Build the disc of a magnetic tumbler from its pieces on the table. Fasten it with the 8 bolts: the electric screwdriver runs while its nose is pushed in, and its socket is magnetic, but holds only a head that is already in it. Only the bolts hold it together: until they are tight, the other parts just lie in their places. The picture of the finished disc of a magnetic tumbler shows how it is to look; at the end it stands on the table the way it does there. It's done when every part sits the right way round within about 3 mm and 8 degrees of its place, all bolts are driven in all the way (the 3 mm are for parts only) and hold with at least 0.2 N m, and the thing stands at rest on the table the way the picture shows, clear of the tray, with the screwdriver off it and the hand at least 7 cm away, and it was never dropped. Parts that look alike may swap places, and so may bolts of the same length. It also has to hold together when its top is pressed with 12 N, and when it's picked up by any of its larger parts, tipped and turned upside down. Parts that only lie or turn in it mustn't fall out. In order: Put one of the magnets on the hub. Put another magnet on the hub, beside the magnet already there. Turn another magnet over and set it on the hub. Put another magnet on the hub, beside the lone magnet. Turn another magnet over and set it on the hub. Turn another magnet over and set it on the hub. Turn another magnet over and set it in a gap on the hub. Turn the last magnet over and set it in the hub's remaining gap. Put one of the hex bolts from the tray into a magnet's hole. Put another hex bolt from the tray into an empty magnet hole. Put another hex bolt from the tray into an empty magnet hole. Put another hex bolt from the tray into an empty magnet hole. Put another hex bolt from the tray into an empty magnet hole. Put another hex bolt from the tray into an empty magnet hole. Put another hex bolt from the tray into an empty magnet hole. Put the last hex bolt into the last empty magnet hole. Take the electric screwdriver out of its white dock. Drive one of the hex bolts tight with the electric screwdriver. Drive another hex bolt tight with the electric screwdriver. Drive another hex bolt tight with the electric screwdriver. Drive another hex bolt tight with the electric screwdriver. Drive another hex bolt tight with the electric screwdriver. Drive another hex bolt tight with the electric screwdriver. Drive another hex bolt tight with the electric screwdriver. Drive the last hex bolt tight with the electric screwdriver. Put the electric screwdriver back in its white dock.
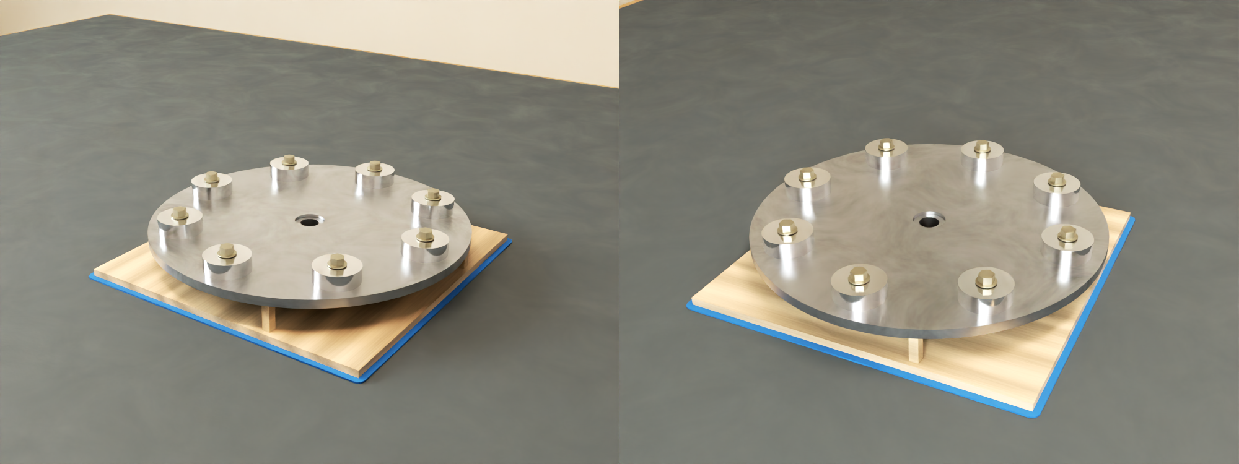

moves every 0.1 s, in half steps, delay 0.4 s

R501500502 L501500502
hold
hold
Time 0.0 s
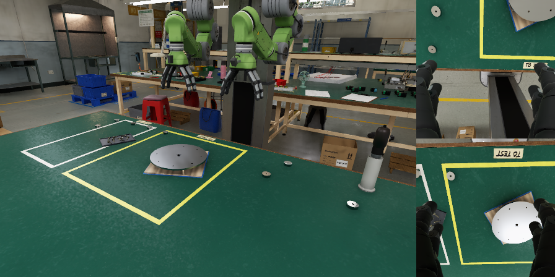C521 R469543514501600501586500449126t518426647i518574647m482574647r482426647e490508584 L533546480500600500418500557126t518574647i518426647m482426647r482574647e577508537

R500498500 L500498500
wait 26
B500497500
B500488500
B500473500
B500461500
B500455500
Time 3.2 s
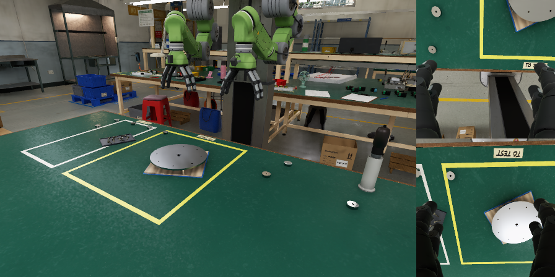C521 R469543513501600501586500449126t518426647i518574647m482574647r482426647e490508584 L533546480500600500418500557126t518574647i518426647m482426647r482574647e577508537

B500456500
B500464500
B500479500
hold
hold
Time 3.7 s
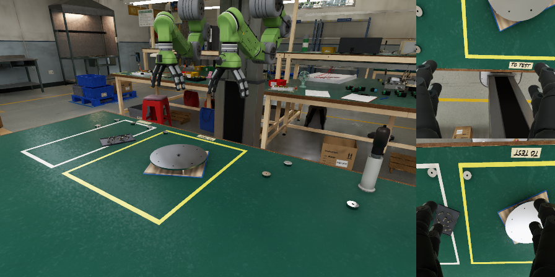C521 R453543523501600501586500449126t518426647i518574647m482574647r482426647e477508592 L517546489500600500418500557126t518574647i518426647m482426647r482574647e564508545

hold
hold
hold
hold
hold
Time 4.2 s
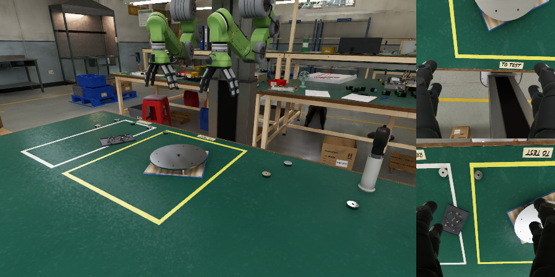C521 R448543526501600501586500449126t518426647i518574647m482574647r482426647e469508597 L512546493500600500418500557126t518574647i518426647m482426647r482574647e556508551

hold
hold
hold
hold
hold
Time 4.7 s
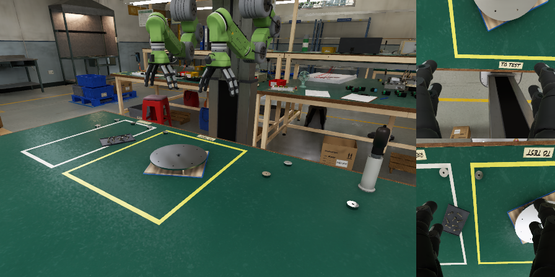C521 R447543527501600501586499449126t518426647i518574647m482574647r482426647e469508597 L511546494500600500418500557126t518574647i518426647m482426647r482574647e556508551

hold
hold
hold
hold
hold
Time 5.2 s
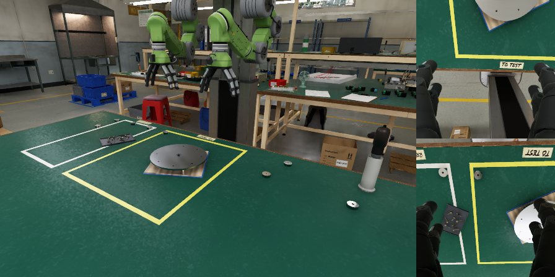C521 R448543527501600501586500449126t518426647i518574647m482574647r482426647e469508597 L512546493500600500418500557126t518574647i518426647m482426647r482574647e556508551

hold
hold
hold
hold
Rt500505500i500495500m500495500r500505500 Lt500495500i500505500m500505500r500495500
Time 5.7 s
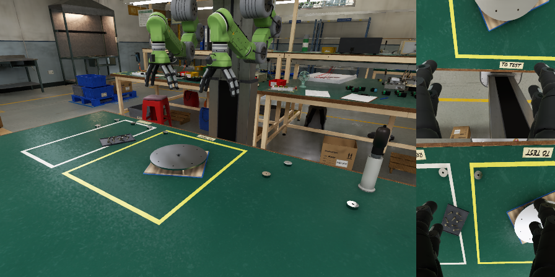C521 R448543527501600501586500449126t518426647i518574647m482574647r482426647e469508597 L511546493500600500418500557126t518574647i518426647m482426647r482574647e556508551

Rt500511500i500490500m500490500r500510500 Lt500489500i500511500m500511500r500489500
Rt500511500i500489500m500489500r500511500 Lt500488500i500512500m500512500r500488500
Rt500509500i500489500m500489500r500511500 Lt500491500i500511500m500511500r500489500
Rt500506500i500489500m500489500r500511500 Lt500494500i500511500m500511500r500489500
Rt500505500i500489500m500489500r500511500 Lt500495500i500511500m500511500r500489500
Rt500505500i500489500m500489500r500511500 Lt500495500i500511500m500511500r500489500
Rt500507500i500489500m500489500r500511500 Lt500493500i500511498m500511498r500489498
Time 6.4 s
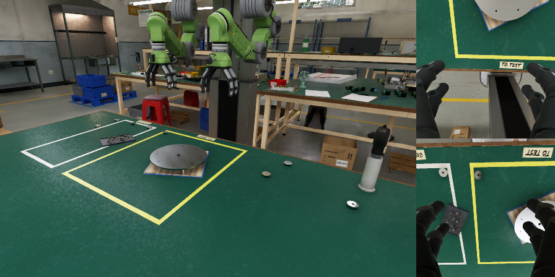C521 R448543527501600501586500449112t518436647i518564647m482564647r482436647e469508597 L511546493500600500418500557111t518564647i518436647m482436647r482564647e556508551

Rt500508500i500489500m500489500r500511500 Lt500492499i500511493m500511493r500489493
Rt500508500i500489500m500489500r500511500 Lt500492500i500512488m500512488r500488488
Rt500508500i500489500m500489500r500511500 Lt500491497i500512486m500512486r500488486
Rt500509500i500488500m500488500r500512500 Lt500491494i500511490m500511490r500489490
Rt500509500i500489500m500489500r500511500 Lt500491490i500504495m500504495r500496495
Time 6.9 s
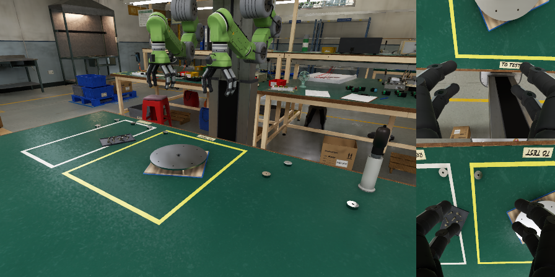C521 R448543527501600501586500449082t518447647i518546647m482546647r482454647e469508597 L511546493500600500418500557081t518552647i518455646m482455646r482545646e556508551

Rt500510500i500494500m500494500r500506500 Lt500490488i500503499m500503499r500497499
Rt500512499i500496499m500496499r500504499 Lt500489490i500502500m500502500r500498500
Rt500503499i500494498m500494498r500506498 Lt500492496
Rt500509497i500483495m500483495r500517495 Lt500498504i500510497m500510497r500490497
Rt500516495i500474491m500474491r500526491 Lt500493501i500518492m500518492r500482492
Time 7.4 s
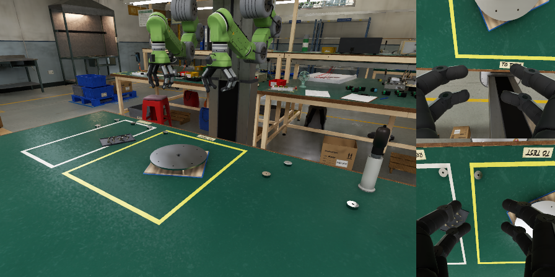C521 R448543527501600501586500449052t518461647i518529647m482529647r482471647e469508597 L511546493500600500418500557050t518537638i518471631m482471631r482529631e556508551

Rt500518495i500477491m500477491r500523491 Lt500487494i500523488m500523488r500477488
Rt500497502i500514504m500514504r500486504 Lt500485489i500513494m500513494r500487494
Lt500505499i500485507m500485507r500515507
Rt500490504 Lm500481509r500519509
Li500483507m500483507r500517507
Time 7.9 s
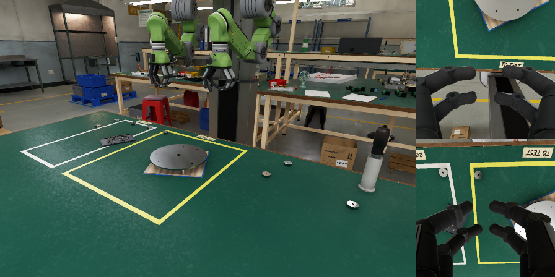C521 R448543527501600501586500449021t518476644i518513642m482513642r482487642e469508597 L511546493500600500418500557031t518528635i518481628m482481628r482519628e556508551

hold
Lt500501501
hold
Lt500500499
Lt500500499
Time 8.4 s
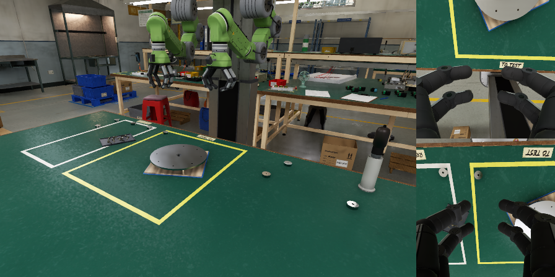C521 R448543527501600501586500449037t518473646i518526646m482526646r482474646e469508597 L511546493500600500418500557036t518526631i518475630m482475630r482525630e556508551

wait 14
R499500502
R495504505501500502500
R490508505503498505500
R488510507502498509500
R483514510503498511500e502502507
R478516512505496512500
R474520511504494514500e502502509
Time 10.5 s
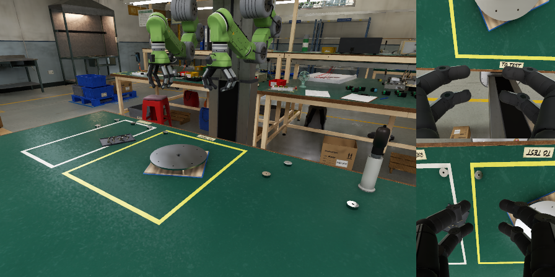C521 R447543527500600502586501449038t518473647i518527646m482527646r482473646e469508597 L511546493500600500418500557038t518527631i518473631m482473631r482527631e556508551

R470520510503494518500
R466522509505494520500e503506511
R462524508504492522500
R460524507502490523500e504506516
R459524505499490525500
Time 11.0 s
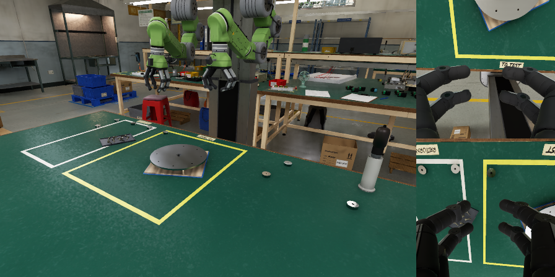C521 R441548529491599505587511452038t518473647i518527646m482527646r482473646e469509599 L511546493500600500418500557038t518527631i518473631m482473631r482527631e556508551

R460526501499488527500e505506518
R459526497498486529500
R461526491494484527500e506506523
R461524485492482527500
R467524478488480528500e506506524
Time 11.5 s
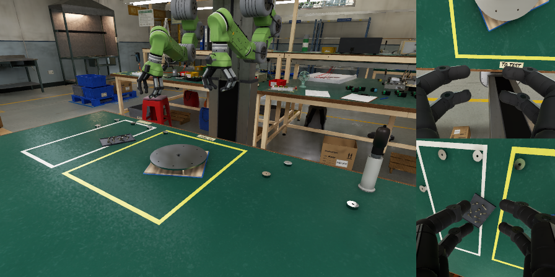C521 R431554531473596506587527459038t518473647i518527646m482527646r482473646e470512602 L511546493500600500418500557038t518527631i518473631m482473631r482527631e556508551

R472524473484478527500
R482524470483476524500e506504529
R490522464481474524500
R499522460477472521500e508504531
R506520456474470518500
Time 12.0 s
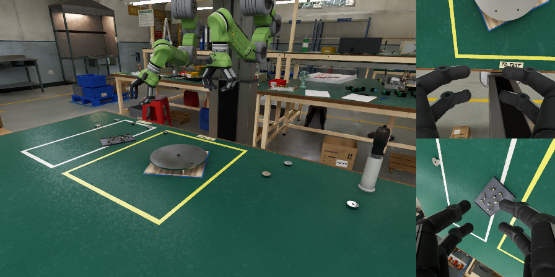C521 R419561527448585495582548470038t518473647i518527646m482527646r482473646e472514607 L511546493500600500418500557038t518527631i518473631m482473631r482527631e556508551

R515514454470466516500e507502533
R523504450468464516500
R526492447470462518500e507504525
R525474441468458524500
R528458437468454531500e507506510
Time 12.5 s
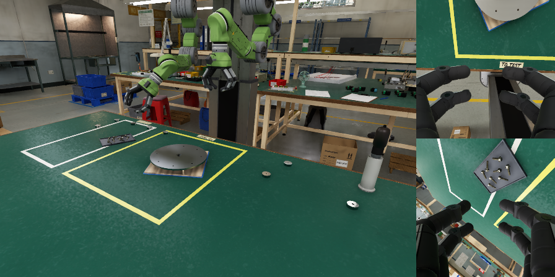C521 R416567516437570467578559479038t518473647i518527646m482527646r482473646e473516614 L511546493500600500418500557038t518527631i518473631m482473631r482527631e556507551

R530438432471452537500
R534426431475450545500
R540420432479446552500
R547424437483444560500
R553434444488444565500e499514473
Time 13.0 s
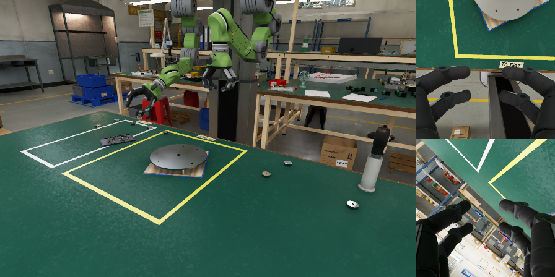C521 R423562500444543429570570487038t518473647i518527646m482527646r482473646e474517619 L511546493500600500418500557038t518527631i518473631m482473631r482527631e556507551

R561454455494444565500
R566480467502444565500
R565498477507444564500e492512469
R562520488512444560500
R554538501520446555500e488512468
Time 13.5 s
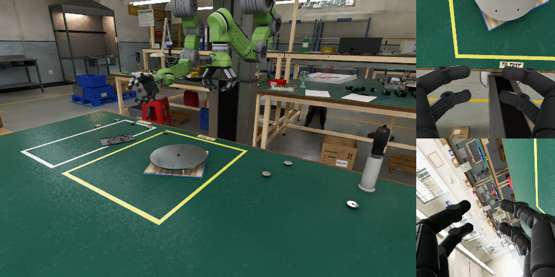C521 R435542482474507404531595499038t518473647i518527646m482527646r482473646e475520614 L511546493500600500418500557038t518527631i518473631m482473631r482527631e556507551

R545550511524448553500
R536558521527448549500e483508466
R523558527531450544500
R511558534534456543500e481504465
R500552537534460541500
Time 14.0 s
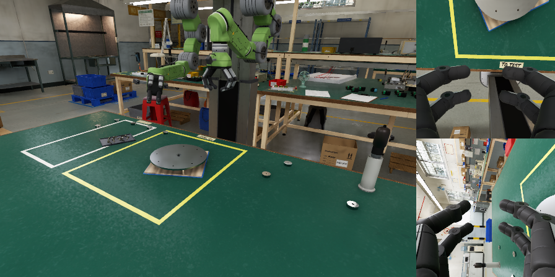C521 R451543477516511402479597507038t518473647i518527646m482527646r482473646e473523606 L511546493500600500418500557038t518527631i518473631m482473631r482527631e556508551

R488548540537464538500e479502465
R477540543538468536500
R466534546536472535500e480500467
R458524546536476535500
R450518544536482533500e482496468
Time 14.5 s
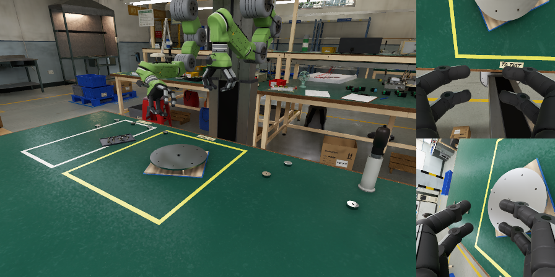C521 R458561486545551427433574511038t518473647i518527646m482527646r482473646e468524598 L511546493500600500418500557038t518527631i518473631m482473631r482527631e556508551

R447510541532484532500
R445504540531486532500e485496473
R445498538529490529500
R446492535526492526500e488496478
R449490533524494526500
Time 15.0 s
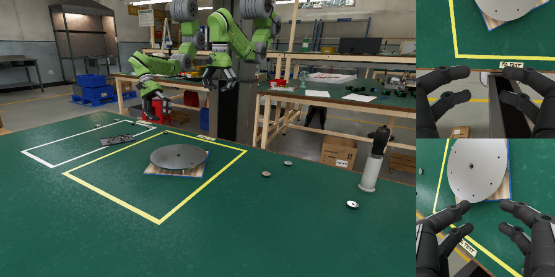C521 R450570498539581456413548511038t518473647i518527646m482527646r482473646e464523590 L511546493500600500418500557038t518527631i518473631m482473631r482527631e556508551

R454488529521496523500
R460486524517496519500e492498483
R465486521516498517500
R472486517513498514500
R480488513509500511500
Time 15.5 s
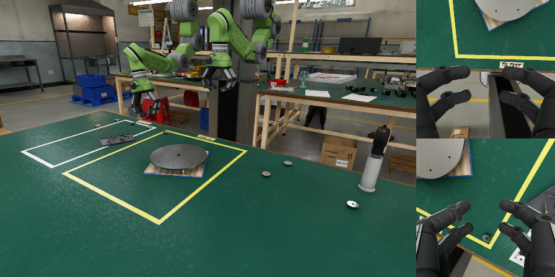C521 R433571510517597484402519511038t518473647i518527646m482527646r482473646e461522584 L511546493500600500418500557038t518527631i518473631m482473631r482527631e556508551

R487492511506500508500
R492494506
R497498503501500502500
hold
hold
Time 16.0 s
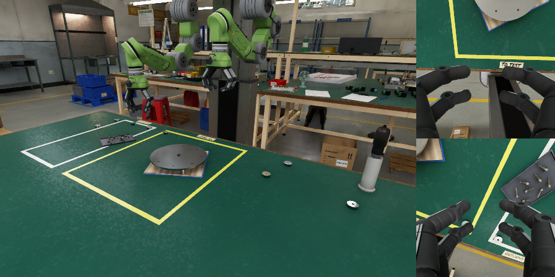C521 R423567515503600497401504510038t518473647i518527646m482527646r482473646e459521581 L511546493500600500418500557038t518527631i518473631m482473631r482527631e556508551

R502498501
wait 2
L504500499498500499500
L509504496497500497500
L515506492496502493500
L521508485493502490500
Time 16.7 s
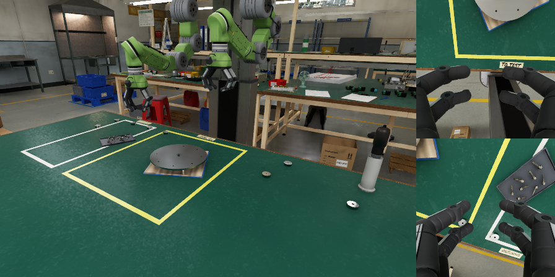C521 R422567516501600498400501510038t518473647i518527646m482527646r482473646e459521581 L511546493500600500418500557038t518527631i518473631m482473631r482527631e556508551

L529512479489502487500
L536514475488502482500e503500503
Re499506498 L542512470485504479500
L545512465482506476500e505502505
L551512460480506474500
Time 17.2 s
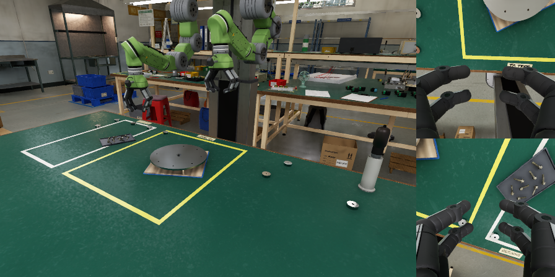C521 R422567516501600498401501510038t518473647i518527646m482527646r482473646e459521581 L515548490506600496418507557038t518527631i518473631m482473631r482527631e556509551

L554506457479508471500
L557504452476510468500e505508505
L557498448473512465500
L557494446473514463500e506508508
L554486443472518461500
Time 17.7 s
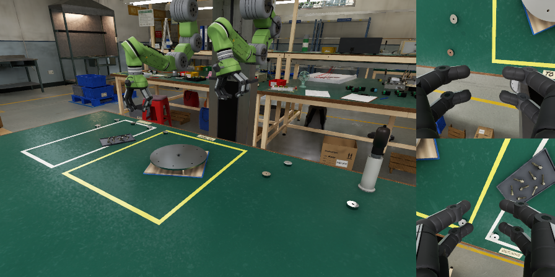C521 R422567516501600498400501510038t518473647i518527646m482527646r482473646e459521581 L529551479526595481425532558038t518527631i518473631m482473631r482527631e557510552

L548482441470522458500e507508510
L538476438468524458500
L528470439469528456500
L513466439469534454500e509508513
Re499506498 L498466441471538454500
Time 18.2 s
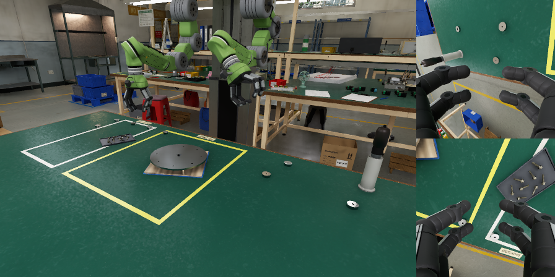C521 R422567516501600498401501510038t518473647i518527646m482527646r482473646e459521581 L545549463550574456450567555038t518527631i518473631m482473631r482527631e558512553

L482468447473542455500e511510513
L464472452475548456500
L443480459478554454500
L428498469482556453500
L412512481486560454500e510506515
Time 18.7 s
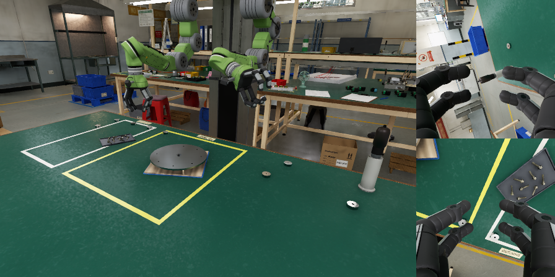C521 R422567516501600498401501510038t518473647i518527646m482527646r482473646e459521581 L549539444555536425498591542038t518527631i518473631m482473631r482527631e559515556

L397530496490564455500
L390554512498568456500
L387576532504570455500
L390598552509572455500
L396618572515574456500
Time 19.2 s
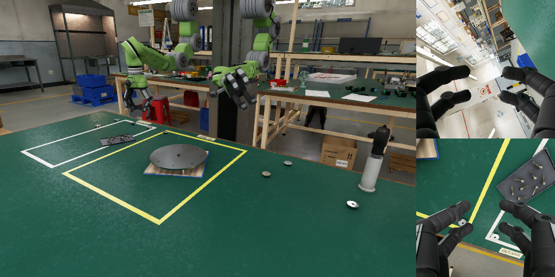C521 R422567516501600498400501510038t518473647i518527646m482527646r482473646e459521581 L528535434519506402550585515038t518527631i518473631m482473631r482527631e562518559

L410628591522572459500
L421576571521562479500
L433500537518548503500e491514508
L448462516520538512500e486516504
L463460514523534507500e485518502
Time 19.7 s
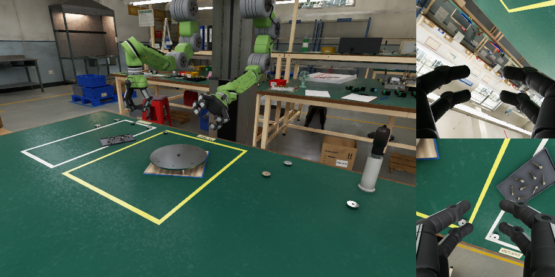C521 R422567516501600498401501510038t518473647i518527646m482527646r482473646e459521581 L496562447461517410578558478038t518527631i518473631m482473631r482527631e565521563

L470474516516536488500e483518495
Re500494500 L481496517503540461500e482514482
L496516513493538444500e482510474
L520526504491534435500e483508472
L545528494494526432500e482508470
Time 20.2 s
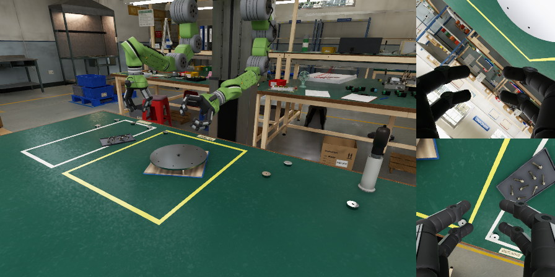C521 R422567516501600498401501510038t518473647i518527646m482527646r482473646e459522581 L480563457432530433567563461038t518527631i518473631m482473631r482527631e564524565

L567522484497516430500
L586514477497508430500e484504470
L603504473497502430500e485508471
Re500494500 L615494470502492436500e484508470
L619498468515480456500
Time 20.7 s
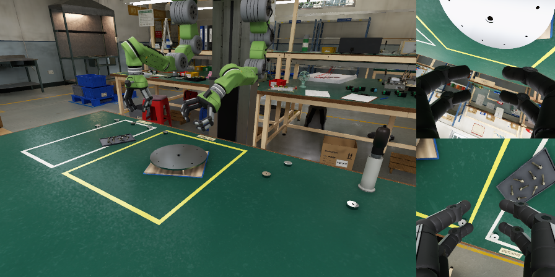C521 R422567516501600498401501510038t518473647i518527646m482527646r482473646e459522581 L485571459441566453574522437038t518527631i518473631m482473631r482527631e559527559

L621508470527470479500e478498454
L506500502501498498500
hold
hold
hold
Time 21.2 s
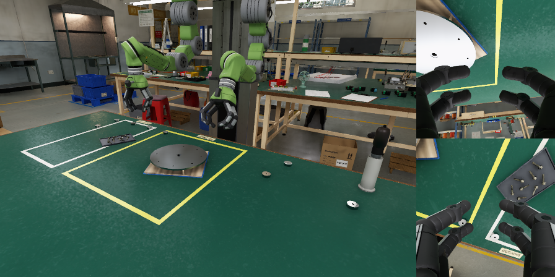C521 R422567516501600499401501510038t518473647i518527646m482527646r482473646e459521581 L509572454476585454576487437038t518527631i518473631m482473631r482527631e556528553

hold
hold
R501498502
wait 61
Le499514498
Le499522498
Re500498500 L510498495502500499500
L522496481507500496500e486504475
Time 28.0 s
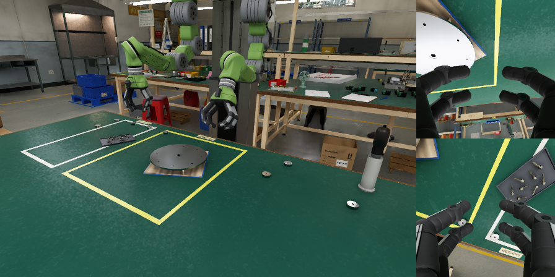C521 R422567516501600498401501510038t518473647i518527646m482527646r482473646e459521581 L509572454477586454577487437038t518527631i518473631m482473631r482527631e556528553

L501500502500500500500
hold
hold
L501500502
hold
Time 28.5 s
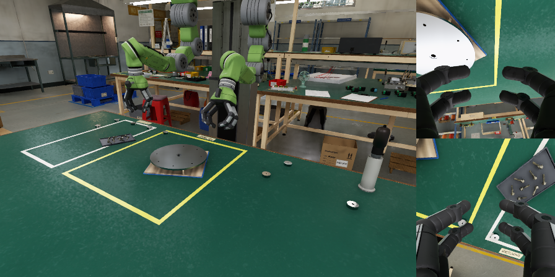C521 R422567516501600499401501510038t518473647i518527646m482527646r482473646e459522581 L509573454477586454577487437038t518527631i518473631m482473631r482527631e555531552

hold
L501500502
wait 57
L499498504
L495498505500502500500
L490498507500504500500
L485500510500506500500
L484500512500506500500
L482500512500506500500
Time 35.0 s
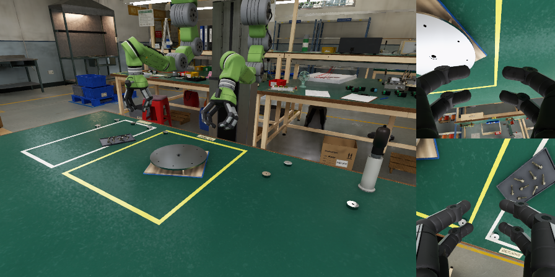C521 R422567516501600498401501510038t518473647i518527646m482527646r482473646e459522581 L509573454477586454577487437038t518527631i518473631m482473631r482527631e556531553

L480498513500506500500
L478498512500508500500
L478498512500508500500
L480498513499508502500
L482498513499506502500
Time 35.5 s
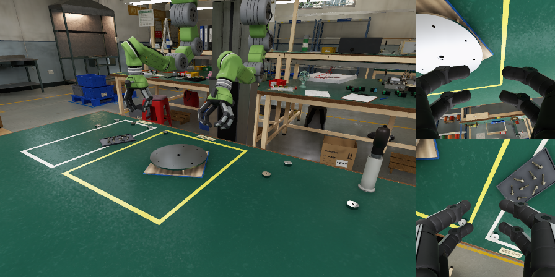C521 R422567516501600498401501510038t518473647i518527646m482527646r482473646e459522581 L505573456475586456573487433038t518527631i518473631m482473631r482527631e556531552

L486500513500506500500
L489498509
L491498508500504500500
L495498505
hold
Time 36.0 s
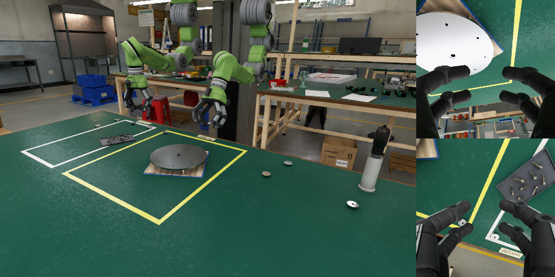C521 R422567516501600498401501510038t518473647i518527646m482527646r482473646e459522581 L499573460472586457569487429038t518527631i518473631m482473631r482527631e556531552

L499498502
hold
hold
hold
hold
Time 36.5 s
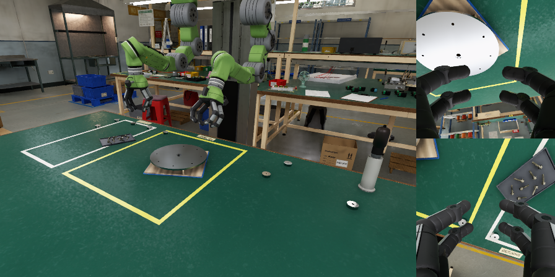C521 R422567516501600498401501510038t518473647i518527646m482527646r482473646e459522581 L497573461471586458567487427038t518527631i518473631m482473631r482527631e556531552

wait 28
L500500500 B499500500
L497500495 B497500500
L494498492 B495500500
L493498490 B492500500
L491498487 B489500500
L490498483 B488500500
L488498482 B487500500
L486498477 B485500499
L484498477 B485500499
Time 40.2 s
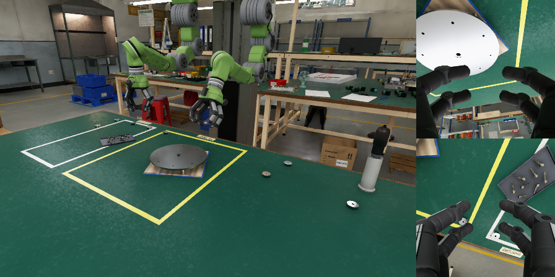C521 R423567517501600498401501510038t518473647i518527646m482527646r482473646e460522583 L496573460471586458567487427038t518527631i518473631m482473631r482527631e556531552

L486498477 B485500500
L487498480 B485500500
L487498480 B486500500
L488498482 B488500500
L490500485 B490500500
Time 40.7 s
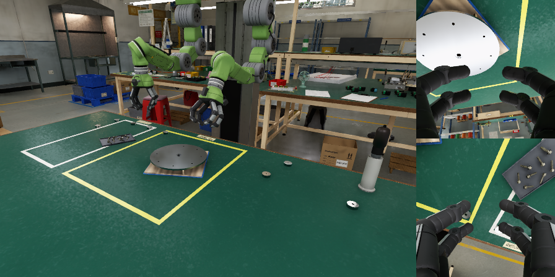C521 R427567524501600498401501510038t518473647i518527646m482527646r482473646e464522589 L496573461471586458567487427038t518527631i518473631m482473631r482527631e556531552

L493500490 B492500500
R500500500 L494500492 B494500500
hold
L500498500
hold
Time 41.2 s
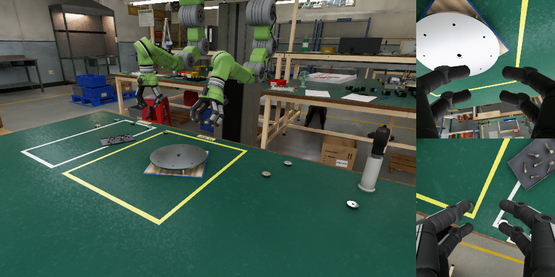C521 R431567530501600498401501510038t518473647i518527646m482527646r482473646e468522595 L497573461471586458567487427038t518527631i518473631m482473631r482527631e556531552

hold
hold
hold
hold
hold
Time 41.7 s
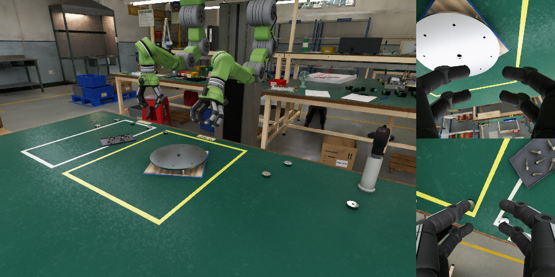C521 R432567531501600498401501510038t518473647i518527646m482527646r482473646e469522596 L497573461471586458567487427038t518527631i518473631m482473631r482527631e556531552

hold
hold
hold
hold
hold
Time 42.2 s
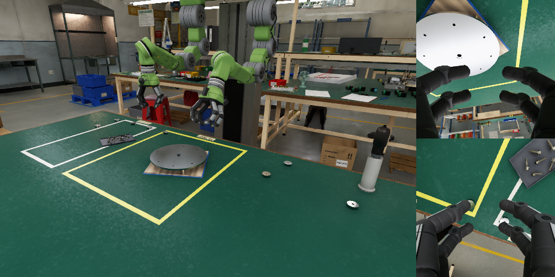C521 R432567531501600498401501510038t518473647i518527646m482527646r482473646e469522596 L497573461471586458567487427038t518527631i518473631m482473631r482527631e556531552

L494498507500502500500
L486498513500506500500
L476498518500508500500
L471500523500510500500
L470500525501510498500
L475500522502510499500
L481498517505508497500
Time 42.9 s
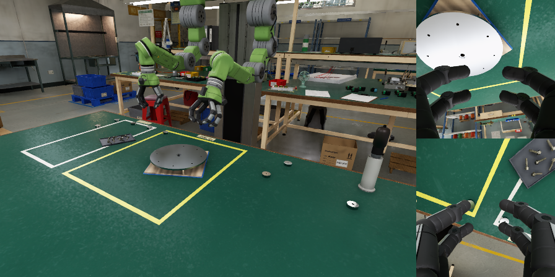C521 R432567531501600498401501510038t518473647i518527646m482527646r482473646e469522596 L494573463470586459565487425038t518527631i518473631m482473631r482527631e556531552

L484498514508506494500
L489498509511504491500
L495498505513502489500
L498496501514502487500
L500496500514502487500
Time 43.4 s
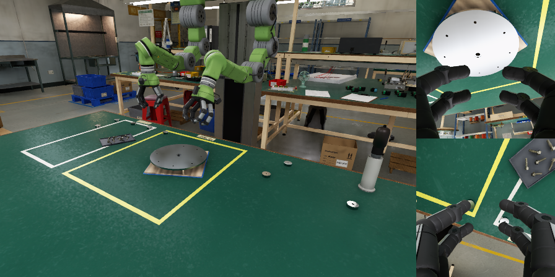C521 R432567531501600498401501510038t518473647i518527646m482527646r482473646e469522596 L488573468468587463559487420038t518527631i518473631m482473631r482527631e555530552

L501496498515500485500
L502496499516498486500
L503498497517498484500
L504500495517498484500
L506498493516498486500
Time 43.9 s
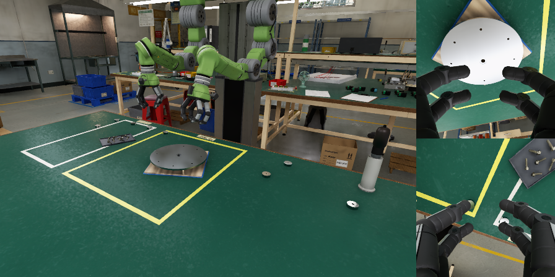C521 R432567531501600498401501510038t518473647i518527646m482527646r482473646e469522596 L487573470478594475555491417038t518527631i518473631m482473631r482527631e549526545

L510496493516496486500
L510496493514496487500
L510498495512498489500
L507498498509498492500
L504498499506498493500
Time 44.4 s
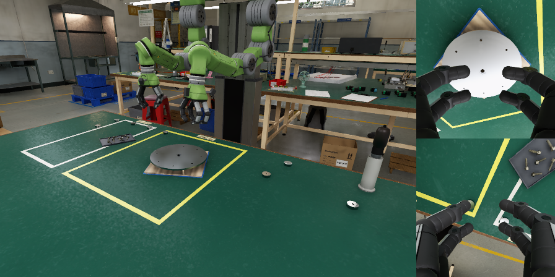C521 R432567531501600498401501510038t518473647i518527646m482527646r482473646e469522596 L488573469492599490556496417038t518527631i518473631m482473631r482527631e541520536

L504498501
L502498501
hold
hold
hold
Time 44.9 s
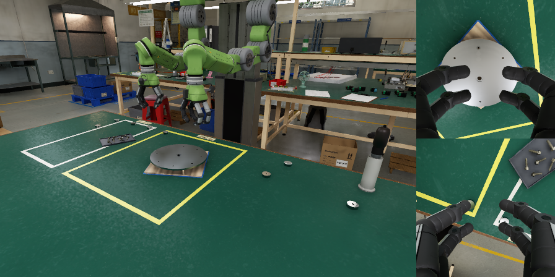C521 R432567531501600498401501510038t518473647i518527646m482527646r482473646e469522596 L491573468501600499558499419038t518527631i518473631m482473631r482527631e537514529

hold
L501500502502500501500
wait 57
L502498501
L516502501
L536506498500496500500
L557510496500492500500
L575514492500488500500
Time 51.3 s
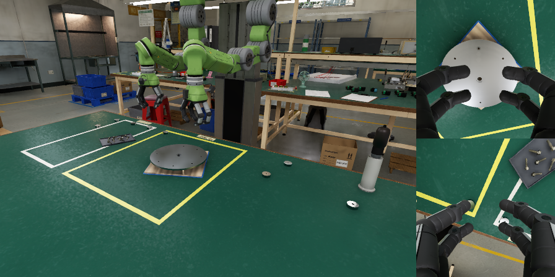C521 R432567531501600498401501510038t518473647i518527646m482527646r482473646e469522596 L491573468501600500558500418038t518527631i518473631m482473631r482527631e537514529

L587518494500484500500
L593522495498480499500
L597526494498478499500
L596528492500478500500
L595524494501476498500
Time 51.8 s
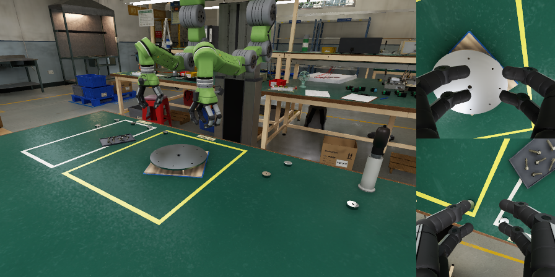C521 R432567531501600498401501510038t518473647i518527646m482527646r482473646e469522596 L502575467500600500562500422038t518527631i518473631m482473631r482527631e543516531

L593520493501474498500
L591518493501474498500
L591518495501474498500
L593520495498474499500
L593522495498476499500
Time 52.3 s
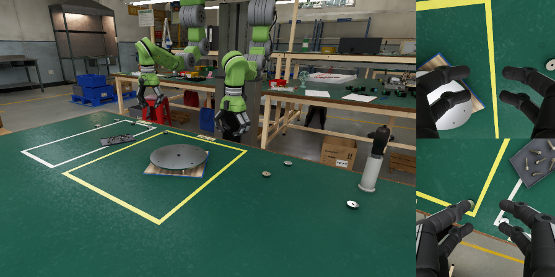C521 R432567531501600498401501510038t518473647i518527646m482527646r482473646e469522596 L527582465500600500577500436038t518527631i518473631m482473631r482527631e553521537

L594522491501478498500
L598524491501478498500
L594522491499480498500
L587522494498482499500
L572522496498486499500
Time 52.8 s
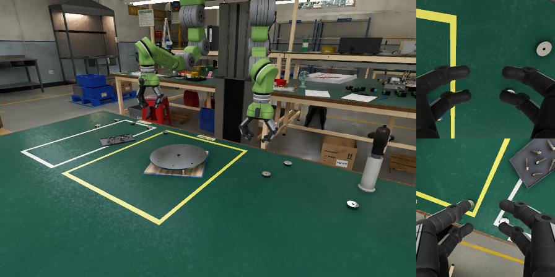C521 R432567531501600498401501510038t518473647i518527646m482527646r482473646e469522596 L552588464500600500590500456038t518527631i518473631m482473631r482527631e560524539

L557528498499490498500
L536530498
L518530501501498498500
L506520502
hold
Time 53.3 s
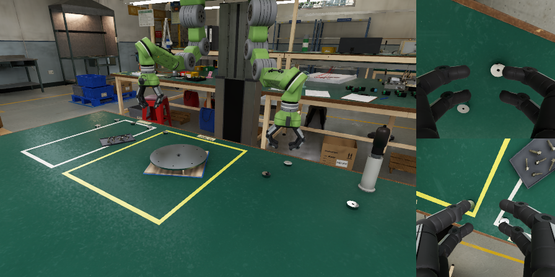C521 R432567531501600498401501510038t518473647i518527646m482527646r482473646e469522596 L576595461499600501596501473038t518527631i518473631m482473631r482527631e566526537

L501498502498500499500
hold
hold
hold
hold
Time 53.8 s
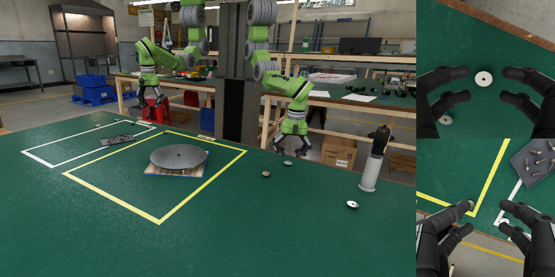C521 R432567531501600498401501510038t518473647i518527646m482527646r482473646e469522596 L581601461500600501597500475038t518527631i518473631m482473631r482527631e568527535

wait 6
L498502499
L494510486
L489518474
L487522467
L488526470
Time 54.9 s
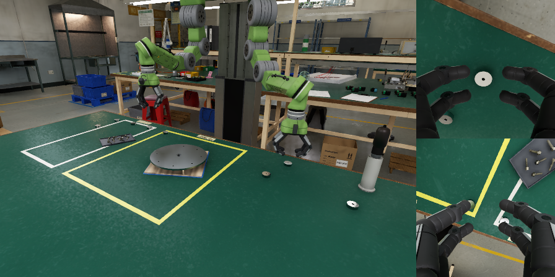C521 R432567531501600498401501510038t518473647i518527646m482527646r482473646e469522596 L581601461500600500597500475038t518527631i518473631m482473631r482527631e568527535

L492524483
L497520495
L500514500
L499506502
L499504504
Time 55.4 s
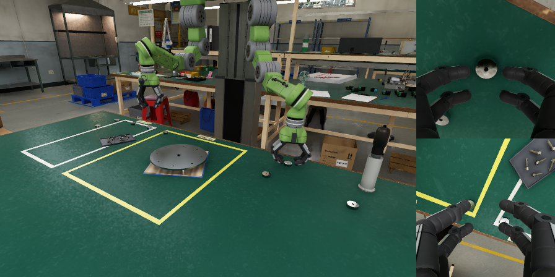C521 R432567531501600498401501510038t518473647i518527646m482527646r482473646e469522596 L579607454500600501597500475038t518527631i518473631m482473631r482527631e568527528

L499504502
hold
L499500502
L501500502
hold
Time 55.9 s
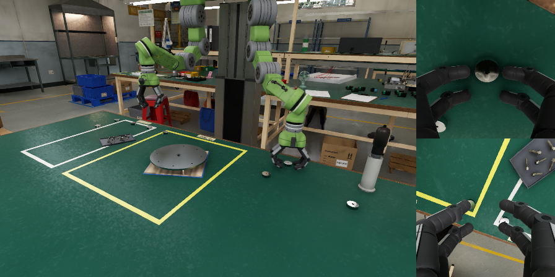C521 R432567531501600498401501510038t518473647i518527646m482527646r482473646e469522596 L578610453500600501597500475038t518527631i518473631m482473631r482527631e568528527

hold
L499498502
hold
hold
hold
L499500502
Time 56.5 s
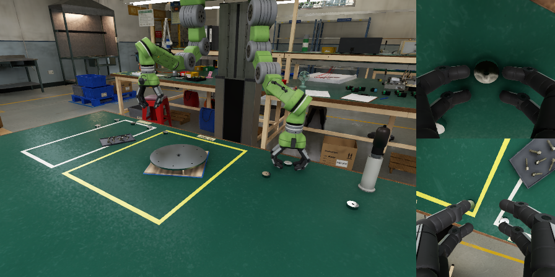C521 R432567531501600498401501510038t518473647i518527646m482527646r482473646e469522596 L579611453500600500597500475038t518527631i518473631m482473631r482527631e568528527

L499502502
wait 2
Lt500496500i500504500m500504500r500496500
Lt500495500i500505500m500505500r500495500
Li500505500m500505500r500495500
Lt500497500i500505500m500505500r500495500
Lt500503500i500505500m500505500r500495500
Li500500501m500505500r500495500
Li500499500m500505500r500495500
Lm500505500r500495500
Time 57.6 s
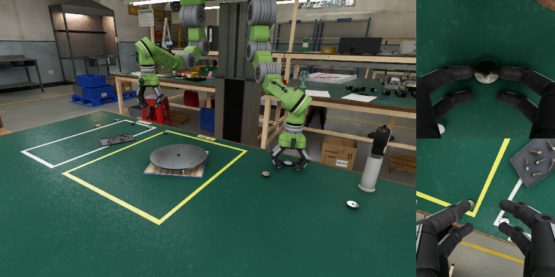C521 R432567531501600498401501510038t518473647i518527646m482527646r482473646e469522596 L578611453500600500597500475029t518523631i518478630m482477630r482523630e568528526

Lm500505500r500495500
Lm500505500r500495500
Lm500505500r500495500
Lm500505500r500496500
Lm500504500r500496500
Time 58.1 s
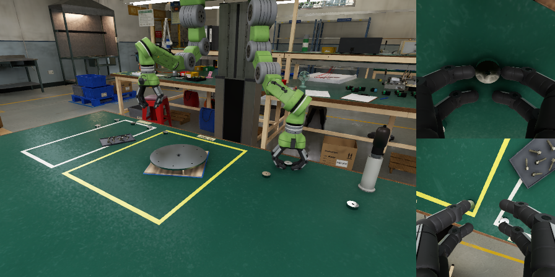C521 R432567531501600498401501510038t518473647i518527646m482527646r482473646e469522596 L578611453500600500597500475030t518525630i518479630m482484630r482516630e568528526

Lm500504500r500496500
Lm500504500r500496500
Lt500495500i500501500m500501500r500499500
Lt500492499i500506498m500504498r500496498
Lt500489497i500510496m500508495r500492495
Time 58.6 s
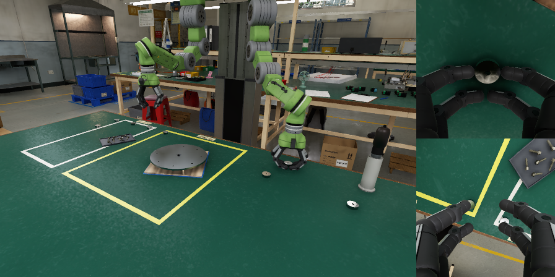C521 R432567531501600498401501510038t518473647i518527646m482527646r482473646e469522596 L578611453500600500597500475031t518525630i518479630m482491630r482509630e568528526

Lt500491497i500512495m500510494r500490494
hold
Lt500492497i500513495m500510495r500490495
hold
Li500512495
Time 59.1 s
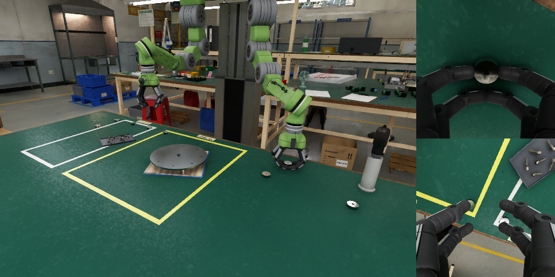C521 R432567531501600498401501510038t518473647i518527646m482527646r482473646e469522596 L579611453500600500597500475025t518521630i518480630m482494630r482506630e568528526

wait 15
L499492502
L502474501
L498450499t500491496
L485434502
L466432503
L437446503
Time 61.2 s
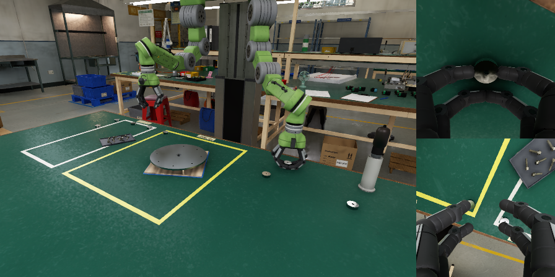C521 R432567531501600498401501510038t518473647i518527646m482527646r482473646e469522596 L578610453500600501597500475024t518520631i518480630m482495630r482506630e568528527

L414466503
L404484500e470500496
L401492499
L396492499
L396488499
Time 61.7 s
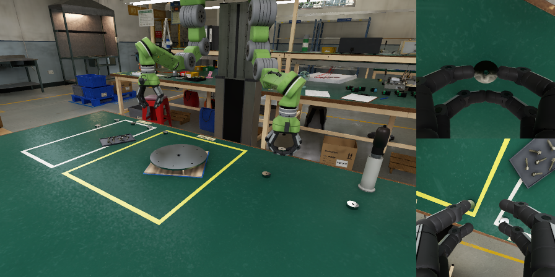C521 R432567531501600498401501510038t518473647i518527646m482527646r482473646e469522596 L569596453501600500597499475024t518520631i518480630m482495630r482506630e565524529

L399492503
L401492503
L401494503
L400494501
L402492501
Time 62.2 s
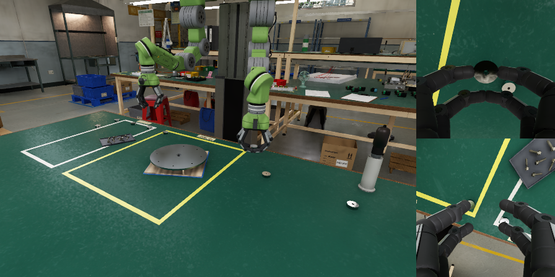C521 R432567531501600498401501510038t518473647i518527646m482527646r482473646e469522596 L544594452501600500597499475024t518520631i518480630m482495630r482506630e557523527

L406490502
L412492502i500512495
L423492501
L431496501
L446500501
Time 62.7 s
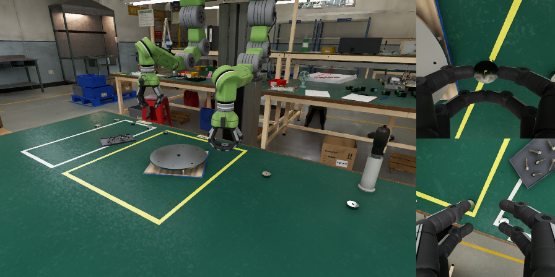C521 R432567531501600498401501510038t518473647i518527646m482527646r482473646e469522596 L517592452501600500597499475024t518520631i518480630m482495630r482506630e546520522

L463508500
L479510500
L492510500
L498506499
L500506500
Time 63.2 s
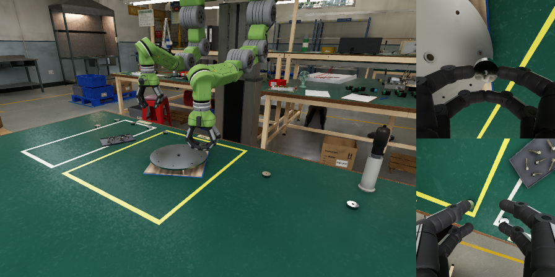C521 R432567531501600498401501510038t518473647i518527646m482527646r482473646e469522596 L496592452501600500597499475024t518520631i518480631m482495630r482506630e535515517

L499504502
L499502502
L502500501
hold
hold
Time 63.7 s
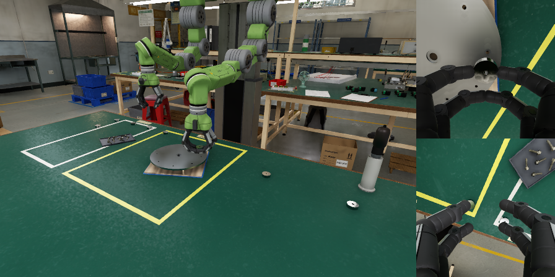C521 R432567531501600498401501510038t518473647i518527646m482527646r482473646e469522596 L494594451501600500597499475024t518520631i518480631m482495630r482506630e533515515

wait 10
Lt500492496m500509494r500491494
L504508509t500493497i500510496m500508495r500492495
L507520519t500494497i500509497m500507496r500493496
L507528519m500506496r500494496
L505528512i500508497m500506497r500494497
L502520507t500495498
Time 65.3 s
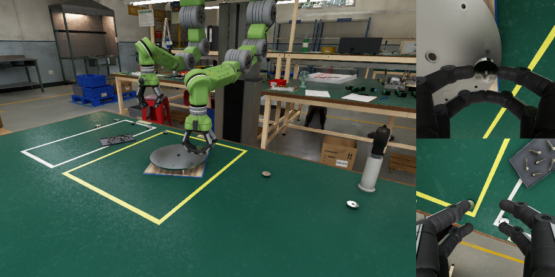C521 R432567531501600498401501510038t518473647i518527646m482527646r482473646e469522596 L494595451501600500597499475024t518520631i518480631m482495630r482506630e533515515

L499512504m500505497r500495497
L499506502498500499500i500508497
hold
L501502502
Li500507497
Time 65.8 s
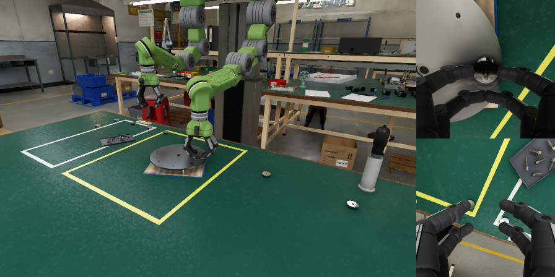C521 R432567531501600498401501510038t518473647i518527646m482527646r482473646e469522596 L495602454501600500597500475025t518520631i518479631m482494630r482506630e534518517

hold
hold
hold
hold
hold
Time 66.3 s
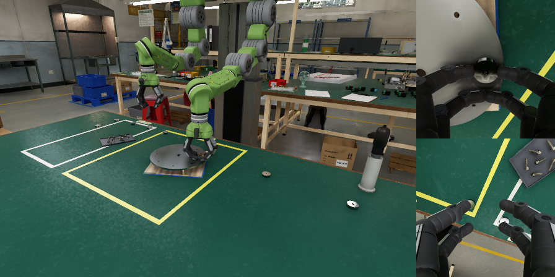C521 R432567531501600498401501510038t518473647i518527646m482527646r482473646e469522596 L495603454501600500597499475025t518520631i518479631m482494630r482506630e534519517

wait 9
L504500501
hold
L503498503
hold
hold
hold
hold
hold
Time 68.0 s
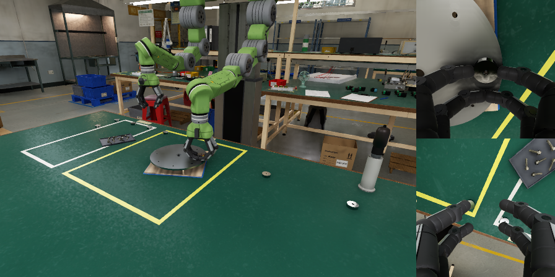C521 R432567531501600498401501510038t518473647i518527646m482527646r482473646e469522596 L495603454501600499597499475025t518520631i518479631m482494630r482506630e535519517

hold
L502500501t500496498i500506497m500504498r500496498
Lt500499499i500502499m500502499r500498499
L501498502t500501500i500499500m500499500r500501500
Lt500502500
Lt500503500i500497500m500497500r500503500
Lt500503500i500496500m500495500r500505500
Lt500507501i500492500m500484500r500516500
Lt500507500i500491500m500482500r500518500
Lt500503500i500494500
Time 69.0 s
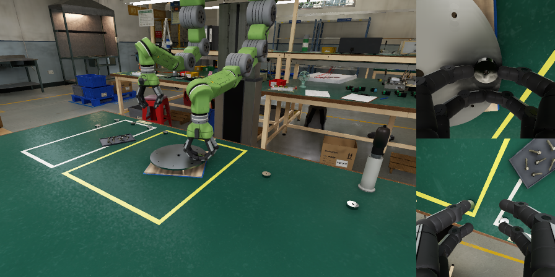C521 R432567531501600498401501510038t518473647i518527646m482527646r482473646e469522596 L495603454501600499597499475027t518521631i518479631m482494630r482507630e535519517

Lt500499500i500498500
Lt500498500
Li500502499
hold
Li500502500
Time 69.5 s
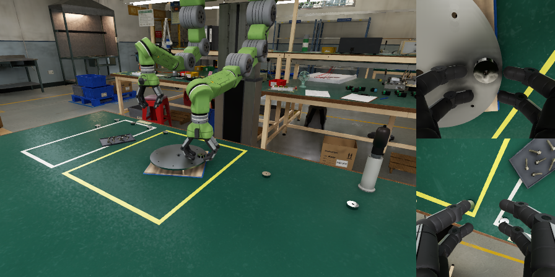C521 R432567531501600498401501510038t518473647i518527646m482527646r482473646e469522596 L495603454501600500597499475043t518528631i518469631m482476630r482525630e535519517

Li500503500
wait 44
L501492502
L501482502
L499474502
L499470502
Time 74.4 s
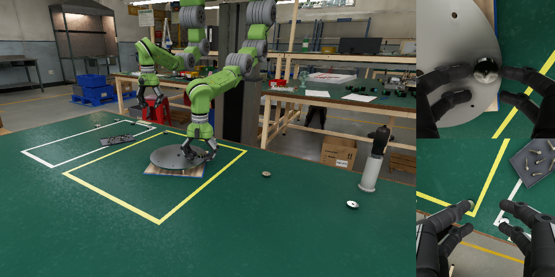C521 R432567531501600498401501510038t518473647i518527646m482527646r482473646e469522596 L495603454501600500597499475037t518527631i518473630m482474630r482527630e535519517

L499468502
L501470502
L517482499
L537494494
L559502490
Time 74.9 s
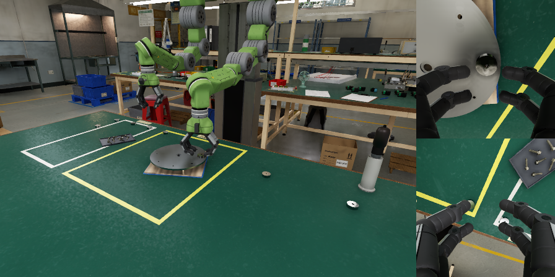C521 R432567531501600498401501510038t518473647i518527646m482527646r482473646e469522596 L495598454501600499597499475037t518527631i518473630m482474630r482527630e535518518

L577502485m500499500
L592502483
L598502478
L596500476
L592498476
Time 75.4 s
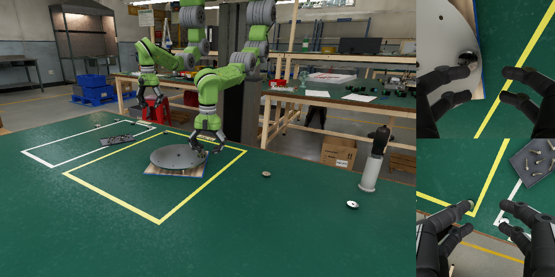C521 R432567531501600498401501510038t518473647i518527646m482527646r482473646e469522596 L504595452501600499597499475037t518527631i518473630m482474630r482527630e539518519

L591498474
L592500470
L591498474
L583496478
L571502483
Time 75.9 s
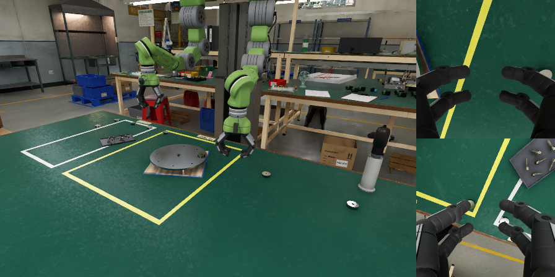C521 R432567531501600498401501510038t518473647i518527646m482527646r482473646e469522596 L529595446500600500597500475037t518526631i518473630m482473630r482527630e550520519

L560512488
L537520494
L517524499
L506516500
hold
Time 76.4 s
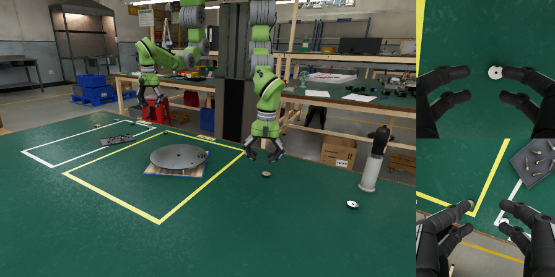C521 R432567531501600498401501510038t518473647i518527646m482527646r482473646e469522596 L552596440500600500597500475037t518526631i518473630m482473630r482527630e558520515

hold
hold
hold
hold
hold
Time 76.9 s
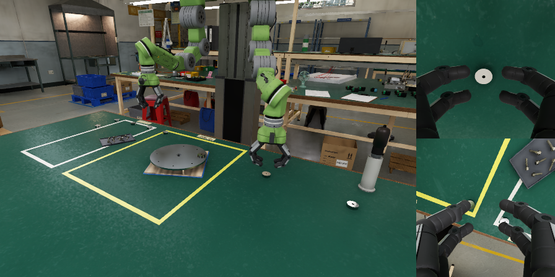C521 R432567531501600498401501510038t518473647i518527646m482527646r482473646e469522596 L555601438501600500597499475037t518526631i518473630m482473630r482527630e560521514

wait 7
L495506495
L491516481
L489522474
L489526474
L493526481
L496522491
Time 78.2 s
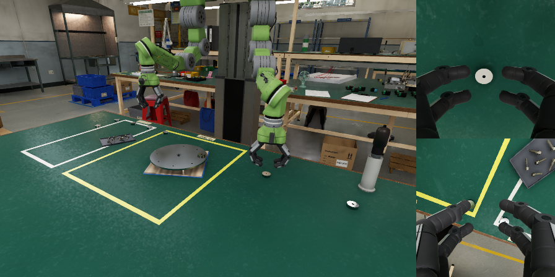C521 R432567531501600498401501510038t518473647i518527646m482527646r482473646e469522596 L555601438501600500597499475037t518526631i518473630m482473630r482527630e560521513

L500516500
L499510502
L501506502500500500500
L501502502
L501502502
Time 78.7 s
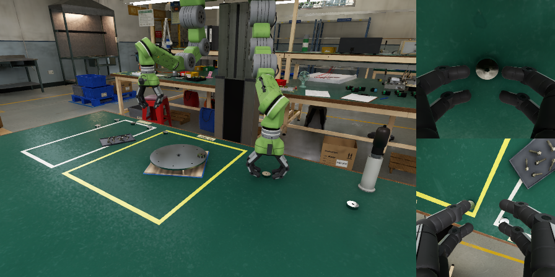C521 R432567531501600498401501510038t518473647i518527646m482527646r482473646e469522596 L553609432501600500597499475037t518526631i518473630m482473630r482527630e558519505

hold
hold
hold
hold
L499498502
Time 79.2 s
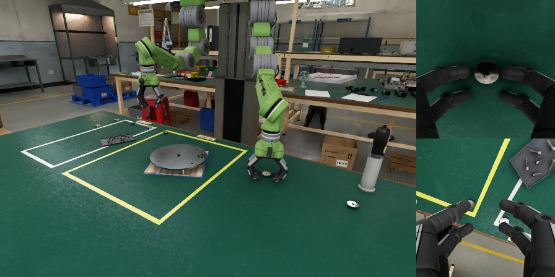C521 R432567531501600498401501510038t518473647i518527646m482527646r482473646e469522596 L553611432501600500597499475037t518526631i518473630m482473630r482527630e558519504

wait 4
L501500502
hold
L502500501
hold
Lt500495500i500505501m500505501r500495501
hold
Li500505500r500495500
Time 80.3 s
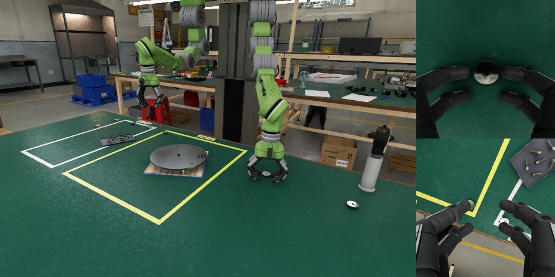C521 R432567531501600498401501510038t518473647i518527646m482527646r482473646e469522596 L553611432501600500597499475037t518526631i518473630m482473630r482527630e558519504

L499502504t500498500i500505500m500505500r500495500
Lt500503500i500501500m500505500r500495500
Lm500505500r500495500
Lm500505500r500495500
Li500499500m500505500r500495500
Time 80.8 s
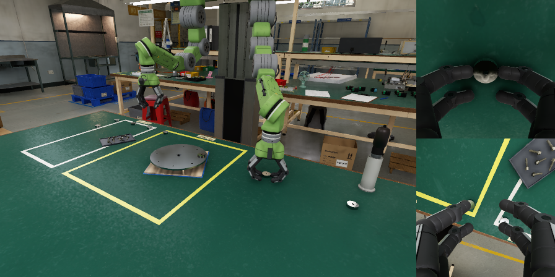C521 R432567531501600498401501510038t518473647i518527646m482527646r482473646e469522596 L553611432501600500597499475028t518522631i518478631m482478631r482522631e558519503

Lm500505500r500495500
Lm500505500r500495500
Lm500505500r500495500
Lm500505500r500495500
Lm500505500r500495500
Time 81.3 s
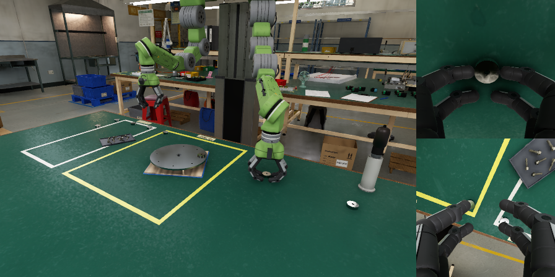C521 R432567531501600498401501510038t518473647i518527646m482527646r482473646e469522596 L553611432501600500597499475030t518524631i518479630m482485630r482514631e558519503

Lm500505500r500495500
Lm500504500
Lt500493499i500504499m500503498r500497498
Lt500490498i500509497m500507496r500493495
Lt500489497i500512495m500510494r500490493
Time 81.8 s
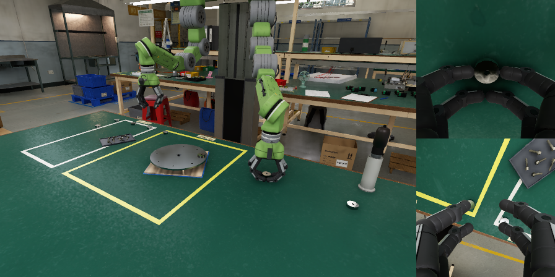C521 R432567531501600498401501510038t518473647i518527646m482527646r482473646e469522596 L553611432501600500597499475030t518524630i518478630m482492630r482507631e558519503

hold
Lt500492497i500513495r500490494
hold
hold
Li500512495
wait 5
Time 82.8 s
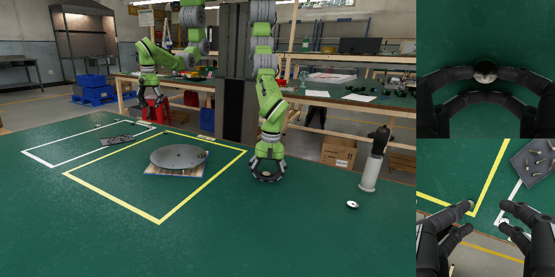C521 R432567531501600498401501510038t518473647i518527646m482527646r482473646e469522596 L553611432501600500597499475024t518519630i518479630m482494630r482506630e558519503

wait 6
L499490502
L501470502
L499452502500494500500
L496444505500486500500
L490446507500476500500
L483458510500470500500
L476470512500466500500
L471480513500466500500
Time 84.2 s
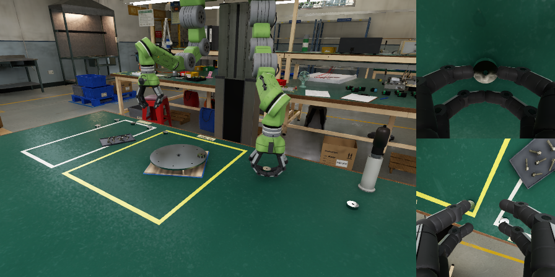C521 R432567531501600499401501510038t518473647i518527646m482527646r482473646e469522596 L553604432501600500598499478024t518520631i518479630m482494630r482506630e558518505

L470484512500466500500
L470486510502466501500
L471490508502466501500e488498499
L473494509500466500500
L472496511500466500500
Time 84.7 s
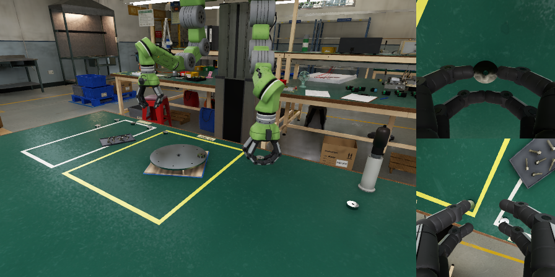C521 R432567531501600499401501510038t518473647i518527646m482527646r482473646e469522596 L547596434501600500600499507024t518520631i518479630m482494630r482506630e557516509

L472496511500466500500
L474496511500466500500
L476498512499466502500
L476498510499466502500
L478498510500466500500
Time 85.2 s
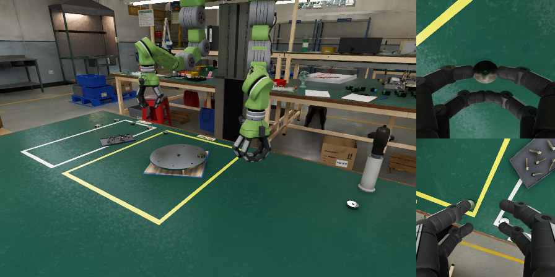C521 R432567531501600498401501510038t518473647i518527646m482527646r482473646e469523596 L540594436501600500593499536024t518520631i518479630m482494630r482506630e553515510

L478496510500466500500
L476494510500466500500
L477494508500466500500
L479498509500466500500
L479498509499466502500
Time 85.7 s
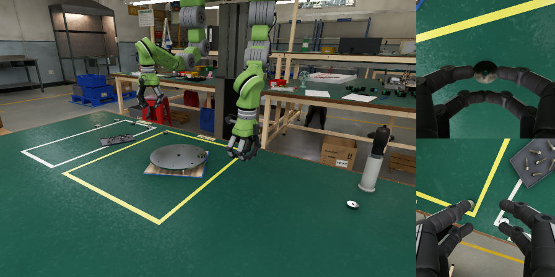C521 R432567531501600498401501510038t518473647i518527646m482527646r482473646e469523596 L532594438501600500575499566024t518520631i518479630m482494630r482506630e551514511

L476496510499466502500
L476496510500466500500t500492496
L478498510500466500500
L477498508500466500500i500512496
L476496510500466500500e489508501
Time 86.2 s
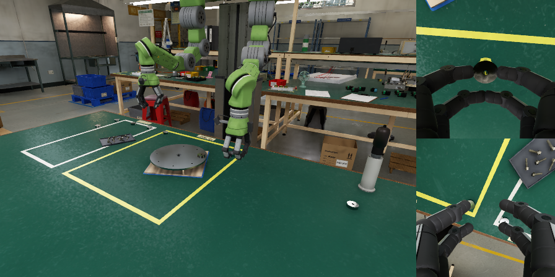C521 R432567531501600498401501510038t518473647i518527646m482527646r482473646e469523596 L526594440501600500550499587024t518520631i518479630m482494630r482506630e548512512

Re500494500 L476496510500466500500i500512495
L478498510500466500500e489504501
L477494508499466502500
L480498511500466500500
L479492509500466500500
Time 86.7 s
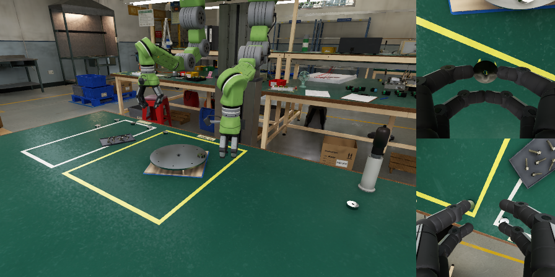C521 R432567531501600498401501510038t518473647i518527646m482527646r482473646e469523596 L520593441501600501523499597024t518520631i518479631m482494630r482506630e545512512

L478494510500466500500
L478496510499466502500e489506501
L478498510500466500500
L476498510500466500500
L474494509500466500500e488498499
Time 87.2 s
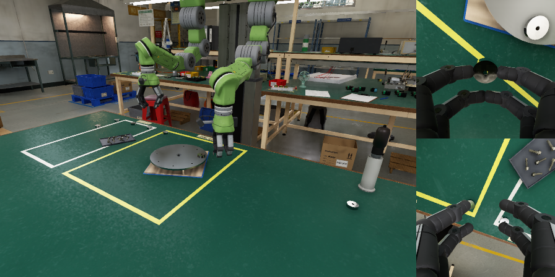C521 R432567531501600498401501510038t518473647i518527646m482527646r482473646e469522596 L514593443501600501490499600024t518520631i518479631m482494630r482506630e543511513

L473498513500466500500
L471498513499466502500
L470498512499464502500e485502500
Re500492500 L470496512500466500500
L467496513500468500500e482500499
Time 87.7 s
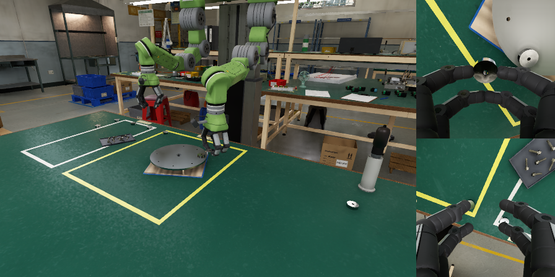C521 R432567531501600498401501510038t518473647i518527646m482527646r482473646e469523596 L507592445501600501456500590024t518520631i518479631m482494630r482506630e540511514

L466496511500468500500
L469502514500470500500
L471496508499474502500
L476502510500482500500e486504498
L481504507500488500500
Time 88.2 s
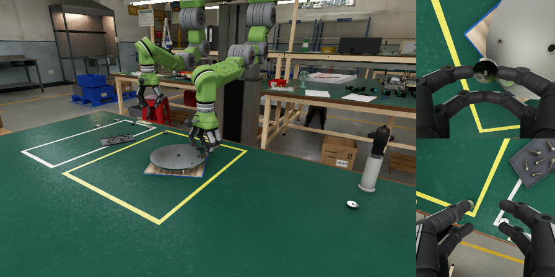C521 R432567531501600499401501510038t518473647i518527646m482527646r482473646e469522596 L498592448500600501430500571024t518520631i518479631m482494630r482506630e536511514

L488508507
L495508505499498502500
L499506502
L504502501
hold
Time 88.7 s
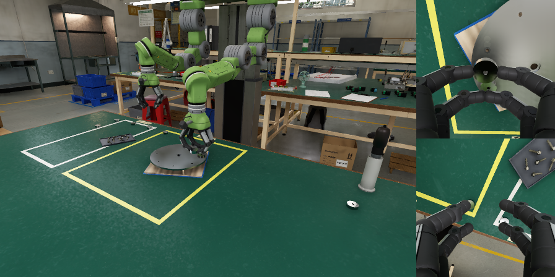C521 R432567531501600498401501510038t518473647i518527646m482527646r482473646e469523596 L491593449500600501418500557024t518520631i518479631m482494630r482506630e532511514

L503500503
L501500502
hold
hold
hold
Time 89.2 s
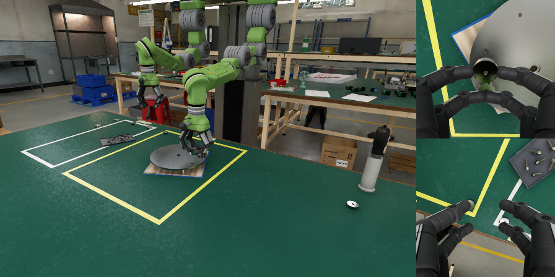C521 R432567531501600498401501510038t518473647i518527646m482527646r482473646e469523596 L491595449500600501417499556024t518520631i518479631m482494630r482506630e532512514

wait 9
L498504499i500511495m500508495r500491495
L495516490t500493497i500509496m500507496r500492496e488508484
L490526485499500498500t500494498m500506497r500493497e483516479
Re499496498 L491530487i500508497
L495524495r500494497e493520490
L501514498t500494497m500505497
L505510504t500495497i500507497
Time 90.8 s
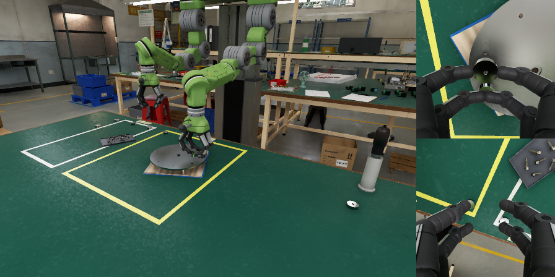C521 R432567531501600498401501510038t518473647i518527646m482527646r482473646e469523596 L490597448500600501418499557024t518520631i518479631m482494630r482506630e531512512

hold
L503502503
hold
L499500502r500495497
L499500502
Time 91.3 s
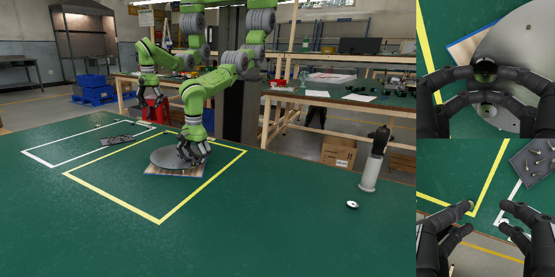C521 R432567531501600498401501510038t518473647i518527646m482527646r482473646e469523596 L489603446501600500418500557025t518520631i518479631m482494630r482505630e530516510

hold
hold
Lm500505498
hold
hold
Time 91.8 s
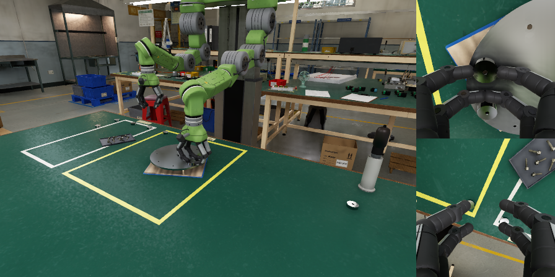C521 R432567531501600498401501510038t518473647i518527646m482527646r482473646e469523596 L489603446501600500417500557025t518520631i518479631m482494630r482505630e530517510

hold
Lt500497498i500505498m500503498r500497498e500508500
Lt500499500i500501500m500501500r500499500
Lt500501500i500499500m500499500r500501500
Lt500502500i500499500m500498500r500501500
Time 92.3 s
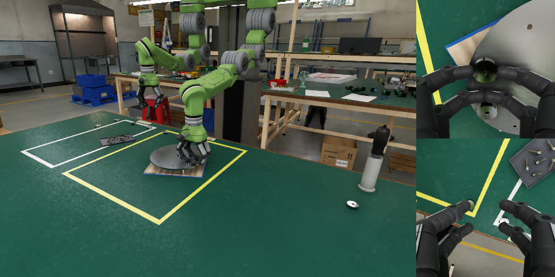C521 R432567531501600498401501510038t518473647i518527646m482527646r482473646e469523596 L489603446501600500418500557025t518520631i518479631m482494630r482505630e530517510

L501500502t500502500i500498500m500498500r500502500
Lt500503500i500497500m500497500r500503500
Lt500507500i500492500m500490500r500510500
Lt500511501i500487502m500483500r500518500
Lt500510501i500487502
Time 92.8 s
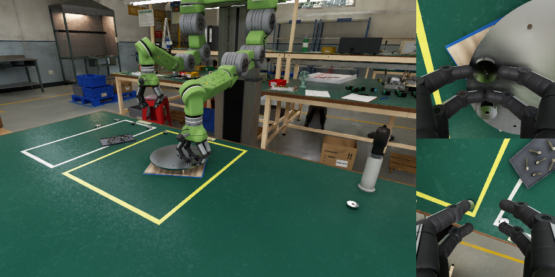C521 R432567531501600498401501510038t518473647i518527646m482527646r482473646e469524596 L489603446501600500418501557028t518522631i518477631m482492631r482507631e530518510

Lt500507501i500492501
Li500501498
Li500506498
Lt500499500i500506499
Lt500495500i500506500
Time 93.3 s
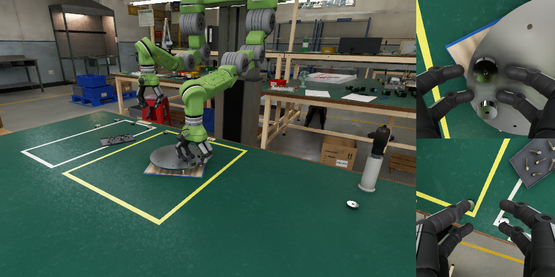C521 R432567531501600498401501510038t518473647i518527646m482527646r482473646e469524596 L489603446501600500417500556049t518530631i518466633m482478631r482522631e530518510

hold
Lt500496500i500504500r500501500
Li500502499m500501499r500500499
Lt500497499i500505498m500505498r500495498
Lt500497499i500506498m500506498r500493498
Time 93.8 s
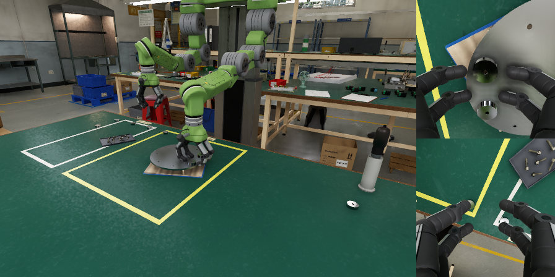C521 R432567531501600498401501510038t518473647i518527646m482527646r482473646e469524596 L489603446501600500417500557044t518530631i518470631m482474631r482525631e530518510

Lt500497499
Lt500500501i500501500m500496501r500505501
Lt500501501
hold
Lr500502501
Lt500501500
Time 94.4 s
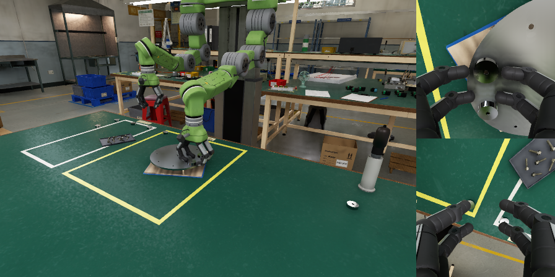C521 R432567531501600498401501510038t518473647i518527646m482527646r482473646e469524596 L490604446501600500417500556037t518525630i518473631m482479629r482520629e530518510

Li500502499
Li500503499
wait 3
Li500504499
hold
hold
Li500504499
hold
hold
Li500505498
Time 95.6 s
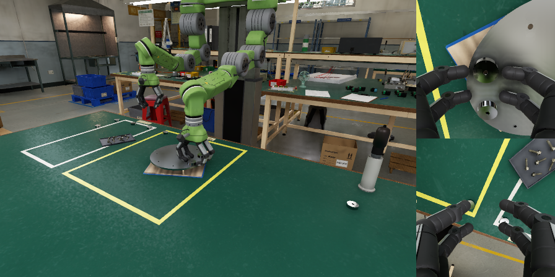C521 R432567531501600498401501510038t518473647i518527646m482527646r482473646e469524596 L489604446501600500417500556038t518527631i518473631m482474630r482526630e530518510

hold
hold
hold
hold
Li500506498r500501500
hold
hold
hold
Lt500499500r500500501
Li500506498
hold
hold
hold
hold
hold
Li500507497
hold
hold
hold
hold
Lr500499500
hold
hold
hold
hold
hold
Li500508496
hold
hold
hold
Lt500501500
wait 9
Li500508496
hold
hold
hold
hold
hold
hold
Lr500499501
Li500509496
hold
Li500501500
Li500496502
Li500494503
Li500495502r500502500
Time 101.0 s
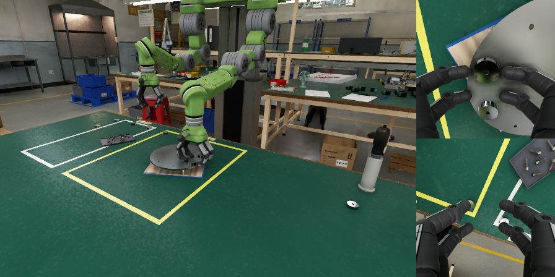C521 R432567531501600498401501510038t518473647i518527646m482527646r482473646e469524596 L490604446501600501417500556037t518527630i518473630m482474630r482527631e530518510

hold
hold
hold
Rt500495502i500506502m500506502r500494502
Rt500483504i500521504m500521504r500480504 Lr500502500
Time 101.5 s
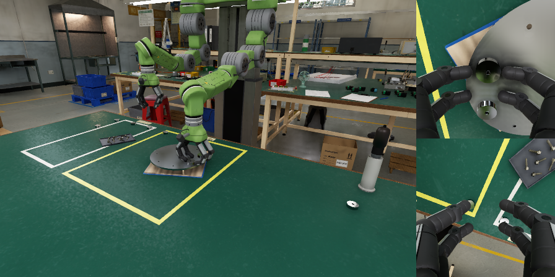C521 R432567531501600498401501510038t518473647i518527646m482527646r482473646e469524596 L489603446501600500418500557035t518527631i518476630m482474630r482525631e530518510

Rt500468503i500536503m500536503r500464503
Rt500464499i500538499m500538499r500462499
Rt500472496i500527496m500527496r500472496 Lr500501501
Rt500485496i500514496m500514496 Lt500499500
Rt500493498
hold
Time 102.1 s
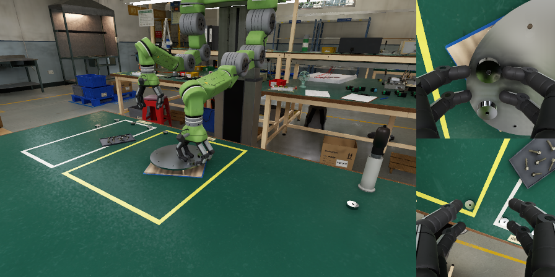C521 R432567531501600498401501510076t518455651i518547651m482547651r482454651e469524596 L489604446501600500418500557037t518527630i518474630m482474630r482527630e530518510

Rt500499500
hold
hold
R499500502t500503500i500498500m500498500r500502500 L501498502r500500501
R485504510500498500500t500505500i500495500m500495500r500505500 L501492502
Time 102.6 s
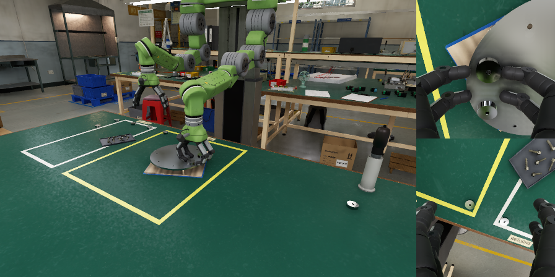C521 R432567531501600498401501510126t518426647i518574647m482574647r482426647e469524596 L489603446501600500418500557036t518526630i518474630m482474630r482527631e530518510

R465512519500494500500t500507500i500493500m500493500r500506500 L501482502e501502502
R443518523500488500500t500510500i500490500m500490500r500510500 L501474502r500499499
R426520527500484500500t500510500i500489500m500489500r500511500 L501470502
R415520530499480502500t500508500i500489500m500489500r500510500 L499468502
R410524532499474502500t500506500i500489500m500489500r500510500 L502468501
R407528534499472502500t500505500i500489500m500489500r500510500 L513470491502506501500
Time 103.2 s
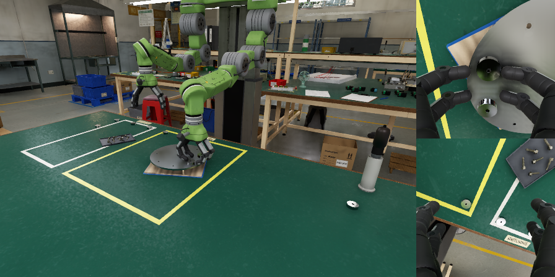C521 R428568533501600498400501508122t518431647i518569647m482569647r482431647e468525596 L490602446501600500417500556036t518526630i518474630m482474630r482527632e530518511

R407530536499470502500t500506499i500489499m500489499r500510499 L528474481502512501500
R409530536499468502500t500507500i500489495m500489495r500510498 L537476471500522500500
R410528537499468502500t500508500i500488490m500488490r500511492 L543474466500528500500
R410528537499468502500t500508499i500487485m500487485r500512487 L545472467500532500500
R409526536499468504500t500509495i500489489m500489489r500512486 L546470469500532500500
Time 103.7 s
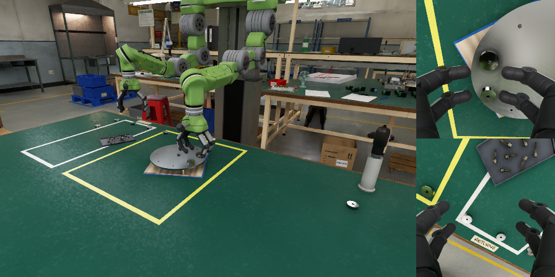C521 R405575540502600499401502488091t518444647i518551647m482551647r482447647e458529594 L490594446500600500418500558036t518526630i518474630m482474630r482526631e531516511

R409526536499470504500t500509492i500495494m500495494r500510492 L542472470500528500500
R408526538499472502500t500509488i500497498m500497498r500503496 L537476473500524500500
R410528537499474502500t500511489i500497500m500497500r500503499 L532480476500520500500
R414526532499476504500t500510492 L526484480501514498500
R426526527499482504500t500505501i500494498m500494498r500507498 L515490490
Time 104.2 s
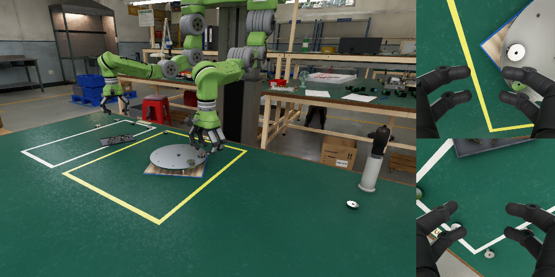C521 R380583549503600499409502459058t518457645i518531632m482531632r482467634e444531592 L501587437500600500436500577036t518526630i518474630m482474630r482526631e536513507

R442526521499486504500t500504503i500486494m500486494r500515494 L507496498500502500500
R465528513t500510498i500479489m500479489r500522490
R484528506t500501497i500503502m500503502r500497502
R497518503499498502500t500497497i500512505m500512505r500488505 L502498501
hold
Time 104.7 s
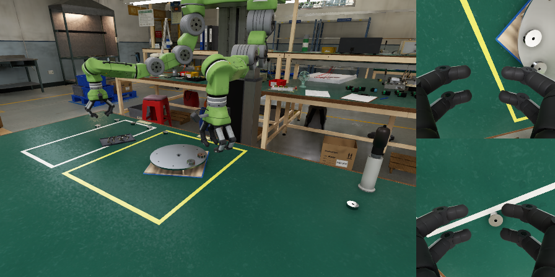C521 R358590557504600499419502441039t518472631i518527631m482527631r482472631e427527591 L508583431501600501449500586036t518526630i518474630m482474630r482526631e538510503

R502498501
hold
R502498501
hold
hold
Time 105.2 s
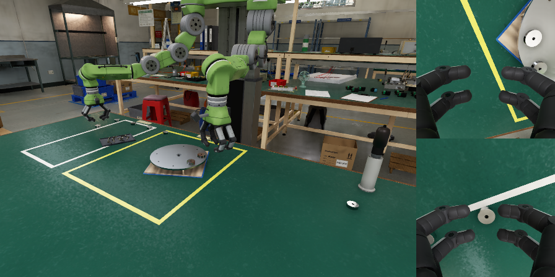C521 R351597559503600498423501437035t518473631i518524630m482524630r482476630e422526591 L508582431501600501449500586036t518526630i518474630m482474630r482526631e538510503

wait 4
R496504507
R488512520
R482520526
R482526528
R485526523
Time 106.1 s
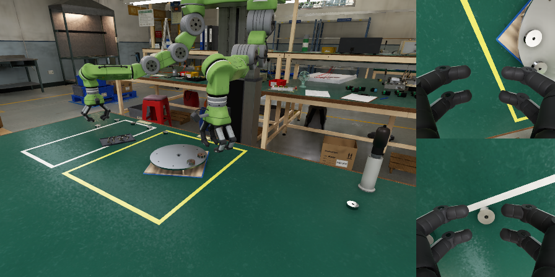C521 R351597559503600498423501437038t518473630i518527630m482527630r482473630e422526591 L508583431501600501449500586036t518526630i518474630m482474630r482526631e538510503

R493524510
R499516502
R504510501
R504506501
R504504501
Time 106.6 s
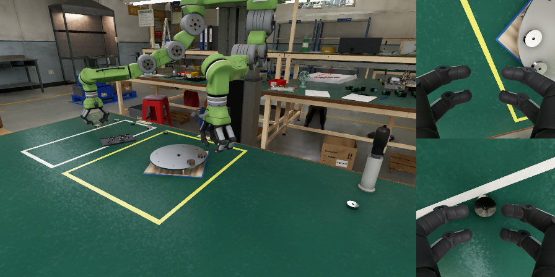C521 R346604565503600498423501437038t518473630i518527630m482527630r482473630e418525592 L508583431501600501449500586036t518526630i518474630m482474630r482526631e538510503

hold
R502500501
hold
R504498501
hold
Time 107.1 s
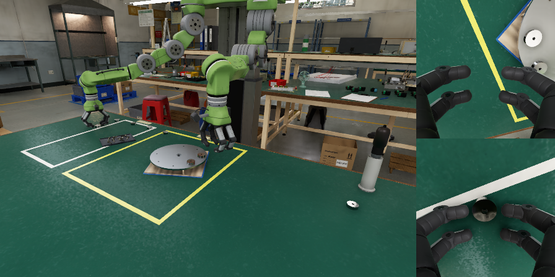C521 R346607565503600498423501437038t518473630i518527630m482527630r482473630e417524592 L508583431501600501449500586036t518526630i518474630m482474630r482526631e538510503

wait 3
R504498501
R504500501
R504500501
R504500501
Rt500506500i500496500m500497500r500504500
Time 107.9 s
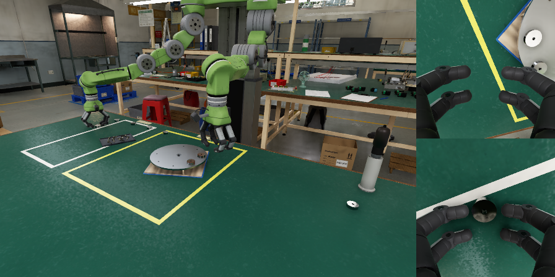C521 R346607565503600498423501437038t518473630i518527630m482527630r482473630e417524592 L508583431501600501449500586036t518526630i518474630m482474630r482526631e538510503

Rt500507500i500495500m500495500r500505500
hold
Rt500498500i500495500m500496500r500504500
Ri500498500m500496501r500504501
Ri500501500m500496501r500504501
Rm500496500r500504500
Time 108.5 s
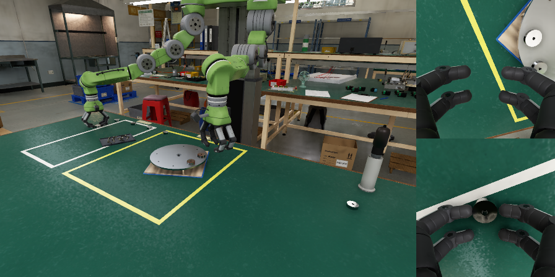C521 R346607565502600498423501437029t518478631i518523630m482523630r482477630e417524592 L508583431501600501449500586036t518526630i518474630m482474630r482526631e538510503

Rm500495500r500505500
Rm500495500r500505500
Rm500496500r500505500
Rm500496500r500505500
Rm500496500r500505500
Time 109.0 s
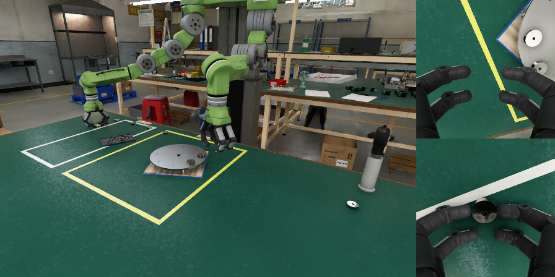C521 R346607565502600498423501437031t518475631i518523630m482518630r482482630e417524592 L508583431501600501449500586036t518526630i518474630m482474630r482526631e538510503

Rm500496500r500504500
Rm500496500r500504500
Rm500496500r500504500
Rm500496500r500504500
Rm500496500
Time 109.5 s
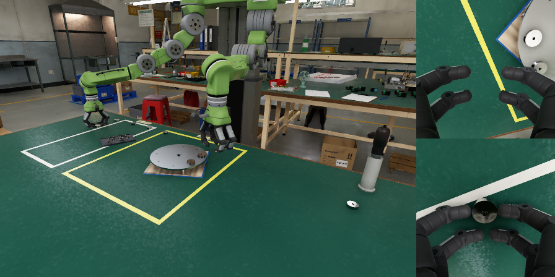C521 R346607565503600498423501437031t518475630i518523630m482512630r482490630e417524592 L508583431501600501449500586036t518526630i518474630m482474630r482526631e538510503

Rt500505500i500498500m500499500r500501500
Rt500509498i500494498m500496497r500505497
Rt500511497i500490496m500492495r500509495
Ri500489495m500490494r500510494
Rt500508497i500488496m500490495r500510495
hold
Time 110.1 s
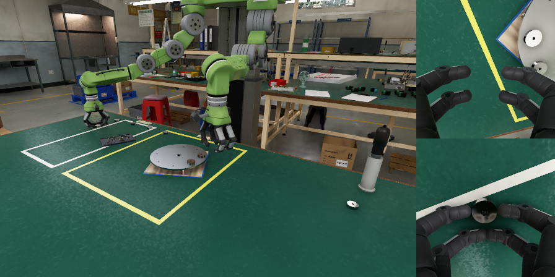C521 R346607565503600498423501437030t518476631i518523630m482507630r482494630e417524592 L508583431501600501449500586036t518526630i518474630m482474630r482526631e538510503

hold
Ri500488495
hold
hold
hold
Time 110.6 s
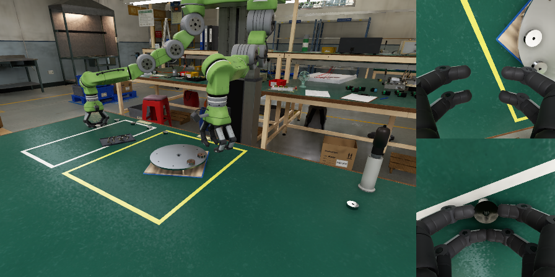C521 R346607565503600498423501437024t518481630i518521630m482506630r482495630e417524592 L508583431501600501449500586036t518526630i518474630m482474630r482526631e538510503

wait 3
Lt500502502i500498502m500498502r500502502
Lt500512510i500488510m500488510r500512510
Lt500527516i500471516m500471516r500529516
Lt500537514i500464514m500464514r500536514
Lt500533505i500470506m500470506r500530506
Li500484501m500484501
Lt500509499i500493500m500493500r500508500
Li500494499m500494499r500506499
Lt500501500
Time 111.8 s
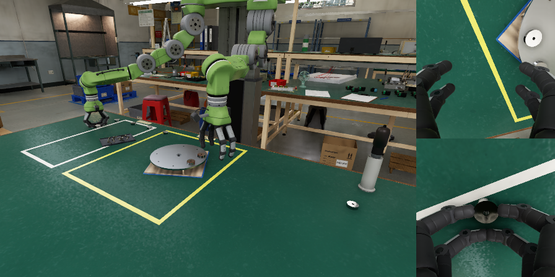C521 R346607565503600498423501437024t518481631i518521630m482506630r482495630e417524592 L508583431501600501449500586104t518560648i518440648m482440647r482560648e538510503

hold
Lm500499500
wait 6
R502488501 L501498513501500502500t500495500i500505500m500505500r500495500
R502466501 L496498530506502508500e506518514
R511444497498498499500e514504502 L489496547511502512500t500491500i500510500m500509500r500491500
R530432488495492495500 L486494556518502518500i500502500m500503500r500497500
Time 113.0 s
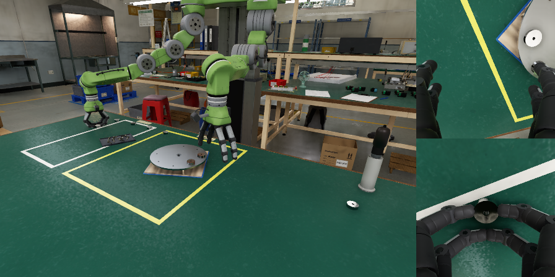C521 R346607565503600498423501437024t518481631i518521630m482506630r482495630e417524592 L508583431501600501449500586126t518574647i518426647m482426647r482574647e538510503

R552440477491486487500 L484492558521504521500t500494502i500511503m500511503r500489503
R570452466487480482500 L485492554523504523500t500484502i500527503m500527503r500473503e513508506
R580468460485476479500 L485494552524506526500t500482502i500531502m500530502r500470502
R580476458483476479500 L488496551526506526500t500476500i500537497m500536497r500464497e515510500
R579482462481476478500 L490498549526504526500t500484498i500521496m500521496r500479496
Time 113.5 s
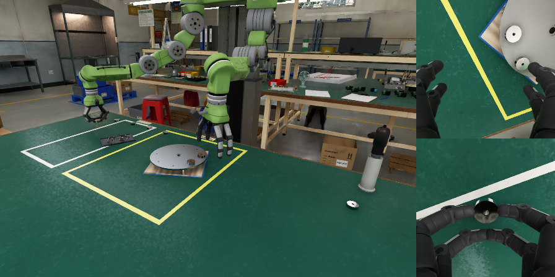C521 R347600564503600497423501436024t518481631i518521630m482507630r482495630e421526593 L505582438494600506450492586115t518565647i518435647m482434647r482566647e540513507

R573484463481476480500 L491496547524504526500t500471491i500531487m500531487r500469487
R569486463479476479500 L492498550524504526500t500478493i500519491m500519491r500481491e514512502
R562484466479476479500 L491494547523504527500t500500501i500488502m500489502r500511502
R559486467478476481500 L491494547523504527500t500507504i500483507m500484507r500516507e513514499
R561490469476478481500 L490494541523504527500t500506503
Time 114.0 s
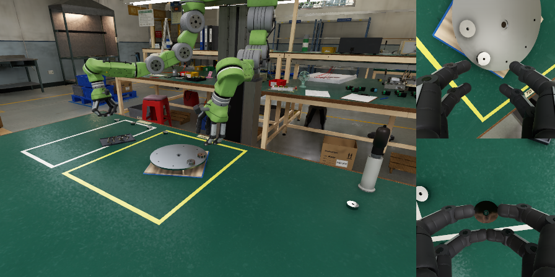C521 R368589553522596485440502420024t518481631i518521630m482507630r482495630e428526593 L499580455471591529460461583046t518537649i518475647m482474647r482526647e545515510

R560490473474478482500 L490498541523504527500e509516496
R557492475473480484500 L490498541521504527500
R558492473473480484500 L491496545521502527500m500499500r500501500e507516504
R556492472473480484500e507508498 L490496549521502527500e508520509
R554490472473480486500 L490498551521502527500e505524512
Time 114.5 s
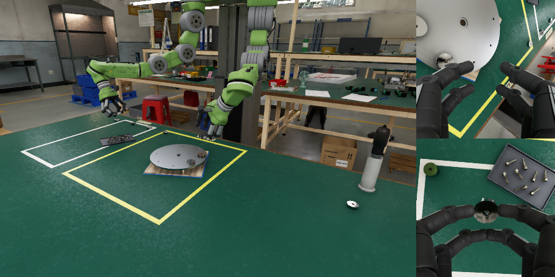C521 R386586543541587474458493410024t518481631i518521630m482507630r482495630e432526593 L495578469453574548476437574035t518526647i518475646m482475646r482525646e548518511

R555492474473482486500 L487498552521502527500e504526514
R555490474471484485500 L485496554521502527500
R557492475471484485500 L484494558521504527500e501526519
R557492475470484487500 L481492559521502527500
R558492473468486489500 L477494560520502524500
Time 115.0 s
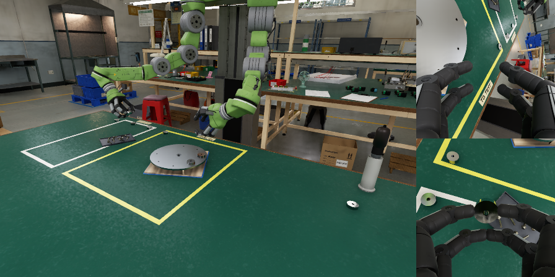C521 R401583535558573464473475407024t518481631i518521630m482507630r482495630e436528594 L491576482438549561495420560036t518526647i518474647m482474647r482526647e551524514

R558490471468488489500 L474496555517502521500
R560490471468488489500 L467498549513500518500e491524524
R560490471468488489500 L468500541509500511500
R560492473468490489500 L473500530
R562490472465490490500 L481498517
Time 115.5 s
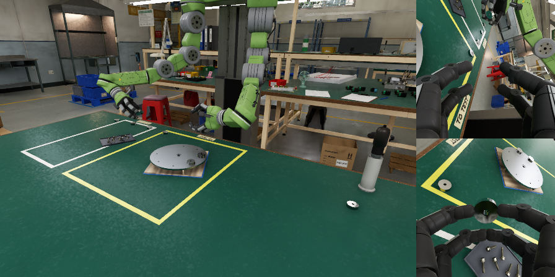C521 R417581527571554456482453414024t518481631i518521630m482507630r482495630e441532594 L485572497431521569517412544036t518526647i518474647m482474647r482526647e551530521

R568490472465492490500 L489500509
R567486469467494491500 L496500505
R568486465467494491500 L497500503
R571486462465496490500 L497500503
R578486460467498491500
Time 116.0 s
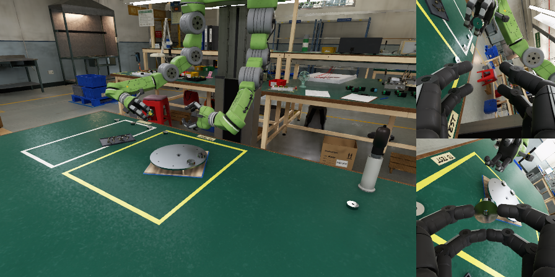C521 R433577519581533451485430430024t518481631i518521630m482507630r482495630e447537594 L477572507430511571524411537036t518526647i518474647m482474647r482526647e549534526

R576486461471498492500 L499500504
R566488467475498493500
R555490474483500495500
R543492481488500497500
R526494489
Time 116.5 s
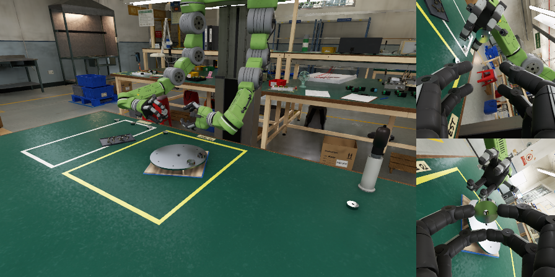C521 R453573509585510448481414453024t518481631i518521630m482507630r482495630e455542593 L475572507430511571524411538036t518526647i518474647m482474647r482526647e549534527

R512498495
hold
hold
hold
R499498502
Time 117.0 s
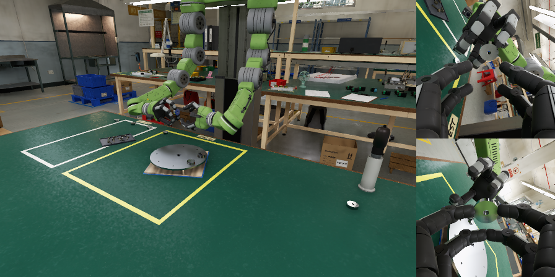C521 R466570502585499448478409466024t518481631i518521630m482507630r482495630e460544592 L475572507430510571524411538036t518526647i518474647m482474647r482526647e549534527

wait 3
R501498502t500508496
hold
L497496503
L486494506
L478492510
L480492511499500502500
L485494510
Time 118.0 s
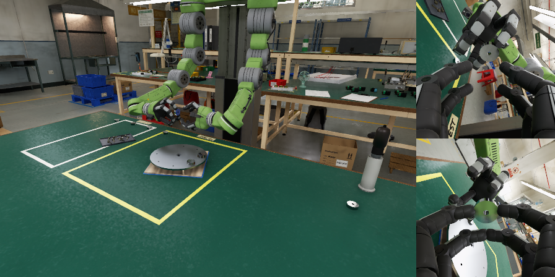C521 R466570502585499448478409466024t518481631i518521630m482507630r482495630e460544592 L475572507430510571524411538036t518526647i518474647m482474647r482526647e549534527

L491496508
L496498505
L497498503
L497498503
L497496503
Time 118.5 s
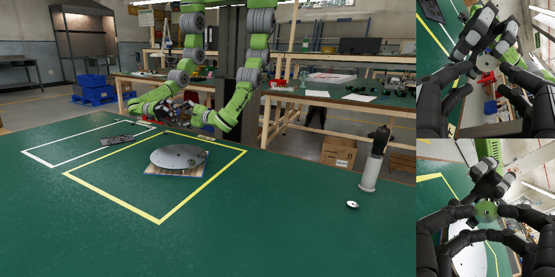C521 R466570502585499448478409466024t518481631i518521630m482507630r482495630e460544592 L470571509430510571525411538036t518526647i518474647m482474647r482526647e547535528

hold
hold
hold
hold
hold
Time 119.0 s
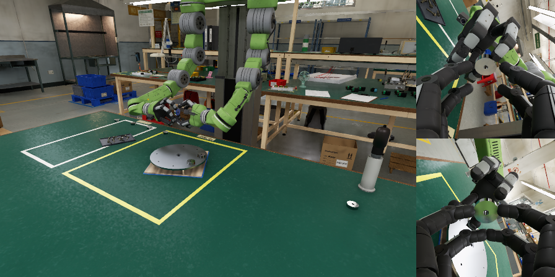C521 R466570502585499448478409466024t518481631i518521630m482507630r482495630e460544592 L469570510430510571525411538036t518526647i518474647m482474647r482526647e547535528

hold
L501500504
L499500504
L499500504
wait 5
Lt500495500i500505500m500505500r500495500
hold
Lt500495500i500505500m500505500r500495500
Li500506500m500505500r500495500
Lt500500499i500501500m500505500r500495500
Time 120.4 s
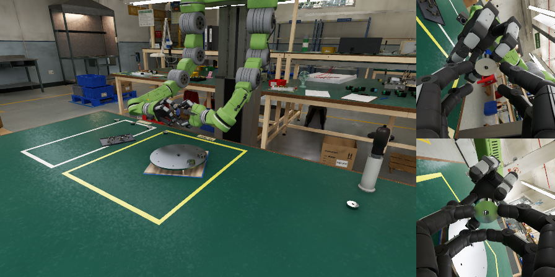C521 R466570502585499448478409466024t518481631i518521630m482507630r482495630e460544592 L469570510430510571525411538036t518526647i518474647m482474647r482526647e547535529

Lm500505500r500495500
Lm500505500r500495500
Lt500501500m500505500r500495500
Lm500505500r500494500
Lm500506500r500494500
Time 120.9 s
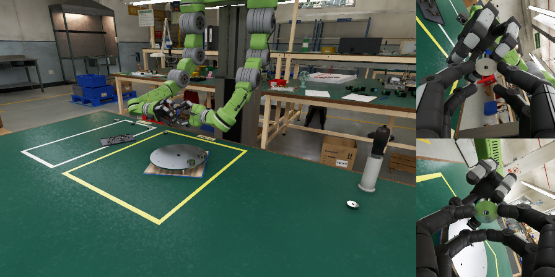C521 R466570502585499448478409466024t518481631i518521630m482507630r482495630e460544592 L469570510430510571525411538027t518522647i518479647m482481647r482519647e547535529

Lm500506500r500494500
Lm500506500r500494500
Li500502499m500503499r500497499
Lt500496499i500508497m500506497r500494497
Lt500491498i500514495m500511494r500489494
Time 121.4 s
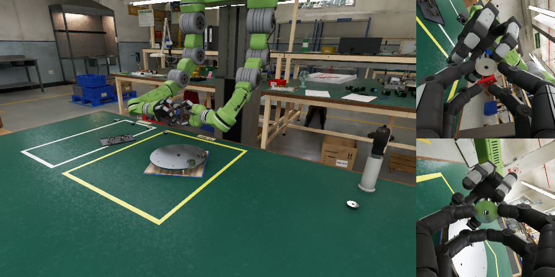C521 R466570502585499448478409466024t518481631i518521630m482507630r482495630e460544592 L469570510430510571525411538029t518523646i518478647m482489647r482511647e547535529

Ri500489496 Lt500489496i500518493m500515492r500485492
Li500517494
Lt500489497i500518494r500485493
hold
Ri500488495
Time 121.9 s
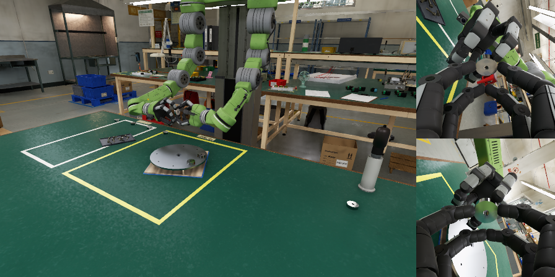C521 R466570502585499448478409466024t518481631i518521630m482507630r482495630e460544592 L469570510430510571525411538026t518522646i518480646m482494646r482506646e547535529

hold
Lt500489496
hold
hold
hold
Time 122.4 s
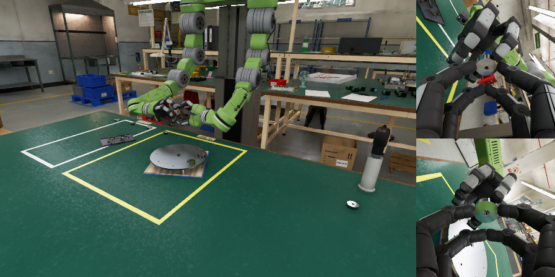C521 R466570502585499448478409466024t518481631i518521631m482507630r482495630e460544592 L469570510430510571525411538025t518521646i518481646m482494645r482505646e547535529

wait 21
Li500517494
hold
hold
hold
hold
hold
hold
hold
hold
hold
hold
hold
hold
hold
hold
hold
hold
hold
Rt500506497i500491496m500492496r500507496
Rt500502499i500497499m500497499r500503499
Rt500499500i500501500m500501500r500499500
Rt500499500i500501500
Rt500498500i500501500m500502500r500498500
Rt500498500i500502500m500502500r500498500
Rt500494501i500505500m500507500r500493500
Rt500491501i500510502m500517500r500483500
Rt500495500i500507500r500483500
Rt500500499i500503499
Ri500498499
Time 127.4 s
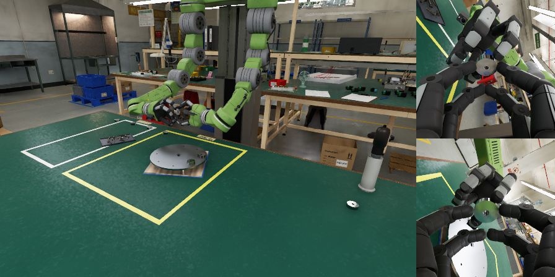C521 R466570502585499448478409466030t518478631i518524631m482509631r482492631e460544592 L469570510430510571525411538025t518521646i518481646m482494645r482505646e547535529

Ri500496499
Rt500501500i500496500
Ri500496500
hold
Ri500499500
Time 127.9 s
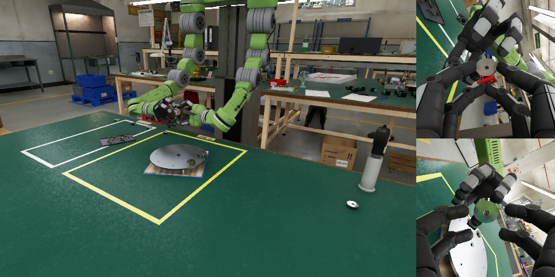C521 R466570502585499448478409466041t518473631i518530631m482525631r482475631e460544592 L469570510430510571525411538025t518521646i518481646m482494645r482505646e547535529

R499500504
R489500509
R478498519
R468498526
R462498531 L499498502
R462498531501500502500 L497500495498500493500
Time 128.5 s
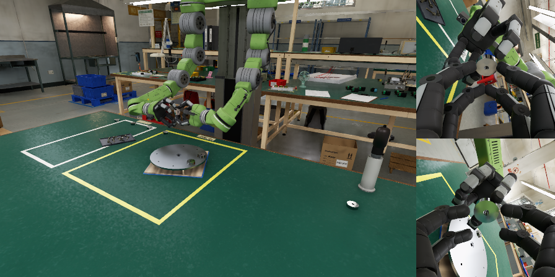C521 R466570502585499448478409466036t518474631i518526631m482526631r482474631e460544592 L469570510430510571525411538025t518521646i518481646m482494645r482505646e547535529

R463502535504500507500 L496504486494502486500
R454506545509500513500 L495506480489504480500
R443510554512500518500m500501500r500499500 L495508480488504476500
R436512563516500523500 L493506479485504471500
R433512568520498526500 L493504481484504468500
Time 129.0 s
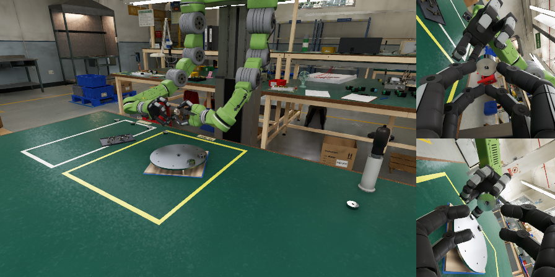C521 R457570508585500448478409466036t518474631i518526631m482526631r482474631e457544594 L469571510430512571523410538025t518521646i518481646m482494645r482505646e547535528

R431510566520498526500 L493502481484504468500
R432508562519500528500 L492504483484504468500
R435506559521500529500 L492502483482502468500
R440508558521500529500t500499500i500501500 L496502484482502470500
R445508555521498529500e484470506 L497502482482500470500
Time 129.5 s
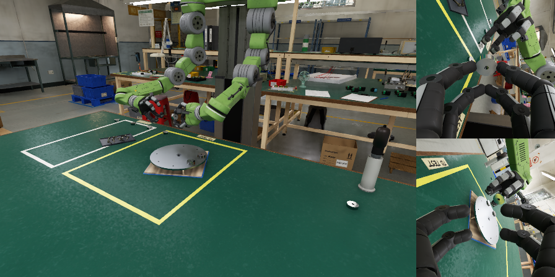C521 R441574523583521448494411455036t518474631i518526631m482526631r482473631e454541599 L467575504439535571504412547025t518521646i518481646m482494645r482505646e543530524

R450508552521500529500e486466504 L494502484482500470500e475486493
R450508550521500529500 L494502486482500470500
R450510550521500529500e493478504 L495504488482500470500
R449508546521500529500 L494502486481500472500
R449508546521500529500e495484503 L494502484481498472500e472488496
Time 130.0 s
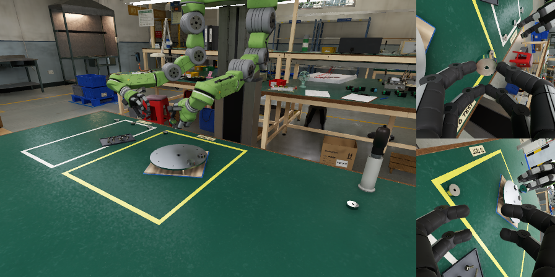C521 R424578539573550454516422439037t518473631i518527631m482527631r482473631e449535602 L466578499455562564480423560025t518521646i518481646m482494645r482505646e538525522

R449508548520502531500e497486503 L496504486479498471500
R446506551520502531500 L495502488479498471500
R444508551519502528500 L495506488479498471500
R442510550519500528500 L496508486479498473500
R443514552520500531500 L494508484477498473500
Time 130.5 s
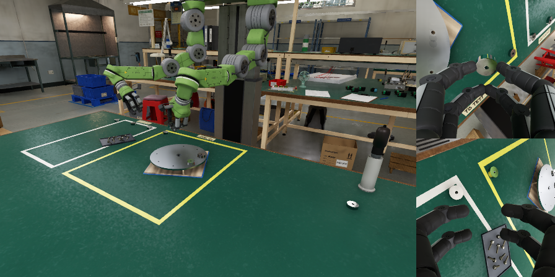C521 R409582552557575466533441426038t518473631i518527631m482527631r482473631e447530603 L465581494475581552461442571025t518521646i518481646m482494645r482505646e530521520

R443514554520502531500 L493506481477498473500
R441512560520502531500 L493506481478498475500e463494500
R438512563518502530500e496524507 L495508482477498477500
R438514565517502528500 L495510482481498480500
R438514563516502525500 L494508484484498485500
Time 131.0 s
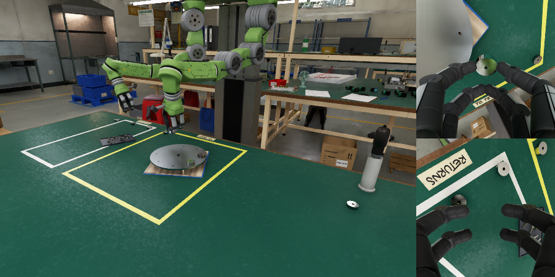C521 R393585566534592480545466418038t518473631i518527631m482527631r482473631e447531605 L465584488498594535447469579025t518521646i518481646m482494645r482505646e522517521

R449520556513500520500 L497512489488498490500
R461524543510500515500 L500512492493500496500
R476526526505500510500 L501508496496500499500
R488526511502500507500 L502506501
R497516503 L502504501
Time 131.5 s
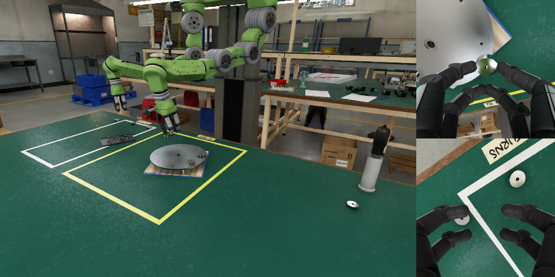C521 R375590583510599495549491413038t518473631i518527631m482527631r482473631e445537607 L464587482517597518442495581025t518521646i518481646m482494645r482505646e513515520

L504504501
L504502501
L503502503
hold
hold
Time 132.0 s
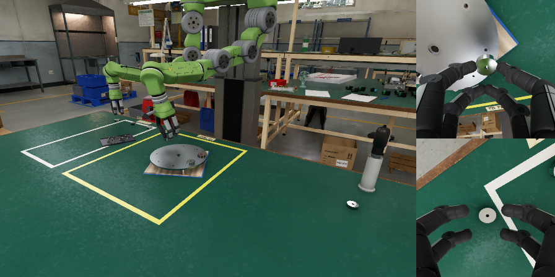C521 R368597590502600500549499413038t518473631i518527631m482527631r482473631e444540608 L463590480519597515442499581025t518521646i518481646m482494645r482505646e511515520

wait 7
Li500516495
hold
hold
Li500517494
hold
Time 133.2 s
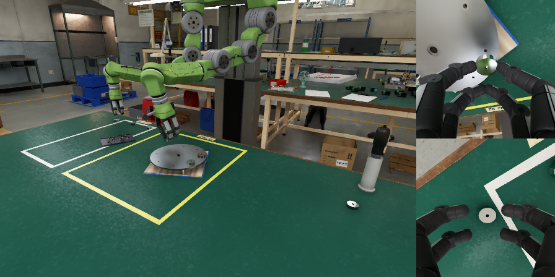C521 R368597590502600500549499413038t518473631i518527631m482527631r482473631e444540608 L463590481519597515442499581025t518521646i518481646m482494645r482505646e511516520

L502504501t500490496i500514495m500512494r500488494
L500518500t500492497i500512496m500511495r500490495
L501526498i500511497m500509496r500491496
L502522499t500493498
L504516501i500510497m500508497r500492497
L501510502t500494498i500510497
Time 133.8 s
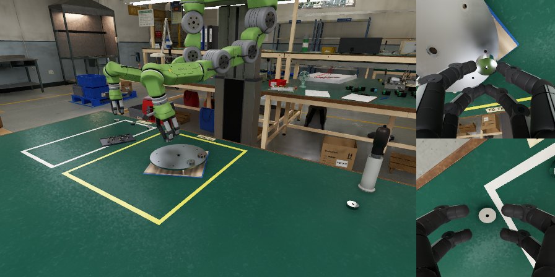C521 R368597590502600500549499413038t518473631i518527631m482527631r482473631e444540608 L463591481519597515442499581025t518521646i518480647m482494645r482505646e511516520

L501506502
L504504501i500509497m500507497r500493497
L504504501t500494498
L504502499
hold
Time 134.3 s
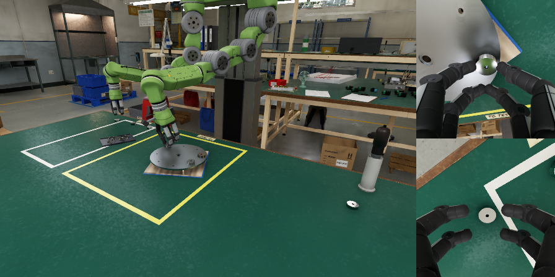C521 R368597590502600500549499413038t518473631i518527631m482527631r482473631e444540608 L463597480519597515442499581025t518521646i518480647m482494646r482506646e510517519

L504500501
hold
hold
hold
hold
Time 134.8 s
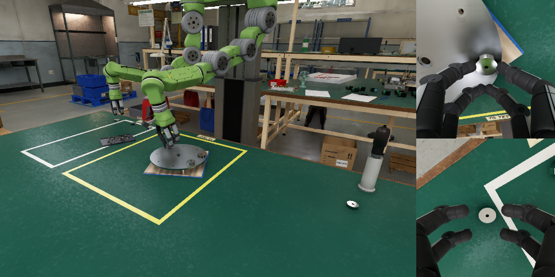C521 R368597590502600500549499413038t518473631i518527631m482527631r482473631e444540608 L463598480519597515442499581025t518521646i518480647m482494646r482506646e510517519

Lt500495498
hold
Lt500497499i500505498m500504498r500496498
Lt500499500i500501500m500501500r500499500
Lt500501500i500499500m500499500r500501500
Lt500501500i500498500m500499500r500501500
Lt500502500i500498500m500498500r500502500
Lt500502500i500497500m500497500r500503500
Lt500507500i500493500m500489500r500511500
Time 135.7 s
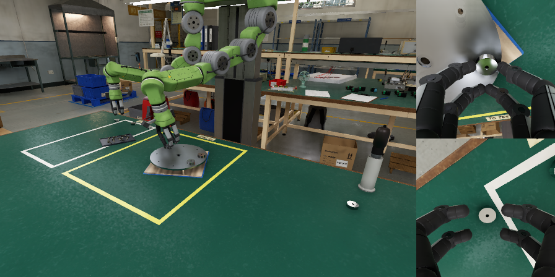C521 R368597590502600500549499413038t518473631i518527631m482527631r482473631e444540608 L463598480519597515442499581027t518523646i518480647m482493646r482506646e510517519

Lt500506500i500495500m500483500r500517500
Lt500503500i500498499r500515500
Lt500499500r500510500
Lt500497500m500496500
Lt500497500
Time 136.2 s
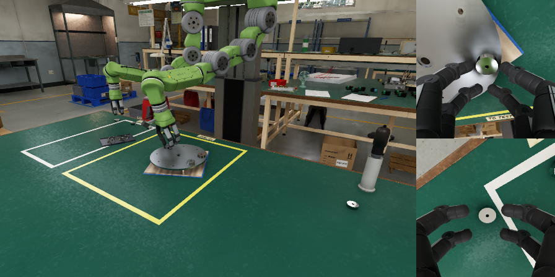C521 R368597590502600500549499413038t518473631i518527631m482527631r482473631e444540608 L463598480519597515442499581038t518528646i518474647m482486646r482513646e510517519

hold
hold
hold
hold
hold
hold
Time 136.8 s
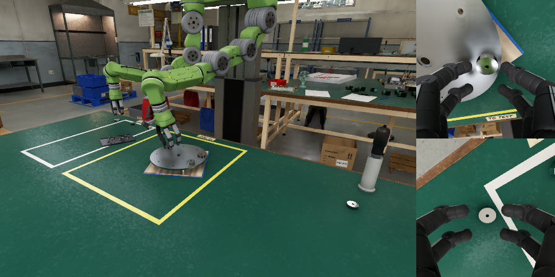C521 R368597590502600500549499413038t518473631i518527631m482527631r482473631e444540608 L463598480519597515442499581037t518527646i518474646m482474646r482526646e510517519

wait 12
L503494503
L503486503
L504478501
L504472501
L504468501
L504464501
L510468493
L524484480500500500500
L538494461498500501500
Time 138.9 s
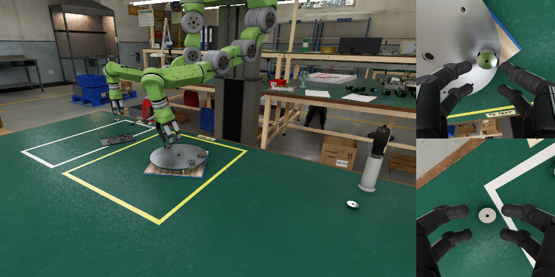C521 R368597590502600500549499413038t518473631i518527631m482527631r482473631e444540608 L463595480519597515442499581037t518527646i518474646m482474646r482526646e511516520

L553494444496502505500e530516482
L562492435496504507500
L567490432495504509500
L570488430493504510500
L573492433491504510500
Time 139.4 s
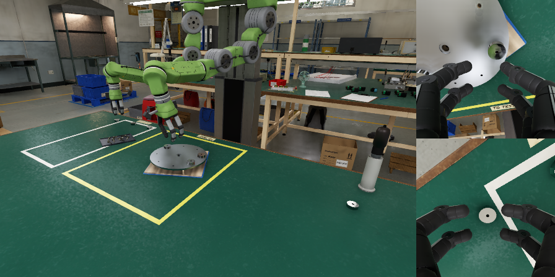C521 R368597590502600500549499413038t518473631i518527631m482527631r482473631e444540608 L467588476518597514442499581037t518527646i518474646m482474646r482526646e514515518

L573492433491504510500
L572492431493504509500e538514476
Re499498498 L568490428493504509500
L564490429493504509500
L557488437494504507500
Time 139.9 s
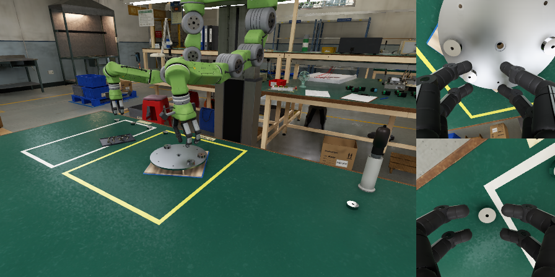C521 R368597590502600500549499413038t518473631i518527631m482527631r482473631e444540608 L484586457510599508445499583037t518527646i518474646m482474646r482526646e526520514

L552490450495504505500
L541490460495502505500
L529494471
L520496481
hold
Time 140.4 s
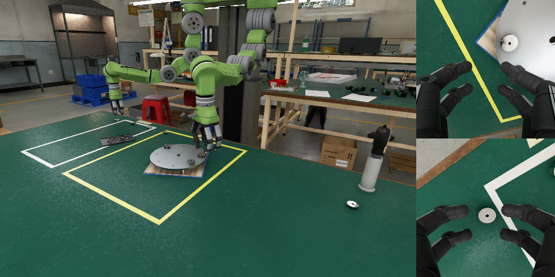C521 R368597590502600500549499413038t518473631i518527631m482527631r482473631e444540608 L501584438502600503448499585037t518527646i518474646m482474646r482526646e535520506

hold
hold
hold
hold
hold
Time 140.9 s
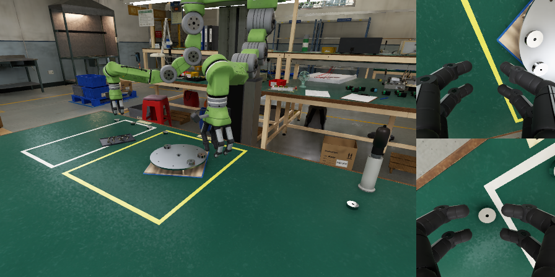C521 R368597590502600500549499413038t518473631i518527631m482527631r482473631e444540608 L508583431500600501449499586037t518527646i518474646m482474646r482526646e538519502

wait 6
R498502499
R490510493
R481518486
R478524483
R480526484502500501500
R486524492
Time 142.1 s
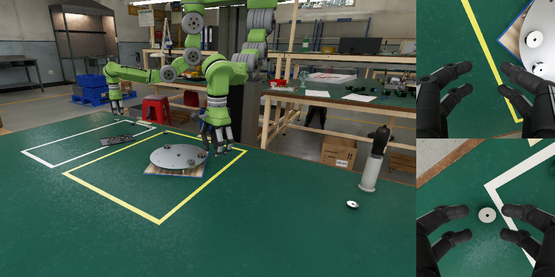C521 R367597589502600500549499413038t518473631i518527631m482527631r482473631e444540608 L508583431501600501449500586037t518527646i518474646m482474646r482526646e538519502

R494520498
R499512502
R501506502
hold
R502502501
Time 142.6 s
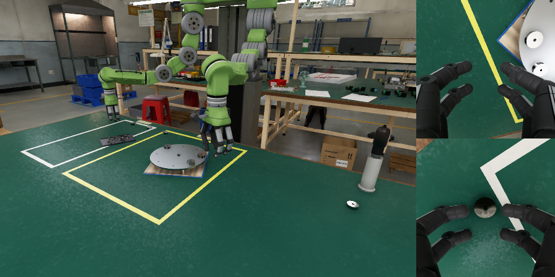C521 R362604586502600501549500413038t518473631i518527631m482527631r482473631e438539606 L508583430501600501449500586037t518527646i518474646m482474646r482526646e538519502

R502504501
hold
hold
hold
hold
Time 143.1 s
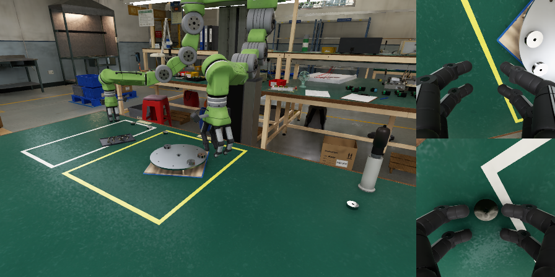C521 R362606586502600501549500413038t518473631i518527631m482527631r482473631e437540606 L508583431501600501449500586037t518527646i518474646m482474646r482526646e538519502

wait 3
R502500501
R504502501
R504502501
R502502501
hold
hold
Rt500504500i500497500m500497500r500503500
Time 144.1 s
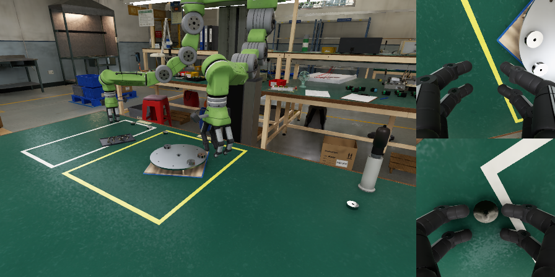C521 R362607586502600501549500413038t518473631i518527631m482527631r482473631e438540606 L508583431501600501449500586037t518527646i518474646m482474646r482526646e538519502

Rt500505500i500495500m500495500r500505500
Rt500505500i500495500
Ri500495500m500495500r500505500
Rt500502500i500495500m500495500r500505500
Rt500502500i500501500m500495500r500505500
Rt500497500i500501500m500495500r500505500
Rm500495500r500505500
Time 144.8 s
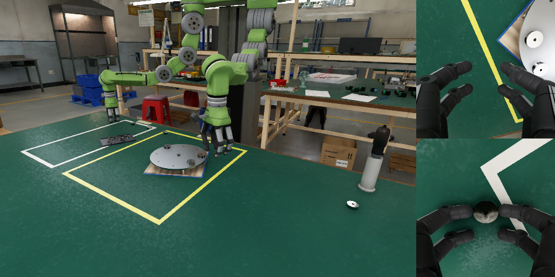C521 R362607586502600501549500413029t518478631i518523631m482523630r482477630e438540606 L508583431501600501449500586037t518527646i518474646m482474646r482526646e538519502

Rm500495500r500505500
Rm500495500r500505500
Rm500495500r500505500
Rm500495500r500505500
Rm500495500r500504500
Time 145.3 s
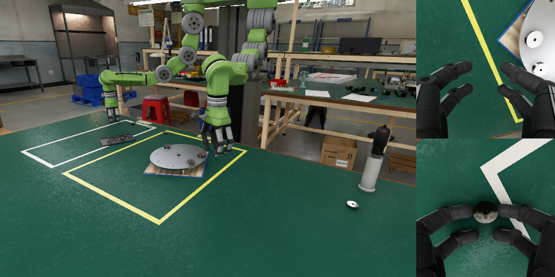C521 R362607586502600501549500413029t518477630i518522630m482516630r482484630e437540606 L508583431501600501449500586037t518527646i518474646m482474646r482526646e538519502

Rm500495500r500505500
Rm500496500r500504500
Rt500507499i500495498m500497498r500503498
Rt500510498i500491497m500493496r500507496
Rt500511497i500488495m500490494r500510494
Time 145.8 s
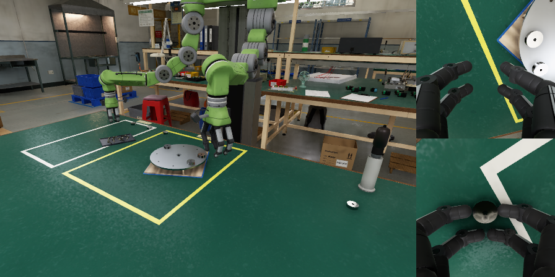C521 R362607586502600501549500413030t518476630i518522630m482508630r482491630e437540606 L508583431501600501449500586037t518527646i518474646m482474646r482526646e538519502

hold
Ri500487495
hold
hold
Ri500488495m500490494
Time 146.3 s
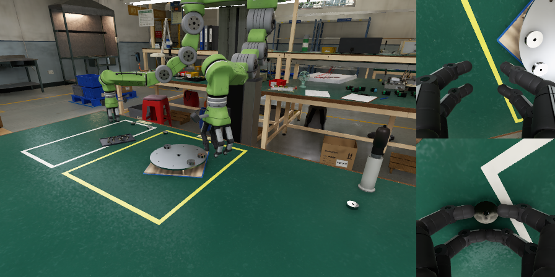C521 R362607586502600501549500413024t518481630i518521630m482506630r482494630e438540606 L508583431501600501449500586037t518527646i518474646m482474646r482526646e538519502

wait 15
R502492501
R502472501
R505448495t500508496
R515430484500502500500
R532432468
R553452444500502500500
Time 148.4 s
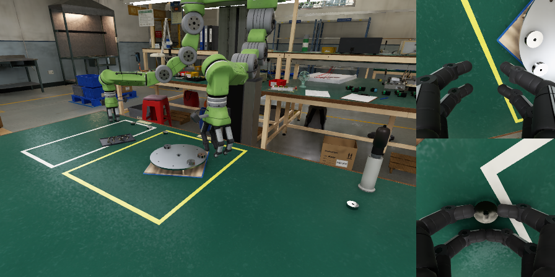C521 R362606586502600501549500413024t518481631i518521630m482506630r482494630e438540606 L508583431501600501449500586037t518527646i518474646m482474646r482526646e538519502

R568476430
R576488422499502498500 L502498501
R578492422499504498500
R578496424
R578498424501504498500e534506485
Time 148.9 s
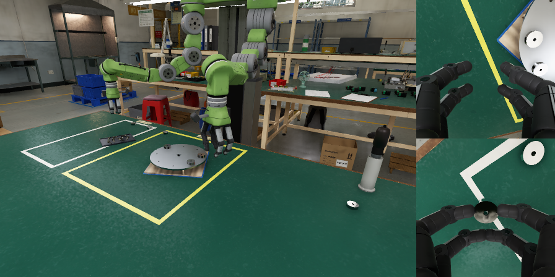C521 R370592577501600501548500412024t518481631i518521630m482506630r482494630e443538604 L508583431501600501449500586037t518527646i518474646m482474646r482526646e538519502

R574494423
R572494423499504498500
R572490423499504498500
R574492423499504498500
R574492423498504499500
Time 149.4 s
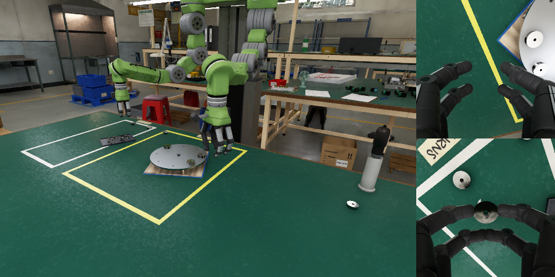C521 R391591556501600501545501411024t518481631i518521630m482506630r482494630e455539600 L508583430501600501449500586037t518527646i518474646m482474646r482526646e538519502

R574494423498504499500
R574496423499504498500
R574496423499504498500
R575498426498504499500
R579500427498504499500e513498462
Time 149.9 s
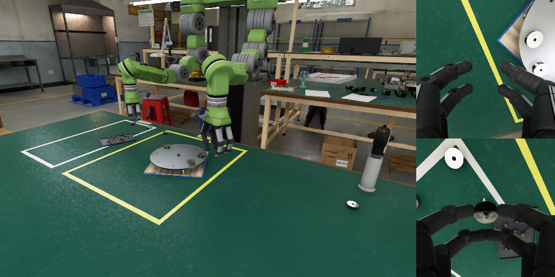C521 R410589535501600501542501409024t518481631i518521630m482506630r482494630e461538595 L508583430501600501449500586037t518527646i518474646m482474646r482526646e538519502

R580500425498504499500
R580498425498504499500
R578498424498504499500
R575498426
R573494425499504498500
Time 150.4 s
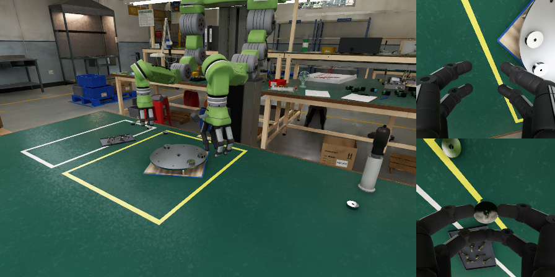C521 R431589515502600502538501407024t518481631i518521630m482506630r482494630e465535587 L508583430501600501449500586037t518527646i518474646m482474646r482526646e538519502

R571496427
R568498428498502499500i500488496
R562498437498502499500
R553500446
R541502460i500488495
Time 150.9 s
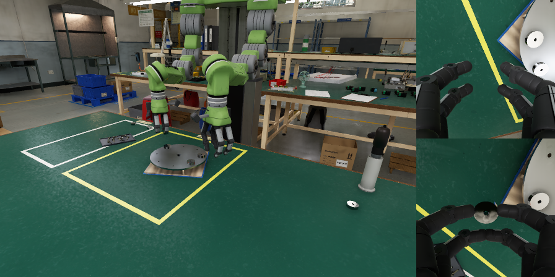C521 R451589494502600502534501406024t518481631i518521630m482506630r482494630e469531573 L508583430501600501449500586037t518527646i518474646m482474646r482526646e538520502

R530506473
R518508487
R507506498498502499500
R501504502
R501502504498500499500
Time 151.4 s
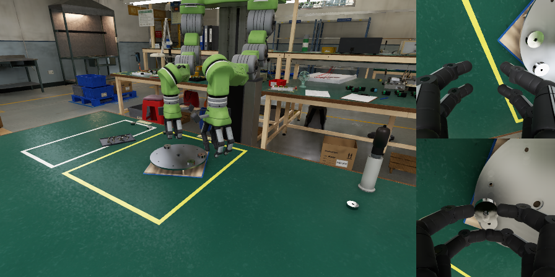C521 R466590479502600502533501406024t518481631i518521631m482506630r482494630e474523558 L508583430500600501449500586037t518527646i518474646m482474646r482526646e538520502

R501500502
hold
R499498502
hold
hold
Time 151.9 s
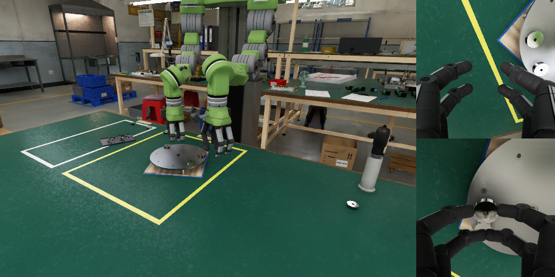C521 R468591478502600501533501405024t518481631i518521631m482506630r482494630e475523556 L508583430500600501449500586037t518527646i518474646m482474646r482526646e538520502

R499498504
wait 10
R501500504i500489495m500491495r500509495
R510510509t500507497i500490496m500492496r500508496
R521520512i500491497m500493497r500507497
R520526512t500506497i500492497r500506497
R510526509m500494497
R504518507i500492497
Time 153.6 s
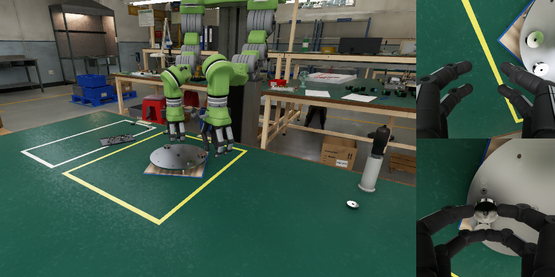C521 R468592478502600501533500405024t518481631i518521631m482506630r482494630e475524557 L508583430500600501449500586037t518527646i518474646m482474646r482526646e538520502

R501510504i500493497m500495497r500505497
Rt500505498
R497502503
R497502503
hold
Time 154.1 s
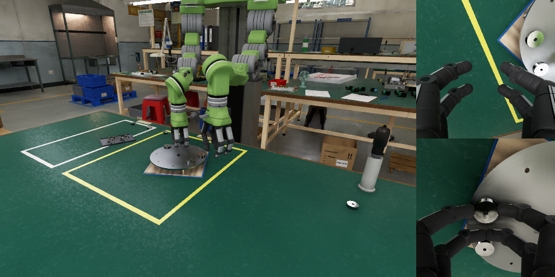C521 R472598480502600501533501405024t518481631i518521631m482506630r482494630e476526558 L508583430500600501449500586037t518527646i518474646m482474646r482526646e538520502

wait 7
R499500502t500504498i500494498m500496498r500504498
Rt500502499i500497499m500498499r500502499
Rt500499500i500501500m500501500r500499500
R499498504t500499500
Rt500498500i500502500m500502500r500498500
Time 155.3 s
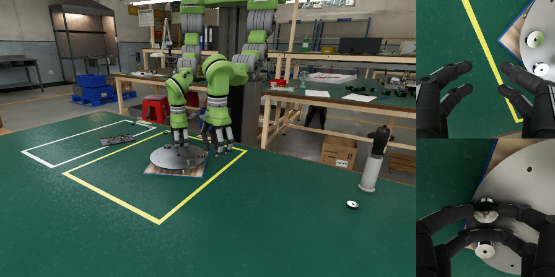C521 R472599480502600501533500405025t518481631i518521631m482506630r482494630e476527558 L508583430500600501449500586037t518527646i518474646m482474646r482526646e538520502

Rt500498500i500502500m500502500r500498500
Rt500496500i500504500m500505500r500495500
Rt500492501i500509499m500515500r500484500
Rt500494499i500508500m500517500r500483500
Rt500498499i500505499
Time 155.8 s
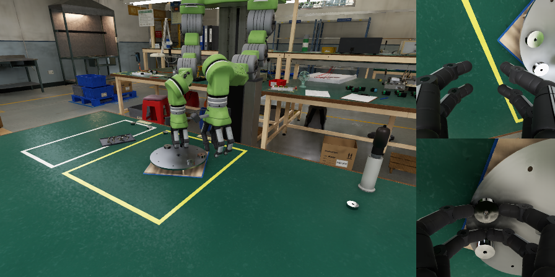C521 R471600480502600501533500405029t518478631i518524632m482508631r482492631e476527558 L508583430500600501449500586037t518527646i518474646m482474646r482526646e538520502

Rt500501499i500500499
Rt500502500i500498499
Ri500496500
Ri500495500
hold
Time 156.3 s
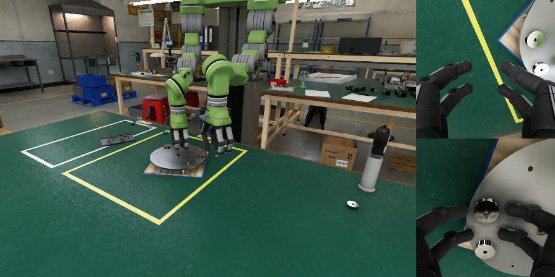C521 R471600480502600501533500405044t518472631i518532631m482524631r482476631e476527558 L508583430500600501449500586037t518527646i518474646m482474646r482526646e538520502

Ri500498500
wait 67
R499496502
R499490502
R499480502
R499474502
R501470502
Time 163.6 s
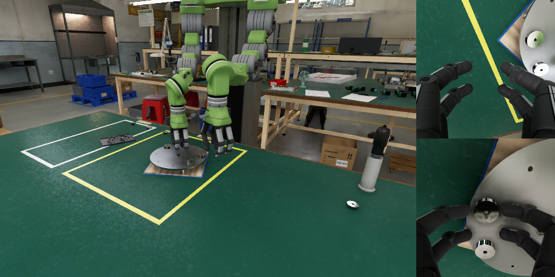C521 R471600480502600501533500405037t518474631i518527631m482526631r482474631e476527558 L508583430500600501449500586037t518527646i518474646m482474646r482526646e538520502

R501468504
R501466502
R499468504
R499468504
R498464501
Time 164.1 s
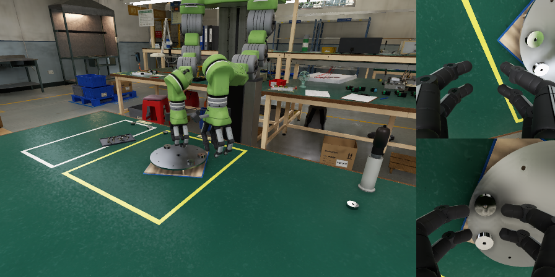C521 R471595479502600501533500405037t518474631i518527631m482526631r482474631e476525558 L508583430500600501449500586037t518527646i518474646m482474646r482526646e538520502

R500462500
R499466502
R501474504
R501486504
hold
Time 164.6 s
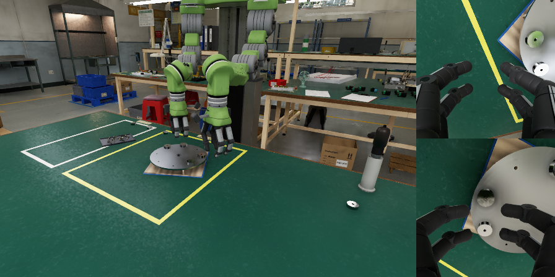C521 R471586480502600501533500406037t518474631i518527631m482526631r482474631e476522559 L508583430500600501449500586037t518527646i518474646m482474646r482526646e538520502

hold
hold
hold
B501501500
B503508500
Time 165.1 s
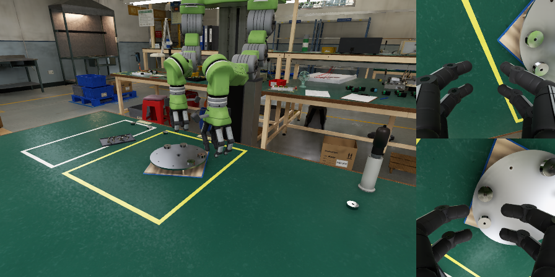C521 R472581479502600501533500406037t518474631i518527631m482526631r482474631e476520559 L508583430500600501449500586037t518527646i518474646m482474646r482526646e538520502

R499498502 B508518500
B513530500
B518539501
B521547501
B523553501
B524556500
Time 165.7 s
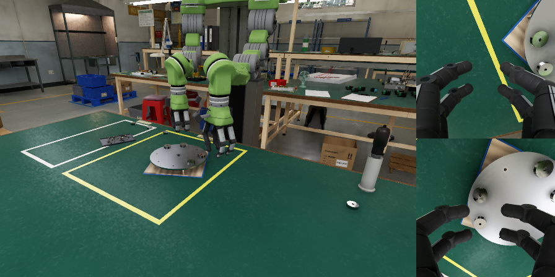C521 R474580476503600501533500406037t518474631i518527631m482526631r482474631e479520555 L510582427501600500449500586037t518527646i518474646m482474646r482526646e540520499

B525555500
B523552501
B521547501
R496498505500500500500 B518540501
B514531500
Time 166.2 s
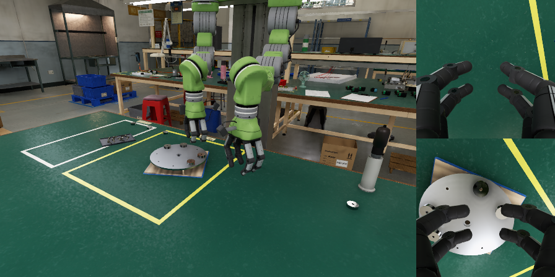C521 R489581452502600501533500406037t518474631i518527631m482526631r482474631e494520532 L526583403500600501449500586037t518527646i518474646m482474646r482526646e556519476

B509520500
B504509500
R497496510
hold
hold
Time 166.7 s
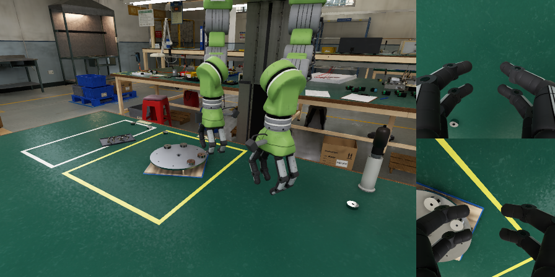C521 R504581430502600502533501406037t518474631i518527631m482526631r482474631e508520510 L541583381500600501448499586037t518527646i518474646m482474646r482526646e570520454

hold
hold
hold
hold
hold
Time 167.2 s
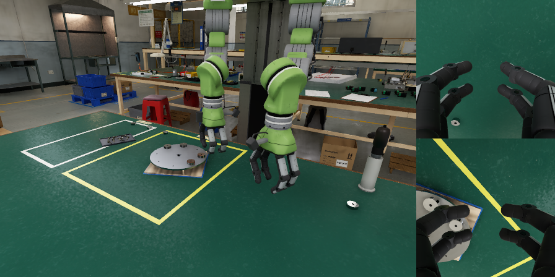C521 R505580430502600501533500406037t518474631i518527631m482526631r482474631e510520508 L542582381501600500449500586037t518527646i518474646m482474646r482526646e572520452

hold
hold
hold
hold
hold
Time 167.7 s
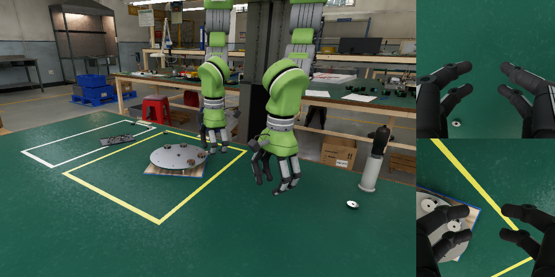C521 R505580429502600501533501406037t518474631i518527631m482526631r482474631e510520508 L542583380500600501448500586037t518527646i518474646m482474646r482526646e572520452

hold
hold
hold
hold
hold
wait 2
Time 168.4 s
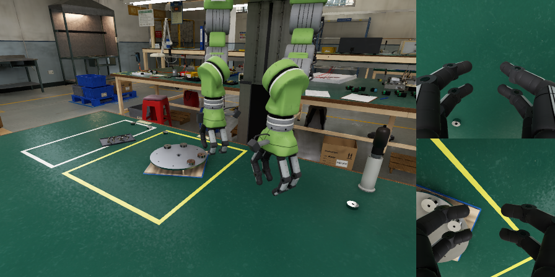C521 R505580429502600501533501406037t518474631i518527631m482526631r482474631e510520508 L542583380500600501448500586037t518527646i518474646m482474646r482526646e572520452

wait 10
R482496503
R460496503
R434498504
R417502507500498500500
R405502512
R401500518500498500500
R404498531500496500500
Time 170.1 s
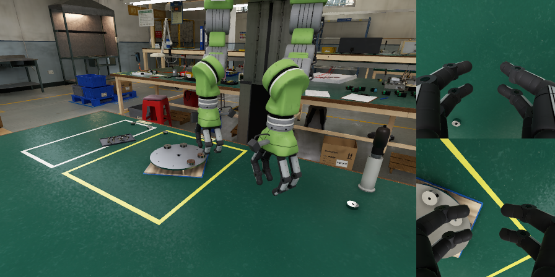C521 R501580429502600501533501406037t518474631i518527631m482526631r482474631e508520508 L542583380500600501448500586037t518527646i518474646m482474646r482526646e572520452

R407496548
R421496571499498502500
R435496588499496502500m500501500
R442496594
R445494592500498500500e490526557
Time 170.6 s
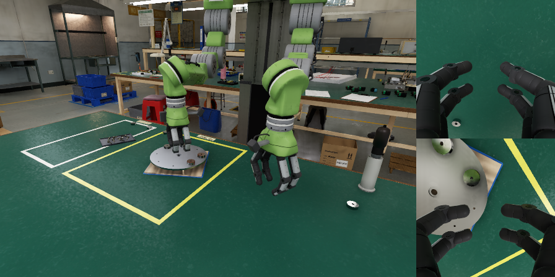C521 R477581432503600502535501406037t518474631i518527631m482526631r482474631e497520509 L542583380500600501448500586037t518527646i518474646m482474646r482526646e572520452

R445498592502496501500
R446502595502496501500
R446500593502496501500
R445500590
R443500590502496499500
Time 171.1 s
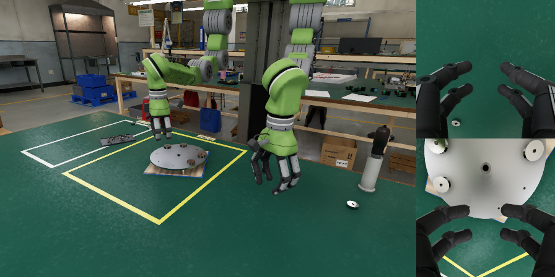C521 R457580456502600500538499408037t518474631i518527631m482527631r482474631e493527525 L542583380500600501448500586037t518527646i518474646m482474646r482526646e572520452

R445502592
R446502593502496501500
R449504592
R450502594502496501500e493516531
R456502598
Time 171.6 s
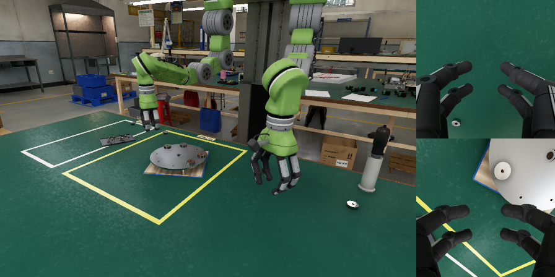C521 R441580481503600500542499409037t518474631i518526631m482527631r482474631e492531539 L542583380500600501448500586037t518527646i518474646m482474646r482526646e572520452

R466506598500498500500
R475512601501496502500
R487520604
R497522605502498501500
R503522607
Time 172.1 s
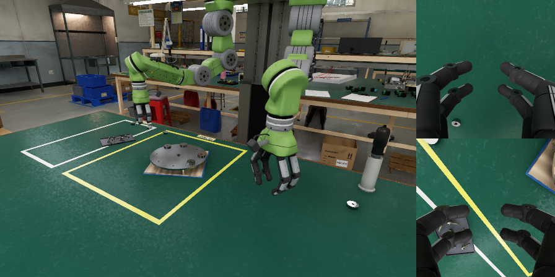C521 R429581503503600500545499410037t518474631i518526631m482527631r482474631e490534549 L542583380500600501448500586037t518527646i518474646m482474646r482526646e572521452

R503520607502498501500
R503520605502496501500
R504520601
R503522586
R501526571
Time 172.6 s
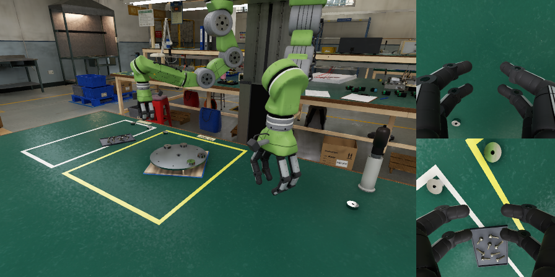C521 R425586534502600500547499412037t518474631i518526631m482527631r482474631e496539559 L542583380500600501448500586037t518527646i518474646m482474646r482526646e572520452

R499530546502498501500
R502530523
R502520509
hold
hold
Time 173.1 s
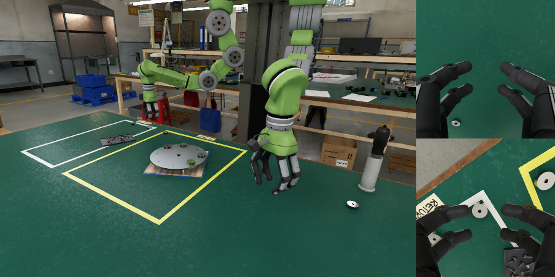C521 R425592556502600500548499412037t518474631i518526631m482527631r482474631e501543564 L542583380500600501448500586037t518527646i518474646m482474646r482526646e572520452

hold
hold
hold
hold
hold
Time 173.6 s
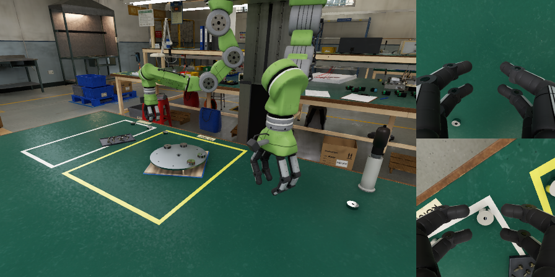C521 R425596559502600500549499413037t518474631i518526631m482527631r482474631e502545564 L542583380501600501448500586037t518527646i518474646m482474646r482526646e572520452

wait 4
R500500500
R489508495
R476518489
R468526482
R468530482
R479530488
R489526495
R496516499
R501510502
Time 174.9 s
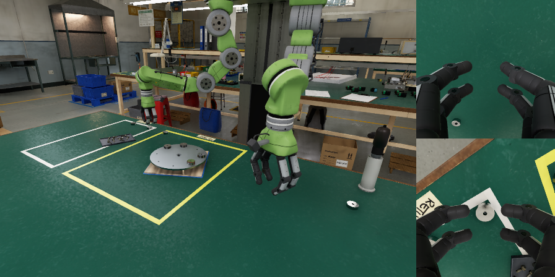C521 R421600556502600501549499413037t518474631i518526631m482527631r482474631e497545564 L542583380501600501448500586037t518527646i518474646m482474646r482526646e572520452

R502504501
R502504501
hold
R501502502
hold
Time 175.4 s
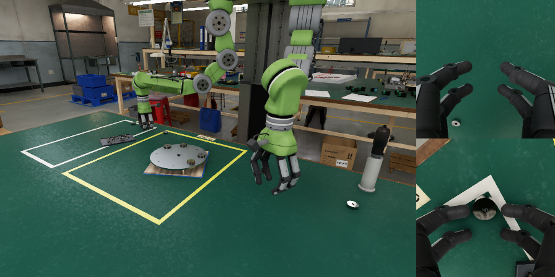C521 R417606554502600500549499413037t518474631i518526631m482527631r482474631e494547563 L542583380501600501448500586037t518527646i518474646m482474646r482526646e572520452

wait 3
Rr500499500
hold
R502500501
Rm500500499
R502502501
R500502500t500502500i500498500m500498500r500502500
Rt500505500i500495500m500496500r500504500
Rm500496500r500505500
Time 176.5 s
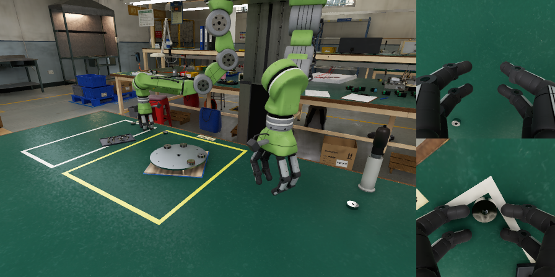C521 R417607554502600500549500413037t518474631i518526631m482527630r482473630e495547563 L542583380501600501448500586037t518527646i518474646m482474646r482526646e572520452

R502502501i500495500m500495500r500504500
Rt500497500i500495500m500495500r500504500
Ri500500501r500504500
Ri500501500m500495500r500504500
Rm500495500r500504500
Rr500504500
Rm500496501r500504501
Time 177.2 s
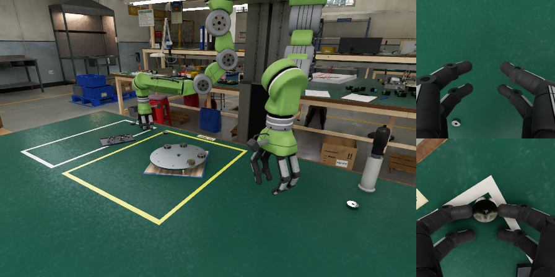C521 R417607554502600501549500413028t518477630i518521630m482521630r482479630e495547563 L542583380501600501448500586037t518527646i518474646m482474646r482526646e572520452

Rm500496501r500504501
Rm500495501r500504501
Rm500495500r500505500
Rm500495500r500505500
Rm500495500r500505500
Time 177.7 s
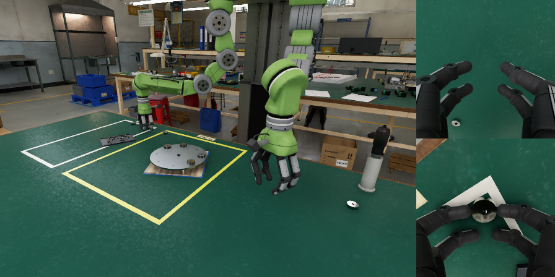C521 R417607554502600500549499413030t518475630i518521630m482515630r482485630e495547563 L542583380501600501448500586037t518527646i518474646m482474646r482526646e572520452

Rm500495500r500505500
Rr500505500
Rt500507499i500496499m500497498r500502498
Rt500510498i500492497m500493496r500506496
Rt500511497i500488496m500490494r500510494
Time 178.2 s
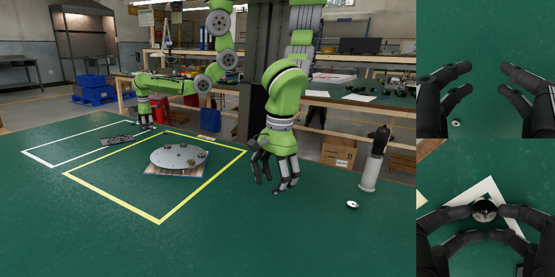C521 R417607554502600500549500413031t518475630i518522630m482508630r482491630e495547563 L542583380501600501448500586037t518527646i518474646m482474646r482526646e572520452

Ri500489495m500490494
Rt500508497i500488495m500490494
hold
hold
hold
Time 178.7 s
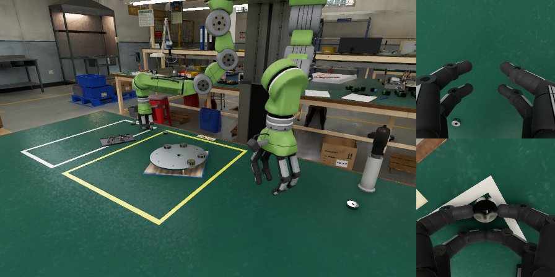C521 R417607554502600500549500413025t518480630i518521630m482505630r482494630e495547563 L542583380501600501448500586037t518527646i518474646m482474646r482526646e572520452

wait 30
R502498501 L501498504
R502480499 L496496520505500505500
R502458494t500508497 L492494537510502509500
R502434480497500495500 L490496549515504515500
R507426460493500490500 L488496557519504520500
R512434435490500485500 L487494559523504523500
R516452415487498480500 L486492556524506524500
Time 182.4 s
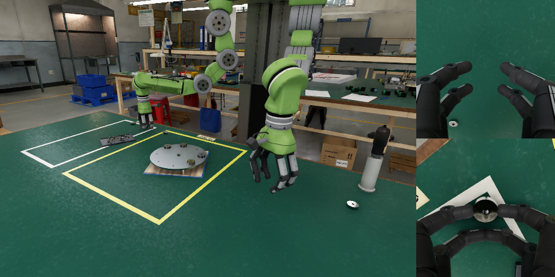C521 R417605554502600501549500413024t518480630i518520630m482505630r482494630e495547563 L541582383498600503449497586037t518527646i518474646m482474646r482526646e572521453

R517462405484498477500 L486492556526506526500
R518466401482498474500 L487494554526504526500m500501500r500499500
R518468401483498472500 L485496552524504526500m500500501
R519470404481498472500 L486496548524504526500m500500501
R521470406479500471500 L489496547524504526500m500499500
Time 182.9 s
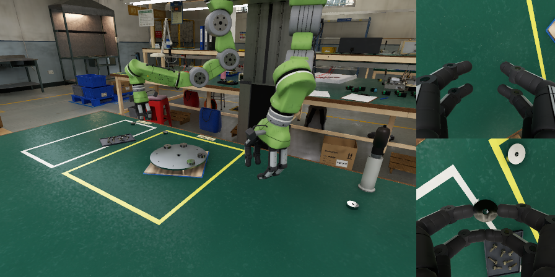C521 R420589538514599493549487414024t518480631i518520630m482505630r482494630e489538561 L536580399480596521456472585037t518527646i518474646m482474646r482526646e576522458

R522470409477500471500 L487494546523506527500m500500499
R520468408478498469500 L489494547523504527500r500501500
R518468407478498469500 L491494545523504527500e512506503
R520468408477500471500 L489494547523504527500
R527472414477500471500i500489496e464492467 L487494544523504527500
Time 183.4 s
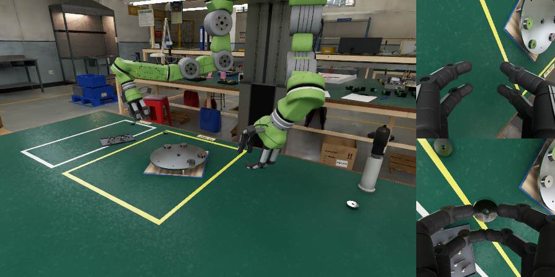C521 R426581511538590478543462418024t518480631i518520630m482505630r482494630e478526554 L530578413460582541468446578037t518527646i518474646m482474647r482526646e580521460

R539478422477500471500 L489496547523504527500
R555486430479500471500t500508496e496518478 L489498547521502527500
R573490442477500471500i500488495 L490496549521502527500e505520512
R584496453477500471500e526532495 L492496552521502527500e504528514
R589498459477500471500 L487496554521502527500e501528517
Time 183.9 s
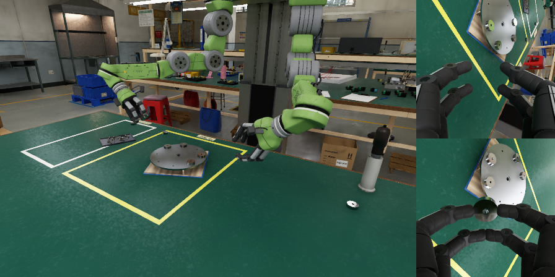C521 R433573487562570464530437429024t518480631i518521630m482505630r482494630e466519545 L526576426444560557487425565037t518527646i518474646m482474646r482526646e583522462

R592502462478500469500 L482498557521502527500
R594504460478500469500 L479498560520502526500
R595506458479500471500 L476500562518502524500e496528528
R598502457480500474500 L471502558515502519500
R598498455480500474500 L467502551511500513500
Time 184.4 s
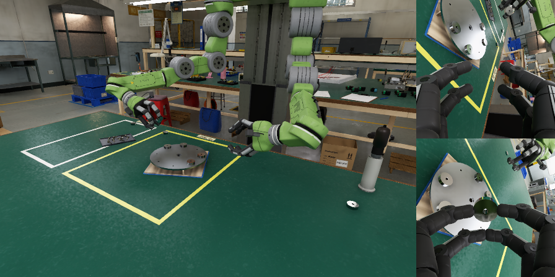C521 R451571474576546454513420441024t518480631i518521630m482505630r482494630e471525542 L522573439434535566506415552037t518527646i518474646m482474646r482526646e585528467

R594496456482500476500 L471498535506500508500
R587498458485500479500 L478500525
R575500463488500484500 L485500515
R565504469491502487500 L491500508
R553502474492502491500
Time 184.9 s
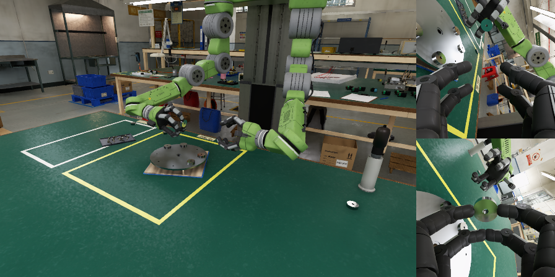C521 R479571461585514449489410458024t518480631i518521630m482505630r482494630e482533541 L513572455430511571524411538037t518527646i518474646m482474646r482526646e584534475

R542500483 L499498504
R523498492499500498500 L499498502
R509498498
R502500501
hold
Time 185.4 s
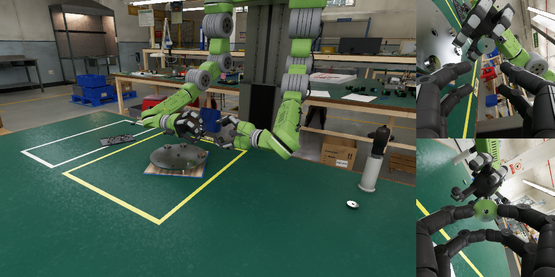C521 R496571453585500448479409465024t518480631i518521630m482505630r482494630e490538540 L510572457430510571525411538037t518527646i518474646m482474646r482526646e583535477

hold
hold
hold
hold
L499498502
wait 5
L490496505
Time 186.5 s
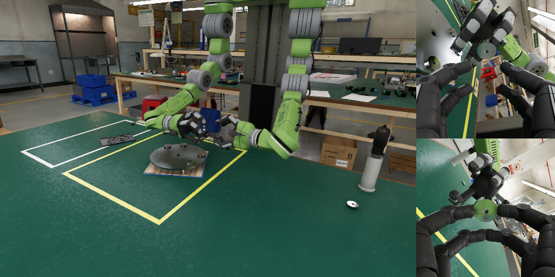C521 R499571451585499448478409466024t518480631i518521630m482505630r482494630e492539540 L509572457430511571525411538037t518527646i518474646m482474646r482526646e583535477

L474494509
L471496513499500502500
L475496514
L482496512
R501498502 L490496507
hold
L498498501
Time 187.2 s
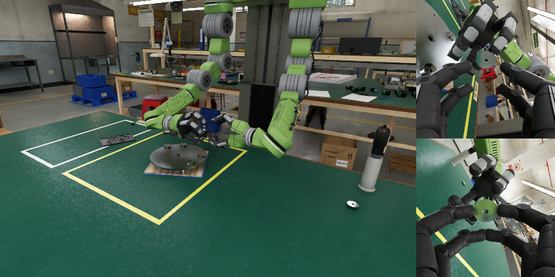C521 R499571451585499448478409466024t518480631i518521630m482505630r482494630e492539540 L505571459430510571525411538037t518527646i518474646m482474646r482526646e581535478

L498498501
hold
L499498502
hold
hold
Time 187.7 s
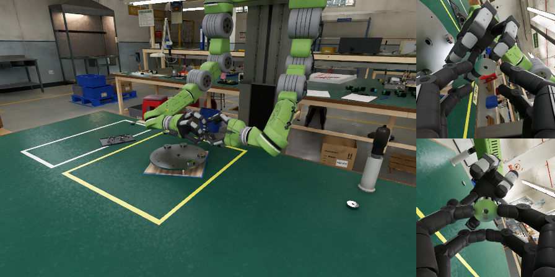C521 R499571451585499448478409466024t518480631i518521630m482505630r482494630e492539540 L502570460430510571525411538037t518527646i518474646m482474646r482526646e580536479

hold
hold
hold
L501500502
L501500504
L501500504
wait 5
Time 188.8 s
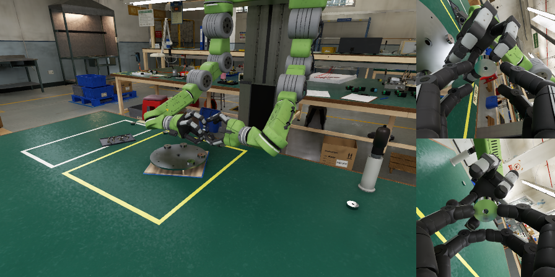C521 R499571451585499448478409466024t518480631i518521630m482505630r482494630e492539540 L502571461430510571525411538037t518527646i518474646m482474646r482526646e580536479

hold
Ri500488496
L502500501
hold
Ri500488495
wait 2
Lt500499500i500501500m500501500r500499500
Lt500495500i500504500m500504500r500495500
hold
Lt500495500i500504500m500504500r500495500
Lt500495500i500504500m500504500r500495500
Lt500501500i500504500m500504500r500495500
Lt500501500i500499500m500504500r500495500
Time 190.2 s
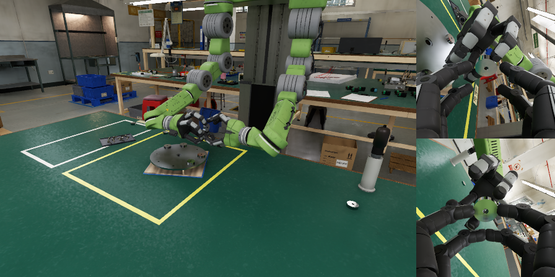C521 R499571451585499448478409466024t518480631i518521631m482505630r482494630e492539540 L502571460430510571525411538034t518525646i518475646m482475646r482525646e580536479

Lm500504500r500495500
Lm500504500r500495500
Lm500504500r500495500
Lm500504500r500495500
Lm500504500r500495500
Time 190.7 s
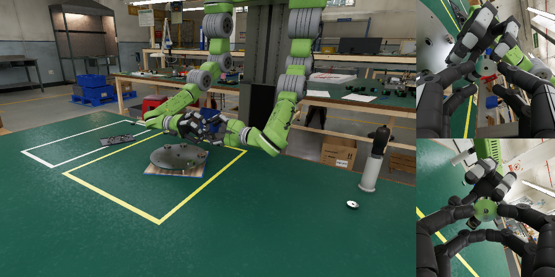C521 R499571451585499448478409466024t518480631i518521631m482505630r482494630e492539540 L502571460430510571525411538028t518523647i518478646m482481646r482518647e580536479

Lm500504500r500495500
Lm500504500r500495500
Lm500504500r500495500
Lm500504500
Lm500504500
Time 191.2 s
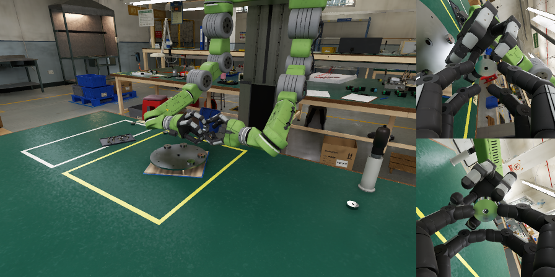C521 R499571451585499448478409466024t518480631i518521631m482505630r482494630e492539540 L502571460430510571525411538030t518523647i518477646m482487646r482510647e580536479

Lm500505500
Lt500497499i500503499m500503498r500495498
Lt500492498i500510498m500509496r500489495
Lt500488496i500515495m500515492r500483491
Lt500488496i500516495m500516492r500482491
Ri500488494 Lt500488496m500516492
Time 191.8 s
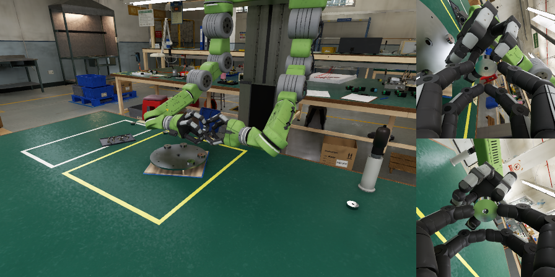C521 R499571451585499448478409466024t518480631i518521631m482505630r482494630e492539540 L502571460430510571525411538030t518523647i518477646m482492647r482506647e580536479

hold
hold
Ri500489495
hold
hold
hold
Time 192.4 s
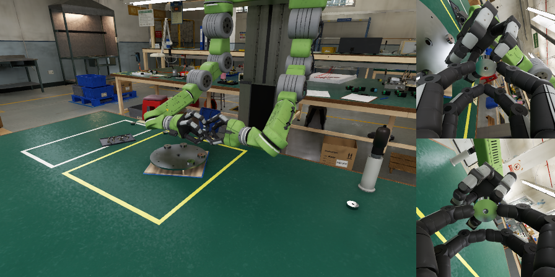C521 R499571451585499448478409466024t518480631i518520631m482505630r482494630e492539540 L502571460430510571525411538025t518520646i518480646m482493646r482503646e580536479

hold
hold
Ri500488495
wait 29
Rt500505498i500493497m500494497r500506497
Rt500501500i500499500m500499500r500501500
Rt500499500i500501500m500501500r500499500
Rt500499500i500501500m500502500r500498500
Rt500498499i500502499m500502499r500498499
Rt500498499i500502499m500503499r500497499
Rt500493499i500507500m500511500r500489500
Rt500493500i500508500m500518501r500483501
Rt500496500i500505500
Rt500501500i500501500
Rt500503500i500498500
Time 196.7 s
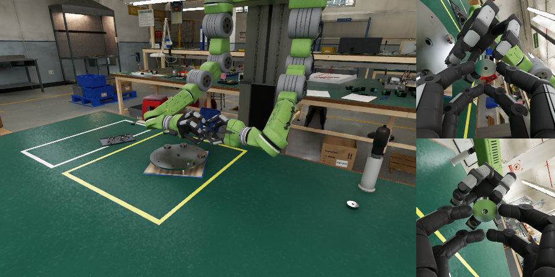C521 R499571451585499448478409466031t518476630i518524630m482509630r482490629e492539540 L502571460430510571525411538025t518520646i518479646m482493646r482503646e580536479

Ri500496500
Ri500497500
hold
hold
hold
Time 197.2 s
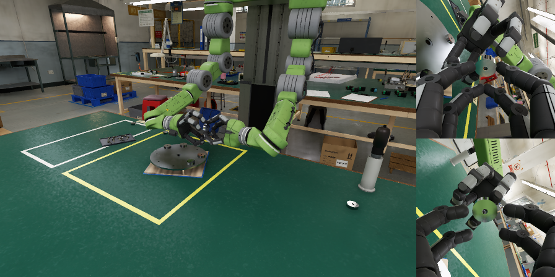C521 R499571451585499448478409466039t518473630i518528631m482526631r482474631e492539540 L502571460430510571525411538025t518520646i518479646m482493646r482503646e580536479

Lt500489496
hold
R495498505 Li500516494
R482500512
R472500519
R463498527
R461496526502500501500 L498498499498500499500
R463496519508500500500 L495500496492500500500
R464496510516500501500 L490500493484500498500
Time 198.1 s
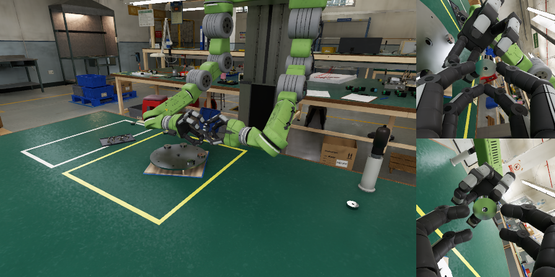C521 R497571452585499448478409466036t518474630i518526631m482526631r482474631e491539540 L502571460430510571525411538025t518520646i518479646m482493646r482503646e580536479

R458496509525502501500e480492496 L484502489476502497500
R455498510530502502500 L481502486470504496500
R455498512533502501500 L481502486468504495500
R457498511533504501500 L483502487466504495500
R458498509532506503500e480486496 L484504489466504495500
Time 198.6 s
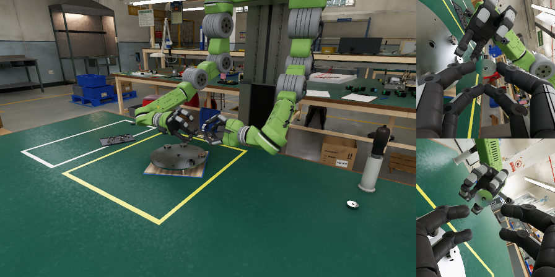C521 R487570457585502448478411460036t518474630i518526631m482526631r482474631e486537540 L500571459430515570525413543025t518520646i518479646m482493646r482503646e580536479

R460496507534506504500e483492495 L484502489468506495500
R460494507535506502500 L486502490468508495500e486492498
R462492508533508501500e481486493 L484500491468508495500
R466496509532508503500 L486502490469510493500
R469498508532510503500 L488504490469510493500
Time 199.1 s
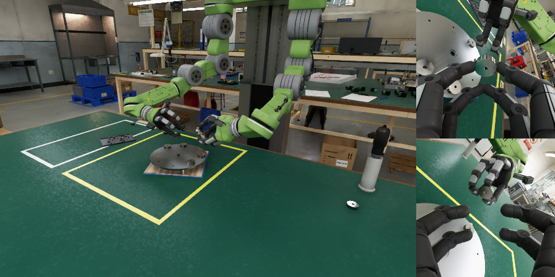C521 R474571459583519448477426436036t518474630i518526631m482526631r482474631e481533540 L495574455434538565523428566025t518520646i518479646m482493646r482503646e577536479

R467494505532512503500 L488498490469510493500
R469496508532512503500 L487502494469512491500
R471496508532512505500e489492495 L487502494469514491500
R471496506530512504500 L485502494469514491500e479490500
R471498506530514504500e490492493 L485500494471514492500
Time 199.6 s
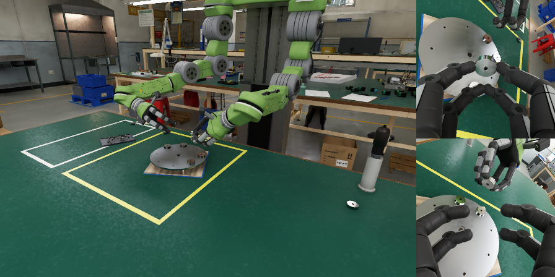C521 R464571461579536451473449418036t518474630i518526631m482526631r482474631e477529538 L491577452443560556526449582025t518520646i518479646m482493646r482503646e574535479

R471498508530516504500 L486500492472514490500
R472500511530516504500 L490504493472516490500
R472496511529518506500 L488498492472516490500
R473498513529518506500 L487500494474516488500
R477500516527518506500 L488502492474516488500
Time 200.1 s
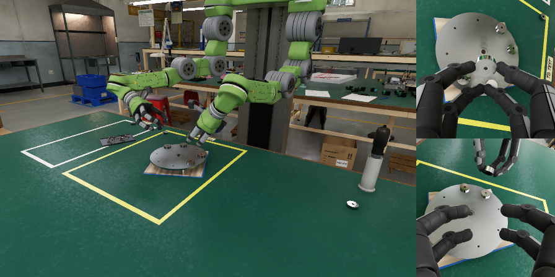C521 R454572463572552455464474411036t518474630i518526631m482526631r482474631e474525537 L488578449455578543534470589025t518520646i518479646m482493646r482503646e569533479

R476498518527520506500 L488504492475518487500
R478498519527520508500 L488502492475518487500
R480500519527520508500 L488502492475518487500
R482500520525522507500 L488502492475518485500
R481500522525522507500 L487504494477518485500
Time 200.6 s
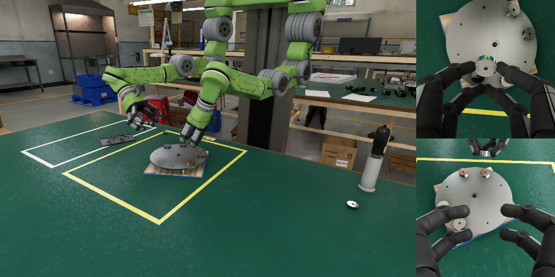C521 R446573467563567461450496414036t518474630i518526631m482526631r482474631e472521537 L485581446469591528546488588025t518520646i518480646m482493646r482503646e562532480

R483502522524522509500 L486504492478520483500
R483502522524522509500 L486504490478520483500
R483502522523524509500 L484504489478518483500
R485502525522524510500 L484506489480518482500
R485502525522524510500e508506502 L484506491480518482500
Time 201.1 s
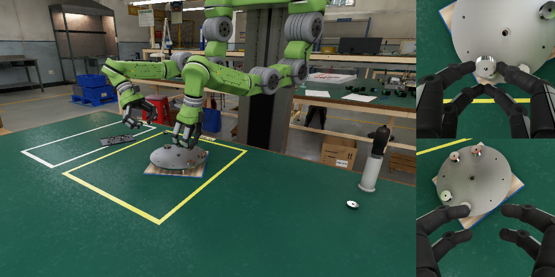C521 R439574473551580467433513427036t518474630i518526631m482526631r482474631e473518537 L482583442486598511560500580024t518520646i518480646m482493646r482503646e554530480

R481502524520526510500 L484506491482518482500e462476504
R479502523520526510500 L484508491484516483500
R478500525520526512500 L484504491487514486500
R480506527520526512500 L490512493491510489500
R480504527517526513500 L492510491493508494500
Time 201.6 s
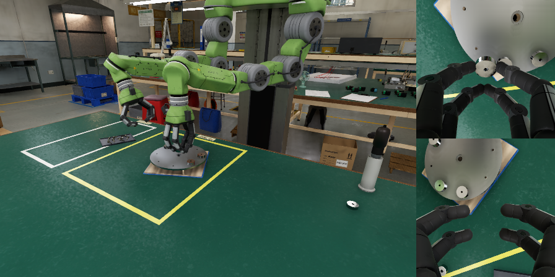C521 R433575480537589476418520447036t518474630i518526631m482526631r482474631e476518539 L478585438504600493573502568024t518520646i518480646m482493646r482503646e543527481

R481506530516526515500e509514505 L497512495
R479504529516528515500 L501508498e494496498
R477504531515528515500 L502504499498500501500
R472502534513526514500 L502502501
R473506536513524514500
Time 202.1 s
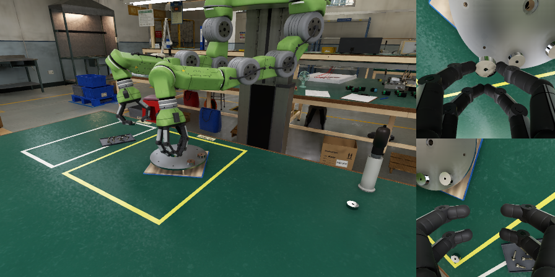C521 R427577487523596485406519473036t518474630i518526631m482526631r482474631e478518540 L475588435516597482581498559024t518520646i518480646m482493646r482503646e535521481

R474504532511522513500 L502500501
R480504527507516510500
R485502523506512508500
R491500516505508505500 L504498501
R498498508
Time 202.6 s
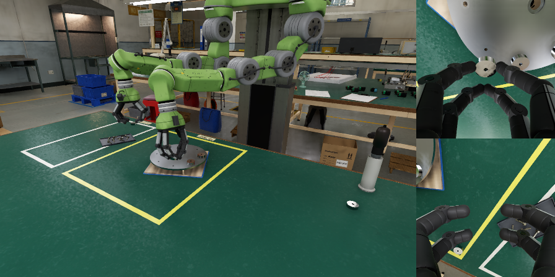C521 R419578496508599494400508499036t518474630i518526631m482526631r482474631e480520542 L475590434515597481581499558024t518520646i518480646m482493646r482503646e534521481

hold
hold
R502498501
hold
hold
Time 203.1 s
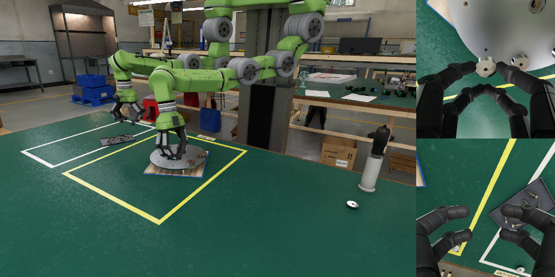C521 R414579501501600498400502510036t518474630i518526631m482526631r482474631e480520543 L475590434515597481581499558024t518520646i518480646m482493646r482503646e534522481

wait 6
L501500502t500490497i500514495m500515493r500484492
L500512506t500492497i500512496m500513494r500486493
L497522510t500493498i500511497m500512495r500488494
L499526510i500510497m500511495
L500522506t500494498i500509497m500510496r500489495
L503516503r500490495
L502508501i500508497m500509496
L504504501t500494498
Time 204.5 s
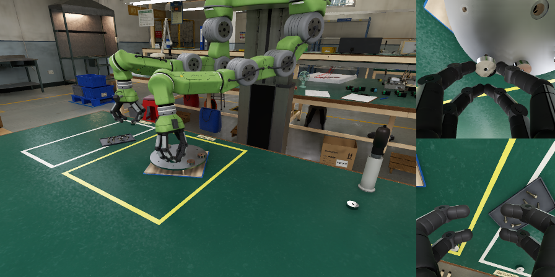C521 R414579501501600498400502510036t518474630i518526631m482526631r482474631e480520543 L474594435515597481581499558025t518520646i518480646m482492646r482504646e534522482

L502502501
Lt500495498i500508498r500491496
L502500501
hold
hold
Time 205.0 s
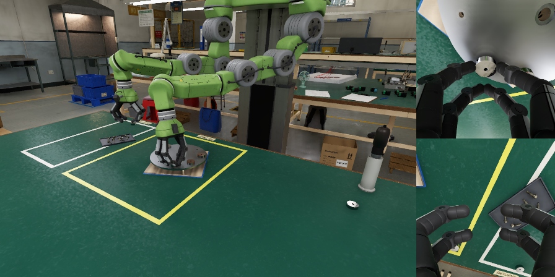C521 R414579501501600498400502510036t518474630i518526631m482526631r482474631e480520543 L474598436515597481581499558025t518520646i518479646m482492646r482504647e533523482

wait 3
Lt500495499
hold
L503498503t500496499i500505498m500506497r500493497
Lt500499499i500501499m500502499r500498499
L504498501t500500499i500499500m500499500r500501500
Lt500501500i500499500m500499500r500502500
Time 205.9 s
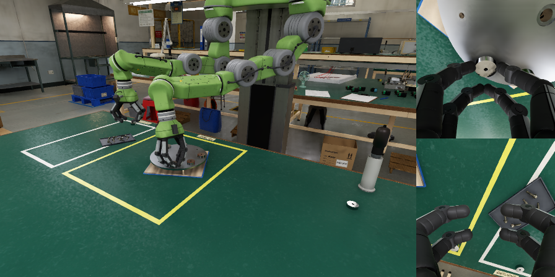C521 R414579501501600498400502510036t518474630i518526631m482526631r482474631e480520543 L473598436515597481581499558025t518521646i518479646m482492646r482504647e533523482

L504498501t500502500i500498500m500498500r500502500
Lt500503500i500498500m500498500r500502500
Lt500506500i500494500m500492500r500508500
Lt500507500i500493501m500485500r500515500
Lt500504500m500486500r500518500
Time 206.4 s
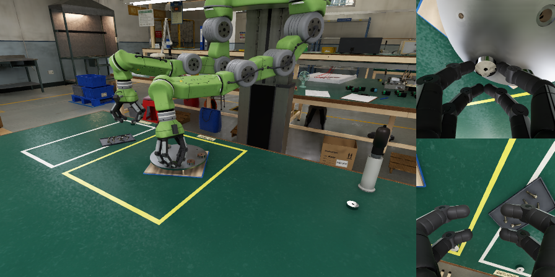C521 R414579501501600498400502510036t518474630i518526631m482526631r482474631e480520543 L473598436515597481581499558028t518522646i518478646m482491647r482505647e533523482

Lt500500501i500499500r500514500
Lt500497500
Lm500498500
Li500501500
Li500502500
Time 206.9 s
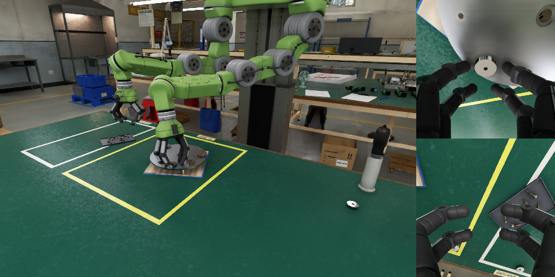C521 R414579501501600498400502510036t518474630i518526631m482526631r482474631e480520543 L473598436515597481581499558042t518529646i518472646m482478647r482519647e533523482

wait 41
L504496501
L504488501
L502480501
L502474499
L502472499
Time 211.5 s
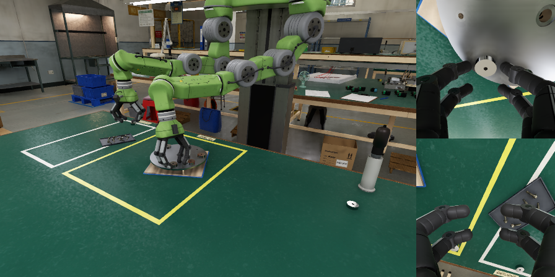C521 R414579501501600498400502510036t518474630i518526631m482526631r482474631e480520543 L473598436515597481581499558037t518527646i518474646m482474647r482527647e533523482

L504468501
L503468503
L503478503
hold
hold
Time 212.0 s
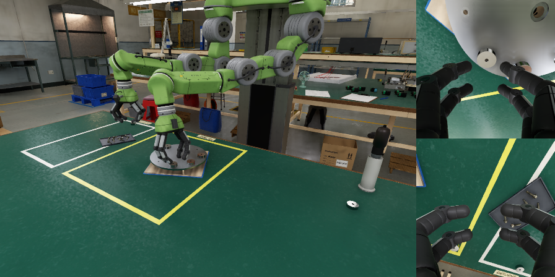C521 R414579501501600498400502510036t518474630i518526631m482526631r482474631e480520543 L473592436515597481581499558037t518527646i518474646m482474647r482527647e534522482

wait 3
Lt500501501i500499501m500499500r500501500
Lt500509503i500491503m500491502r500509502
Lt500524504i500475504m500474504r500525504
Lt500537501i500465501m500461501r500538501
Lt500533498i500463497m500463497r500536497
Lt500523496i500475496r500524496
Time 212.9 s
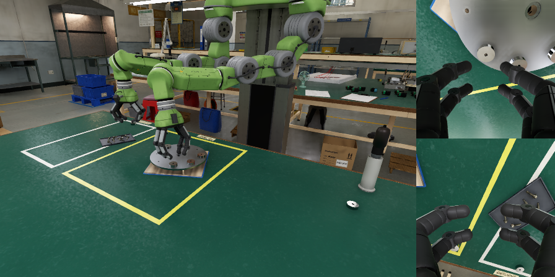C521 R414579501501600498400502510036t518474630i518526631m482526631r482474631e480520543 L473589436515597481581499558038t518527647i518473646m482473647r482527647e534520482

hold
Lm500496499
hold
Lt500501500
hold
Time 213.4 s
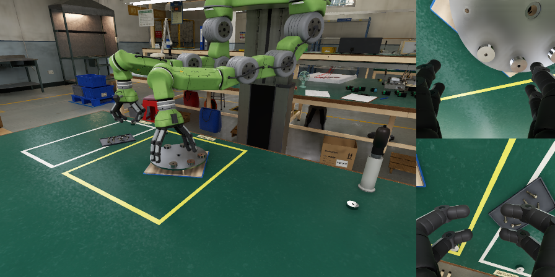C521 R414579501501600498400502510036t518474630i518526631m482526631r482474631e480520543 L473589436515597481581499558126t518571648i518428647m482428647r482572647e534520482

hold
hold
L511498499t500495500i500504500m500505500r500496500
L529498494502502501500i500505500r500495500
L549500489502504501500t500492500i500508500m500508500r500492500
L569502484502506499500t500494500i500503500m500502500r500497500
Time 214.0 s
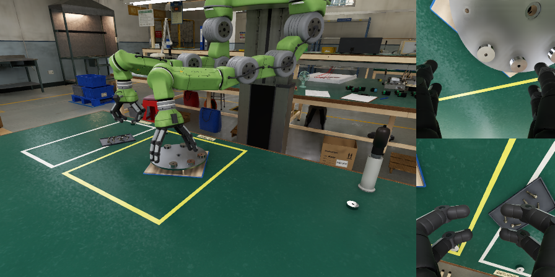C521 R414579501501600498400502510036t518474630i518526631m482526631r482474631e480520543 L473589436515597481581499558126t518574647i518426647m482426647r482574647e534520482

L585502480504508499500t500493502i500511503m500512503r500489503
L594504477506510500500t500484502i500526503m500527503r500474503
L597508474506512500500t500484502i500527502m500528502r500473502e566542500
L598508472504512499500t500476500i500536498m500536498r500465498
L598506470505514497500t500484498i500522496m500522496r500479496
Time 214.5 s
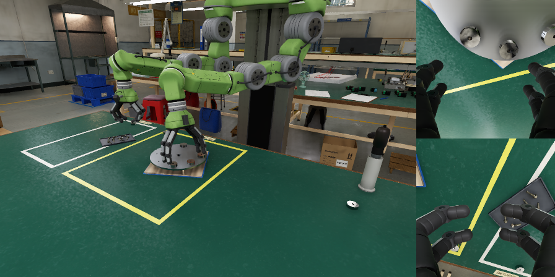C521 R414579501502600498400502510036t518474630i518526631m482526631r482474631e480520543 L485589433514597482583498555115t518565647i518434647m482433647r482566647e542526483

L597504465507514498500t500477494i500527490m500526490r500474490
L597504465508514500500t500487495i500512494m500512494r500488494
L599504468506516500500t500483494i500516491m500515491r500484492
L600504470506518500500t500514501i500477498m500478498r500522499
L600504470506516500500t500511497i500480492m500480492r500517490
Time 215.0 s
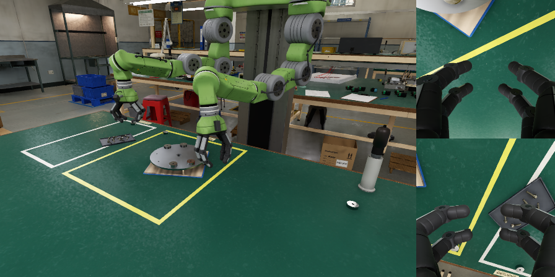C521 R414579501502600498400502510036t518474630i518526631m482526631r482474631e480521543 L510591426512598485590496544045t518536648i518476647m482476647r482525647e561536484

L600504470506516500500t500501488i500488491m500488491r500512491
L598506472506518502500t500494488i500499492m500499492r500501491e538518496
L598504470506518502500
L598500470506516502500t500498495r500500499
L596498471506516502500t500500498
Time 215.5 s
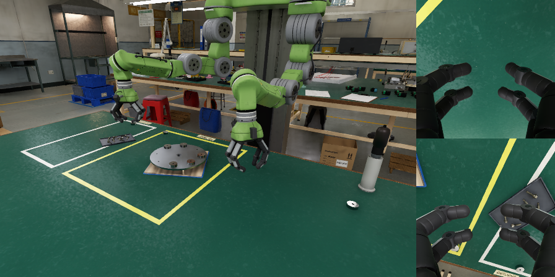C521 R414579501501600498400502510036t518474630i518526631m482526631r482474631e480521543 L537592418509599490595495530046t518534642i518472636m482472636r482527636e575541485

L594500471506516502500t500501500
L594502471504516499500t500501500
L596502471504516499500
L595504473504514501500
L594504471503512503500
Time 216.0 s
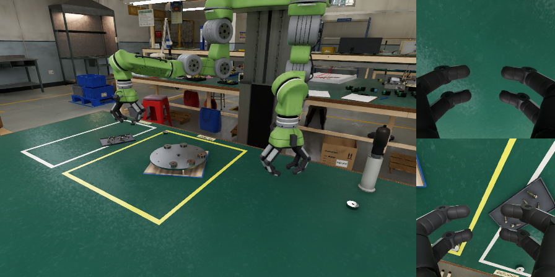C521 R414579501501600498400502510036t518474630i518526631m482526631r482474631e480521543 L560593411505600494599496515037t518526630i518473631m482473631r482527631e585544484

L594504471502512501500
L591502474502512501500
L583504478502510501500
L572508481500506500500
L554516484500504500500
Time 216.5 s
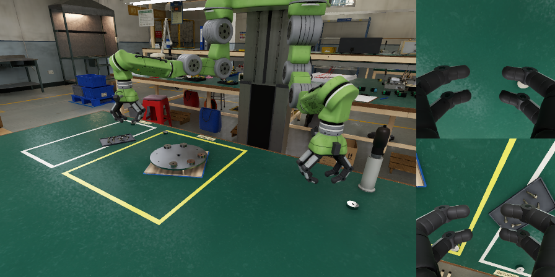C521 R415579501501600498400502510036t518474630i518526631m482526631r482474631e480521543 L585594403502600499600498501038t518527630i518473631m482473631r482527631e593544478

L531524492
L515524498
hold
hold
L499498502
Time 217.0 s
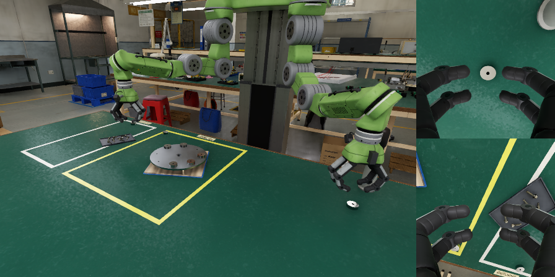C521 R415579501501600498400502510036t518474630i518526631m482526631r482474631e480521543 L606596397500600501600500493038t518527630i518473631m482473631r482527631e600543471

hold
hold
hold
hold
L499498502
hold
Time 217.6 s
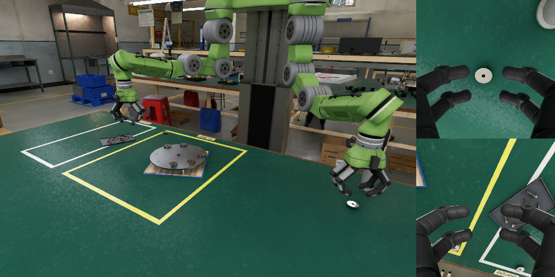C521 R415579501501600498400501510036t518474630i518526631m482526631r482474631e480521543 L608600397501600500600499492038t518527630i518473631m482473631r482527631e600545471

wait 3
L501502498
L499510489
L498522479
L498530472
L495534474
L496530484
L499522496
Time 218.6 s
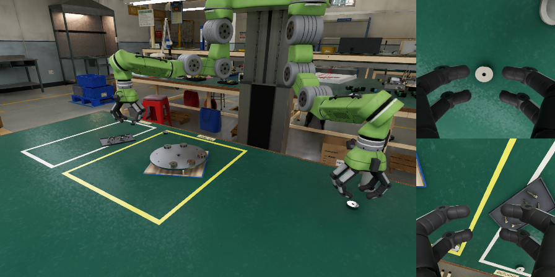C521 R415579501501600498400501510036t518474630i518526631m482526631r482474631e480521543 L608601395501600500600499493038t518527630i518473631m482473631r482527631e600545470

L499514502
L501508502
L501504502
L501504502
L499504502
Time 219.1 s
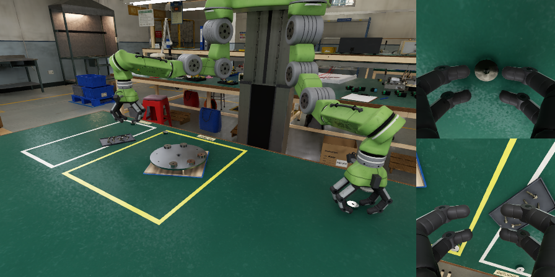C521 R415579501501600498400501510036t518474630i518526631m482526631r482474631e480521543 L607610390501600501600500492038t518527630i518473631m482473631r482527631e600545465

hold
hold
hold
hold
hold
hold
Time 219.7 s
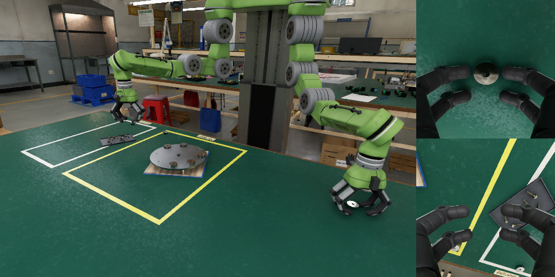C521 R415579501501600498400501510036t518474630i518526631m482526631r482474631e480521543 L607611390501600500600499493038t518527630i518473630m482473630r482527630e600546466

hold
L499502502
Lm500499500
L499504502
L499506502t500498500i500502500m500502500r500498500
Lt500495500i500505500m500504500r500495500
hold
Li500504501m500504501r500495501
Lt500503501i500504501m500504501r500496501
Li500504501m500504501r500496501
Lt500503500i500505500m500505500r500495500
Li500499500m500505500r500495500
Lm500505500r500495500
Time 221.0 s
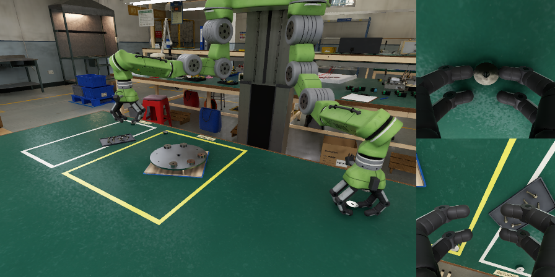C521 R415579501501600498400502510036t518474630i518526631m482526631r482474631e480521543 L606611390501600500600499492029t518523630i518478630m482477630r482523630e600546465

Lm500504500r500496500
Lm500504501r500496501
Lm500504501r500496501
Lm500504501r500496501
Lm500505500r500495500
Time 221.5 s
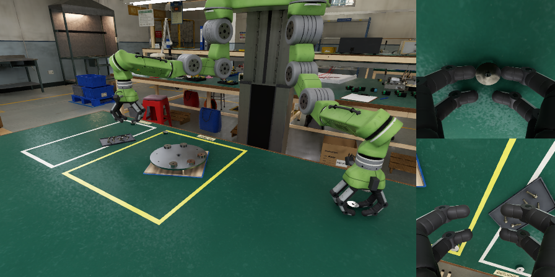C521 R414579501501600498400502510036t518474630i518526631m482526631r482474631e480521543 L606611390501600500600499492029t518525630i518480630m482484630r482516630e600546465

Lm500505500r500495500
Lm500505500r500495500
Lm500504501r500496501
Lt500494500i500501500m500501500r500499500
Lt500491499i500506498m500505497r500495497
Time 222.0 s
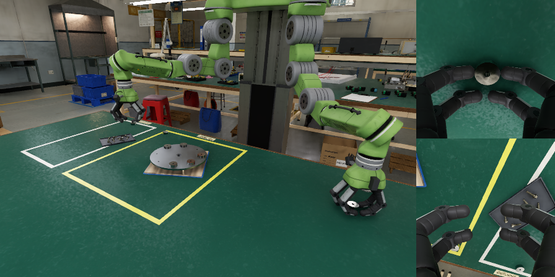C521 R415579501501600498400502510036t518474630i518526631m482526631r482474631e480521543 L606611390501600500600499492030t518525630i518479630m482489630r482511630e600546466

Lt500489497i500511496m500509495r500491495
Li500512495m500510494r500490494
Lt500492498i500513496
Li500512496
hold
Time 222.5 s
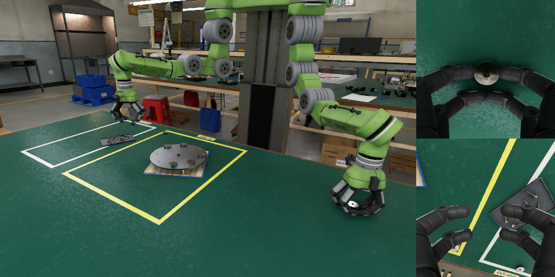C521 R415579501501600498400502510036t518474630i518526631m482526631r482474631e480521543 L607611390501600500600499492026t518521630i518479630m482493630r482506630e600546466

Lt500492497
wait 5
Rt500499501i500501501m500501501r500499501
Rt500493507i500508507m500508507r500492507
Rt500477515i500524515m500524515r500476515
Rt500466515i500535515m500536515r500464515
Rt500466509i500537508m500537508r500463508
Rt500478501
Rt500487499i500512499m500511499r500489499
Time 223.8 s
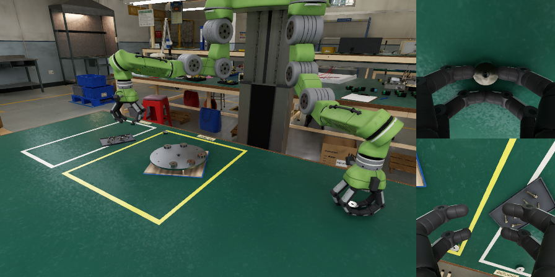C521 R415579501501600498400502510046t518469635i518531635m482531636r482469636e480521543 L607611390501600500600499492024t518520630i518480630m482494629r482506630e600546465

hold
hold
hold
hold
hold
hold
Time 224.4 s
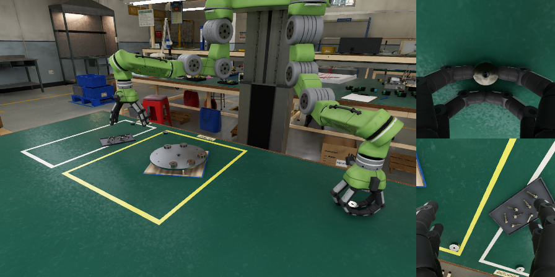C521 R415579501501600498400502510126t518426647i518574647m482574647r482426647e480521543 L607611390501600500600499492024t518520630i518480630m482494629r482506630e600546465

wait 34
R505498497t500503500i500496500m500497500r500503500 L499500502
R515496484497500495500t500505500i500495500m500495500r500505500e498502493 L499482504
R528492468495500488500t500507500i500492500m500493500r500507500e491502487 L495460505
R537486457491498479500t500510500i500490500m500490500r500510500e487498482 L483436510503502505500
R545486452489496474500t500501500i500496501m500497501r500504501e481496478 L465430519507502510500e495476496
R545488451487494471500t500505501i500491502m500491502r500509502e477494477 L444444528510500517500
R547490451488494470500t500506501i500490502m500490502r500511502 L427466535515502521500
R542488454487496467500t500511502i500484502m500484502r500516502e473488478 L420472542518502526500
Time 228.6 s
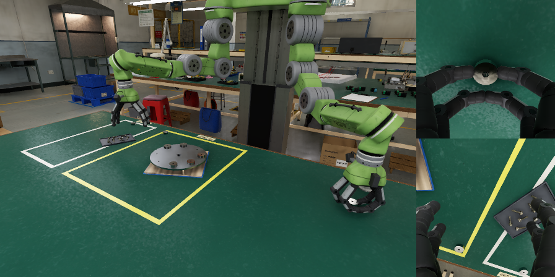C521 R418578497505600497401506510121t518431647i518568647m482568647r482432647e479522542 L606607390501600500600499493024t518520631i518479631m482494629r482506630e600544466

R541492460487496467500t500505500i500493500m500493500r500507500e473500480 L419482550519502528500e490484507
R536490462486496469500t500507500i500490500m500490500r500510500e474502482 L422484548518502530500
R536492462486496469500t500503499i500497499m500497499r500503499e476504483 L427490546520502531500
R538490463484496468500t500509499i500490498m500490498r500510498 L428486542520502531500
R541492466484498468500t500506499i500495498m500495498r500505498e481504486 L430484540518502530500
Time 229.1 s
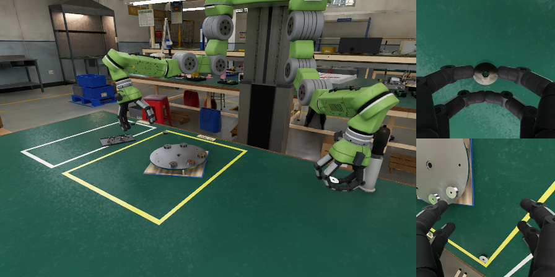C521 R431575484532594488406533503095t518442649i518553649m482554649r482447649e474519536 L589595398485598510598516492024t518520631i518480631m482494629r482506630e597537468

R544492471484498468500t500512498i500488497m500487497r500512497 L437482538518502530500
R546494478484498468500t500514498i500485497m500485497r500515497e491514493 L439484539518502530500
R550498485484496470500t500515498i500484497m500485497r500515497 L439484539518502530500
R553500490484498470500t500515498i500484497m500485497r500516497e504526501 L437486538518502532500
R554500493484498468500t500513498i500486497m500486497r500514497e508532502 L437488538518500532500
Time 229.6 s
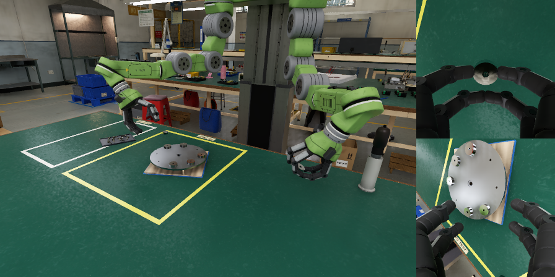C521 R442573473558578478419558494072t518453648i518541648m482542648r482459648e468520532 L568590411461588526591542495024t518520631i518480631m482494629r482506630e596533470

R558502494486498469500t500512498i500488498m500488498r500512498e510536503 L437490538518500530500
R560502494484498468500t500509499i500490499m500490499r500510499 L435488538518502530500
R564504493484498468500t500495503i500510504m500510504r500490504e517528505 L434488535518502530500
R568502494484498468500m500512504 L434488533518500530500
R570500495484498470500t500493502e529540508 L432488533516500532500
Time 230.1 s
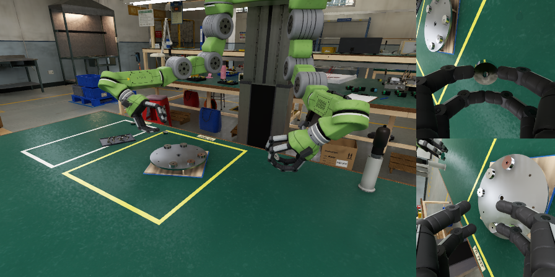C521 R456572468578555470439577482028t518475645i518519643m482520643r482481643e469525532 L550586421439569539576565503024t518520631i518480631m482494629r482506630e594532471

R573500494484498470500 L429488536516500532500e483512501
R574502490487498473500 L424486541516500530500
R568500482489500480500 L421482544516500530500
R560502480492500485500 L420484548516500530500
R543498481 L423484543515500527500
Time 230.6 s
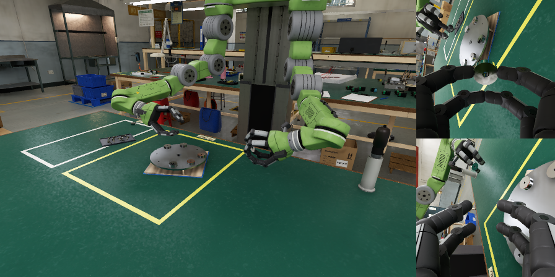C521 R474572465590527466463588469034t518474647i518524646m482524646r482476646e475533534 L530581431424543549555582514024t518520631i518480631m482494629r482506630e591535472

R529500485 L427486537514500523500e478532512
R515500490e507506498 L436486534512498518500
R509498496 L445486532508498515500
R506496500 L457488527
R506502502 L471496521503500505500
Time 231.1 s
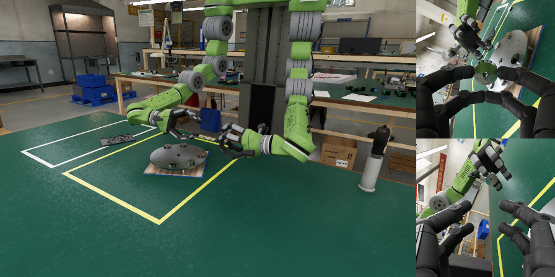C521 R491572460593509466478590462036t518474647i518526646m482525646r482474646e483540534 L509575442417514554533591526024t518520631i518480631m482494629r482506630e585539475

R502500499 L487496511
hold
R502500501
hold
hold
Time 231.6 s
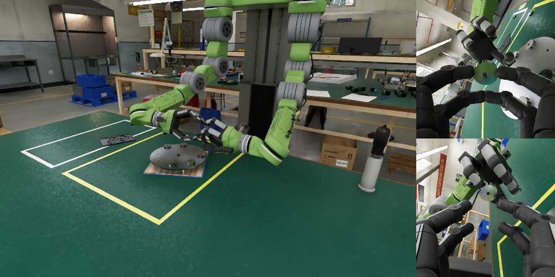C521 R493572459593508465478590462036t518474647i518526646m482525646r482474646e484541534 L495572449416501554522592533024t518520631i518480631m482494629r482506630e580543478

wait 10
R505500497
R515500492
R522500488
R522502488
R517502490
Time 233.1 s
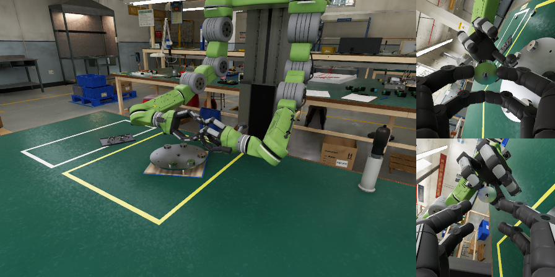C521 R493572458593509465478590462036t518474647i518526646m482525646r482474646e484541534 L494572449416501554522592533024t518520631i518480631m482494629r482506630e580543478

R512500493
R507500496
R505498497
R504498499
R504498499
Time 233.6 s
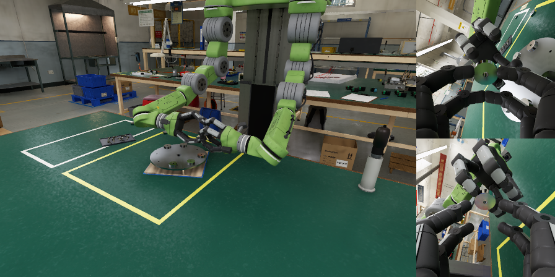C521 R498573455593509466478590462036t518474647i518526646m482525646r482474646e486542533 L494572449416501554522592533024t518520631i518480631m482494629r482506630e580543478

R504498501
hold
hold
hold
R502500501
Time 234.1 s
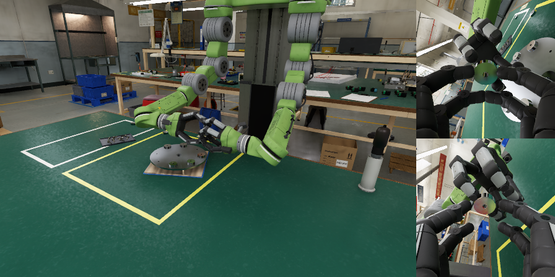C521 R499573454593509465478590462036t518474647i518526646m482525646r482474646e487542532 L494572449416501554522592533024t518520631i518480631m482494629r482506630e580543478

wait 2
R501498502t500503500i500497500m500497500r500503500
Rt500505500i500496500m500496500r500505500
Ri500496500m500496500
Rt500505500i500496500m500496500r500505500
Rt500499500i500496500m500496500r500505500
Rt500499500i500501500m500496500
Ri500501500m500496500r500505500
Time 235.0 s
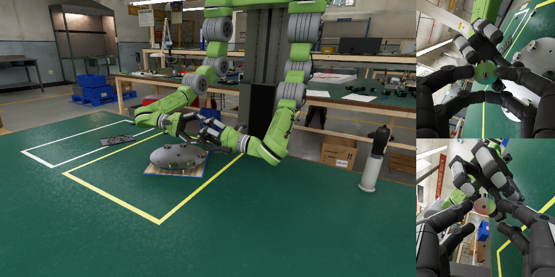C521 R499573454593509465478590462031t518477646i518523646m482523646r482477646e487542532 L494572449416501554522592533024t518520631i518480631m482494629r482506630e580543478

Rm500496500r500505500
Rm500496500r500505500
Rm500496500r500505500
Rm500496500r500505500
Rm500495500r500505500
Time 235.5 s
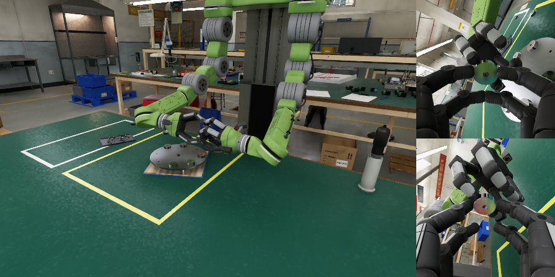C521 R499573454593509465478590462029t518477647i518522647m482518646r482483646e487542532 L494572449416501554522592533024t518520631i518480631m482494629r482506630e580543478

Rm500495500r500505500
Rm500495500r500505500
Rm500495500
Rm500495500
Rt500506498i500493498m500494497r500507497
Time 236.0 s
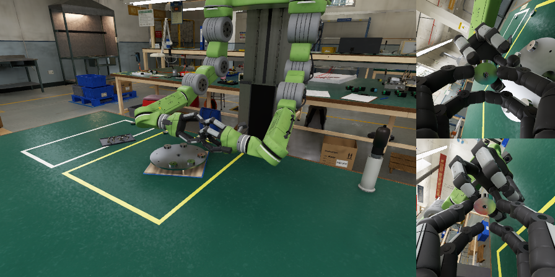C521 R499573454593509465478590462029t518477647i518522647m482512646r482491647e487542532 L494572449416501554522592533024t518520631i518480631m482494629r482506630e580543478

Rt500510497i500486496m500488494r500513494
Rt500513496i500482494m500484491r500518491
hold
hold
hold
hold
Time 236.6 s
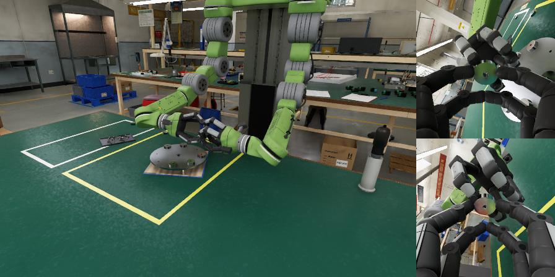C521 R499573454593509465478590462026t518478646i518521646m482507647r482494647e487542532 L494572449416501554522592533024t518520631i518480631m482494629r482506630e580543478

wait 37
Lt500495498i500508497m500506497r500494497
Lt500499500i500502500m500501500r500499500
Lt500501500i500499500m500499500r500501500
Lt500501500i500499500m500498500r500502500
Lt500502499i500498499m500498499r500502499
Lt500502499i500498499m500497499r500503499
Lt500506500i500493500m500490500r500510500
Lt500507500i500491500m500483501r500517501
Lt500503500i500494500r500515501
Lt500499500i500499500
Li500503500
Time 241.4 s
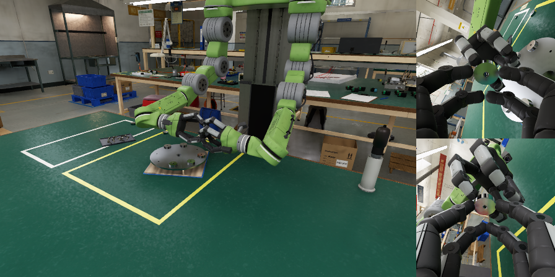C521 R499573454593509465478590462024t518479646i518520646m482506646r482495646e487542532 L494571449416501554522592533031t518523631i518477630m482491629r482509629e580543478

Li500504500
hold
hold
hold
hold
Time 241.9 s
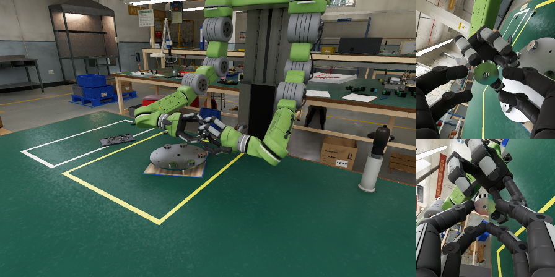C521 R499573454593509465478590462024t518479646i518520646m482506646r482495646e487542532 L494572449416501554522592533039t518527631i518472631m482475630r482525630e580543478

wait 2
L504500499
L514502494
L527502485
L540498478
R498500501502500501500 L540496476501500498500
R487500501507498506500 L528498483502500492500
R475502501511498513500 L515498490506500485500
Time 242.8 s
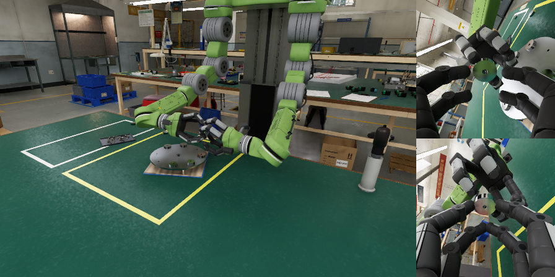C521 R499573454593509465478590462024t518479646i518520646m482506646r482495646e487542532 L496572448416501554522592533037t518526631i518474631m482474630r482526630e581543478

R466504501515496519500 L513500491509500477500
R466506501519496522500 L513502491510498474500
R469504499520496524500 L513502491513496470500
R471502500521496527500 L513502491513496468500
R471500498521496529500 L515500492511496468500
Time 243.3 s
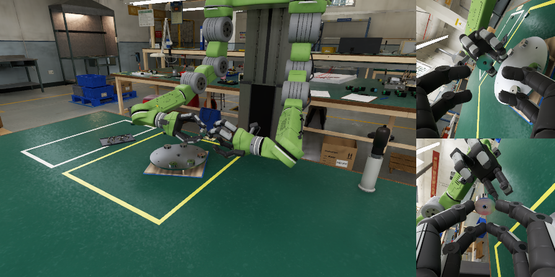C521 R496574454593516467472590467024t518479646i518520646m482506646r482495646e485540531 L504572443416506554529589536037t518526631i518474631m482474630r482526630e583541475

R474504497521496529500 L513498491511494470500
R473502499521498529500 L510498493513494470500
R473500501521498529500 L510500495513492468500
R475502499521498529500 L512500495511492468500
R478502498521500529500 L512500495511490470500
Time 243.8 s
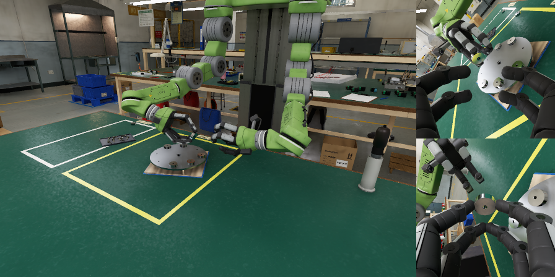C521 R486576454587543477452586482024t518479646i518520646m482506646r482495646e481534526 L507574440418523552550573547037t518526631i518474631m482474630r482526630e584538475

R477502500520500531500 L512500495511490470500
R477502500520500531500e504490480 L512498493511488470500
R478502498518500530500 L512498493511488470500
R477504500518502530500 L510500495511486470500
R479504500518502530500 L510500495508486471500
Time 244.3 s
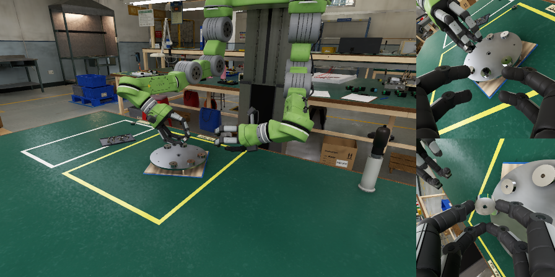C521 R479578453572568489431573498024t518479646i518520646m482506646r482495646e480528521 L510575438423541549564550559037t518526631i518474631m482474630r482526630e585534476

R479504500516502530500 L509500496508486471500
R477502500516502532500 L507498496508484471500
R475502499516502532500 L507498496508482471500
R475504499516502532500e510488478 L509498496508482473500
R475506499514502531500 L509500496506482473500e495496503
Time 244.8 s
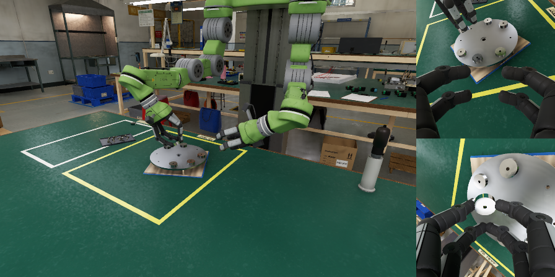C521 R472580453551586503414550509024t518479646i518520646m482506646r482495646e482525516 L513577435431557545566525571037t518526631i518474631m482474630r482526630e585530478

R473506499512502530500e512490480 L508500494506482473500
R473510499512502530500 L507500496506480473500e493498502
R473506499509502526500 L507498496503478474500
R479512502507502519500 L509504496503478474500e493508502
R482508499502500513500e501500490 L508496494503478474500
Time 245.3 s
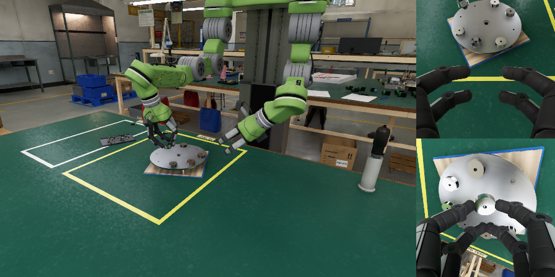C521 R464582453525596515404522517024t518479646i518520646m482506646r482495646e485523511 L516578433441571539556503582037t518526631i518474631m482474630r482526630e584527479

R487514502502500509500 L507498496503478474500e490504497
R493506502 L508498494503478476500
R501506504 L509502496503476476500e492506500
R502500501500500500500 L508498494500476477500
L509502496498476477500e490506499
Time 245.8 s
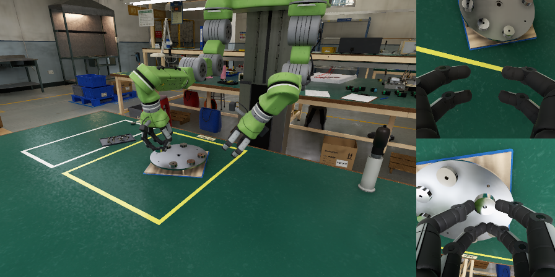C521 R457584452507597522402503519024t518479646i518520646m482506646r482495646e486523507 L518579430452582531537487592037t518526631i518474631m482474630r482526630e582526481

R499500504e499492498 L510500495498474477500
L510502495498474477500
L509500492498474479500e488496497
L510502495498474479500
L510500495495474480500e490506499
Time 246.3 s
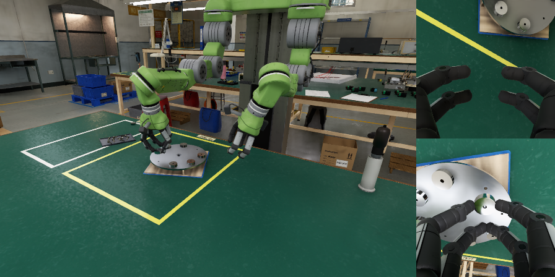C521 R457586452506597522402502519024t518479646i518520646m482506646r482495646e486525507 L521580428466591522511480597037t518526631i518474631m482474630r482526630e581527481

L510500495493474479500
L510502493493472479500
Rt500512496 L511502491493472481500
R501500502 L510504493493474481500
L511502491492476483500
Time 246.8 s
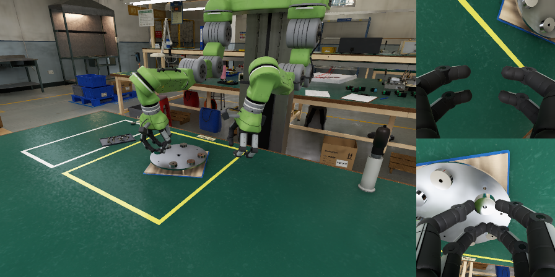C521 R456586453506597522402502519024t518479646i518520646m482506646r482495646e486524507 L525581424480597513483483597037t518526631i518474631m482474630r482526630e578526482

L510502493493478488500
L510502495495482490500
L509502496495486490500e495508496
L507500496495492495500
L504500499499496498500
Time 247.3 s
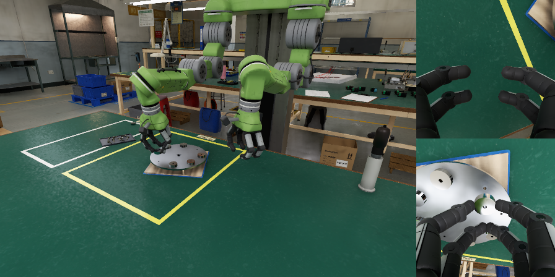C521 R456586453506597522402502519024t518479646i518520646m482506646r482495646e486525507 L528583421495600504458494590037t518526631i518474631m482474630r482526630e576526482

hold
hold
hold
hold
hold
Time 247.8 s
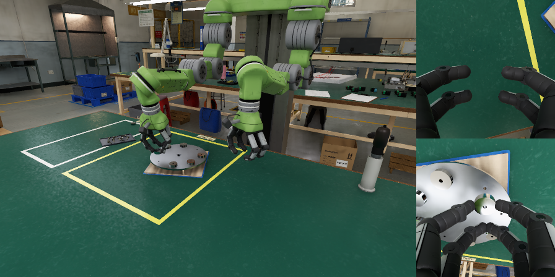C521 R456586453506597522402502519024t518479646i518520646m482506646r482495646e486525507 L530583419500600501449499586037t518526631i518474631m482474630r482526630e575526482

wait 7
R501506498t500510497i500486496m500487494r500514493
R502520494t500509497i500488496m500489495r500512494
R502526494t500508497i500489496m500490495r500511494
R501526498t500507498i500490497r500510495
R499518502m500491496
R501510502r500509496
R501506504t500507498i500491497m500492496
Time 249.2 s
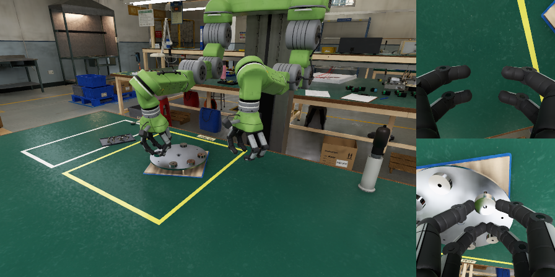C521 R457589452507597523402502519025t518479646i518520646m482506646r482495647e486526506 L530583419500600501449499586037t518526631i518474631m482474630r482526630e575526482

R501502502
R501502502t500506498
R501502502m500492497
hold
Ri500492498r500508496
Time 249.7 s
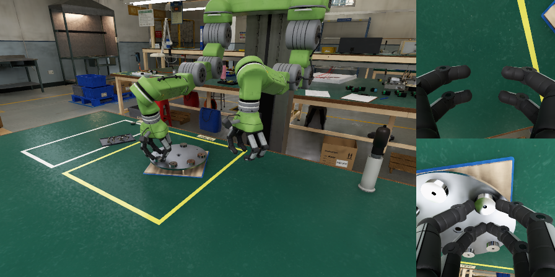C521 R456593452507597523402502519025t518479647i518520646m482507646r482495646e486528506 L530583419500600501449499586037t518526631i518474631m482474630r482526630e575526482

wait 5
R502500501
Rt500503499i500496499m500496498r500504498
Rt500499500i500500501m500501500r500499500
Ri500501500
Rt500499500i500502500m500502500r500499500
Rt500498500i500503500m500502500r500498500
Rt500497500i500505500m500503500r500497500
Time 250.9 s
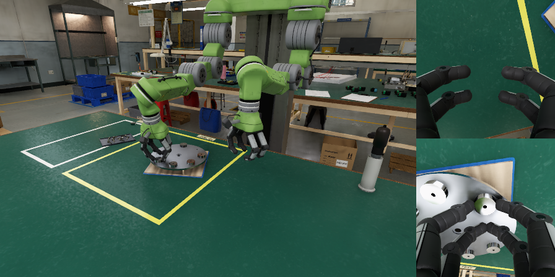C521 R457594451506597522402502519026t518478647i518520646m482507646r482495646e486528506 L530583419500600501449499586037t518526631i518474631m482474630r482526630e575526482

Rt500491500i500511500m500513500r500487500
Rt500491499i500512500m500516500r500482500
Ri500511500r500484500
Rt500499500i500509501
Rt500504501i500501501m500503500
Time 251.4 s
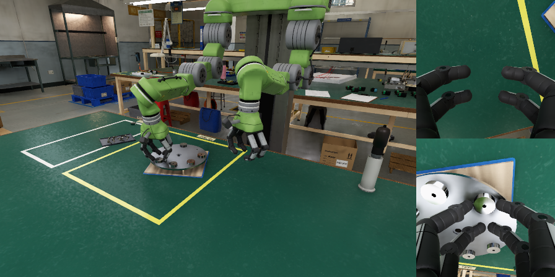C521 R457594451506597522402502519032t518475647i518523646m482511646r482491647e486528506 L530583419500600501449499586037t518526631i518474631m482474630r482526630e575526482

Rt500505500i500495500
Rt500506500i500492500
hold
R501500502i500494500
Ri500494500
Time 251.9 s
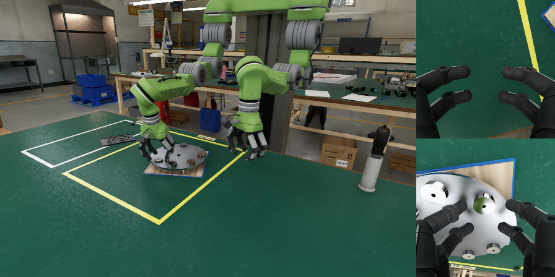C521 R457594451507597522402502519049t518469647i518534647m482526647r482474647e486528506 L530583419500600501449499586037t518526631i518474631m482474630r482526630e575526482

Ri500493499
Ri500493499
Ri500492499
Ri500492499
Ri500491499
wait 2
Ri500492498
Ri500492498
Ri500491498
Ri500494499
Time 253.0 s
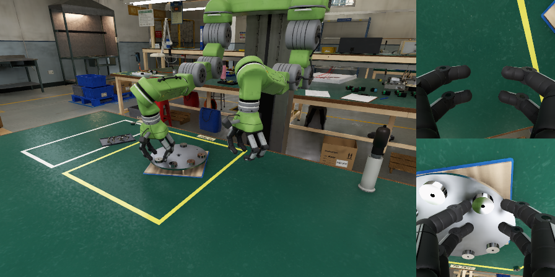C521 R456594451506597522402502519038t518474647i518528647m482526647r482474647e486528506 L530583419500600501449499586037t518526631i518474631m482474630r482526630e575526482

Rt500499500i500500501
Ri500504501
Ri500506501
Ri500507501
Ri500507501
Ri500507501
Ri500507501
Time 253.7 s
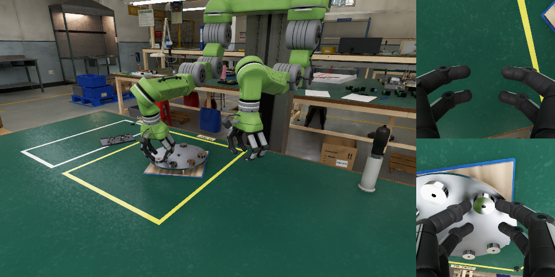C521 R457594451506597522402502519032t518474646i518522646m482526647r482474647e486529506 L530583419500600501449499586037t518526631i518474631m482474630r482526630e575526482

Ri500506502
Ri500506502
hold
hold
hold
Ri500506501
Ri500506502
hold
hold
Ri500507501
hold
hold
hold
Ri500506502
hold
hold
hold
hold
hold
hold
hold
Ri500506501
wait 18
Ri500505501
hold
hold
hold
hold
hold
hold
hold
R499496502
R499488502
R501478502i500503501
R503470503i500497499
R503468505i500496499
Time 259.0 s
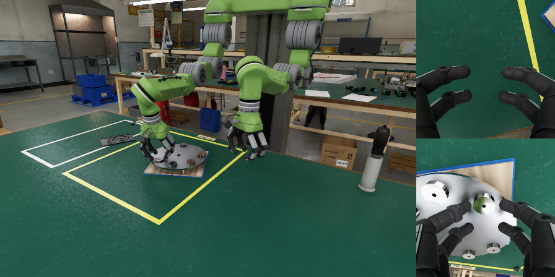C521 R457594451506597522402502519037t518473646i518527647m482526647r482474647e486528506 L530583419500600501449499586037t518526631i518474631m482474630r482526630e575526482

R501466502i500496499
R501474502
R501486502
hold
hold
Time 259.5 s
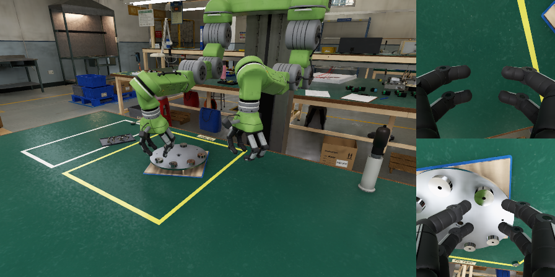C521 R457588451506597522402502519039t518473646i518529647m482526647r482474647e486525506 L530583419500600501449499586037t518526631i518474631m482474630r482526630e575526482

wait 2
Rt500496501i500503501m500504501r500496501
Rt500484504i500516504m500517504r500483504
Rt500469504i500533503m500534503r500466503
Rt500464500i500539499m500539499r500461499
Rt500472497i500531496m500531496r500469496
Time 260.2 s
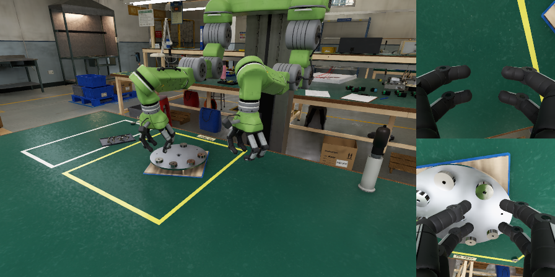C521 R457585451506597522402502519037t518473646i518527647m482526647r482474647e486523506 L530583419500600501449499586037t518526631i518474631m482474630r482526630e575526482

Rt500483496
Rt500491497
hold
hold
Rt500501500
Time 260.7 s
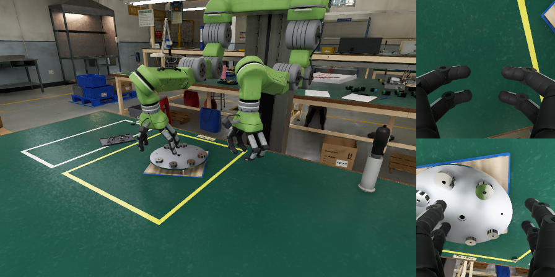C521 R457585451506597522402502519117t518434649i518567649m482567649r482433649e486523506 L530583419500600501449499586037t518526631i518474631m482474630r482526630e575526482

Rt500501501
hold
hold
R499498504t500502500i500498500m500498500r500502500
R493498519498494499500t500503500i500497501m500497501r500503501
R485500539499488498500t500510502i500485504m500485504r500515504
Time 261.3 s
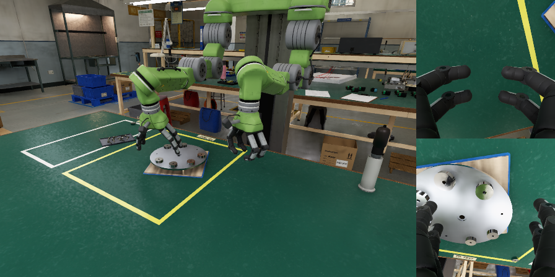C521 R457585451506597522402502519126t518426647i518573647m482574647r482426647e486523506 L530583419500600501449499586037t518526631i518474631m482474630r482526630e575526482

R477502560497482497500t500518504i500472505m500472505r500528505
R469502572495476495500t500522504i500467504m500467504r500533504
R467504580496472493500t500522502i500468500m500468500r500533500
R467502580498468493500t500516499i500477497m500477497r500523497e501516556
R468502576497466495500t500512497i500484495m500484495r500516495
R466502569495466495500t500518493i500483491m500483491r500517491e499506546
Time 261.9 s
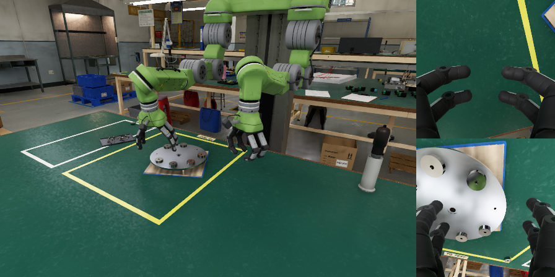C521 R453585458506598521401504511106t518437649i518559650m482559650r482441651e486527513 L530583419500600501449499586037t518526631i518474631m482474630r482526630e575526482

R469502566496468493500t500488497i500525498m500525498r500475498 Le498508499
R471498565497468495500t500488499i500525500m500525500r500475500e500508537
R474502563497466495500
R473500559495466495500t500502496i500503496m500503496r500497496
R473504557497468495500t500506499i500493499m500492499r500507499
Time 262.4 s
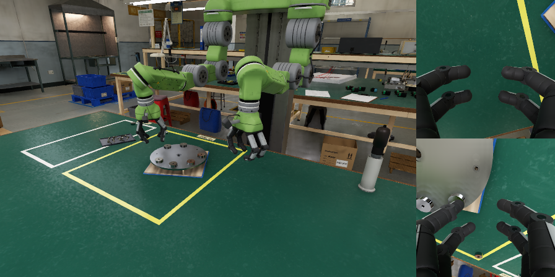C521 R444587478506598518402509481038t518466648i518521646m482521646r482479647e487532529 L530583419500600501449499586037t518526631i518474631m482474630r482526630e575525482

R474504555497468495500t500514499i500480496m500480496r500520496
R474506553497466497500t500520497i500471492m500471492r500529492e501510527
R476504554495466496500t500521495i500472490m500472490r500528490
R478502554495468496500t500513495m500483493
R480502557497468497500t500508495i500491493m500491493r500509493
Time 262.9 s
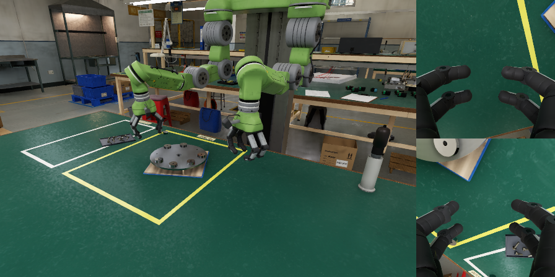C521 R435587494506599515413512452067t518458645i518541645m482541645r482459645e488536539 L530583419500600501449499586037t518526631i518474631m482474630r482526630e575526482

R478500556497466497500t500502496i500500495m500500495r500500495
R478500554497466497500t500495495i500511497m500511497r500489497
R478500554497466497500t500489494i500518498m500518498r500482498
R481502553497466497500t500490494i500516499m500516499r500484499e501502519
R479500550496466499500
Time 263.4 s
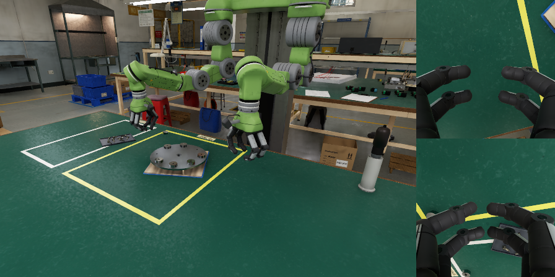C521 R429588506506599511431512429011t518482640i518509635m482510636r482491635e489540547 L530583419500600501449499586037t518526631i518474631m482474630r482526630e575526482

R477500550496466499500
R477500552496468499500
R476498554496468499500
R478500556498466499500
R477500558498466499500
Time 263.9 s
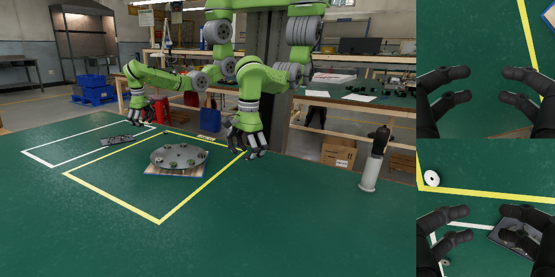C521 R422589521505600508460510409036t518473631i518525630m482525631r482475630e489542552 L530583419500600501449499586037t518526631i518474631m482474630r482526630e575525482

R474502561496466499500
R472504563496466499500
R470502562498466499500
R471502565498468501500
R471500566498468501500e476516518
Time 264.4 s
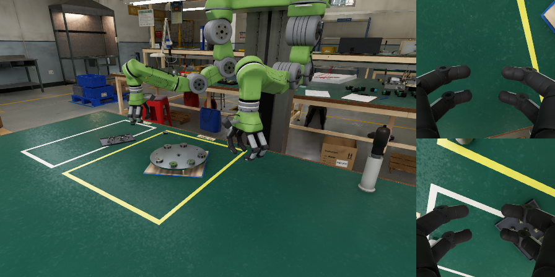C521 R416589535504600506490506401038t518472631i518527630m482527631r482473630e487545557 L530583419500600501449499586037t518526631i518474631m482474630r482526630e575526482

R470498568498466501500
R465498573498466501500
R460500580498470501500
R467510574498474501500
R475516559499480502500
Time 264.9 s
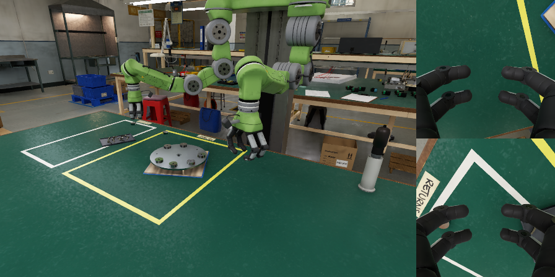C521 R407590552503600503522502402038t518472631i518527630m482527631r482473630e481548561 L530583419500600501449499586037t518526631i518474631m482474630r482526630e575526482

R487522538499488502500
R497526518499494502500
R503518505
hold
R502500499502500501500
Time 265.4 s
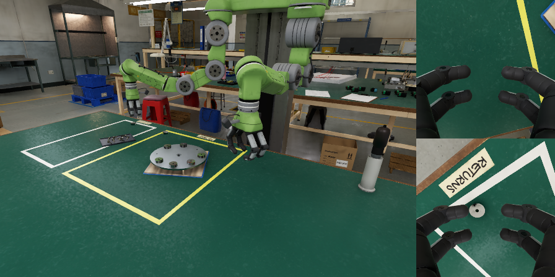C521 R398593571503600500547499412038t518472631i518527630m482527631r482473630e473549568 L530583419500600501449499586037t518526631i518474631m482474630r482526630e575526482

R502498501
hold
hold
hold
hold
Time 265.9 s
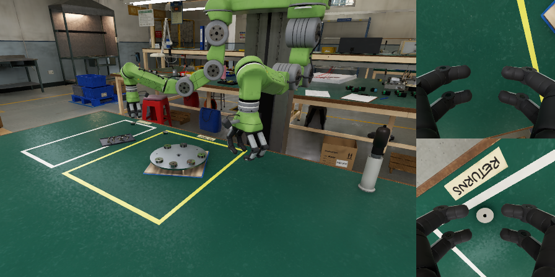C521 R397597573502600500549499413038t518472631i518527630m482527631r482473630e473551569 L530583419500600501449499586037t518526631i518474631m482474630r482526630e575526482

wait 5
R500500500
R491508495
R480516490
R474526488
R474530488
R485528494
R495522496
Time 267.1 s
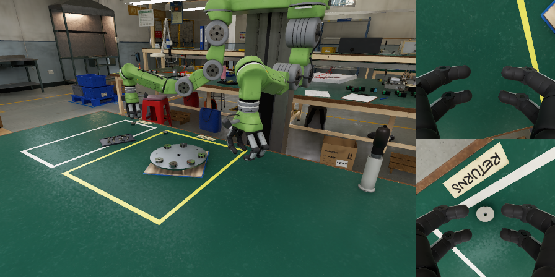C521 R396598572502600501549499413038t518472631i518527630m482527631r482473630e472551569 L530583419500600501449499586037t518526631i518474631m482474630r482526630e575526482

R501514498
R502508501
R502506501
R502504499
R502502499
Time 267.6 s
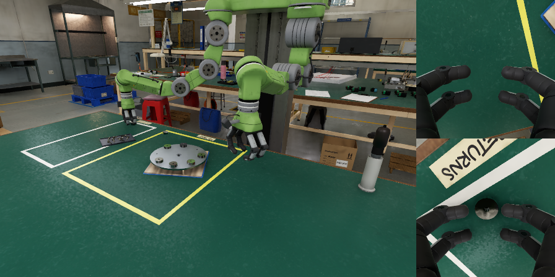C521 R391606570503600501549499413038t518472631i518527630m482527631r482473630e467551568 L530583419500600501449499586037t518526631i518474631m482474630r482526630e575526482

hold
R502500501
hold
hold
hold
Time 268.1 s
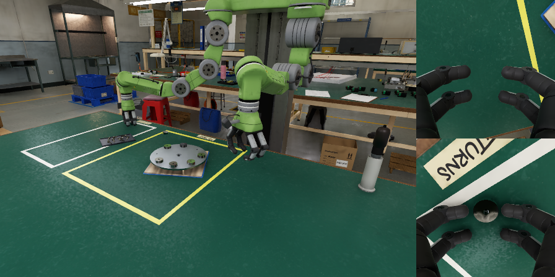C521 R391607570502600501549499413038t518472631i518527630m482527631r482473630e468552568 L530583419500600501449499586037t518526631i518474631m482474630r482526630e575526482

Rt500501500
hold
Rr500499501
R502500501
hold
R502502501
Rt500505500i500495500m500495500r500504501
hold
Ri500495500m500495500r500505500
R502502499t500502500i500500501m500495500r500505500
Ri500501500m500495500r500505500
Rt500497500m500495500r500504500
Rm500495500r500504500
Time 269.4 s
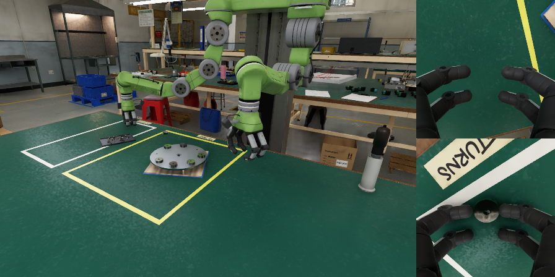C521 R390607570502600501549500413029t518478630i518523630m482523630r482476630e468552568 L530583419500600501449499586037t518526631i518474631m482474630r482526630e575526482

Rm500495500r500504500
Rm500495501r500504501
Rm500496501r500504501
Rm500495501r500504501
Rm500495500r500505500
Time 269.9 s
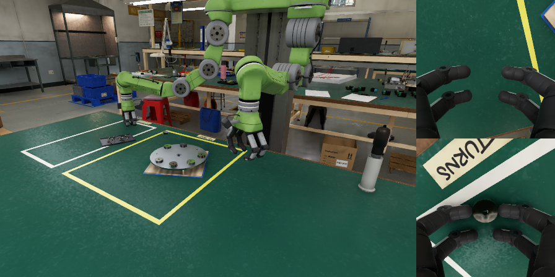C521 R391607570502600501549500413030t518476630i518523630m482516630r482482630e468552568 L530583419500600501449499586037t518526631i518474631m482474630r482526630e575526482

Rm500495500r500505500
Rm500495500r500505500
Rm500496500r500505500
Rr500504500
Rt500505500i500499500m500499500r500501500
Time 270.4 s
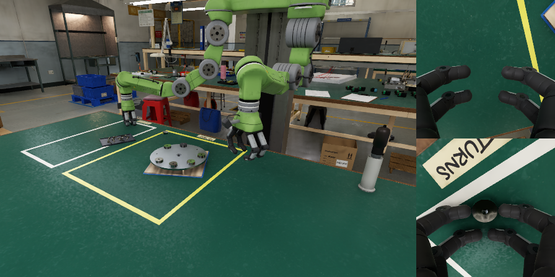C521 R391607570502600501549500413032t518475630i518523630m482509631r482488630e468552568 L530583419500600501449499586037t518526631i518474631m482474630r482526630e575526482

Rt500508499i500494498m500495497r500504497
Rt500510497i500490496m500491494r500508495
Rt500508497i500489496m500489494r500510494
Ri500489496
Rt500507498r500510495
Ri500489496
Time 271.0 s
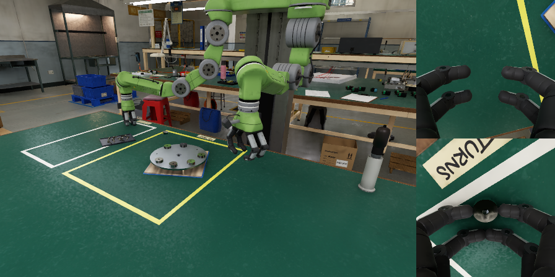C521 R390607570502600501549500413027t518479630i518522630m482506630r482493630e468552568 L530583419500600501449499586037t518526631i518474631m482474630r482526630e575526482

hold
Rt500507497
hold
Rm500489494
Li500500501m500499501r500501501
Lt500506506i500493507m500493507r500507507
Lt500521515i500478515m500478515r500522515
Lt500532515i500467515m500467515r500533515
Lt500537509i500465509m500465509r500535509
Lt500524502
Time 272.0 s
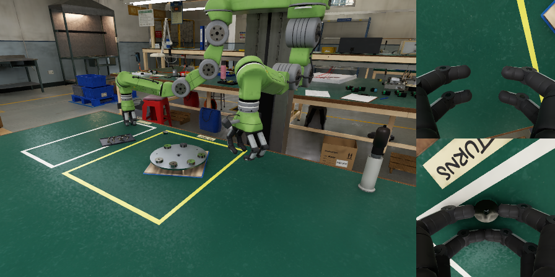C521 R391607570502600501549500413024t518481630i518522630m482504630r482493630e468552568 L530583419500600501449499586037t518527631i518473631m482474631r482526631e575526482

Lt500514499i500486499m500486499r500514499
hold
Lt500503499m500496499
hold
Lr500501500
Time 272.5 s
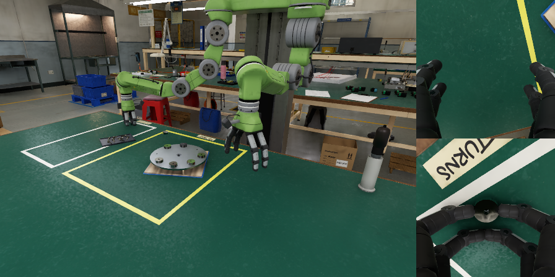C521 R391607570502600501549500413024t518481630i518522630m482504630r482493630e468552568 L530583419500600501449499586123t518570648i518431648m482431648r482569648e575526482

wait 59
R502498501 Lt500497500i500502500m500502500r500498500
R502482501 L493496502503502505500t500494500i500505500m500505500r500495500
R502460499 L482492503508502509500t500493500i500506500m500507500r500493500
R507438483r500511494 L478488504515502515500t500490500i500510500m500511500r500490500e491498479
R512430464 L476488506519504520500t500499501i500503501m500503501r500497501
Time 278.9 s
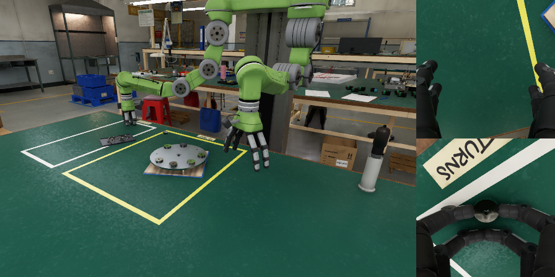C521 R391607570502600501549500413024t518481630i518522630m482504630r482493630e468552568 L530583419500600501449499586126t518574647i518426647m482426647r482574647e575526482

R521438441 L476488504521504523500t500496501i500508502m500508502r500492502e496496472
R529454421e515492471 L476488504522504525500t500494501i500511502m500511502r500489502
R533464407 L476488504524504526500t500489501i500516502m500516502r500484502
R536470404 L479492507524504526500i500510501m500510501r500490501
R536468402 L479490507522504525500t500492500i500510500m500510500r500490500
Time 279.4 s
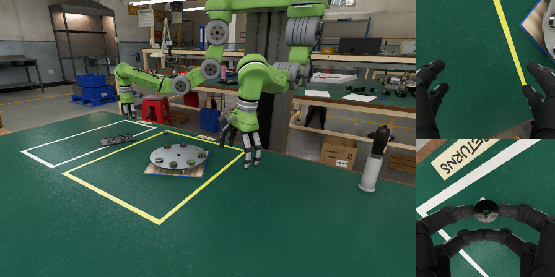C521 R392595565501600501549500413024t518481630i518522630m482504630r482493630e468549566 L523581421489599513453483586113t518565647i518436648m482436647r482564648e574525478

R535470400e518472466 L481490507521504527500i500505499m500505499r500495499e503504474
R535470398 L485490510521504527500t500493499i500508498m500508498r500492498
R537470400e514466466 L488490513521504527500t500493499i500507498m500507498r500493498e506510479
R532472403 L489492516521504527500t500488498i500512497m500512497r500488497e507518483
R529474404 L493494519521504527500t500486498i500515497m500515497r500485497
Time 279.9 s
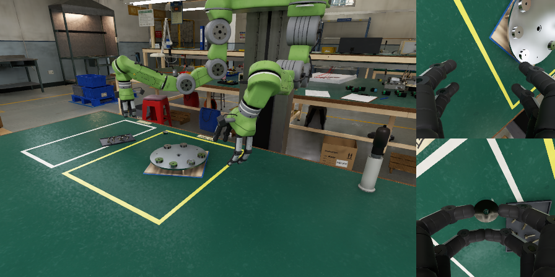C521 R401586540501600501549500413024t518481630i518522630m482504631r482493630e473546558 L515578424468589534463456582083t518552648i518453650m482453649r482547649e574523471

R531476405 L496498522522502525500t500484498i500516497m500516497r500484497e509518490
R535472406 L500496521521502527500t500485498i500515497m500516497r500485497
R533470405495500496500 L504498524521502527500t500486498i500514497m500514497r500486497e512524495
R533470407491500489500 L506502529521502527500t500489498i500512498m500512498r500488498
R538478417487498482500 L506502529521502527500t500491499i500509499m500509499r500491499e512526501
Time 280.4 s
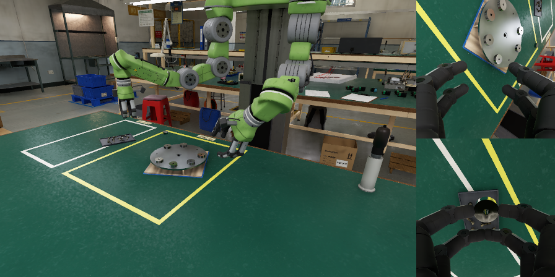C521 R408579516502600502549501413024t518481630i518522630m482504631r482493630e476538548 L511575428452572550478435573055t518538646i518467646m482467646r482533646e576525466

R547482428482498474500 L506502529521502527500t500506503i500490504m500489504r500510504
R555492445481498472500 L506502529521502527500i500487504e508522500
R562498459479498471500 L506502531521502527500e508526502
R563500468480498469500 L505502535520502526500e506530508
R561500476480498469500 L500500537518502524500
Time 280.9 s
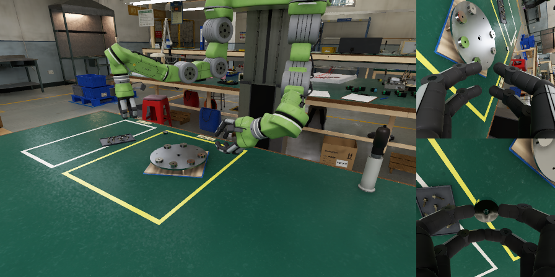C521 R418572491509600497549492413024t518481630i518522630m482504631r482493630e475530538 L510573435438547563497419558014t518517643i518487643m482488642r482513643e579532466

R557502477479498471500 L493502538515502519500
R555504474479498471500 L486500535510500515500
R556504472478498469500 L479500529506500508500
R555502474480500469500 L477498521
R555502476479500471500 L484498512
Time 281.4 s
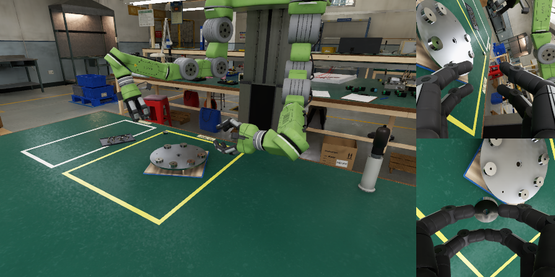C521 R435571478535592481545465418024t518481630i518521630m482504631r482493630e476526538 L511572444431519570519411542035t518526647i518475647m482474646r482525647e581538469

R552498477479498471500 L491500508
R550500477479498471500 L496500505
R549502474479498471500 L498500506
R551504473479500471500 L499498504
R554500470479500471500 L499496502
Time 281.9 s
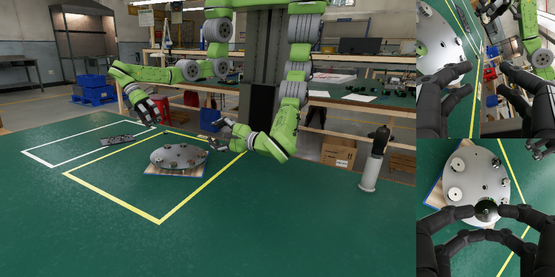C521 R451571470560572464531438428024t518481630i518521630m482504631r482493630e478527540 L505571451430511571525411538035t518526647i518474647m482474646r482525647e580541472

R556500470479500471500 L499496502
R559500469479500471500
R561500469479500471500e514536496
R561498469479500473500
R566498467480500474500
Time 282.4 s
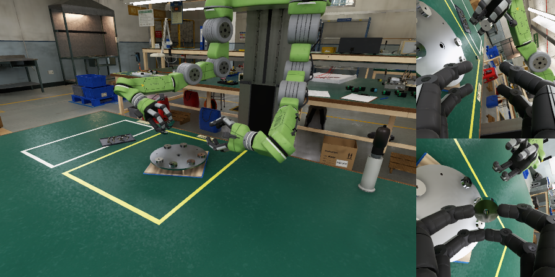C521 R465571462576545454513420442024t518481630i518521630m482504631r482493630e480531540 L504571451430510571525411538035t518526647i518474647m482474646r482525647e580541473

R568500465480500474500
R564504466482500476500
R557504466487500482500
R547504474491500487500
R536502483494500492500
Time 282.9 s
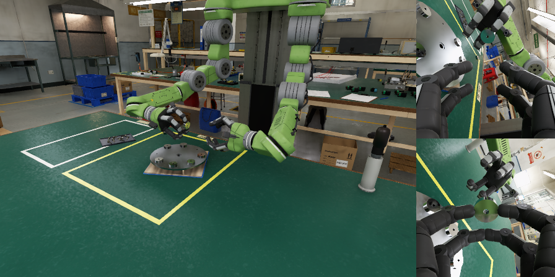C521 R482570453584515449490410458024t518481630i518521630m482504631r482493630e484539539 L504571451430511571525411538035t518526647i518474647m482474646r482525647e580542473

R521500491
hold
hold
R499498502500502500500t500508496
hold
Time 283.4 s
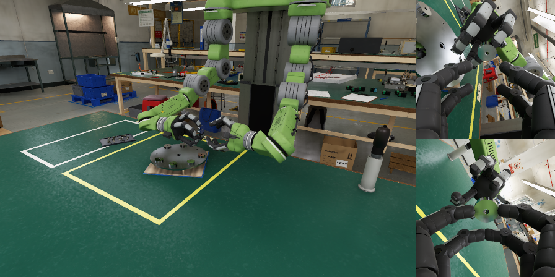C521 R495571445586499448478409466024t518481630i518521630m482504631r482493630e489544536 L504571451430510571525411538035t518526647i518474647m482474646r482525647e580542473

hold
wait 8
L497498503
L487496509
L478496512
L478496512
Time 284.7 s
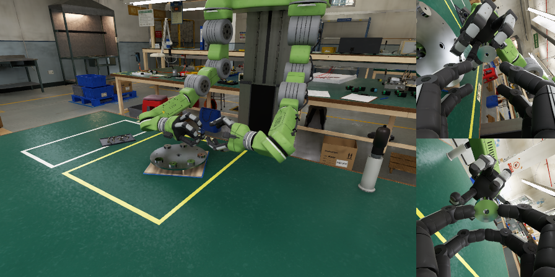C521 R495571445585499448478409466024t518481630i518521630m482504631r482493630e489544536 L504571451430510571525411538035t518526647i518474647m482474646r482525647e580542473

L485496510
L490498507
L494498507
L498498506
L501498504
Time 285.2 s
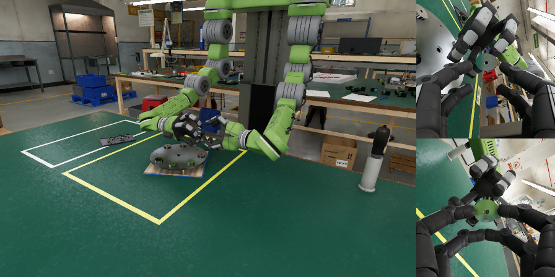C521 R495571445585499448478409466024t518481630i518521630m482504631r482493630e489544536 L500571453430510571525411538035t518526647i518474647m482474646r482525647e579542474

L499498504
hold
hold
hold
hold
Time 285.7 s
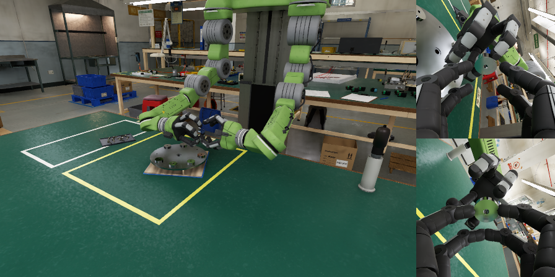C521 R495571445585499448478409466024t518481630i518521630m482504631r482493630e489544536 L498571454430511571525411538035t518526647i518474647m482474646r482525647e578543475

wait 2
Lt500495500i500504500m500504500r500495500
Lt500494500i500505500m500505500
Lt500494500i500505500r500495500
Lt500494500i500505500m500505500r500495500
Lt500500499i500500499m500505500r500495500
Lt500500499r500495500
Li500500499m500505500r500495500
Lm500505500r500495500
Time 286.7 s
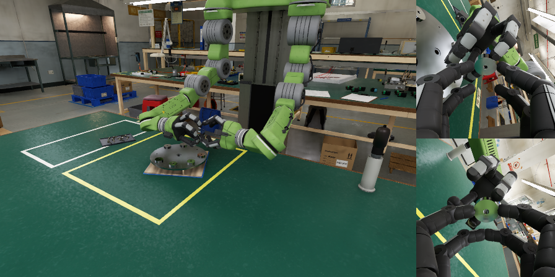C521 R495571445585499448478409466024t518481630i518521630m482504631r482493630e489544536 L498571454430510571525411538028t518521647i518478647m482478646r482521647e578543475

Li500499500m500505500r500495500
Lm500505500r500495500
Lm500505500r500495500
Lm500505500r500495500
Lm500505500r500494500
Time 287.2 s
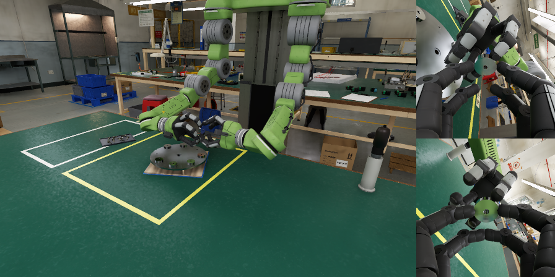C521 R495571445585499448478409466024t518481630i518521630m482504631r482493630e489544536 L498571454430510571525411538028t518521647i518477646m482484646r482515647e578543475

Lm500505500
Lt500496499i500504499m500504498r500495497
Lt500492497i500511497m500510494r500490494
Lt500488496i500517495m500515491r500484491
Li500515495
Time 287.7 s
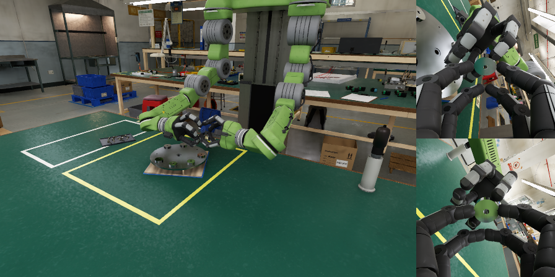C521 R495571445585499448478409466024t518481630i518521630m482504631r482493630e489544536 L498571454430510571525411538029t518521647i518476646m482492647r482507647e578543475

Lt500489496i500515495m500515493
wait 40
Rt500505497i500493498m500494496r500507496
Rt500501500i500499500m500499500r500501500
Rt500499500i500501500m500501500r500499500
Rt500498500m500501500r500498500
Rt500498499i500502499m500502499r500498499
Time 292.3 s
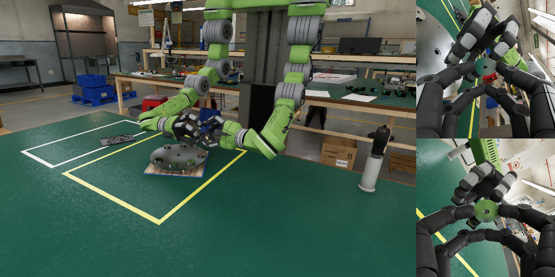C521 R495571445585499448478409466024t518481630i518521630m482504631r482493630e489544536 L498571454430510571525411538025t518519646i518479646m482494645r482505646e578543475

Rt500498499i500502499m500502499r500498499
Rt500494500i500507500m500510500r500490500
Rt500493500i500509502m500519500r500484500
Rt500496500i500506500
Rt500501500i500502500
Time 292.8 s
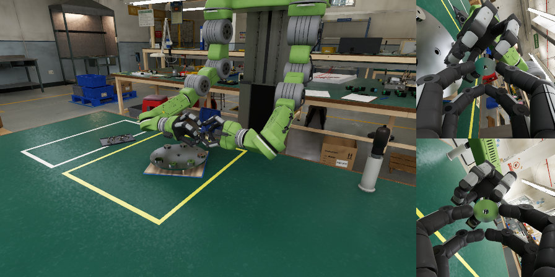C521 R495571445585499448478409466029t518478630i518524630m482506631r482490630e489544536 L498571454430510571525411538025t518519646i518479646m482494645r482505646e578543475

Ri500498499
Ri500497500m500502500
Ri500496500
Ri500496500
hold
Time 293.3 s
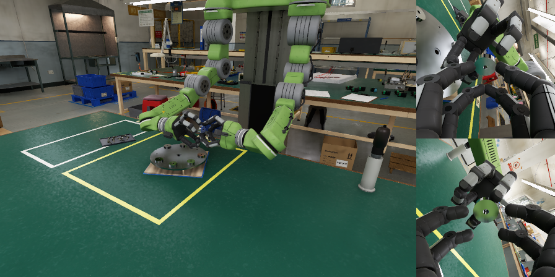C521 R495571445585499448478409466042t518473630i518531631m482525630r482475630e489544536 L498571454430510571525411538025t518519646i518479646m482494645r482505646e578543475

hold
R496498505
R484498512
R472498519
R461500526
R458498530502500501500 L499500504498500501500
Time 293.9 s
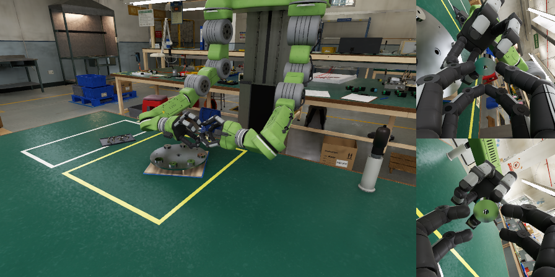C521 R495571445585499448478409466036t518474630i518526630m482526630r482474630e489544536 L498571454430510571525411538025t518519646i518479646m482494645r482505646e578543475

R462498523508498500500 L498502506491500502500
R465496515516500501500 L497502510484500499500
R459496511522500502500 L497502512475502499500
R456498515529502502500 L497502512470504498500
R454498516533502501500e478490498 L497504512465504498500
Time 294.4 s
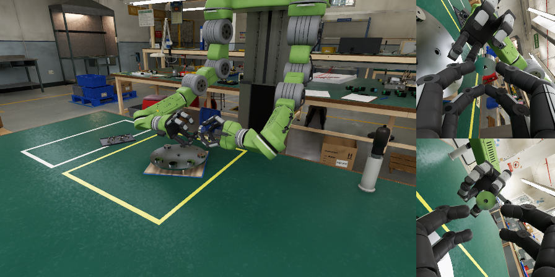C521 R487571450585499447478409466036t518474630i518526630m482526630r482474630e486543537 L498571454430511571525411538025t518519646i518479646m482494645r482505646e578543475

R456498517535504502500 L497504512465504498500
R457496513535504502500 L497504512466506496500
R461496512532506503500 L497502512466508496500
R464496510532506503500 L497504512466508496500
R466496511534508504500e484486498 L497502512468510497500
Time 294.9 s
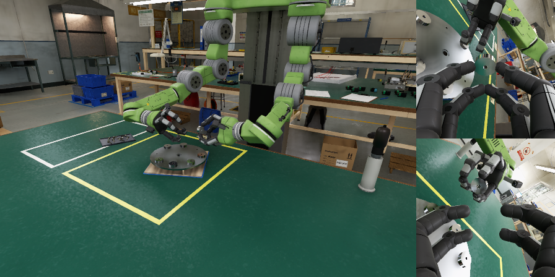C521 R475571454585512448478419446036t518474630i518526630m482526630r482474630e480540537 L497573457432528567525422558025t518519646i518479646m482494645r482505646e579545480

R468494512534510504500 L497502510468510497500e496496513
R470496512532510503500e488488497 L497502510466512495500
R468494510530510502500 L499500510466512495500
R469498508532512503500 L499504510468514495500
R469496508532512503500 L497502510469514493500
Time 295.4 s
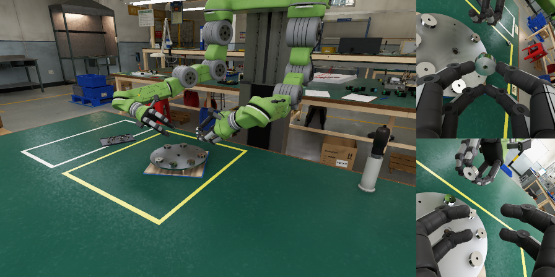C521 R464571457581529450476439425036t518474630i518526630m482526630r482474630e475534536 L496576459438551559528443578025t518519646i518479646m482494645r482505646e579546485

R473498509530514504500e489492495 L497502512469514493500
R474496511530514504500 L497502512469516493500e490496512
R474496511530516504500e493492496 L497502512471516492500
R474496511530516504500 L497498512472516490500
R475500514530518504500 L497502512472518490500
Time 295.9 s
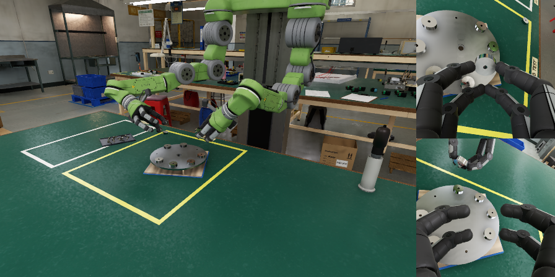C521 R455572459576546454468464412036t518474630i518526630m482526630r482474630e471530535 L495578461447570548535467588025t518519646i518479646m482494645r482505646e578546489

R475494514529518506500 L495500509472520490500
R477498516529518506500 L497504510472520488500
R479496517527518506500 L497504510474518488500
R480498519527520508500 L497504512474518488500
R479500521527522508500 L497504512475520487500
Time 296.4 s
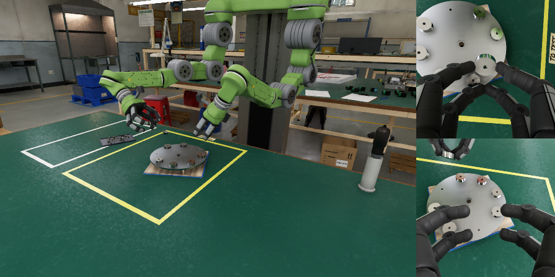C521 R447572462568560458458485411036t518474630i518526630m482526630r482474630e470527535 L495580463459584534546487588025t518519646i518479646m482494645r482505646e576546492

R481502522525522507500 L499502512475522485500
R483502524525522507500 L497502512475522485500
R482502526524522509500 L497504512477520485500
R484502527524522509500 L497506510478520483500
R484502527523524509500e507504504 L497506512478522481500
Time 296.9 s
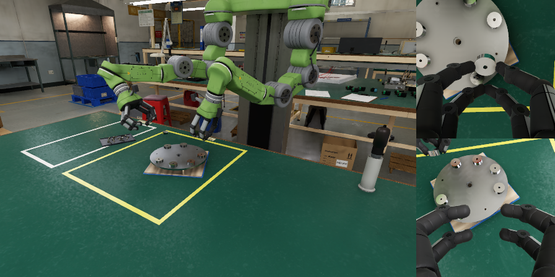C521 R439573468556575465440507420036t518474630i518526630m482526630r482474630e470523535 L494582465476596516562503578025t518519646i518479646m482494645r482505646e571546495

R482504526523524509500 L497506512480522482500
R482502526522524510500 L497506512480522482500e478490512
R484500527521524512500 L496508513482520482500
R486504527520526512500 L496510513484518483500
R486504527518526511500 L497508512486516484500e481488509
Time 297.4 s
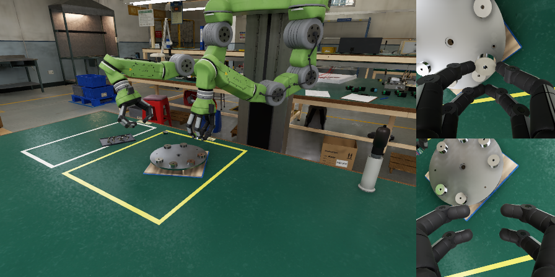C521 R434574474545585471426518436036t518474630i518526630m482526630r482474630e472522537 L494584466491600500576507564025t518519646i518479646m482494645r482505646e565545498

R484504529518526511500e509508505 L498506508489512487500
R481504532517526513500 L498510508494508492500
R482506534517528513500 L500512506497504495500
R479504536517528513500 L501506502498502499500
R479506538517526513500 L504506501
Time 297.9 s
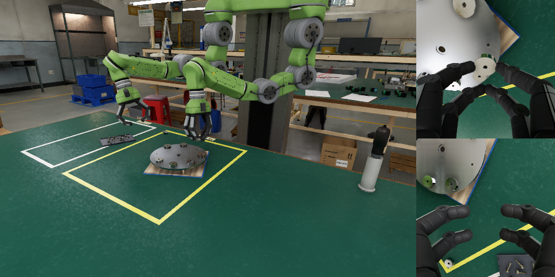C521 R428576483529594480410520462036t518474630i518526630m482526630r482474630e475521539 L494587468508598482588501547025t518519646i518479646m482494645r482505646e560542501

R475504537515526515500
R476504535513524514500 L502502501
R479504531511522513500 L501502502
R482504528507518510500
R487502525506514508500
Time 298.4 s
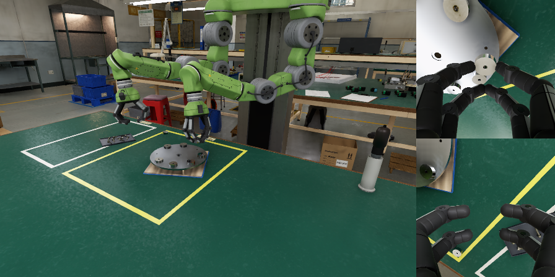C521 R421578493514599490402513489036t518474630i518526630m482526630r482474630e478524541 L494590469512597479590498543025t518519646i518479646m482494645r482505646e559543502

R490500520505508505500
R497498512501504504500
hold
hold
hold
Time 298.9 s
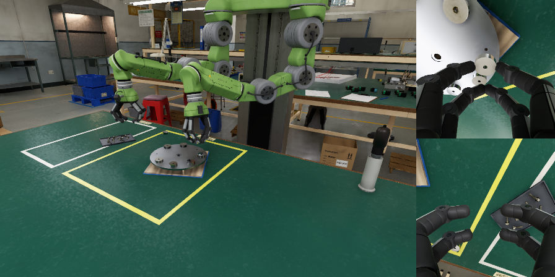C521 R415579501503600497400503508036t518474630i518526630m482526630r482474630e479525543 L493590469512597479590498543025t518519646i518479646m482494645r482505646e559544502

hold
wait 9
L501508502t500491498i500513496m500512495r500487494
L500520506t500492498i500511497m500511496r500489495
L500528508t500493498i500510497m500510496r500490495
L501526504t500494498i500509497m500509496r500491496
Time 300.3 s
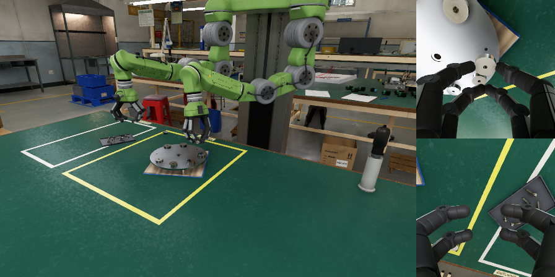C521 R414579503501600498401501510036t518474630i518526630m482526630r482474630e480526544 L493590469512597479590498543025t518519646i518479646m482494645r482505646e559544502

L501520502m500508496
L504512501i500508497r500492496
L504508501
L504504501t500495498i500508498m500507497
L502502501
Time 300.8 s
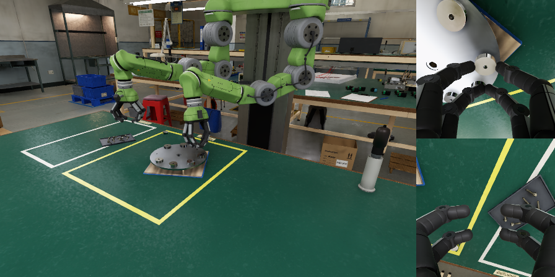C521 R414579503501600498401501510036t518474630i518526630m482526630r482474630e480526544 L493596470512597479590498543025t518520647i518478646m482494646r482505646e559546503

L502502501r500492497
Li500507498
L502500499
hold
hold
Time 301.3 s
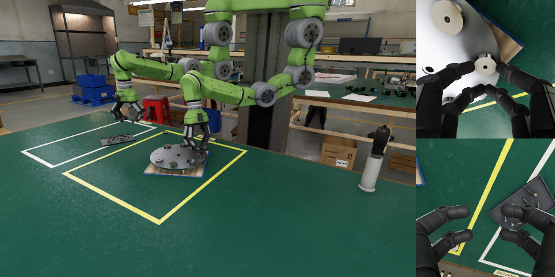C521 R414579503501600498401501510036t518474630i518526630m482526630r482474630e480526544 L493598471512597479590498543026t518520646i518478646m482493646r482505646e560547503

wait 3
L503500503
Lt500497499i500504499m500504498r500496498
Lt500499500i500501500m500501500r500499500
Lt500501500i500499500m500499500r500501500
L502500501t500502500i500498500m500499500r500502500
Lt500502500i500498500m500498500r500502500
Lt500502500i500497501m500497500r500503500
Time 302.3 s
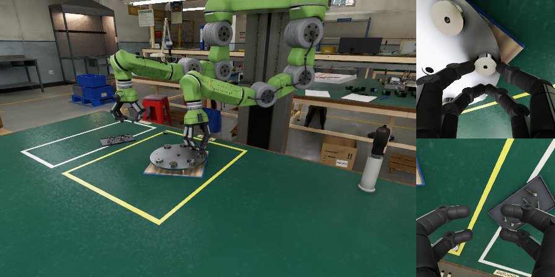C521 R414579503501600498401501510036t518474630i518526630m482526630r482474630e480526544 L493598471512597479590499543026t518520646i518478646m482493646r482505646e560547503

Lt500507500i500490501m500488500r500512500
Lt500506500i500486501m500483500r500517500
Lt500503500i500485501r500516500
Lt500498500i500487501
Lt500498500i500490501
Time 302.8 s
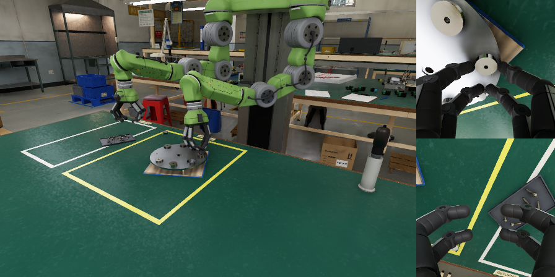C521 R414579503501600498401501510036t518474630i518526630m482526630r482474630e480526544 L493598471512597479590499543029t518523647i518478645m482491646r482508647e560547503

hold
hold
Li500495501
Li500496501
hold
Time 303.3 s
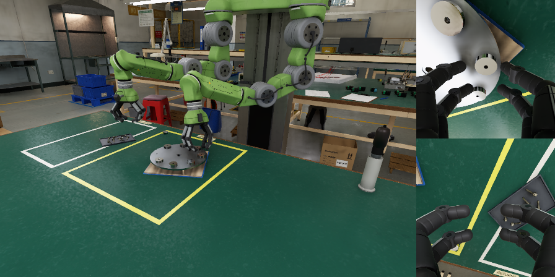C521 R414579503501600498401501510036t518474630i518526630m482526630r482474630e480526544 L493598471512597479590499543046t518527647i518465646m482474646r482526647e560547503

Li500497501
hold
Li500498501
hold
Li500499501
hold
Li500499501
Li500500501
hold
Li500500501
hold
Li500501500
hold
hold
hold
Li500502500
hold
hold
hold
Li500503500
hold
hold
hold
hold
Li500504500
Li500504499
hold
hold
Li500503500
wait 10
L504498501
L504488501
L504478501
L502470501i500500501
L502468501i500501500
L502466501
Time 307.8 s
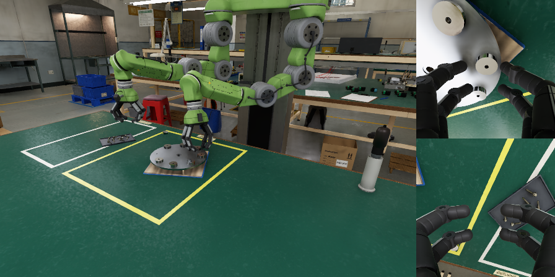C521 R414579503501600498401501510036t518474630i518526630m482526630r482474630e480526544 L493598471511597479590499543043t518527647i518468646m482474646r482527647e560547503

L503472503i500503500
L503484503i500504500
hold
hold
hold
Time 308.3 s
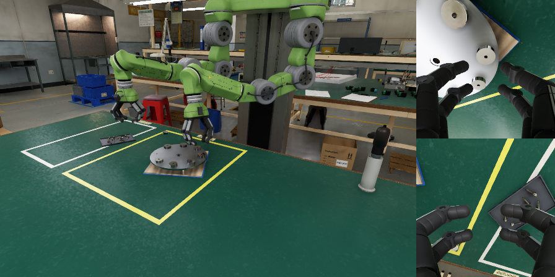C521 R414579503501600498401501510036t518474630i518526630m482526630r482474630e480526544 L493591471512597479590499543041t518527647i518470647m482474646r482527647e559544503

hold
R502494501 L502496499
R502482501 L502482501e498482499
R502466501e497466497 L502466501e498464499
R502452501e497452497 L504454501e498452499
R504452501e499452498 L504452501e498452499
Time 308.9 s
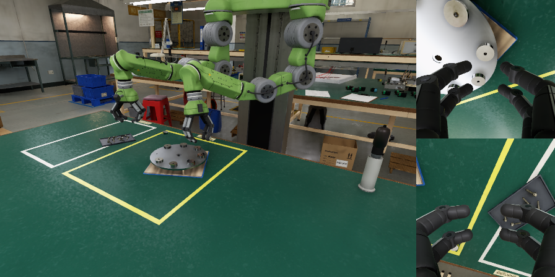C521 R414579503501600498401501510036t518474630i518526630m482526630r482474630e480526544 L493589471512597479590498543038t518527647i518473647m482474646r482527647e559543503

R504456501 L502456501
R504470501e499470498 L502470501e498470499
R502486501 L502486501
L502494501
hold
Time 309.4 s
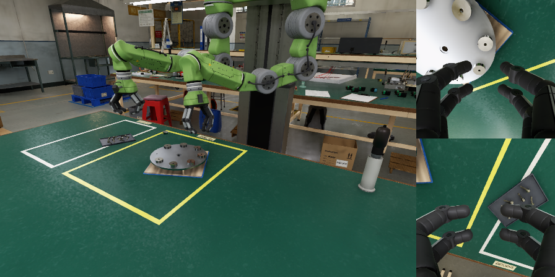C521 R414570503501600498401501510036t518474630i518526630m482526630r482474630e480517544 L493580471512597479590498543037t518527647i518473647m482474646r482527647e559533503

hold
hold
hold
B499503500
B495513500
B488527500
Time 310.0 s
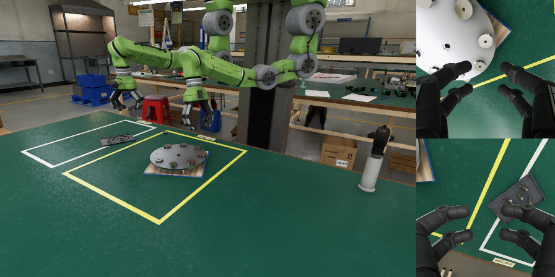C521 R414566503501600498401501510036t518474630i518526630m482526630r482474630e480513544 L493576471512597479590498543037t518527647i518473647m482474646r482527647e559529503

B483539500
R517488499 B480545500
B481544499
B485535499
R491506504501500498500 B492520500
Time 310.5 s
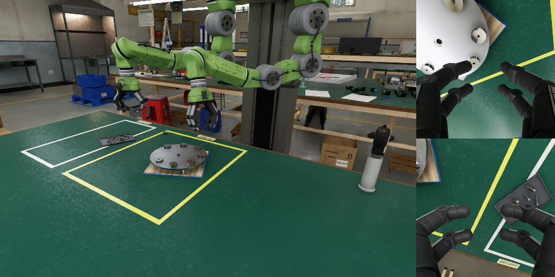C521 R421567502502600498401502510036t518474630i518526630m482526630r482474630e486513543 L500577470513597479590498543037t518527647i518473647m482474646r482527647e565530502

R484510504
hold
hold
hold
hold
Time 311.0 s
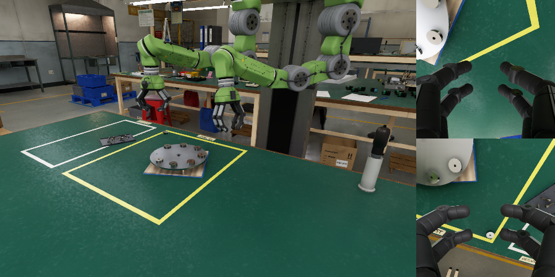C521 R444565498500600498400501510036t518474630i518526630m482526630r482474630e507513539 L522576466511597479590499543037t518527647i518473647m482474646r482527647e586529498

hold
hold
hold
hold
hold
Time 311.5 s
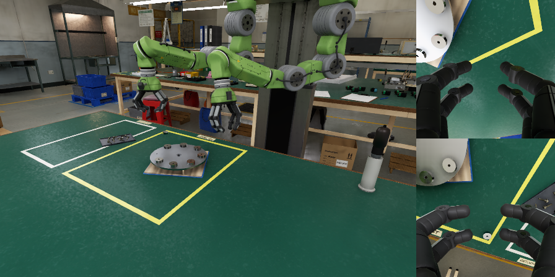C521 R441566499501600498401502510036t518474630i518526630m482526630r482474630e506513540 L520576467512597479590499543037t518527647i518473647m482474646r482527647e586530498

hold
hold
hold
hold
hold
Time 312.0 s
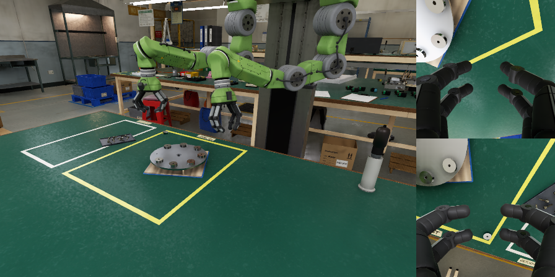C521 R440567499502600498401502510036t518474630i518526630m482526630r482474630e506513539 L519576467512597479590498543037t518527647i518473647m482474646r482527647e586529498

hold
hold
hold
hold
hold
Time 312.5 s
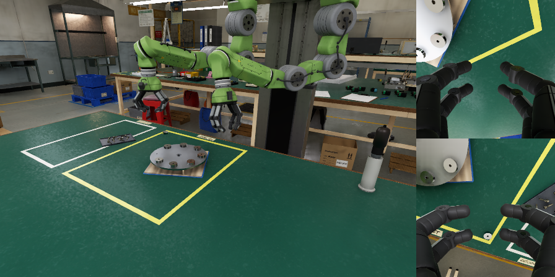C521 R441566499502600498401502510036t518474630i518526630m482526630r482474630e506513539 L520576467512597479590498543037t518527647i518473647m482474646r482527647e586529498

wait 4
R503500503500498500500 L504498499500498500500
R505504512500492500500 L511500491499492502500
R507510519500484500500e505520510 L518502482501486504500
R507512525500478500500 L524502476500478506500
R507512527500472500500t500499500r500499500 L527502472500472508500
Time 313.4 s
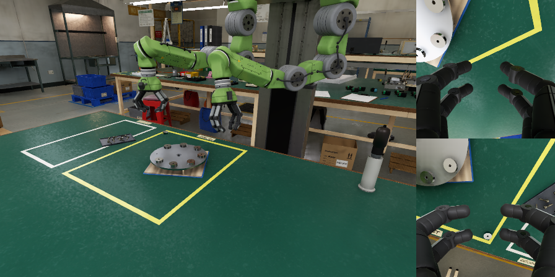C521 R441566499502600498401502510036t518474630i518526630m482526630r482474630e506513539 L520576467512597479590498543037t518527647i518473647m482474646r482527647e586529498

R506512531500468500500e509524513 L522500473502470509500
R508516531500466500500 L524502476502468509500
R506514529500466500500 L524502476500468508500
R505512526500466500500 L523504477500468506500
R506512524500466500500 L521504479502468507500
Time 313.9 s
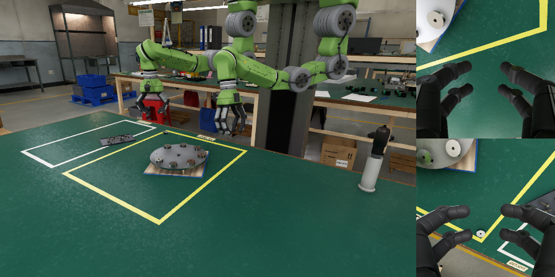C521 R441569504502600498400502491036t518474630i518526630m482526630r482474630e508517542 L524577461510598481581503559037t518527647i518473647m482474646r482527647e589530497

R506510524500466500500 L521504479502468507500
R506512523502468501500 L521504479502466507500
R505510520500468500500i500501500m500501500 L520504481502466507500
R505508520500466500500 L518504480500468506500
R505508520499466502500 L518502480500468506500
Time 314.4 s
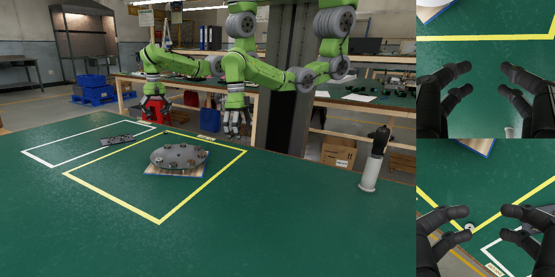C521 R442573511502600498409501459037t518473630i518526630m482526630r482473630e511522546 L529578455508599485559507581037t518527647i518473647m482474646r482527647e593531495

R507510521500466500500 L520502481502468507500
R507510521500466500500 L520502481502468507500
R505508520500468500500 L520504481503468505500
R505510520502468501500 L521506479503466505500
R505510518502466501500 L521504479503466505500
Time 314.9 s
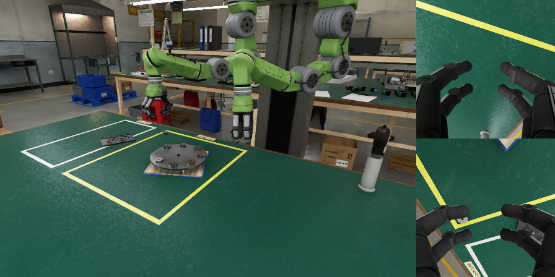C521 R443577516502600498426501433037t518473630i518527631m482527630r482473630e513526548 L534579449506599489531508595037t518527647i518473647m482474646r482527647e596530493

R505510518500466500500 L519502478503468505500
R507510521500466500500 L521504479503468505500
R506510523500466500500 L521504479503468505500
R506510523500466500500 L521502477503468503500
R504512524500468500500 L520502474503466503500
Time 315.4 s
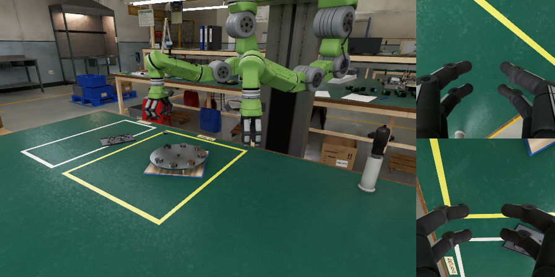C521 R444579520503600499448501415037t518473630i518527631m482527630r482473630e515530551 L538580444504600493502506600037t518527647i518473647m482474646r482527647e599529491

R504512524499468502500 L520504473501468502500
R505512520499466502500 L522504475501470502500
R505510520500466500500 L523502477503474503500
R504508522502466501500 L521500479501480502500
R504508524502466501500 L518500482502484501500e501506490
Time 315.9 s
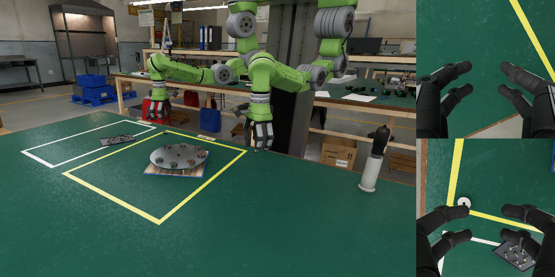C521 R445583526503600499481500402037t518473630i518527631m482527630r482473630e517533553 L543582437502600498469502595037t518527647i518473647m482474646r482527647e600528489

R506512524500466500500 L516500486502488501500
R506514524500468500500
R506514524500468500500
R507520527500468500500 L502500501
R505520526500470500500
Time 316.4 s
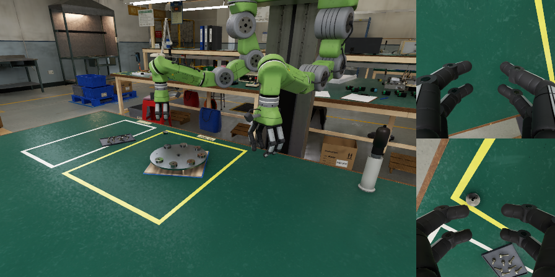C521 R446586532502600500513500401037t518473630i518527631m482527630r482473630e519537555 L548583431500600501450500587037t518527647i518473647m482474646r482527647e602528486

R504520522500474500500
R502522515500480500500
R501526511502488501500
R500524506501494502500
hold
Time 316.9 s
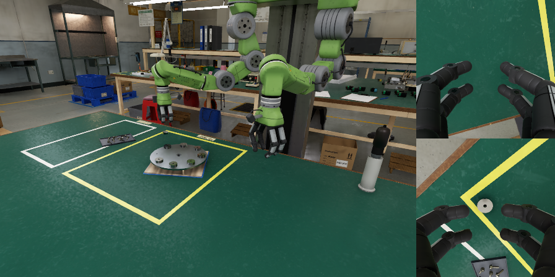C521 R447591538503600500541499409037t518473630i518527631m482527630r482473630e521541557 L549583430500600501449500586037t518527647i518473647m482474646r482527647e602528486

hold
R502498501
hold
hold
hold
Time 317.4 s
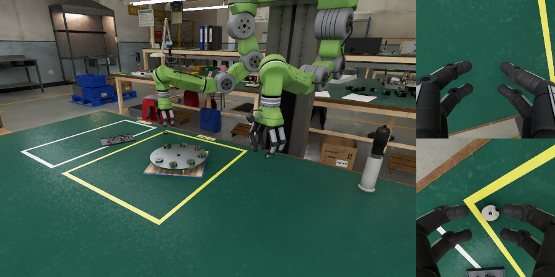C521 R447597540502600501549500413037t518473630i518527631m482527630r482473630e522544557 L548583430500600501449500586037t518527647i518473647m482474646r482527647e602528486

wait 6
R500500500
R493508490
R485518481
R483526479
R485530481
R491528489
R497524495
R502514501
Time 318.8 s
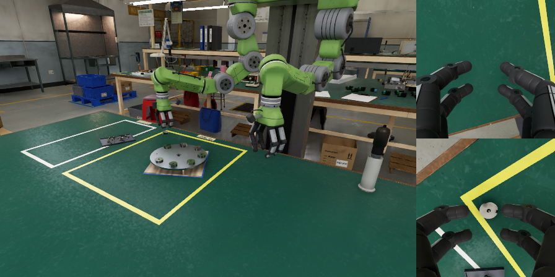C521 R445599538502600501549500413037t518473630i518527631m482527630r482473630e520545556 L549583430500600501449500586037t518527647i518473647m482474646r482527647e602528486

R502508501
R504504501
R502504501
R502502501
hold
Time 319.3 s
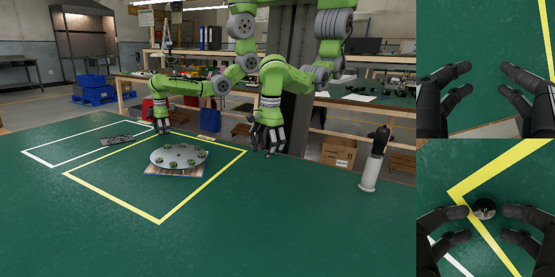C521 R442606535502600501549500413037t518473630i518527631m482527630r482473630e518547555 L548583430500600501449500586037t518527647i518473647m482474646r482527647e602528486

R502500501
hold
hold
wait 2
Rr500500501
hold
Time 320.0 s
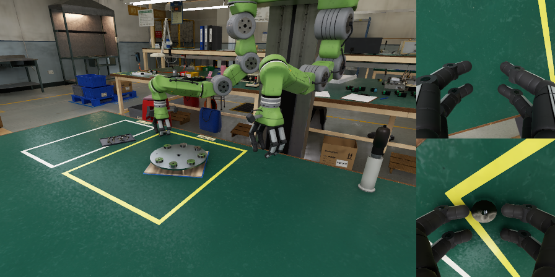C521 R443607535502600501549500413037t518473630i518527630m482527630r482474630e518547555 L549583430500600501449500586037t518527647i518473647m482474646r482527647e602528486

R501498502r500499501
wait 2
Rt500503500i500497500m500497500r500502500
Rt500505500i500495500m500495500r500505500
hold
Rt500503500i500495500m500495500r500505500
Rt500499500i500495500m500495500r500505500
Rt500497500i500500501m500495500r500505500
Ri500501500m500495500r500505500
Rm500495500r500505500
Rm500495500r500505500
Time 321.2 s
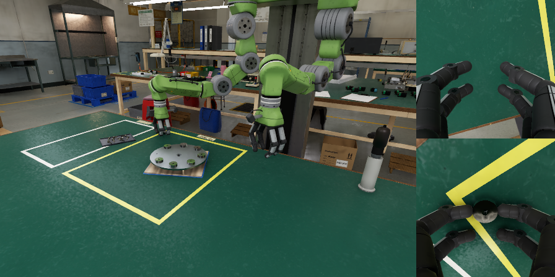C521 R442607535502600501549500413028t518478630i518522631m482521630r482479630e518547555 L549583430500600501449500586037t518527647i518473647m482474646r482527647e602528486

Rm500495500r500505500
Rm500495500r500505500
Rm500495500r500505500
Rm500495500r500505500
Rm500495500r500505500
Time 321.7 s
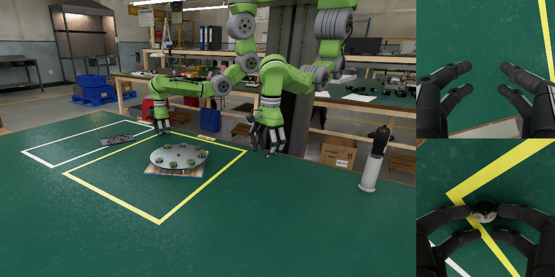C521 R442607535502600501549500413031t518475630i518522631m482514630r482487630e518547555 L549583430500600501449500586037t518527647i518473647m482474646r482527647e602528486

Rt500505500i500499500m500499500r500501500
Rt500508499i500494498m500496498r500504498
Rt500510497i500490496m500492495r500508495
Rt500509497i500488495m500490494r500510494
hold
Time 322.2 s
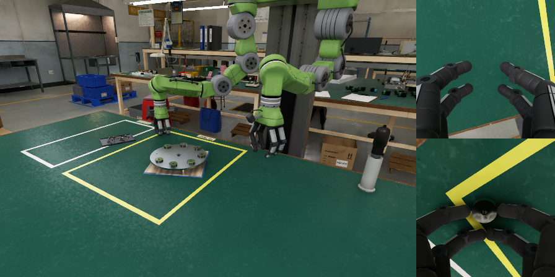C521 R442607535502600501549500413031t518475630i518522631m482507631r482493631e518547555 L549583430500600501449500586037t518527647i518473647m482474646r482527647e602528486

Rt500509497i500487495m500490495r500510495
Rm500490494r500510494
hold
hold
Rt500508496
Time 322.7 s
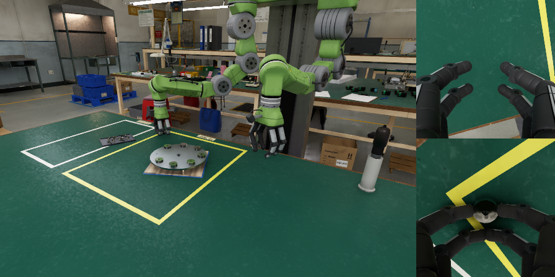C521 R442607535502600501549500413024t518480631i518521630m482506630r482494630e518547555 L549583430500600501449500586037t518527647i518473647m482474646r482527647e602528486

R502500501498500499500
hold
R502500501500500500500
hold
hold
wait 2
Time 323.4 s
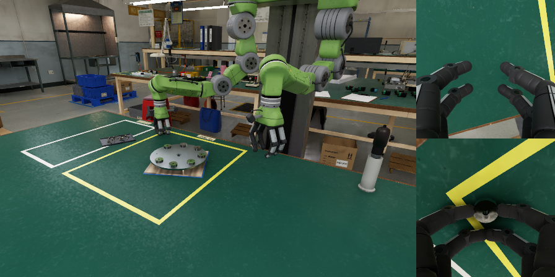C521 R442607535502600500549499413024t518480631i518521631m482506630r482494630e518547556 L549583430500600501449500586037t518527647i518473647m482474646r482527647e602528486

hold
R502492501
R504476501
R504458501
R504446501
R502442501
R502446501
R501456502
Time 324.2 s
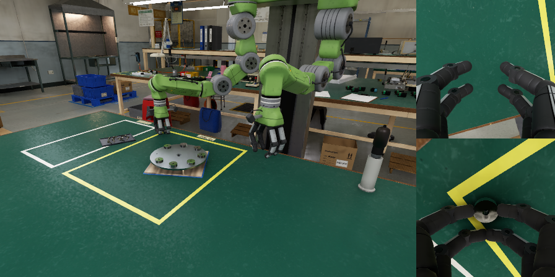C521 R443605535502600500549499413024t518480631i518521631m482506630r482494630e518546555 L548583430500600501449500586037t518527647i518473647m482474646r482527647e602528486

R501464502
R502476501
R502488501
hold
hold
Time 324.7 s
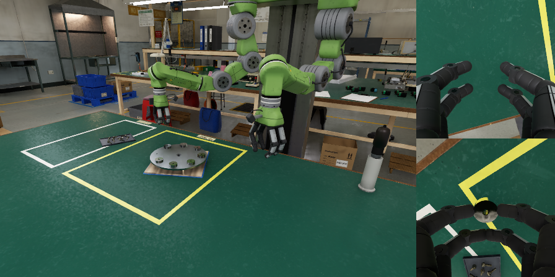C521 R443592535502600500549500413024t518480631i518521631m482506630r482494630e517542555 L549583430500600501449500586037t518527647i518473647m482474646r482527647e602528486

hold
hold
B501497500
B502488500
B505475500
B507464499
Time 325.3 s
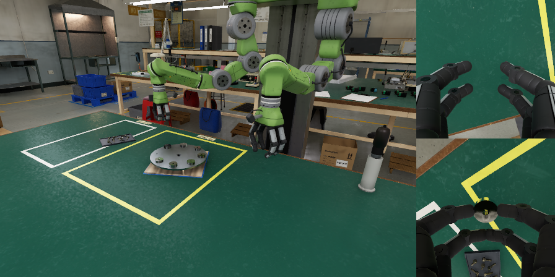C521 R443589536502600500549499413024t518480631i518521631m482506630r482494630e517540555 L549583430500600501449500586037t518527647i518473647m482474646r482527647e602528486

B509455498
B510448498
B511444499
Ri500488495 L504498501 B511444499
B510448499
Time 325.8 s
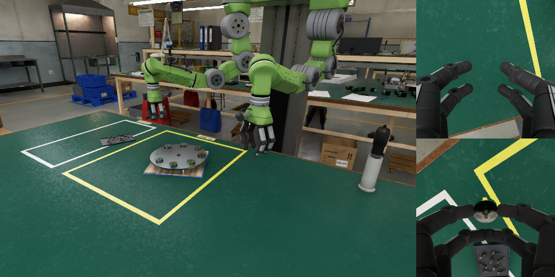C521 R432588540502600501549500413024t518480631i518521631m482506630r482494630e508540559 L538583434500600501449499586037t518527647i518473647m482474646r482527647e593528489

B509454499
B507462499
B505472499
B503484500
hold
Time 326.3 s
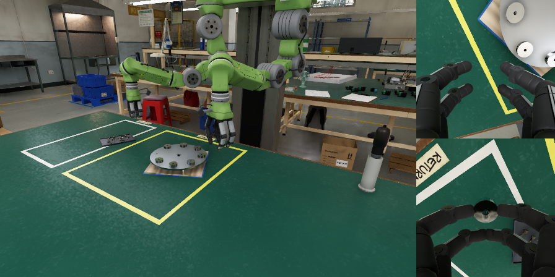C521 R403589552502600500548499412024t518480631i518521631m482506630r482494630e481540570 L509583446501600500450500586037t518527647i518473647m482474646r482527647e565528500

hold
hold
hold
hold
hold
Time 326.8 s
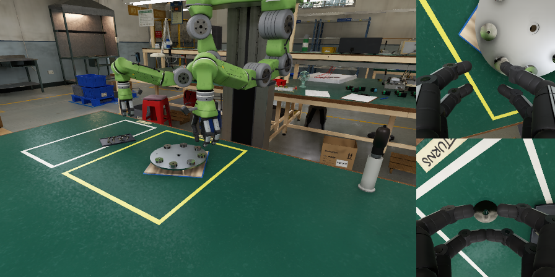C521 R394589556502600500548499412024t518480631i518521631m482506630r482494630e469540575 L499583450500600501450500586037t518527647i518473647m482474646r482527647e553528505

hold
hold
hold
hold
hold
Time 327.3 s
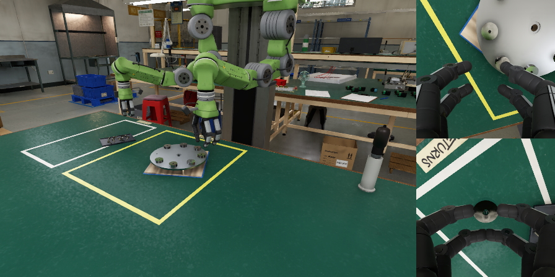C521 R394589556502600500548499412024t518480631i518521631m482506630r482494630e469540575 L499583450500600501450500586037t518527647i518473647m482474646r482527647e553528505

hold
hold
hold
hold
hold
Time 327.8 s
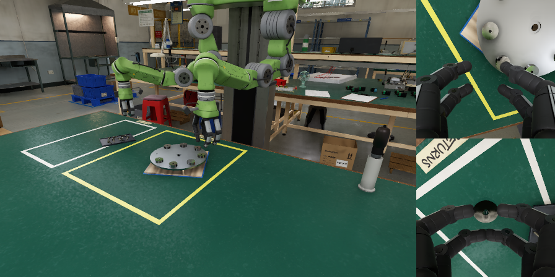C521 R394589556502600500548499412024t518480631i518521631m482506630r482494630e469540575 L499583450500600501450500586037t518527647i518473647m482474646r482527647e553528505

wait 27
Rt500509495
hold
hold
Rt500508496
hold
hold
hold
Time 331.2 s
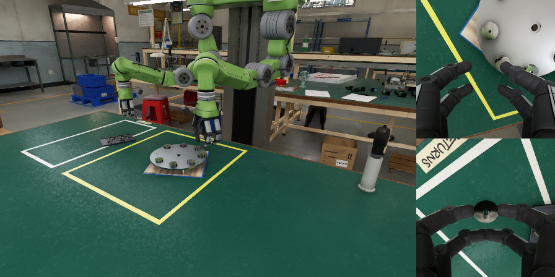C521 R394589556502600500548499412024t518481631i518521631m482506630r482494630e469540575 L499583450500600501450500586037t518527647i518473647m482474646r482527647e553528505

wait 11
R504496495 L499498502501500502500
R510494478497500497500 L495494503505502505500
R516490457494500492500 L491492504509502511500
R521482435491498487500 L486490504516502517500
R521476419488498482500 L482492505521504521500
R522476409486498477500 L482492503523504523500
R524476403482498474500 L485492502523504523500
R523474405481498472500 L487492502522504525500
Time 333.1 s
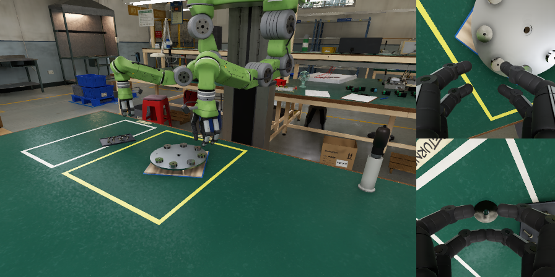C521 R396587549506600498548495412024t518481631i518521631m482506630r482494630e468539574 L497581451495600506451492587037t518527647i518473647m482474646r482527647e553527504

R522472407479498471500 L488492505524504526500r500499500
R521472410479500471500 L488492505524504526500
R522474415479500471500 L488492505522504525500
R524474417479498471500 L490490507521504527500
R524474422477498471500 L491488508521504527500
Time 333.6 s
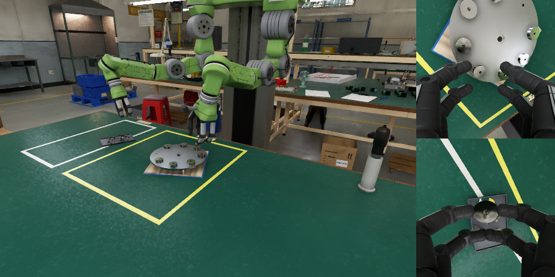C521 R403581524528595485546472416024t518481631i518521631m482506630r482494630e459529567 L491579453474593527459465584037t518527647i518473647m482474646r482527647e554525499

R526476424477500471500e465490471 L495492509522504525500
R530480430479500471500e470504473 L497492510522504525500
R541484437479500473500 L503494511521502527500
R555488445477500473500e500520485 L506494514521502527500
R570496458477498471500 L512498516521502527500
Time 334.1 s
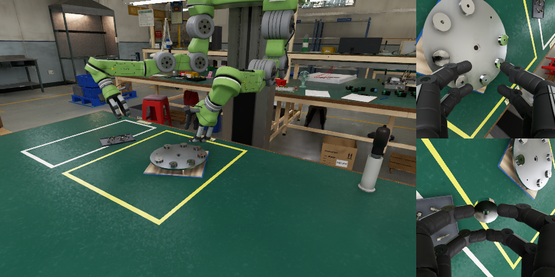C521 R410574501553579469536446424024t518481631i518521631m482506630r482494630e448520558 L486576456455577546474440575037t518527647i518473647m482474646r482526647e555524493

R578502466479498471500 L516500515521502527500
R584502470479500471500 L517500513521502527500
R589504473477500471500 L519500514521502527500e508518486
R591502474477500471500 L519502514521502527500
R593500474479500471500 L518502518520502526500e507522490
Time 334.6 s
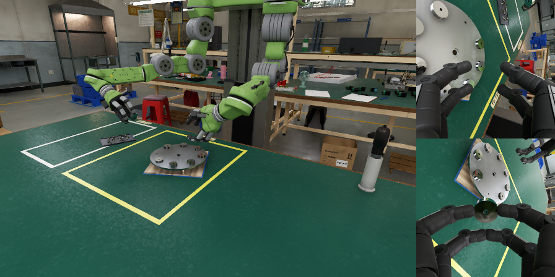C521 R424571485571556457520426436024t518481631i518521631m482506630r482494630e446523554 L486573460440553560492422562037t518527647i518473647m482474646r482526647e558527491

R593498472479500471500 L515502521520502526500e505526495
R594500469479498473500 L510502524518502524500e504528501
R595502465482498476500 L501502527514502516500
R593502464485500479500 L492502529509500511500
R579502472488502482500 L482500526e496516513
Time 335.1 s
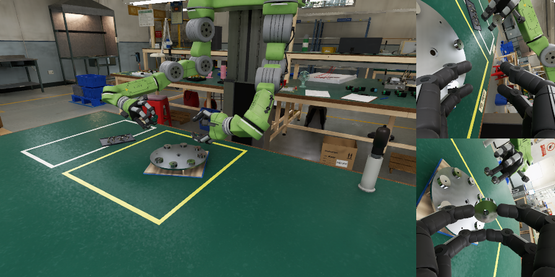C521 R448570477582526449498412452024t518481631i518521631m482506630r482494630e457531555 L490572464432525569514412546037t518527647i518473647m482474646r482526647e561531488

R562502480489500487500e524512496 L480498519501500502500
R546502484492500491500 L486498513
R532502488 L494498507
R518502497 L497500503
L497498503
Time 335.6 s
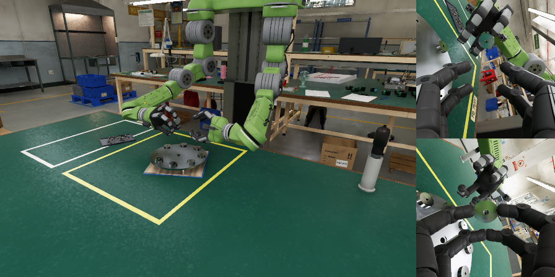C521 R471570469585503448481409464024t518481631i518521631m482506630r482494630e468539556 L488571471430510571525411538037t518527647i518473647m482474646r482526647e561536491

L497500503
L499500504
R501498502501500498500
hold
hold
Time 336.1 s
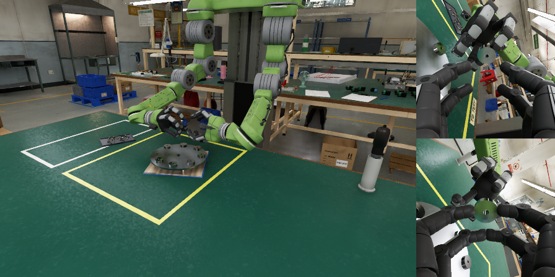C521 R477570467585499447479408466024t518481631i518521631m482506630r482494630e471540556 L486571472430510571525411537037t518527647i518473647m482474646r482526647e560537492

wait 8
L496498505
L488498511e496512507
L481498515
L479498515e494514507
Re497494495 L483498510
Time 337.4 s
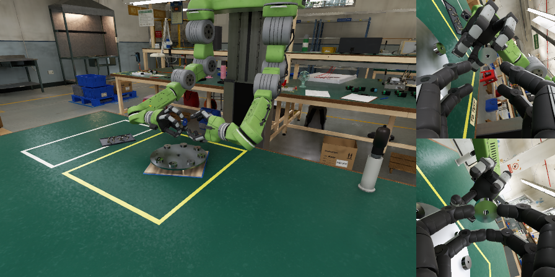C521 R477570467585499447478409466024t518481631i518521631m482506630r482494630e471540556 L486571472430510571525411537037t518527647i518473647m482474646r482526647e560537492

L490498505500500500500
R500498500i500487494 L495496505
hold
L498498506
hold
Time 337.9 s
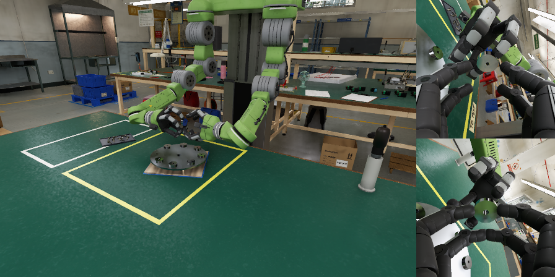C521 R477570467585499447478409466024t518481631i518521631m482506630r482494630e471541556 L481571475430510571525411537037t518527647i518473647m482474646r482526647e559539494

L499498502
hold
hold
hold
hold
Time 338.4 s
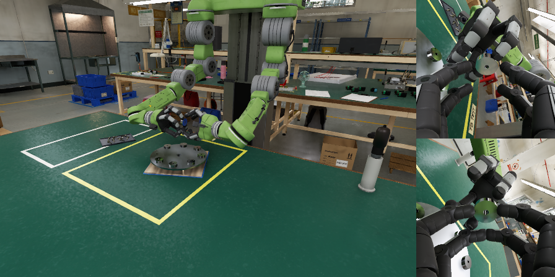C521 R477570467585499447478409466024t518481631i518521631m482506630r482494630e471540556 L480571475430510571525411537037t518527647i518473647m482474646r482526647e559539495

hold
hold
hold
L501498502
L501498504
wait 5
Lt500498500i500502500m500501500r500498500
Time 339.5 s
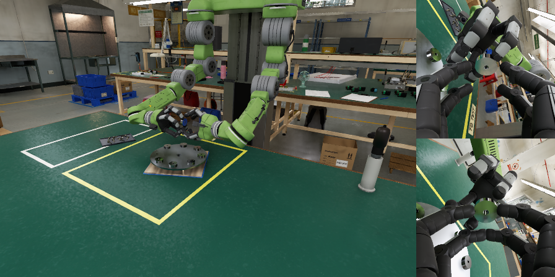C521 R477570467585499447478409466024t518481631i518521631m482506630r482494630e471540556 L480571475430510571525411537037t518527647i518473647m482474646r482526647e559539495

Lt500494500i500505500m500505500r500495500
Li500505500r500495500
Lt500494500i500505500m500505500r500495500
Lt500499500i500505500m500505500r500495500
Li500501500m500505500r500495500
Lm500505500r500495500
L499498502m500505500r500495500
Lm500505500r500495500
Lm500505500r500495500
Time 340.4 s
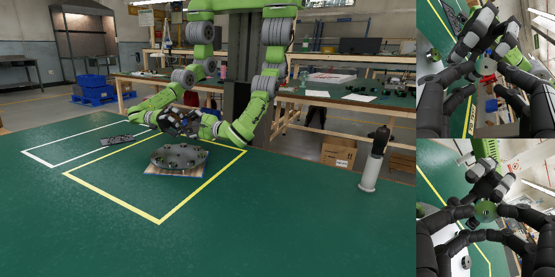C521 R477570467585499447478409466024t518481631i518521631m482506630r482494630e471540556 L480571475430510571525411537027t518521647i518478647m482480646r482519647e559539495

Lm500505500r500495500
Lm500505500r500495500
Lm500505500r500495500
Lm500505500r500495500
Lt500498499i500502499m500501499r500498499
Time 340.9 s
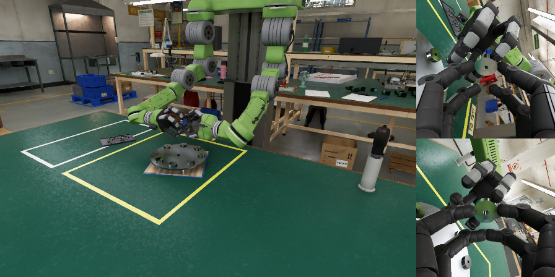C521 R477570467585499447478409466024t518481631i518521631m482506630r482494630e471540556 L480571475430510571525411537028t518522647i518478647m482487646r482512647e559539495

Lt500493498i500509498m500506497r500493497
Lt500489496i500515495m500512493r500487493
Lt500487496i500518494m500515493r500485492
Lm500515493
hold
hold
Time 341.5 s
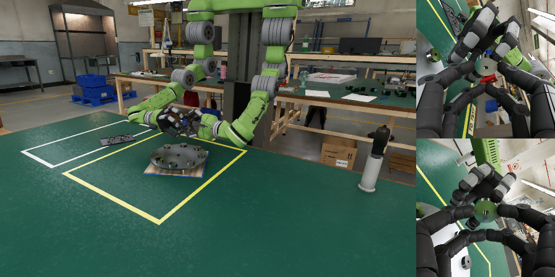C521 R477570467585499447478409466024t518481631i518521631m482506630r482494630e471540556 L480571475430510571525411537026t518521647i518479647m482493646r482506646e559539495

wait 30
Rt500508497
hold
hold
Rt500508496
hold
hold
hold
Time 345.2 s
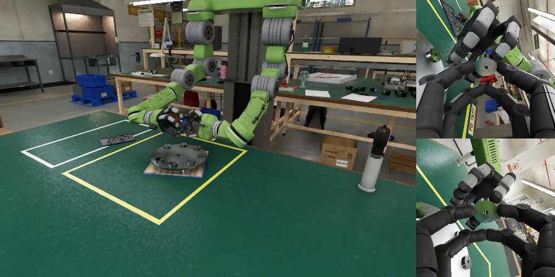C521 R477570467585499447478409466024t518481631i518521631m482506630r482494630e471540556 L480571476430510571525411537024t518520647i518480647m482494645r482505646e559539495

Rt500504498i500493497m500495497r500505497
Rt500500501i500499500m500499500r500501500
Rt500499500i500501500m500501500r500499500
Rt500499500i500501500m500502500r500498500
Rt500498499i500502500m500502500r500498500
Rt500497500i500503500m500503500r500497500
Rt500493500i500508500m500512500r500488500
Rt500494499i500508499m500517500r500483500
Rt500498499i500505499
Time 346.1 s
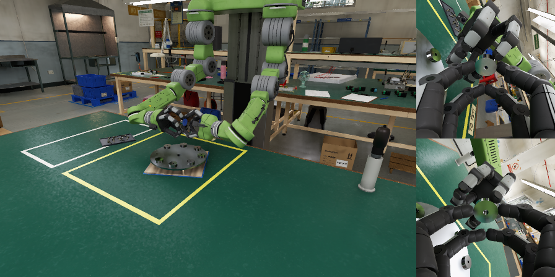C521 R477570467585499447478409466028t518478632i518523631m482508631r482493631e471540556 L480571475430510571525411537024t518520647i518480647m482494645r482505646e559539495

Ri500500499r500491500
Rt500502500i500497500
Ri500496500
hold
hold
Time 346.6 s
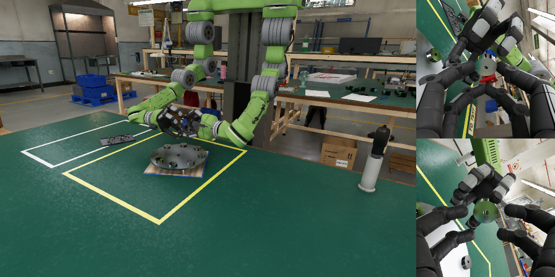C521 R477570467585499447478409466042t518472630i518530630m482524631r482476631e471540556 L480571475430510571525411537024t518520647i518480647m482494645r482505646e559539495

R494500507
R482502513e495512505
R471502523
R463500529
R463498527502500501500 L498500501497502497500
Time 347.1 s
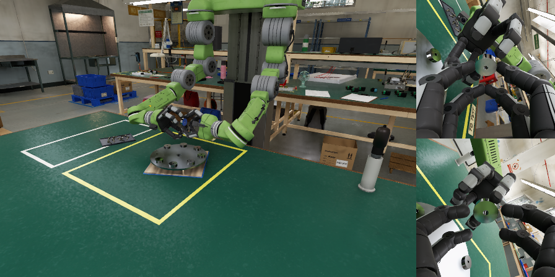C521 R477570467585499447478409466037t518474631i518527630m482526631r482474631e471540556 L480571475430510571525411537024t518520647i518480647m482494645r482505646e559539495

R472498519510500501500 L492502498491502493500
R477498514518500501500 L485502496486502490500
R477502516525500501500e495500505 L481502495481504486500
R476504518529502502500 L481502495476506483500
R474500518533502501500 L483504493474506480500
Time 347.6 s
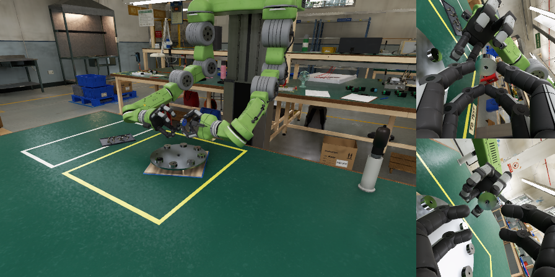C521 R468571473585500447478409465036t518474631i518526630m482526631r482474631e468541557 L479571475431512571524411539024t518520647i518480647m482494645r482505646e559540495

R474498518533504501500 L483504495474508480500
R477500516533504501500 L483504495473508480500
R477500514535506502500 L483504493473508480500
R480498513534506504500 L483504493473506480500
R482500513532508503500 L485504496473508480500
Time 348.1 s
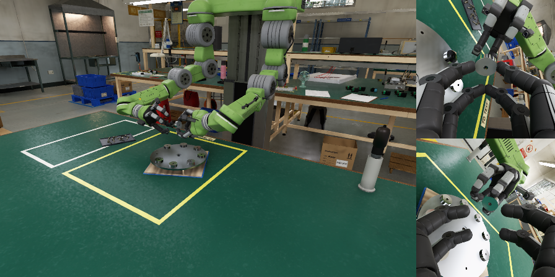C521 R461572476584514448478421443036t518474631i518526630m482526631r482474631e466539559 L475574473438536570513417555024t518520647i518480647m482494645r482505646e556538494

R482498513532510503500 L485502496474508480500
R482498513532510503500 L485502496474508480500
R482498513532510503500 L485502496474508480500
R482500512530512502500e498496499 L485502496475508478500
R482498512530512502500e500504500 L487504496475510478500
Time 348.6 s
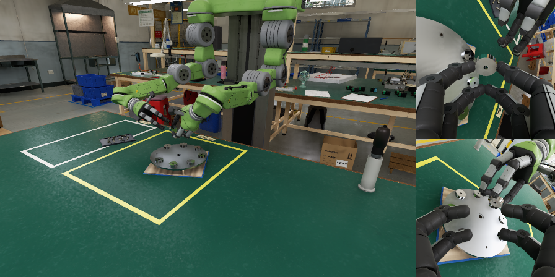C521 R455574480580532450475442422036t518474631i518526630m482526631r482474631e465534560 L470577471453563562504432573024t518520647i518480647m482494645r482505646e550534493

R484500512532514503500 L484504498473510480500
R484500512532514505500 L484502498473510480500
R487500511530514504500e502500501 L484502498475510478500
R487498511528516504500 L486504498477510479500e462478504
R484498512528518504500e502500501 L484504498477510479500
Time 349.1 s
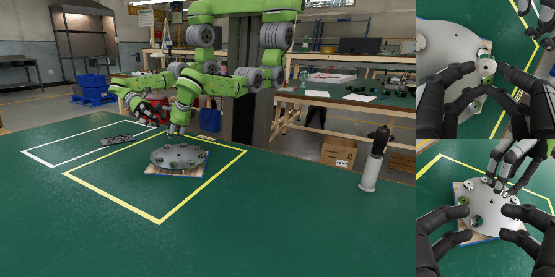C521 R449574483574549454467467412036t518474631i518526630m482526631r482474631e465532561 L467581469472583548499450587024t518520647i518480647m482494645r482505646e542531492

R484498512527518506500e501504498 L484502498475510478500
R487504511529518506500 L484508498475508478500e458486509
R485498508527518506500 L482504497475510478500
R487500509527520506500e501506496 L482508497477510479500
R487502511527522508500 L481510495479510479500
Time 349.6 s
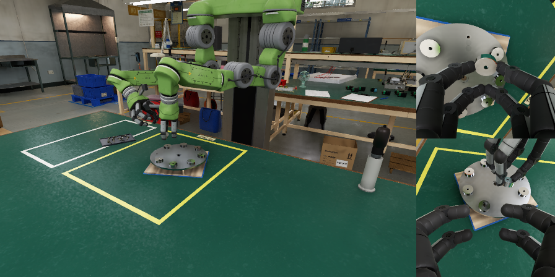C521 R444576487565563459454490412036t518474631i518526630m482526631r482474631e466530561 L464583467495595529500471596024t518520647i518480647m482494645r482505646e531526493

R486500513525522507500 L483508495480508482500
R484498512525522507500 L483506495483508487500
R485500510525522507500 L488512499486506490500e469490506
R487498511523522509500 L492514498491504493500
R487498511522524510500 L496512499495502496500
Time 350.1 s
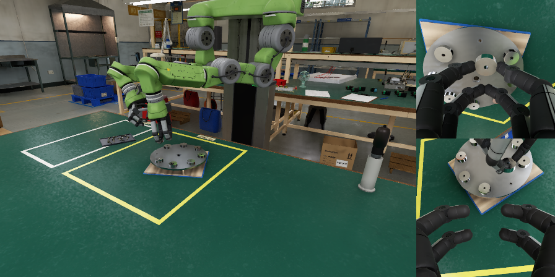C521 R439576490554577466438509422036t518474631i518526630m482526631r482474631e467531561 L460586464517598509504491599024t518520647i518480647m482494645r482505646e519523495

R486500513522524510500 L500510500
R484500512522524510500 L502506501
R482502513522526510500 L504504501
R482500512520526512500 L502502501
R483502510518526511500
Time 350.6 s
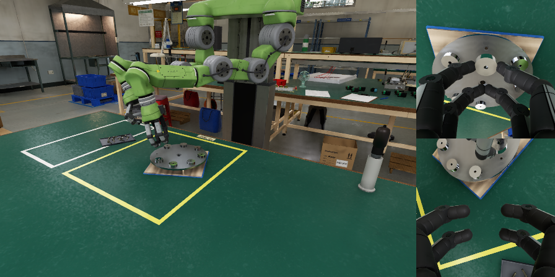C521 R434577493541587474422519441036t518474631i518526630m482526631r482474631e468531560 L457589462525597499508499600024t518520647i518480647m482494645r482505646e511521496

R483502510518526511500 L502500501
R484502512517528513500
R481500515516528515500
R481500515516526515500
R479502515515526515500
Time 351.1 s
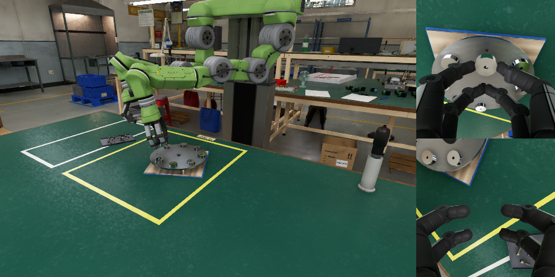C521 R428578497528595482408520465036t518474631i518526630m482526631r482474631e469531559 L457590462525597499508499600024t518520647i518480647m482494645r482505646e511521496

R477504514513526514500
R477502514511524513500
R480502513509522513500
R485500510507518510500
R489500509506512508500
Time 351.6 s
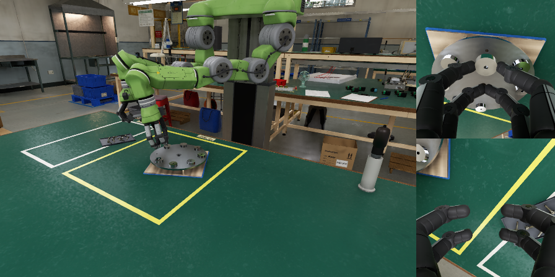C521 R421579501512599492401511492036t518474631i518526630m482526631r482474631e470531559 L457591462525597499508499600024t518520647i518480647m482494645r482505646e511522496

R492498506505508505500
hold
hold
hold
hold
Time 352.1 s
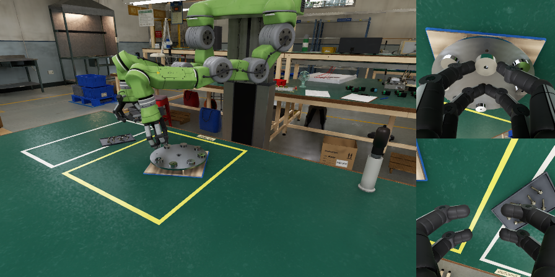C521 R416580505502600498400502509036t518474631i518526630m482526631r482474631e470532558 L457591462525597499508499600024t518520647i518480647m482494645r482505646e511522496

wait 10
L503504503t500490496i500515494m500512494r500488494
L501518504t500491497i500513495m500510495r500490495e496520499
L499526504t500492497i500512496m500509496r500491496
L499524502i500511496
L499516502t500492498i500510497m500508497r500492497
L502512501t500493498
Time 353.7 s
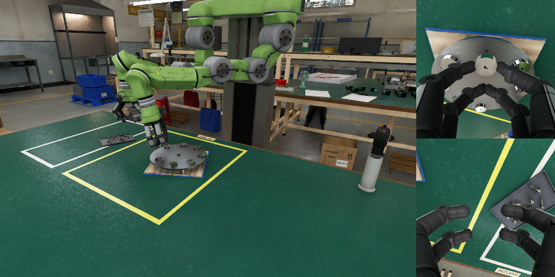C521 R416579505502600499401502510036t518474631i518526630m482526631r482474631e470531558 L457591462525597499508499600024t518520647i518480647m482494645r482505646e511522497

L504504501m500507497r500493497
L504502501
Li500509498
L502500501
L502500501i500509497
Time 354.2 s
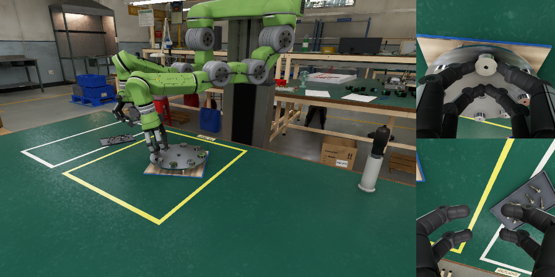C521 R416579505501600499401502510036t518474631i518526630m482526631r482474631e470532558 L456597463525597499508499600025t518521647i518480646m482494646r482505646e510526496

hold
hold
hold
hold
hold
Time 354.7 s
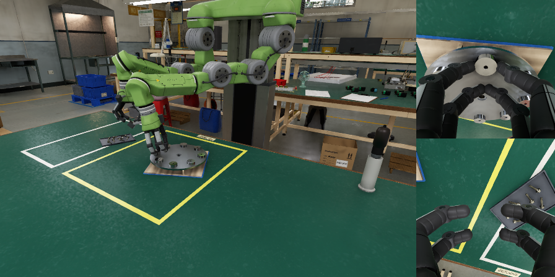C521 R416579505502600499401502510036t518474631i518526630m482526631r482474631e470532558 L456598463525597499508499600025t518521647i518479647m482493646r482505646e511526496

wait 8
L504498499
Lt500494498i500508498m500506498r500494497
Lt500497499i500504499m500503499r500497499
L502498501t500501500i500499500m500499500r500501500
Lt500501500
Lt500502500i500498500m500498500r500502500
Lt500502500i500498500m500498500r500502500
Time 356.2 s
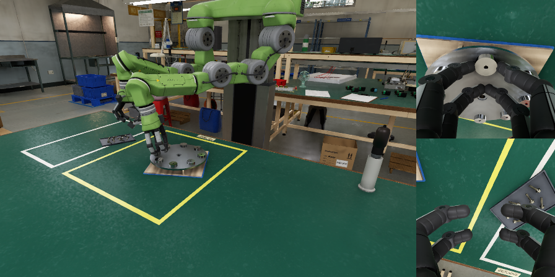C521 R416579505502600499401502510036t518474631i518526630m482526631r482474631e470532558 L456598463525597499508499600026t518521647i518479647m482493646r482505646e511526496

Lt500504500i500496500m500495500r500505500
Lt500508500i500492500m500484500r500516500
Lt500505500m500484500r500517500
Lt500501499r500514500
Lt500497499
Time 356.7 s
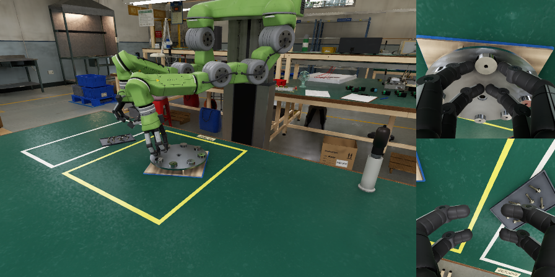C521 R416579505502600499401502510036t518474631i518526630m482526631r482474631e470532558 L456598462525597499508499600031t518524647i518477647m482491646r482508646e511526496

hold
hold
hold
hold
hold
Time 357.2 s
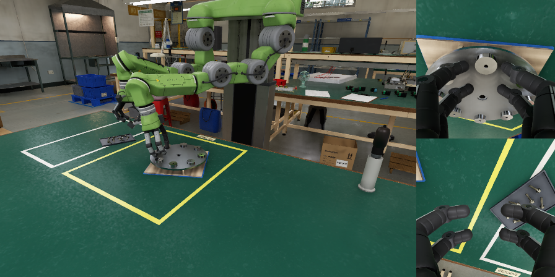C521 R416579505502600499401502510036t518474631i518526630m482526631r482474631e470532558 L456598462525597499508499600042t518527646i518469647m482474646r482526646e511526496

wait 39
L504490501
L503480503
L501474502i500501500
L502470501i500503500e499492498
L504466499i500504500
L504468499e499494498
L504478501
L504492501
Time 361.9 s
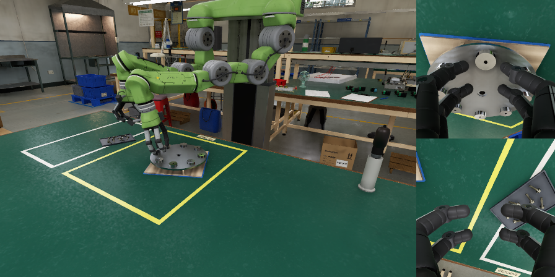C521 R416579505502600499401502510036t518474631i518526630m482526631r482474631e470532558 L456595463524597499508499600041t518527646i518469647m482474646r482527646e511525497

hold
hold
hold
hold
R504496501 L504496501
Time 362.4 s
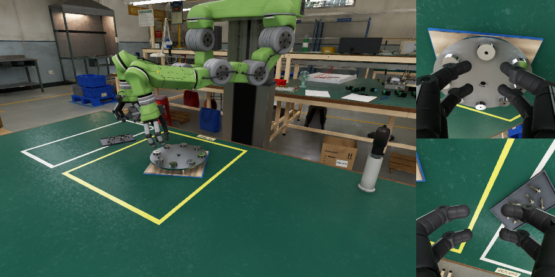C521 R416579505501600499401502510036t518474631i518526630m482526631r482474631e469533558 L456589462524597499508499600038t518527646i518473647m482474646r482527646e511524497

R504484501e498488499 L504484501
R502468501e498472499 L504468501
R501454502e498456499 L502454501e499454498
R503446503e498448499 L504448501e499446498
R504442501e500442500 L504442501e499442498
R502446499e500440500 L504444501e499444498
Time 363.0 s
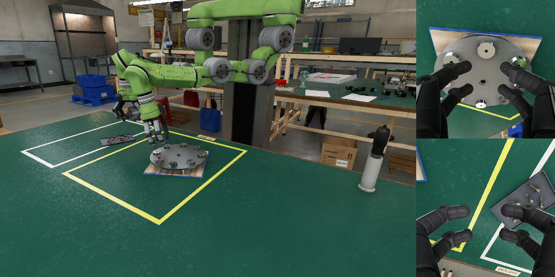C521 R416577505502600499401502510036t518474631i518526630m482526631r482474631e470532558 L456587462525597499508499600037t518527646i518473647m482474646r482527646e511522497

R502454501e500444500 L502452501
R504466501e501456502 L502466501
R504482501 L504484501
hold
hold
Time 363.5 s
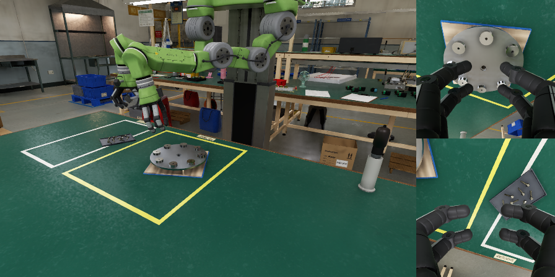C521 R416564505502600499401502510036t518474631i518526630m482526631r482474631e469519557 L456574462525597499508499600037t518527646i518473647m482474646r482527646e511508497

hold
hold
hold
hold
hold
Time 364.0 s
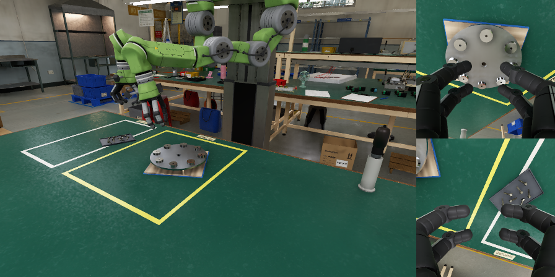C521 R416560505502600499401502510036t518474631i518526630m482526631r482474631e469514558 L456570462525597499508499600037t518527646i518473647m482474646r482527646e511504496

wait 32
R501498502t500501500i500498500m500499500r500501500 L504498499
R486502513496492499500t500502499i500497499m500496499r500504499e489518501 L519500491501504502500
R468508524494484498500t500504498i500494497m500493497r500507497 L539504480503510503500
R450518538488470497500t500507497i500489496m500489495r500511495e471534508 L559506467505518504500
R436522548483456495500t500507498m500490496r500510496 L570504460505526504500e553530490
R430528555481446495500t500504499i500495499m500495499r500505499 L576512459507530504500
R428524554478444496500t500496503i500506504m500508504r500493504 L572508458507532504500
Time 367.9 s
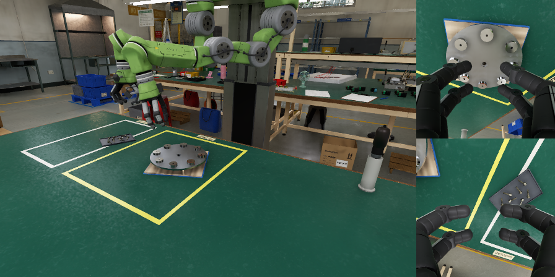C521 R414560506502600498400502508034t518475630i518525630m482525631r482475631e469516558 L457570462524597499509499600037t518527646i518473647m482474646r482527646e512505496

R436524550480452498500i500508504 L567512463507534504500
R444520544483462501500 L564510466507534504500
R457514535489474503500m500503501 L563510468507534504500
R470510527493484502500 L563510468507534506500e539536494
R485504515497492503500 L563512470505534505500
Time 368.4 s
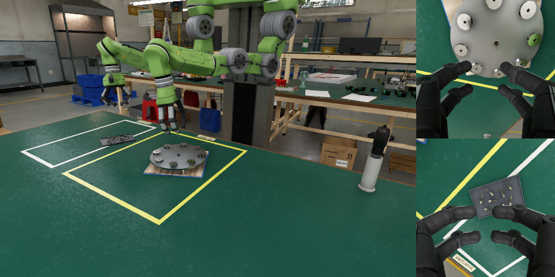C521 R397567517511598484406505467019t518481629i518516628m482516628r482484627e458523562 L475572452519598499533494594037t518527646i518473647m482474646r482527646e527514495

R498500506 L563512470505534505500
L560508471505534505500
R504500501500500500500 L560512473505534504500
L560510471503534505500
R502498501 L563508470503534505500e532514497
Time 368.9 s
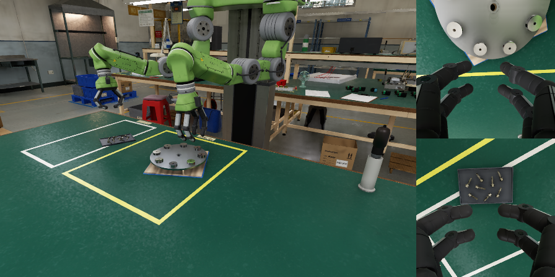C521 R386571525515596477415501447030t518477631i518523630m482523630r482477630e450526565 L489575444514599500559492580037t518527646i518473647m482474646r482527646e539524494

L566508465503534505500
L567510461502534507500
L570514460502532507500
L568512459501532504500
L565510462499528504500
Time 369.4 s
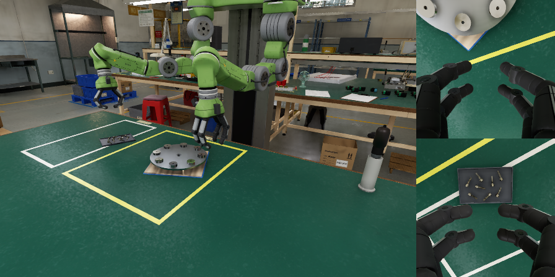C521 R386571525515596477416500446030t518477631i518523630m482523630r482477630e450526565 L506578436508600500584493554037t518527646i518473647m482474646r482527646e549529494

L559508467499522504500
L549506474499516502500
L537504481499512502500
L519502491
L507500498
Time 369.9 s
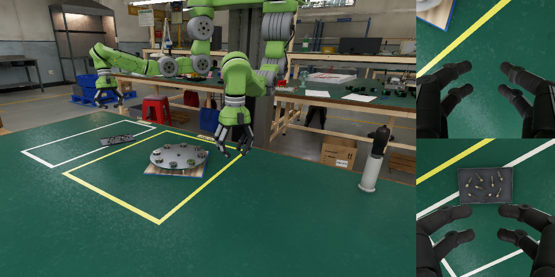C521 R386571525515596477416500446030t518477631i518523630m482523630r482477630e450526565 L522581426503600501596497529037t518527646i518473647m482474646r482527646e556534490

hold
hold
hold
hold
hold
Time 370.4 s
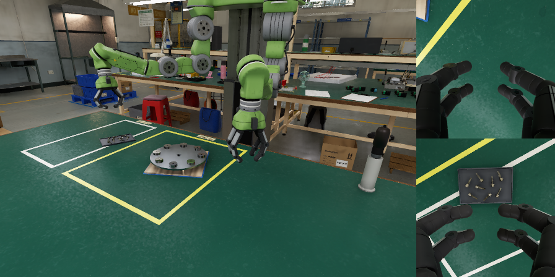C521 R386571525514596477416500446030t518477631i518523630m482523630r482477630e450526565 L532582420500600501598500518037t518527646i518473647m482474646r482527646e559535489

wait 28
R502500501t500504500i500497500m500497500r500502500
R504512495500502500500t500504499i500497499m500498499r500502499
R505528489498504499500t500506497i500493497m500493497r500507497
R507546483492518500500t500509495i500487493m500486493r500514493
R508556479486534498500t500509495i500486493m500486493r500515493
R509558477482544497500t500511495i500485492m500485492r500515492
R507554477481544495500t500510497i500487495m500488495r500512495
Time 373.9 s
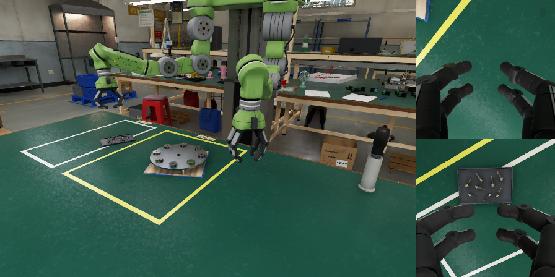C521 R386572524515596477415500447025t518480631i518521630m482521630r482478630e450527565 L532582420500600500598499519037t518527646i518473647m482474646r482527646e559535489

R504552478483538495500i500491498m500490498r500509498
R504546480487530496500t500494506i500509508m500507507r500493507
R504538485490518497500t500493505
R503526488
R504514495
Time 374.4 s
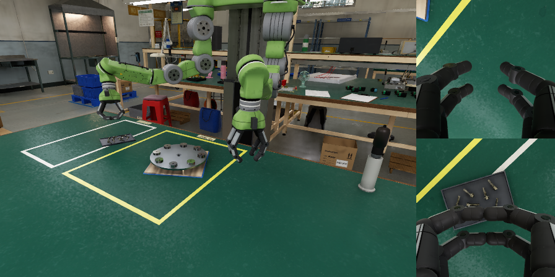C521 R387587518509592463404499474000t518492625i518505623m482507623r482493623e456536567 L532582420500600500598499519037t518527646i518473647m482474646r482527646e559535489

hold
hold
hold
hold
hold
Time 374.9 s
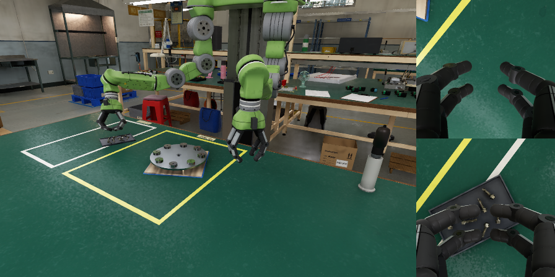C521 R388596514506589456401500488011t518486630i518514631m482513630r482487630e459540568 L532582420501600501598499519037t518527646i518473647m482474646r482527646e559535489

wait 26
R501510502
R501526502
R501532502
R501526502500502500500
R501518502
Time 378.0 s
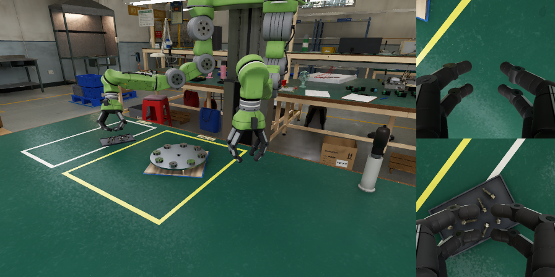C521 R388596514506589456401500488012t518486630i518514631m482514630r482487630e459541568 L532582420500600501598499519037t518527646i518473647m482474646r482527646e559535489

R503510503
R502504501
R502502501
R502502501
R504502501
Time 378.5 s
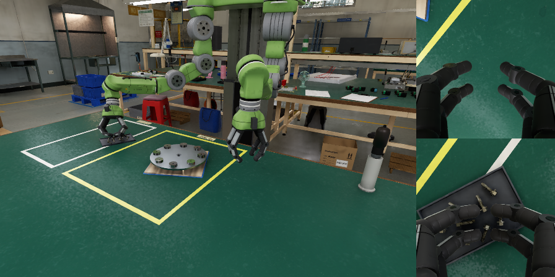C521 R388603515506589456401501488012t518486630i518514631m482514630r482487630e459543568 L532582420501600500598499519037t518527646i518473647m482474646r482527646e559535489

hold
hold
hold
hold
hold
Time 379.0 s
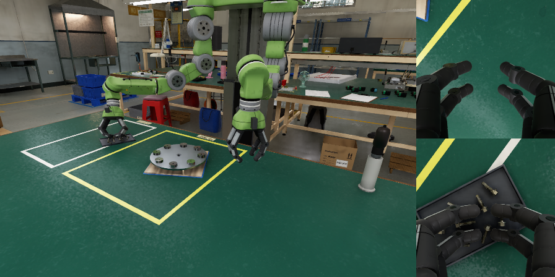C521 R388604515505589456401500489012t518486631i518514631m482514630r482487630e459543568 L532582420501600501598499519037t518527646i518473647m482474646r482527646e559535489

hold
R502500501
R502502501
R502504501
hold
R502502501
Rt500503500i500498500m500499501r500501501
R501504502t500506500i500495500m500496501r500504501
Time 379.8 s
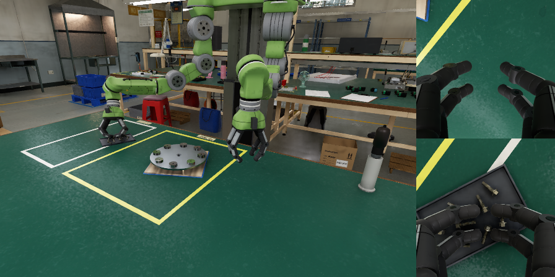C521 R388605515505589456401500489012t518486631i518514631m482514630r482487630e459543568 L532582420500600500598499519037t518527646i518473647m482474646r482527646e559535489

Ri500495500
R502504501500500500500t500504500i500495500m500495500r500505500
Rt500503500i500495499m500496500r500505500
Rt500503500i500495500m500496501r500504501
Rt500499500i500499499m500499500r500501500
Rt500501498i500496497m500496498r500504498
Rm500496497r500504497
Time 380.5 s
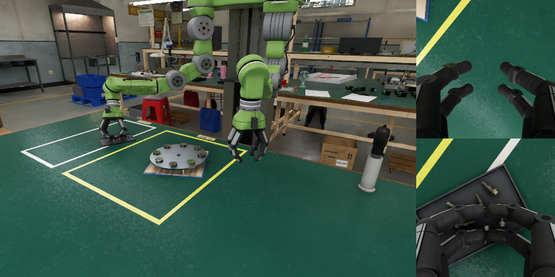C521 R388605515505590456401500489002t518492630i518510631m482510630r482490630e459543568 L532582420500600500598499519037t518527646i518473647m482474646r482527646e559535489

hold
Rt500502498i500496497m500495497r500505497
R503504503t500503498i500495497m500494497
Rr500506497
R504506501t500503498i500494497m500493496r500507496
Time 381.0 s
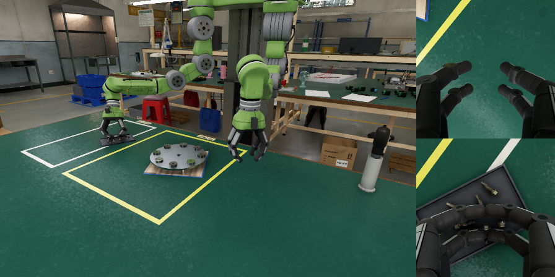C521 R388605515505590456401500488000t518493630i518506630m482508630r482493630e459543568 L532582420500600501598499519037t518527646i518473647m482474646r482527646e559535489

Rt500504498i500493497m500492496r500508496
Ri500493496m500491495r500508495
Rt500505497i500492495m500490495r500509495
hold
Rr500509495
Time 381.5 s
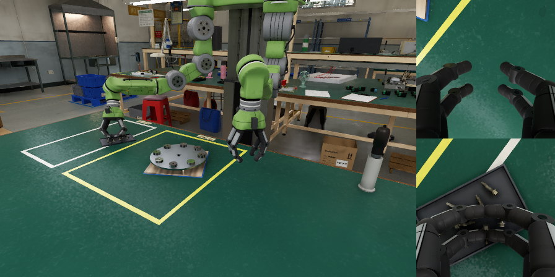C521 R388605515505590456401500488000t518493629i518505629m482508630r482493630e459543568 L532582420500600501598499519037t518527646i518473647m482474646r482527646e559535489

hold
hold
Re496474499
R503504503
R502490501
R502468501
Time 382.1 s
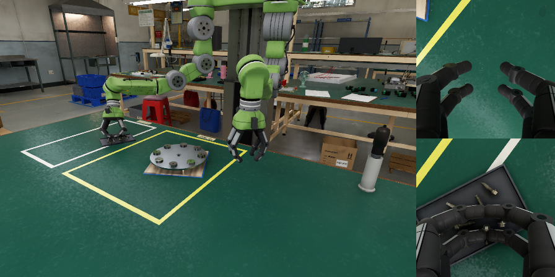C521 R388605515505590456401499488000t518494629i518505629m482508629r482493629e459543568 L532582420500600500598499519037t518527646i518473647m482474646r482527646e559535489

R502454499m500490494
R502454501
R502468501
hold
hold
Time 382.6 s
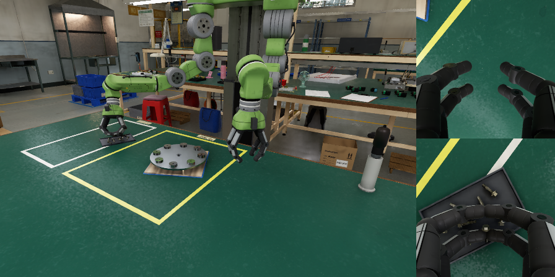C521 R388601515505590456401500489000t518494629i518505629m482508630r482493630e459539568 L532582420501600501598499519037t518527646i518473647m482474646r482527646e559534489

hold
hold
hold
hold
hold
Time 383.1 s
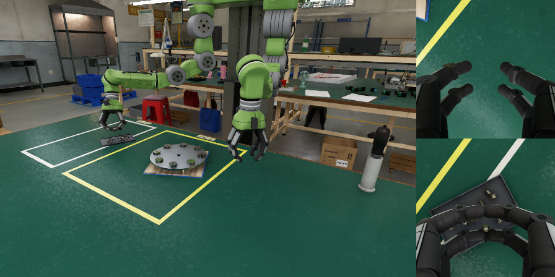C521 R388596514505590456401500489000t518494629i518505629m482508630r482493630e459537568 L532582420500600501598499519037t518527646i518473647m482474646r482527646e559534489

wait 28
R504492499t500504497i500494496m500492495r500508495
R511476497498498499500t500503498i500495497m500494496r500506496
R524464488497494497500t500502499i500496498m500495497r500505497
R548466470493490494500i500497498
R565474454490488491500t500502499m500496497r500504497
R576482445489484488500i500497498m500496498r500504498
R579488441485482485500
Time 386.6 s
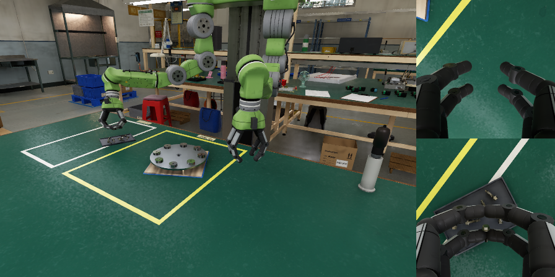C521 R390593514506589455401500487000t518493629i518505629m482508630r482493630e460537568 L532582420501600501598499519037t518527646i518473647m482474646r482527646e559534489

R579490441484480485500t500501499
R579490441482478484500i500498499m500497498r500503498
R582490440478478483500
R581492442478478483500
R578492445477478485500
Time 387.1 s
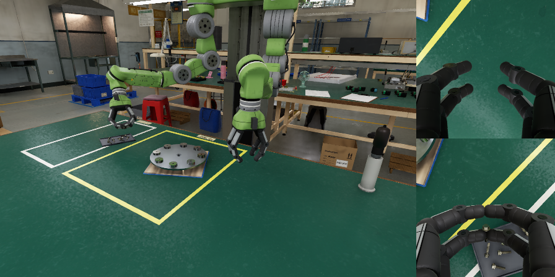C521 R409587500521583448404508474000t518493629i518505629m482508630r482493630e466535567 L532582420501600501598499519037t518527646i518473647m482474646r482527646e559534489

R574490446475478485500
R574490446473478484500
R574492444475480485500
R576492445475482485500
R580494446473482484500
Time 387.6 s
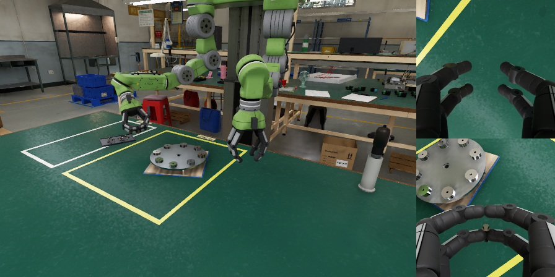C521 R430585484542568441413513453000t518493629i518506629m482508630r482493630e469536565 L532582420501600501598499519037t518527646i518473647m482474646r482527646e559534489

R582494446471482485500
R582494446473482486500
R580492444473484486500
R581492442473486486500
R582492440475488487500
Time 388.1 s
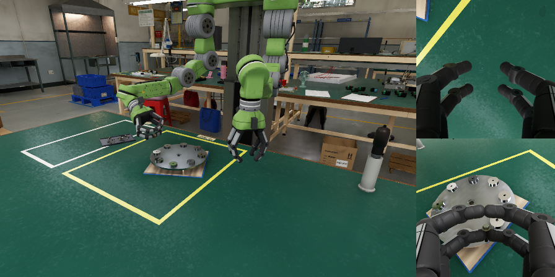C521 R452582468562547437425512435000t518493629i518506629m482508630r482493630e470538561 L532582420501600500598499519037t518527646i518473647m482474646r482527646e559534489

R580490440479490488500
R577490443480492490500
R571496449481494493500
R557512460487496494500
R539524472491496495500
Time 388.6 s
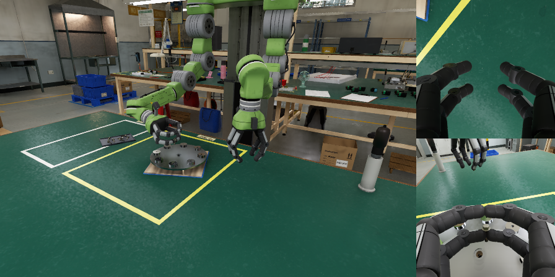C521 R474580452575524438436504424000t518493629i518506629m482508630r482493630e472541554 L532582420501600500598499519037t518527646i518473647m482474646r482527646e559534489

R519530485
R505526495
R499516502
R499508504
R497504503
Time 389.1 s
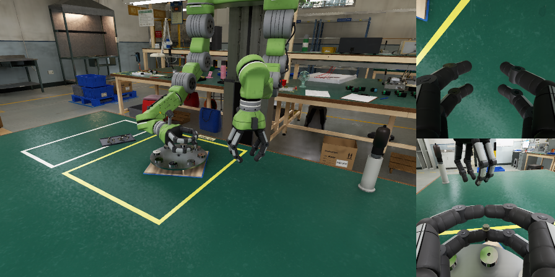C521 R489581441579512440440498420000t518493629i518506629m482508630r482493630e473543544 L532582420500600500598499519037t518527646i518473647m482474646r482527646e559534489

hold
R499502502
hold
hold
hold
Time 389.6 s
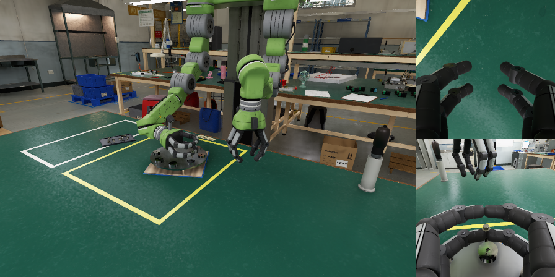C521 R489586441579512440440498420000t518493629i518506629m482508630r482493630e472543542 L532582420500600501598499519037t518527646i518473647m482474646r482527646e560534489

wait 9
R497500503
R495504505
R493504504
R493504504
R495504503
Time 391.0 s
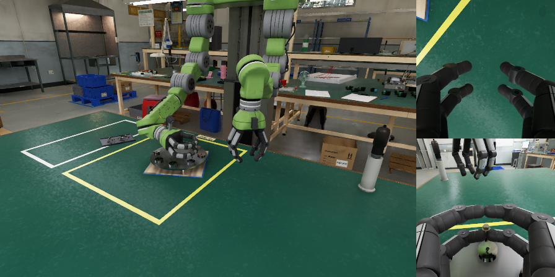C521 R489586441579512440440498420000t518493629i518506629m482508630r482493630e472543542 L532582420500600501598499519037t518527646i518473647m482474646r482527646e559534489

R499506502
hold
hold
hold
hold
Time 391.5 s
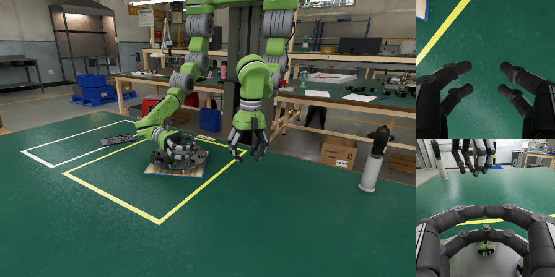C521 R487588441579512440440498420000t518493629i518506629m482508630r482493630e471543541 L532582420500600501598499519037t518527646i518473647m482474646r482527646e559534489

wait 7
R501500502
hold
hold
hold
R501500502
hold
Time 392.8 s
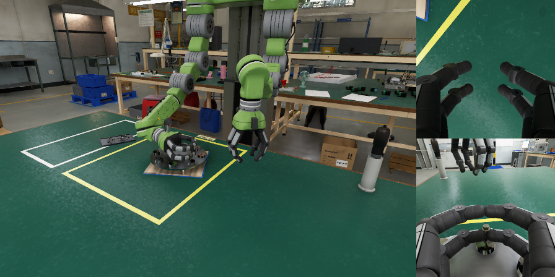C521 R487589441579512440440498420000t518493629i518506629m482508630r482493630e471543541 L532582420500600501598499519037t518527646i518473647m482474646r482527646e559534489

R499500502
R499500502
hold
R501500502
hold
R499500502
hold
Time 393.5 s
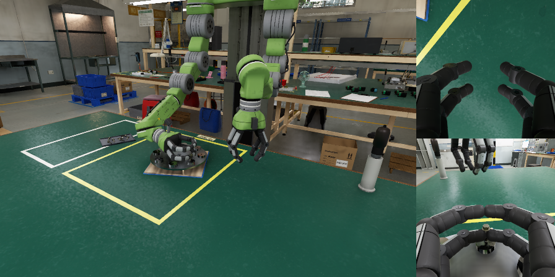C521 R487589441579512440440498420000t518493629i518506629m482508630r482493630e471543540 L532582420500600501598499519037t518527646i518473647m482474646r482527646e559534489

hold
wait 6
R501500502
hold
R501502502
hold
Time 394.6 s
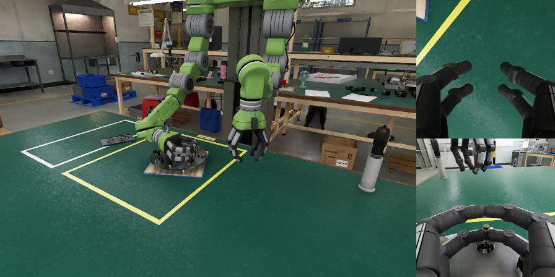C521 R487590441579512440440498420000t518493629i518506629m482508630r482493630e470543540 L532582420500600501598499519037t518527646i518473647m482474646r482527646e559534489

Rt500501500i500499499m500498499r500502499
Rt500496501i500505501m500503500r500497500
Rt500491502i500510501m500508501r500492501
Rt500491502i500510501m500509501r500491501
Rt500494500
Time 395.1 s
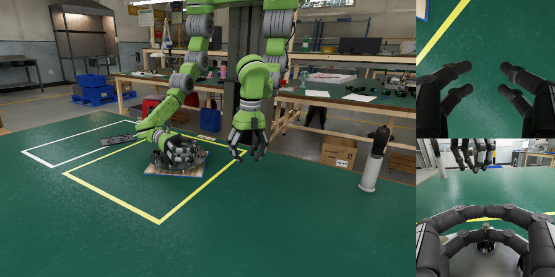C521 R487590441579512440440498420000t518493629i518506629m482508630r482493630e470543540 L532582420500600501598499519037t518527646i518473647m482474646r482527646e559534489

hold
Rm500501500
hold
hold
hold
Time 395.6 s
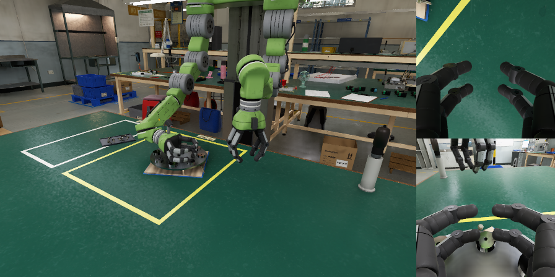C521 R487590441579512440440498420016t518484631i518516630m482516630r482485630e470543540 L532582420500600501598499519037t518527646i518473647m482474646r482527646e559534489

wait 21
R499500504
R496500505
R494498507
R493498509
R495498509
R495498509
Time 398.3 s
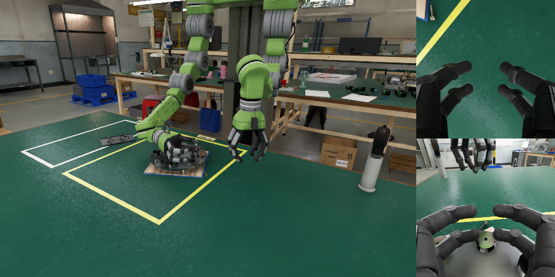C521 R487590441579512440440498420018t518483630i518517630m482517631r482483631e470543540 L532582420500600501598499519037t518527646i518473647m482474646r482527646e559534489

R494496507
R497496503
R499498502498500499500
hold
hold
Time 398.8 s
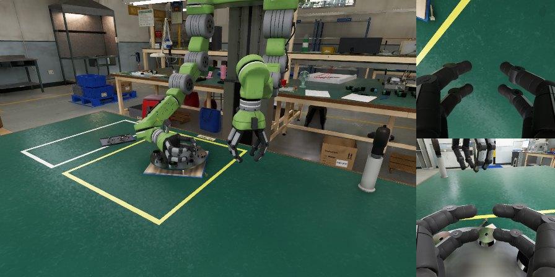C521 R486590443579512440440498420018t518483630i518517630m482517631r482483631e470543541 L532582420500600501598499519037t518527646i518473647m482474646r482527646e559534489

hold
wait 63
R501494502
R501488502
R501482502
R499476502
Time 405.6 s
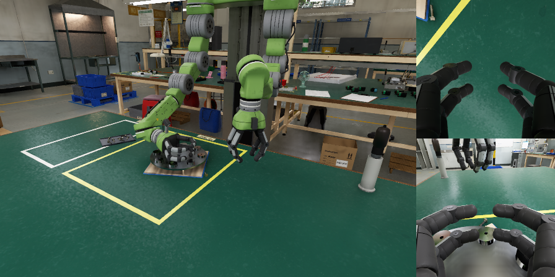C521 R485590443579511440440498420018t518483630i518517630m482517631r482483631e470543541 L532582420500600501598499519037t518527646i518473647m482474646r482527646e559534489

R500470500
R501466502
R493470510501500502500
R476484520505500505500
R456492531509500511500
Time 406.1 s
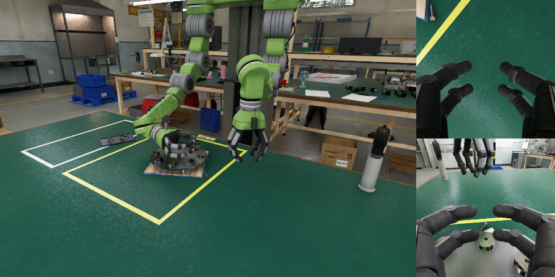C521 R485586443579511440440498420018t518483630i518517630m482517631r482483631e471543543 L532582420500600501598499519037t518527646i518473647m482474646r482527646e559534489

R440492541514500516500
R433492545518500524500
R435496544520500526500
R440496541521498527500
R445496538521498527500
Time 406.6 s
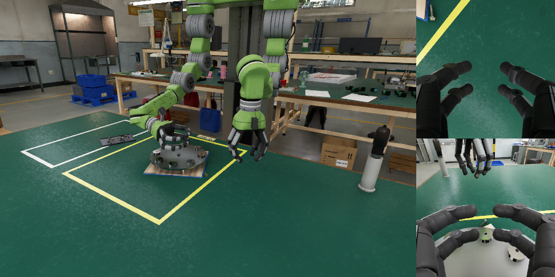C521 R478581448578520440440498420018t518483630i518517630m482517631r482483631e471542547 L532582420500600501598499519037t518527646i518473647m482474646r482527646e559534489

R448496537523500529500
R450496538523500527500
R449494540521498527500
R450498538521498527500
R450496536523500529500
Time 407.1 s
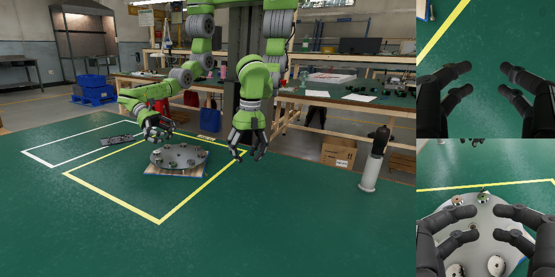C521 R461581459570548447440498420018t518483630i518517630m482517631r482483631e468538552 L532582420500600501598499519037t518527646i518473647m482474646r482527646e559534489

R451494534523500529500
R451492534521498529500
R453494532521498527500
R456494531521500527500
R457496534523500529500
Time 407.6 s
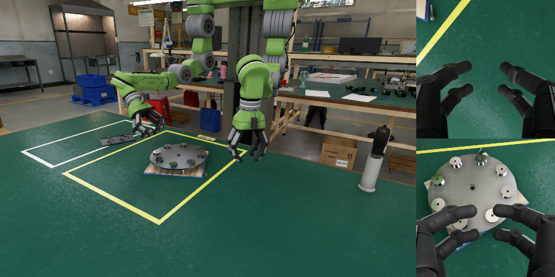C521 R447581469554574459441499420018t518483630i518517630m482517631r482483631e467534553 L532582420500600501598499519037t518527646i518473647m482474646r482527646e559534489

R455496535523500529500
R452496538521500527500
R447496541521500527500
R441498546521500527500
R442498544518500524500
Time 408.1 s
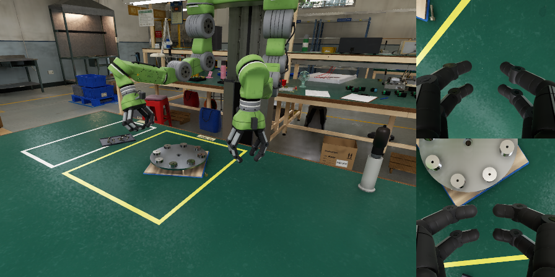C521 R433580478532591476441499419018t518483630i518517630m482517631r482483631e466530552 L532582420500600501598499519037t518527646i518473647m482474646r482527646e559534489

R445498540517500521500
R453498534512498516500e491510495
R463498527509498513500
R476498518506500508500
hold
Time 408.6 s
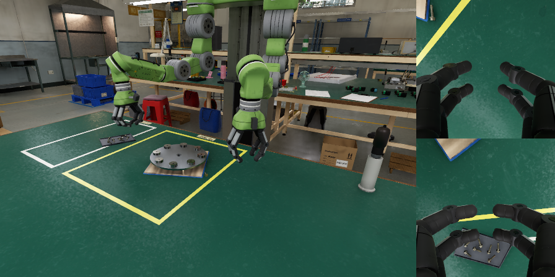C521 R417580490510599493441501419018t518483630i518517630m482517631r482483631e465529551 L532582420500600501598499519037t518527646i518473647m482474646r482527646e559534489

hold
hold
hold
hold
Lt500504502i500496501m500496502r500504501
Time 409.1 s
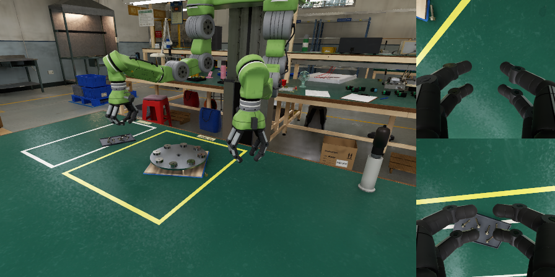C521 R410580495503600499442501419018t518483630i518517630m482517631r482483631e463530551 L532582420500600500598499519037t518527646i518473647m482474646r482527646e559535489

Lt500516504i500483504m500482504r500517504
Lt500530504i500468503m500466503r500533503
Lt500539499i500464499m500461499r500539499
Lt500528497i500469496m500469496r500531496
Lt500516496
Lt500508498
hold
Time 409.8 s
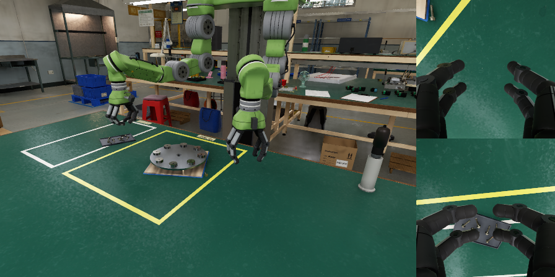C521 R410580494503600499442501419018t518483630i518517630m482517631r482483631e464530551 L532582420500600501598499519071t518543650i518457651m482457650r482543650e559535489

hold
Lt500499500
hold
Lt500498500i500501500m500501500r500499500
L496500505500508500500t500495500i500505500m500505500r500495500
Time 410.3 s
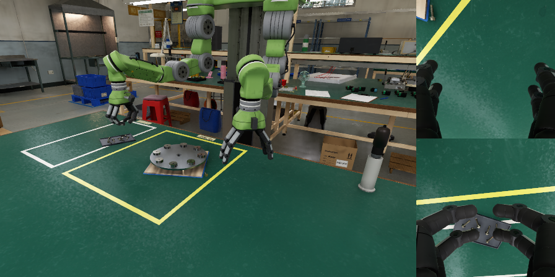C521 R410580494503600499442501419018t518483630i518517630m482517631r482483631e464530551 L532582420500600501598499519126t518575647i518426647m482426647r482574647e559535489

L488502507498522499500t500495500m500505500r500495500
R499498502 L481506509497536497500t500491500i500509500m500509500r500491500
L476508512495550496500t500490500i500511500m500511500r500489500
L475508514495558496500t500491500i500511500m500511500r500489500
L475506514495562496500t500493500i500510500m500511500r500489500
L478506512493566496500t500495500i500510500m500511500r500489500
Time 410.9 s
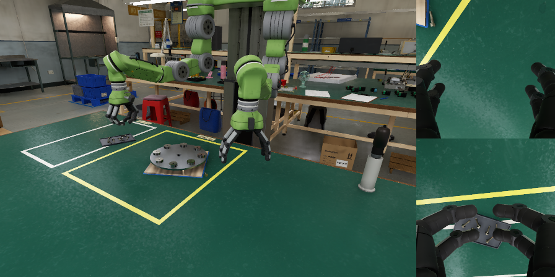C521 R410580494503600499442501419018t518483630i518517630m482517631r482483631e464530551 L530583421501600500600499508122t518569647i518431647m482431647r482569647e559535489

L480508511493566494500t500495500i500510500m500511500r500489500
L481508509496566493500t500493500i500510499m500511497r500489497
L479506509496566493500t500492500i500511494m500511492r500489492
L478506510494566492500t500491500i500511489m500512486r500488486
L480506511494566492500t500492496i500512485m500511487r500488487
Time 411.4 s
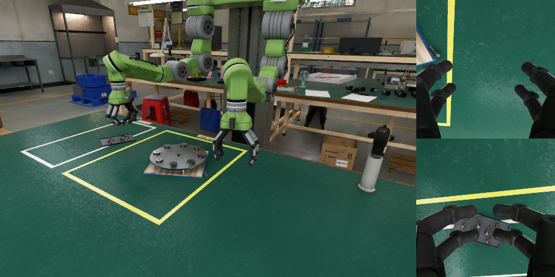C521 R410580494503600499442501419018t518483630i518517630m482517631r482483631e463530551 L525585423503600494591495458094t518557647i518447647m482447647r482553647e557540492

L483506510496566491500t500491492i500511489m500511491r500489491
L483504510497564489500t500492490i500510495m500511497r500490497
L481504509495564488500t500489487i500510498m500510499r500490499
L481506509496566486500t500490491i500512499m500512500r500488500e492520506
L482508512498566487500t500491495i500512500m500505500r500493500
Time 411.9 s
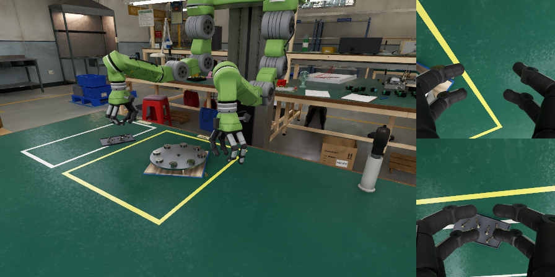C521 R410580494503600499442501419018t518483630i518517630m482517631r482483631e463530551 L519587425505599487543486411059t518543645i518467634m482468632r482531632e555545495

L480508511498564485500t500494499i500505500m500505500r500495500
L479506509496564484500t500495500i500504500m500504500r500496500
L479510509496564484500t500494500r500497500
L480514511498564485500t500493500
L480516511499562483500t500493500
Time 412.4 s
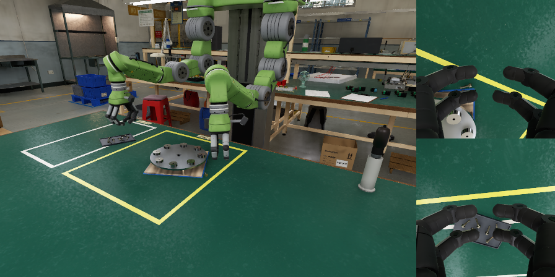C521 R410580494503600499442501419018t518483630i518517630m482517631r482483631e463531551 L514589426507598480482482403028t518527631i518483631m482482631r482517631e553549497

L483518510498554485500t500494500
L487520509499546487500t500499499i500502499m500502499r500498499
L491524508498532491500t500497498i500506497m500506497r500494497
L495526505499516496500t500495497i500510495m500509495r500491495
L499522504501506498500t500498501i500498501m500498501r500502501
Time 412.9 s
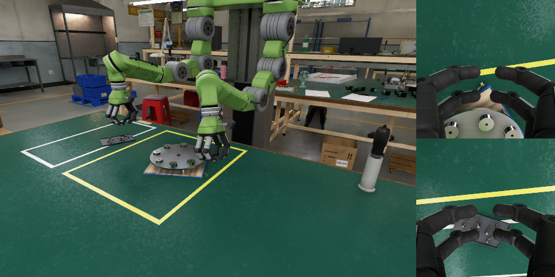C521 R410580494503600499442501419018t518483630i518517630m482517631r482483631e463530551 L507593427509596474429488431016t518517631i518486631m482486631r482514631e551552500

hold
hold
hold
hold
hold
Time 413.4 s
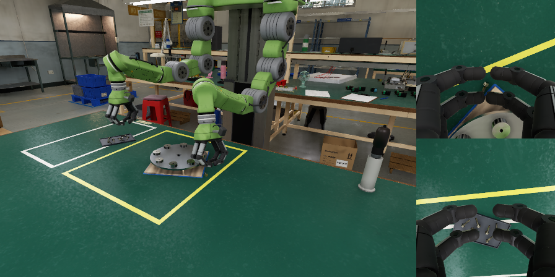C521 R410580494503600499442501419018t518483630i518517630m482517631r482483631e463530551 L505599428509596473416493447007t518513630i518490629m482490629r482510629e550554502

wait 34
L500506500497502503500
L498524501493504510500
L498536501492506512500
L498534501493504509500
L499528502496502505500
L499518502
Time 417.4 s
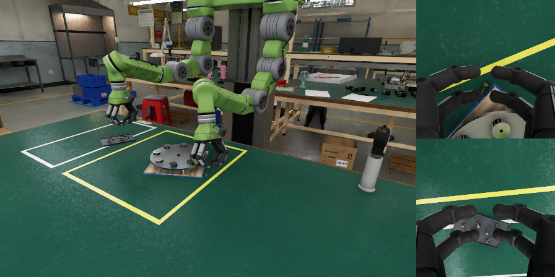C521 R410580494503600499442501419018t518483630i518517630m482517631r482483631e463530551 L505599428508596472416491447012t518514631i518486630m482486631r482514630e551554502

L500508500
L500504500
L502504501
L502504501
hold
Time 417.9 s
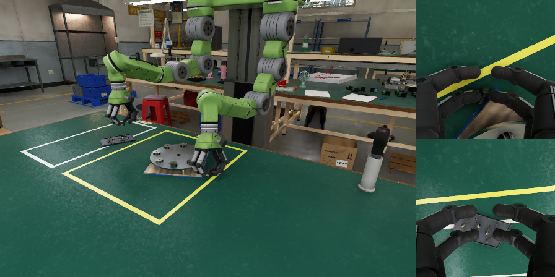C521 R410580494503600499442501419018t518483630i518517630m482517631r482483631e463530551 L504607428501595468415484450012t518514631i518486630m482486631r482514631e555558506

hold
Lt500495500i500504500m500504500r500496501
Li500505500m500505500
Lt500495500i500505500m500505500r500495500
Lt500496500i500505500m500505500r500495500
Lt500496500i500505500m500500499r500499500
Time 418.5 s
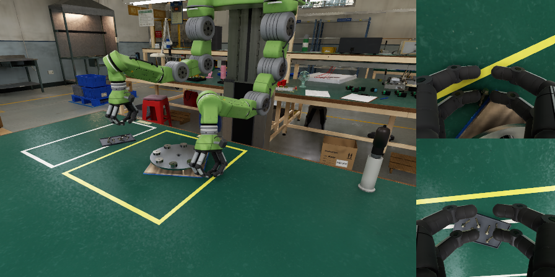C521 R410580495503600499442501419018t518483630i518517630m482517631r482483631e463530551 L503608428500595468415483450012t518514631i518486630m482486631r482514630e555558506

Lt500496500i500505500m500500499
Lt500500498i500502498m500504497r500496498
Lt500499497i500505496m500508496r500493496
Lt500497496i500507494m500510495r500491495
Li500506496
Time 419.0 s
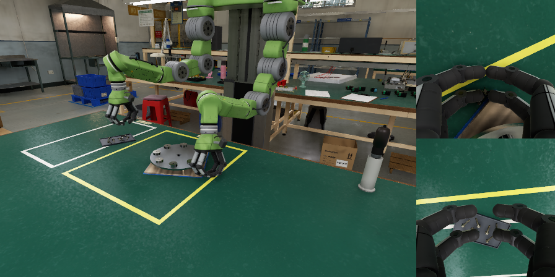C521 R410580495503600499442501419018t518483630i518517630m482517631r482483631e463530551 L503608427500595467415483450000t518507631i518492631m482490632r482511631e555558506

hold
hold
L504500501
L507498498
L510494493
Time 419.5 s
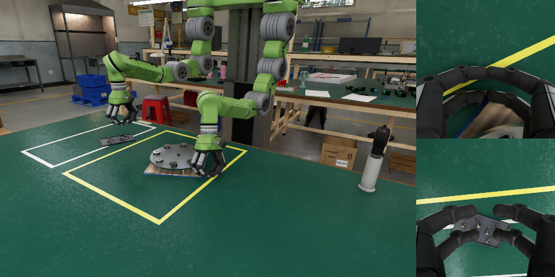C521 R410580494503600499442501419018t518483630i518517630m482517631r482483631e463530551 L503608427500595468415483450000t518506629i518495629m482490631r482512630e555558506

L512494489
L509498490m500509495
L505500495t500501499i500500499m500505496r500495497
Lt500505501i500494501m500499499r500500499
Lt500507501i500492501m500496499r500502500
Li500493502m500496500r500503501
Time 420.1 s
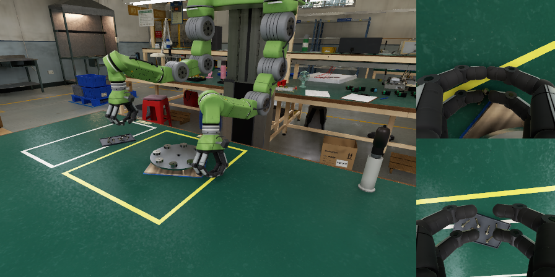C521 R410580494503600499442501419018t518483630i518517630m482517631r482483631e463530551 L505608426500595468415483450000t518506629i518495629m482490631r482511630e555558505

Lt500503501r500503501
hold
Li500499500
hold
hold
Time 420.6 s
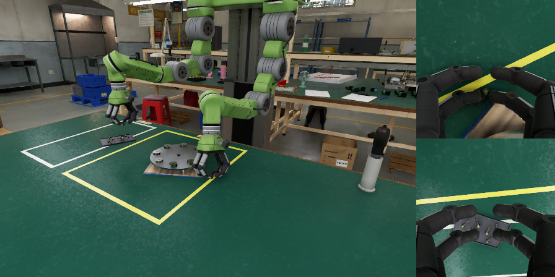C521 R410580494503600499442501419018t518483630i518517630m482517631r482483631e463530551 L505608425501595468415483450009t518513630i518488630m482487630r482513630e555558505

L502498501501500496500
L502500501507500490500
L500502500511500484500
L498502501512500480500
L499502502511500482500
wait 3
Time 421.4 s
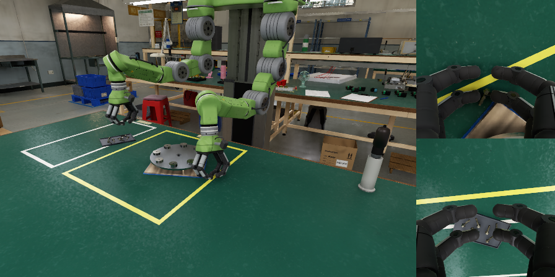C521 R410580495503600499442501419018t518483630i518517630m482517631r482483631e463530551 L506608425507596472414491449012t518514631i518486631m482486631r482514631e552556502

hold
hold
hold
hold
hold
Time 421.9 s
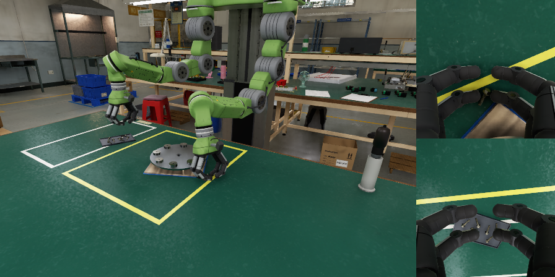C521 R410580494503600499442501419018t518483630i518517630m482517631r482483631e463530551 L506609426515596477414501449012t518514631i518486631m482486631r482514631e548553499

hold
hold
hold
hold
hold
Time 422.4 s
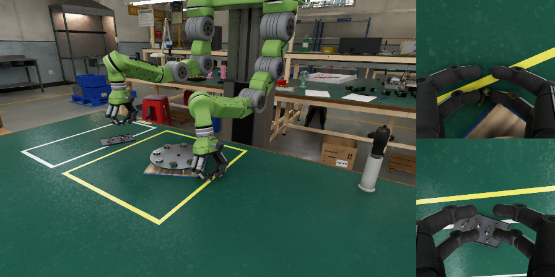C521 R410580494503600499442501419018t518483630i518517630m482517631r482483631e463530551 L506609426514596477414501449012t518514631i518486631m482486631r482514631e548553499

L501502502
L501506502
L502508501
L502510501
L501512502m500500501r500500501
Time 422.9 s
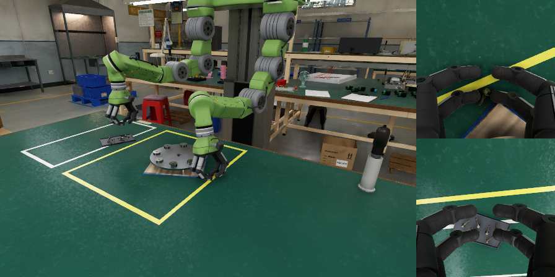C521 R410580494503600499442501419018t518483630i518517630m482517631r482483631e463530551 L506609426514596477414501449012t518514631i518486631m482486631r482514631e548553499

hold
Lt500495500i500505500m500504501r500496501
L503508503
Lt500495500i500505500r500496501
Lt500496500i500505500m500504501r500496501
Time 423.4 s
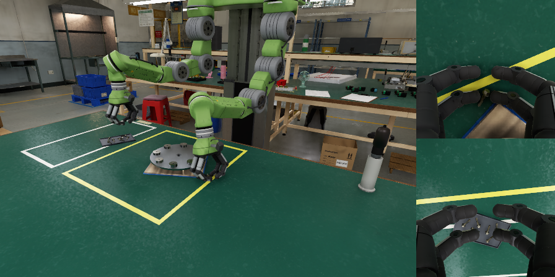C521 R410579495503600499442501419018t518483630i518517630m482517631r482483631e463530551 L506609426514596476414500449012t518514631i518486631m482486629r482514630e548553498

Lt500496500i500505500r500496501
Lt500496500i500504500m500504501r500496501
Lm500504501r500499501
L504510501t500499498i500503497m500502499r500498499
Lt500498497i500506496m500503498r500496498
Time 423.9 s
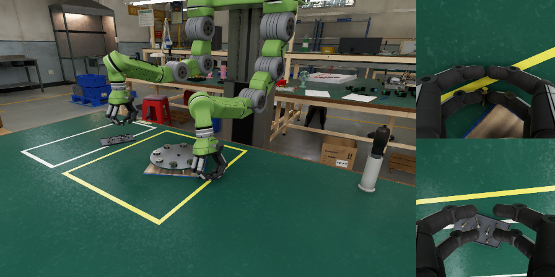C521 R410580495503600499442501419018t518483630i518517630m482517631r482483631e463530551 L506609426514596477414500449000t518508631i518492631m482489629r482510629e548553498

Lm500503498
Lt500496498i500506497m500504499r500495499
hold
L503508503
Lt500497498r500496499
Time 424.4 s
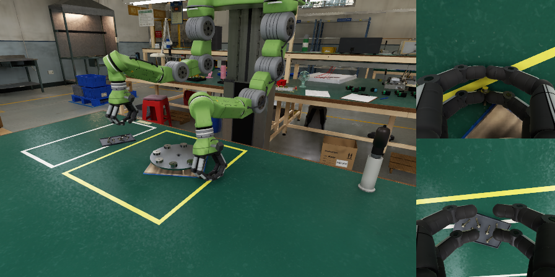C521 R410580495503600499442501419018t518483630i518517630m482517631r482483631e463530551 L506610426514596477414500449000t518506631i518494630m482491629r482508629e548553498

L503510503
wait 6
Le499482502
L503502503
L503482503
L503462503
L500452500i500506497m500504498
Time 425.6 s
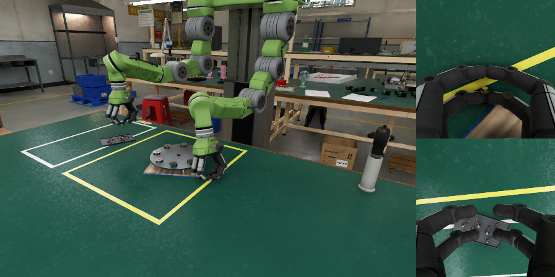C521 R410580495503600499442501419018t518483630i518517630m482517631r482483631e463530551 L506610426514596477414500449000t518506630i518494630m482491629r482507629e548553498

L502462501t500496497i500507496m500505497r500495497
L502478501i500508496m500506497r500494497
Lt500495497i500508495r500493496
Li500509495m500507496
Lt500494496i500510494m500508495r500492495
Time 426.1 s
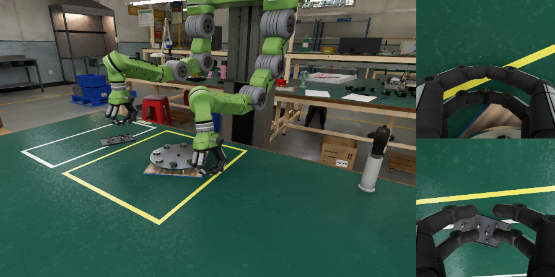C521 R410580494503600499442501419018t518483630i518517630m482517631r482483631e463529551 L506603426514596477414500449000t518506630i518494630m482492630r482507630e548550499

Lm500509495r500491495
Lt500493495i500511493m500510494r500490494
hold
hold
hold
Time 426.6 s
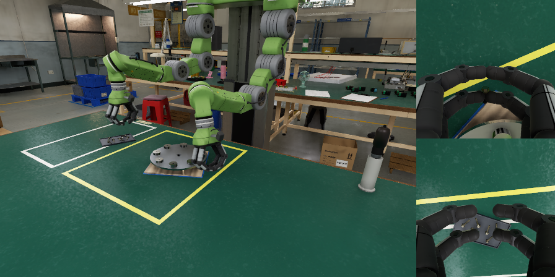C521 R410580494503600499442501419018t518483630i518517630m482517631r482483631e463529551 L506601426514596477414501449000t518506630i518495630m482492629r482507630e548549498

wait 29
Lt500494496i500510494m500509495r500491495
L502492501499496502500t500495497i500509495m500507496r500493496
L502484501500490506500i500508496m500506497r500494497
L502482501501482513500t500496498i500507496m500505497r500495497
L501486502502476515500i500506497m500505498
L501488504503474518500m500504498r500496498
L498486506503472518500t500497498
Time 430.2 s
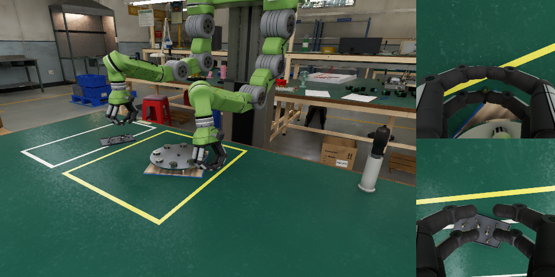C521 R410580494503600499442501419018t518483630i518517630m482517631r482483631e463529551 L506600426514596477415499447000t518506630i518495630m482492630r482507630e548549498

L498488506503470518500
L499490504505472518500i500505497
L499490504505472518500
L498492506508470517500
L496492507508470517500r500497498
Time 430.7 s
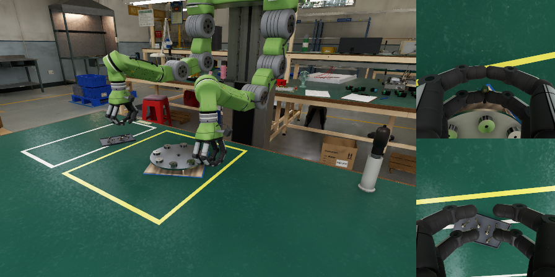C521 R410580494503600499442501419018t518483630i518517630m482517631r482483631e463529551 L505596427504598481430489429000t518506630i518494631m482492630r482507630e550549498

L496492505508472517500
L496494505508472517500m500503498
L497494503510472517500
L496492505510472515500
L498492506510472515500
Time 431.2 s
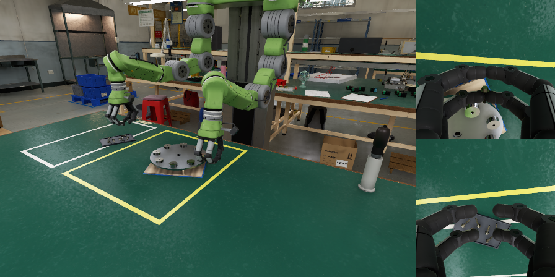C521 R410580494503600499442501419018t518483630i518517630m482517631r482483631e463529551 L503595429493599486455484412000t518506630i518494631m482492630r482507630e552548498

L498494506512470516500
L499494504513470514500
L499492504513472514500
L498494506513472514500
L496496505515472515500
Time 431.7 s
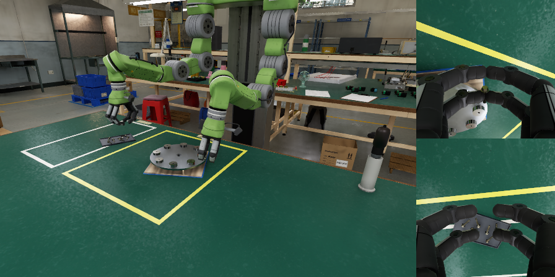C521 R410580494503600499442501419018t518483630i518517630m482517631r482483631e463529551 L502593430482598490479487403000t518506630i518494631m482492630r482507630e555548498

L497496503515474513500
L499496504515474513500
L497494503515472513500
L497494503517472513500
L498496506517474513500
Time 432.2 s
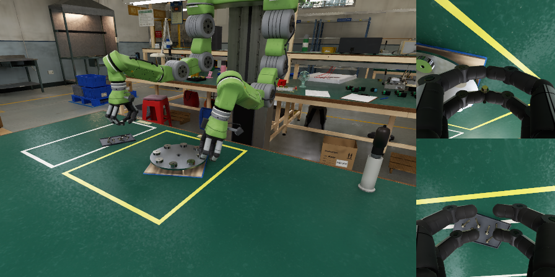C521 R410580494503600499442501419018t518483630i518517630m482517631r482483631e463529551 L500592432470595497510500401000t518506630i518494631m482492630r482507630e557547498

L498496508518474511500
L496494505520474512500
L497496503520474512500
L499498504520474510500
L499496504520474510500
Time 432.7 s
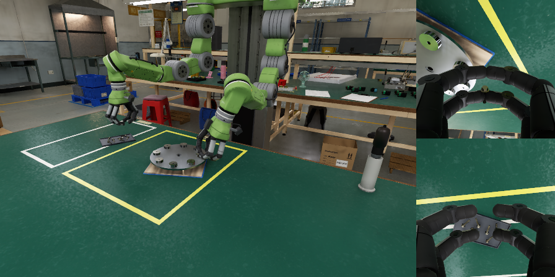C521 R410580494503600499442501419018t518483630i518517630m482517631r482483631e463529551 L498591433459591502534517408000t518506630i518494631m482492630r482507630e559547498

L496494505520476510500
L496494505522476510500
L497496503522476510500
L499496504523476509500
L498496506524478509500
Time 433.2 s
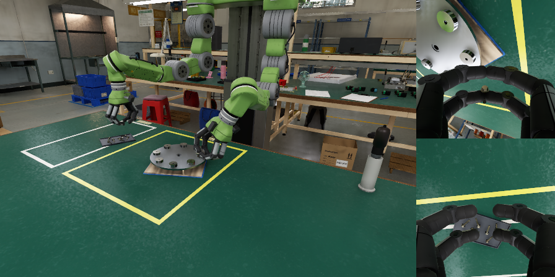C521 R410580494503600499442501419018t518483630i518517630m482517631r482483631e463529551 L496590435450586507553537424000t518506630i518494631m482492630r482507630e561546498

L498496506524478509500
L499496504525478507500
L498496506525478507500
L496496505525478507500
L496496505525480507500
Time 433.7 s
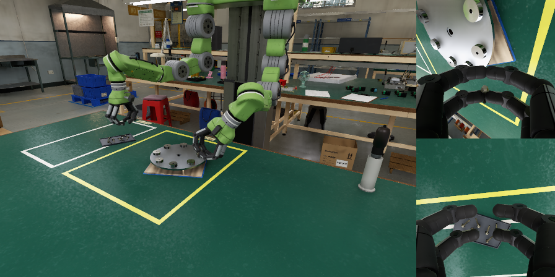C521 R410580494503600499442501419018t518483630i518517630m482517631r482483631e463529551 L494588436440579513563557447000t518506630i518494631m482492630r482507630e562546498

L496496505527480508500
L496498505527480506500
L496498507527482506500
L496496505527482506500
L498494506527482506500e502506494
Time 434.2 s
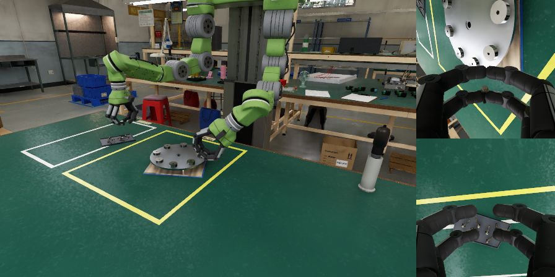C521 R410580494503600499442501419018t518483630i518517630m482517631r482483631e463529551 L493587438432571518567570475000t518506630i518494631m482492630r482507630e564545497

L498496506529482506500
L496496505530484504500
L496494505530484504500
L496494505530484504500
L496496507530486504500
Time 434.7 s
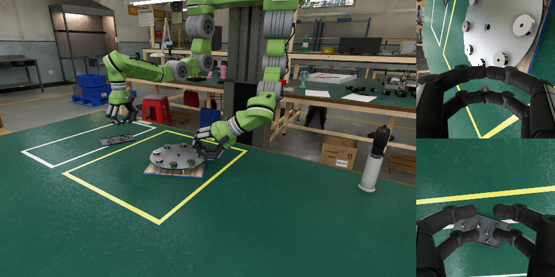C521 R410580494503600499442501419018t518483630i518517630m482517631r482483631e463529551 L491586439425562523565576507000t518506630i518494631m482492630r482507630e564545497

L494496507530486504500
L496498507530486504500
L496498507530488502500
L495496505532488503500
L495496505532488503500
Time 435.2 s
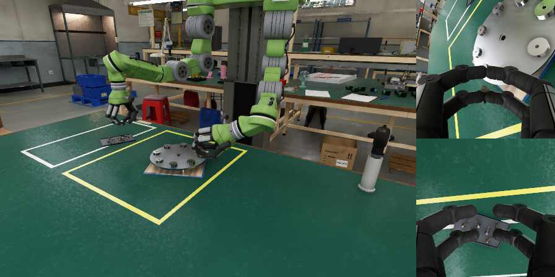C521 R410580494503600499442501419018t518483630i518517630m482517631r482483631e463530551 L489584441419551528559572537000t518506630i518494631m482492630r482507630e565545495

L496496507532490503500
L496496507532490503500
L494498507533490501500
L494498507533492501500
L494498507532492503500
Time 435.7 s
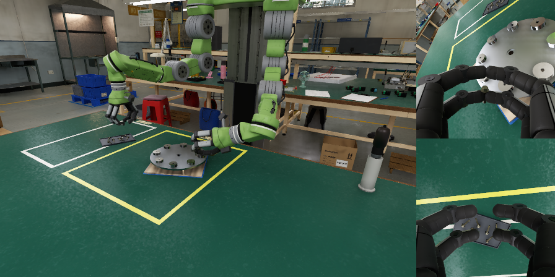C521 R410580494503600499442501419018t518483630i518517630m482517631r482483631e463530551 L487582442414540532551558564000t518506630i518494631m482492630r482507630e565544494

L491498508533492501500
L491498510533494501500
L493498509533496501500
L493502509531496501500
L493504510529496500500
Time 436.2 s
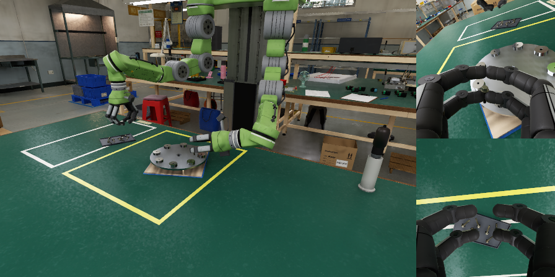C521 R410580494503600499442501419018t518483630i518517630m482517631r482483631e463530551 L485581443411528535544536583000t518506630i518494631m482492630r482507630e564543492

L493506509525496501500
L496508505520498502500
L498514506
L499518504504500499500
L499516502
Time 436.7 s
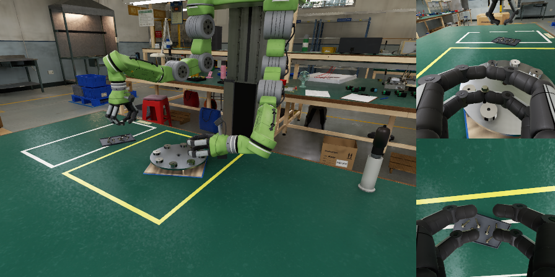C521 R410580494503600499442501419018t518483630i518517630m482517631r482483631e463530551 L482581445409517538540510591000t518506630i518494631m482492630r482507630e563543489

L500508500
L502506501
L502504501
hold
L501500502
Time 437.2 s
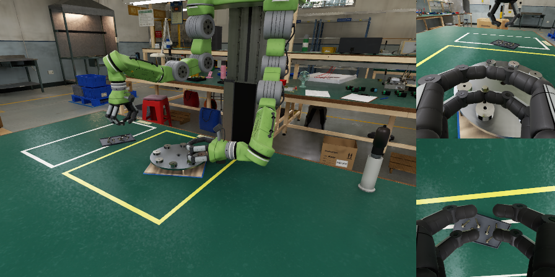C521 R410580494503600499442501419018t518483630i518517630m482517631r482483631e463530551 L481584446409514539539503592000t518506630i518494631m482492630r482507630e562543487

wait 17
L501502502
L499504504
L498506506
L500506506
L501504504
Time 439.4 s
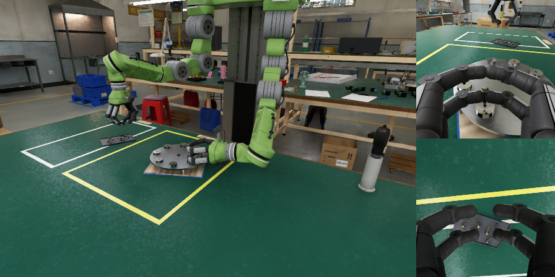C521 R410580494503600499442501419018t518483630i518517630m482517631r482483631e463530551 L481586446409514539539503592000t518506630i518494631m482492630r482507630e562543486

L502502501
hold
L502500501
hold
hold
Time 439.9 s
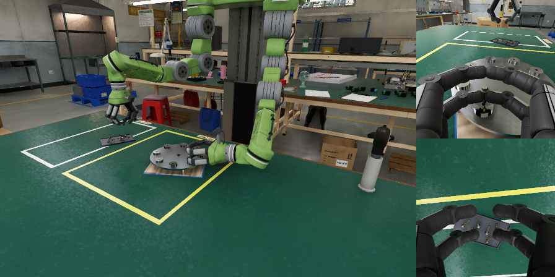C521 R410580494503600499442501419018t518483630i518517630m482517631r482483631e463530551 L481587446409514539539503592000t518506630i518494631m482492630r482507630e562544487

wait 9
L499500502
hold
L502500501498500499500
L502502501
hold
L502500501
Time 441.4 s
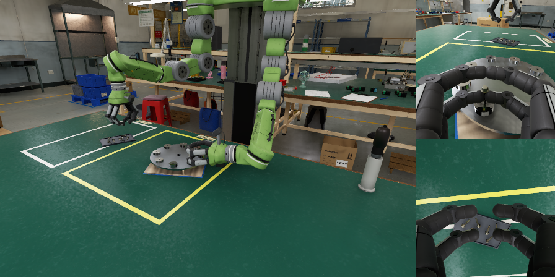C521 R410580494503600499442501419018t518483630i518517630m482517631r482483631e463530551 L481588446409514539539503592000t518506630i518494631m482492630r482507630e562543486

L502500501
hold
L501500502
L502500501
hold
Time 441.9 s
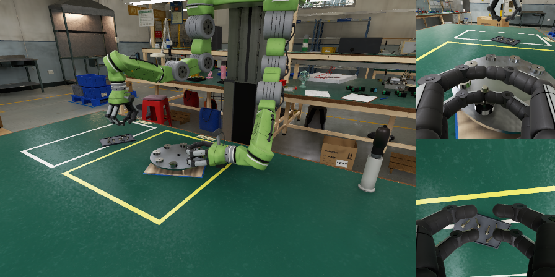C521 R410580494503600499442501419018t518483630i518517630m482517631r482483631e463530551 L481589446409514539539503592000t518506630i518494631m482492630r482507630e562544486

hold
hold
hold
hold
hold
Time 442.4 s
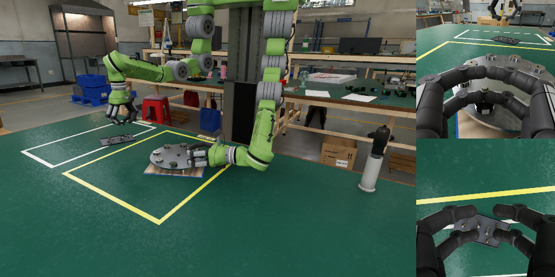C521 R410580494503600499442501419018t518483630i518517630m482517631r482483631e463530551 L481589446409514539539504592000t518506630i518494631m482492630r482507630e562544485

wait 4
L501500502
hold
L499500502
L499500502
hold
L501502502
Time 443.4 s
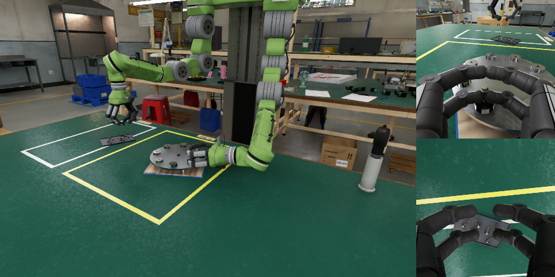C521 R410580494503600499442501419018t518483630i518517630m482517631r482483631e463530551 L481589446409514539539504592000t518506630i518494631m482492630r482507630e562544485

hold
hold
hold
hold
hold
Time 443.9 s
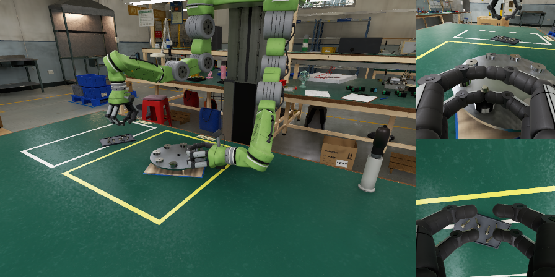C521 R410580494503600499442501419018t518483630i518517630m482517631r482483631e463530551 L481590446409514539539504592000t518506630i518494631m482492630r482507630e562544485

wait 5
L501498502t500499499i500503498m500502499r500498499
Lt500504500i500497499m500497500r500503500
Lt500509500i500491500m500493501r500508501
Lt500510500i500489500m500492501r500510501
hold
Lt500503500
hold
hold
hold
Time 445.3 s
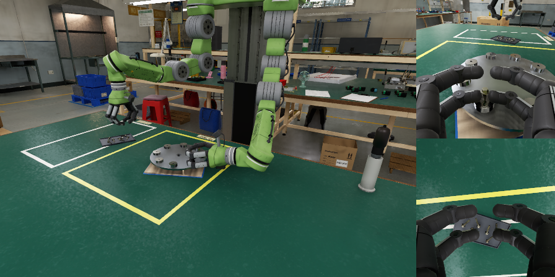C521 R410580494503600499442501419018t518483630i518517630m482517631r482483631e463530551 L481590446409515539539504592011t518514631i518487630m482486630r482513630e562544485

hold
hold
hold
hold
hold
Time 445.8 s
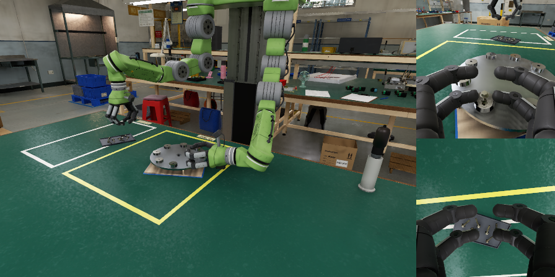C521 R410580494503600499442501419018t518483630i518517630m482517631r482483631e463530551 L481590446409514539539504592018t518517631i518483630m482483631r482517631e562544485

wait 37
Rt500501500
R491502510500498500500 L501494502
R477506521500494500500i500499500m500499500r500501500 L499486502
R470508527502476501500 L499478502
R470508527503456503500t500501500 L500472500
R474508524506442502500 L501468502
R479506523508436502500i500499500m500499500r500501500 L501464504
R481506522508434502500t500501499i500498499m500497499r500503499 L501472504
R480506519508434500500t500503498i500494497m500494497r500506497
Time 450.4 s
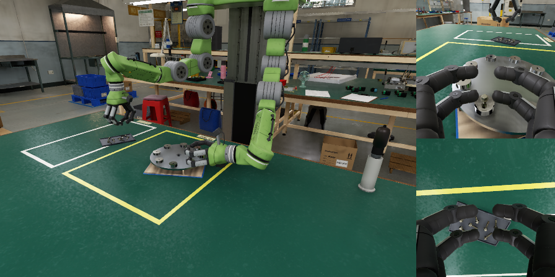C521 R406581498503600500448501414016t518484630i518516630m482516630r482484631e462530551 L481587446409515538539504592018t518517631i518483630m482483631r482517631e562543486

R480506519509434498500t500504498i500493497m500493497r500507497
R481506517509434498500t500500501i500501501m500501501r500499501
R481506517509434498500
R481504515509436496500
R483506516509436496500
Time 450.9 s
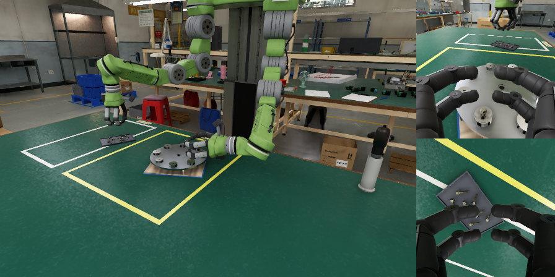C521 R399583503500600506505506400012t518485629i518514629m482513629r482487629e459533551 L481581446409515538539504592018t518517631i518483630m482483631r482517631e563543489

R481504515509434496500
R481504515510434495500
R482502513510434493500
R481504515510436493500
R481506517510436493500
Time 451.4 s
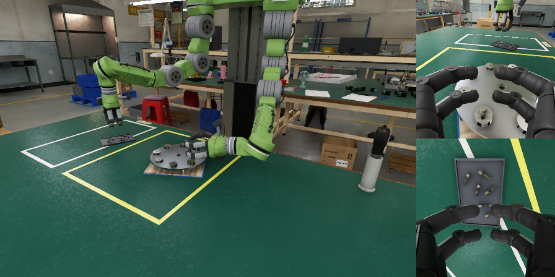C521 R395585507497599513561512422012t518486630i518514630m482514630r482486630e456536550 L481581446409515538539504592018t518517631i518483630m482483631r482517631e563543489

R481508517513434491500
R481510517513434491500
R481512517511438491500
R481516517511440491500
R483520516511446491500
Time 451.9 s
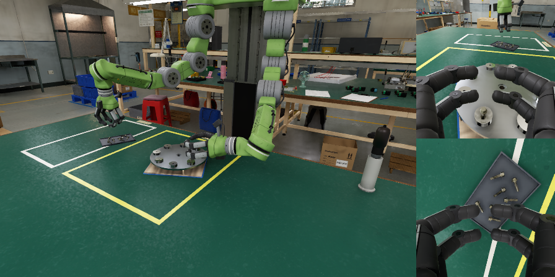C521 R390587511494598519596512473013t518486630i518514630m482514630r482486630e453537549 L481581446409515538539504592018t518517631i518483630m482483631r482517631e563543489

R485520515509454492500
R490524512505470495500
R496526507502486499500
R501520504502494501500
hold
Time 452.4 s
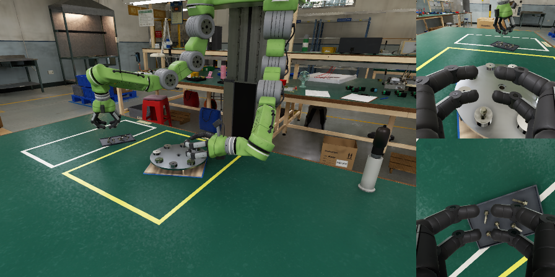C521 R384591516490596525595502530013t518486630i518514630m482514630r482486630e450539549 L481581446409515538539504592018t518517631i518483630m482483631r482517631e563543489

hold
hold
R502498501
hold
hold
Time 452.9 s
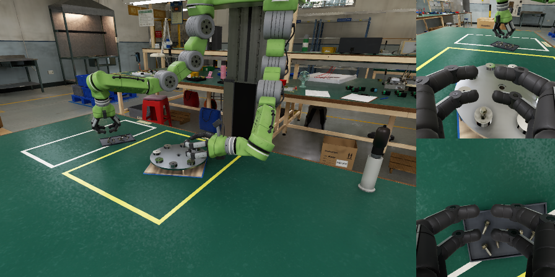C521 R383597518489596526590498544013t518486630i518514630m482514630r482486630e450541549 L481581446409515538539504592018t518517631i518483630m482483631r482517631e563543489

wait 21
R502500501
R504512501
R506526502
R504530501
R502526501
R502518501
R501510502
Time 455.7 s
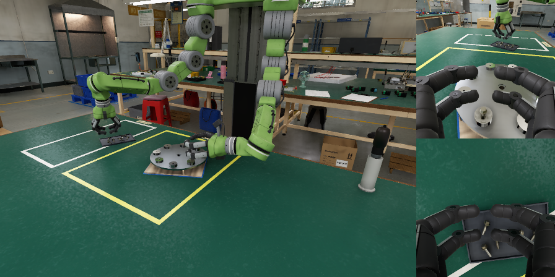C521 R383599518489596526590499544013t518486630i518514630m482514630r482486630e450541549 L481581446409515538539504592018t518517631i518483630m482483631r482517631e563543489

R504504501
R504502501
R502502501
hold
hold
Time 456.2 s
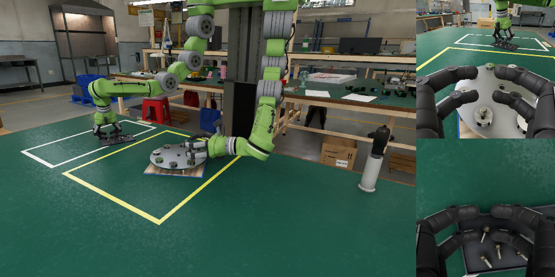C521 R383605518489596526590499544013t518486630i518514630m482514630r482486630e451543549 L481581446409515538539504592018t518517631i518483630m482483631r482517631e563543489

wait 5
R502500501
R502502501
R502502501
R501504502
hold
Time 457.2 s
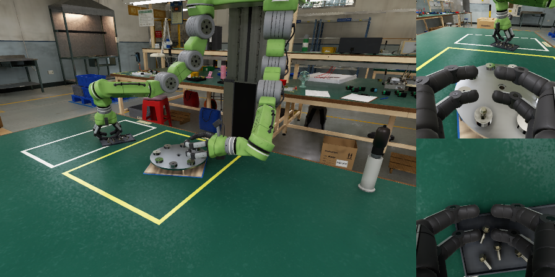C521 R384605518488596526590499544013t518486630i518514630m482514630r482486630e451543549 L481581446409515538539504592018t518517631i518483630m482483631r482517631e563543489

Rt500502500i500499500m500499501r500501501
Rt500505500i500495500m500496501r500504501
hold
Rt500504500i500495500m500496500r500504500
Rt500504500i500495500m500496500r500504500
Ri500495500m500496500r500504500
Rt500504500i500496500m500501501r500499501
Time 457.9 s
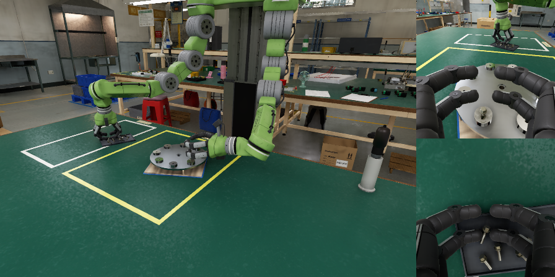C521 R384605518488596526590499544007t518489630i518512630m482512630r482489630e451543549 L481581446409514538539504592018t518517631i518483630m482483631r482517631e563543489

R503504503t500500499i500499499m500499500r500501500
Rt500501498i500496497m500496498r500504498
Rt500504496i500492494m500492496r500508496
Rt500506496i500490493m500490494r500510494
Rt500504498i500493496m500492496r500508496
Rt500501500i500497499m500496499r500504499
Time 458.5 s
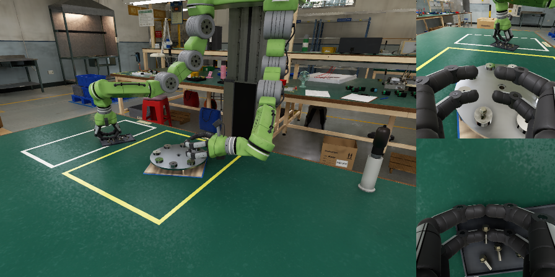C521 R384606518488596526590499544000t518493630i518507631m482509630r482492630e451543549 L481581446409514538539504592018t518517631i518483630m482483631r482517631e563543489

Ri500498499m500497499r500503499
R504504501t500501499
Ri500497498
R501504502
Rt500502499
hold
R503504503500500500500
hold
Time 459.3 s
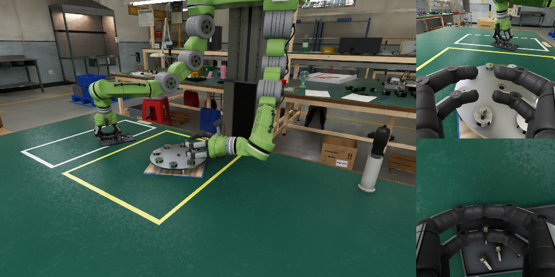C521 R384606518488596526590499544000t518493630i518506629m482508629r482492629e451543549 L481581446409515538539504592018t518517631i518483630m482483631r482517631e563543489

Re497478497
hold
R501490502
R502468501
R500454500r500504498
R500454500i500496498m500495498r500505498
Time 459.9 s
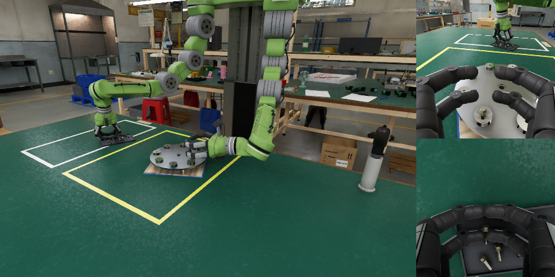C521 R384606518489596526590499544000t518493630i518506629m482508629r482492629e451542550 L481581447409514539539503592018t518517631i518483630m482483631r482517631e563542489

R502468501t500503498i500495497m500495497r500506497
Rt500504498i500494497m500494497
Ri500494496m500493496r500507496
Rt500504497i500493495m500492495r500508495
R501498502t500505497i500492495m500491495r500509495
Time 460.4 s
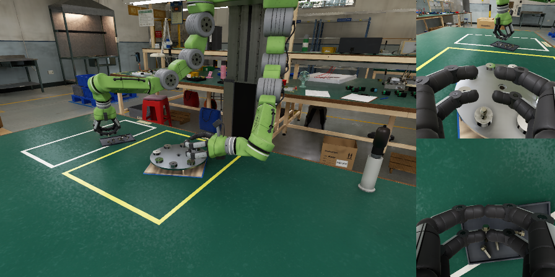C521 R384598517488596526590499544000t518493630i518505629m482508630r482492630e451539550 L481581446409515539539504592018t518517631i518483630m482483631r482517631e563541488

Rm500491494r500509494
Rt500505497i500492495m500490494
hold
hold
hold
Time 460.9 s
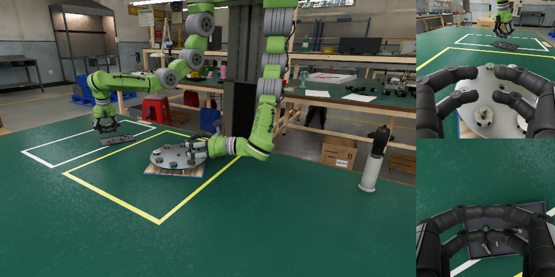C521 R384597517488596526590499544000t518494629i518505629m482508630r482492630e451539549 L481581446409515538539504592018t518517631i518483630m482483631r482517631e563541488

hold
hold
hold
hold
hold
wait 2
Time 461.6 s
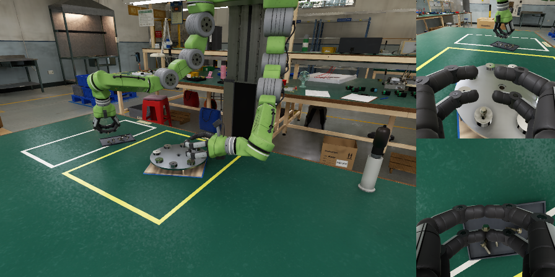C521 R384597517488596526590499544000t518494629i518505629m482508630r482492630e451539549 L481581446409515538539504592018t518517631i518483630m482483631r482517631e563541488

hold
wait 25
R504490499498502499500t500504498i500494497m500493496r500508496 L505498495499500498500
R507474498496506499500t500503498i500495497m500494496r500506496 L513498483496500491500
R517466490492514498500t500502499i500496498m500495497r500505497 L518496472494500484500
R531470478488522497500 L521494469490500478500
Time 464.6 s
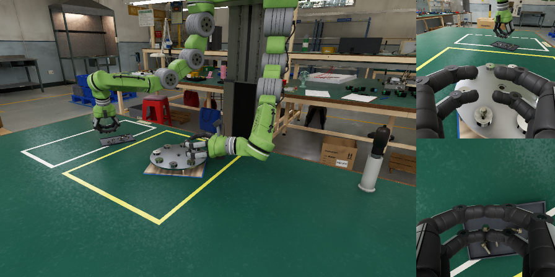C521 R384597517488596526590499544000t518494629i518505629m482507630r482492630e451539549 L481581446409515538539504592018t518517631i518483630m482483631r482517631e563541488

R540478468487526496500t500502499i500497498m500496498r500504498 L522494467487500473500
R543484466485528494500t500502499 L522494467488500470500
R541490466485530494500i500497499m500497498 L519494468486500469500
R540492468486530492500 L519494468486500469500
R538492469486530492500t500501499 L517494469486500469500
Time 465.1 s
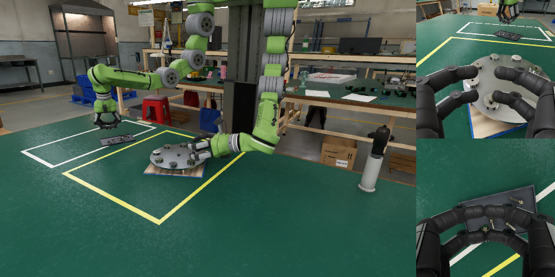C521 R388590513493598520594500533000t518493629i518505629m482507630r482492630e452537550 L485581440412529537540503592018t518517631i518483630m482483631r482517631e563538486

R535492471486530490500i500497498r500503498 L516494473487500467500
R533494472486530490500 L515494477487500467500
R531494471486530490500 L515494477486500469500
R531496471487530488500 L517494476486500469500
R533496472489530488500 L519496476486500469500
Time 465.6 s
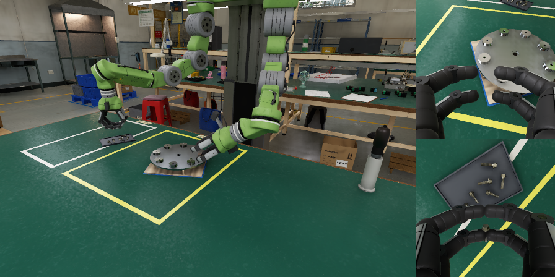C521 R399588503503600508600497506000t518493630i518505630m482508630r482492630e455535550 L490582431424557532541503591018t518517631i518483630m482483631r482517631e562533483

R532496474489530487500 L517496476486500469500
R530496475489530487500i500498499 L514494473487500467500
R527494477490530485500 L514494473487500467500
R527494479490530485500 L513494475486500469500
R525494478492530485500 L514496473486500469500
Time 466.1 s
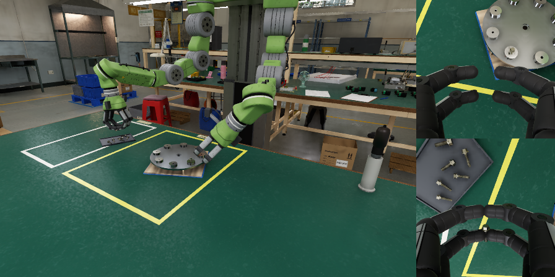C521 R407587495513599495597486478000t518493630i518505629m482508630r482492630e457534551 L496583424444580524541502591018t518517631i518483630m482483631r482517631e559528481

R527496477492528483500 L515496471486500469500
R529498477492528483500 L517494469486500469500
R528498481492528483500 L519494470486500469500
R526496480493528481500 L521494471487500471500
R524496480493528479500 L518496472490500476500
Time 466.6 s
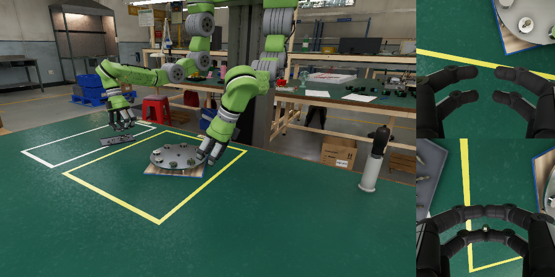C521 R414585488522596483585473456000t518493630i518505629m482508630r482492630e458533552 L501584416468593514542501591018t518517631i518483630m482483631r482517631e553523477

R527496479493528479500 L516498473491500481500
R527496479495526480500 L514498479494500486500
R527496477495526480500 L510498486494500492500
R527494477496526478500 L505498495
R529496479496526478500
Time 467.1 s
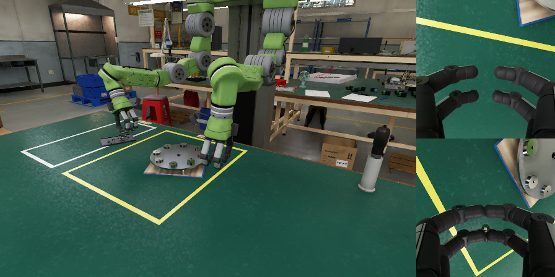C521 R421584481533589469562455436000t518493630i518505629m482508630r482492630e460533553 L508583406495600503542499591018t518517631i518483630m482483631r482517631e547519473

R528496481496524476500
R526494480496524476500e503510503
R525492478496524476500
R527494479497524474500
R527494479499522475500
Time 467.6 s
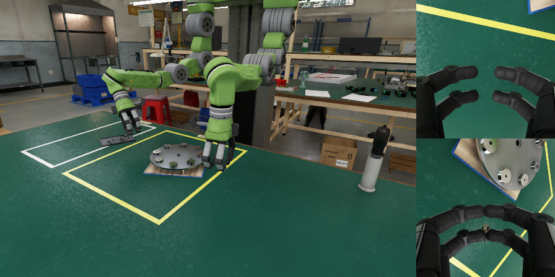C521 R429583474541581458535443425000t518493630i518505629m482508630r482492630e462533555 L510583403500600500542500591018t518517631i518483630m482483631r482517631e546518471

R529494479499522475500
R529494479499522473500
R529496479499520473500
R530494475499518473500
R529496477499518473500
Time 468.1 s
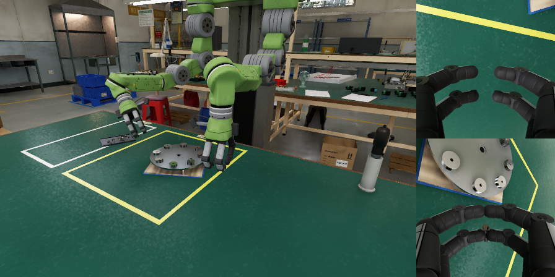C521 R434582469548571448507438422000t518493630i518505629m482508630r482492630e464535556 L509583403500600500542500591018t518517631i518483630m482483631r482517631e546518471

R527498479500518471500
R529498479500518471500
R532496476500518471500
R534498476501516469500
R532498476501514469500 L501498502
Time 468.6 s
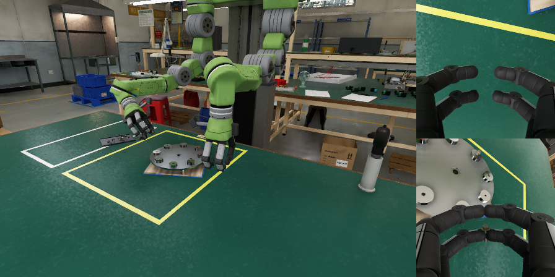C521 R442581462554558439477441423000t518493630i518505629m482508630r482492630e466536556 L510583403500600500542500591018t518517631i518483630m482483631r482517631e546518471

R532496474502514470500
R533496472502514470500
R535496471501514469500
R536494469501512467500
R538494467503510468500
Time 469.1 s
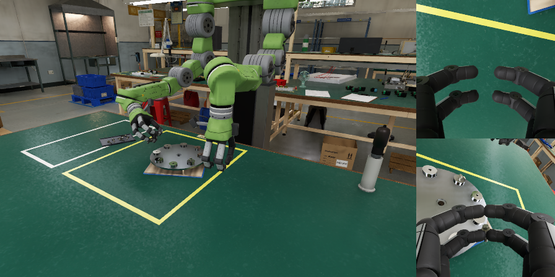C521 R451580454558542430447454428000t518493630i518505629m482508630r482492630e468537555 L510583403500600500542500591018t518517631i518483630m482483631r482517631e546518471

R541494466503510468500
R543498466502510470500
R543500465502508470500
R541506466502506471500
R533518472502506478500
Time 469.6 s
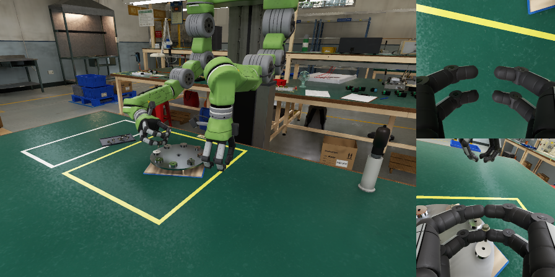C521 R460579446561528425430473433000t518493630i518505629m482508630r482492630e470538553 L510583403500600500542500591018t518517631i518483630m482483631r482517631e546518471

R522524481501504484500
R513528491
R506524500
R501512502
R501504504
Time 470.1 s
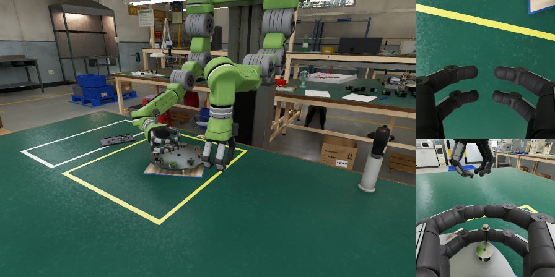C521 R471582436561513422421497438000t518493630i518505629m482508630r482492630e471540547 L510583403500600500542500591018t518517631i518483630m482483631r482517631e546518471

R501502504
R501502504
hold
R501500502
hold
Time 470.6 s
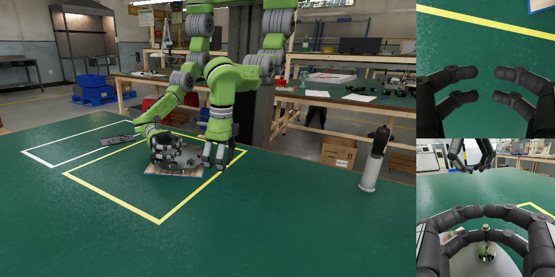C521 R472586436561511422421498439000t518493630i518505629m482508630r482492630e470541545 L510583403500600500542500591018t518517631i518483630m482483631r482517631e546518471

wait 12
R499502502
R497506503
R497506503
R497504503
R498502501
R499502502
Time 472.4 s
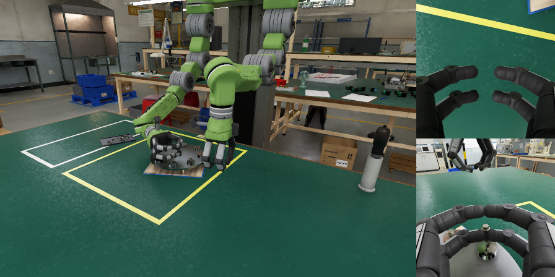C521 R472587436561512422421498439000t518493630i518505629m482508630r482492630e470541545 L510583403500600500542500591018t518517631i518483630m482483631r482517631e546518471

hold
hold
R501498502
hold
hold
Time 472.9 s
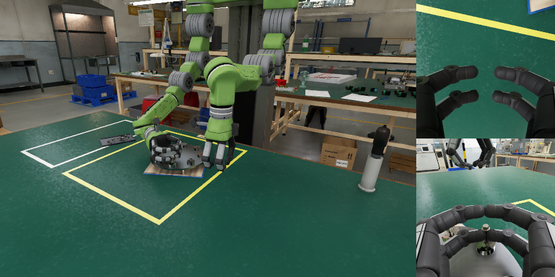C521 R471589436561512422421498439000t518493630i518505629m482508630r482492630e470542544 L510583403500600500542500591018t518517631i518483630m482483631r482517631e546518471

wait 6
R501500502
hold
hold
R502498501
R502500501
hold
R499502502
hold
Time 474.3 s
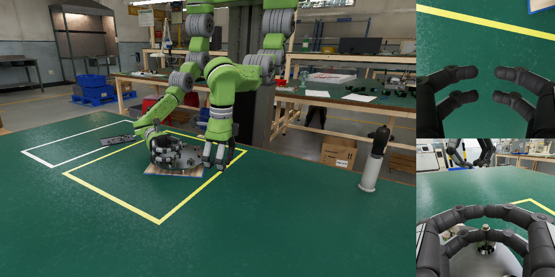C521 R472589436561512421421498439000t518493630i518505629m482508630r482492630e470542544 L510583403500600500542500591018t518517631i518483630m482483631r482517631e546518471

R501500502
R501500502
R499502502
hold
Rt500502500i500497499m500497499
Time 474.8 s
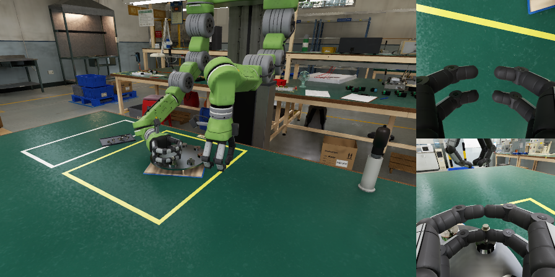C521 R472590436561512422421498439000t518493630i518505629m482508629r482492630e469542544 L510583403500600500542500591018t518517631i518483630m482483631r482517631e546518471

Rt500502500r500503499
Rr500503499
Rt500502499m500497499
Ri500497499r500503499
hold
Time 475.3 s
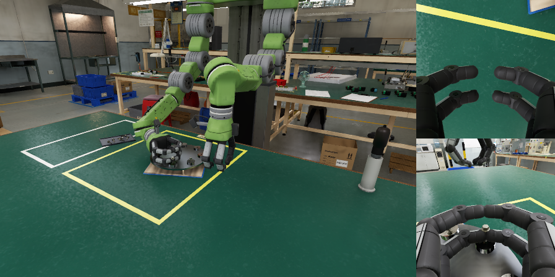C521 R471590436561512421421498439000t518494629i518504629m482506629r482494629e469542543 L510583403500600500542500591018t518517631i518483630m482483631r482517631e546518471

hold
hold
hold
hold
R501500502
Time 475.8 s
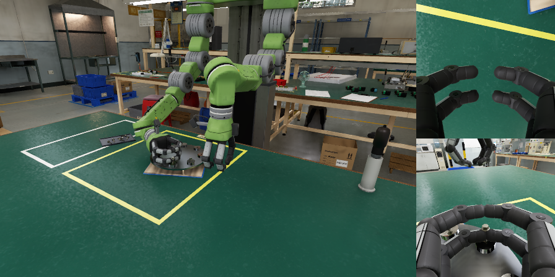C521 R471590436561512421421498439000t518494630i518504630m482506630r482494629e469542543 L510583403500600500542500591018t518517631i518483630m482483631r482517631e546518471

hold
R501500502
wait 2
R502500501
hold
R501498502t500502499
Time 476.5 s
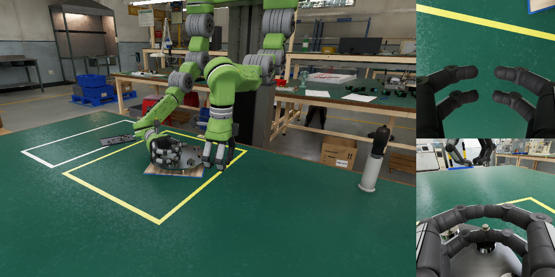C521 R472591436561512421421498439000t518494630i518504630m482506630r482494629e469542543 L510583403500600500542500591018t518517631i518483630m482483631r482517631e546518471

hold
hold
Rt500502499
hold
Ri500497498
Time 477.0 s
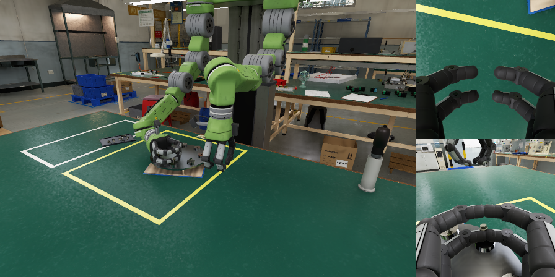C521 R472591436561512421421498439000t518494630i518504630m482506629r482495629e469542543 L510583403500600500542500591018t518517631i518483630m482483631r482517631e546518471

Rr500503499
Rr500502499
Rt500499500i500501499m500500499r500499500
Rt500493501i500508501m500507501r500493501
Rt500489502i500512501m500511501r500489501
Rt500491500i500511501r500489501
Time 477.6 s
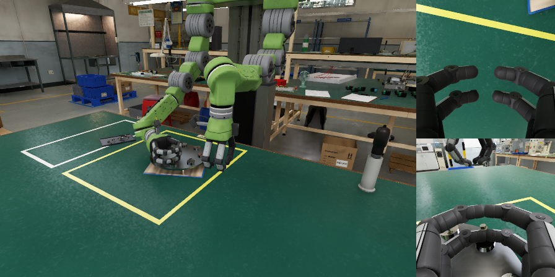C521 R472591436561512421421498439000t518494630i518504630m482506629r482495629e469542543 L510583403500600500542500591018t518517631i518483630m482483631r482517631e546518471

Rt500495500r500493501
hold
hold
hold
hold
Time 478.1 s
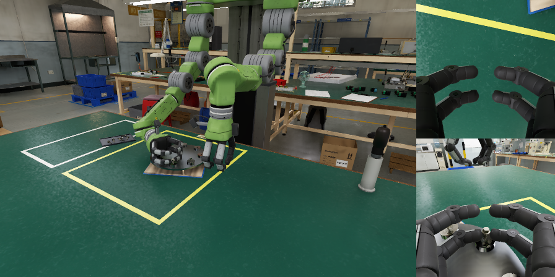C521 R472591436561512421421498439013t518485631i518514630m482514630r482486630e469542543 L510583403500600500542500591018t518517631i518483630m482483631r482517631e546518471

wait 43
R501498502
R501492502
R501486502
R501478502
R501474502
R501468502
R501464502
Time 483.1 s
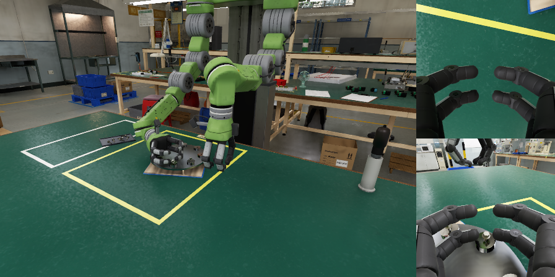C521 R472590436561512421421498439018t518483631i518517630m482517631r482483631e469542543 L510583403500600500542500591018t518517631i518483630m482483631r482517631e546518471

R490474512499500502500
R475492528498498506500t500501500r500501500e493492510
R458502546496496522500
R444504557492492541500i500499500m500499500
R443504563490486555500
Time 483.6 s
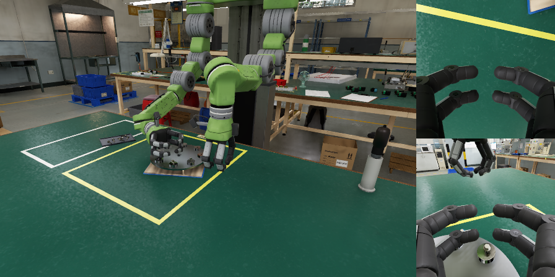C521 R472582436561512421421498439018t518483631i518517630m482517631r482483631e471541546 L510583403500600500542500591018t518517631i518483630m482483631r482517631e546518471

R447500562490480564500
R451502555492478564500
R451502548492474564500t500501500i500499500r500501500
R452502545493470562500t500502499i500497499m500497499r500503499
R457500542493468560500t500504498i500494497m500494497r500506497
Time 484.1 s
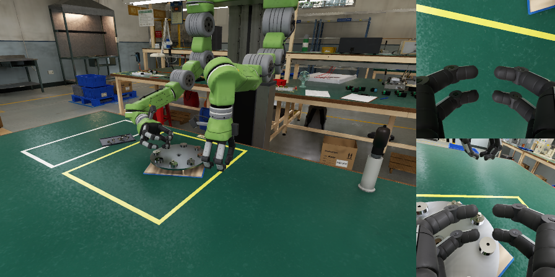C521 R460583448560525424429474435016t518484631i518516630m482516630r482484630e470540554 L509583403500600500542500591018t518517631i518483630m482483631r482517631e546518471

R461500541494464559500t500501500i500500501m500499500r500501500
R459500540496462559500t500499501i500502501m500502501r500499501
R460502538496460557500m500503502
R462502537497456553500t500500501i500500501m500501501
R464498538500454550500
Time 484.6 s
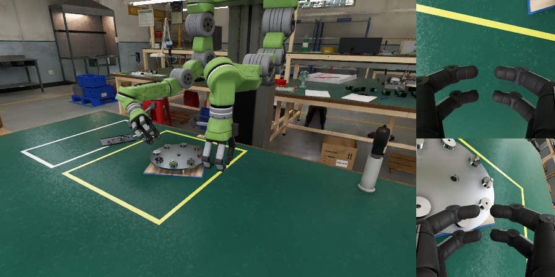C521 R447584461554552435473437427011t518486630i518513629m482513629r482487629e469539558 L510583403500600500542500591018t518517631i518483630m482483631r482517631e546518471

R466496540502452551500
R466498540503450547500
R464498538504448545500
R464500538507446541500
R466502538509446540500
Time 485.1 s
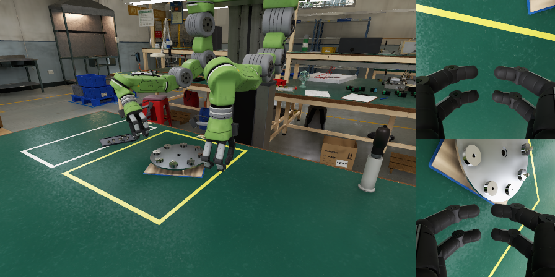C521 R436585472542577453540437433012t518486631i518514631m482515631r482486630e467538557 L509583403500600500542500591018t518517631i518483630m482483631r482517631e546518471

R464502540510444536500
R464500540513442535500
R464500540514440531500
R465504542517440528500
R463504543518440526500
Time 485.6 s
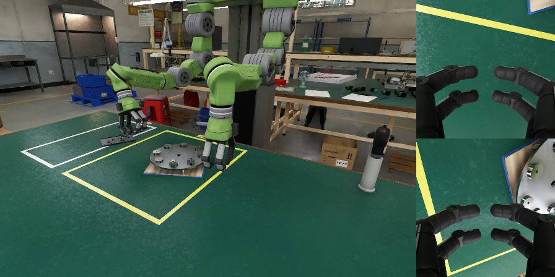C521 R426586483526593474587465464012t518486631i518514631m482514631r482486630e466537556 L509583403500600500542500591018t518517631i518483630m482483631r482517631e546518471

R460502545520440524500
R456500544523440521500
R452500545524440517500
R451502548525440513500
R450506550526442512500
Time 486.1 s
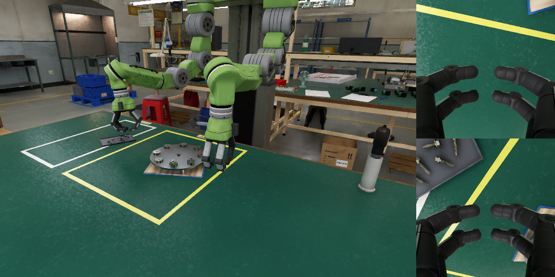C521 R416587495509600497598492516012t518486631i518514631m482514631r482486630e464537553 L509583403500600500542500591018t518517631i518483630m482483631r482517631e546518471

R455516548524450509500
R463526543521460506500
R477532531515476504500
R489534516507490504500
R498524506501496502500
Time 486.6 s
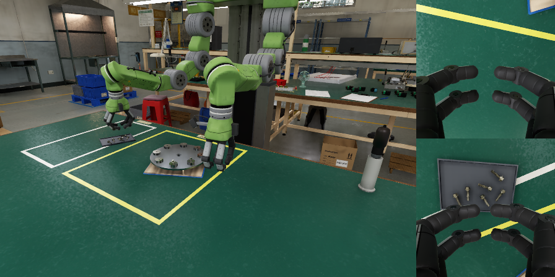C521 R402589509491598518576495565012t518486631i518514631m482514631r482486630e461540551 L509583403500600500542500591018t518517631i518483630m482483631r482517631e546518471

hold
hold
hold
hold
hold
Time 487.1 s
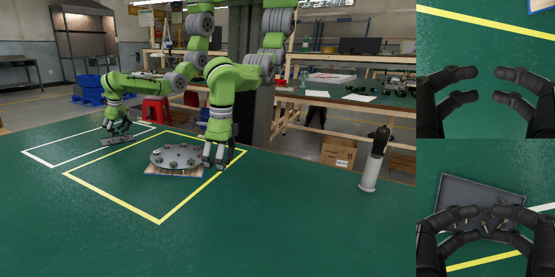C521 R397596515485596525565490576012t518486631i518514631m482514631r482486630e461544552 L509583403500600500542500591018t518517631i518483630m482483631r482517631e546518471

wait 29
R502510501
R504526501
R504532501
R502528501
R502518499
R502510501
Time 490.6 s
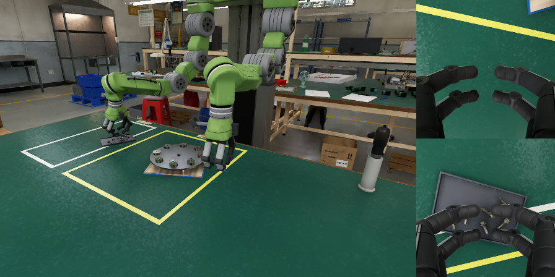C521 R397598515485596525565490575012t518486631i518514631m482514631r482486630e461544552 L510583403500600500542500591018t518517631i518483630m482483631r482517631e546518471

R501506502
hold
R501500502
R501500502
hold
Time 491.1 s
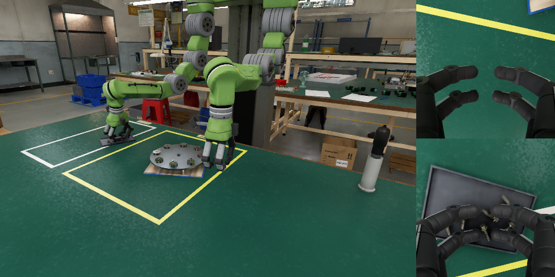C521 R398604514485596525565490575012t518486631i518514631m482514631r482486630e461545552 L509583403500600500542500591018t518517631i518483630m482483631r482517631e546518471

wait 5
R502500501
R502502501
R502504501
hold
hold
Rt500502500i500498500m500498500r500500502
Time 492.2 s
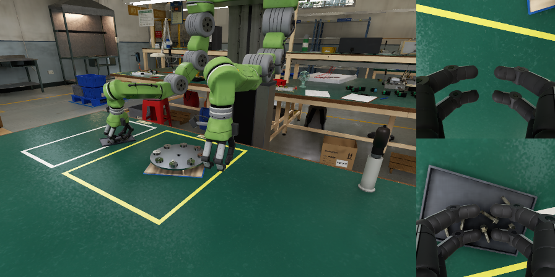C521 R398605515485596525565490575012t518486631i518514631m482514631r482486630e462546552 L509583403500600500542500591018t518517631i518483630m482483631r482517631e546518471

Rt500506499i500494499m500495500r500503501
Rm500495500r500504501
R503504503t500504500i500495500m500495500r500504501
Rt500503500i500495500m500495500r500504501
Rt500503500i500496500m500495500r500504501
Rt500499500i500499500m500499500r500499501
Rt500501498i500497497m500496497r500502498
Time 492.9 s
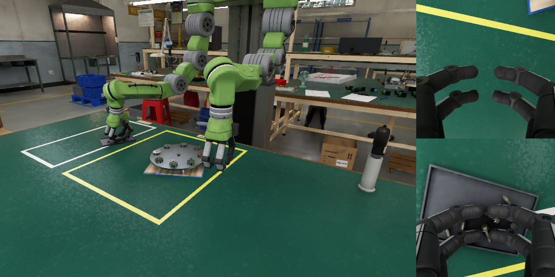C521 R398605514485596525565491575003t518491630i518509630m482511631r482489630e462546552 L510583403500600500542500591018t518517631i518483630m482483631r482517631e546518471

R501506504t500502497i500495496m500495496r500504497
Rr500504498
Rr500504499
Rt500503498i500495497m500494497r500505498
Ri500494497m500493497r500506498
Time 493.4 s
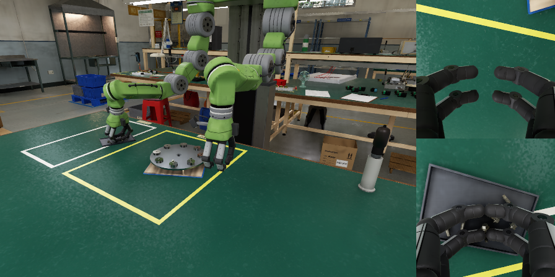C521 R398605514485596525565491575000t518492631i518506631m482508631r482491630e462546552 L510583403500600500542500591018t518517631i518483630m482483631r482517631e546518471

Rt500504498m500493496r500507497
Ri500493496m500492496
Rt500505497i500492495m500491495r500508496
Rt500505497m500490495r500509496
Ri500491495m500490494r500510495
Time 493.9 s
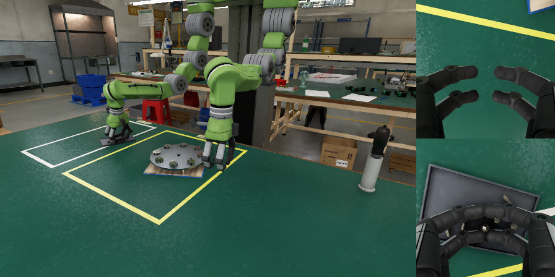C521 R398605514485596525565491575000t518493629i518505629m482507630r482492629e461546552 L510583403500600500542500591018t518517631i518483630m482483631r482517631e546518471

hold
hold
hold
Re501482498
R503500505
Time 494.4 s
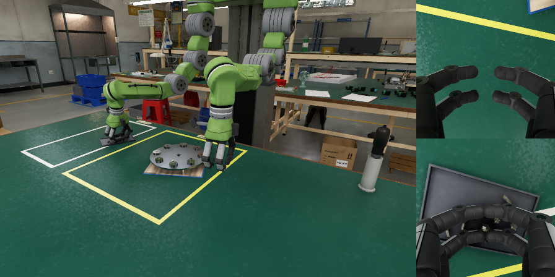C521 R398605514485596525565491575000t518493629i518504629m482507629r482492629e461546552 L510583403500600500542500591018t518517631i518483630m482483631r482517631e546518471

R503484503
R503464503
R500454500499500502500
R499458502
R501476504
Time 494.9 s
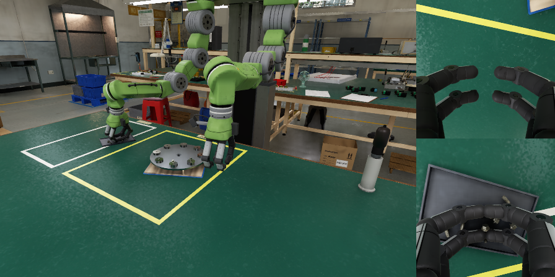C521 R398605515485596525565490575000t518493629i518504629m482507629r482492629e461543552 L510583403500600500542500591018t518517631i518483630m482483631r482517631e546516471

R499490502
hold
hold
hold
hold
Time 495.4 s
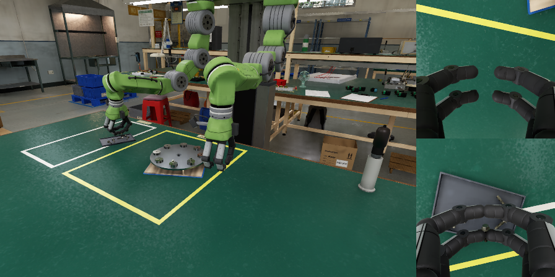C521 R398597515484596525565491576000t518493629i518504629m482507630r482492629e462542553 L510583403500600500542500591018t518517631i518483630m482483631r482517631e546516471

hold
R501498502
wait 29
R504492501498502499500t500504498i500493496m500492496r500508496
R507476498496506499500t500503498i500495497m500493496r500506497
R515466492494514498500t500503499m500494497
R530468484491520495500i500496498m500495497r500505498
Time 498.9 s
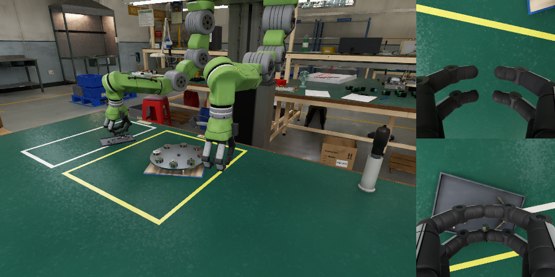C521 R398597515485596525565491575000t518493629i518504629m482507630r482492629e462542552 L509583403500600500542500591018t518517631i518483630m482483631r482517631e546516471

R542474477489526495500t500502499i500497498r500504498
R546482476487530494500m500496498
R546490476486532492500i500497498
R544494475486532490500
R541496479488532490500r500503498
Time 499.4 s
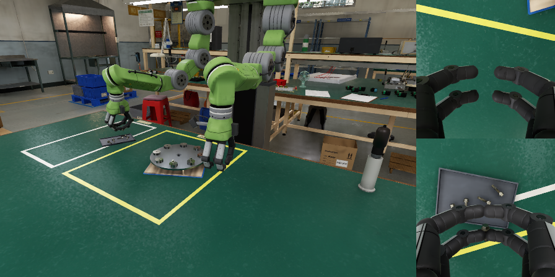C521 R402590512489597521573493568000t518493630i518505630m482507630r482492630e462540552 L509583403500600500542500591018t518517631i518483630m482483631r482517631e546516471

R538496482488532490500
R536494483489532488500
R536492483491530489500
R535492481491530489500
R535496481491532487500
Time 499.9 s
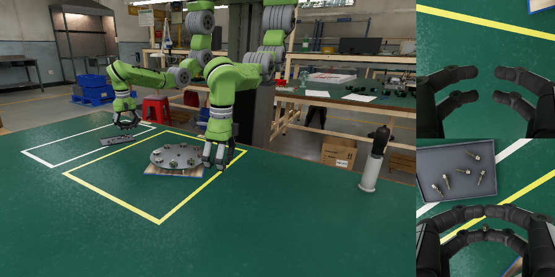C521 R414588504501599511590494544000t518493630i518505630m482507630r482492630e465537554 L510583403500600500542500591018t518517631i518483630m482483631r482517631e546516471

R534496483492532485500m500497498
R534496485492530485500
R532494484492530485500i500497498
R530496484494532486500
R530496484494532486500
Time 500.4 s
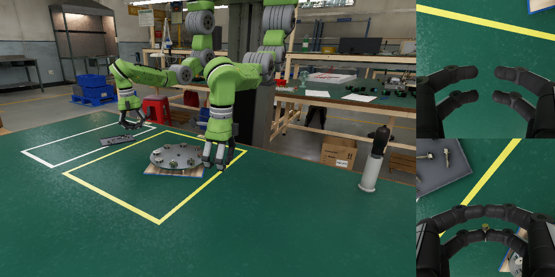C521 R424586499513599501598487517000t518493630i518505630m482507630r482492630e467535555 L510583403500600500542500591018t518517631i518483630m482483631r482517631e546516471

R531496486496530484500
R531496486497530482500
R529498487497530482500
R529496487497530482500
R530496490497528480500
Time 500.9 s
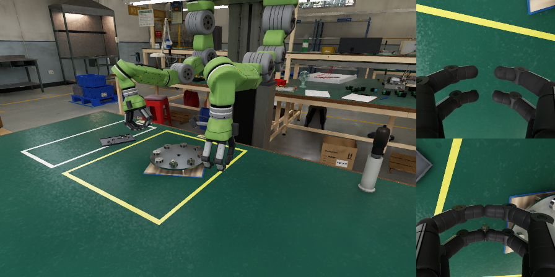C521 R432585493525596490596474489000t518493630i518505630m482507630r482492630e469533557 L510583403500600500542500591018t518517631i518483630m482483631r482517631e546516471

R529492487497528480500
R529494487499528481500
R527496485500528479500
R527496485500528479500
R527496487500528479500
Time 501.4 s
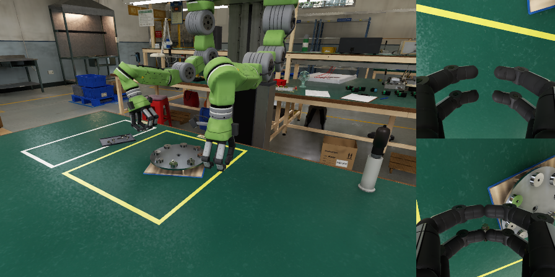C521 R440584489536591480584459464000t518493630i518505630m482507630r482492630e471532559 L510583403500600500542500591018t518517631i518483630m482483631r482517631e546516471

R529498487500526477500
R530500488503526476500
R529496485503526476500e505508504
R527494485502526478500
R527494485503524476500
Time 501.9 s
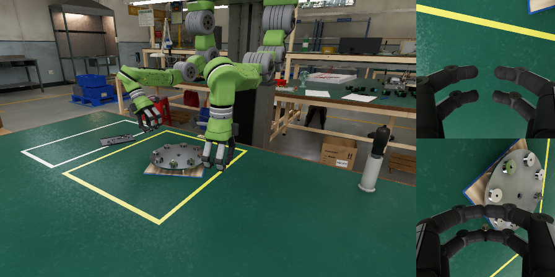C521 R447583484546583469562445444000t518493630i518505630m482507630r482492630e473532561 L510583403500600500542500591018t518517631i518483630m482483631r482517631e546516471

R529494485503524476500
R531496486503524474500
R530498488505522474500
R529496485505520474500
R530496484506522473500
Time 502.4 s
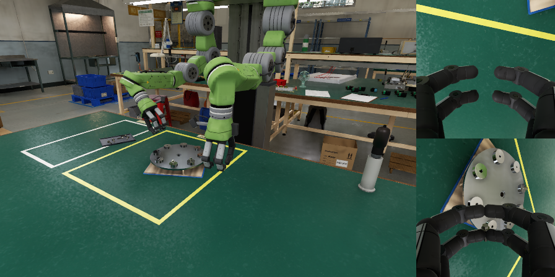C521 R454582480555573460534436430000t518493630i518505630m482507630r482492630e474533563 L510583403500600500542500591018t518517631i518483630m482483631r482517631e546517471

R529498485506522473500
R529498485506520473500
R532496484506518473500
R534496485506518471500
R534496485506518471500
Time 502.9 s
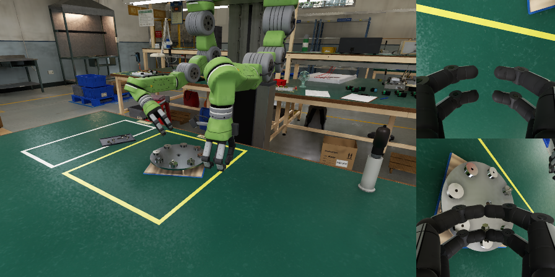C521 R462581475563561452502437423000t518493630i518505630m482507630r482492630e476533564 L510583403500600500542500591018t518517631i518483630m482483631r482517631e546517471

R532496484508516471500
R532496484509516469500
R534496483509516469500
R536496483508514471500
R538494484507512469500
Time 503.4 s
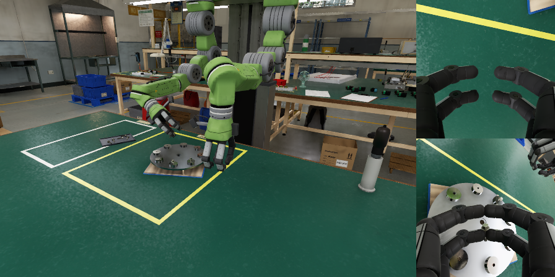C521 R470580470568547444473446421000t518493630i518505630m482507630r482492630e478534565 L510583403500600500542500591018t518517631i518483630m482483631r482517631e546517471

R538494482507512469500
R539496480509512469500
R540496478511510470500
R542496477509510469500
R546498478509508469500
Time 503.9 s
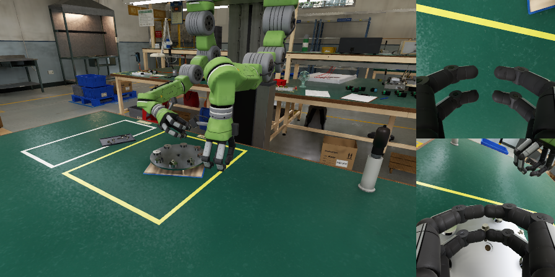C521 R480579465572532439449464422000t518493630i518505630m482507630r482492630e480535565 L510583403500600500542500591018t518517631i518483630m482483631r482517631e546517471

R545504480508508471500
R539512480507506477500
R529522485505504483500
R517526492503502490500
R506524500501502496500
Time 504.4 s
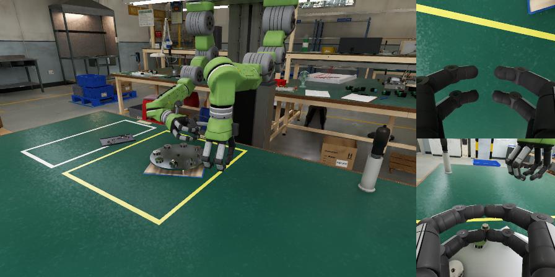C521 R491579459574518435436489424000t518493630i518505630m482507630r482492630e482536563 L510583403500600500542500591018t518517631i518483630m482483631r482517631e546517471

R501516502
R499510502
R500506500
R502504501
hold
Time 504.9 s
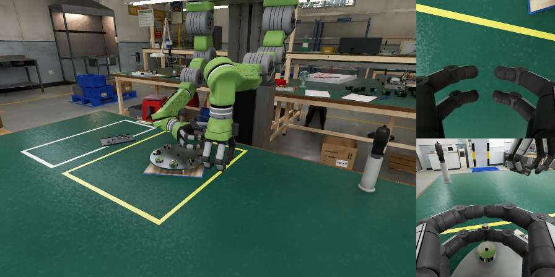C521 R497585456573512433433499426000t518493630i518505630m482507630r482492630e482539560 L510583403500600500542500591018t518517631i518483630m482483631r482517631e546517471

hold
hold
hold
hold
hold
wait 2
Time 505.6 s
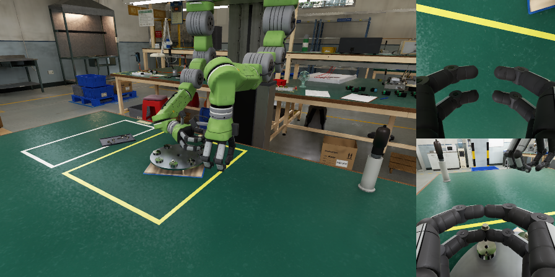C521 R497586455573512433433499426000t518493630i518505630m482507630r482492630e481540560 L510583403500600500542500591018t518517631i518483630m482483631r482517631e546517471

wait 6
R499500502
R499502502
R499506502
R499508502
R500508500
R500506500
R499506502
R499504504
hold
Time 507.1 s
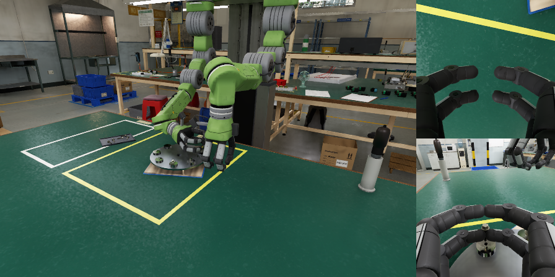C521 R496588455573512433433499426000t518493630i518505630m482507630r482492630e481540559 L510583403500600500542500591018t518517631i518483630m482483631r482517631e546517471

hold
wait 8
R501498502498498499500
hold
R502500501500500500500
R501502502
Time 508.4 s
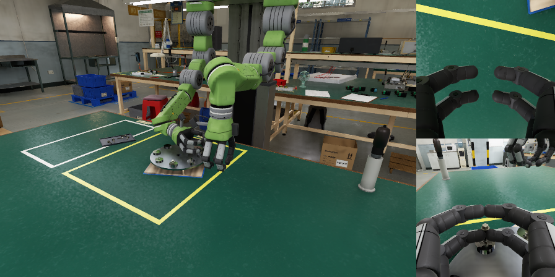C521 R496589455573512433433499426000t518493630i518505630m482507630r482492630e481541558 L510583403500600500542500591018t518517631i518483630m482483631r482517631e546517471

hold
hold
R499502502
hold
hold
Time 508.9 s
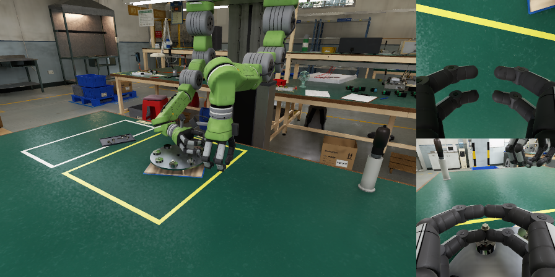C521 R496589455574511433433498426000t518493630i518505630m482507630r482492630e481541558 L510583403500600500542500591018t518517631i518483630m482483631r482517631e546517471

R499502502
R501502502
hold
R501500502
hold
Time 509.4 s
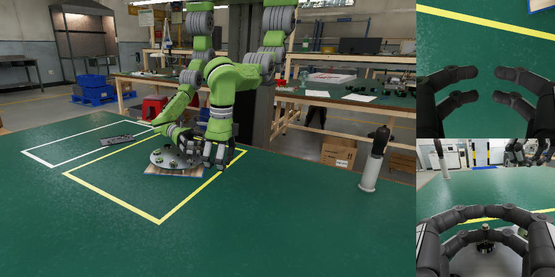C521 R496590455574511433433498426000t518493630i518505630m482507630r482492630e480541558 L510583403500600500542500591018t518517631i518483630m482483631r482517631e546517471

hold
hold
Ri500497499m500497499r500503499
hold
Rr500503499
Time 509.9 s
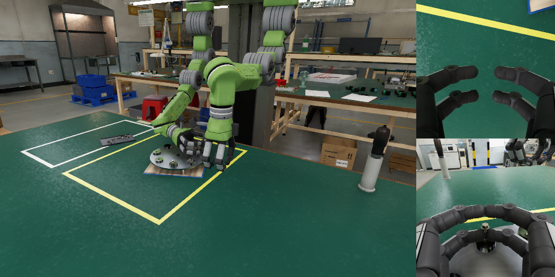C521 R496590455574511433433498426000t518493630i518505630m482507630r482491630e480541558 L510583403500600500542500591018t518517631i518483630m482483631r482517631e546517471

Rm500497499
hold
R499500502t500502500
R499502502
Ri500497499
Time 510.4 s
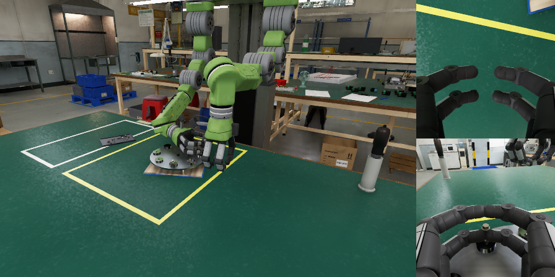C521 R496590455574511433433498426000t518494629i518504629m482505629r482493629e480541558 L510583403500600500542500591018t518517631i518483630m482483631r482517631e546517471

R502500501t500502499r500504498
R502500501
Ri500496498
R499500502
hold
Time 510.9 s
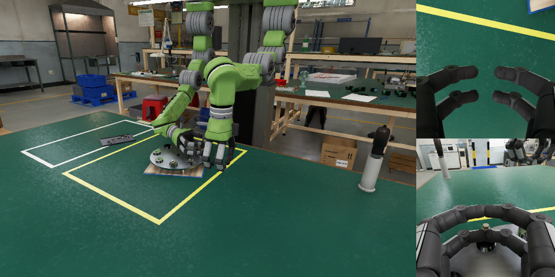C521 R496591455574511433433499426000t518494630i518504630m482504629r482493630e480541558 L510583403500600500542500591018t518517631i518483630m482483631r482517631e546517471

hold
hold
hold
hold
hold
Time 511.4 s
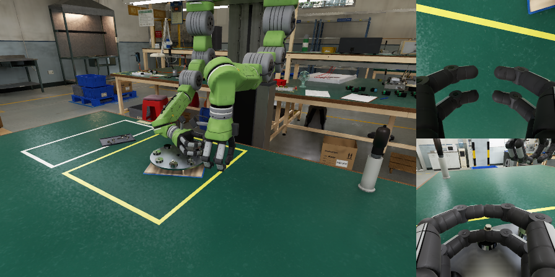C521 R496591455574511433433499426000t518494630i518504630m482504629r482494629e480541557 L510583403500600500542500591018t518517631i518483630m482483631r482517631e546517471

Rm500497499
hold
Rt500501499i500499499m500500499r500501499
Rt500495500i500506500m500506500r500495500
Rt500490501i500512501m500512502r500490501
Rt500490501i500512501m500512502r500490501
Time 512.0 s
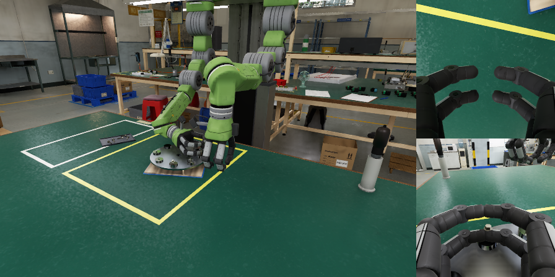C521 R496591455574511433433498426000t518494630i518503630m482504629r482494629e480541557 L510583403500600500542500591018t518517631i518483630m482483631r482517631e546517471

Rr500493501
hold
Rm500501500
Ri500501500
hold
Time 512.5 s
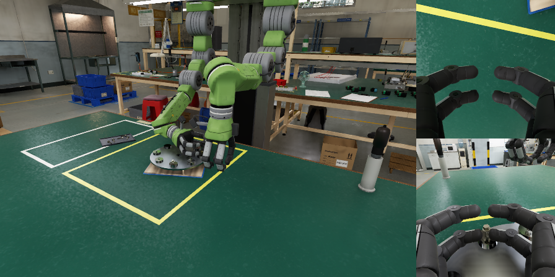C521 R496591455574511433433498426011t518485631i518513630m482513630r482486630e480541557 L510583403500600500542500591018t518517631i518483630m482483631r482517631e546517471

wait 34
R502494501
R502488501
R501482502
R501480502
R501474502
R499468502t500501500e501486504
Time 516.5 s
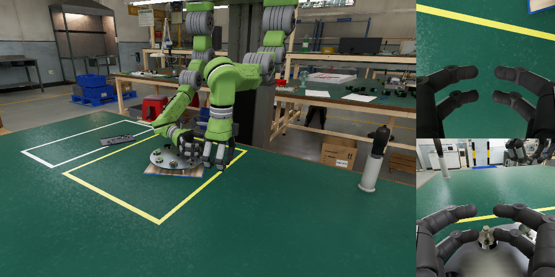C521 R496591455574511433433498426018t518483631i518517631m482517631r482483630e480541557 L510583403500600500542500591018t518517631i518483630m482483631r482517631e546517471

R489474509
R471490521499498502500m500499500
R448500535502496509500i500499500r500501500
R431500547501492517500
R420500554504488524500t500501499i500498499m500498499r500502499
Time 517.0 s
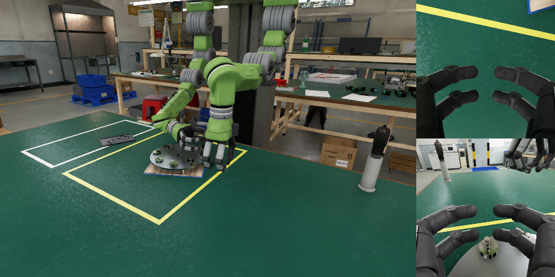C521 R497585455574511433433498426018t518483631i518517631m482517631r482483630e481539560 L510583403500600500542500591018t518517631i518483630m482483631r482517631e546516471

R415502559504484528500t500501500i500499500m500499500r500501500
R412502560505478533500t500501499i500498499m500498499r500502499
R413502558506474537500t500503499i500495498m500495498r500505498
R413500558507472540500t500505497i500492496m500492496r500508496
R412498560509470540500t500505498i500493497m500493497r500507497
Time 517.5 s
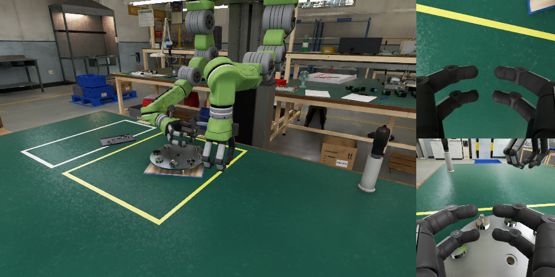C521 R484584463575518436436493423016t518484631i518516630m482516631r482484630e478537562 L510583403500600500542500591018t518517631i518483630m482483631r482517631e546516471

R413498558509468540500t500499501i500503502m500503502r500497502
R411498556509464540500t500497503
R412500554510462538500i500505503r500495503
R412502552510460536500
R415504551511460534500
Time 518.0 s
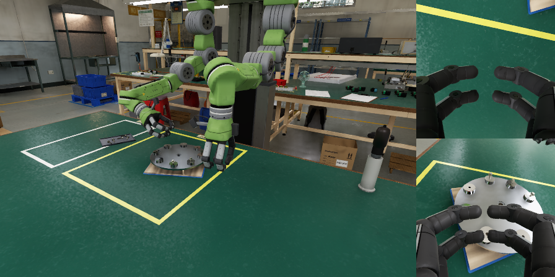C521 R458585481576548456461479410004t518489628i518509627m482509627r482491627e468531559 L510583403500600500542500591018t518517631i518483630m482483631r482517631e546516471

R417500551512460532500
R416502553512462530500
R414504554513464529500
R413506556512466524500
R416508555511468520500
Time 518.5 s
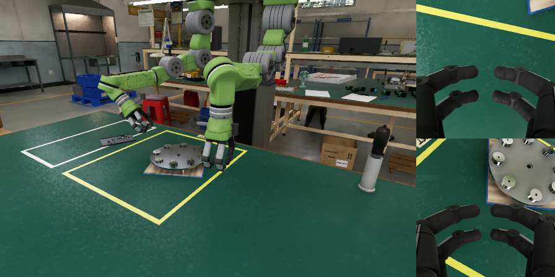C521 R434587495565575485501479402012t518486631i518514630m482514630r482486630e456525553 L509583403500600500542500591018t518517631i518483630m482483631r482517631e546516471

R426512548510474515500e464496488
R443518540509480513500
R465526529505486510500
R484530514
R495524505
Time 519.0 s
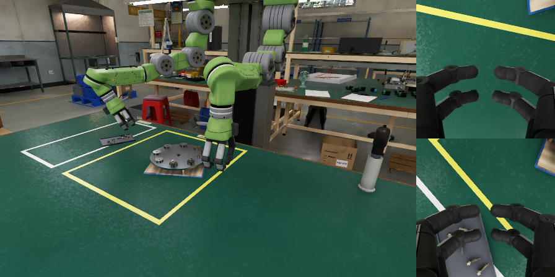C521 R411589510548587511535492407012t518486631i518514630m482514630r482486630e446522549 L509583403500600500542500591018t518517631i518483630m482483631r482517631e546516471

hold
hold
R504498501
hold
hold
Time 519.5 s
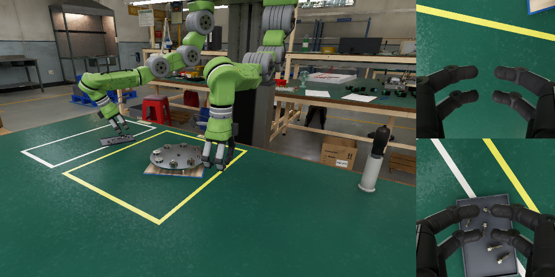C521 R401596516541589519545498411012t518486631i518514630m482514630r482486630e441525548 L509583403500600500542500591018t518517631i518483630m482483631r482517631e546517471

hold
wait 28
R505510505
R506526508
R504530507
R503524505
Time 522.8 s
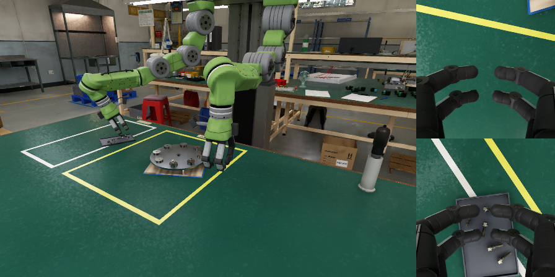C521 R401596516540590519545498411012t518486631i518514630m482514630r482486630e442525548 L509583403500600500542500591018t518517631i518483630m482483631r482517631e546517471

R501516502
R502508501
R502504501
R501502502
R501500502
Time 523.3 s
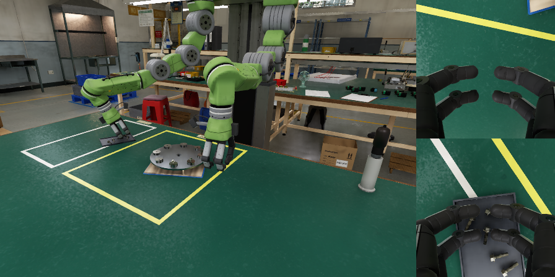C521 R402603518541589519545498411012t518486631i518514630m482514630r482486630e442528549 L509583403500600500542500591018t518517631i518483630m482483631r482517631e546517471

R503500503
R504500501
hold
hold
hold
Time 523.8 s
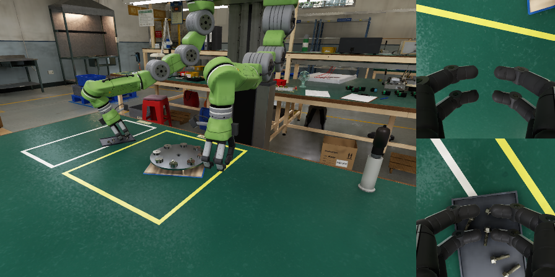C521 R402604518540590519545498411012t518486631i518514630m482514630r482486630e441529549 L509583403500600500542500591018t518517631i518483630m482483631r482517631e546517471

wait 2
R503500503
R503502503
hold
R502502501
hold
Rt500502500i500499500m500500501r500500501
Rt500506500i500495500m500496501r500504501
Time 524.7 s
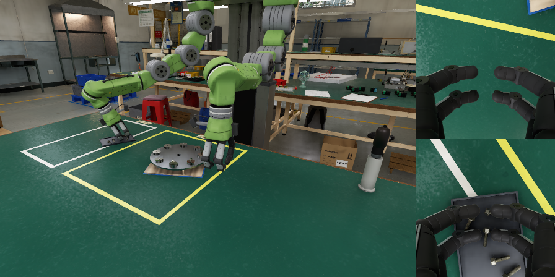C521 R402605518540590519545498411012t518486631i518514630m482514630r482486630e442529549 L509583403500600500542500591018t518517631i518483630m482483631r482517631e546517471

hold
Rt500505500i500495501m500496501r500504501
Rt500504499i500495500m500500501r500501500
Rt500504500i500495500r500499501
Rt500500499i500497498m500497499r500502499
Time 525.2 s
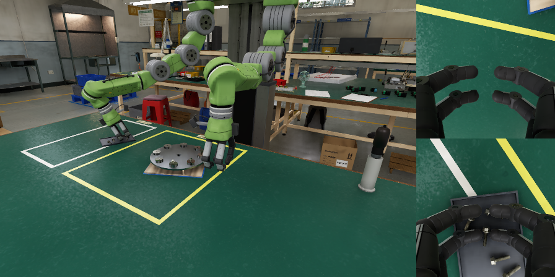C521 R402605518540590519545499411008t518488631i518513630m482513630r482487630e441529549 L510583403500600500542500591018t518517631i518483630m482483631r482517631e546517471

R503504503t500503497i500494496m500493497r500507497
Rt500506495i500490493m500489495r500511495
Ri500490493m500489495r500511495
Ri500490494
hold
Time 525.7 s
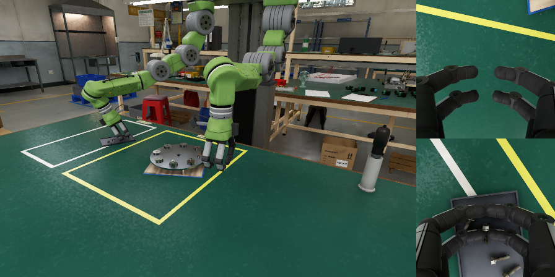C521 R402605517540590519545499411000t518494631i518507631m482509630r482491630e441529549 L510583403500600500542500591018t518517631i518483630m482483631r482517631e546517471

hold
hold
hold
hold
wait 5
Re481438486
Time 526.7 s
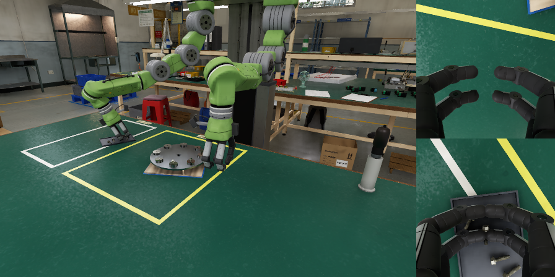C521 R402605517540590519545499411000t518494630i518506630m482507629r482492629e441529549 L510583403500600500542500591018t518517631i518483630m482483631r482517631e546517471

hold
R503488503
R504468501e509502505
R502456499t500506496m500490494
R502458501
R502470501
R502486501
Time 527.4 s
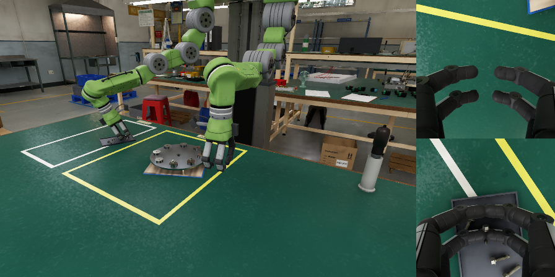C521 R402604518540590519545499411000t518494630i518506630m482507630r482492630e440521547 L510583403500600500542500591018t518517631i518483630m482483631r482517631e546515471

hold
hold
hold
hold
hold
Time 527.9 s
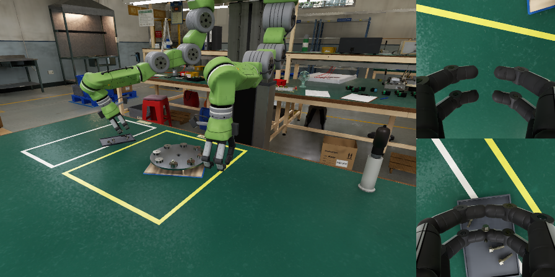C521 R402596517540590519545498411000t518494629i518506630m482507630r482492630e441519548 L510583403500600500542500591018t518517631i518483630m482483631r482517631e546515471

hold
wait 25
R506486500500504500500t500505497i500492495m500492495r500509495
R512466493496508499500t500504498i500493496m500493496r500507496
R523460477492514498500t500503498i500494496m500494496
R537466459491522495500i500495497m500495497r500506497e515496500
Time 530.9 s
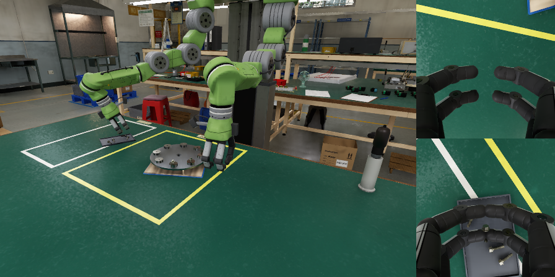C521 R402596517540590519545498411000t518494629i518506630m482507630r482492630e441519548 L509583403500600500542500591018t518517631i518483630m482483631r482517631e546515471

R544476448490528491500r500505497
R542482448486530490500t500503499i500496498
R540486449487532488500t500502499m500496498r500505498
R539490451487532488500r500504498e513510504
R538492453487532486500e517522507
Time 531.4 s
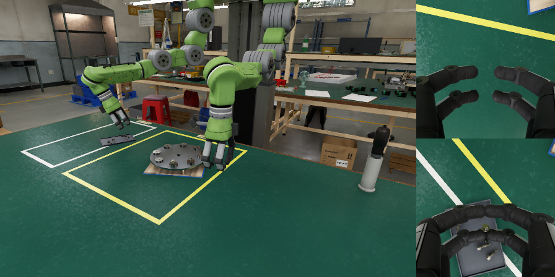C521 R407589510544589508532493406000t518494630i518506630m482507630r482492630e444517549 L509583403500600500542500591018t518517631i518483630m482483631r482517631e546515471

R539494457487530486500
R537492459488530484500
R536492460488530484500i500496498
R534492460486530484500
R532492461487528482500
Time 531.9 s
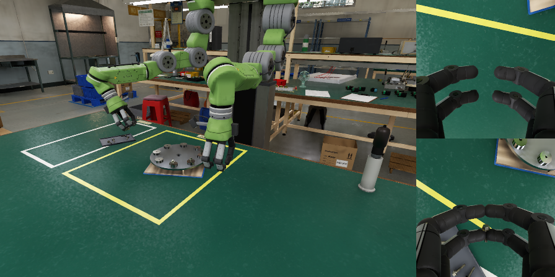C521 R416586497552585487506481402000t518494630i518506630m482507630r482492630e449519551 L509583403500600500542500591018t518517631i518483630m482483631r482517631e546516471

R530492461489528480500
R530494461489528480500
R532494461489528480500
R533496464488526478500
R532496461488526478500
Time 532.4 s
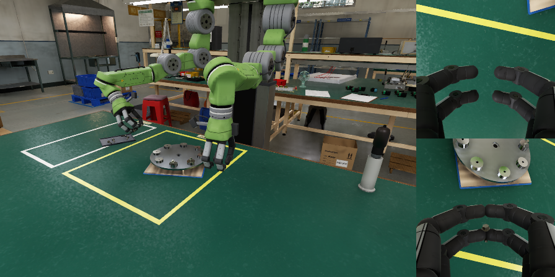C521 R426583484557572461473472408000t518494630i518506630m482507630r482492630e454522554 L510583403500600500542500591018t518517631i518483630m482483631r482517631e546516471

R532494459488526478500
R532492459488524476500
R536492460488522476500
R536492460488522476500
R535490456489522474500
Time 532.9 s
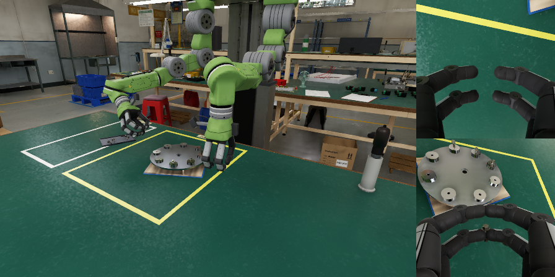C521 R434582473558556441445473421000t518494630i518506630m482507630r482492630e460526556 L510583403500600500542500591018t518517631i518483630m482483631r482517631e546516471

R538490455487522473500
R542492454487520473500
R543494452487518473500
R542492448489516474500
R541502449490514476500
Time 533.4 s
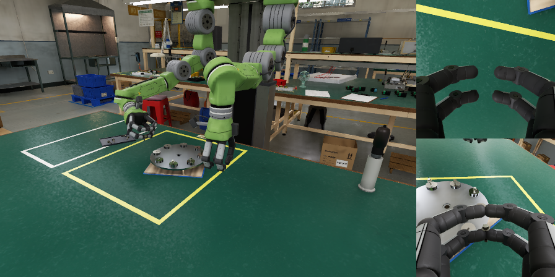C521 R443579461555536424425482437000t518494630i518506630m482507630r482492630e465530558 L510583403500600500542500591018t518517631i518483630m482483631r482517631e546516471

R538514455489512480500
R526526468492510485500
R513532485
R505526497
R503514503
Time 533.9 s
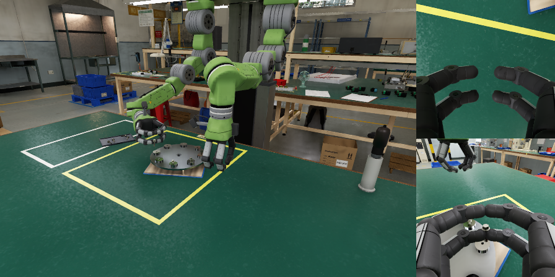C521 R454579447549516414413496450000t518494630i518506630m482507630r482493630e470534556 L510583403500600500542500591018t518517631i518483630m482483631r482517631e546516471

R503506505
R501504504
hold
R501500502
R501500502
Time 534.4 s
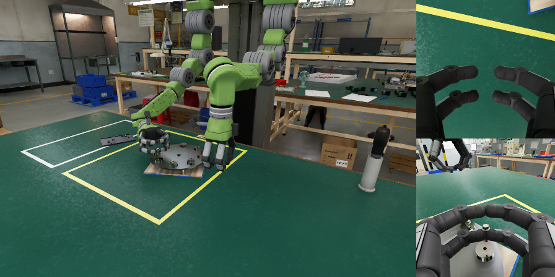C521 R457585443546512412412499453000t518494630i518506630m482507630r482493630e470537552 L509583403500600500542500591018t518517631i518483630m482483631r482517631e546516471

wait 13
R501504502
R503508503
R503508503
R504506501
R504508501
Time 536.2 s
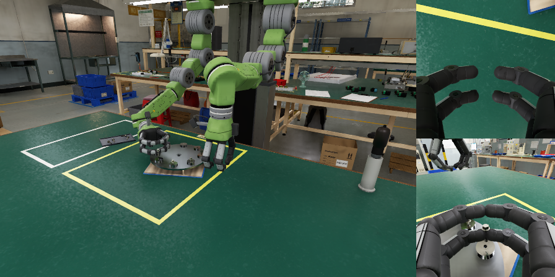C521 R457586444546512412412498453000t518494630i518506630m482507630r482493630e470537553 L510583403500600500542500591018t518517631i518483630m482483631r482517631e546516471

R501506502
R501502502
hold
hold
hold
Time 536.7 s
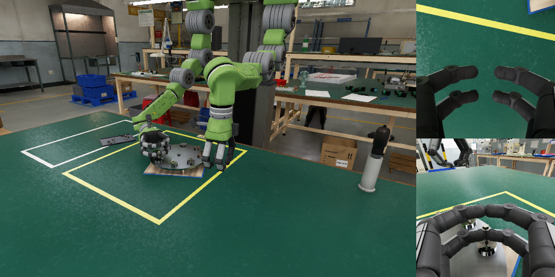C521 R457588444546512412412498453000t518494630i518506630m482507630r482493630e470538552 L510583403500600500542500591018t518517631i518483630m482483631r482517631e546516471

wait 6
R499498502
hold
R499500502
R499502502
hold
R500500500
R500500500
hold
R501500502
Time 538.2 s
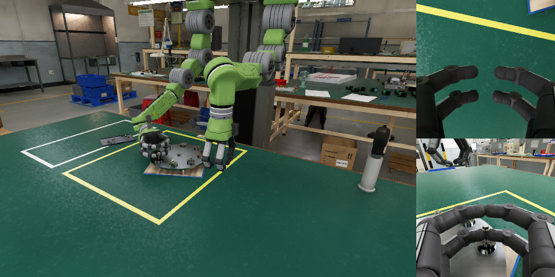C521 R457589444546512412412498453000t518494630i518506630m482507630r482493630e469538552 L510583403500600500542500591018t518517631i518483630m482483631r482517631e546516471

hold
R501500502
R501500502
hold
R502500501
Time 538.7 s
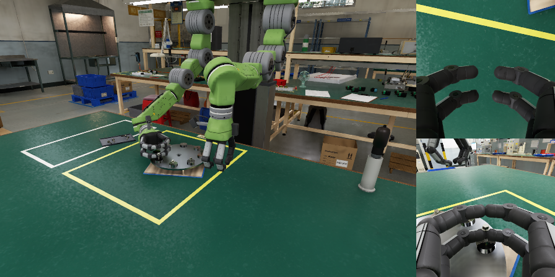C521 R457590444546512412412498453000t518494630i518506630m482507630r482493630e469538551 L510583403500600500542500591018t518517631i518483630m482483631r482517631e546516471

hold
hold
R501498502
hold
hold
hold
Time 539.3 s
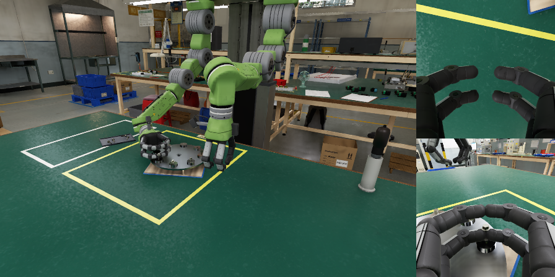C521 R457590444546512412412498453000t518494630i518506630m482507630r482493630e469539551 L510583403500600500542500591018t518517631i518483630m482483631r482517631e546516471

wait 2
R501500502
hold
R501500502
R501500502
R501502502
hold
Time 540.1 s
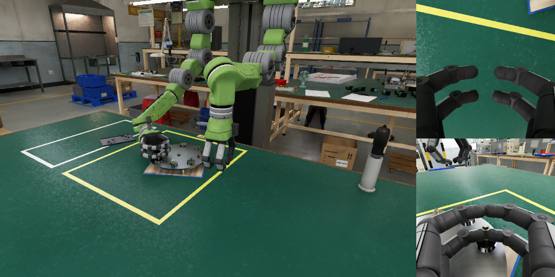C521 R457590444546512412412498453000t518494630i518506630m482507630r482493630e469539551 L510583403500600500542500591018t518517631i518483630m482483631r482517631e546516471

hold
hold
hold
hold
hold
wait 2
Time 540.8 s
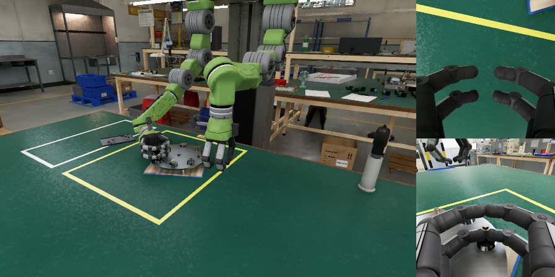C521 R457591444546512412412498453000t518494630i518506630m482507630r482493630e469539551 L510583403500600500542500591018t518517631i518483630m482483631r482517631e546516471

hold
hold
Rt500500499i500498498m500498498r500502498
Rt500495500i500504499m500504499r500497499
Rt500491500i500510500m500509500r500492500
Rt500491501i500510501m500509501r500491501
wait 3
Ri500501500m500501500
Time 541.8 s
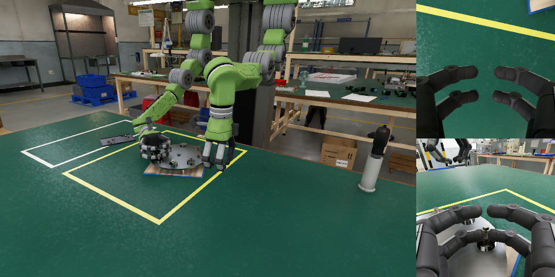C521 R457591444546512412412498453004t518489630i518509629m482510629r482490629e469539551 L510583403500600500542500591018t518517631i518483630m482483631r482517631e546516471

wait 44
R500492500
R500484500
R501478502
R503476505
R501470502
R499466502i500499500m500499500
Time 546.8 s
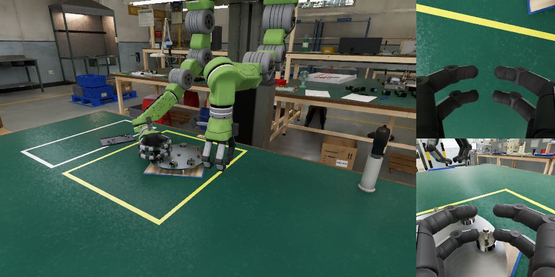C521 R457591444546512412412498453018t518483631i518517631m482517630r482483631e469539551 L510583403500600500542500591018t518517631i518483630m482483631r482517631e546516471

R492478514
R481492532501498502500t500501500m500499500
R467500549505496510500r500501500
R457502565512492518500t500501500i500499500m500499500
R449504577518486526500t500502499i500497499m500497499r500503499
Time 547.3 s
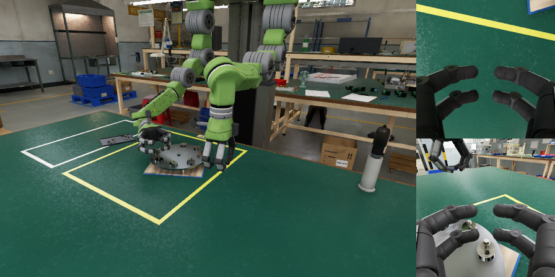C521 R457585444546512412412498453018t518483631i518517631m482517630r482483631e471537554 L510583403500600500542500591018t518517631i518483630m482483631r482517631e546516471

R445508584522482533500t500504498i500494497m500494497r500506497e479474515
R443506584525478536500t500505497i500493496m500493496r500507496
R443502582529476537500t500500501i500501501m500501501r500500501
R442502581530472540500
R440500581530468540500
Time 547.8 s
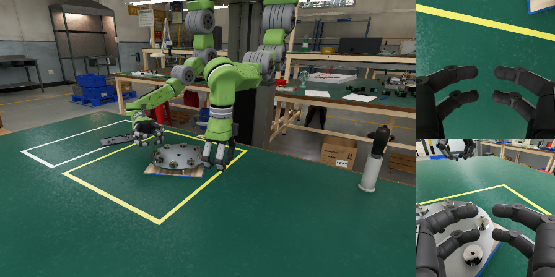C521 R449584456548522415414493449015t518484631i518516630m482516630r482484630e470535560 L510583403500600500542500591018t518517631i518483630m482483631r482517631e546516471

R442498581533464538500r500498501
R445496582535462539500
R448500581533460537500
R446506580534460533500
R443506582534462528500
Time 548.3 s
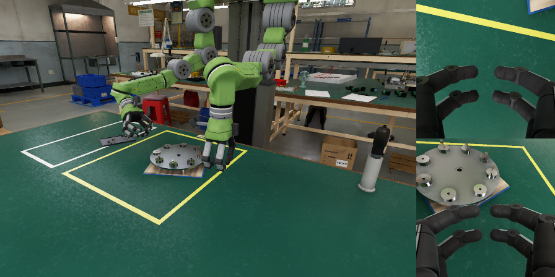C521 R432586480551560438435480427011t518486631i518514630m482514630r482487630e464528562 L510583403500600500542500591018t518517631i518483630m482483631r482517631e546515471

R445504582531464523500
R448504581527466520500
R451508576526470518500
R459516563521476512500
R470524548516482509500
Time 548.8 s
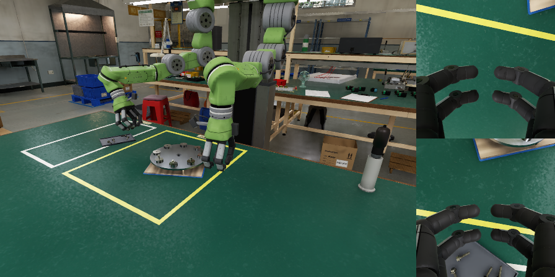C521 R416588502542588477470489405012t518486631i518514630m482514630r482486630e458522559 L510583403500600500542500591018t518517631i518483630m482483631r482517631e546515471

R482530528509488507500
R494532513
R501522504501498502500
hold
hold
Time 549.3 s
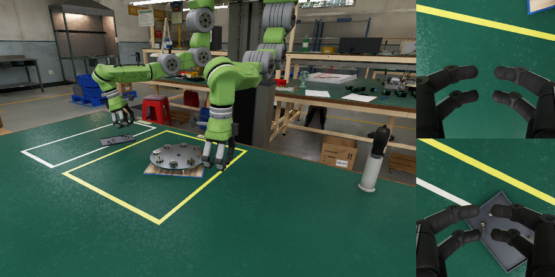C521 R404592521532595504495506400012t518486631i518514630m482514630r482486630e453522558 L509583403500600500542500591018t518517631i518483630m482483631r482517631e546515471

hold
hold
hold
hold
hold
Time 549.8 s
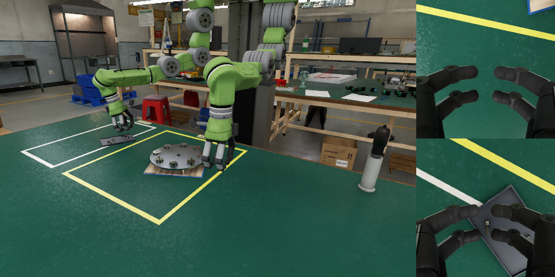C521 R403597522531595507497508400012t518486631i518514630m482514630r482486630e453525558 L509583403500600500542500591018t518517631i518483630m482483631r482517631e546515471

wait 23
R501510502
R499524502
R499528502
R500524500
R499518502
R501510502
R501506502
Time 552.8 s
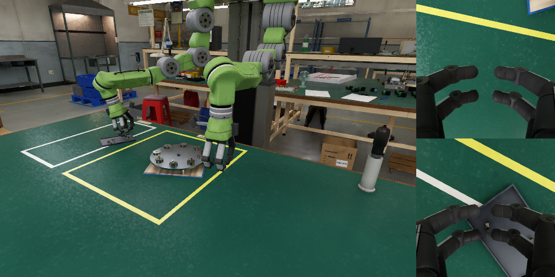C521 R403599523531595507497508400012t518486631i518514630m482514630r482486630e452526558 L510583403500600500542500591018t518517631i518483630m482483631r482517631e546515471

R503504503
R502502501
R502502501
hold
hold
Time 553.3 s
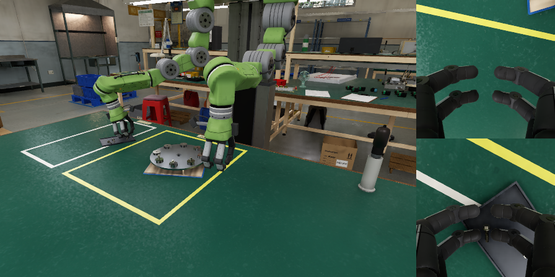C521 R403604523531595507497508400012t518486631i518514630m482514630r482486630e452528558 L509583403500600500542500591018t518517631i518483630m482483631r482517631e546515471

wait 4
R501500502
R501502502
R502502501
R502502501
Rm500501501
R501502502t500501500
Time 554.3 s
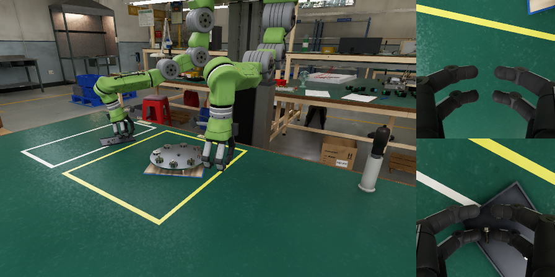C521 R403605523531595507497508400012t518486631i518514630m482514630r482486630e452528558 L509583403500600500542500591018t518517631i518483630m482483631r482517631e546515471

Rt500506500i500495500m500497501r500505500
Rt500505500
Rt500504500i500495500m500496501r500505500
Rt500504500i500495500m500496501r500505500
Ri500495500r500505500
R504504501t500504500i500495500m500499501r500502500
Rt500500498i500498498m500499499r500502498
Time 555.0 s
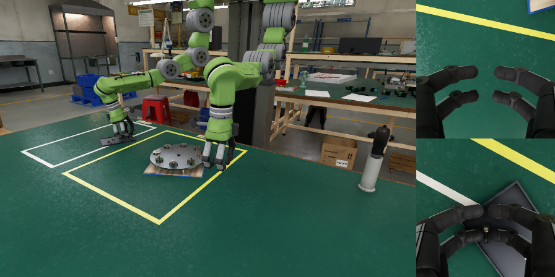C521 R403605523530595506497508400004t518491631i518510630m482511629r482490630e452528558 L510583403500600500542500591018t518517631i518483630m482483631r482517631e546515471

Rt500501497i500496497m500496498r500505497
hold
R503504503t500503499i500496498m500495499r500506498
Rt500503499i500495498
Rt500504498i500495497m500494498r500507497
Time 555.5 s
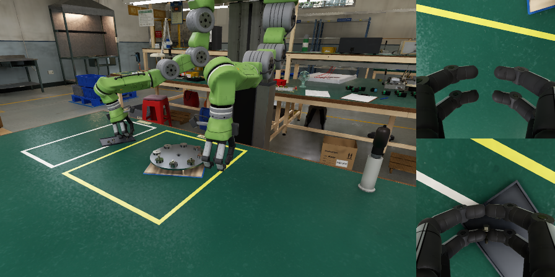C521 R403605523530595506497508400000t518494631i518507631m482509629r482492631e452528558 L510583403500600500542500591018t518517631i518483630m482483631r482517631e546515471

Ri500494496m500493497r500508496
R503506503t500505498i500493496m500492497
Rt500505497m500491496r500509495
Rt500505497i500492495r500510495
R503504503t500506496i500491494m500490495r500510494
Ri500490494m500489495r500511494
hold
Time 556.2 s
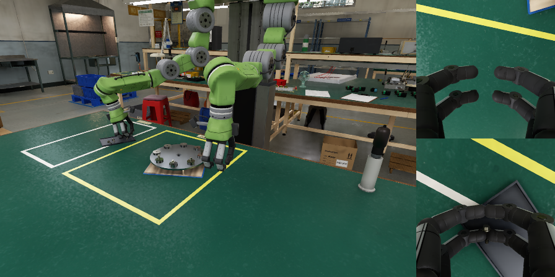C521 R403606523530595506497507400000t518494630i518505629m482508629r482493630e452529558 L510583403500600500542500591018t518517631i518483630m482483631r482517631e546515471

hold
hold
Re486462492
R502498501
R502484501
R502470499
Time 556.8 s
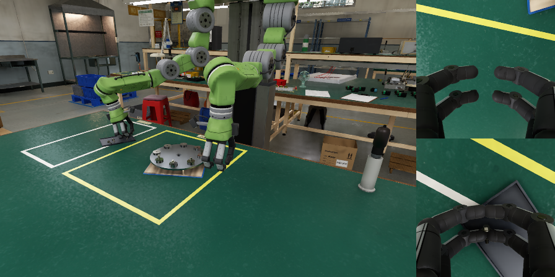C521 R403606523530595506497507400000t518494630i518505629m482508629r482494630e452529558 L510583403500600500542500591018t518517631i518483630m482483631r482517631e546515471

R502460501
R503462503
R505468505
R503480505
hold
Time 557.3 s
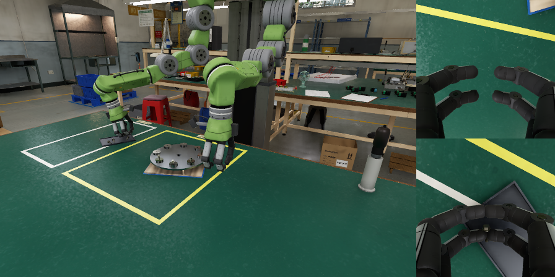C521 R402604522530595506497508400000t518494630i518505629m482508630r482494630e451522557 L509583403500600500542500591018t518517631i518483630m482483631r482517631e546514471

R502498501
hold
hold
hold
hold
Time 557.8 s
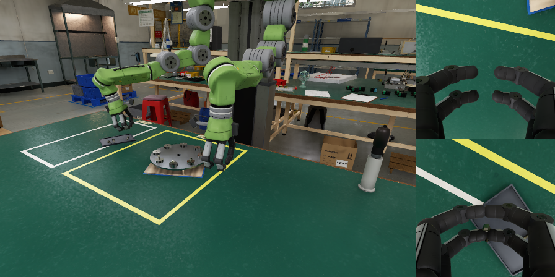C521 R403596523530595506497508400000t518494630i518505629m482508630r482494630e452520558 L510583403500600500542500591018t518517631i518483630m482483631r482517631e546514471

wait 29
Rt500505497i500492495m500490494r500510494
R507482498t500504497i500493496m500492495r500508495
R513464491497502495500t500503498i500494497m500493496r500507496
R530456473495506490500i500495497m500494496r500506496e504488495
R549460454491510487500i500496498m500494497r500506497
R561468438487514482500t500503499m500495498r500505497e510490488
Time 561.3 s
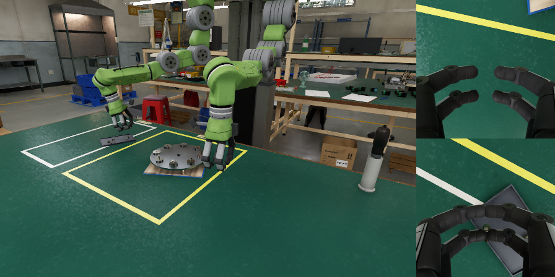C521 R403596523531595507497508400000t518494630i518505629m482508630r482494630e452520558 L509583403500600500542500591018t518517631i518483630m482483631r482517631e546514471

R568474430484516477500e504494487
R568478430485516473500t500502499i500496498e502500486
R567480434483516472500
R563482439484518470500m500496497e502504492
R561484440484518470500
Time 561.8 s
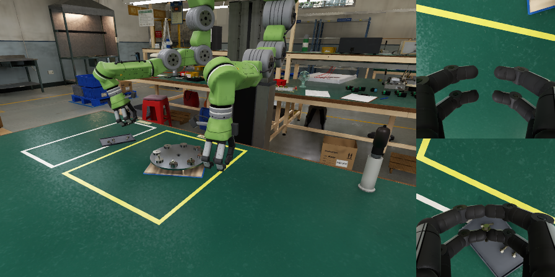C521 R411587515537593500492503400000t518494630i518506630m482508630r482494630e455516557 L509583403500600500542500591018t518517631i518483630m482483631r482517631e546514471

R562486445484518470500r500504497e507518496
R564482450484516470500i500497498m500496498 Le497492495
R568484457484516470500e518516503
R574488461486516469500
R580498469486516469500
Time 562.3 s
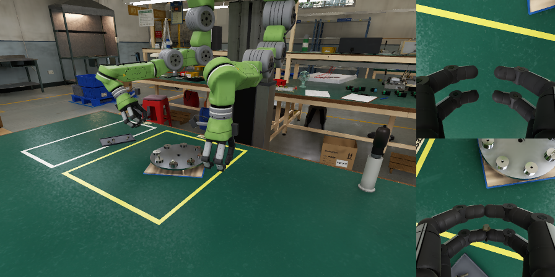C521 R430581495558578479475493404000t518493630i518506630m482508630r482494630e457517555 L509583403500600500542500591018t518517631i518483630m482483631r482517631e546514471

R580498475484514468500
R585502480484514468500
R590504484486514469500
R594504483487514467500
R600504479487512467500
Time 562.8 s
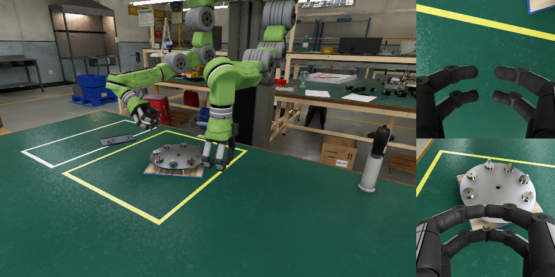C521 R449578483572557461459490410000t518494630i518506630m482508630r482494630e463521557 L509583403500600500542500591018t518517631i518483630m482483631r482517631e546514471

R598504478487510471500
R593506479489508474500
R580514483491508479500
R562524488494506486500
R537528494496504491500
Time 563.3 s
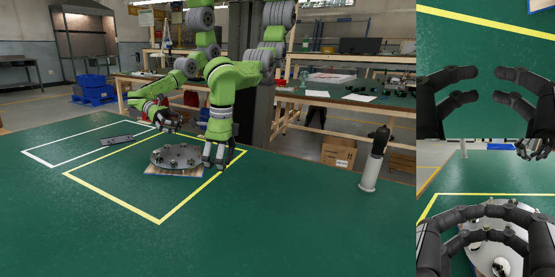C521 R474578477579529446446494416000t518494630i518506630m482508630r482494630e475527563 L510583403500600500542500591018t518517631i518483630m482483631r482517631e546514471

R517530499497502495500
R504522499
R502512501
R502506501
R501506502
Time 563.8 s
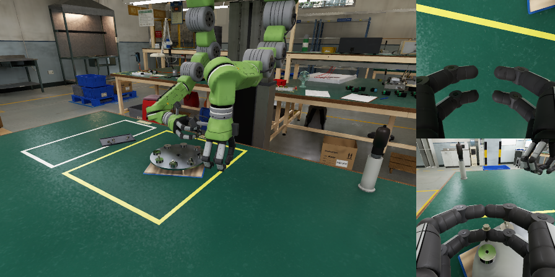C521 R492582472579512440440498420000t518494630i518506630m482508630r482494630e481532566 L510583403500600500542500591018t518517631i518483630m482483631r482517631e546514471

R499504502
R499504502
hold
hold
hold
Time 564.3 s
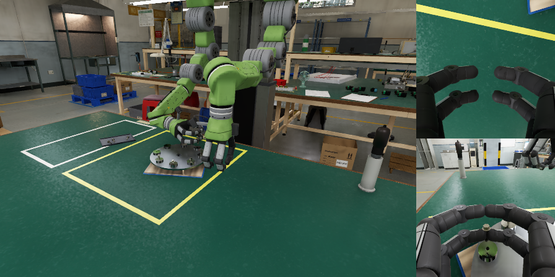C521 R493586472579511440440498420000t518494630i518506630m482508630r482494630e481534564 L510583403500600500542500591018t518517631i518483630m482483631r482517631e546514471

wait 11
R499500502
R499502504
R499504504
R499506502
R499506502
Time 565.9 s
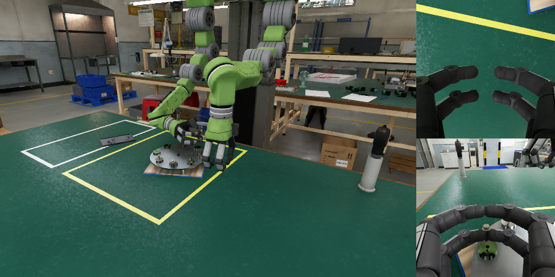C521 R493587472579512440440498420000t518494630i518506630m482508630r482494630e480534564 L510583403500600500542500591018t518517631i518483630m482483631r482517631e546514471

R499506502
hold
R501500502
hold
hold
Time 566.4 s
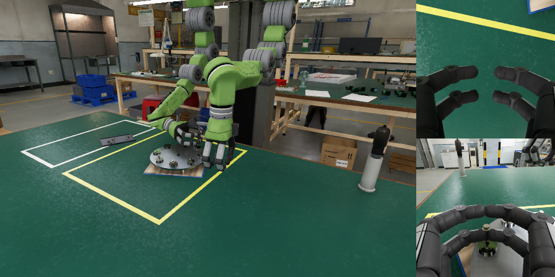C521 R492588472579511440440498420000t518494630i518506630m482508630r482494630e480535563 L510583403500600500542500591018t518517631i518483630m482483631r482517631e546514471

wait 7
R498500499
hold
hold
R501502502
hold
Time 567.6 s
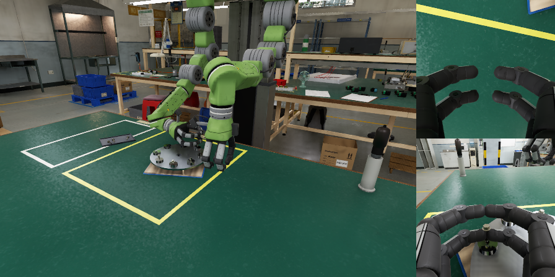C521 R492589472579512440440498420000t518494630i518506630m482508630r482494630e480535563 L510583403500600500542500591018t518517631i518483630m482483631r482517631e546514471

hold
R499500502
hold
R501500502
hold
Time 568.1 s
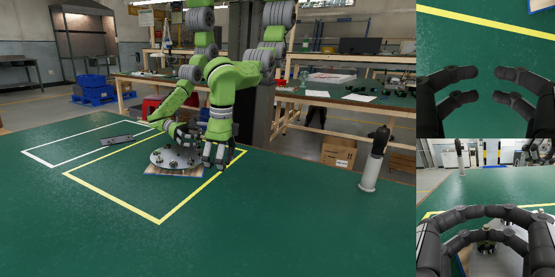C521 R492589472579512440440498420000t518494630i518506630m482508630r482494630e479535563 L510583403500600500542500591018t518517631i518483630m482483631r482517631e546514471

R501502502
hold
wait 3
R501498502r500504498
hold
Ri500497499r500504498
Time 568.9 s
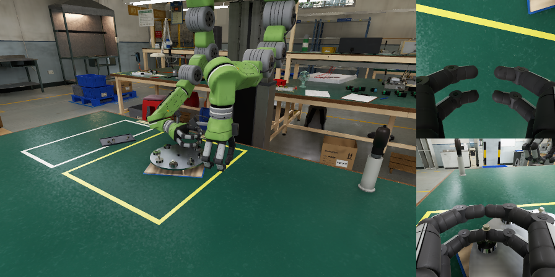C521 R492590472579512440440498420000t518494630i518506630m482508630r482494630e479535563 L510583403500600500542500591018t518517631i518483630m482483631r482517631e546514471

hold
hold
hold
hold
hold
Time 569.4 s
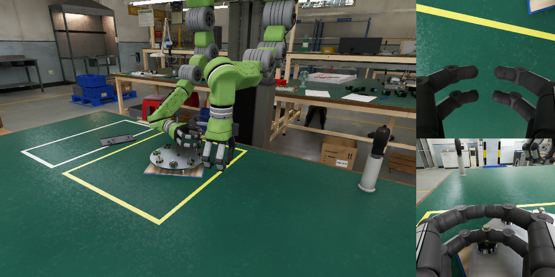C521 R492590472579512440440498420000t518495630i518505629m482507630r482494630e479535563 L510583403500600500542500591018t518517631i518483630m482483631r482517631e546514471

R499500502
hold
R499500502
R499502502
hold
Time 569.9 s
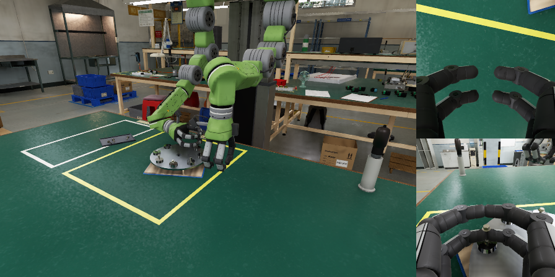C521 R492590472579511440440498420000t518494630i518505630m482507630r482494630e479535563 L510583403500600500542500591018t518517631i518483630m482483631r482517631e546514471

R501500502
hold
Rt500502499m500496498
hold
hold
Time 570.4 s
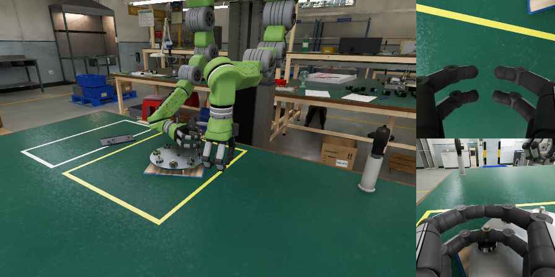C521 R492591472579511440440498420000t518494630i518505630m482508630r482494630e479536562 L510583403500600500542500591018t518517631i518483630m482483631r482517631e546514471

hold
Ri500497498
hold
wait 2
Rt500501499i500499499m500498499r500502499
Rt500495500i500505500m500503500r500496500
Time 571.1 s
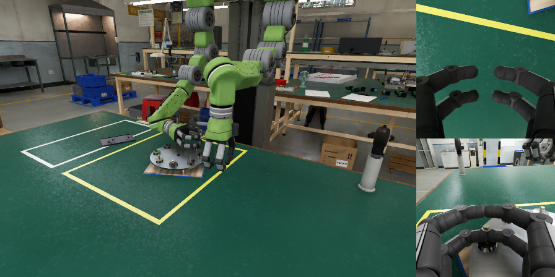C521 R492591472579512440440498420000t518495630i518504629m482507630r482495630e479536562 L510583403500600500542500591018t518517631i518483630m482483631r482517631e546514471

R499500502t500490501i500511501m500509501r500490501
Rt500489501i500512501m500510501r500488501
Rt500493501
hold
hold
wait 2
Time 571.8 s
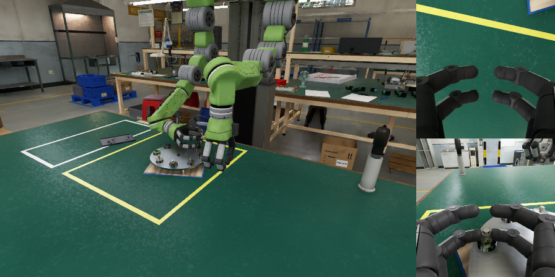C521 R492591472579512440440498420014t518484631i518515630m482515630r482486630e479536562 L510583403500600500542500591018t518517631i518483630m482483631r482517631e546514471

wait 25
R501496502
R500490500
R500482500
R499478502
R501476504
R501470504
R498470506t500501500i500499500
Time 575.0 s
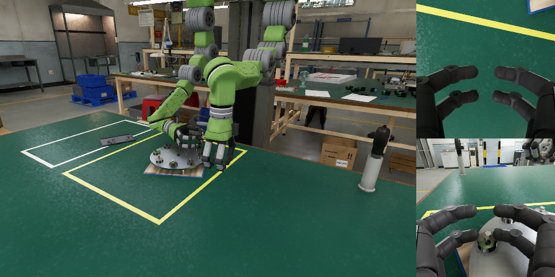C521 R492590472579512440440498420018t518483631i518517630m482517631r482483631e479535563 L510583403500600500542500591018t518517631i518483630m482483631r482517631e546514471

R482482512499500502500
R465496521498498506500m500499500r500501500
R448504531495494519500
R435506540493488533500
R425506545489480545500t500503498i500496498m500496498r500504498
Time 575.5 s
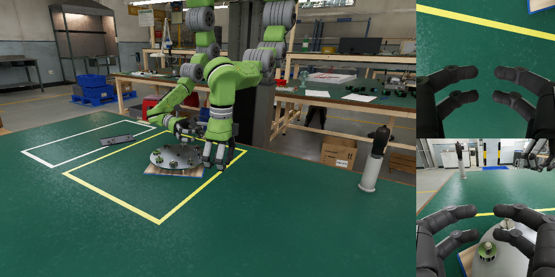C521 R492583473579512440440498420018t518483631i518517630m482517631r482483631e481533566 L510583403500600500542500591018t518517631i518483630m482483631r482517631e546514471

R420506546489476553500t500500499i500499500m500499500r500501500
R421504542488472557500t500502499i500497499m500497499r500503499
R428502540490466557500t500503499i500496498m500495498r500505498
R431500537490462557500t500504498i500494497m500494497r500506497
R434498535490460555500t500503499i500497499m500497499r500503499
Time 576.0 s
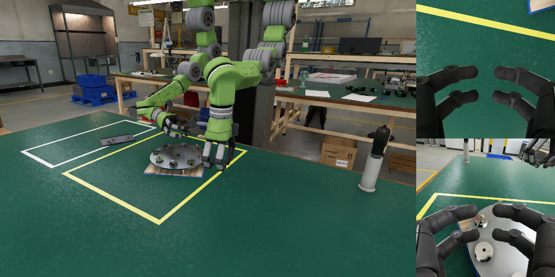C521 R477584481579526445449480416015t518484630i518516630m482515630r482484630e477532566 L510583403500600500542500591018t518517631i518483630m482483631r482517631e546514471

R437500538493456552500t500498502i500503503m500504503r500496503
R437500540495454548500m500505503r500495503
R437500538495452546500
R440498535498450545500
R441498533501446542500
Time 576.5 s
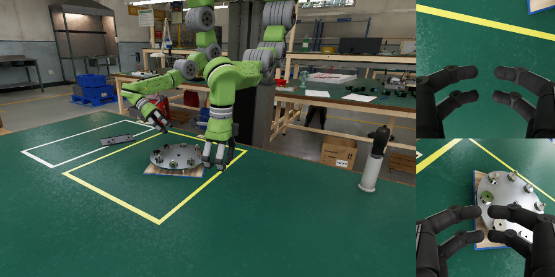C521 R459585490572557461488456411006t518488628i518510627m482510628r482490628e472529565 L510583403500600500542500591018t518517631i518483630m482483631r482517631e546514471

R436498534504444538500
R435502538506444537500
R435506540509442536500
R430508540512442532500
R428508542513442529500
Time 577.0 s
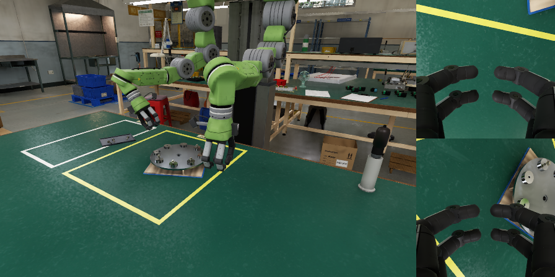C521 R440586502551585488550459424012t518486631i518514631m482514631r482486631e469527561 L509583403500600500542500591018t518517631i518483630m482483631r482517631e546514471

R426508541514444523500
R428510540515450521500
R440518537514462516500
R456528531511472512500
R476530518506484508500
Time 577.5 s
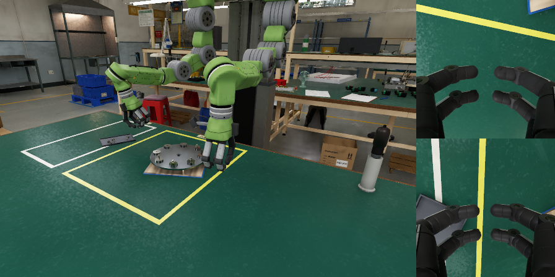C521 R421589513523596514590484460012t518486631i518514631m482514631r482486631e465531558 L510583403500600500542500591018t518517631i518483630m482483631r482517631e546514471

R491526508
R499516502501498502500
hold
hold
hold
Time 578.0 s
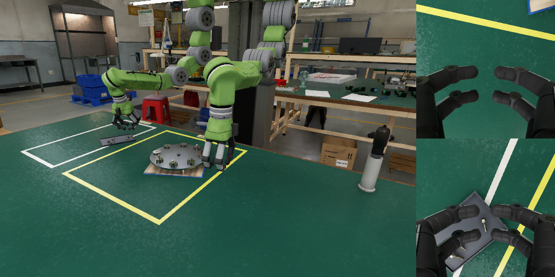C521 R407595522505596528599498489012t518486631i518514631m482514631r482486631e462537556 L509583403500600500542500591018t518517631i518483630m482483631r482517631e546514471

hold
hold
hold
hold
hold
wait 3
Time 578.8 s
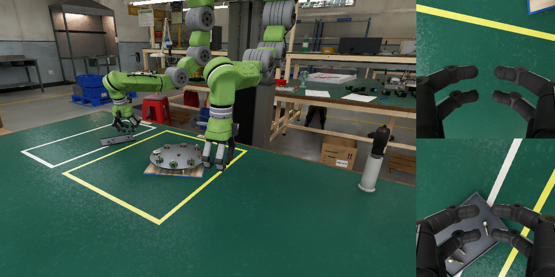C521 R407597522504596529599499490012t518486631i518514631m482514631r482486631e462538556 L509583403500600500542500591018t518517631i518483630m482483631r482517631e546514471

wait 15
R501500502
R502510501
R502524499
R502528499
R502524499
R501514498
R502508501
R501504502
R501502502
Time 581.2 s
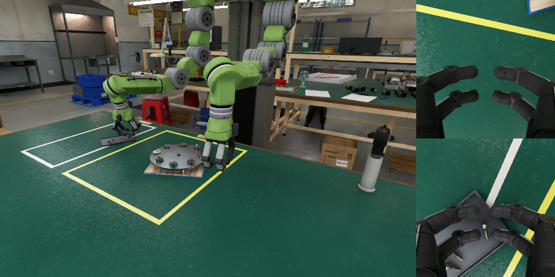C521 R407602521504596529599499489012t518486631i518514631m482514631r482486631e462539556 L509583403500600500542500591018t518517631i518483630m482483631r482517631e546514471

R502502501
R502502501
hold
hold
hold
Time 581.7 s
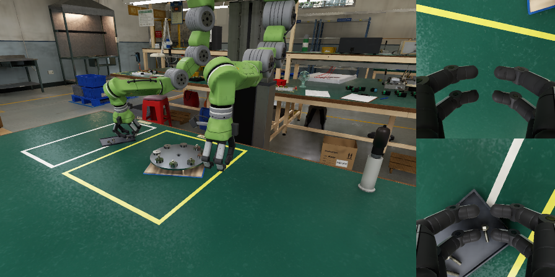C521 R407604521504596529599499489012t518486631i518514631m482514631r482486631e462539555 L509583403500600500542500591018t518517631i518483630m482483631r482517631e546514471

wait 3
R502500501
R502502501
R501502502
R501502502
R501502502
Rt500502500i500498500m500498500r500501500
R502502501t500506500i500495500m500495500r500505500
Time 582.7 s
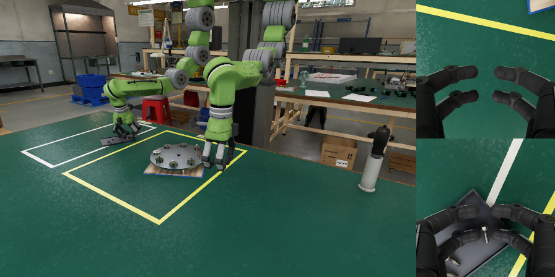C521 R407605521504596529599499489012t518486631i518514631m482514631r482486631e462539555 L509583403500600500542500591018t518517631i518483630m482483631r482517631e546514471

Ri500495500
R501502502t500504500i500495500m500496501r500504501
R501502502t500504500i500495500m500496501r500504501
Ri500495500m500496501r500504501
Ri500499499m500500501r500500501
R501504502500500500500t500500498i500497497m500497498r500503498
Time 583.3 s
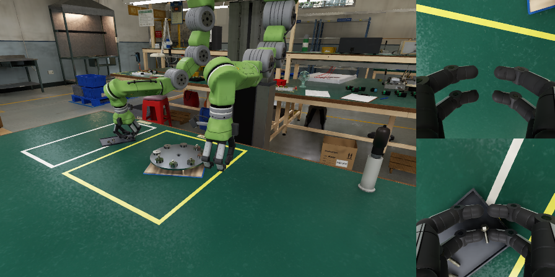C521 R407606521504596529599499489003t518491631i518510631m482510630r482490630e462540555 L510583403500600500542500591018t518517631i518483630m482483631r482517631e546514471

Rt500502497i500495496m500495497r500504497
hold
Rt500502499i500496498m500496498r500504498
hold
R501504502
hold
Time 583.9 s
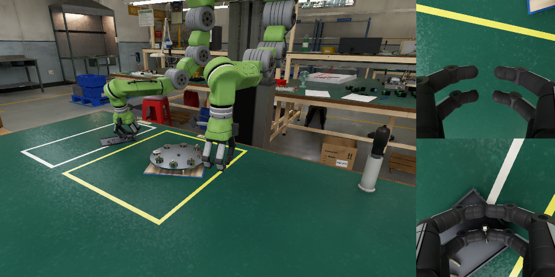C521 R407605521504596528599499490000t518493630i518506630m482508630r482492630e462540556 L510583403500600500542500591018t518517631i518483630m482483631r482517631e546514471

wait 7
Re495470496
R501502502
R501486502
R503466503
R501452502i500496498m500495498r500504498 L501496502500500500500
R501454502t500502498i500495497m500495497r500505497
R501470502t500503498i500494497m500494497r500506497
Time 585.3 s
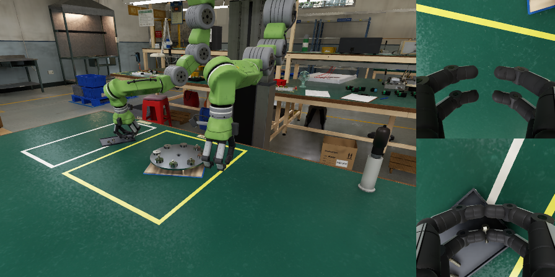C521 R407606521504596528599499489000t518493630i518506630m482508629r482492629e462536555 L509583402500600500542500591018t518517631i518483630m482483631r482517631e546512471

Ri500494496m500493496r500507496
Rt500504498i500493496m500492496r500508496
Rt500505497m500492495r500508495
Ri500492495m500491495r500509495
Rt500505497i500491495m500490494r500510494
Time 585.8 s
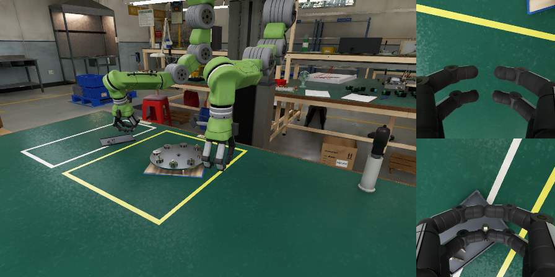C521 R407596521504596528599499490000t518493629i518505629m482507630r482492630e463534556 L510583403500600500542500591018t518517631i518483630m482483631r482517631e546512471

hold
hold
hold
hold
hold
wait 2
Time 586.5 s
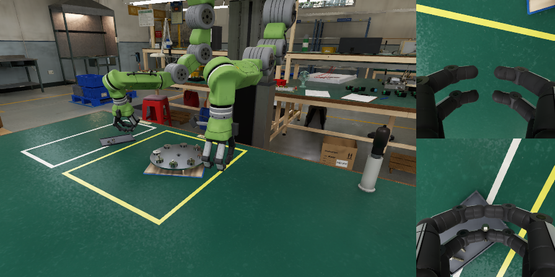C521 R407596521504596529599499490000t518493629i518504629m482507630r482492630e463534556 L510583403500600500542500591018t518517631i518483630m482483631r482517631e546512471

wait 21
R502494501498502499500t500504497i500493496m500492495r500508495
R502482499496506499500t500503498i500495497m500493496r500507496
R505470495494512500500m500494497r500506497
R515468485490520499500t500502499i500496498m500495497r500505497
R521474477486526498500i500497498
R525480472485530496500m500496497r500504497
R525486470485532494500t500502499i500497498m500496498r500504498
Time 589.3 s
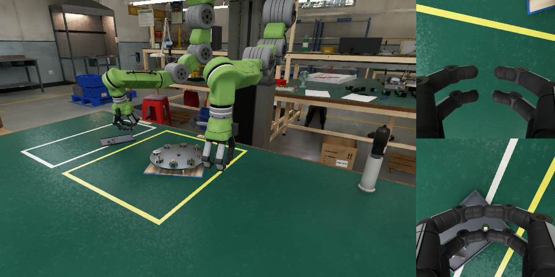C521 R407594521505596527599498486000t518493629i518505629m482507630r482492630e462533556 L510583403500600500542499591018t518517631i518483630m482483631r482517631e546512471

R525490472485532494500
R524494476485532494500
R522492475486532492500
R521494477488530490500
R519494476488530490500r500503498
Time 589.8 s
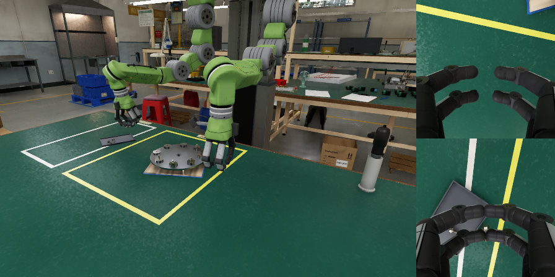C521 R412588513513598512592493462000t518493630i518505629m482507630r482492630e464530557 L510583403500600500542499591018t518517631i518483630m482483631r482517631e546512471

R519494476486532490500m500497498
R521494479486532490500
R521492479487530488500
R520492481489530487500
R518492480489530487500
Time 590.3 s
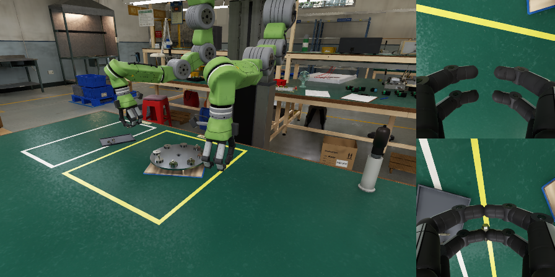C521 R418587506522598496576480438000t518493630i518505629m482507630r482492630e465528559 L510583403500600500542499591018t518517631i518483630m482483631r482517631e546512471

R516494480490530485500
R516494480490530483500i500497498
R516496482490530483500
R518498482490528483500
R516498482490528483500
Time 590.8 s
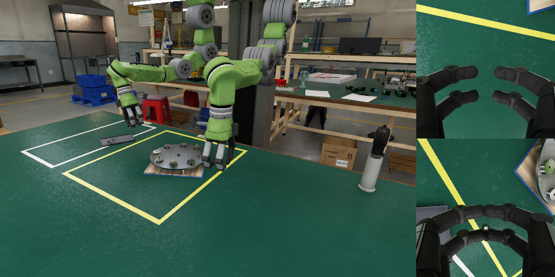C521 R422585500528594480555467423000t518493630i518505629m482507630r482492630e467528562 L510583403500600500542499591018t518517631i518483630m482483631r482517631e546512471

R516496482489528480500
R518494482491528479500
R518492480491526479500
R520492481491526479500
R520494481492526477500
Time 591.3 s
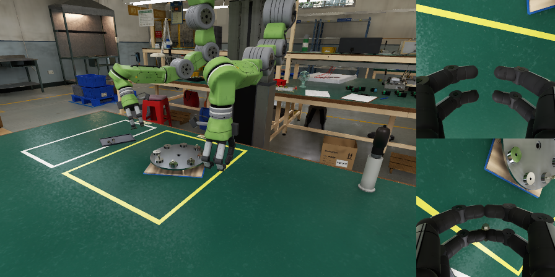C521 R426584493536585462523453415000t518493630i518505629m482507630r482492630e468528564 L510583403500600500542500591018t518517631i518483630m482483631r482517631e546512471

R518496482493524475500
R518498482493524475500
R518498482493524475500
R518498480493522473500
R519498478493522473500
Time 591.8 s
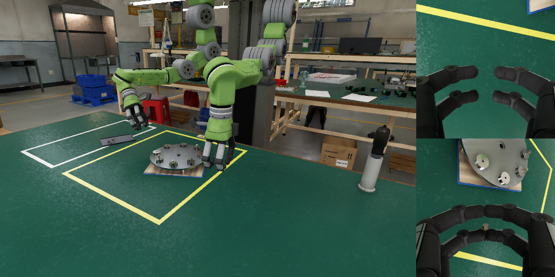C521 R431582487542574447491446417000t518493630i518505629m482507630r482492630e471529566 L510583403500600500542499591018t518517631i518483630m482483631r482517631e546512471

R519496478493522473500
R518496480493520473500
R518496480494518471500
R520496481496518472500
R518498480496518470500
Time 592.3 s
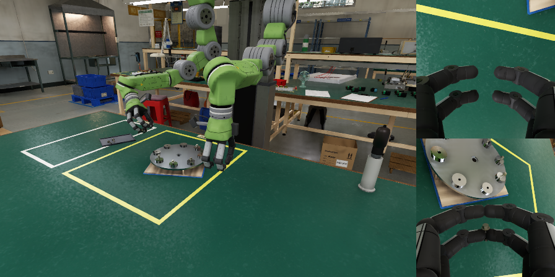C521 R435582481545560434460447425000t518493630i518505629m482507630r482492630e472530567 L510583403500600500542500591018t518517631i518483630m482483631r482517631e546512471

R520498481494516469500
R521496477494516469500
R522496475494516469500
R524494474494514469500
R527492472495512467500
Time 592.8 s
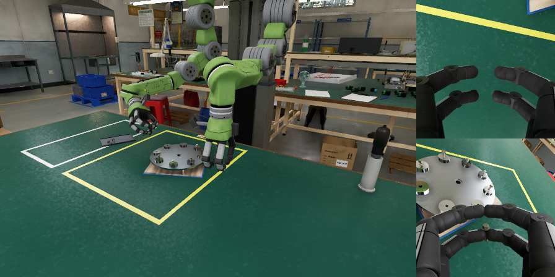C521 R439581476547546425437458435000t518493630i518505629m482507630r482492630e473531567 L510583403500600500542500591018t518517631i518483630m482483631r482517631e546512471

R527496470495512467500
R525500470494510469500
R525504472494508471500
R524512476495508474500
R518520480497506480500
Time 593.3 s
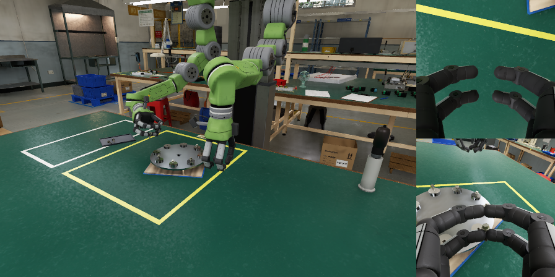C521 R446580468548526416418480447000t518493630i518505629m482507630r482492630e474533567 L510583403500600500542500591018t518517631i518483630m482483631r482517631e546512471

R512524487499504489500
R506526493
R502518499
R499508502
hold
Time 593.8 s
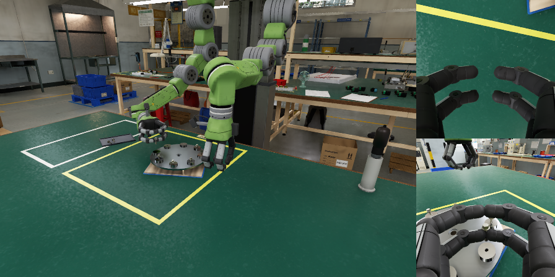C521 R452583461547512412412498453000t518493630i518505629m482507630r482492630e473535563 L510583403500600500542500591018t518517631i518483630m482483631r482517631e546512471

R501502502
R502502501
hold
hold
hold
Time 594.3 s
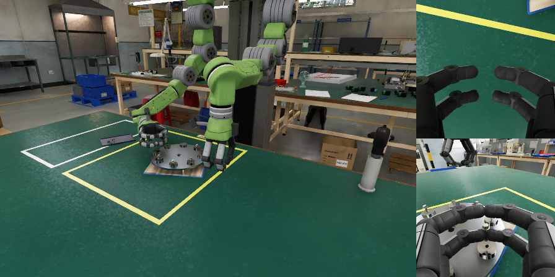C521 R452586460546512412411498454000t518493630i518505629m482507630r482492630e472536562 L510583403500600500542500591018t518517631i518483630m482483631r482517631e546512471

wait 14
R499500502
R499502502
R499504504
R499506504
R499506504
R501504504
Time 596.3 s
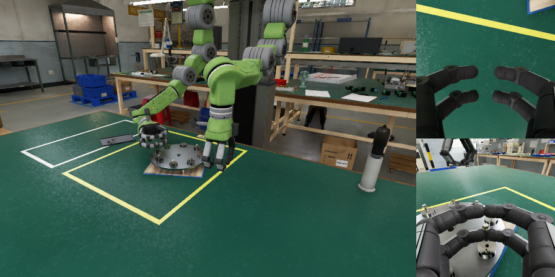C521 R452587460546512412411498454000t518493630i518505629m482507630r482492630e472537561 L510583403500600500542500591018t518517631i518483630m482483631r482517631e546512471

R501502502498500499500
hold
hold
hold
hold
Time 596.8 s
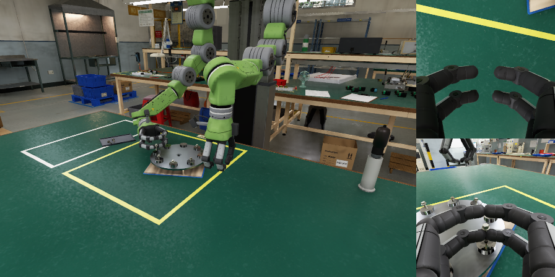C521 R452589460546512412411498454000t518493630i518505629m482507630r482492630e471537561 L510583403500600500542500591018t518517631i518483630m482483631r482517631e546512471

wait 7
R500498500
R500500500
hold
R501502502
R501502502
R501502502
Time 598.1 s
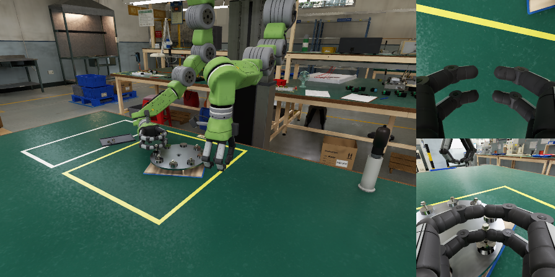C521 R451589460546511412411498454000t518493630i518505629m482507630r482492630e471537561 L510583403500600500542500591018t518517631i518483630m482483631r482517631e546512471

hold
R502500501
R502502501
hold
R499500502
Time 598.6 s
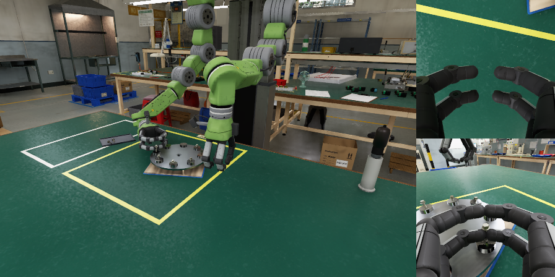C521 R452590460546511412411498454000t518493630i518505629m482507630r482492630e471537560 L510583403500600500542500591018t518517631i518483630m482483631r482517631e546512471

hold
R501500502i500497499m500496498r500504498
Rr500503499
hold
hold
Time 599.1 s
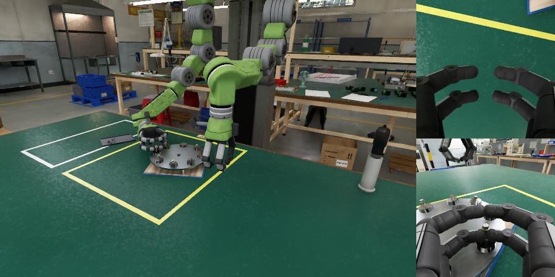C521 R452590460546511412411498454000t518493629i518505629m482507630r482492630e470537560 L510583403500600500542499591018t518517631i518483630m482483631r482517631e546512471

hold
hold
hold
hold
hold
R502498501
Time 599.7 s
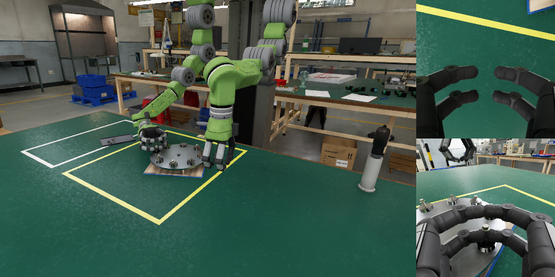C521 R452591460546511412411498454000t518494629i518504629m482506630r482493629e470537560 L510583403500600500542500591018t518517631i518483630m482483631r482517631e546512471

hold
Rt500502500r500503499
R499500502
hold
hold
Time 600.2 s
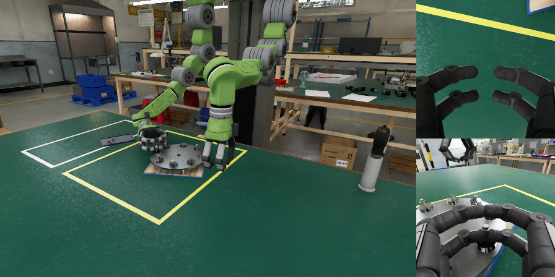C521 R452591460546511412411498454000t518493629i518504629m482506630r482493629e470537560 L510583403500600500542499591018t518517631i518483630m482483631r482517631e546512471

hold
hold
Rt500502499i500496498m500497499r500503498
hold
hold
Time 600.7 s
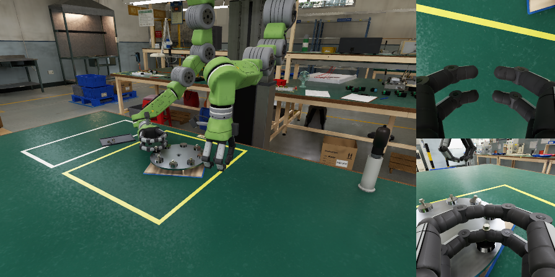C521 R452591460546511412411498454000t518494630i518504630m482506629r482494630e470538560 L510583403500600500542500591018t518517631i518483630m482483631r482517631e546512471

hold
hold
hold
Rt500501499i500498498m500498499
Rt500497500i500503500m500503501r500498500
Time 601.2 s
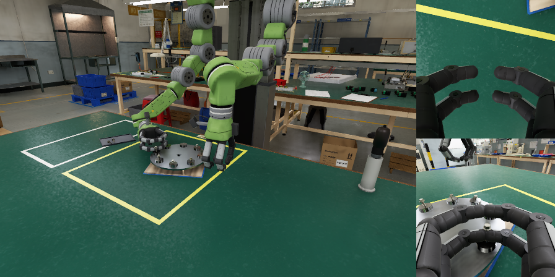C521 R452591460546511412411498454000t518494630i518504630m482505629r482494630e470538560 L510583403500600500542500591018t518517631i518483630m482483631r482517631e546512471

Rt500491501i500510501m500509502r500492501
Rt500490501i500513501m500512502r500489501
Ri500510501
Rm500505500
hold
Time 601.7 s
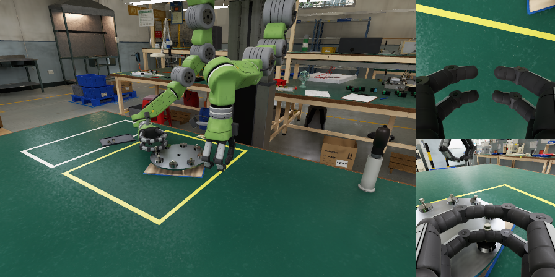C521 R452591460546511412411498454000t518493630i518504629m482505629r482494630e470538560 L510583403500600500542500591018t518517631i518483630m482483631r482517631e546512471

hold
hold
hold
hold
hold
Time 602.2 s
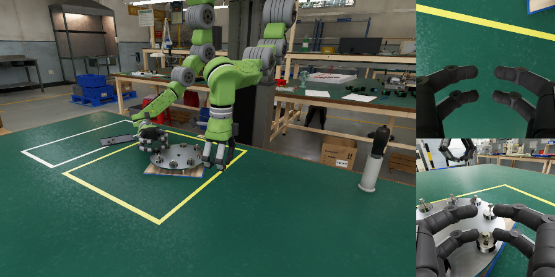C521 R452591460546511412411498454017t518483631i518517631m482517631r482483631e470538560 L510583403500600500542499591018t518517631i518483630m482483631r482517631e546512471

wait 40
R502496501
R501490502
R499482502
R500474500
R502470501
R502468501
R493474509501498502500
R477486521500498506500
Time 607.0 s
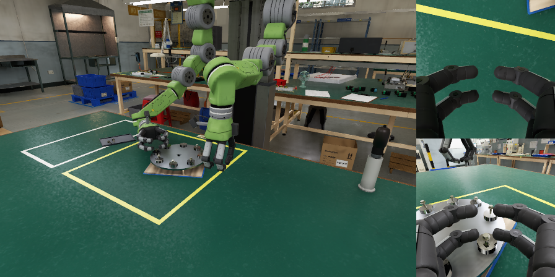C521 R451589460546511412411498454017t518483631i518517631m482517631r482483631e471537561 L510583403500600500542499591018t518517631i518483630m482483631r482517631e546512471

R462496533500496521500i500499500m500499500r500501500
R451502542502490542500
R448504545504484557500t500501500
R452502545505480564500
R456500539505476564500i500499500r500501500
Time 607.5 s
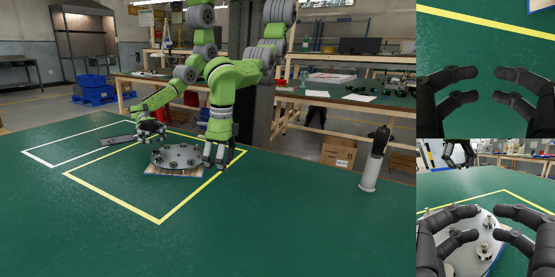C521 R449583462546513412412496453017t518483631i518517631m482517631r482483631e472536563 L510583403500600500542499591018t518517631i518483630m482483631r482517631e546512471

R458500538507472564500
R459498536507470562500t500501499i500498499m500498499r500502499
R462498533508466560500t500501500i500499500m500499500r500501500
R462496531508462559500t500501499i500498499m500498499r500502499
R464498531509460557500t500501500i500500501m500500501r500500501
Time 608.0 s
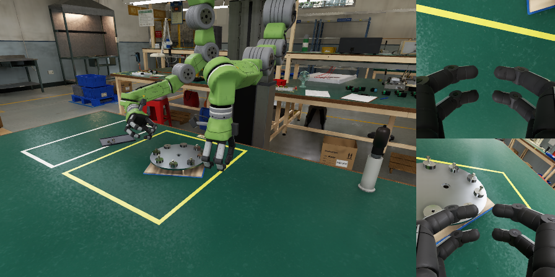C521 R436584473546538420432457441016t518484631i518516631m482516631r482484631e470534566 L510583403500600500542500591018t518517631i518483630m482483631r482517631e546512471

R464500531512456553500i500499500m500498500r500502500
R464500531512454551500i500500501m500500501r500500501
R466500532513452548500
R466502530515450544500r500499500
R467502528515446542500
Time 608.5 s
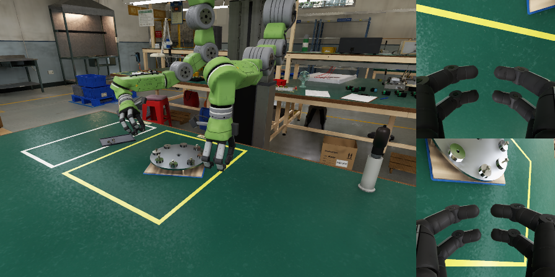C521 R425584482539567437486437424012t518485630i518514630m482514630r482486630e467532565 L510583403500600500542499591018t518517631i518483630m482483631r482517631e546512471

R466504530518444540500
R466504530519444537500
R467502528520442533500
R467502528523442529500
R466504530524440526500
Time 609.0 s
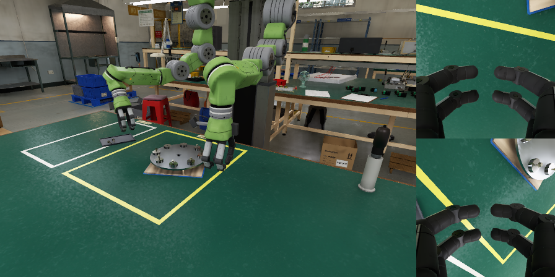C521 R416585490528588462548453426012t518486630i518514631m482514631r482486631e463530561 L510583403500600500542500591018t518517631i518483630m482483631r482517631e546512471

R463504533525440522500
R461504535528440518500
R459504534529440515500
R459504536528440512500
R459510536527446508500
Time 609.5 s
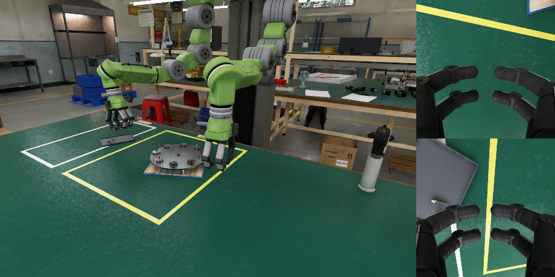C521 R407587498513599491590484460012t518486630i518514631m482514631r482485631e459529555 L510583403500600500542500591018t518517631i518483630m482483631r482517631e546512471

R463518535526454505500
R471526527520468504500
R485534516510484503500
R493528509503494503500
R499514504
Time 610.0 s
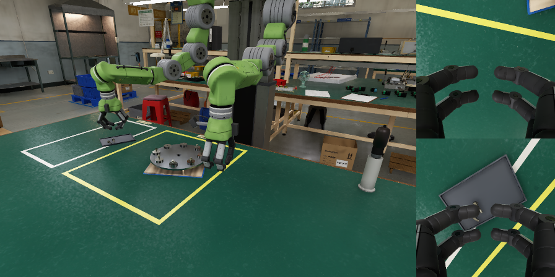C521 R395590509499598519599499512012t518486630i518514631m482514631r482485631e454528549 L510583403500600500542500591018t518517631i518483630m482483631r482517631e546512471

hold
hold
hold
hold
hold
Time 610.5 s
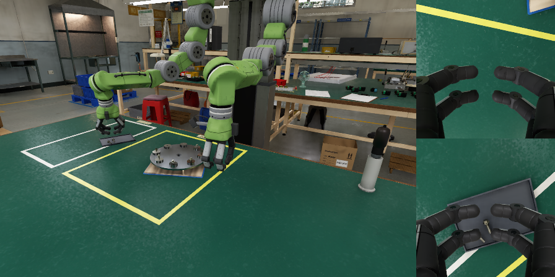C521 R390597513493596528596499528012t518486630i518514631m482514631r482485631e452529547 L509583403500600500542500591018t518517631i518483630m482483631r482517631e546512471

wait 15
R504504501
R506520502500502500500
R508530502
R506530502500502500500
R504520501
R502512499
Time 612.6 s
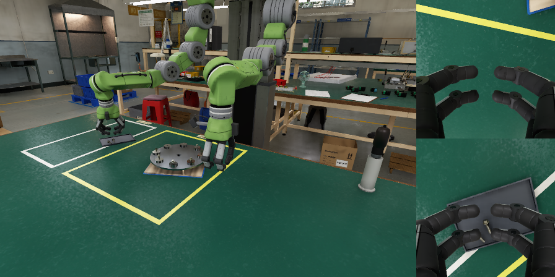C521 R390597513493596528596499528012t518486630i518514631m482514631r482485631e453530548 L510583403500600500542500591018t518517631i518483630m482483631r482517631e546512471

R502508499
R502506501
hold
R502500501
R502500501
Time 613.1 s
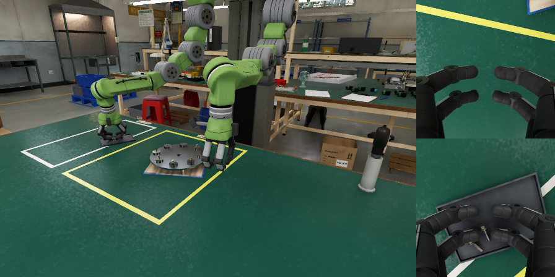C521 R391604513494596528596499526012t518486630i518514631m482514631r482485631e452530547 L509583403500600500542500591018t518517631i518483630m482483631r482517631e546512471

hold
hold
Rm500500499
hold
hold
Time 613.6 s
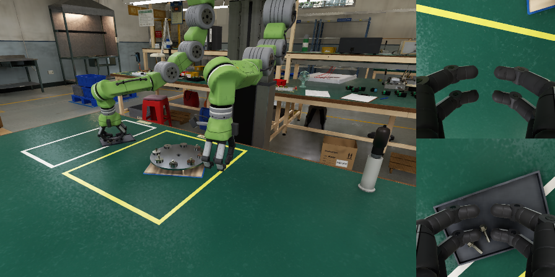C521 R392605513493596528596499526012t518486630i518514631m482514631r482486631e452531547 L510583403500600500542500591018t518517631i518483630m482483631r482517631e546512471

R501500502
R501502502
hold
R503504503m500500501r500500501
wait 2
R501506502t500504500i500495499m500497501r500503501
Rt500505501m500496501r500504501
Rt500504500i500495500m500496501r500504501
Rt500504500i500495500m500496501r500504501
Rt500504500i500495500m500496501r500504501
Rt500504500i500496500m500496501r500504501
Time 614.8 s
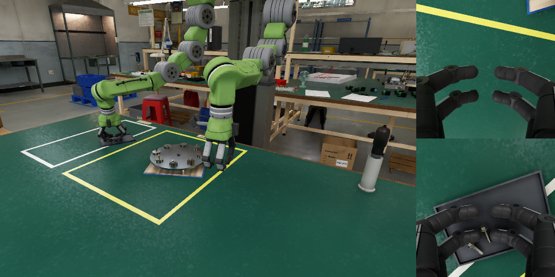C521 R391606513493596528596499526008t518488630i518512631m482512630r482488630e452531547 L510583403500600500542500591018t518517631i518483630m482483631r482517631e546512471

Rt500499499i500499499m500499500r500500501
Rt500501498i500496497m500497498r500503498
Rt500502497i500495496m500496497r500504497
hold
R503506503t500502499i500496498
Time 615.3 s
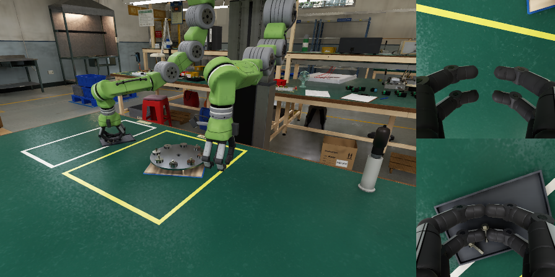C521 R391605513493596527596499526000t518493631i518507631m482508631r482492630e452531547 L510583403500600500542500591018t518517631i518483630m482483631r482517631e546512471

Rr500504499
Rm500496499
hold
R503506503
hold
hold
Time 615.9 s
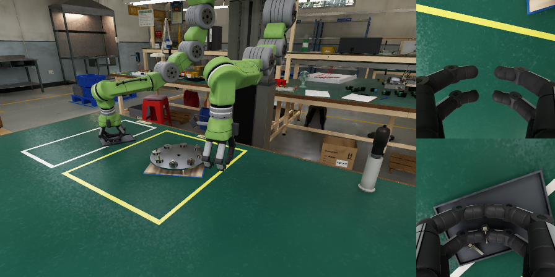C521 R391606513493596527596499526000t518493630i518505630m482508629r482492629e452531547 L510583403500600500542500591018t518517631i518483630m482483631r482517631e546512471

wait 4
Re495480495
R505498504
R505478504
R503458503
R500452500m500496498
R502464501t500503498i500495497m500495497r500505497
R504482501t500504498i500494497m500494497r500506497
R501494502i500494496m500493496r500507496
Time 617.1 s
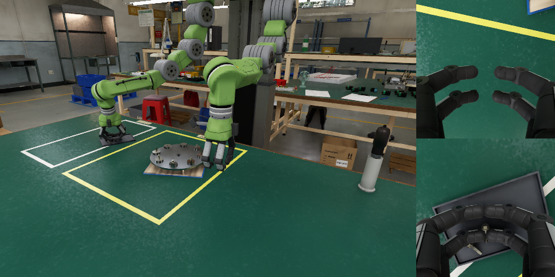C521 R392604513494596528596499526000t518493630i518505630m482507630r482492630e452528547 L509583403500600501542499591018t518517631i518483630m482483631r482517631e546511471

Rt500504498i500493496m500492496r500508496
Rt500505497i500492495m500492495r500508495
Rm500491495r500509495
Rt500506496i500491494m500490494r500510494
hold
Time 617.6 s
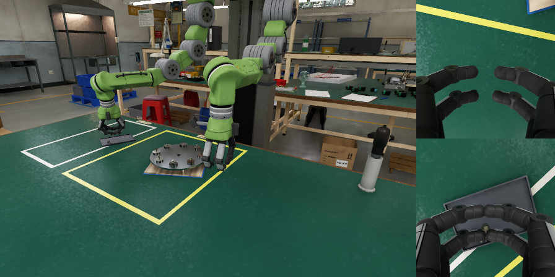C521 R392597513493596528596499526000t518493630i518505629m482507630r482492630e453527548 L510583403500600500542500591018t518517631i518483630m482483631r482517631e546511471

hold
Rt500505497i500491495
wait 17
R502496501i500492495m500491494r500509494
R506484500496504499500t500504498i500494497m500493496r500507496
R511470497495510496500t500503498i500495497m500494496r500506496
R524466494493518496500t500503499i500496498m500495497r500505497
R538470490490524493500t500502498
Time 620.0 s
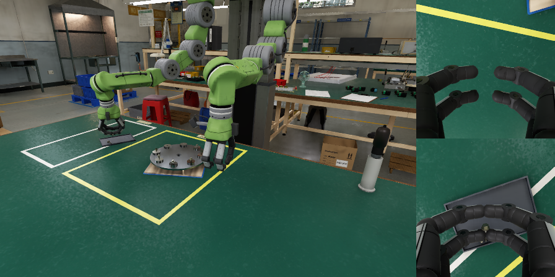C521 R392597513493596528596499526000t518493629i518504629m482507630r482492630e453527547 L510583403500600500542500591018t518517631i518483630m482483631r482517631e546511471

R546480486488528490500t500502499i500496498m500496498r500504498
R546486484489532488500i500497498
R544492483489532488500
R540494484491532487500t500502499
R539494488492532485500m500497498
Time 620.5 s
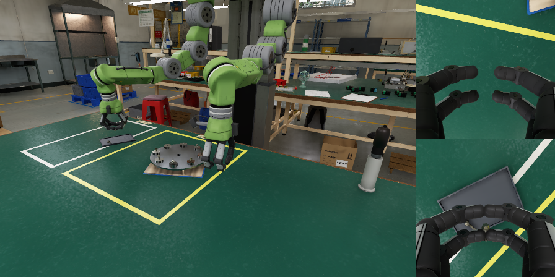C521 R398590511501598522599497512000t518493630i518505630m482507630r482492630e455526549 L510583403500600500542499591018t518517631i518483630m482483631r482517631e546511471

R538492490492530485500r500503498
R536494490492530485500
R534494491492532485500
R534492491494532486500
R534492491494530484500
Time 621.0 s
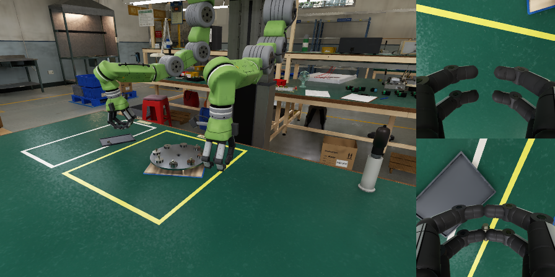C521 R409588506516598511598485484000t518493630i518505630m482507630r482492630e457524551 L510583403500600500542499591018t518517631i518483630m482483631r482517631e546511471

R534494489495530482500
R532496488497530482500
R532496488497528482500
R530494490497528482500
R529494492499528481500
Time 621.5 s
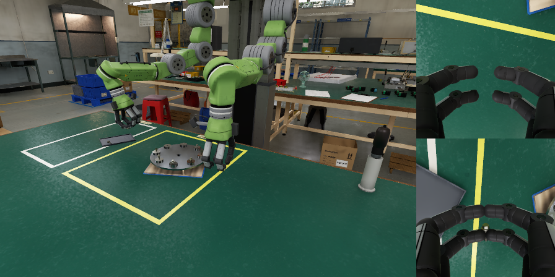C521 R418586502531595498586471458000t518493630i518505630m482507630r482492630e459522554 L510583403500600500542499591018t518517631i518483630m482483631r482517631e546511471

R531492492500528479500
R531494492500528479500
R531496492500528479500
R530496490500528477500
R532496490500526477500
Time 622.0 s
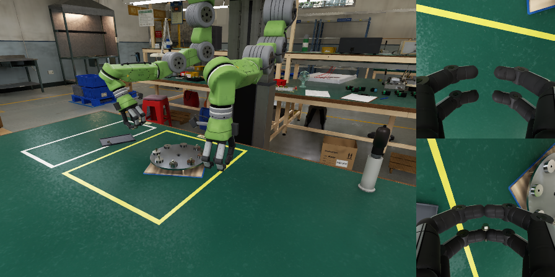C521 R426585499544589487566458438000t518493630i518505630m482507630r482492630e460520556 L510583403500600500542499591018t518517631i518483630m482483631r482517631e546511471

R532496488502526478500
R534496491503524476500
R532496490503524476500
R530498490503524476500
R532498490505522474500
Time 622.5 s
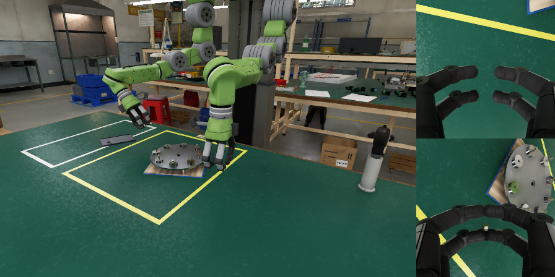C521 R434583495556579474538448423000t518493630i518505630m482507630r482492630e462519559 L510583403500600500542499591018t518517631i518483630m482483631r482517631e546511471

R534498491505522474500
R534496489505522474500e505510504
R534496491506520473500
R535496493506520473500e509518507
R535494493506520473500
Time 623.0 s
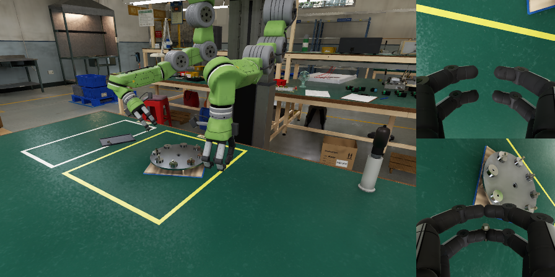C521 R442583492566566464507447416000t518493630i518505630m482507630r482492630e463518560 L510583403500600500542500591018t518517631i518483630m482483631r482517631e546511471

R536494491506518471500
R534492489506516471500
R535494487506516471500e508512502
R535496485506516471500 Le497490495
R537496486509516469500e512516503
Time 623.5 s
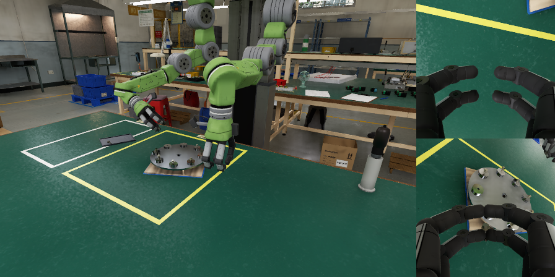C521 R451581489573551454478454414000t518493630i518505630m482507630r482492630e466521562 L510583403500600500542500591018t518517631i518483630m482483631r482517631e546512471

R541496487509514469500
R543496489509512469500e515518504
R541490489507512469500 L500496500
R547496488507510469500e517516505
R548500487508508473500 Le497490495
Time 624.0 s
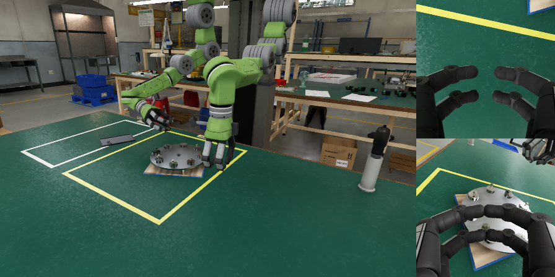C521 R461580485578534447455471416000t518493630i518505630m482507630r482492630e469523563 L510583403500600500542500591018t518517631i518483630m482483631r482517631e546511471

R544512485507508475500
R533520487504506480500
R521528493501504488500
R507526498501502496500e497524495
R504520501
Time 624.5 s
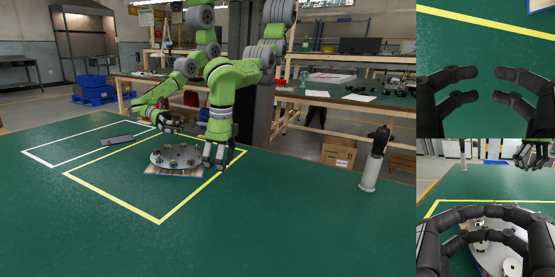C521 R473579481579517441442492419000t518493630i518505630m482507630r482492630e473527564 L509583403500600500542499591018t518517631i518483630m482483631r482517631e546511471

R502510501500500500500
R501502502e499508498
R501504502 Le497490497
hold
R501502502
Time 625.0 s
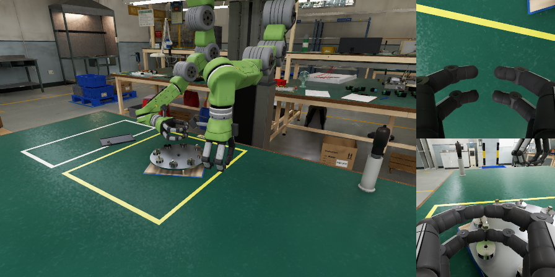C521 R477586480579512440440498420000t518493630i518505630m482507630r482492630e474531563 L509583403500600500542500591018t518517631i518483630m482483631r482517631e546512471

hold
hold
hold
hold
hold
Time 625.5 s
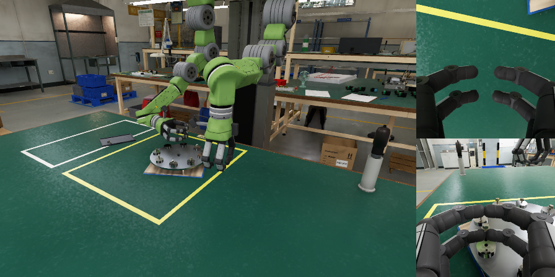C521 R477587480579511440440498420000t518493630i518505630m482507630r482492630e473532562 L509583403500600500542499591018t518517631i518483630m482483631r482517631e546510471

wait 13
R500500500
R500504500e499508498
R502506501
R501506502e502512501
R499504502
R499504502
hold
hold
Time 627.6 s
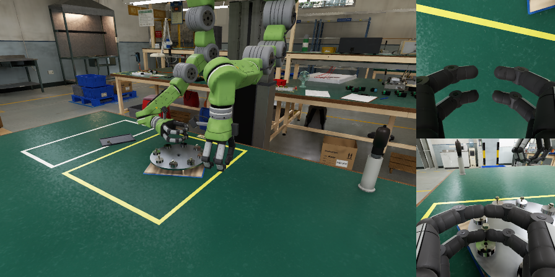C521 R477588480579511440440498420000t518493630i518505630m482507630r482492630e473533562 L510583403500600500542500591018t518517631i518483630m482483631r482517631e546511471

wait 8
R502500501
Re502508501
R501500502
hold
R501500502e502508501
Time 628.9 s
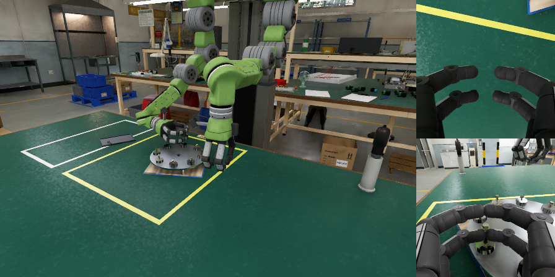C521 R477589480579511440440498420000t518493630i518505630m482507630r482492630e473534562 L509583403500600500542499591018t518517631i518483630m482483631r482517631e546511471

R503502503
hold
R499500502
hold
hold
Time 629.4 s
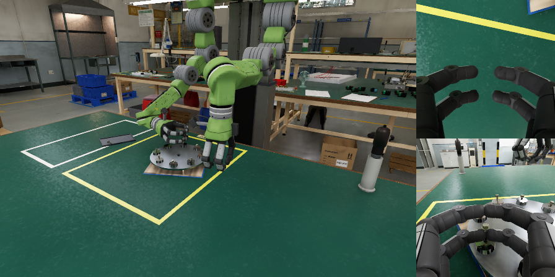C521 R477590480579512440440498420000t518493630i518505630m482507630r482492630e474536563 L509583403500600500542500591018t518517631i518483630m482483631r482517631e546512471

R504500501
hold
hold
R501500502t500502499m500496498r500504498
hold
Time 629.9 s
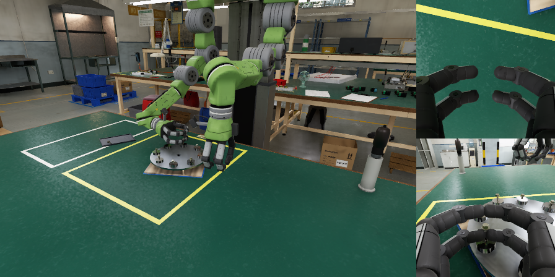C521 R477590480579511440440498420000t518493630i518505630m482507630r482492630e474536563 L509583403500600500542500591018t518517631i518483630m482483631r482517631e546512471

hold
Ri500497499
hold
hold
Rr500503499
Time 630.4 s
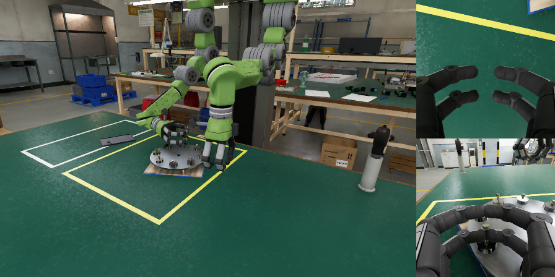C521 R477590480579511440440498420000t518494629i518504629m482507630r482493629e474537563 L510583403500600500542500591018t518517631i518483630m482483631r482517631e546512471

hold
hold
R499500502
R499502502
Rt500502499
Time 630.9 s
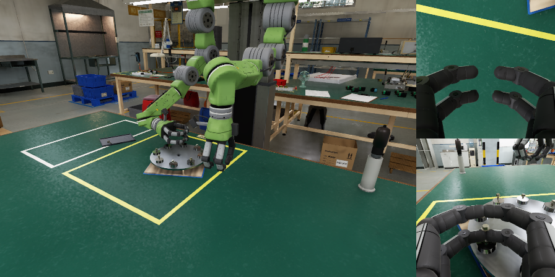C521 R477590480579511440440498420000t518494629i518504629m482506629r482494629e474537563 L510583403500600500542500591018t518517631i518483630m482483631r482517631e546512471

hold
R499500502
hold
Rm500497499
hold
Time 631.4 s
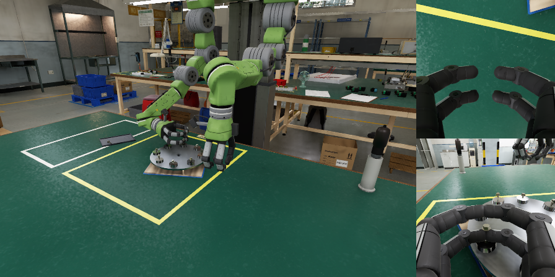C521 R477591480579511440440498420000t518494629i518504629m482505629r482494630e474537563 L510583403500600500542500591018t518517631i518483630m482483631r482517631e546512471

hold
Rt500502499i500497499r500503498
hold
hold
hold
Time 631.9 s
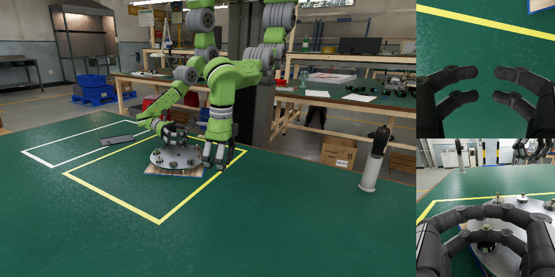C521 R477591480579511440440498420000t518494629i518504629m482505629r482494630e474537563 L510583403500600500542500591018t518517631i518483630m482483631r482517631e546512471

hold
Rm500498499
Rt500499500i500502499m500502500r500499499
Rt500493501i500509501m500508501r500493500
Rt500490501i500513501m500512502r500489501
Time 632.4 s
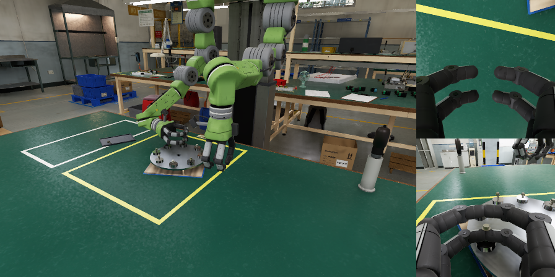C521 R477591480579511440440498420000t518494630i518503630m482505629r482494630e474537563 L510583403500600500542500591018t518517631i518483630m482483631r482517631e546512471

hold
Rt500495500
Rt500498500m500502500
hold
hold
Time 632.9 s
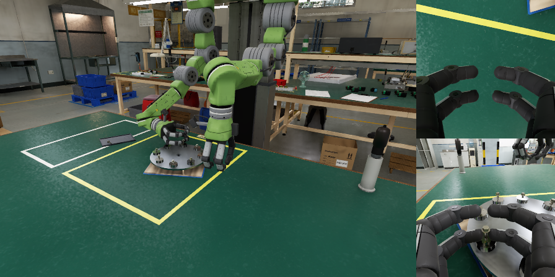C521 R477591480579511440440498420011t518486631i518513630m482513630r482487630e474537563 L509583403500600500542500591018t518517631i518483630m482483631r482517631e546512471

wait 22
R501492502
R501484502
R502478501
R502472501
R501466502
R495466503
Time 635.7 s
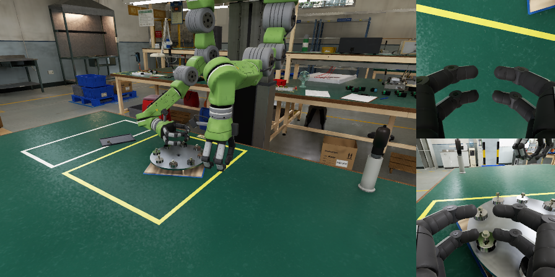C521 R477590480579511440440498420018t518483631i518517631m482517631r482483631e474537563 L509583403500600500542499591018t518517631i518483630m482483631r482517631e546512471

R479482507499498504500
R461496514495498509500t500501500r500501500
R441502518488494526500
R429504521481490545500t500501500i500499500m500499500
R427506521478484556500
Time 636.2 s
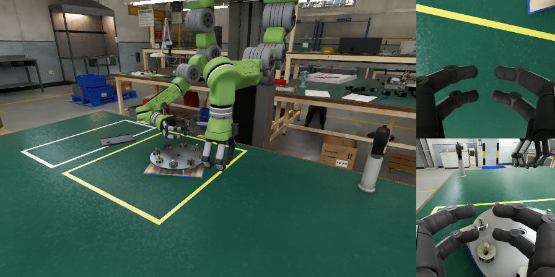C521 R477584480579512440439498420018t518483631i518517631m482517631r482483631e476534566 L510583403500600500542499591018t518517631i518483630m482483631r482517631e546512471

R430506520477480560500
R434502519479476560500
R441500518479474559500i500499500m500499500r500501500
R443498517480472557500t500501500
R446500516482468557500t500500499
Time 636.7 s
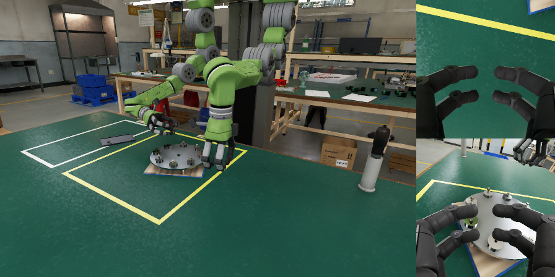C521 R461584484577527443450471418016t518484631i518516630m482516631r482484631e470533564 L509583403500600500542499591018t518517631i518483630m482483631r482517631e546512471

R450502515484464556500t500502498i500496498m500496498r500504498
R452500513485462554500t500501500i500499500m500499500r500501500
R454498516487460552500
R456498517490456549500t500499501
R456498515493454548500t500501500
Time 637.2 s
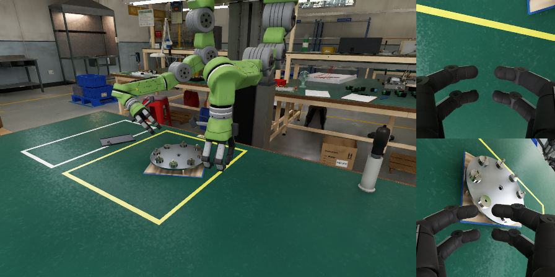C521 R444584489568556453497438422015t518484630i518515630m482515631r482485631e466532563 L509583403500600500542500591018t518517631i518483630m482483631r482517631e546512471

R455498512493452546500t500501500
R455502512496450545500
R455504512498448543500
R452502513499446541500
R452500513502446538500
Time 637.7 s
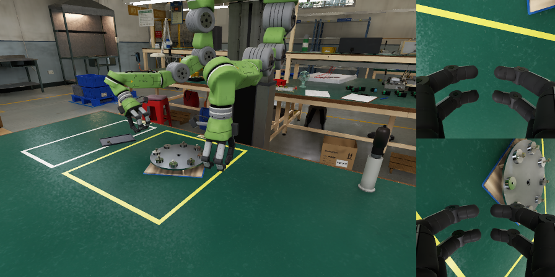C521 R431585493551580468554441440013t518485630i518514630m482514631r482486631e463533560 L509583403500600500542500591018t518517631i518483630m482483631r482517631e546512471

R452500513507444535500
R451500513509442536500
R450500515512442532500
R449502519514442531500
R447502518515442527500
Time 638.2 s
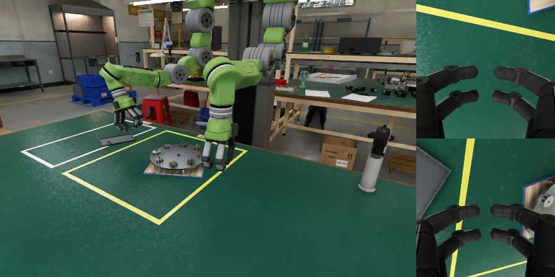C521 R420586496531594483591466475012t518486630i518514630m482514631r482486631e461534556 L509583403500600500542500591018t518517631i518483630m482483631r482517631e546512471

R446504516518442524500
R442508515521444523500
R439512516523446521500
R442520515520454516500
R452528513517464513500
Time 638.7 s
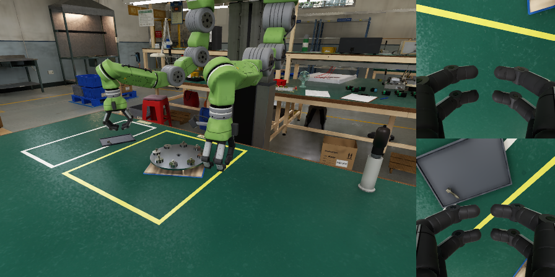C521 R405588501506600502596494526012t518486630i518514630m482514631r482486631e458536551 L509583403500600500542500591018t518517631i518483630m482483631r482517631e546512471

R473532509510480509500
R492530506503492505500
R501518502
hold
hold
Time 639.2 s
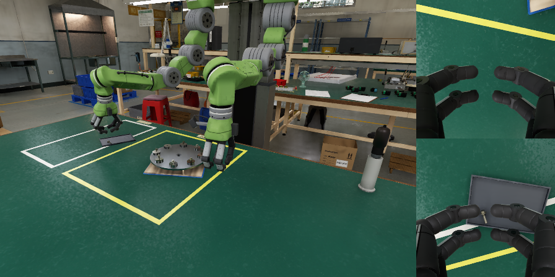C521 R388593506483597519571499570012t518486630i518514630m482514631r482486631e454536547 L509583403500600500542500591018t518517631i518483630m482483631r482517631e546512471

hold
hold
hold
hold
hold
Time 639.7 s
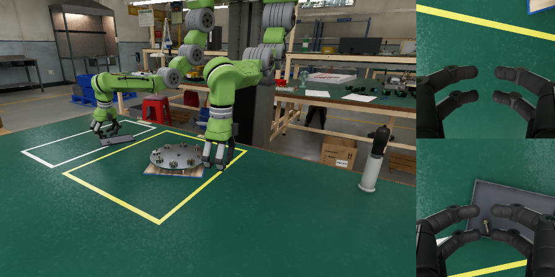C521 R386597506480596520569499572012t518486630i518514630m482514631r482486631e454537547 L509583403500600500542500591018t518517631i518483630m482483631r482517631e546512471

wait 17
R501502502
R501516502500498500500
R503526503
R504526501
R504522501
R501512502
R499508502
R501504502
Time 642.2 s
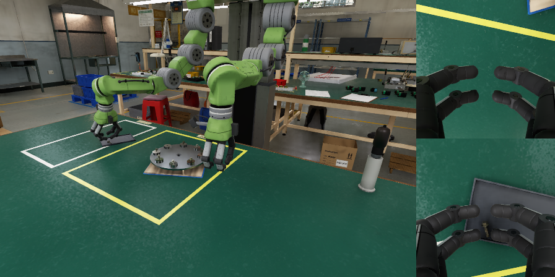C521 R387601507480596520568499573012t518486630i518514630m482514631r482486631e454538547 L509583403500600500542500591018t518517631i518483630m482483631r482517631e546512471

R503502503
R501500502
hold
hold
hold
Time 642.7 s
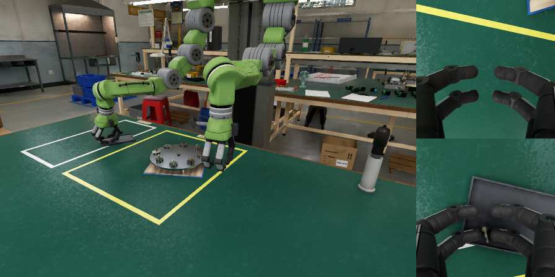C521 R387605507480596520568499573012t518486630i518514630m482514631r482486631e454538547 L509583403500600500542500591018t518517631i518483630m482483631r482517631e546512471

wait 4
R502502501
hold
R501502502
R501502502
R501504502
Rt500503500i500497500m500497500r500503500
Rt500505500i500495500m500496500r500504500
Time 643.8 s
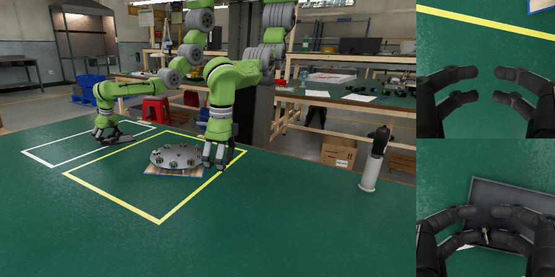C521 R386605507480596519568499573012t518486630i518514630m482514630r482486630e454538547 L509583403500600500542500591018t518517631i518483630m482483631r482517631e546512471

Rm500496500
Rt500504500i500495500m500496501r500504501
Rt500503500i500495500m500496501r500504501
Rt500503500i500495500m500496501r500504501
R503506503502500501500t500501500i500499500m500500501r500500501
Rt500501499i500497498m500497498r500503498
Rt500503497i500494495m500493496r500507496
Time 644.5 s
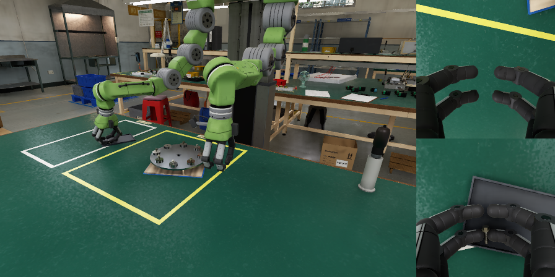C521 R386606507480596519568500573002t518491630i518509630m482509630r482490630e454538547 L509583403500600500542500591018t518517631i518483630m482483631r482517631e546512471

Rt500506496i500490493m500489494r500511494
R503506503t500505496i500491494m500491495r500509495
Rt500502499i500496498m500495498r500505498
Rt500501499i500497498m500496498r500503498
R503508503
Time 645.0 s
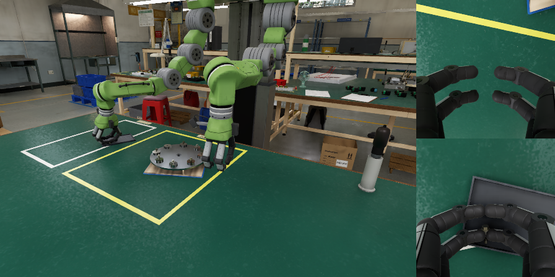C521 R386606507480596520568500573000t518493630i518506630m482507630r482492630e454538547 L510583403500600500542500591018t518517631i518483630m482483631r482517631e546512471

Ri500497498
R503506503r500504499
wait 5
Re497482497
R505502504
R507484504
R507464504
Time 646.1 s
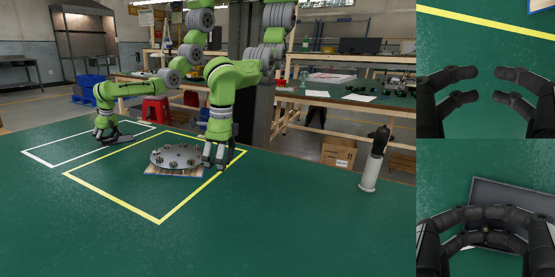C521 R386606507480596519568500573000t518493630i518505629m482507629r482492629e454538547 L510583403500600500542500591018t518517631i518483630m482483631r482517631e546512471

R504452501
R504460501t500503498i500496497m500495497r500505497
R502476501i500495497m500494497r500506497
Rt500504498i500494497m500493496r500507496
Rt500504498i500493497m500492496r500508496
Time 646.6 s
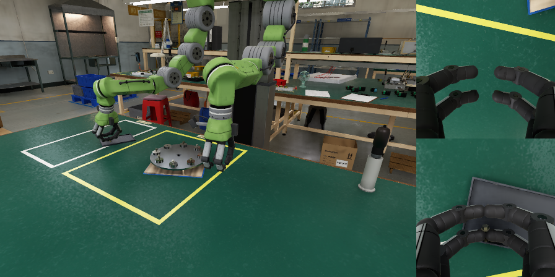C521 R387601507480596520568499573000t518493630i518505629m482507630r482492630e455537547 L509583403500600500542499591018t518517631i518483630m482483631r482517631e546511471

Ri500493496m500492495r500508495
Rt500505497i500492495m500491494r500509494
Ri500492495m500490494r500510494
hold
hold
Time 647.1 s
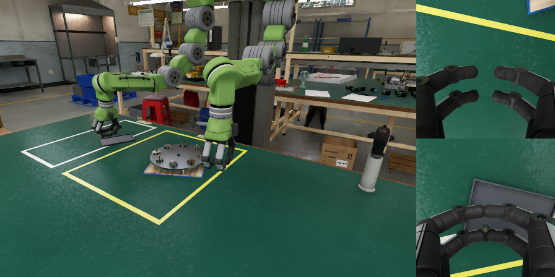C521 R387597507480596520568499573000t518493629i518505629m482507630r482492630e455536547 L509583403500600500542499591018t518517631i518483630m482483631r482517631e546511471

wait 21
R504490501498502499500t500504497i500493496m500492495r500508495
R506478500494508498500t500503498i500495497m500493496r500507496
R511472499490514497500i500496498m500494497r500506497
R520472495488520497500t500502499m500495497r500505497
R527476491485526496500i500497498
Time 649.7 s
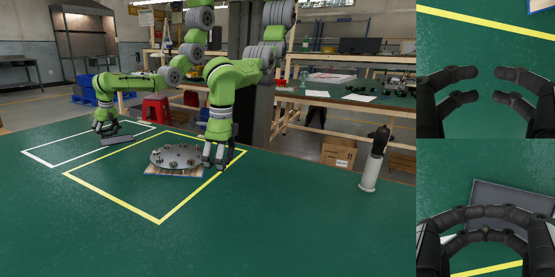C521 R387597507480596520568499573000t518493629i518505629m482507630r482492630e455536547 L509583403500600500542499591018t518517631i518483630m482483631r482517631e546511471

R530482488483528495500t500502499m500496498r500504498
R530486488485530494500t500502499i500497498
R528488489486530492500
R527488491484530491500
R529492492484530489500
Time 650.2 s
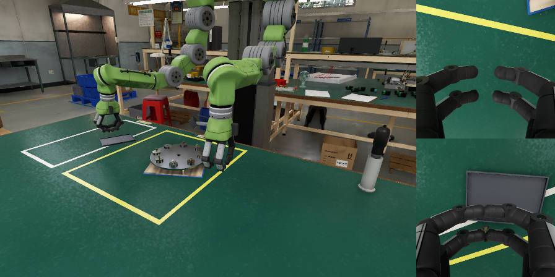C521 R392591505485598512580504560000t518493630i518505629m482507630r482492630e457536549 L509583403500600500542499591018t518517631i518483630m482483631r482517631e546511471

R527492491486530490500i500497499
R525494493486530490500t500501499
R525494493487530488500m500497498r500503498
R525494493487530488500
R523494492489528488500t500502499
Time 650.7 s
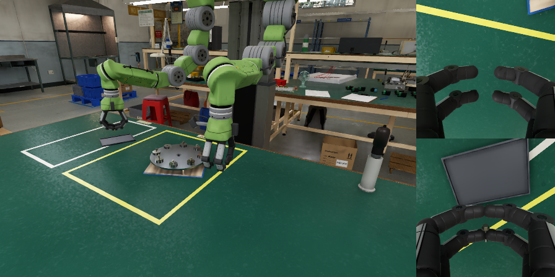C521 R400588501495600501594504534000t518493630i518505629m482507630r482492630e459536552 L509583403500600500542499591018t518517631i518483630m482483631r482517631e546511471

R523496492489528487500
R523496494488530484500i500498498
R522496496490530485500
R523496494490528485500
R523496494490528485500
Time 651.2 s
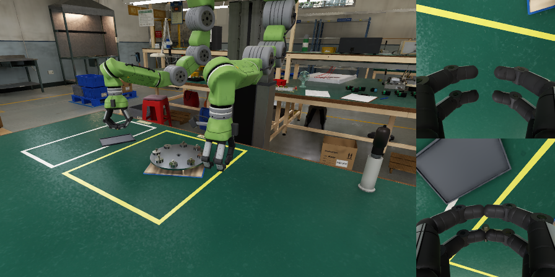C521 R406586498504599490600497507000t518492630i518505630m482507630r482492630e461536555 L509583403500600500542499591018t518517631i518483630m482483631r482517631e546511471

R523494494490528483500
R522496496492528483500
R520496495492528483500
R523498494493528481500
R523496494493528479500
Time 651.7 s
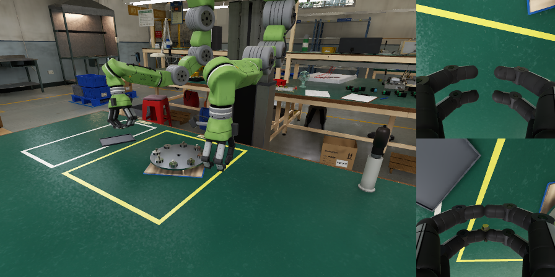C521 R411585495513597480597483483000t518493630i518506629m482507630r482492630e463536558 L509583403500600500542499591018t518517631i518483630m482483631r482517631e546511471

R520496495493528479500
R518496495493526479500
R520498495493526479500
R520496495496526478500
R520496495496526478500
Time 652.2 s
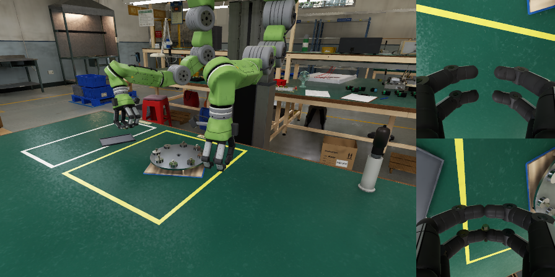C521 R417584493523592468583464458000t518493630i518506629m482507630r482492630e465535561 L509583403500600500542499591018t518517631i518483630m482483631r482517631e546511471

R520496495496526478500
R521496493496524476500
R521496493496524476500
R519496493497524474500
R519496493499522475500
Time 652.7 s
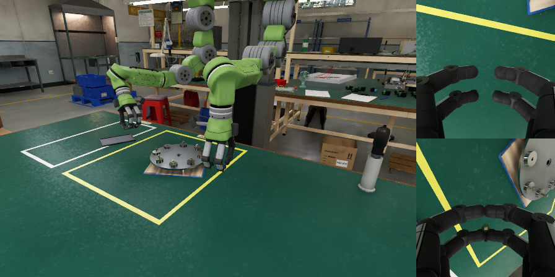C521 R422583491532585457561447441000t518493630i518506629m482507630r482492630e467535563 L509583403500600500542499591018t518517631i518483630m482483631r482517631e546511471

R519496493499522475500
R521496491499522475500
R521498493499522473500
R523498494499520473500
R521498493499520473500e505510504
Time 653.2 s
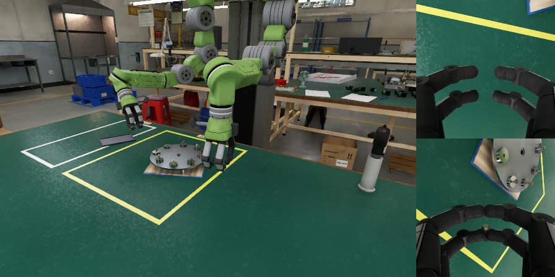C521 R427582488540576448533436431000t518493630i518506629m482507630r482492630e468535565 L509583403500600500542499591018t518517631i518483630m482483631r482517631e546511471

R521498493499520473500
R523496494500518471500
R523494492500518471500
R523496492502518471500
R523496494502516470500
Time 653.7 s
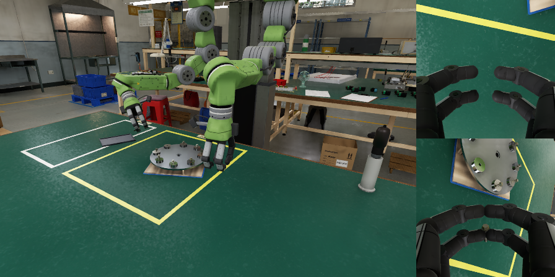C521 R432582486546565440502431427000t518493630i518506629m482507630r482492630e470536567 L509583403500600500542500591018t518517631i518483630m482483631r482517631e546512471

R523496494502516470500
R523496494502514470500
R524498494502514470500
R525498493502514470500
R527496493503512468500
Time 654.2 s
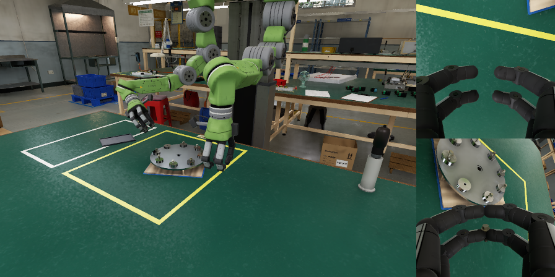C521 R438581484552552433471437428000t518493630i518506629m482507630r482492630e472537568 L509583403500600500542500591018t518517631i518483630m482483631r482517631e546512471

R527494491503512468500
R526494491503512468500
R527496491503510468500
R529496492505510468500
R532496490505508468500
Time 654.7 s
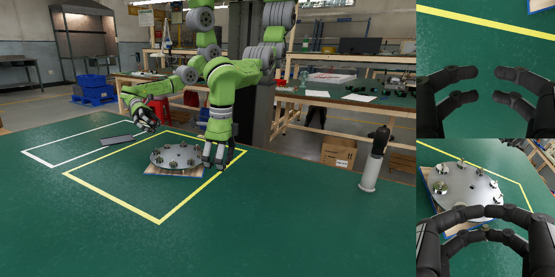C521 R444580481557539428446452431000t518493630i518506629m482507630r482492630e474537569 L509583403500600500542500591018t518517631i518483630m482483631r482517631e546512471

R532496488503508468500
R532500488503508468500
R532502488505506468500
R530506490504504472500
R525512493504502478500
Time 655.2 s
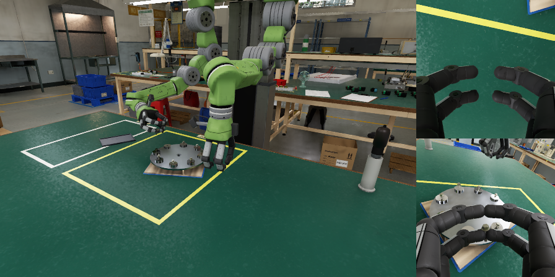C521 R452579478560524424428474435000t518493630i518506629m482507630r482492630e476538570 L509583403500600500542500591018t518517631i518483630m482483631r482517631e546512471

R516520496502502484500
R509526498
R504522501
R503514503
R501508502
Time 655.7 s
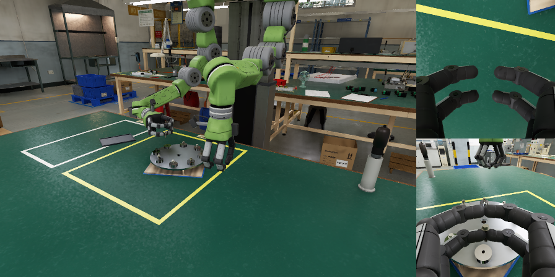C521 R459581475561513422422496438000t518493630i518506629m482507630r482492630e478539569 L510583403500600500542500591018t518517631i518483630m482483631r482517631e546512471

R501504502
R501504502
hold
R502500501
hold
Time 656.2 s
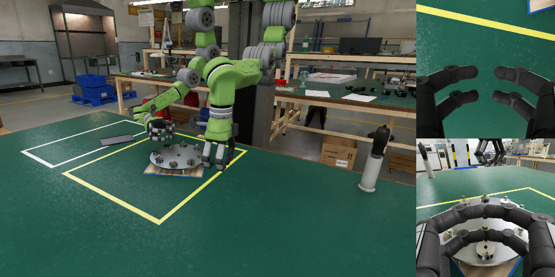C521 R460586475561511422421498438000t518493630i518506629m482507630r482492630e476540568 L509583403500600500542500591018t518517631i518483630m482483631r482517631e546512471

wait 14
R499500502
R500504500
R500506500
R500506500
R501506502
R503506503
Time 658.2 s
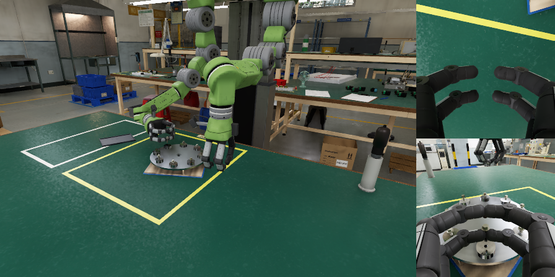C521 R460587475561511422421498438000t518493630i518506629m482507630r482492630e476540568 L509583403500600500542500591018t518517631i518483630m482483631r482517631e546512471

hold
hold
hold
hold
hold
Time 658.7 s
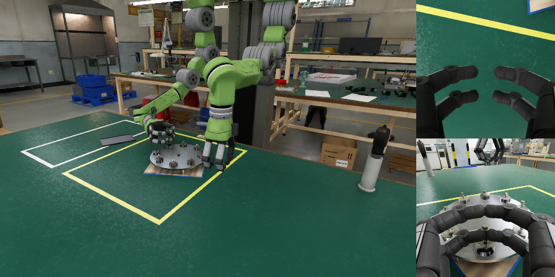C521 R460589475561511422421498438000t518493630i518506629m482507630r482492630e476541567 L509583403500600500542499591018t518517631i518483630m482483631r482517631e546512471

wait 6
R501500502
R501500504
R501500504
R501500502
hold
R502502501
hold
R499500502
R499500502
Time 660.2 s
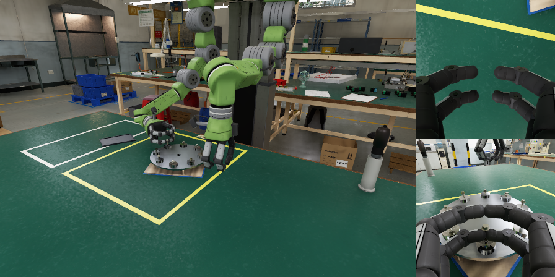C521 R460589475561511421421498439000t518493630i518506629m482507630r482492630e476541568 L509583403500600500542500591018t518517631i518483630m482483631r482517631e546512471

hold
R499502502
hold
Ri500498499m500496498r500504498
R502498501
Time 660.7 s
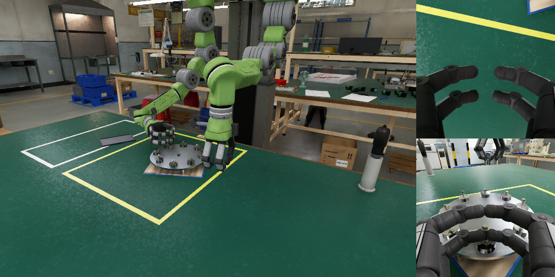C521 R460590475561511422421498439000t518493630i518506629m482507630r482492630e475541567 L509583403500600500542500591018t518517631i518483630m482483631r482517631e546512471

hold
hold
hold
hold
hold
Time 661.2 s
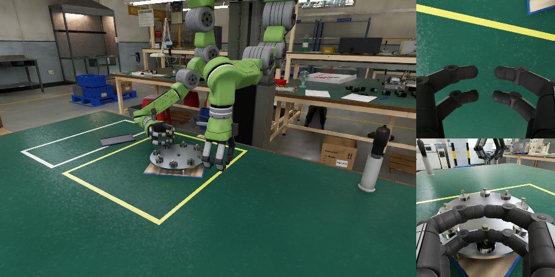C521 R460590475561511422421498439000t518494629i518505629m482507630r482492630e475541567 L509583403500600500542499591018t518517631i518483630m482483631r482517631e546512471

hold
hold
R501500502
R501502502
R501502502
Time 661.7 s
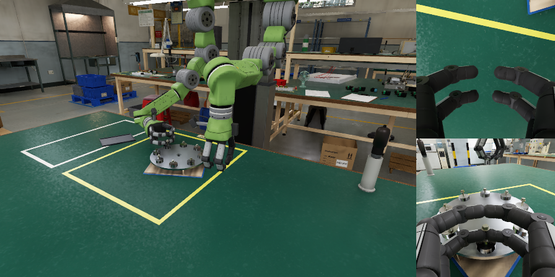C521 R460590475561511422421498438000t518494629i518505629m482507630r482492630e475541567 L509583403500600500542499591018t518517631i518483630m482483631r482517631e546512471

R501502502
R500502500
R500502500
hold
hold
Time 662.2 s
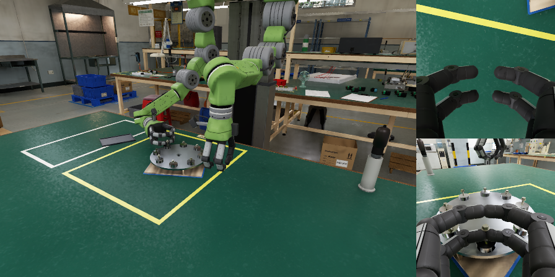C521 R460591475561511422421498439000t518494629i518505629m482507630r482492630e475541567 L509583403500600500542500591018t518517631i518483630m482483631r482517631e546512471

hold
hold
hold
hold
hold
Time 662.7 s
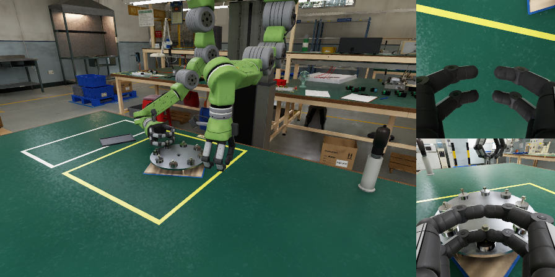C521 R460591475561511422421498438000t518494629i518505629m482507630r482492630e475542567 L509583403500600500542500591018t518517631i518483630m482483631r482517631e546512471

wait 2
Ri500498500m500497499r500503499
Rt500497501i500503501m500501500r500499500
Rt500492502i500509502m500507501r500493501
Rt500490503i500512502m500510501r500491501
Rt500493501
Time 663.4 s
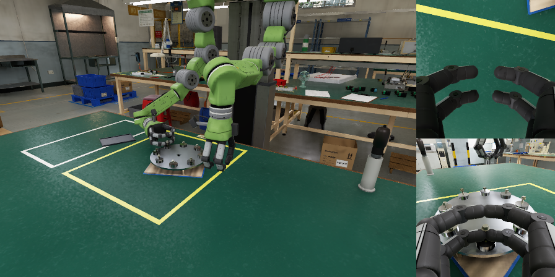C521 R460591475561511422421498439000t518494629i518505629m482507630r482492630e475542567 L509583403500600500542500591018t518517631i518483630m482483631r482517631e546512471

Rt500497499i500505500
Rt500499499
hold
hold
hold
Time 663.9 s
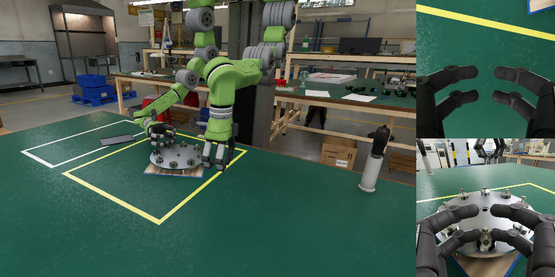C521 R460591475561511422421498439015t518484632i518515631m482515631r482485631e475542567 L509583403500600500542499591018t518517631i518483630m482483631r482517631e546512471

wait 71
R501494502
R501488502
R501482502
R502474501
R502468501
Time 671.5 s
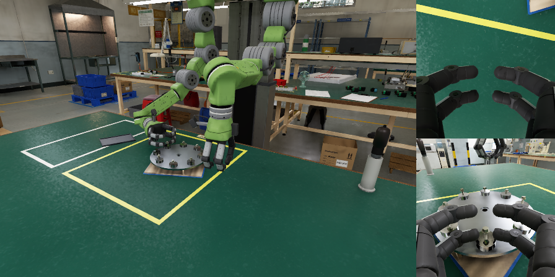C521 R460591475561511422421498439018t518483631i518517631m482517631r482483631e475542567 L509583403500600500542499591018t518517631i518483630m482483631r482517631e546512471

R503466503
R501474502
R502486501
hold
hold
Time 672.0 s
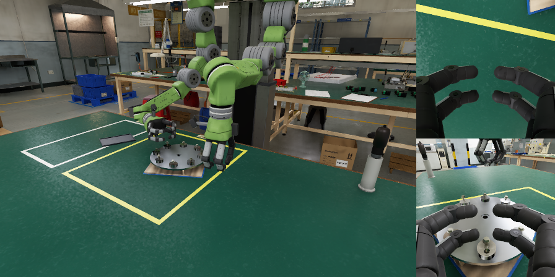C521 R460585475561512421421498439018t518483631i518517631m482517631r482483631e477540568 L509583403500600500542499591018t518517631i518483630m482483631r482517631e546512471

R499500502
hold
L501496502
R501500502e495492496 L501490502e499486498
Re493484494 L501484502
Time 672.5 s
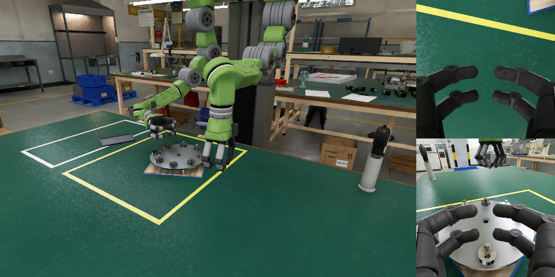C521 R460582475561512422421498438018t518483631i518517631m482517631r482483631e478540569 L509583403500600500542499591018t518517631i518483630m482483631r482517631e546512471

Re490480493 L501478502
Re490480491 L501474502e499474498
Re488476490 L501466502e499466498
Re487472488 L501462502e499462498
Re483468487 L501460502e499460498
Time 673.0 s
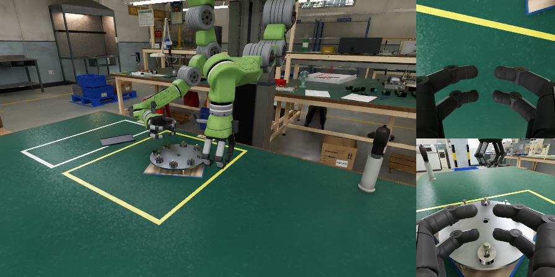C521 R460583475561511422421498438018t518483631i518517631m482517631r482483631e477538569 L510581403500600500542499591018t518517631i518483630m482483631r482517631e546509471

Re482466484 L501460502e497458495
Re480464484 L501458502e497456495
Re478464481 L502456501e497456495
Re476464481 L501458502e499458498
Re476466481 L501460502e499460498
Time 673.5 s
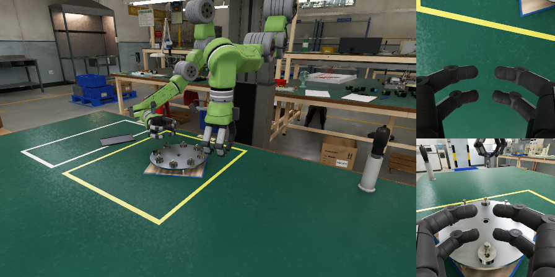C521 R460583476561511422421498438018t518483631i518517631m482517631r482483631e474531566 L510571403500600500542500591018t518517631i518483630m482483631r482517631e546501471

Re476468481 L501462502
Re478470481 L501466502e497466495
Re480472482 L501472502
Re482478484 L501476502
R500496500 L501482502
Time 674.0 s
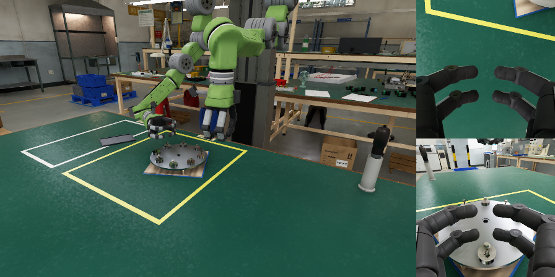C521 R460583475561511421421498439018t518483631i518517631m482517631r482483631e468522562 L509562403500600500542500591018t518517631i518483630m482483631r482517631e546490471

Re493490494 L501490502
hold
hold
hold
hold
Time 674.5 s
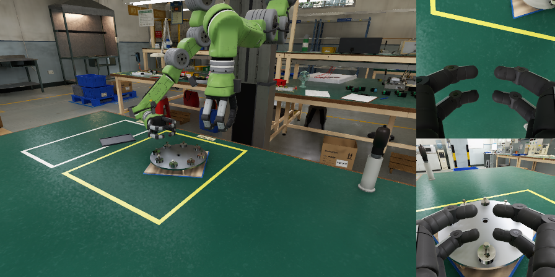C521 R460583475561511421421498439018t518483631i518517631m482517631r482483631e463516558 L509555403500600500542500591018t518517631i518483630m482483631r482517631e546483471

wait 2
R500498500
R497498495 B497500500
R495498490 B493500500
R491496487 B490500500
R493496490 B490500500
R494496492 B492500500
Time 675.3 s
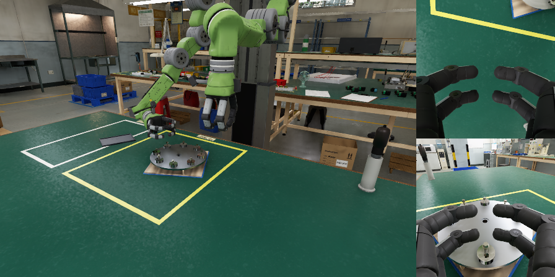C521 R460583475561512421421498439018t518483631i518517631m482517631r482483631e463515557 L510555403500600500542500591018t518517631i518483630m482483631r482517631e546483471

R497498495
hold
hold
hold
hold
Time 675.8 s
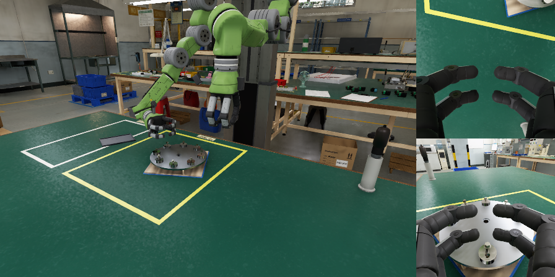C521 R460582476561511421421498439018t518483631i518517631m482517631r482483631e462515558 L512554407500600500542500591018t518517631i518483630m482483631r482517631e548483475

hold
hold
hold
hold
hold
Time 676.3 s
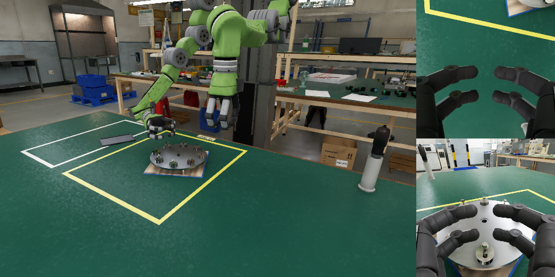C521 R460583475561512421421498439018t518483631i518517631m482517631r482483631e462515558 L512555406500600500542499591018t518517631i518483630m482483631r482517631e548483475

hold
hold
hold
hold
hold
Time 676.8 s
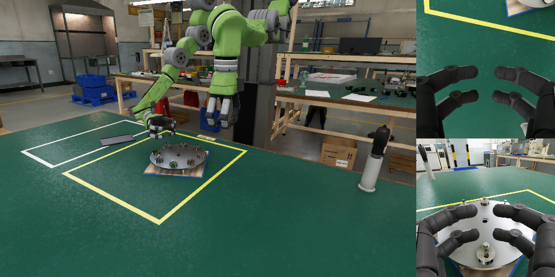C521 R460583475561512421421498439018t518483631i518517631m482517631r482483631e462515558 L512555406500600500542499591018t518517631i518483630m482483631r482517631e548483475

hold
Lt500500501i500500501m500499501r500500501
Lt500507507i500492507m500492507r500508507
Lt500523515i500474516m500474516r500526516
Lt500539516i500460516m500460516r500540516
Lt500544508i500457508m500457508r500543508
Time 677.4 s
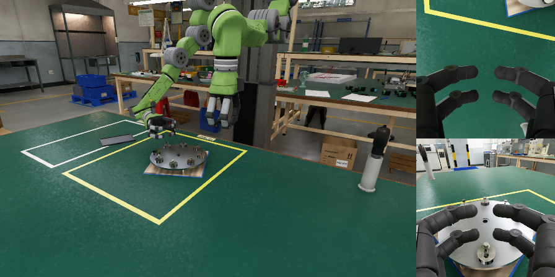C521 R460583475561512421421498439018t518483631i518517631m482517631r482483631e462515558 L512555407500600500542500591018t518517631i518483630m482483631r482517631e548483475

Lt500529501m500471501
Lt500518498i500482498m500482498r500518498
hold
hold
hold
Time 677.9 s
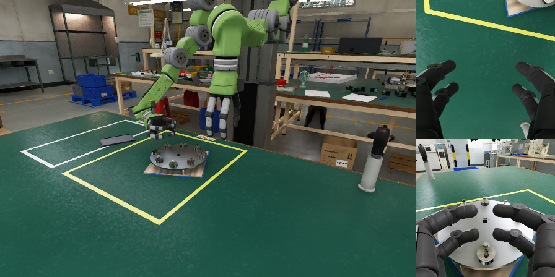C521 R460583475561512421421498439018t518483631i518517631m482517631r482483631e462515558 L512555406500600500542500591096t518556649i518444649m482444649r482556649e548483475

hold
hold
hold
R499498502 L505500504t500497500i500503500m500502500r500497500
R488496505505500504500e504502507 L522500510500502500500t500495501i500507502m500507502r500493502e512518510
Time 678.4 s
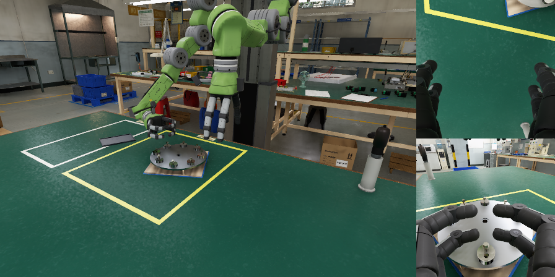C521 R460583475561512421421498439018t518483631i518517631m482517631r482483631e462515558 L512555406500600500542499591126t518574647i518426647m482426647r482574647e548483475

R476492506512500510500e510502515 L543502518500504500500t500489503i500517505m500517505r500483505
R465490505517500513500e512500518 L568506526500508500500t500480504i500530505m500530505r500470505e539538532
R464490502520500516500 L587508529500512500500t500479503i500531503m500531503r500469503
R464492502524500519500e510492509 L598510534500516500500t500479501i500531499m500531499r500469499
R462494502527500520500 L600508537500518500500t500486499i500519497m500519497r500481497
R463494504527500520500 L600510537502520499500t500491497i500510496m500510496r500490496
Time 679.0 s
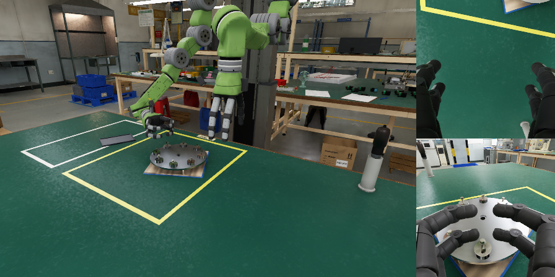C521 R457582476560517422421498438018t518483631i518517631m482517631r482483631e464515560 L516555408500600500543500590119t518569648i518433649m482434649r482567649e551486478

R463494504527500522500 L598512534502520499500t500500496i500487496m500487496r500513496
R466494503527500522500 L600510535501522498500t500508496i500479497m500479497r500521497
R468492501527500520500 L604510536501522498500t500494498i500496498m500496498r500504498
R470492504527500520500 L604512536501524498500t500496499i500499499m500499499r500501499
R470494504527500522500 L602514535501524498500t500502500i500497500m500497500r500503500
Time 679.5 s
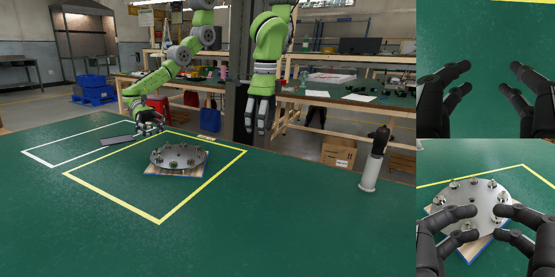C521 R447581477556543429422499438018t518483631i518517631m482517631r482483631e466512562 L541557417500600500556500583051t518540650i518473649m482473649r482527649e565496491

R470494502527500522500 L598514534502522499500t500512500i500488500m500488500r500512500
R471494500527500520500 L596512534502522499500t500516500i500484500m500484500r500516500
R468496501527500520500 L595510533501522498500t500514500i500486500m500486500r500514500e520522524
R468496501527500522500e493480473 L596508534501522498500i500491500
R470496502527500522500 L600508537501520498500
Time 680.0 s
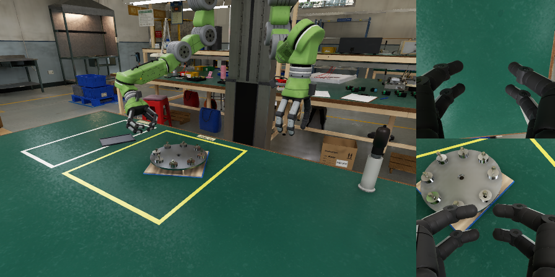C521 R437581478545569444422499437018t518483631i518517631m482517631r482483631e466508560 L569561427500600500573500569063t518539646i518461646m482460647r482539647e575501503

R469494499527500522500 L599508539501518498500
R470496504527500520500 L600510537501516498500
R468494503527500520500 L596508527501512498500
R466494503527500520500 L584506505501508498500
R464494502526500520500e488490463 L566504486501504498500
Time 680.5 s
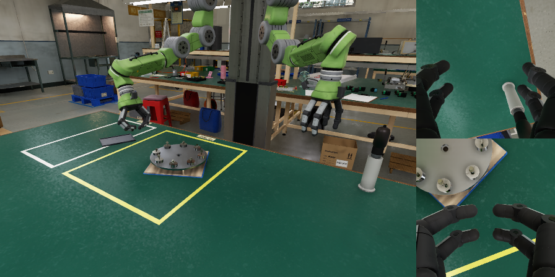C521 R428580478529588464423500437018t518483631i518517631m482517631r482483631e464502554 L595563436500600500585500552099t518558647i518443647m482443647r482557647e581505510

R464494502522500519500 L545500473
R466496503518500516500 L527498472
R470494502514500510500 L513496483
R477498506510500507500 L503498497498500499500
R486498506505500505500 L499496502
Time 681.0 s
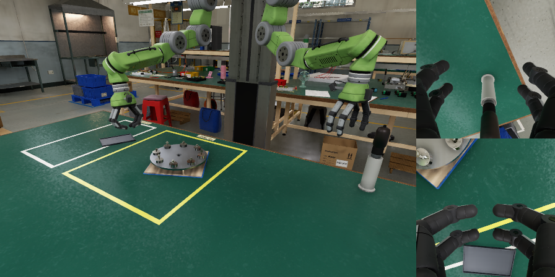C521 R418580479512598487423501437018t518483631i518517631m482517631r482483631e461498545 L619566440500600501590500543099t518558647i518443647m482443647r482557647e587508508

hold
R499498502
hold
hold
hold
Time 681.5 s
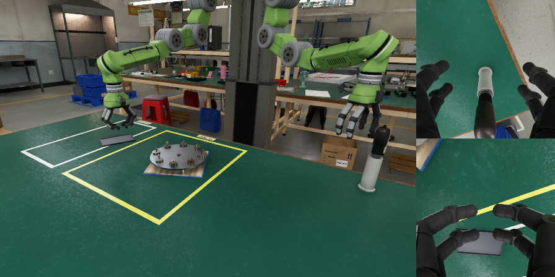C521 R411579480503600499423502437018t518483631i518517631m482517631r482483631e458495539 L622566436500600501590500543099t518558647i518443647m482443647r482557647e590507504

hold
hold
hold
hold
hold
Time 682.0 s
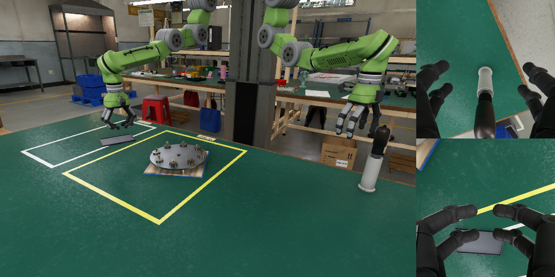C521 R411579480502600499422501437018t518483631i518517631m482517631r482483631e458495539 L622566435500600500590500543099t518558647i518443647m482443647r482557647e590507504

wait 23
L505498495
L514496479
L524496461
L529494450
L527494449
L522494459
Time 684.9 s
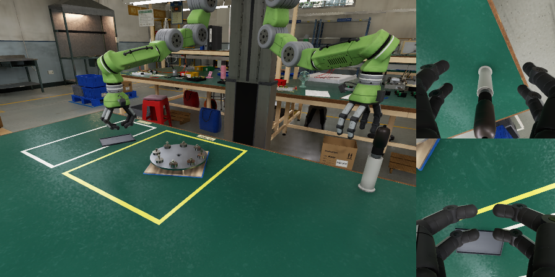C521 R411579480502600499422501437018t518483631i518517631m482517631r482483631e458495539 L623566434500600500590500543099t518558647i518443647m482443647r482557647e590507503

L516496473
L510496488
L504496495
L501498498
L501498498
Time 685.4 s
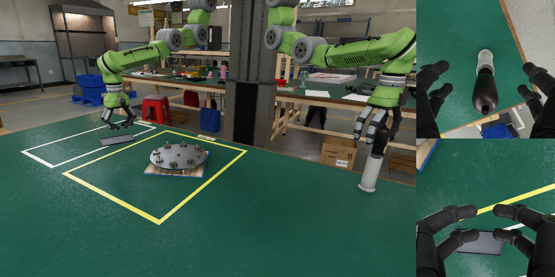C521 R411579480502600499422501437018t518483631i518517631m482517631r482483631e458495539 L630565422500600501590500543099t518558647i518443647m482443647r482557647e596503491

L501500498
hold
hold
Lt500495500i500501500m500501500r500499500
Lt500492500i500505500m500504500r500496500
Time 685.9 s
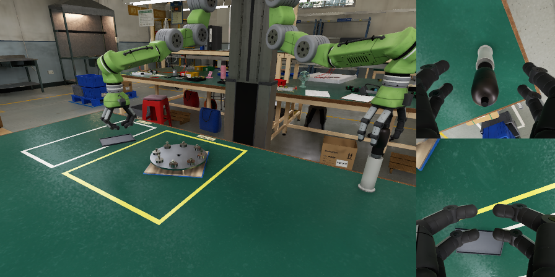C521 R411579480502600499422501437018t518483631i518517631m482517631r482483631e458495539 L631565420500600501590500543099t518558647i518443647m482443647r482557647e598502488

hold
L499498502t500498500i500505500m500504500r500496500
Li500505500m500504500r500496500
Lt500500501i500505500m500504500r500496500
Lt500498500i500505500m500504500r500496500
Lt500497500i500505500m500504500r500495500
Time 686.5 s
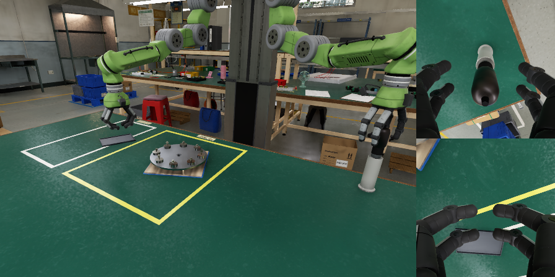C521 R411579480502600499422501437018t518483631i518517631m482517631r482483631e458495539 L631565420500600500590500543089t518551647i518446647m482446647r482554647e598502488

Lt500497500i500505500m500504500
Lt500497500i500505500m500504500r500495500
Lt500497500i500505500m500504500r500495500
Lt500497500i500505500m500505500r500495500
Lt500497500i500505500m500505500r500495500
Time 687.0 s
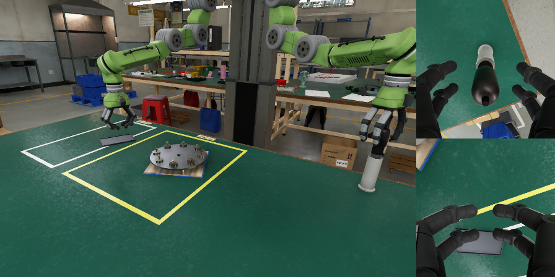C521 R411579480502600499422501437018t518483631i518517631m482517631r482483631e458495539 L631565420500600500590500543079t518549647i518454647m482452647r482548647e598502488

Lt500496500i500505500m500505500r500495500
Lt500496500i500505500m500505500r500495500
Lt500496500i500505500m500505500r500495500
Lt500495500i500505500m500505500r500495500
Lt500495500i500505500m500505500r500495500
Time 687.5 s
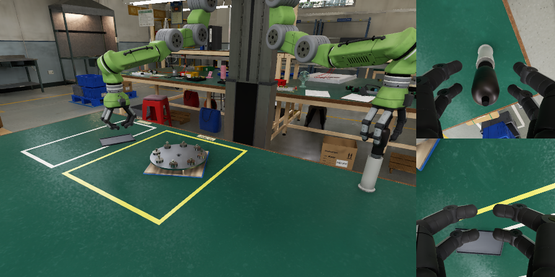C521 R411579480502600499422501437018t518483631i518517631m482517631r482483631e458495539 L631565420500600500590500543068t518545647i518461647m482458647r482541647e598502488

Lt500495500i500505500m500505500r500495500
Lt500495500i500505500m500505500r500495500
Lt500495500i500505500m500505500r500495500
Lt500495500i500505500m500505500r500495500
Lt500494500i500505500m500506500r500494500
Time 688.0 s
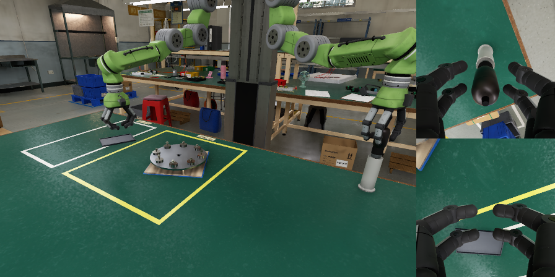C521 R411579480502600499422501437018t518483631i518517631m482517631r482483631e458495539 L631565420500600500590500543053t518537647i518468647m482465647r482534647e598502488

Lt500494500i500505500m500506500r500494500
Lt500494500i500505500m500506500r500494500
Lt500494500i500505500m500506500r500494500
Lt500494500i500505500m500506500r500494500
Lt500494500i500505500m500506500r500494500
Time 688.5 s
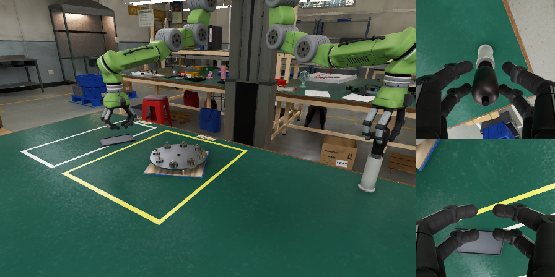C521 R411579480502600499422501437018t518483631i518517631m482517631r482483631e458495539 L631565420500600500590500543038t518529647i518475647m482473647r482526647e598502488

Lt500494500i500505500m500501500r500499500
Lt500494500i500505500r500500499
Lt500494500i500505500
Lt500494500i500505500m500501499
Lt500494500i500505500
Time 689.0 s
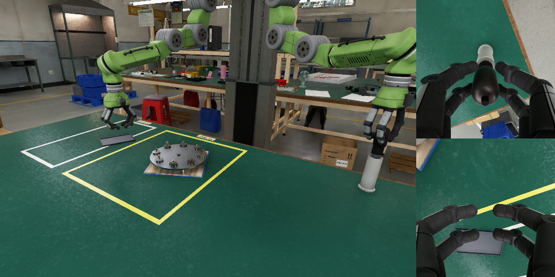C521 R411579480502600499422501437018t518483631i518517631m482517631r482483631e458495539 L631565420500600500590500543021t518519647i518483647m482479647r482520647e598502488

Lt500494500i500505500
Lt500494500i500505500
Li500506500
Lt500492496i500511494m500513496r500488496
Lt500484490i500524485m500526489r500474489
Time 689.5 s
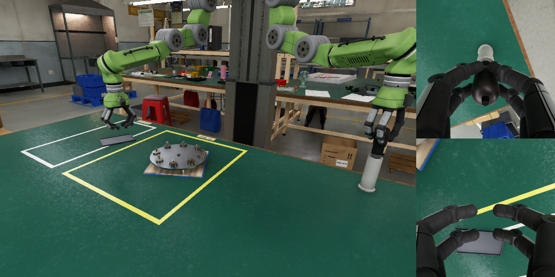C521 R411579480502600499422501437018t518483631i518517631m482517631r482483631e458495539 L631565420500600500590500543006t518511647i518489647m482479647r482521647e598502488

Lt500476484i500534476m500537480r500464481
Li500532477
Li500532478m500534482
Lt499479486
hold
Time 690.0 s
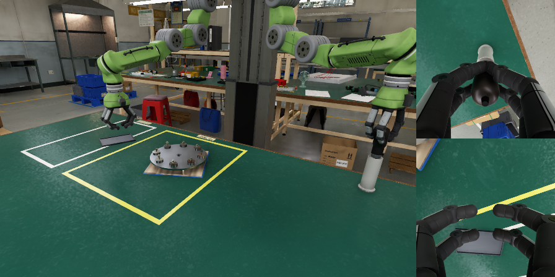C521 R411579480502600499422501437018t518483631i518517631m482517631r482483631e458495539 L631565420500600501590500543000t519505646i518494646m482481646r482519646e598502488

hold
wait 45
L499484502
L499466502
L500444500
L498432499
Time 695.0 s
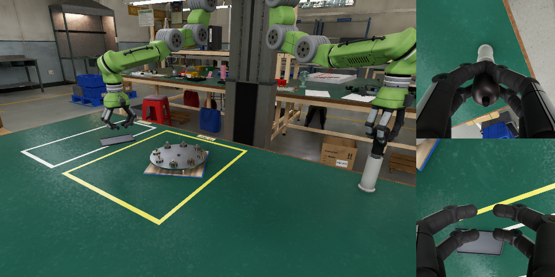C521 R411579480502600499422501437018t518483631i518517631m482517631r482483631e458495539 L631565420500600500590500543000t519504645i518495645m482482645r482518646e598502488

L498428499
L497428503
L497426503
L497426503
L493432504
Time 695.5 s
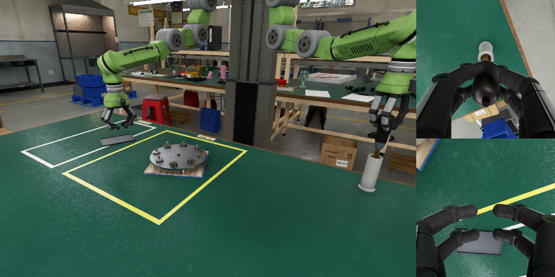C521 R411579480502600499422501437018t518483631i518517631m482517631r482483631e458495539 L631554419500600500590500543000t519504645i518495645m482483645r482518646e598498487

L484444506
L460466507
L433488510
L419518514
L420548517
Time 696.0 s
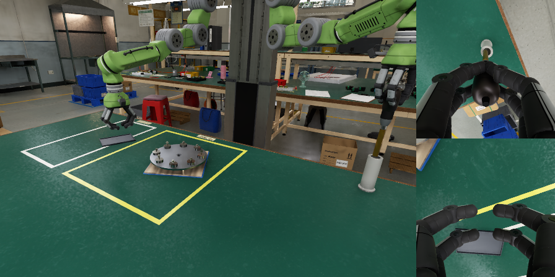C521 R411579480502600499422501437018t518483631i518517631m482517631r482483631e458495539 L630536419500600500590500543000t519504645i518495645m482483645r482518646e598488486

L424568518e465552527
Re499498498 L428574519
L427574515
L425568508
L416558509
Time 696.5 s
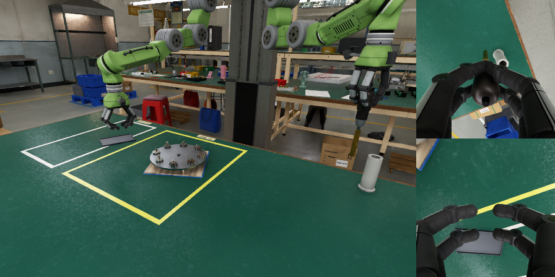C521 R411579480502600499422501437018t518483631i518517631m482517631r482483631e458495539 L611540422501600500590499543000t519504645i518495645m482483645r482518646e590489492

L409540514
L403520520
L399504525
L402496524
L405494521
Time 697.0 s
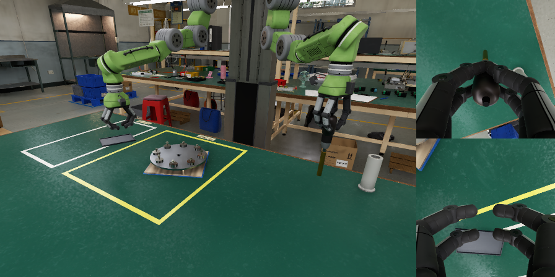C521 R411579480502600499422501437018t518483631i518517631m482517631r482483631e458495539 L590559424501600501590499543000t519504645i518495645m482483645r482518645e582501499

L404496516
L402498516
L397498518
L394498522
L395498520
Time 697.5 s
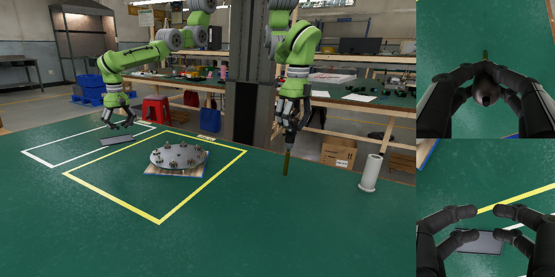C521 R411579480502600499422501437018t518483631i518517631m482517631r482483631e458495539 L566561429501600500590499543000t519504645i518495645m482483645r482518645e574502505

L398498515
L401496513
L402494516t499479487
L399484517
L398470517e448484477
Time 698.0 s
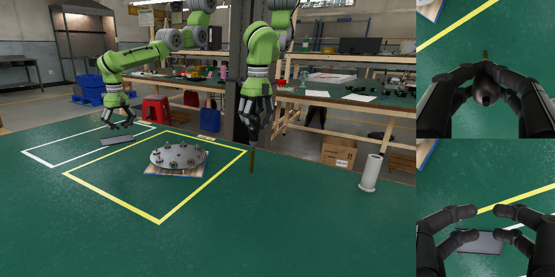C521 R411579480502600499422501437018t518483631i518517631m482517631r482483631e458495539 L535561434501600500590499543000t519504645i518495645m482483645r482518645e566500504

L404460516
L412456517
L423458513
L435466510
L452480509
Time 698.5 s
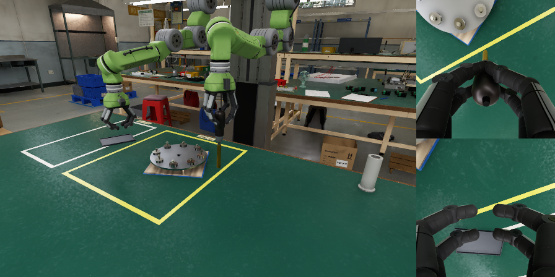C521 R411579480502600499423501437018t518483631i518517631m482517631r482483631e458496539 L508557437501600500590499543000t519504645i518495645m482483645r482518645e555496499

L467492505
L484500504
hold
hold
hold
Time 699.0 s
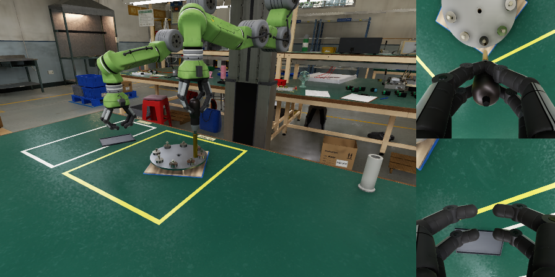C521 R411579480502600499423501437018t518483631i518517631m482517631r482483631e459496539 L489550440501600500590499543000t519504645i518495645m482483645r482518645e543489495

hold
hold
hold
hold
hold
hold
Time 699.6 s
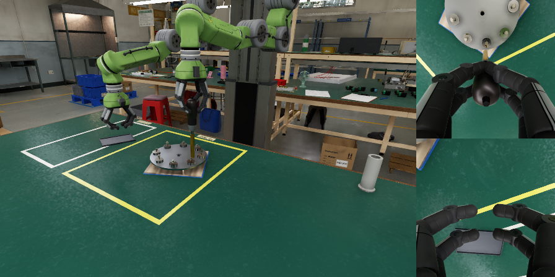C521 R411579480502600499422501437018t518483631i518517631m482517631r482483631e459496539 L488550440501600500590499543000t519504645i518495645m482483645r482518645e542489495

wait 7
L499498510501500498500
L495500524499502498500
L491502531499502498500
L490504528
L493504519
L497504510
L501504502
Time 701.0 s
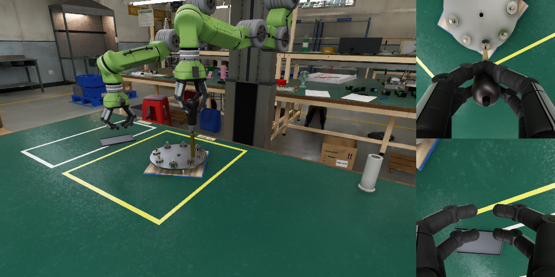C521 R411579480502600499422501437018t518483631i518517631m482517631r482483631e458496539 L487551442502600500590499543000t519504645i518495645m482483645r482518645e542489496

L504504501
hold
hold
L503498503
hold
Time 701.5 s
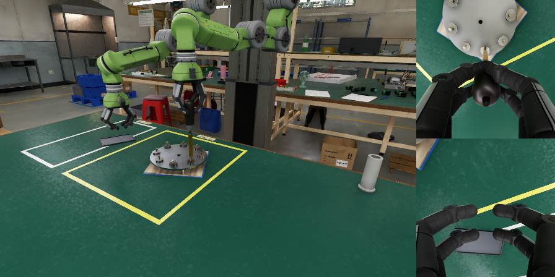C521 R411579480502600499422501437018t518483631i518517631m482517631r482483631e458496539 L485553446502600500591498542000t519504645i518495645m482484645r482518645e541490498

hold
hold
hold
hold
hold
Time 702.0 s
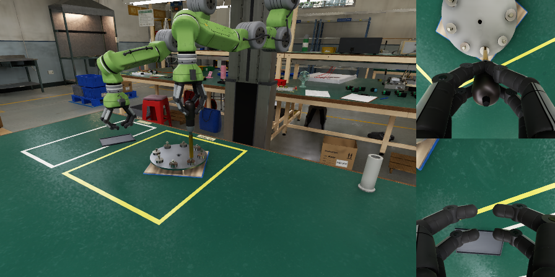C521 R411579480502600499422501437018t518483631i518517631m482517631r482483631e458496539 L486553446502600500591498542000t519504645i518495645m482484645r482518645e542491498

hold
L502498501500498500500
hold
L501498502
L501498502
L502498501
L502498499
L504498499
L506498502
L505498504
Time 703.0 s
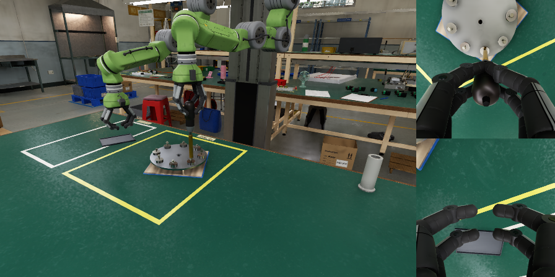C521 R411579480502600499423501437018t518483631i518517631m482517631r482483631e458496539 L486554446502600500590498543000t519504645i518495645m482484645r482518645e541491498

hold
hold
L499498502
hold
L500498500
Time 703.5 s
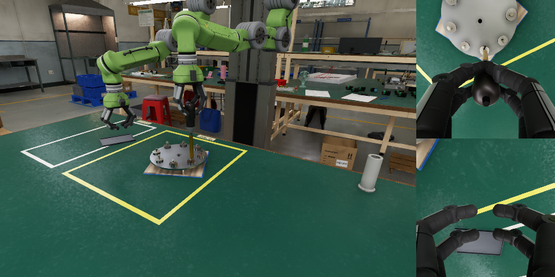C521 R411579480502600499422501437018t518483631i518517631m482517631r482483631e458496539 L486554445502600500590498543000t519504645i518495645m482484645r482518645e542491498

L502498499
L506498500
hold
L505500504
L503500505
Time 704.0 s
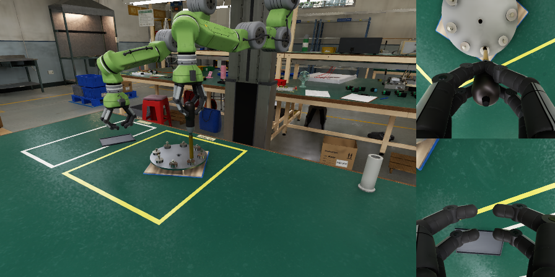C521 R411579480502600499422501437018t518483631i518517631m482517631r482483631e458496539 L486554445502600500590498543000t519504645i518494645m482484645r482517645e541491498

L501500504
hold
hold
L502502501
hold
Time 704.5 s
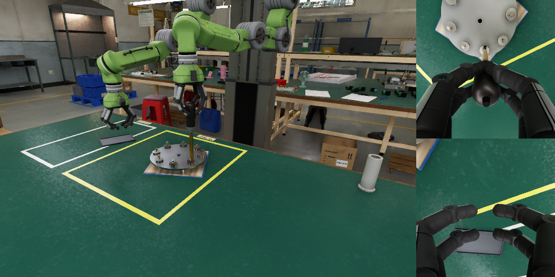C521 R411579480502600499423501437018t518483631i518517631m482517631r482483631e458496539 L486554445502600500590498543000t519504645i518495645m482484645r482517645e542491498

L504504501
hold
hold
hold
hold
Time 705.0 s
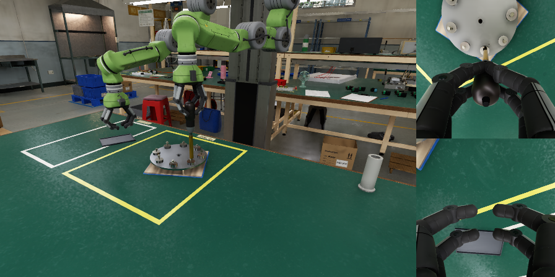C521 R411579480502600499422501437018t518483631i518517631m482517631r482483631e458496539 L486554445502600500590498543000t519504645i518495645m482484645r482517645e542491498

hold
L501502502500502500500
L501504502500510500500
L503504503500518500500
L505504504500522500500
L503504503500524500500
L503504503500526500500
L503502503500526500500
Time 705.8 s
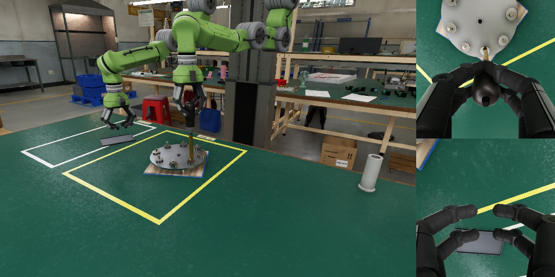C521 R411579480502600499422501437018t518483631i518517631m482517631r482483631e458496539 L486554445502600500591498540000t519504645i518495645m482484645r482517645e542491498

L506502502501524498500
L506504502501524498500
L504504501500524500500
L503504503500524500500
L505504504500516500500
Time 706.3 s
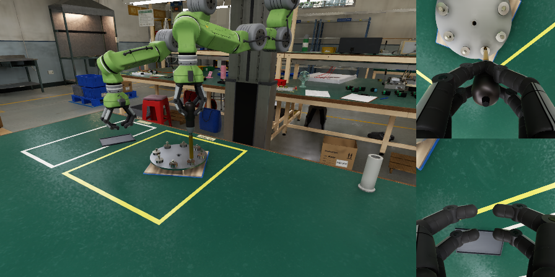C521 R411579480502600499422501437018t518483631i518517631m482517631r482483631e458496539 L486554446502600499598498521000t519504645i518495645m482484645r482517645e542492498

hold
hold
hold
hold
hold
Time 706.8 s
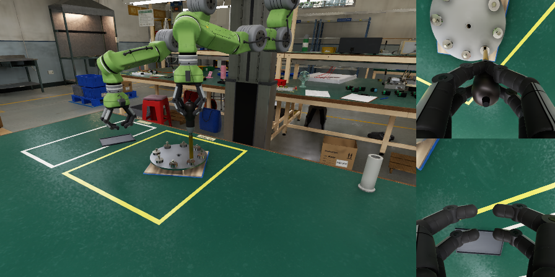C521 R411579480502600499422501437018t518483631i518517631m482517631r482483631e458496539 L487554446502600498600498499000t519504645i518495645m482484645r482517645e542493499

hold
L504498501
L504492501
L502492499500488500500
L501492498500476500500
L500494500500470500500
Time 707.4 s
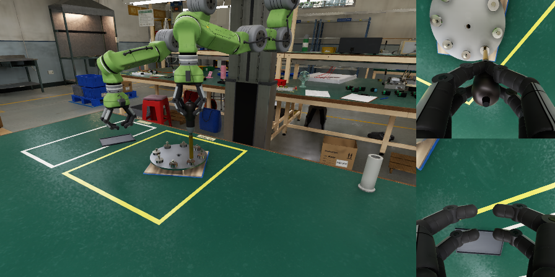C521 R411579480502600499422501437018t518483631i518517631m482517631r482483631e458496539 L487554446502600498600498499000t519504645i518495645m482484645r482517645e542494499

L501496504500470500500
L501494504500470500500
L499494502500470500500
L500496500499470502500
L502498501499472502500
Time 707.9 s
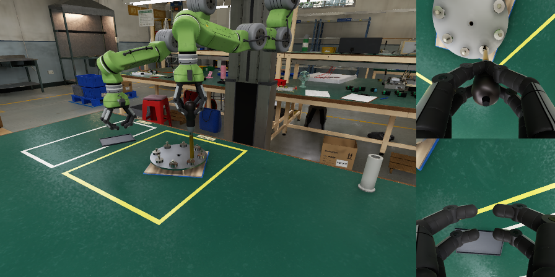C521 R411579480502600499423501437018t518483631i518517631m482517631r482483631e458496539 L487553445503600499599498514000t519504645i518495645m482484645r482517645e542492498

L502498501500482500500
L499498502
hold
L501500504
L501498502
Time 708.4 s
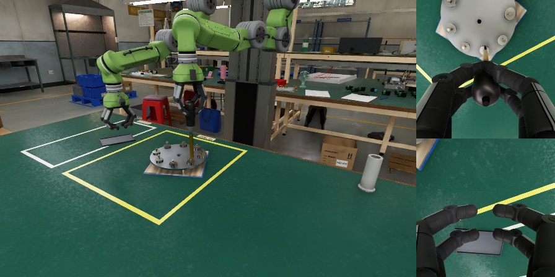C521 R411579480502600499423501437018t518483631i518517631m482517631r482483631e458496539 L486553445502600500591498542000t519504645i518495645m482484645r482517645e542490498

L502498499
hold
L504498499
L508498502
L507498504
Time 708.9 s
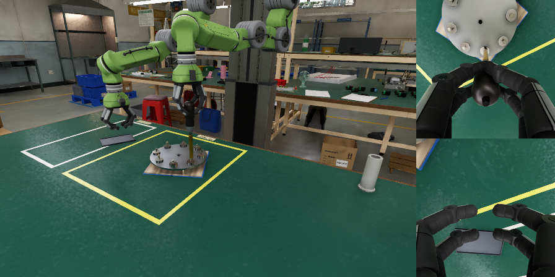C521 R411579480502600499423501437018t518483631i518517631m482517631r482483631e458496539 L485554446502600500590498543000t519504645i518495645m482484645r482517645e541490498

L505498505
L501498504
L499496504
L498496501
L499498498
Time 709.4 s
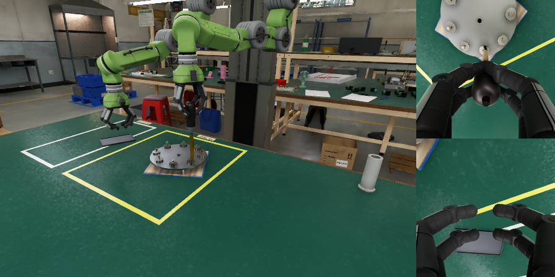C521 R411579480502600499423501437018t518483631i518517631m482517631r482483631e458496539 L486554445502600500590498543000t519504645i518495645m482484645r482517645e542490498

L503498497
L506498500
L508500502
L507500504
L505498505
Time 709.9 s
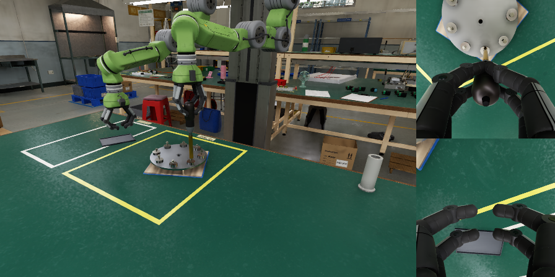C521 R411579480502600499422501437018t518483631i518517631m482517631r482483631e458496539 L485554445502600500590498543000t519504645i518495645m482484645r482517645e541490498

L501500504
L498500501
hold
L502500501
L504502501
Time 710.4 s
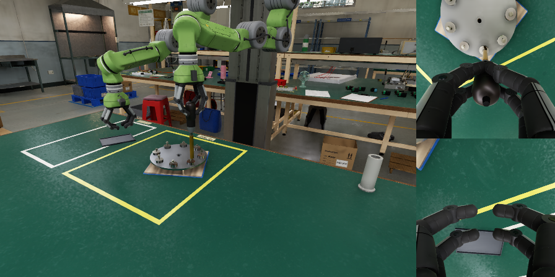C521 R411579480502600499422501437018t518483631i518517631m482517631r482483631e458496539 L486554446502600500590498543000t519504645i518495645m482484645r482517645e542490498

hold
L504502501
hold
hold
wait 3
L504502501500496500500
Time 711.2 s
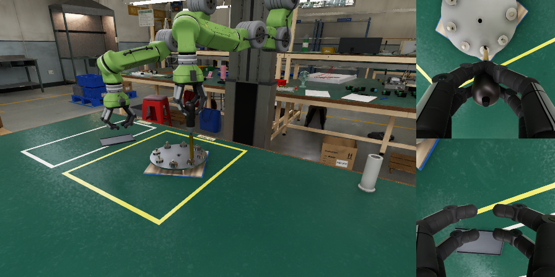C521 R411579480502600499422501437018t518483631i518517631m482517631r482483631e458496539 L486554445502600500590498543000t519504645i518495645m482484645r482517645e542490498

L501502502500486500500
L501502502500478500500
L501500502500476500500
L502500501500476500500
L502502501500476500500e495506495
L502502501500476500500
L502502501500476500500e495512495
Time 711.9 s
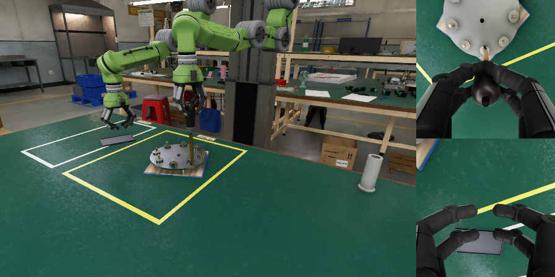C521 R411579480502600499422501437018t518483631i518517631m482517631r482483631e458496539 L486554445502600500586498551000t519504645i518495645m482484645r482517645e542490498

Re495492495 L502500501500476500500
L502502501500476500500
L502502501500480500500
L501502502500488500500
hold
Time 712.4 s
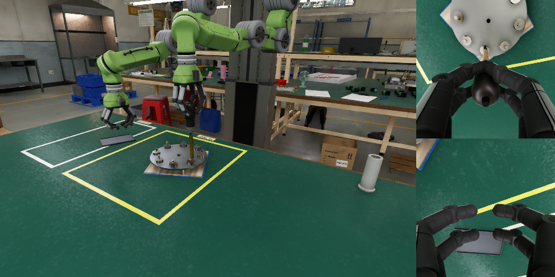C521 R411579480502600499423501437018t518483631i518517631m482517631r482483631e459497539 L485554445502600500573498569000t519504645i518495645m482484645r482517645e541490497

hold
hold
hold
hold
L503498503
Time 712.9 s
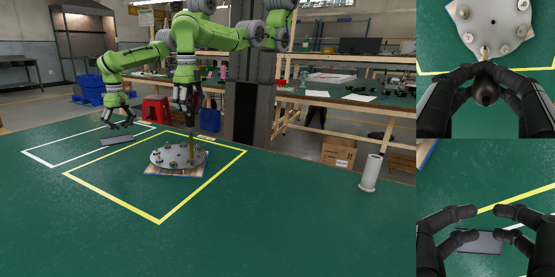C521 R411579480502600499422501437018t518483631i518517631m482517631r482483631e458496539 L485554445502600500562498578000t519504645i518495645m482484645r482517645e541489497

L503492503
L503490503500508500500
L501490502500520500500e497508497
L503494503500528500500
L504496501500530500500
L504496501500530500500
L503498503500530500500
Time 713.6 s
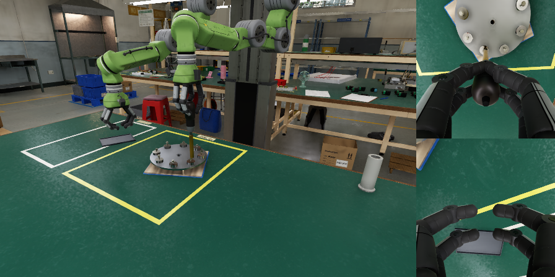C521 R411579480502600499422501437018t518483631i518517631m482517631r482483631e458496539 L485554445502600501563498578000t519504645i518495645m482484645r482517645e541489497

L503496503500530500500
L503496503500530500500
L501500502500522500500
L502500501
L502500501
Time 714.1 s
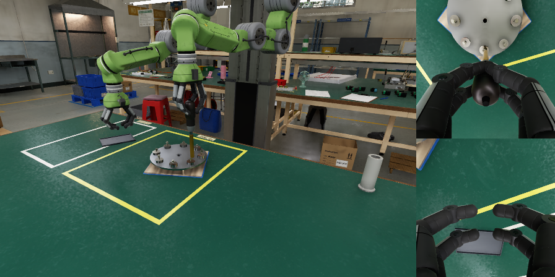C521 R411579480502600499423501437018t518483631i518517631m482517631r482483631e459496539 L486553445503600500582498557000t519504645i518495645m482484645r482517645e541492497

L501500502
hold
L502498501
hold
L504498499
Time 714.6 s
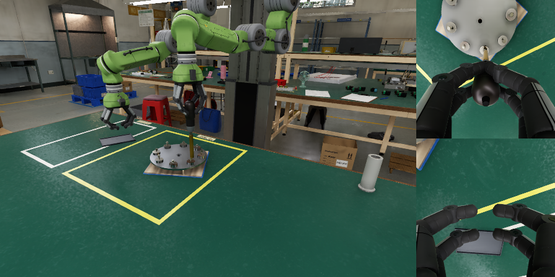C521 R411579480502600499423501437018t518483631i518517631m482517631r482483631e459496539 L486553445503600500590497543000t519504645i518495645m482484645r482517645e541493497

L506498502
L505500504
hold
L503500503500502500500
L499500502
hold
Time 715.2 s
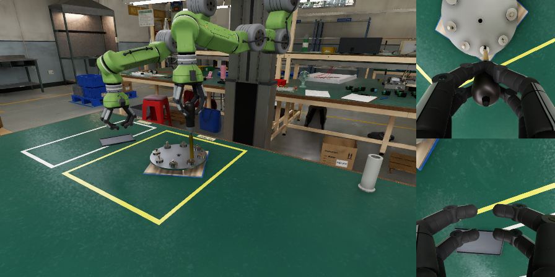C521 R411579480502600499423501437018t518483631i518517631m482517631r482483631e459496539 L486554445503600500590498544000t519504645i518495645m482484645r482517645e541493497

L500500500
L502500499
L504500499
L506500502
hold
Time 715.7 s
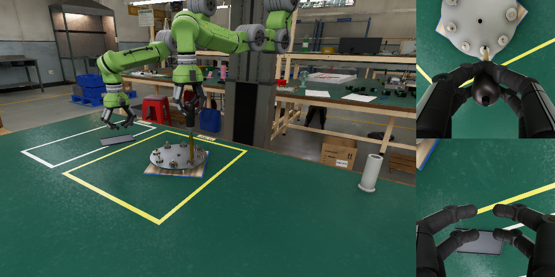C521 R411579480502600499423501437018t518483631i518517631m482517631r482483631e459496539 L486554445503600500590498543000t519504645i518495645m482484645r482517645e541493497

L503500505
hold
L501500504
hold
L502502501
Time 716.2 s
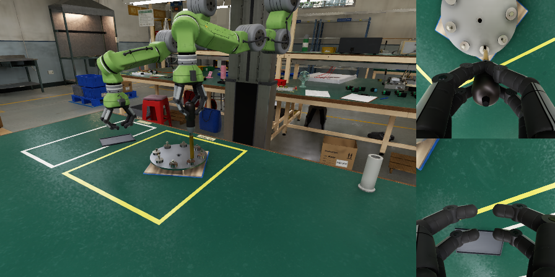C521 R411579480502600499423501437018t518483631i518517631m482517631r482483631e459496539 L486554445503600500590498543000t519504645i518495645m482484645r482517645e541493497

hold
L504504499
L504504501
hold
hold
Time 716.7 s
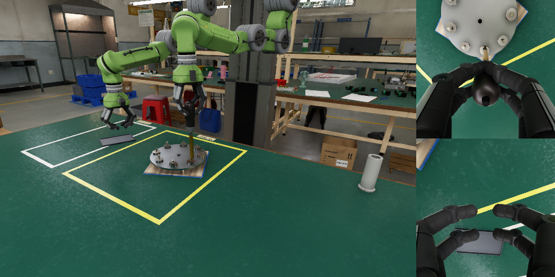C521 R411579480502600499423501437018t518483631i518517631m482517631r482483631e459496539 L486554445503600500590498543000t519504645i518495645m482484645r482517645e541493498

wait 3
L502498501
L504484501
L504474499500502500500
L502472492499512502500
L503480488499522502500
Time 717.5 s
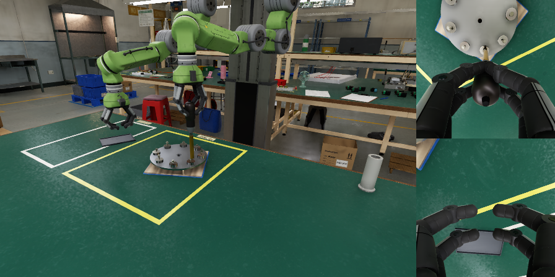C521 R411579480502600499423501437018t518483631i518517631m482517631r482483631e459496539 L486554445503600500590498543000t519504645i518495645m482484645r482517645e541493498

L504490485500528500500
L504496485500528500500
L504498487500526500500
L505498491498524499500
L504496493498518499500
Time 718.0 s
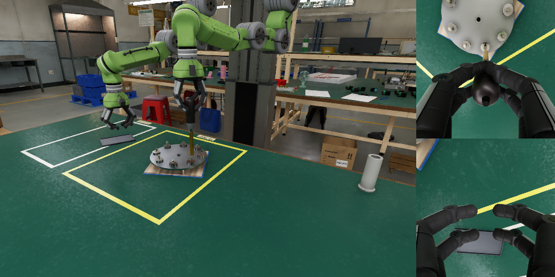C521 R411579480502600499423501437018t518483631i518517631m482517631r482483631e459496539 L486550443502600499595498532000t519504645i518494645m482484645r482517645e541491497

L505498495500512500500
L503496497
L502496499499502502500
L502496501
hold
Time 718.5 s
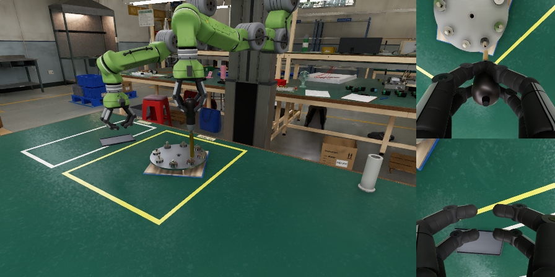C521 R411579480502600499423501437018t518483631i518517631m482517631r482483631e459496539 L487550440503600499599497512000t519504645i518495645m482484645r482517645e541492495

hold
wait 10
L497498512
L487500523
L478500533
L472502540
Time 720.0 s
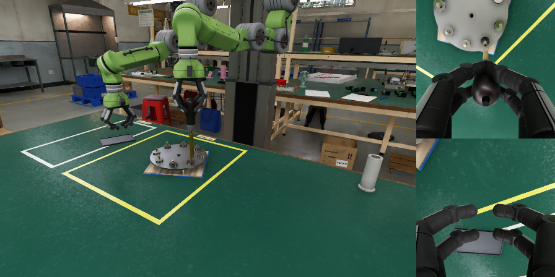C521 R411579480502600499423501437018t518483631i518517631m482517631r482483631e459496539 L487550439502600499600498510000t519504645i518495645m482484645r482517645e541492494

L476510535
L485520523
L494524513
L499522504
L502516501
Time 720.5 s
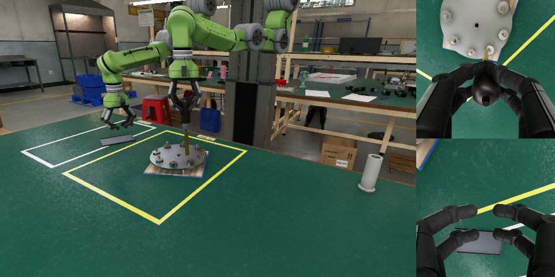C521 R411579480502600499423501437018t518483631i518517631m482517631r482483631e459496539 L482551446502600499600498510000t519504645i518494645m482484645r482517645e539492497

L502508501
L504502501
L504500501
L504502501
L504500501
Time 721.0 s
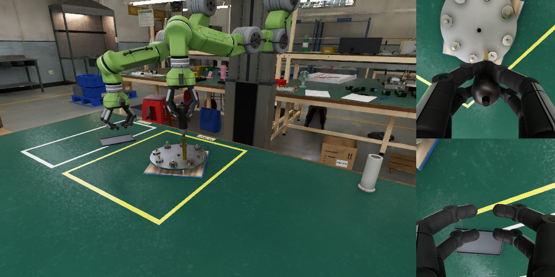C521 R411579480502600499423501437018t518483631i518517631m482517631r482483631e459496539 L480557448502600499599498510000t519504645i518494645m482484645r482517645e538495498

L506498500
L508496500
L508498500
L506498500
L507498498
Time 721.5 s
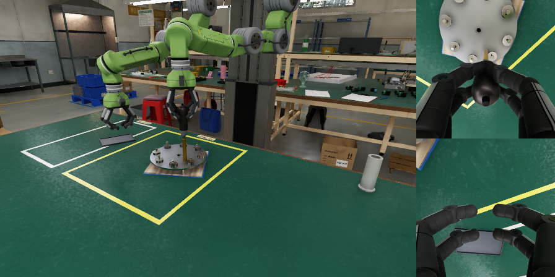C521 R411579480502600499423501437018t518483631i518517631m482517631r482483631e459496539 L480558448502600499600498510000t519504645i518494645m482484645r482517645e539496498

L507498498
L506498500
hold
L502488501
L499474502
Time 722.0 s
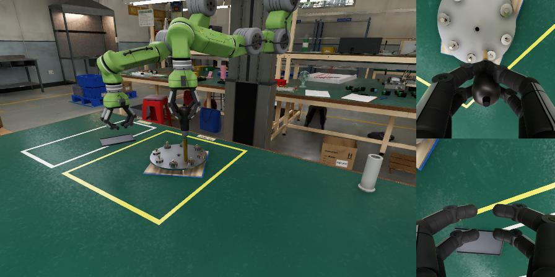C521 R411579480502600499423501437018t518483631i518517631m482517631r482483631e459496539 L482558448502600499600498510000t519504645i518494645m482484645r482517645e539496498

L498462501
L499464504
L501474504
hold
hold
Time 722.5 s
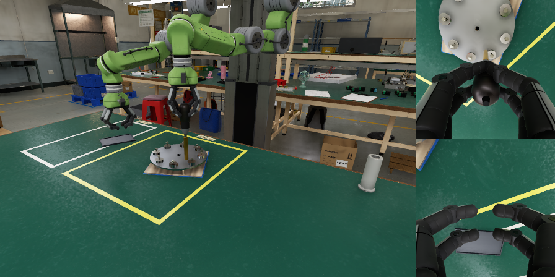C521 R411579480502600499423501437018t518483631i518517631m482517631r482483631e459496539 L482555447502600499600498510000t519504645i518494645m482484645r482517645e540495498

hold
hold
hold
L507494498
L513488489
L521488479
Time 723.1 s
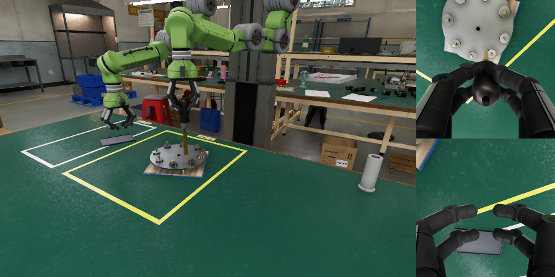C521 R411579480502600499423501437018t518483631i518517631m482517631r482483631e459496539 L481551448502600499600498510000t519504645i518494645m482484645r482517645e539492498

L526494468
L528498466
L522498473
L513498483
L506498493
hold
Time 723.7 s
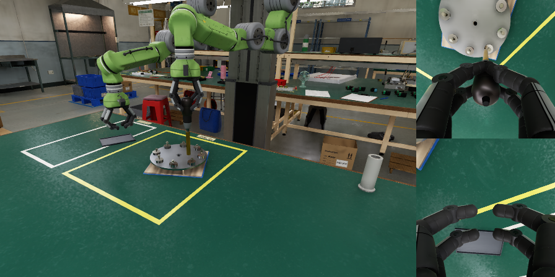C521 R411579480502600499423501437018t518483631i518517631m482517631r482483631e459496539 L485550443502600499600498510000t519504645i518494645m482484645r482517645e540492496

hold
hold
hold
hold
hold
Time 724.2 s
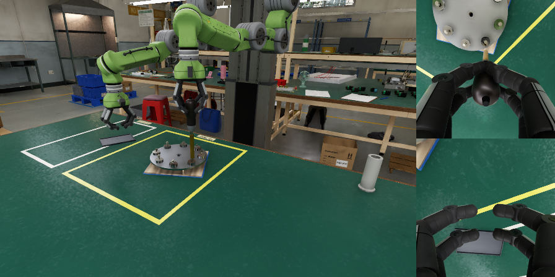C521 R411579480502600499423501437018t518483631i518517631m482517631r482483631e459496539 L488550439502600499600498510000t519504645i518494645m482484645r482517645e541491494

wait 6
L503496503
L502498515
L500502529499502502500
L499506533
L498506529e503516511
L499506516
L502504509
L501502502
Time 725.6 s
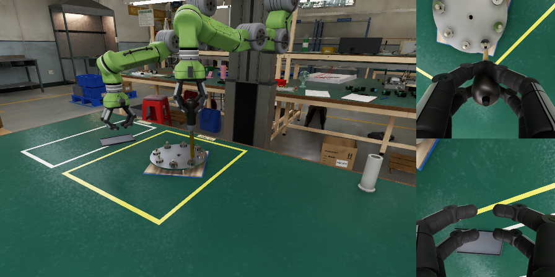C521 R411579480502600499423501437018t518483631i518517631m482517631r482483631e459496539 L488551441501600499600499509000t519504645i518494645m482484645r482517645e542492496

L501504502
hold
L504498501
hold
hold
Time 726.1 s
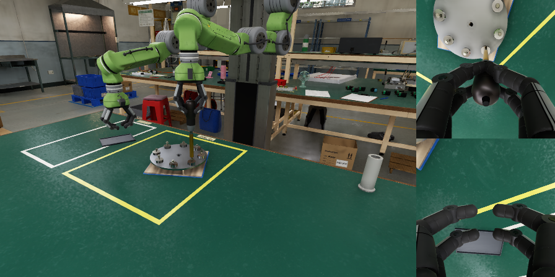C521 R411579480502600499423501437018t518483631i518517631m482517631r482483631e459497539 L487553445501600499600499509000t519504645i518494645m482484645r482517645e543495498

L501498502
hold
hold
hold
hold
L504498501500498500500
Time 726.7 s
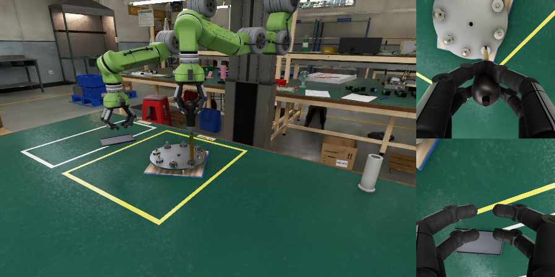C521 R411579480502600499423501437018t518483631i518517631m482517631r482483631e459497539 L487553445501600499600499509000t519504645i518494645m482484645r482517645e543495498

hold
L503498503
L501498502
hold
L502498501
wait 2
L504496501
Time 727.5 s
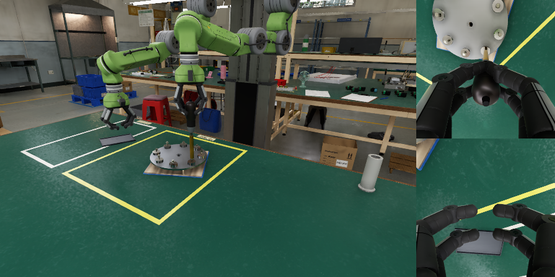C521 R411579480502600499423501437018t518483631i518517631m482517631r482483631e459497539 L487554445501600499600499510000t519504645i518494645m482484645r482517645e543496498

L505496504
hold
L501498504
L499498504
L499498502
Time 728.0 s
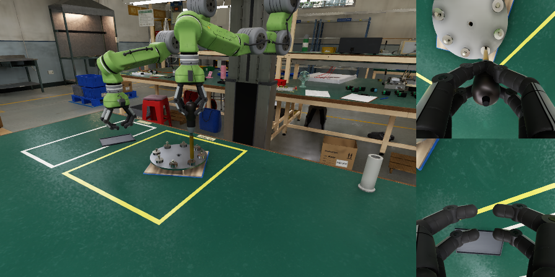C521 R411579480502600499423501437018t518483631i518517631m482517631r482483631e459497539 L487554445501600499600499510000t519504645i518494645m482484645r482517645e543496498

L500498500
L501498498
L504498499
hold
L505498504
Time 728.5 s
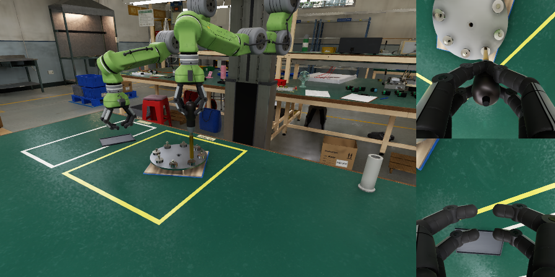C521 R411579480502600499423501437018t518483631i518517631m482517631r482483631e459497539 L487554446501600499600499510000t519504645i518494645m482484645r482517645e543496498

L503498505
L501498504
hold
L500498500
L502500501
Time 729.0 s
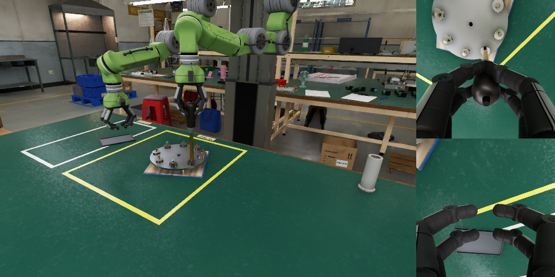C521 R411579480502600499423501437018t518483631i518517631m482517631r482483631e459497539 L487554445501600499600499510000t519504645i518494645m482484645r482517645e543496498

L502502501
L503502503
hold
hold
hold
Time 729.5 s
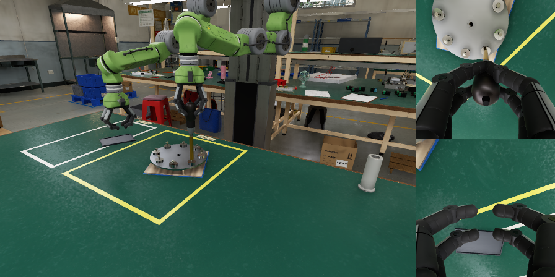C521 R411579480502600499423501437018t518483631i518517631m482517631r482483631e459497539 L487555445501600499600499510000t519504645i518494645m482484645r482517645e543496498

L502496501
hold
hold
hold
hold
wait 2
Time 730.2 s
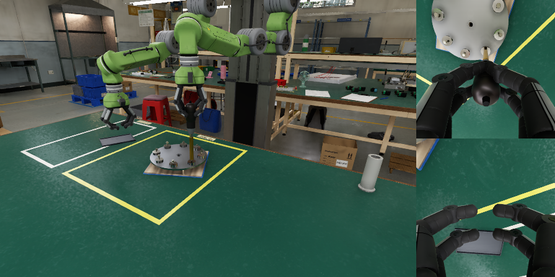C521 R411579480502600499423501437018t518483631i518517631m482517631r482483631e459497539 L487555445501600499600499510000t519504645i518494645m482484645r482517645e543496498

L503494503
hold
hold
L501496502
L501498502
L503498503
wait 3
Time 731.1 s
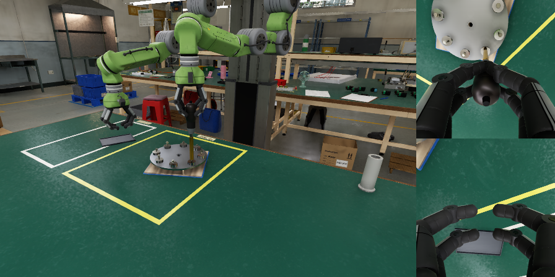C521 R411579480502600499423501437018t518483631i518517631m482517631r482483631e459497539 L487555446501600499600499510000t519504645i518494645m482484645r482517645e543496499

hold
hold
hold
hold
hold
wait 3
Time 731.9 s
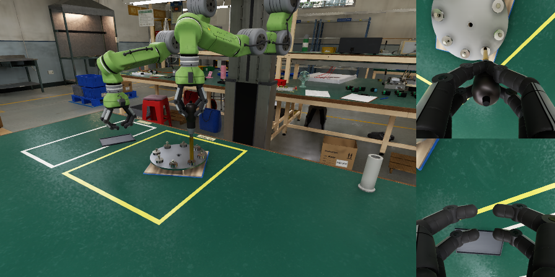C521 R411579480502600499423501437018t518483631i518517631m482517631r482483631e459497539 L487555446501600499600499510000t519504645i518494645m482484645r482517645e543496499

L501500502
hold
L502502501
hold
L502504501
L504506501
hold
L505506504
L503506503
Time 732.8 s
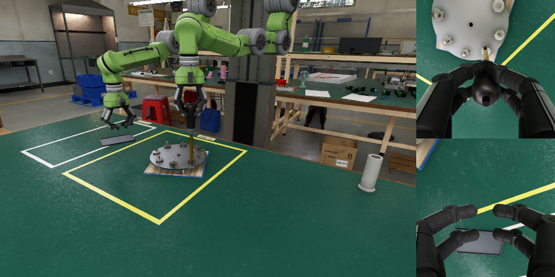C521 R411579480502600499423501437018t518483631i518517631m482517631r482483631e459497539 L487555446501600499600499510000t519504645i518494645m482484645r482517645e543496498

L504506501
L504506501
L504508501
L504508501
L504508501
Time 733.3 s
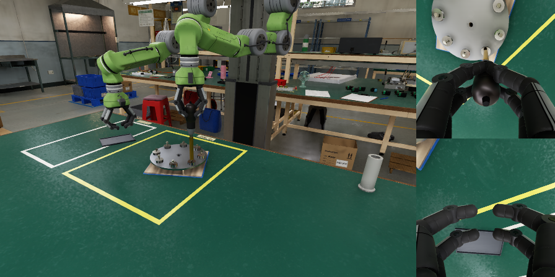C521 R411579480502600499423501437018t518483631i518517631m482517631r482483631e459497539 L487556446501600499600499510000t519504645i518495645m482484645r482517645e543497499

hold
L504508501
hold
hold
hold
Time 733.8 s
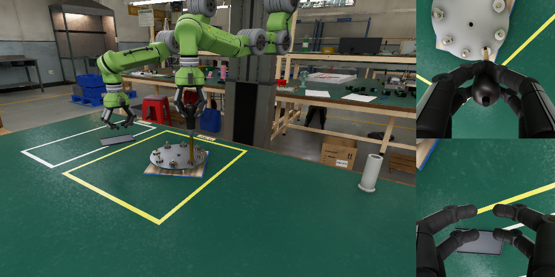C521 R411579480502600499423501437018t518483631i518517631m482517631r482483631e459497539 L487556445501600499600499510000t519504645i518494645m482484645r482517645e543497498

hold
L504508501
hold
hold
L503508503
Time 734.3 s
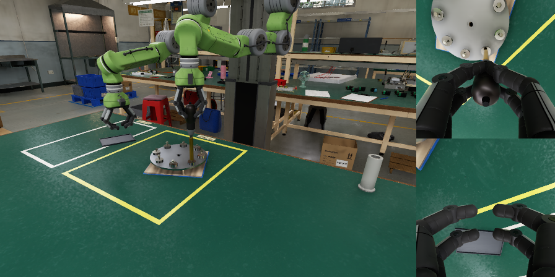C521 R411579480502600499423501437018t518483631i518517631m482517631r482483631e459497539 L487556445501600499600499510000t519504645i518494645m482484645r482517645e543497498

hold
L505508504
hold
hold
L505508504
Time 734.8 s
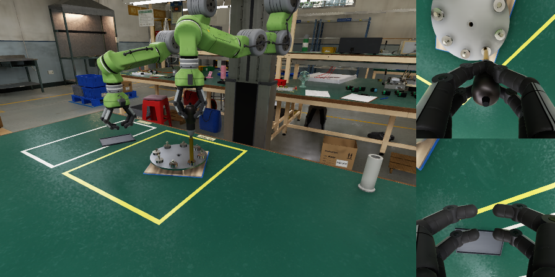C521 R411579480502600499423501437018t518483631i518517631m482517631r482483631e459497539 L487557445501600499600499510000t519504645i518495645m482484645r482517645e543497498

hold
hold
hold
L504508501
hold
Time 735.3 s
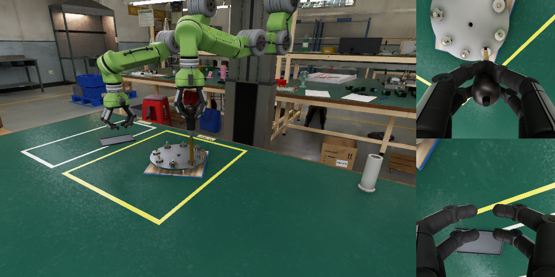C521 R411579480502600499423501437018t518483631i518517631m482517631r482483631e459497539 L487557446501600499600499510000t519504645i518495645m482484645r482517645e543497499

L503508503
hold
hold
L503508503
hold
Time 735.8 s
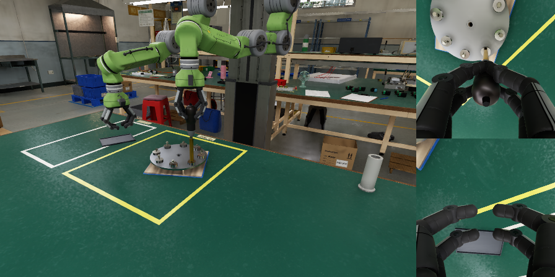C521 R411579480502600499423501437018t518483631i518517631m482517631r482483631e459497539 L487557446501600499600499510000t519504645i518495645m482484645r482517645e543497499

L503508503
hold
L503510503
L503508503
L502504501
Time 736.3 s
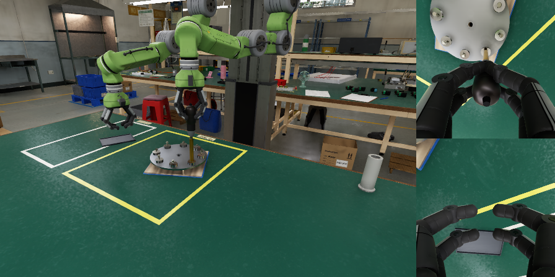C521 R411579480502600499423501437018t518483631i518517631m482517631r482483631e459497539 L487558446501600499599499510000t520504645i518494645m482484645r482517645e543497499

L502502501
L503500503
L503498503
hold
hold
hold
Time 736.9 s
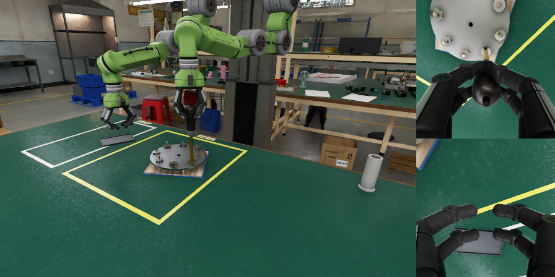C521 R411579480502600499423501437018t518483631i518517631m482517631r482483631e459497539 L487557446501600499600499510000t520504645i518494645m482484645r482517645e543497498

hold
hold
hold
hold
hold
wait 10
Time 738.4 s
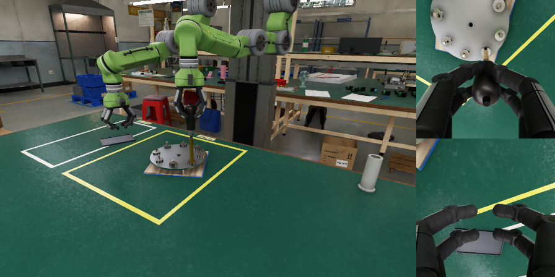C521 R411579480502600499423501437018t518483631i518517631m482517631r482483631e459497539 L487557446501600499600499510000t520504645i518494645m482484645r482517645e543497499

hold
hold
hold
hold
hold
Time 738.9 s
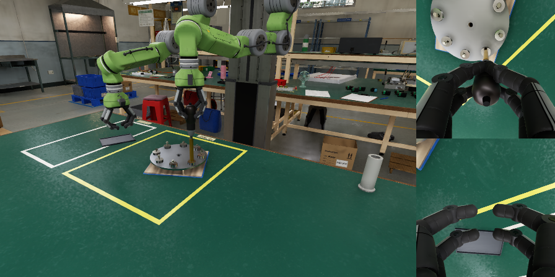C521 R411579480502600499423501437018t518483631i518517631m482517631r482483631e459497539 L487557446501600499600499510000t520504645i518494645m482484645r482517645e543497499

hold
hold
hold
hold
hold
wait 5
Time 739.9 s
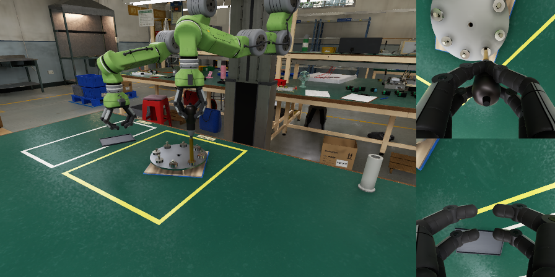C521 R411579480502600499423501437018t518483631i518517631m482517631r482483631e459497539 L487557446501600499600499510000t520504645i518494645m482484645r482517645e543497499

R499498502 L504500501
R487498511e491506502 L502490501
R473500523e485516508 L502474501
R469500529e485520510 L509458507
R472496525e485518508 L520456518
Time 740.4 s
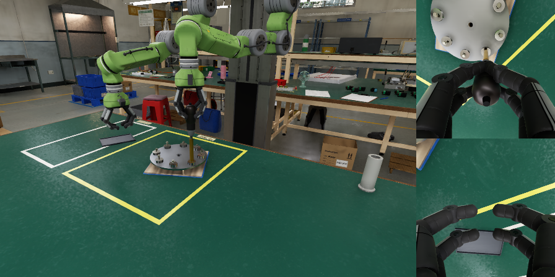C521 R411579480502600499423501437018t518483631i518517631m482517631r482483631e459497539 L487557446501600499600499510000t520504645i518494645m482484645r482517645e543497499

R485496516 L532472528
R496496507 L537488529
L536500527
L529502521
L516500511
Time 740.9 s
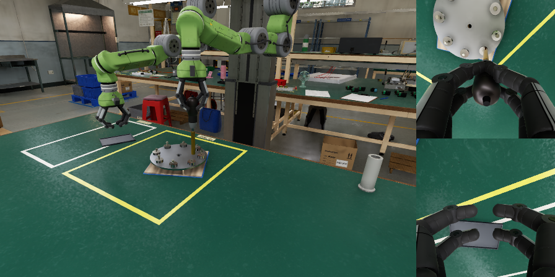C521 R404579485503600499423501437018t518483631i518517631m482517631r482483631e456501542 L489550448501600498600499510000t520504645i518494645m482484645r482517645e544495500

L505498504
hold
hold
hold
hold
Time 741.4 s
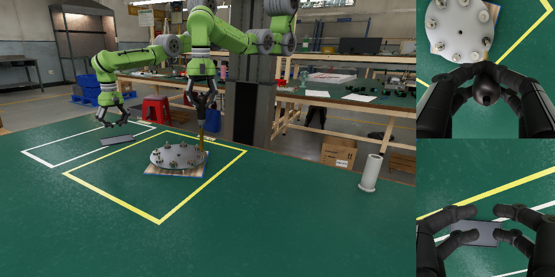C521 R403579485502600499423501437018t518483631i518517631m482517631r482483631e456501542 L496550453501600499600499510000t520504645i518494645m482484645r482517645e551496506

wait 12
L501498502
L501512504
L499528504e495528496
Re497500497 L499530504
L501522502
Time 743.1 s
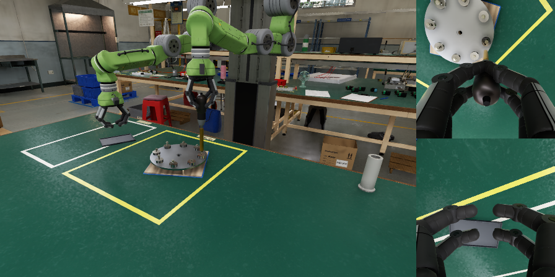C521 R403579485502600499423501437018t518483631i518517631m482517631r482483631e456501542 L496550453501600499600499510000t520504645i518494645m482484645r482517645e551496505

L502512501500500500500
L504510501
L502502501
L504502501
L503502503
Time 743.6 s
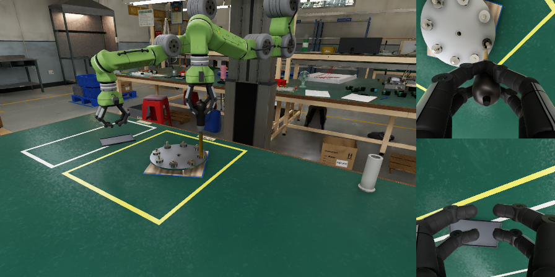C521 R403579485502600499423501437018t518483631i518517631m482517631r482483631e456501542 L495555453501600499600499510000t520504645i518494645m482485645r482517645e550501506

hold
L501498502
L501498504
L502498507
L502498507
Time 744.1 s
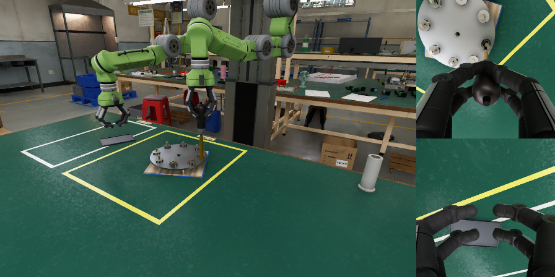C521 R403579485502600499423501437018t518483631i518517631m482517631r482483631e456501542 L495558453502600499600498510000t520504645i518494645m482485645r482517645e551502506

L502498507
L502498507
L502498507
L502498507
hold
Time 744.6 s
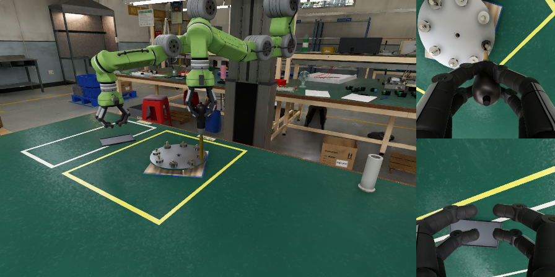C521 R403579485502600499423501437018t518483631i518517631m482517631r482483631e456501542 L495558454502600499600499510000t520504645i518494645m482485645r482517645e551502506

L503496503
L502484499
L501470496
L501464496
L502466499
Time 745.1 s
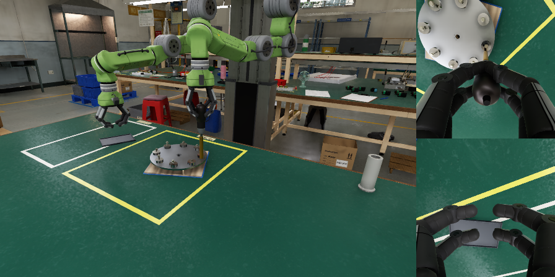C521 R403579485502600499423501437018t518483631i518517631m482517631r482483631e456501542 L495558455502600499600499510000t520504645i518494645m482485645r482517645e551502507

L504478499
hold
hold
hold
hold
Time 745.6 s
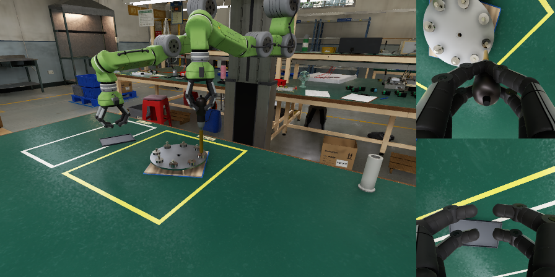C521 R403579485502600499423501437018t518483631i518517631m482517631r482483631e456501542 L495551454501600499600499510000t520504645i518494645m482485645r482517645e551499506

hold
L505496504
L512492508500496500500
L514490508500486500500e505504504
L511494505500476500500
L508498502500468500500e497510497
Re497494497 L506496502500464500500
L505496504500464500500e497510497
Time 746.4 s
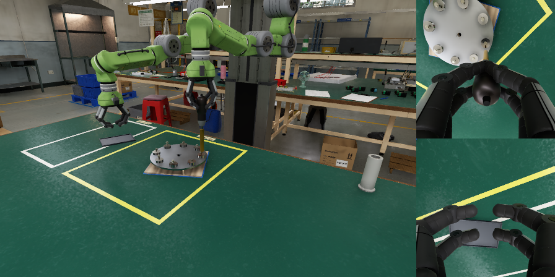C521 R403579485502600499423501437018t518483631i518517631m482517631r482483631e456501542 L496551455502600499599498511000t520504645i518494645m482485645r482517645e551498507

Re497494497 L505496504500466500500
L505500504500466500500e497514497
Re497492497 L504494501500466500500
L506500502501470498500e497504497
L504494501500478500500
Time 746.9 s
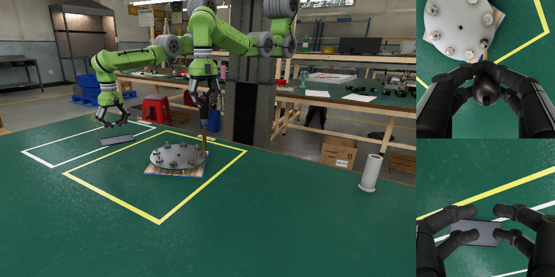C521 R403579485502600499423501437018t518483631i518517631m482517631r482483631e456502542 L497550455502600500592499539000t520504645i518494645m482485645r482517645e552500507

L505500504500486500500
L502496501500492500500
L503498503500498500500
hold
hold
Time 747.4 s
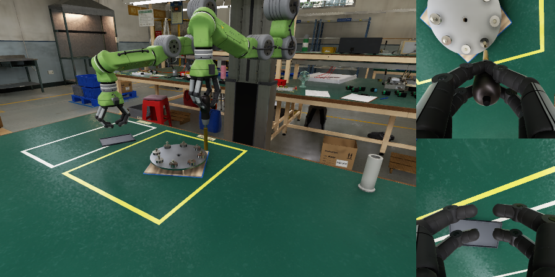C521 R403579485502600499423501437018t518483631i518517631m482517631r482483631e456502542 L498550455502600500578498563000t520504645i518494645m482485645r482517645e552501507

hold
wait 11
L496498507500498500500
L485502515500494500500e490510499
L480504519499494502500
L480506519
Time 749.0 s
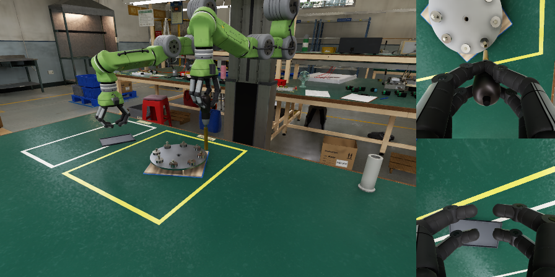C521 R403579485502600499423501437018t518483631i518517631m482517631r482483631e456502542 L498550455502600500576498565000t520504645i518494645m482485645r482517645e552501507

L486502513500498500500
L496504507
L502502501
L504504501
L504502501
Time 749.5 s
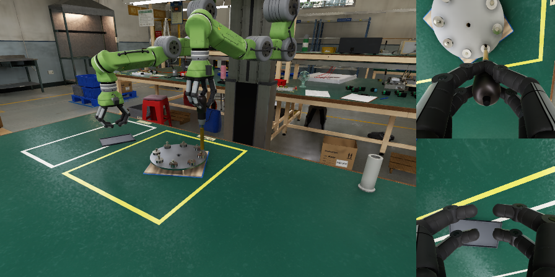C521 R403579485502600499423501437018t518483631i518517631m482517631r482483631e456503542 L494551459501600500573499568000t520504645i518494645m482485645r482517645e551502508

L502500501
hold
L502498501
hold
hold
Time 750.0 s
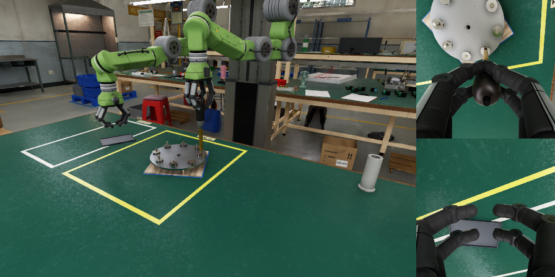C521 R403579485502600499423501437018t518483631i518517631m482517631r482483631e456503542 L493553459502600501573498568000t520504645i518494645m482485645r482517645e550503508

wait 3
L504498501
L503498503
L503498503e499512498
hold
hold
L502496501
L504500501
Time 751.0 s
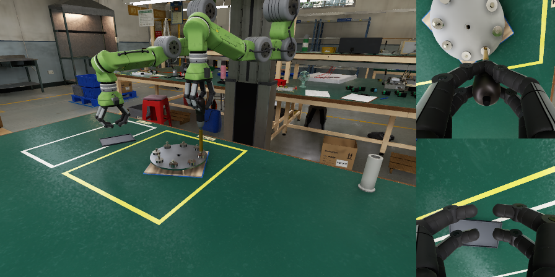C521 R403579485502600499423501437018t518483631i518517631m482517631r482483631e456503542 L493553459502600501573498568000t520504645i518494645m482485645r482517645e550503508

hold
L504498501
L503498503
L503498505
L501498504
L499498502
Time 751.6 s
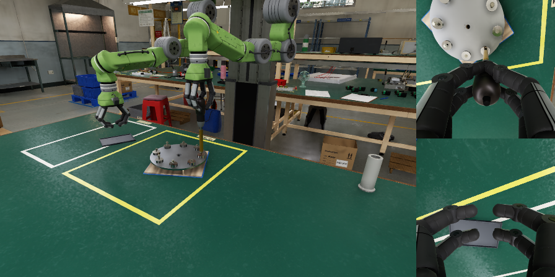C521 R403579485502600499423501437018t518483631i518517631m482517631r482483631e456503542 L494554459502600501573498568000t520504645i518494645m482485645r482517645e550505508

L500498500
L502498499
L505500497
L506498500
L505498504
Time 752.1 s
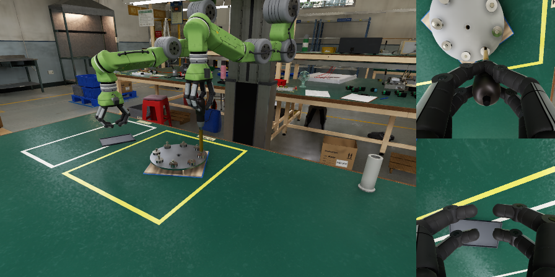C521 R403579485502600499423501437018t518483631i518517631m482517631r482483631e456503542 L493554459502600501573498568000t520504645i518494645m482485645r482517645e550505508

L503498505
L501498504
L499500504
L499500502
L502500501
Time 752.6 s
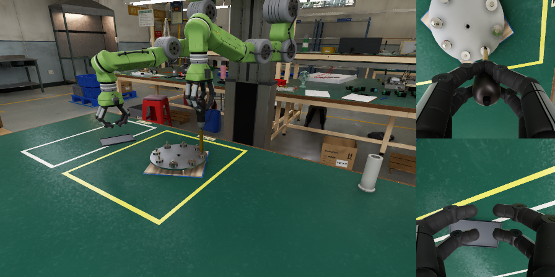C521 R403579485502600499423501437018t518483631i518517631m482517631r482483631e456503542 L494554459502600501573498568000t520504645i518494645m482485645r482517645e551505508

L504500499
L506502500
hold
L503502503
hold
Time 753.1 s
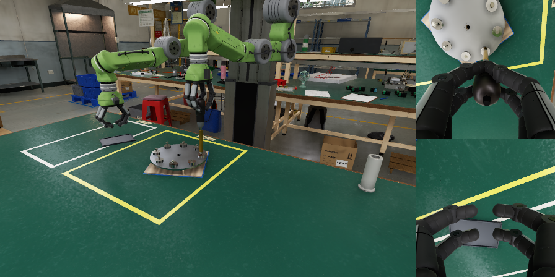C521 R403579485502600499423501437018t518483631i518517631m482517631r482483631e456503542 L493554459502600500573498568000t520504645i518494645m482485645r482517645e550505508

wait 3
L502502501500502500500
L501502502500512500500
L503502503500520500500
L503502503500524500500
L503502503502524501500
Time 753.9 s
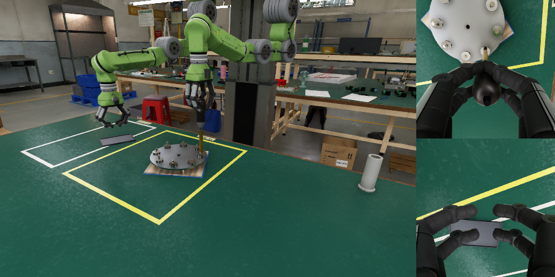C521 R403579485502600499423501437018t518483631i518517631m482517631r482483631e456503542 L494554459502600500573499568000t520504645i518494645m482485645r482517645e551505508

L503500503502524501500
L503500503500524500500
L503500503500524500500
L502496501500524500500
L502496501500524500500
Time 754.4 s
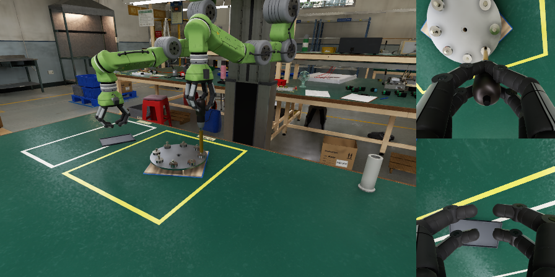C521 R403579485502600499423501437018t518483631i518517631m482517631r482483631e456503542 L494554460502600500582499557000t520504645i518494645m482485645r482517645e551506508

L503496503500522500500
L503496503500514500500
hold
hold
hold
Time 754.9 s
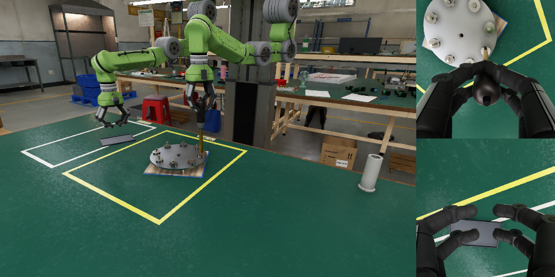C521 R403579485502600499423501437018t518483631i518517631m482517631r482483631e456503542 L494555460502600500594498535000t520504645i518494645m482485645r482517645e551508508

hold
hold
hold
hold
hold
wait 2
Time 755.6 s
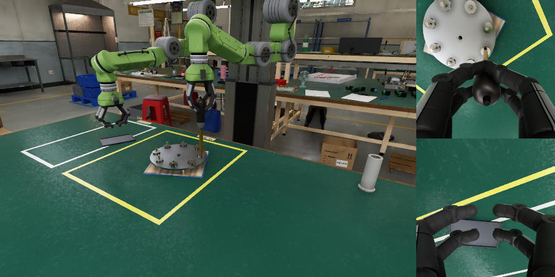C521 R403579485502600499423501437018t518483631i518517631m482517631r482483631e456503542 L494555460502600500596498529000t520504645i518494645m482485645r482517645e551508508

hold
L501496502
hold
L503498505
L503500505
L501502502
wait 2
L501498502
hold
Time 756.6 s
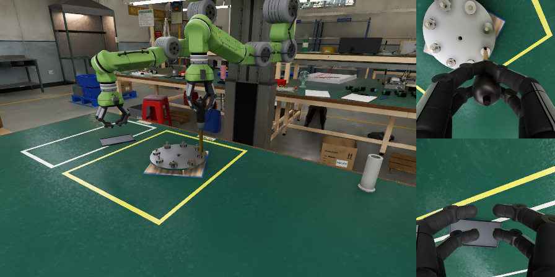C521 R403579485502600499423501437018t518483631i518517631m482517631r482483631e456503542 L494555460502600500596498529000t520504645i518494645m482485645r482517645e551508508

hold
hold
L502498501
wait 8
L502500501
L504502501
L503504503
L503506503
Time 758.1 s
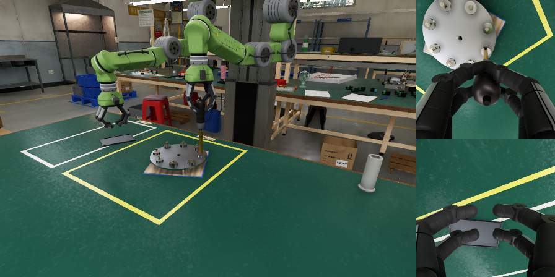C521 R403579485502600499423501437018t518483631i518517631m482517631r482483631e456503542 L494555460502600500596498529000t520504645i518494645m482485645r482517645e551508508

hold
L502506501
hold
hold
L503506503
hold
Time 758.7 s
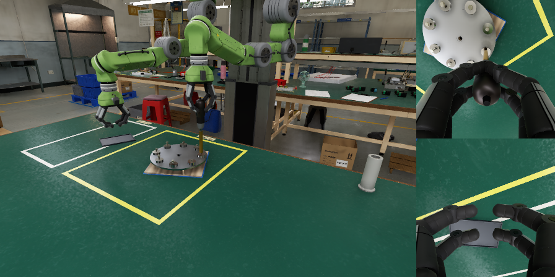C521 R403579485502600499423501437018t518483631i518517631m482517631r482483631e456503542 L494555460502600499596499529000t520504645i518494645m482485645r482517645e551508508

hold
L504508501
hold
hold
L504508501
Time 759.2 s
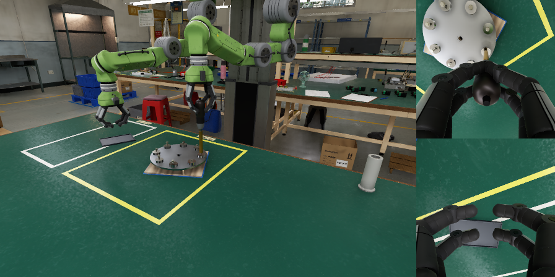C521 R403579485502600499423501437018t518483631i518517631m482517631r482483631e456503542 L494556460502600499596499529000t520504645i518494645m482485645r482517645e551509508

hold
hold
hold
hold
hold
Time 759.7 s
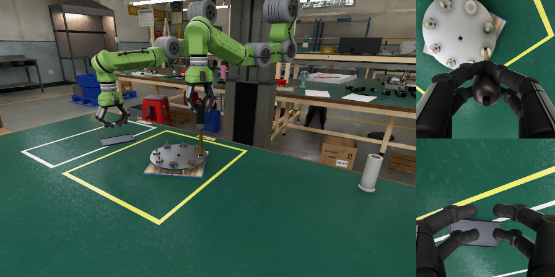C521 R403579485502600499423501437018t518483631i518517631m482517631r482483631e456503542 L494556460502600499596499529000t520504645i518494645m482485645r482517645e551509508

L504508501
hold
L504508501
hold
L504508501
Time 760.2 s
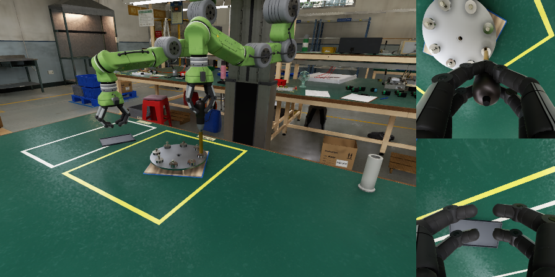C521 R403579485502600499423501437018t518483631i518517631m482517631r482483631e456503542 L494556460502600499596499529000t520504645i518494645m482485645r482517645e551509508

L503508503
L503508503
hold
hold
hold
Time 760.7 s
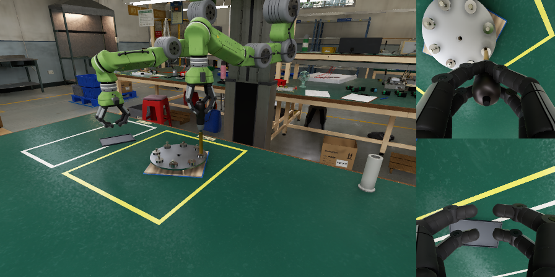C521 R403579485502600499423501437018t518483631i518517631m482517631r482483631e456503542 L494557460502600499596499529000t520504645i518494645m482485645r482517645e551509508

hold
L504508501
hold
hold
L503508503
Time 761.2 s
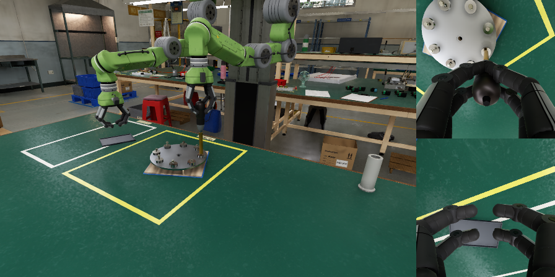C521 R403579485502600499423501437018t518483631i518517631m482517631r482483631e456503542 L494557460502600499596499529000t520504645i518494645m482485645r482517645e551509508

hold
hold
L503508503
hold
L503508503
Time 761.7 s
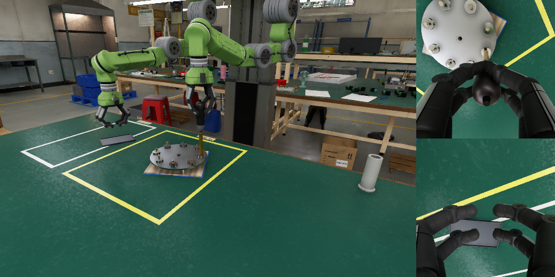C521 R403579485502600499423501437018t518483631i518517631m482517631r482483631e456503542 L494557460502600499596499529000t520504645i518494645m482485645r482517645e551510508

L503508503
L503506503
L505502504
L505500504
L504500501
hold
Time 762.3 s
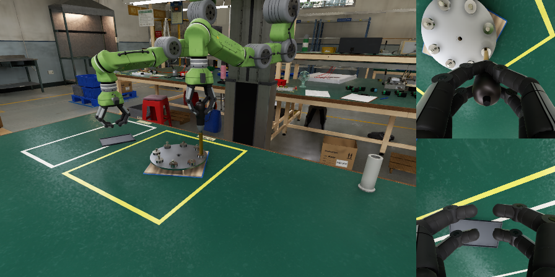C521 R403579485502600499423501437018t518483631i518517631m482517631r482483631e456503542 L494558460502600499596499529000t520504645i518494645m482485645r482517645e551510509

L503502503
hold
hold
hold
hold
L504494501
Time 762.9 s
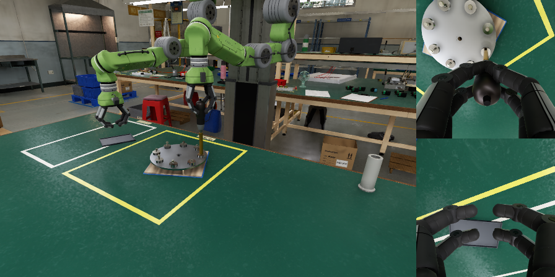C521 R403579485502600499423501437018t518483631i518517631m482517631r482483631e456503542 L494557460502600499596499529000t520504645i518494645m482485645r482517645e551509509

L504476501
L503462505500492500500
R503498503 L502458515500480500500e498480501
L503472526500472500500
L500484529500468500500e504498509
L500494529502468501500
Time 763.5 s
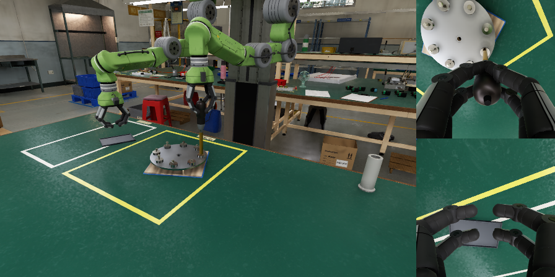C521 R403579485502600499423501437018t518483631i518517631m482517631r482483631e456503542 L495555460502600500596498529000t520504645i518494645m482485645r482517645e551508509

L498498529502472501500e502508509
Re497494497 L499498527500476500500
L501498525500480500500
L503496520500488500500e502504507
hold
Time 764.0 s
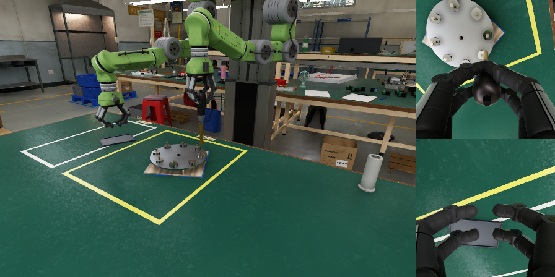C521 R403579485502600499423501437018t518483631i518517631m482517631r482483631e456504542 L494549466502600500585499552000t520504645i518494645m482485645r482517645e552505511

hold
hold
hold
hold
L503498503500498500500
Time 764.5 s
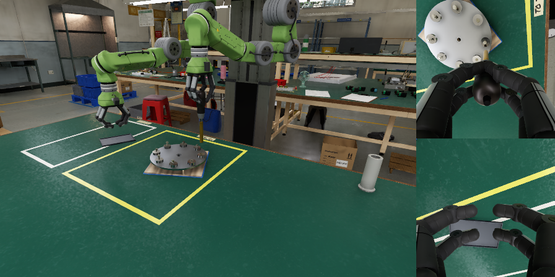C521 R403579485502600499423501437018t518483631i518517631m482517631r482483631e456504542 L494550471502600500577499564000t520504645i518494645m482485645r482517645e553507514

hold
hold
hold
hold
hold
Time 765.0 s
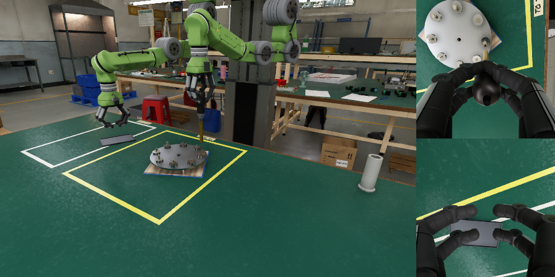C521 R403579485502600499423501437018t518483631i518517631m482517631r482483631e456504542 L493550471502600500577499564000t520504645i518494645m482485645r482517645e553507514

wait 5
L496500505500494500500
L491502510500484500500e490508497
L488502513500476500500
L486502513499472502500e490512499
Re497492497 L486502513499478502500
L490506514500488500500
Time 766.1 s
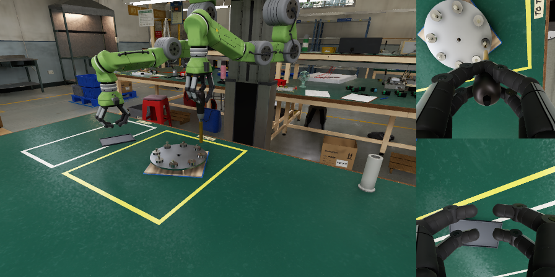C521 R403579485502600499423501437018t518483631i518517631m482517631r482483631e456504542 L493550472502600500574498567000t520504645i518494645m482485645r482517645e553507514

L493504510
L498508506500498500500
L502504501
L504504499
hold
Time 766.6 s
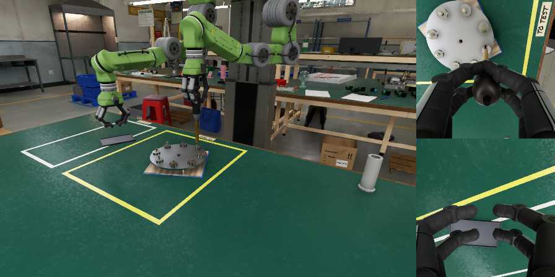C521 R403579485502600499423501437018t518483631i518517631m482517631r482483631e456504542 L489552475501600501561499579000t520504645i518494645m482485645r482517645e551509514

L504500501
L504500501
hold
L502498501
hold
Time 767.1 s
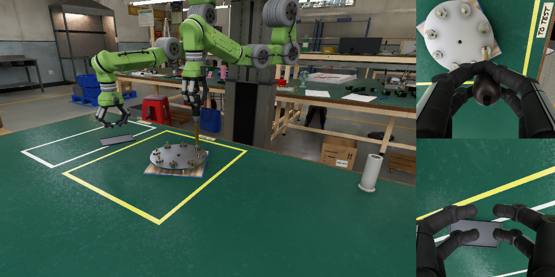C521 R403579485502600499423501437018t518483631i518517631m482517631r482483631e456504542 L489553475501600501561499580000t520504645i518494645m482485645r482517645e551510514

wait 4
L501496502
L501498502
hold
L500498500
L501498498
L504498499
hold
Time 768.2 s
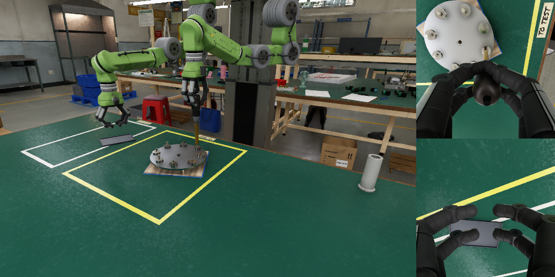C521 R403579485502600499423501437018t518483631i518517631m482517631r482483631e456504542 L488554475501600501561499579000t520504645i518494645m482485645r482517645e551510514

L505498504
hold
L499498502
L498498501
hold
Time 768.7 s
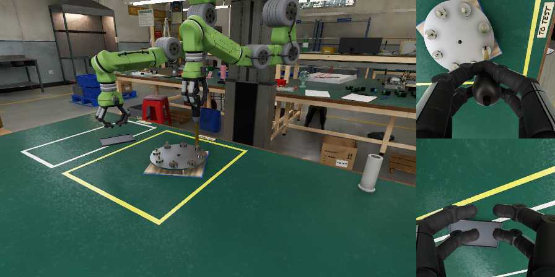C521 R403579485502600499423501437018t518483631i518517631m482517631r482483631e456504542 L489554475502600501561499579000t520504645i518494645m482485645r482517645e551510514

L500498500
L504498499
L507498498
L506498500
L506498502
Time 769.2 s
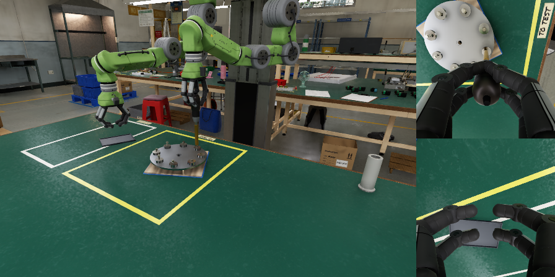C521 R403579485502600499423501437018t518483631i518517631m482517631r482483631e456504542 L488554475502600501561499579000t520504645i518494645m482485645r482517645e551511514

L503496505
hold
L501498504
L499498502
L502498501
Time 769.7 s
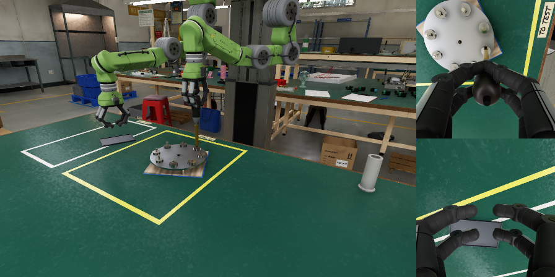C521 R403579485502600499423501437018t518483631i518517631m482517631r482483631e456504542 L489554475501600501561499579000t520504645i518494645m482485645r482517645e551511514

hold
L504500501
L504500501
hold
hold
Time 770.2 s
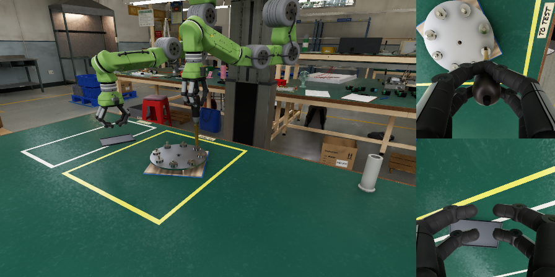C521 R403579485502600499423501437018t518483631i518517631m482517631r482483631e456504542 L488555475502600501561499579000t520504645i518494645m482485645r482517645e551511514

hold
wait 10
L502496501
L501496502
L501498502
L501500502
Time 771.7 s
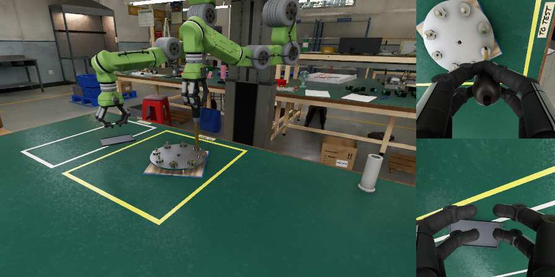C521 R403579485502600499423501437018t518483631i518517631m482517631r482483631e456504542 L488555475501600501561499579000t520504645i518494645m482485645r482517645e551511514

L501500502
L503500503
hold
hold
hold
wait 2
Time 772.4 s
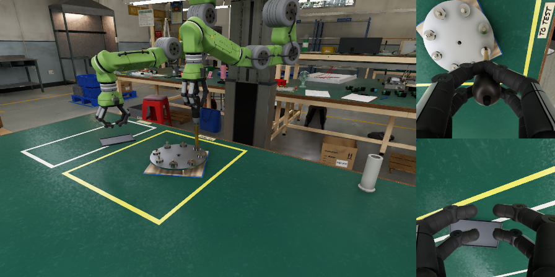C521 R403579485502600499423501437018t518483631i518517631m482517631r482483631e456504542 L488555475501600500561499579000t520504645i518494645m482485645r482517645e551511514

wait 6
L502500501
L502502501
hold
L504504501
L504506501
L501508502
hold
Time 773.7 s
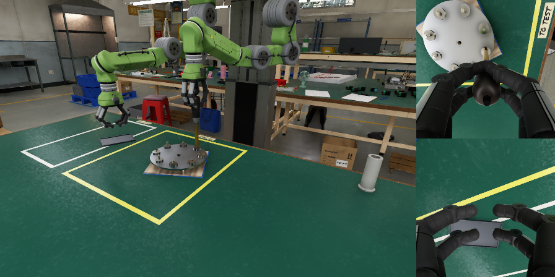C521 R403579485502600499423501437018t518483631i518517631m482517631r482483631e456504542 L488555475501600500561499579000t520504645i518494645m482485645r482517645e551511514

L502506501
hold
L504506501
hold
L504506501
hold
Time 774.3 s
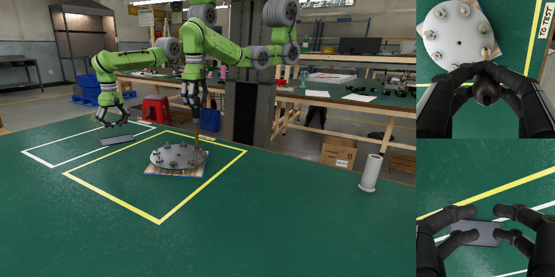C521 R403579485502600499423501437018t518483631i518517631m482517631r482483631e456504542 L488556475501600500561499579000t520504645i518494645m482485645r482517645e551512514

hold
L502508501
hold
hold
L504506501
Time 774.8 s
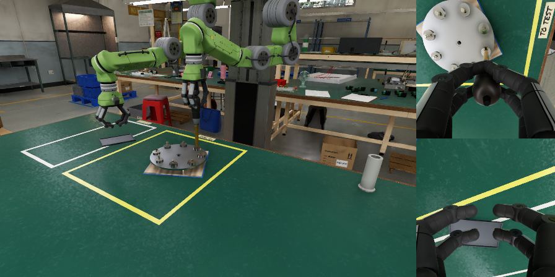C521 R403579485502600499423501437018t518483631i518517631m482517631r482483631e456504542 L488556475501600500561499580000t520504645i518494645m482485645r482517645e551512514

L504508501
hold
hold
hold
hold
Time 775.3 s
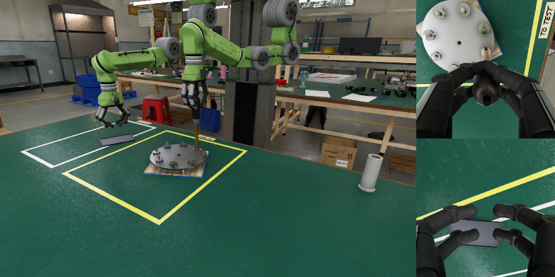C521 R403579485502600499423501437018t518483631i518517631m482517631r482483631e456504542 L488556475501600500561499580000t520504645i518494645m482485645r482517645e551512514

L502508501
hold
L504506501
hold
L504508501
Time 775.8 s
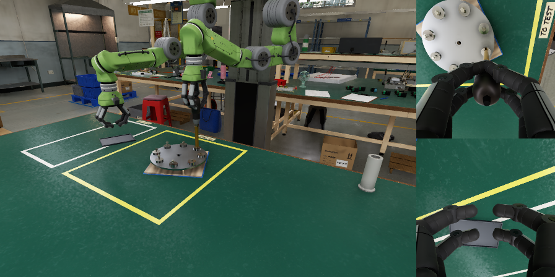C521 R403579485502600499423501437018t518483631i518517631m482517631r482483631e456504542 L488557475501600500561499580000t520504645i518494645m482485645r482517645e551512514

hold
hold
hold
L504508501
hold
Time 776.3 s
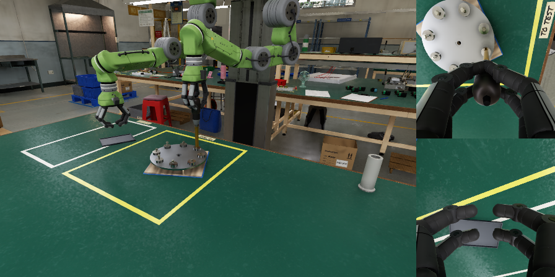C521 R403579485502600499423501437018t518483631i518517631m482517631r482483631e456504542 L488557475501600500561499579000t520504645i518494645m482485645r482517645e551513514

hold
L502508501
hold
hold
L503508503
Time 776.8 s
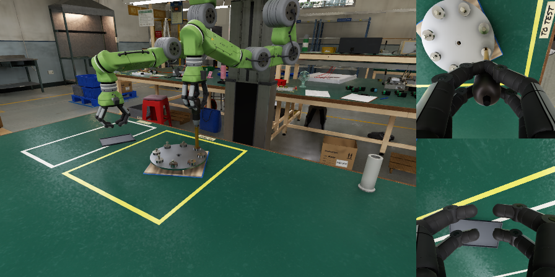C521 R403579485502600499423501437018t518483631i518517631m482517631r482483631e456504542 L488557475501600500561499579000t520504645i518494645m482485645r482517645e551513514

hold
L503508503
L503508503
L503510503
L503508503
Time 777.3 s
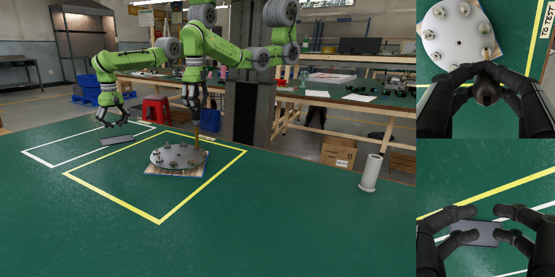C521 R403579485502600499423501437018t518483631i518517631m482517631r482483631e456504542 L488558475501600500561499580000t520504645i518494645m482485645r482518645e551513514

L503504503
L503500503
L503498503
L503498503
hold
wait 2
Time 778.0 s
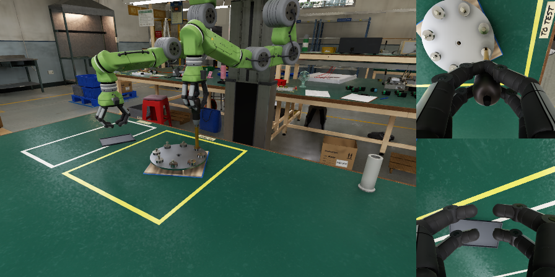C521 R403579485502600499423501437018t518483631i518517631m482517631r482483631e456504542 L488557475501600500561499579000t520504645i518494645m482485645r482518645e551513514

hold
hold
hold
hold
hold
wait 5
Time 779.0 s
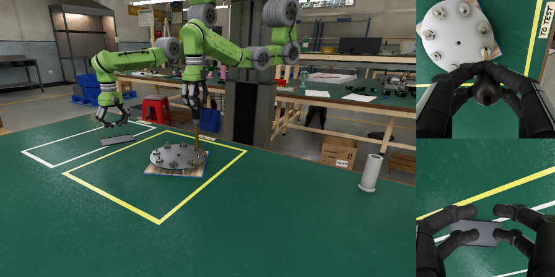C521 R403579485502600499423501437018t518483631i518517631m482517631r482483631e456504542 L489557475501600500561499579000t520504645i518494645m482485645r482518645e551512514

hold
hold
hold
hold
hold
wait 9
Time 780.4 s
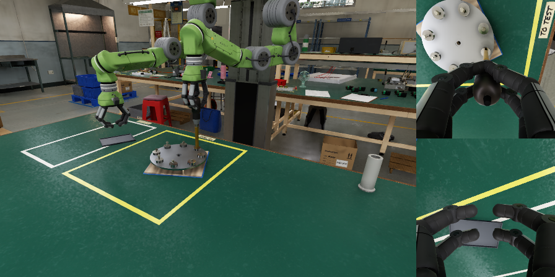C521 R403579485502600499423501437018t518483631i518517631m482517631r482483631e456504542 L489557475501600500561499579000t520504645i518494645m482485645r482518645e551512514

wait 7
R502494501 L501496502
R502480501e497482497 L501484502
R502464501e497464497 L502464501
R503450503e497450497 L502446501
R505444504e497444497 L503442503
R503440503e497442497 L503440503
R502444501e497444497 L504444501
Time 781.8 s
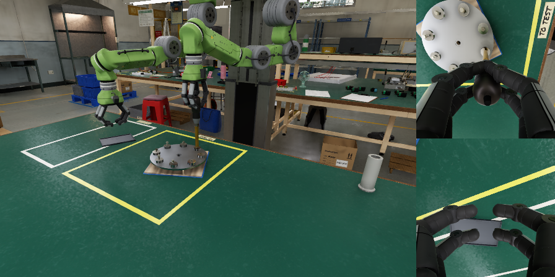C521 R403576485502600499423501437018t518483631i518517631m482517631r482483631e456503542 L488555475502600500561499579000t520504645i518494645m482485645r482518645e551511515

R502456501 L502454501
R502468501e497468497 L502468501e499468498
R502484501 L502484501
hold
hold
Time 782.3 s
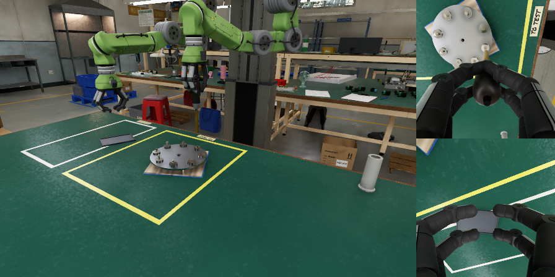C521 R403563485502600499423501437018t518483631i518517631m482517631r482483631e456488542 L489541476501600500561499579000t520504645i518494645m482485645r482518645e551497514

hold
hold
hold
hold
hold
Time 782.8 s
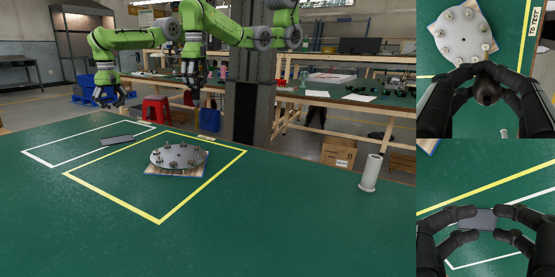C521 R403559485502600499423501437018t518483631i518517631m482517631r482483631e456484542 L488537475501600501561499579000t520504645i518494645m482485645r482518645e551493514

L499500502
L490514505
L478528510500504500500
L471538515500514500500
L468540516499520502500
L471536513499518502500
L481524509499512502500
L492510506
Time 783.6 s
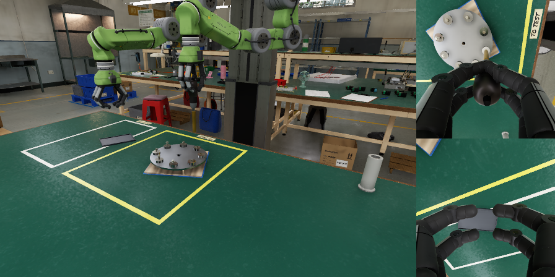C521 R403559485502600499423501437018t518483631i518517631m482517631r482483631e456484542 L485542477502600501563498578000t520504645i518494645m482485645r482518645e550495514

hold
hold
hold
hold
hold
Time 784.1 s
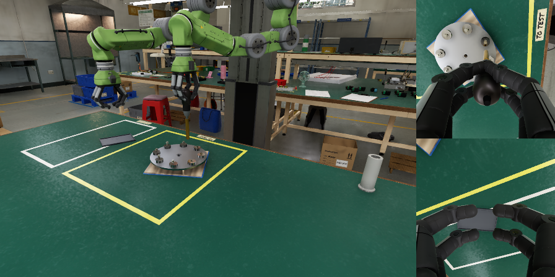C521 R403559485502600499423501437018t518483631i518517631m482517631r482483631e456484542 L479550479501600501571499570000t520504645i518494645m482485645r482518645e546500514

L502498501
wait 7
L499498504
L488502513
L480506519498500499500
R503498503 L480508519
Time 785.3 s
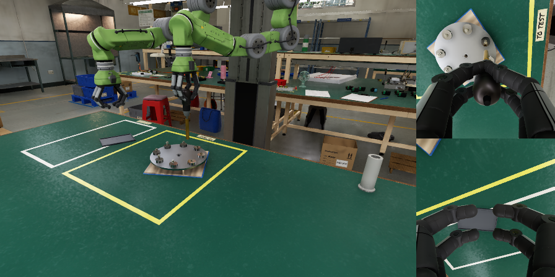C521 R403559485502600499423501437018t518483631i518517631m482517631r482483631e456484542 L479550479501600501571499570000t520504645i518494645m482485645r482518645e546500514

L487508517
L495506509
L501504502
L502502501
L502502501
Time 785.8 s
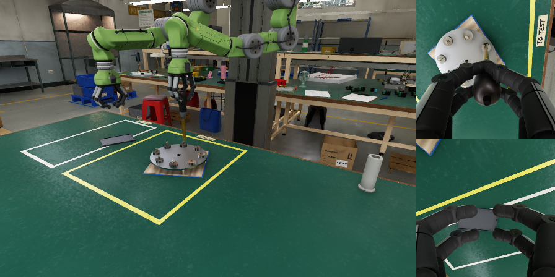C521 R403559485502600499423501437018t518483631i518517631m482517631r482483631e456484542 L475551482502600500571499570000t520504645i518494645m482485645r482518645e543500515

hold
L503500503
hold
hold
hold
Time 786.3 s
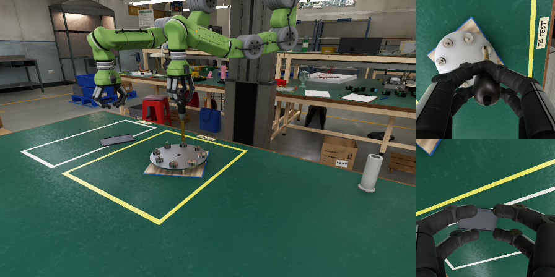C521 R403559485502600499423501437018t518483631i518517631m482517631r482483631e456484542 L474553483502600500571499570000t520504645i518494645m482485645r482518645e543501515

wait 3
L502498501
hold
L502498501
L502500501
hold
L502500499
hold
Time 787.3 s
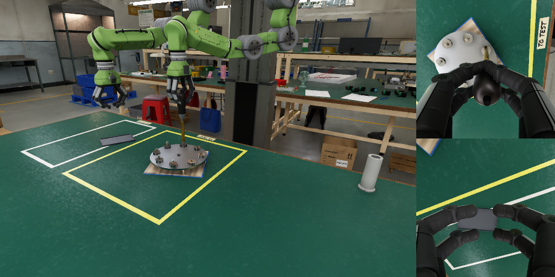C521 R403559485502600499423501437018t518483631i518517631m482517631r482483631e456484542 L474554483501600500571499570000t520504645i518494645m482485645r482518645e543501515

L505500497
hold
L505502504
L503500505
L500500506
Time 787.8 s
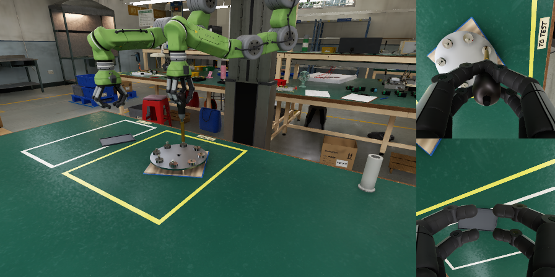C521 R403559485502600499423501437018t518483631i518517631m482517631r482483631e456484542 L474554483501600500571499570000t520504645i518494645m482485645r482518645e543501515

hold
L500498500
hold
L505500497
hold
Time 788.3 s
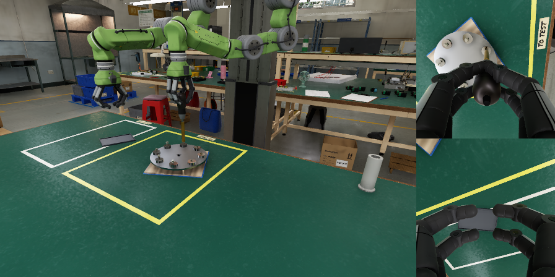C521 R403559485502600499423501437018t518483631i518517631m482517631r482483631e456484542 L474554483502600500571499570000t520504645i518494645m482485645r482518645e543501515

hold
L503500503
L503500505
L501502504
L499502502
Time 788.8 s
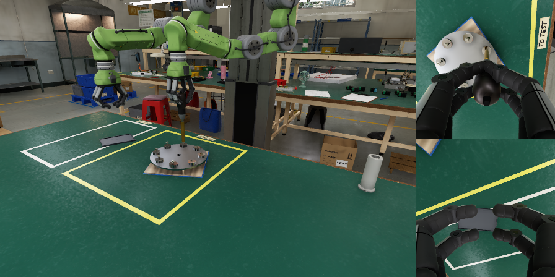C521 R403559485502600499423501437018t518483631i518517631m482517631r482483631e456484542 L474554483502600500571499570000t520504645i518494645m482485645r482518645e543501515

L502502501
R502498501 L504502499
L503504497
hold
hold
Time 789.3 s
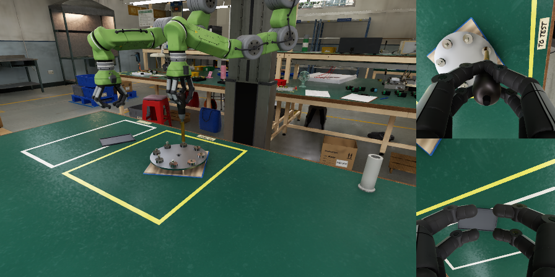C521 R403559485502600499423501437018t518483631i518517631m482517631r482483631e456484542 L474554483502600500571499570000t520504645i518494645m482485645r482518645e543501515

hold
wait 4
L504502501499506502500
L504502501499516502500
L504502501500522500500
L503502503500524500500
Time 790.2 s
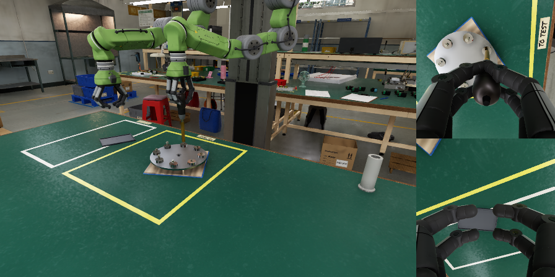C521 R403559485502600499423501437018t518483631i518517631m482517631r482483631e456484542 L474554483502600500571499570000t520504645i518494645m482485645r482518645e543501515

L503502503500524500500e498514499
L504502501499524502500
L504502501501524502500
L504502501502524501500
L503504503500526500500
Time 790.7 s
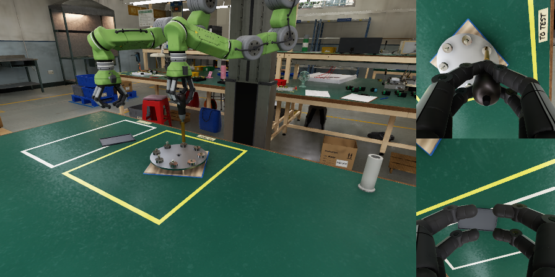C521 R403559485502600499423501437018t518483631i518517631m482517631r482483631e456484542 L474554483502600500579499561000t520504645i518494645m482485645r482518645e543502515

L503502503500526500500
L504502501500520500500
L502502501
hold
hold
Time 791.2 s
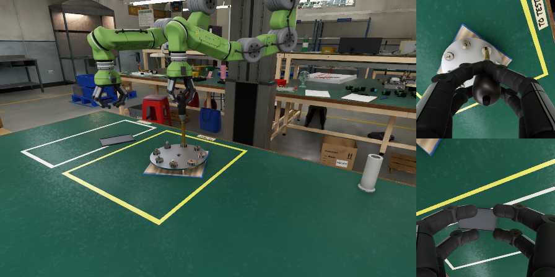C521 R403559485502600499423501437018t518483631i518517631m482517631r482483631e456485542 L474555483501600500591499542000t520504645i518494645m482485645r482518645e543504515

hold
L501502502501500502500
hold
L504498501
L504492501
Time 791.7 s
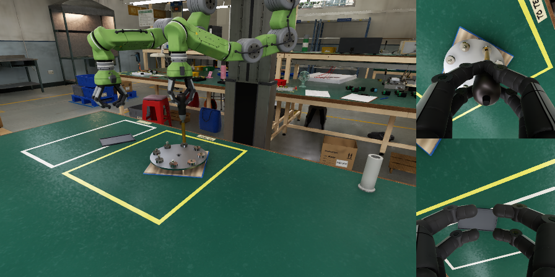C521 R403559485502600499423501437018t518483631i518517631m482517631r482483631e456485542 L475555483502600499595498532000t520504645i518494645m482485645r482518645e543505515

L502490501501494502500
L502492501500482500500
L502494501500472500500
L502494501499470502500
L502496501499470502500
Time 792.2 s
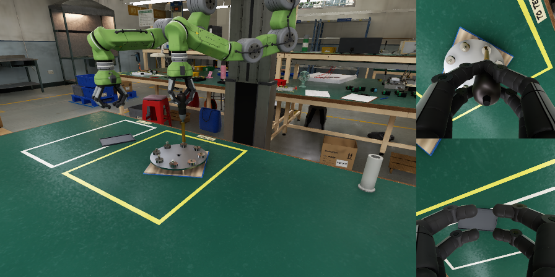C521 R403559485502600499423501437018t518483631i518517631m482517631r482483631e456485542 L475554484501600499595499532000t520504645i518494645m482485645r482518645e543505515

L502496499500470500500
L502496499500470500500
L502498499500470500500
L502498501500476500500
L501498502
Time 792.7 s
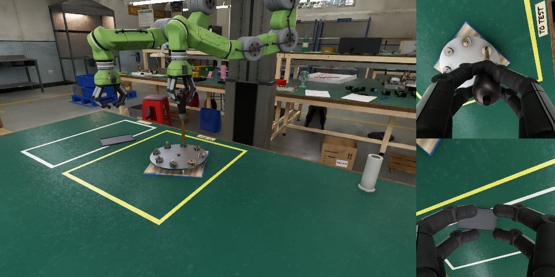C521 R403559485502600499423501437018t518483631i518517631m482517631r482483631e456485542 L474553483501600500583499555000t520504645i518494645m482485645r482518645e543503515

hold
L503500505
hold
L502498499
L503498497
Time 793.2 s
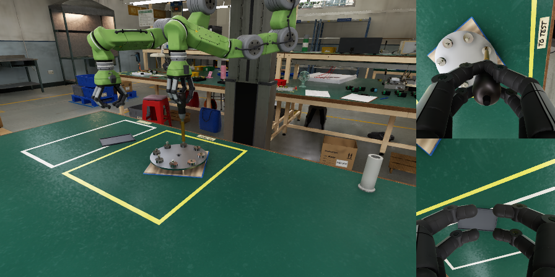C521 R403559485502600499423501437018t518483631i518517631m482517631r482483631e456485542 L474554483501600500571499570000t520504645i518494645m482486645r482518645e543501515

L505498497
L506498500
L505498504
hold
L501496504
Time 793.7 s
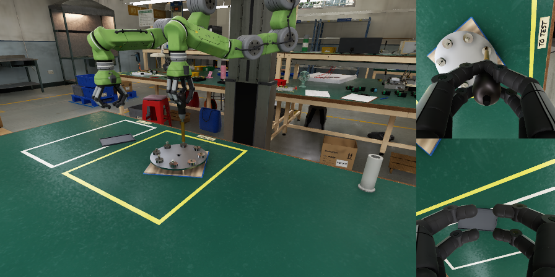C521 R403559485502600499423501437018t518483631i518517631m482517631r482483631e456485542 L474554483501600500571499570000t520504645i518494645m482486645r482518645e543501515

L499496502
L498498499
L501498498
L503498497
hold
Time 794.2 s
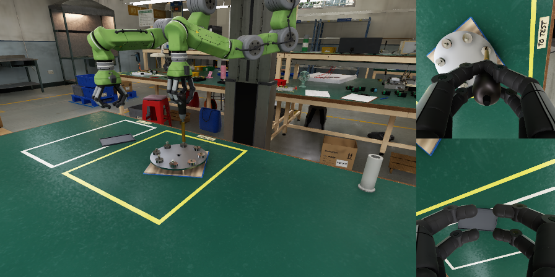C521 R403559485502600499423501437018t518483631i518517631m482517631r482483631e456485542 L474554483501600500571499570000t520504645i518494645m482486645r482518645e543502515

L506498502
L505498504
L502498507
L500500506
hold
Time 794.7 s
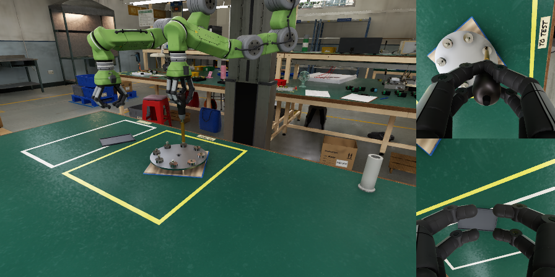C521 R403559485502600499423501437018t518483631i518517631m482517631r482483631e456485542 L474554483501600500571499570000t520504645i518494645m482486645r482518645e543501515

hold
L502498499
hold
hold
L504498501
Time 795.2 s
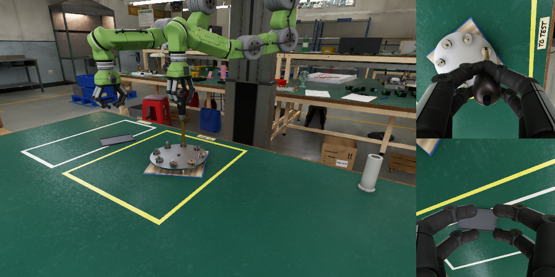C521 R403559485502600499423501437018t518483631i518517631m482517631r482483631e456485542 L474555484501600500571499570000t520504645i518494645m482486645r482518645e543502515

hold
hold
L502498501
hold
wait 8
L502498501
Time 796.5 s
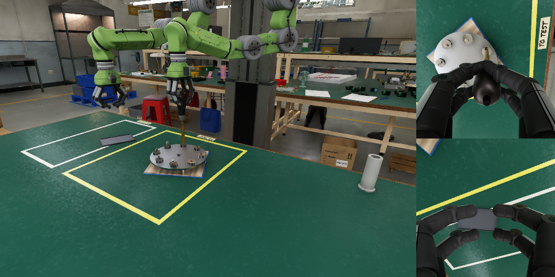C521 R403559485502600499423501437018t518483631i518517631m482517631r482483631e456485542 L474555483501600500571499570000t520504645i518494645m482486645r482518645e543502515

L500496500
L499498502
L501500502
hold
L504500501
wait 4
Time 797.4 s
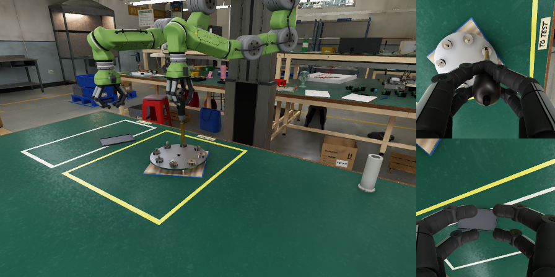C521 R403559485502600499423501437018t518483631i518517631m482517631r482483631e456485542 L473555483501600500571499570000t520504645i518494645m482486645r482518645e543502515

L502502501
hold
hold
hold
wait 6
L502504501
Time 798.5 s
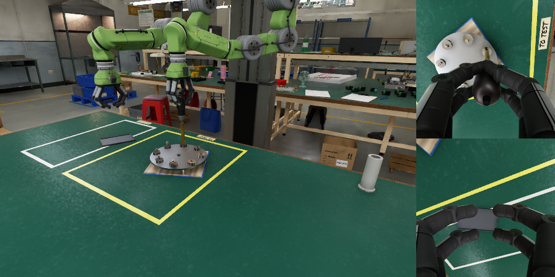C521 R403559485502600499423501437018t518483631i518517631m482517631r482483631e456485542 L473555483501600500571499570000t520504645i518494645m482486645r482518645e543502515

hold
L504506501
hold
L504506501
L504506501
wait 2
L502506501
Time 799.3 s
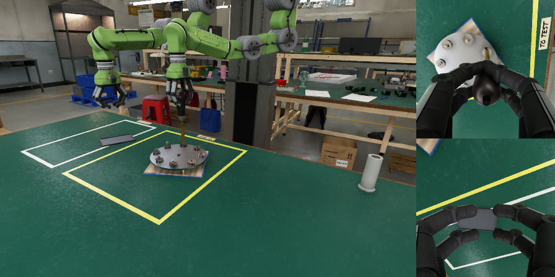C521 R403559485502600499423501437018t518483631i518517631m482517631r482483631e456485542 L473556483501600500571499570000t520504645i518494645m482486645r482518645e543502515

hold
L504506501
L504506501
hold
L504506501
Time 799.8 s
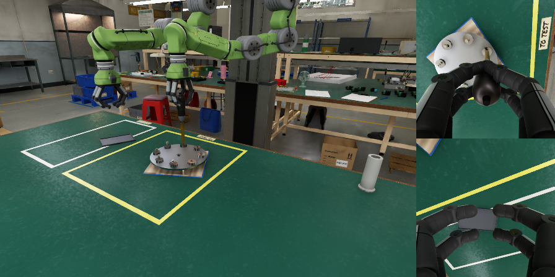C521 R403559485502600499423501437018t518483631i518517631m482517631r482483631e456485542 L473556483501600500571499570000t520504645i518494645m482486645r482518645e543502515

L504508501
hold
L502506501
L502506501
L502508501
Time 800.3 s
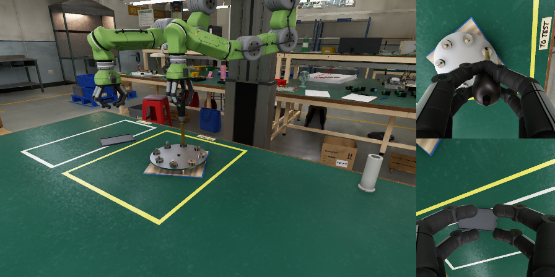C521 R403559485502600499423501437018t518483631i518517631m482517631r482483631e456485542 L473556483501600500571499570000t520504645i518494645m482486645r482518645e543502515

hold
L504508501
hold
hold
hold
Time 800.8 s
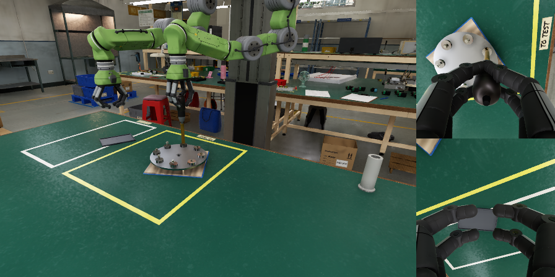C521 R403559485502600499423501437018t518483631i518517631m482517631r482483631e456485542 L473557483501600500571499570000t520504645i518494645m482486645r482518645e543503515

L502508501
hold
L503506503
hold
L504508501
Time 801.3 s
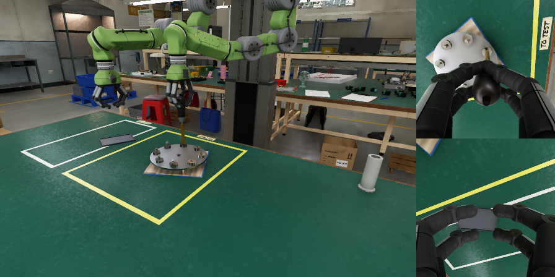C521 R403559485502600499423501437018t518483631i518517631m482517631r482483631e456485542 L473557483501600500571499570000t520504645i518494645m482486645r482518645e543503515

hold
L502506501
hold
hold
Lm500529484
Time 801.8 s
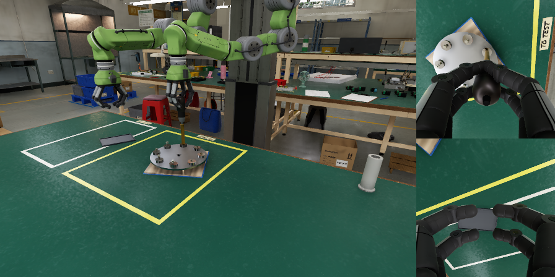C521 R403559485502600499423501437018t518483631i518517631m482517631r482483631e456485542 L473558483501600500571499570000t520504645i518494645m482486645r482518645e543503515

L504508501
hold
hold
hold
L506508502
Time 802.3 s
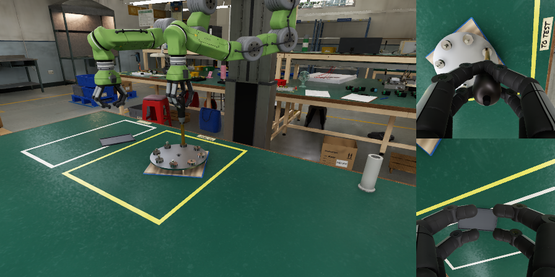C521 R403559485502600499423501437018t518483631i518517631m482517631r482483631e456485542 L473558483501600500571499570000t520503645i518494645m482486645r482518645e543503515

L506510502
hold
L504506501
L504504501
L504502501
L503498503
hold
L502502501
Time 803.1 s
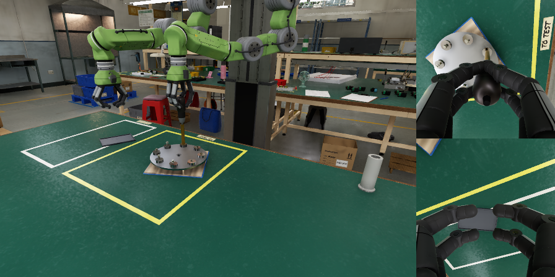C521 R403559485502600499423501437018t518483631i518517631m482517631r482483631e456485542 L473558483501600499571500570000t520503645i518494645m482486645r482518645e543503515

hold
hold
hold
hold
L504496501
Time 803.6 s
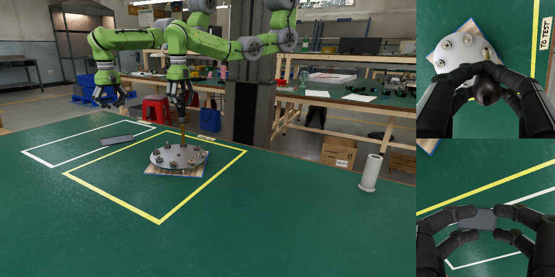C521 R403559485502600499423501437018t518483631i518517631m482517631r482483631e456485542 L473557483501600500572499570000t520503645i518494645m482486645r482518645e543503515

L502482501
L495466496
L481456486
L469464477500502500500e460480478
L461482470
L461494470500502500500
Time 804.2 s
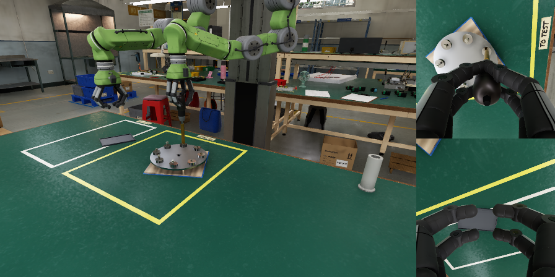C521 R403559485502600499423501437018t518483631i518517631m482517631r482483631e456485542 L473556483502600500571499570000t520503645i518494645m482486645r482518645e543502515

L467498476499502502500
L480498484
hold
L502496499
hold
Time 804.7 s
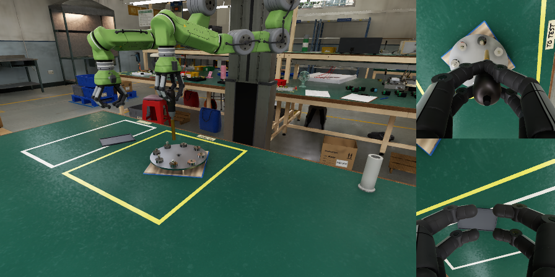C521 R403559485502600499423501437018t518483631i518517631m482517631r482483631e456486543 L465550477502600500572498569000t520503645i518494645m482486645r482518645e533497509

hold
hold
hold
hold
hold
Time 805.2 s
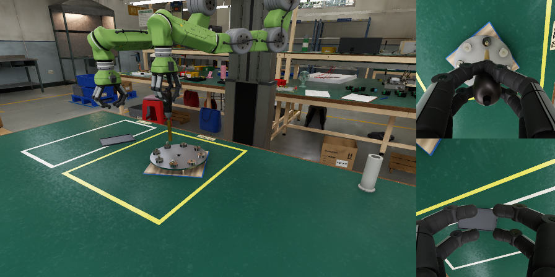C521 R403559485502600499423501437018t518483631i518517631m482517631r482483631e456486543 L462550474501600500573499569000t520503645i518494645m482486645r482518645e530496508

hold
hold
hold
hold
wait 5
L501498504
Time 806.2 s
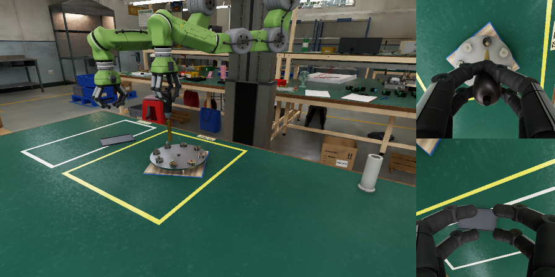C521 R403559485502600499423501437018t518483631i518517631m482517631r482483631e456486543 L461550474501600500573499569000t520503645i518494645m482486645r482518645e530496508

L493500517
L483502531
L476502539
L474504538
L481512532499500502500
L488520520
L499524510
L506520502
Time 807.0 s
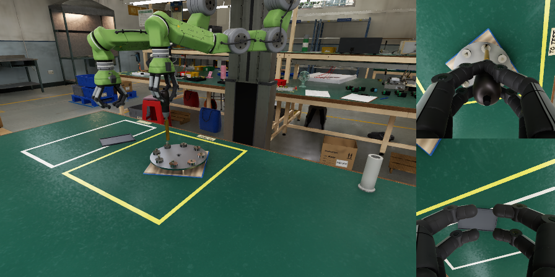C521 R403559485502600499423501437018t518483631i518517631m482517631r482483631e456486543 L458551480501600500573499569000t520503645i518494645m482486645r482518645e528495510

L506514500
L504508501
L501502502
L501500502
L501500502
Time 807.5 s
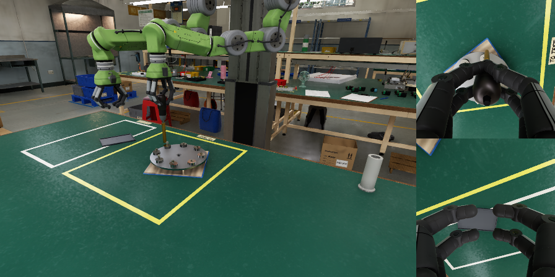C521 R403559485502600499423501437018t518483631i518517631m482517631r482483631e456486543 L454557484501600499573500569000t520503645i518494645m482486645r482518645e527498512

L504500501
L507500498
L507498496
L505496495m501530483r501466482
L505496495m501530483r501466482
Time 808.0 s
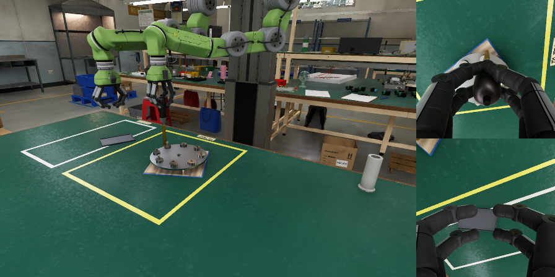C521 R403559485502600499423501437018t518483631i518517631m482517631r482483631e456486543 L454558484501600499573500569000t520503645i518494645m482486645r482518645e527499512

L505496495m501530483r501466482
L505496495r500467482
hold
L504494501
L503480505498500499500
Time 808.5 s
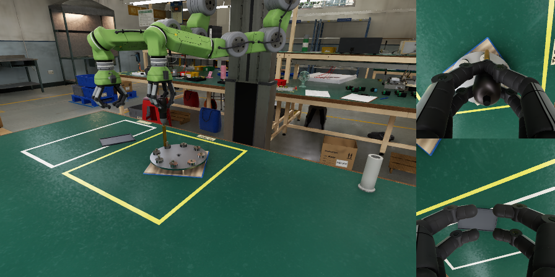C521 R403559485502600499423501437018t518483631i518517631m482517631r482483631e456486543 L455559483501600500573500569000t520503645i518494645m482486645r482518645e527499511

L503466505
L503462505
L504466501
L504480501
hold
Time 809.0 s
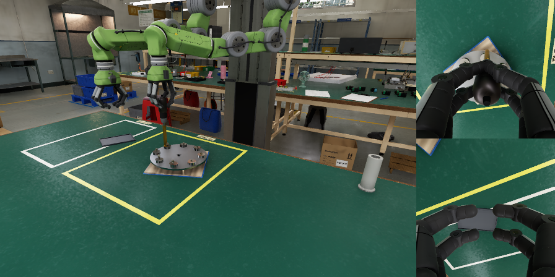C521 R403559485502600499423501437018t518483631i518517631m482517631r482483631e456486543 L455557483501600499573500569000t520503645i518494645m482486645r482518645e528498511

L504498501
hold
hold
hold
L508492494
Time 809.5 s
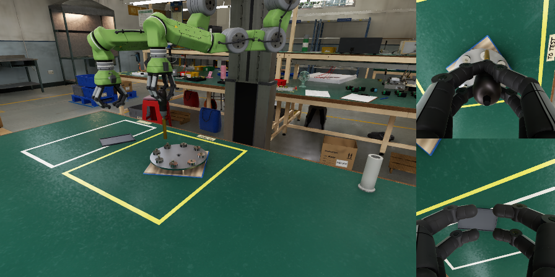C521 R403559485502600499423501437018t518483631i518517631m482517631r482483631e456486543 L455551483501600499573500569000t520503645i518494645m482486645r482518645e527495511

L515490484
L524492474
L531496465
L531500465
L524498474
L514496487
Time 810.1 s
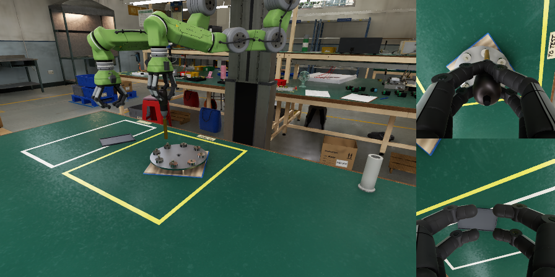C521 R403559485502600499423501437018t518483631i518517631m482517631r482483631e456486543 L457550481501600499573500569000t520503645i518494645m482486645r482518645e528495511

L505496497
hold
hold
hold
hold
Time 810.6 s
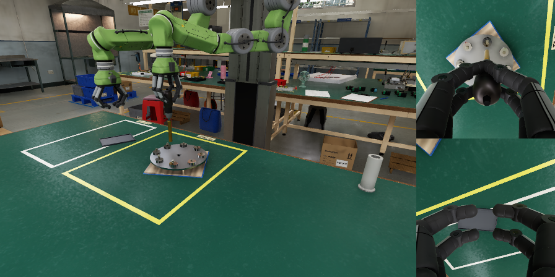C521 R403559485502600499423501437018t518483631i518517631m482517631r482483631e456486543 L462550474501600499573500569000t520503645i518494645m482486645r482518645e531496508

hold
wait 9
L504496501499502502500
L501498504499510502500e496510499
L498500508500520500500
L497500510500528500500
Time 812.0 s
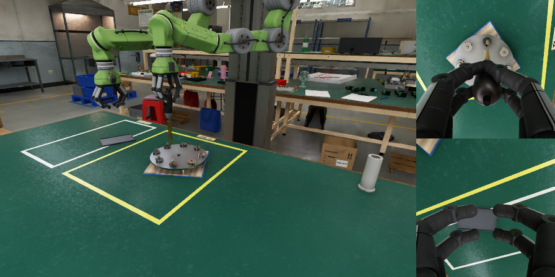C521 R403559485502600499423501437018t518483631i518517631m482517631r482483631e456486543 L462550474501600499573500569000t520503645i518494645m482486645r482518645e531496508

L495498509500532500500
L497502512500532500500
L497500512500532500500
L494500513500526500500
L494502513500516500500
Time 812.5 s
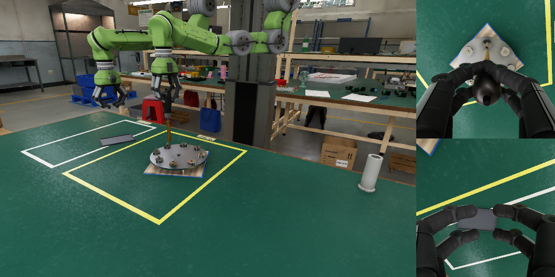C521 R403559485502600499423501437018t518483631i518517631m482517631r482483631e456486543 L461551475500600499581501558000t520503645i518494645m482486645r482518645e531498509

L497504510
L499502504499502502500
L502500501
L504500499
L504500501
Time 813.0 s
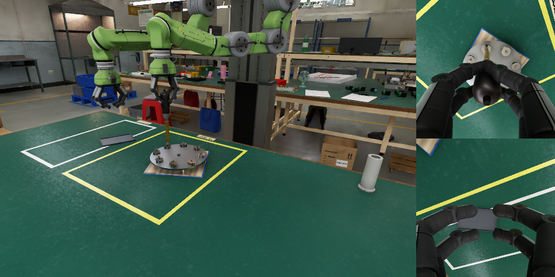C521 R403559485502600499423501437018t518483631i518517631m482517631r482483631e456486543 L459552479500600499593500536000t520503645i518494645m482486645r482518645e530499510

L501500502
hold
hold
hold
hold
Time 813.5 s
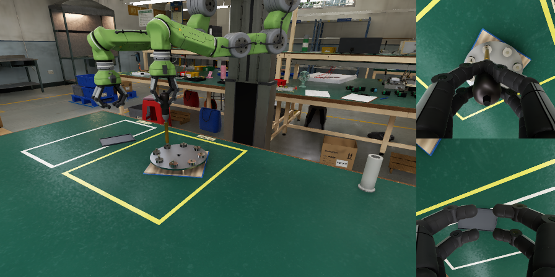C521 R403559485502600499423501437018t518483631i518517631m482517631r482483631e456486543 L459553479500600499593501536000t520503645i518494645m482486645r482518645e530499510

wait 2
L504498501
hold
L503498503
L503500503
hold
L502498501
L502498499
hold
L504498499
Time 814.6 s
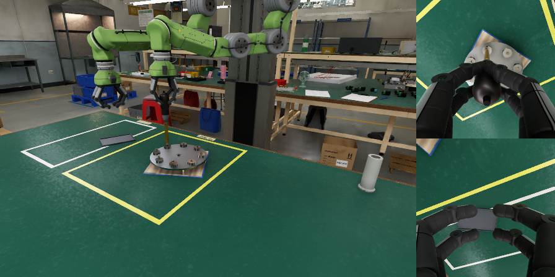C521 R403559485502600499423501437018t518483631i518517631m482517631r482483631e456486543 L459554479500600499593501536000t520503645i518494645m482486645r482518645e530500510

hold
L504496501
L503496503
L501498504
hold
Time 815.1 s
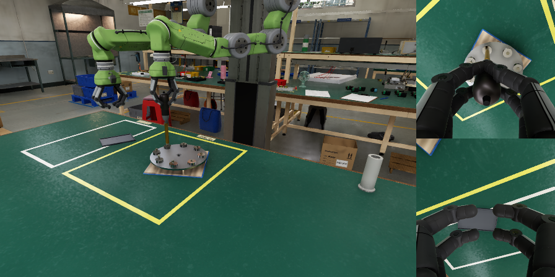C521 R403559485502600499423501437018t518483631i518517631m482517631r482483631e456486543 L459554479500600499593501536000t520503645i518494645m482486645r482518645e530500510

L502496501
L503496497
hold
L507498498
hold
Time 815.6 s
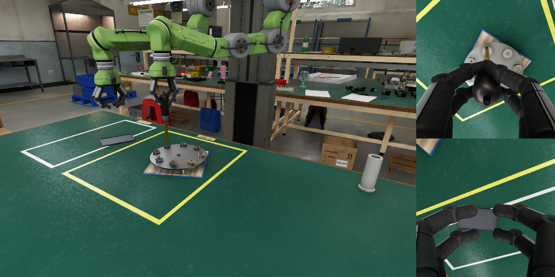C521 R403559485502600499423501437018t518483631i518517631m482517631r482483631e456486543 L458554479500600499593501536000t520503645i518494645m482486645r482518645e530500510

L505496504
L503496505
L501498504
hold
L502498501
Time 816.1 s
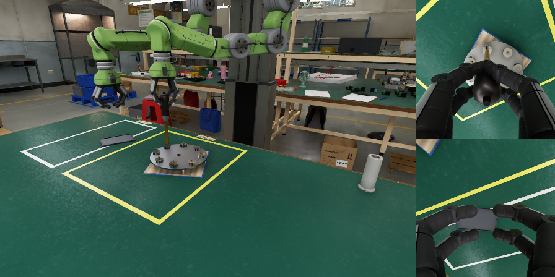C521 R403559485502600499423501437018t518483631i518517631m482517631r482483631e456486543 L459555478500600499593501536000t520503645i518494645m482486645r482518645e530500510

hold
L504500501
hold
hold
L504498501
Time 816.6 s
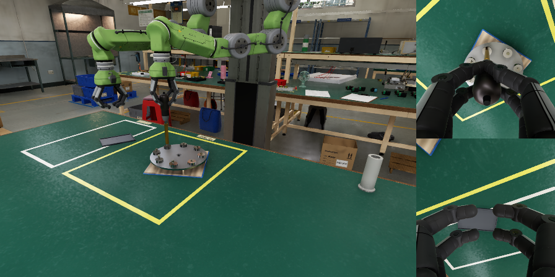C521 R403559485502600499423501437018t518483631i518517631m482517631r482483631e456486543 L458555479500600499593501536000t520503645i518494645m482486645r482518645e530500510

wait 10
L501496502
L501496504
L503498505
L503500503
L504502501
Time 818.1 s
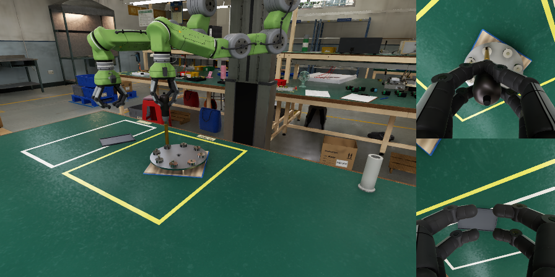C521 R403559485502600499423501437018t518483631i518517631m482517631r482483631e456486543 L459555479500600499593501536000t520503645i518494645m482486645r482518645e530500510

hold
hold
hold
hold
hold
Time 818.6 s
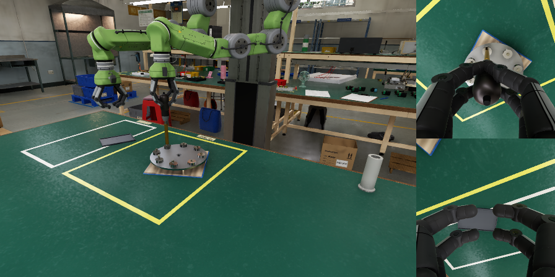C521 R403559485502600499423501437018t518483631i518517631m482517631r482483631e456486543 L458555479500600498593501536000t520503645i518494645m482486645r482518645e530500510

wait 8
L504498501
L504496501
L501496502
L501498502
hold
L504500501
hold
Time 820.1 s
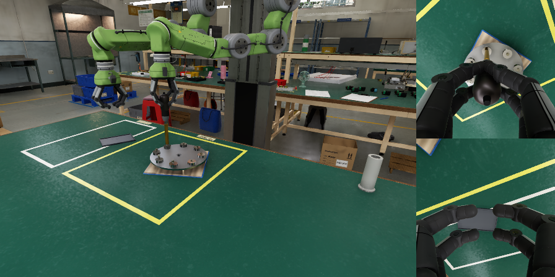C521 R403559485502600499423501437018t518483631i518517631m482517631r482483631e456487543 L458555479500600499593501536000t520503645i518494645m482486645r482518645e530500510

L504502501
hold
hold
hold
hold
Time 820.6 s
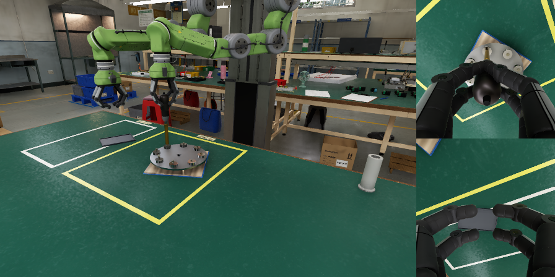C521 R403559485502600499423501437018t518483631i518517631m482517631r482483631e456486543 L458555480500600498593501536000t520503645i518494645m482486645r482518645e530500510

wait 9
L504504501
hold
L503506503
L503506503
L503508503
hold
L504508501
hold
hold
L504508501502500499500
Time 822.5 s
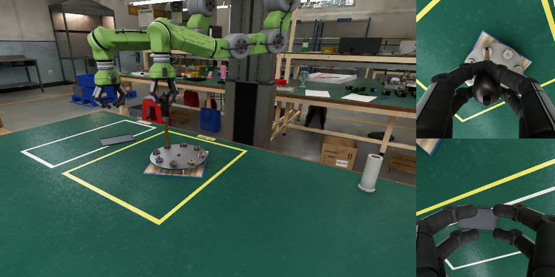C521 R403559485502600499423501437018t518483631i518517631m482517631r482483631e456486543 L458556480500600498593501536000t520503645i518494645m482486645r482518645e529500510

hold
L505508504
L505508504
hold
hold
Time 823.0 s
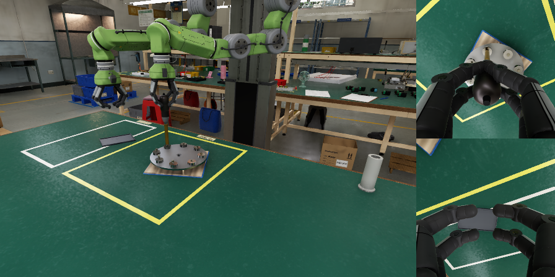C521 R403559485502600499423501437018t518483631i518517631m482517631r482483631e456486543 L458556480500600498593500536000t520503645i518494645m482486645r482518645e529500510

L504508501
hold
L504508499
hold
L504508501
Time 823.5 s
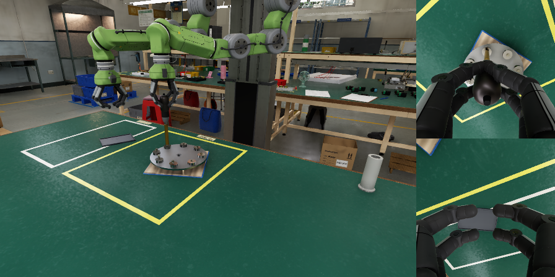C521 R403559485502600499423501437018t518483631i518517631m482517631r482483631e456486543 L458556480500600499593500536000t520503645i518494645m482486645r482518645e529500510

hold
L503508503
hold
hold
L506508502
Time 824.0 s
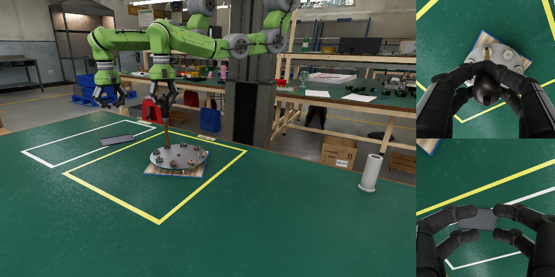C521 R403559485502600499423501437018t518483631i518517631m482517631r482483631e456486543 L458557479500600499593500536000t520503645i518494645m482486645r482518645e529500510

hold
hold
L504508501
hold
hold
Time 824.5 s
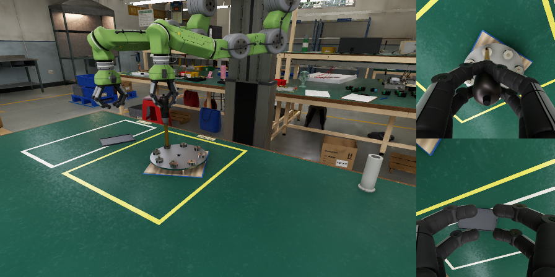C521 R403559485502600499423501437018t518483631i518517631m482517631r482483631e456486543 L458557479500600499593500536000t520503645i518494645m482486645r482518645e529501510

L505508504
hold
hold
hold
L503508503
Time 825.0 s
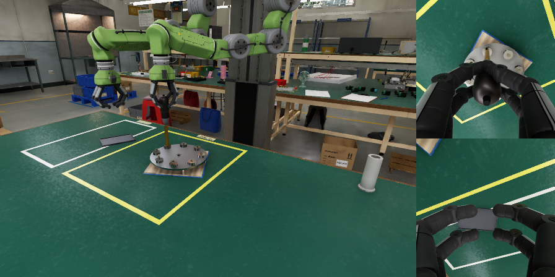C521 R403559485502600499423501437018t518483631i518517631m482517631r482483631e456486543 L458557479500600499593500536000t520503645i518494645m482486645r482518645e529501510

Lm500528484r500466482
Lm500529484
L506508502
hold
hold
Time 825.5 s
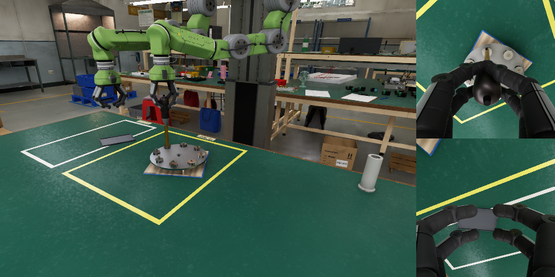C521 R403559485502600499423501437018t518483631i518517631m482517631r482483631e456486543 L458558479500600499593500536000t520503644i518494645m482486645r482518645e529501510

hold
hold
L505504504
L505502504
L506500502
L506500502
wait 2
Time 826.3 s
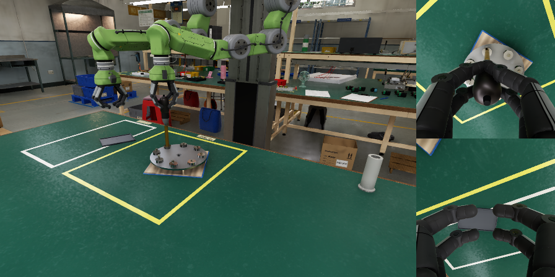C521 R403559485502600499423501437018t518483631i518517631m482517631r482483631e456486543 L458558479500600499593500536000t520503644i518494645m482486645r482518645e529501510

hold
hold
hold
hold
hold
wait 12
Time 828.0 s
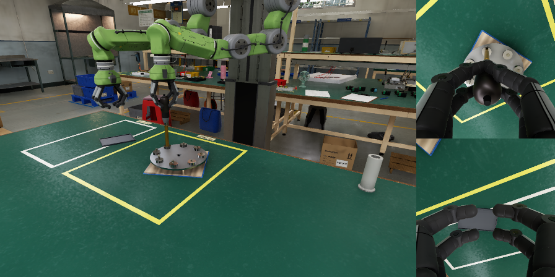C521 R403559485502600499423501437018t518483631i518517631m482517631r482483631e456486543 L458557480500600499593500536000t520503644i518494645m482486645r482518645e530501510

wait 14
L503502503
L503490503
L503474503
L495460488500504500500m501529484
L492458471500508500500m501529484
L486472454502514501500m501529484
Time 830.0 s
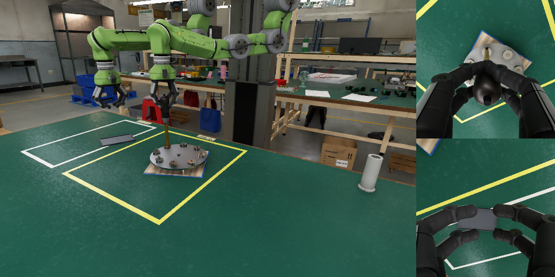C521 R403559485502600499423501437018t518483631i518517631m482517631r482483631e456486543 L458557480500600499593500536000t520503644i518494645m482486645r482518645e530501510

L485490442500518500500m501529484
L485498435500516500500m501529484
L483498437499514502500m501529484
L485496450499510502500m501529484
L493496465498506501500m501529484
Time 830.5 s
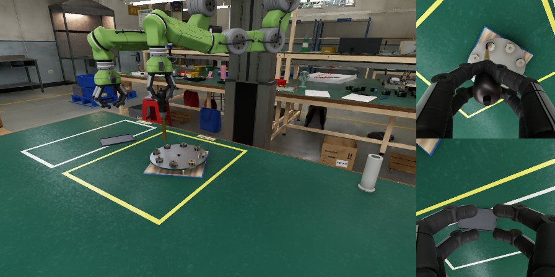C521 R403559485502600499423501437018t518483631i518517631m482517631r482483631e456486543 L456550474500600499595500530000t520503644i518494646m482486645r482518645e526495506

L499496481498504501500m501529484r501467482
Lm501529484r501467482
Lm501529484r501467482
L504496501m501529484r501467482
Lm501529484r501467482
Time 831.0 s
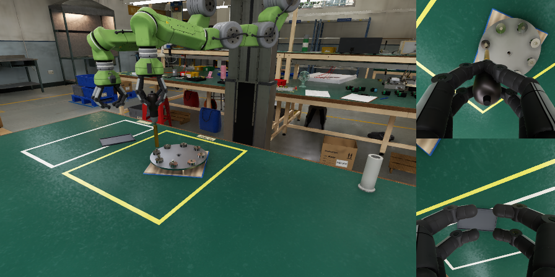C521 R403559485502600499423501437018t518483631i518517631m482517631r482483631e456487543 L452550460501600500598499519000t520503644i518494646m482486645r482518645e519490498

Lm501529484r501467482
Lm501529484r501467482
Lm501529484r501467482
Lm501529484r501467482
Lm501529484r501467482
Lr501467482
Lr501467482
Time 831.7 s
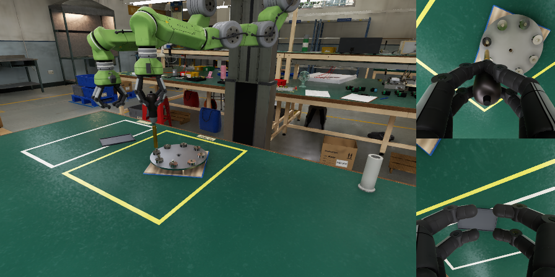C521 R403559485502600499423501437018t518483631i518517631m482517631r482483631e456486543 L452550459500600499598500518000t520503644i518494646m482486645r482518645e519490497

Lr501467482
Lr501467482
Lr501467482
Lr501467482
Lr501467482
Lr501467482
Lr501467482
L494498507r501467482
L481500517r501467482
L470506525r501467482
L468516526r501467482
L476522520498500501500r501467482
L491524510r501467482
L501522504499500502500r501467482
L506514502r501467482
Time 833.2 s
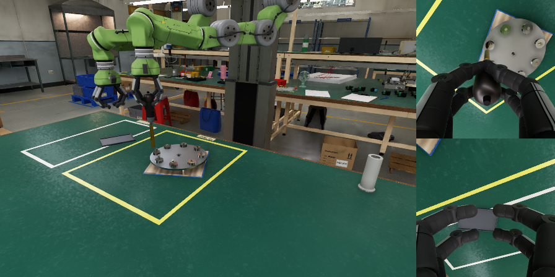C521 R403559485502600499423501437018t518483631i518517631m482517631r482483631e456486543 L447551461501600499598500518000t520503644i518494646m482486645r482518645e516489498

L506506502m501529483r501467482
L506502502m501529483r501467482
L504500501m501529484r501467482
L504498501m501529484r501467482
Lm501529484r501467482
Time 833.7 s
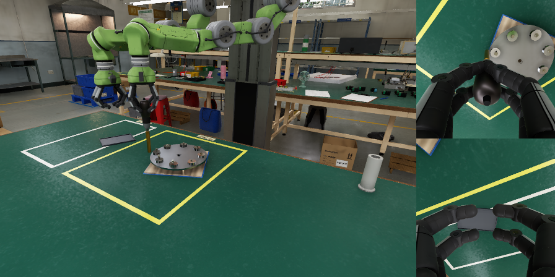C521 R403559485502600499423501437018t518483631i518517631m482517631r482483631e456486543 L444557464500600499598500518000t520503644i518494646m482486645r482518645e514490499

L508498502m501529483r501467482
L510498501m501529483r501467482
L510498501m501529484r501467482
L510496501m501529484r501467482
L508496502m501529484r501467482
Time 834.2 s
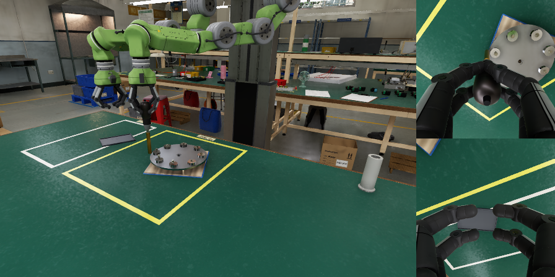C521 R403559485502600499423501437018t518483631i518517631m482517631r482483631e456487543 L444559464500600499598500518000t520503644i518494646m482486645r482518645e514491499

L508496502m501529484r501466482
Lm501529484r501467482
L504488501m501529484r501467482
L499474502m501529484r501466482e491492495
L498464501m501529484r501467482
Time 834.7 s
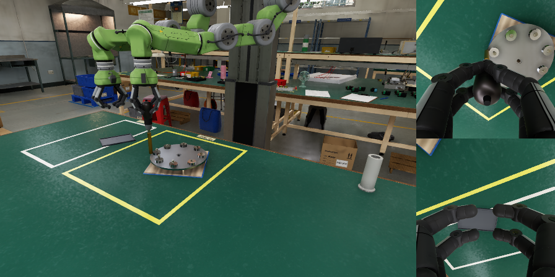C521 R403559485502600499423501437018t518483631i518517631m482517631r482483631e456486543 L445559464500600499598500518000t520503644i518494646m482486645r482518645e515492499

L499462502m501529484r501467482
L502468501m501529484r501467482
Lm501529484r501467482
Lm501529484r501467482
Lm501529484r501467482
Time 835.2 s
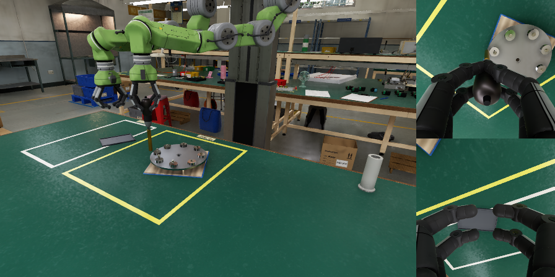C521 R403559485502600499423501437018t518483631i518517631m482517631r482483631e456487543 L445555464500600499598500518000t520503644i518494646m482486645r482518645e515491499

Lm501529484r501467482
Lm501529484r501467482
L506494502m501529484r501467482
L512490495m501529484r501467482
L520488489m501529484r501467482
L528492481m501529484r501467482
L533496478m501529484r501466482
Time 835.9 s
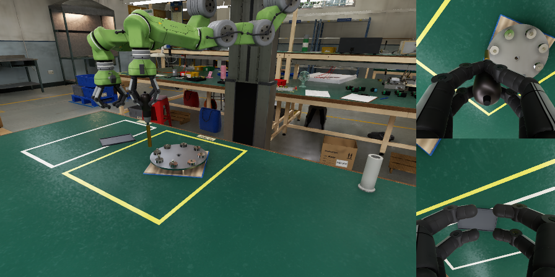C521 R403559485502600499423501437018t518483631i518517631m482517631r482483631e456487543 L445551464500600499598500518000t520503644i518494646m482486645r482518645e515489499

L528498481m501529484r501466482
L520498487m501529484r501467482
L512496495m501529484r501467482
Lm501529484r501467482
Lm501529484r501466482
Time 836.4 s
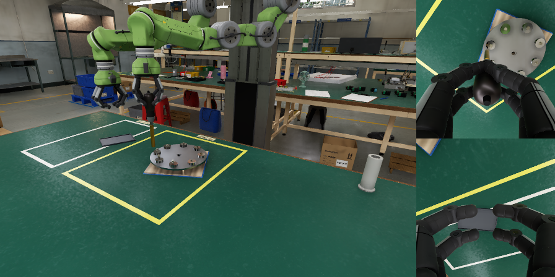C521 R403559485503600499423501437018t518483631i518517631m482517631r482483631e456487543 L450550460500600499598500518000t520503644i518494646m482486645r482518645e518491498

Lm501529484r501466482
Lm501529484r501466482
Lm501529484r501467482
Lm501529484r501467482
Lm501529484r501466482
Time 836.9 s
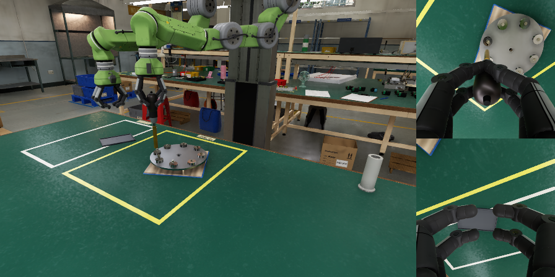C521 R403559485502600499423501437018t518483631i518517631m482517631r482483631e456487543 L452550458500600499598500518000t520503644i518494646m482486645r482518645e519491497

Lm501529484r501466482
Lm501529484r501466482
Lm501529484r501466482
Lm501529484r501466482
Lm501529484r501466482
Lm501529484r501466482
Lm501529483r501466482
Lm501529483r501466482
Lm501529484r501466482
Lm501529484r501466482
L504498507m501529484r501466482
L502502521500498500500m501529483r501466482
L499504531m501529483r501466482
L500504529500498500500m501529484r501466482
L500504521m501529484r501466482
L504504509m501529484r501466482
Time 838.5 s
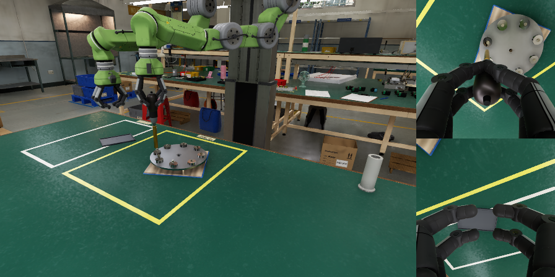C521 R403559485502600499423501437018t518483631i518517631m482517631r482483631e456487543 L452550459500600499598500518000t520503644i518494646m482486645r482518645e519492498

L506504502m501529483r501466482
L504502499m501529483r501466482
L504500501m501529484r501466482
L502498501m501529484r501466482
Lm501529484r501466482
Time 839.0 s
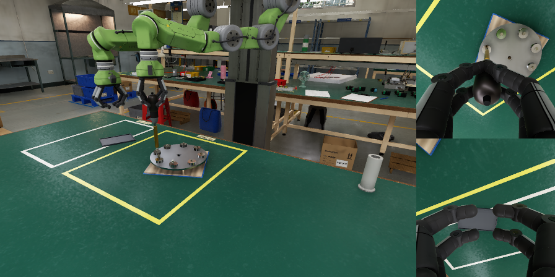C521 R403559485502600499423501437018t518483631i518517631m482517631r482483631e456487543 L451552465500600499598500520000t520503644i518494646m482486645r482518645e520493501

L504498501m501529483r501466482
Lm501529483r501466482
Lm501529484r501466482
Lm501529484r501466482
Lm501529484r501466482
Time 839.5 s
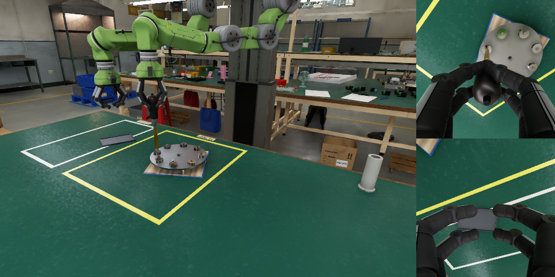C521 R403559485502600499423501437018t518483631i518517631m482517631r482483631e456487543 L451553464500600499598500520000t520503644i518494646m482486645r482518645e520494501

Lm501529483r501466482
Lm501529483r501466482
Lm501529484r501466482
L503498503t497480487m501529484r501466482
Lm501529484r501466482
L501498502m502529483r501466482
L500498500m502529483r501466482
L502498501m501529483r501466482
L506498500m501529484r501466482
Lm501529484r501466482
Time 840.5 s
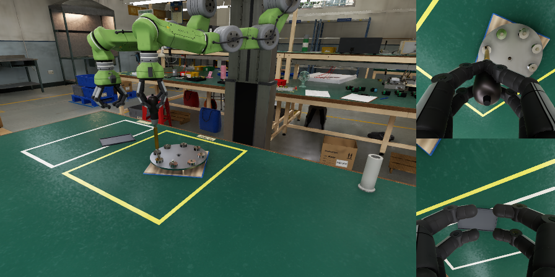C521 R403559485502600499423501437018t518483631i518517631m482517631r482483631e456487543 L451554465500600499598500520000t520503644i518494646m482486645r482518645e520494501

L508496502m501529483r501466482
L505498504t498480487
hold
L499498502
hold
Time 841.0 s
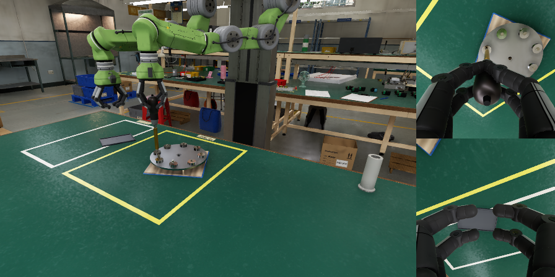C521 R403559485502600499423501437018t518483631i518517631m482517631r482483631e456487543 L451554464500600499598500520000t520503644i518494646m482486645r482518645e520494501

L500498500
L502498499
L507496498
L510496501
Lr500467482
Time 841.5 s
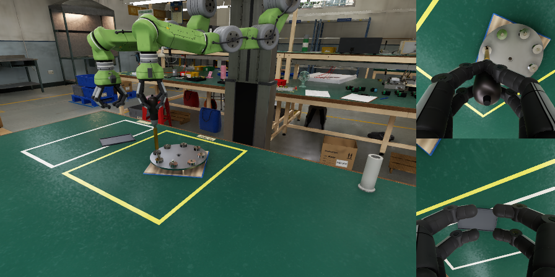C521 R403559485502600499423501437018t518483631i518517631m482517631r482483631e456487543 L451554465500600499598500520000t520503644i518494646m482486645r482518645e520494501

L505496504
L501494504
hold
L502498501
L502500499
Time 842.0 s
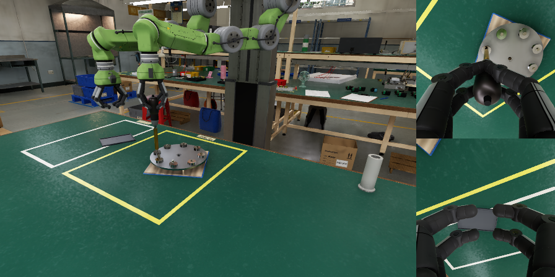C521 R403559485502600499423501437018t518483631i518517631m482517631r482483631e456487543 L451554464500600499598500520000t520503644i518494645m482486645r482518645e520494501

L502500499
hold
L504498501
L504498501
hold
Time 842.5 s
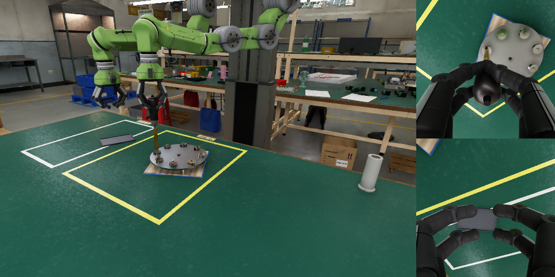C521 R403559485502600499423501437018t518483631i518517631m482517631r482483631e456487543 L451555464500600499598500520000t520503644i518494646m482486645r482518645e520494501

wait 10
L502496501
hold
hold
L504498501
L504500501
L506502502
hold
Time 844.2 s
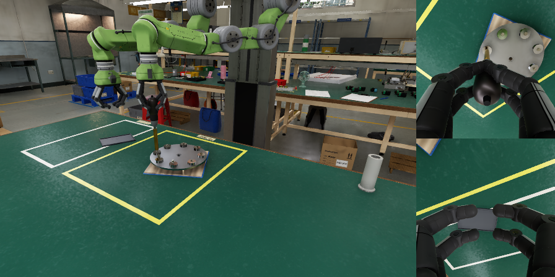C521 R403559485502600499423501437018t518483631i518517631m482517631r482483631e456487543 L451555464500600499598500520000t520503644i518494646m482486645r482518645e520494500

hold
hold
hold
hold
hold
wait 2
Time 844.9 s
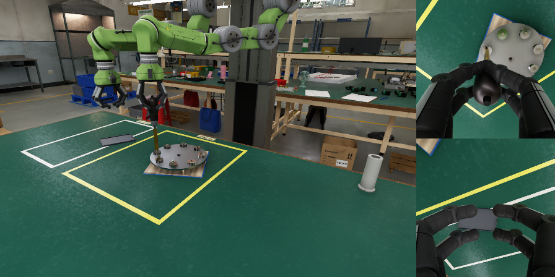C521 R403559485502600499423501437018t518483631i518517631m482517631r482483631e456487543 L451555464500600499598500520000t520503644i518494645m482486645r482518645e520494500

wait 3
L504500501
L504496501
L504494501
L502494499
hold
L504498501
hold
L504500501
L502500501
hold
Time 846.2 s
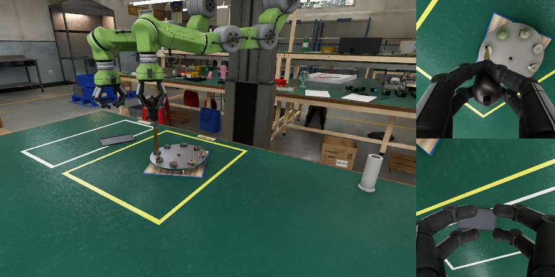C521 R403559485502600499423501437018t518483631i518517631m482517631r482483631e456487543 L451555464500600499598500520000t520503644i518494645m482486645r482518645e520494500

hold
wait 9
L504496501
L504494501
hold
L502494501
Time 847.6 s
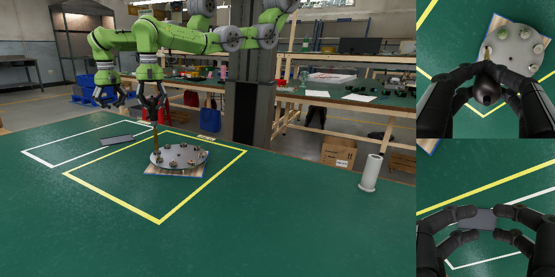C521 R403559485502600499423501437018t518483631i518517631m482517631r482483631e456487543 L451555464500600499598500520000t520503644i518494645m482486645r482518645e519494500

L502496501
L502498501
L502500501
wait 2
L504500501
hold
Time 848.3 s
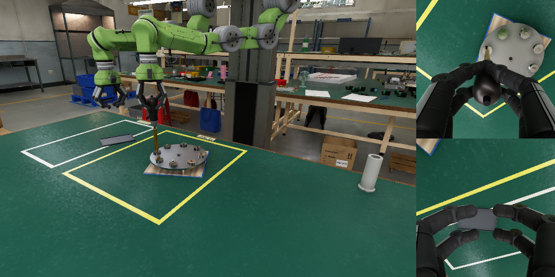C521 R403559485502600499423501437018t518483631i518517631m482517631r482483631e456487543 L451555464500600499598500520000t520503644i518494645m482486645r482518645e519494500

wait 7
L504498501
L502494499
L502490499
L502486501
L503486503
L501488502
L502494501
hold
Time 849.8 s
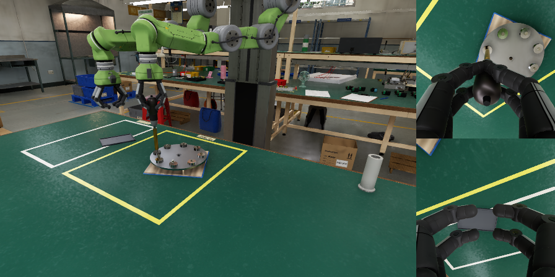C521 R403559485502600499423501437018t518483631i518517631m482517631r482483631e456487543 L450554464500600499598500520000t520503644i518494645m482486645r482518645e519493500

L502500499
L502500501
L504500501
L503502503
hold
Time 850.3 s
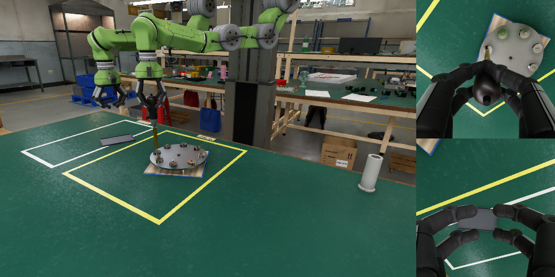C521 R403559485502600499423501437018t518483631i518517631m482517631r482483631e456487543 L450553464500600499598500520000t520503644i518494646m482486645r482518645e519493500

L501498502499500502500
L502498501
hold
hold
hold
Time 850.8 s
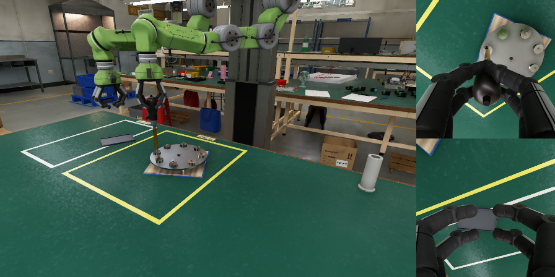C521 R403559485502600499423501437018t518483631i518517631m482517631r482483631e456487543 L450555464500600499598500520000t520503644i518494646m482486645r482518645e519493500

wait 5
L504496501
L506496502
hold
L506498502
L506500502
L504500501
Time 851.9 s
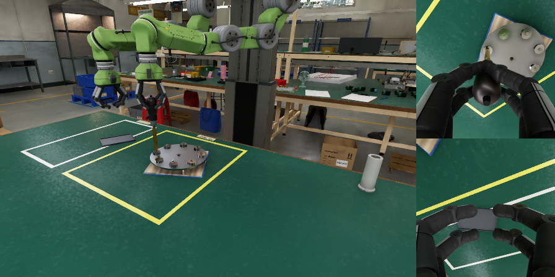C521 R403559485502600499423501437018t518483631i518517631m482517631r482483631e456487543 L450555464500600499598500520000t520503644i518494646m482486645r482518645e519494500

L504500501
hold
hold
hold
hold
hold
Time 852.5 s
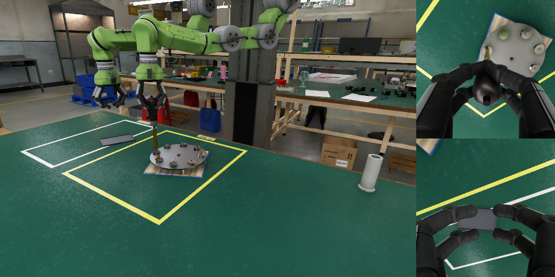C521 R403559485502600499423501437018t518483631i518517631m482517631r482483631e456487543 L450555464500600499598501520000t520503644i518494645m482486645r482518645e520494500

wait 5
L504498501
L504496501
L504492501
hold
L505494504
L505498504
hold
L502500501
L502500499
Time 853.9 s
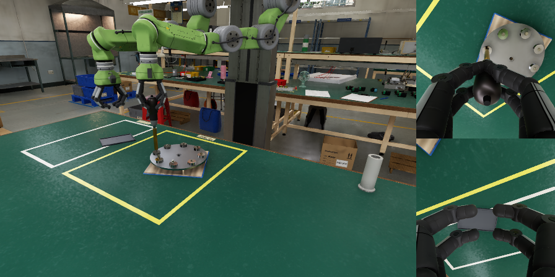C521 R403559485502600499423501437018t518483631i518517631m482517631r482483631e456487543 L451555464500600499598500520000t520503644i518494646m482486645r482518645e520494500

hold
hold
hold
hold
L504498501
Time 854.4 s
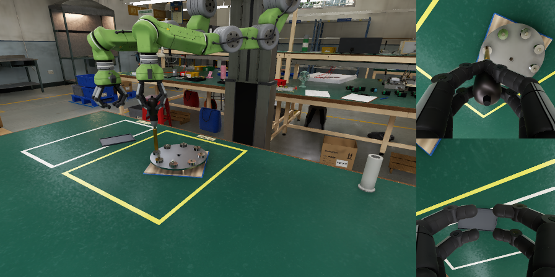C521 R403559485502600499423501437018t518483631i518517631m482517631r482483631e456487543 L451555464500600499598501520000t520503644i518494645m482486645r482518645e520494501

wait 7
L504500501
L506502502
hold
L504504501
L504506501
L504506501
L504506501
hold
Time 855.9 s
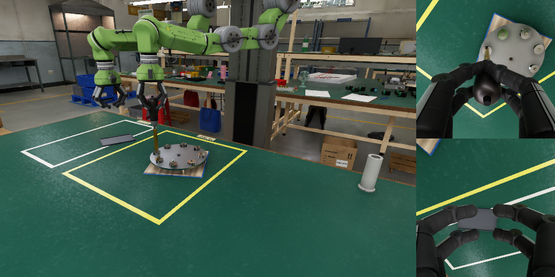C521 R403559485502600499423501437018t518483631i518517631m482517631r482483631e456487543 L451555464499600499598501520000t520503644i518494645m482486645r482518645e520494501

L504506501
hold
L504506501
L502506501
hold
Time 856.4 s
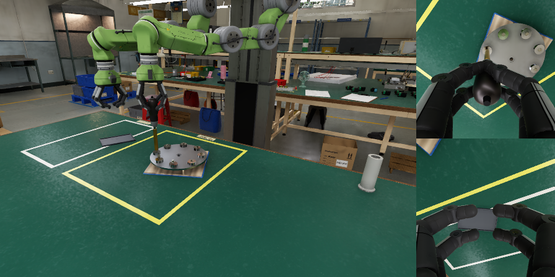C521 R403559485502600499423501437018t518483631i518517631m482517631r482483631e456487543 L451556464499600499598501520000t520503644i518494645m482486645r482518645e520494500

L504506501
Lt498480488
hold
L504508501
hold
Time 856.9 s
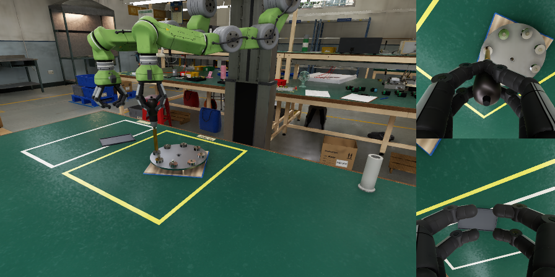C521 R403559485502600499423501437018t518483631i518517631m482517631r482483631e456487543 L450556464500600499598501520000t520503644i518494645m482486645r482518645e519494500

L506508502
hold
L506508500
hold
L506508502
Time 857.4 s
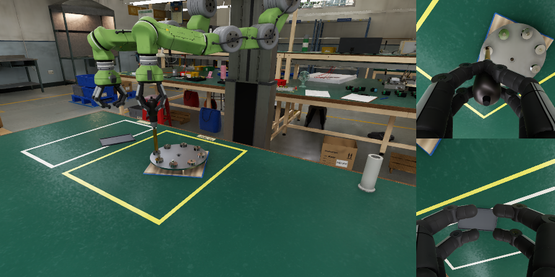C521 R403559485502600499423501437018t518483631i518517631m482517631r482483631e456487543 L450556464500600499598501520000t520503644i518494645m482486645r482518645e519494500

hold
hold
hold
L506508502
hold
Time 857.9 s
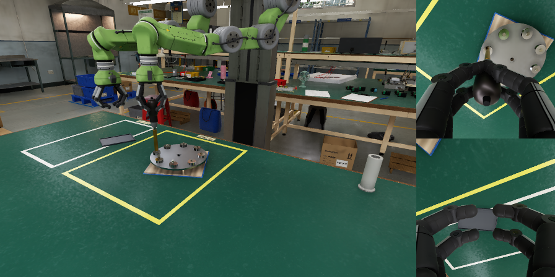C521 R403559485502600499423501437018t518483631i518517631m482517631r482483631e456487543 L450556464499600499598501520000t520503644i518494645m482486645r482518645e520495500

L506508502
L506510502
hold
hold
L506510502
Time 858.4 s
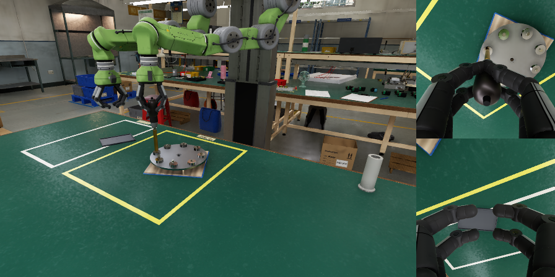C521 R403559485502600499423501437018t518483631i518517631m482517631r482483631e456487543 L450557464499600499598501520000t520503644i518494645m482486645r482518645e520495500

hold
hold
L504508501
L504510501
hold
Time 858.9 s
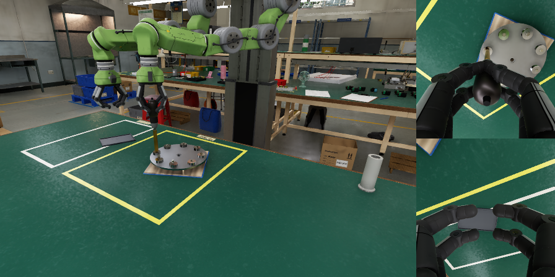C521 R403559485502600499423501437018t518483631i518517631m482517631r482483631e456487543 L451557464499600499598501520000t520503644i518494645m482487645r482518645e520495500

hold
L506508502
hold
L506508502m500528484
L506506502
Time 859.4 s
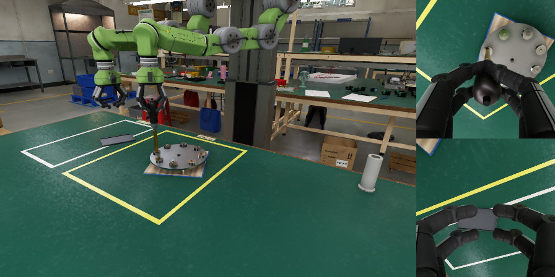C521 R403559485502600499423501437018t518483631i518517631m482517631r482483631e456487543 L450558464499600499598501520000t520503644i518494645m482487645r482518645e520495500

L506502502
L506498502
L504498501
L504500501
hold
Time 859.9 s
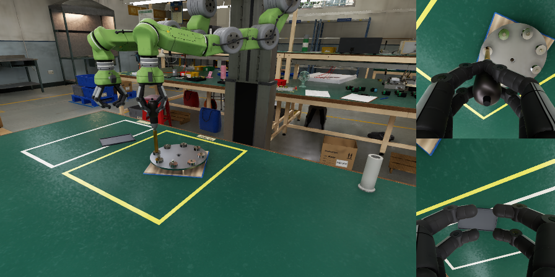C521 R403559485502600499423501437018t518483631i518517631m482517631r482483631e456487543 L451558464499600499598501520000t521503644i518493646m482487644r482518645e520495500

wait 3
L504500501
L504488501
L504472499e495494496
L507458483500502500500
L512456466500504500500
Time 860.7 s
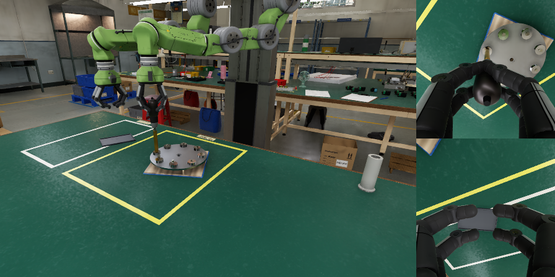C521 R403559485502600499423501437018t518483631i518517631m482517631r482483631e456487543 L451557464500600499598501520000t521503644i518493646m482487644r482518645e520495501

L517470449500506500500
L520486437500508500500
L521496435500510500500
L519496441500508500500
L517498455498506499500
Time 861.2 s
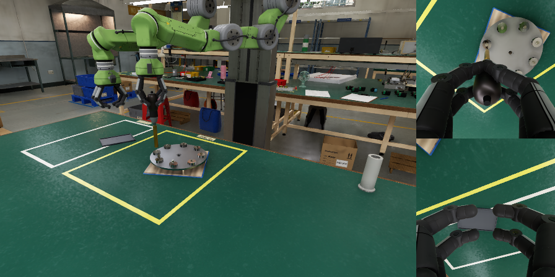C521 R403559485502600499423501437018t518483631i518517631m482517631r482483631e457488543 L452550459500600499598501518000t521503644i518493646m482487645r482518645e520492498

L514498466498504501500
L509498482
hold
L504496501
hold
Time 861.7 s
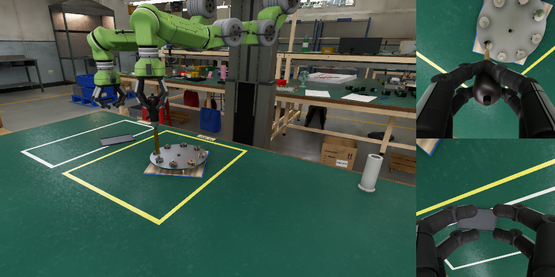C521 R403559485502600499423501437018t518483631i518517631m482517631r482483631e457488543 L456550444501600499599500511000t521503644i518493646m482487645r482518645e519489490

hold
hold
hold
hold
hold
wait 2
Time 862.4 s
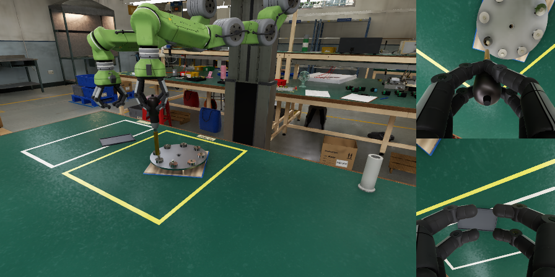C521 R403559485502600499423501437018t518483631i518517631m482517631r482483631e457488543 L457550442500600499599500510000t521503644i518493646m482487645r482518645e520488488

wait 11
L514498510
L527500522
L532510528r500467483
L526520524
L518528516
L509528507
L504522501
L502512501
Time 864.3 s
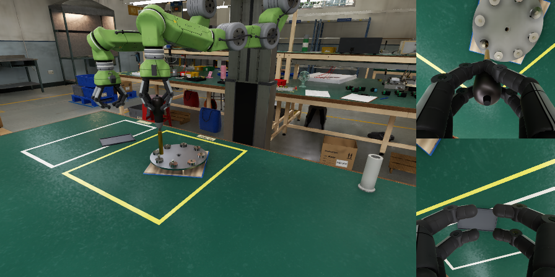C521 R403559485503600499423501437018t518483631i518517631m482517631r482483631e456488543 L460551445500600498599501510000t521503644i518493646m482487645r482518645e524493492

L502504501
L502502501
L504500501
hold
L501498502
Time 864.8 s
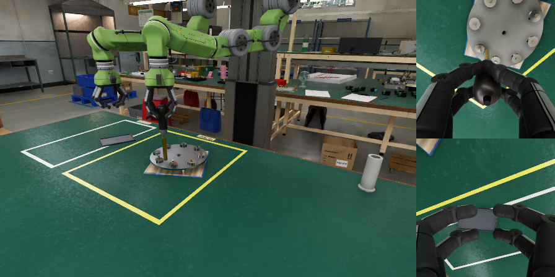C521 R403559485503600499423501437018t518483631i518517631m482517631r482483631e456488543 L462558447500600499599500510000t521503644i518493646m482487645r482518645e525497493

L499498504
L497498503
L497496503
L499496504
L499496502
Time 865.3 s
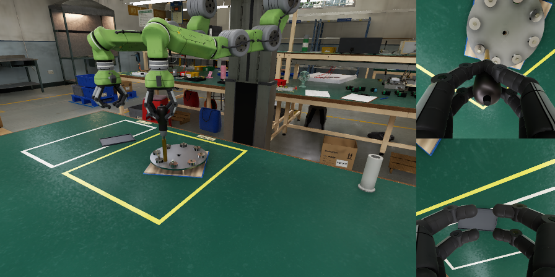C521 R403559485502600499423501437018t518483631i518517631m482517631r482483631e456488543 L462559447500600499599500510000t521503644i518493646m482487645r482518645e525497493

hold
hold
L504486501
L508470500
L508462500
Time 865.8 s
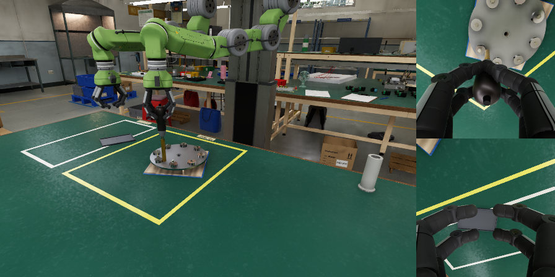C521 R403559485502600499423501437018t518483631i518517631m482517631r482483631e456488543 L461559448500600499599500510000t521503644i518493646m482487645r482518645e524497493

L508462500
L506472502
hold
hold
hold
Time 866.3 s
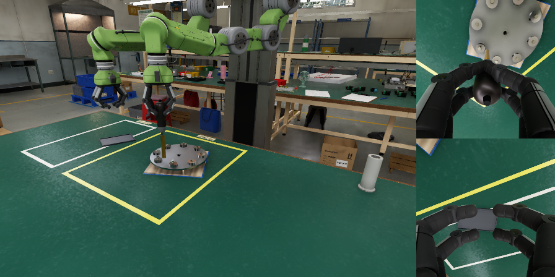C521 R403559485502600499423501437018t518483631i518517631m482517631r482483631e456488543 L461554447500600498599501510000t521503644i518493646m482487645r482518645e525495493

hold
L504496501
L499492496
L495490490
L487492486498504499500
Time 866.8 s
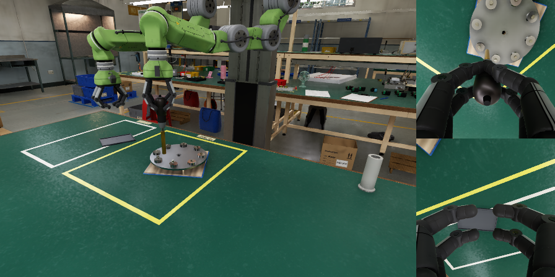C521 R403559485502600499423501437018t518483631i518517631m482517631r482483631e456488543 L461551447500600499599500510000t521503644i518493646m482487645r482518645e525494493

L484498483498508499500
L484498485499512502500
L487496488499512502500
L493496494
hold
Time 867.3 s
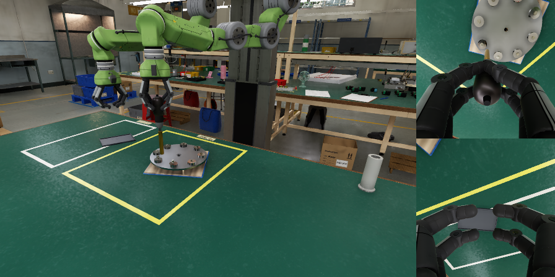C521 R403559485502600499423501437018t518483631i518517631m482517631r482483631e457488543 L459550445500600498600500508000t521503644i518493646m482487645r482518645e522491491

L503496503500502500500
hold
L504496501
hold
hold
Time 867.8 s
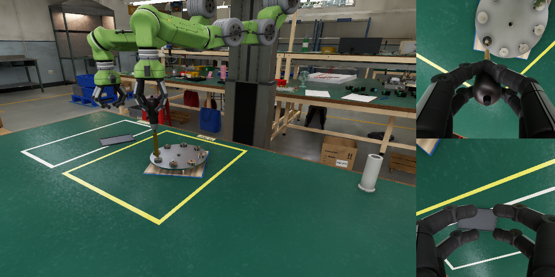C521 R403559485502600499423501437018t518483631i518517631m482517631r482483631e457488543 L456550442500600498600500502000t521503644i518493646m482487645r482518645e519489489

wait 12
L503498503500494500500
L502500507500484500500
L502500509499474502500
L501498511499468502500
L501498513500466500500
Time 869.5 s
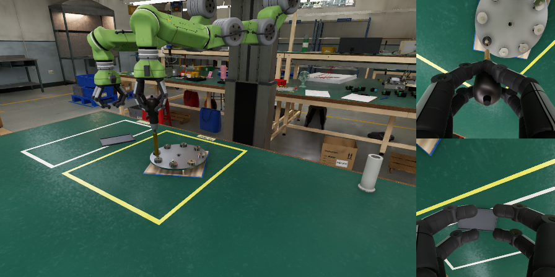C521 R403559485502600499423501437018t518483631i518517631m482517631r482483631e457488543 L456550442500600498600500502000t521503644i518493646m482487645r482518645e519488488

L501498511500466500500
L502496509500466500500
L501498511500466500500
L501498513500470500500e497504503
L502500515500480500500
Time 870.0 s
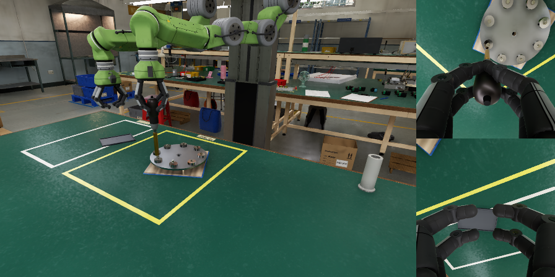C521 R403559485502600499423501437018t518483631i518517631m482517631r482483631e457488543 L455551444500600498596500528000t521503644i518493646m482487645r482518645e519488490

L502504515500488500500
L502504509
L505504504
hold
L504500501
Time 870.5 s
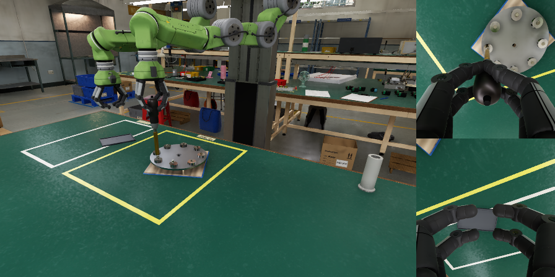C521 R403559485502600499423501437018t518483631i518517631m482517631r482483631e457488543 L454552447501600498586500551000t521503644i518493646m482487645r482518645e519489491

L504500501
hold
L504498501
hold
hold
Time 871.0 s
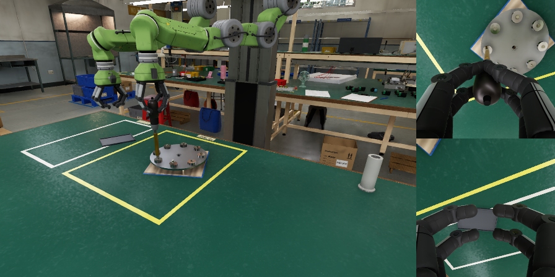C521 R403559485502600499423501437018t518483631i518517631m482517631r482483631e457488543 L454553448501600498585500552000t521503644i518493646m482487645r482518645e519489492

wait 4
L505496504
hold
L501496504
L501496502
L502498499
L505498497
L506498500
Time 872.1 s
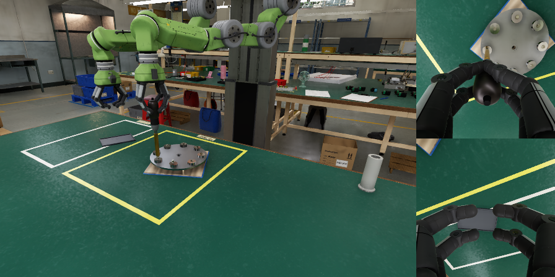C521 R403559485502600499423501437018t518483631i518517631m482517631r482483631e457488543 L454554448501600498585500552000t521503644i518493646m482487645r482518645e519490492

hold
L505498504
hold
L503498505
L499498502
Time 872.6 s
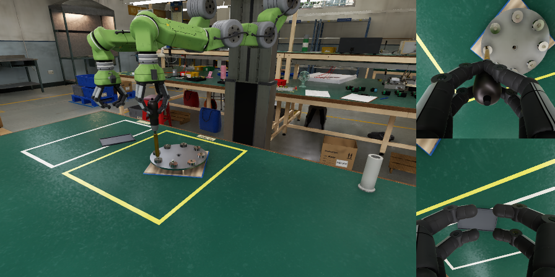C521 R403559485502600499423501437018t518483631i518517631m482517631r482483631e457488543 L454554448501600498585500552000t521503644i518493646m482487645r482518645e519490492

L500498500
L502498499
L505498497
L508496500
L510496503
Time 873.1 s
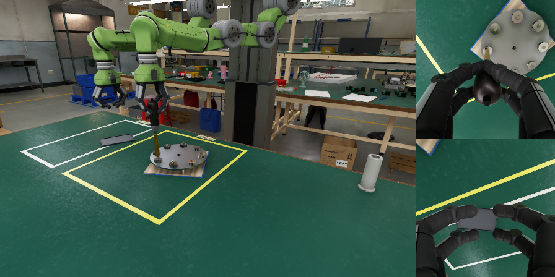C521 R403559485502600499423501437018t518483631i518517631m482517631r482483631e457488543 L454554448501600498585500552000t521503644i518493646m482487645r482518645e519490492

L507496504
L503496505
hold
L501498502
hold
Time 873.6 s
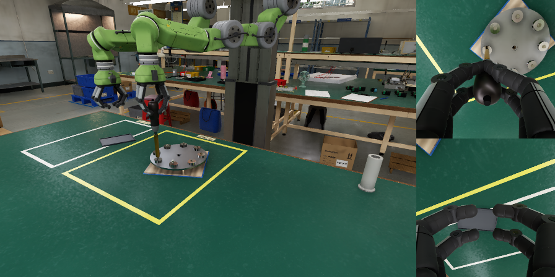C521 R403559485502600499423501437018t518483631i518517631m482517631r482483631e457488543 L455554448501600498585500552000t521503644i518493646m482487645r482518645e519490492

hold
L504498499
L504500499
hold
hold
hold
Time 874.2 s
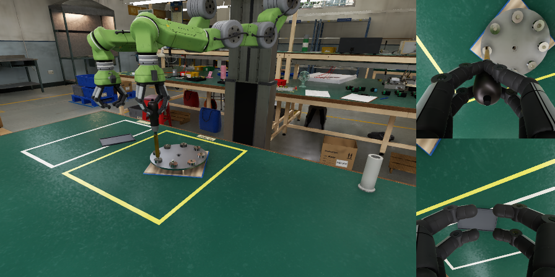C521 R403559485502600499423501437018t518483631i518517631m482517631r482483631e457488543 L454555448501600498585500552000t521503644i518493646m482487644r482518645e519490492

hold
hold
hold
hold
hold
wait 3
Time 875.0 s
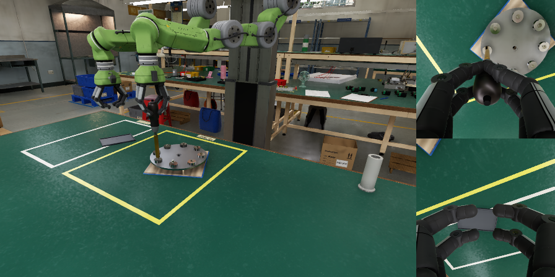C521 R403559485502600499423501437018t518483631i518517631m482517631r482483631e457488543 L454555448501600498585500552000t521503644i518493646m482487645r482518645e519490492

L504496501
hold
L506496502
L506498502
L506500502
hold
L506502502
L504502501
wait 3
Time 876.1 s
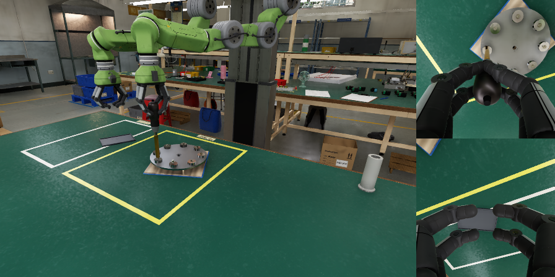C521 R403559485502600499423501437018t518483631i518517631m482517631r482483631e457488543 L455555448501600498585500552000t521503644i518493646m482487644r482518645e519490492

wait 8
L504498501
L504492501
L506492502
hold
L506498502
L506500502
hold
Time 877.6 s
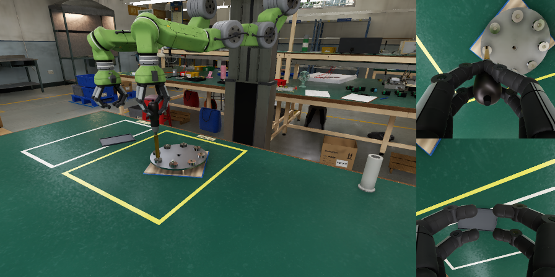C521 R403559485502600499423501437018t518483631i518517631m482517631r482483631e456488543 L455555448501600498585500552000t521503644i518493646m482487645r482518645e519490492

L504500501
hold
hold
hold
hold
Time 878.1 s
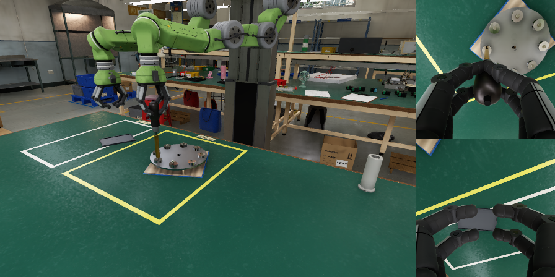C521 R403559485502600499423501437018t518483631i518517631m482517631r482483631e457488543 L455555448501600498585500552000t521503644i518493646m482487645r482518645e520491492

hold
hold
hold
hold
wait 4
L504496501
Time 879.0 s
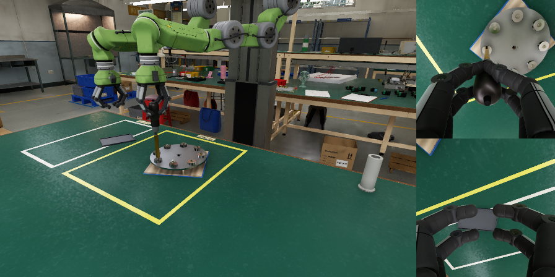C521 R403559485502600499423501437018t518483631i518517631m482517631r482483631e457488543 L455555448501600498585500552000t521503644i518493646m482487644r482518645e520490492

L504494501
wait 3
L503498503
L504500501
L504500501
hold
hold
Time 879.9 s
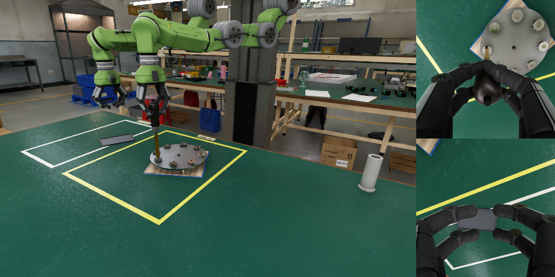C521 R403559485502600499423501437018t518483631i518517631m482517631r482483631e457488543 L455555448501600498585500552000t521503644i518493646m482487645r482518645e520490492

hold
hold
hold
hold
hold
hold
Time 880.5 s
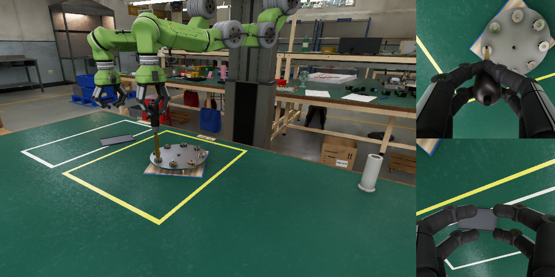C521 R403559485502600499423501437018t518483631i518517631m482517631r482483631e457488543 L455555448501600498585500552000t521503644i518493646m482487644r482518645e520490492

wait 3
L504498501
L503494503
hold
L505494504
L506494502
L504496501
L502498501
L502500501
hold
hold
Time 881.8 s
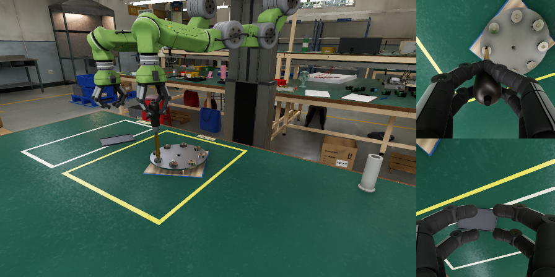C521 R403559485502600499423501437018t518483631i518517631m482517631r482483631e457488543 L455555448501600498585500552000t521503644i518493646m482487645r482518645e520491492

hold
hold
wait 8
L506496502
L506492500
L504492499
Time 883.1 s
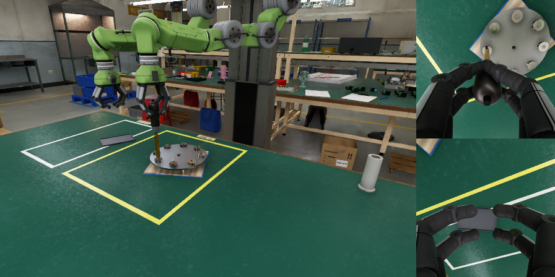C521 R403559485502600499423501437018t518483631i518517631m482517631r482483631e457488543 L455555448501600498585500552000t521503644i518493646m482487644r482518645e520490492

hold
hold
L504498501
hold
L504500501
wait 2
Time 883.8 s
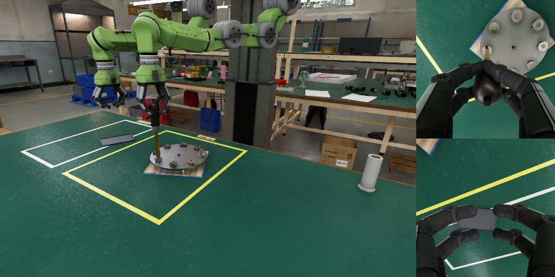C521 R403559485502600499423501437018t518483631i518517631m482517631r482483631e457488543 L455555448501600498585500552000t521503644i518493646m482487645r482518645e520490492

hold
hold
hold
hold
hold
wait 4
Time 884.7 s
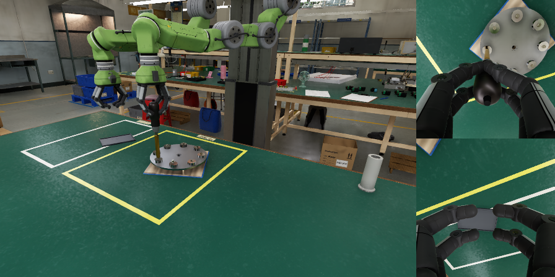C521 R403559485502600499423501437018t518483631i518517631m482517631r482483631e457488543 L455555448501600498585500552000t521503644i518493646m482487645r482518645e520490492

hold
hold
L504500501
hold
L504502501
L504504501
hold
L504506501
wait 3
L506506502
hold
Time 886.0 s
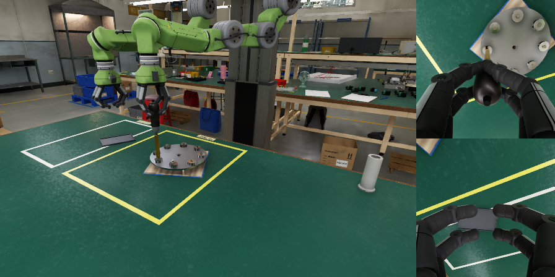C521 R403559485502600499423501437018t518483631i518517631m482517631r482483631e456488543 L455555448501600498585501552000t521503644i518493646m482487644r482518645e519490492

hold
L504506501
L504506501
hold
L505508504
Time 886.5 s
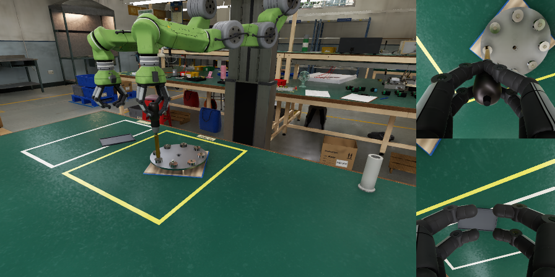C521 R403559485502600499423501437018t518483631i518517631m482517631r482483631e456488543 L455555448501600498585501552000t521503644i518493646m482487644r482518645e520490492

L504508501
L504508501
hold
L506508502
hold
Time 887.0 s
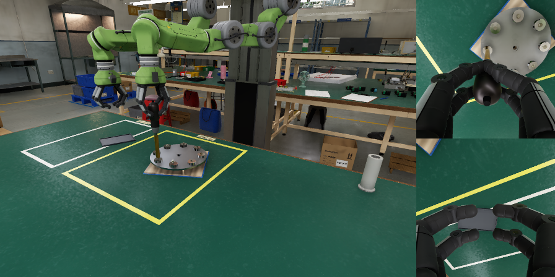C521 R403559485502600499423501437018t518483631i518517631m482517631r482483631e456488543 L455556448500600498585501552000t521503644i518493646m482487644r482518645e519491492

L506508502
L506508502
hold
L506508502
hold
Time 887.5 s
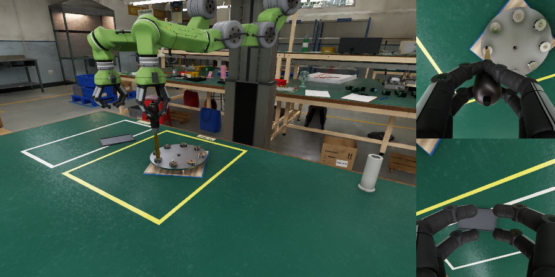C521 R403559485502600499423501437018t518483631i518517631m482517631r482483631e456488543 L455556448501600498585501552000t521503644i518493646m482487644r482518645e519491492

L505510504
hold
hold
L506508502
hold
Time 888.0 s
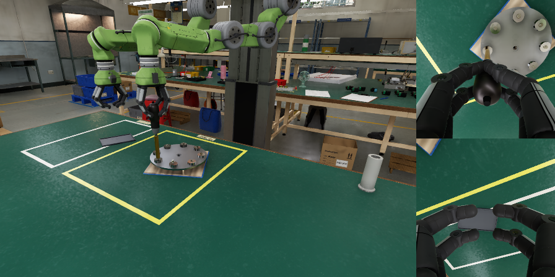C521 R403559485502600499423501437018t518483631i518517631m482517631r482483631e456488543 L455556448500600498585501552000t521503644i518493646m482487644r482518645e519491492

L506508500
hold
L506508502
hold
L505510504
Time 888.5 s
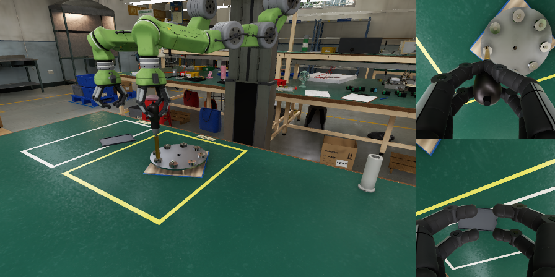C521 R403559485502600499423501437018t518483631i518517631m482517631r482483631e456488543 L455557448500600498585501552000t521503644i518493646m482487644r482518645e519491492

hold
hold
hold
L504508501
hold
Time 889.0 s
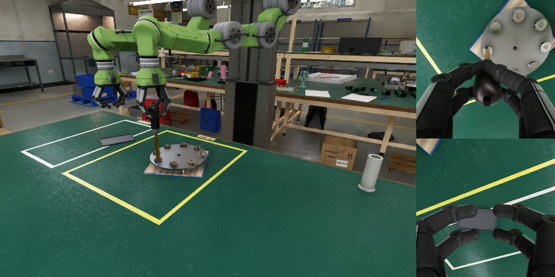C521 R403559485502600499423501437018t518483631i518517631m482517631r482483631e456488543 L455557448500600498585501552000t521503644i518493646m482487644r482518645e520491492

L503508503
L505506504
L508502502
L506500502
L506498502
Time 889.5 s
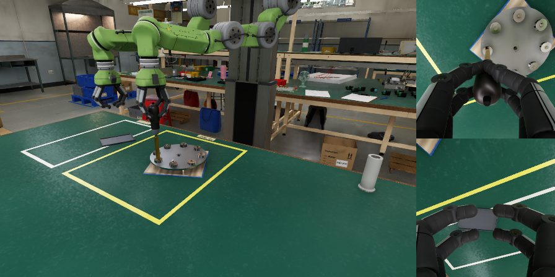C521 R403559485502600499423501437018t518483631i518517631m482517631r482483631e456488543 L455557448500600498585501552000t521503644i518493646m482487644r482518645e519491492

hold
hold
hold
hold
hold
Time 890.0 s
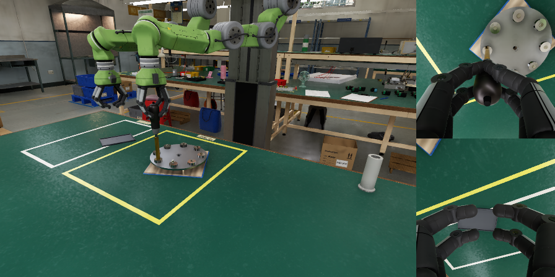C521 R403559485502600499423501437018t518483631i518517631m482517631r482483631e456488543 L455557448501600498585501552000t521503644i518493646m482487644r482518645e520491492

hold
hold
hold
hold
hold
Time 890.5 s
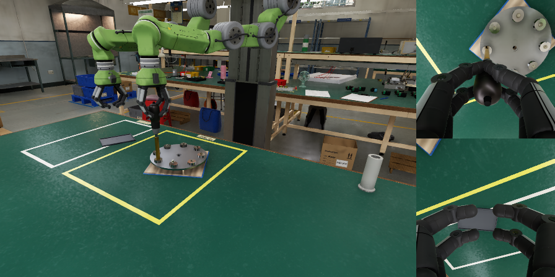C521 R403559485502600499423501437018t518483631i518517631m482517631r482483631e457488543 L455557448501600498585501552000t521503644i518493646m482487644r482518645e520491492

hold
hold
hold
hold
hold
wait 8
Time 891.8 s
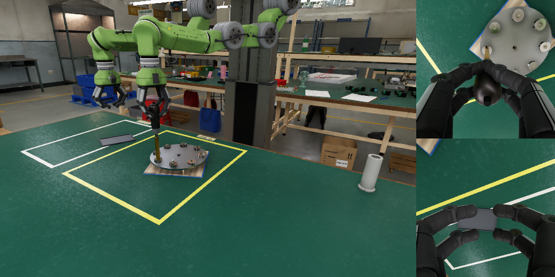C521 R403559485502600499423501437018t518483631i518517631m482517631r482483631e456488543 L455557448501600498585501552000t521503644i518493646m482487644r482518645e520491492

hold
hold
hold
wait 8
L504494501
L502478501
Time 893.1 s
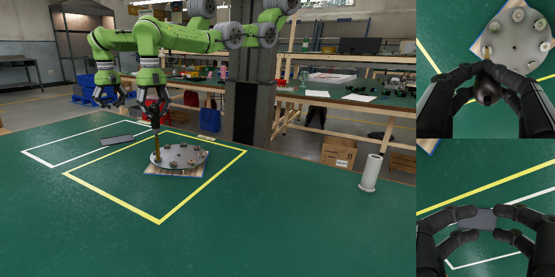C521 R403559485502600499423501437018t518483631i518517631m482517631r482483631e456488543 L455557448501600498585501552000t521503644i518493646m482487644r482518645e520491492

L507462498498496499500
L522454490498488501500
L543468479500482500500
L555482468500476500500
L560494463500472500500
L555498466500474500500
L548498472501480498500e521510485
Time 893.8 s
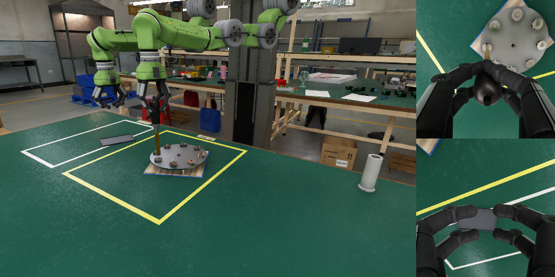C521 R403559485503600499423501437018t518483631i518517631m482517631r482483631e457488543 L456552447501600497584501554000t521503644i518493646m482487645r482518645e521489492

L541498480501486498500
L533498487500492500500r500466482
L518494495500496500500
hold
hold
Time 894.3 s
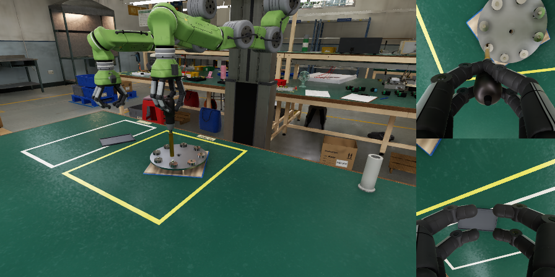C521 R403559485502600499423501437018t518483631i518517631m482517631r482483631e457489543 L470549437501600498569501573000t521502644i518493646m482488644r482518645e529491489

hold
hold
hold
hold
hold
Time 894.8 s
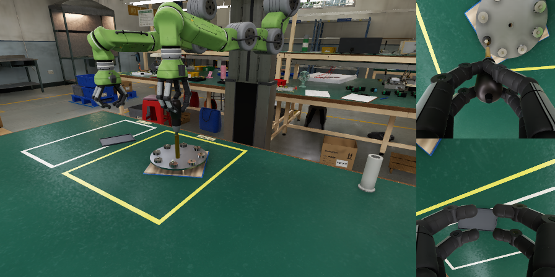C521 R403559485502600499423501437018t518483631i518517631m482517631r482483631e457489543 L474550436502600498566500575000t521502644i518493646m482489644r482518646e531492489

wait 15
L501498502499506502500
L497500503499518502500
L495502505500528500500
L495500505498532499500
L496500505498534499500
L498498506500534500500
L498498506500532500500
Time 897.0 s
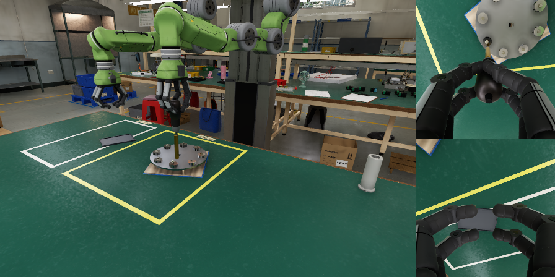C521 R403559485502600499423501437018t518483631i518517631m482517631r482483631e457489543 L474550436501600498570501571000t521502644i518493646m482489644r482518646e531492489

L498498506498532499500
L496498505498534499500
L494498507500534500500
L493500509500528500500
L493504510500518500500
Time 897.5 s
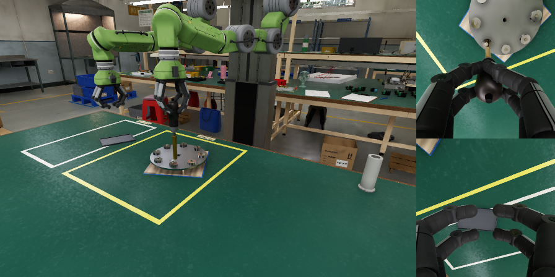C521 R403559485502600499423501437018t518483631i518517631m482517631r482483631e457489543 L472551437501600497589501546000t521502644i518493646m482489644r482518646e530494489

L493504509500510500500
L497504503
L501504502
L504502501
hold
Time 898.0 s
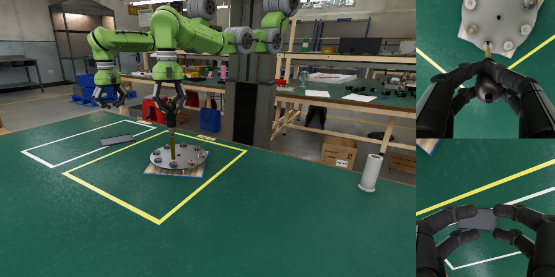C521 R403559485502600499423501437018t518483631i518517631m482517631r482483631e457489543 L470552438500600496598501521000t521502644i518493646m482489644r482518646e529495490

L504500499
hold
hold
hold
hold
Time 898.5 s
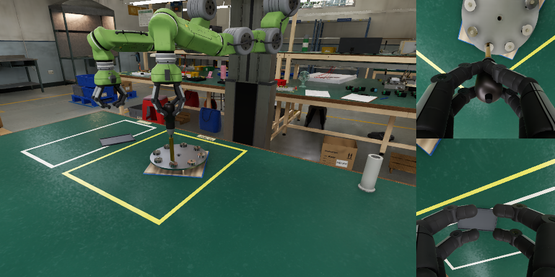C521 R403559485502600499423501437018t518483631i518517631m482517631r482483631e457489543 L469553439500600497598500520000t521502644i518493646m482489644r482518646e529496490

hold
hold
hold
L503500503
L503502503498500501500
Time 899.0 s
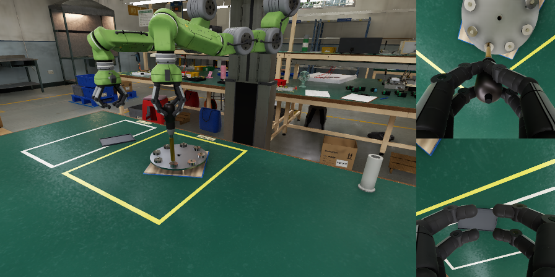C521 R403559485502600499423501437018t518483631i518517631m482517631r482483631e457489543 L470553438500600497598500520000t521502644i518493646m482489644r482518646e529496490

L503502503
L503502503
L501502502
L500504500
L502504499
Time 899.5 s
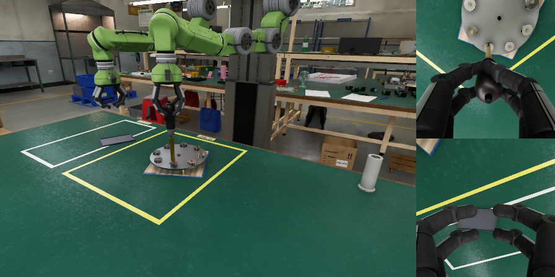C521 R403559485502600499423501437018t518483631i518517631m482517631r482483631e457489543 L470553439500600496598501520000t521502644i518493646m482489644r482518646e529496490

L504502499500500500500
L506502502
L505502504
L505502504
L503502503
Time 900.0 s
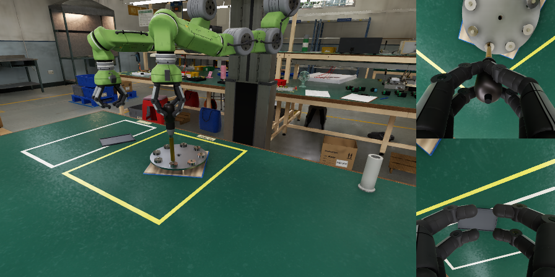C521 R403559485502600499423501437018t518483631i518517631m482517631r482483631e457489543 L469553439500600496598501520000t521502644i518493646m482489644r482518646e529496490

L501504502
L499504502
L502504501
L504502499
L506504500
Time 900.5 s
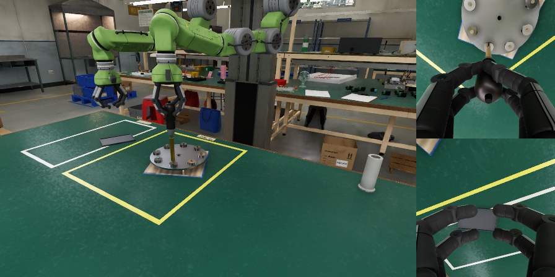C521 R403559485502600499423501437018t518483631i518517631m482517631r482483631e457489543 L470553439500600496598501520000t521502644i518493646m482489644r482518646e529496490

hold
L506504502
L505504504
L503506505
L501506504
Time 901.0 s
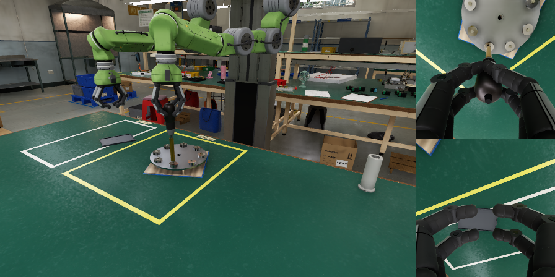C521 R403559485502600499423501437018t518483631i518517631m482517631r482483631e457489543 L469553439500600496598501520000t521502644i518493646m482489644r482518646e529496490

L501506502
L502506501
L502506499
hold
L506506502
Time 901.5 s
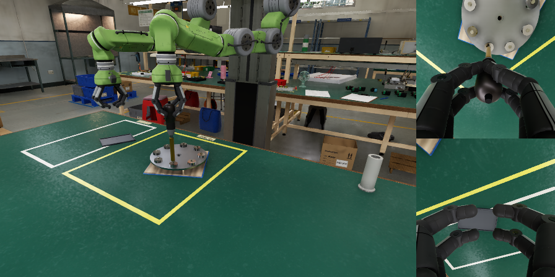C521 R403559485502600499423501437018t518483631i518517631m482517631r482483631e456489543 L470554439500600496598501520000t521502644i518493646m482489643r482518646e529497490

hold
hold
hold
hold
hold
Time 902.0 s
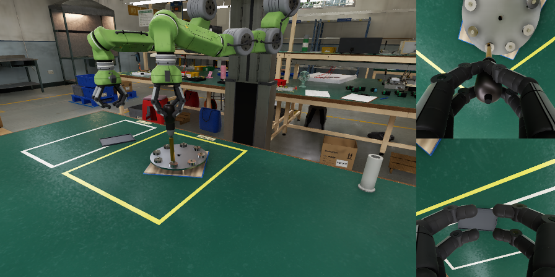C521 R403559485502600499423501437018t518483631i518517631m482517631r482483631e456489543 L469554439500600496598501520000t521502644i518493646m482489644r482518646e529496490

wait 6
L502500501
L502500499
L502502499
L504504501
L504504501
L504504501
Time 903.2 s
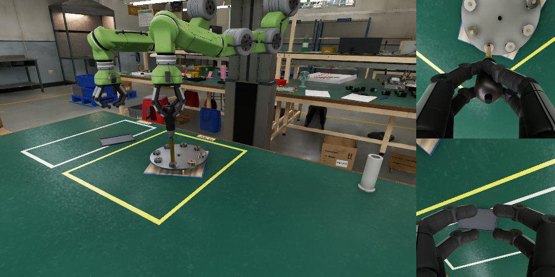C521 R403559485502600499423501437018t518483631i518517631m482517631r482483631e457489543 L469554439500600496598501520000t521502644i518493646m482489644r482518646e529497490

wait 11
L504504501
L504506501
hold
L504506501
L504508501
hold
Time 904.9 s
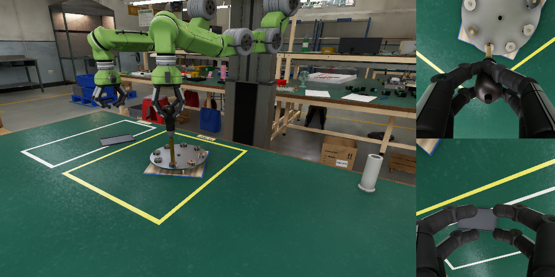C521 R403559485502600499423501437018t518483631i518517631m482517631r482483631e456489543 L469555439500600496598501520000t521502644i518493646m482489644r482519646e529497490

L506508502
L504508501
L504508501
hold
L503508503
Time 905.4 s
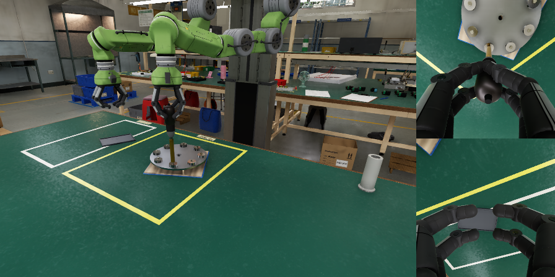C521 R403559485502600499423501437018t518483631i518517631m482517631r482483631e456489543 L469555439500600496598501520000t521502644i518493646m482489643r482519646e529497490

hold
L504508501
hold
L504508501
hold
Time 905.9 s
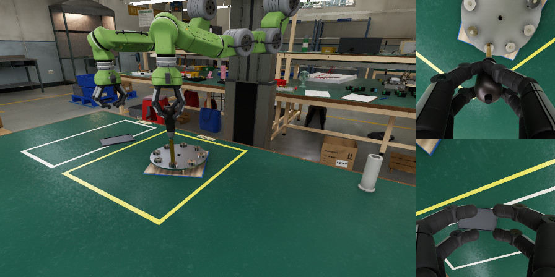C521 R403559485502600499423501437018t518483631i518517631m482517631r482483631e456489543 L469556439500600496598501520000t521502644i518493646m482489643r482519646e529497490

L504508501
hold
L504508501
hold
L502508501
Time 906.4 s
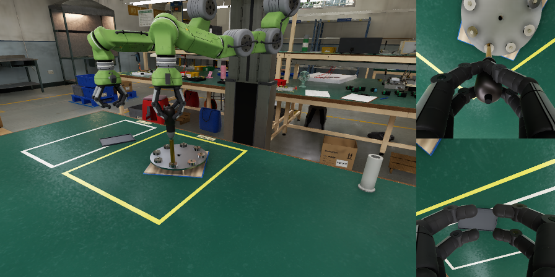C521 R403559485502600499423501437018t518483631i518517631m482517631r482483631e456489543 L469556439500600496598501520000t521502644i518493646m482489643r482519646e529497490

L504508501
L504508501
L504508501
hold
hold
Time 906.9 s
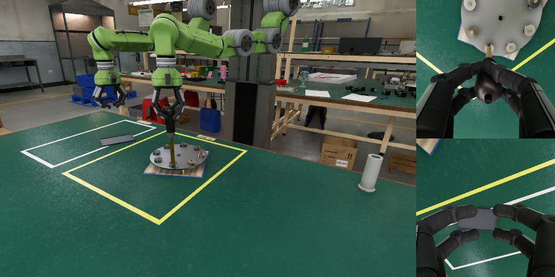C521 R403559485502600499423501437018t518483631i518517631m482517631r482483631e456489543 L469556439500600496598501520000t521502644i518493646m482489643r482519646e529497490

L504508501
hold
L504508501
hold
L504508501
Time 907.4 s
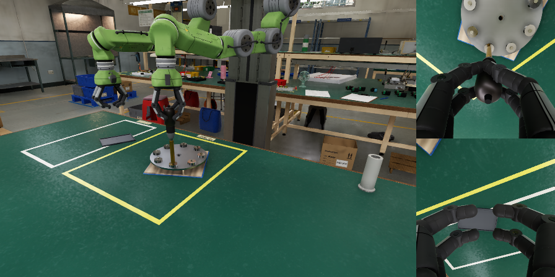C521 R403559485502600499423501437018t518483631i518517631m482517631r482483631e456489543 L469557439500600496598501520000t521502644i518493646m482489643r482519646e529498490

hold
hold
hold
hold
L504508501
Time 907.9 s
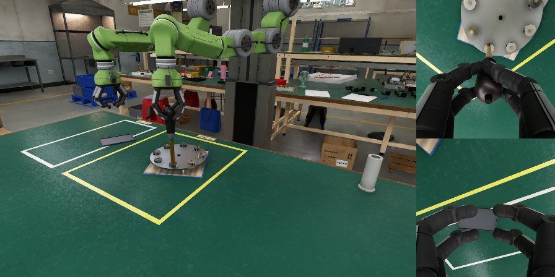C521 R403559485502600499423501437018t518483631i518517631m482517631r482483631e456489543 L469557439500600496598501520000t521501644i518492646m482490643r482519646e529498490

L504510501
hold
L506510502
L504510501
hold
L506512502
L506510502
L504506501
L504504501
L504500501
L504500501
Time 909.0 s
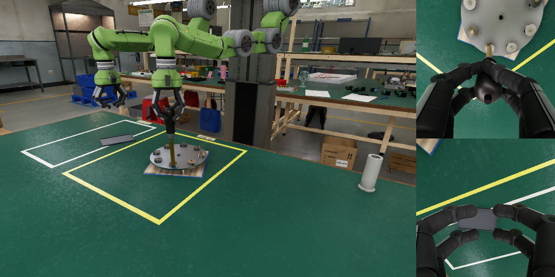C521 R403559485502600499423501437018t518483631i518517631m482517631r482483631e456489543 L469557439500600496598501520000t521501644i518492646m482490643r482518646e529498490

hold
hold
hold
hold
hold
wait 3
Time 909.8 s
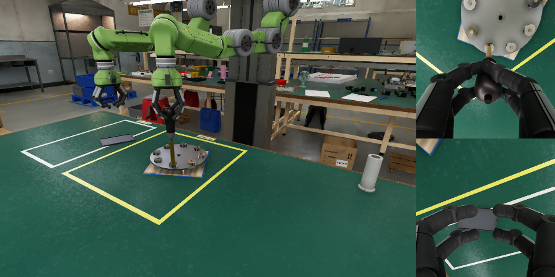C521 R403559485502600499423501437018t518483631i518517631m482517631r482483631e456489543 L469556439500600496598501520000t521501644i518492646m482490643r482518646e529497490

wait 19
L508490500
L515472500
L538474496
L571490493500498500500e541526508
L596514492
L603524488500496500500
L606524485
L608524485501496498500
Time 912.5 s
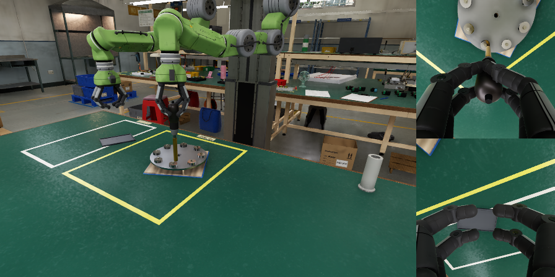C521 R403559485503600499423501437018t518483631i518517631m482517631r482483631e457489543 L475553438500600496598501520000t521501644i518492646m482490644r482518646e532497491

L608518485501496498500
L607512489501496498500
L609506490501494498500
L609502490501494498500
L607500489501496498500
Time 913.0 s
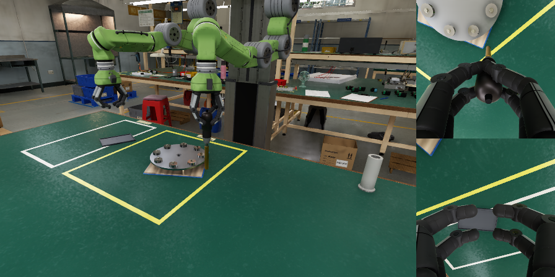C521 R403559485502600499423501437018t518483631i518517631m482517631r482483631e457489543 L503560434500600496597501523000t521501644i518492646m482490644r482518646e548508496

L608500487501494498500e539518509
L608502487501494498500
L607502489501494498500
L605496488500494500500
L605494490498494499500
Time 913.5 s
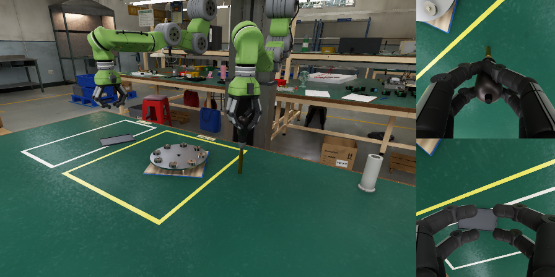C521 R403559485502600499423501437018t518483631i518517631m482517631r482483631e456489543 L531561431500600496596501527000t521501644i518492646m482490644r482518646e562512501

L605492488499494498500
L606492486501494498500
L606492485501494498500
L604488484
L599474487499496498500
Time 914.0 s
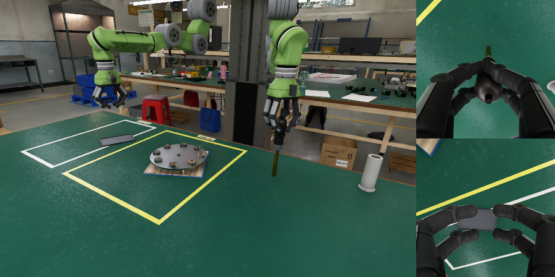C521 R403559485502600499423501437018t518483631i518517631m482517631r482483631e457490543 L560561428500600496594502533000t521501644i518492646m482490643r482518646e572515503

L594458490499494498500
L586440491501494498500
L580428490500494500500
L576422488e529436471
L574420488499496498500
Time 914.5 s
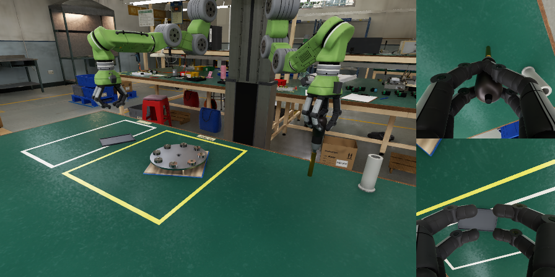C521 R403559485502600499423501437018t518483631i518517631m482517631r482483631e456490543 L588557423500600496593501537000t521501644i518492646m482490643r482518646e579514499

L576430488499496498500
L579448491501496498500
L579464493e536460477
Re499504498 L574480496
L561488497498498499500e527478487
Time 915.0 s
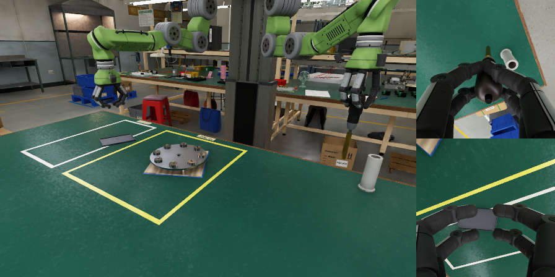C521 R403559485502600499423501437018t518483631i518517631m482517631r482483631e456489543 L609539420501600496591501541000t521501644i518492646m482490643r482518646e588499492

L544496498
L525494499
hold
hold
L497496503
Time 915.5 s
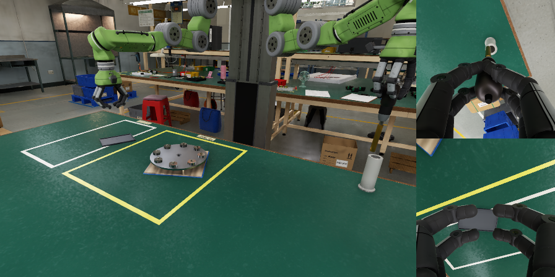C521 R404559485502600499423501437018t518483631i518517631m482517631r482483631e456489543 L629532418500600497590501543000t521501644i518492646m482490643r482518646e597490486

hold
hold
hold
hold
hold
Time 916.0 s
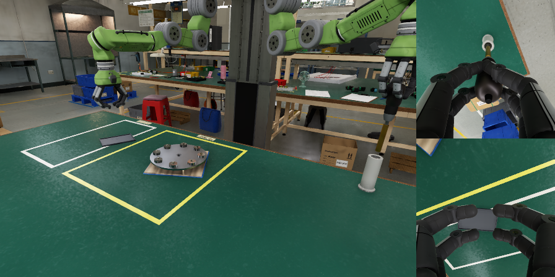C521 R403559485502600499423501437018t518483631i518517631m482517631r482483631e456489543 L631533417501600496590501543000t521501644i518492646m482490643r482518646e599489485

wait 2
L499498504
L498516508
L497534510498500499500
L497550510497500497500
L498560508497500497500
L499566504
L499566502498500499500
L499564502
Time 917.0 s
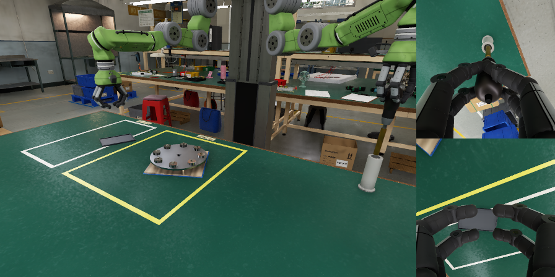C521 R404559485502600499423501437018t518483631i518517631m482517631r482483631e456489543 L630537418501600496590501543000t521501644i518492646m482490643r482518646e598493486

L499560502
L498546499
L498532501
L499516504
L498508506
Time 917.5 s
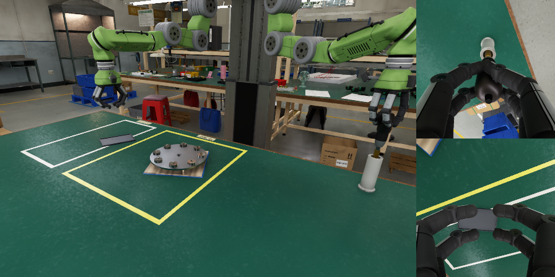C521 R404559485502600499423501437018t518483631i518517631m482517631r482483631e456489543 L630555418502600495590501543000t521501644i518492646m482490643r482518646e597504489

L499502504
L499500502
L499500502
L499502504t497483489i500533478m500524486r500467482
Lt497498497i500517490m500510495r500481492
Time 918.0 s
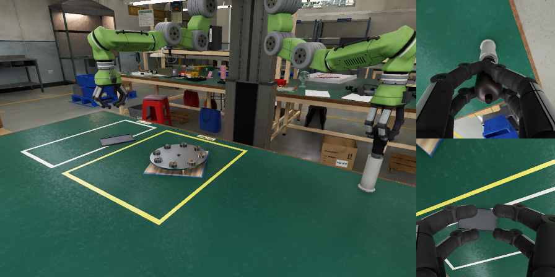C521 R404559485502600499423501437018t518483631i518517631m482517631r482483631e456489543 L630564418502600494590501543000t521501644i518492646m482490643r482518646e596508490

Lt498531505i500480502m500478504r500513502
Lt498552504i500453502m500457504r500537502
Lt498551503i500452502m500451502r500540500
Lt498539497i500465498m500469499r500531497
Lt499513497i500485497m500487498r500512497
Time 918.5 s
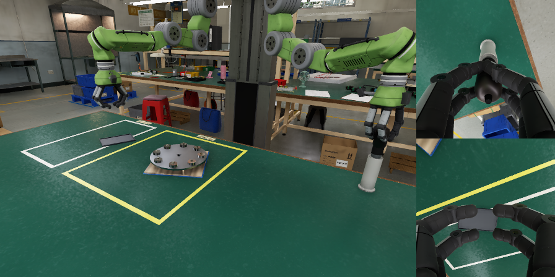C521 R404559485502600499423501437018t518483631i518517631m482517631r482483631e456489543 L630565418502600494590501543000t521502644i518492646m482490643r482519646e596508490

Lt499503499r500501499
Lt500498501
Lr500498501
hold
hold
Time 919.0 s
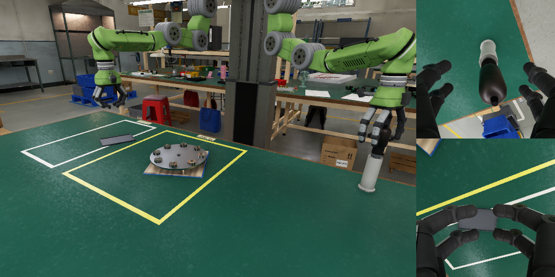C521 R404559485502600499423501437018t518483631i518517631m482517631r482483631e456489543 L630565418502600494590501543100t519560646i518444647m482443647r482560646e596508490

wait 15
L492498514
L482496532
L473496551
L468498562
L467500565
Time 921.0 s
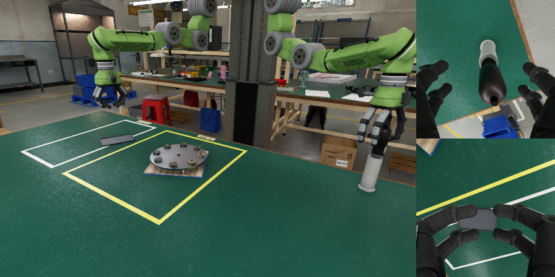C521 R404559485502600499423501437018t518483631i518517631m482517631r482483631e456489543 L630565418502600494590501543100t519558647i518442646m482442646r482558647e596508490

L470500562
L475500551
L480502540
L488500526
L495500511
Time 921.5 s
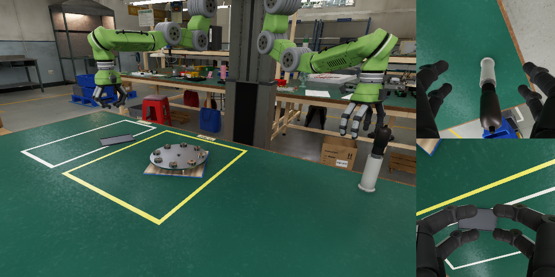C521 R403559485502600499423501437018t518483631i518517631m482517631r482483631e456489543 L622565432503600494590501543101t519558647i518442646m482442646r482558647e590512503

hold
hold
hold
hold
hold
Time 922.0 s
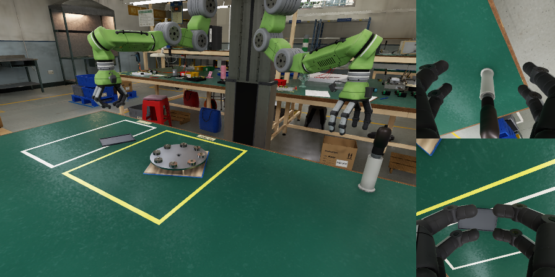C521 R403559485502600499423501437018t518483631i518517631m482517631r482483631e456489543 L619565440502600494590501543101t519558647i518442646m482442646r482558647e586514511

hold
hold
hold
hold
hold
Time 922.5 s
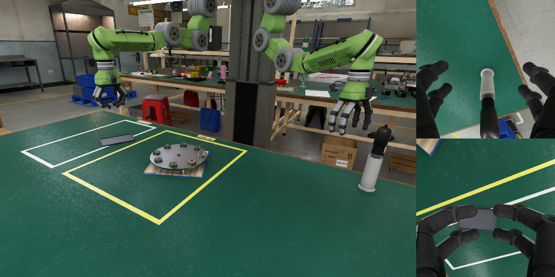C521 R403559485502600499423501437018t518483631i518517631m482517631r482483631e456489543 L619565439502600494590501543101t519558647i518442646m482442646r482558647e586514511

hold
hold
hold
hold
hold
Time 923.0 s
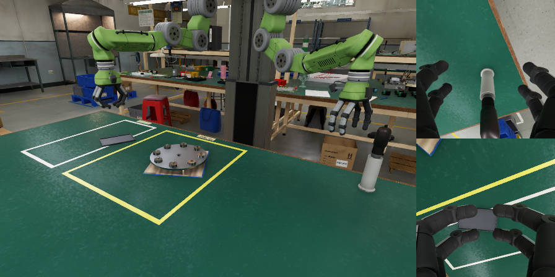C521 R403559485502600499423501437018t518483631i518517631m482517631r482483631e456489543 L619565439502600494590501543101t519558647i518442646m482442646r482558647e586514511

done
